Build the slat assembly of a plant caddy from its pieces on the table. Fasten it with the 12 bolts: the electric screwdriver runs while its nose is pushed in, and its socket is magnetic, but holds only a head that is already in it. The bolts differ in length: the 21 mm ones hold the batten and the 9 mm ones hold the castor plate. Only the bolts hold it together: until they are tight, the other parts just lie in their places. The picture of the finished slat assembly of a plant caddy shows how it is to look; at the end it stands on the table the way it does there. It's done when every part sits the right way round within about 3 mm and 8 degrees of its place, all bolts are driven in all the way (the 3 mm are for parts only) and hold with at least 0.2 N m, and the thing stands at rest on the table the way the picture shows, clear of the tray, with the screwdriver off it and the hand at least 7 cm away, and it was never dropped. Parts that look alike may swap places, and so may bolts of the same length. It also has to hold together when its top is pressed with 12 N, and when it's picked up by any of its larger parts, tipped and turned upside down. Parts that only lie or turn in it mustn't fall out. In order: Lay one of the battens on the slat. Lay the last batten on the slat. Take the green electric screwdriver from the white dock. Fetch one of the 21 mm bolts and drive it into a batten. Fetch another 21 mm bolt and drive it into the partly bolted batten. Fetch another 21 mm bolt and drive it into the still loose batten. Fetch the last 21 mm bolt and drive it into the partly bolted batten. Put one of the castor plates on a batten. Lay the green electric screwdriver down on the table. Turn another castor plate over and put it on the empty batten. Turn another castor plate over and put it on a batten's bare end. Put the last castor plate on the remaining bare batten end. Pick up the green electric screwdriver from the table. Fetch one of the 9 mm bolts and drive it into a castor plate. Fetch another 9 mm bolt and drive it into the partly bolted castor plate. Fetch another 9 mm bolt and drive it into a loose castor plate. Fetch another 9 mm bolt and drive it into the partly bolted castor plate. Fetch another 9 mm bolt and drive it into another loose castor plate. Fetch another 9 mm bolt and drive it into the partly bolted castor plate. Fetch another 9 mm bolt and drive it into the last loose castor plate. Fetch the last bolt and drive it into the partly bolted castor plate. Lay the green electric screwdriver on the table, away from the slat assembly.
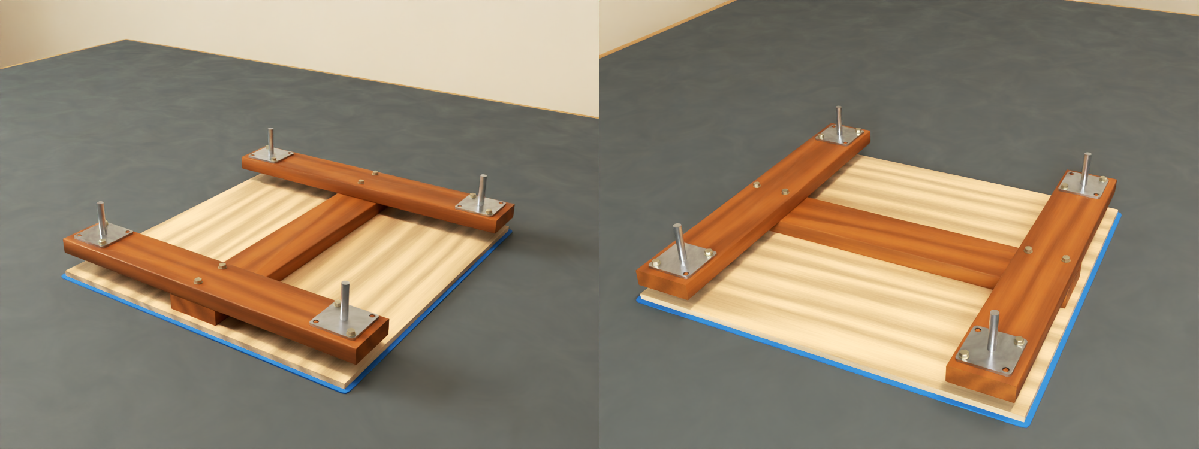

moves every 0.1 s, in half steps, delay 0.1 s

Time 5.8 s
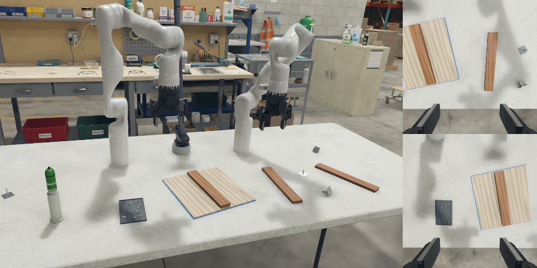C522 R473605528500600500596500530085e412513576 L575611546500600500596500529085e609527617

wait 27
L503504500500500500484
L507514501
L514528506
L526548511500502500500
L535568515
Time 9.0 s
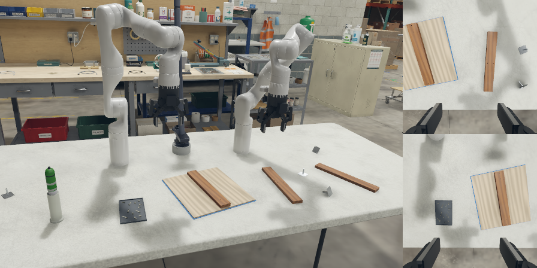C522 R473605528500600500595500530085e412513576 L577616547500600500596500529069e611528618

L544588518
L547596518499502501500
L547600518
L545596517500502500500
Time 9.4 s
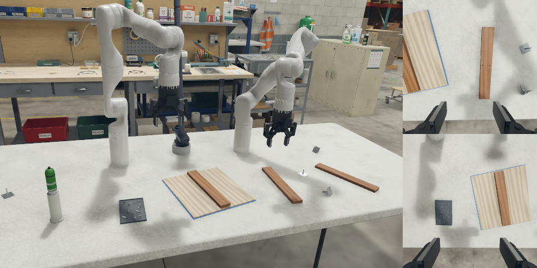C522 R473605528500600500596500530085e412513576 L587635551500600500596500528069e620533618

L545594517499502499500
L544590515499502499500
L535584512500502500500
L527574510
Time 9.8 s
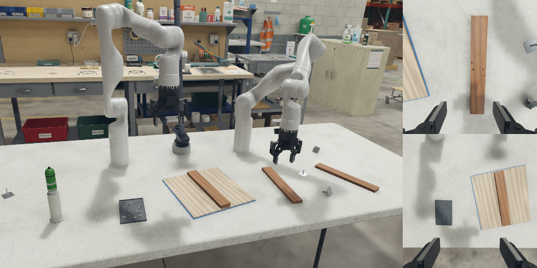C522 R473605528500600500595500530085e412513576 L596655554500600500596500526069e628541616

L517560508499502499500
L511542506
L504526501
L503514500
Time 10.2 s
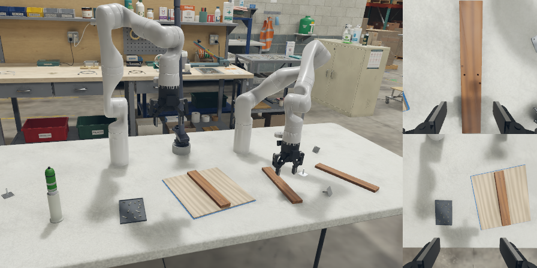C522 R473605528500600500595500530085e412513576 L600667555500600500597500525069e631545613

L499506499
hold
hold
hold
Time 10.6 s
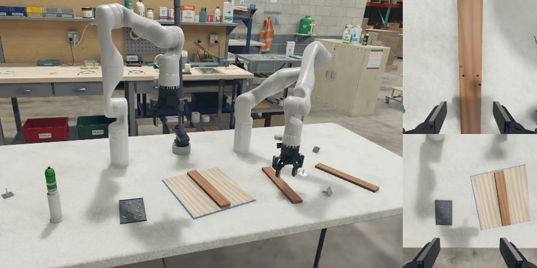C522 R473605528500600500595500530085e412513576 L600668555501600500597499525069e631545613

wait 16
L500508500
L500518500
L500532500
L501538499499500501500
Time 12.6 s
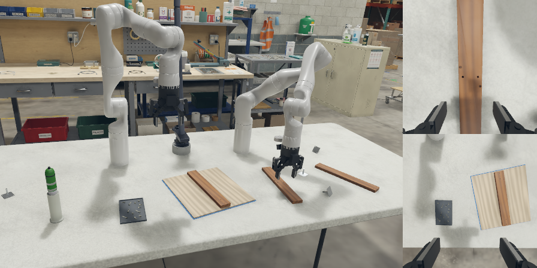C522 R473605528500600500596500530085e412513576 L600672555501600500597499525069e632547611

L501540499
L503534500
L500526500
L501522501
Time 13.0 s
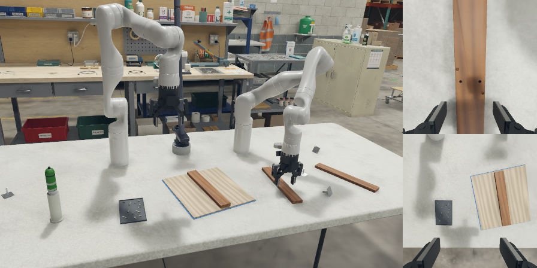C522 R473605528500600500596500530085e412513576 L600679555500600500597500525069e634551608

L499514501
L500508500
hold
hold
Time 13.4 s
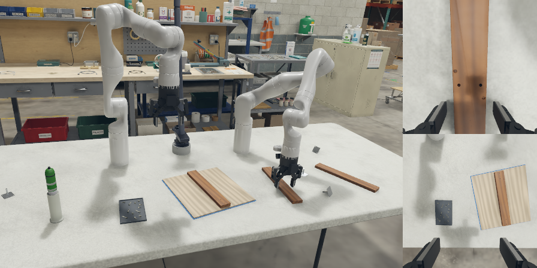C522 R473605528500600500596500530085e412513576 L600682555500600500597500525069e634552606

hold
hold
Le487488496
hold
hold
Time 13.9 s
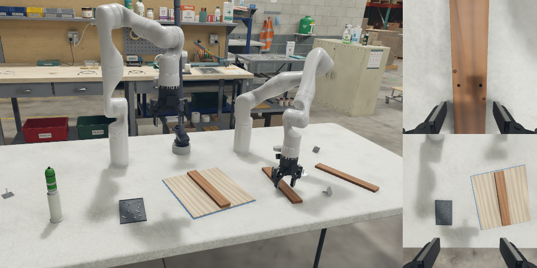C522 R473605528500600500596500530085e412513576 L600682555500600499597500525069e632551606

L501500501500498500460
L500500500500498500460
L500500500500500500460
hold
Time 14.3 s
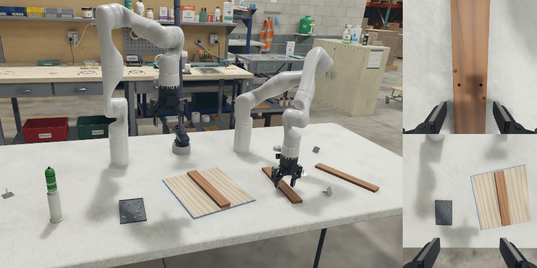C522 R473605528500600500596500530085e412513576 L600682555500600500597500526053e632550606

L499500501500500500460
L499502501500500500490
L500502500500500500490
L500502500500500500490
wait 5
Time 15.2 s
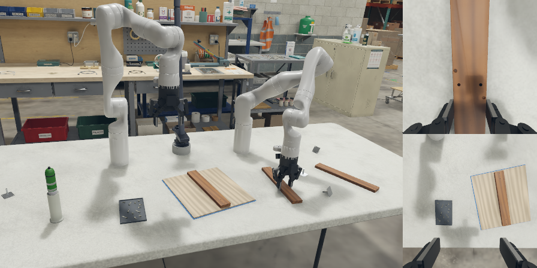C522 R473605528500600500595500530085e412513576 L600682555500600499597500526046e632550606

hold
hold
hold
Le493494496
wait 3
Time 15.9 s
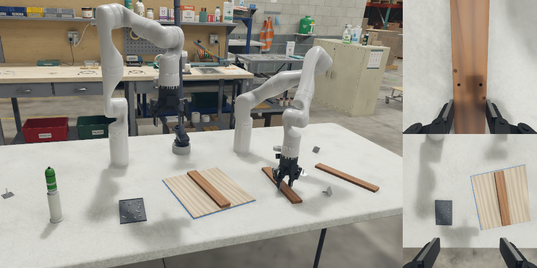C522 R473605528500600500596500530085e412513576 L600682555500600499597500526046e631549606

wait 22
R500500500500500500483 L500500500
R500500500501502499500 L500492500
R501500501501506496500 L500480500
R506502503503514491500 L499456499499498501500
R510502507506520486500 L496434499
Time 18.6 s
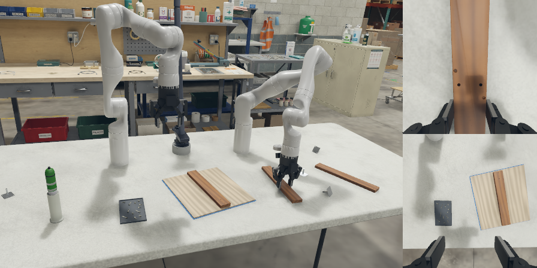C522 R473605528502600501596498526069e411513577 L600679555500600499597500526046e630547609

R511504508508528480500 L492416500499494504500
R513506510513536476500 L483406500499488510500
R516508510515538473500 L477400500497482514500
R514508511518540473500 L473398499497478517500
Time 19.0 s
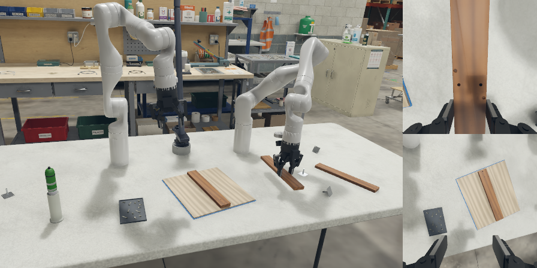C522 R476607530517598506598483503068e408512581 L597660555495600497594505532046e627538621

R514506511521540473500 L466398497497476520500
R514504511522540472500 L460400497500474523500
R516504513525538472500 L455404497502468527500
R516506513528536474500 L446408498500462531500
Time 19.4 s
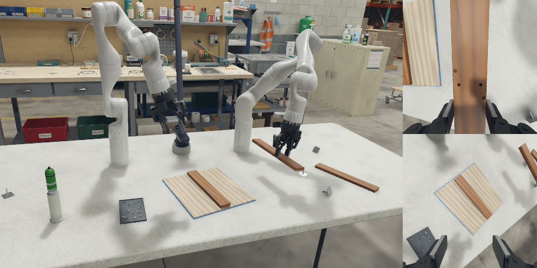C522 R479608533539591512589466471068e404511584 L590639555482598494585519549046e624531632

R514508511530536476500 L436414499503458537500
R514508511532536476500 L432422500505456541500
R516506513534534477500 L434432499510454544500
R517506511534532477500 L431440499512454545500
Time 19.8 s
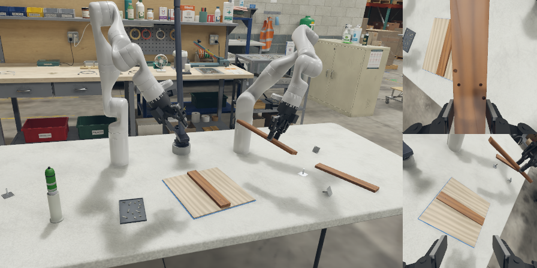C522 R483610536558580518571462441068e402512582 L576621555460591487558536573046e622528641

R516506510537530477500 L428448499514456548500
R513508510539528477500 L426456501517458548500
R514508511539526477500 L428460499520462548500
R516506513541524478500 L428460499522464549500
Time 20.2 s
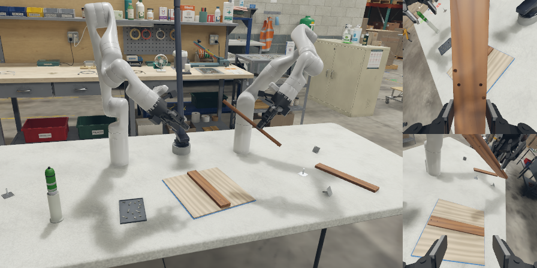C522 R486611538574563524550472418068e399514575 L561610555438576480518538591046e624529646

R514506511542522480500 L429464501524466549500
R514506511544522481500 L434470502526468551500
R514506511544518481500 L432478503529470551500
R514504511545516480500 L431488502531472551500
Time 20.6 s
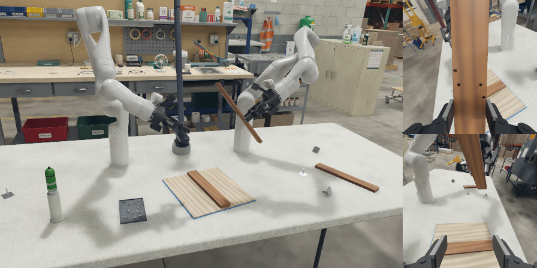C522 R490612541586543527533495406068e395519562 L546603556420555475484520597046e630534647

R513504510547514481500 L428502502533478552500
R514504511545512483500 L432516503533480552500
R513504510541508484500 L438532503533484549500
R511504508537506486500 L442546502533488546500
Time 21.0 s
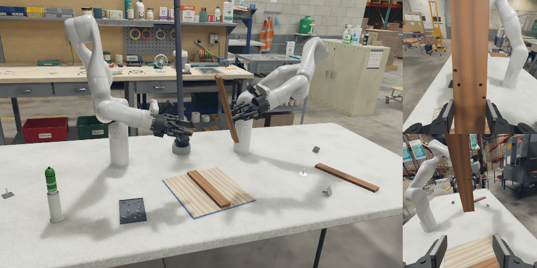C522 R493613543593522529524523406068e390529545 L531605556408529472467487594046e646552636

R509504508532504487500 L449554500530490541500
R507504507528502488500 L453558502526494534500
R506504506525502491500 L463554503521496527500
R506502506521502493500 L472546503516498521500
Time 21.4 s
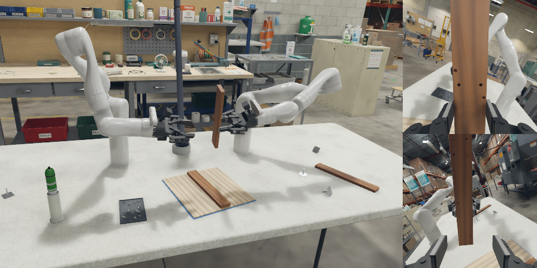C522 R494614544595507530524542413068e388538534 L520616556405508470470459586046e660589620

R504500504514500494500 L480534503511500514500
R503502503507500496500 L486522503509500508500
R501502501504500499500 L493512501504500504500
L496506501
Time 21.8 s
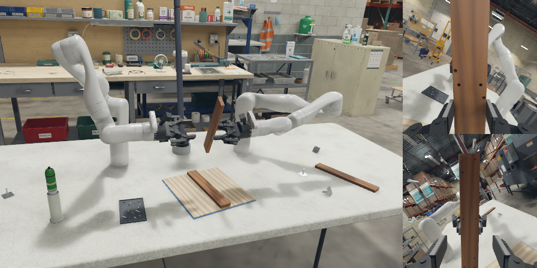C522 R495614545595500530526550417068e388542530 L516622556405501470474450583046e661605616

hold
hold
L500498500
hold
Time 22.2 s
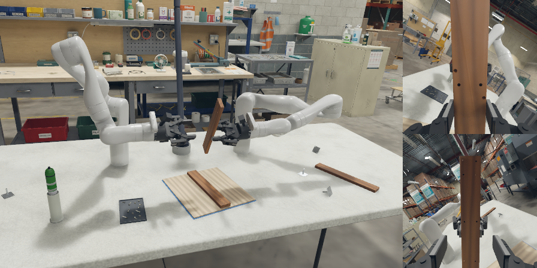C522 R495614545595500530526550417068e388542530 L516622556405501470474450583046e661605615

hold
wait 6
R507500501
R517500506
R533500510
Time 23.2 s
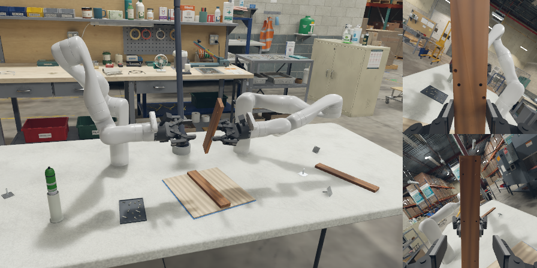C522 R496614546595500530526550417068e389543529 L516622556405501470474450583046e661605616

R543500511
R545500514
R544502512499500499500
R540500511
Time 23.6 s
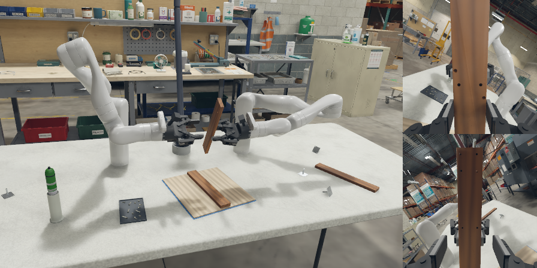C522 R505614548595500530526550417068e396544527 L516622556405501470474450583046e661605615

R533500510
R526500508
R521500507
R516500504
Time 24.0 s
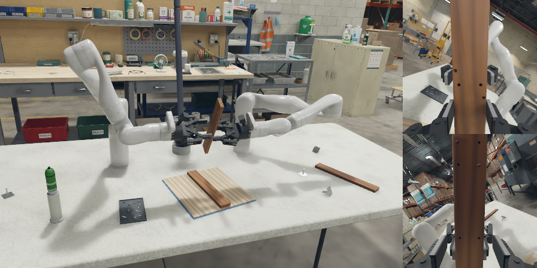C522 R512615550595500531527549417068e400545526 L516622556405501470474450583046e661605616

R509500503500502500460
R503502500500502500460
R501500501500500500460
R499500499500500500460
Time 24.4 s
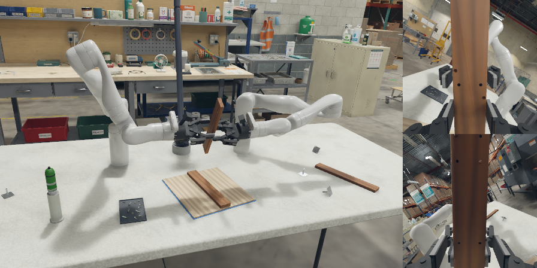C522 R514615551595500530526549417057e401545525 L516622556405501470474450583046e661605616

R501500499500500500460
R500500497500500500490
R501500499500500500490
R500500500500500500490
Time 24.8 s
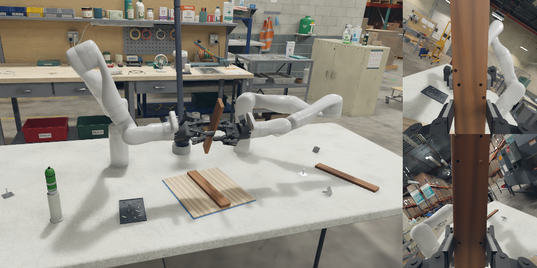C522 R514614551595499530527550417046e401545525 L516622556405501470473450582046e661605616

hold
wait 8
Re528488511
hold
hold
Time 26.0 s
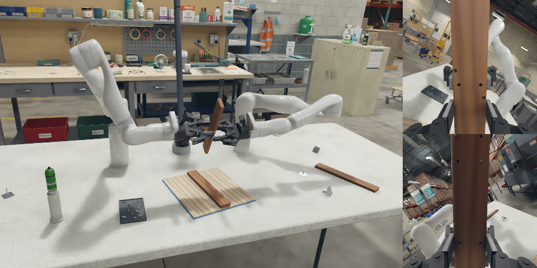C522 R514615551595499530527550417046e405544527 L516622556405501470473450582046e661605616

hold
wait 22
L499500501500502500521
hold
hold
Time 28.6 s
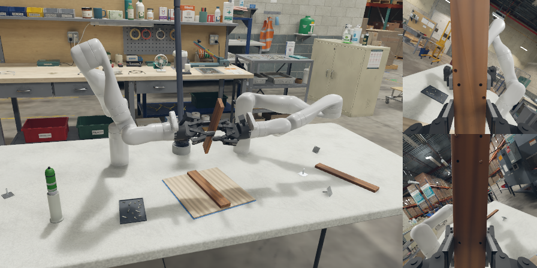C522 R514615551595499530526550417046e405544527 L516622556404501471474450583054e661605615

hold
hold
R494500500 L508500500
R489500497 L518500504e504476521
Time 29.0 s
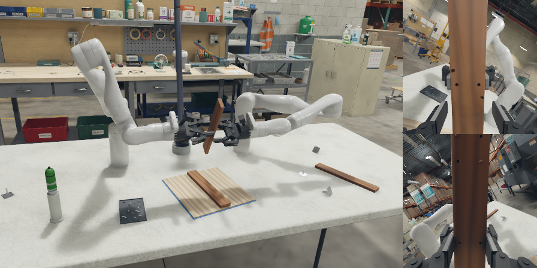C522 R514615551595500530527549417046e404543527 L516622557404501471474450583067e661604616

R487502490494500506500 L538500510503498500500
R493504484486498514500 L560504517506500497500
R501506473478498526500 L579510519513500493500
R511510466472496534500 L591516522520500489500e481364577
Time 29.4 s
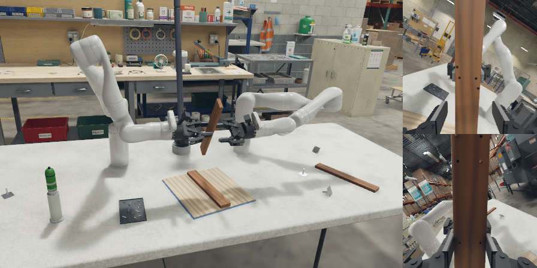C522 R512616548595508531524546414046e404536535 L526623559405503470473448581067e662589628

R520510463468494538500 L599520522525498486500
R524510464465494538500 L602524519528498483500
R524514464465494538500 L603526515531498483500
R524520464468492538500 L603526515532496481500
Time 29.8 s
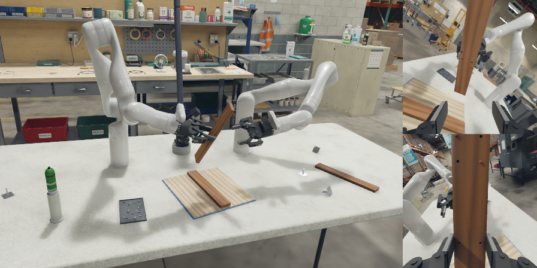C522 R516618540587541529518530406046e412523552 L547627564407520470465437569067e653562642

R522528463469490537500e564480552 L605528516534494480500
R522536463469488540500e584488549 L603530518535492479500
R522544463469486540500e592500540 L603528518535490479500
R524552462471486541500e599512530 L602526519535490479500
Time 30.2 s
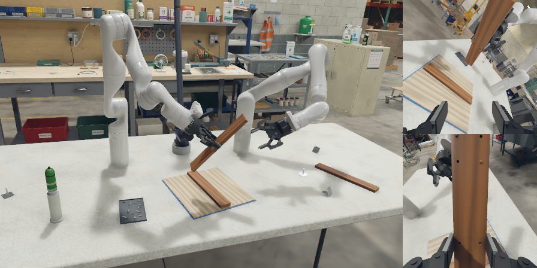C522 R520625532569569523520513403046e428521561 L570633567413540472451428549067e642545647

R522564463472484543500 L603526518534488477500
R522572466473482541500e602534511 L605526516534486477500
R520578469476482541500 L605528516532484476500
R518582473479482538500 L605532516532484476500
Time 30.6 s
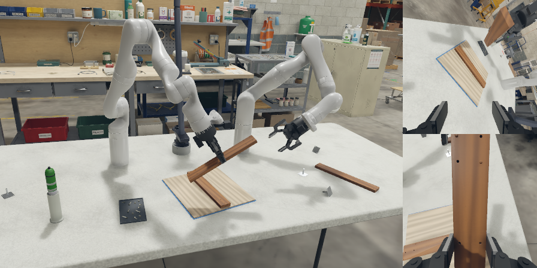C522 R525638523542590514530501405046e449528563 L592638571423559476436427525067e634537645

R515582473480484537500 L602532516530482476500
R513582473483484537500 L603528518530480476500
R511578477488484533500 L605526516528480474500
R510574482490486527500 L606526518527478473500
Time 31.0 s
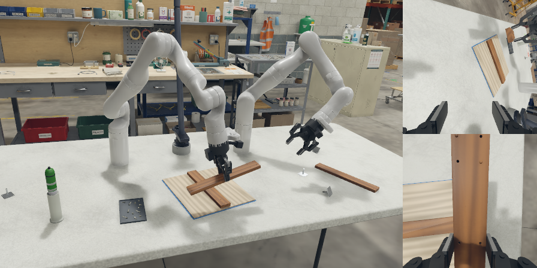C522 R529655517516599505541498409046e469542562 L614645575438576481422437499067e629534641

R507566484492490523500 L605528519525476474500
R506556489494492517500 L606528518524476473500
R504544493496496510500 L605528516524476473500
R503536497499498504500 L608528516522474472500
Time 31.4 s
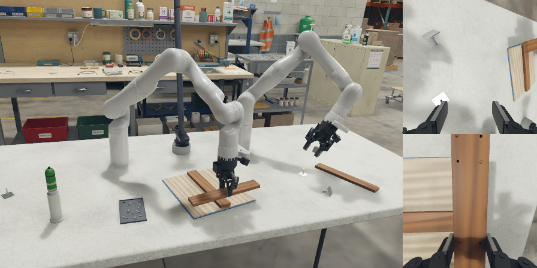C522 R530668514500600501548501412046e479553561 L637651579456589486415454475067e628533635

R503524500 L608530519520474472500
R499516499 L603528520517474472500
L602528519517474472500
R500502500 L602530516515474470500
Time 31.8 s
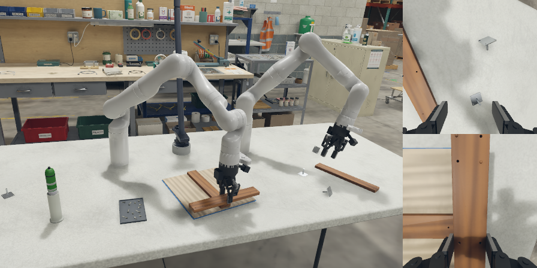C522 R531673514499600501548501412046e480555560 L659656584477597493415476453067e628535630

L595532515513476473500
L582528514510478476500
L559530511507484482500
L538532507504490487500
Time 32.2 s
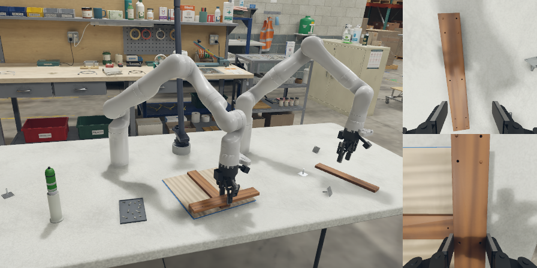C522 R531673514500600501548501412046e480555560 L678662587494600498422495437067e629538624

L521528504503494491500
L507522499
L500512497
L500506500
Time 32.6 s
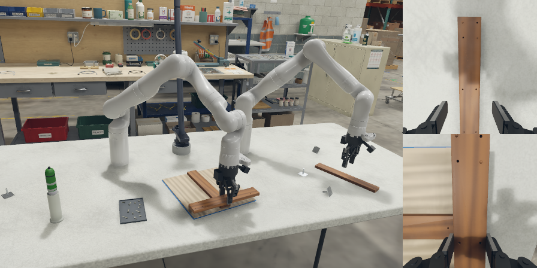C522 R531673514500600501548501412046e480555560 L682668587499600500425499434067e631540622

hold
hold
hold
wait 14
R497500503 L500504500
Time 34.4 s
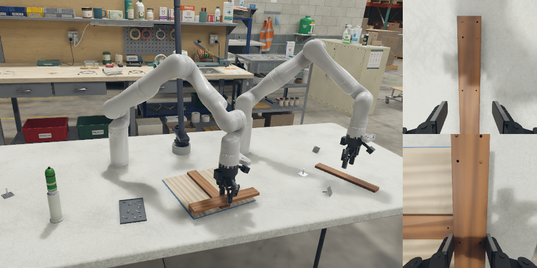C522 R531673514500600501548501412046e480555560 L682668587499600500425500434067e631540622

R497502509 L500512500
R496506516 L500524500
R495508523 L501536499
R492510526 L501542499501500499500
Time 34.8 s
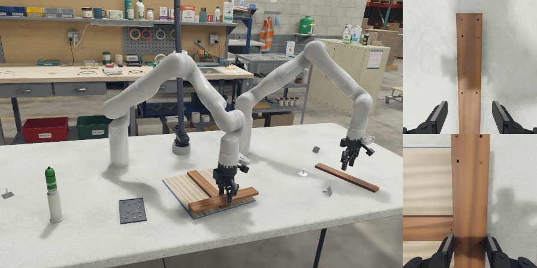C522 R530674517500600501548501412046e480554562 L682673587499600500425500434067e632542620

R494508520 L500540500
R497508514499498501500 L501532499
R499510507 L500526500
R499508504500500500500 L500520500499500499500
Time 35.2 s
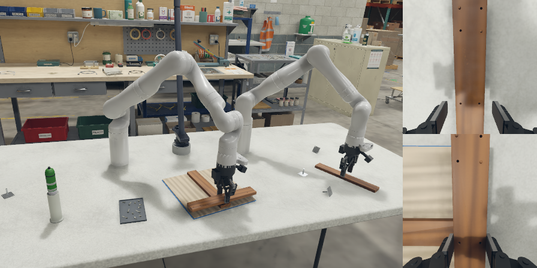C522 R529676520499600500549500413046e480553564 L682680587500600501425500434067e635546618

R497508500 L500512500
L500508500
R500502497 L500502500
hold
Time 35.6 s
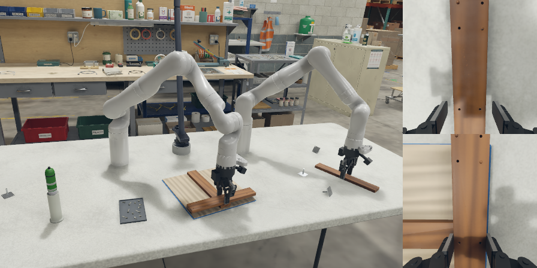C522 R529677520499600500549500413046e480553563 L682682587500600500425500434067e636547618

R501500501
hold
R499500504
R497500503
R497500500
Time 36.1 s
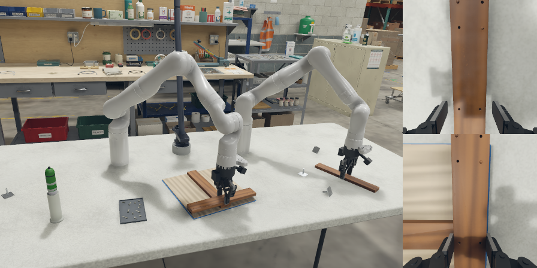C522 R529677520500600500549500413046e480553563 L682682587500600500425500434067e636547618

hold
hold
R499502499
R500504500
hold
R499504501
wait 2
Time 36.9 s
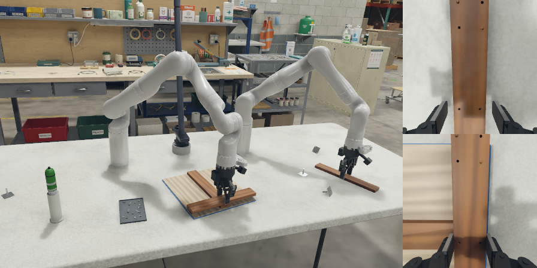C522 R529677520500600500549500413046e480553563 L682682587500600500425500434067e636547618

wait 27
L500500500500500500460
L500500500500500500460
L500500500500500500460
hold
L500500500500500500460
L500500500500500500490
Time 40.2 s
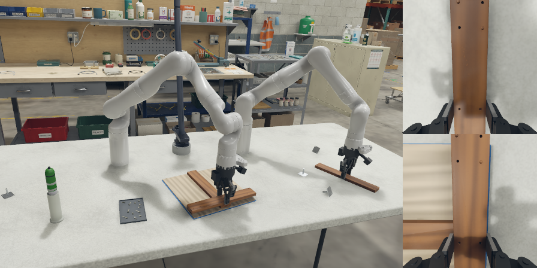C522 R529677520500600500549500413046e480553563 L682682587500600500425500434046e636547618

L500500500500500500490
L500500500500500500490
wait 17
R499504501500500500518
hold
hold
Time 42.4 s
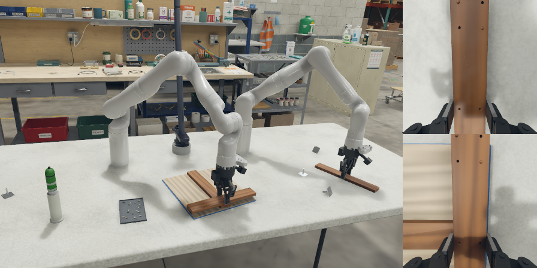C522 R529677520500600500549500413048e480553563 L682682587500600500425500434046e636547618

hold
hold
hold
R501492499 L500498500
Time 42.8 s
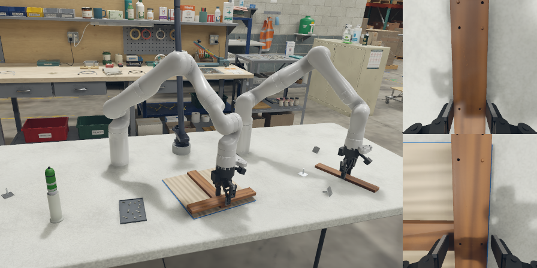C522 R529678520500600500549500413064e480553563 L682682587500600500425500434046e636547618

R501480499 L500490500
R499460499 L499478499
R493440499499506499500 L500462497
R483420497497514497500 L490452499500498500500
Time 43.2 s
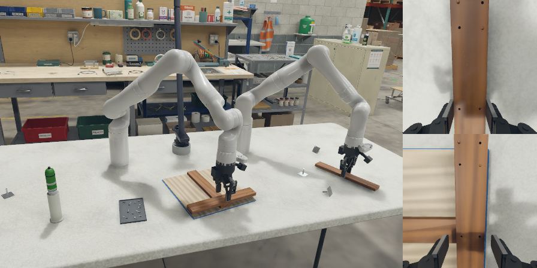C522 R528670520500600500547499412064e477549565 L682678587500600500425500434046e634544619

R473408496494522494500 L472442497500494500500
R465402496494528492500 L450444496500490500500
R459402496494534492500 L434454496500488500500
R455402495493536490500e441436549 L422466496500484500500
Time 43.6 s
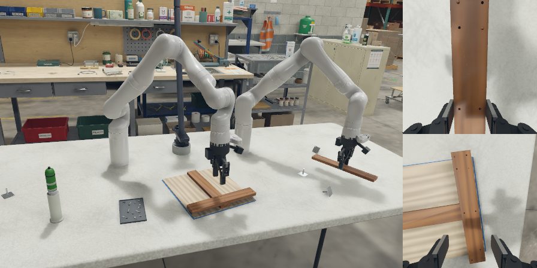C522 R521649519506600495528493404064e466535572 L673667587501600500429500429046e624535621

R452402495494536489500 L419476496500484500500
R448402493496538487500 L418480495500484500500
R445404493496540487500 L418484495501484501500
R443406495496542484500 L415486495501484501500
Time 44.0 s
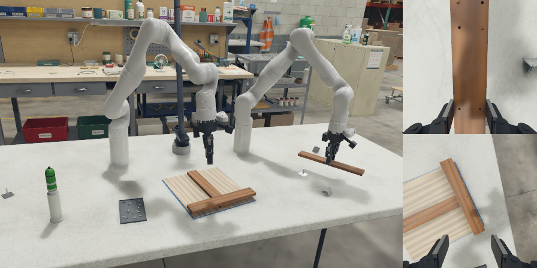C522 R510628518513598488499488401064e450522582 L655662586501600500439500421046e611527620

R438410492496546482500 L415490498501482501500
R431416491496550479500 L415490501500482500500
R426426492498554476500e408466553 L414490499500484500500
R424438489500556472500 L417490499500484500500
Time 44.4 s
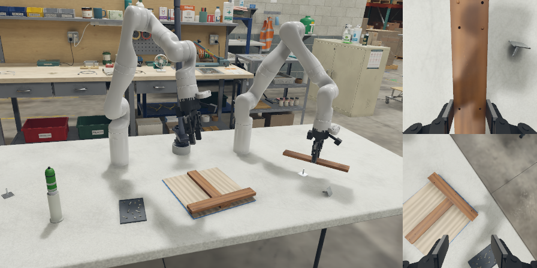C522 R495610516522595478460489409064e431513593 L636660586501600500450500414046e599521621

R422452488501556470500 L421490498501484501500
R424464489501554470500 L422490496501484501500
R425474488503554469500 L418490495500484500500
R425480488505552466500 L417492496500484500500
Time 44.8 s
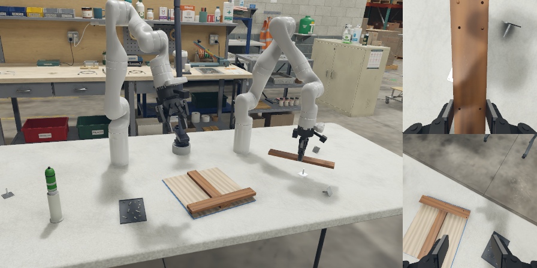C522 R479602514533589468426504433064e409509601 L619658585501600500461501408046e587517622

R424488486507552465500 L418494498500484500500
R422490485508552463500 L418494498501484501500
R419490488510550462500e413510535 L418494495499484501500
R421488489511550457500 L418496495499484501500
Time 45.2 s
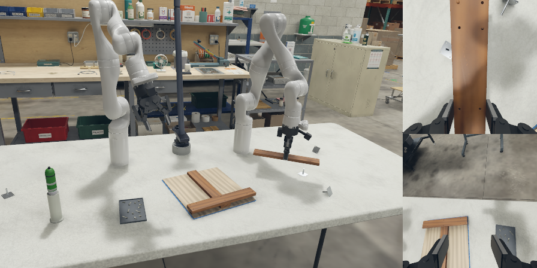C522 R462599511543580458411530467064e390510609 L601657584501600500473501404046e578514625

R422492491512548456500 L415496498500482500500
R421492489514546457500 L415496498501482501500
R419490488515544456500 L417498496500484500500
R419490491517542455500 L417502496500484500500
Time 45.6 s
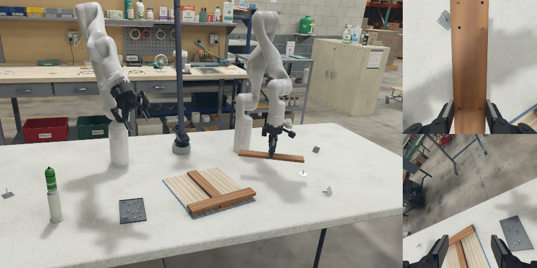C522 R445597509552569450421561502064e375514617 L583657584501600501486501401046e570513627

R419488491518540453500e417534530 L417502496499484501500
R421488492518536453500 L417500496500484503500e463498500
R422490491519534452500 L417500496500484503500
R421492492521534450500 L415502498500484500500
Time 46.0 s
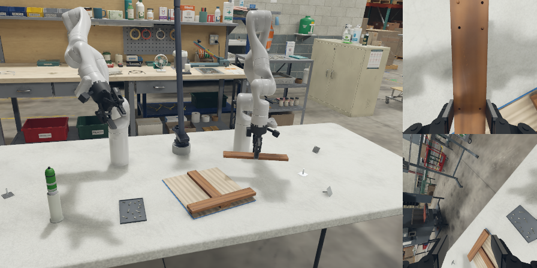C522 R428595507559556443452582531064e357523623 L565657583500600500499500400046e562512627

R419490491522534449500 L415504498500484500500
R419494491524530448500 L417504496500482500500
R419502491524528445500 L417506496500482503500
R421514489524526445500 L415508498500484503500
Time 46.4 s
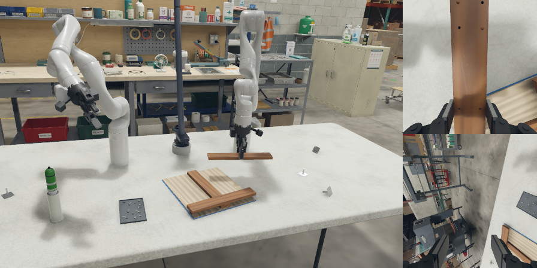C522 R410594505565541436497585552064e343533628 L547659582501600500512500401046e555513625

R421530489525522446500e421572503 L414508499501484501500
R421544489526520445500 L414508499500484500500
R422560491526518445500 L414508496500484500500
R428572491525516449500 L414508496499484501500
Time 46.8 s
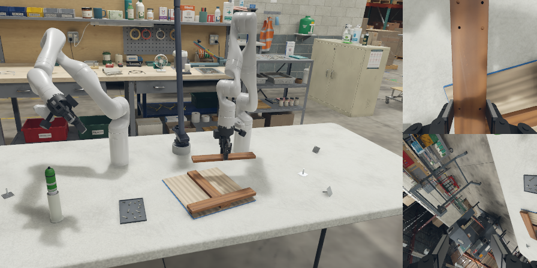C522 R393603503569525432538566564064e324551628 L528661582501600501525500403046e545515622

R432582492524512453500 L414508496500482503500
R438588492524510456500 L417508496501482501500
R439594491522508457500 L419508496500484500500
R445594490521504459500 L422510496500486500500
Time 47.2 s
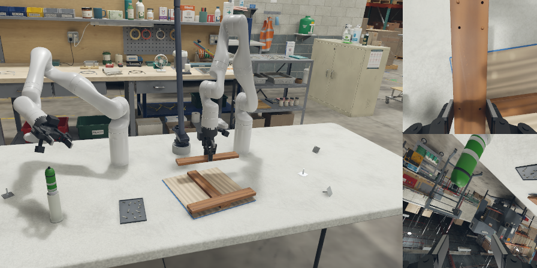C522 R380621501570512430562537569064e310574625 L510662581501600501537500407046e534519620

R448594490521504462500 L426514498499486501500
R453590493518502465500 L438518498499486501500
R460584492515502470500 L452524500500490500500
R470574490513502476500 L465526499501494501500
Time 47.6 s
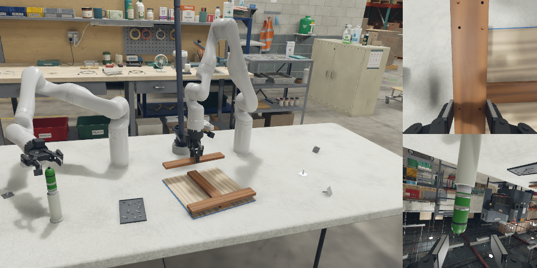C522 R369641500571502430570509571064e303594620 L496667581501600501546500411046e523523618

R484558490508500486500 L480526500500496503500
R491544492504500493500 L492524500
R499528493503500497500 L497518500
R501518496501500499500 L499510499
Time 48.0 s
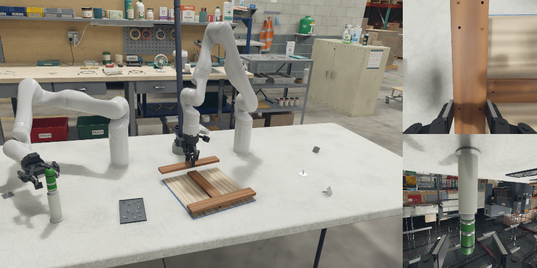C522 R367651498571500430570501571064e301604616 L493672581500600501548500412046e519526615

R503508497
hold
hold
R500498500
hold
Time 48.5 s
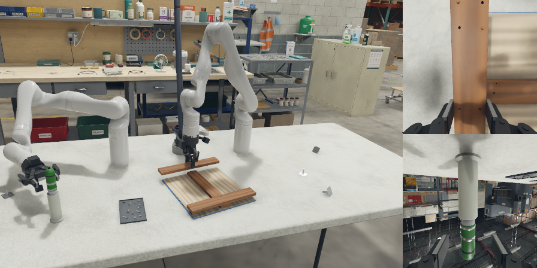C522 R367652497571500430570500571064e301605616 L493672581500600501548500412046e519527615

hold
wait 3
L501500499
L506502494
L511506489499498499500
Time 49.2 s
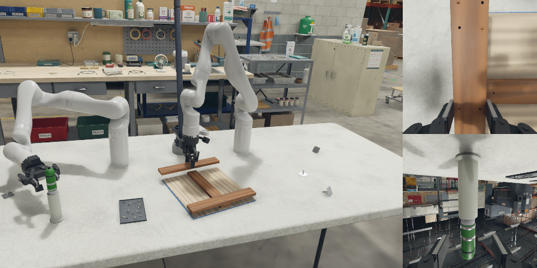C522 R367652497571500430570500571064e301605616 L494672580500600500548500412046e519527615

L517508483
L521510479
L520508480
L513508487
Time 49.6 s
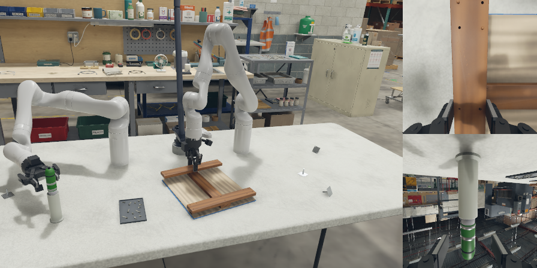C522 R367652498571500430570500571064e301605616 L498675576501600500548500413046e520528611

L506508491
L504510496
L501508499
L501506499
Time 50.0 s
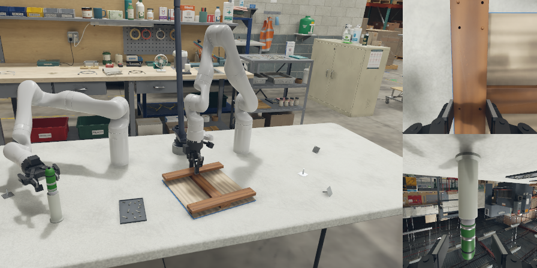C522 R367652497571500430570500571064e301605616 L499676575501600500548500412046e520529610

hold
L501500499
hold
L501500501
L500500503
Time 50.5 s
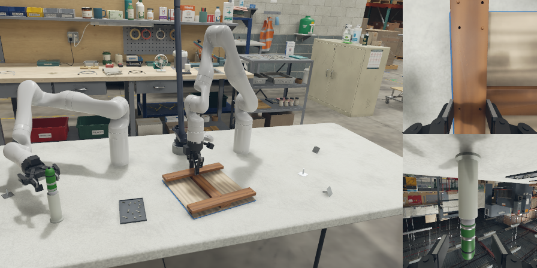C522 R367652497571500430570500571064e301605616 L499677575500600500548500412046e520529609

hold
L497500500
L499500499500500500500
hold
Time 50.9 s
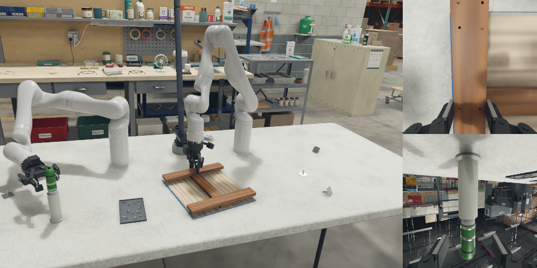C522 R367652497571500430570500571064e301605616 L498677575501600500548500413046e519529609

L501500499
L500502500
hold
L500502500
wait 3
Le462506530
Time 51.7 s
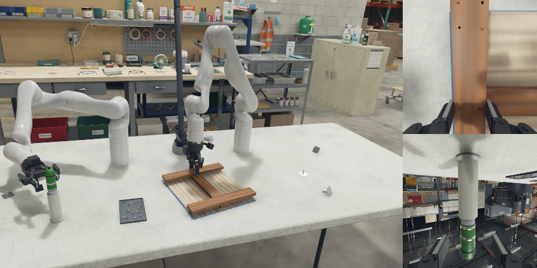C522 R367652497571500430570500571064e301605616 L499677575500600500548500413046e519529609

hold
hold
hold
hold
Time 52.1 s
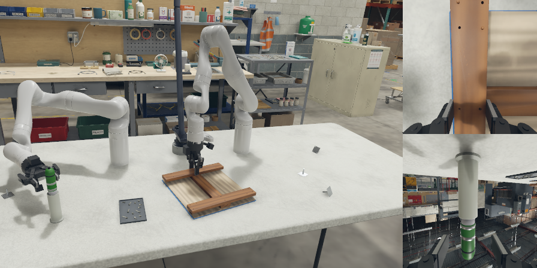C522 R367652497571500430570500571064e301605616 L499677575500600500548500413046e515530613

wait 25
R503500497500500500490
R508500491
R517502483
R522504474
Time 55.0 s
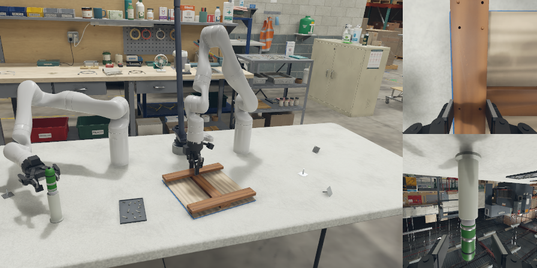C522 R368652496571500430570501571054e301606614 L499677575500600500549500413046e515530613

R525504472
R525504474
R521504479
R515502482
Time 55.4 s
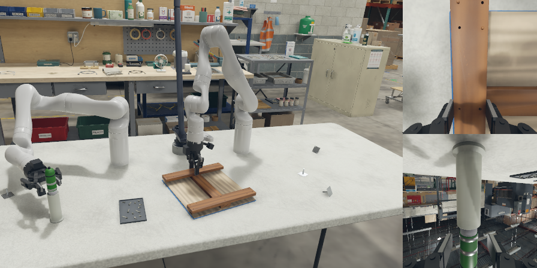C522 R373653491571500430570500571054e300609609 L499677575500600500549500413046e515530613

R511502486
R506502491
R504500496500500500460
R501500499500500500460
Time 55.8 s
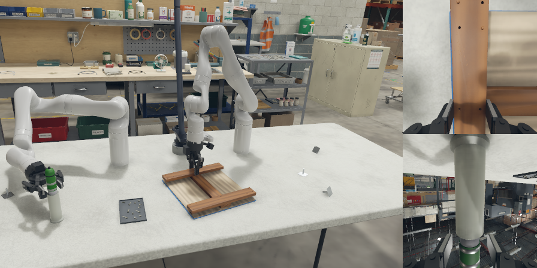C522 R376653488571500430570500571054e300611607 L499677575500600500549500413046e515530613

R500500500501500501460
R500500500501500501464
hold
hold
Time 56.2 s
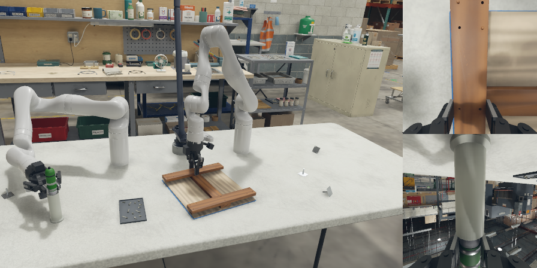C522 R376653488571500430570500571031e300610607 L499677575500600500549500413046e515530613

hold
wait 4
Re499532521
hold
hold
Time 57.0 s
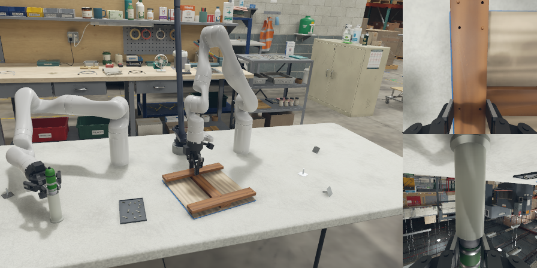C522 R376653488571501430570501571031e300613609 L499677575500600500549500413046e515530613

hold
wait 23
L500502500500500500518
hold
hold
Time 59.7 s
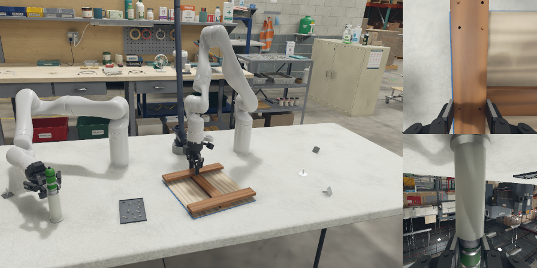C522 R376653488571500430570500571031e300614610 L499677575500600500548500413046e515530613

hold
L500500500
hold
L500498500
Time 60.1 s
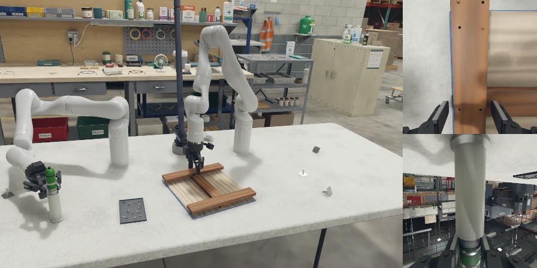C522 R376653488571500430570500571031e300614610 L499678575500600500549500413064e515530612

R500494500 L500488500
R501484501 L499472499499502499500
R501466501 L497450494499510499500
R500454500 L497436492499522499500
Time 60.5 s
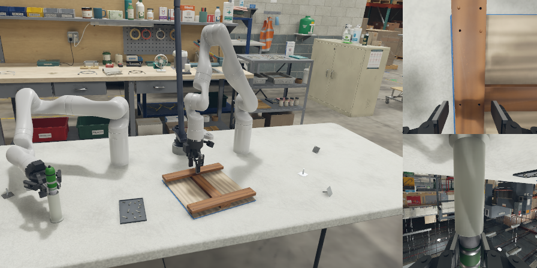C522 R376650488571500430570500571031e300611610 L498672575501600499546499411064e517527616

R500440500 L494438486497540497500
R501428501 L493450482496556496500
R499420501 L493462479494564494500
R500416500 L491468477494564494490
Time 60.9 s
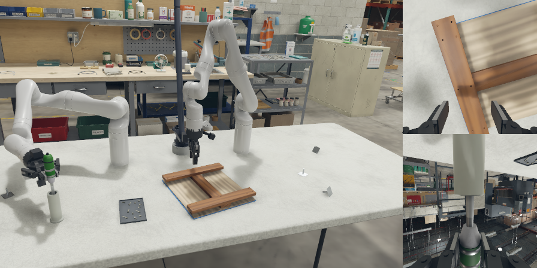C522 R376636488571501430570500571031e301599612 L497660571502600495510495401064e523523620

R497416500 L490474479494564494500
R507420501 L491476477494564494500
R531442505501494504500e517432491 L493480479496564493500
R561468512504484510500 L491480477494562492500
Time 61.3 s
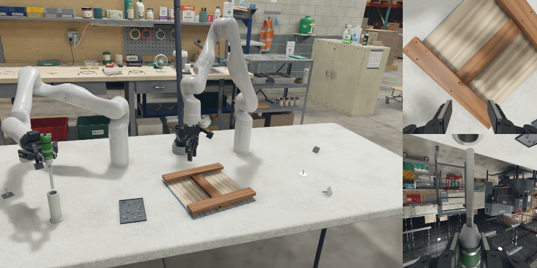C522 R378620488572503431569501572031e305584613 L495655566503599490462492408054e527521620

R581490515506480511500 L493480479496562490500
R579504514506480511500 L490480479496564490500
R584508515506478508500 L491478477496562490500
R581510515506478508500 L490478479497562489500
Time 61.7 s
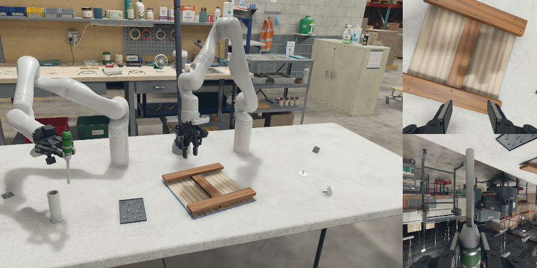C522 R396620492581512443557502582031e308574603 L493651562505599486423494436054e529521619

R581512518506478508500 L493478476497562489500
R578514518506478508500 L491482477497562489500
R578514518504478507500 L493482479496562487500
R575514515503478506500 L493480479497560486500
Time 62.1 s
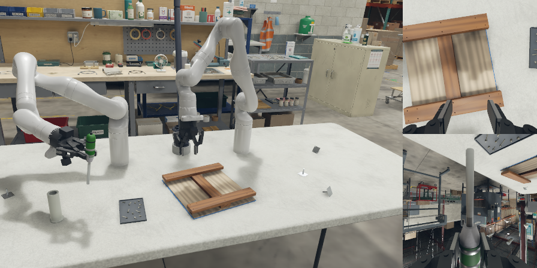C522 R413623495589518458543502590031e311569590 L491646557506598481402501479054e532521617

R575512515503478503500 L493478479497558486500
R575512515503478503500 L493480479498558484500
R576512516503476500500 L491480480498560484500e514502483
R575510518501476499500 L494482480498558484500
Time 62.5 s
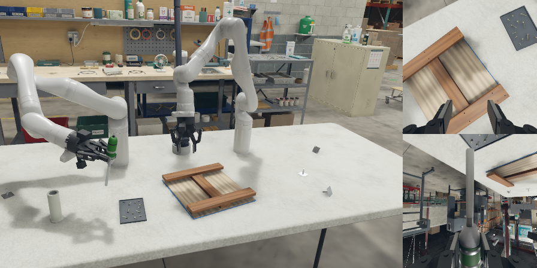C522 R429626499594521474526501596031e315569575 L490641553507597477404513523054e534521614

R575510518501478499500 L491480480498558484500
R575512518501480499500 L491482480498556482500
R576512516501480496500 L491482480498556482500
R574510516500480494500 L493482482500554483500
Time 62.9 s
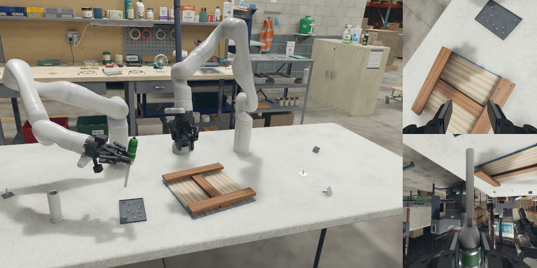C522 R446628502598519490511499599031e320574559 L488637548509596472425524561054e536521612

R574510516500478494500 L493480479500554483500
R572512515501480493500 L493480479500554480500
R574512516503480491500 L491480480500554480500
R571510516500482492500 L494480480500554480500
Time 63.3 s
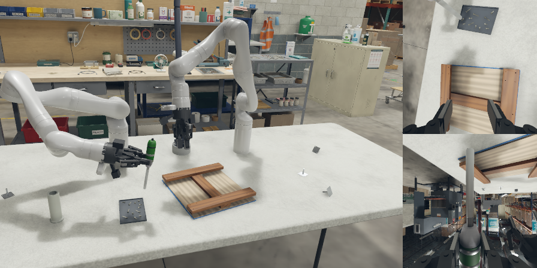C522 R462631506599514505495498600031e327582542 L487633544510594469459533585054e537522610

R568510516500482492500 L494482480500554480500
R559508511501484490500 L493484482500554477500
R554508511501486490500 L491482480500552477500
R547506510500488492500 L491482483501550479500
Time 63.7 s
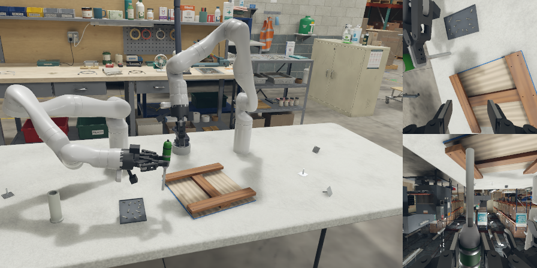C522 R475633508598507518482499598031e335592529 L485629540511593464502536593054e537523607

R541504510500490492500 L493482482501550479500
R535504507500492492500 L493482484500552477500
R528504505500494494500 L493482482500550477500
R523502505501496496500 L494482480501550476500
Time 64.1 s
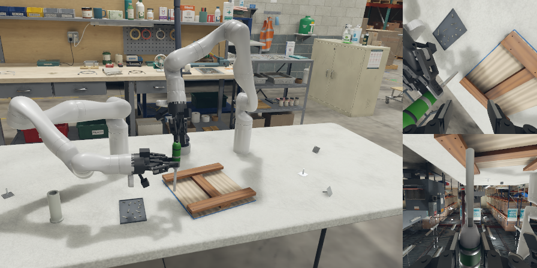C522 R483634510597502525475500597031e342599522 L483625536512591460543532585054e537524605

R516502501500498497500 L493482482503550475500
R510502501500498497500 L490480482501550476500e501510482
R504500501 L491482480501550473500e510516467
L494484475503552472500e517526452
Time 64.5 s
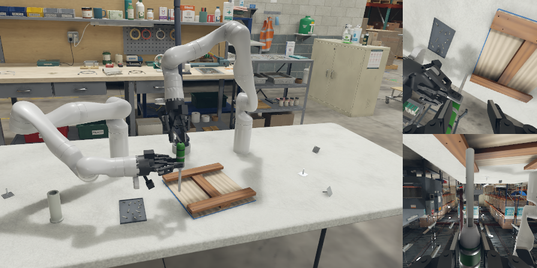C522 R486635510597500526474500597031e343602520 L482621532514589456576519562054e538527600

L496486473501548473500e512526456
L497488472501542476500
L498500473501532482500
L505508469501520487500e494508492
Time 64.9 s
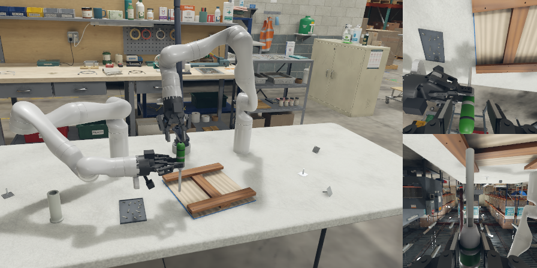C522 R486635511597500526474500597031e343602520 L481619526515587453594503535054e540531593

R500498500500498500500 L507510473499512493500
L503506483
L501506493500500500500
hold
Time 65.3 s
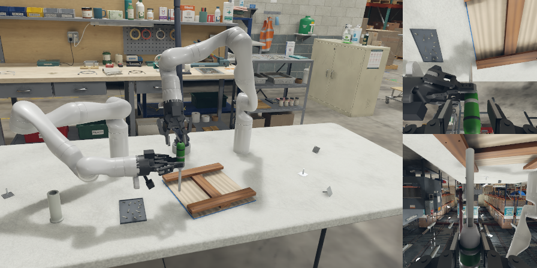C522 R486634511596500526474500596031e344601520 L482620522515587452595500530054e539532592

hold
L500500500
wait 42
L501502496
L504506490
L508514480
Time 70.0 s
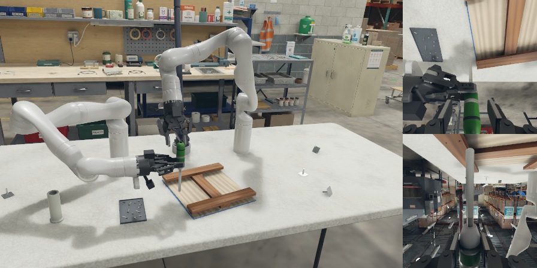C522 R486634511596500526474500596031e344601520 L482621521515587452595500530054e539532592

L511520472
L512522467500502500500
L513518470
L510516476
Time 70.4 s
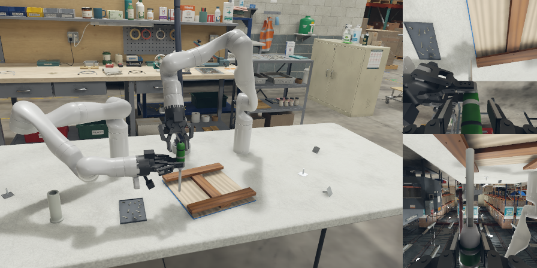C522 R486634511596500526474500596031e344601520 L484625515515587453596500529054e540535588

L508512480499500501500
L506508486
L504506490
L500504494500500500460
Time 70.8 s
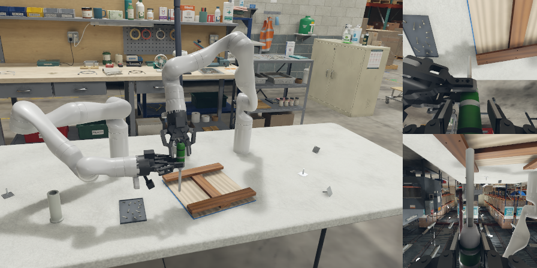C522 R486634511596500526474500596031e344601520 L486627511514587452596500529054e541536586

L500502497500500500460
L499500501500500500460
L499500501500500500460
L500498500500500500490
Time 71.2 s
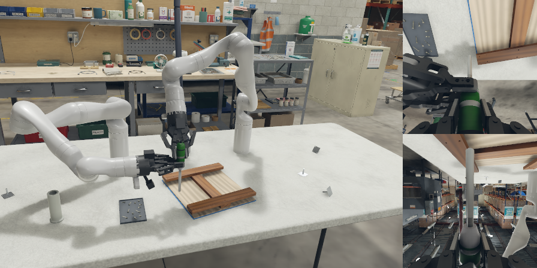C522 R486634511596500526474500596031e344601520 L486628511515587452596500530031e540536586

L500498500500500500490
L500500500500500500490
hold
hold
R500500500
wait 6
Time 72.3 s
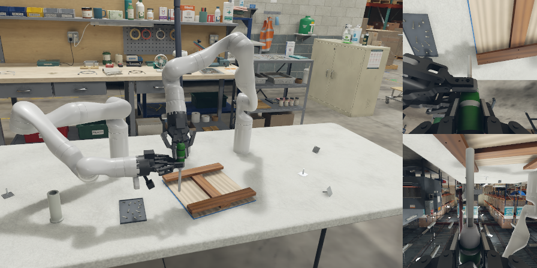C522 R486635511596500527473500596031e344601520 L486628511514587452596500529031e540536586

Le483486523
L500498500500500500500
hold
hold
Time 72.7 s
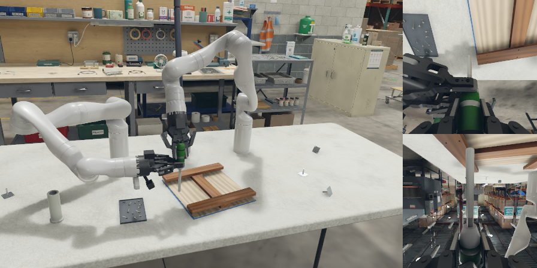C522 R486634511596500527473500596031e344601520 L486628511514587452596500529031e538535589

hold
hold
hold
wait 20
R500500500500502500521
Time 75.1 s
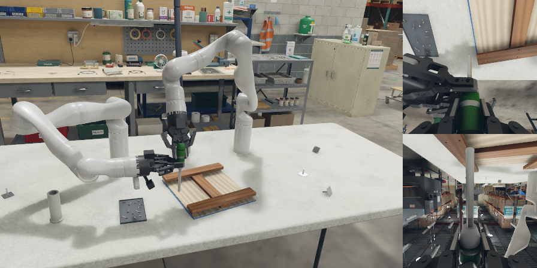C522 R486634511596500527473500596031e344602520 L486628511514587452596501529031e539535589

hold
hold
hold
R499500499
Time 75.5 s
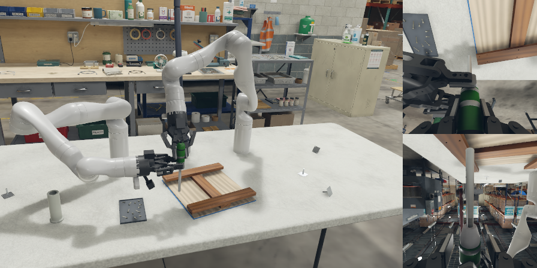C522 R486634511597500526474500597052e343602520 L486628511514587452596500529031e538535589

R489500497 L507500504
R477500495 L517500506
R457492486497502503500 L534498508
R440480481493502504500e471454533 L550496515
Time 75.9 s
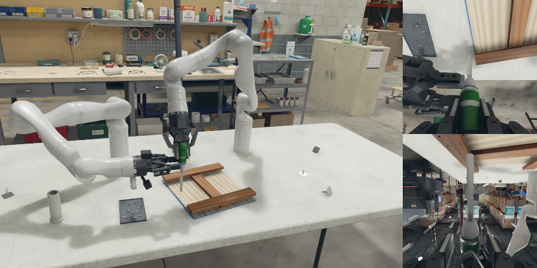C522 R481634509597500525475501597052e341600523 L490628512515587452596500529031e541533590

R429456475487506504500 L562496519
R431434476482510507500 L568496522500500500500
R433418476477512509500 L565500522
R439410476476514510460 L557500519
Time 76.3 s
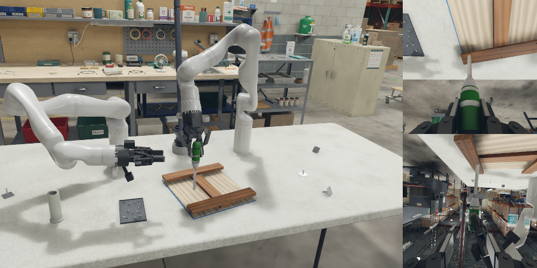C522 R466621504598508518481512597052e332582536 L504628516514586452596500529031e551526597

R445406476475514511460 L544498515
R449404478473514513460 L537498511
R453406479472516514465e506394593 L524498507
R459406485470516516500 L514500506
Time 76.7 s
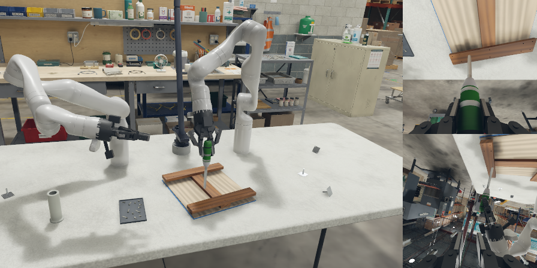C522 R454601499598521503490530595012e330559556 L511628519514587452596500529031e555523601

R465400493469518520500
R466398500468520524500 L503498500
R479408513468518530500
R490426521471516533500 L500498500
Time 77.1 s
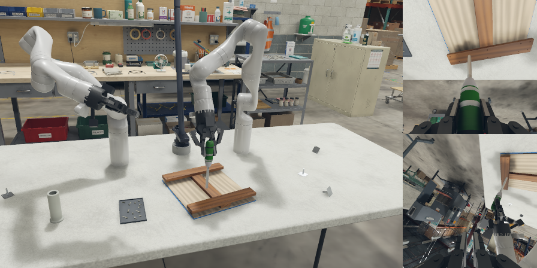C522 R447580499591537483495550586009e341534582 L512628519515587452596500529031e556523601

R503444523475516534500
R511470517480514534500
R518488513485512533500
R518496510487510530500
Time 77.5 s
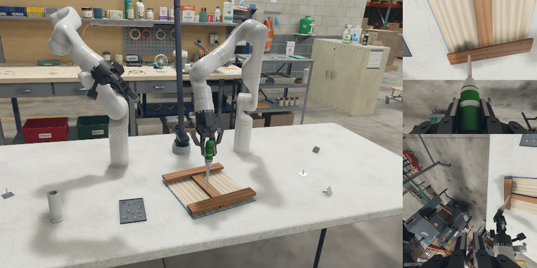C522 R449572503576556467489561578009e364518604 L512628519515587452596500530031e556523601

R525514505490510533500
R534538503495510537500
R540554503497510540500
R533574498500512540500
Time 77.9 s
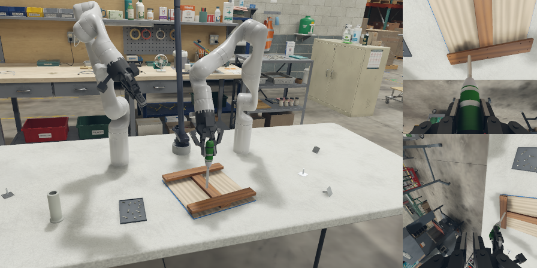C522 R455579504556572459478561577009e383512610 L512628519515587452596500530031e556523601

R530594493506510540500
R523608491510508535500
R516608493512508531500
R507608496513508527500
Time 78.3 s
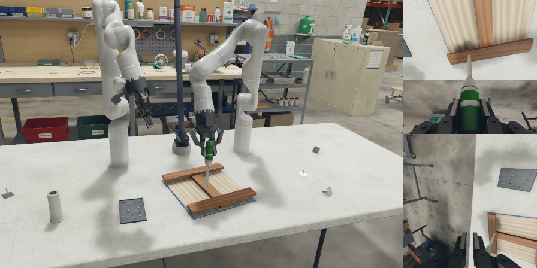C522 R460601502532586461469548582009e404509603 L512628519515587452596500529031e556523601

R501608499517506523500
R494608503519506518500
R492610506520506517500e601522448
R490610507518506515500
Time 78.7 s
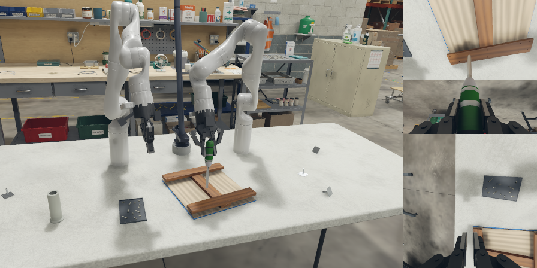C522 R460624503517595472467532589009e426512592 L512627519515587452596500529031e556523601

R489608509520506514500
R485606513521506513500
R482602516521506510500
R482594519520506508500
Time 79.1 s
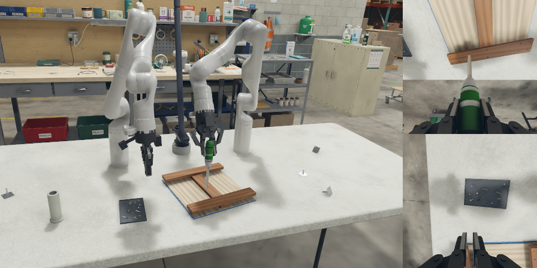C522 R456648505506599487469514594009e443520577 L512627519515587452596500529031e556523601

R485580516517506508500
R487566513513504507500
R490552510510504504500
R493536507507502501500
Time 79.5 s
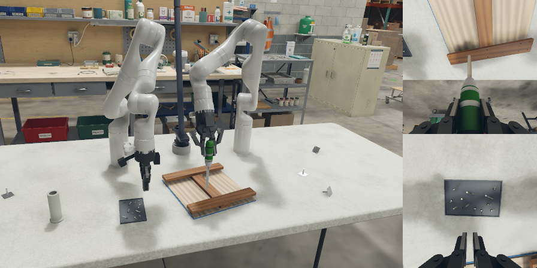C522 R453663508501600498472502596009e452528567 L512628519515587452596500529031e556523601

R497522506504500501500
R499510501
hold
hold
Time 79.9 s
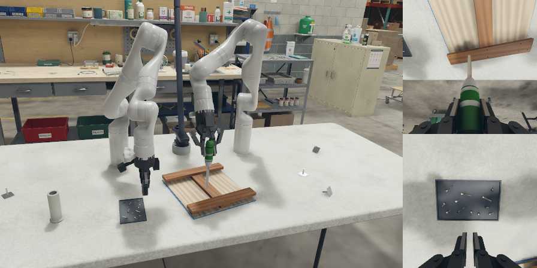C522 R453666509500600500472500596009e453530564 L512628519515587452596500529031e556523601

hold
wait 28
R500502500500498500500
R497502500500492500500
R491506497501482501500
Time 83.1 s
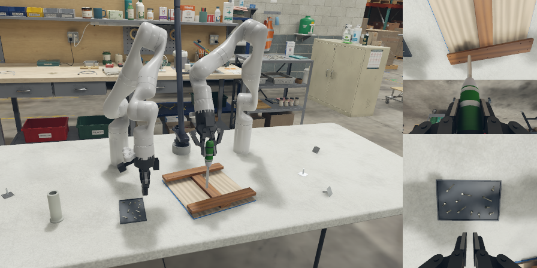C522 R453666509500600499471501596009e452530564 L512628519515587452596500529031e556523601

R487508496501470501500
R483512494500456500500
R477516495500448500500e446492464
R476516493501442499500e425490454
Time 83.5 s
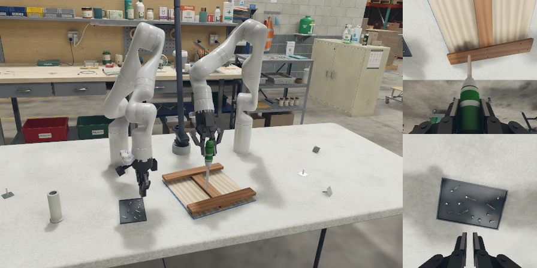C522 R450668508499600500447499585009e446529559 L512628519515587452596500529031e556523601

R477516492501440499500e422492454
R476514490500440500500e435498461
R479514490500442500500
R479516493501444499500
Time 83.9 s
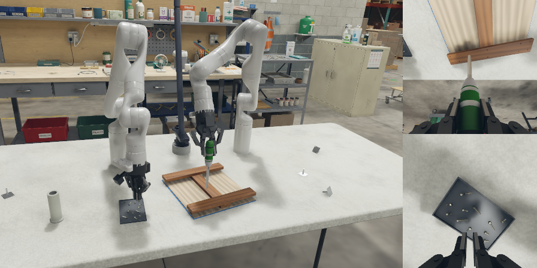C522 R445672506499600501415499553009e433529550 L512627519515587452596500529031e556523601

R479518493501446499500
R479516493501450499500
R483512494501454499500
R486510494500462500500
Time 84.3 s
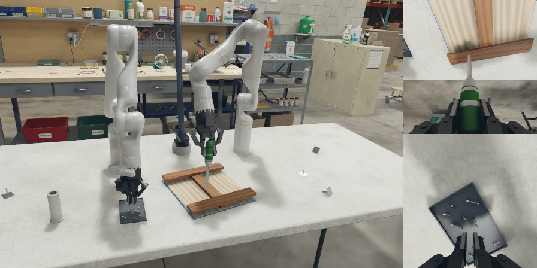C522 R440675505499600502401499516009e427530545 L512628519515587452596500529031e556523601

R490510496500472500500
R491508497500480500500
R494504497499486499500
R497500500499492499500
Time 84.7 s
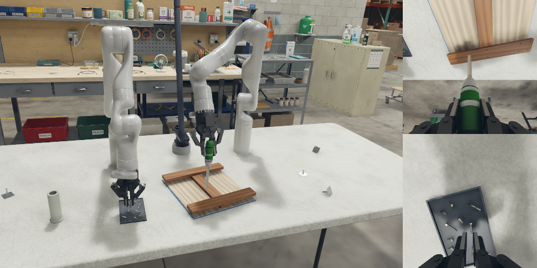C522 R438677504499600502400499496009e424531543 L512628519515587452596500529031e556523601

hold
hold
hold
hold
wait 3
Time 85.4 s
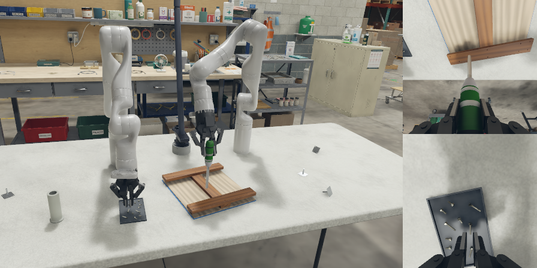C522 R438677504500600501400500493009e424531543 L512628519515587452596500529031e556523601

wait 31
R499504499503498500500
R497512500503496500500
R497518500500494500500
R500518500500496500500
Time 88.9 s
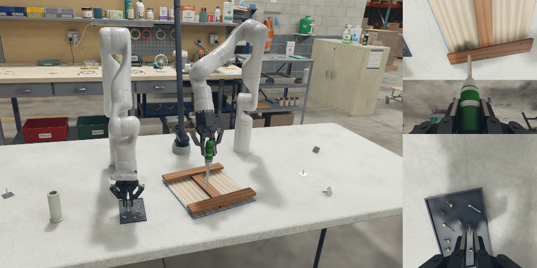C522 R438679504500600502400500491009e423532541 L512628519515587452596500529031e556523601

R500514500
R500512497
R500510497
R500508500
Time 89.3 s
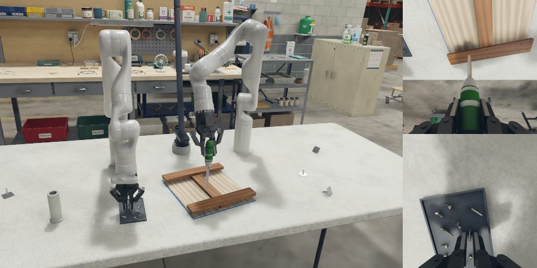C522 R438682504500600503400500490009e424534539 L512628519515587452596500529031e556523601

R500506500
hold
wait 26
R500506500500500500495
R500506500500500500495
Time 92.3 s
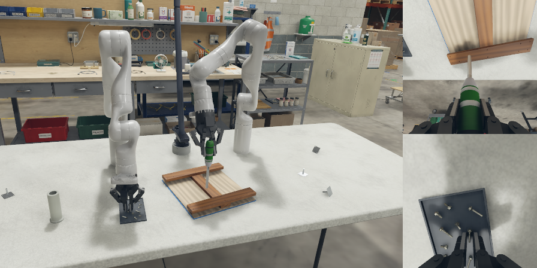C522 R438682504500600502400500490009e424534539 L512628519515587452596500529031e556523601

hold
hold
hold
hold
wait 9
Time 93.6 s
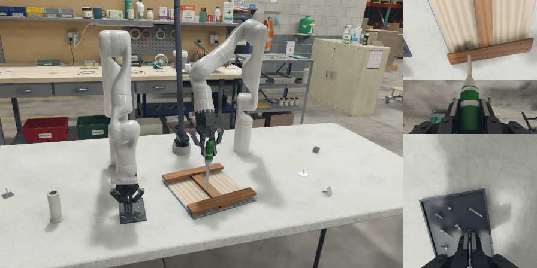C522 R438682504500600502400500490002e424534539 L512628519515587452596500529031e556523601

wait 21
R499498501 L497498503
R499486501 L494498506500502500500
R500464503500496494500 L486494514500504500500
R503442506498486484500 L476492524500506500500
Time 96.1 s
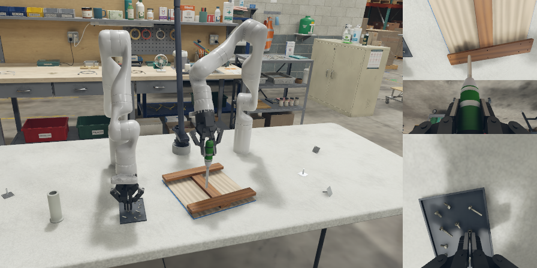C522 R438680504500600502401500490002e422532541 L512627520514587452596500529031e556523602

R501438510496478476500 L466490531500506500500
R502448516496474473500e391472530 L468490533500506500500
R500456517494474472500e381484523 L468488533500506500500
R502460516494476472500e380494522 L468490533500508500500
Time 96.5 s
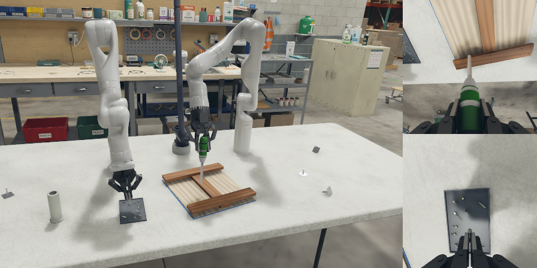C522 R438668506516599501405516474002e401525548 L505626526512587451597500524031e554521605

R502462516493476470500 L463490531501508499500
R503466517490474470500 L462490530501508499500
R503468514490476470500 L461488529500508500500
R502470516488476469500e388522519 L459488527500508500500
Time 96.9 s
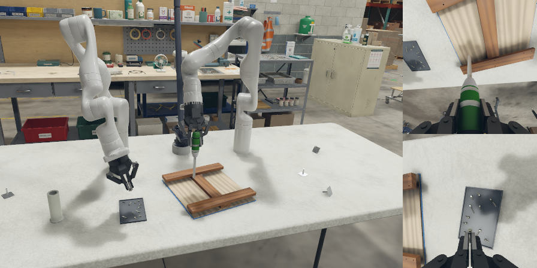C522 R439660510535594498416531455002e380526554 L497624533510587451598499518031e551520607

R502474516486476469500 L456486524500508500500
R503478517484476468500 L453484522501510501500
R503480517481474468500 L451488516500510500500
R500484517479474465500 L442488507500512500500
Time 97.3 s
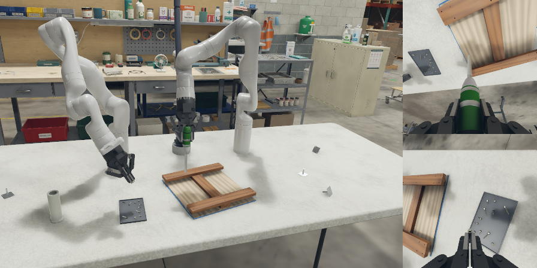C522 R439655513555583497434541437002e357533559 L488621538506587451599500512031e548521607

R502486518476474462500 L439488502500512500500
R502494521471474461500 L438486489500512500500
R503500523467474459500 L433486479500512500500
R500510525466476458500 L435486469499510499500
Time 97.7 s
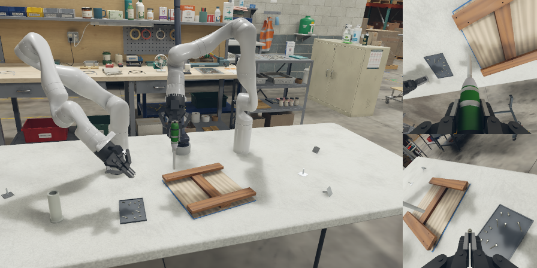C522 R439652517576565494459540418002e327557563 L474618537502587451600500503031e542525602

R500518525463480458500 L439490465497510500500
R503522525462482459500 L442490465497510500500
R506524525462484459500 L447490468499510501500
R507524521462488462500 L450492473499508501500
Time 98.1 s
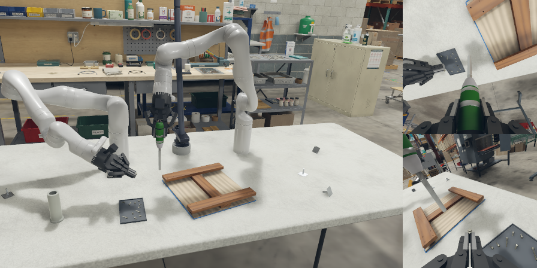C522 R440656522592538493483523404002e306601573 L461616530499587450600499495031e534531596

R513524518466492466500 L455496478499506501500
R520520514473496473500 L462502482
R528516508481496482500 L472506486
R530510504490498490500 L480506492
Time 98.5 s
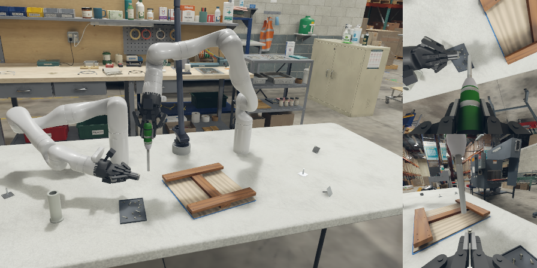C522 R443661526599513491491503400002e305635581 L452616526496586450600499492031e528536593

R521506501 L484502496
R513502501 L491500497
hold
hold
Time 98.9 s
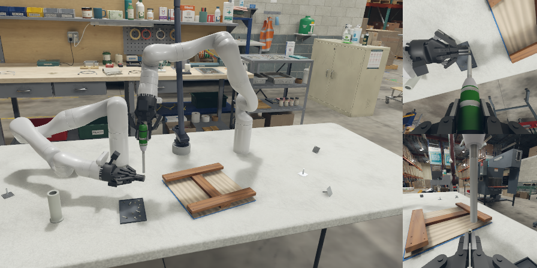C522 R447662526599510492492500400002e306638579 L450617525496586450600499492031e526537592

R499500499499500501500
hold
hold
L500498500
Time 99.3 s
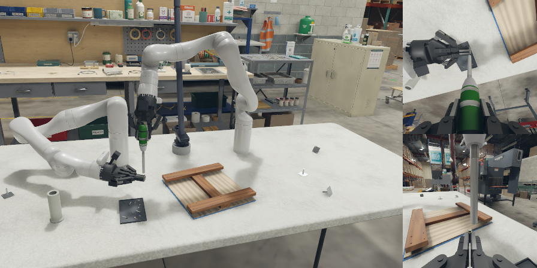C522 R447662526599511492492499400002e306638579 L450617525496586450600500492031e526537592

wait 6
L501500501
L503508506
L504512510
L504512507
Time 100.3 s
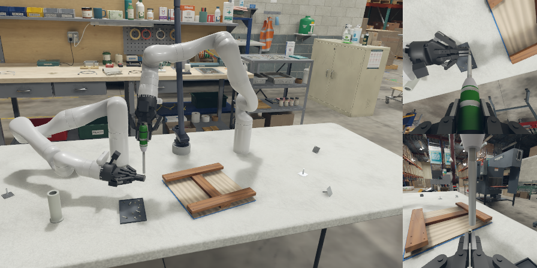C522 R447662526599511492492500400002e306638579 L450619526496586450600499492031e526537592

L503508503
L500508500
L500508500
L499510501
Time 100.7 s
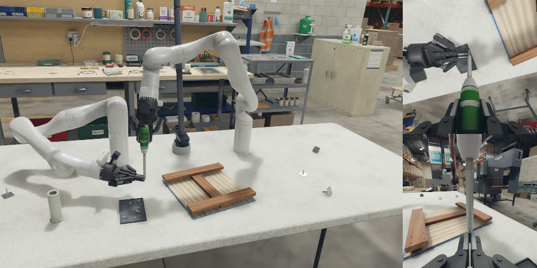C522 R447662526599511492492500400002e306638579 L450620526496586450600500492031e526537592

L499512501
L500516500
L501518501
hold
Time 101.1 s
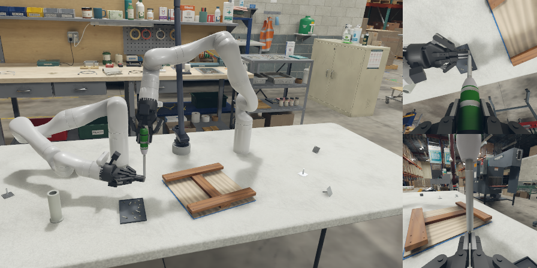C522 R447662526599511492492500400002e306638579 L450621526496586449600500492031e526537592

R501494501 L501508501
L501500499
L501496499
hold
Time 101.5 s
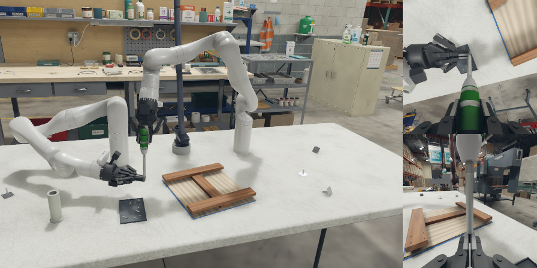C522 R447662526599511492492499400002e306637579 L450621526496586450600500492031e526537592

hold
L500500500
hold
Le490492516
L501500501499502499500
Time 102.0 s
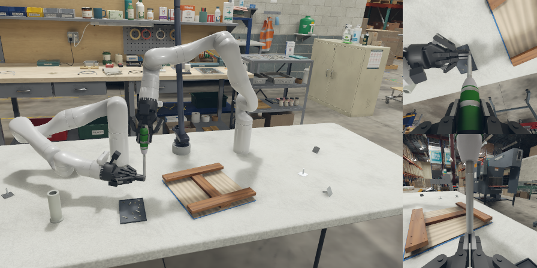C522 R447662526599511492492499400002e306637579 L450621526496586450600500492031e526536593

hold
hold
hold
L501500499
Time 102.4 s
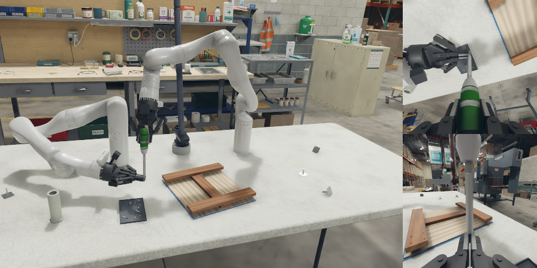C522 R447662526599511492492500400002e306638579 L450621526495586449600500491031e526535595

hold
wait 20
R500500500500500500503
hold
R494500500 L503496500
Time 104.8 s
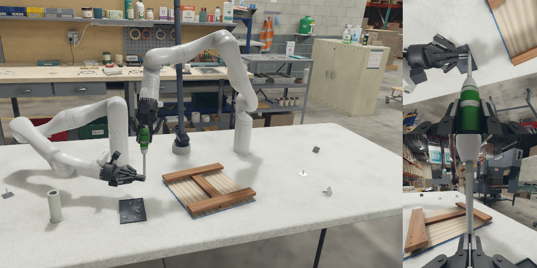C522 R447662526599511492492500400008e306637579 L450621526496586449600500491031e526535594

R486498500 L506486500
R479500496504500507500 L521482498
R479506487511502523500 L549488495
R484512479517504537500 L572498495
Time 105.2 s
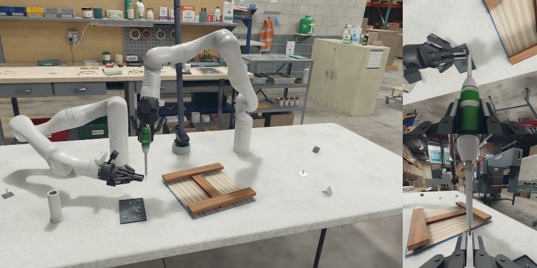C522 R444662525598515492491502400008e304628578 L454619526496586449600499491031e530533596

R493518476522504544500 L586502495
R498520473524506549500 L590500497
R501522470523510551500 L595504498
R504520473522512552500 L595506498
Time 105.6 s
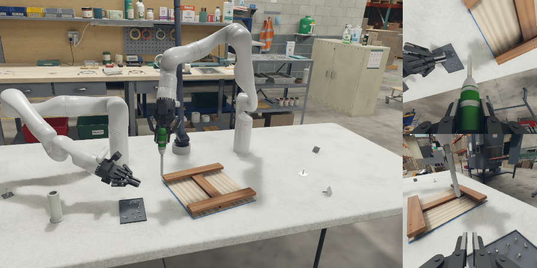C522 R443666520587548493485514402008e315586558 L473620525496586449600499491031e544525600

R505520472522514552500 L596506499
R505518472519514552492 L596506499
R503516472514514548500 L588506499501500499500
R504514476512514542500 L579506499
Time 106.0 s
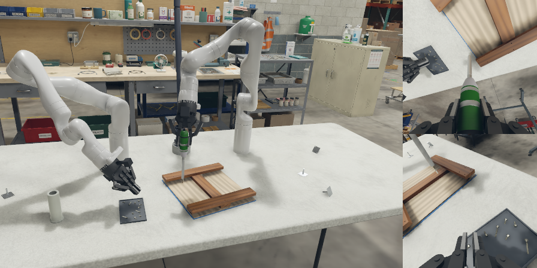C522 R444670514563578496468521407000e350549543 L493621524496586449600499491031e557520606

R503512477512514540500 L572506498
R504512482510512538500 L568506497
R504512479509512537500 L564508498
R506512483507512535500 L561506498
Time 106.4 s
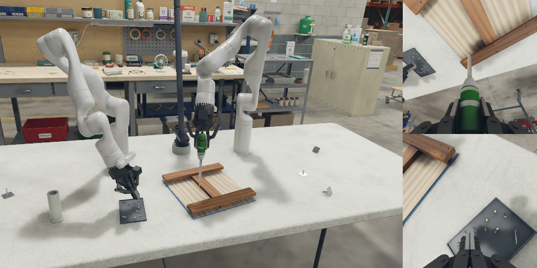C522 R444673510539592498454518413000e383534540 L508623524496586450600499491031e565518611

R504512482506514537500 L564510498
R503512483505514538500 L565512497
R501512484504512535500 L558518498
R500510486504510530500 L545520500
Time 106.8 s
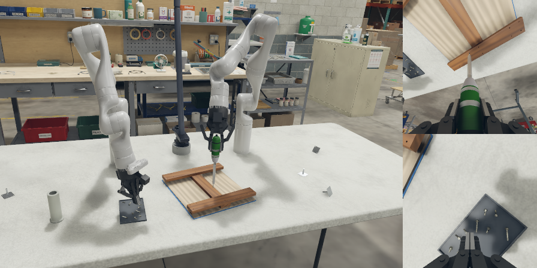C522 R445676505514599500442508419000e411531541 L522626523496586450600499491031e570517614

R500510489503508523500 L528520500
R499508493500504517500 L514518500
R497506497500502511500 L504512501
L499504501
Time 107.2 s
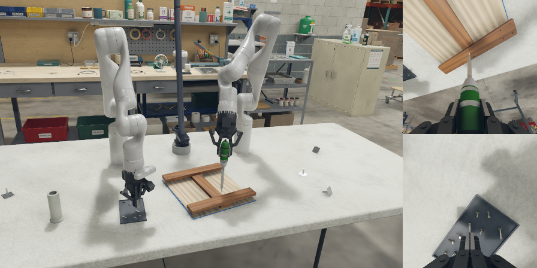C522 R445677503500600501437501422000e422533541 L527630523496586450600499491031e571517614

hold
hold
hold
hold
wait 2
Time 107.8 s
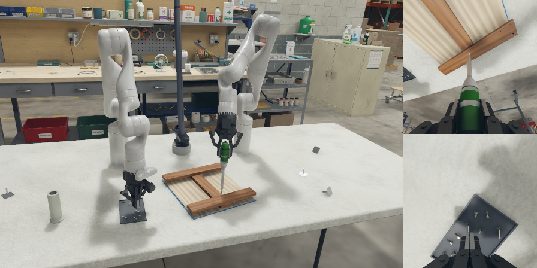C522 R445677503499600501437500423000e423533540 L527631523496586450600499491031e571517614

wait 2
L500500500
L499508501
L497514503
L499514501
L500508500
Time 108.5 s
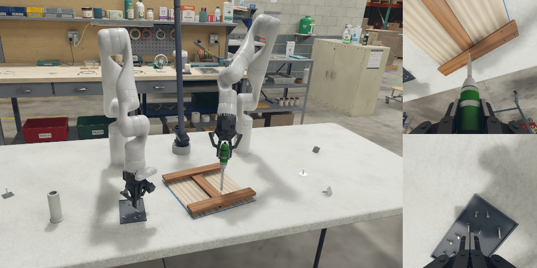C522 R445677503499600501437500423000e423533540 L527633523496586450600499491031e570517613

L499506501
L499504501
L500506500
hold
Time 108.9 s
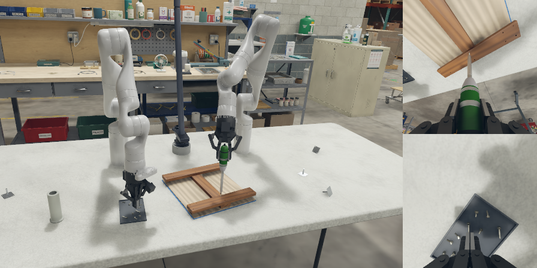C522 R445677503499600501437500423000e423533540 L527634523496586450600499491031e570518612

L501506501
hold
hold
hold
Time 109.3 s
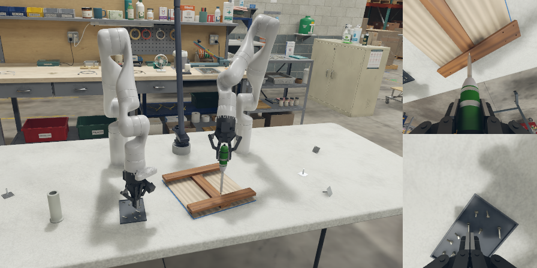C522 R445677503499600501437500423000e423533540 L527634523496586450600499491031e570518612

hold
L503504500
L503498500
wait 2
L501502499
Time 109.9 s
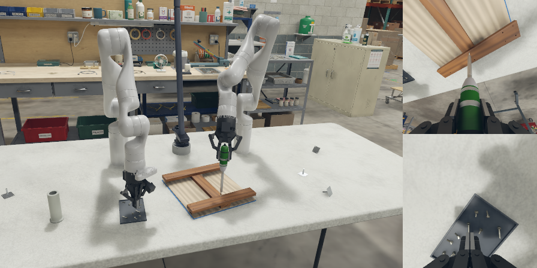C522 R445677503499600501437500423000e423533540 L527634524496586450600499491031e570518612

L501506499
hold
hold
hold
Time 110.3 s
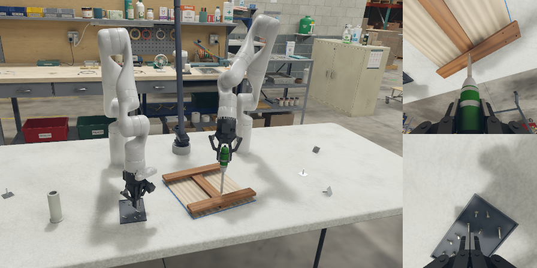C522 R445677503499600501437500423000e423533540 L527635523496586450600499491031e570518611

L499498501
hold
hold
L500498500
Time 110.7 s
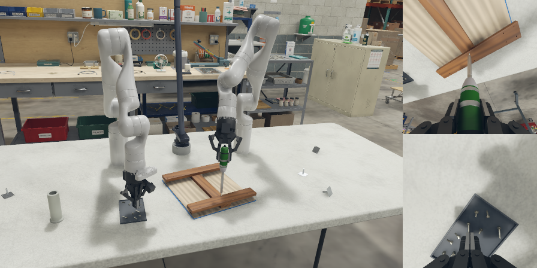C522 R445677503499600501437500423000e423533540 L527635523496586450600499491031e570518612

L500504500
L500516500
L500524500
L500524500
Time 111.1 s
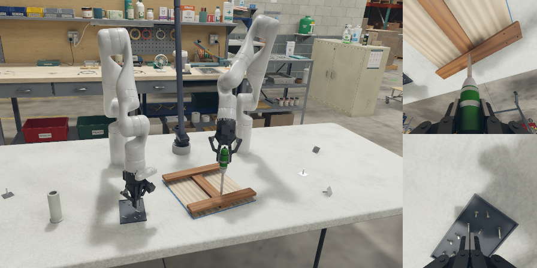C522 R445677503499600501437500423000e423533540 L527638523496586450600499491031e569519610

L501522501
hold
hold
hold
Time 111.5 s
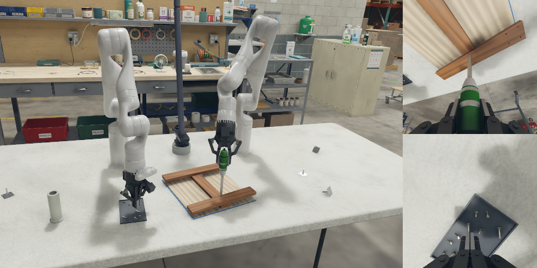C522 R445677503499600501437500423000e423533540 L527639523496586449600499491031e568519610

hold
L501516501
hold
hold
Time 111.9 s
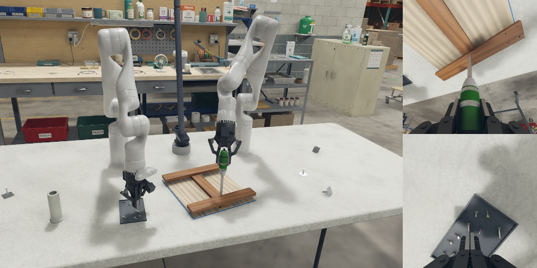C522 R445677503499600501437500423000e423533540 L527639523496586450600499491031e568519609

hold
Le508508486
hold
hold
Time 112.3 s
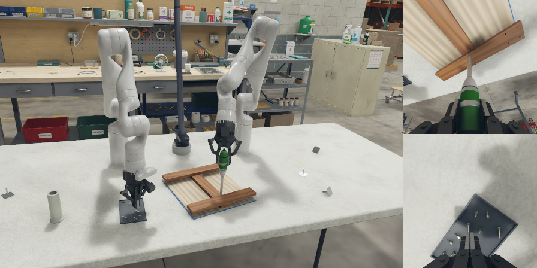C522 R445677503499600501437500423000e423533540 L527639523497586449600498491031e569519608

hold
hold
hold
hold
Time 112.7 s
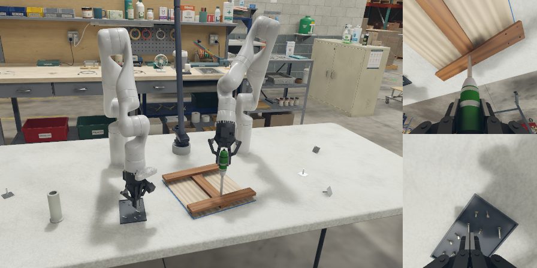C522 R445677503499600501437500423000e423533540 L527639523496586450600499491031e570519608

hold
hold
hold
L501514501
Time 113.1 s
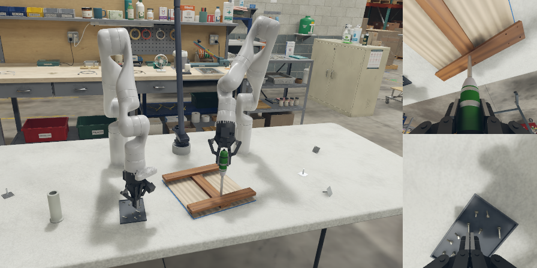C522 R445677503499600501437500423000e423533540 L527639523496586450600499491031e570519608

hold
hold
hold
hold
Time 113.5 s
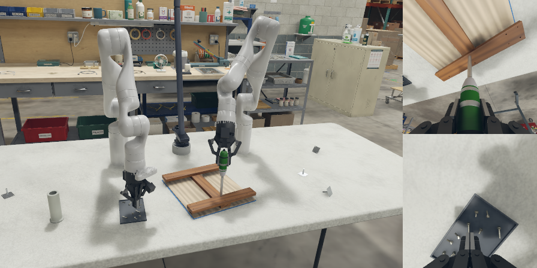C522 R445677503499600501437500423000e423533540 L527640523497586449600499491031e570519608

hold
hold
hold
hold
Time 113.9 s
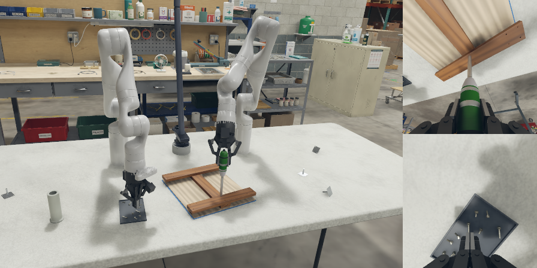C522 R445677503499600501437500423000e423533540 L527640523497586449600499491031e569519608

L501512501
hold
hold
L501512501
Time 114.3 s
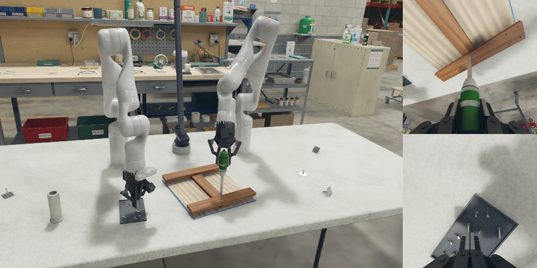C522 R445677503499600501437500423000e423533540 L527640523497586449600499491031e569519608

hold
hold
L503514500
R501504501500498500500
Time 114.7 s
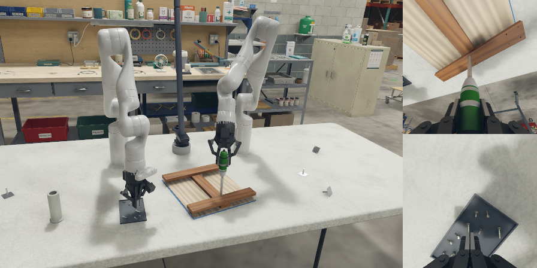C522 R445677503499600501437500423000e423533540 L527640523497586449600499491031e569520608

R501512504501494499500
R501518504503492500500
R500514500
R503510497
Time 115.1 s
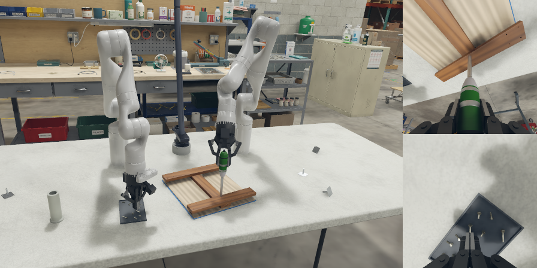C522 R446680503499600502440501420000e423534538 L527640523496586450600499491031e569520608

R503506497
R506502497
R507500496 L501512501
R507500496
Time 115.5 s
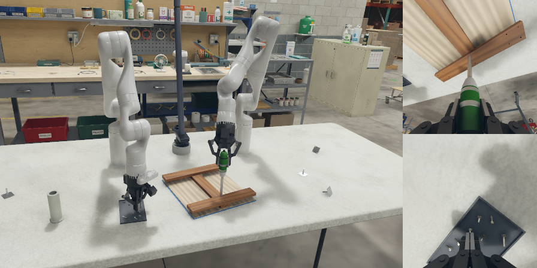C522 R447681503499600502440501420000e424535538 L527640523496586450600499491031e569520608

R506500494
hold
L503514503
R499500501500500500514
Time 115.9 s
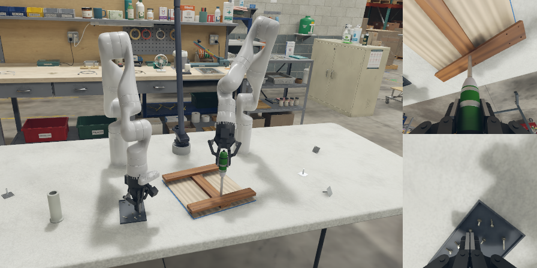C522 R447681502499600502440501420000e424536537 L527640523496586449600499491031e569520608

R499500501500500500509
R497502503
R497504500 L503516503
R499508499
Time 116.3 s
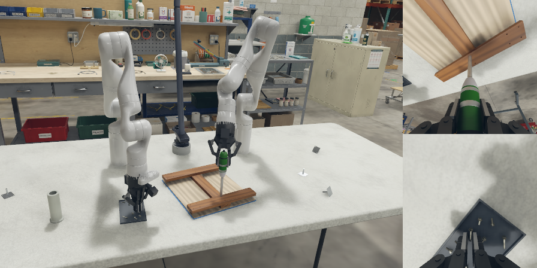C522 R447681503499600502440501420008e424536537 L527640523496586449600499491031e569520608

R501508499
R501508501
hold
R501506501500500500500
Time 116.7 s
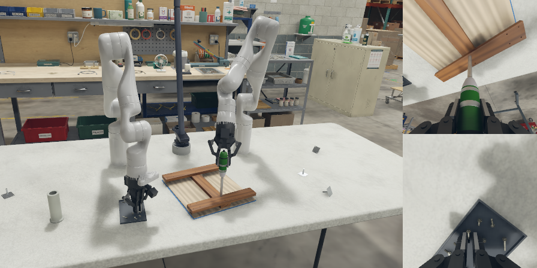C522 R447682502499600502440501420008e424536537 L527640523496586449600499491031e569519608

hold
hold
hold
hold
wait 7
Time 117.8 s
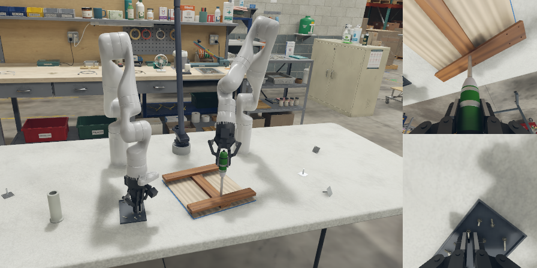C522 R447682502499600501440500420008e424536537 L527640523496586449600499491031e569519608

hold
hold
hold
hold
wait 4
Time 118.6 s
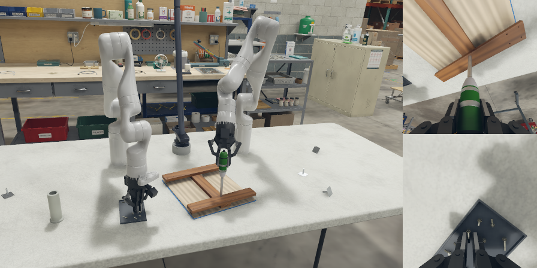C522 R447682502499600501440500420008e424536537 L527640523496586449600499491031e569519608

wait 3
R501506501500500500495
hold
hold
R501506501501500501494
hold
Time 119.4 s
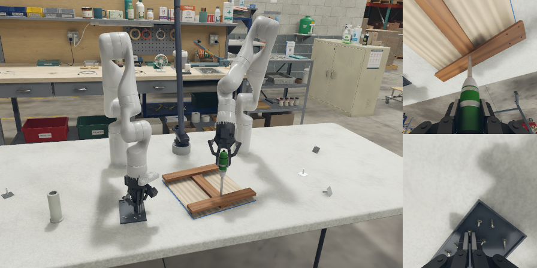C522 R447682502499600501440500420002e425536537 L527640523496586449600499491031e569519608

hold
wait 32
R499502501 L504512501
R500492503 L503494500
R500474503500498497500 L500472500
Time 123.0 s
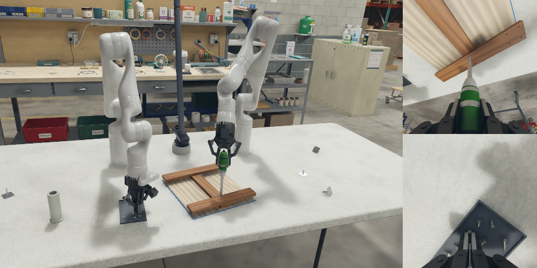C522 R447682502498600502440500420002e425536537 L527640523496586449600499490031e570519608

R500446506498494487500 L479454502
R496432513498492476500 L455436500
R493438518497490469500 L443444503
R493450518496488465500 L446462503
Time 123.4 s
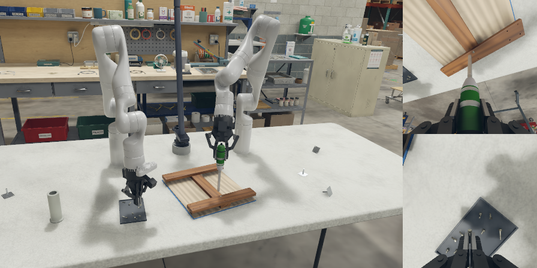C522 R447671504509600500444505418002e410528545 L521630523496586450600499491031e569518611

R494456520496486465500 L446468503500500500500
R493456518496488465500 L446470503
R493460518496488465500 L446472503
R493464518494488463500 L445474502
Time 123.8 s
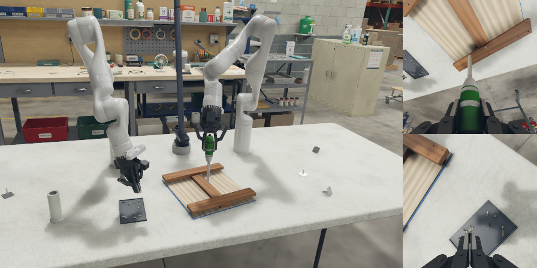C522 R445661509533594498454514412002e386525552 L510624524497587450600499491031e565519610

R496468521493488462500 L445474502500500500500
R494472520491488460500 L438474503
R493478521488486458500 L431476505
R493482524488486455500 L425478508
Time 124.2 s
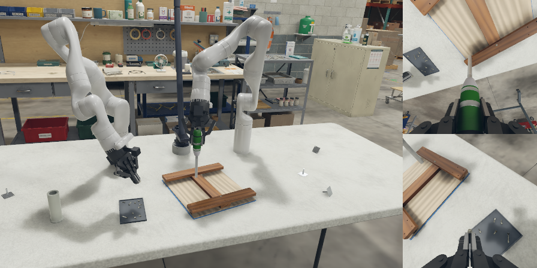C522 R444654513557582496467518408002e357534556 L497618525497587450600499491031e558520606

R493492527486488452500 L422480505
R492500526483488449500 L415484503500500500500
R492508528481490451500 L414490502
R492516526481492453500 L418494503
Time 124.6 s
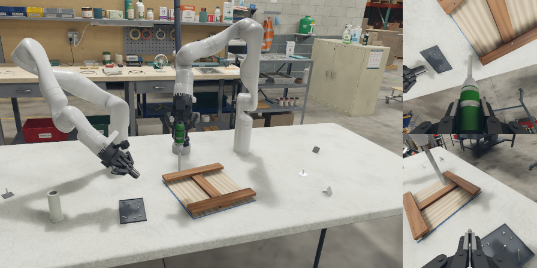C522 R443653518582557494482516403002e322565562 L479615526497587451600499491031e547525600

R495524525481492453500 L421494503
R496528524481494456500 L421498503
R502528527481494459500 L422500499500500500500
R514524523484496465500 L431504496
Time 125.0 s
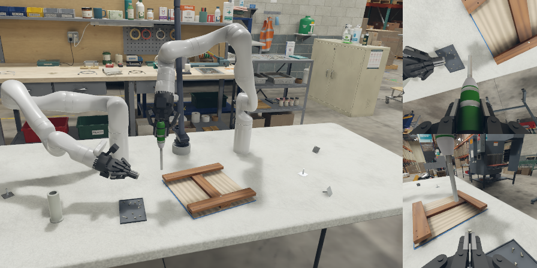C522 R441658524596527492490505401002e305610573 L462614527497587451600498491031e534531596

R526520514489498475500 L443508495
R527512507494498486500 L460508495
R520506500 L477506495
R511502500 L489502497
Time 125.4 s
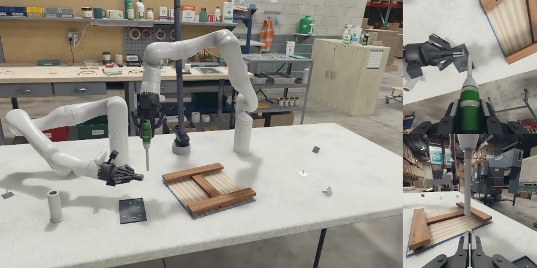C522 R446662526599510492492499400002e305630575 L451616526497587451600498492031e526536594

R506500500
hold
L501498499
hold
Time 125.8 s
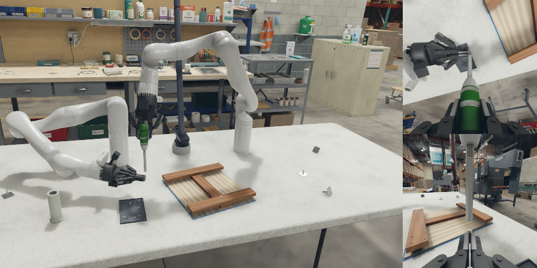C522 R447662526599510492492500400002e306630574 L450616526497587451600498491031e525536593

hold
hold
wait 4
L499502501
L496510499
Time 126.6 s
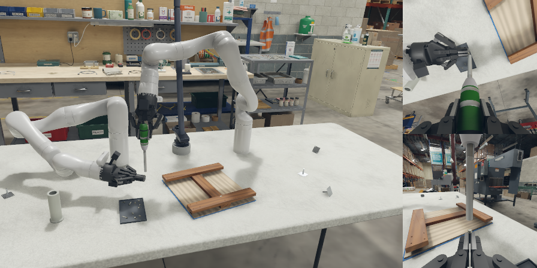C522 R447662526599510492492500400002e306629574 L450616526497587451600499491031e525536593

L496518499
L497518500
L497510500
L499506499
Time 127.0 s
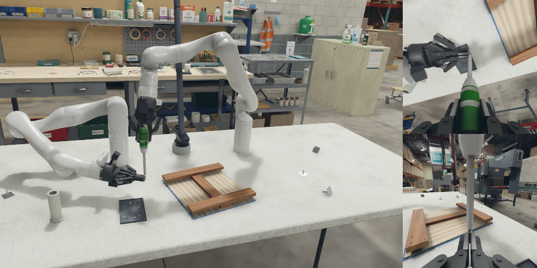C522 R447662526599510492492500400002e306629574 L449620525497587451600499491031e524537593

L500508500
L500508500
L501510501
L501514501
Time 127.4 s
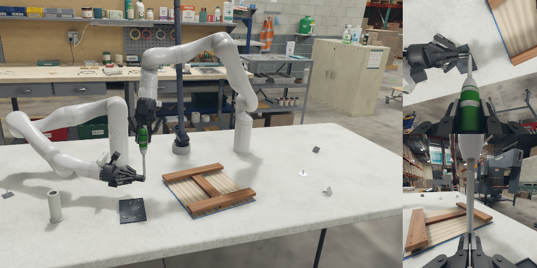C522 R447662526599511492492500400002e306629574 L449621525497587451600499491031e524537592

L503516500
L501514499
L501512499
L500502500
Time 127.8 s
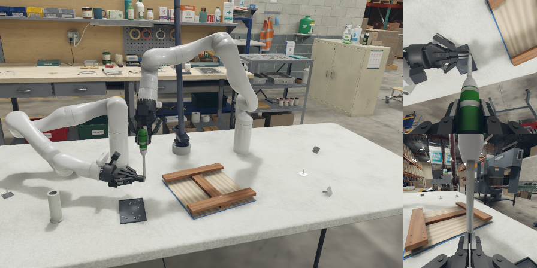C522 R447662526599511492492500400002e306629574 L449621525497587451600499491031e524538592

L501496501
hold
hold
hold
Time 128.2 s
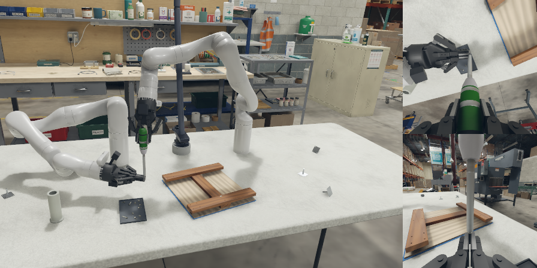C522 R447662526599510493493500400002e306629574 L449621525497587451600499491031e525537593

L501502499
Le490494513
hold
L500502500
L500506500
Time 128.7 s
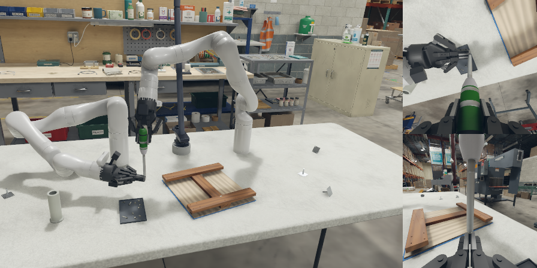C522 R447662526599510492492500400002e306629574 L450621525497587451600499491031e524536594

L500510500
L500514500
L500518500
hold
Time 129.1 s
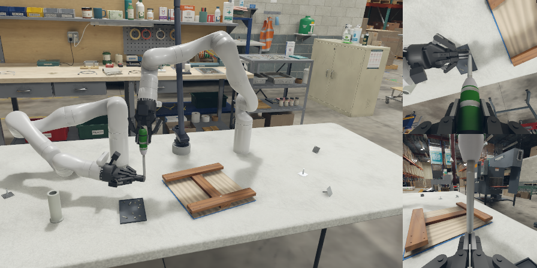C522 R447662526599511492492500400002e306629574 L449621525497587451600499491031e523537594

hold
L501500499
L500494500
L500496500
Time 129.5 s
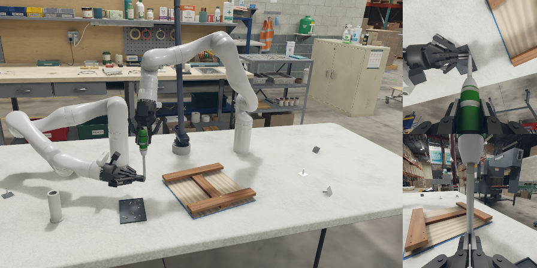C522 R447662526599511492492500400002e306629574 L449621525497587451600499491031e523537594

hold
hold
hold
Le496498507
hold
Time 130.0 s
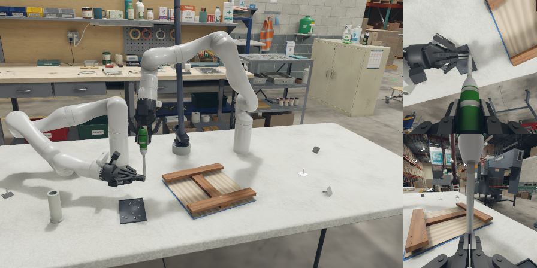C522 R447662526599510492492500400001e306629574 L450621525497587451600499491031e523536595

hold
hold
hold
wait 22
R500500500500500500514
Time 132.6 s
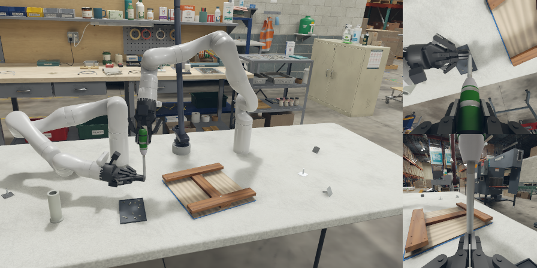C522 R447662526599510492492500400001e306629574 L449621525497587451600499491031e523536595

R500500500500500500503
R496498501 L503496500
R486500500 L510486499500498500500
R476502496500500506500 L523480497499496501500
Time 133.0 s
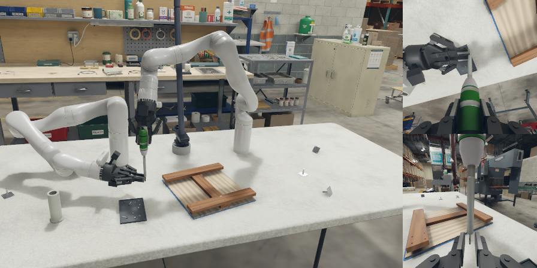C522 R446662526599510493493500400008e305629575 L450621525497587451600498492031e523536595

R470506485507502521500 L551486494500494500500
R473508473513502535500 L575496495501492501500
R480510463517504545500 L590498491501490501500
R486514458519506552500 L595500489500488500500
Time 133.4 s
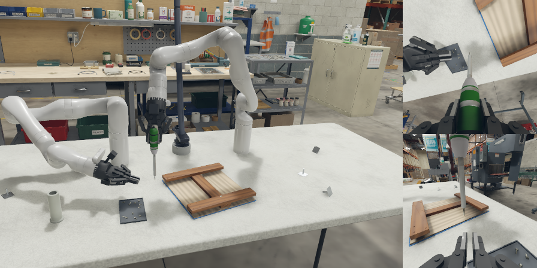C522 R440664521594533493490506401008e308602567 L465619524500587451600499498031e533530598

R490514459519506552500 L599504491500486500500
R490514459517508554492 L600506492500486500500
R491512458516510555500 L599508491500488500500
R493510459515510554500 L596512491500488500500
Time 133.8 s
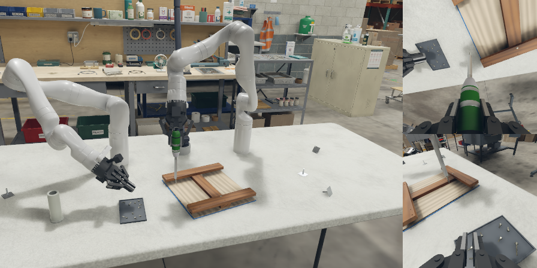C522 R438667512573568495480515403000e333560551 L486621522504587451600499507031e544524602

R495510462513510549500 L590512491500488500500
R494508463509512545500 L583508490500490500500
R494506466509510542500 L575506490500492500500
R493506468509510542500 L573506491499490499500
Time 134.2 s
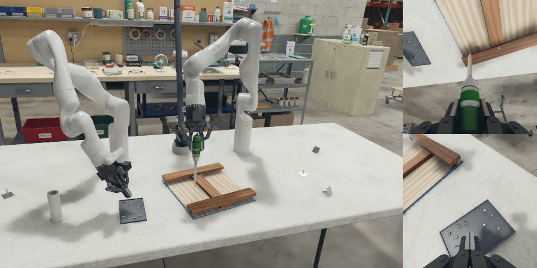C522 R437669504547588497467514407000e368537544 L504624519508587451599500515031e553521605

R494508469507510541500 L573506494499490499500
R494512472505510541500 L573508494500490500500
R494516472506512542500 L575508492500492500500
R496518473506512542500 L573514494500492500500
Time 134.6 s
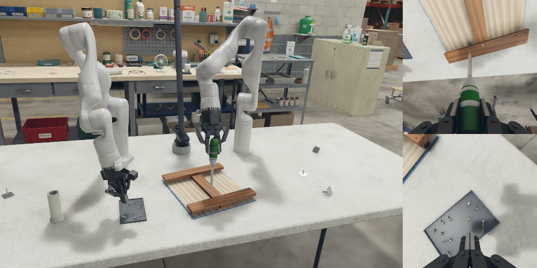C522 R436671498519598499456508410000e398531541 L520626518511587451598500522031e558519608

R494522477503508537500 L564518495499492499500
R494528483503506528500 L547518495499494499500
R494528492502504518500 L524516498
R497524500 L508514500500498500500
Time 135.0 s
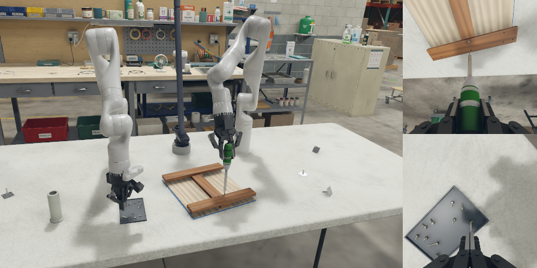C522 R435675494499600501451500413000e415534538 L531630517514586451597499526031e561519609

R497516503 L500510500
hold
hold
hold
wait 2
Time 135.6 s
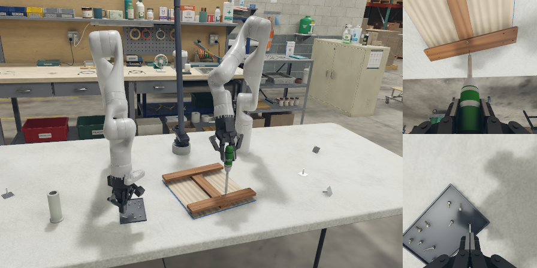C522 R435677494498600501451500413000e416535537 L531631517514586451597499526031e560519608

hold
R500500500
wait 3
L499504501
L499508501
L499512501
L499510501
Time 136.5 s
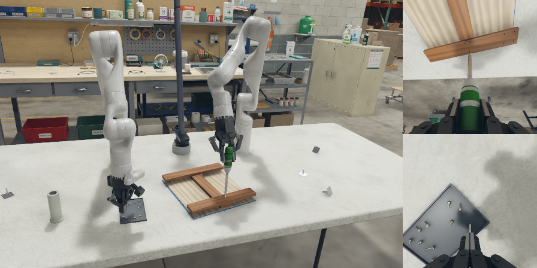C522 R435677494498600501451500413000e416535537 L531632517514586451596499526031e560520607

L499510501
L499506501
L500506500
L500506500
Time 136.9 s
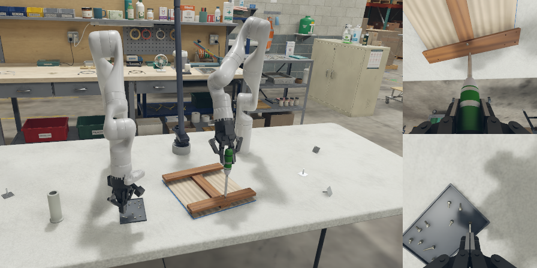C522 R435677494498600501451500413000e416535537 L531634517514586451597499526031e559520606

L500508500
hold
hold
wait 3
L501500501
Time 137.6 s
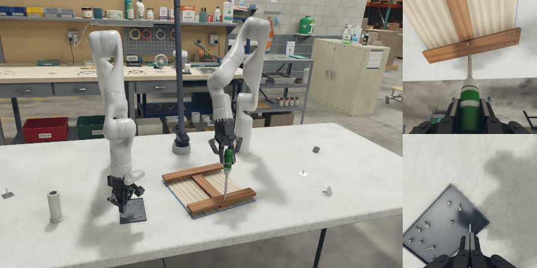C522 R435677494498600501451500413000e416535537 L530634517514586451597499526031e559520606

L501496501
hold
L500500500
L500504500
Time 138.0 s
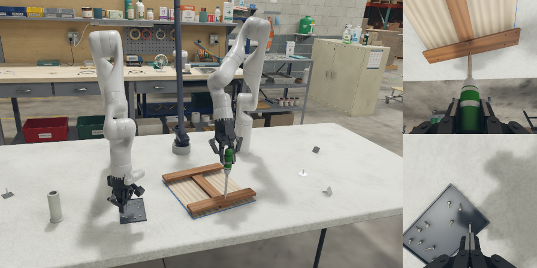C522 R435677494498600501451500413000e416535537 L531634517514586451597499526031e560520606

L500506500
L500508500
hold
hold
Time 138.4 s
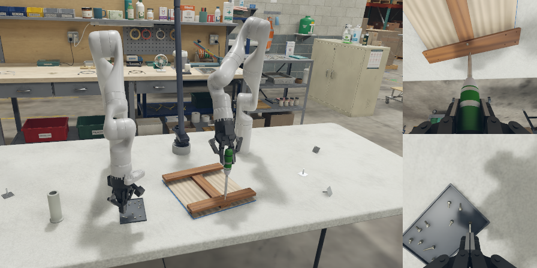C522 R435677494498600501451500413000e416535537 L530634517514586451597499526031e559520606

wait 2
L501504501
L501500501
L501498501
hold
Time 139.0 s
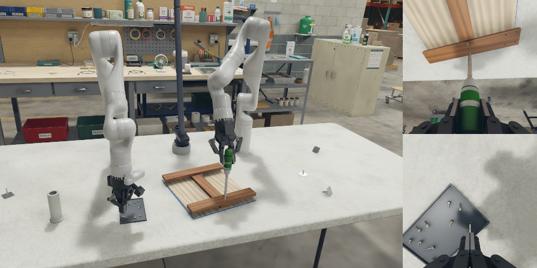C522 R435677494498600501451500413000e416535537 L531634517514586451597499526031e560520606

L501500501
L500504500
L500506500
L500508500500500500500
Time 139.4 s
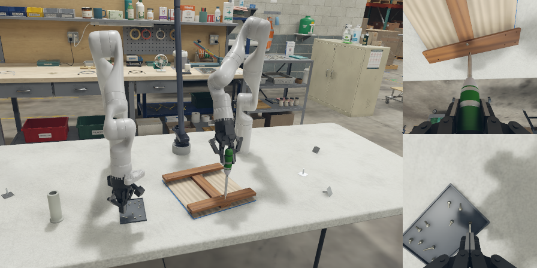C522 R435677494498600501451500413000e416535537 L531634517514586451597500526031e560520606

hold
hold
hold
Le507504493
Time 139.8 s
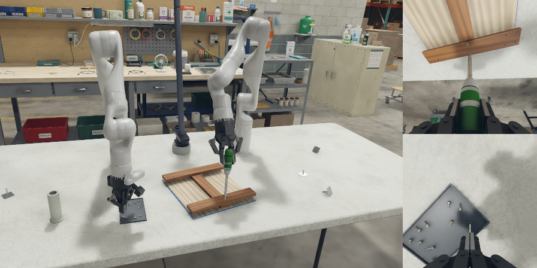C522 R435677494498600501451500413000e416535537 L531634517514586451597500526031e559520607

L499504501
L499500501
L500496500
L500498500
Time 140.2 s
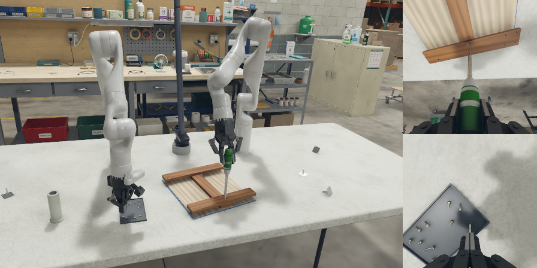C522 R435677494498600501451500413000e416535537 L530634517514586451597499526031e560520606

L499502499
L499504499
L500506500
L500508500
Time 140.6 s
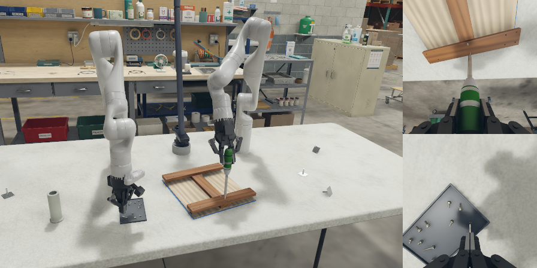C522 R435677494498600501451500413000e416535537 L530634517514586451597499526031e560520606

hold
hold
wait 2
L501504501
L501498499
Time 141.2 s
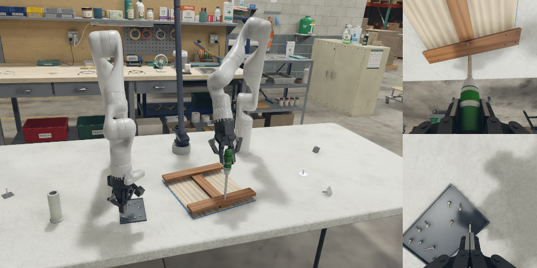C522 R435677494498600501451500413000e416535537 L530634517514586451597499526031e560520606

L501496499
L501500499
L500502500
L500506500
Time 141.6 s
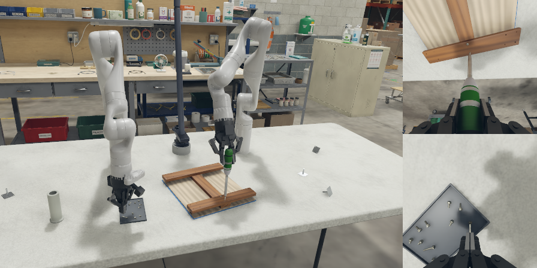C522 R435677494498600501451500413000e416535537 L531634517514586451597500526031e561520606

hold
L500508500
hold
hold
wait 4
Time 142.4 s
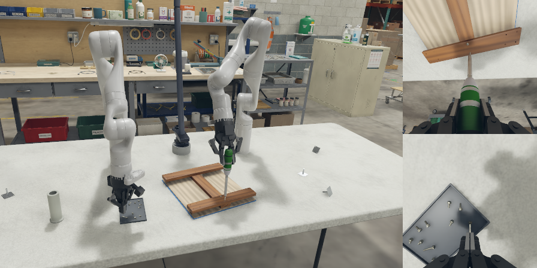C522 R435677494498600501451500413000e416535537 L530634517514586451597500526031e560520606

hold
hold
hold
hold
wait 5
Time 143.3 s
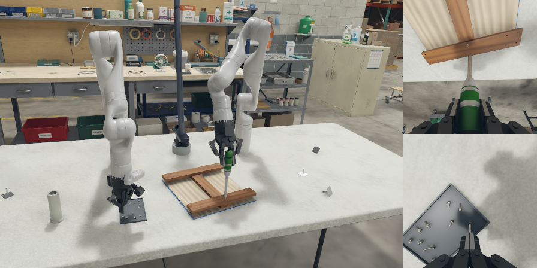C522 R435677494498600501451500413000e416535537 L530636517514586451597500526031e560521605

hold
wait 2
L500492500
L500482500
L500468500
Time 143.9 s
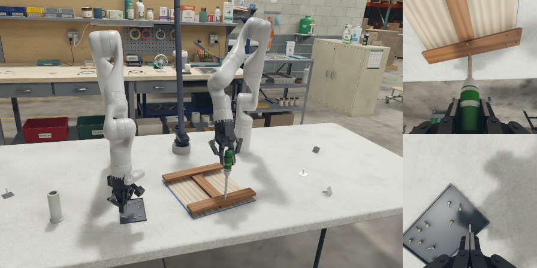C522 R435677494498600501451500413000e416535537 L531635517514586451597500526031e561520606

L500460500
L500470500
L500494500
L499512501
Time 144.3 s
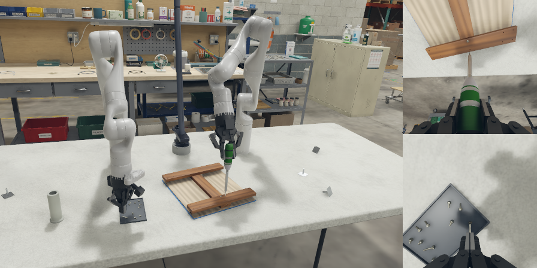C522 R435677494498600501451500413000e416535537 L531628517513586451597500526031e562519608

L499512501
L499506499
L500502500
hold
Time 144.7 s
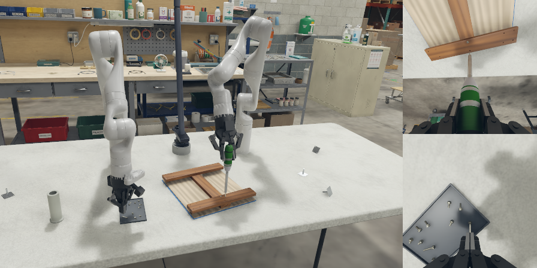C522 R435677494498600501451500413000e416535537 L530631517514586451597500526031e561520607

hold
hold
hold
hold
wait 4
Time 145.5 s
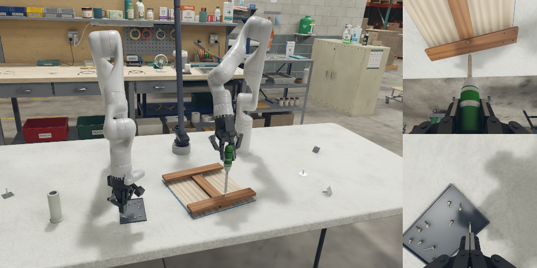C522 R435677494498600501451500413000e416535537 L530631517514586451597500526031e561519608

L500500500
L500506500
L500512500
L501514501
L501510501
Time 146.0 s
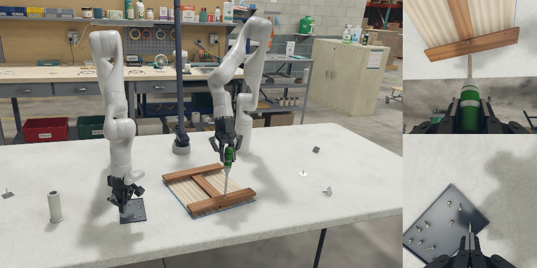C522 R435677494498600501451500413000e416535537 L531633517514586451597500526031e561520607

L499508501
L499506501
L500506500
L500506500
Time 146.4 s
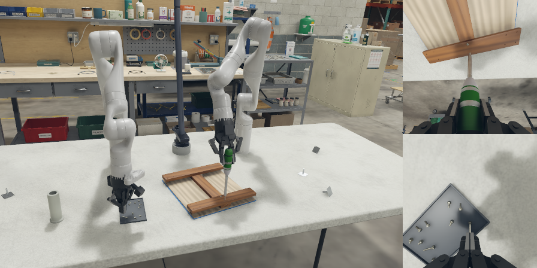C522 R435677494498600501451500413000e416535537 L530634517513586451597500526031e561520606

hold
hold
hold
hold
hold
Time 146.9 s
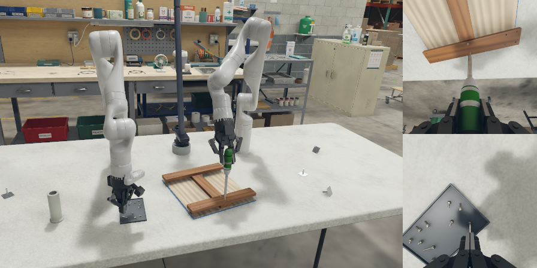C522 R435677494498600501451500413000e416535537 L530634517514586451597500526031e560520606

hold
L501502501
L501498501
L503498500
L503500500
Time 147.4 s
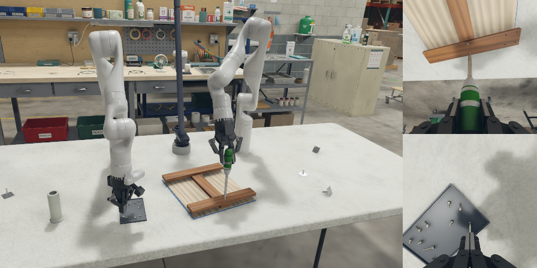C522 R435677494498600501451500413000e416535537 L531634517513586451597500526031e561520606

L500504500
L500506500
hold
hold
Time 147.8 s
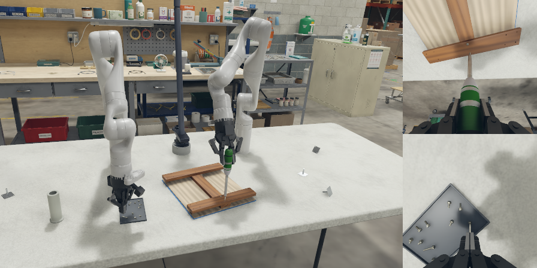C522 R435677494498600501451500413000e416535537 L531635517514586451597500526031e560521605

hold
hold
L500498500
L500502500
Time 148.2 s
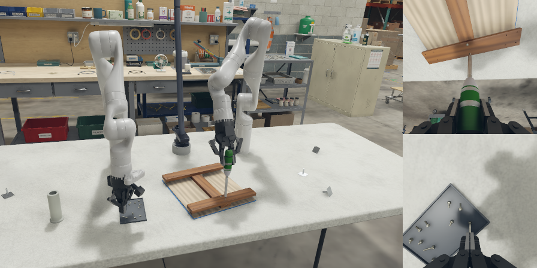C522 R435677494498600501451500413000e416535537 L531635517513586451597500526031e560520606

L500512500
L499522501
L499524501
L500520500
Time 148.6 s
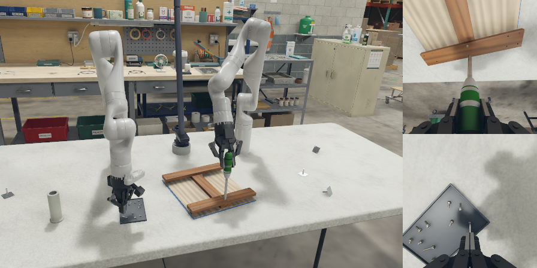C522 R435677494498600501451500413000e416535537 L531638517514586451597500526031e559521604

L501524501
hold
hold
hold
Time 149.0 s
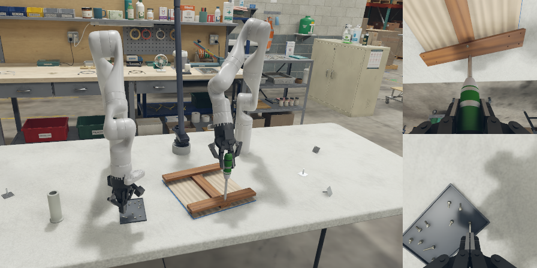C522 R435677494498600501451500413000e416535537 L530639516514586451597500526031e559522604

hold
L500518503
hold
hold
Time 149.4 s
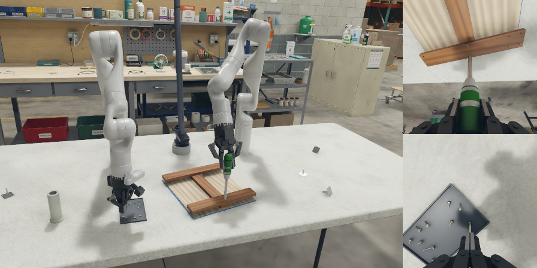C522 R435677494498600501451500413000e416535537 L530639516514586451597499526031e559522603

hold
hold
hold
hold
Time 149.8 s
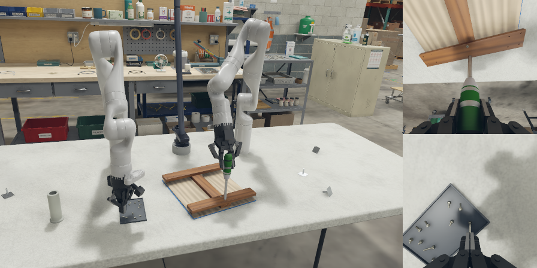C522 R435677494498600501451500413000e416535537 L530639516514586451597499526031e559522603

hold
hold
hold
hold
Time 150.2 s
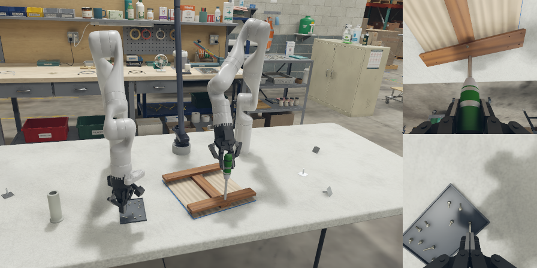C522 R435677494498600501451500413000e416535537 L530639517514586451597499526031e559522603

hold
hold
hold
L501516501
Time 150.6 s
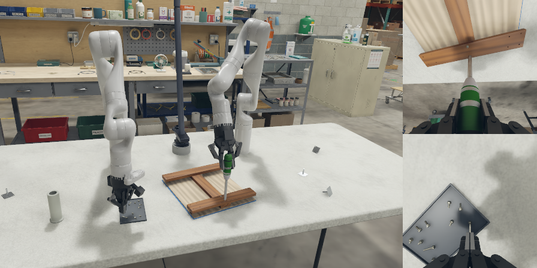C522 R435677494498600501451500413000e416535537 L530639517514586451597499526031e559522603

hold
hold
hold
hold
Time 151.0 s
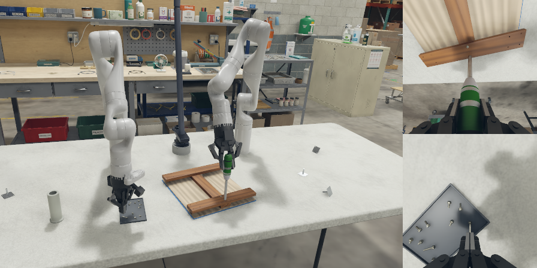C522 R435677494498600501451500413000e416535537 L530640516514586451597499526031e559522603

hold
hold
L501516501
hold
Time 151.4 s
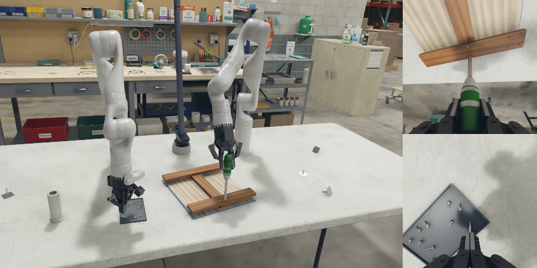C522 R435677494498600501451500413000e416535537 L530640516514586451597500526031e559522603

hold
hold
hold
hold
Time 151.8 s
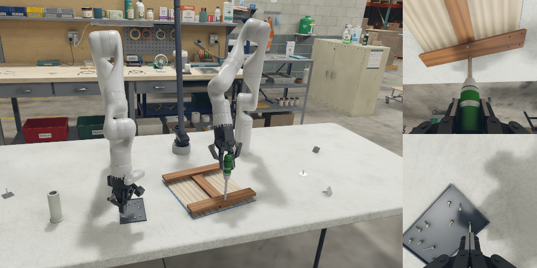C522 R435677494498600501451500413000e416535537 L530640516514586451597500526031e559522603

hold
L501516504
R500500500500502500500
R501504501500510500500
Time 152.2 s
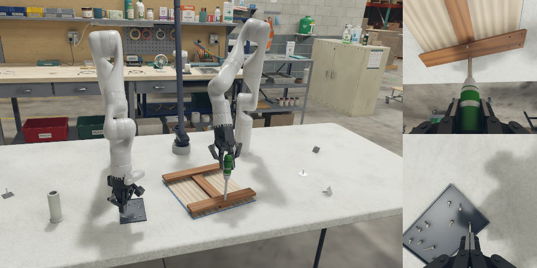C522 R435677494498600501450500413000e416535537 L530640517514586450597500526031e559522603

R501508501500520500500 L501514501
R503510503500524500500
R503510500500524500500 L501516501
R503510500500514500500
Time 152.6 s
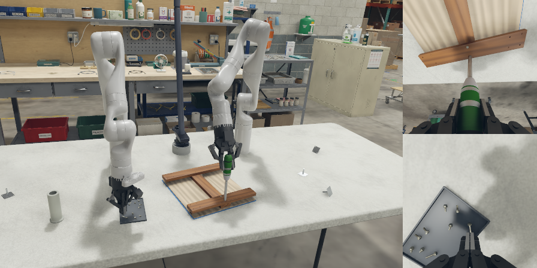C522 R435679494498600501437500422000e419536536 L530640517514586451597500526031e559522603

R501510499500506500500
R506506497
R507504496
R507500493
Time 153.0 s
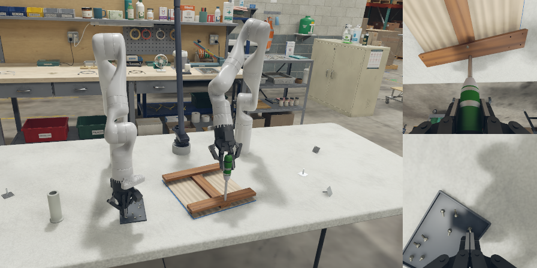C522 R436680494498600501435500424000e420537535 L531640516514586451596500527031e559522603

R507500493
R507500493
R507502496 L503516503
R508500494
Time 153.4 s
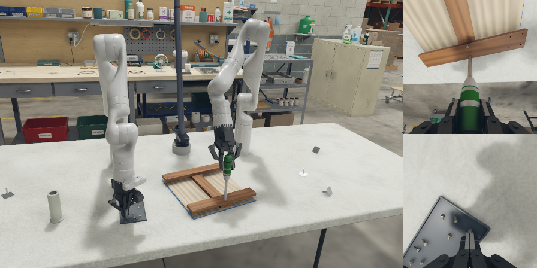C522 R438681492498600501435500424000e421537534 L530640516514586450597500526031e559522603

R508500494
R507500493
R507500493
hold
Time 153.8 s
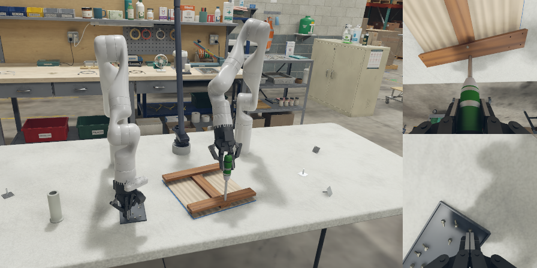C522 R439680491498600501435500424000e422538534 L530640516513586450597500526031e559522603

R501500501500500500503
R497500503
hold
R497502500
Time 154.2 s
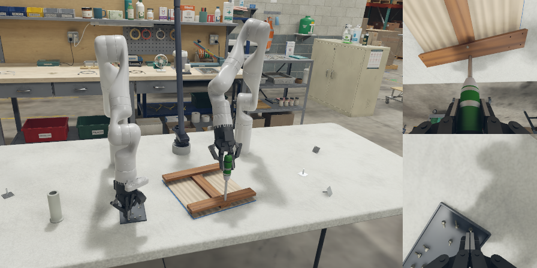C522 R439681491498600501435500424008e422538534 L530640516513586450597500526031e559522603

R500506500
R499510501
R499510501
R500506500
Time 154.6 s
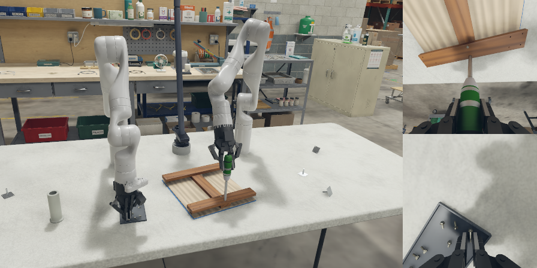C522 R439682491498600501435500424008e422539533 L530640516513586450597500526031e559522603

hold
hold
hold
Re491504494
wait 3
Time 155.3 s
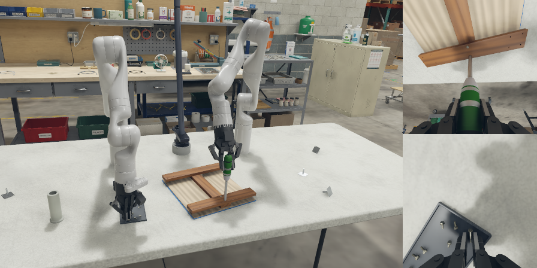C522 R439682491498600501435500424008e420539533 L530640516513586450597500526031e559522603

hold
hold
hold
hold
hold
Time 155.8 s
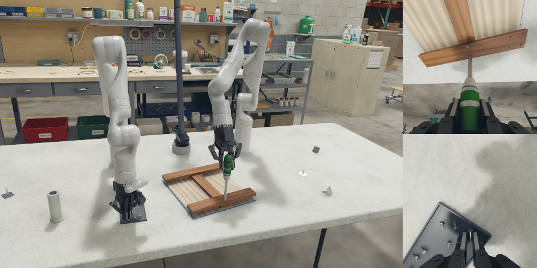C522 R439682491499600501435500424008e420539533 L530640516513586450597500526031e559522603

hold
hold
hold
hold
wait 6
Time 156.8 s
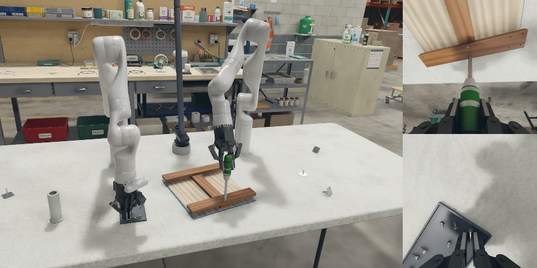C522 R439682491499600501435500424008e420539533 L530640516513586450597500526031e559522603

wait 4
R500504500500500500495
hold
hold
R500504500500500500494
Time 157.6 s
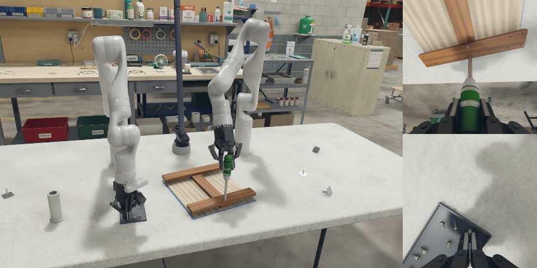C522 R439682491499600501435500424002e420539533 L530640516513586450597500526031e559522603

hold
hold
hold
hold
hold
hold
L503518503
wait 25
R499502501 L500512503
R499490501 L500494503
R499474504500500497500 L496472507
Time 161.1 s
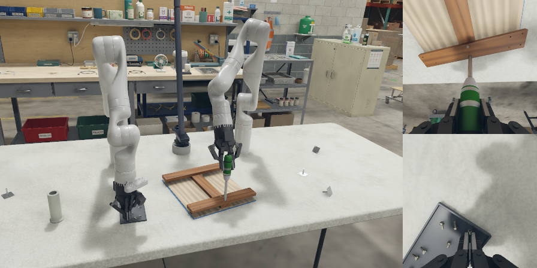C522 R439681491499600501435500424002e420538533 L530639516514586450597500526031e559522603

R503454506499496490500 L479460521501504501500
R502444513498492482500 L458448531501508501500
R500442520497490472500 L448458539500508500500
R500446525497488466500 L447474543501506499500
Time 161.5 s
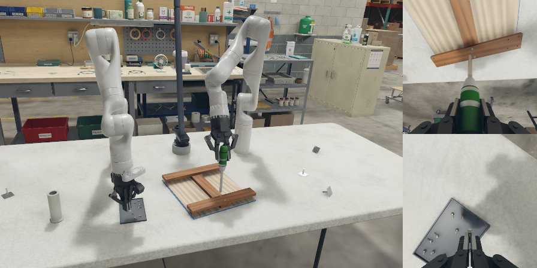C522 R439670494511599499439506421002e408531540 L523631522511586451598500522031e559518610

R502448530496486465500 L445480544500508500500
R502452530494484463500 L447480540500508500500
R500458528494486463500 L448480539500508500500
R500462528494486463500 L444482537503508500500
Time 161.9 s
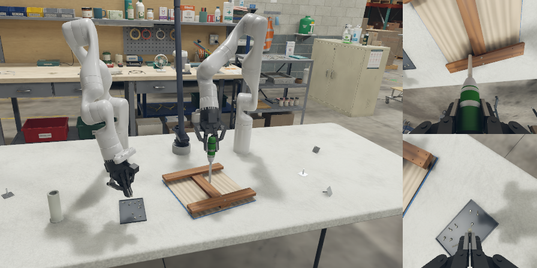C522 R440660500535594497451516414002e385527549 L512627531508586450599500516031e557517614

R503466528493486462500 L444482532503508500500
R502474530490486462500 L438482526500508500500
R502478533488488460500 L435482523500508500500
R502484535487488459500 L429484515500510500500
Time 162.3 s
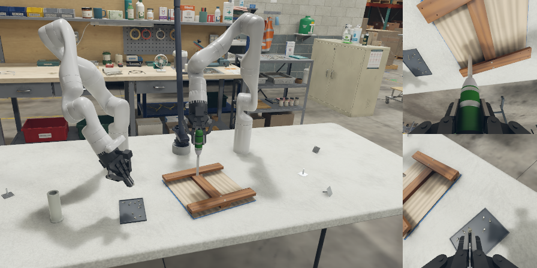C522 R440654507559581495465520409002e361533555 L499623538506587450599500510031e553517615

R500490537487486456500 L421482503500512500500
R500496537484486453500e332636522 L414482496500512500500
R500506537483488452500 L415480484500510500500
R500514540480490452500 L416482474500510500500
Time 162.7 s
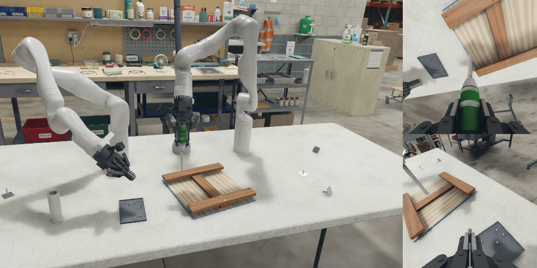C522 R440653515581558494480517404002e328559560 L481619537501587450600500502031e546520609

R502520538478492453500 L416484468500510500500
R502524538478492453500 L412484470499510501500
R507526535480494458500 L418484469499510501500
R513526532481496462500 L425486471499508501500
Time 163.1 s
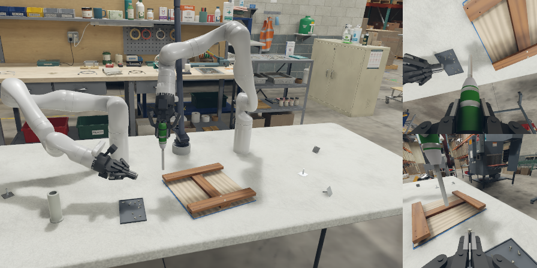C522 R441658523596526491489506401002e306603571 L463616530498587451600500495031e535528600

R521522527487496470500 L439494474499506501500
R527516515493498482500 L449502481497504500500
R525508505496498493500 L463504486
R520504500 L476502493499502501500
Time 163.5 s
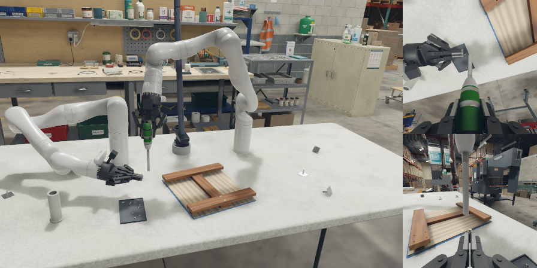C522 R446661526599510492492500400002e305626574 L451616526496587450600500492031e526534596

R511502500500500500500 L490500496
hold
hold
L500498500
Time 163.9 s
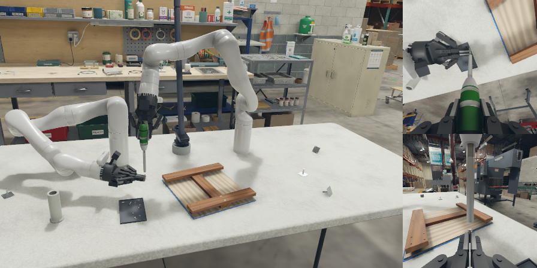C522 R447662526599510492492500400002e306627573 L450616526495586450600500491031e526535595

hold
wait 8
L500504500
L500512500
L500516500
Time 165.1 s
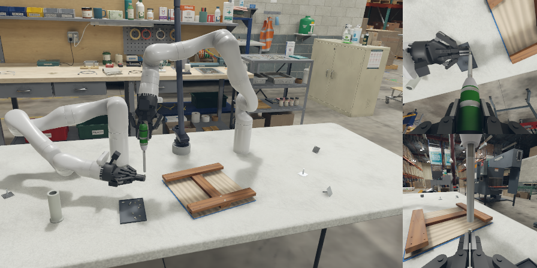C522 R447662526599510492492500400002e306627573 L450617525495586450600500491031e525535595

L501514501
L501508501
L500506500
R500498500 L500508500
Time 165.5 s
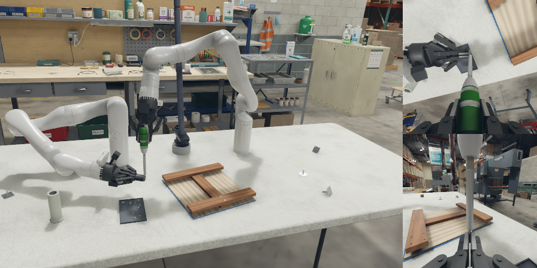C522 R447662526599510492492500400002e306627573 L450620526495586450600500491031e525535595

L500512500
R501496501499500499500 L501514501
R501496501 L501518501
L501518501
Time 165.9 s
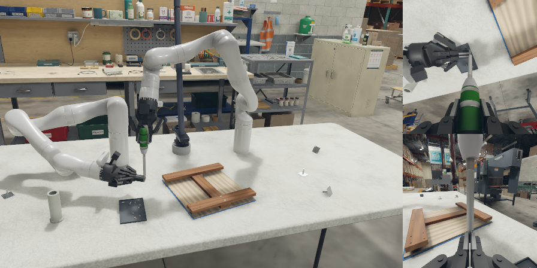C522 R447662526599511492492500400002e306627573 L450621526495586449600500491031e525535595

hold
L501508501
L500496500
L500496500
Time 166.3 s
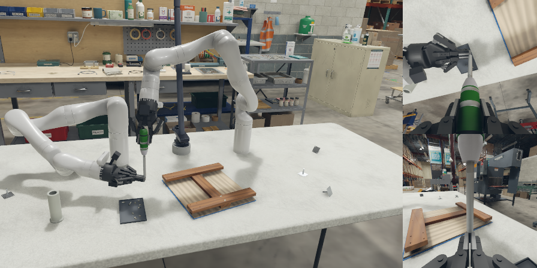C522 R447662526599511492492500400001e306627573 L450621526495586450600500491031e525535595

hold
hold
hold
hold
Le493498507
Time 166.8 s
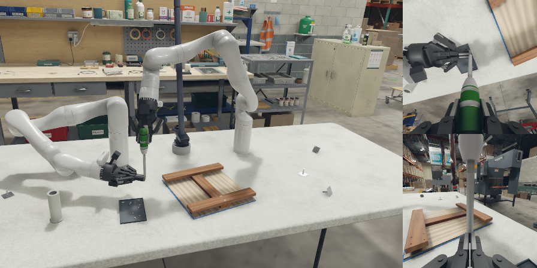C522 R447662526599510492492500400001e306627573 L450621526495586450600500491031e525535595

hold
hold
hold
hold
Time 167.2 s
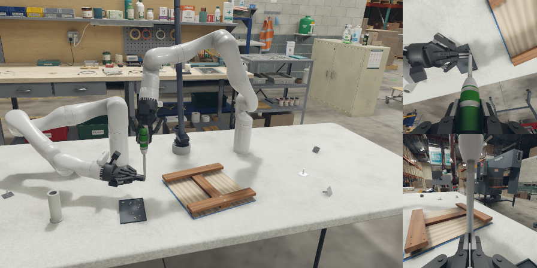C522 R447662526599510492492500400001e306627573 L450621526495586450600500491031e525535596

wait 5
R500500500500500500514
R500500500500500500503
hold
R492498500 L500494500
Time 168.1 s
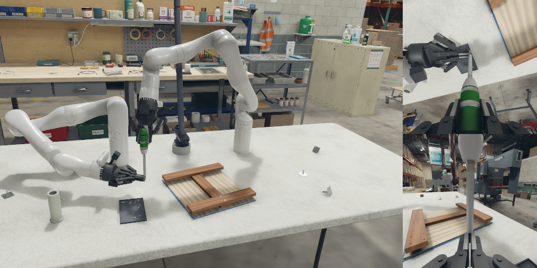C522 R447662526599510492492500400007e306627573 L450621526495586450600500491031e525535596

R479498502501500501500 L503486503
R472502497513502510500 L513484513
R473508496528504522500 L524488524
R480512494540508531500 L537496537
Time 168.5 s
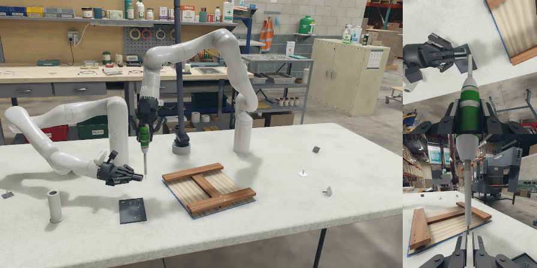C522 R443662526598516492491506401008e305615573 L452619527495586450600500491031e527532598

R487516493546512536500 L548500545
R493518490548516539500 L556504552
R493518490547520541500 L560506556
R494516489544524541500 L558504558
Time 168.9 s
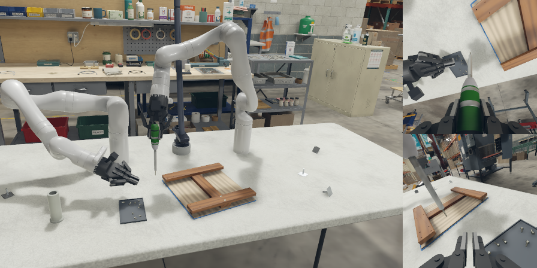C522 R440665524589544493475535410008e316580561 L463620537495586449600500491031e537524606

R496516490543526539500 L556504555
R497516489538528538500 L556506549
R497516492534528539500e648366458 L554508548
R497514492531528537500 L553508546
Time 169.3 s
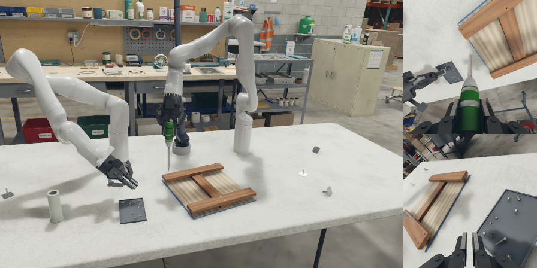C522 R439669522572569495447549431008e343549550 L475621549495586450600500491031e546517616

R497512492526528534500 L547508544500498500500
R497512492521526532492 L544506541
R499510493519524530500 L540506536
R497508492516524527500 L534506531
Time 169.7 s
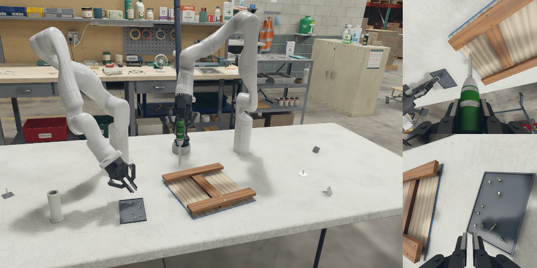C522 R439672521552585497424545454000e372533547 L485623558495586449600501492031e552513625

R497508494514524525500 L530506529
R499508496511524525500 L530504527
R499508493510522524500 L526504525
R499508496510522524500 L526506522
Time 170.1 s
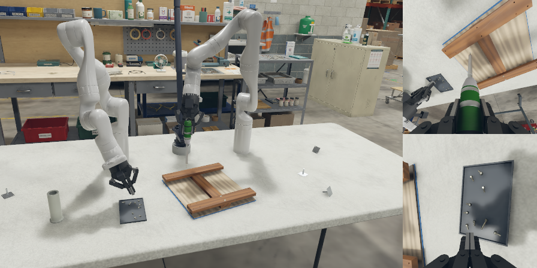C522 R438674519536593498410534474000e395527547 L492624564495586449600500492031e556512632

R497508497510522524500e612488512 L523506522
R499508496507522524500e615494515 L523506520
R497508494507522524500e618500518 L521508521
R497510494507524524500e620508518 L520510522
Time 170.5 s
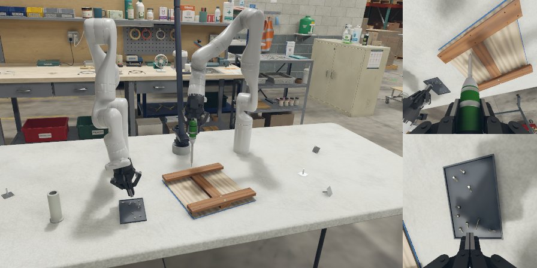C522 R438675518520598500402520492000e418525550 L497626568495586449600501492031e558511637

R497510494504524524500 L517514520
R497508497504520524500 L513516513
R496508499503514520500 L507514507
R496508499502510513500 L503510503
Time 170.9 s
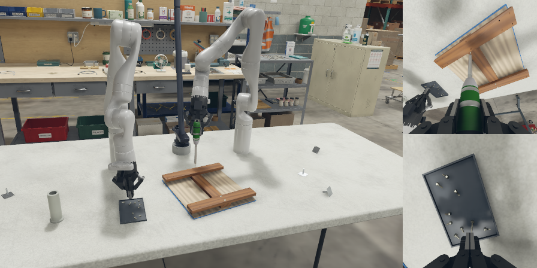C522 R437676517505600501400504509000e436528553 L500629572495586449600500492031e559510638

R497506500501506507500 L501506501
hold
R499502501
hold
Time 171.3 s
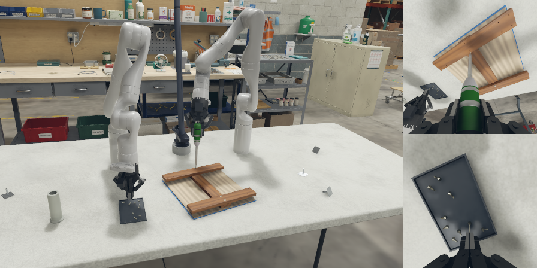C522 R437677517500600502401500513000e439529554 L500631572496586450600500492031e558510638

hold
hold
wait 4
L500500500
L499504499
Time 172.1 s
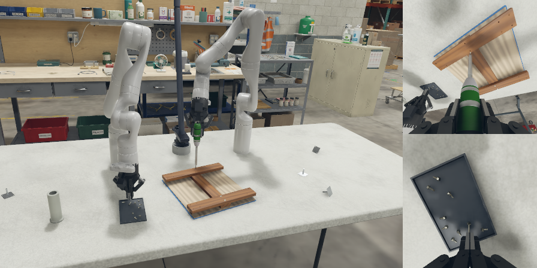C522 R437677517500600502401500512000e439529554 L500631572495586450600500492031e558510637

L499512499
L500514500
L500512500
L499508501
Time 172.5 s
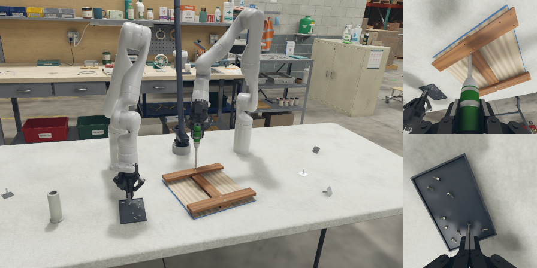C522 R437677517500600502401500512000e439529554 L500633572495586450600501492031e557511635

L499506501
L500504500
L501506501
L501506501
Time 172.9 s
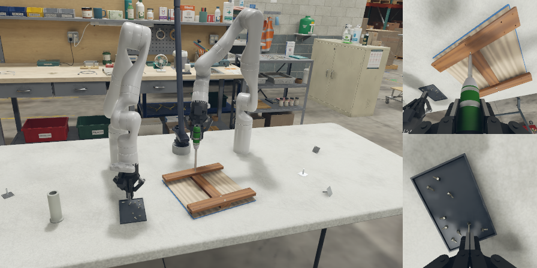C522 R437677516500600502401500512000e439529554 L500634572495586449600500492031e556511634

hold
L501506501500500500500
hold
hold
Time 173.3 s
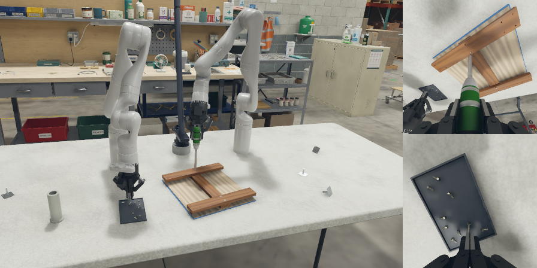C522 R437677516500600502401500512000e439529554 L500634572495586449600500492031e556511634

hold
L501504499
L503500500
L503496500
hold
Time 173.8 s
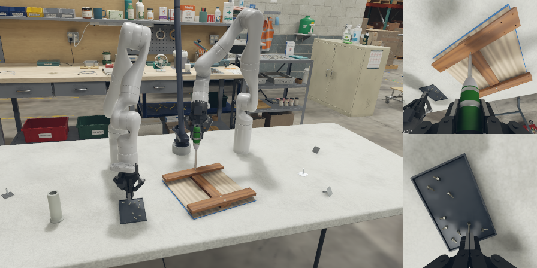C522 R437677516500600502401500512000e439529554 L500634572495586449600500492031e556511635

L503500500
L500504500
L500506500
hold
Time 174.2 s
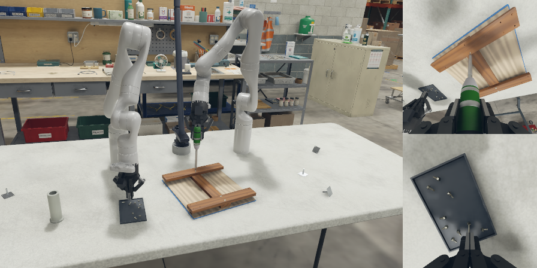C522 R437677516500600502401500512000e439529554 L500635572495586449600501492031e556511634

hold
hold
hold
hold
L500502500
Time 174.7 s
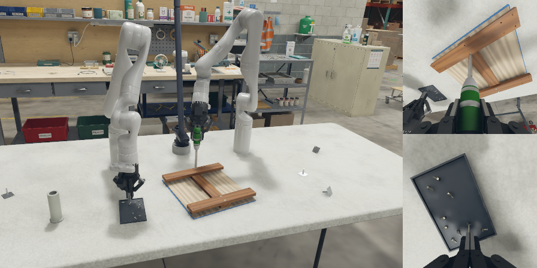C522 R437677516500600502401500512000e439529554 L500635572495586449600500492031e556511634

L500510500
L500516500497500500500
L501516501
L500514503
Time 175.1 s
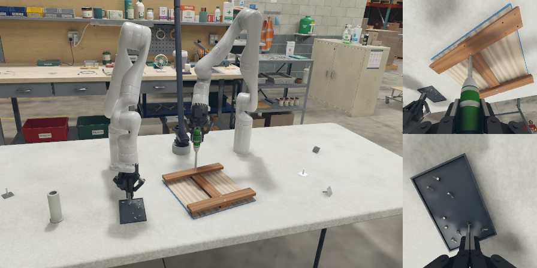C522 R437677516500600502401500512000e439529554 L500638572495586448600501492031e554512632

L500512500
hold
L501510499
L503510500
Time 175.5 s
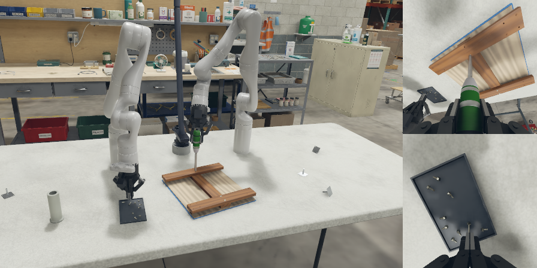C522 R437677516500600502401500512000e439529554 L500639572495586449600500492031e554512631

L503508500500500500500
hold
hold
hold
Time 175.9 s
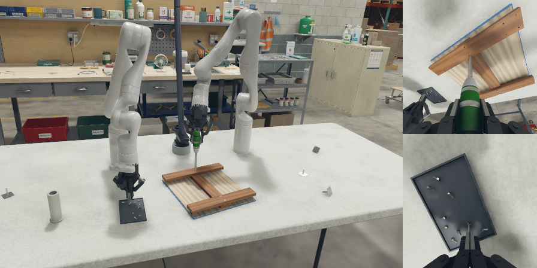C522 R437677516500600502401500512000e439529554 L500639572495586449600500492031e554512631

Le501502487
L501510499
hold
hold
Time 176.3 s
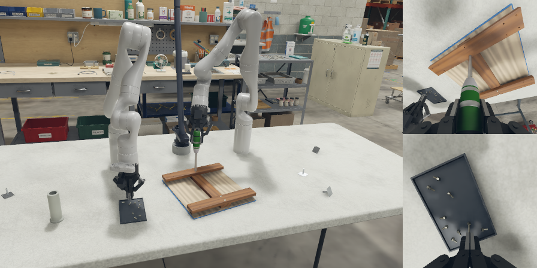C522 R437677516500600502401500512000e439529554 L500639572495586449600500492031e554512630

hold
hold
L503508500
hold
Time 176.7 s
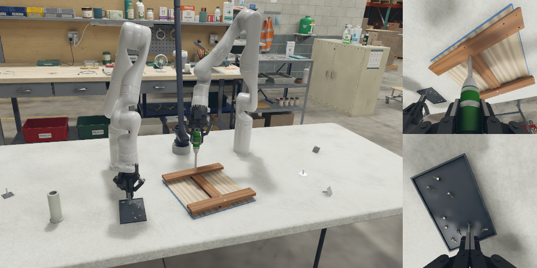C522 R437677516500600502401500512000e439529554 L500639572495586449600500492031e554512630

hold
hold
L501508499
hold
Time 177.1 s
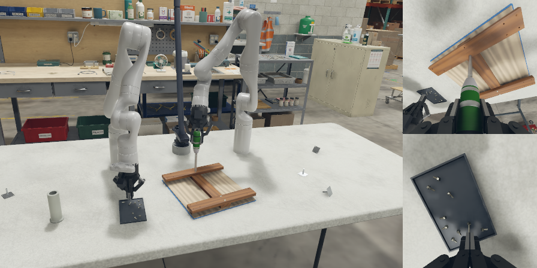C522 R437677516500600502401500512000e439529554 L500639572495586449600500492031e554512630

hold
L503508500
hold
hold
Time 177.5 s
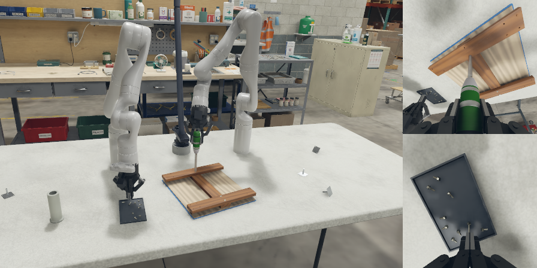C522 R437677516500600502401500512000e439529554 L500640572495586449600500492031e554512629

hold
L501508499
hold
hold
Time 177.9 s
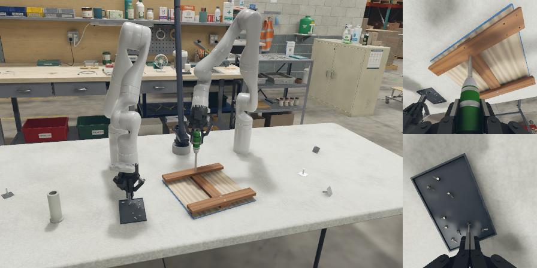C522 R437677516500600502401500512000e439529554 L500640572495586449600500492031e554512629

hold
hold
hold
hold
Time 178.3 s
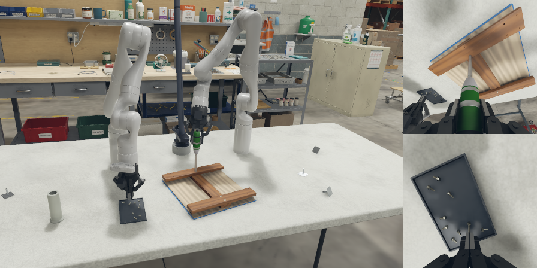C522 R437677516500600502401500512000e439529554 L500640572495586449600500492031e554512629

hold
hold
R500502500
R500508500 L501508501
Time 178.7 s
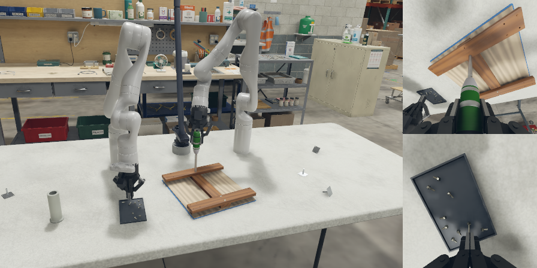C522 R437677516500600502401500512000e439529553 L500640572495586449600500492031e554512629

R501516501
R503516500
R501512499 L501508499
R500506494
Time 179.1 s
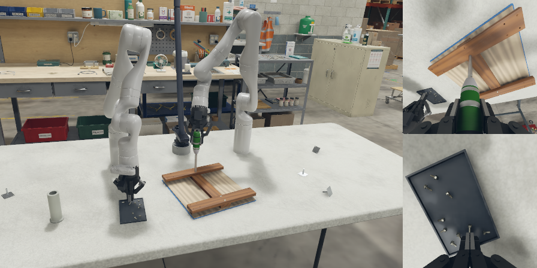C522 R437680516500600502401500513000e440531551 L500640572495586449600500492031e553512629

R499502493
R499500490 L503508500
R499500490
R499500490 L501510501
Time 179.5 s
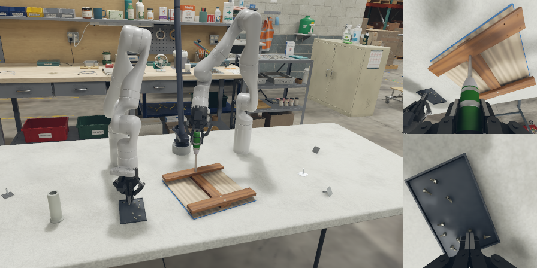C522 R437681515500600502401500512000e440531550 L500640572495586449600501492031e553512629

R497500489
R497500489
R499500490 L501508499
R500500492
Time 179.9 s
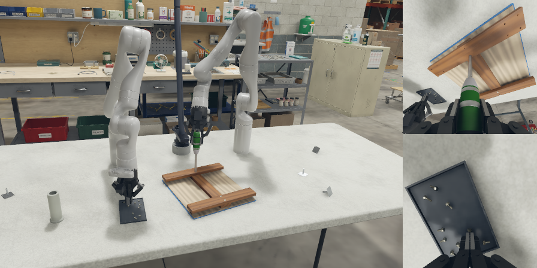C522 R436681512500600502401500512000e440532549 L500640572495586449600500492031e553513629

R500500492 L503510500
R500500494
R500500500500500500509
hold
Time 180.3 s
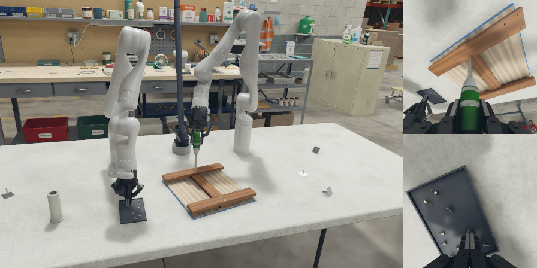C522 R436681511500600502401500513000e440532548 L500640572495586449600500492031e553512629

R500500503
R501502501
R501506501
R500510500
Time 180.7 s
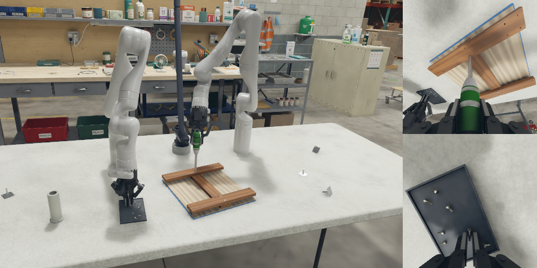C522 R437681512500600502401500512008e440532548 L500640572495586449600500492031e553512629

R500510500
hold
hold
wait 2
Re470498487
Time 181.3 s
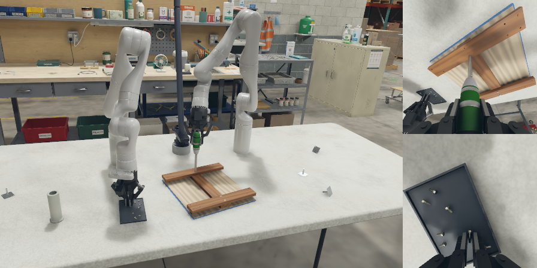C522 R437682512500600502401500513008e440533548 L500640572495586449600500492031e553512629

hold
hold
hold
hold
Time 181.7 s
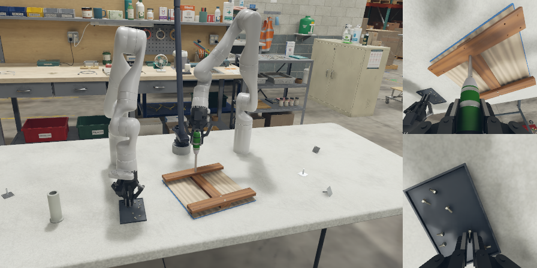C522 R437682512500600502401500512008e436532547 L500640572495586449600500492031e553512629

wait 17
R500506500500500500492
hold
hold
hold
hold
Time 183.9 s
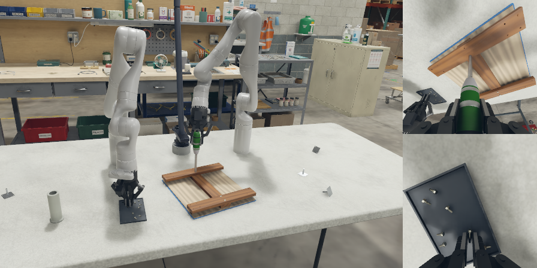C522 R437682512500600501401500513008e436532547 L500640572495586449600500492031e553512629

hold
hold
hold
hold
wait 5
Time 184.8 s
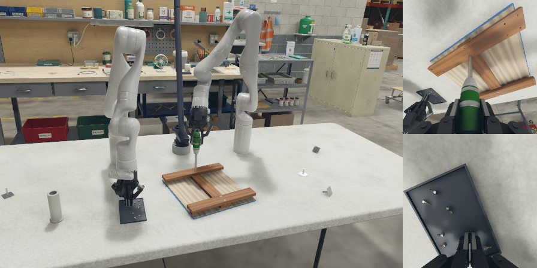C522 R437682511500600501401500513002e436532547 L500640572495586449600500492031e553512629

hold
hold
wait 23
R499498501 L501500501
R499486501 L501484501
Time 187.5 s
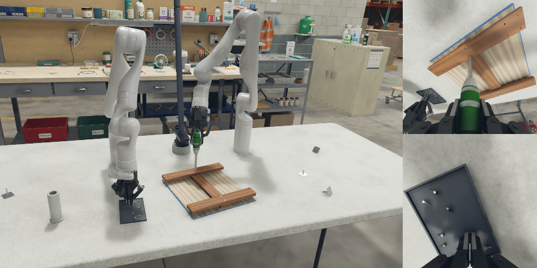C522 R436682512500600502401500513002e436532547 L500640572495586448600500492031e553512629

R507468501499492493500 L494468500
R524454504496478482500 L480458497
R531458508496472473500e404466512 L465458493
R533474510494470472500e391480497 L459470493
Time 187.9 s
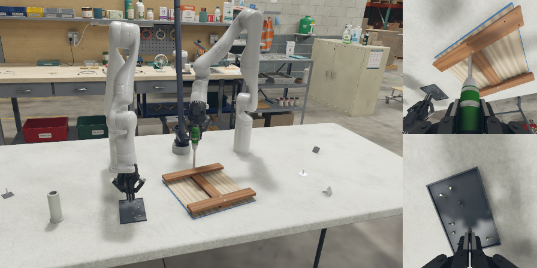C522 R441674513511599500401511499002e425526551 L497633571495586449600500492031e555512632

R528484508493472470500 L453478493
R530486510493472470500e388502482 L453482490
R528490508491472472500 L453482490
R528494508488474472500 L452484492
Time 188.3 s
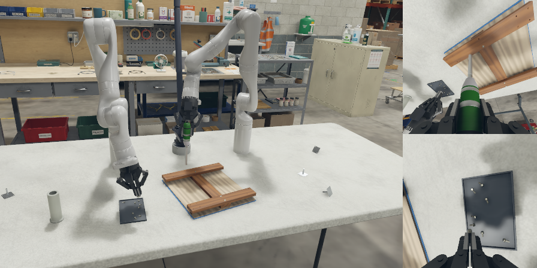C522 R447671514530595499407529477002e404526548 L487629570496586449600500492031e551513627

R527494510488474472500 L450484490
R526494511486474472500 L448484488
R523494511483472469500 L448482482
R520492511481472468500 L448482479
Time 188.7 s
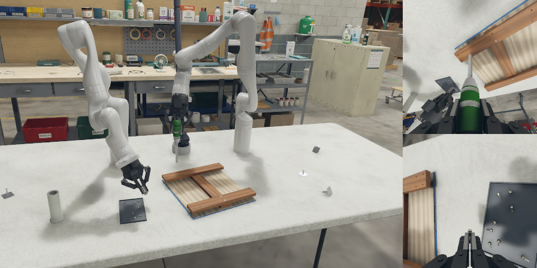C522 R453670517549587497421542456002e381532543 L475625567496586449600500492031e545516621

R516490510479472468500 L446478469
R513490513474470463500 L446478458
R506490514471470461500 L449480447
R497488514464470459500 L456480437
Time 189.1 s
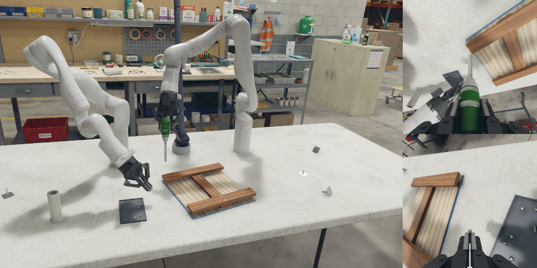C522 R455668519569572495445548432002e349552541 L464621558496586449600500492031e538520613

R489486514460470458500 L466478427
R477484514459474456500 L475478420
R468486516457476458500 L481478420500502500500
R462488516454478458500 L484480422
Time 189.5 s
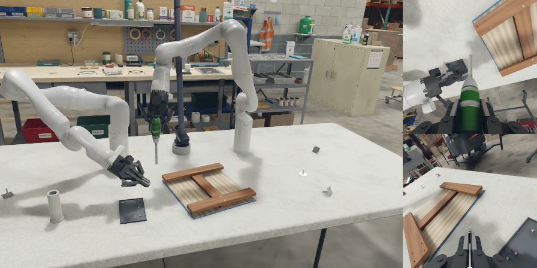C522 R451664523588546492474535410002e316588554 L458617542496586449600500491031e534526604

R462488516453482459500 L484482428
R469488514457486464500 L483488438
R479492513463490469500 L480492449
R497496509472494478500e496606547 L477500466499500501500
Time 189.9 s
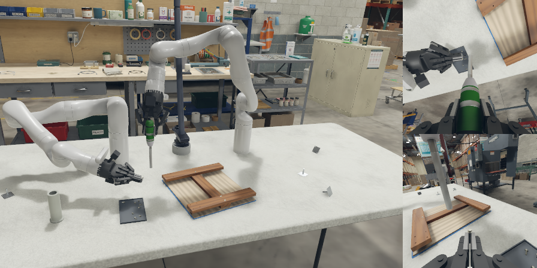C522 R444662526598518491490508401002e304624577 L454614528496586449600500491031e530532597

R514498506480496483500 L477506478
R518500504 L482506487
R514502500 L487502496
R508500500500500500500 L494500500
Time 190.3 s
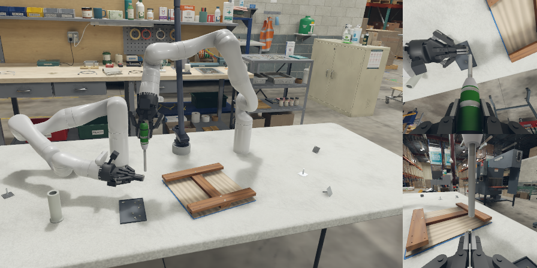C522 R446662526599510492492500400002e305635578 L450615525495586449600500491031e526535595

R504500501
hold
hold
hold
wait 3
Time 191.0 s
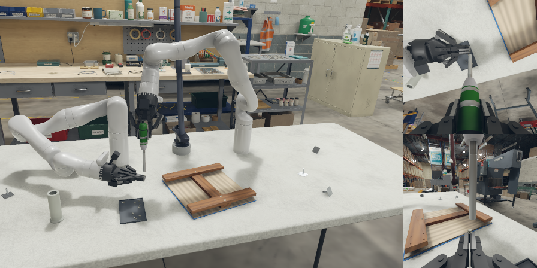C522 R447662526599510492492499400002e306635578 L450615525495586449600500491031e526535595

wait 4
L497508503
L497520506
L499524507
L500516503
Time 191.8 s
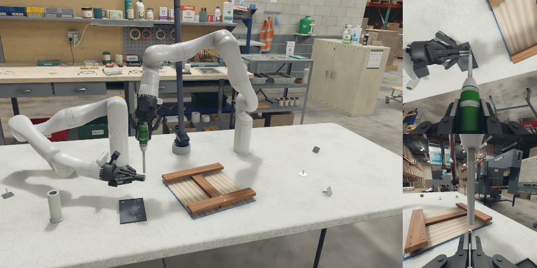C522 R447662526599510492492499400002e306635578 L450619526495586449600500491031e526535594

R500498500 L499506501
L500506500
L501510501
L501512501
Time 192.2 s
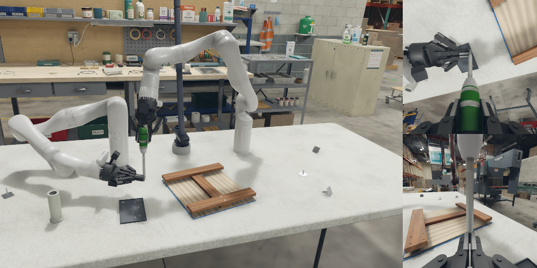C522 R447662526599511492492499400002e305635578 L449620526495586449600501491031e526535594

L501516501
R501496501 L500518500
L500518500
hold
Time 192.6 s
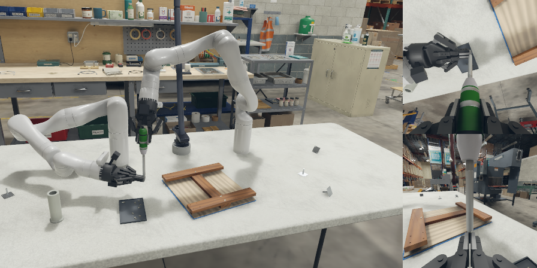C522 R447662526599511491491500400002e305635578 L449621526495586448600500491031e525536594

L501508501
L499500501
L500496500
L500500500
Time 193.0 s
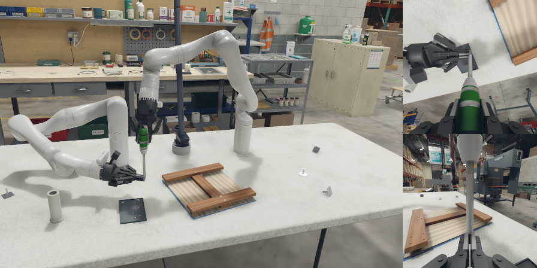C522 R447661526599510492492499400001e306635578 L450621526495586449600500491031e525536594

hold
hold
hold
Le492494511
hold
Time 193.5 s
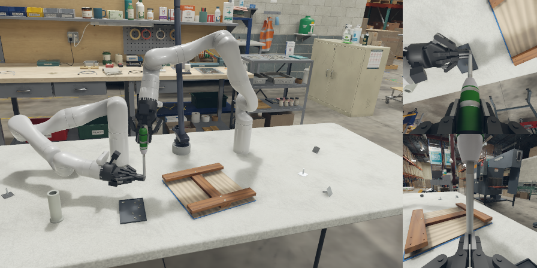C522 R447662526599510492492499400001e306635578 L450621526495586449600500491031e525535595

hold
hold
hold
hold
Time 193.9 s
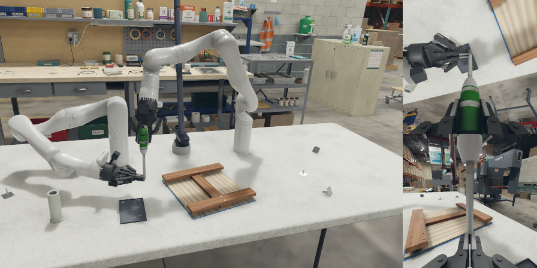C522 R447662526599510492492499400001e306635578 L450621526495586449600500491031e525535596

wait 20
R500500500500500500514
R500500500500500500503
hold
R492498500 L501492501
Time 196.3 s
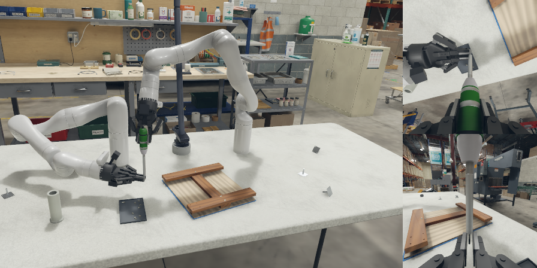C522 R447662526599510492492499400020e306635578 L450622526495586449600500491031e525535596

R479498502 L504484504
R453498499510502504500 L514484514
R428502499524504513517 L527490527
R408500499536506521500e482360530 L537496542
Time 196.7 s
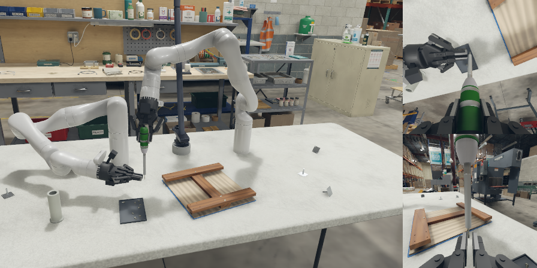C522 R440661526599513491491505401008e303626583 L452620528495586449600500491031e528532598

R395500498544510527500 L546500553
R387502495550514529500 L553502558
R385504494554516531500 L553504560
R385504494554520534500 L554504562
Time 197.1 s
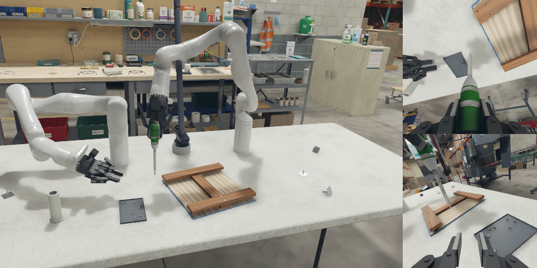C522 R418661526593535491479534409026e304590589 L462620539495586449600501491031e537523607

R387502495551524534500 L556504560
R387502495551528534500 L554504559
R387500495550532535500 L554506559
R388498494547534535500 L556506558
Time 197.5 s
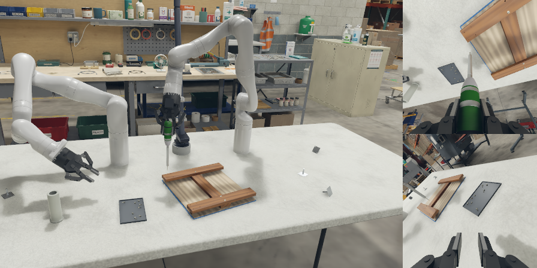C522 R393662525580559492451557434026e317560589 L473621552495586449600501491031e545517618

R385498494544536535500 L556506560
R384500495541540535500 L554508562
R385502494538544535500 L553510560
R385502494534546537500 L548512556
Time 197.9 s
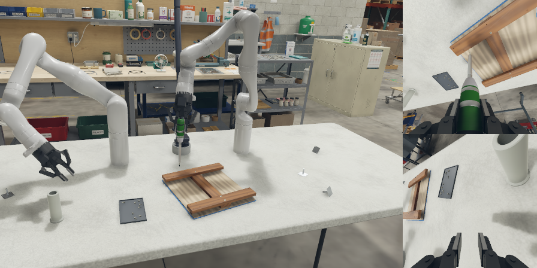C522 R369662524561579494423557471026e331543584 L485623565495586449600501491031e553512630

R388500497533546538500 L544512549500498500500
R388500499529548537500 L537514542
R390500498526550537500 L530514535
R387502498520550537500 L520514525
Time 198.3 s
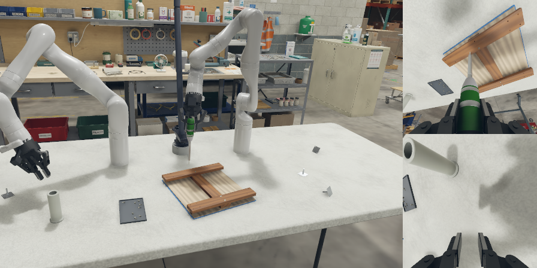C522 R345662524537593496408537513026e343534578 L494626575495585448600501491031e558510639

R394504494517548537500e537484469 L513516515
R400506496513548535500 L506516508
R411506494509542531500 L501514504
R426512498506534525500 L499508501
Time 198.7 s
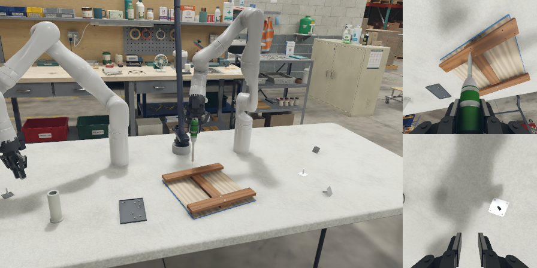C522 R323663523512599498414511549026e349532572 L497630578495586448600501492031e558510639

R449522498503526520500
R470524496503516514500
R487520499
R497514500
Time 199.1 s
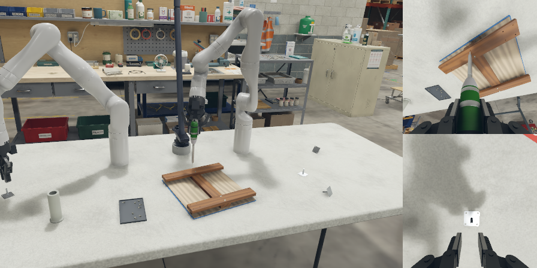C522 R313667522500600500422500563026e350534566 L497631579495586449600501492031e557510638

hold
hold
hold
hold
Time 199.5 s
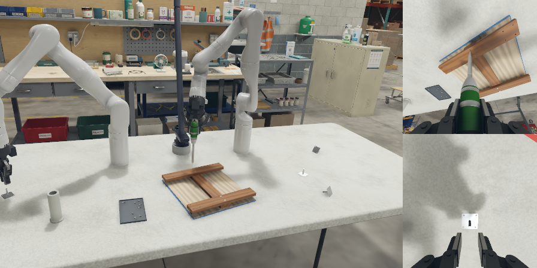C522 R313668523500600500422500563026e349534566 L497631579495586449600501492031e557510638

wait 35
R500506497 L501504501
R500518497 L503510503
R499530499 L503514503
R499538499 L501512501
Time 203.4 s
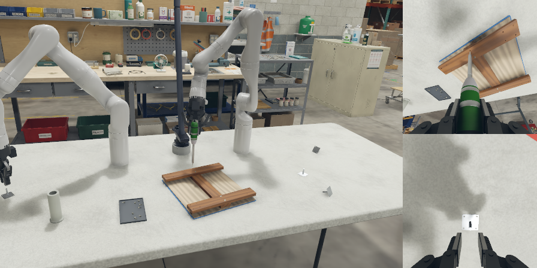C522 R313670522500600500422500563026e348536565 L497632579495586449600501492031e556511637

R499536499 L500510500
R499532499 L500506500
R497522500 L500506500
R501514499500500500474 L500506500
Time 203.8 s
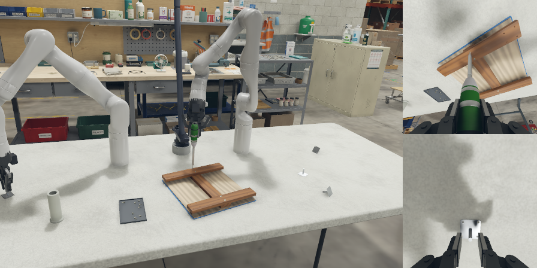C522 R312678522500600500422500563026e345539562 L497634579495586449600501492031e555511636

L500508500
R500502500
hold
R500500500
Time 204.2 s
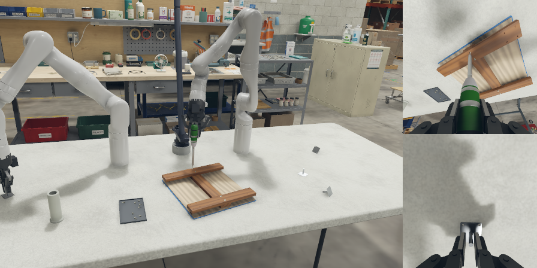C522 R313679522500600500422500563005e345540561 L497635579495586449600501492031e555511635

hold
hold
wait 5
Re517498483
hold
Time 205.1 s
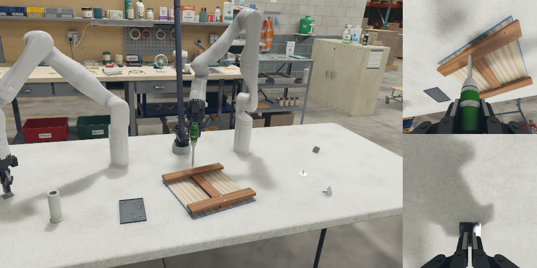C522 R313679522500600500422500563004e346539560 L497635579495586448600501492031e555511635

hold
hold
L501502501
L501498501
L501496501
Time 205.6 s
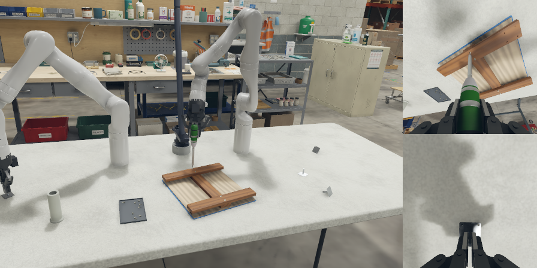C522 R313679522500600500422500563004e347539559 L497634579495586448600501491031e555511636

L501500499
L500502500
L500506500
L500508500
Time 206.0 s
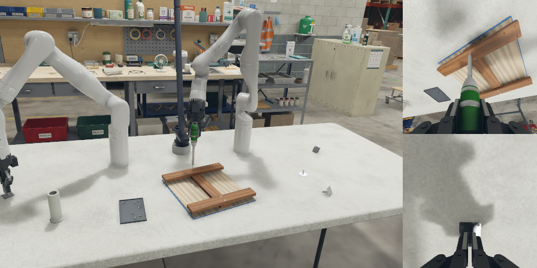C522 R313679522500600500422500563004e347539559 L497634579495586449600501492031e555511636

hold
hold
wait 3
L501502501
L501496501
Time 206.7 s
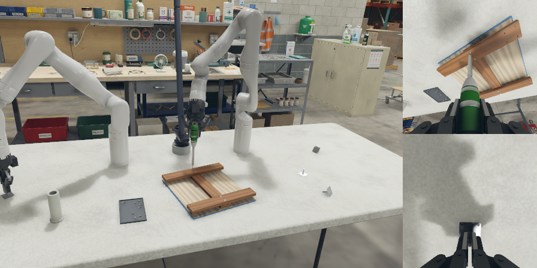C522 R313679522500600500422500563004e347539559 L497635579495586449600501492031e555511635

hold
L501500499
L501502499
L500506500
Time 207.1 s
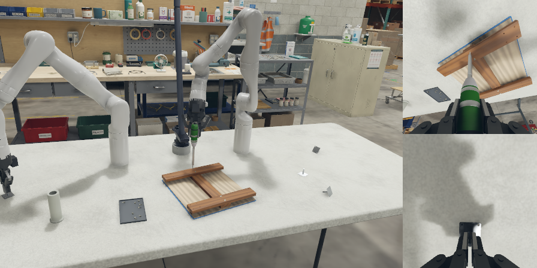C522 R313679522500600500422500563004e347539559 L497634579495586449600501491031e556511636

L500508500
hold
hold
hold
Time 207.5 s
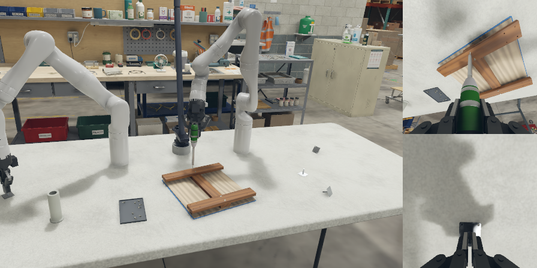C522 R313679522500600500422500563004e347539559 L497635579495586449600501492031e555511635

hold
hold
L501500501
L500496500
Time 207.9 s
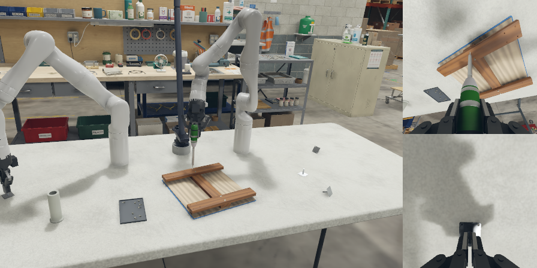C522 R313679522500600500422500563004e347539559 L497634579495586448600501491031e555511636

hold
hold
L500502500
L499506501
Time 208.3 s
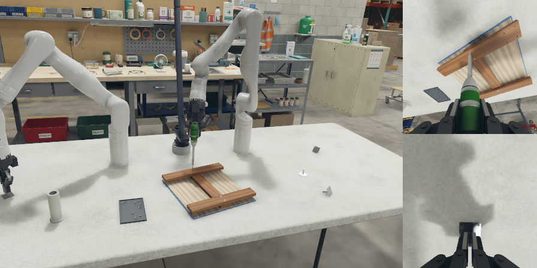C522 R313679522500600500422500563004e347539559 L497634579495586449600501492031e555511636

L499508501
hold
hold
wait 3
L501500499
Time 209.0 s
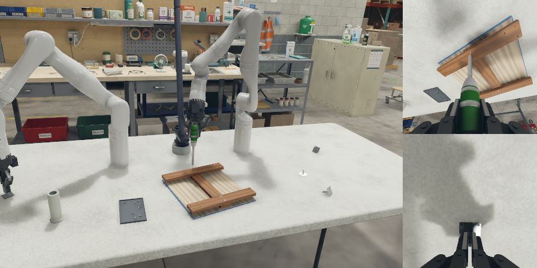C522 R313679522500600500422500563004e347539559 L497635579495586448600501492031e555511635

L501496499
hold
L501500499
L501504499
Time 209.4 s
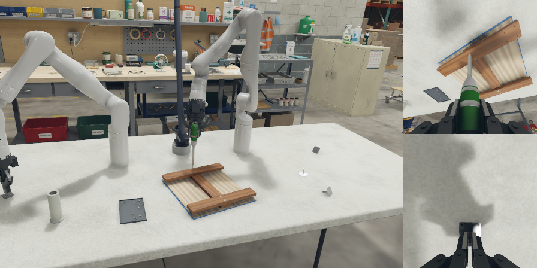C522 R313679522500600500422500563004e347539559 L497634579495586449600501491031e555511636

L501506499
L500508500
hold
hold
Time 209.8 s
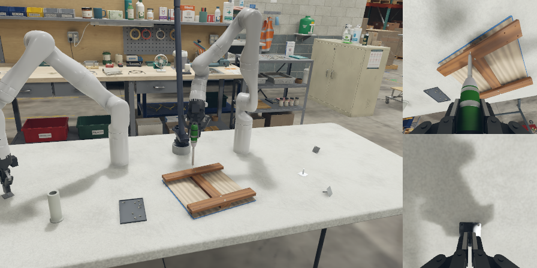C522 R313679522500600500422500563004e347539559 L497635578495586448600501492031e555511635

hold
Le506502491
L500498500
L500508500
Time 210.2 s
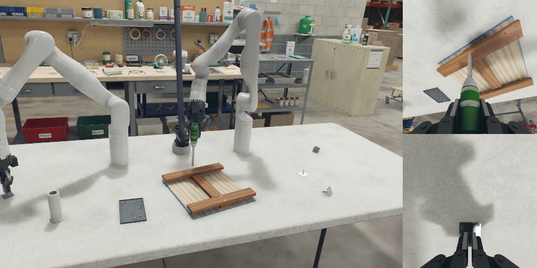C522 R313679522500600500422500563004e347539559 L497635578495586449600501491031e555511633

L500518500
L500522500
L500522500
L501522501
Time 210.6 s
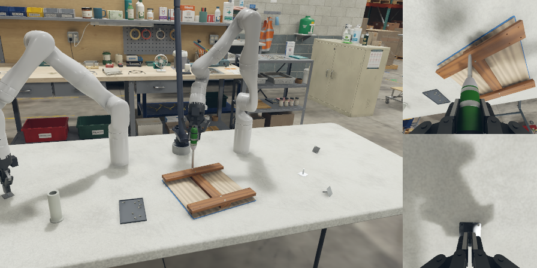C522 R313679522500600500422500563004e347539559 L497639578495586449600501492031e553512630

hold
hold
L503512500
hold
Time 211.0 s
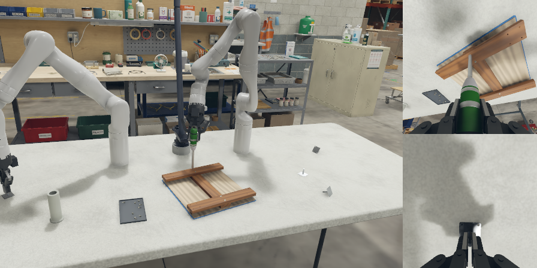C522 R313679522500600500422500563004e347539559 L497639578495585448600501491031e552512630

hold
hold
hold
hold
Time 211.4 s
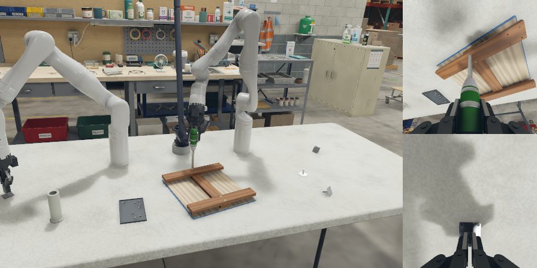C522 R313679522500600500422500563004e347539559 L497639578495585448600501491031e552512630

hold
hold
hold
L503512500
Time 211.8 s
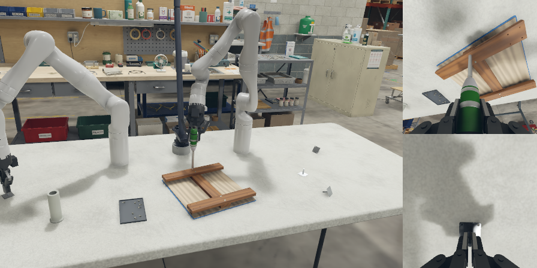C522 R313679522500600500422500563004e347539559 L497639578495585448600501491031e552512630

hold
hold
hold
hold
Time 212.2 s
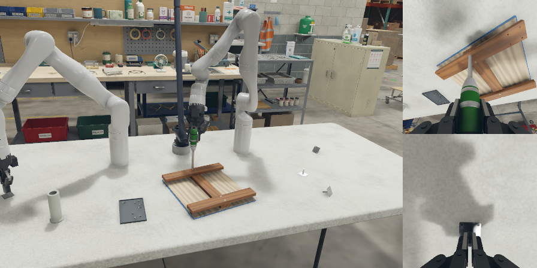C522 R313679522500600500422500563004e347539559 L497640578495585448600501491031e552512630

hold
hold
hold
L503512503
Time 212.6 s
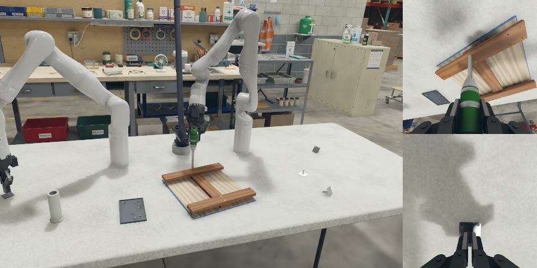C522 R313679522500600500422500563004e347539559 L497640578495585448600501491031e552512629

hold
L503510500
L503510500
hold
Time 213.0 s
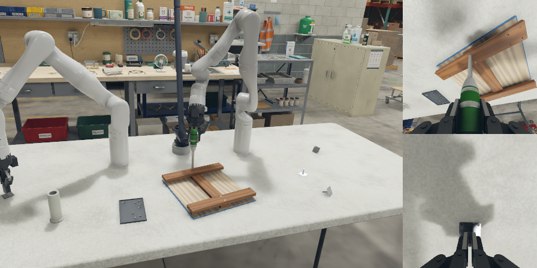C522 R313679522500600500422500563004e347539559 L497640578495585448600501492031e552512629

hold
L503512500
hold
hold
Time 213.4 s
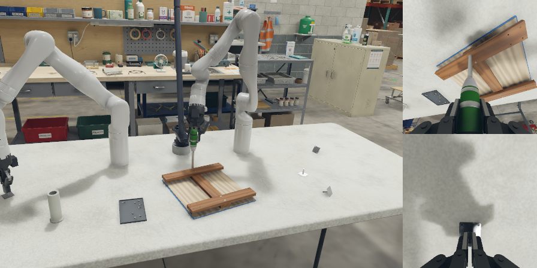C522 R313679522500600500422500563004e347539559 L497640578495585448600501492031e552513629

hold
hold
hold
hold
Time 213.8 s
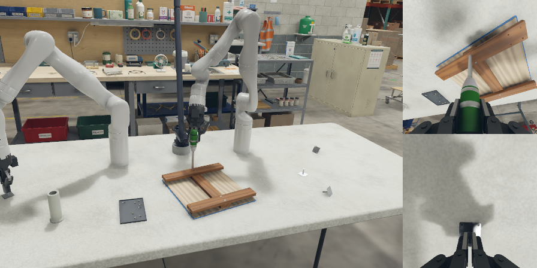C522 R313679522500600500422500563004e347539559 L497640578495585448600501491031e552513629

hold
hold
hold
hold
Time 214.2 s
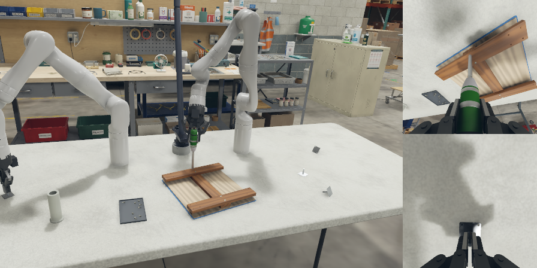C522 R313679522500600500422500563004e347539559 L497640578495585448600501491031e552513629

hold
hold
hold
hold
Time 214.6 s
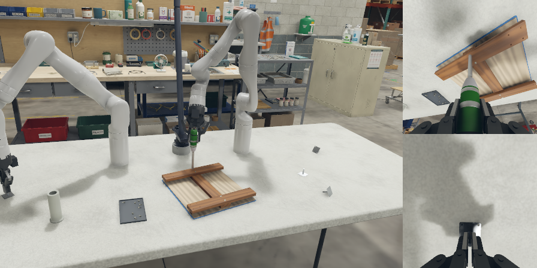C522 R313679522500600500422500563004e347539559 L497640578495585448600501491031e552513629

hold
L501504501
L501498501
hold
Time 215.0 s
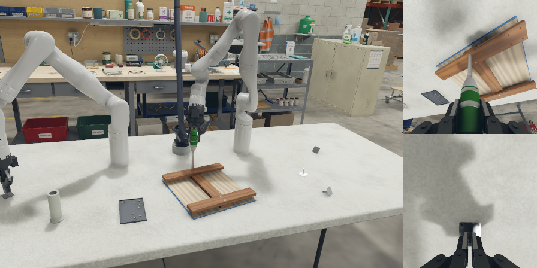C522 R313679522500600500422500563004e347539559 L497640578495585448600501492031e552512629

hold
hold
hold
hold
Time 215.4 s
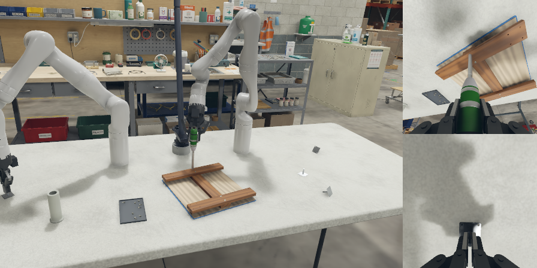C522 R313679522500600500422500563004e347539559 L497640578495585448600501492031e552512630

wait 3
L501506501
L501508501
L501510501
L503510500
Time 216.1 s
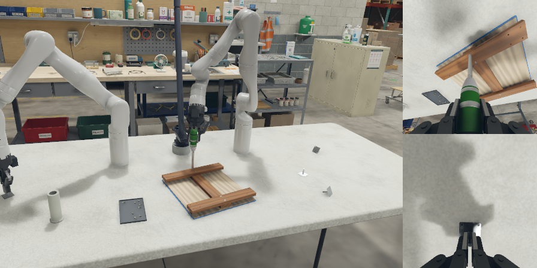C522 R313679522500600500422500563004e347539559 L497640578495585448600501492031e552513629

hold
L501510501
hold
hold
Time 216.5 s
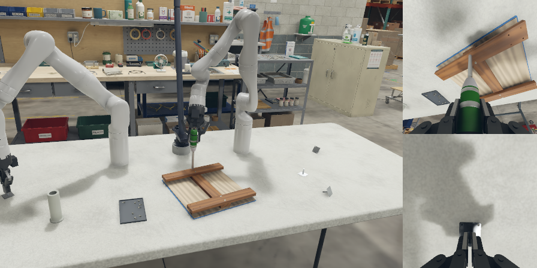C522 R313679522500600500422500563004e347539559 L497640578495585448600501492031e552513629

L503510500
hold
L503510500
hold
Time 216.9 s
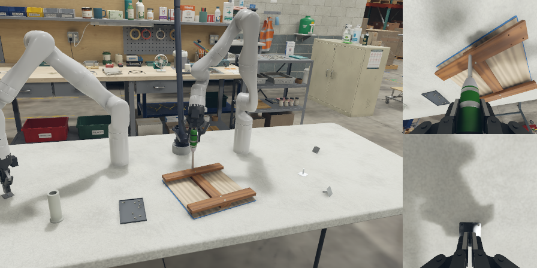C522 R313679522500600500422500563004e347539559 L497641578495585448600501491031e552513629

hold
hold
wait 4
Le497504483
hold
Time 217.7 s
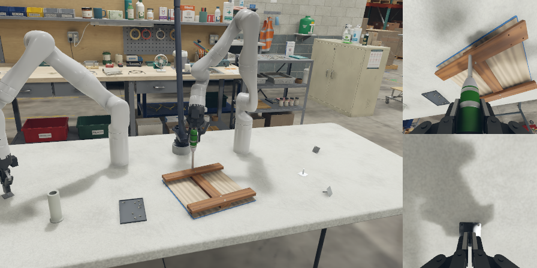C522 R313679522500600500422500563004e347539559 L497641578495585448600501491031e552513628

hold
hold
hold
hold
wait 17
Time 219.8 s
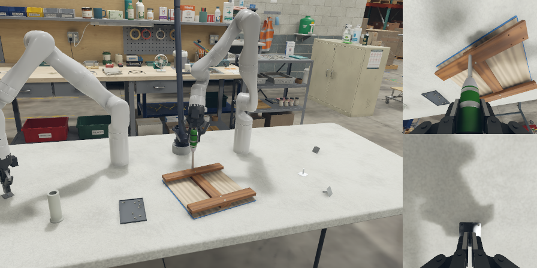C522 R313679522500600500422500563004e347539559 L497641578495585448600501492031e552513628

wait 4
R500498500 L503506503
R500488500 L501492501
R506474497 L503476500
R523458497499496501500 L513466496504496499500
R549452498500490500500 L527458490507492496500
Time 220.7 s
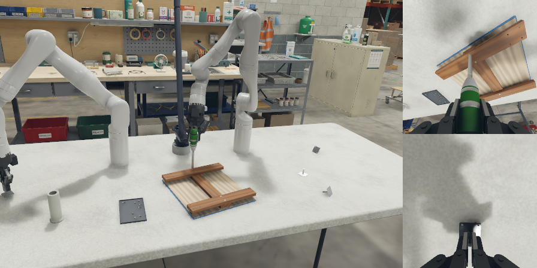C522 R314675522500600500422500563004e350536561 L498638578495586449600501492031e556512632

R575458501500484500500 L548468483516484493500
R596472502503480500500 L566478475520478491500
R605484502501478501500 L576488471521476490500
R607488496500478500500 L582494471521474487500
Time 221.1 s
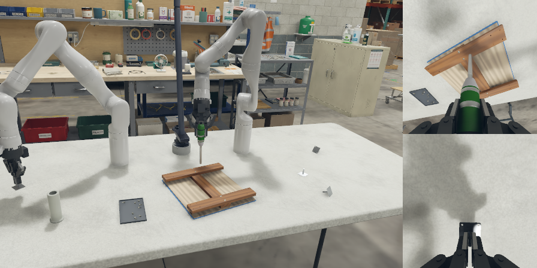C522 R331667522499600500415499552004e363527564 L509632574506591459600496504031e561511634

R609492498501478499500 L586498475524472487500
R610490496501478499500 L588500482525470489500
R609492498501478499500 L589506489527470490500
R609494501501478499500 L586508495530470493500e522514446
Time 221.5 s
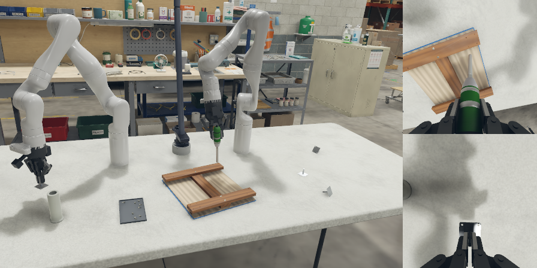C522 R354665521499600501407499538004e374522564 L527632570520596478596485523031e563512627

R607496502500478500500 L585512502534470494500
R606494501500478500500 L581518509535470496500
R608494505501478499500 L582522516537470500500
R608492511500476500500 L579524522538468504500
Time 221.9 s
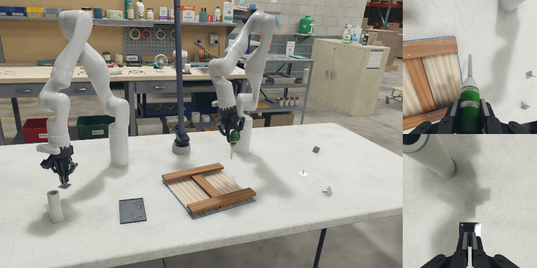C522 R377664521499600501402499522004e385519564 L545635571525597507589474538031e570517614

R606494520500476500500 L572524524538468510500
R605494525500478497500 L564522524538468515500
R603494532500478497500 L558520521537468520500
R601494535500478500500 L552522521534468522500
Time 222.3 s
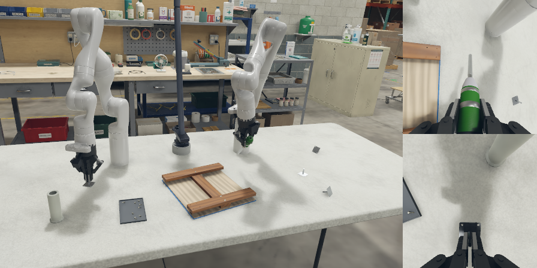C522 R400663526499600501400499505004e395516567 L560640576511592539581469550031e582524602

R599496542500476500500 L544524518530468527500
R599496545501476499500e531494514 L540526514526468531500
R598494549501478499500 L538528507520468534500
R595494552501478499500 L538532504517468537500
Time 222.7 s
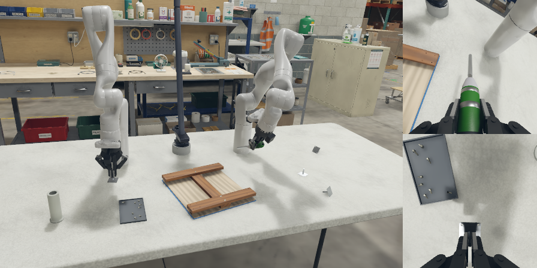C522 R422662535499600501401499487004e404515571 L569645579481580556573473562031e601535595

R592494554501478499500 L541538498513466538500e616574496
R590494557501478499500 L544546495507466538500
R591494556501478499500 L547556493502468538500
R592496554501478499500 L545560491499470535500
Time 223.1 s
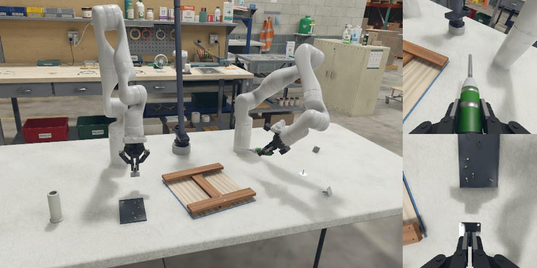C522 R442661547499600501404499471004e412514574 L578654579446566553562487578031e625552595

R592498552501478499500 L540560491499474530500
R588500550501480499500 L528556491499480521500
R579504542501482499500 L517552497499488513500
R565512536501484499500 L510546499499494507500
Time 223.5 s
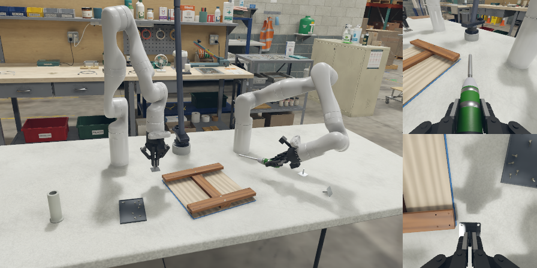C522 R461660557499600501410499457004e422516572 L586667577426553542548499588031e641569598

R548520525500488497500 L504538499500498503500
R531524517 L501530499
R516522507500498500500 L500518500
R504516501500498500500 L500510500
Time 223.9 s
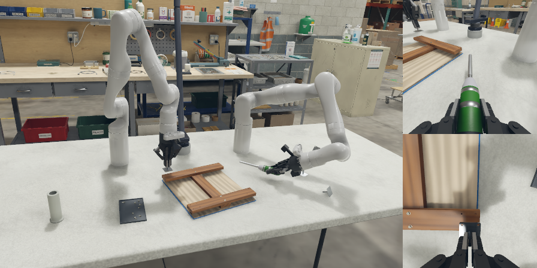C522 R470665562499600502413500450004e430518569 L587675577424551540547500588031e643576597

hold
hold
hold
R500500500
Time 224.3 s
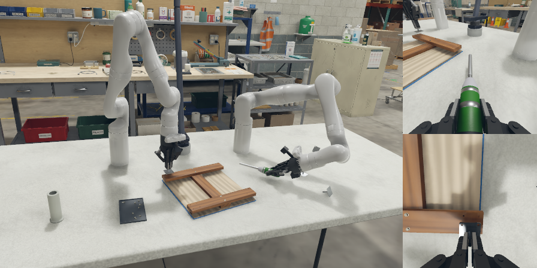C522 R470666562499600502414500450004e431519569 L587676577425552540547500588031e643576597

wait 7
L500500500
R501504496 L499506499
R504508493499500499500 L499512499
R504510490 L497518500
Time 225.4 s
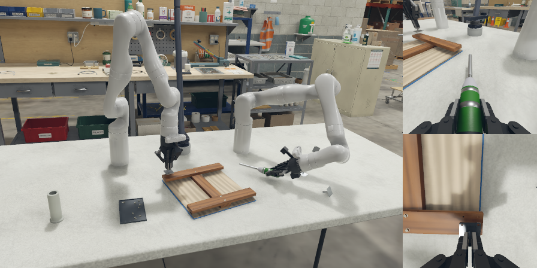C522 R471667561499600501414500450004e432519568 L587677576425552540547500588031e643577596

R503510491497500500500 L497520500
R503512494 L497518500
R501512499 L499514499
L499510499
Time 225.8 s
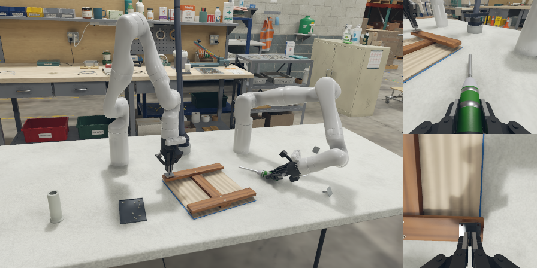C522 R471670560499600500414500450004e435521567 L586681576424552540547500588031e644580595

R500504500 L499506499
hold
R499502499
R501500499
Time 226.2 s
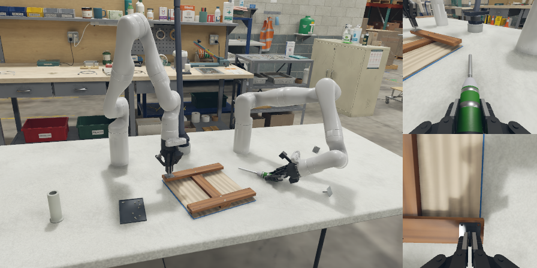C522 R471670560499600500414500450004e435521567 L586682576425552540547500588031e644581595

R501500501
R500500503
hold
R497502500
hold
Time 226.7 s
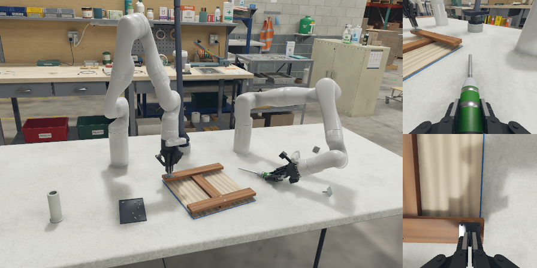C522 R471670560499600500414499450004e435521567 L586682576425552540547500588031e644580595

R499502499
R501500499
R501502499
R501504501
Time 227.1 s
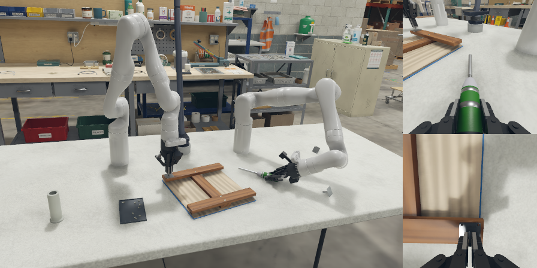C522 R471671560499600500414500450004e435521566 L586682576425552540547500588031e644580595

hold
hold
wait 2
Re514496523 Le531526531
hold
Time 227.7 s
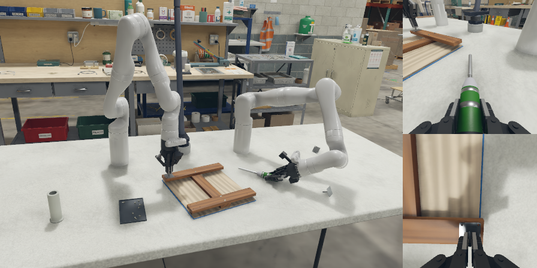C522 R471671560499600500414499450004e436521568 L586682576425552540547500588031e646582597

hold
L500500500
hold
hold
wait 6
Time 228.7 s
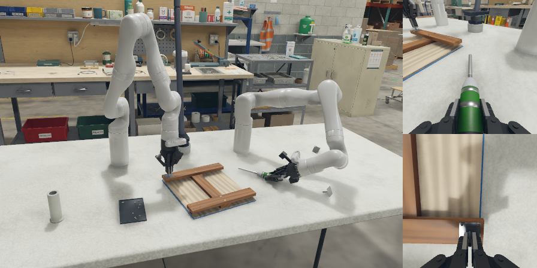C522 R471671560499600500414499450004e437520570 L586682576424552540547500588031e648584598

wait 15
R500502500500500500516 L500500500500500500527
hold
hold
hold
hold
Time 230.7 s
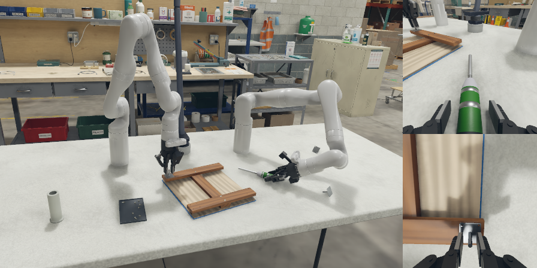C522 R471671560499600500414499450022e438521569 L586682576425552540547500588058e648584598

R500488500 L500490500
R497476497 L501478499
R491466477 L517460491491500492500
R477466455 L535448484483502480500
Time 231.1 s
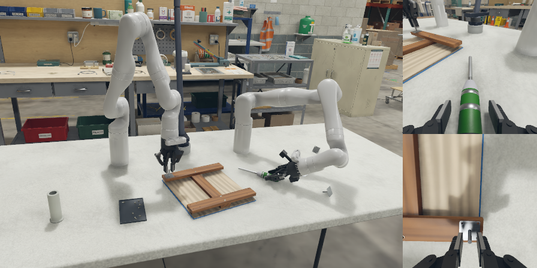C522 R471668560499600500414499450022e433519571 L586679576425552540547500588058e647579600

R466476427500498500500 L563450476471506466500
R453494411501498501487 L579464471464508456500
R448508401 L595474467461508451500
R448516399501498501500 L594478464461508448468
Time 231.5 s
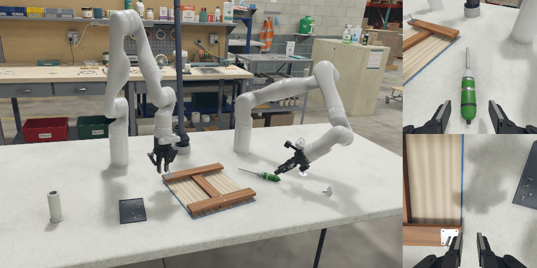C522 R462664543499600500414499449021e425519565 L601670571444578528552507585058e639555610

R450520400 L593484465463510447500
R451518404500498500500 L593486465463510447500
R454518413 L586490467467510451500
R457518421 L580492467471510455500
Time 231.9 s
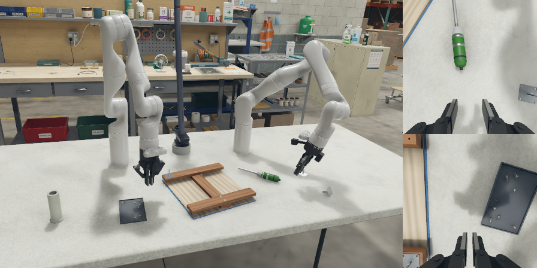C522 R452667522499600501415500447008e419524552 L621667563479598506561508579025e627538619

R461518428500500500500 L572496470474508458500
R468518432500498500500 L566500473476508459500
R474522441 L558504476479508462500
R478528456 L545514483483506472500
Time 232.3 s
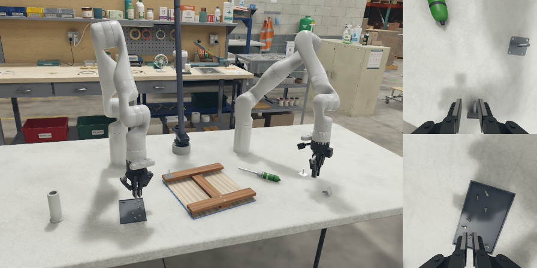C522 R444672507499600502416500446008e414530542 L636666556509599488568503574026e618531620

R484528468 L528522488490504482500
R493522484 L514524494496500490500
R497514494 L503518497
R500508500
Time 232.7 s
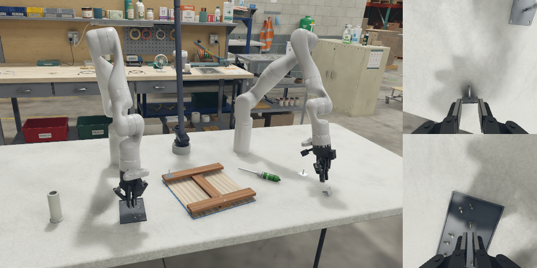C522 R441677502499600502416500446008e414534538 L642670554520596482569500572026e615531616

hold
L500502500
hold
hold
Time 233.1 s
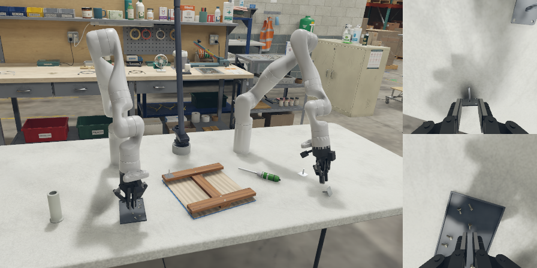C522 R441678502499600501416500447008e414534537 L642671554520596482569500572026e615531615

hold
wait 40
R500504500 L501504499
R500510500 L501510496500496500500
R500514500501500499500 L503522491500492500500
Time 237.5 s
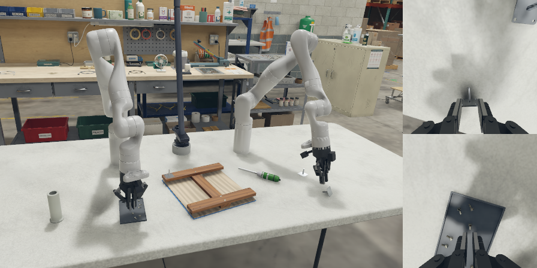C522 R441678502499600501415500447008e415534537 L642672554520596482568500573026e615532614

R500514500 L506530489499492499500
R500514497 L507534490499492499500
R500512497 L506530491
R501508499 L504524493500498500500
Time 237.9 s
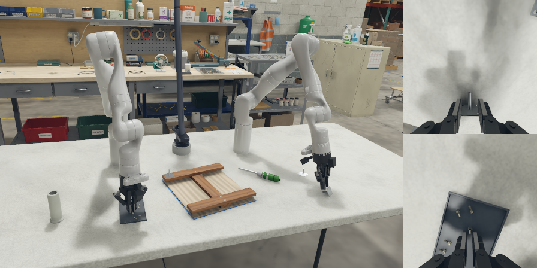C522 R441681501500600502415501447008e415536535 L643678551521596482564500577026e615535607

R500506500 L506520497
L504514496
L501510499500500500474
hold
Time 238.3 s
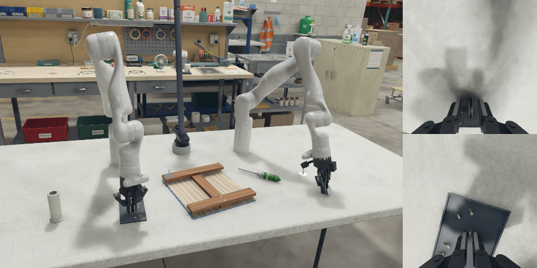C522 R441682501500600501416500446008e415536535 L644682551521596483564500577026e616538604

L500500500
hold
hold
hold
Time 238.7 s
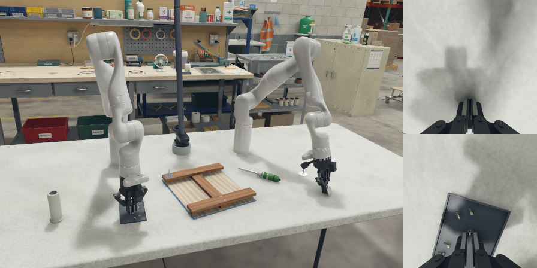C522 R441682501500600501416500446008e415536535 L644682551521596482564500577005e616538604

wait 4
Re516500501 Le513504510
hold
hold
hold
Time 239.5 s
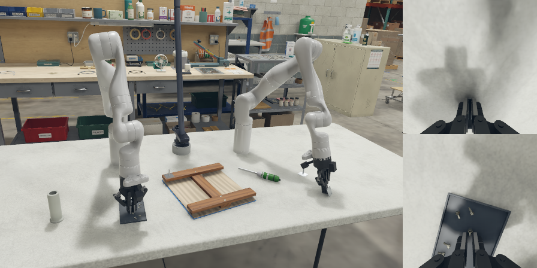C522 R441682501500600501416500446008e417536535 L644682551521596482564500577005e617538605

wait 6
R499504501501500501495
hold
hold
hold
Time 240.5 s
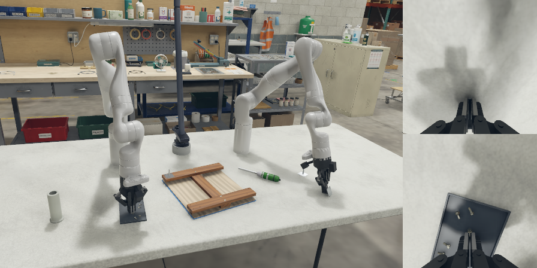C522 R441682501499600502416500446001e417536535 L644682551521596482564500577005e617538605

hold
hold
hold
hold
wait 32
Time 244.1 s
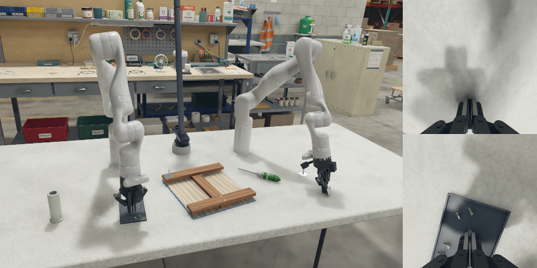C522 R441682501499600502416500446001e417536535 L644682551521596482564500577005e617538605

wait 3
L500494500
L500482500
L492470500501498507500
L475460500504496518500
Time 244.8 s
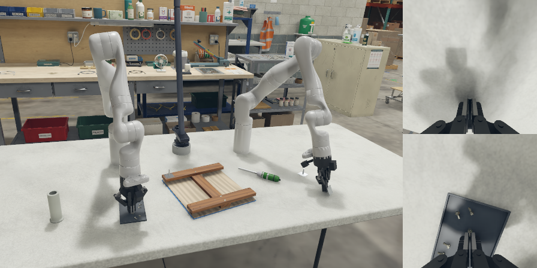C522 R441682501499600502416500446001e417536535 L643678551520597483563501577005e618537609

L462460502509494528500
L449470500512490537500
L441484500514488545500
L435490498514488548500
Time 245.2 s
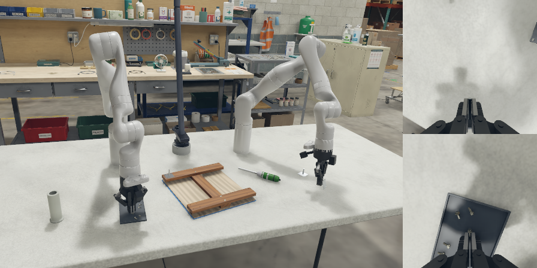C522 R441682501499600502416500446001e417536535 L633671551497600491557509582005e629540617

L432494498517488551500
L426496498519488552500
L424496498522488555500
L418494498524488558500
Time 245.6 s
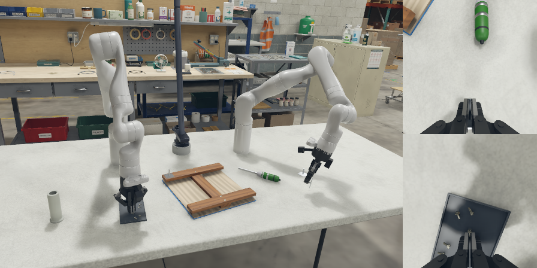C522 R441682501499600502416500446001e417536535 L618670551462592502544516588005e640554615

L415496498527488561500
L411496496530488561500
L412498498532490559500
L418500498532492559500
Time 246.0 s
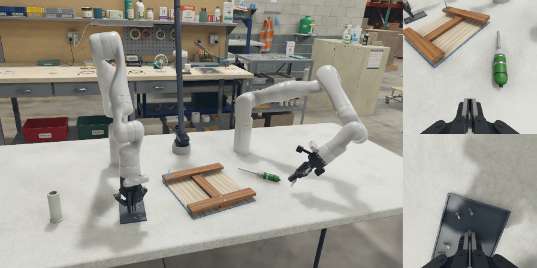C522 R441682501499600502416500446001e417536535 L600668550427567514529512595005e649576606

L428504499530492552500
L436512502526494545500
L452520500519498532500
L467530502514498523500
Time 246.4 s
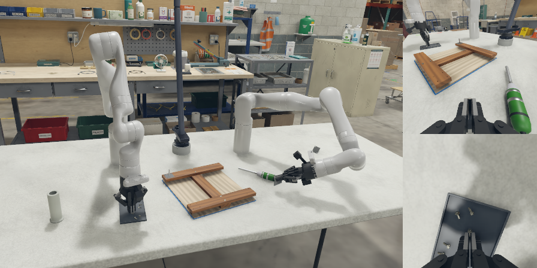C522 R441682501499600502416500446001e417536535 L587671550409537521523502597005e652598599

L483526500507498513500
L494520500
L499510499
hold
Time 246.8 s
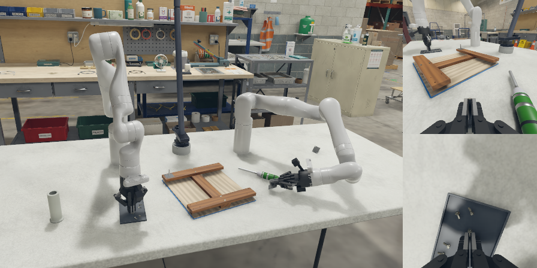C522 R441682501499600502416500446001e417536535 L585675550407531521522500598005e652605597

hold
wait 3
L500502500
L500506500
L501512501500502500500
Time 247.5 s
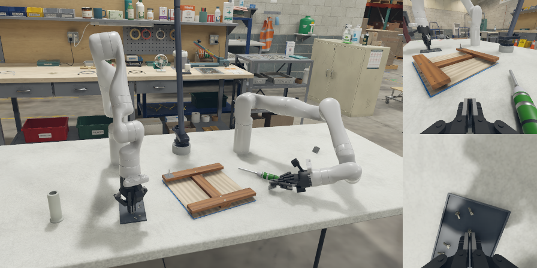C522 R441682501499600502416500446001e417536535 L585675550407531521522500598005e652605597

L501514501
L500510500
L500508500501500499500
hold
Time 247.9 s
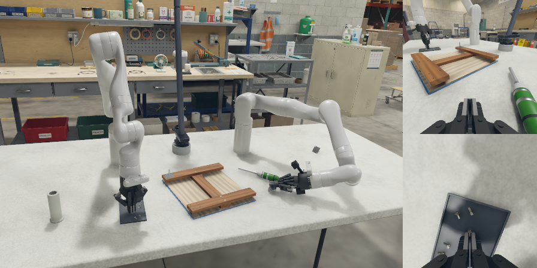C522 R441682501499600502416500446001e417536535 L585678550407531522523500597005e651607596

L500502500
hold
hold
hold
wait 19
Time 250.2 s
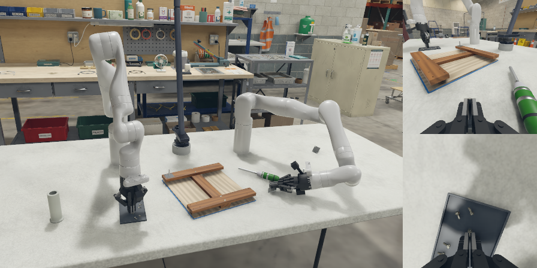C522 R441682501499600502416500446001e417536535 L585678550408531522523500597005e651607596

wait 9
L500502500500500500518
hold
hold
hold
hold
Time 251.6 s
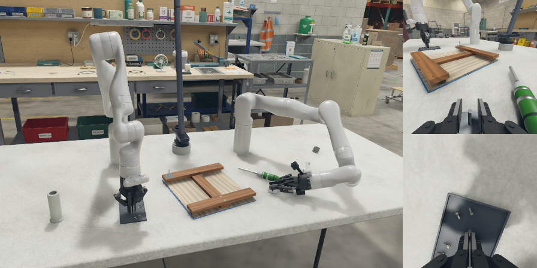C522 R441682501499600502416500446001e417536535 L585679550408531522523500597024e651607596

hold
L500496500
L507488499
L514478497500500497500
L518468496503498483500
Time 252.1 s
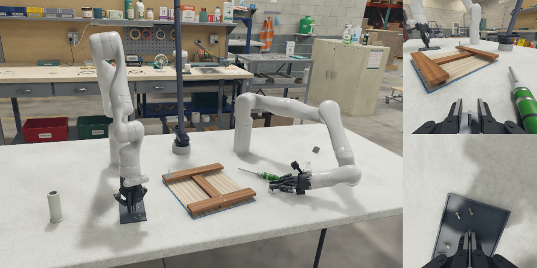C522 R441682501499600502416500446001e417536535 L586677550408532522523500597024e651605596

L517462494505496469500
L511462494507492453500
L503472500507488442500
L497474500504486436500
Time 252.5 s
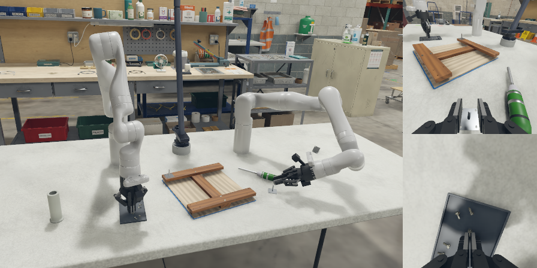C522 R441682501499600502416500446001e417536535 L589670549418554520517490598024e646578599

L497480503504484436500
L494482503502480438500
L494484503500478438500
L494484503495480442500
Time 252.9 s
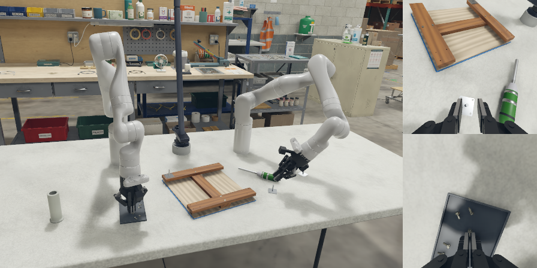C522 R441682501499600502416500447001e417536535 L588666550449585513498484599024e625546602

L493486504495482448500e353394504
L496490504495482451500
L494492500493482456500e370438501
L496502501493486465500
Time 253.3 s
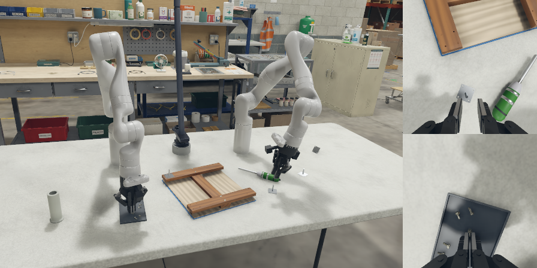C522 R441682501499600502416500447001e417536535 L587663550483598505479491597024e596528603

L493512499494490472500
L496518499496494482500
L500518500
L503512500
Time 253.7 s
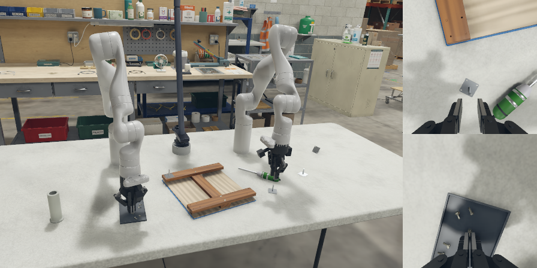C522 R441682501499600502416500446001e417536535 L586666550500600500471500596024e586526601

L499508501
hold
hold
hold
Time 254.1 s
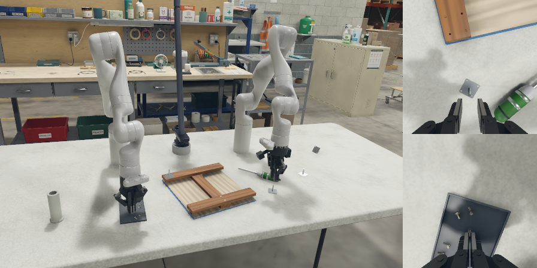C522 R441682501499600502416500446001e417536535 L586667550500600500471500596024e586526600

hold
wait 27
L500502500
L501508499
L503520500
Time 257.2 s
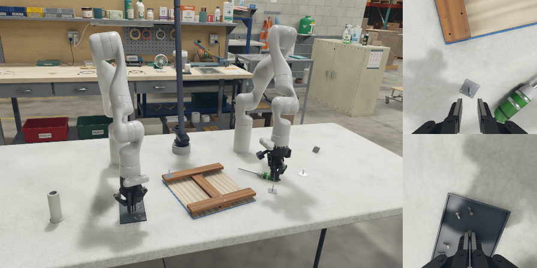C522 R441682501499600502416500446001e417536535 L586668550500600500471500596024e586527600

L503530500501500499500
L500534500
L499532499
L500528500
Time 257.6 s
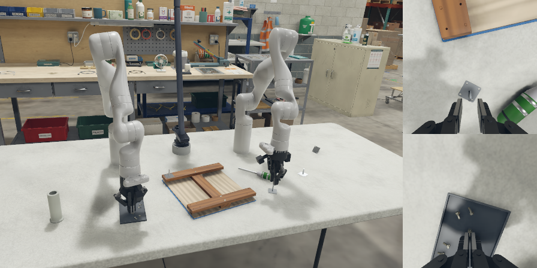C522 R441682501499600502416500446001e417536535 L586674550500600501471499596024e587530594

L500522500
L500518500
L500510500
L500506500500498500476
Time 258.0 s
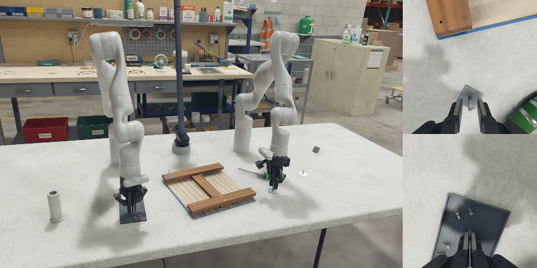C522 R441682501499600502416500446001e417536535 L586679550501600501471499596024e587532592

hold
L500502500500500500500
hold
hold
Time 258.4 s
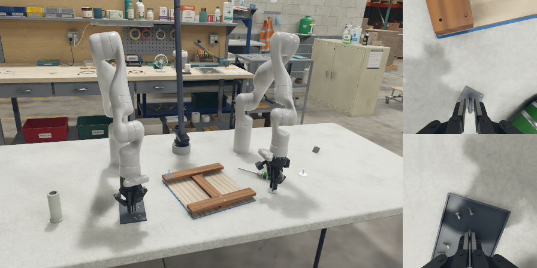C522 R441682501499600502416500446001e417536535 L586679550501600501471499596005e587533591

hold
hold
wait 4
Le520502506
hold
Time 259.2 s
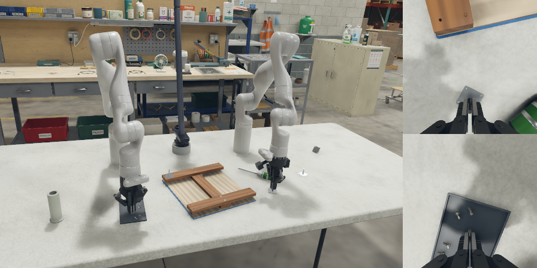C522 R441682501499600502416500446001e417536535 L586679550501600501471499596005e589533592

hold
hold
hold
hold
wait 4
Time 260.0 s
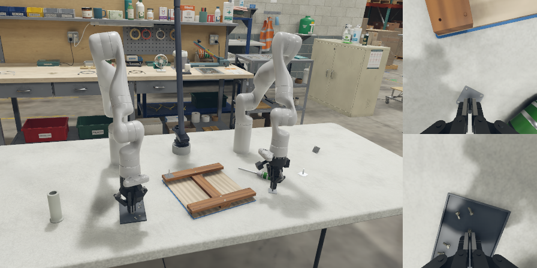C522 R441682501499600502416500446001e417536535 L586679550501600501471499596005e590533592

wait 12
L500496500
L500486500
L496470496501504499500
L483450489501514499500
L466440480500528500500
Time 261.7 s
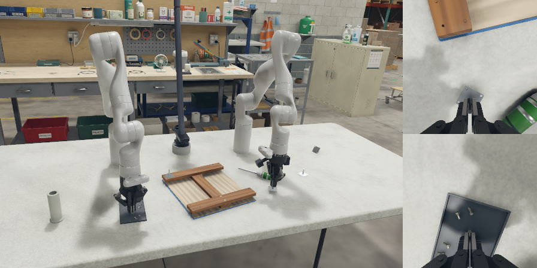C522 R441682501499600502416500446001e417536535 L585673549501600501475499597005e588530595

L447446468500548500500
L433462462501560499500
L426472458501564499500
L428480460501562499500
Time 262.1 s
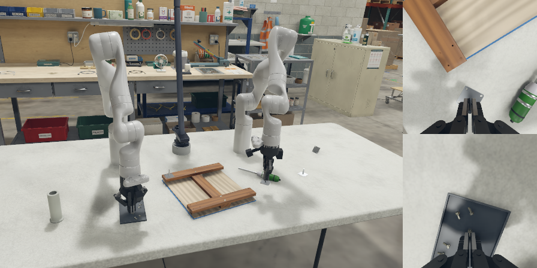C522 R441682501499600502416500446001e417536535 L571663542502600500516499599005e585529596

L435490464500556500500
L446498469499548499500
L462512479500534500500
L473520485500522500500
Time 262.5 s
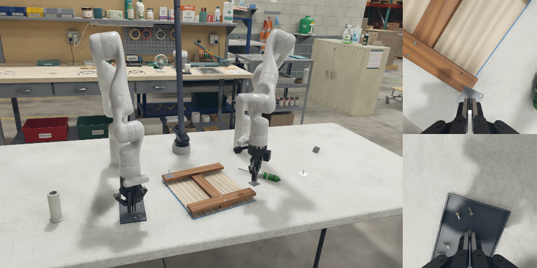C522 R441682501499600502416500446001e417536535 L560663535503600499549499587005e583532590

L489522494500510500500
L496514499
L500506500
hold
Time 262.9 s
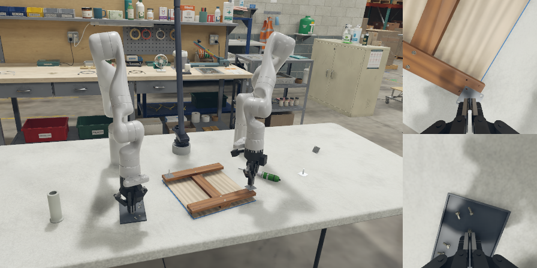C522 R441682501499600502416500446001e417536535 L558666534503600499553499585005e582534588

hold
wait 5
L499502501
L494506503
L493512504
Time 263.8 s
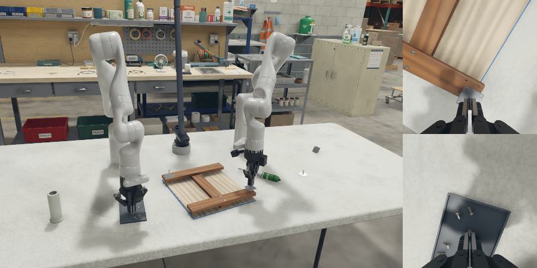C522 R441682501499600502416500446001e417536535 L558666535503600499553499585005e582534588

L492514503
L493514501
L494512503
L499510501
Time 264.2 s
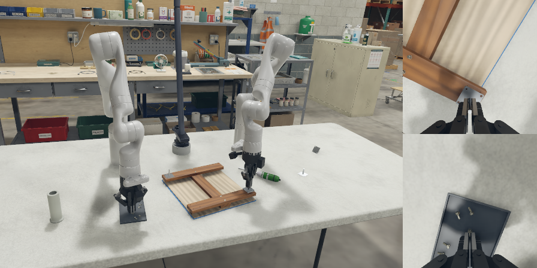C522 R441682501499600502416500446001e417536535 L556670535503600499553499585005e581535586

L500506500
L500504500
hold
L501502499
hold
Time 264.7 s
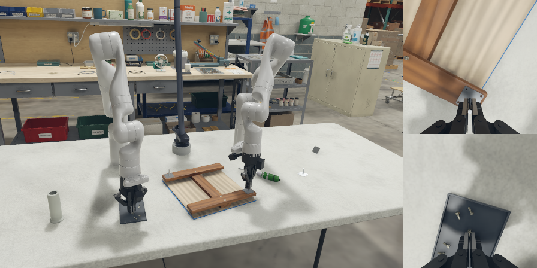C522 R441682501499600502416500446001e417536535 L556670535503600499553499585005e581536585

L501500501
L500500503500500500500
hold
L499500501
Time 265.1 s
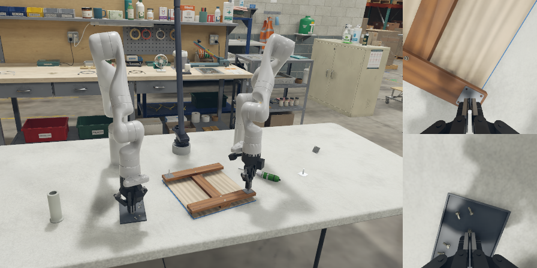C522 R441682501499600502416500446001e417536535 L556671535502600499553500585005e581536586

L499500499
hold
L501502499
L500504500
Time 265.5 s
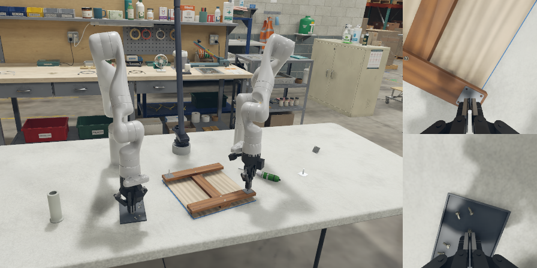C522 R441682501499600502416500446001e417536535 L556671535502600500553499585005e581536585

hold
hold
hold
hold
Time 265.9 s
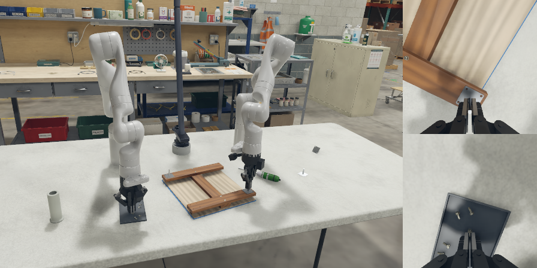C522 R441682501499600502416500446001e417536535 L556671535502600499553499585005e581536585

hold
Le511506497
hold
hold
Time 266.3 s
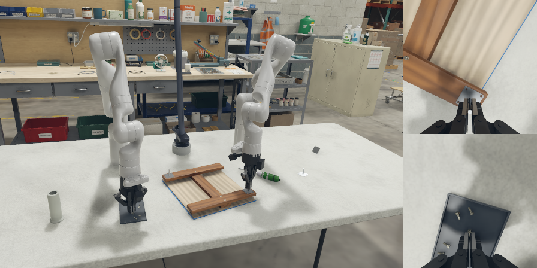C522 R441682501499600502416500446001e417536535 L556671535502600499553499585005e583536585

hold
hold
hold
hold
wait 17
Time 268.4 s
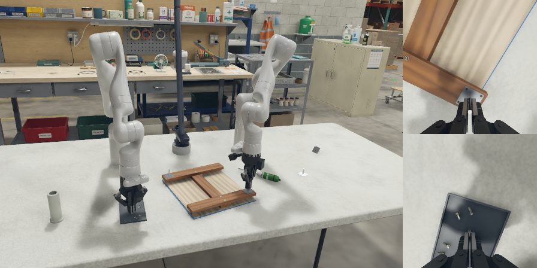C522 R441682501499600502416500446001e417536535 L556671535502600499553499585005e583536585

hold
hold
hold
L500504500500500500516
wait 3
L500496500
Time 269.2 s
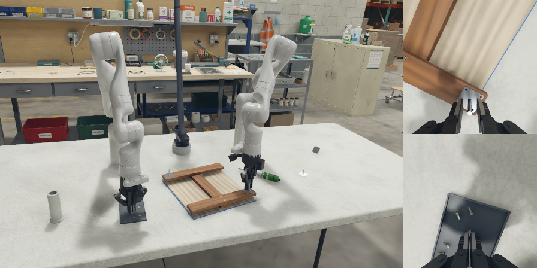C522 R441682501499600502416500446001e417536535 L556671535502600499553499585022e583537585

L500486500
L503472503499496501500
L517460517497482503500
L533456535496466504504
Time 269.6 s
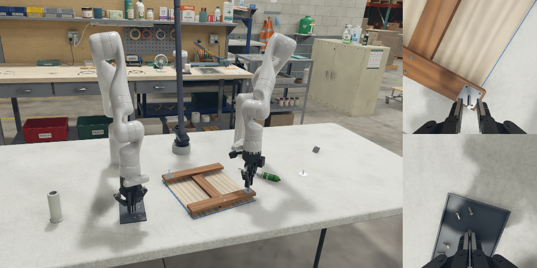C522 R441682501499600502416500446001e417536535 L558666537502600498548501588022e584533590

L546466551493450507500
L556482560492440511500
L563494567493436513500
L566498570494436514500
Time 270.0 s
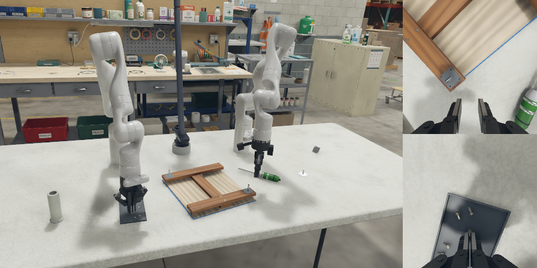C522 R441682501499600502416500446001e417536535 L569661549497600493508508599026e587523606

L563500570496436516500
L564502569496436516500
L563504567497436517500
L564506569497436517500
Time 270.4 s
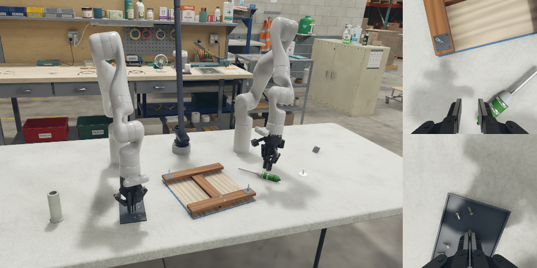C522 R441682501499600502416500446001e417536535 L583661564490599486460509591026e593519621

L561506569499438518500
L560504567500438520500
L561504566502438521500
L564506566502438521500
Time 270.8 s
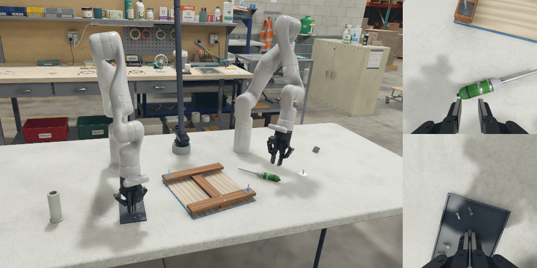C522 R441682501499600502416500446001e417536535 L596662578484597480422500562026e601518635

L563506567503438523500
L561504569504440524500
L561504569506440525500
L564504566506440525500
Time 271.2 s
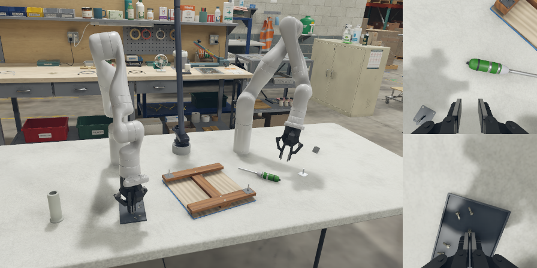C522 R441682501499600502416500446001e417536535 L609663593478594474404483521026e608520648

L564504566507440527500
L560506567507440530500
L563506567509440528500
L561506569510442530500
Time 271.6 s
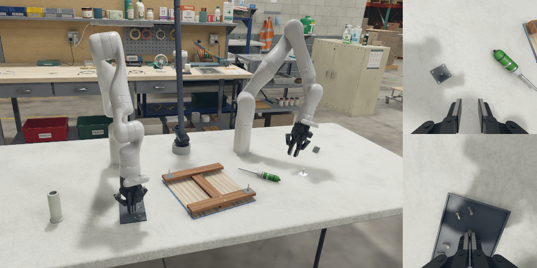C522 R441682501499600502416500446001e417536535 L623664608472590467410464476026e615523657

L561504569510444530500
L561504569512444531500
L563504567513444532500
L563506567513446535500
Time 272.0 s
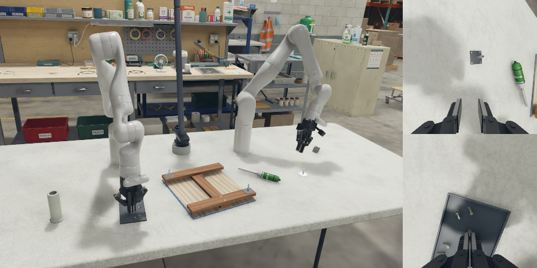C522 R441682501499600502416500446001e417536535 L636664622467586461439450439026e623528662

L560506567513446535500
L558504566514448537500
L560504565516448538500
L561506566517448537500
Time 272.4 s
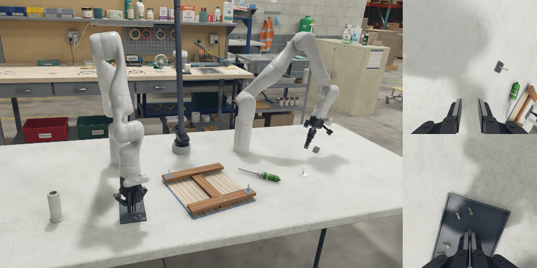C522 R441682501499600502416500446001e417536535 L649665637461581456483447417026e633537666

L560506565517450537500
L560506562516454538500
L558506560517456539500e561572504
L558506560519456538500
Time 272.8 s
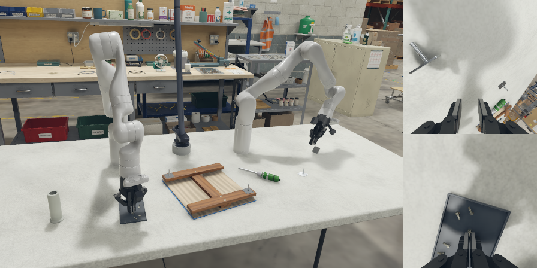C522 R441682501499600502416500446001e417536535 L662666651457576451528460413026e645550669

L554506556517460537500
L550506555516462535500
L547508549517464534500
L547512546516466532500
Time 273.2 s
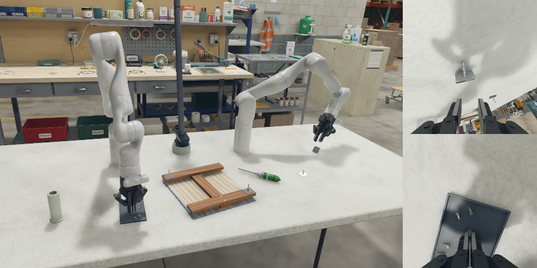C522 R441682501499600502416500446001e417536535 L674667663453571447561482423026e654566674

L538522538513472530500
L527528527510480521500
L516528510507488513500
L506524500503494506500
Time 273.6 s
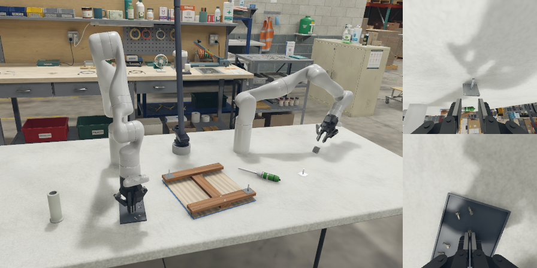C522 R441682501499600502416500446001e417536535 L680671669450567445574499433026e659581680

L500516497
L500508497
hold
hold
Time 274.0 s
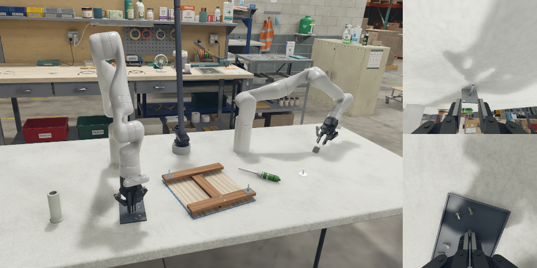C522 R441682501499600502416500446001e417536535 L680674669450567444575500434026e659582680

hold
hold
hold
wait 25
L501496499501502499500
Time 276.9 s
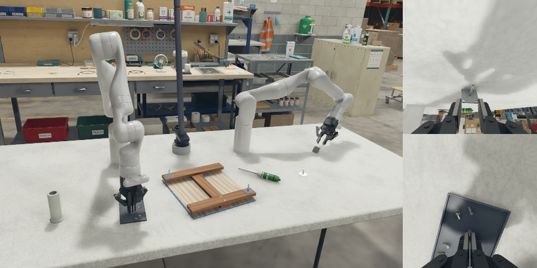C522 R441682501499600502416500446001e417536535 L680674669451567444575500434026e659582680

L503492497504508496500
L504482493507518493500
L507474487511528489500
L508478486513532487500
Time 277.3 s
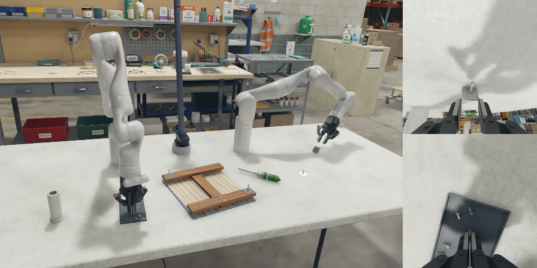C522 R441682501499600502416500446001e417536535 L681670668448572454566500425026e659577674

L506498486510526490500
L499518490506518494500
L497520492
L499512496
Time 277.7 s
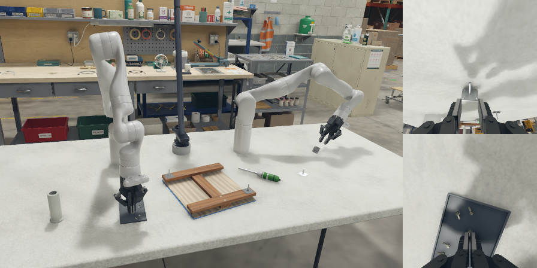C522 R441682501499600502416500446001e417536535 L681672665446577465555500416026e659575666

hold
hold
hold
hold
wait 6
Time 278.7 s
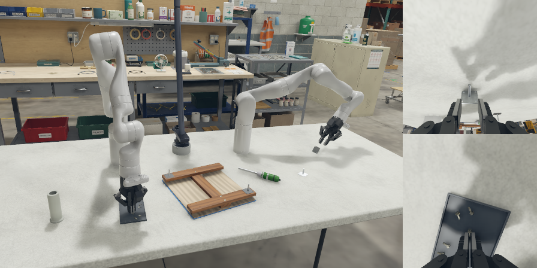C522 R441682501499600502416500446001e417536535 L681672665446577465555500416026e660575666

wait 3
L496504499
L491510497
L487518493501498501500
L484524490
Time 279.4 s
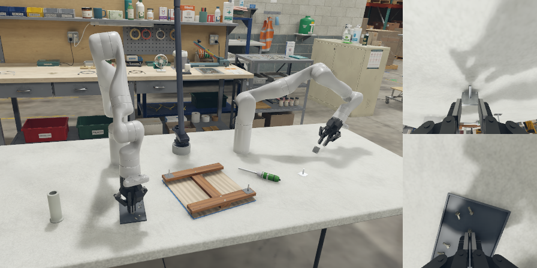C522 R441682501499600502416500446001e417536535 L679674665446577465556501417026e660575666

L480526489500498500500
L482524490
L489518492
L491514492
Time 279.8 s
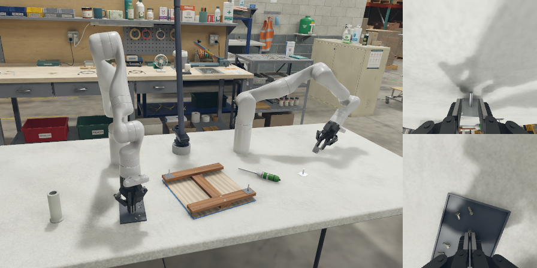C522 R441682501499600502416500446001e417536535 L676680662446576464556501417026e659574664

L493510496
L494506497500500500474
L499502499
hold
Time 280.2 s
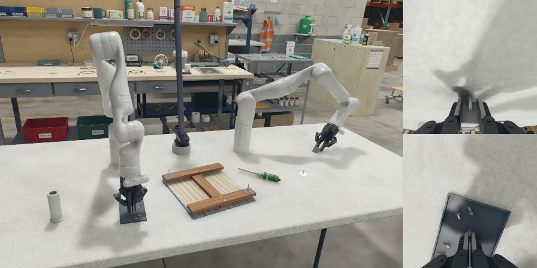C522 R441682501499600502416500446001e417536535 L675681662447577464556500417005e660574664

hold
hold
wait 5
Le499498510
hold
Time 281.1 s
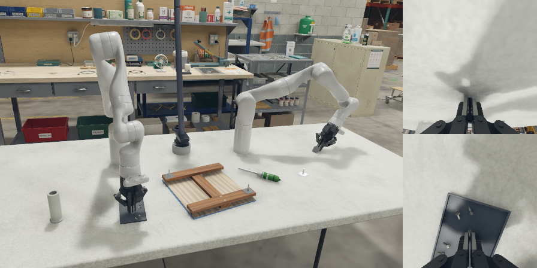C522 R441682501499600502416500446001e417536535 L675681662447577464556501417005e659574664

hold
hold
hold
hold
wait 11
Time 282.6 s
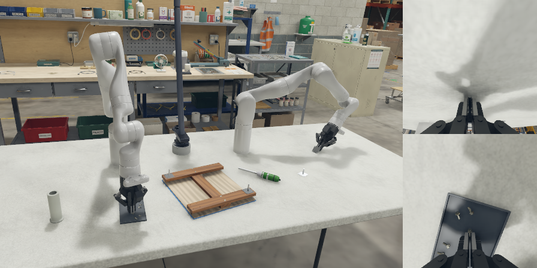C522 R441682501499600502416500446001e417536535 L675681662446577464556501417005e659574665

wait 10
L500498500
L500488500
L499474496497502500500
L490460479490510496500
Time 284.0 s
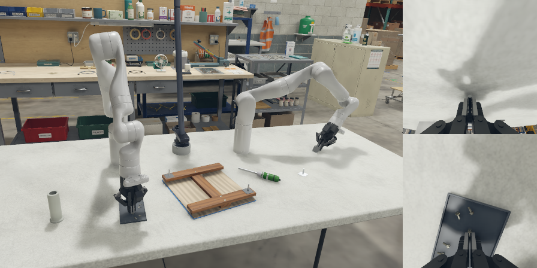C522 R441682501499600502416500446001e417536535 L675678661447576464556500417005e659572665

L476456456480522492500
L467464431470534487500
L460476415460540483500
L456488408456544482500
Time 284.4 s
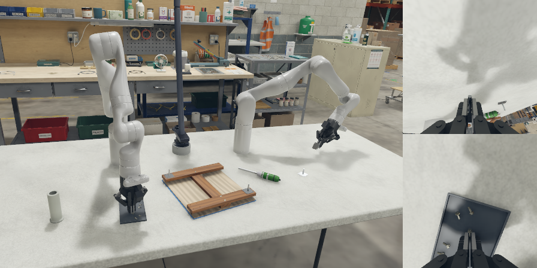C522 R441682501499600502416500446001e417536535 L668671648445573460535477409005e654563662

L458492408456542479500
L457494404455540478500
L457494404455540478500
L457494407455540475500
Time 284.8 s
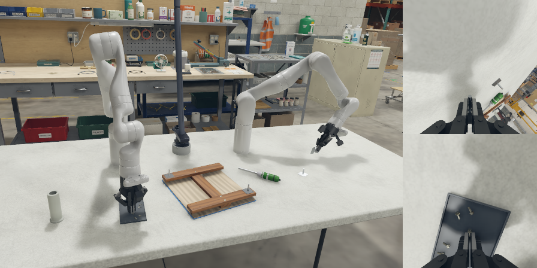C522 R441682501499600502416500446001e417536535 L658670628442568455500444417005e651558660

L457496407455538475500
L456498408453536473500
L454500407453536473500
L456500408453536473500
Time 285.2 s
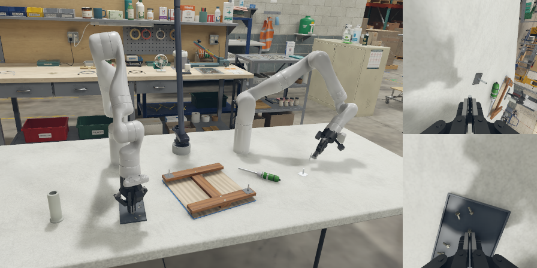C522 R441682501499600502416500446001e417536535 L648670607441562449466423446005e651557660

L457498407453534473500
L457498407453532471500
L458496408452532469500
L460498407452532469500
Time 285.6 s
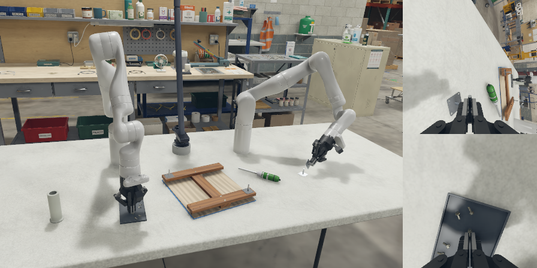C522 R441682501499600502416500446001e417536535 L639669587439556444440421487005e653560660

L460500407452530469500
L457502407452528469500
L458504408450528468500
L458502408452526466500
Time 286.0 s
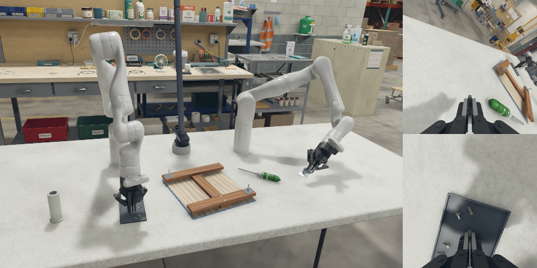C522 R441682501499600502416500446001e417536535 L629669567438549439425440529005e657569659

L458500408452524466500
L457502410452524466500
L458506414453522468500
L463510421459518471500
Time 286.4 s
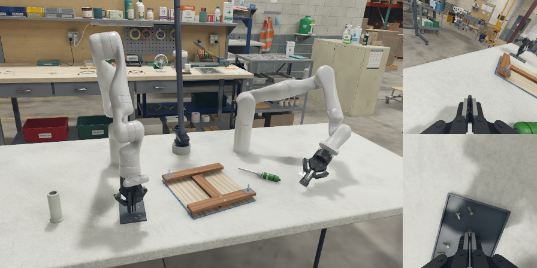C522 R441682501499600502416500446001e417536535 L620670548437542435423476559005e663582656

L473514434466514475500
L483524455476510482500
L491530472486506489500
L496526487493502496500
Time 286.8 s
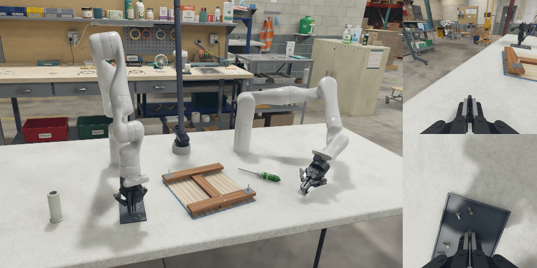C522 R441682501499600502416500446001e417536535 L615674537437538433427499568005e666594652

L499518496
hold
hold
hold
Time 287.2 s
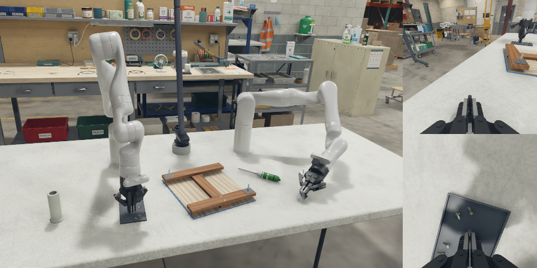C522 R441682501499600502416500446001e417536535 L615676537437538432427500568005e667597652

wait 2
L500502500
L500504500
L500508500
L500512500
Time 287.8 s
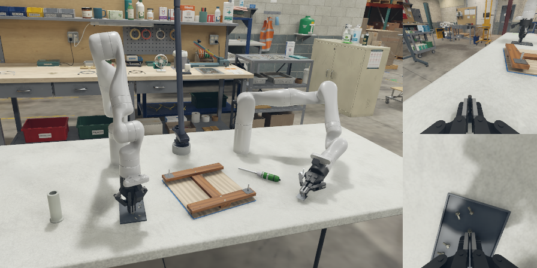C522 R441682501499600502416500446001e417536535 L615677537437538432427500568005e667597652

L500514500
L500512500
L500508500
L501506501
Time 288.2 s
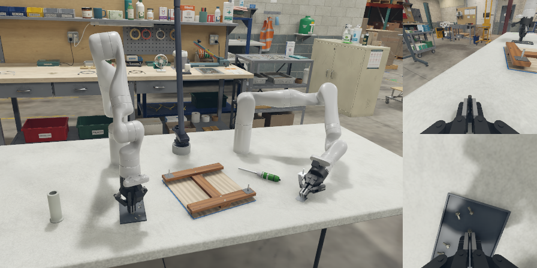C522 R441682501499600502416500446001e417536535 L615679537437538432427500568005e667600652

hold
hold
hold
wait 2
Le502516513
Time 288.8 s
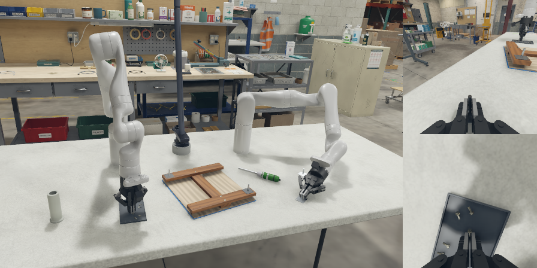C522 R441682501499600502416500446001e417536535 L615680537437538432427500568005e667600652

hold
hold
hold
hold
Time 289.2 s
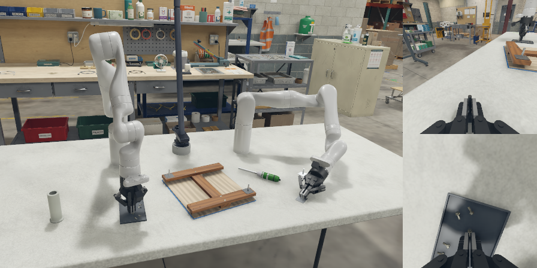C522 R441682501499600502416500446001e417536535 L615680537437538432427500568005e667602653

hold
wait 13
L499500499500500500518
hold
hold
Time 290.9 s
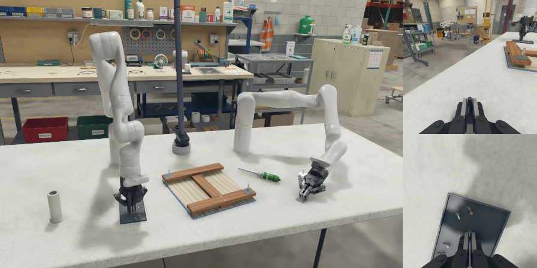C522 R441682501499600502416500446001e417536535 L615680537437538432427500568025e667602653

hold
hold
L503494506
L507486510
L513472513510498496500
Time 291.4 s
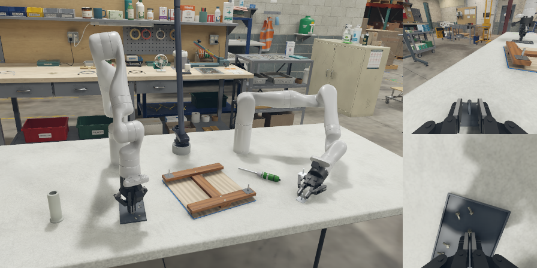C522 R441682501499600502416500446001e417536535 L615679537437538432427500568024e667601654

L513460513523496491500
L509458506534492486500
L501470501542490483500
L496474499547490481500e412330399
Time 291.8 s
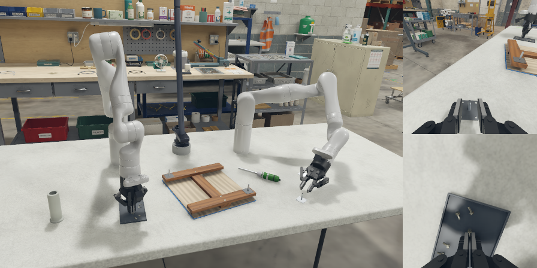C522 R441682501499600502416500447001e417536535 L617672539443554438424493564024e659572646

L496480496545488480500e387340383
L493482493541486478500e370360378
L496486493538486479500e363388385
L496486493535486479500e363414396
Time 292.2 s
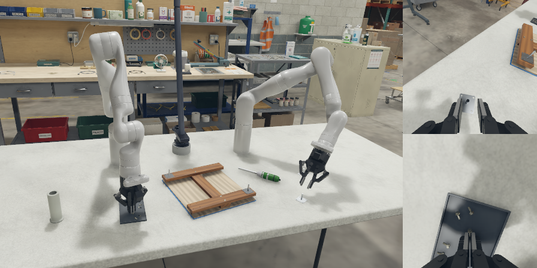C522 R441682501499600502416500447001e417536535 L616668539458579455416486553024e634543622

L494488494534488480500e368436406
L494488494534488480500e371454412
L496492493532486479500e374470417
L494492492531486477500e378484422
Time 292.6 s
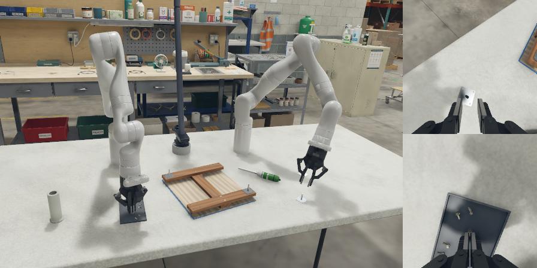C522 R441682501499600502416500447001e417536535 L616665537474592472409487540024e607532604

L496494493531486477500e381496424
L494498494531486477500e381508424
L494504494528486477500e389520427
L496514496524490479500
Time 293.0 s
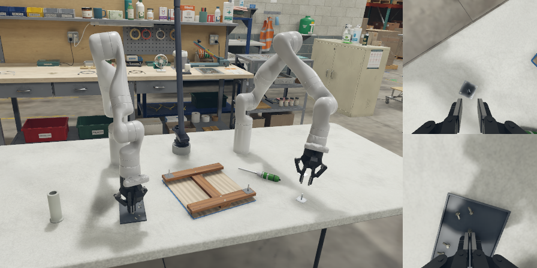C522 R441682501499600502415500447001e417536535 L614663536491599490404494527024e583533589

L500522500518492484500
L500524503
L500518500
hold
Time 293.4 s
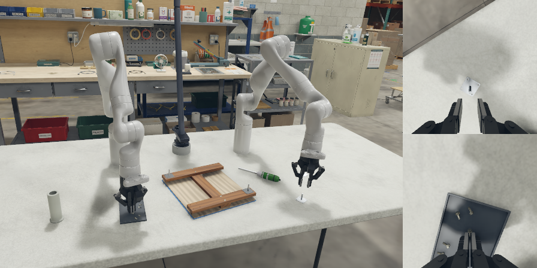C522 R441682501499600502416500446001e417536535 L614667536500600500402500522024e577537583

hold
hold
hold
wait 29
L500506500
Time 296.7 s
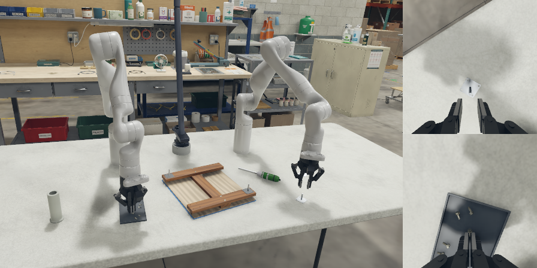C522 R441682501499600502416500446001e417536535 L614668536500600500403500523024e577537583

L500512500
L500524500
L499532499
L499534499
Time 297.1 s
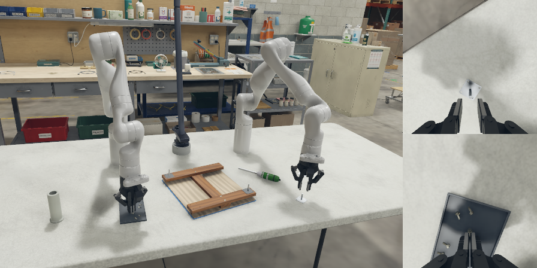C522 R441682501499600502416500446001e417536535 L614672535500600500403500522024e578539581

L499530499
L500526500
L499520501
L501514501
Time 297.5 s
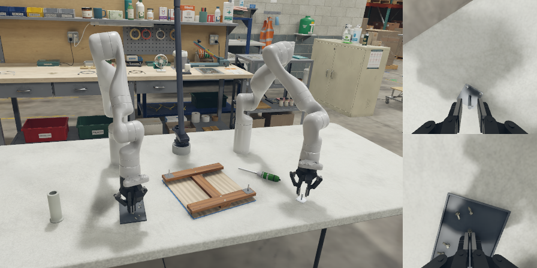C522 R441682501499600502416500446001e417536535 L614678535500600500403500523024e579542578

L501508501500500500476
L500504500
hold
hold
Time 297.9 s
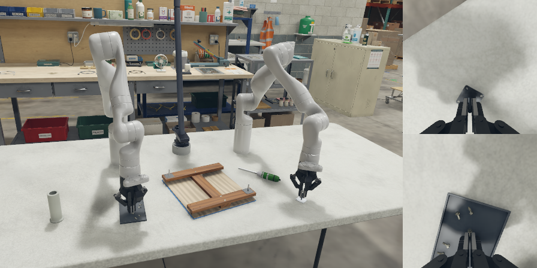C522 R441682501499600502416500446001e417536535 L614679535500600500403500522005e579543578

hold
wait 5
Le537492517
hold
hold
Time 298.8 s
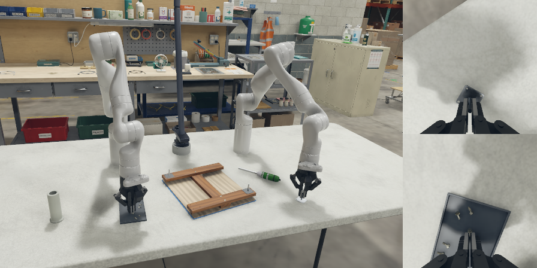C522 R441682501499600502416500446001e417536535 L614679535500600500403500522005e584542580

hold
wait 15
L500498500
L501488501
L496474504500502500500
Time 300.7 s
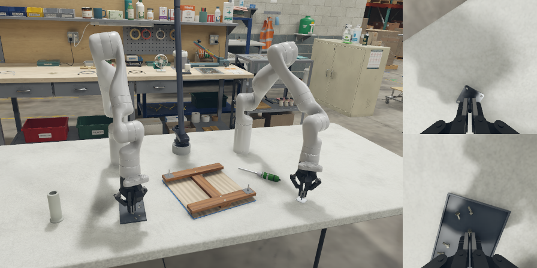C522 R441682501499600502416500446001e417536535 L614679535500600500403500523005e584541580

L480458514500514500500
L456452527500528500500
L431456539501542499500
L415468549501552499500
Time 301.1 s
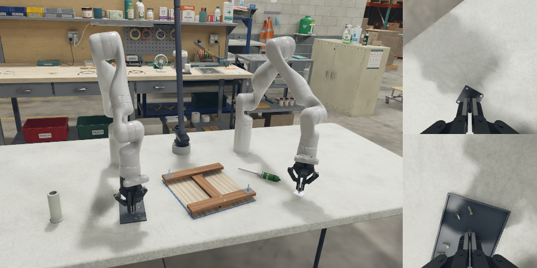C522 R441682501499600502416500446001e417536535 L608670540500600500407500536005e579532589

L407478554501558499500
L407482560500558500500
L404486563500560500500
L404490563500560500500
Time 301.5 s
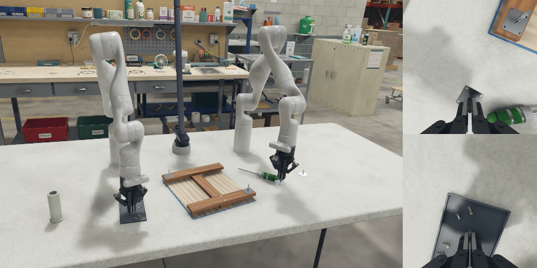C522 R441682501499600502416500446001e417536535 L588665552501600500431501572005e572523601

L403492559501558501500
L403490556501558501500
L404488554501560501500
L406488556500560500500
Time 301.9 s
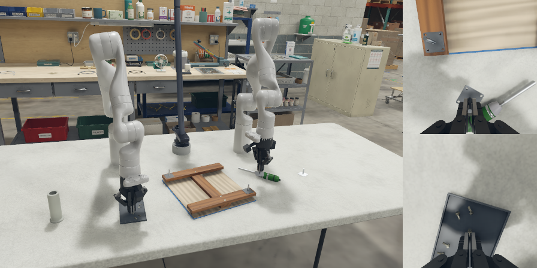C522 R441682501499600502416500446001e417536535 L567663565501600500469500595005e567518611

L408488559501558499500
L411488559501558499500
L410492557501558501500
L410496554501556501500
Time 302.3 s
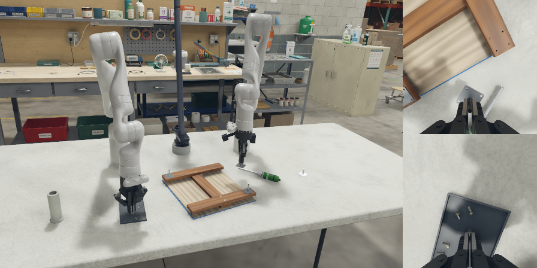C522 R441682501499600502416500447001e417536535 L547661577501600499513500599005e561515619

L417500547500550500500
L430506540500542500500
L449516529501532501500
L469524520501520501500
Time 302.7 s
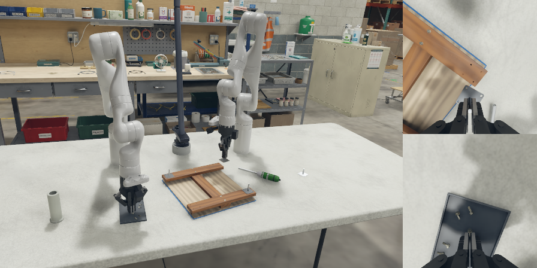C522 R441682501499600502416500447001e417536535 L531661587502600499547500588005e556515619

L485524510501510501500
L494518503
L500510500
hold
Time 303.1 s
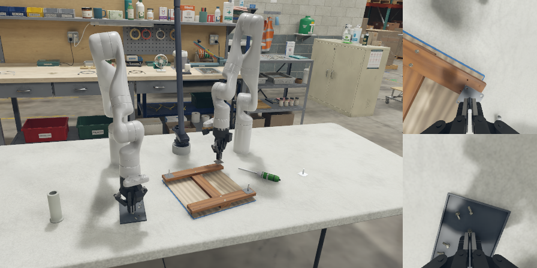C522 R441682501499600502416500446001e417536535 L528666589501600500553500585005e554517615

hold
hold
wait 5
L497506503
L494510503
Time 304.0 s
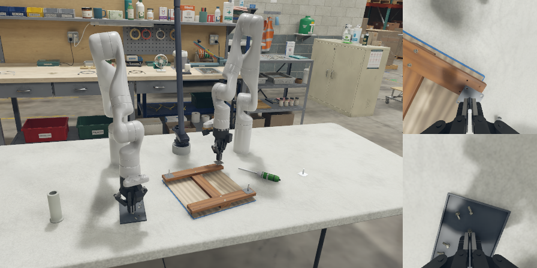C522 R441682501499600502416500446001e417536535 L528666589501600500553500585005e553517615

L493512504
L493512504
L497512503
L499510501
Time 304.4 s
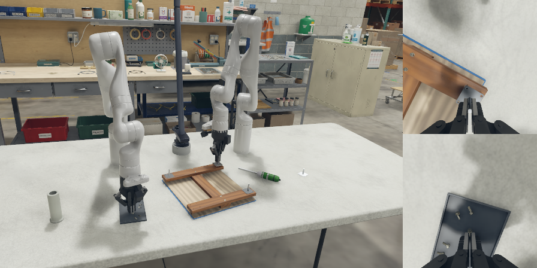C522 R441682501499600502416500446001e417536535 L526669589501600500553500585005e551518612

L499508501
L500506500
hold
L500500497
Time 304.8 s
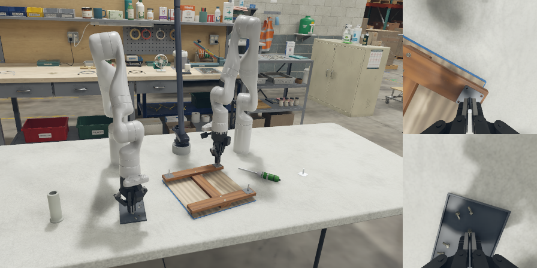C522 R441682501499600502416500446001e417536535 L526670590501600500553500585005e550519611

L501500499
hold
L500502503
L499502501500500500500
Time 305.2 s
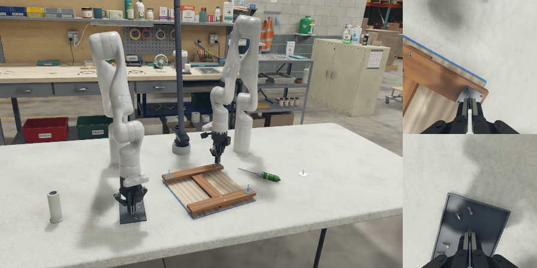C522 R441682501499600502416500446001e417536535 L526670590501600500552500585005e550519611

hold
L499500499
L500500497
hold
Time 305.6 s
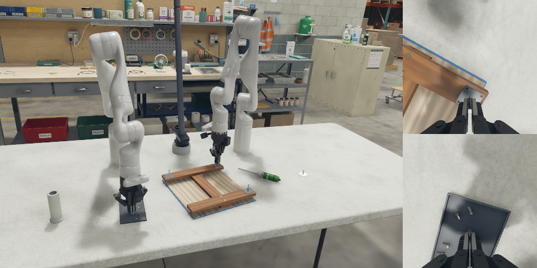C522 R441682501499600502416500446001e417536535 L526671590501600500553500585005e550519611

L501502499
hold
L500502500
hold
hold
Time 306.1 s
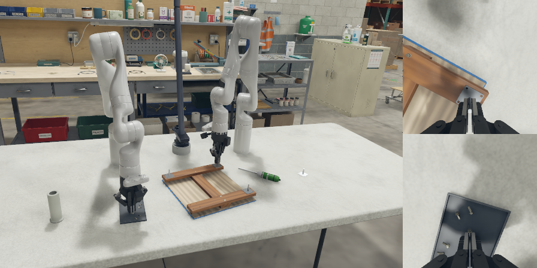C522 R441682501499600502416500446001e417536535 L526671590500600500553500585005e550519611

hold
Le524506481
hold
hold
hold
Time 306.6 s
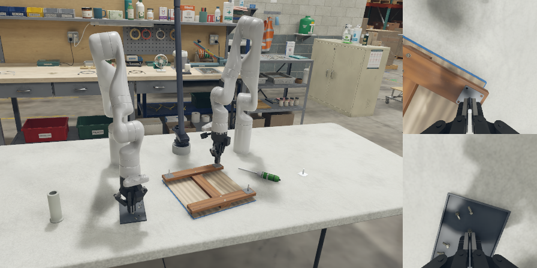C522 R441682501499600502416500446001e417536535 L526671590501600500553500585005e553519609

hold
hold
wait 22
L500502500500500500516
hold
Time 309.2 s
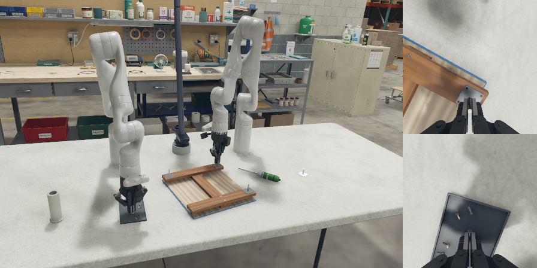C522 R441682501499600502416500446001e417536535 L526671590500600500553500585005e553519609

hold
hold
hold
hold
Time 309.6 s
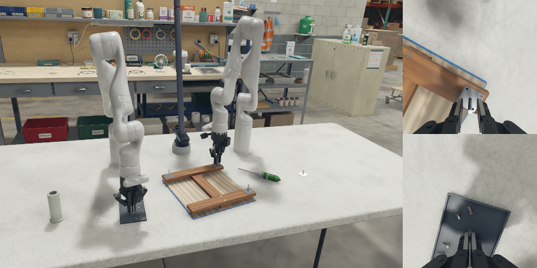C522 R441682501499600502416500446001e417536535 L526671590500600500553500585022e553520608

L501494499
L501482499
L513470498500492500500
L534460500500478500500
L562462502500462500504
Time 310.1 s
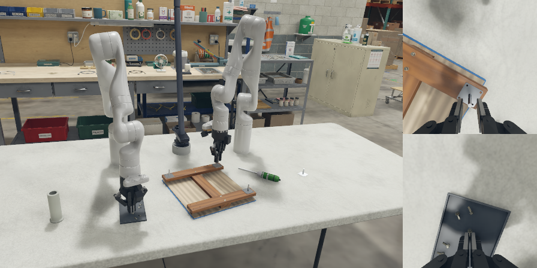C522 R441682501499600502416500446001e417536535 L528666589501600500549500587022e558516615

L585474502500446500500
L599486502500438500500
L603494504500436500500
L602498505500434500500
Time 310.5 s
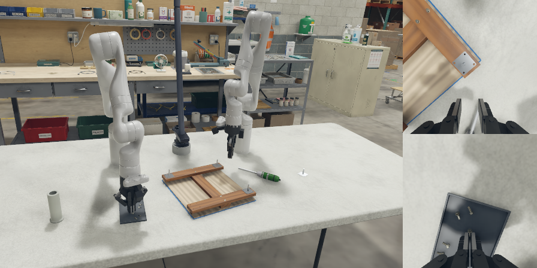C522 R441682501499600502416500446001e417536535 L547661590501600499511500599026e566513626

L605500505500434500500
L603498504500436500500
L602498505501436499500
L602498505501436499500
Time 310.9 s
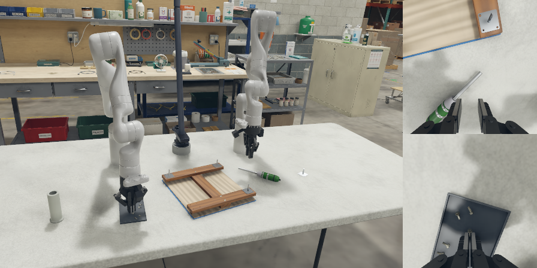C522 R441682501499600502416500446001e417536535 L569661591500600500462500593026e572512630

L603498504501436499500
L605500502501436499500
L605502502499436499500
L605502502499436499500
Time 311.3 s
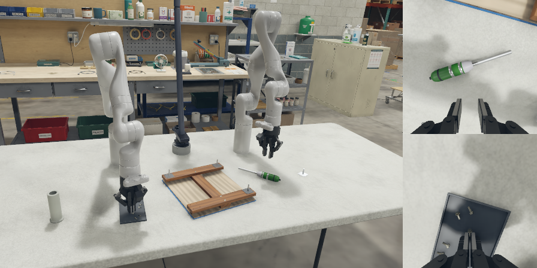C522 R441682501499600502416500446001e417536535 L591661591500600501423499564026e578513628

L605500502501436499500
L603500501501436499500
L600504504501438499500
L593510502500442500500e534518466
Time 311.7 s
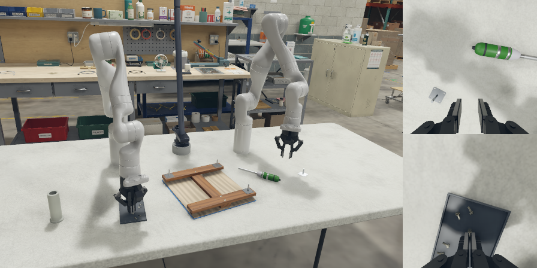C522 R441682501499600502416500446001e417536535 L613661592500600500402500521026e586516623

L581514504500450500500
L562518502500460497500
L545522503500472497500
L527524501500484500500
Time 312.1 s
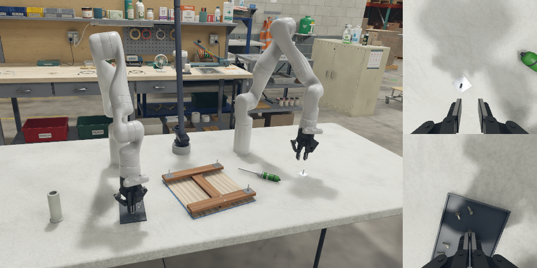C522 R441682501499600502416500446001e417536535 L629664592500600501401500486026e593520617

L513520498
L501512499
L499504499500500497500
hold
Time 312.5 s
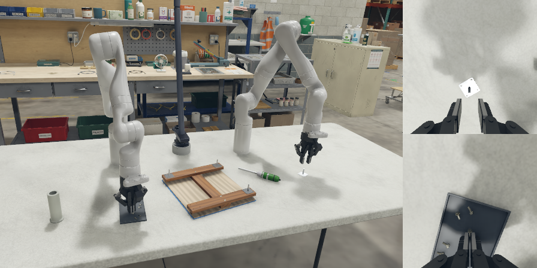C522 R441682501499600502416500446001e417536535 L632668592500600501402500481026e595522615

hold
hold
L500500500
hold
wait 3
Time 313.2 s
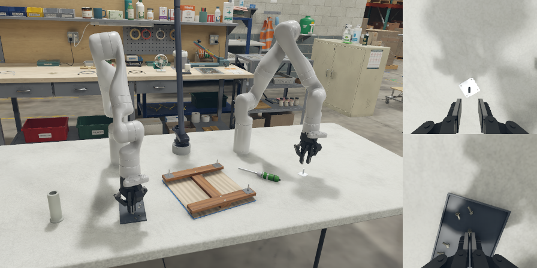C522 R441682501499600502416500446001e417536535 L632668592501600501402501481026e595522615

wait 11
L500502500
L500508500
L500518500499500501500
L503528500
L503534500
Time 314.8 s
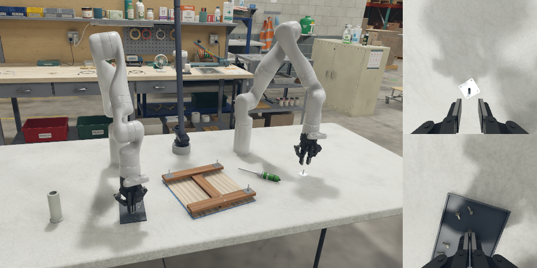C522 R441682501499600502416500446001e417536535 L632670592500600500402500481026e598524613

L501532499
L500526500
L500522500
L500518500
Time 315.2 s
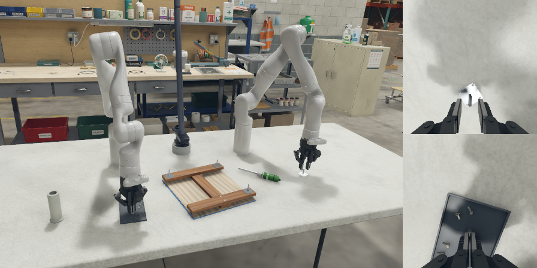C522 R441682501499600502416500446001e417536535 L632677592500600500402500481026e602527610

L500512500
L500506500500500500474
hold
hold
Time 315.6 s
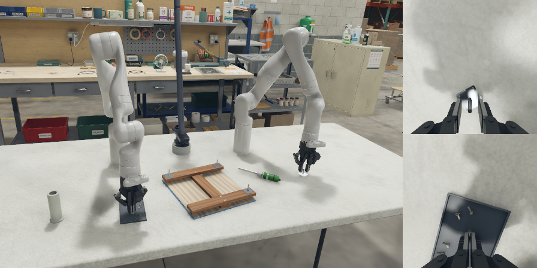C522 R441682501499600502416500446001e417536535 L632679592500600500402500481014e604528609

hold
hold
hold
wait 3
Le516498518
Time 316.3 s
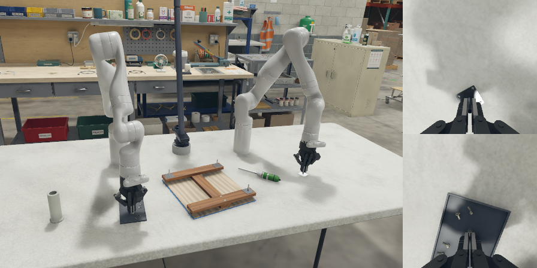C522 R441682501499600502416500446001e417536535 L632679592500600500402500481005e604528609

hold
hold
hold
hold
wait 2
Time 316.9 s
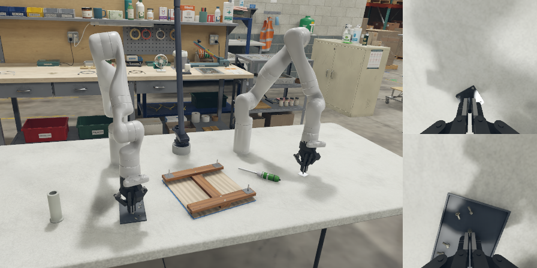C522 R441682501499600502416500446001e417536535 L632679592500600500402500481005e606528611

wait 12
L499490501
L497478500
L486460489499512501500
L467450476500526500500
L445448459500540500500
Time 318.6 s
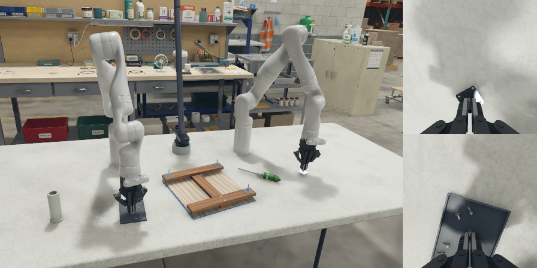C522 R441682501499600502416500446001e417536535 L630673591500600499401499487006e599523616

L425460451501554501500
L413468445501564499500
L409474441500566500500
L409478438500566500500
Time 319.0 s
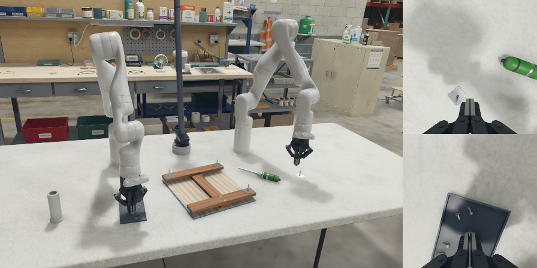C522 R441682501499600502416500446001e417536535 L614664580500600500404500529000e589519617

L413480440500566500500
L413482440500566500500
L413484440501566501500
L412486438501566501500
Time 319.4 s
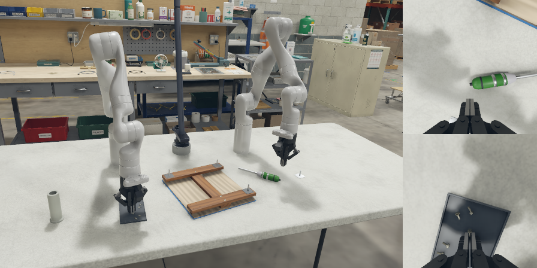C522 R441682501499600502416500446001e417536535 L595660567500600500430500571000e583519614

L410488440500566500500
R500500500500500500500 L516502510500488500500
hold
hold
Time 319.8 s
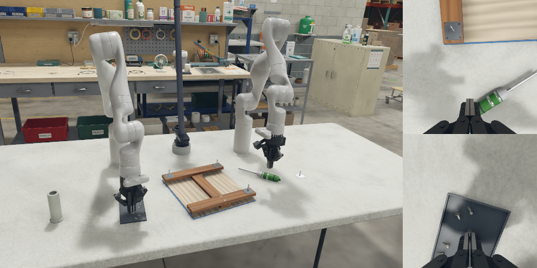C522 R442682501499600502416500446001e417536535 L590659563502600502441500581000e583519613

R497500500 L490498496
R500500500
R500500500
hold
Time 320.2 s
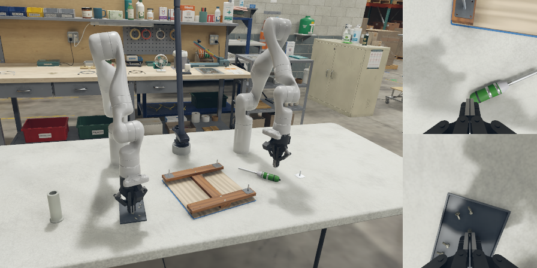C522 R441682501499600502416500446001e417536535 L589659563500600501440500580000e583519613

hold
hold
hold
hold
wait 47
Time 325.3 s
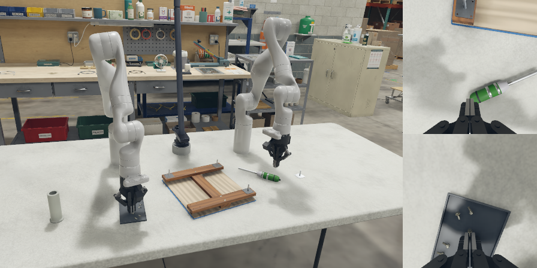C522 R441682501499600502416500446001e417536535 L589659563500600500440500580000e583519613

hold
L500500500500500500526
L507500504500496500500
L516500510500490500500
L534502522500476500500
L550504535500462500500
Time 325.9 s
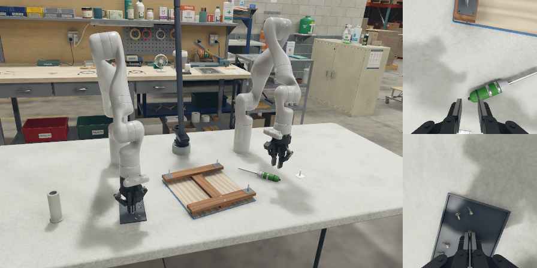C522 R441682501499600502416500446001e417536535 L592659565500600500436500577026e583519614

L568504548500450500500
L581502555499442499500
L588504562500438500500
L587506560500438500500
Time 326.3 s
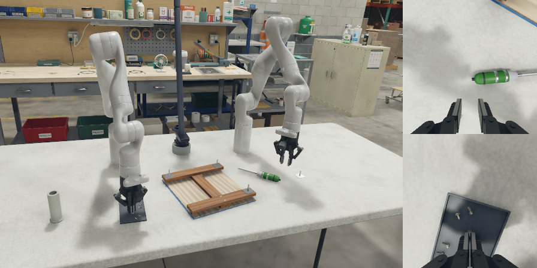C522 R441682501499600502416500446001e417536535 L607660575500600500411500546026e587518619

L578512555500444500500
L567516546500452500500
L551520534500464500500
L536524524500476497500
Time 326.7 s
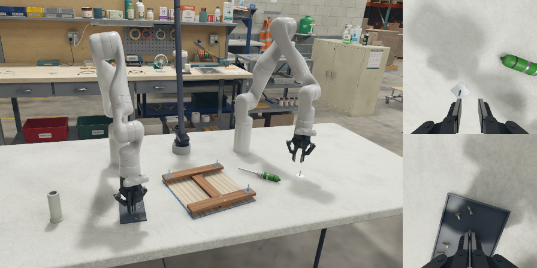C522 R441682501499600502416500446001e417536535 L623663586500600500400500508026e593519620

L520524514501486499500
L507520504
hold
L500504500499500499500
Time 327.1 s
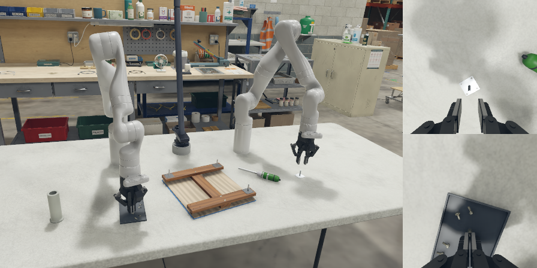C522 R441682501499600502416500446001e417536535 L627667589500600501400500499026e597521618

L500500500
hold
hold
hold
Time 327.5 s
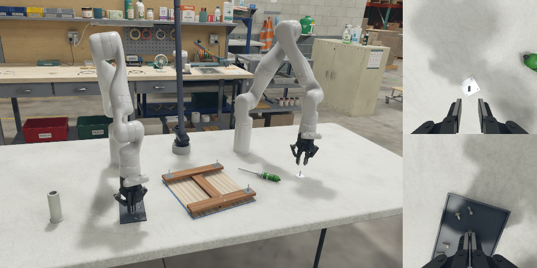C522 R441682501499600502416500446001e417536535 L627668589500600500400500499026e596521618

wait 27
L501508499
L501520496
L501532496501502501500
L501540496
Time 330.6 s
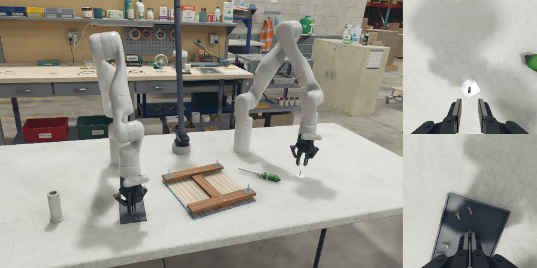C522 R441682501499600502416500446001e417536535 L627670588500600500400500499026e599523615

L500538497
L499530499
L500520500
L500512500500500500474
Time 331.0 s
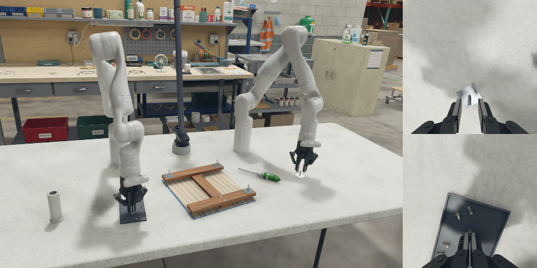C522 R441682501499600502416500446001e417536535 L627678587500600501400500500026e603527611

L500506500
hold
hold
hold
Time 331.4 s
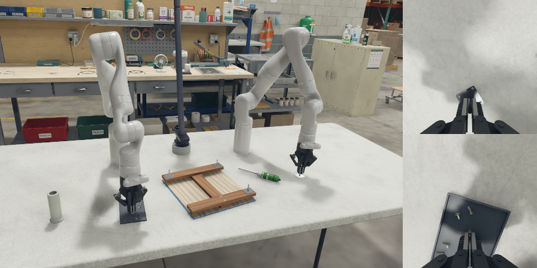C522 R441682501499600502416500446001e417536535 L627679587500600501400500500005e604527610

hold
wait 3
Le507500507
hold
hold
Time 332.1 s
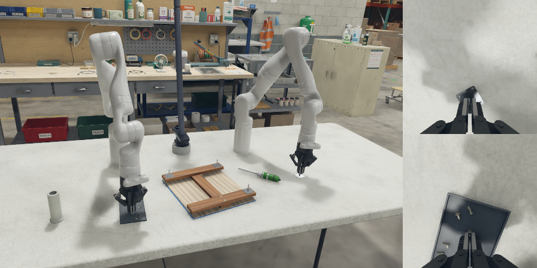C522 R441682501499600502416500446001e417536535 L627679587500600501400500500005e605527611

hold
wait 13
L500492500
L500482500
L490464490500508500500
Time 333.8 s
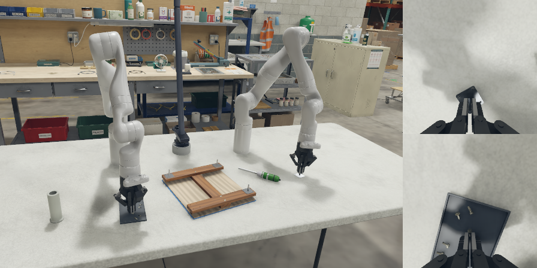C522 R441682501499600502416500446001e417536535 L627677587500600500400500500005e603526612

L473452482500520500500
L453448465500536500500
L433458451501550501500
L420466441500558500500
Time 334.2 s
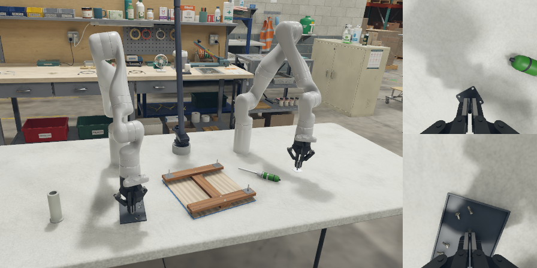C522 R441682501499600502416500447001e417536535 L617667580500600500403500525005e595521616

L415472441500560500500
L413476443500562500500
L412480441500564500500
L412480441499562501500
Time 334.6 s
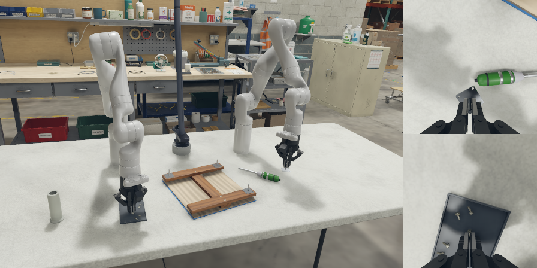C522 R441682501499600502416500446001e417536535 L599662568501600500425500566005e587519615

L413480443499562501500
L413482443500562500500
L412488444500562500500
L410490443500564500500
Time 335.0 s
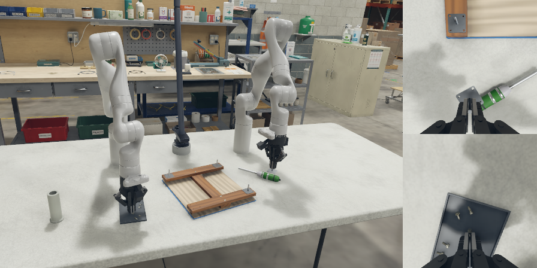C522 R441682501499600502416500446001e417536535 L580658556501600500463500593005e583521610

L413490440500564500500
L413490440500562500500
L413494440501562501500
L410498440499564501500
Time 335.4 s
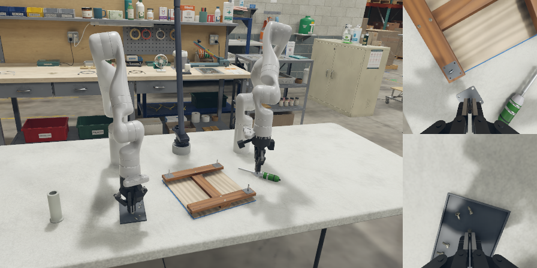C522 R441682501499600502416500446001e417536535 L561656543500600500510500599005e580525600

L410500440499564501500
L410502437500562500500
L410504437499562499500
L409508438499564499500
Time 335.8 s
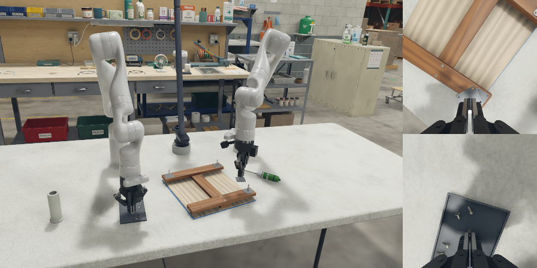C522 R441682501499600502416500446001e417536535 L542656529500600500555500584005e576534587

L410508440499564499500
L413506443500562500500
L413504443500562500500
L416508443499560499500
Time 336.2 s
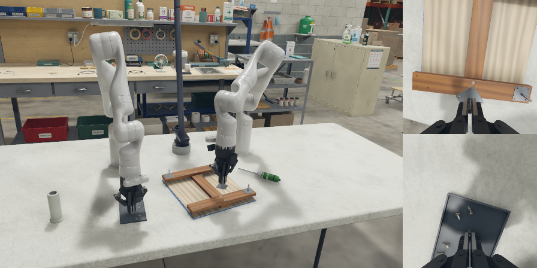C522 R441682501499600502416500446001e417536535 L523657517500600500587500549005e568546573

L418512444499558499500
L425516448497554500500
L435516455497546500500
L449522466497536500500
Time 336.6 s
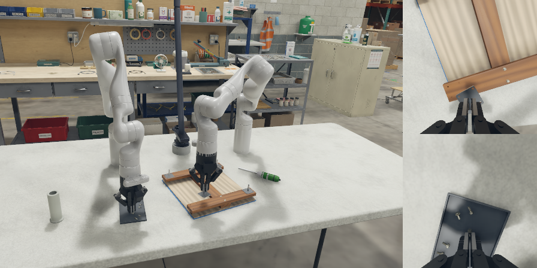C522 R441682501499600502416500446001e417536535 L506660506500600499599500511005e556559564

L466528478500524500500
L482528487500512500500
L493520496
L497510500499502501500
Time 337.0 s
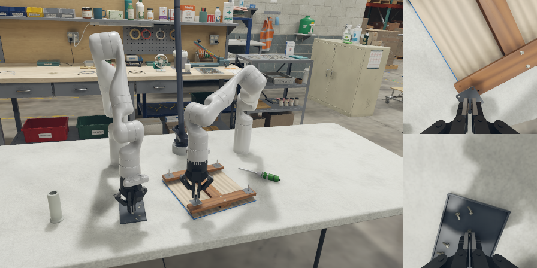C522 R441682501499600502416500446001e417536535 L501665503500600499600500499005e552566560

hold
hold
hold
hold
hold
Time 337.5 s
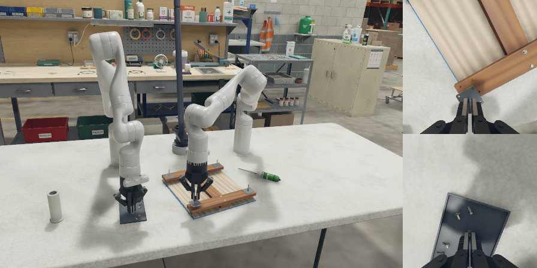C522 R441682501499600502416500446001e417536535 L501666503500600499600500498005e552566560

hold
L500500500
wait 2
L500504503
L500508508499500499500
L502512513
L500510511497502500500
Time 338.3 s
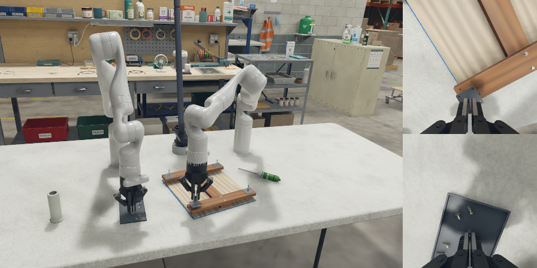C522 R441682501499600502416500446001e417536535 L501667504500600498600500498005e553565561

L501512507
L501512504
L501510501
hold
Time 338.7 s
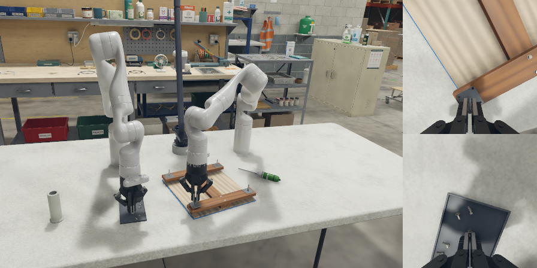C522 R441682501499600502416500446001e417536535 L501670505500600497600500497005e553564561

L500502500
L500502500
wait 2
L501500501
L500500503
L499500501
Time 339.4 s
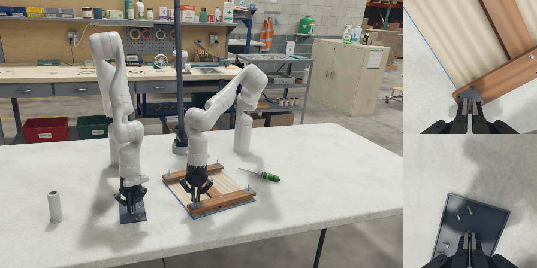C522 R441682501499600502416500446001e417536535 L501670505500600497600500497005e554564561

L499500499
hold
hold
L500502500
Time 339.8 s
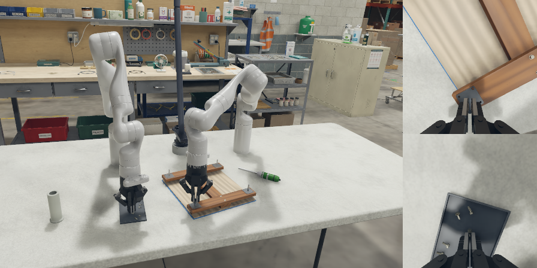C522 R441682501499600502416500446001e417536535 L501670505500600498600500498005e553565561

L501504501
hold
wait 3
Le493494504
hold
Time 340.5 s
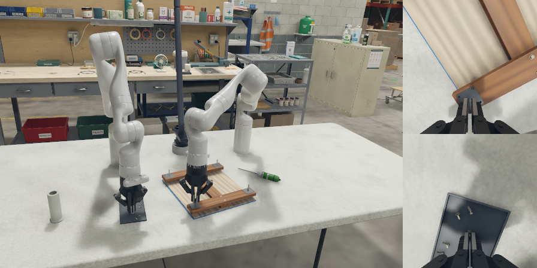C522 R441682501499600502416500446001e417536535 L501670505500600497600500498005e553564561

hold
L500504500500500500500
hold
hold
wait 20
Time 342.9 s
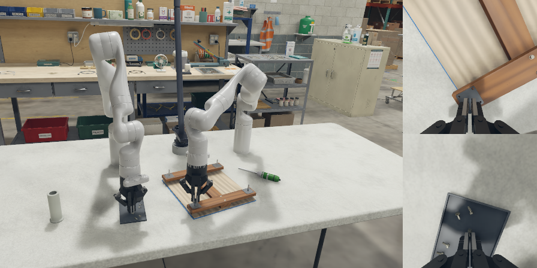C522 R441682501499600502416500446002e417536535 L501670505500600498600500497005e552564561

hold
hold
L500504500500500500516
hold
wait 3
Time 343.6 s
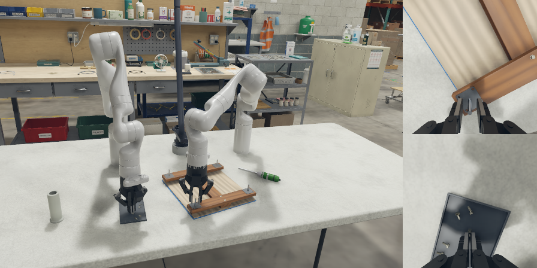C522 R441682501499600502416500446002e417536535 L502671505500600498600500497022e552565561

L500498500
L500492500
L499480501
L509466508500496503500
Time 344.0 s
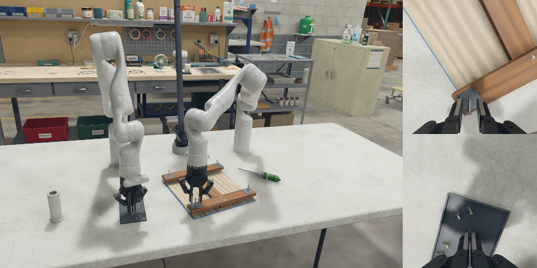C522 R441682501499600502416500446002e417536535 L502670505500600498600500497022e553564561

L527458518503492506500
L554460534507484513536
L570472552514476520500
L584482560517472523500
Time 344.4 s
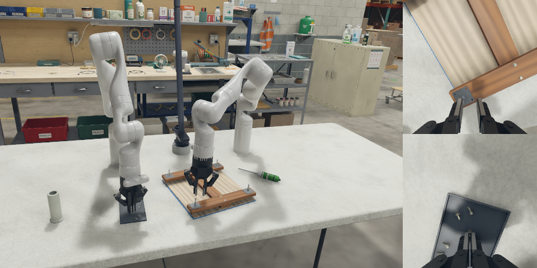C522 R441682501499600502416500446002e417536535 L509662511494600501600506506028e567555566

L587488563519472524500
L588492562521472524500
L587500563523472522500
L587504560523472522500
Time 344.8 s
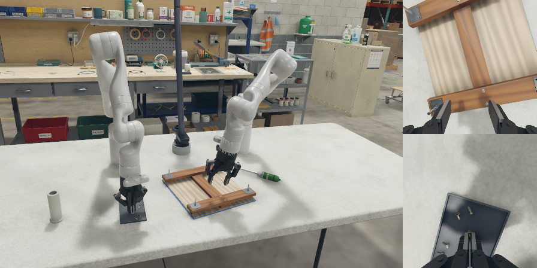C522 R441682501499600502416500446002e417536535 L527660524476596511594520529058e591550575

L587502560526472522500
L588502562527474521500
L590502563527474521500
L588500562528476520500
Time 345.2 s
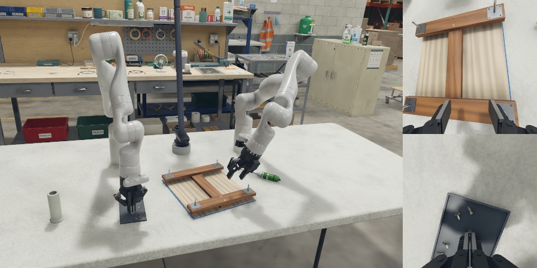C522 R441682501499600502416500446002e417536535 L546660537459589521582526551058e613553584

L588500562530476518500
L585498562533478518500
L588496562533478518500
L587498563533478515500
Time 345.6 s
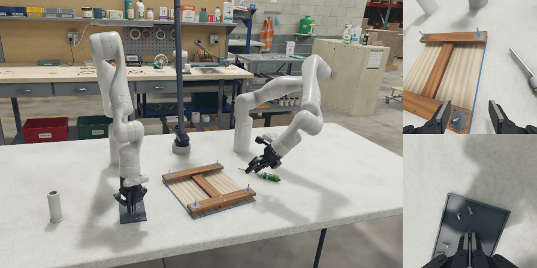C522 R441682501499600502416500446002e417536535 L565660550443577530568523570058e630560593

L588504562533480515500
L587508560534482517500e550548524
L587512557534484514500
L575518552531486511500
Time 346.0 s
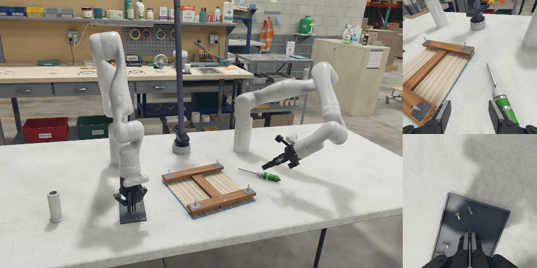C522 R441682501499600502416500446002e417536535 L584660563430562536554512583058e642568600

L561532543527490510500
L541540529520494508500
L520544517511498503500
L506538506
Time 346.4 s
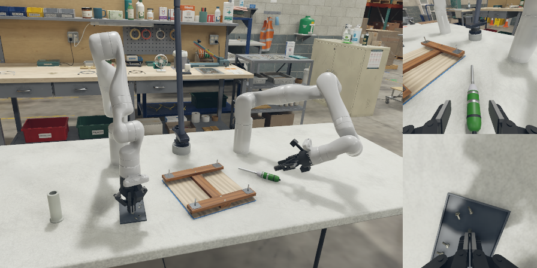C522 R441682501499600502416500446002e417536535 L595666571424550540547501588058e648580601

L500526500
L500514500
L500506500500500500500
hold
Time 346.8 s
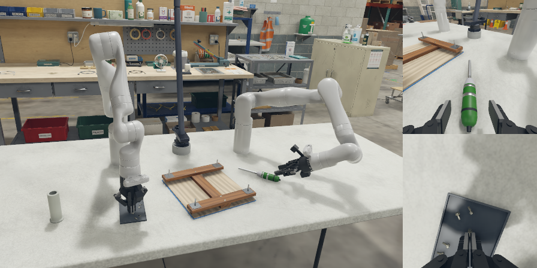C522 R441682501499600502416500446002e417536535 L596671571424550541547500588058e648582600

hold
hold
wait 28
L500500500500500500496
L496502501
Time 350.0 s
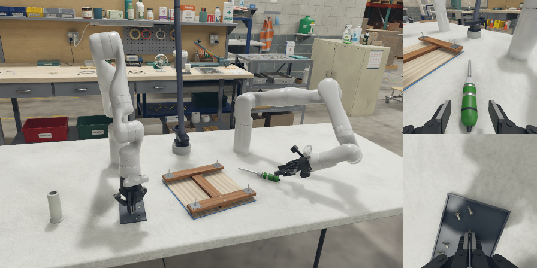C522 R441682501499600502416500446002e417536535 L596671571424550541547500588058e648583600

L490506504
L483512509
L476520513
L472524514
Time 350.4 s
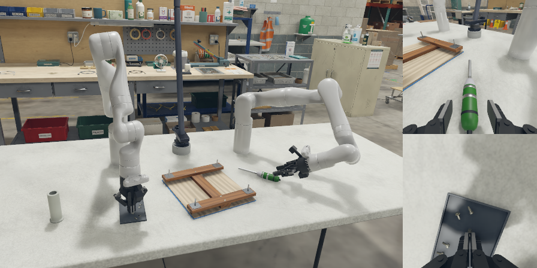C522 R441682501499600502416500446002e417536535 L593673573424550541547500588054e648583600

L472524514
L476520513
L482520510500500500500
L487518507
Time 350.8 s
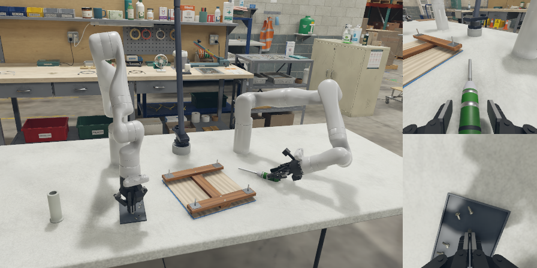C522 R441682501499600502416500446002e417536535 L587678576424550541548500588054e649584600

L493516504
L497510503
L500508500500500500460
L500504500500500500460
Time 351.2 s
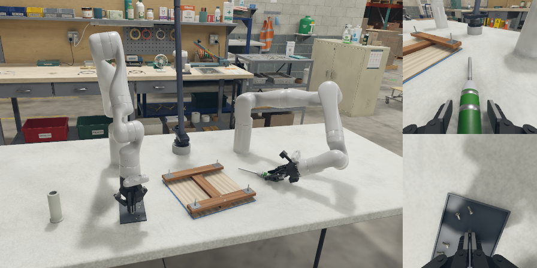C522 R441682501499600502416500446002e417536535 L586681577424550541548500588054e649586599

L500502500500500500460
L500500500500500500490
L500500500500500500490
L500500500500500500490
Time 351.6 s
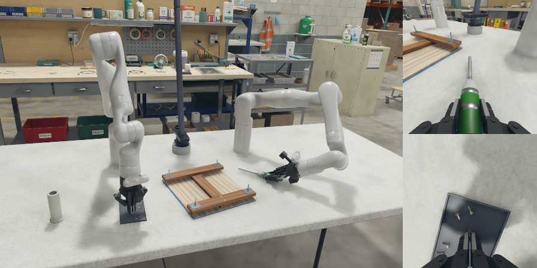C522 R441682501499600502416500446002e417536535 L586681576424550541548500588031e649586599

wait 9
Le513514513
hold
L500500500500500500500
hold
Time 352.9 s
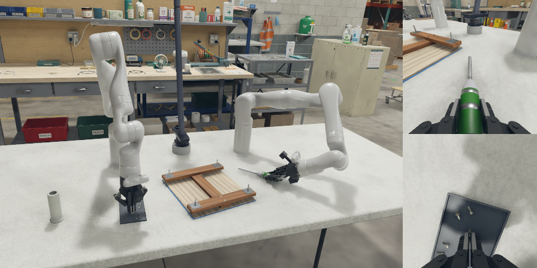C522 R441682501499600502416500446002e417536535 L586681576424550542548500588031e650588601

hold
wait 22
R500498500 L500498500
R500490500 L500488500
R501480499 L499474499
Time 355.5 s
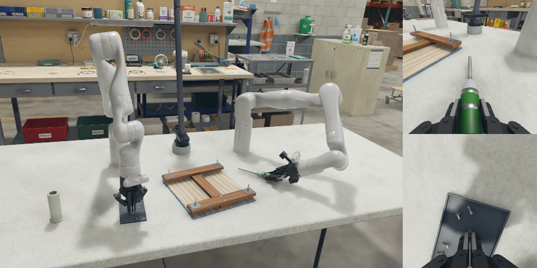C522 R441681501499600502416500446002e417536536 L586681577424550542548500588031e650587601

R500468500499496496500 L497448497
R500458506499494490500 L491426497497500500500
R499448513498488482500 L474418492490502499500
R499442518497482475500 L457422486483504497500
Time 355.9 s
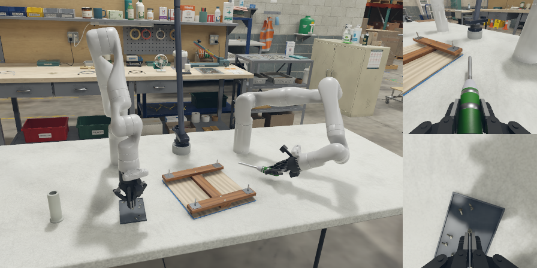C522 R441674502504600501418504443002e409530541 L584669576424552540548501588031e648576604

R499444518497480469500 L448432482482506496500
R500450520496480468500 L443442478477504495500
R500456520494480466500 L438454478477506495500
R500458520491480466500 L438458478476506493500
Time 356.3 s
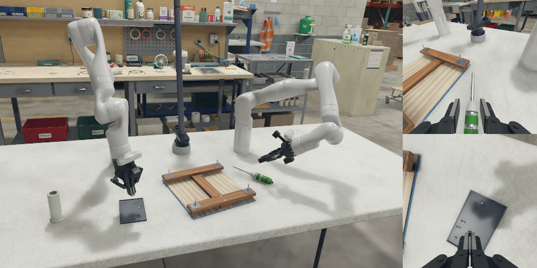C522 R441662506525597499429517432001e388526550 L572655572428560535552513585031e641561607

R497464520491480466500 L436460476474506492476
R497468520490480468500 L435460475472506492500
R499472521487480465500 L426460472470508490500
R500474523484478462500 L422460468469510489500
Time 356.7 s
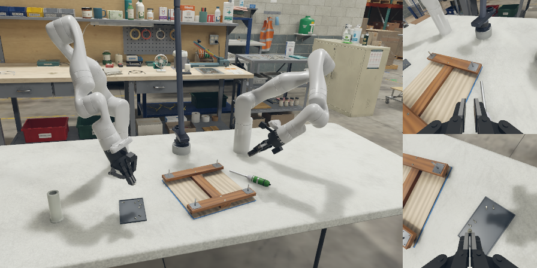C522 R441655511546589496445525420001e365529557 L558647567434570526557525578000e632548609

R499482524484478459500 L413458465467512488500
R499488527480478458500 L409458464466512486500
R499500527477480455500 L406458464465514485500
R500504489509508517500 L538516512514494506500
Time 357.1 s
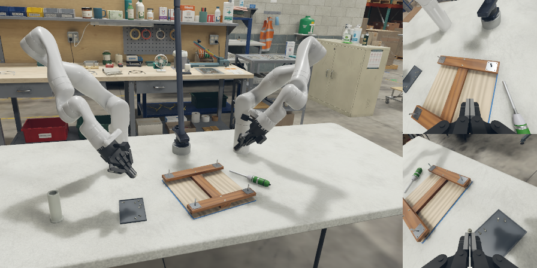C522 R441651516570571495467526409001e333550562 L539638559443581514567536565000e616535609

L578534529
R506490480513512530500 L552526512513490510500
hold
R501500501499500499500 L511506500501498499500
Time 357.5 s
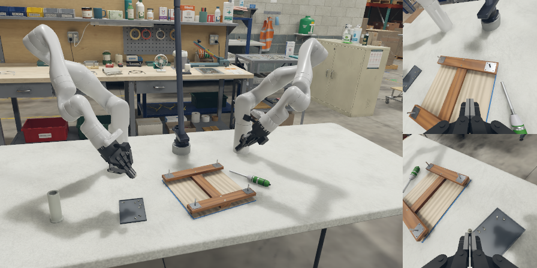C522 R440652514561579496459528413001e350537560 L545641562440578518564533570000e625541609

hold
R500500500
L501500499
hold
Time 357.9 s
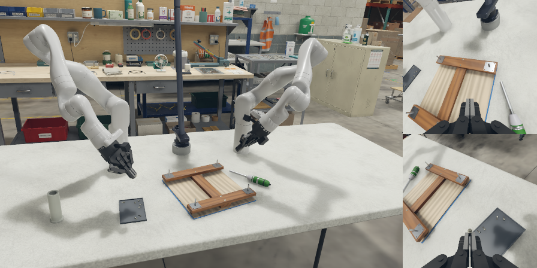C522 R441652514562579496459527413001e349537560 L546641562440577519563533570000e625541609

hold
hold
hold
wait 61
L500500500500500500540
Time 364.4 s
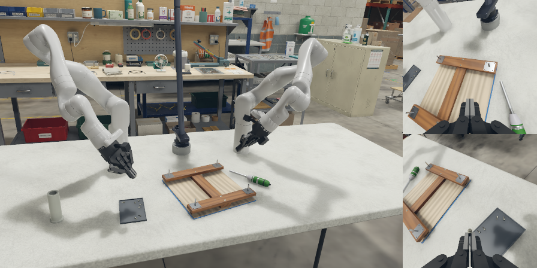C522 R441652514562579496459527413002e349537560 L546641562440577519563533570000e625541609

L506504500503500500540
L517510500507498501540
L534518497514496506539
L548526497520496508500
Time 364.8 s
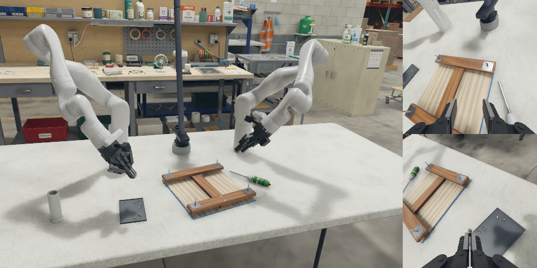C522 R441652514562579496459527413002e349537560 L550643562438575522562530573059e627545607

L564536495527494510500
L573544494533494510500
L581550492535494510500
L579552494535496510500
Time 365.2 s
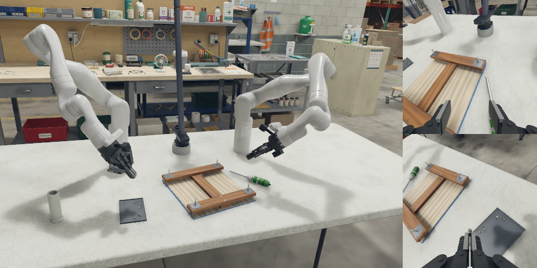C522 R441652514562579496459527413002e349537560 L565652560432565534557517581058e636561599

L576554494533496507500
L568556494528498505500
L552556495524500504500
L535556498517500503500
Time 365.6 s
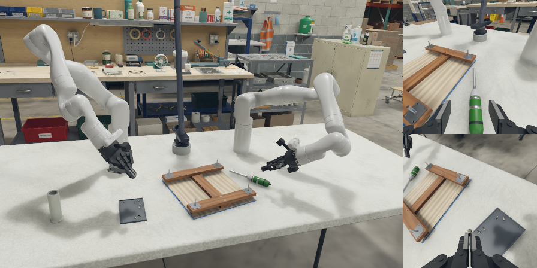C522 R441652514562579496459527413002e349537560 L580663559428553545554502584058e641581591

L518548498510500501500
L506540497
L499526499
L500516500
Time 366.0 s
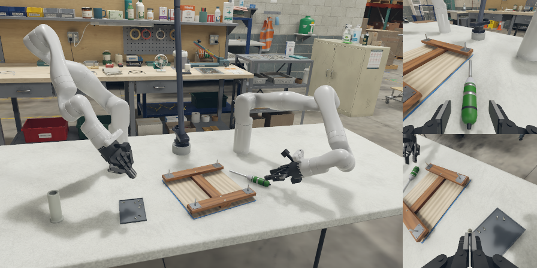C522 R441652514562579496459527413002e349537560 L583672559428550547554499584058e641589587

hold
L500502500
hold
hold
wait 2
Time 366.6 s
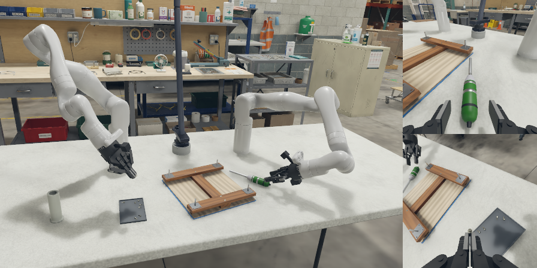C522 R441652514562579496459527413002e349537560 L583672559428550547554499584058e641590587

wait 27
L499502501500500500496
L493504504
L486510509
L477516514
L472518520499502501500
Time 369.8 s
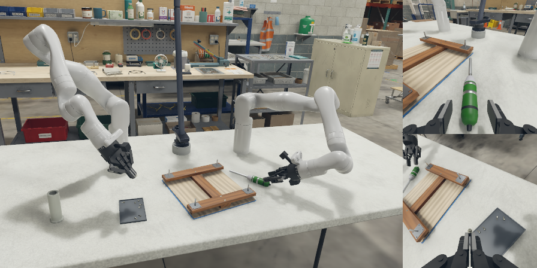C522 R441652514562579496459527413002e349537560 L580674560428550547554499584054e641590587

L472520520
L475520517
L479518513
L485516510499502501500
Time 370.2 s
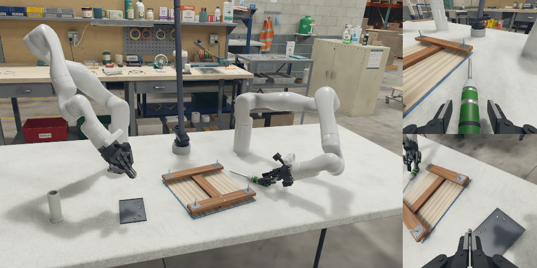C522 R441652514562579496459527413002e349537560 L575678564428550548555499584054e642590588

L490516507
L494514503500500500500
L497510500
L500506500500500500460
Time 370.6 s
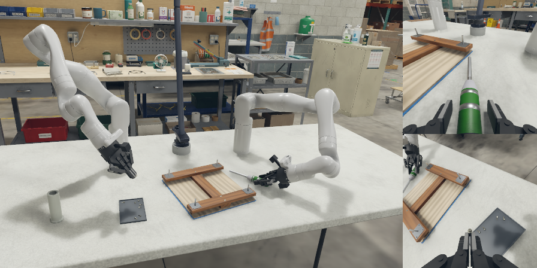C522 R441652514562579496459527413002e349537560 L573681565428550548555500583054e642592587

L500502500500500500460
L501500499500500500460
L500500500500500500460
L500500500500500500490
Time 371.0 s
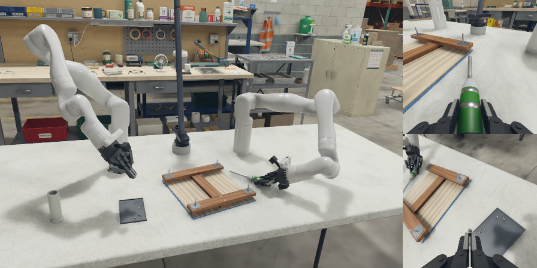C522 R441652514562579496459527413002e349537560 L573682565428550548556500583031e642593587

L500500500500500500490
L500500500500500500490
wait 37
R497500500499498499500 L500492500
R492502500497498494500 L500480500
R479506502496496490500 L499454499
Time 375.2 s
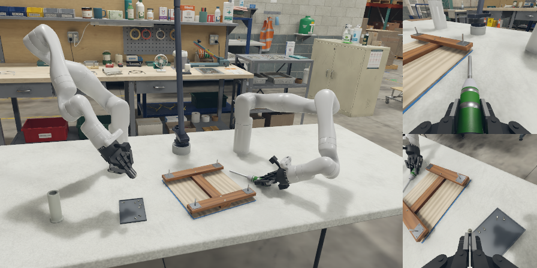C522 R440651514562578495460527412002e347539560 L573681565428550548555500583031e642591587

R465508504493492484500 L497430500
R451510507487488476500 L487412496494502500500
R439514510481486468500 L472404489487502499500
R448516516476484462500 L453406482479504496500
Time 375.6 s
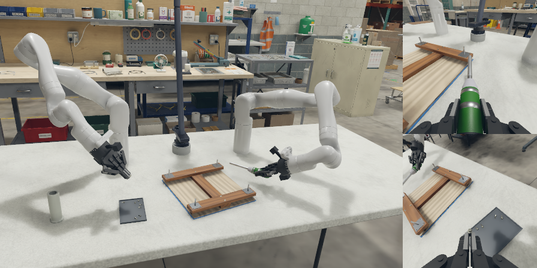C522 R432653516573568494470525408002e325557568 L571666565428552547556502583031e640577592

R469518520474484461500 L435416478472506495500
R504518527474486461500 L418430475467508493500
R536518532474488463500 L408440471463510492500
R557512534477490469500 L404452470460512489500
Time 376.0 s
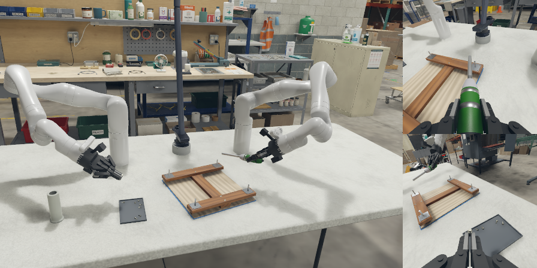C522 R428657520590543492486513402002e305594578 L555649560434565537561517578031e630558595

R560508525481494476500 L401460470459512488500
R555508518487496482500 L399464468459512488500
R550510515490498487500 L401466467457514486500
R540510508493498493500 L401466467459516485500
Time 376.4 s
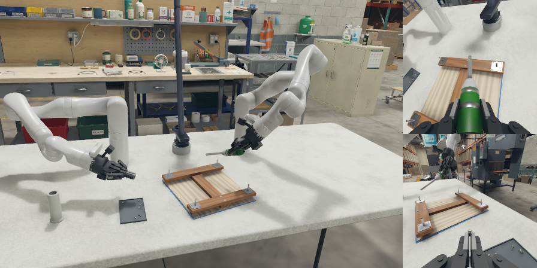C522 R440659525596526492491501400002e304616577 L534641553444580521570532564031e615542597

R533510504497500497500 L401466467460516483500
R523506500 L402464465460516483500
R514504500 L401464464459518482500
R507502499 L401464461460518480500
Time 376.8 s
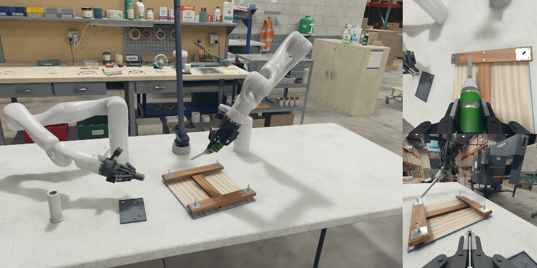C522 R447661526597523492492499400002e305620572 L513634547456590503582538543031e594531598

L401462461463518478500
L402460460462518476500
L402462463462518476500
L402462465463518475500
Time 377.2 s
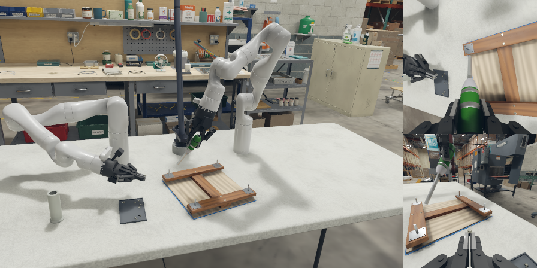C522 R448661526597524492492499400002e305620572 L491627539471594483592533521031e571525598

L402464465464518473500
L401466464467518473500
L402470465469516472500
L411474468472514475500
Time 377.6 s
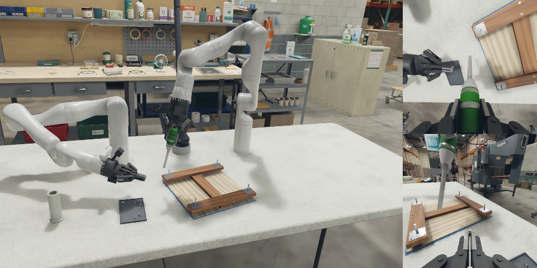C522 R448661526597524492492499400002e305620572 L471620532485592464599516502031e547527597

L418480472476512479500
L436490474482508485500
L448496479487506490500
L465500482
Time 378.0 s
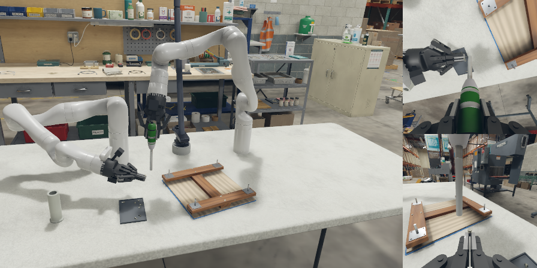C522 R448661526597524492492499400002e305620572 L454616527494587451600502492031e529533595

L479504490497500497500
L489502494
hold
hold
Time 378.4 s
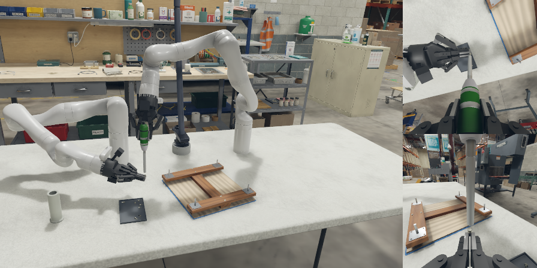C522 R447661526597524492492499400002e305620572 L450617526496586450600500491031e526535594

hold
hold
L500498500
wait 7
L501504501
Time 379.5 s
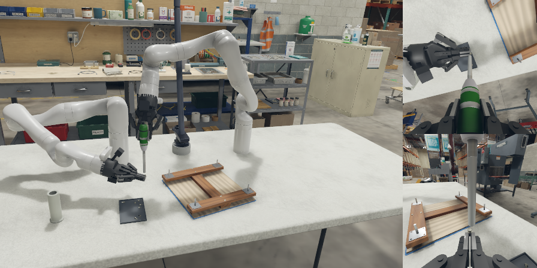C522 R448661526597523492492499400002e305620572 L450617525496586450600500492031e526535594

L503510503
L504512501
L503510500
L501508501
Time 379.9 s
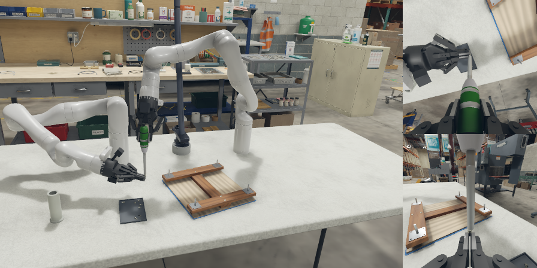C522 R448661526597524492492499400002e305620572 L451620526496586449600500492031e526535594

L500508503
L500510500
R500498500 L500512500
L500516500
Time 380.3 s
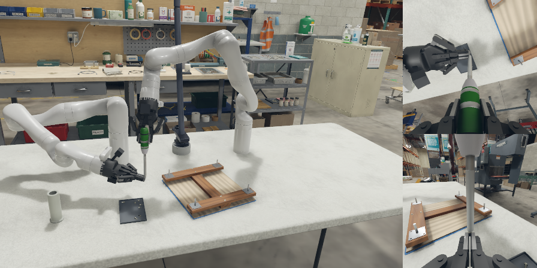C522 R447662526597524491491499400002e305620572 L451621526495586449600500492031e526535594

L501518501
L500518503
hold
L500508500
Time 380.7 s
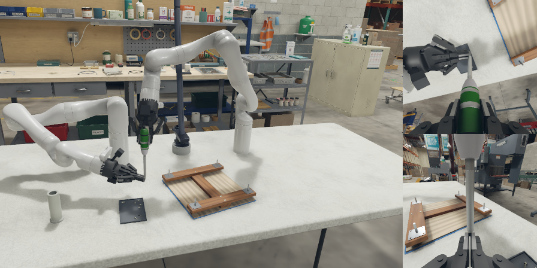C522 R447662526597524492491499400002e305620572 L450622526495586449600501492031e526535594

L503500500
L503498500
hold
hold
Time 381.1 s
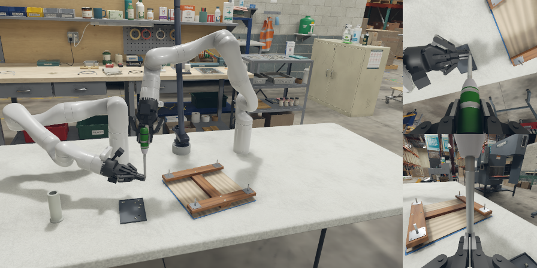C522 R448661526597524492492499400001e305620572 L451621526495586450600501492031e526535594

hold
hold
Le493496510
hold
L500506500
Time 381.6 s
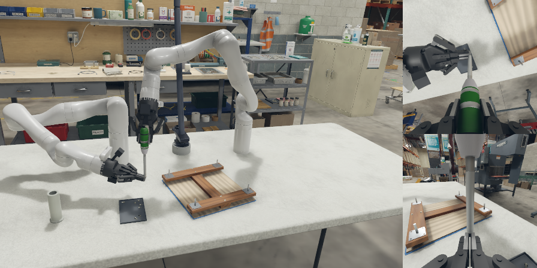C522 R448661526597524492492499400001e305620572 L451621526495586450600501491031e526535595

L500510500
L500514500
L501520501
L501520501
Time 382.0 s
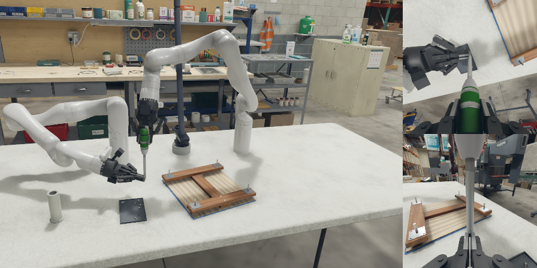C522 R447662526597524491491499400001e305620572 L450622526495586449600501492031e525535595

hold
L500508500
L500498500
L499494501
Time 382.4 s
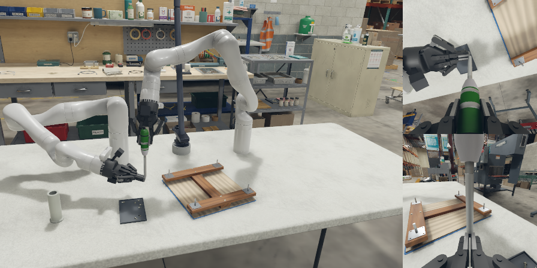C522 R448661526597524491491499400002e305620572 L451621526496586450600500492031e525535595

L500500500
hold
hold
hold
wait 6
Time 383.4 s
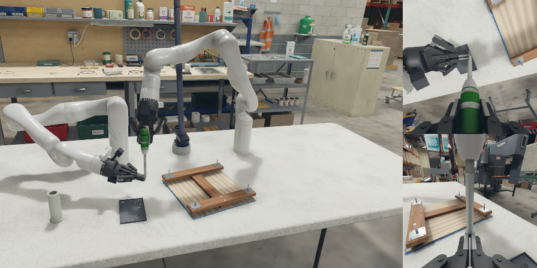C522 R447661526597524492492499400002e305620572 L451621526496586450600500492031e525535595

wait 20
R500498500500500500514
R500498500500500500503
hold
R492500500 L503490497
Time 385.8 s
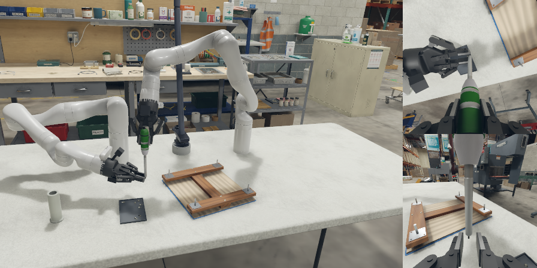C522 R448661526597524492492499400010e305620572 L451623526496587450600500492031e525535595

R480500500501500501500 L508480497
R476506490509502514500 L528480488
R481512479519504530500 L549490481
R491518469523508542500 L568504474
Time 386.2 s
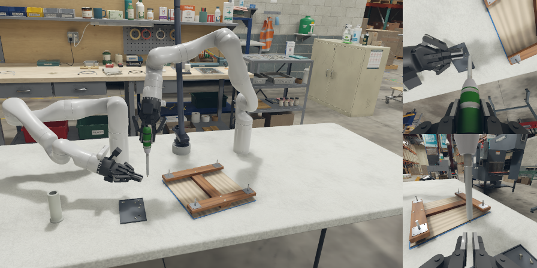C522 R444662524594534492490505401008e306606569 L457620524496586450600500492031e530533596

R497522463526510548500 L575502470
R504524465526512551500 L580502467
R507522462524516552500 L583506467
R508522463522518549500 L583506467
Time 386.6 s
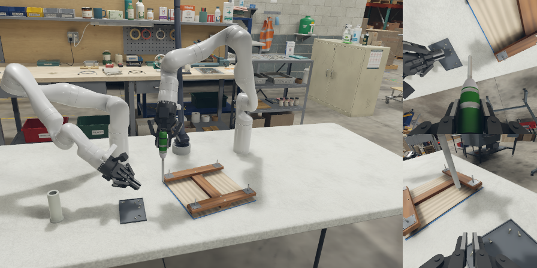C522 R444667516574567495477519405008e331564550 L474621517496586450600500491031e542529595

R505518466517516545500 L573506471
R505516469516516541500 L563504476
R505516469513516538500 L556506477
R505516472510514538500 L556506477
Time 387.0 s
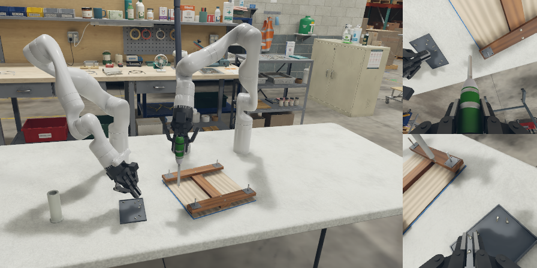C522 R445671509550586497459521411008e366541541 L488623511496586450600500491031e551527596

R505514475509514537500 L551510480
R507514473507514535500 L547510481
R505516475507516535500 L547512481
R505514475509516537500 L549518481
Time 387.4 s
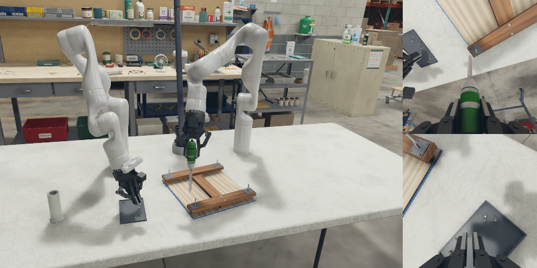C522 R446675503527596499445515418008e397533539 L499625506496586450600500491031e557527595

R504514476506516537500 L544524484
R504514479504514532500 L530530490
R503512486503510528500 L517530494
R500510489502508521500 L507526499
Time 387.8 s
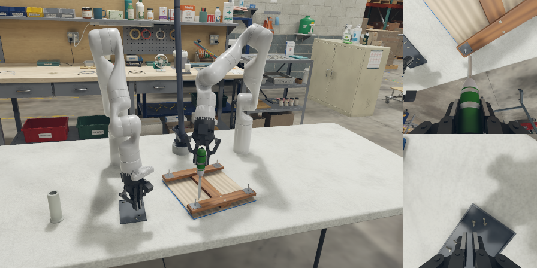C522 R447677499505600501434504425008e420534539 L506632504496586450600500491031e560528593

R501506493502504513500 L503512500
L499504501
R500502500500500503500
hold
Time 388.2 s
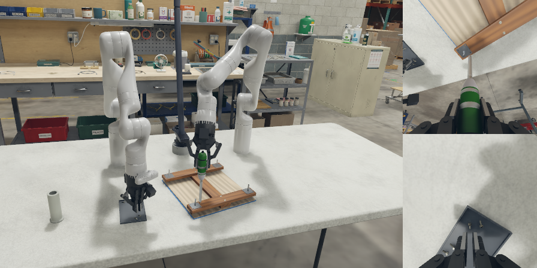C522 R448677498499600502432501426008e425535538 L506634504496586450600500492031e560528593

R499502501
hold
hold
hold
hold
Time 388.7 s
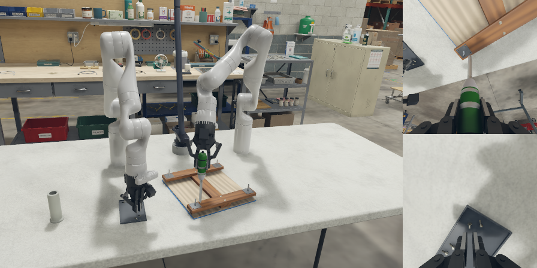C522 R447678498499600502432500426008e425535538 L506634504496586450600500492031e560528593

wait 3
L501504501
L503510503
L503514503
L500512503
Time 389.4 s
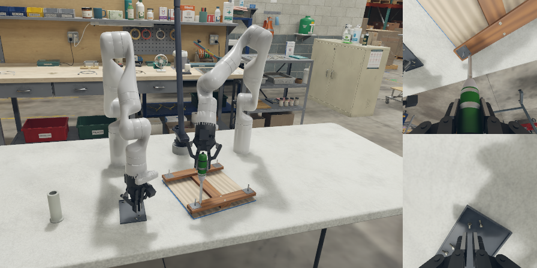C522 R447677498499600502432500426008e425535538 L506636504496586450600500492031e559529592

L499508501
L500506500
L503504500
L501504501
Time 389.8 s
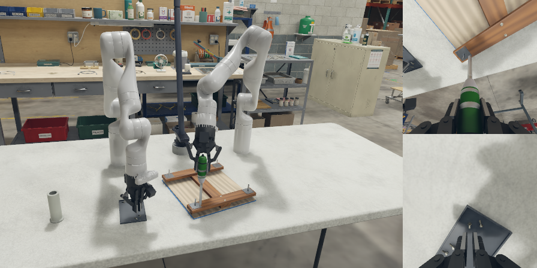C522 R447677498499600502432500426008e425535538 L506637504496586450600500492031e559529592

hold
hold
hold
hold
hold
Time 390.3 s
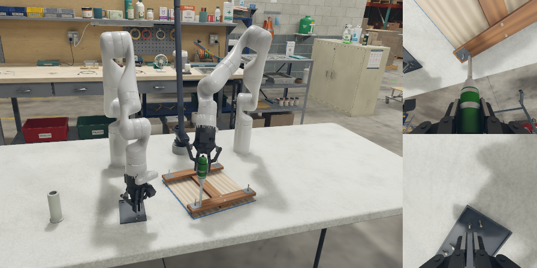C522 R447677498499600502432500426008e425535538 L506638504495586450600500491031e559529592

L500500500
L500508500
L500514500
L499518501
L500520500
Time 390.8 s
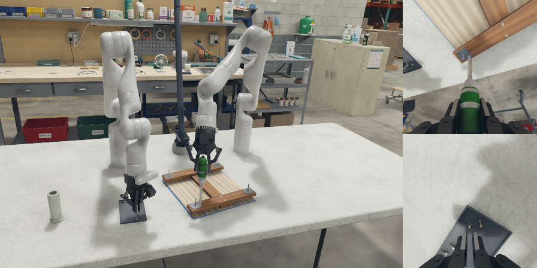C522 R447677498499600502432500426008e425535538 L506639504496586449600500492031e558529591

hold
L501514501500502500500
hold
hold
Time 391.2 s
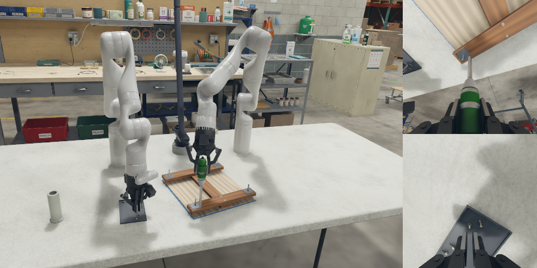C522 R447677498499600502432500426008e425535538 L506639504495586449600500491031e558529591

hold
hold
hold
L501516501
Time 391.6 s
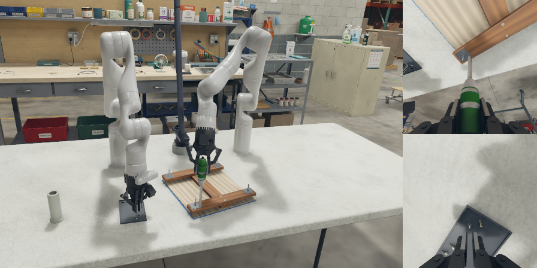C522 R447677498499600502432500426008e425535538 L506639504495586449600500491031e559529591

hold
hold
L501516501
hold
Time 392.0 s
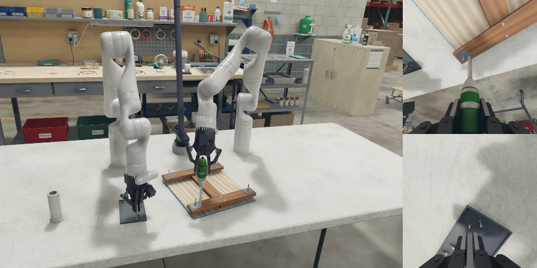C522 R447677498499600502432500426008e425535538 L506640504495586449600500491031e558529591

L501516501
L501518501
hold
hold
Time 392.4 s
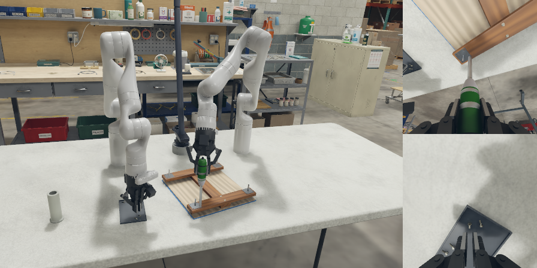C522 R447677498499600502432500426008e425535538 L506640504495586449600500491031e558530591

hold
L501518501
hold
hold
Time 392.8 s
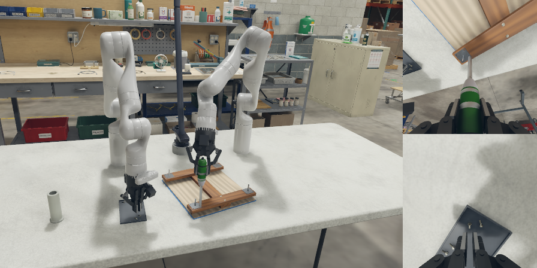C522 R447677498499600502432500426008e425535538 L506640504495586449600500491031e558530591

hold
hold
hold
L501518501
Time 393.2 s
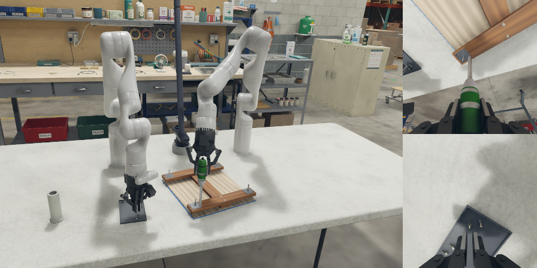C522 R447677498499600502432500426008e425535538 L506640504495586449600500491031e558530591

hold
hold
hold
hold
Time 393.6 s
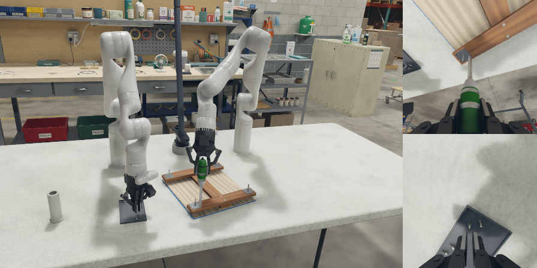C522 R447677498499600502432500426008e425535538 L506640504495586449600500491031e558530591

L501518501
hold
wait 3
R501506501500510500500
R503514503500522500500
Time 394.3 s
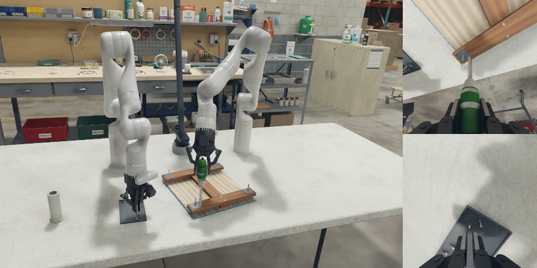C522 R447678498499600502432500427008e426535538 L506640504495586449600500491031e558530591

R503518503500518500500
R501516499
R501512499
R500512500
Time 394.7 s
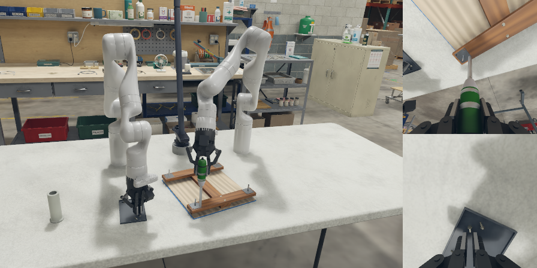C522 R448681498499600502425500434008e428537537 L506640504495586449600500491031e558530591

R500508500
R500506500
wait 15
R500506500500500500495
hold
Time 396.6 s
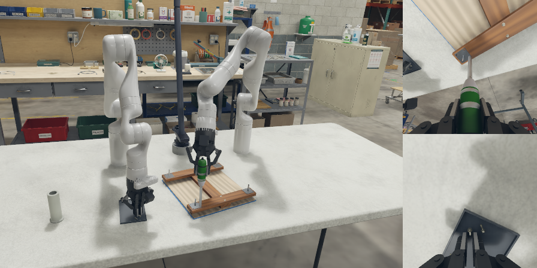C522 R448682498499600501425500434008e428537536 L506640504495586449600500491031e558530591

hold
hold
hold
hold
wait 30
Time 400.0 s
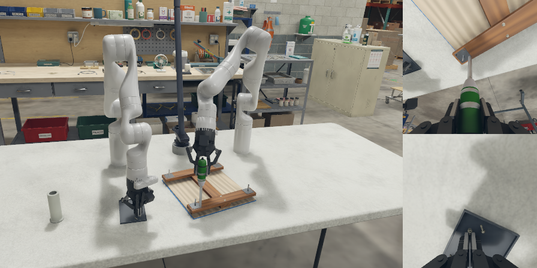C522 R448682498499600501425500434002e428537536 L506640504495586449600500491031e558530591

hold
R499500501 L501510501
R499488501500500500500 L503490503
R499466504500498494500 L501468504
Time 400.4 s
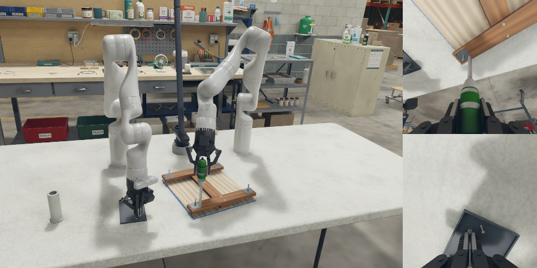C522 R448682498499600501425500434002e428537537 L506640504495586449600500491031e559529591

R499440510497492483500 L494448506
R494434520496486476500 L483432506501500499500
R495440523497484472500 L475446511
R495450523497484469500 L469460514
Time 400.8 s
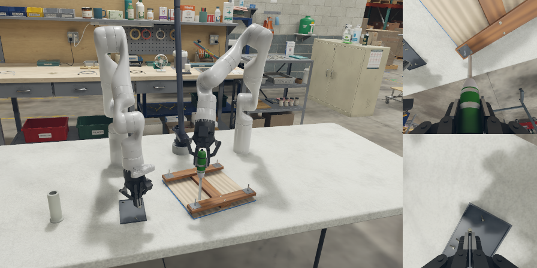C522 R448670501511599499430507429002e412528545 L504630505496586450600500491031e559527595

R495454523496484468500 L465456513
R493456524494482469500 L465460516
R493462524493482468500 L462470519
R493466521493484468500 L459474519
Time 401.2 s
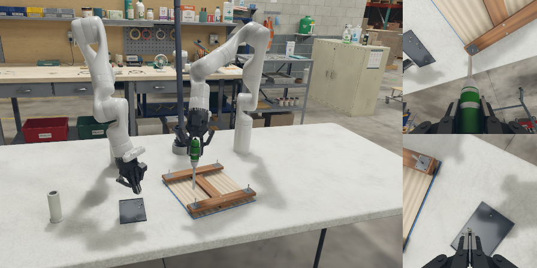C522 R446660506532595497443517420002e390525552 L497622509496586450600500491031e556525597

R492468523493484468500 L456472519
R492474523490484468500 L456476519
R493480524488486466500 L452480520
R493484524488486466500 L451482519
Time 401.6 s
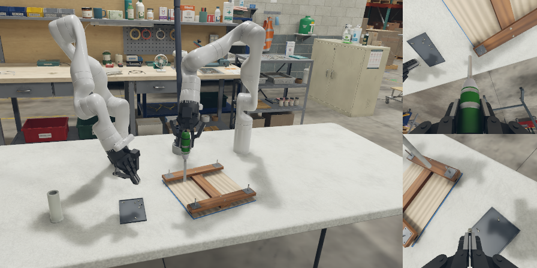C522 R445654511553585496457523413002e367529556 L488616513496586450600500491031e551525598

R490488527486484463500 L445486522
R487496530481482459500e330614515 L437488527
R488502533478482456500 L428490533500498500500
R489512531477484455500 L430496532
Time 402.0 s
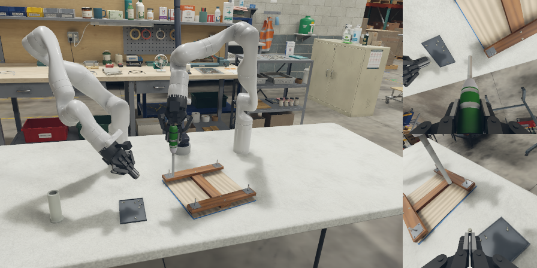C522 R443652517574567494474520406002e335550560 L475613518496586450600500491031e543527598

R492522531476486456500 L432504529
R495526531476488456500 L434506527
R499528530477490461500 L434508525
R509528525480494466500 L438508515500500500500
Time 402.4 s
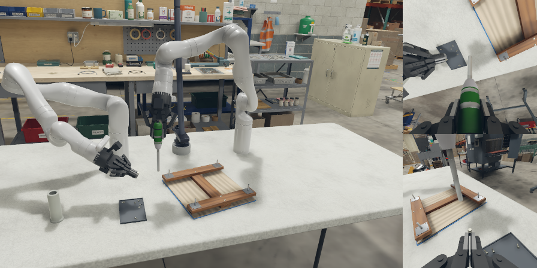C522 R441657523592539492489508401002e309592569 L460614525496586450600500492031e532530598

R521524515486496477500 L452512503
R526518508493498487500 L467510499
R521510504 L477506497
R513504501499500499500 L487504499
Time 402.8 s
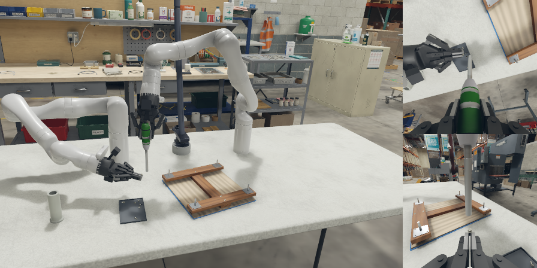C522 R445661526597523492492500400002e306612570 L451616526497587450600499492031e525535596

R506500500 L496502499
hold
hold
hold
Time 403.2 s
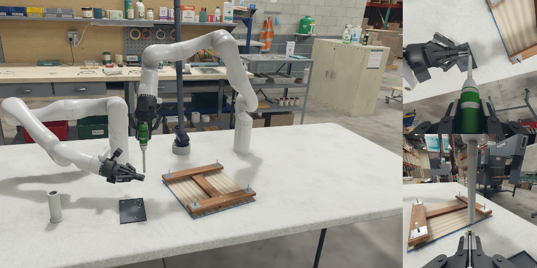C522 R446661526597523492492500400002e306613570 L450617525496586450600500492031e524535596

hold
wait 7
L497500500500500497500
L493500501
L484502502499500490500
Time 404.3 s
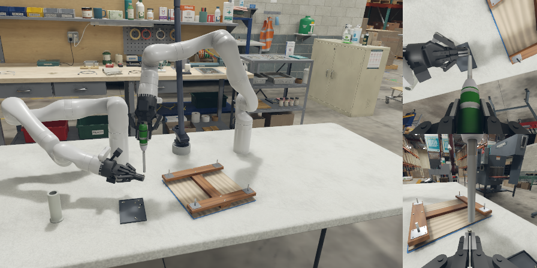C522 R446661526597523492492500400002e306613570 L449617525497587450600499492031e523536595

L476502502498502484500
L470506504498502482500
L472504503496500482500
L475504503497500483500
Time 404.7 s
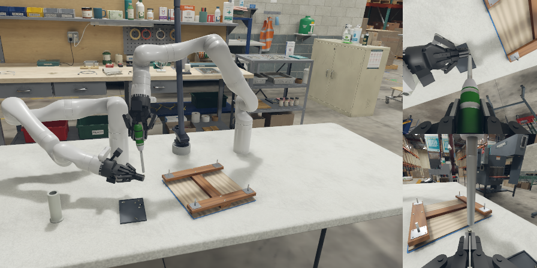C522 R446661526597523492492500400002e306613570 L444618526506586449599488491031e511543595

L479502502498500487500
L486500500497500492500
L492500500497500494500
L494500500
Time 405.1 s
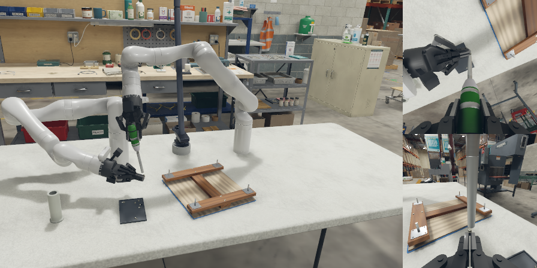C522 R446661526597523492492500400002e306613570 L440618526513584448597479491031e503549597

hold
hold
hold
hold
Le494496509
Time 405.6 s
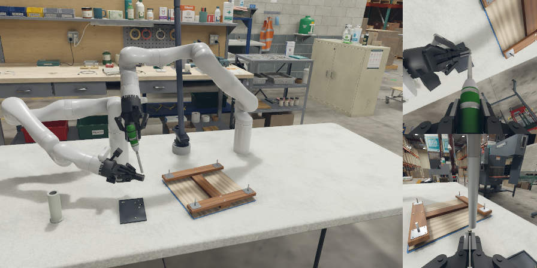C522 R446661526597523492492500400002e306613570 L440618526514584448597479491031e502549597

hold
L499498501500500500500
hold
hold
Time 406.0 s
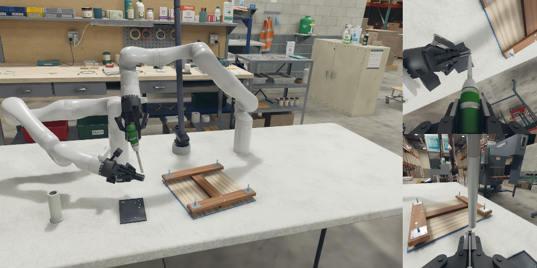C522 R446661526597523492492500400002e306613570 L440618526514584448597479491031e502549598

hold
L500498500
L500500500
L503506503
L503512506
L503512503
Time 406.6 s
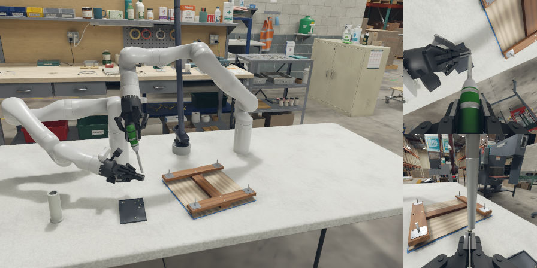C522 R446661526597523492492500400002e306613570 L440620527514584448597478491031e502549598

L503508503
L504508501
L501508501
L501512499
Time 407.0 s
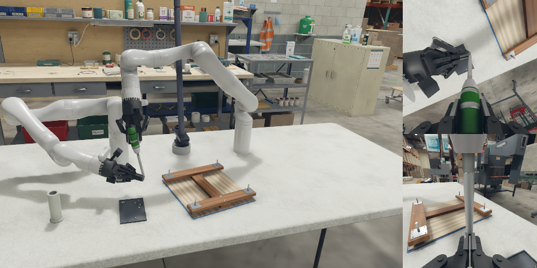C522 R446662526597523492492500400002e306613570 L441621527514584447597479491031e503548598

L503516500
L503518500
L503518500
L503516500
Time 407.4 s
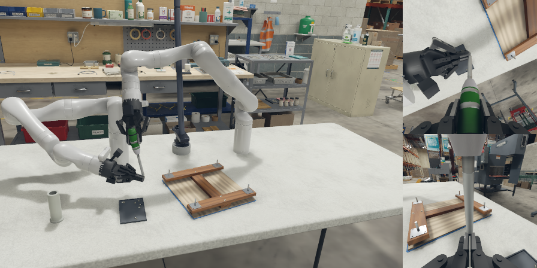C522 R446662526597524492491500400002e306612569 L441622527514584447597479492031e503548598

hold
L500506500
L499498501
L499500501
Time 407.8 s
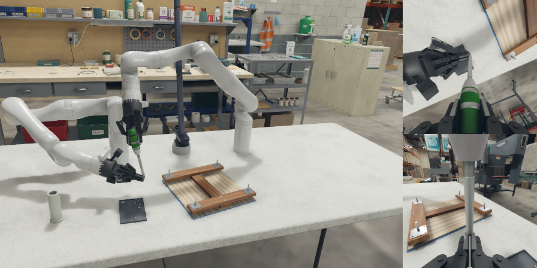C522 R446662526597523492492500400002e306612570 L441622527514584448597478492031e503548597

hold
hold
hold
Le496492513
hold
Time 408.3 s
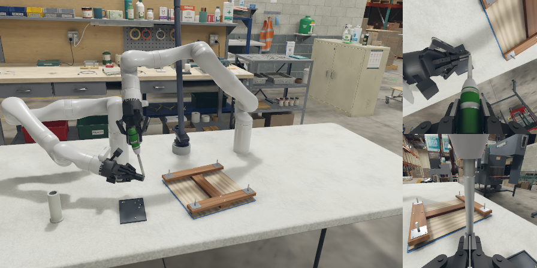C522 R446662526597523492492500400001e306613570 L441622527514584447597478491031e502548599

hold
hold
hold
hold
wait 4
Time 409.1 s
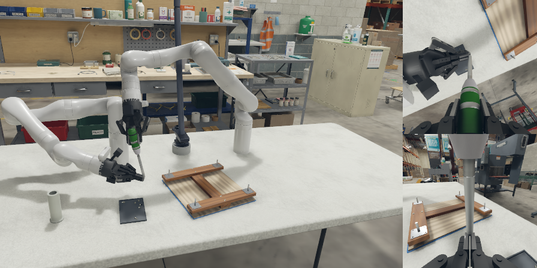C522 R446662526597523492492500400001e306613570 L441622527514584447597478491031e502547600

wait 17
R500498500500500500514
R500498500500500500503
R497498500 L501498499
R489496500 L507488496
R479496499501500504500 L517482494500500503500
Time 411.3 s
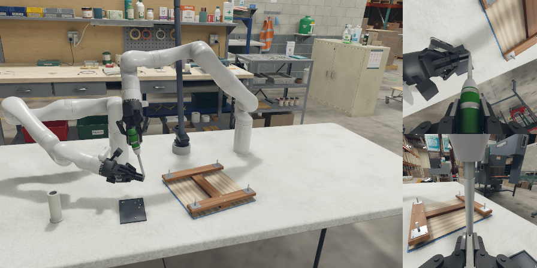C522 R446661526597524492492500400008e306612570 L441622527514584448597478491031e502547599

R469504495503500520500 L541484484500500506500
R466514492506500537500 L561490476501500507500
R469522489507502549500 L576500471500500508500
R472526489509502557500 L582502471501500510500
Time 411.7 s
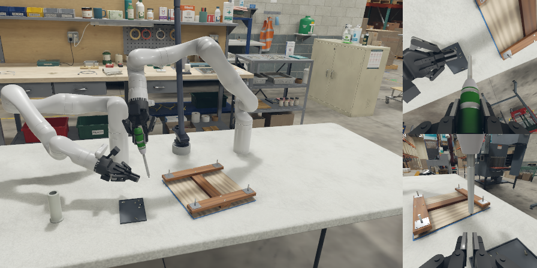C522 R439663525591542493491501400008e312585566 L451621523511585448598482491031e515539598

R476526487509502559500 L587504468501500510500
R477526483509502559492 L589506467501500510500
R482522487506502554500 L582506471501500510500
R483520489505502549500 L573504474501500510500
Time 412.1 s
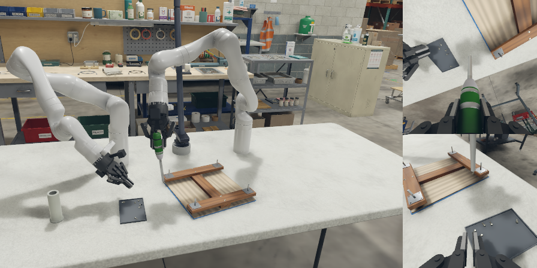C522 R434669522565576495489504401000e342547555 L470623516505585448599489491031e532531597

R486518492506502545500 L566502478501500507500
R487516490505502541500 L562508480501500504500
R487514490503502537500 L554512483500500506500
R487514490502502535500 L549512484500500506500
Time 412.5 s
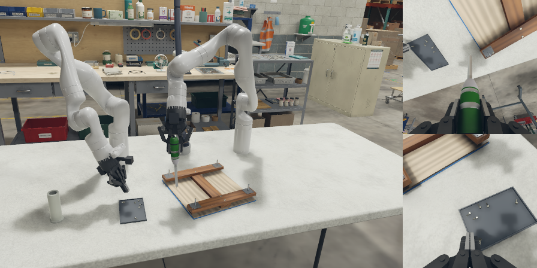C522 R431673520539592498486504401000e374531549 L483624511500586449599495491031e543527597

R487512493502502535500 L548514483501500504500
R489514494504502535500 L547516484501500504500
R489512492503502534500 L538522487501500504500
R489512492503502531500 L527528490
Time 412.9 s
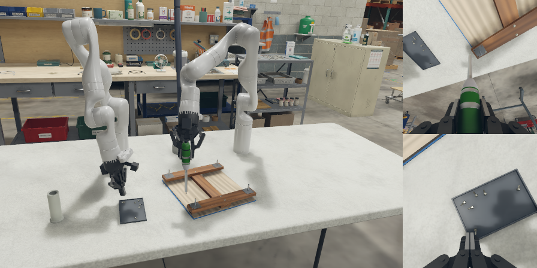C522 R428676518516599499483502401000e400526548 L494628508497586450600498491031e549527597

R490510496502500527500 L514528494500500503500
R493508499502500518500 L507524499
R496506501502500513500 L504510499
hold
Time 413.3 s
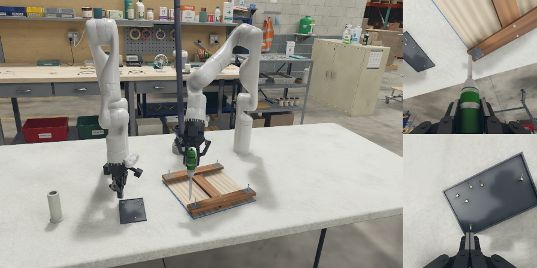C522 R427677517500600500482500402000e413526548 L496634507495586450600500491031e550527595

L500500500
hold
hold
hold
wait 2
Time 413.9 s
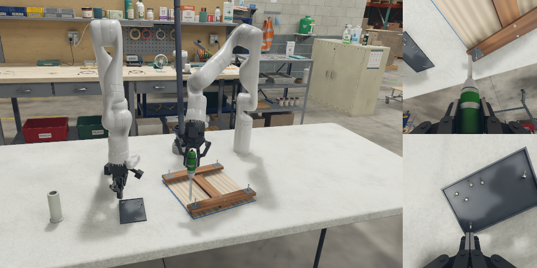C522 R427677517498600500482500402000e414526548 L496634506495586450600500491031e550528595

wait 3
L500500500
L501506499
L503512500
L503514500
L500510500
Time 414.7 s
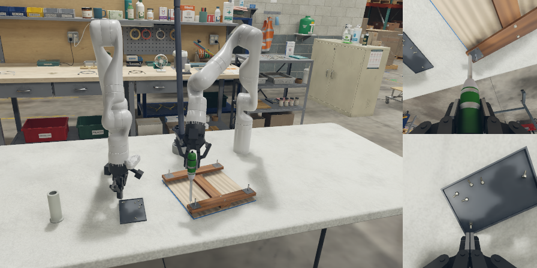C522 R427677517498600500482500402000e414526548 L497636506495586450600500491031e550528594

L500508500
L500506500
L500504500
L500504500
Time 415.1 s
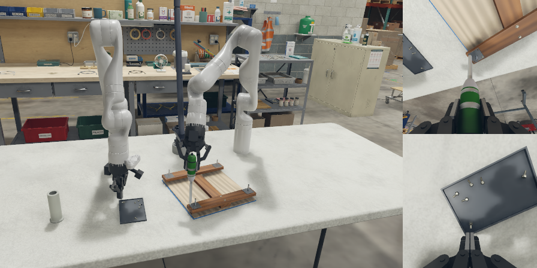C522 R427677517498600500482500402000e414526548 L497638506495586450600500491031e549529594

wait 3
L500498500
hold
L500502500
L500508500
L501514501
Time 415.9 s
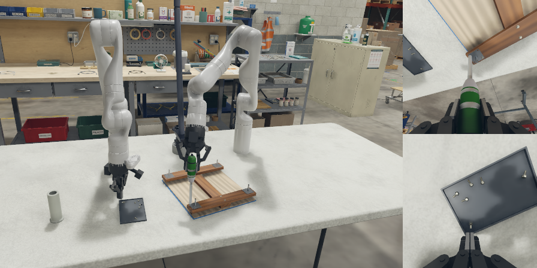C522 R427677517498600500482500402000e414526548 L497638506495586450600500491031e549529593

L501520501
L501520501
L500516500
hold
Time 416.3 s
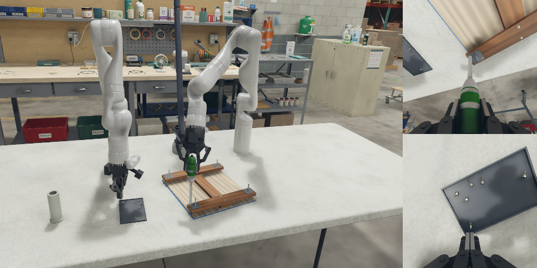C522 R427677517498600500482500402000e414526548 L497639506495586450600500491031e549529593

hold
hold
hold
hold
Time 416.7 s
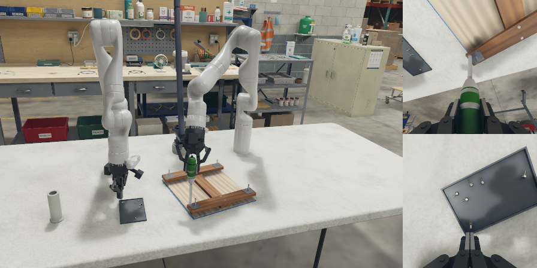C522 R427677517498600500482500402000e414526548 L497639506496586450600500491031e548529593

Le506506491
L501514501
hold
L503516503
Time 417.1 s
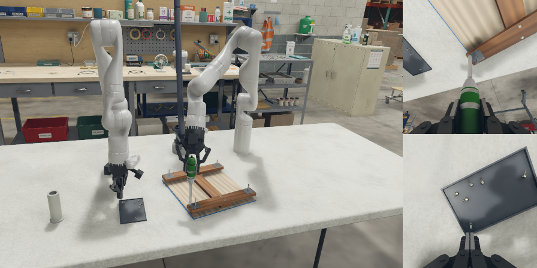C522 R427677517498600500482500402000e414526548 L497640506495586449600501491031e550529592

L500518503
L500520503
hold
hold
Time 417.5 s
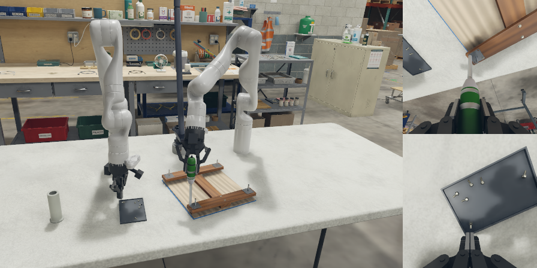C522 R427677517498600500482500402000e414526548 L496640506495586449600500491031e549530592

L503520503
L500520503500500500500
L501520504
L503522503
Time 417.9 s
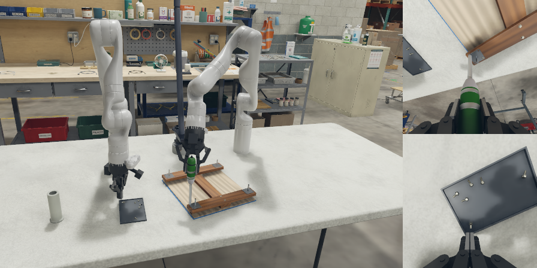C522 R427677517498600500482500402000e414526548 L497640506495586449600501491031e550530592

hold
hold
L501522504
hold
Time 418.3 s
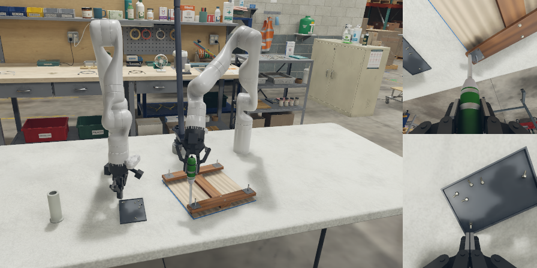C522 R427677517498600500482500402000e414526548 L497640506495586449600500491031e549530592

L501524504
hold
hold
hold
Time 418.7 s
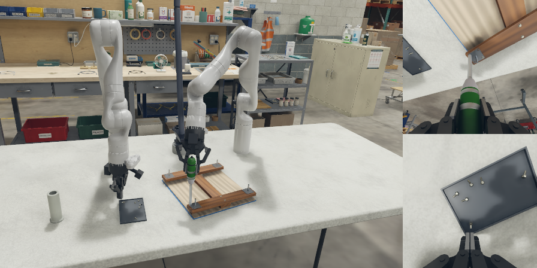C522 R427677517498600500482500402000e414526548 L497640506496586449600500491031e549530592

hold
hold
hold
hold
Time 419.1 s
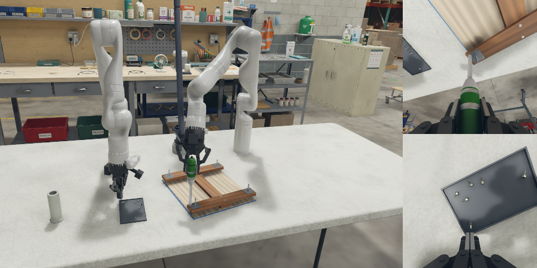C522 R427677517498600500482500402000e414526548 L497640506496586449600500491031e549530592

hold
L501522504
R501502499
R500510497500498500500 L501522504
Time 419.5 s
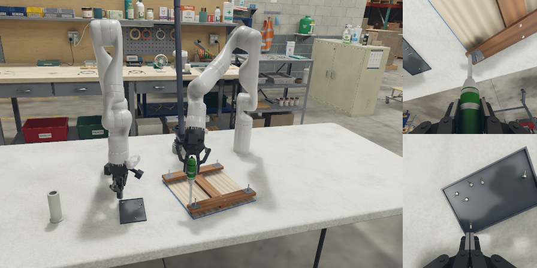C522 R427677517498600500482500402000e414526548 L497640506495586449600500491031e549530592

R500516497
R500516500500498500500
R501510499
R506506500 L500522506
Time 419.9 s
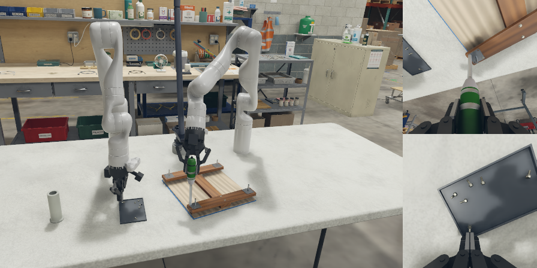C522 R427680517498600501484500401000e415528545 L497640506495586449600500491031e549530592

R508502497
R510502499
R510500499 L501522504
R510500499
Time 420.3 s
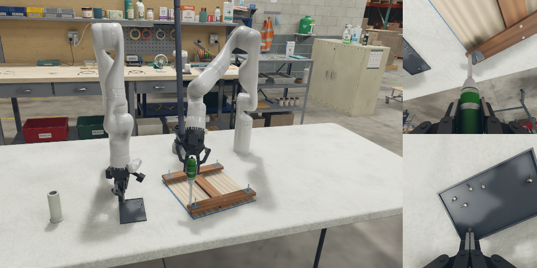C522 R429681516498600500484500401000e416529544 L496641506496586448600500491031e548530592

R510500499
R510500499
R510500499 L501524504
R510500499
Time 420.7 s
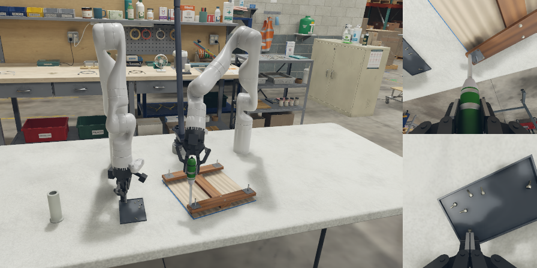C522 R431681516498600500484500401000e418529544 L497641506495586449600500491031e549530592

R510502499
R510500499
R510500499
R510500499
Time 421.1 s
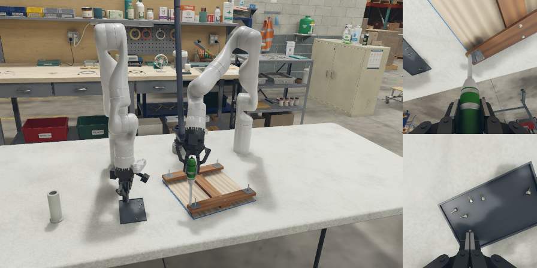C522 R433681516498600500484500401000e419529544 L497641506495586449600500491031e549530592

R510502499
hold
R500500500501500499509
R496500501
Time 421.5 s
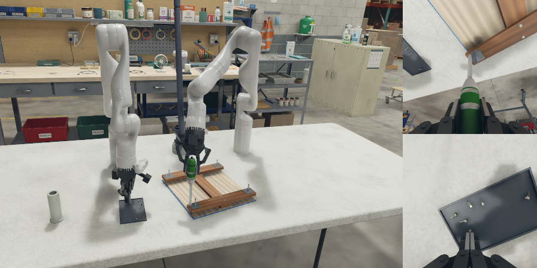C522 R434681515498600501484500401000e420529544 L497641506495586449600500491031e549530592

R496500501500500500500
R499504501
R499506499
R500510500
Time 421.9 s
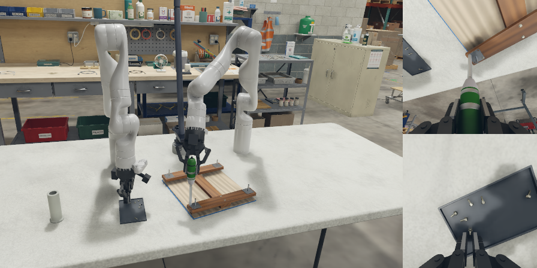C522 R434681516498600501484500401008e419530544 L497641506495586449600500491031e549530592

R500508500
hold
hold
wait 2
Re480506489
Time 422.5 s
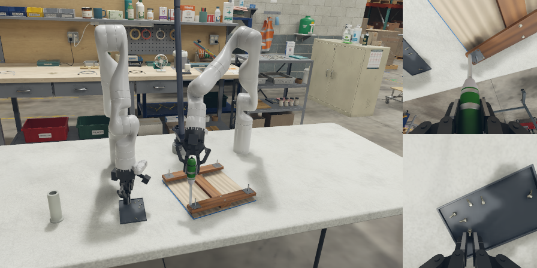C522 R434682515499600500484500401008e420530543 L497641506495586449600500491031e549530592

hold
hold
hold
hold
hold
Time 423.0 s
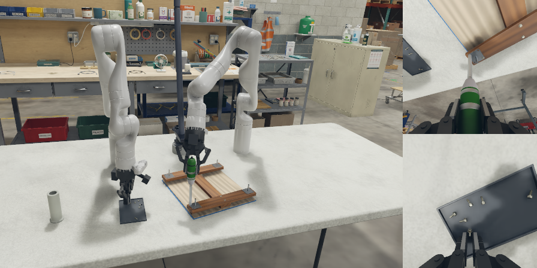C522 R434682515498600500484500401008e417530542 L497641506495586449600500491031e549530592

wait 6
R501506501500500500495
hold
hold
hold
R499500501
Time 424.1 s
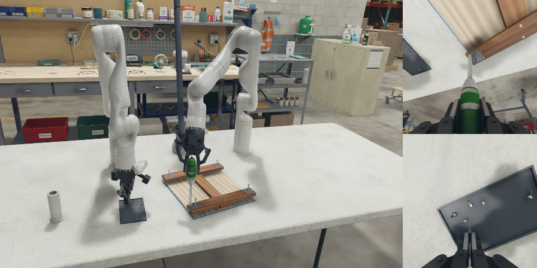C522 R434682515499600500484500401002e417530542 L497641506495586449600500491031e549530592

hold
hold
R499506499
hold
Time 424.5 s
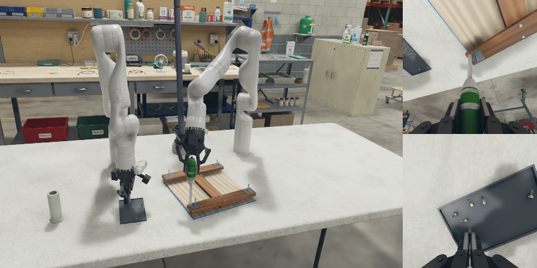C522 R434682516499600500484500401002e417530542 L497641506495586449600500491031e549530592

hold
hold
hold
hold
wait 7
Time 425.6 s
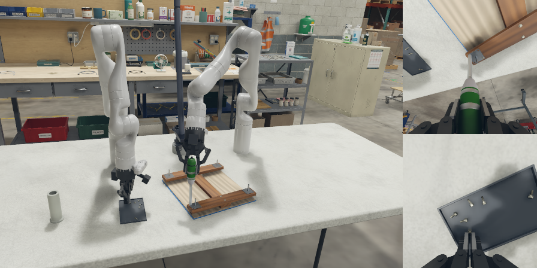C522 R434682516499600500484500401002e417530542 L497641506495586449600500491031e549530592

hold
hold
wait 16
R500498500 L501512504
R500484500 L501492504
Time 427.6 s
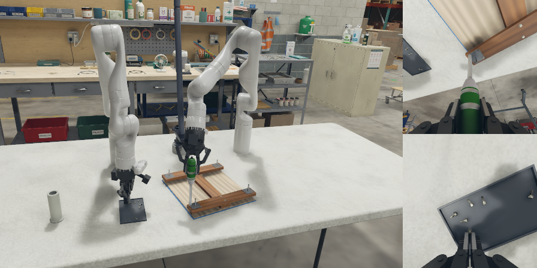C522 R434682516499600500484500401002e417530542 L497641506495586449600500491031e549530592

R514466500499500490500 L497470506
R534450500498498476500 L490454510
R550454501498498462500 L473438516
R557468500497498455500 L461448520
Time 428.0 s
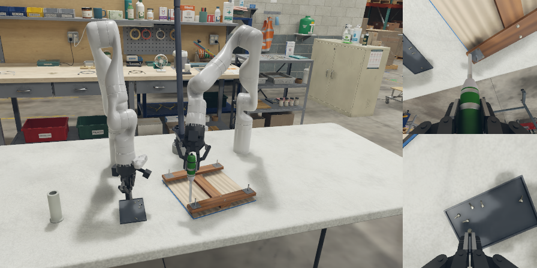C522 R438674516509600499485500401002e405526548 L495633507495586449600500491031e550527595

R558478501497498452500 L451460527
R551482502497496452500 L445460527
R540484503495498451500 L444468529
R533486507497498449500 L444480529
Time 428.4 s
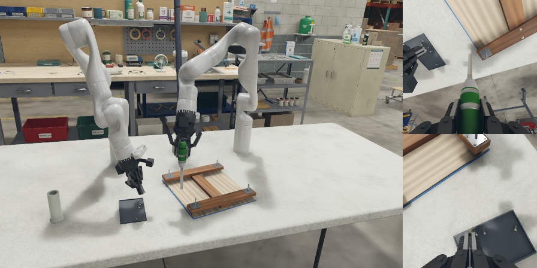C522 R450669516541591497487502401002e377533544 L485625513495586450600500491031e545526598

R520484508495498448500 L441480529
R504482513494498449500 L439478530
R490480516494498446500 L437480533
R476480521494498446500 L437482530501498499500
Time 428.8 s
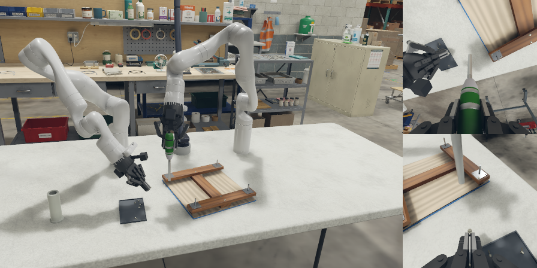C522 R453666519570571495490502401002e337560545 L472621519495586450600500491031e538527599

R463480526493498445500 L435484529
R461480529493500448500 L438488526500500500500
R465482527494500452500 L441488520
R486488520495498462500 L452492512
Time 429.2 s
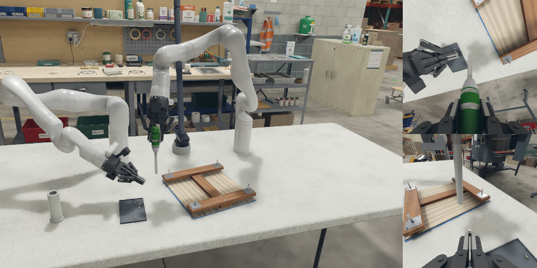C522 R445662524591540492491501400002e307602568 L458617525496587450600500491031e529530600

R506498511497498472500 L460498506
R517502506498498484500 L473504499
R516504501 L483504497
L493502496
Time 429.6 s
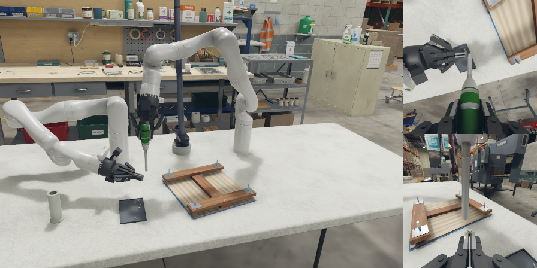C522 R446661526597523492492500400002e305619572 L451618526496587450600499491031e524533598

hold
hold
hold
hold
hold
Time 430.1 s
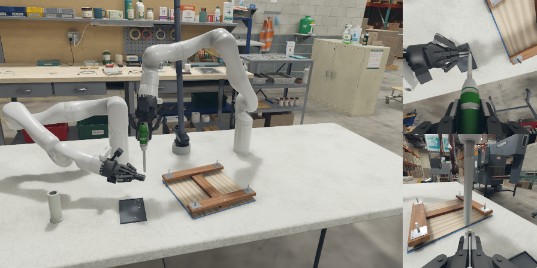C522 R447661526597524492492500400002e305618572 L450618526496586450600500491031e523534598

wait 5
L501502499
L500510494
L501514493
L501514496
L499508499
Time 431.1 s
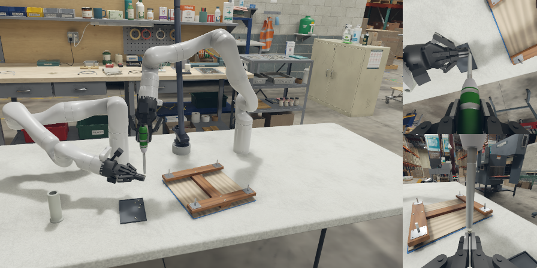C522 R447661526597524492492500400002e305618572 L450620525496586450600500491031e523534597

L499508501
L499510501
L500512503
L500516503
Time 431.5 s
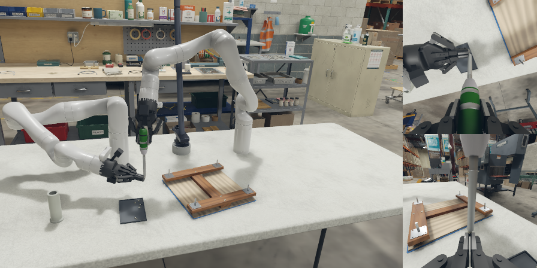C522 R447662526597524492492500400002e305618572 L450621525496586449600500491031e523534597

L500518503
L501518501
hold
L501512501
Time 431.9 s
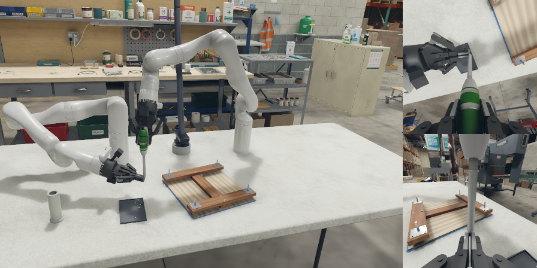C522 R447662526597524492492500400002e305618571 L450622525495586449600500491031e523535597

L501502501
L500498500
hold
hold
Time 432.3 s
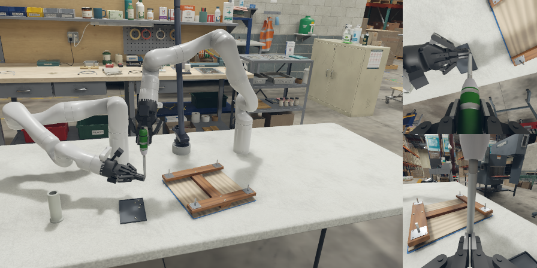C522 R447661527597524492492500400002e305618572 L450622525496587450600500491031e523535597

hold
hold
hold
hold
hold
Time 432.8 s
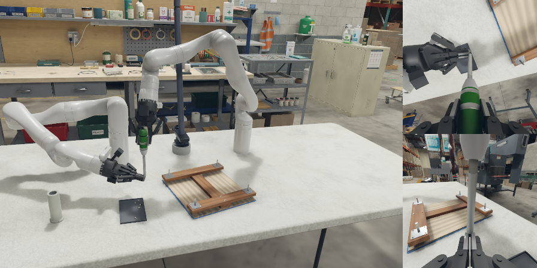C522 R447662526597524492492500400002e305618572 L450622525496586450600500491031e523535597

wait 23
R500498500500500500514
R500498500500500500503
hold
R492498500 L503496500
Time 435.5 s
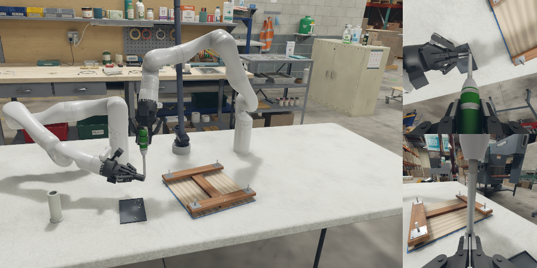C522 R447661526597524492492500400008e305618571 L450622525496586450600500491031e523535597

R482494502501500499500 L504488501
R477496497516504504500 L521486501500496500500
R477502495531510511500 L537486503500492500500
R486508492544514518500 L555492504501490501500
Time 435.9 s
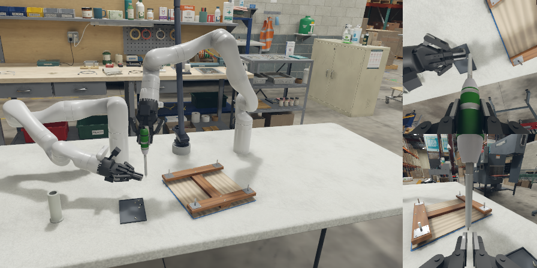C522 R443661526596527492490507401008e305610573 L453621525497587450600499493031e525533598

R496510490552518521500 L569496504501486501500
R503512489557522522500 L583498504501484499500
R506512489557526522500 L586498506501486499500
R507512487554528522500 L589500506501484499500
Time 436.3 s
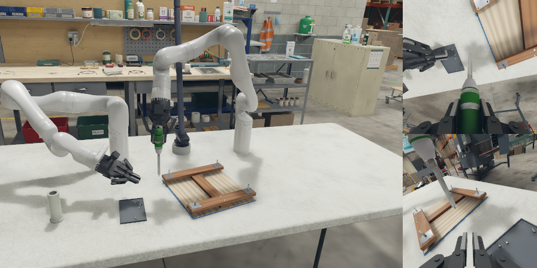C522 R442663524590544493472542414008e314584562 L469620526502587451600500503031e534527602

R508512486552530524500 L589504506501484499500
R508514486550534524500 L586506509500484500500
R508514489548536525500 L585504508500484500500
R507512487547538524500 L583502506500484500500
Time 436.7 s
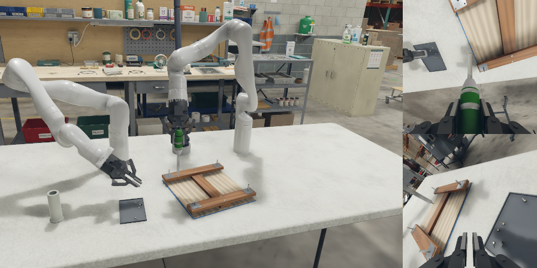C522 R444666521579561493446564445008e332561551 L488621528508587451599500515031e543521608

R507510487543538522500 L585504505501484499500
R507512487540538522500 L581504506501486499500
R508510489537538522500 L576502508499486499500
R507508487534540522500e629424486 L572500509499486499500
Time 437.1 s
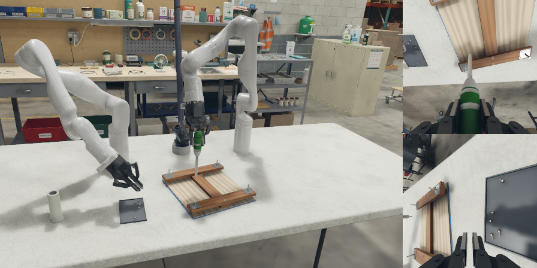C522 R446669518566575495425565486008e355544545 L506623529513587453597499526031e550518613

R506510489531540522500e637430492 L571502508499486499500
R506510491528538520492e643440498 L571504508500486500500
R506508491526538520500 L565502505500488500500
R506508489523536520500e634462509 L561502504499490499500
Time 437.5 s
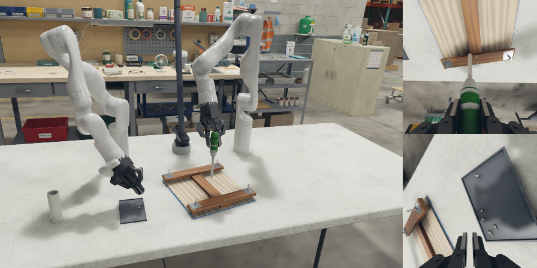C522 R447671516553585496418552524008e383531544 L521623530518587453593500536031e554516618

R507508490520534520500e634470512 L559502505499490499500
R506508491516534518500e622480516 L557502505499490499500
R506506494516534518500e612488518 L552502504499490499500
R504508493516532518500e606494518 L554504505499490499500
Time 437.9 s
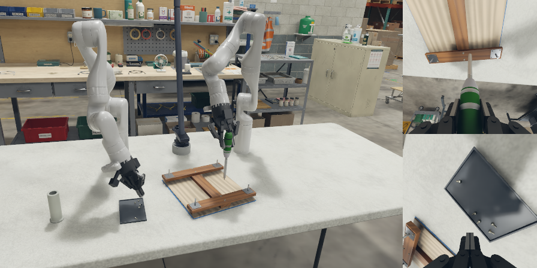C522 R448673514540591497423536552000e409527546 L533624531522586454591499542031e557514621

R506506491514532517500e603500518 L551502505499490499500
R504510493514534517500e602506519 L551504505499490499500
R506510491511536517500e602512519 L551506508499490499500
R504510493510536518500e603518523 L552506507497490500500
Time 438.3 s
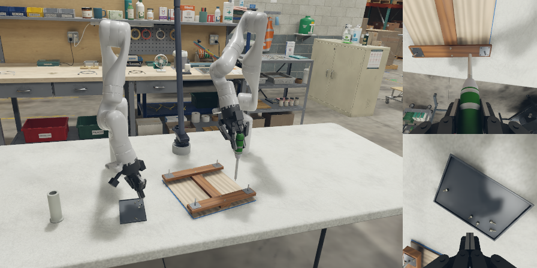C522 R449674512529596498436521574000e430528550 L544625532526585455587499549031e559513624

R504510493510536518500e606524526 L548508505497492500500
R506510491510538518500e611532527 L548510505499492499500
R504510493509540520500e613542530 L547514507499492499500
R506510491509540520500e615550535 L542520505499492499500
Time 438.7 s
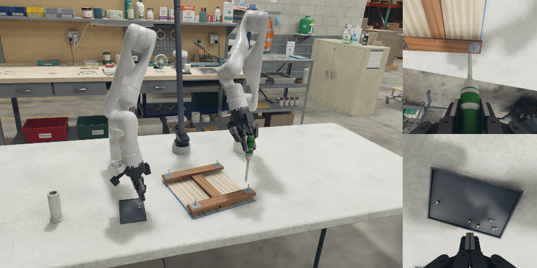C522 R450676510516599499458508590000e453534556 L555627534530585456584499555031e561513625

R506510491507536518500 L530522504
R504508493504530516500e568540519 L517524503500498500500
R503506494503522511500 L504520501
R503506497501514507500 L500514500
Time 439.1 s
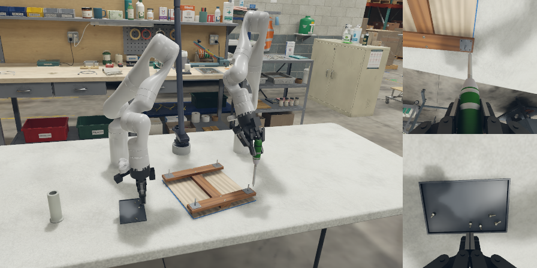C522 R451677509503600500481500598000e468542561 L561633534531584456582499557031e561514623

L499506499
L501502501500498500500
hold
R500500500500500500500
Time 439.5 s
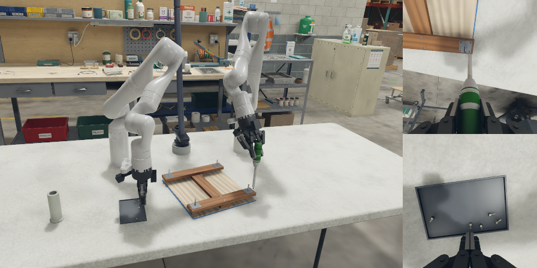C522 R451678508501600501486500599000e469543561 L561634534531584456582500558031e561514622

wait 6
L499502499
L499508499
L499512499
L499512499
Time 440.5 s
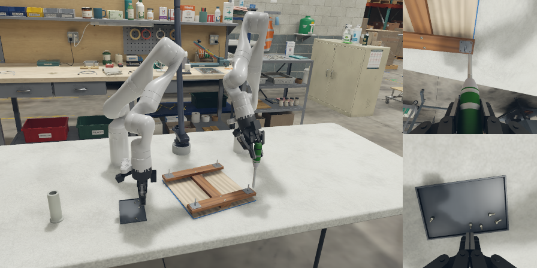C522 R451678508501600501486500599000e469543561 L561635534531584456582500558031e560514621

L497508500
L499506501
L500506500
L500506500
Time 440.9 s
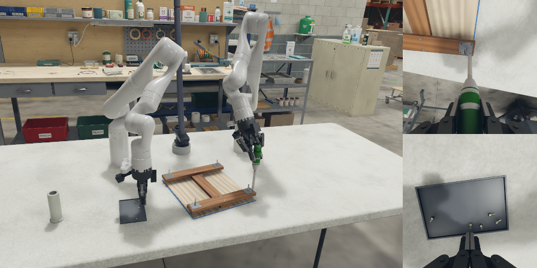C522 R451678508501600501486500599000e469543561 L560637534531584456582500558031e560515619

hold
L500500500
hold
hold
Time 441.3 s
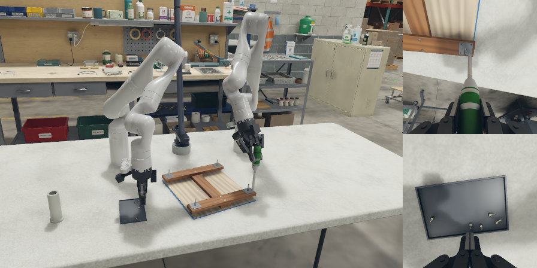C522 R451678508501600501486500599000e469543561 L560638534531584456582500558031e559515619

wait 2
L500504500
L500508500
L499510501
L499510501
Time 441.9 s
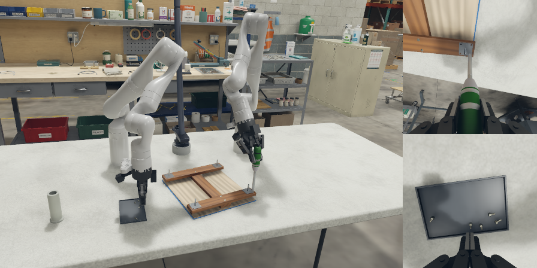C522 R451678508501600501486500599000e469543561 L561639534531584456582500558031e559515618

hold
L500508500
hold
hold
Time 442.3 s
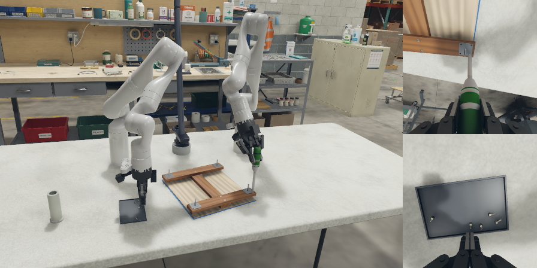C522 R451678508501600501486500599000e469543561 L560639534532584456582499558031e559515618

hold
hold
hold
L500508500
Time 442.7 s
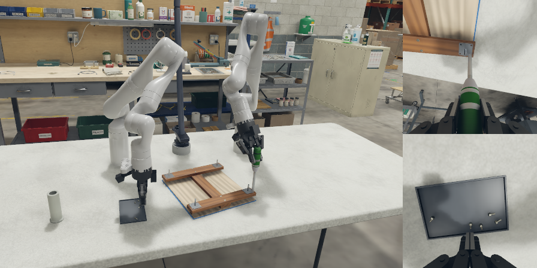C522 R451678508501600501486500599000e469543561 L560639534532584456582499558031e559515618

L500510500
hold
hold
hold
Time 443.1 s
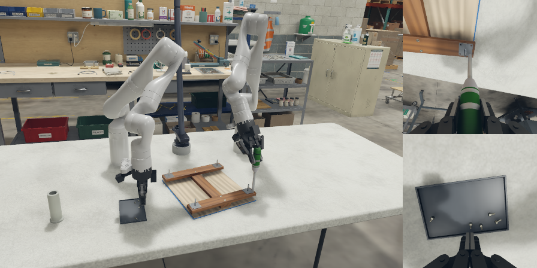C522 R451678508501600501486500599000e469543561 L560640534532584456582499558031e559515618

hold
L499510501
hold
hold
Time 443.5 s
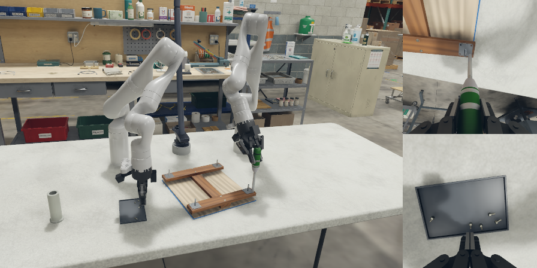C522 R451678508501600501486500599000e469543561 L560640534532584456582499558031e559515618

L500508500
L501510501499502501500
hold
L500508500
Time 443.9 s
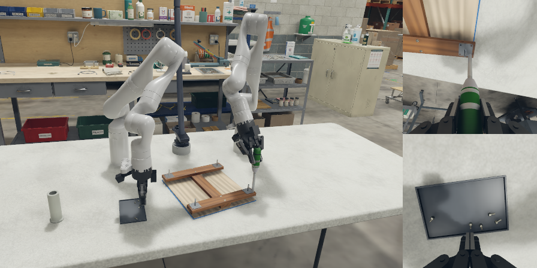C522 R451678508501600501486500599000e469543561 L561640534531584456582500557031e559515618

hold
hold
hold
L500510500
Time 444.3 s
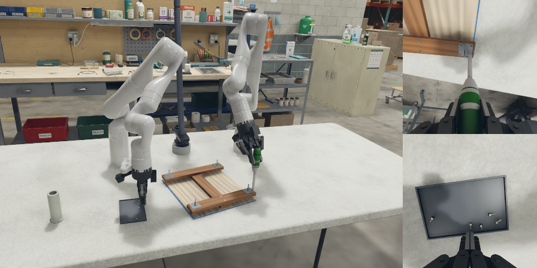C522 R451678508501600501486500599000e469543561 L560640534531584456582499557031e559515618

hold
hold
hold
hold
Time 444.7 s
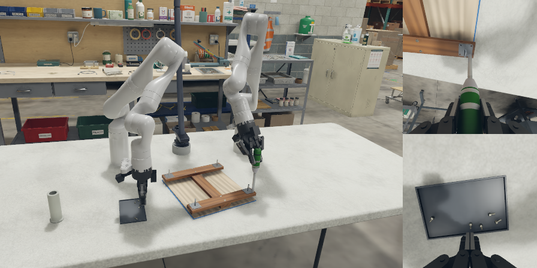C522 R451678508501600501486500599000e469543561 L561640534532584456581500558031e559516617

hold
hold
hold
hold
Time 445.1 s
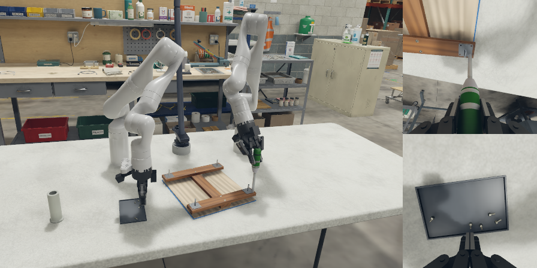C522 R451678508501600501486500599000e469543561 L561640534531584456582500557031e559515617

hold
R499504501
R500510503 L499510501
R500514503500502500500
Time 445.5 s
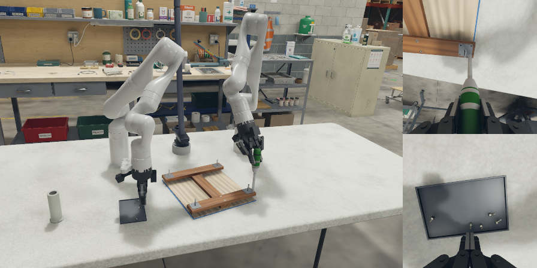C522 R451678508501600501486500599000e470544561 L561640534531584456582500557031e559515617

R500512500
R494508500
R492506500
R490502499
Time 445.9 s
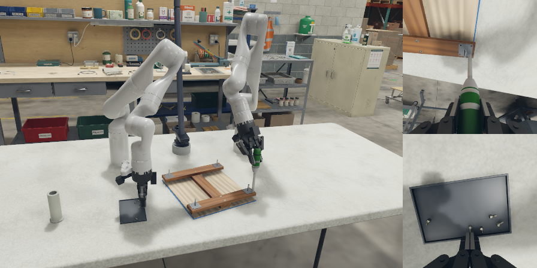C522 R451680509501600501486500599000e470544559 L560641534531584456582500557031e558515617

R490500499
R490500499
R490500499 L500510500
R490500499
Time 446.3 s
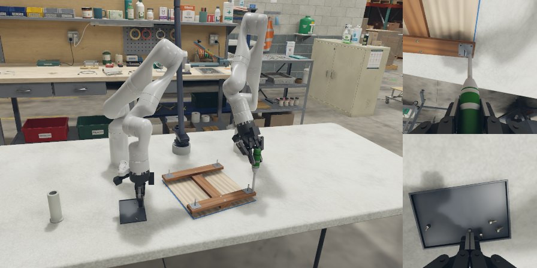C522 R449681508501600501486500599000e468544558 L560640534531584456582500557031e559515617

R490500499
R490500499
R491498497
R490500499
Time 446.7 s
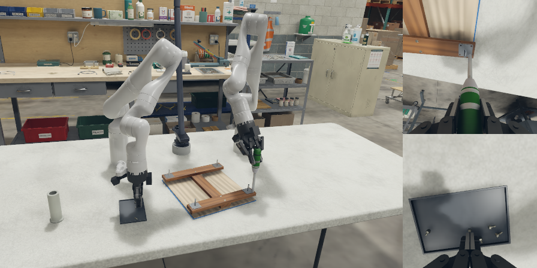C522 R446680508501600501487500599000e467544557 L561641534531584456582500557031e559516617

R490500499
R490500499
R490500499
R493500499
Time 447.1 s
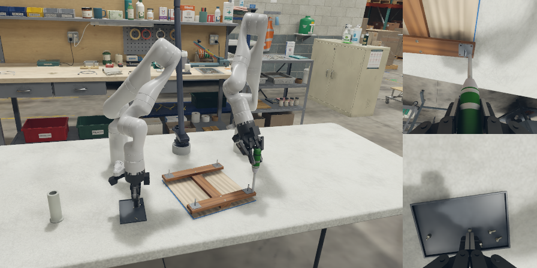C522 R444680508501600501486500599000e466544556 L561641534531584456582500557031e559516617

R499500499500500500509
R503498500
hold
R503502500
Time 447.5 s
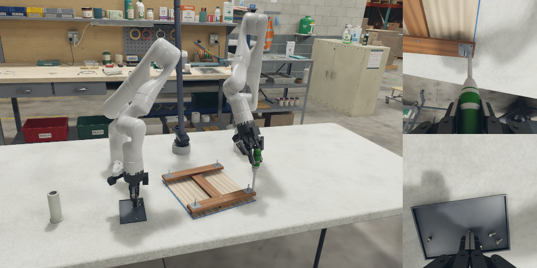C522 R444680508501600501487500599004e466543556 L561641534531584456582500557031e559516617

R501506501
R501510501
R500510500
hold
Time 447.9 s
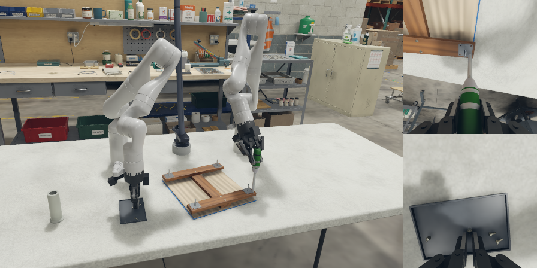C522 R444682508501600501487500599008e466544555 L561641534531584456582500557031e559516617

R500504500
hold
hold
hold
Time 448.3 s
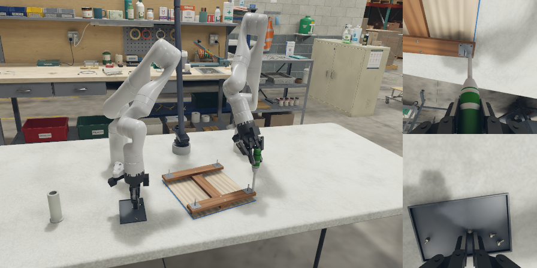C522 R444682508501600501487500599008e466544555 L561641534531584456582500557031e559516617

hold
hold
hold
hold
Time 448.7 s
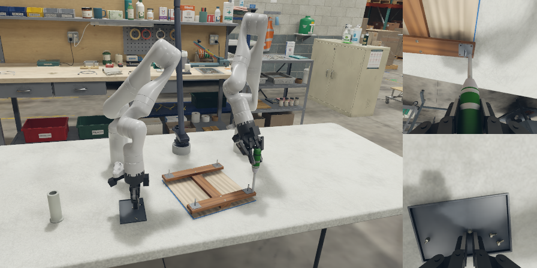C522 R444682508501600501487500599008e466544555 L561641534531584456582500557031e559516617

hold
hold
hold
hold
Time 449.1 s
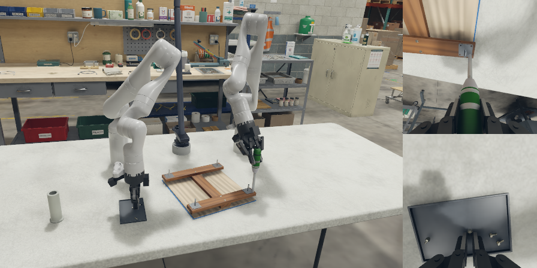C522 R444682508501600501487500599008e466544555 L561641534531584456582500557031e559516617

hold
hold
R500504500500500500495
hold
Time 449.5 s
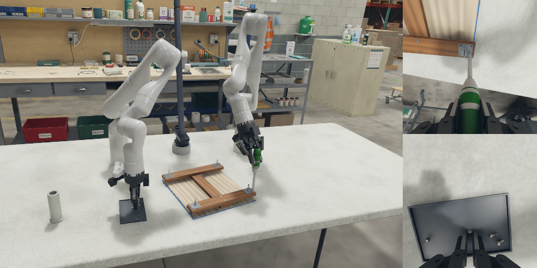C522 R444682508501600501487500599008e466544555 L561641534531584456582500557031e559516617

hold
hold
hold
hold
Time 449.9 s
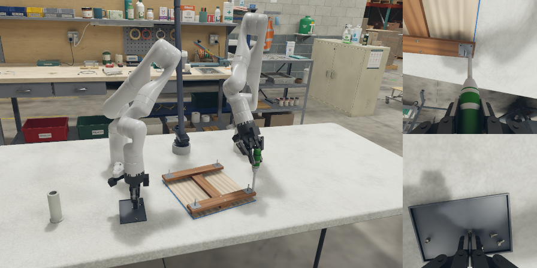C522 R444682508501600500487500599001e466544555 L561641534531584456582500557031e559516617

hold
hold
hold
Re486492494
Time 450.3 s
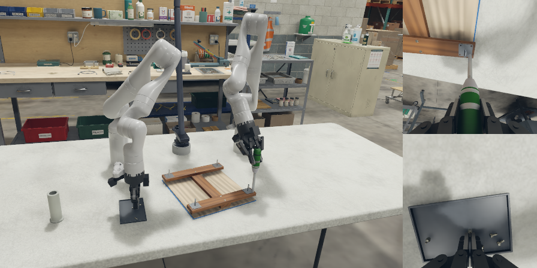C522 R444682508501600500487500599001e467544555 L561641534531584456582500557031e559516617

hold
hold
hold
hold
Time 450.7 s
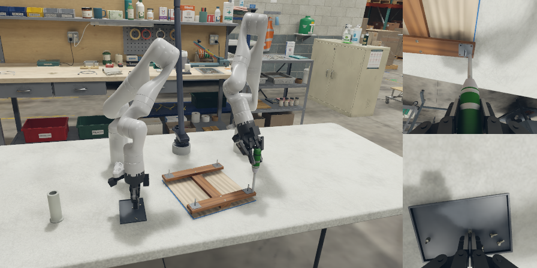C522 R444682508501600500487500599001e465543555 L561641534531584456582500557031e559516617

hold
hold
hold
hold
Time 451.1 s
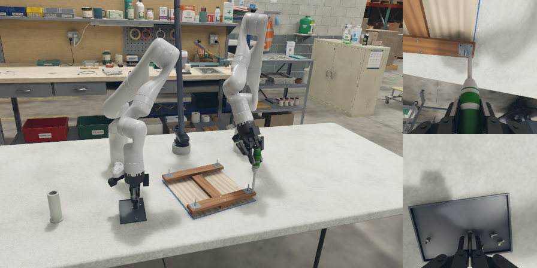C522 R444682508501600500487500599001e465543555 L561641534531584456582500557031e559516617

hold
hold
hold
hold
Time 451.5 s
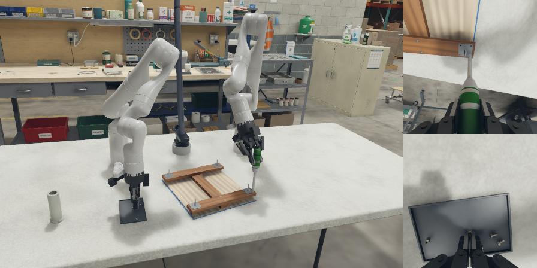C522 R444682508501600500487500599001e465543555 L561641534531584456582500557031e559516617

hold
hold
hold
hold
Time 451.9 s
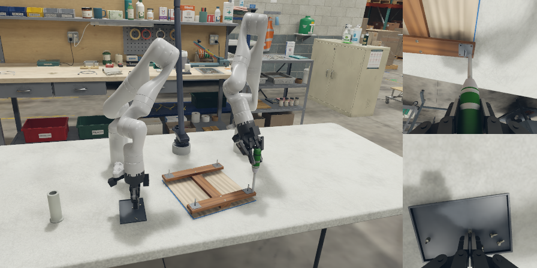C522 R444682508501600500487500599001e465543555 L561641534531584456582500557031e559516617

hold
hold
hold
hold
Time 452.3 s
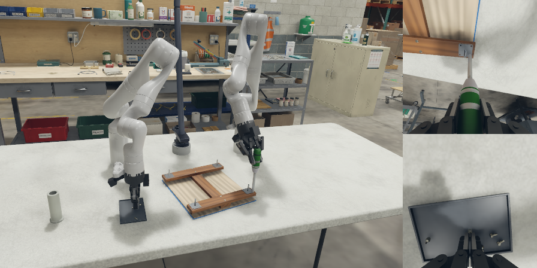C522 R444682508501600500487500599001e465543555 L561641534531584456582500557031e559516617

hold
hold
hold
hold
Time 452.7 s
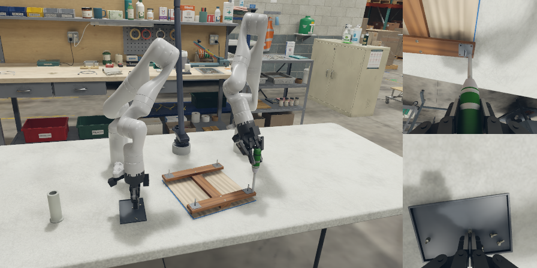C522 R444682508501600500487500599001e465543555 L561641534531584456582500557031e559516617

hold
hold
hold
R499502501 L499506501
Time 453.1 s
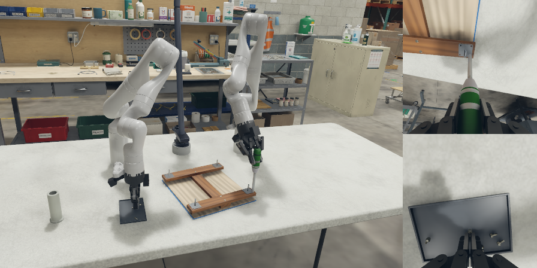C522 R444682508501600500487500599001e465543555 L561641534531584456582500557031e559516617

R500490503 L499492501
R500476503499504499500 L497476500
R501462504499518493500 L496464501
R497460511501534487500 L489448500501502501500
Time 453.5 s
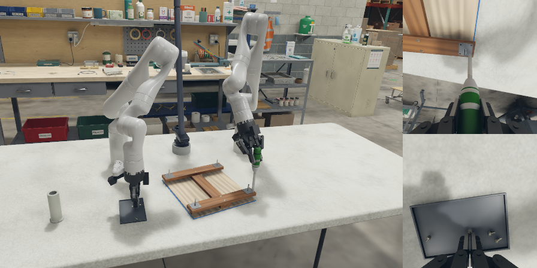C522 R444678508502600500489501599001e463540558 L560638534531584455582500557031e560514621

R497466514503548480500 L470454502503506500500
R496476518505556477500 L445458502503510500500
R493484518508560474500 L425464502501512501500
R496488518511560474500 L417470502501514501500
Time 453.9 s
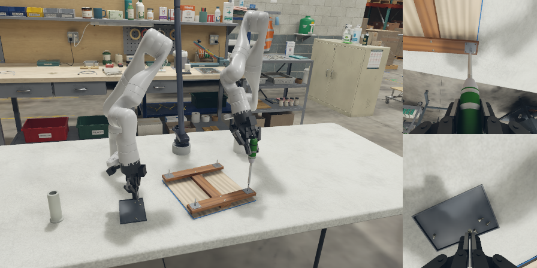C522 R444672512516599499526497596001e454534558 L552628534528585455585500553031e560513625

R496490518514558474500e466494478 L415478503501516501500
R496490518517558474500 L415482503501516501500
R492492517518558473500 L417486502500514500500
R493492518520556474500 L415486501500516500500
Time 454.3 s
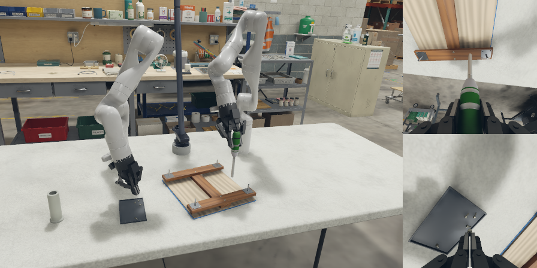C522 R443670515534594498563479575001e447533553 L534624535522585453590500543031e557513624

R494492520522554474500 L417488502501516501500
R496494518527552473500 L418490503501516501500
R494494517530552473500 L418492503500516500500
R494492517530550473500 L417488502500516500500
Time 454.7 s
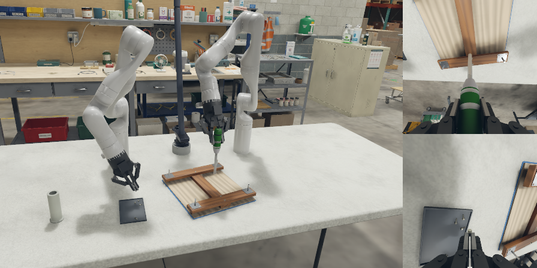C522 R441668519550587497581455538001e438535544 L516621536516586452595500532031e553515620

R494492520532550473500e459526448 L415488503500516500500
R494494520535548473500 L415490506500516500500
R496492518537546471500 L417490505499516501500
R496492518539544471500 L417490502499516501500
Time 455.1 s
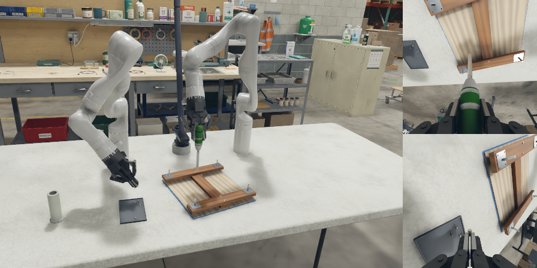C522 R440666523564577495576436494001e429540534 L498619537511586450598500520031e547517616

R494492520541542470500 L414488502499516501500
R494492520542540471500 L414490502497516500500
R496492521545538471500 L415488501497516500500
R494492520545536471500 L417488502497516500500
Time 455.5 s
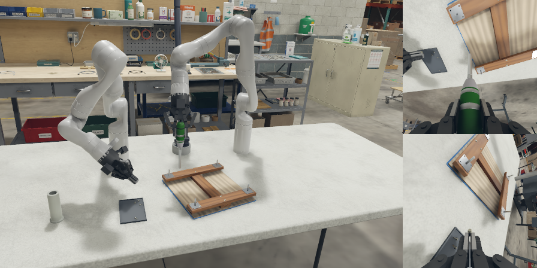C522 R439664528577563494553431452001e417548524 L479617537504585448600500508031e540521611

R496492518546534470500 L419490502499514501500
R496492518549532470500e446564452 L419492502499514501500
R494492520551530471500 L426492501497512500500
R494492520551526471500 L432494500497512500500
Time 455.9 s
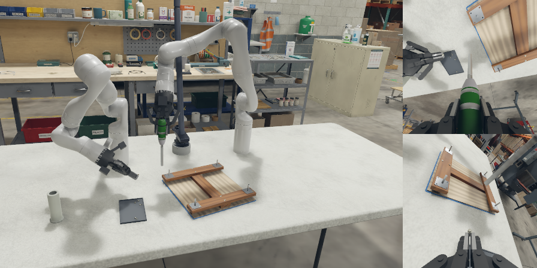C522 R438662532587548493523447419001e405560514 L462615537499585447600500498031e532525607

R497492520552522470500 L443498500497508500500
R499494518552522473500e440558475 L452500498497506500500
R503496517546518476500e438544486 L462502496
R507496513541512478500 L472504495499502501500
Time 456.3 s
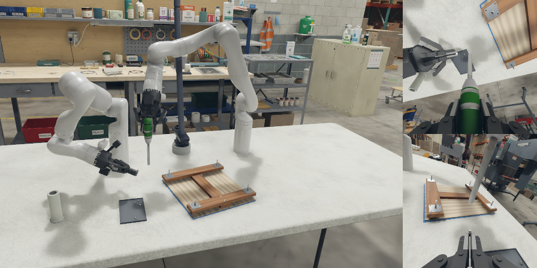C522 R438661536594532492499480402001e393572509 L450615537496584446600500492031e525529605

R517500508530508484500 L482504496
R527504504520506489500 L489500497500502500500
R525506503
R517504500 L500500500
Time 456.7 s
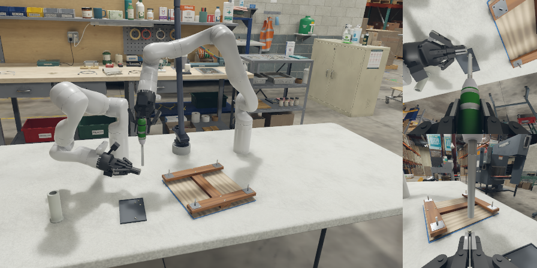C522 R442661537597523492492500400001e393579506 L446616536495584446600500491031e523530604

hold
hold
hold
hold
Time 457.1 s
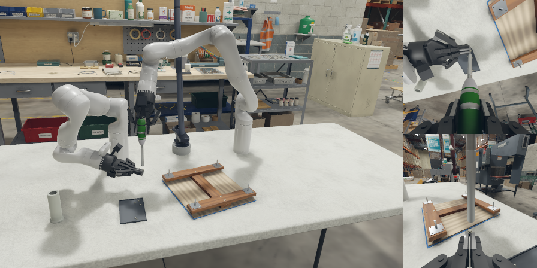C522 R443661537597523492492500400001e393579506 L446616537495584446600500491031e523530604

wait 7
L500504500
L501514501
L503522503
L501520501
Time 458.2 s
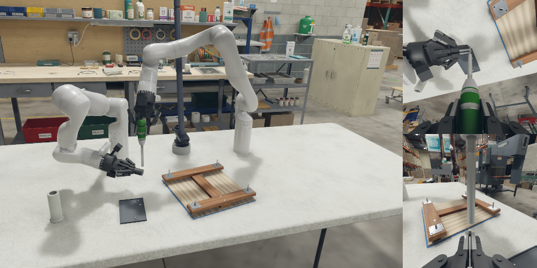C522 R443661537597523492492500400001e393579506 L446618537495584446600500491031e522531604

R500498500 L500512500
L500508500
L503506500
R501498501501500499500 L503512500
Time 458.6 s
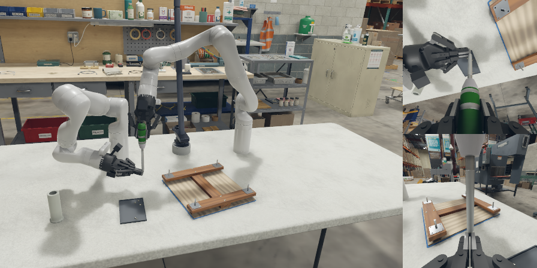C522 R443661537597524492492500400001e394579506 L446621537495584446600500491031e522531604

L503516500
L500518500
L500518500
hold
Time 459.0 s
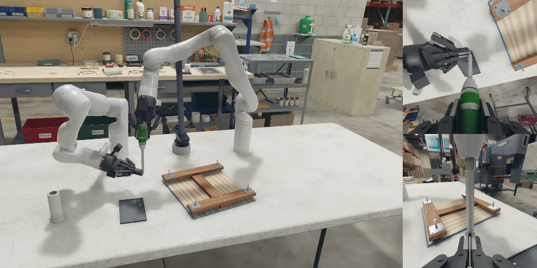C522 R443662537597524492492501400002e394579506 L446622537495584446600501491031e522531603

L503512500
L501504499
L500498500
hold
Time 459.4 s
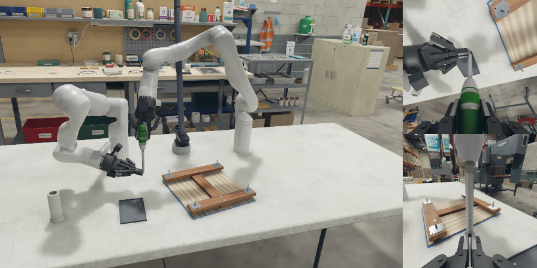C522 R444661537597523492492501400002e393579506 L447621537496584446600500492031e522531603

hold
hold
L500502500
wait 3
L500506500
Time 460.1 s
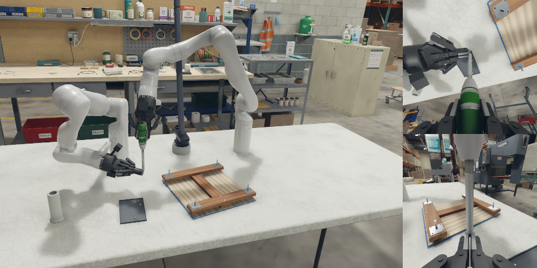C522 R444661537597523492492501400001e393579506 L447621537495584446600500491031e522531603

L500512500
L500518500
L500520500
hold
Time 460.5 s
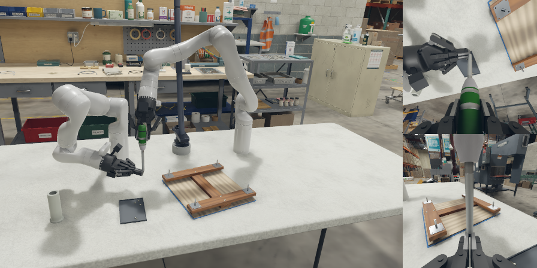C522 R443662537597524492492501400002e394579506 L447623537495584446600500491031e522531603

L500510500
L500500500
L500494500
L494498503
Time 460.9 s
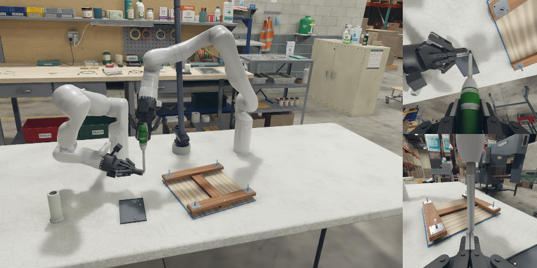C522 R444661537597523492492501400000e393579506 L447621536496584445600499492031e522531604

hold
R500500497
hold
Le500498506
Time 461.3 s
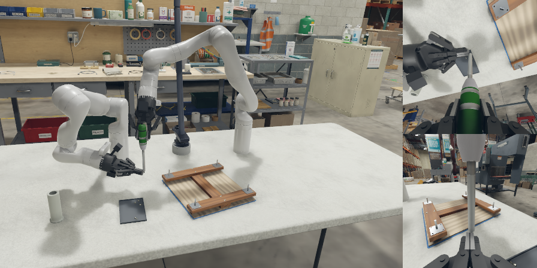C522 R443661537597523492492501400000e393579506 L447622536496583445600499492031e522531604

hold
hold
R500498500
hold
hold
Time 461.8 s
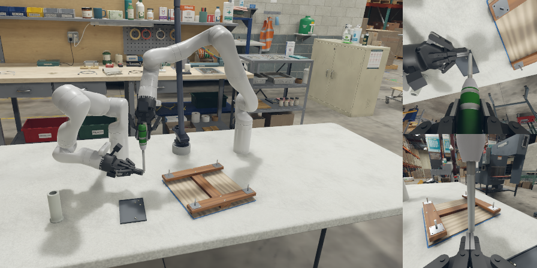C522 R443661537597523492492501400000e393579506 L447622537496583445600499492031e521531604

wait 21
R501500499500500500514
R501500499500500500503
R497498500 L499498501
R486498503 L510484493499498501500
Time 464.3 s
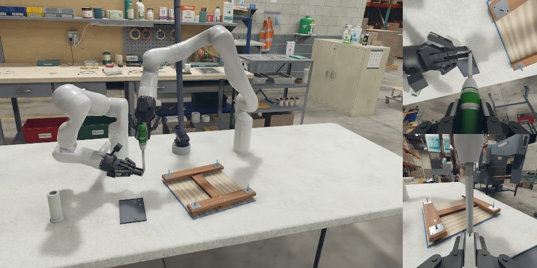C522 R444661537597523493492501400014e394579506 L446623537496584446600500491031e521531604

R476496496493500504500 L520480494499496499500
R473500485477494514500 L540484494499492496500
R480504475463488523500 L555490495503488497500
R493508468454482530500 L571494499503486500500
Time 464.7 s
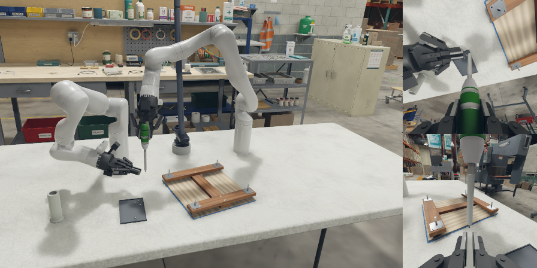C522 R440660535596528492495489401008e394571509 L452620536498584446600499495031e525528605

R501508462449478534500 L583496498501484501500
R508508460449476534500 L586500501501484501500
R511508463451474536500 L585502505503484500500
R511508463454470536500 L585502502501482499500
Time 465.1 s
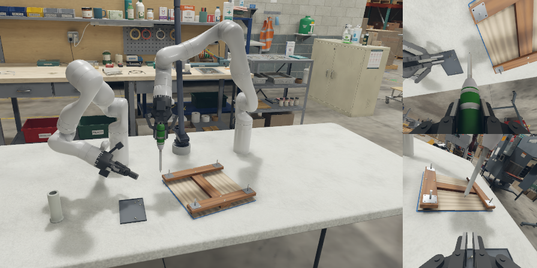C522 R440662527587548493518455412008e409554518 L469620536503585447600500506031e535523609

R510508462455468534492 L589502498501482499500
R508510463455466534500 L591502499503482500500
R510510462458462534500 L592502501503482500500
R511508460461460534500 L589504501500484500500
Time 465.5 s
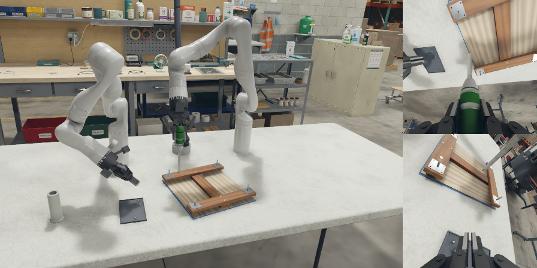C522 R442664519574567494551438440000e424543530 L489621536510585449598500520031e543519614

R512508462463458534500 L588506502500484500500
R512508462465456536500 L588506502500482500500
R512508462466454534500e567482552 L588504502501482499500
R512508462471452533500 L589504501501482499500
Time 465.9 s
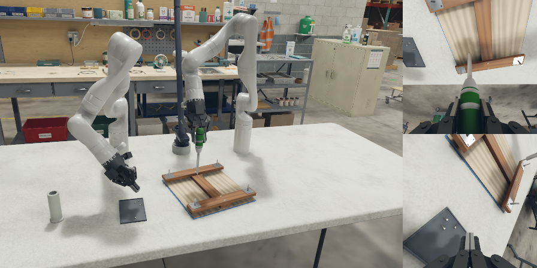C522 R445666511558582496579443479000e438537541 L508623537516585451595500532031e550516619

R511510463475450534500 L589504501499482499500
R512508462476448533500 L591506502499482499500
R512508462479448533500 L588506502499484499500
R512508462482446533500 L585506502499484499500
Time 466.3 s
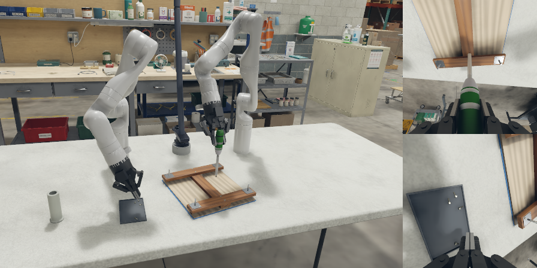C522 R447668502538592497590463522000e449537548 L527624537523585453590500544031e555514623

R512510465485446533500 L581506501497484500500
R510512465488446533500 L572510501499486499500
R508514466490448530500 L565514500499488499500
R505516469495454525500 L555520501499490499500
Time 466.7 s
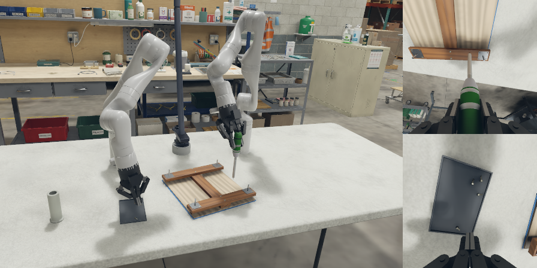C522 R449670494517599498579488560000e460542552 L544626537529584455585500553031e558513625

R504520476497462523500 L542524500499492499500
R504524482499470516500 L521526501
R504526487500480511500 L508524500500498500500
R501522493500492506500 L501516501
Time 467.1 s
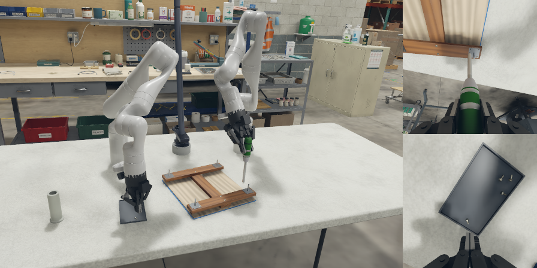C522 R450675489503600499561499579000e466548550 L551632537531584456582500557031e558514623

R501516499 L499508499
R497508500
hold
hold
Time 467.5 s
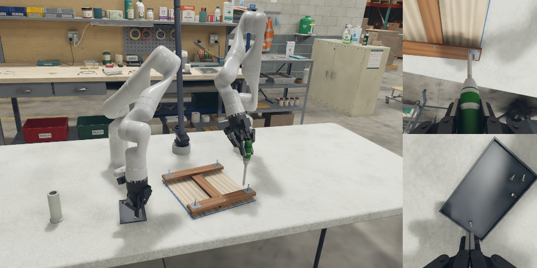C522 R450677489501600500560500580000e467550549 L551634537531584456582500557031e558514622

hold
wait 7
L501506501
L501514501
L501516501
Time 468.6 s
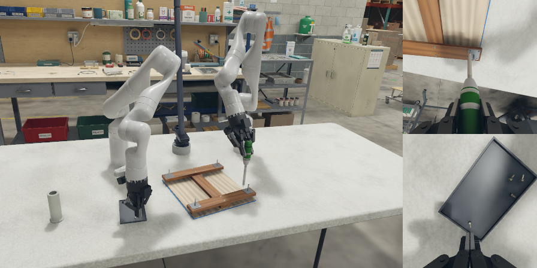C522 R450677489501600499560500580000e467549549 L551635537531584456582500558031e557514621

L500510500
L500508500
L500506500
L500504500
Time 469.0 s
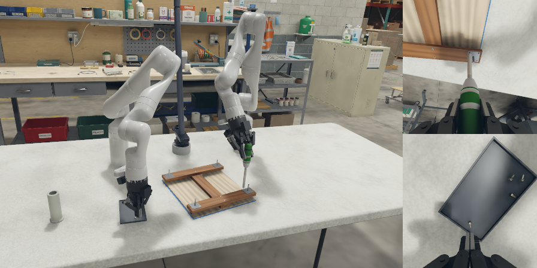C522 R450677489501600499560500580000e467549549 L552637537531584456582500557031e557515620

L500504500
hold
hold
hold
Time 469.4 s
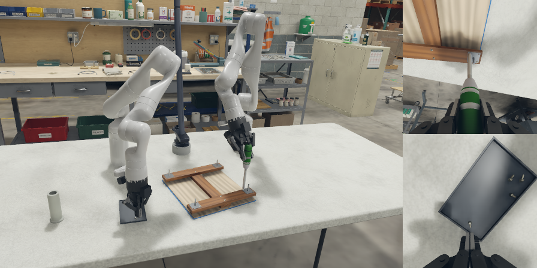C522 R450677489501600499560500580000e467549549 L552638537531584456582500557031e556515619

hold
hold
L500500500
L500506500
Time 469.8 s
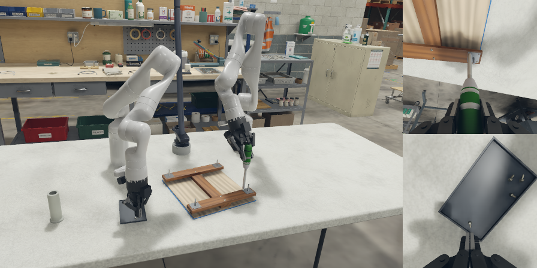C522 R450677489501600499560500580000e467549549 L552638537531584456582500557031e556515619

L499514501
L500518503
L499520501
hold
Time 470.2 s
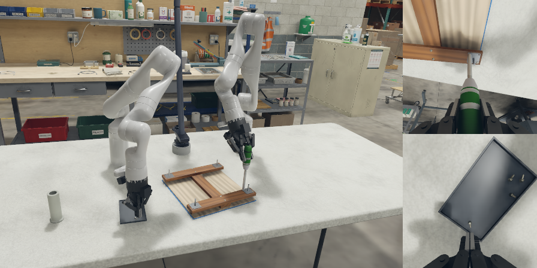C522 R450677489501600499560500580000e467549549 L551640537531584455582500557031e556515618

L501514501
L501514501499500501500
hold
hold
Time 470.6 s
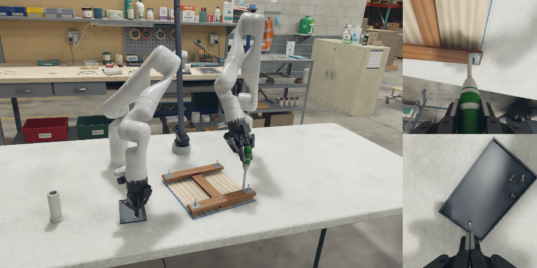C522 R450677489501600499560500580000e467549549 L551640537531584455582500558031e556515618

hold
hold
hold
hold
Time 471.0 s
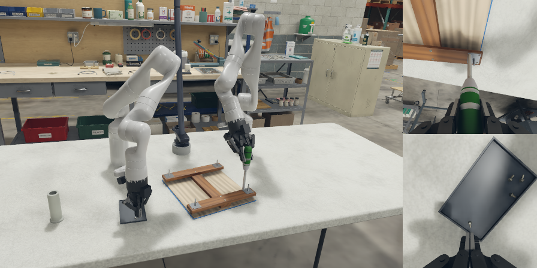C522 R450677489501600499560500580000e467549549 L551640537531584455582500558031e556516618

hold
hold
hold
hold
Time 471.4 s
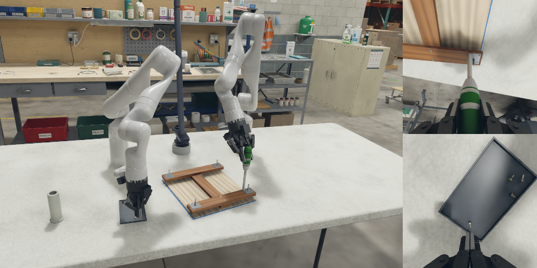C522 R450677489501600499560500580000e467549549 L551640537531584455582500558031e556516618

hold
L500512500
hold
hold
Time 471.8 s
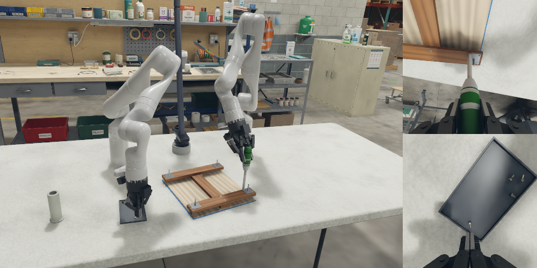C522 R450677489501600499560500580000e467549549 L551640537531584455582500558031e555516618

hold
L501512501
hold
hold
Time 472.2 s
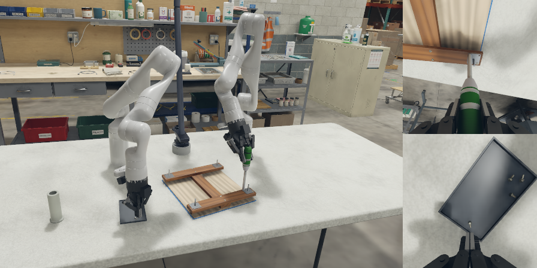C522 R450677489501600499560500580000e467549549 L552640537531584455582500558031e555516618

L500512500
L500514500
hold
hold
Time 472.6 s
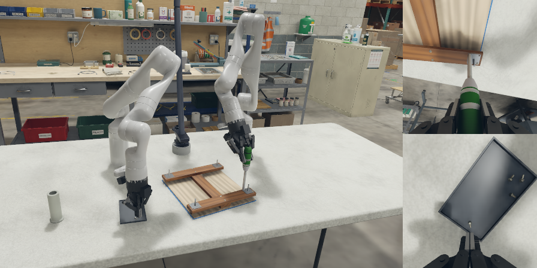C522 R450677489501600499560500580000e467549549 L551640537531584455582500558031e555516617

hold
hold
hold
hold
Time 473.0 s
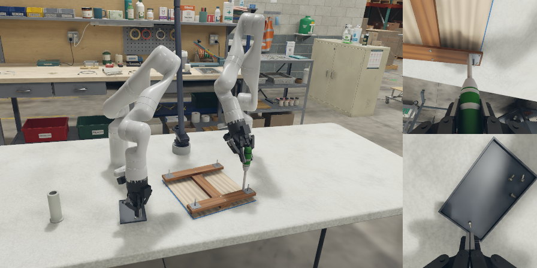C522 R450677489501600499560500580000e467549549 L551641537532584456581500559031e555516617

hold
hold
hold
R500500500500498500500
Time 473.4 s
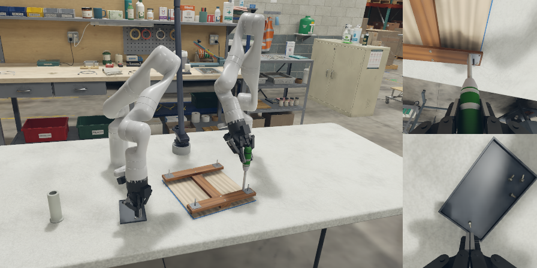C522 R450677489501600499560500580000e467549549 L551641537532584455582500558031e555516617

R500506503500488500500
R499514504500474500500
R499516504499478501500
R499512501
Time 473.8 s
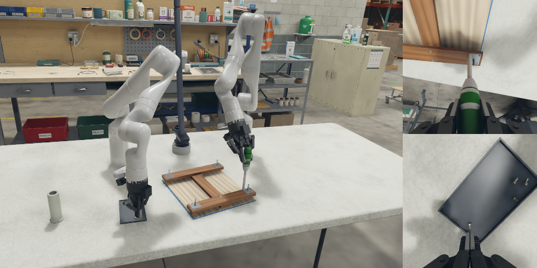C522 R450679489501600500550500587000e466549548 L551641537531584455582500558031e555516617

R497506503500498500500
R492504503
R492500506
R492500506
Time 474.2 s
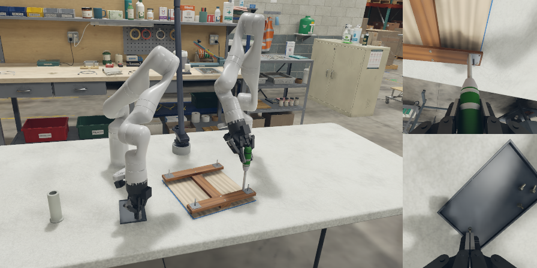C522 R449681490501600499548500588000e465549548 L551641537531584455582500558031e555516617

R490500504
R490500504
R493498504
R493500504
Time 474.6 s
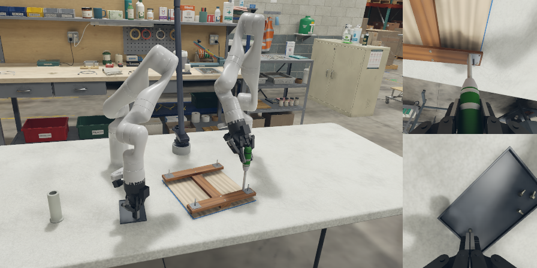C522 R447680491501600499548500588000e464548548 L551641537531584455582500558031e555516617

R490500504
R490500504
R492500506
R492500506
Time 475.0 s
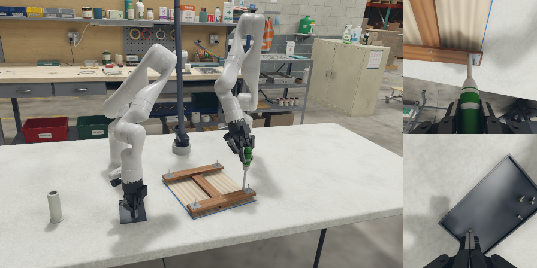C522 R445680492501600499548500588000e463547548 L551641537531584455582500558031e555516617

R492500506
R493500504
hold
R499500501500500500503
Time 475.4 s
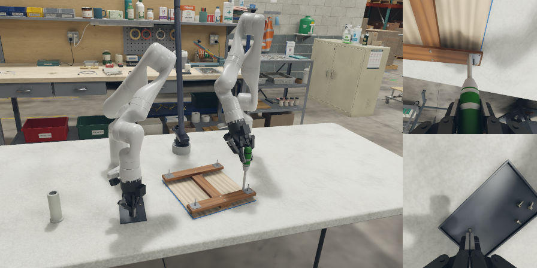C522 R444680493501600499548500588000e462547548 L551641537531584455582500558031e555516617

R500500500
R501500499
R503502497
R501506499
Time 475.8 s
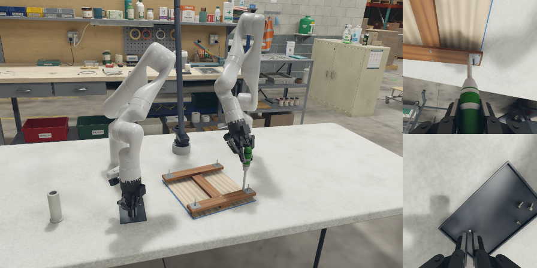C522 R444680493501600499548500588008e462547548 L551641537531584455582500558031e555516617

R500510500
R500510500
R499506501
hold
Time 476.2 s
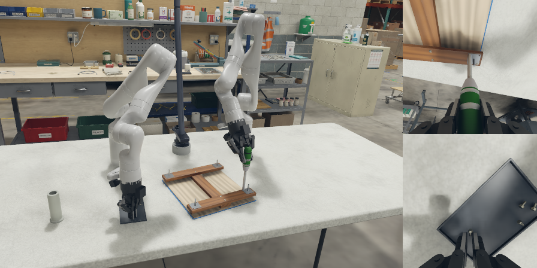C522 R444682493501600499548500588008e463548547 L551641537531584455582500558031e555516617

R500504500
hold
Re470484490
hold
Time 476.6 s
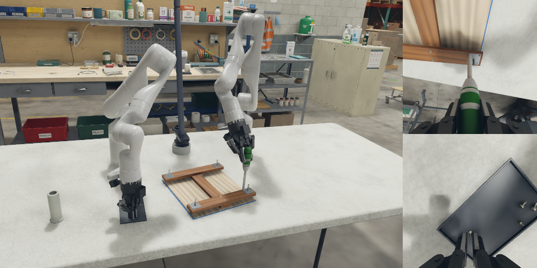C522 R444682493501600499548500588008e460546546 L551641537531584455582500558031e555516617

hold
hold
hold
hold
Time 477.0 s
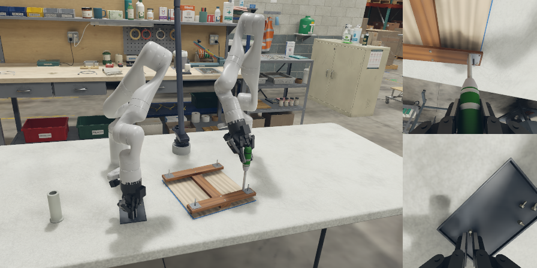C522 R444682493501600499548500588008e459545546 L551641537531584455582500558031e555516617

hold
hold
hold
hold
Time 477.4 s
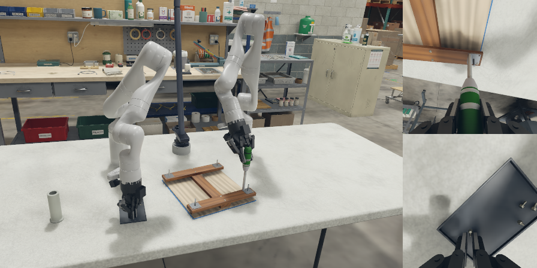C522 R444682493501600499548500588008e459545546 L551641537531584455582500558031e555516617

R500504500500500500495
hold
hold
hold
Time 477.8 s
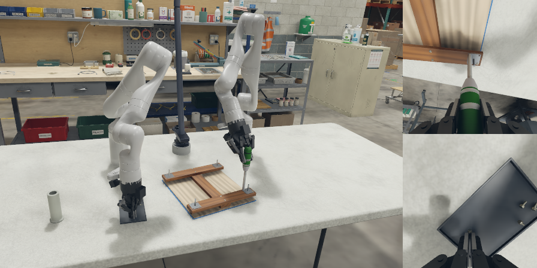C522 R444682493501600499548500588002e459546546 L551641537531584455582500558031e555516617

hold
hold
hold
hold
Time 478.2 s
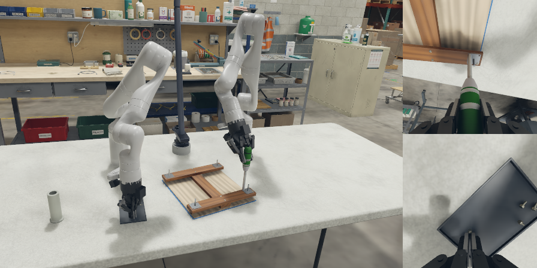C522 R444682493501600499548500588002e459546546 L551641537531584455582500558031e555516617

hold
hold
hold
hold
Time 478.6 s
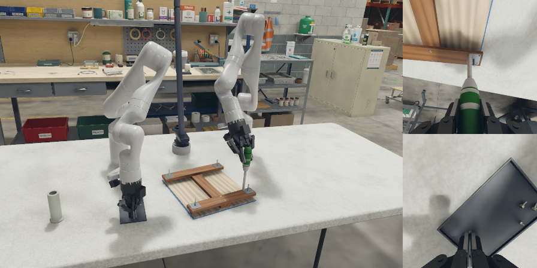C522 R444682493501600499548500588002e459546546 L551641537531584455582500558031e555516617

hold
hold
hold
hold
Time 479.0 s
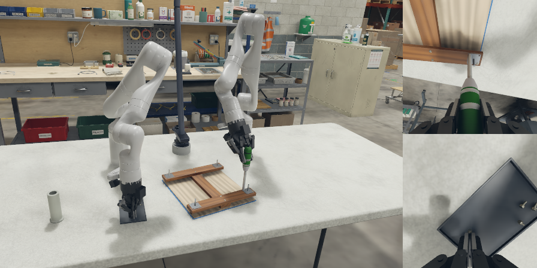C522 R444682493501600499548500588002e459546546 L551641537531584455582500558031e555516617

hold
hold
hold
hold
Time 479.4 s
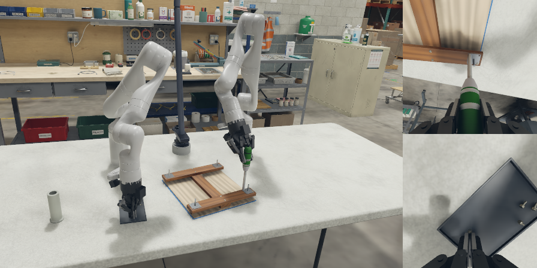C522 R444682493501600499548500588002e459546546 L551641537531584455582500558031e555516617

hold
hold
hold
hold
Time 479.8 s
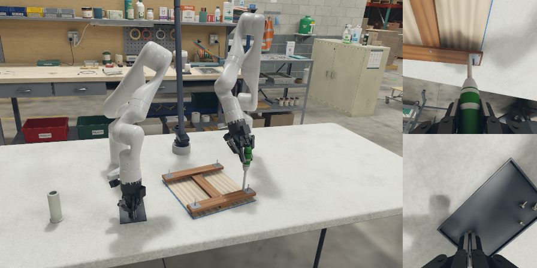C522 R444682493501600499548500588002e459546546 L551641537531584455582500558031e555516617

hold
hold
hold
hold
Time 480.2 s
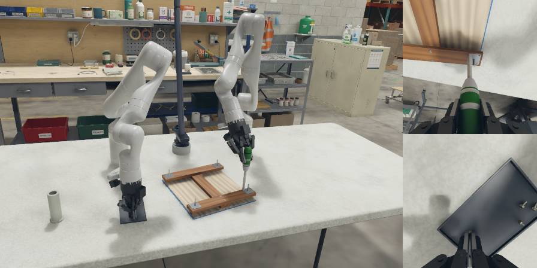C522 R444682493501600499548500588002e459546546 L551641537531584455582500558031e555516617

hold
hold
hold
hold
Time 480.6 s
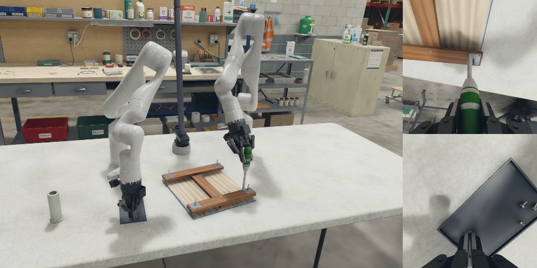C522 R444682493501600499548500588002e459546546 L551641537531584455582500558031e555516617

hold
hold
hold
hold
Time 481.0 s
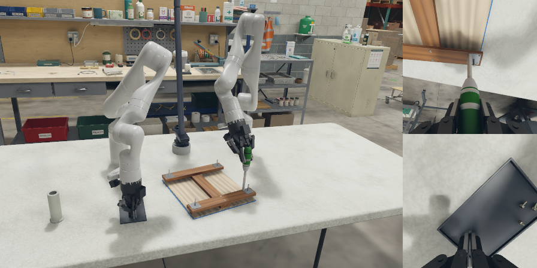C522 R444682493501600499548500588002e459546546 L551641537531584455582500558031e555516617

hold
hold
R499500501 L501510501
R499488501 L500496503
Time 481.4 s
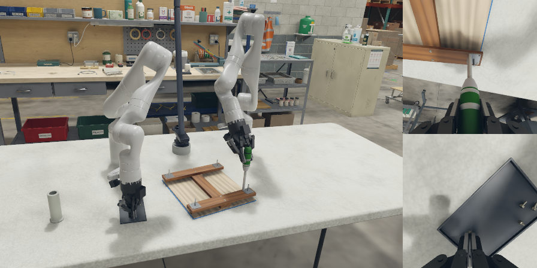C522 R444682493501600499548500588002e459545546 L551641537531584455582500558031e555516617

R497474503500496500500 L500478503
R494460509504482496500 L497466503
R486460523510466493500e449464500 L489450500501502501500
R479470530513452490500e414458485 L469452497503504500500
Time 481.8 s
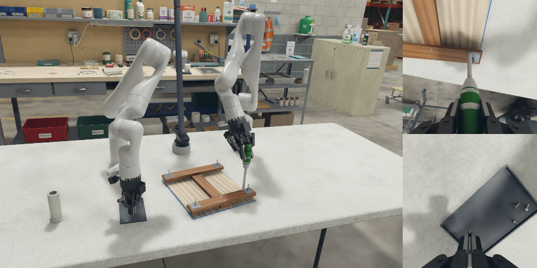C522 R443676495503600502540497592002e453540548 L551635537531584455582501557031e557514622

R478484537514442486500e394464471 L448454493500508500500
R479492538514438483500e385474465 L431460491500510500500
R482494538513438479500e382482465 L422468491500510500500
R483498537510440476500e382492468 L418478492501510499500
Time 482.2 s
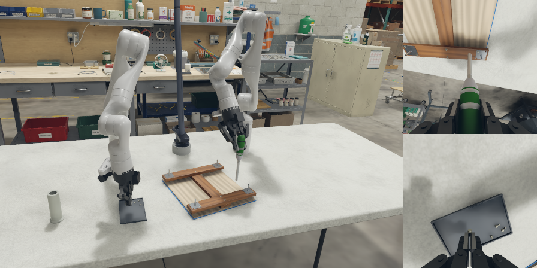C522 R439673502510598514496486599002e430534541 L539626536528584454585501553031e556514623

R485498535507442473500e381498470 L415482492500510500500
R490500535505444472500e380506474 L421484492500510500500
R493502535504446470500e380516474 L422488493500512500500
R496502533500450469500e384522478 L425492493500510500500
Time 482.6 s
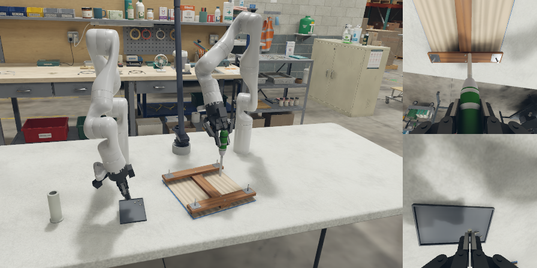C522 R436672510520595525452487587002e404535536 L522623534525584452589500546031e551516619

R499502530498454467500e392526484 L428490493500508500500
R502500527497458469500 L431490493500510500500
R500500525494460469500 L432490495500510500500
R502498524493460468500 L433492493500508500500
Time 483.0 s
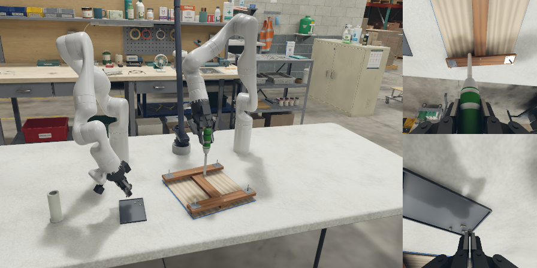C522 R436672516532589532424504565002e386539533 L506621533521585451592500539031e545518614

R502500524491460466500 L431490491499510501500
R503498523490460465500e421534495 L433492491500510500500
R504496521486462463500 L431488491499510499500
R506492520484464462500 L429488492499508499500
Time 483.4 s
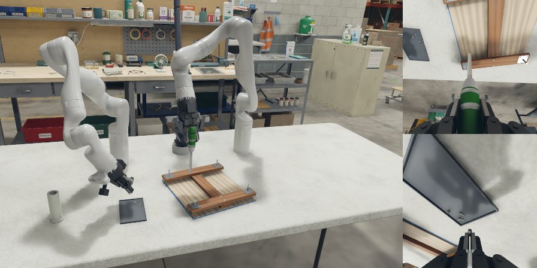C522 R436672522543582537412529538002e370546532 L492619531518585450594499533031e538522609

R507492518480464461500 L428486491499510501500
R507490516477464461500 L429488492499510501500
R507488516476464459500 L428488493497510500500
R507488513474466458500 L425490493499510499500
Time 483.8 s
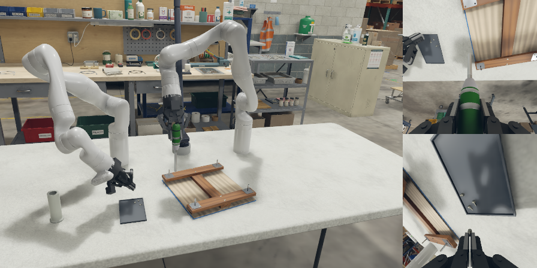C522 R438670525555574538418557507002e354555534 L476616529514584448596500527031e530526605

R507488510470468456500 L426490492499508499500
R509486508466468458500 L433494491499508501500
R509486508463470458500 L438496492499508501500
R509484506462472456500e418582529 L448498490499506499500
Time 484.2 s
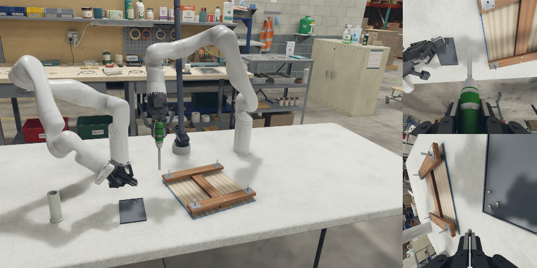C522 R440667527568564537442577472002e337568539 L461615528511584447598500520031e521532602

R507482504459474456500 L453500493500504500500
R507484501457476458500 L465504493499502501500
R506486500456478459500 L473506493499502501500
R503488497452480461500 L482504496
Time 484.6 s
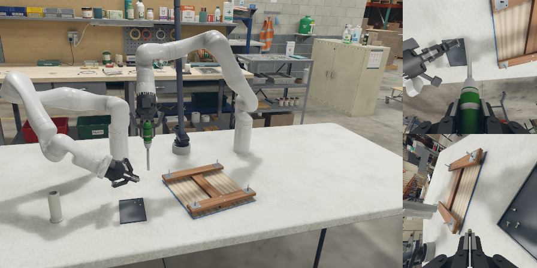C522 R441664528579552532476576439002e322587546 L452616526510584446598500518031e515537600

R501488496450484462500 L490502496
R499490493449486464500
R497492492447486465500
R497494492449488466500 L500500500
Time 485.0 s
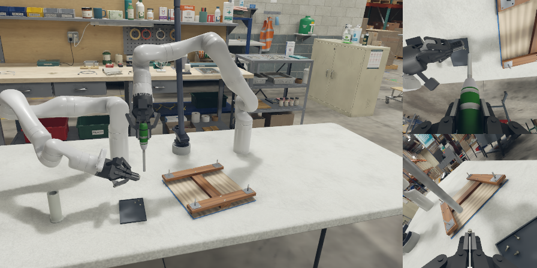C522 R441661527588539525503549413002e312608556 L450616526510584446598500517031e514538600

R499496490449490469500
R504496490453494473500
R510498493460496478500e496586527
R521502498472496483500
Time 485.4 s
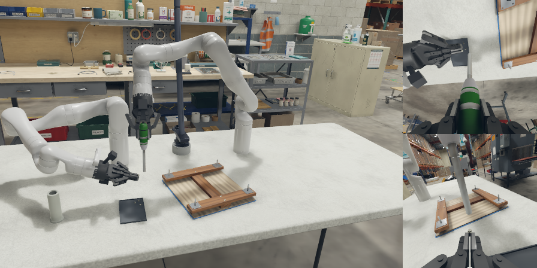C522 R441660525594528519516512402002e309628563 L450616526510584446598500517031e514538600

R527506501482498490500
R524504504
R514502503
R507502501500500500500
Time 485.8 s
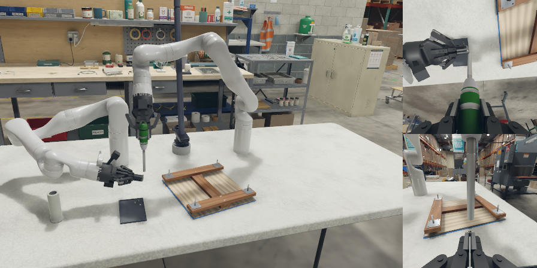C522 R446661525596524517518500402002e311634563 L450616526510584446598500517031e514538600

hold
hold
hold
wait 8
L497498500500500497500
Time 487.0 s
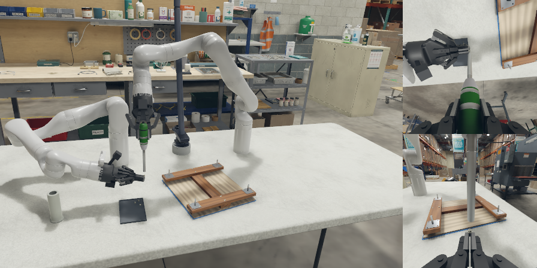C522 R447661525596524517518500402002e311634562 L450616526510584446598500517031e514538600

L493500499500500494500
L484502499501500490500
L479502496501500484500
L472500495501500482500
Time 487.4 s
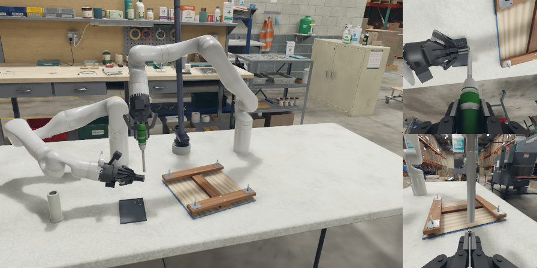C522 R447661525596524517518500402002e311634562 L447616525516583447598493517031e507544599

L472502495503500480500
L475504495503500483500
L479502496500500486500
L484500496500500489500
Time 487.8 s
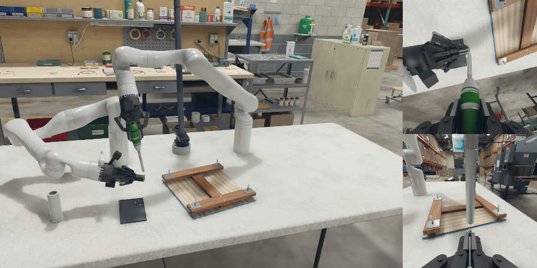C522 R447661525596524517518500402002e311634562 L442617524526582449596480517031e492559599

L490502499
L496500499500500497500
L497498497
hold
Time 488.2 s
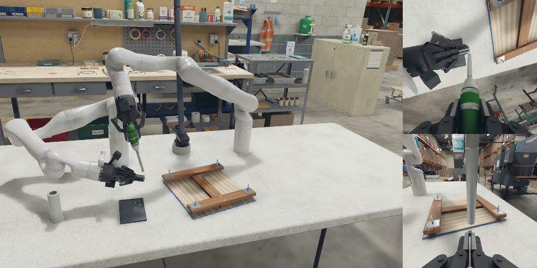C522 R447661525596524517518500402002e311634562 L440617524528581449596477517031e487566599

hold
hold
hold
hold
hold
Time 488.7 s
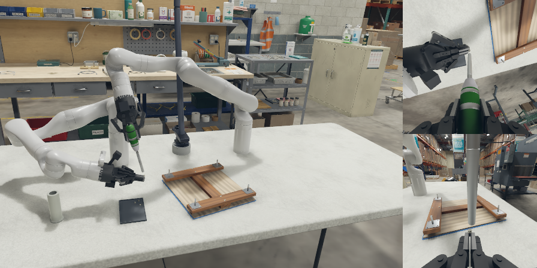C522 R447661525596524517518500402002e311634562 L440617524529581449596477517031e487566599

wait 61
L504498501499500501500
L507498501499500504500
L514498503499500510500
L521498504499500516500
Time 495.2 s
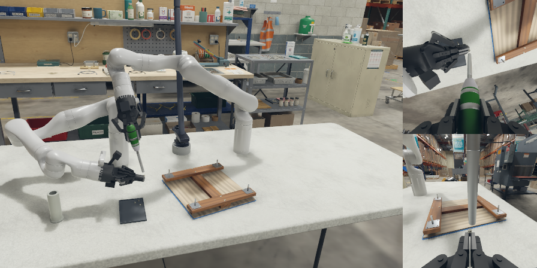C522 R447661525596524517518500402002e311634562 L441617524527581448596479517031e492559599

L527498507496500518500
L528496508497500520500
L524498507499500518500
L521496504499500513500
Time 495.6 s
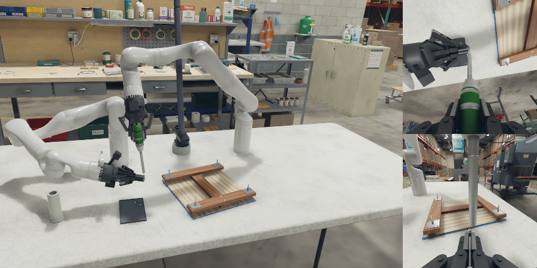C522 R446661525596524517518500402002e311634563 L447618525516583446598492517031e508543599

L513498504500500508500
L509498503500500506500
hold
hold
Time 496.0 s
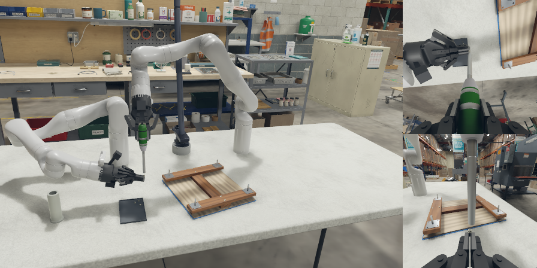C522 R447661525596524517518500402002e311634562 L450618526511583446598499517031e513539600

hold
hold
hold
Le490492521
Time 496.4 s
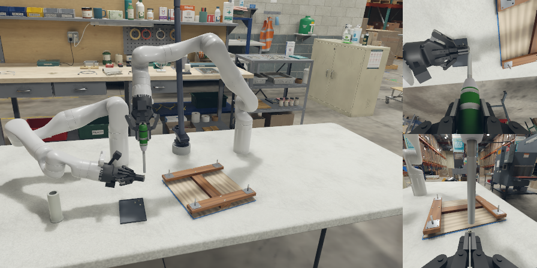C522 R447661525596524517518500402002e311634562 L450618525511583446598498517031e512539600

hold
hold
hold
hold
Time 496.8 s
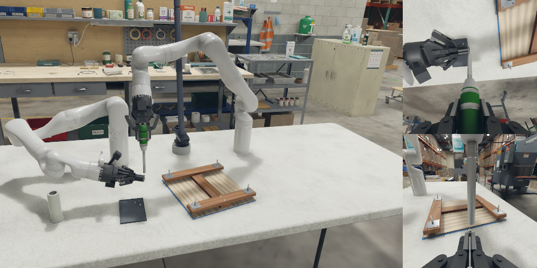C522 R447661525596524517518500402002e311634562 L450618525511583446598498517031e511538602

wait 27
L500500500
L499504501
L499510504
L499514504
L497512503
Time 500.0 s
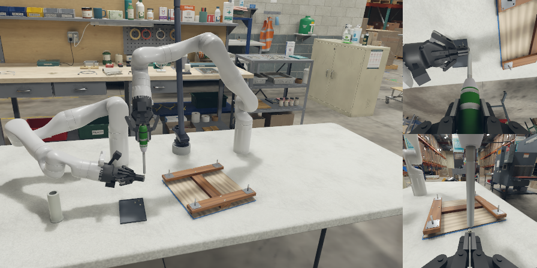C522 R447661525596524517518500402002e311634562 L450620526511583446598498517031e511538602

L499508501
L500506500
L500508500
R500498500 L500512500
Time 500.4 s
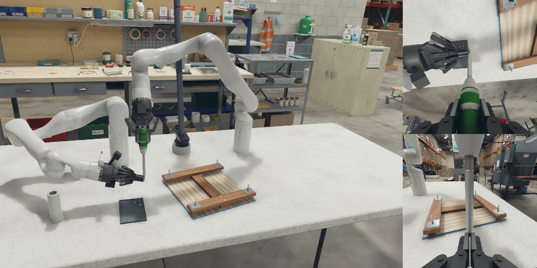C522 R447662525596524517518500402002e311634562 L449621526511583446598499517031e511539602

L501514501
L501518501
hold
L500512500
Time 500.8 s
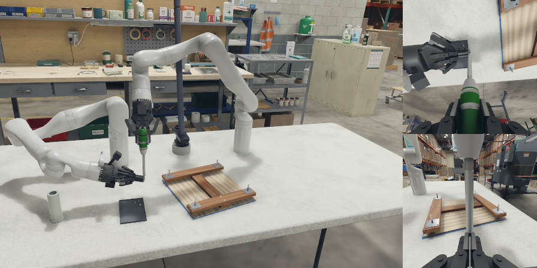C522 R447662525595525517518500402002e311634562 L449622526511583445598499518031e511538602

L500504500
L500498500
L501496501
hold
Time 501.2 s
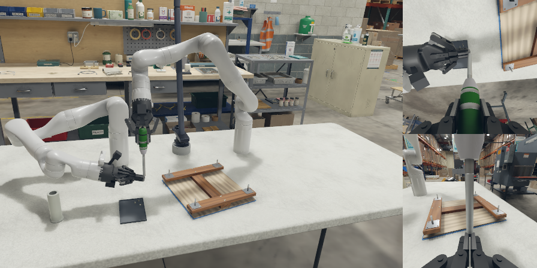C522 R447661525596524517518500402002e311634562 L449621526511583446598498517031e510539602

L500500500
hold
hold
hold
hold
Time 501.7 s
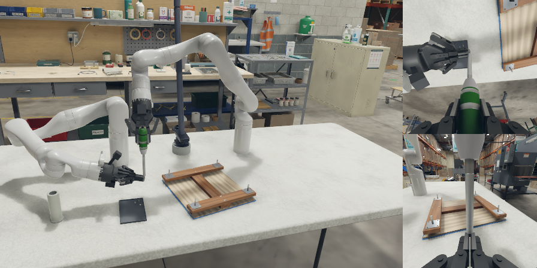C522 R447661525596524517518500402002e311634562 L449621526511583446598499517031e510539602

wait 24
R500500500500500500514
R500500500500500500503
R499500499 L501498501
R490496499 L509490503
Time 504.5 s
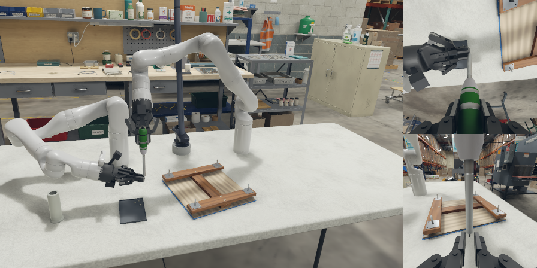C522 R447661525596524517518500402018e311634562 L449622526511583446598498517031e510539602

R479494496503502503500 L520482508500498500500
R474498492513506515500 L547484515500494500500
R477506492524508530500 L571492522500490500500
R486510494531514539500 L588500528501490501500
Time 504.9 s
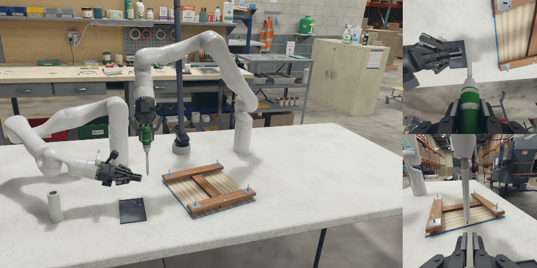C522 R442661524594530517515507401008e309622562 L456619529513583446598498520031e517533605

R491516494534518542500 L594502533501488501500
R497518494534522545500 L599502536501488501500
R499518496534524545500 L601508537503488500500
R500516497531528545500 L596506542501486499500
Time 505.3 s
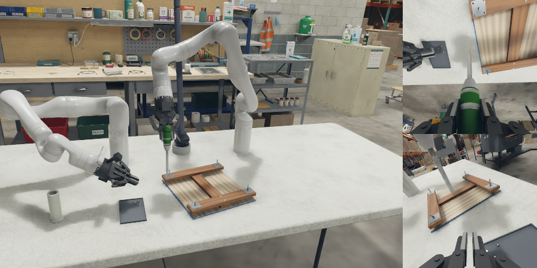C522 R441664523583554515494535406008e317588553 L477620535516584448596499528031e531523612

R500518497529530545500e599336463 L588506550501486499500
R501516499524532544500e623334467 L581504557501486499500
R501516496523534542500 L578508563501486499500
R501516496519534541500 L567506569500488500500
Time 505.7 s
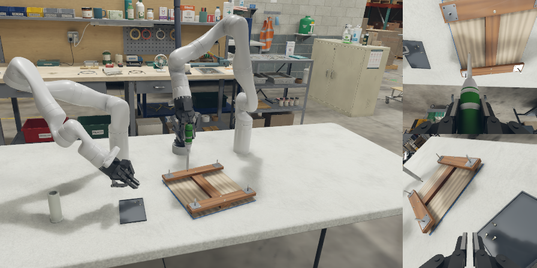C522 R441668523564575512461547421008e341556545 L496622547521584450593499538031e540516622

R503514497517534539500e648390486 L557504573500488500500
R501512496514534537500 L549502576501488499500
R500512494510534535500 L542504575501488499500
R500512497509532534500 L536504572501490499500
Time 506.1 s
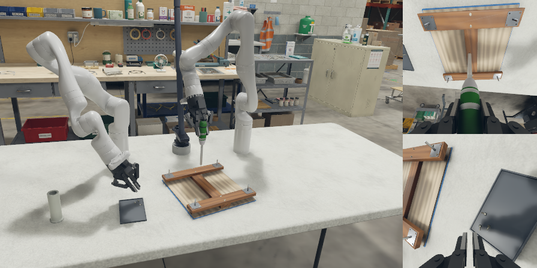C522 R441672522544589509430541441008e370537543 L508623562526584452589499546031e547513632

R500510497507532532500 L533504569501490499500
R500510497504532530500 L530506566500490500500
R500510497503530528500 L526508565500492500500
R500510497502530530492 L524512563500492497500
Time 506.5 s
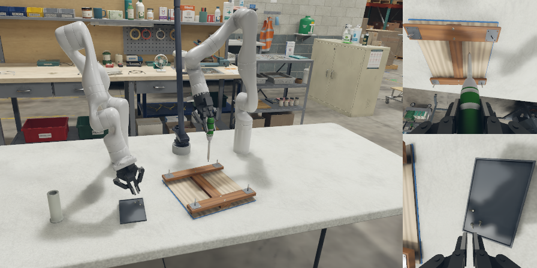C522 R441674521525597506411526463008e395529544 L516625577529584454585500552031e552511639

R501510499500530528500 L527516563500492497500
R501508499499528527500 L526522556500492500500
R501508499497524523500 L516530538
R501506499499518518500 L507530521501496499500
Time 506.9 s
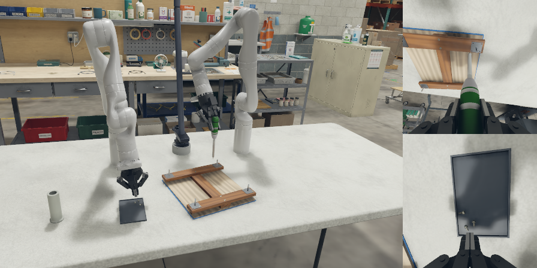C522 R442676520508600503402508484000e416526548 L521629589531583455583500556031e553510641

R499506501499512513500 L501524510501498499500
R500504500499506507500 L499514504
R500502500499502504500
L500500500
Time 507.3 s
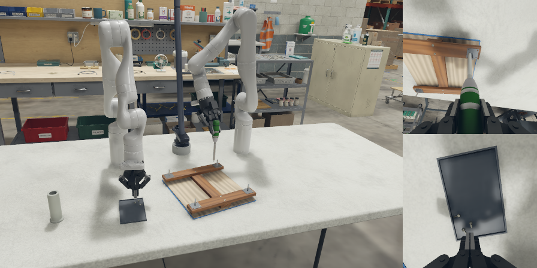C522 R442677520500600501400500492000e423527549 L522634591532583455582499557031e550511639

hold
hold
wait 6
L499502501
L497508500
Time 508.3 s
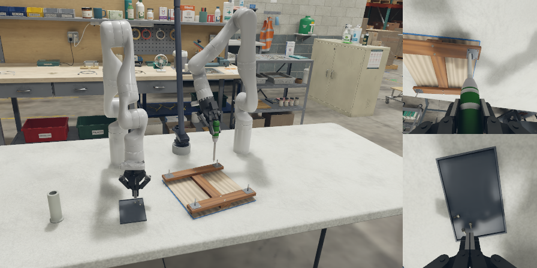C522 R442677520500600501400500492000e423527549 L522634591532584455582499557031e550511639

L497512500
L497512500
L499510501
L499508501
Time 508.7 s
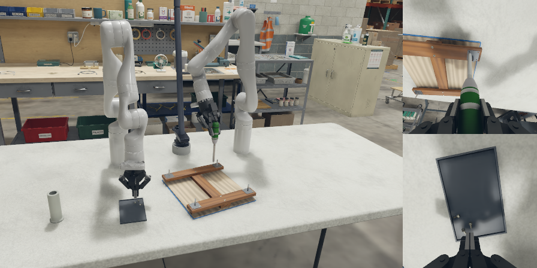C522 R442677520500600501400500492000e423527549 L521636591532584455582499557031e547512637

L500506500
L500504500
L500504500
hold
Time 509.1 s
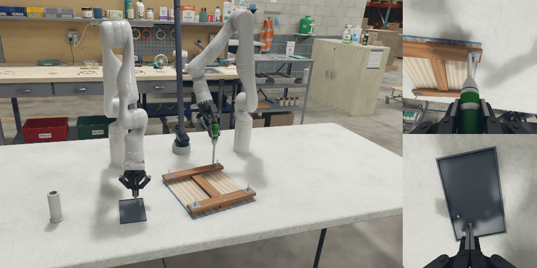C522 R442677520500600501400500492000e423527549 L521638591532584455582499557031e546512637

hold
hold
hold
hold
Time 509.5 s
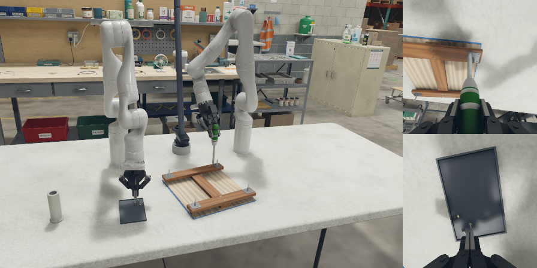C522 R442677520500600501400500492000e423527549 L521638591532584455582499557031e546512636

L500502500
L500508500
L501514501
L499516501
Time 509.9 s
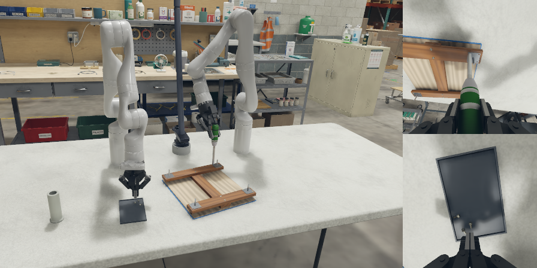C522 R442677520500600501400500492000e423527549 L521639591532583455582499557031e545512636

L500514500
L500510500500500500500
L501508501
hold
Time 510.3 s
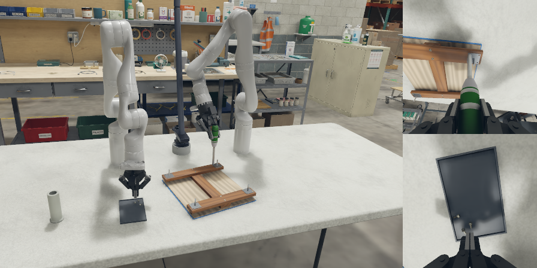C522 R442677520500600501400500492000e423527549 L521640591533583455582499557031e544512635

hold
hold
hold
Le500502486
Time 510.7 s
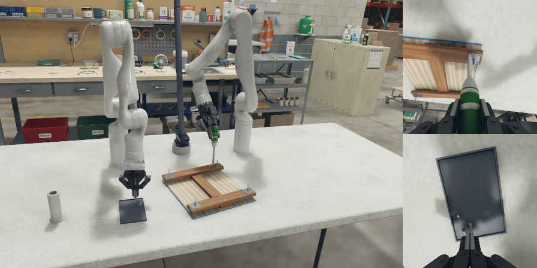C522 R442677520500600501400500492000e423527549 L521640592533583455582499557031e544512635

L500508500
L500510500
hold
hold
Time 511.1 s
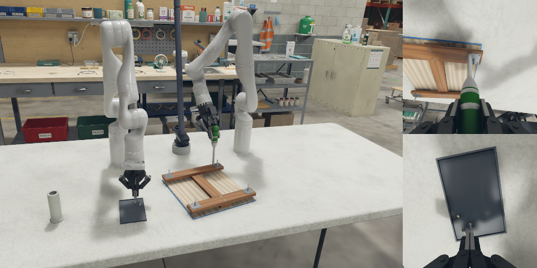C522 R442677520500600501400500492000e423527549 L521640592533583455582499557031e544513634

hold
L501508499
L501510499
hold
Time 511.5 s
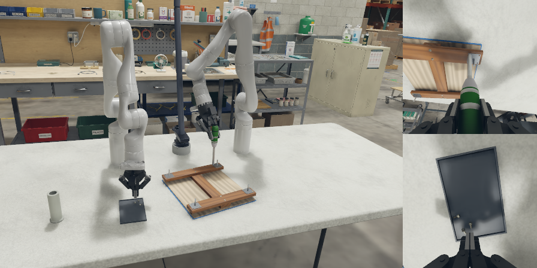C522 R442677520500600501400500492000e423527549 L521640591533583455582499557031e544513633

hold
hold
hold
hold
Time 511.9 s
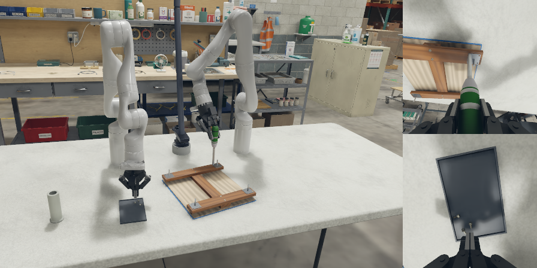C522 R442677520500600501400500492000e423527549 L521640591533583455582499557031e544513633

hold
L500510500
hold
hold
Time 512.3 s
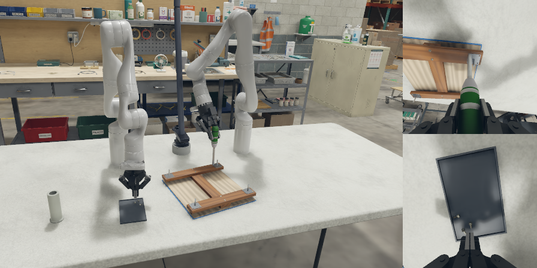C522 R442677520500600501400500492000e423527549 L521641591533583455582499557031e544513633

hold
hold
hold
hold
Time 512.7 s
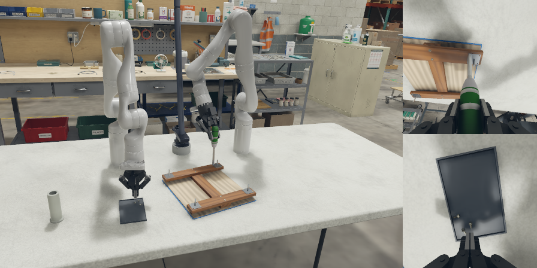C522 R442677520500600501400500492000e423527549 L521641591533583455582499557031e544513633

hold
hold
hold
hold
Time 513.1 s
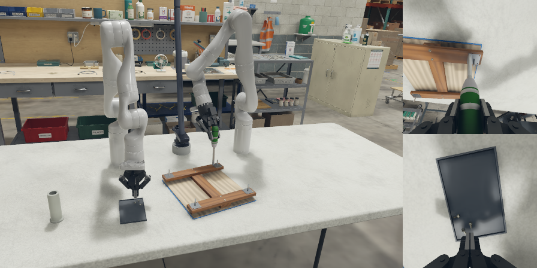C522 R442677520500600501400500492000e423527549 L521641591533583455582499557031e544513633

hold
R500502500500496500500
R497506500503488500500
R496510501503482500500
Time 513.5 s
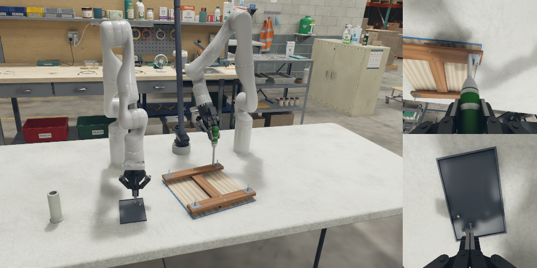C522 R442677520500600501401500490000e422527548 L521641591533583455582499557031e544513633

R496512499500480500500
R497512500500484500500
R497510500
R500508497500498500500
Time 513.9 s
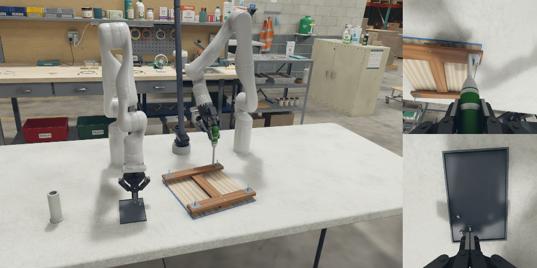C522 R441680520499600502403500477000e422529546 L521641591533583455582499557031e544513633

R501506493
R503502491
R503500491
R503500491
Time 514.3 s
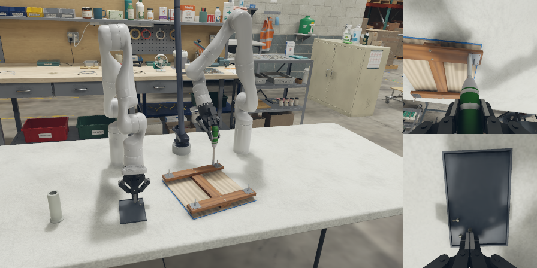C522 R441681519499600502403500477000e422530544 L521641591533583455582499557031e544513633

R501500490
R501500490
R503500489
R504500490
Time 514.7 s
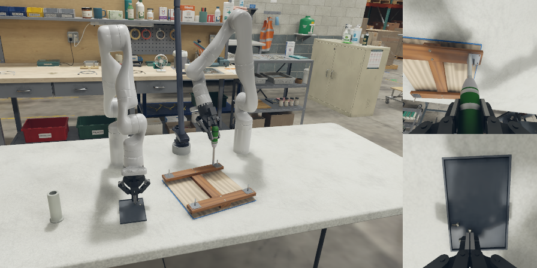C522 R442680516499600502403500477000e422530544 L521641591533583455582499557031e544513633

R503500491
R503500491
R503500489
R501500490
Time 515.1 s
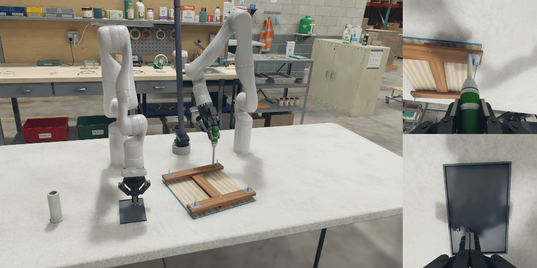C522 R442680514499600502403500477000e422531543 L521641591533583455582499557031e544513633

R501500490
R503500491
R504500490
R503500489
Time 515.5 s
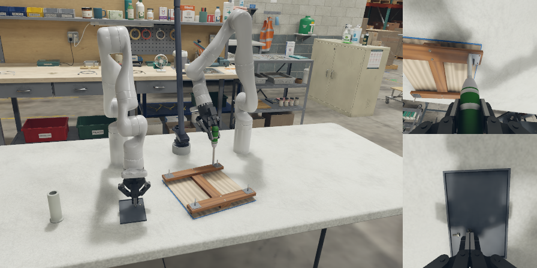C522 R443680512499600502403500477000e422532542 L521641591533583455582499557031e544513633

R501500490
R501500490
R503500491
R503500491
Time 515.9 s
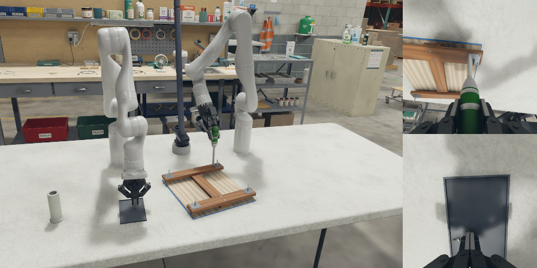C522 R443680510499600502403500477000e422532541 L521641591533583455582499557031e544513633

R503502491
R503500489
R503500489
R501500490
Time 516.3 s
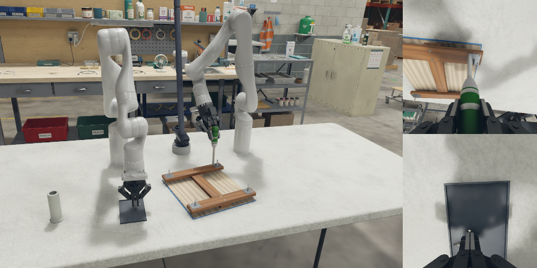C522 R444681508499600502403500477000e422533540 L521641591533583455582499557031e544513633

R501500490
R501500493
hold
R500500500500500500503
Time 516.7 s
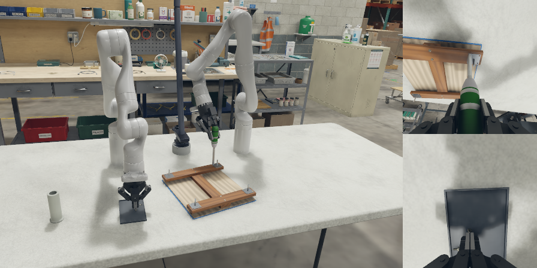C522 R444681506499600502403500477000e422534539 L521641591533583455582499557031e544513633

R500500503
hold
R499504501
R500506500
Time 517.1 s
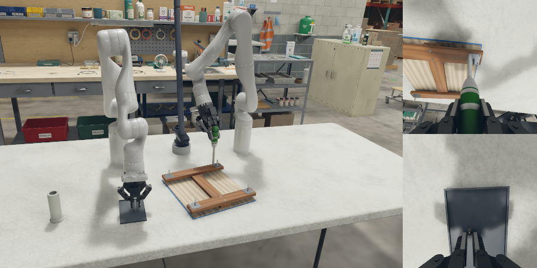C522 R444681507499600502403500477008e422534539 L521641591533583455582499557031e544513633

R499510501
R500508500 L500510500
hold
hold
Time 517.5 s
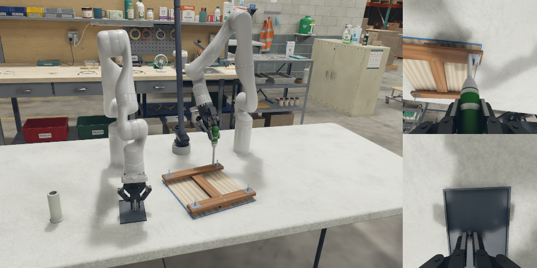C522 R444682507499600502403500477008e423534539 L521641591533583455582499557031e544513633

hold
hold
Re530500507
hold
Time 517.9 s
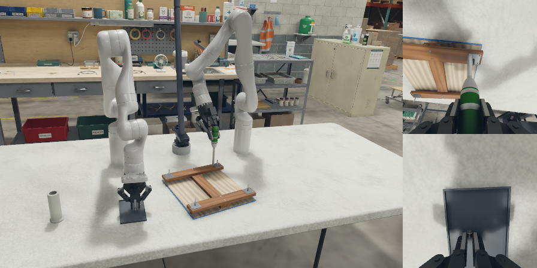C522 R444682507499600502403500477008e425534540 L521641591533583455582499557031e544513633

hold
hold
hold
hold
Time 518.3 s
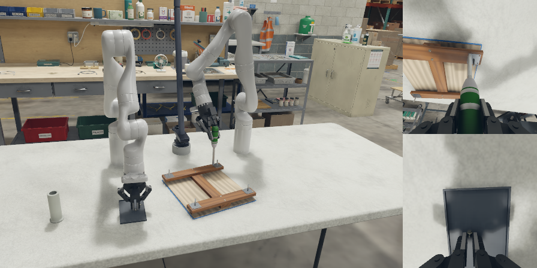C522 R444682507499600502403500477008e426534540 L521641591533583455582499557031e544513633

hold
hold
hold
R500500503
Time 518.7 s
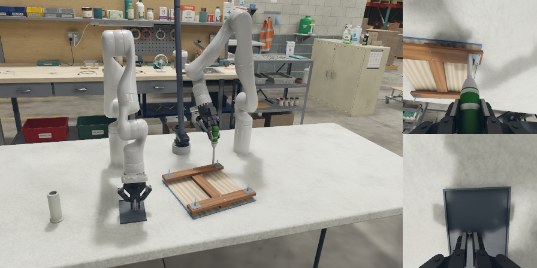C522 R444682507499600502403500477008e426534540 L521641591533583455582499557031e544513633

hold
R499500504
R499502501
R499504501
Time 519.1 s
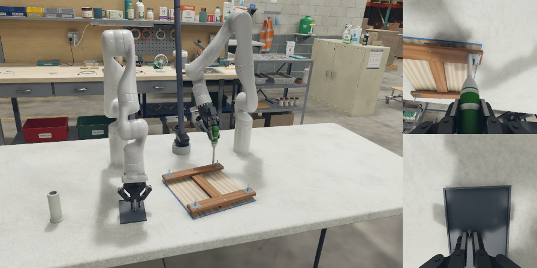C522 R444682507499600502403500477008e426534540 L521641591533583455582499557031e544513633

R500504500
hold
hold
hold
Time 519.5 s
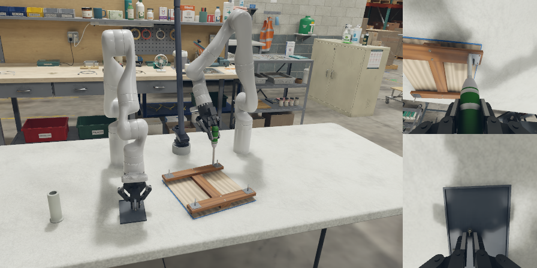C522 R444682507499600502403500477008e426534540 L521641591533583455582499557031e544513633

hold
hold
hold
hold
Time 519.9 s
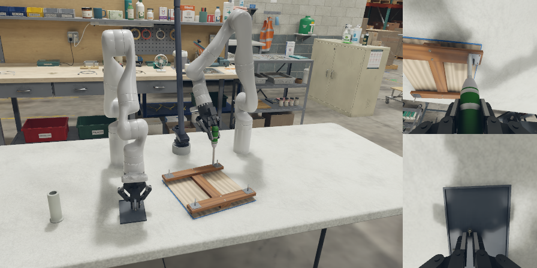C522 R444682507499600502403500477008e426534540 L521641591533583455582499557031e544513633

hold
hold
hold
R500506500500500500495
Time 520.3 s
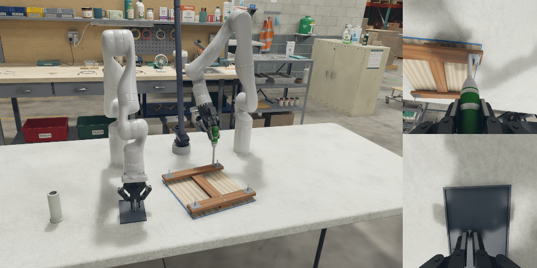C522 R444682507499600502403500477008e426534540 L521641591533583455582499557031e544513633

hold
hold
hold
hold
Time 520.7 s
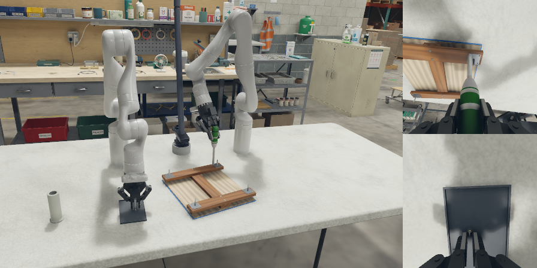C522 R444682507499600502403500477008e426534540 L521641591533583455582499557031e544513633

hold
hold
hold
hold
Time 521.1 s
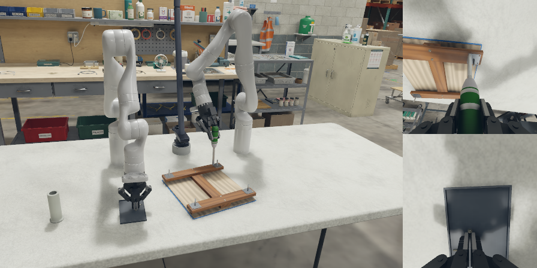C522 R444682507499600502403500477002e426534540 L521641591533583455582499557031e544513633

hold
hold
hold
hold
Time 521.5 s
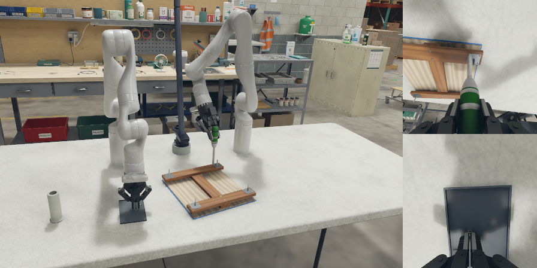C522 R444682507499600502403500477002e426534540 L521641591533583455582499557031e544513633

Re507504499
hold
hold
hold
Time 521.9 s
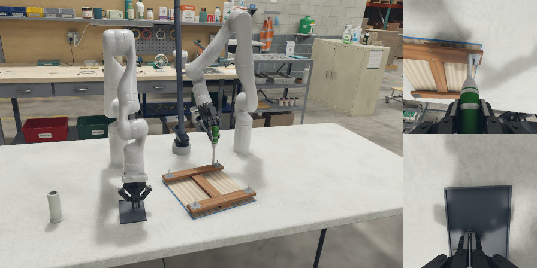C522 R444682507500600502403500477002e427534541 L521641591533583455582499557031e544513633

hold
hold
hold
hold
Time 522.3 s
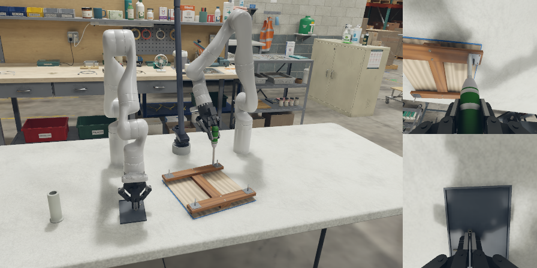C522 R444682507500600502403500477002e427534541 L521641591533583455582499557031e544513633

hold
hold
hold
hold
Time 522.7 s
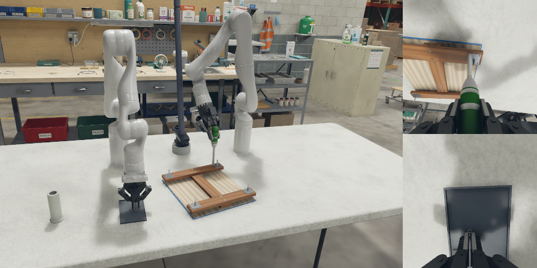C522 R444682507500600502403500477002e427534541 L521641591533583455582499557031e544513633

hold
hold
hold
hold
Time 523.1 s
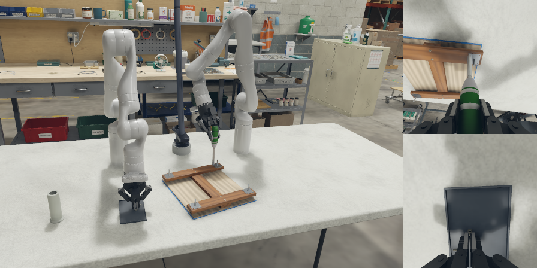C522 R444682507500600502403500477002e427534541 L521641591533583455582499557031e544513633

hold
hold
hold
hold
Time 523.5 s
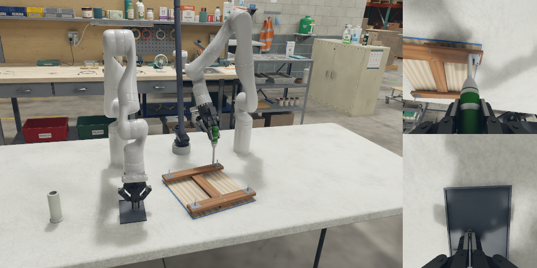C522 R444682507500600502403500477002e427534541 L521641591533583455582499557031e544513633

hold
hold
hold
hold
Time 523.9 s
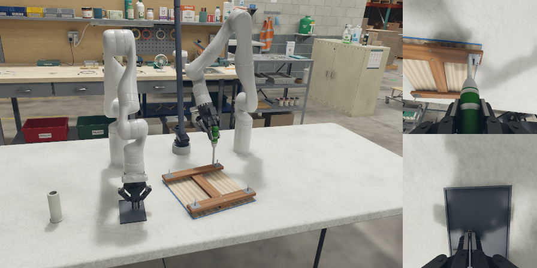C522 R444682507500600502403500477002e427534541 L521641591533583455582499557031e544513633

hold
hold
hold
hold
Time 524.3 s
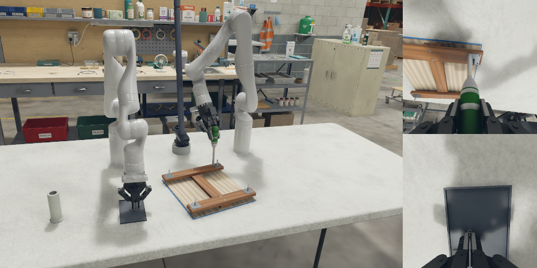C522 R444682507500600502403500477002e427534541 L521641591533583455582499557031e544513633

R499504501 L501506501
R499494501 L501490501
R500482500 L499468499
R501460501499494493500 L490450490501504501500
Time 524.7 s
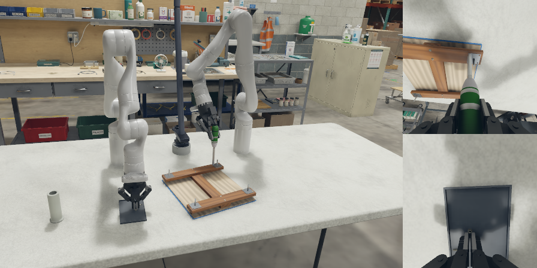C522 R444681508499600502403500477002e427533542 L521639591533583455582499557031e546512635

R500444506498486484500 L479438482501506501500
R494442511498480479500 L470450471503508500500
R497448511496478476500e396472526 L463464461501512501500
R499454513494476475500 L459474456501514501500
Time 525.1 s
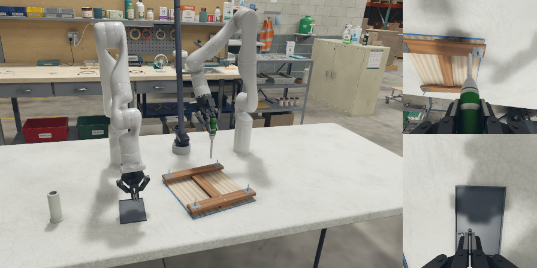C522 R444670509511599501406510466002e410526548 L516628587529584455585499553031e551511638

R500458511494476472500 L459478456500514500500
R499462513494476472500 L457480458500512500500
R496466513493478473500 L457484458501512501500
R496466513490478473500 L456484456501514501500
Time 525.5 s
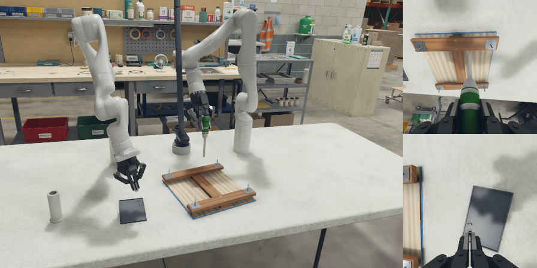C522 R444661512529596499417524450002e391523554 L507624578525585453590498544031e549512634

R496470513488478472500 L456486456499514501500
R497474514488478472500 L454488455499514501500
R497476514488478472500 L456488454501514501500
R497480514486476469500e373550509 L452486449501516501500
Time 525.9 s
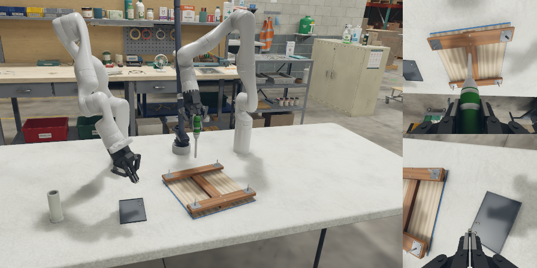C522 R443655515546589497432533434002e371526559 L497621568519585451594499535031e546514629

R496486516481474468500e344576507 L446486447499518501500
R497488517479474465500e332602508 L439488442499518501500
R496492518474474461500 L434488435499520501500
R494502520470474459500 L429488430499522501500
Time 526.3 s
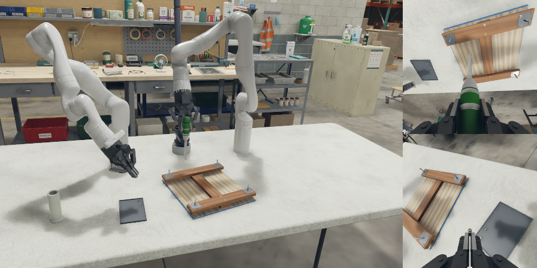C522 R442652518566575496454535418002e339545561 L485619556512586450598499522031e541517621

R494510520466476458500 L427486426499522501500
R494516520466478458500 L427486426497522500500
R494524520464480459500 L427488428496522501500
R497526520464484462500 L427490431496522501500
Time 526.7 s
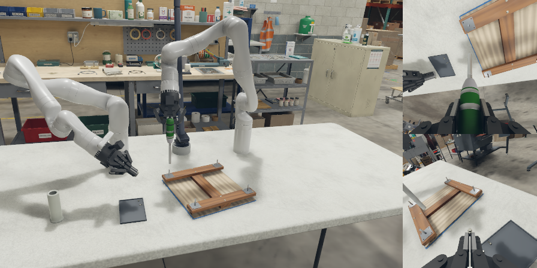C522 R441654522586550493479522405002e311584568 L469616540504585448600499506031e534523610

R504524518467488468500 L432492438496518501500
R511522514473490473500 L440496450497514500500
R521520510481494482500 L449498466497512500500
R527516504489496489500 L457500478
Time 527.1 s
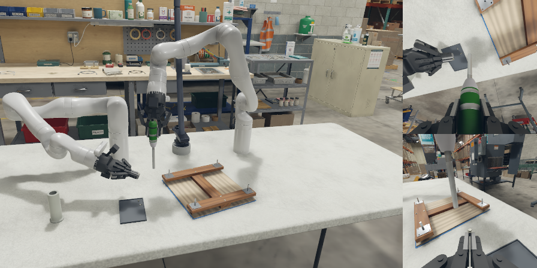C522 R442660526596527492491503400002e304619576 L455615528497584447600499493031e527530601

R525510503 L472502489
R516506498 L484504496499502501500
L494500497
hold
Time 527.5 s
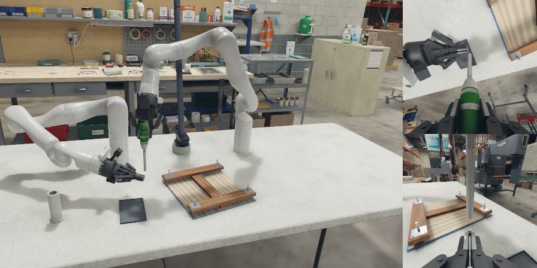C522 R447661526597524492492500400002e305623574 L450616525496584446600499491031e524532600

hold
hold
hold
hold
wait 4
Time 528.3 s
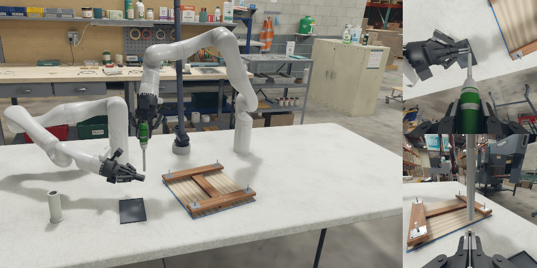C522 R447661526597524492492500400002e305623573 L450616525495584446600499491031e524532600

L500500500
L500512500
L499524501
L501524501
R501498501 L500512503
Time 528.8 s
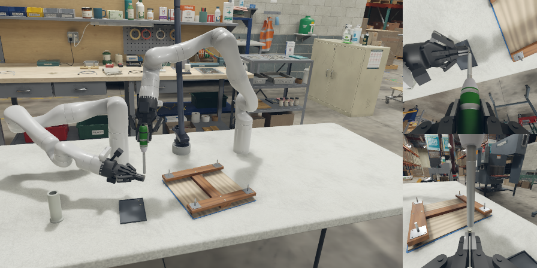C522 R447661526597524492492500400002e305623573 L450620525496584446600499491031e523533599

L499506501
L500508500
L500510500
R500498500 L501514501
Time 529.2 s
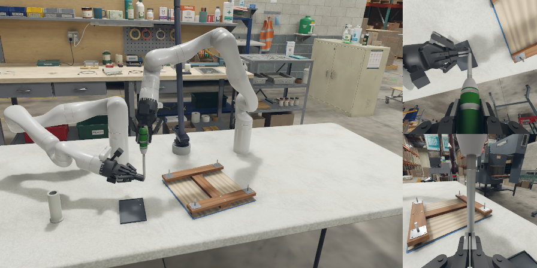C522 R447662526597525492492500400002e305623573 L450621525495584445600500491031e523533599

L501518501
L501520501
hold
hold
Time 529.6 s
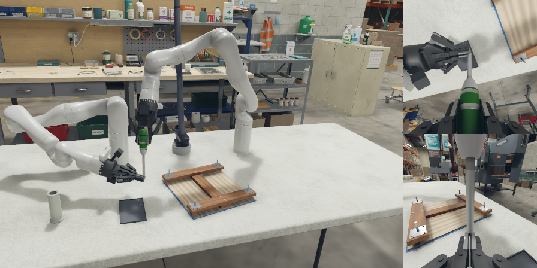C522 R447662526597525492492500400002e305622573 L450622526495584445600500491031e523533599

L501506499
L500498500
L500496500
hold
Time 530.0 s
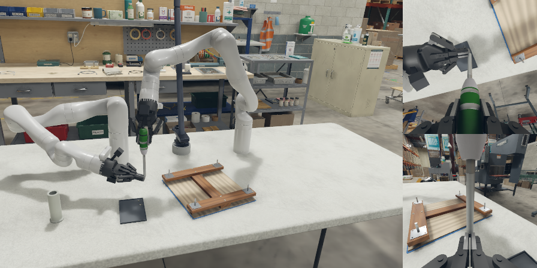C522 R447661526597525492492500400002e305622573 L450621526496584446600499491031e523533599

hold
R500500500
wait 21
R500500500499500499503
hold
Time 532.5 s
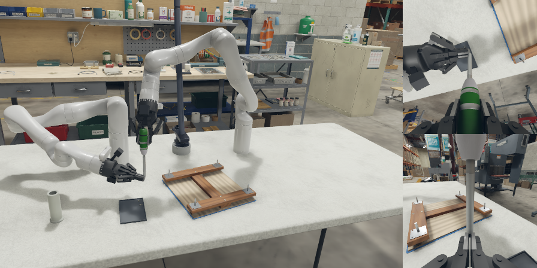C522 R447661526597524492492500400002e305623574 L450622526495584446600499491031e523533599

R499500501500500500500
R490496501 L501492501
R480492503504500501500 L506486506500498500500
R476496499516506507500 L520486514500492500500
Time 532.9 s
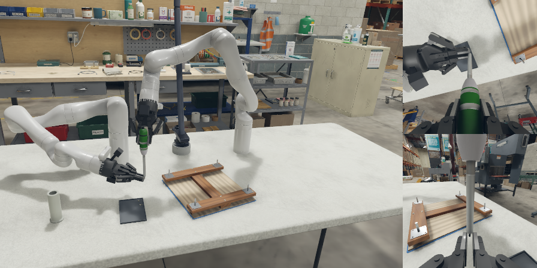C522 R446661526597524492492500400008e304622576 L450621526495584446600500491031e524533599

R479502496531510514500 L533490527501488501500
R490508496545514519500 L547494538503482500500
R499512493552518524500 L558496543506478500500
R504514493554522525500 L564502552506476500500
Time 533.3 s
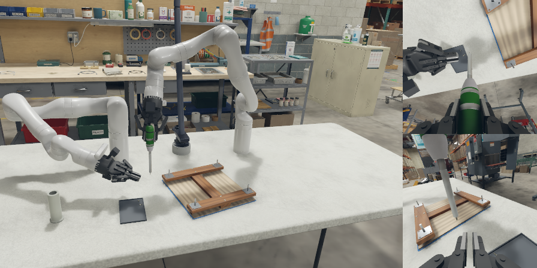C522 R442662526593537492482524405008e307599569 L458620532501585447600500502031e528528605

R504514490553526526500 L570504555506474500500
R506514491551530525500 L570506557506474500500
R508514491550532527500 L571504556504474499500
R508514491547534527500 L570504555504474499500
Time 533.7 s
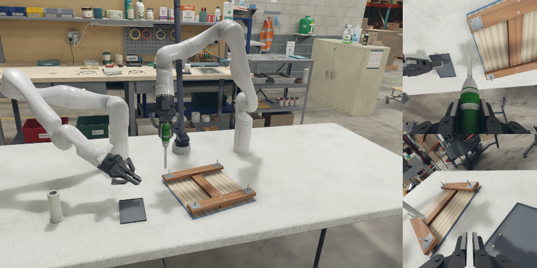C522 R443665524582556493458554427008e322571556 L473621544510587451598500520031e534522612

R508514491545536525500 L568502553503472500500
R508514491544538527500 L568502553501472499500
R510514490541540527500 L567502555503474497500
R510512490536542527500 L563504550500476497500
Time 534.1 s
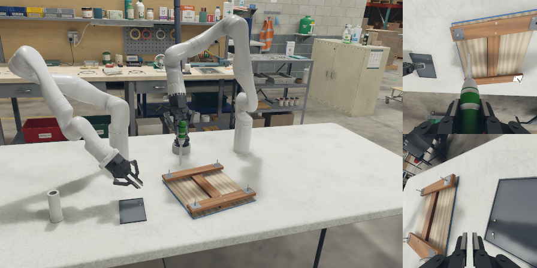C522 R445668522568573495431562463008e346549547 L488622555520587455592500540031e539518620

R508512491534540525500 L560504548500476497500
R507510493531540525500 L558506546500476497500
R506510491527538524500 L554504545500478497500
R506510494523536522500 L551504542500480497500
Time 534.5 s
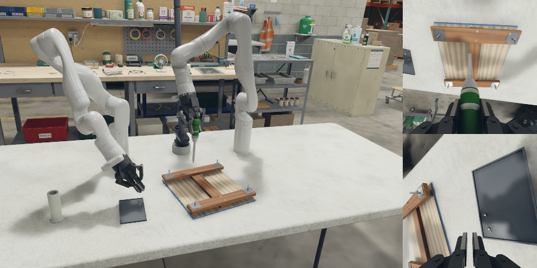C522 R447671520553585496415553502008e374534544 L501623566528587459583499555031e543515625

R506510494519536521500 L547502538499482499500
R507508496517534520500 L546504536499484499500
R506508494517532520492e623474515 L543506536499484496500
R506508494514534520500 L541506535499484496500
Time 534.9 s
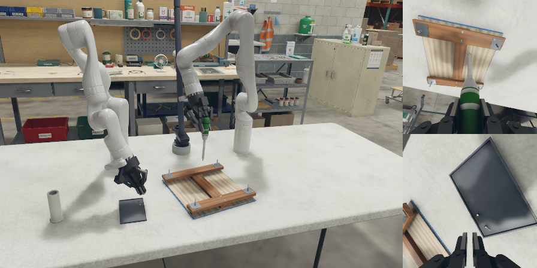C522 R448673519539592497413538533008e398527546 L512624574534586462575499566031e546513630

R506508494513534521500e626486523 L540506534497484497500
R506508494513534521500e627492527 L543506534499484499500
R506508494511534520500e625500530 L540508531499484499500
R506508494509536520500e620508532 L537510528497486497500
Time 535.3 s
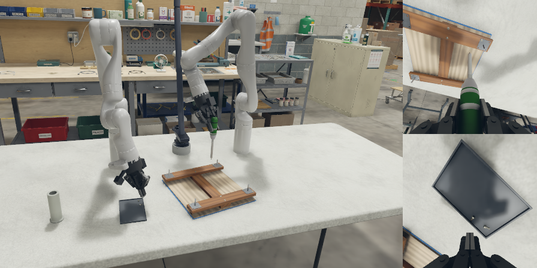C522 R449674517525597499421521558000e423526551 L521626581540585465567499574031e548512634

R504510496510536521500e619516533 L534512528497486497500
R504510496509536523500e620524534 L533516527497488497500
R504512496507536521500e618532535 L530522524497488497500
R506510497504530518500 L521526515
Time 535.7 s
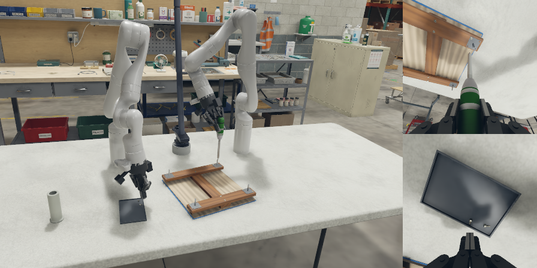C522 R451676516511599500438507578000e447530558 L528629587545583468559500581031e548512634

R503510497504524516500 L510526507
R500506497503516511500 L504520501
R499504499501510507500 L501510501
R499504501 L500504500
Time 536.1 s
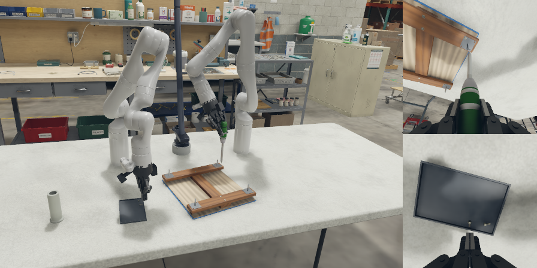C522 R451677515502600501452500588000e456534560 L530634588546583468558499582031e546513633

hold
hold
R500500500 L499498501500498500500
hold
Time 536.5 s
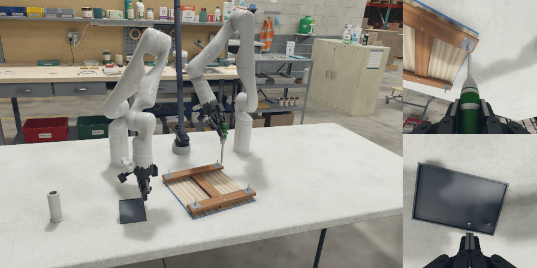C522 R451677515501600501452499588000e457534560 L530634588546583468557499582031e546513632

hold
hold
hold
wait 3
L499504501
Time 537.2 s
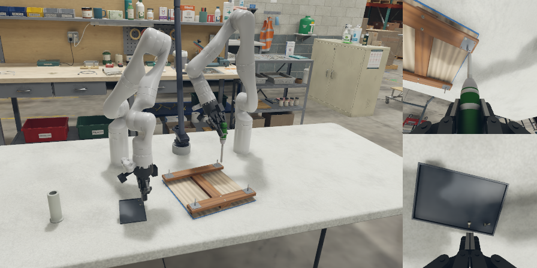C522 R451677515501600501452499588000e457534560 L530634588546583469557499582031e546513632

L500510503
L500512503
L500510503
L499506501
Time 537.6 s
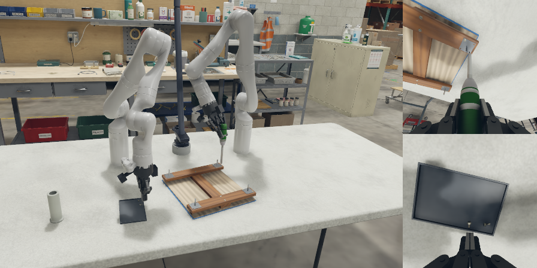C522 R451677515501600501452499588000e457534560 L530637589546583469557499582031e545513631

L500504500
L499504499
L500506500
L500506500
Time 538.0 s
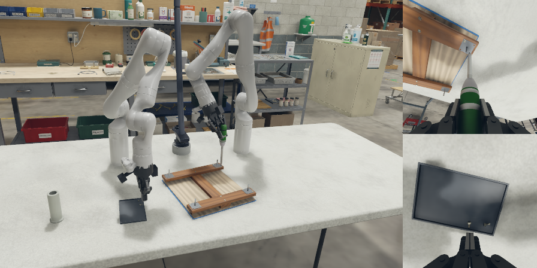C522 R451677515501600501452499588000e457534560 L530638589546583469557499582031e544513630

hold
hold
hold
hold
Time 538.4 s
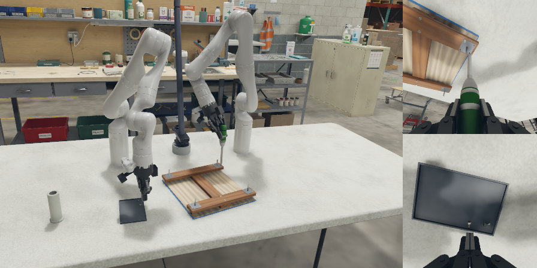C522 R451677515501600501452499588000e457534560 L530638589546583469557499582031e544513630

hold
L501500499
L500496497
hold
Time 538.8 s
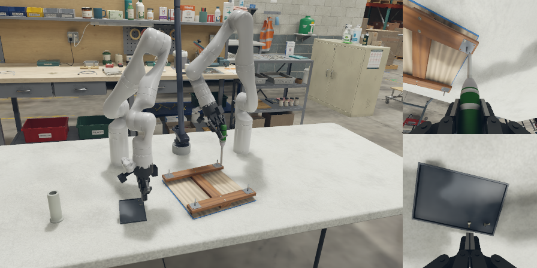C522 R451677515501600501452499588000e457534560 L530637589546583469557499582031e544513630

L500502500
L500504500
L500504500
hold
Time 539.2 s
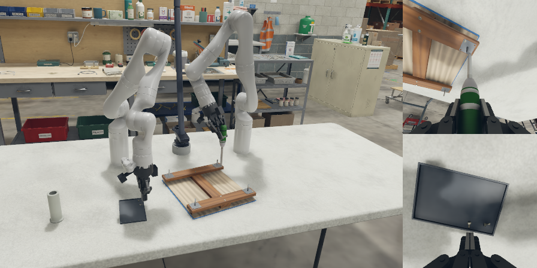C522 R451677515501600501452499588000e457534560 L530638589546583468557499582031e544514630

hold
hold
hold
Le504500493
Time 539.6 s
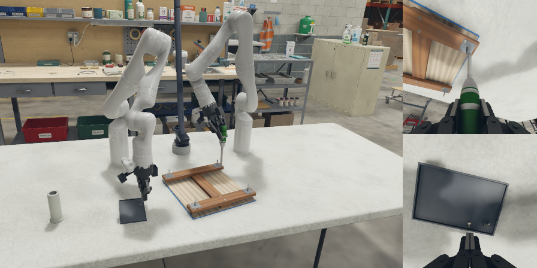C522 R451677515501600501452499588000e457534560 L530638589546583469557499582031e544514630

L500502500
L500506500
L500510500
L499510501
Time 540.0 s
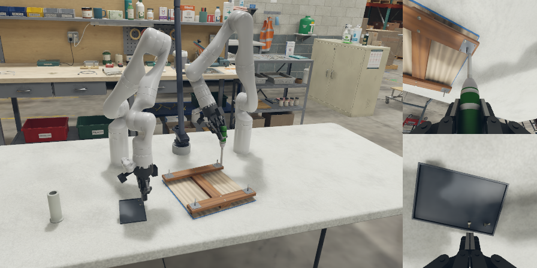C522 R451677515501600501452499588000e457534560 L530639589546583469557499582031e544514628

hold
L500506500
hold
hold
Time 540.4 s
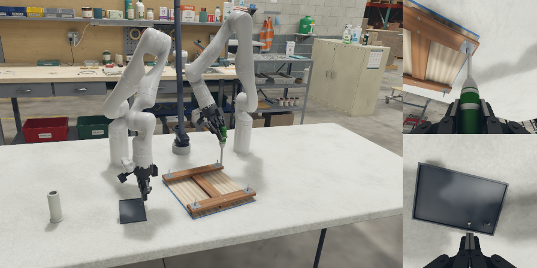C522 R451677515501600501452499588000e457534560 L530639589546583468557499582031e543514628

hold
hold
hold
L500508500
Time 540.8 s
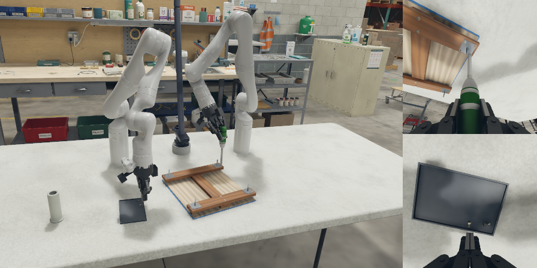C522 R451677515501600501452499588000e457534560 L530639589546583468557499582031e543514628

hold
hold
hold
L501508501
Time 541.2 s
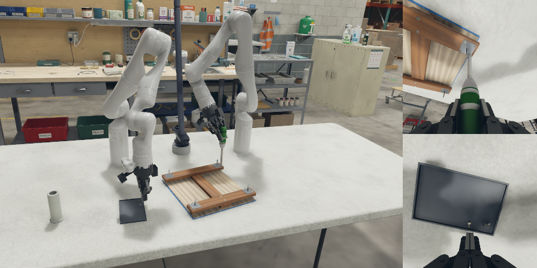C522 R451677515501600501452499588000e457534560 L530640589546583469557499582031e543514628

hold
L500506500
L500506500
L500508500
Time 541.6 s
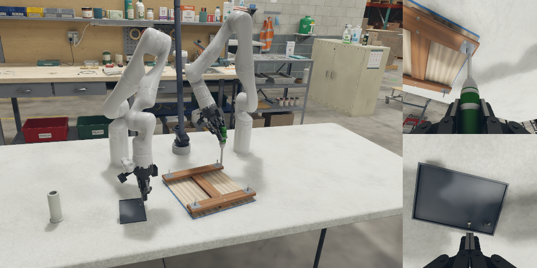C522 R451677515501600501452499588000e457534560 L530640589546583468557499582031e543514628

hold
hold
L500508500
hold
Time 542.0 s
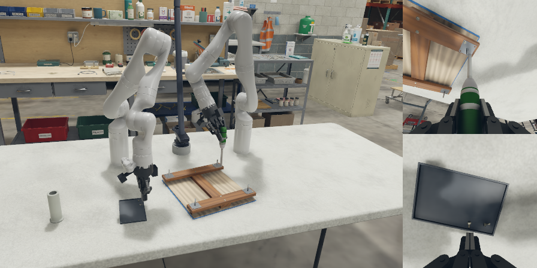C522 R451677515501600501452499588000e457534560 L530640589546583468557499582031e543514628

hold
hold
hold
hold
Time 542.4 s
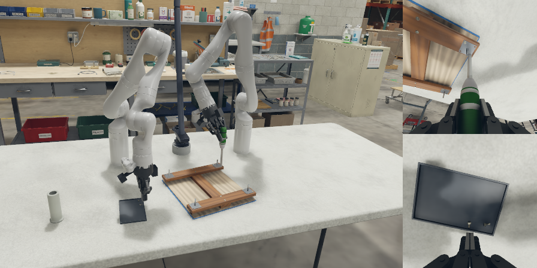C522 R451677515501600501452499588000e457534560 L530640589546583469557499582031e543514627

L500508500
hold
hold
hold
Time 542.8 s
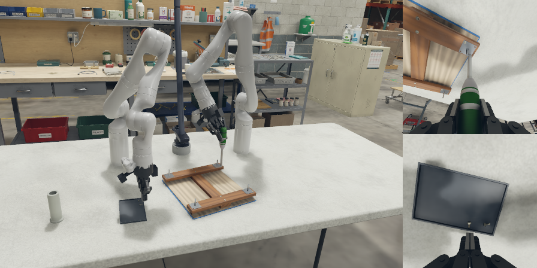C522 R451677515501600501452499588000e457534560 L530640589547583469556500583031e542514627

hold
hold
L500508500
hold
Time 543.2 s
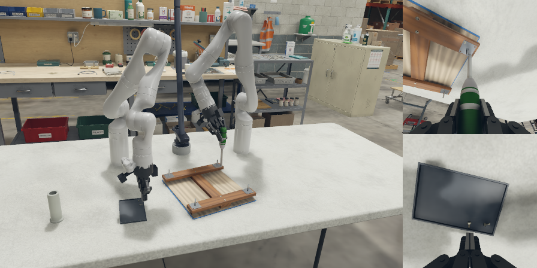C522 R451677515501600501452499588000e457534560 L530641589546583469557499582031e542514627

hold
R500502500500502500500
R500508497500504500500
R499514496500506500500
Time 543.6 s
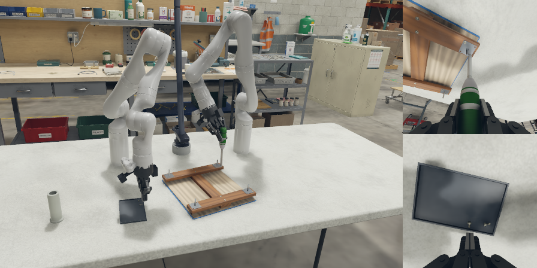C522 R451678515501600501454499589000e457535560 L530641589546583469557499582031e542515627

R499514496
R499512499
R496506499
R491502497
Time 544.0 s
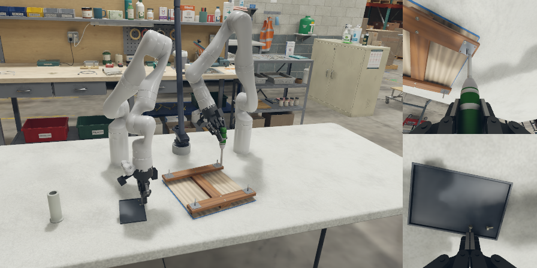C522 R451681514501600501455499589000e458536558 L530641589546583469557499582031e542514627

R490500496
R491500494
R491500494
R491500494
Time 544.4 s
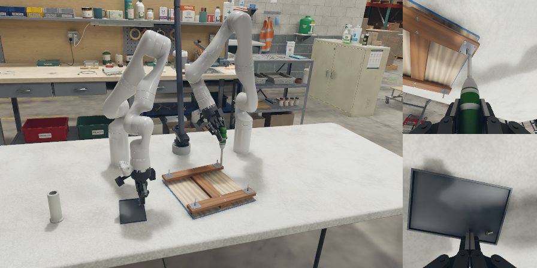C522 R449681513501600501455500589000e457536556 L530641589546583469557499582031e542514627

R490500496
R490500496
R490500496
R493500496
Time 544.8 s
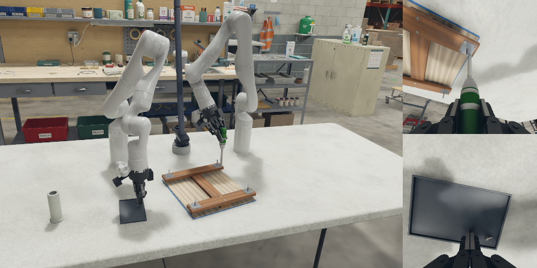C522 R447681512501600501455500589000e455536555 L530641589546583469557499582031e542514627

R493500496
R493500496
hold
R500498500499500501509
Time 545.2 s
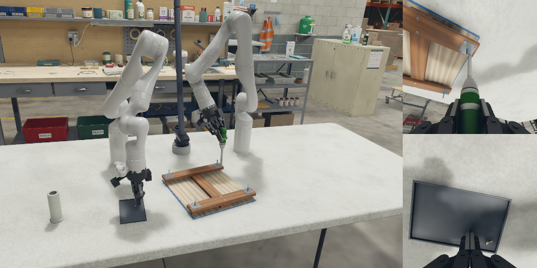C522 R445681512501600501455500589000e455536554 L530641589546583469557499582031e542515627

hold
R504500501
R501504501
R501508501
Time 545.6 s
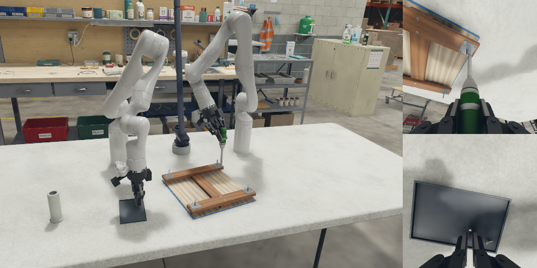C522 R446681512501600500455500589008e455536555 L530641589546583469557499582031e542515627

R500510500
R500508500
R500504500
hold
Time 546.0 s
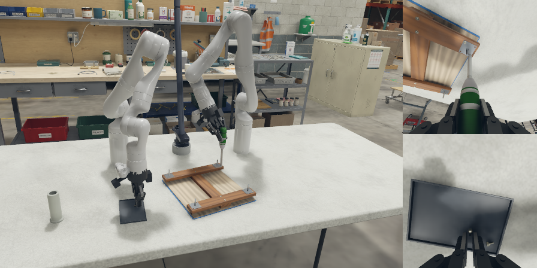C522 R446682512501600501455500589008e456537554 L530641589546583469557499582031e542515627

L500508500
hold
Re466490483
hold
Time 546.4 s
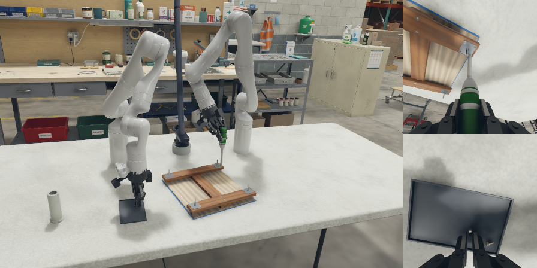C522 R446682512500600500455500589008e453536553 L530641589546583469557499582031e542515627

hold
hold
hold
hold
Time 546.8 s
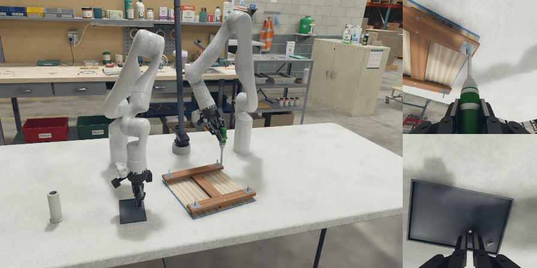C522 R446682512501600500455500589008e451535553 L530641589546583469557499582031e542515627

hold
R500504500501500499495
hold
hold
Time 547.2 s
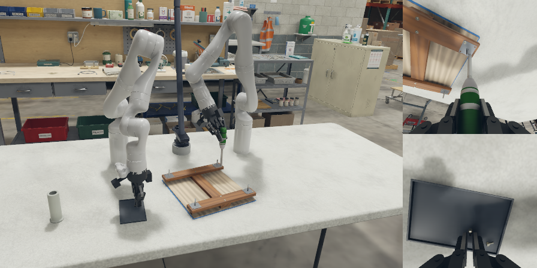C522 R446682512501600501455500589002e451535552 L530641589546583469557499582031e542515627

hold
hold
hold
hold
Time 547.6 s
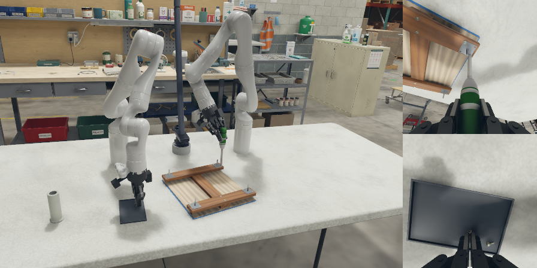C522 R446682512501600501455500589001e451535552 L530641589546583469557499582031e542515627

hold
hold
hold
hold
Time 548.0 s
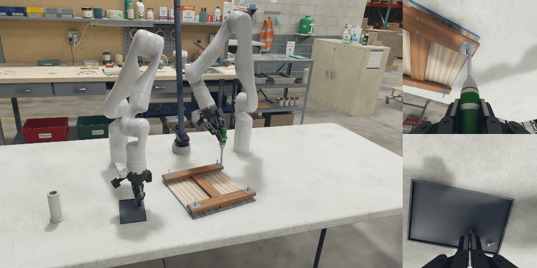C522 R446682512501600501455500589001e451535552 L530641589546583469557499582031e542515627

hold
hold
hold
hold
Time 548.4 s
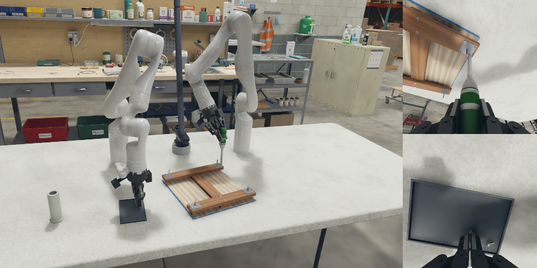C522 R446682512501600501455500589001e451535552 L530641589546583469557499582031e542515627

hold
hold
hold
hold
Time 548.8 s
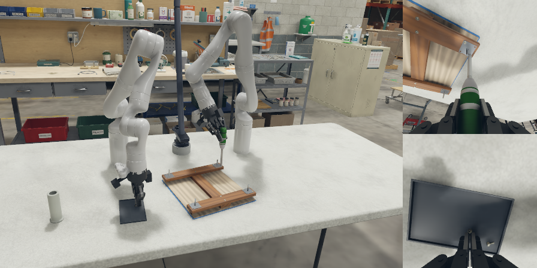C522 R446682512501600501455500589001e451535552 L530641589546583469557499582031e542515627

hold
hold
hold
hold
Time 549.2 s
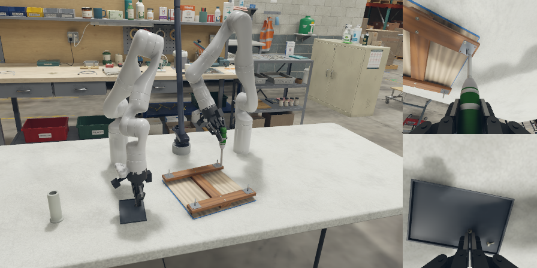C522 R446682512501600501455500589001e451535552 L530641589546583469557499582031e542515627

hold
hold
hold
hold
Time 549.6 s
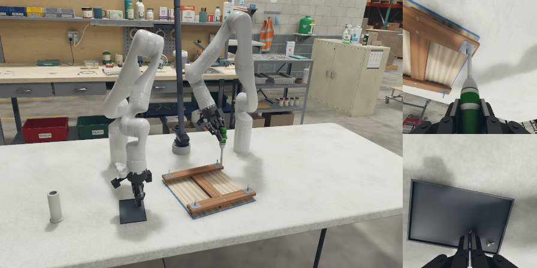C522 R446682512501600501455500589001e451535552 L530641589546583469557499582031e542515627

hold
hold
hold
hold
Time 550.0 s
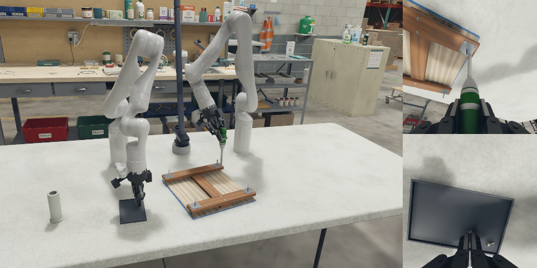C522 R446682512501600501455500589001e451535552 L530641589546583469557499582031e542515627

hold
hold
hold
hold
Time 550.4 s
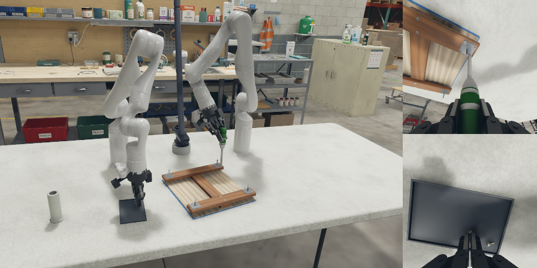C522 R446682512501600501455500589001e451535552 L530641589546583469557499582031e542515627

hold
hold
R499498501500500500500 L501502501
R500488500 L501488501
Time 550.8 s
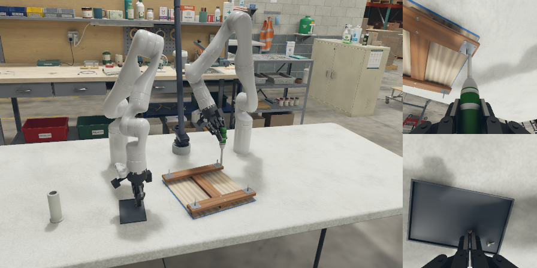C522 R446682512501600501455500589001e451535552 L530640589546583468557500582031e543514627

R503472503500494497500 L501472501
R510462510501478490500 L500462500
R513462518500464483500 L491456492501502501500
R516472521498456479500e407464495 L477458480503506500500
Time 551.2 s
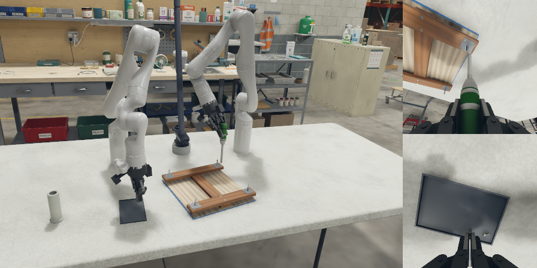C522 R448675514508600502442503582001e443529556 L530633588545583468558500582031e548512632

R517480523498454476500e390470481 L466462472503510500500
R517484523497454475500e387480478 L459468465501512501500
R516486524496456476500e390488478 L453474462501514501500
R514486523493456476500e390496478 L449478461501514501500
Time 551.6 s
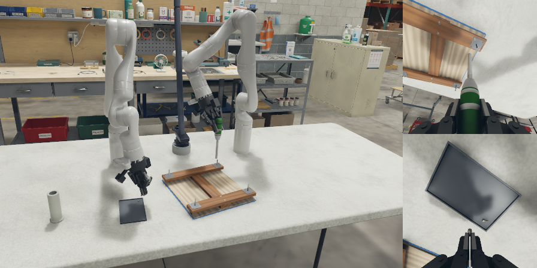C522 R451671519523597504420516557001e421525552 L521626581542584466565498576031e547513631

R516490521491458475500e390504475 L450482459501514501500
R517492520490458473500e388514471 L453484459501514501500
R517494523489458475500e385524468 L452486458499516501500
R516494521486458475500e380532468 L450488457499516501500
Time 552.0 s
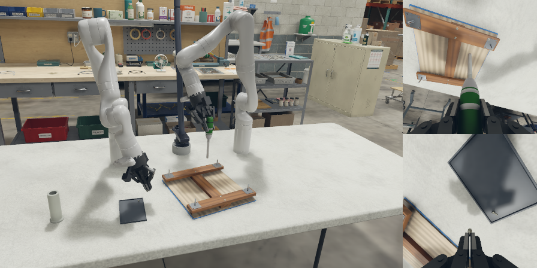C522 R455669524538592506410535527001e399527547 L511623572537585463572498569031e544514626

R514496520487460473500 L449492458500516503500
R511494517483460472500 L449492458501516501500
R507492516481458470500 L447490459500516500500
R504492513479458470500 L446488458499516501500
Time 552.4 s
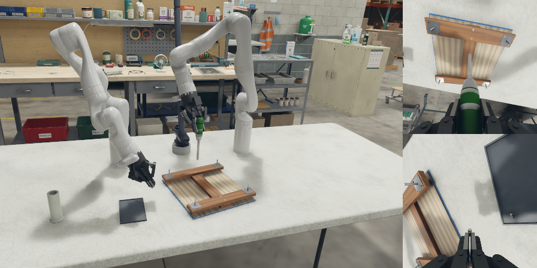C522 R457668528552585509415553494001e376535542 L499621563532586460580498560031e539517620

R500492508476458468500 L443490455499518501500
R496492507473458468500 L443490452499518501500
R490492504470458465500 L440488450499518501500
R486492503467458465500 L439486451499520501500
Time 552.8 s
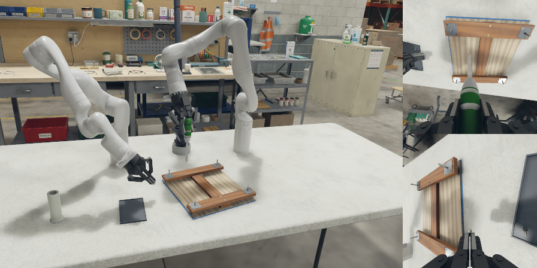C522 R456666529567573512437565457001e352551540 L487619553526586455587499549031e534521614

R482492499464460465500e374618516 L437486450500520500500
R479492496462462465500 L437488450497520500500
R476492493460464464500 L437488450497520500500
R472490492459466462500 L439490448497520500500
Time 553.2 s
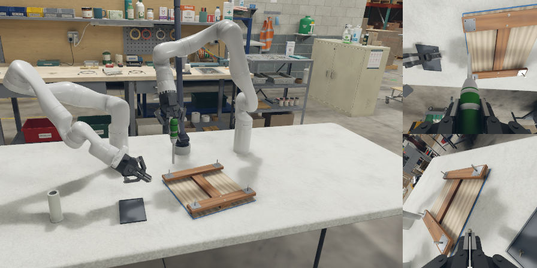C522 R452663528581557514471559424001e327576546 L473617542519585451594499535031e528526608

R470490490457470464500 L442488448497518500500
R472492489456472465500 L443488452497516500500
R474494489456474465500 L445490459497514500500
R476494490456478465500 L450496465497512500500
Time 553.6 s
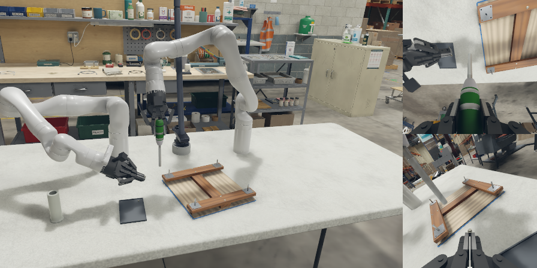C522 R445661526590540516502533406001e312605557 L461614532514585449597499524031e522532602

R484494493460482469500 L456500471494512500500
R493496496464486473500 L463502475
R508500500474490480500 L467504482499504501500
R520504500483494486500 L474504489500504500500
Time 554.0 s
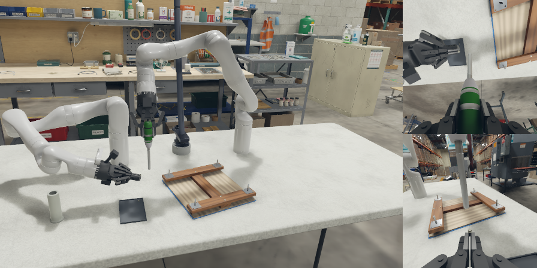C522 R443661525595525517516504401001e309627563 L453615527511584447598499518031e516537599

R523504503491496494500 L483504494
R516504501 L490502496
hold
R501500501500500500500
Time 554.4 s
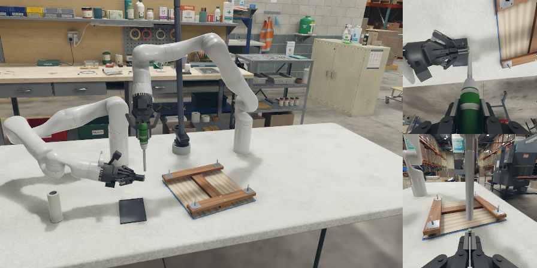C522 R447661525596524517518500402001e311631561 L450616525510584446599499517031e514539598

hold
L500498500
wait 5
L500500500
L499510501
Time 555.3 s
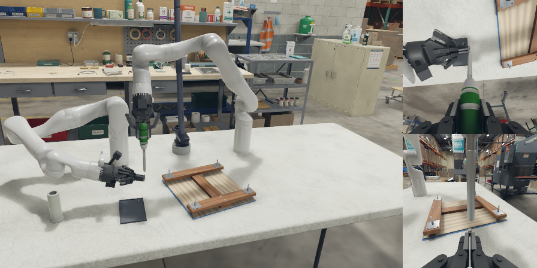C522 R447661525596523517518500402001e311631561 L450616525510584446599499517031e514539598

L499520501
L499522501
L499512501
L499506501
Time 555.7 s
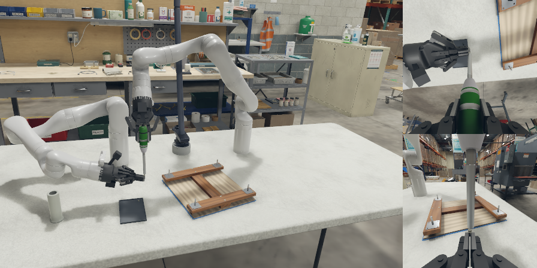C522 R447661525596523517518500402001e311631561 L450620526510584446599499517031e513540598

L500508500
L500510500
L500512500
R501496501 L500516500
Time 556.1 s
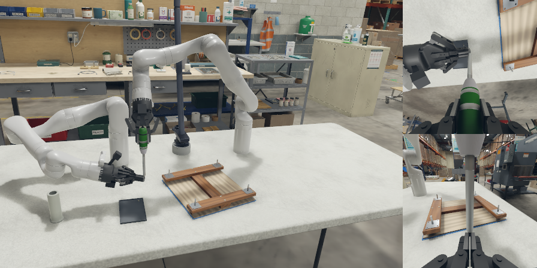C522 R447662525596524517518500402001e311631561 L449621526510584446599499517031e513540598

L500518500
L501516501
hold
L500504500
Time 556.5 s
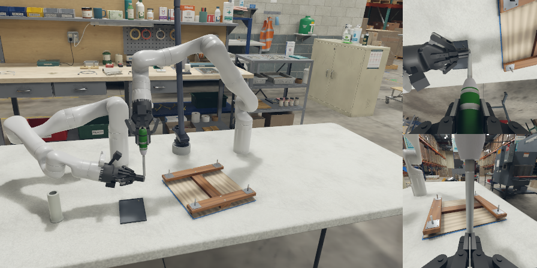C522 R447662525595524517518500402002e311630561 L449622526510583446599499517031e513540598

L501496499
hold
hold
hold
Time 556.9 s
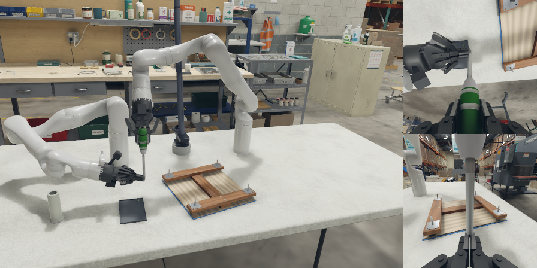C522 R447661525596524517518500402001e311630561 L449621526510584446599500517031e513540598

hold
Le493498510
hold
L501500501
hold
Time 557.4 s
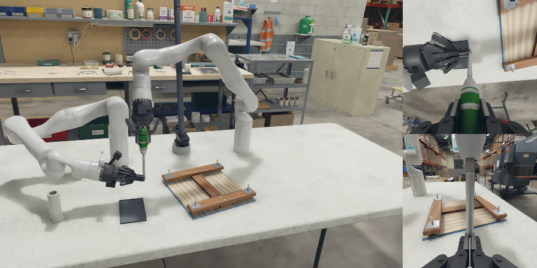C522 R447661525596524517518500402001e311631561 L449621526509584446599500517031e513539599

hold
hold
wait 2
R499500499500500500514
R500500500500500500503
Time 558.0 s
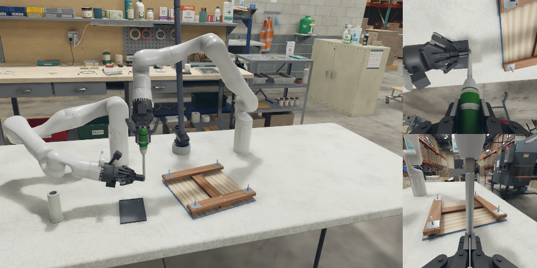C522 R447661525596524518518500402002e311630561 L449621526510584446599500517031e513539599

hold
R493500499 L497490500
R484496496 L497482503499500501500
R477498495507504507500 L504482513499502501500
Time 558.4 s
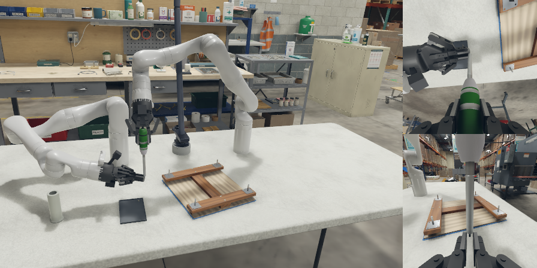C522 R445661525596524518518500402008e310630562 L450621526510583446599499517031e513539599

R477504497517506523500 L513490530501506501500
R483510497527510535500 L523498545500510500500
R491514497533516544500 L527504558500512500500
R497516497533520546500 L529506568500514500500
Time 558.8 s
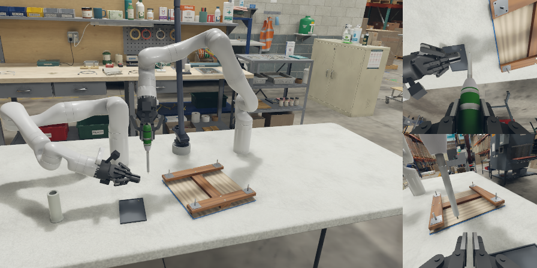C522 R442663524589542516508522403008e311606558 L454620535506583445599500510031e520532604

R501518499533524546500 L536512569500514500500
R503518500531526545500 L534516568500514500500
R503518500529528545500 L532516568500514500500
R501516499526530545500e617340467 L527516563501512499500
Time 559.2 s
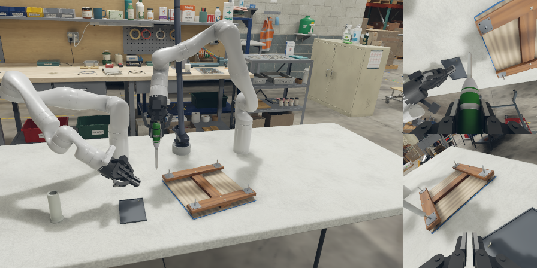C522 R442667524574566514479542412008e327573548 L461624549500583444600500500031e529523613

R503516500523532545500 L526518556500510500500
R503518500520534545500e653362479 L522522547500508500500
R503516500516534541500 L514524537500508500500
R501512499513534538500 L509524525501506499500
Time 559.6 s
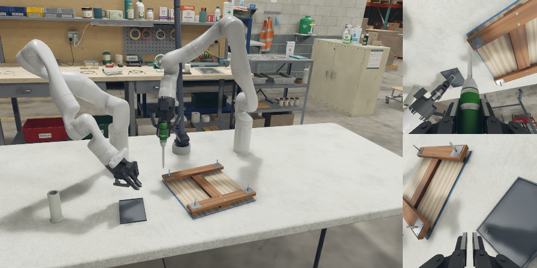C522 R443671524553584511445543429008e357544543 L465628560496583444600500493031e534520618

R500512500510532535500 L506522514
R503512500509532534500 L503520506
R503512500507530532500 L500516500
R503510500504530530500 L500512500
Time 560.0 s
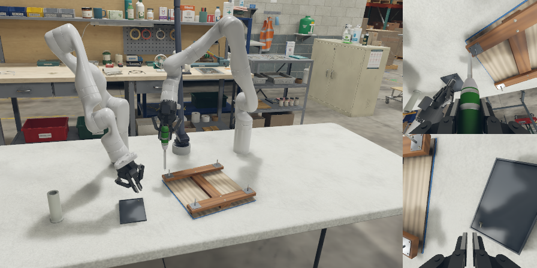C522 R443673524533594508420532449008e384531543 L466633561496583445600499492031e532520617

R503510500502528530500 L500508500
R503510500502528530492
R503510500500528528500 L501502501
R500510500499528527500
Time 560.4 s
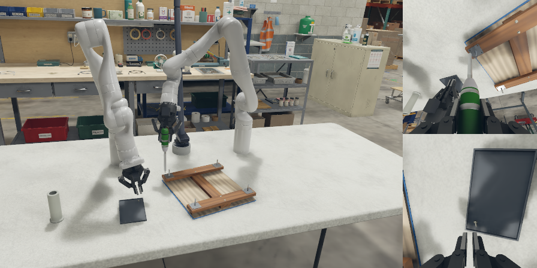C522 R444676524514599504406515468000e408527547 L466634561496583445600499492031e531521617

R501508499497524523500
R501506499497518520500
R500504500499512513500
R500504503500506508500
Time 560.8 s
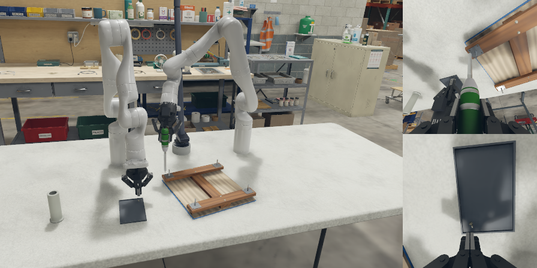C522 R444677524502600502402502483000e423526550 L466634562496583445600499492031e531521617

hold
R501502501
hold
hold
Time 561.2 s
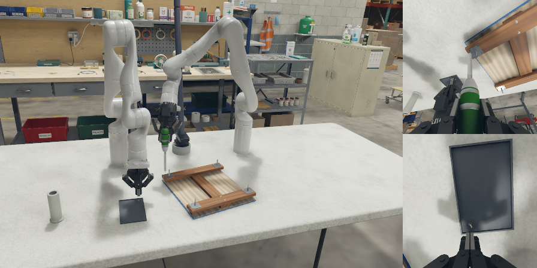C522 R444677524500600502401500484000e425526550 L466634562496583445600499492031e532521617

hold
hold
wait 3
L500502500
L500506500
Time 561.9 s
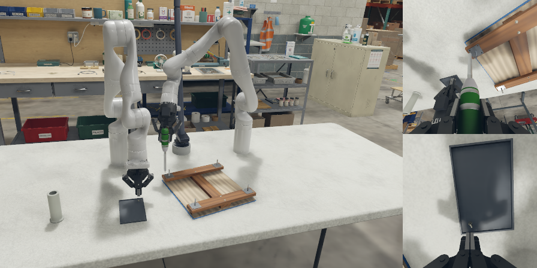C522 R444677524500600502401500483000e425526550 L466634562496583445600499492031e531521617

L501512501
L500512500
L500510500
L500506500
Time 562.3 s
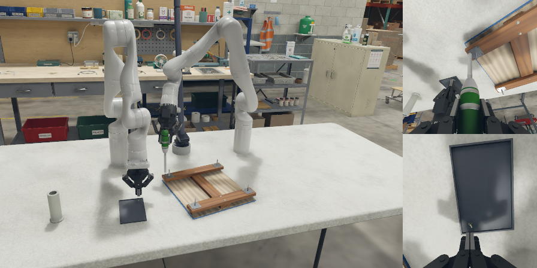C522 R444677524500600502401500483000e425526550 L466637561496583445600499492031e530521616

L500506503
L500506503
L501506501
hold
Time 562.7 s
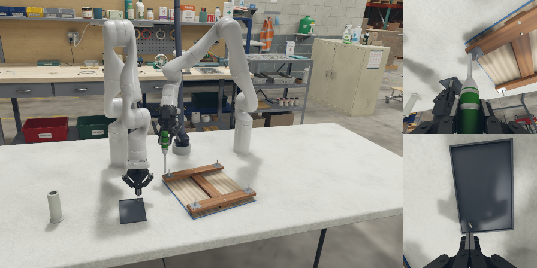C522 R444677524500600502401500483000e425526550 L466637562496583444600499492031e530521616

hold
L501506501
L501506501500500500500
hold
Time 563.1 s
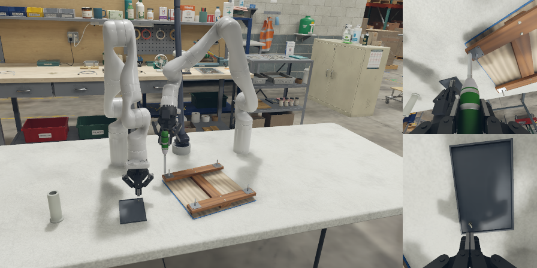C522 R444677524500600502401500483000e425526550 L466637562496583444600500492031e530521617

hold
hold
L501504501
L501500501
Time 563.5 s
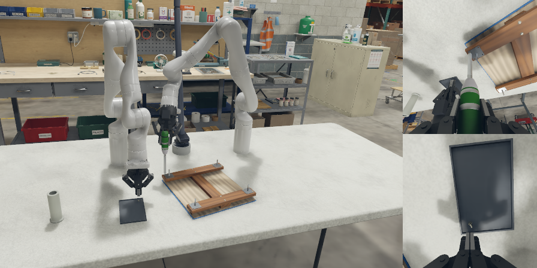C522 R444677524500600502401500483000e425526550 L466637562496583444600500492031e530521617

L501498501
L501500501
L500502500
L500504500
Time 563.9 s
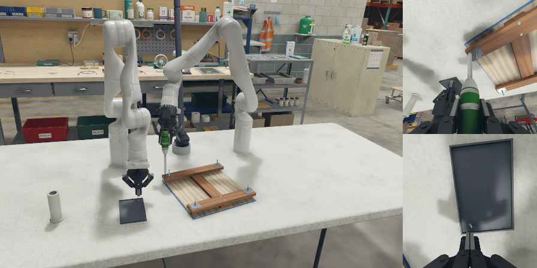C522 R444677524500600502401500483000e425526550 L466638562496583444600500492031e530521617

hold
L500500500
hold
hold
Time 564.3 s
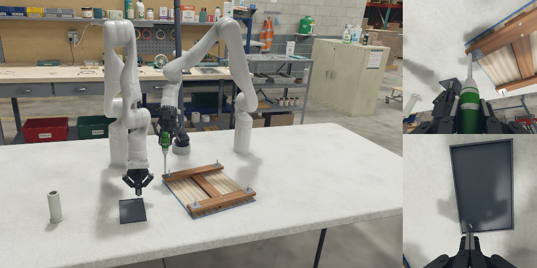C522 R444677524500600502401500483000e425526550 L466638562496583444600500492031e530522616

hold
hold
L500504500
L500512500
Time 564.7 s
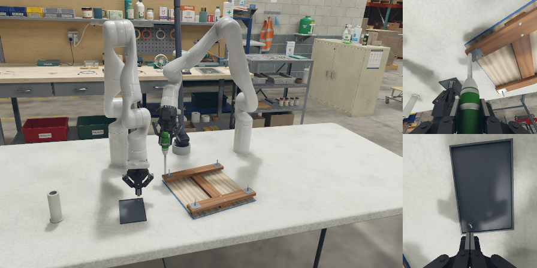C522 R444677524500600502401500483000e425526550 L466638562496583444600500492031e529522616

L500516500499500501500
L501518501
L500514500
hold
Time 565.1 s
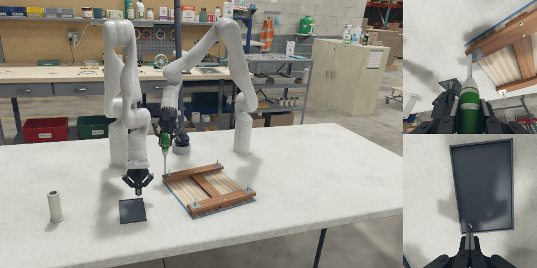C522 R444677524500600502401500483000e425526550 L466640562496583444600500492031e529522616

hold
hold
hold
hold
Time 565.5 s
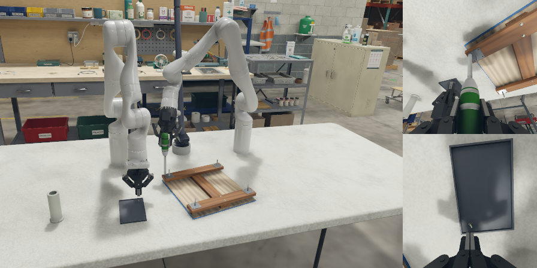C522 R444677524500600502401500483000e425526550 L466640562496583444600500492031e529522616

hold
Le498506484
L500512500
L501514499
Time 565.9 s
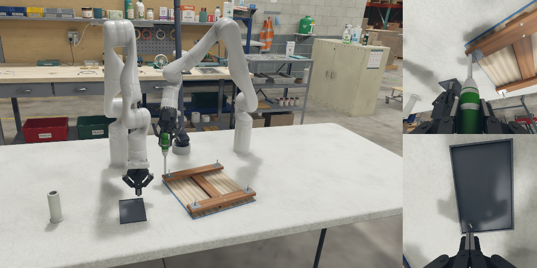C522 R444677524500600502401500483000e425526550 L466640562496583444600500492031e529523615

hold
L500512500
hold
L500514500
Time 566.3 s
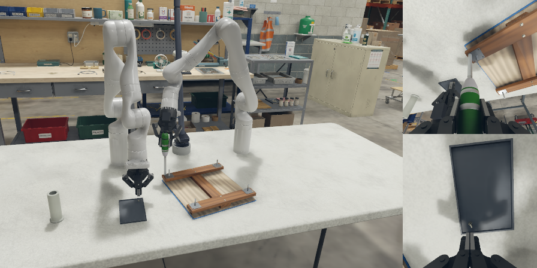C522 R444677524500600502401500483000e425526550 L466640562496583444600500492031e529523614

hold
hold
hold
hold
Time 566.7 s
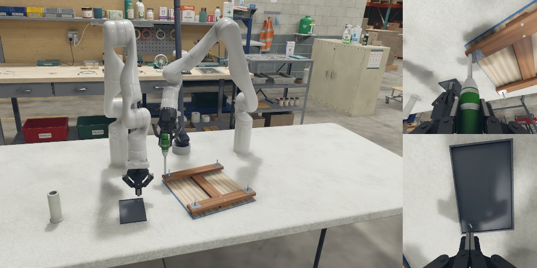C522 R444677524500600502401500483000e425526550 L466640562496583444600500492031e529523614

hold
hold
hold
hold
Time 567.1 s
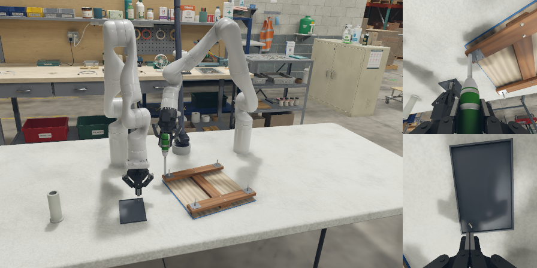C522 R444677524500600502401500483000e425526550 L466640562496583444600500492031e529523614

hold
L500512500
hold
hold
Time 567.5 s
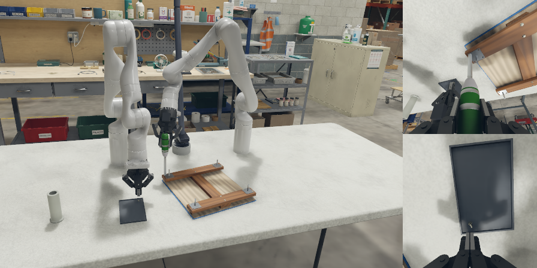C522 R444677524500600502401500483000e425526550 L466641562496583444600500492031e529523614

hold
hold
L501514501
hold
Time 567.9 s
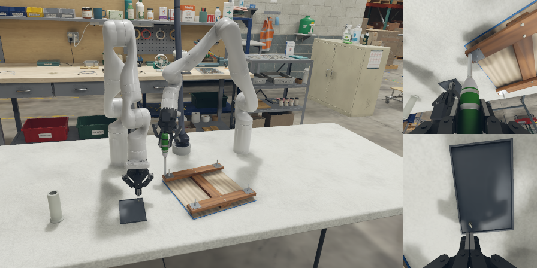C522 R444677524500600502401500483000e425526550 L466641562496583444600500492031e529523614

hold
R500502500 L500512500
R499508499500498500500
R497516500500494500500 L500514500
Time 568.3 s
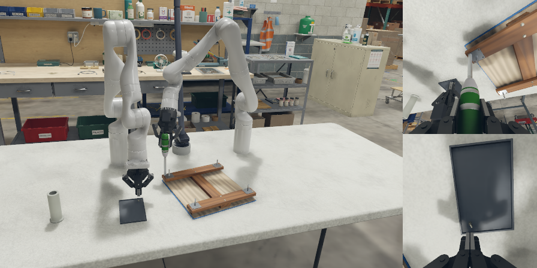C522 R444678524500600502401500483000e425527550 L466641562496583444600500492031e529523614

R499516499
R500510497
R500506494
R501504493
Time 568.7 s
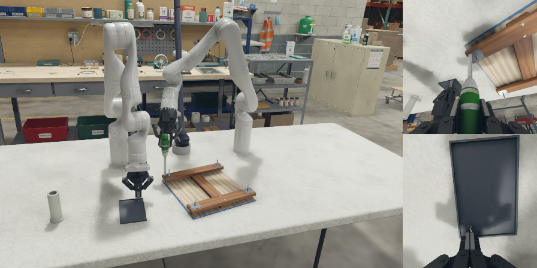C522 R444680523500600502402500481000e426528547 L466641562496583444600500492031e529523614

R503500489
R503498489
R501500490
R503502491
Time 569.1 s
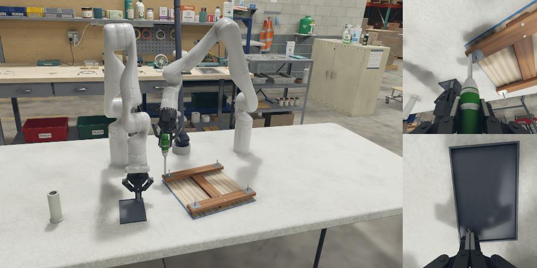C522 R444680521500600502402500481000e426529546 L466641562496583444600500492031e529523614

R503500489
R501500490
R501500490
R503500491
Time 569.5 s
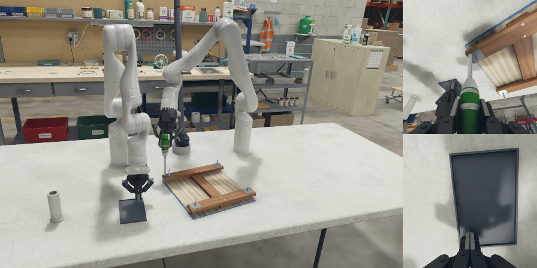C522 R444681519500600502402500481000e426530545 L466641562496583444600500492031e529523614

R503500489
R501500490
R501500490
R503500491
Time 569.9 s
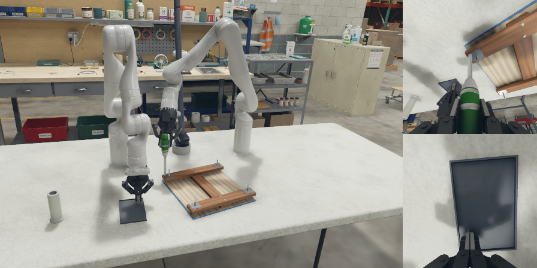C522 R445680517500600502402500481000e426530545 L466641562496583444600500492031e529523614

R503500489
R503500489
R501500490
R503500491
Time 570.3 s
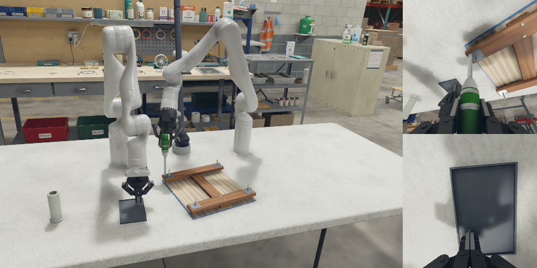C522 R445681514500600502402500481000e426531544 L466641562496583444600500492031e529523614

R501500490
R501500490
R501500490 L501516501
R503500491
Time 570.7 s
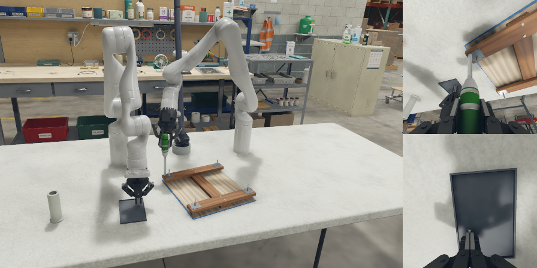C522 R446680512500600502402500481000e426532543 L466641562496583444600500492031e529523614

hold
R500500500500500500509
R500500503
R500500503
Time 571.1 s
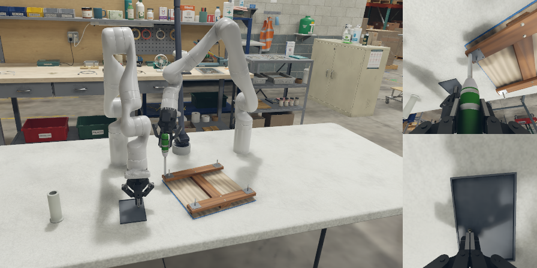C522 R446680512500600502402500481009e426532543 L466641562496583444600500492031e529523614

R499504501
R499508501
R499510501 L500514500
R500508500
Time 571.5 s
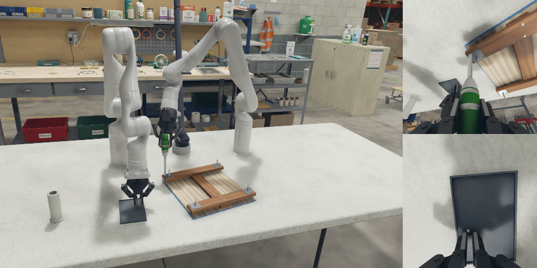C522 R446681512500600502402500481008e426532542 L466641562496583444600500492031e529523614

hold
hold
hold
hold
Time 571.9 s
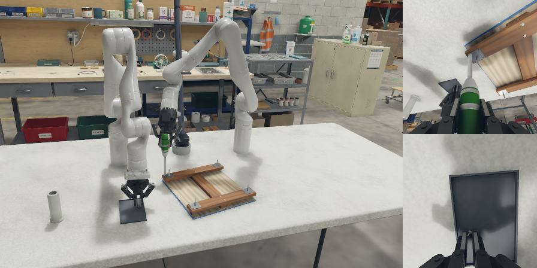C522 R446682512500600502402500481008e426532542 L466641562496583444600500492031e529523614

Re527502507
hold
hold
hold
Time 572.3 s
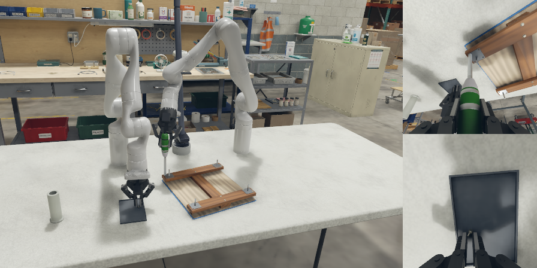C522 R446682512500600502402500481008e429532543 L466641562496583444600500492031e529523614

hold
hold
hold
hold
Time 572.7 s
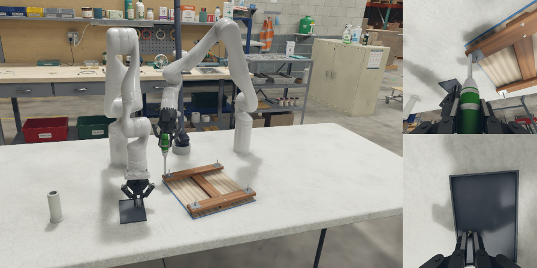C522 R446682512500600502402500481008e429532543 L466641562496583444600500492031e529523614

hold
hold
R500502500
R500500500
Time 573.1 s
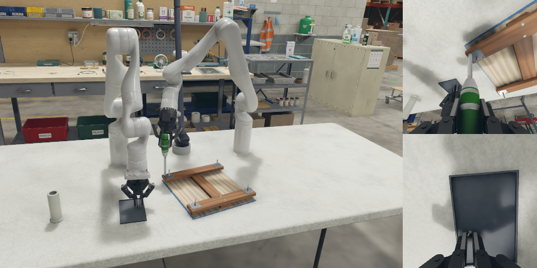C522 R446682512500600502402500481008e429532543 L466641562496583444600500492031e529523614

hold
R500500503
R500502503
R500504503
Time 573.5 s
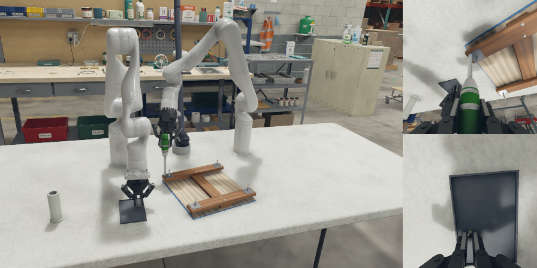C522 R446682512500600502402500481008e429532543 L466641562496583444600500492031e529523614

R500504500
hold
hold
hold
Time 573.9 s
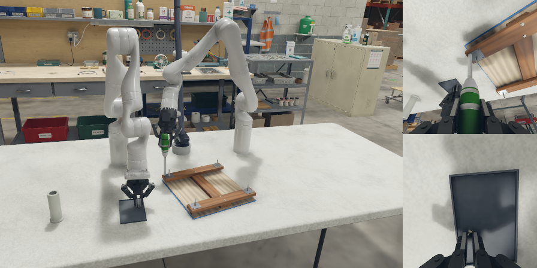C522 R446682512500600502402500481008e429532543 L466641562496583444600500492031e529523614

hold
hold
hold
hold
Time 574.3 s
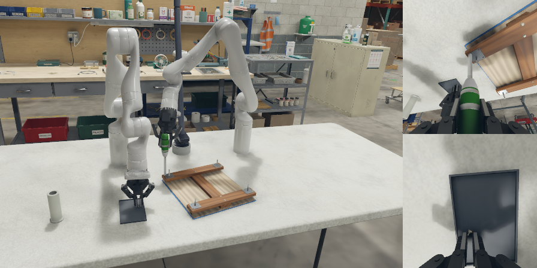C522 R446682512500600502402500481008e429532543 L466641562496583444600500492031e529523614

hold
hold
hold
hold
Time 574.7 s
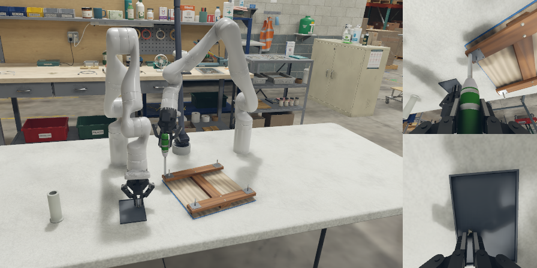C522 R446682512500600502402500481008e429532543 L466641562496583444600500492031e529523614

R500504500500500500495
hold
hold
hold
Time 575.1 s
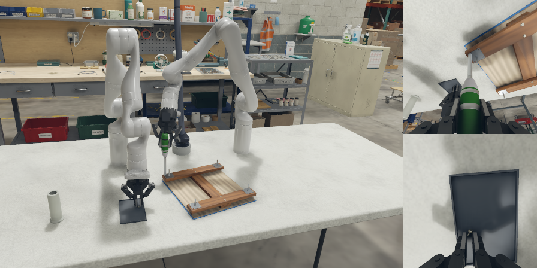C522 R446682512500600501402500481002e429532543 L466641562496583444600500492031e529523614

hold
hold
L501516501
hold
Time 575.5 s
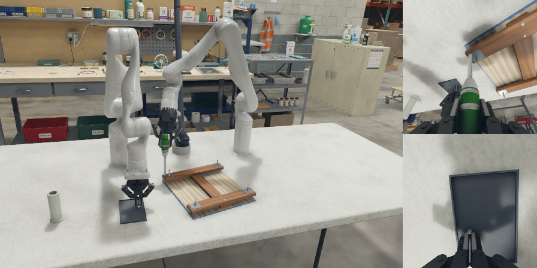C522 R446682512500600501402500481002e429532543 L466641562496583444600500492031e529523614

hold
hold
hold
hold
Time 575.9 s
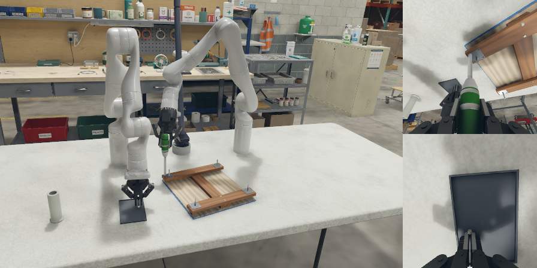C522 R446682512500600501402500481002e429532543 L466641562496582444600500492031e529523614

hold
hold
hold
hold
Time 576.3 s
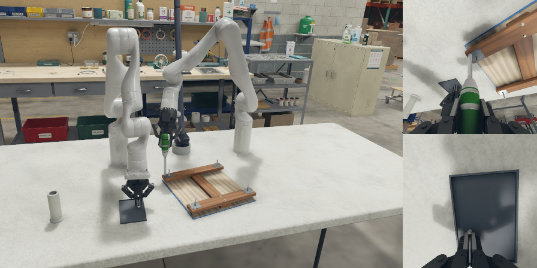C522 R446682512500600501402500481002e429532543 L466641562496582444600500492031e529523614

hold
hold
hold
hold
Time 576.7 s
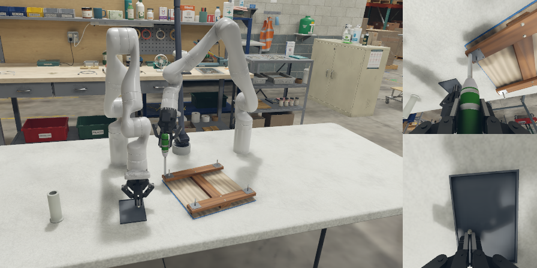C522 R446682512500600501402500481002e429532543 L466641562496582444600500492031e529523614

hold
hold
hold
hold
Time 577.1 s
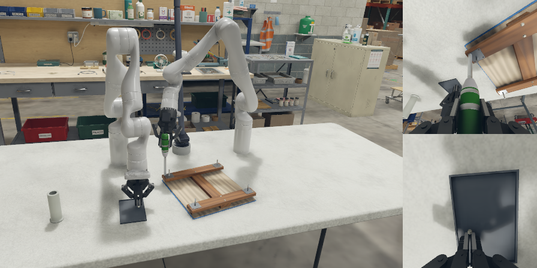C522 R446682512500600501402500481002e429532543 L466641562496582444600500492031e529523614

hold
hold
hold
hold
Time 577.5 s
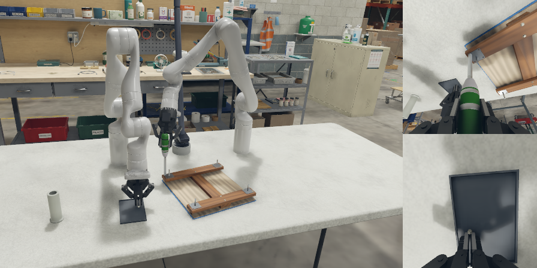C522 R446682512500600501402500481002e429532543 L466641562496582444600500492031e529523614

hold
hold
hold
hold
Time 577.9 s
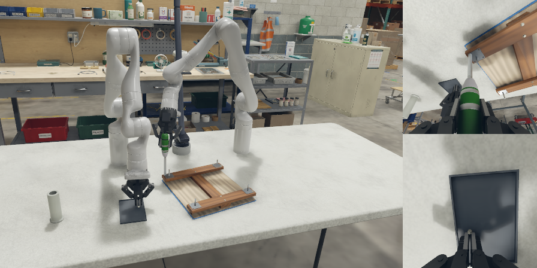C522 R446682512500600501402500481002e429532543 L466641562496582444600500492031e529523614

hold
hold
hold
hold
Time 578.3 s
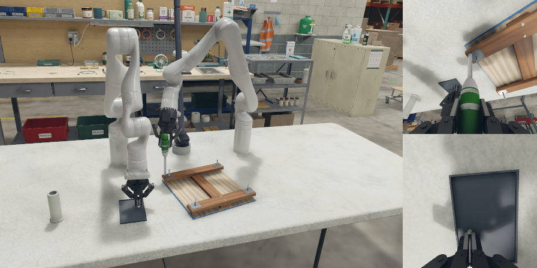C522 R446682512500600501402500481002e429532543 L466641562496582444600500492031e529523614

hold
hold
hold
L500512500
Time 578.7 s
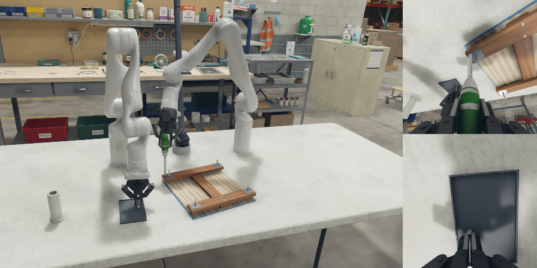C522 R446682512500600501402500481002e429532543 L466641562496582444600500492031e529523614

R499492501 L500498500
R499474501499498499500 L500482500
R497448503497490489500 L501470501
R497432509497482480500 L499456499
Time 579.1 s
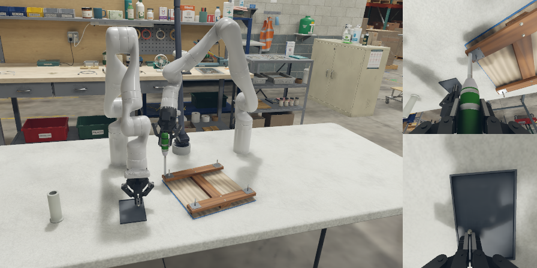C522 R446678513501600501402501479002e425528547 L466639562495582444600500492031e531522615

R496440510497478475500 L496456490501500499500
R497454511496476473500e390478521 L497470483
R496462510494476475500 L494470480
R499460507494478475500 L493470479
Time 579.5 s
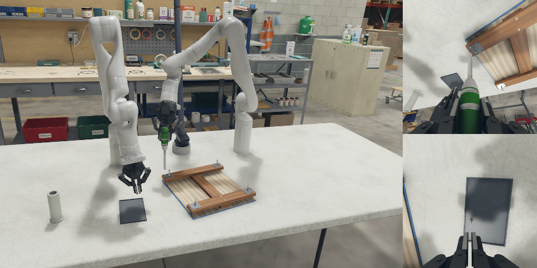C522 R445666515518598499408516463004e404522554 L466631560496583444600500492031e534520616

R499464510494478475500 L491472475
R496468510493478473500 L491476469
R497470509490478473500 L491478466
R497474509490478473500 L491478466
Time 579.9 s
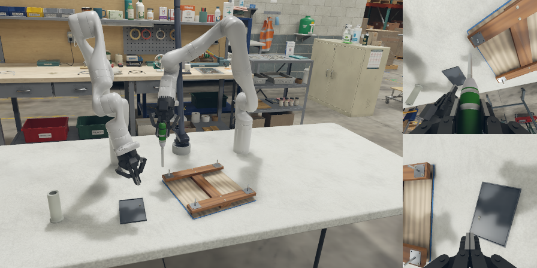C522 R444659517535594497420528447000e386522559 L464625554496583444600500492031e534521614

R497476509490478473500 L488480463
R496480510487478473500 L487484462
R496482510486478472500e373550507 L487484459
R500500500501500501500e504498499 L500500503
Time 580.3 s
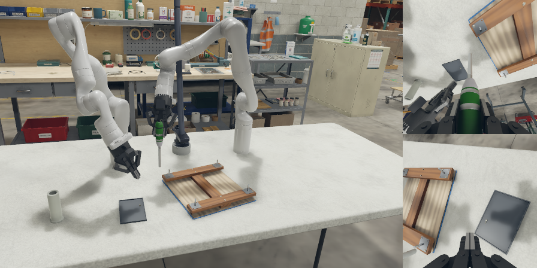C522 R444654519552585496436535432000e364527561 L461621546496583444600500492031e534523610

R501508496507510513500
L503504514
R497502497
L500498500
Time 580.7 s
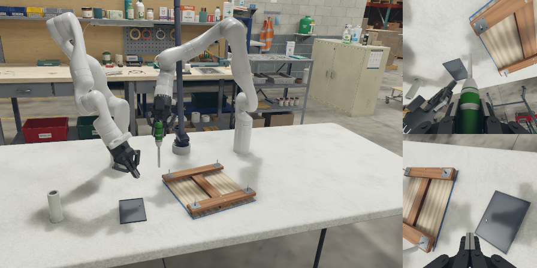C522 R443654519549587496433535434000e372525561 L462622547496583444600500492031e534522611

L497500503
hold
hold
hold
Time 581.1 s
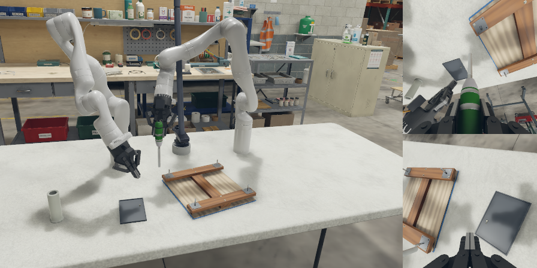C522 R444654519549587496433535434000e372525561 L462622547496583444600500492031e534522611

hold
L500498500
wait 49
R500504500501502501500
R501508499504506504500
R503518497509514511500
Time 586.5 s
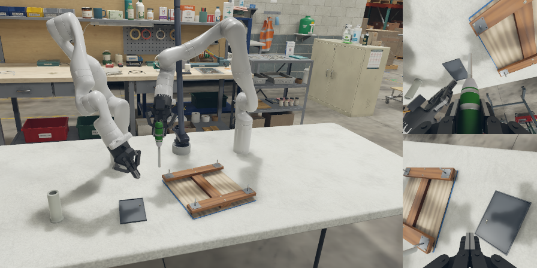C522 R444655519548588496432535436000e373524560 L462622547496583444600500492031e534522611

R503528494513522518500
R504534496514526523500
R504532496511528523500
R507532496510528524500
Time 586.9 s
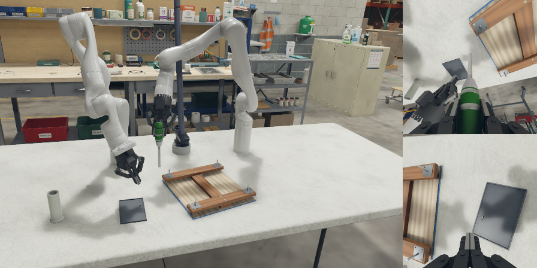C522 R445662518535594498417530453000e390523555 L462622547496583444600500492031e534522611

R506532494510526524500
R504532496510526524500e606502487
R504534496510528524500
R506534497507528524500e610512494
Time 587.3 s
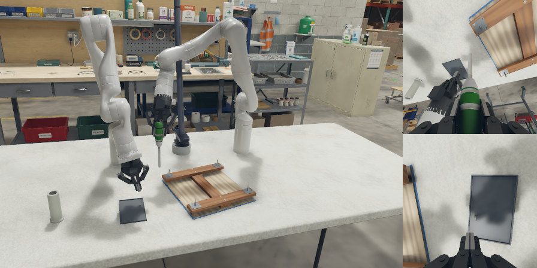C522 R446669517519598501405518473000e410524551 L462622547496583444600500492031e534522611

R506534494504528524500
R507530499503524523500
R504524499502520518500
R503518500502514513500
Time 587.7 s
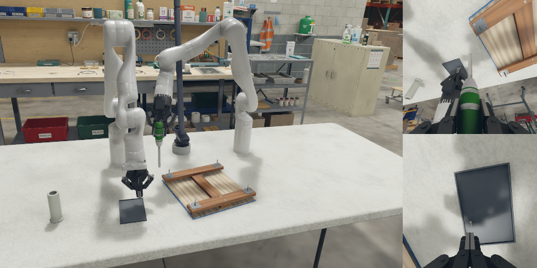C522 R447675516504600501400504492000e428527550 L462622547496583444600500492031e534522611

R503512500500510508500
R503506500500504506500
hold
hold
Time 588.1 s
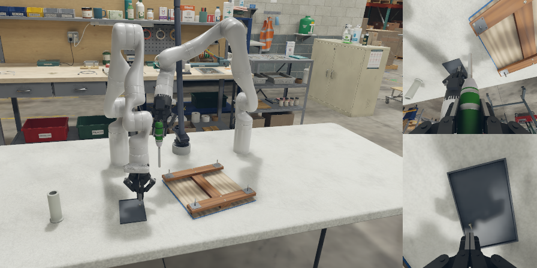C522 R447677515500600502400500496000e433529550 L462622547496583444600500492031e534522611

hold
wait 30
R501504501500504500500
R501512501500508500500
R500518503500508500500
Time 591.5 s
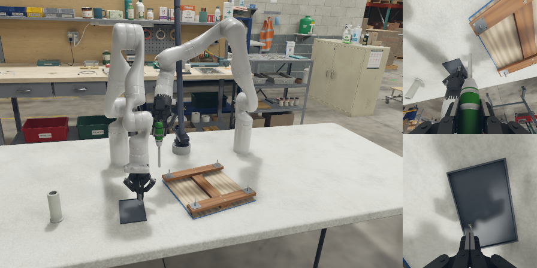C522 R447678516500600502400500498000e434529550 L462622547496583444600500492031e534522611

R500514500
R500508497500502500500
R500504494
R500502492
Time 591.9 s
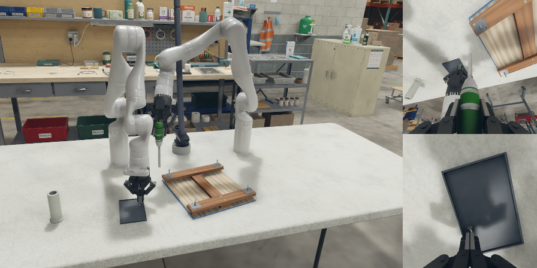C522 R447680515500600502400500501000e435531548 L462622547496583444600500492031e534522611

R500500489
R500500489
R500500489
R500500489500500500494
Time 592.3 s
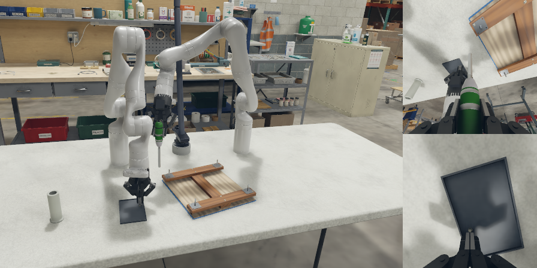C522 R447681513500600502400500501000e435532547 L462622547496583444600500492031e534522611

R499500490
R499500490
R501500490
R501500490
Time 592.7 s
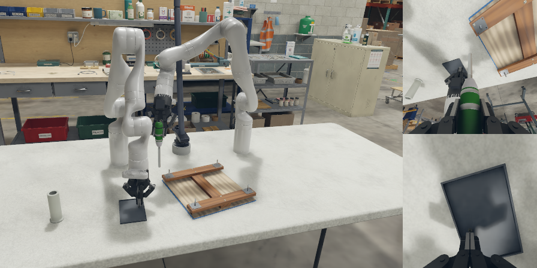C522 R447681511500600502400500501000e435532546 L462622547496583444600500492031e534522611

R500500492
R499500490
R500500489
R500500489
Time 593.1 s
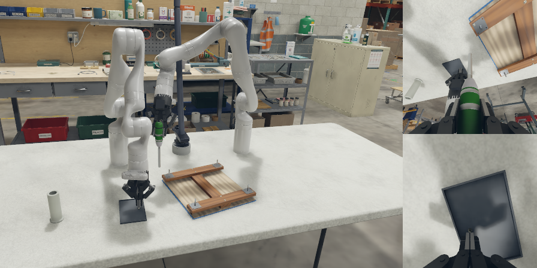C522 R447681509500600502400500501000e434533545 L462622547496583444600500492031e534522611

R500500489
R500500492
R500500492
R500500489
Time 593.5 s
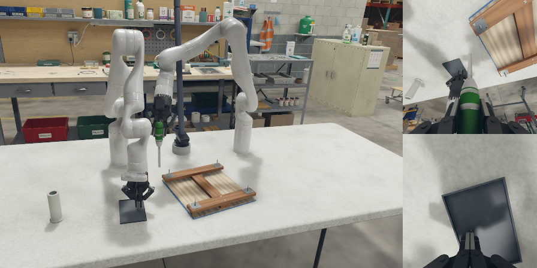C522 R447681507500600502400500501000e434533544 L462622547496583444600500492031e534522611

R500500489
R500500489
R500500489
hold
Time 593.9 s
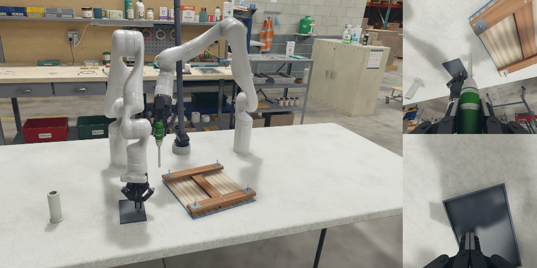C522 R447681504500600502400500501000e434534543 L462622547496583444600500492031e534522611

hold
R500500503500500500503
hold
R500500503
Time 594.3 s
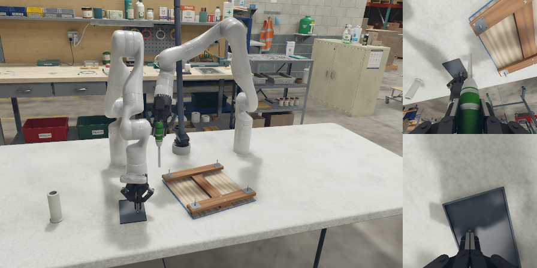C522 R447681504500600502400500501009e434534543 L462622547496583444600500492031e534522611

R501504501
R500508500
R500510500
R500506500
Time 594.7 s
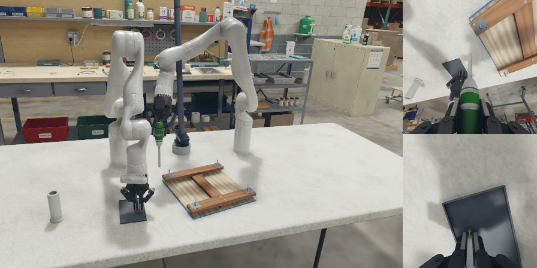C522 R447682504500600502400500501008e435535542 L462622547496583444600500492031e534522611

R500504500
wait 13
R500500500
hold
hold
R500500503
R500502503
R500504500
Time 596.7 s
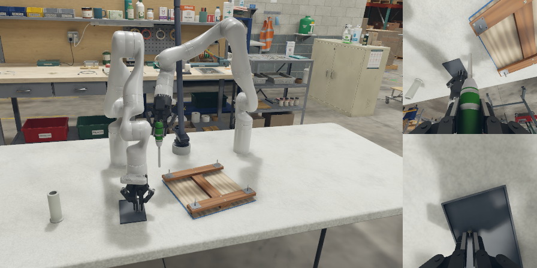C522 R447682504500600502400500501008e434535542 L462622547496583444600500492031e534522611

R500504500
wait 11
R500504500500500500495
hold
hold
hold
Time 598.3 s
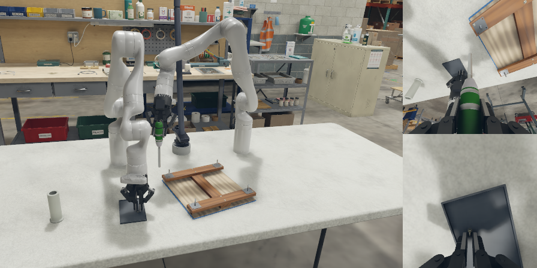C522 R447682504500600501400500501002e435535542 L462622547496583444600500492031e534522611

hold
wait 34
R500496500
R500482500 L499500501
R499458501499494493500
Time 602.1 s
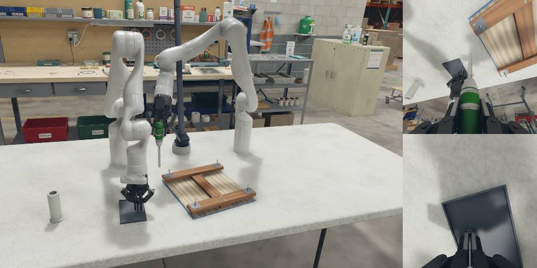C522 R447681505500600502400500501002e434534543 L462622547496583444600500492031e534522611

R500436506497482483500
R497436511496476479500e401456529
R497450514494472475500 L500498500
R494460517496472473500e381478512
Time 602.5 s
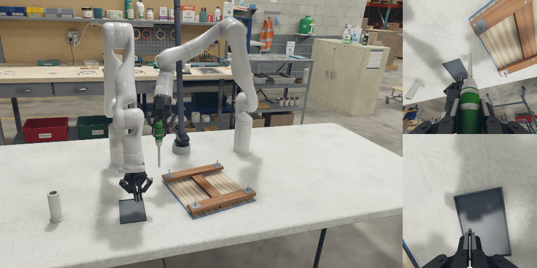C522 R447669506511599499401511488002e417526549 L462622547496583444600500492031e534522611

R494460514493472473500e376486512
R494462514493472473500e380494514
R494468517493472473500e381504512 L500498500501500499500
R494470514490474473500e378512512
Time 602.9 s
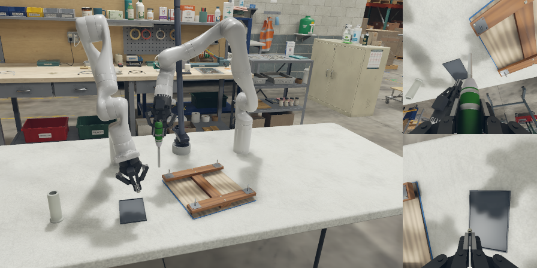C522 R446661510529596498410527466002e393524553 L462622547496583444600500492031e534522611

R496472516487474473500 L499498496
R494474514486474472500 L497498492
R494478517486474472500 L497494489
R494480517484472470500e369552511 L494492480
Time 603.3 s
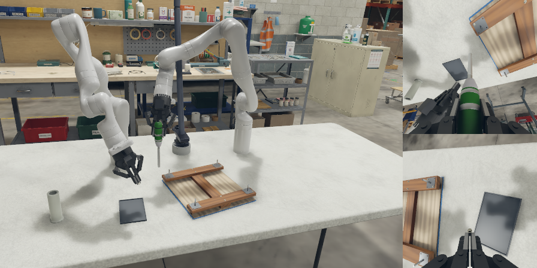C522 R445655513547588496424538447002e370527557 L461622546496583445600499492031e533523610

R494484520480470469500e343580508 L490486468
R493488518476470465500 L488484458
R493494518470470462500e335628517 L483480449
R492500523467470462500 L477482444
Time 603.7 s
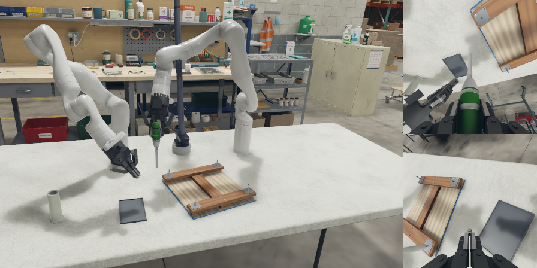C522 R443652517566575495448541426002e338547560 L459619539496583445600499492031e532526606

R492508523463472461500 L476484445500500500500
R490516521460474461500 L474488455
R495522523460476461500 L473496468
R497524523460478464500 L473502479
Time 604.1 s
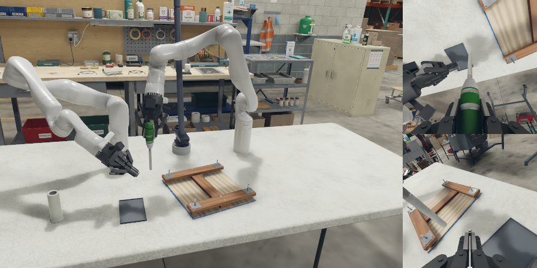C522 R441654522586551492475528407002e311586568 L454616528496584445600499492031e527531600

R500524520462484468500 L479504487
R506524517466488472500 L486504494
R517522514474492480500
R524518507484496487500e506574500
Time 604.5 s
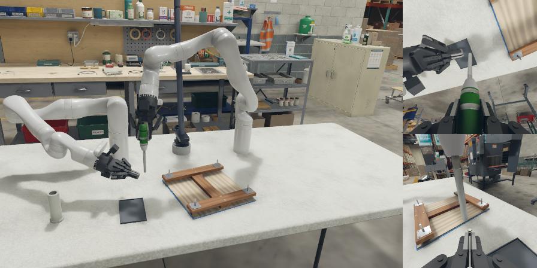C522 R442659526596528492490505401002e304623578 L450617525496583445600499492031e524533598

R523512503
R517508500499498499500
R510502499
hold
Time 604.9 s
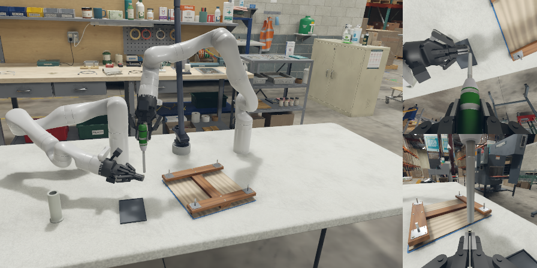C522 R447662526597523492492500400002e305628575 L449617526496583445600499491031e524533598

hold
hold
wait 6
L500500500
L500506500
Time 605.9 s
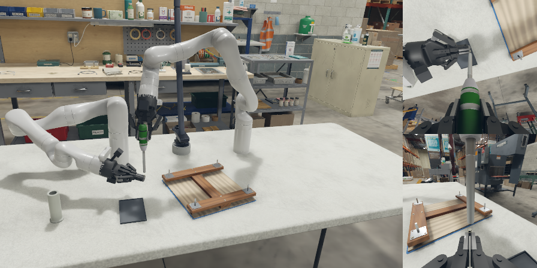C522 R447661526597523492492500400002e305627575 L450617526496583445600499492031e524533598

L500514503
L500516503
L499512501
L500508500
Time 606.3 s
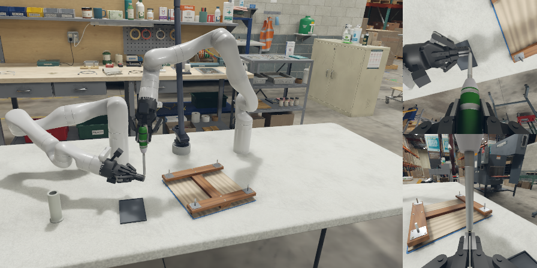C522 R447661526597523492492500400002e305627575 L449620526496583445600499491031e524534598

L501508501
L500508500
L500512500
L500516500
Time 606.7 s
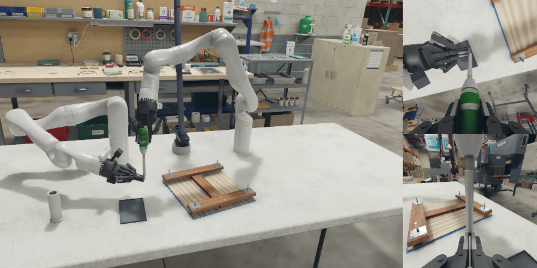C522 R447662526597524492492500400002e305627575 L449621526496583445600499492031e523534598

L501518501
R501494501499500499500 L501516501
hold
L500506500
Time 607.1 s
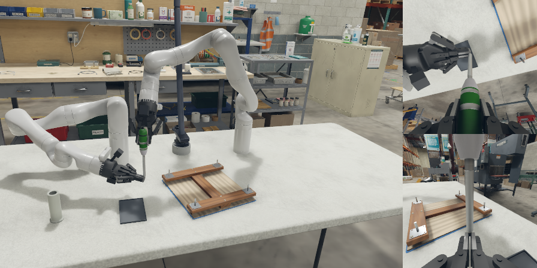C522 R447662526597524492492500400002e305627575 L449622526496583444600499492031e523534598

L500500500
L500498500
hold
hold
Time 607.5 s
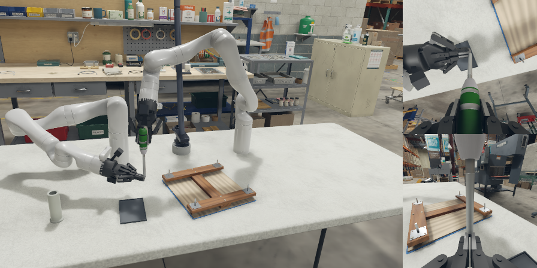C522 R447661526597524492492500400001e305627575 L449622526496583445600499492031e523534598

hold
Le496498504
hold
hold
hold
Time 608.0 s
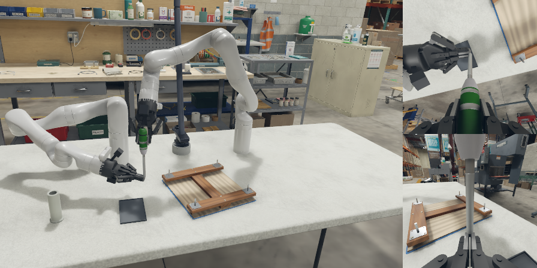C522 R447661526597524492492500400001e305627575 L449622526496583445600499491031e523534599

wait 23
R500500500500500500514
R500500500500500500503
R497500500 L501500501
R489496503 L503490503
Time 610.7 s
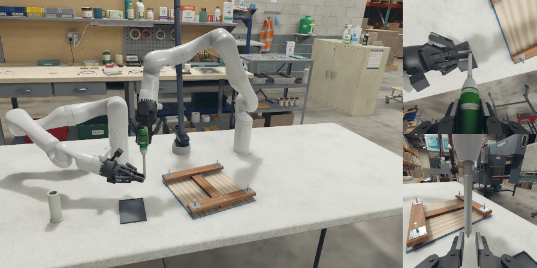C522 R447661526597524492492500400008e305627575 L450622526496583445600499492031e523534598

R479490502 L506480511501500501500
R465478496501500507500 L519484527
R456464493502500516540 L533494541
R446446486502500521540 L544504560
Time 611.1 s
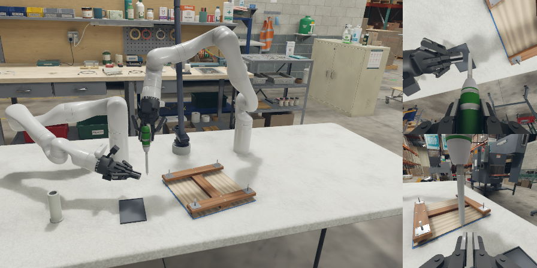C522 R440657525595529492491500400008e303617580 L454620531496584445600500492031e527530602

R442432485503500525540 L553508572
R443426481502500530530 L559512575
R449424481503498531500 L560518570500500500500
R452426478503498531500 L556520566
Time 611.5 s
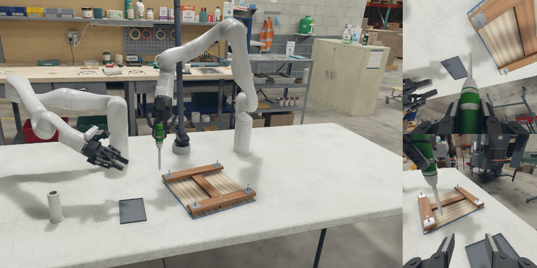C522 R427642522587549492491500400050e307583585 L466623547495583445600500491031e536521613

R455430481503498528500 L550522560
R462438482502500524500 L543524551
R467446485502500521500 L533528538
R474458489502498516500 L520530522
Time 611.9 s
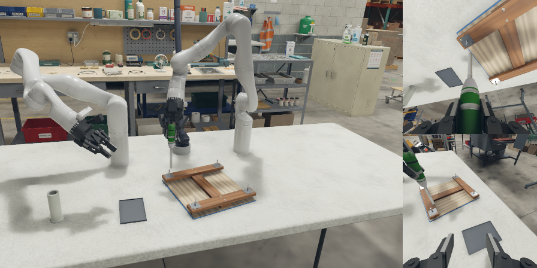C522 R419628518576565493491500400050e317560589 L475629557495583445600500491031e541517620

R480470489502498513500 L507530510
R486480492500500508500 L501522504
R493488496500500506500 L501514501
R496496499 L499504501
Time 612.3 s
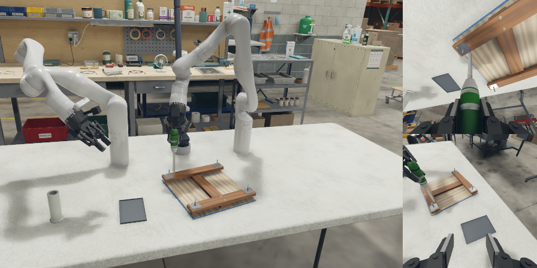C522 R415623517571570493491499400050e321553590 L476634559495583445600500491031e539518619

hold
L500498500
hold
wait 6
L500500500
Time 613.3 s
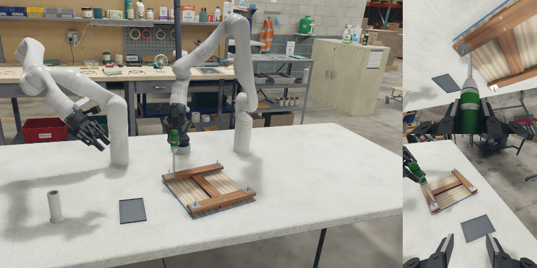C522 R415623517571570494492500400050e321553590 L476634559495583445600500491031e539518619

L499504499
L499510499
L497512500
L499512501
L500508500
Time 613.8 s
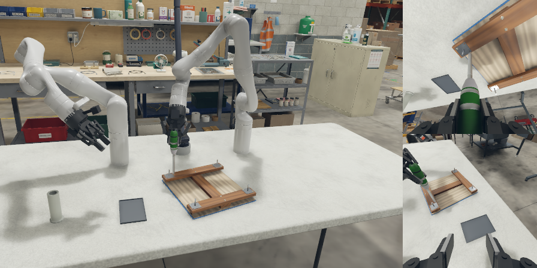C522 R415623517571570494492500400050e321553590 L476636559495583445600500491031e538519618

L500506500
L500504500
L500506500
L500502500
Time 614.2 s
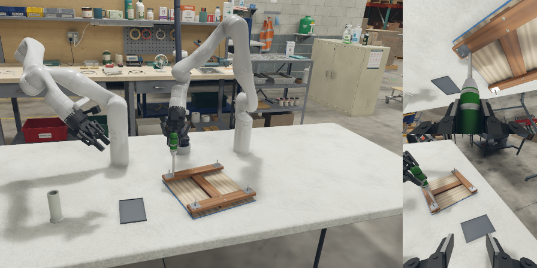C522 R415623517571570494492500400050e321553590 L476638559495583445600500491031e537519617

hold
hold
hold
hold
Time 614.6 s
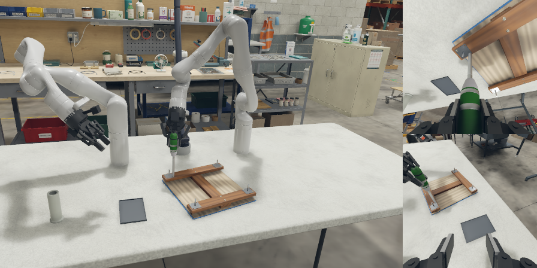C522 R415623517571570494492500400050e321553590 L476638559495583445600500491031e537519617

L500500500
L500506500
L500510500
L500512500
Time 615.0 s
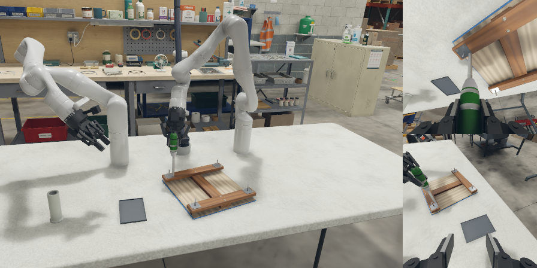C522 R415623517571570494492500400050e321553590 L476639559495583445600500491031e536519617

L501516501
L501514501
L500512500
hold
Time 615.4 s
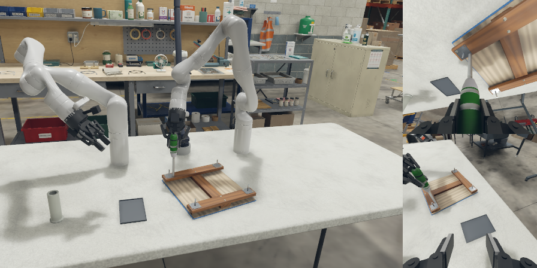C522 R415623517571570494492500400050e321553590 L476639559495583445600500491031e536520616

hold
hold
hold
hold
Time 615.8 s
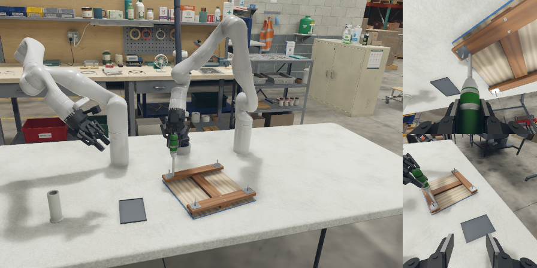C522 R415623517571570494492500400050e321553590 L476640559495583445600500491031e536520616

L500512500
hold
L500514500
hold
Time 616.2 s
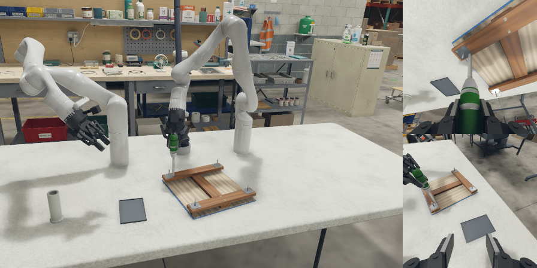C522 R415623517571570494492500400050e321553590 L476640559496583445600500491031e535520616

hold
L503512500
hold
L501512499
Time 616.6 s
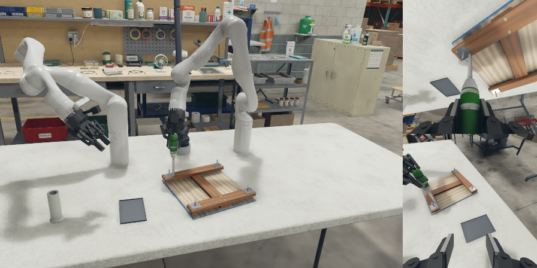C522 R415623517571570494492500400050e321553590 L476640559495583445600500491031e535520616

L500514500
hold
hold
L501512499
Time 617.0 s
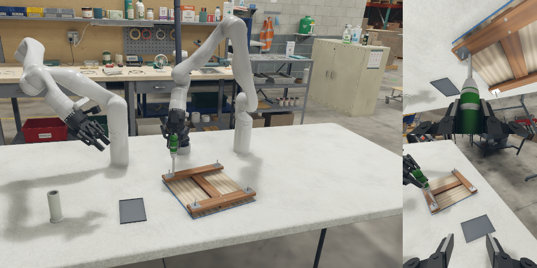C522 R415623517571570494492500400050e321553590 L476640559495583445600500491031e535520616

hold
hold
L500514500
hold
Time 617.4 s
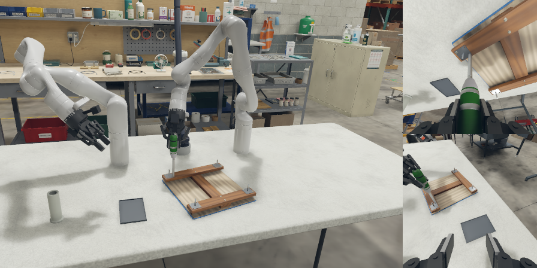C522 R415623517571570494492500400050e321553590 L476640559495583445600500491031e535520616

hold
hold
hold
hold
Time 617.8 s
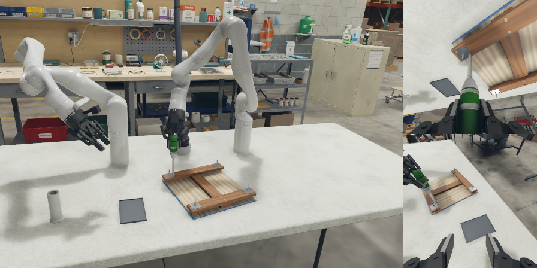C522 R415623517571570494492500400050e321553590 L476641559496583445600500493031e535520616

hold
hold
hold
hold
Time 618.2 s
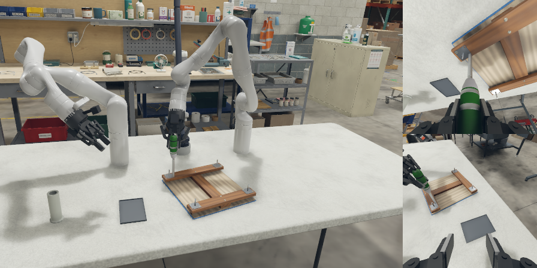C522 R415623517571570494492500400050e321553590 L476641559496583445600500491031e535520616

hold
hold
hold
Le501506482
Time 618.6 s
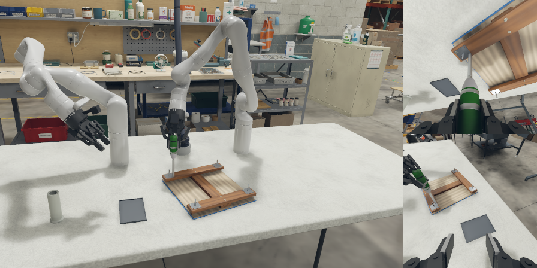C522 R415623517571570494492500400050e321553590 L476641559496583445600500491031e535520616

hold
hold
hold
hold
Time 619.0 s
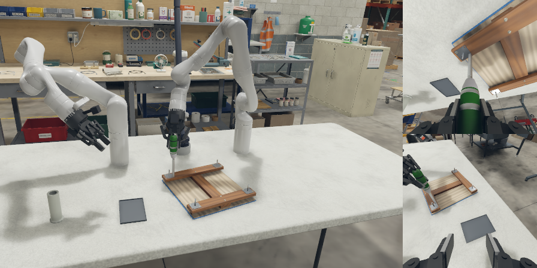C522 R415623517571570494492500400050e321553590 L476641559496583445600500491031e536520614

hold
hold
hold
hold
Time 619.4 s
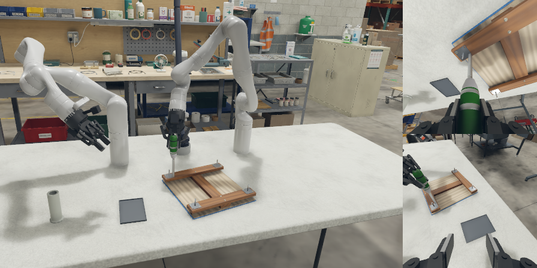C522 R415623517571570494492500400050e321553590 L476641559496583445600500491031e536520614

hold
hold
hold
hold
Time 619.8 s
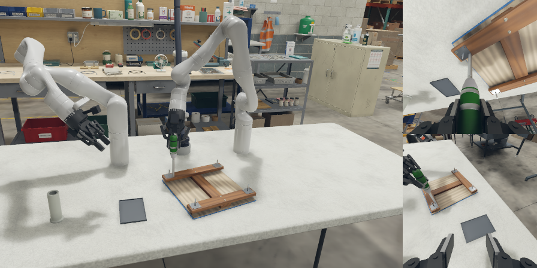C522 R415623517571570494492500400050e321553590 L476641559496583445600500491031e536520614

hold
hold
hold
hold
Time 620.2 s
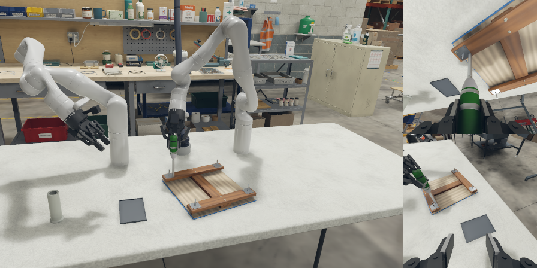C522 R415623517571570494492500400050e321553590 L476641559496583445600500491031e536520614

hold
hold
hold
hold
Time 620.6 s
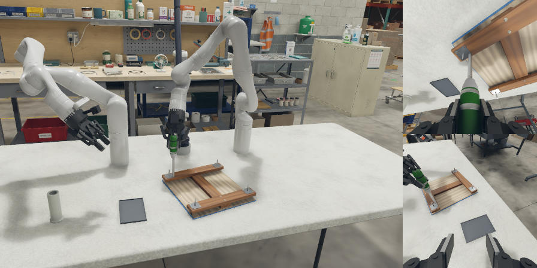C522 R415623517571570494492500400050e321553590 L476641559496583445600500491031e536520614

hold
hold
hold
hold
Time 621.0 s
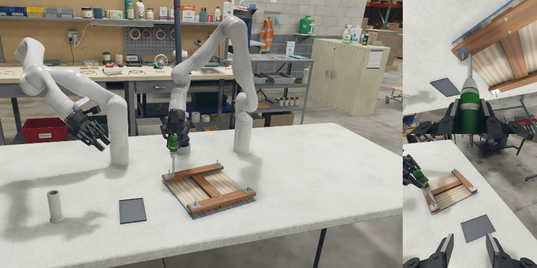C522 R415623517571570494492500400050e321553590 L476641559496583445600500491031e536520614

hold
hold
hold
hold
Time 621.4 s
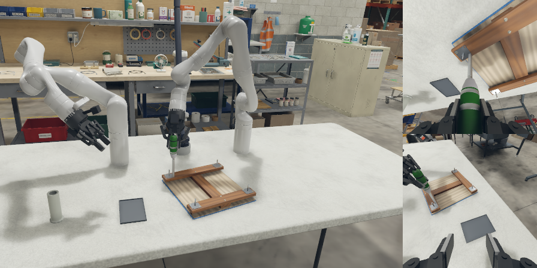C522 R415623517571570494492500400050e321553590 L476641559496583445600500491031e536520614

L501504501
L501482501
L507462501503500503500
L527446504509496508500
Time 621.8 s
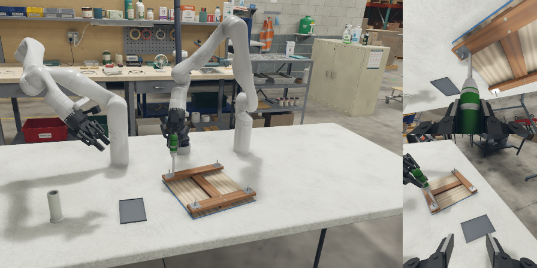C522 R415623517571570494492500400050e321553590 L476638559495583445600500491031e539519616

L544448507514494514500
L555474510518492515500
L559494511521492515500
L561498509521492515500
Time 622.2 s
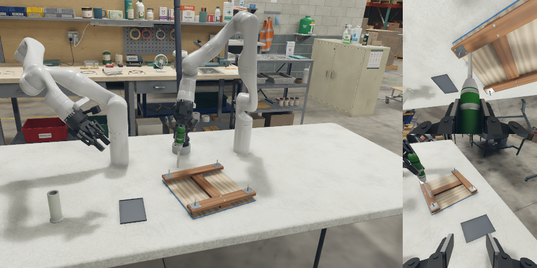C522 R415623517571570494492500400050e321553590 L486631561490588454599510497031e554514624

L561500509521490515500
L558504509521490515500
L558508509521490515500
L557506508521490515500
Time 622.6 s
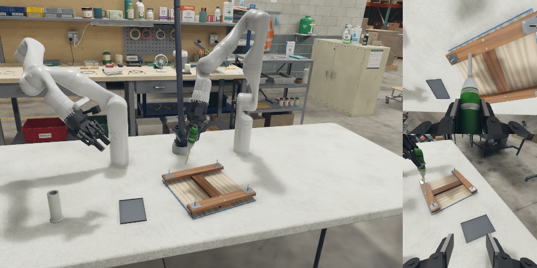C522 R415623517571570494492500400050e321553590 L499631563482593467598521506031e565512629

L561510509524490515500
L565514511526490514500
L568516511527488515500
L578520512533486518500
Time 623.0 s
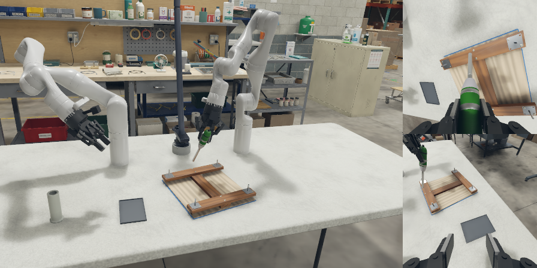C522 R415623517571570494492500400050e321553590 L512634565474595481594529518031e576513628

L595526515538484521500
L602530519541484521500
L601534520543484519500
L602540519545484517500
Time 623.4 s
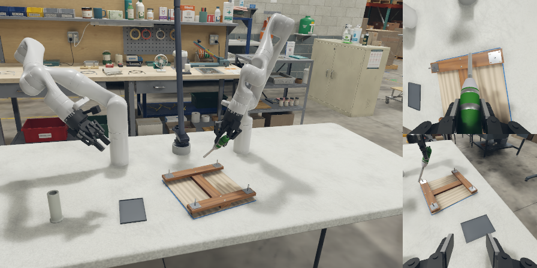C522 R415623517571570494492500400050e321553590 L532639569462592503586534537031e597520620

L603544518544484515500
L602546516544484512500
L599546516544486512500e579578440
L598548515545488511500
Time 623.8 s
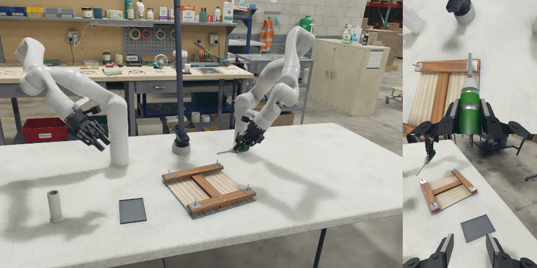C522 R415623517571570494492500400050e321553590 L553648572451583526577528557031e616535608

L596550516544488510500
L595554518544488507500
L593558516542490508500
L579560514538494507500
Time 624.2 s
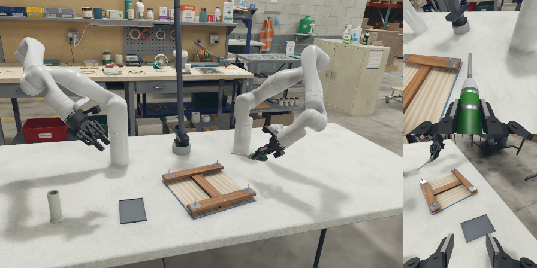C522 R415623517571570494492499400050e321553590 L574659575442568545570513570031e630556597

L561560512530496504500
L537556508521498501500
L520548506
L507536504506500500500
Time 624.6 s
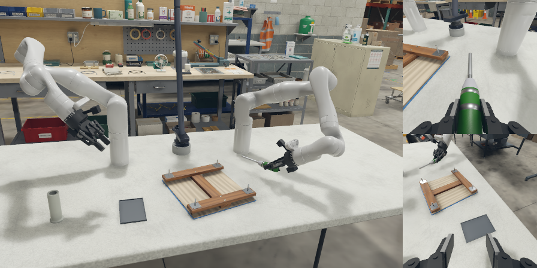C522 R415623517571570494492500400050e321553590 L586671577438557555567501574031e636572589

L504524501
L500514500
hold
hold
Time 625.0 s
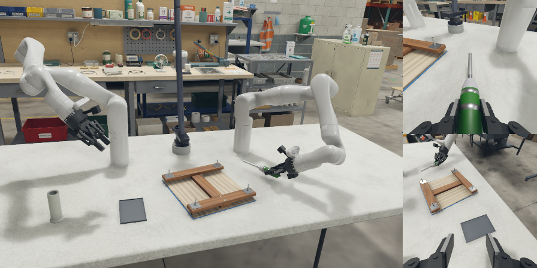C522 R415623517571570494492500400050e321553590 L586676577439556556567500574031e636575588

hold
hold
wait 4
L500504500
L500510500
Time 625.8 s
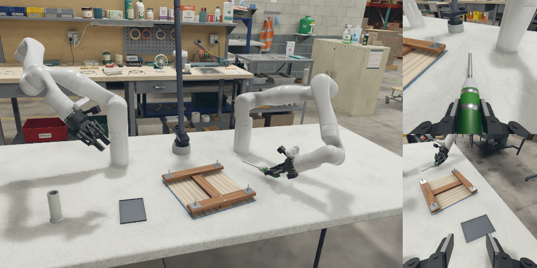C522 R415623517571570494492500400050e321553590 L586676577439556556567500574031e636575588

L500518500
L500520500500502500500
L500520500
L500514497
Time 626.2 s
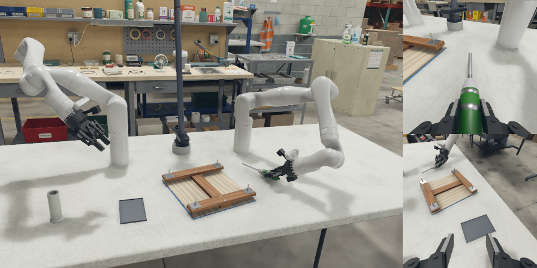C522 R415623517571570494492500400050e321553590 L586680577439556556568500573031e636579587

L501510499
L500506500
hold
hold
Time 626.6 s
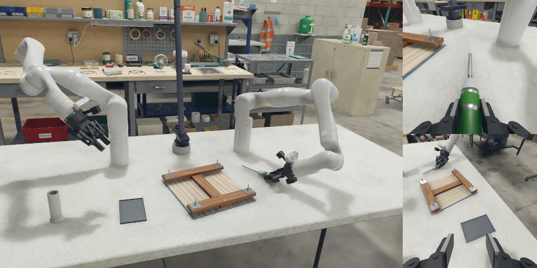C522 R415623517571570494492500400050e321553590 L586682577439556556568500573031e637580586

hold
hold
Le510510507
hold
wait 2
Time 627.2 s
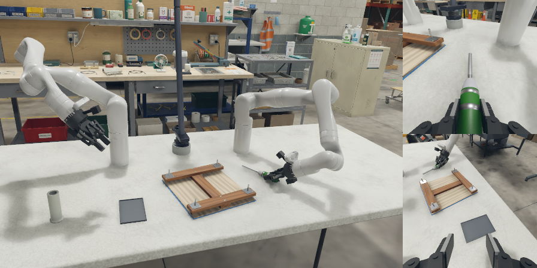C522 R415623517571570494492500400050e321553590 L586682577439556556568500573031e638581587

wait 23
L500500500500500500527
hold
hold
hold
hold
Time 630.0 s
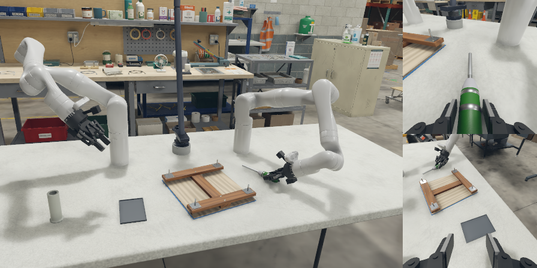C522 R415623517571570494492500400050e321553590 L586682577439556556568500573059e638581587

hold
L500500500
L500492500
L500482500
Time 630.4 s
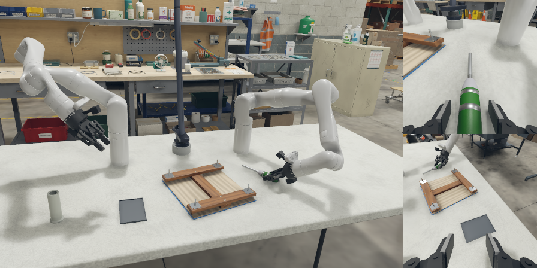C522 R415623517571570494492500400050e321553590 L586681577439556556568500573058e638581587

L504462499499496499500
L508442497497492494500
L517424489494482489500
L521414481493470484500
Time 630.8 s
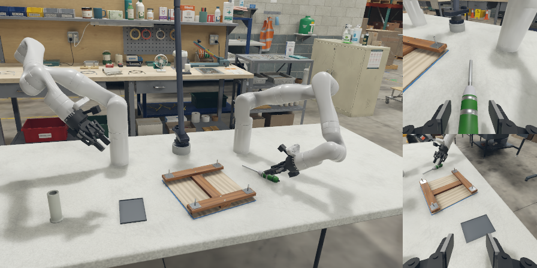C522 R415623517571570494492500400050e321553590 L588670576438560551563499578058e637569594

L531412474491460480500
L532414470491456480500
L532422470491458486500
L527432473493462490500
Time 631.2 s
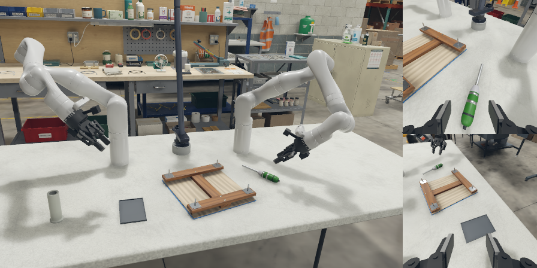C522 R415623517571570494492500400050e321553590 L594651570435571527536497593058e633548611

L521446479494468494500
L518458484494474497500
L514470489496480499500
L507480493499488499500
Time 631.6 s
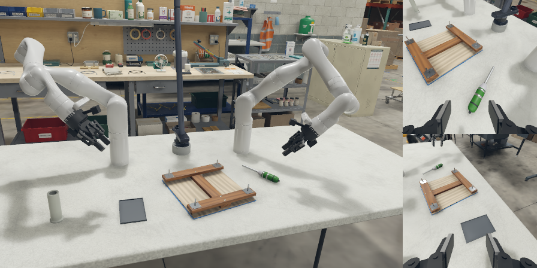C522 R415623517571570494492500400050e321553590 L598642566434575511517500599058e630540620

L503490497500494500500
hold
L500500500
hold
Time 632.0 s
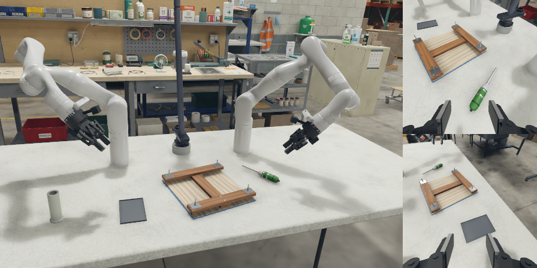C522 R415623517571570494492500400050e321553590 L599640566434575509514500599058e629539621

hold
hold
hold
hold
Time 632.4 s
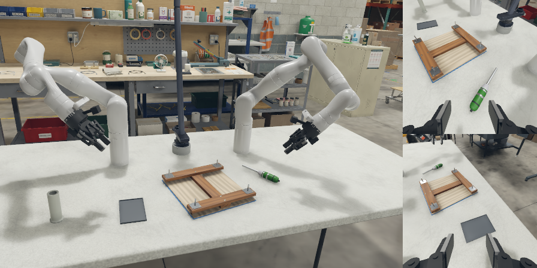C522 R415623517571570494492500400050e321553590 L599640566434575509514500599058e629539621

hold
hold
hold
hold
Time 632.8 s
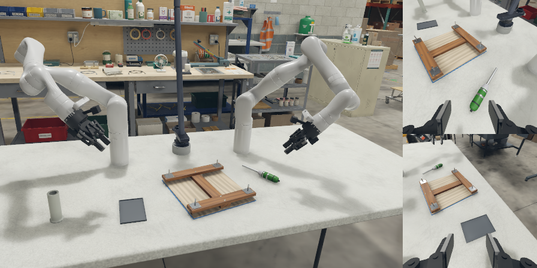C522 R415623517571570494492500400050e321553590 L599640566434575509514500599058e629539621

done
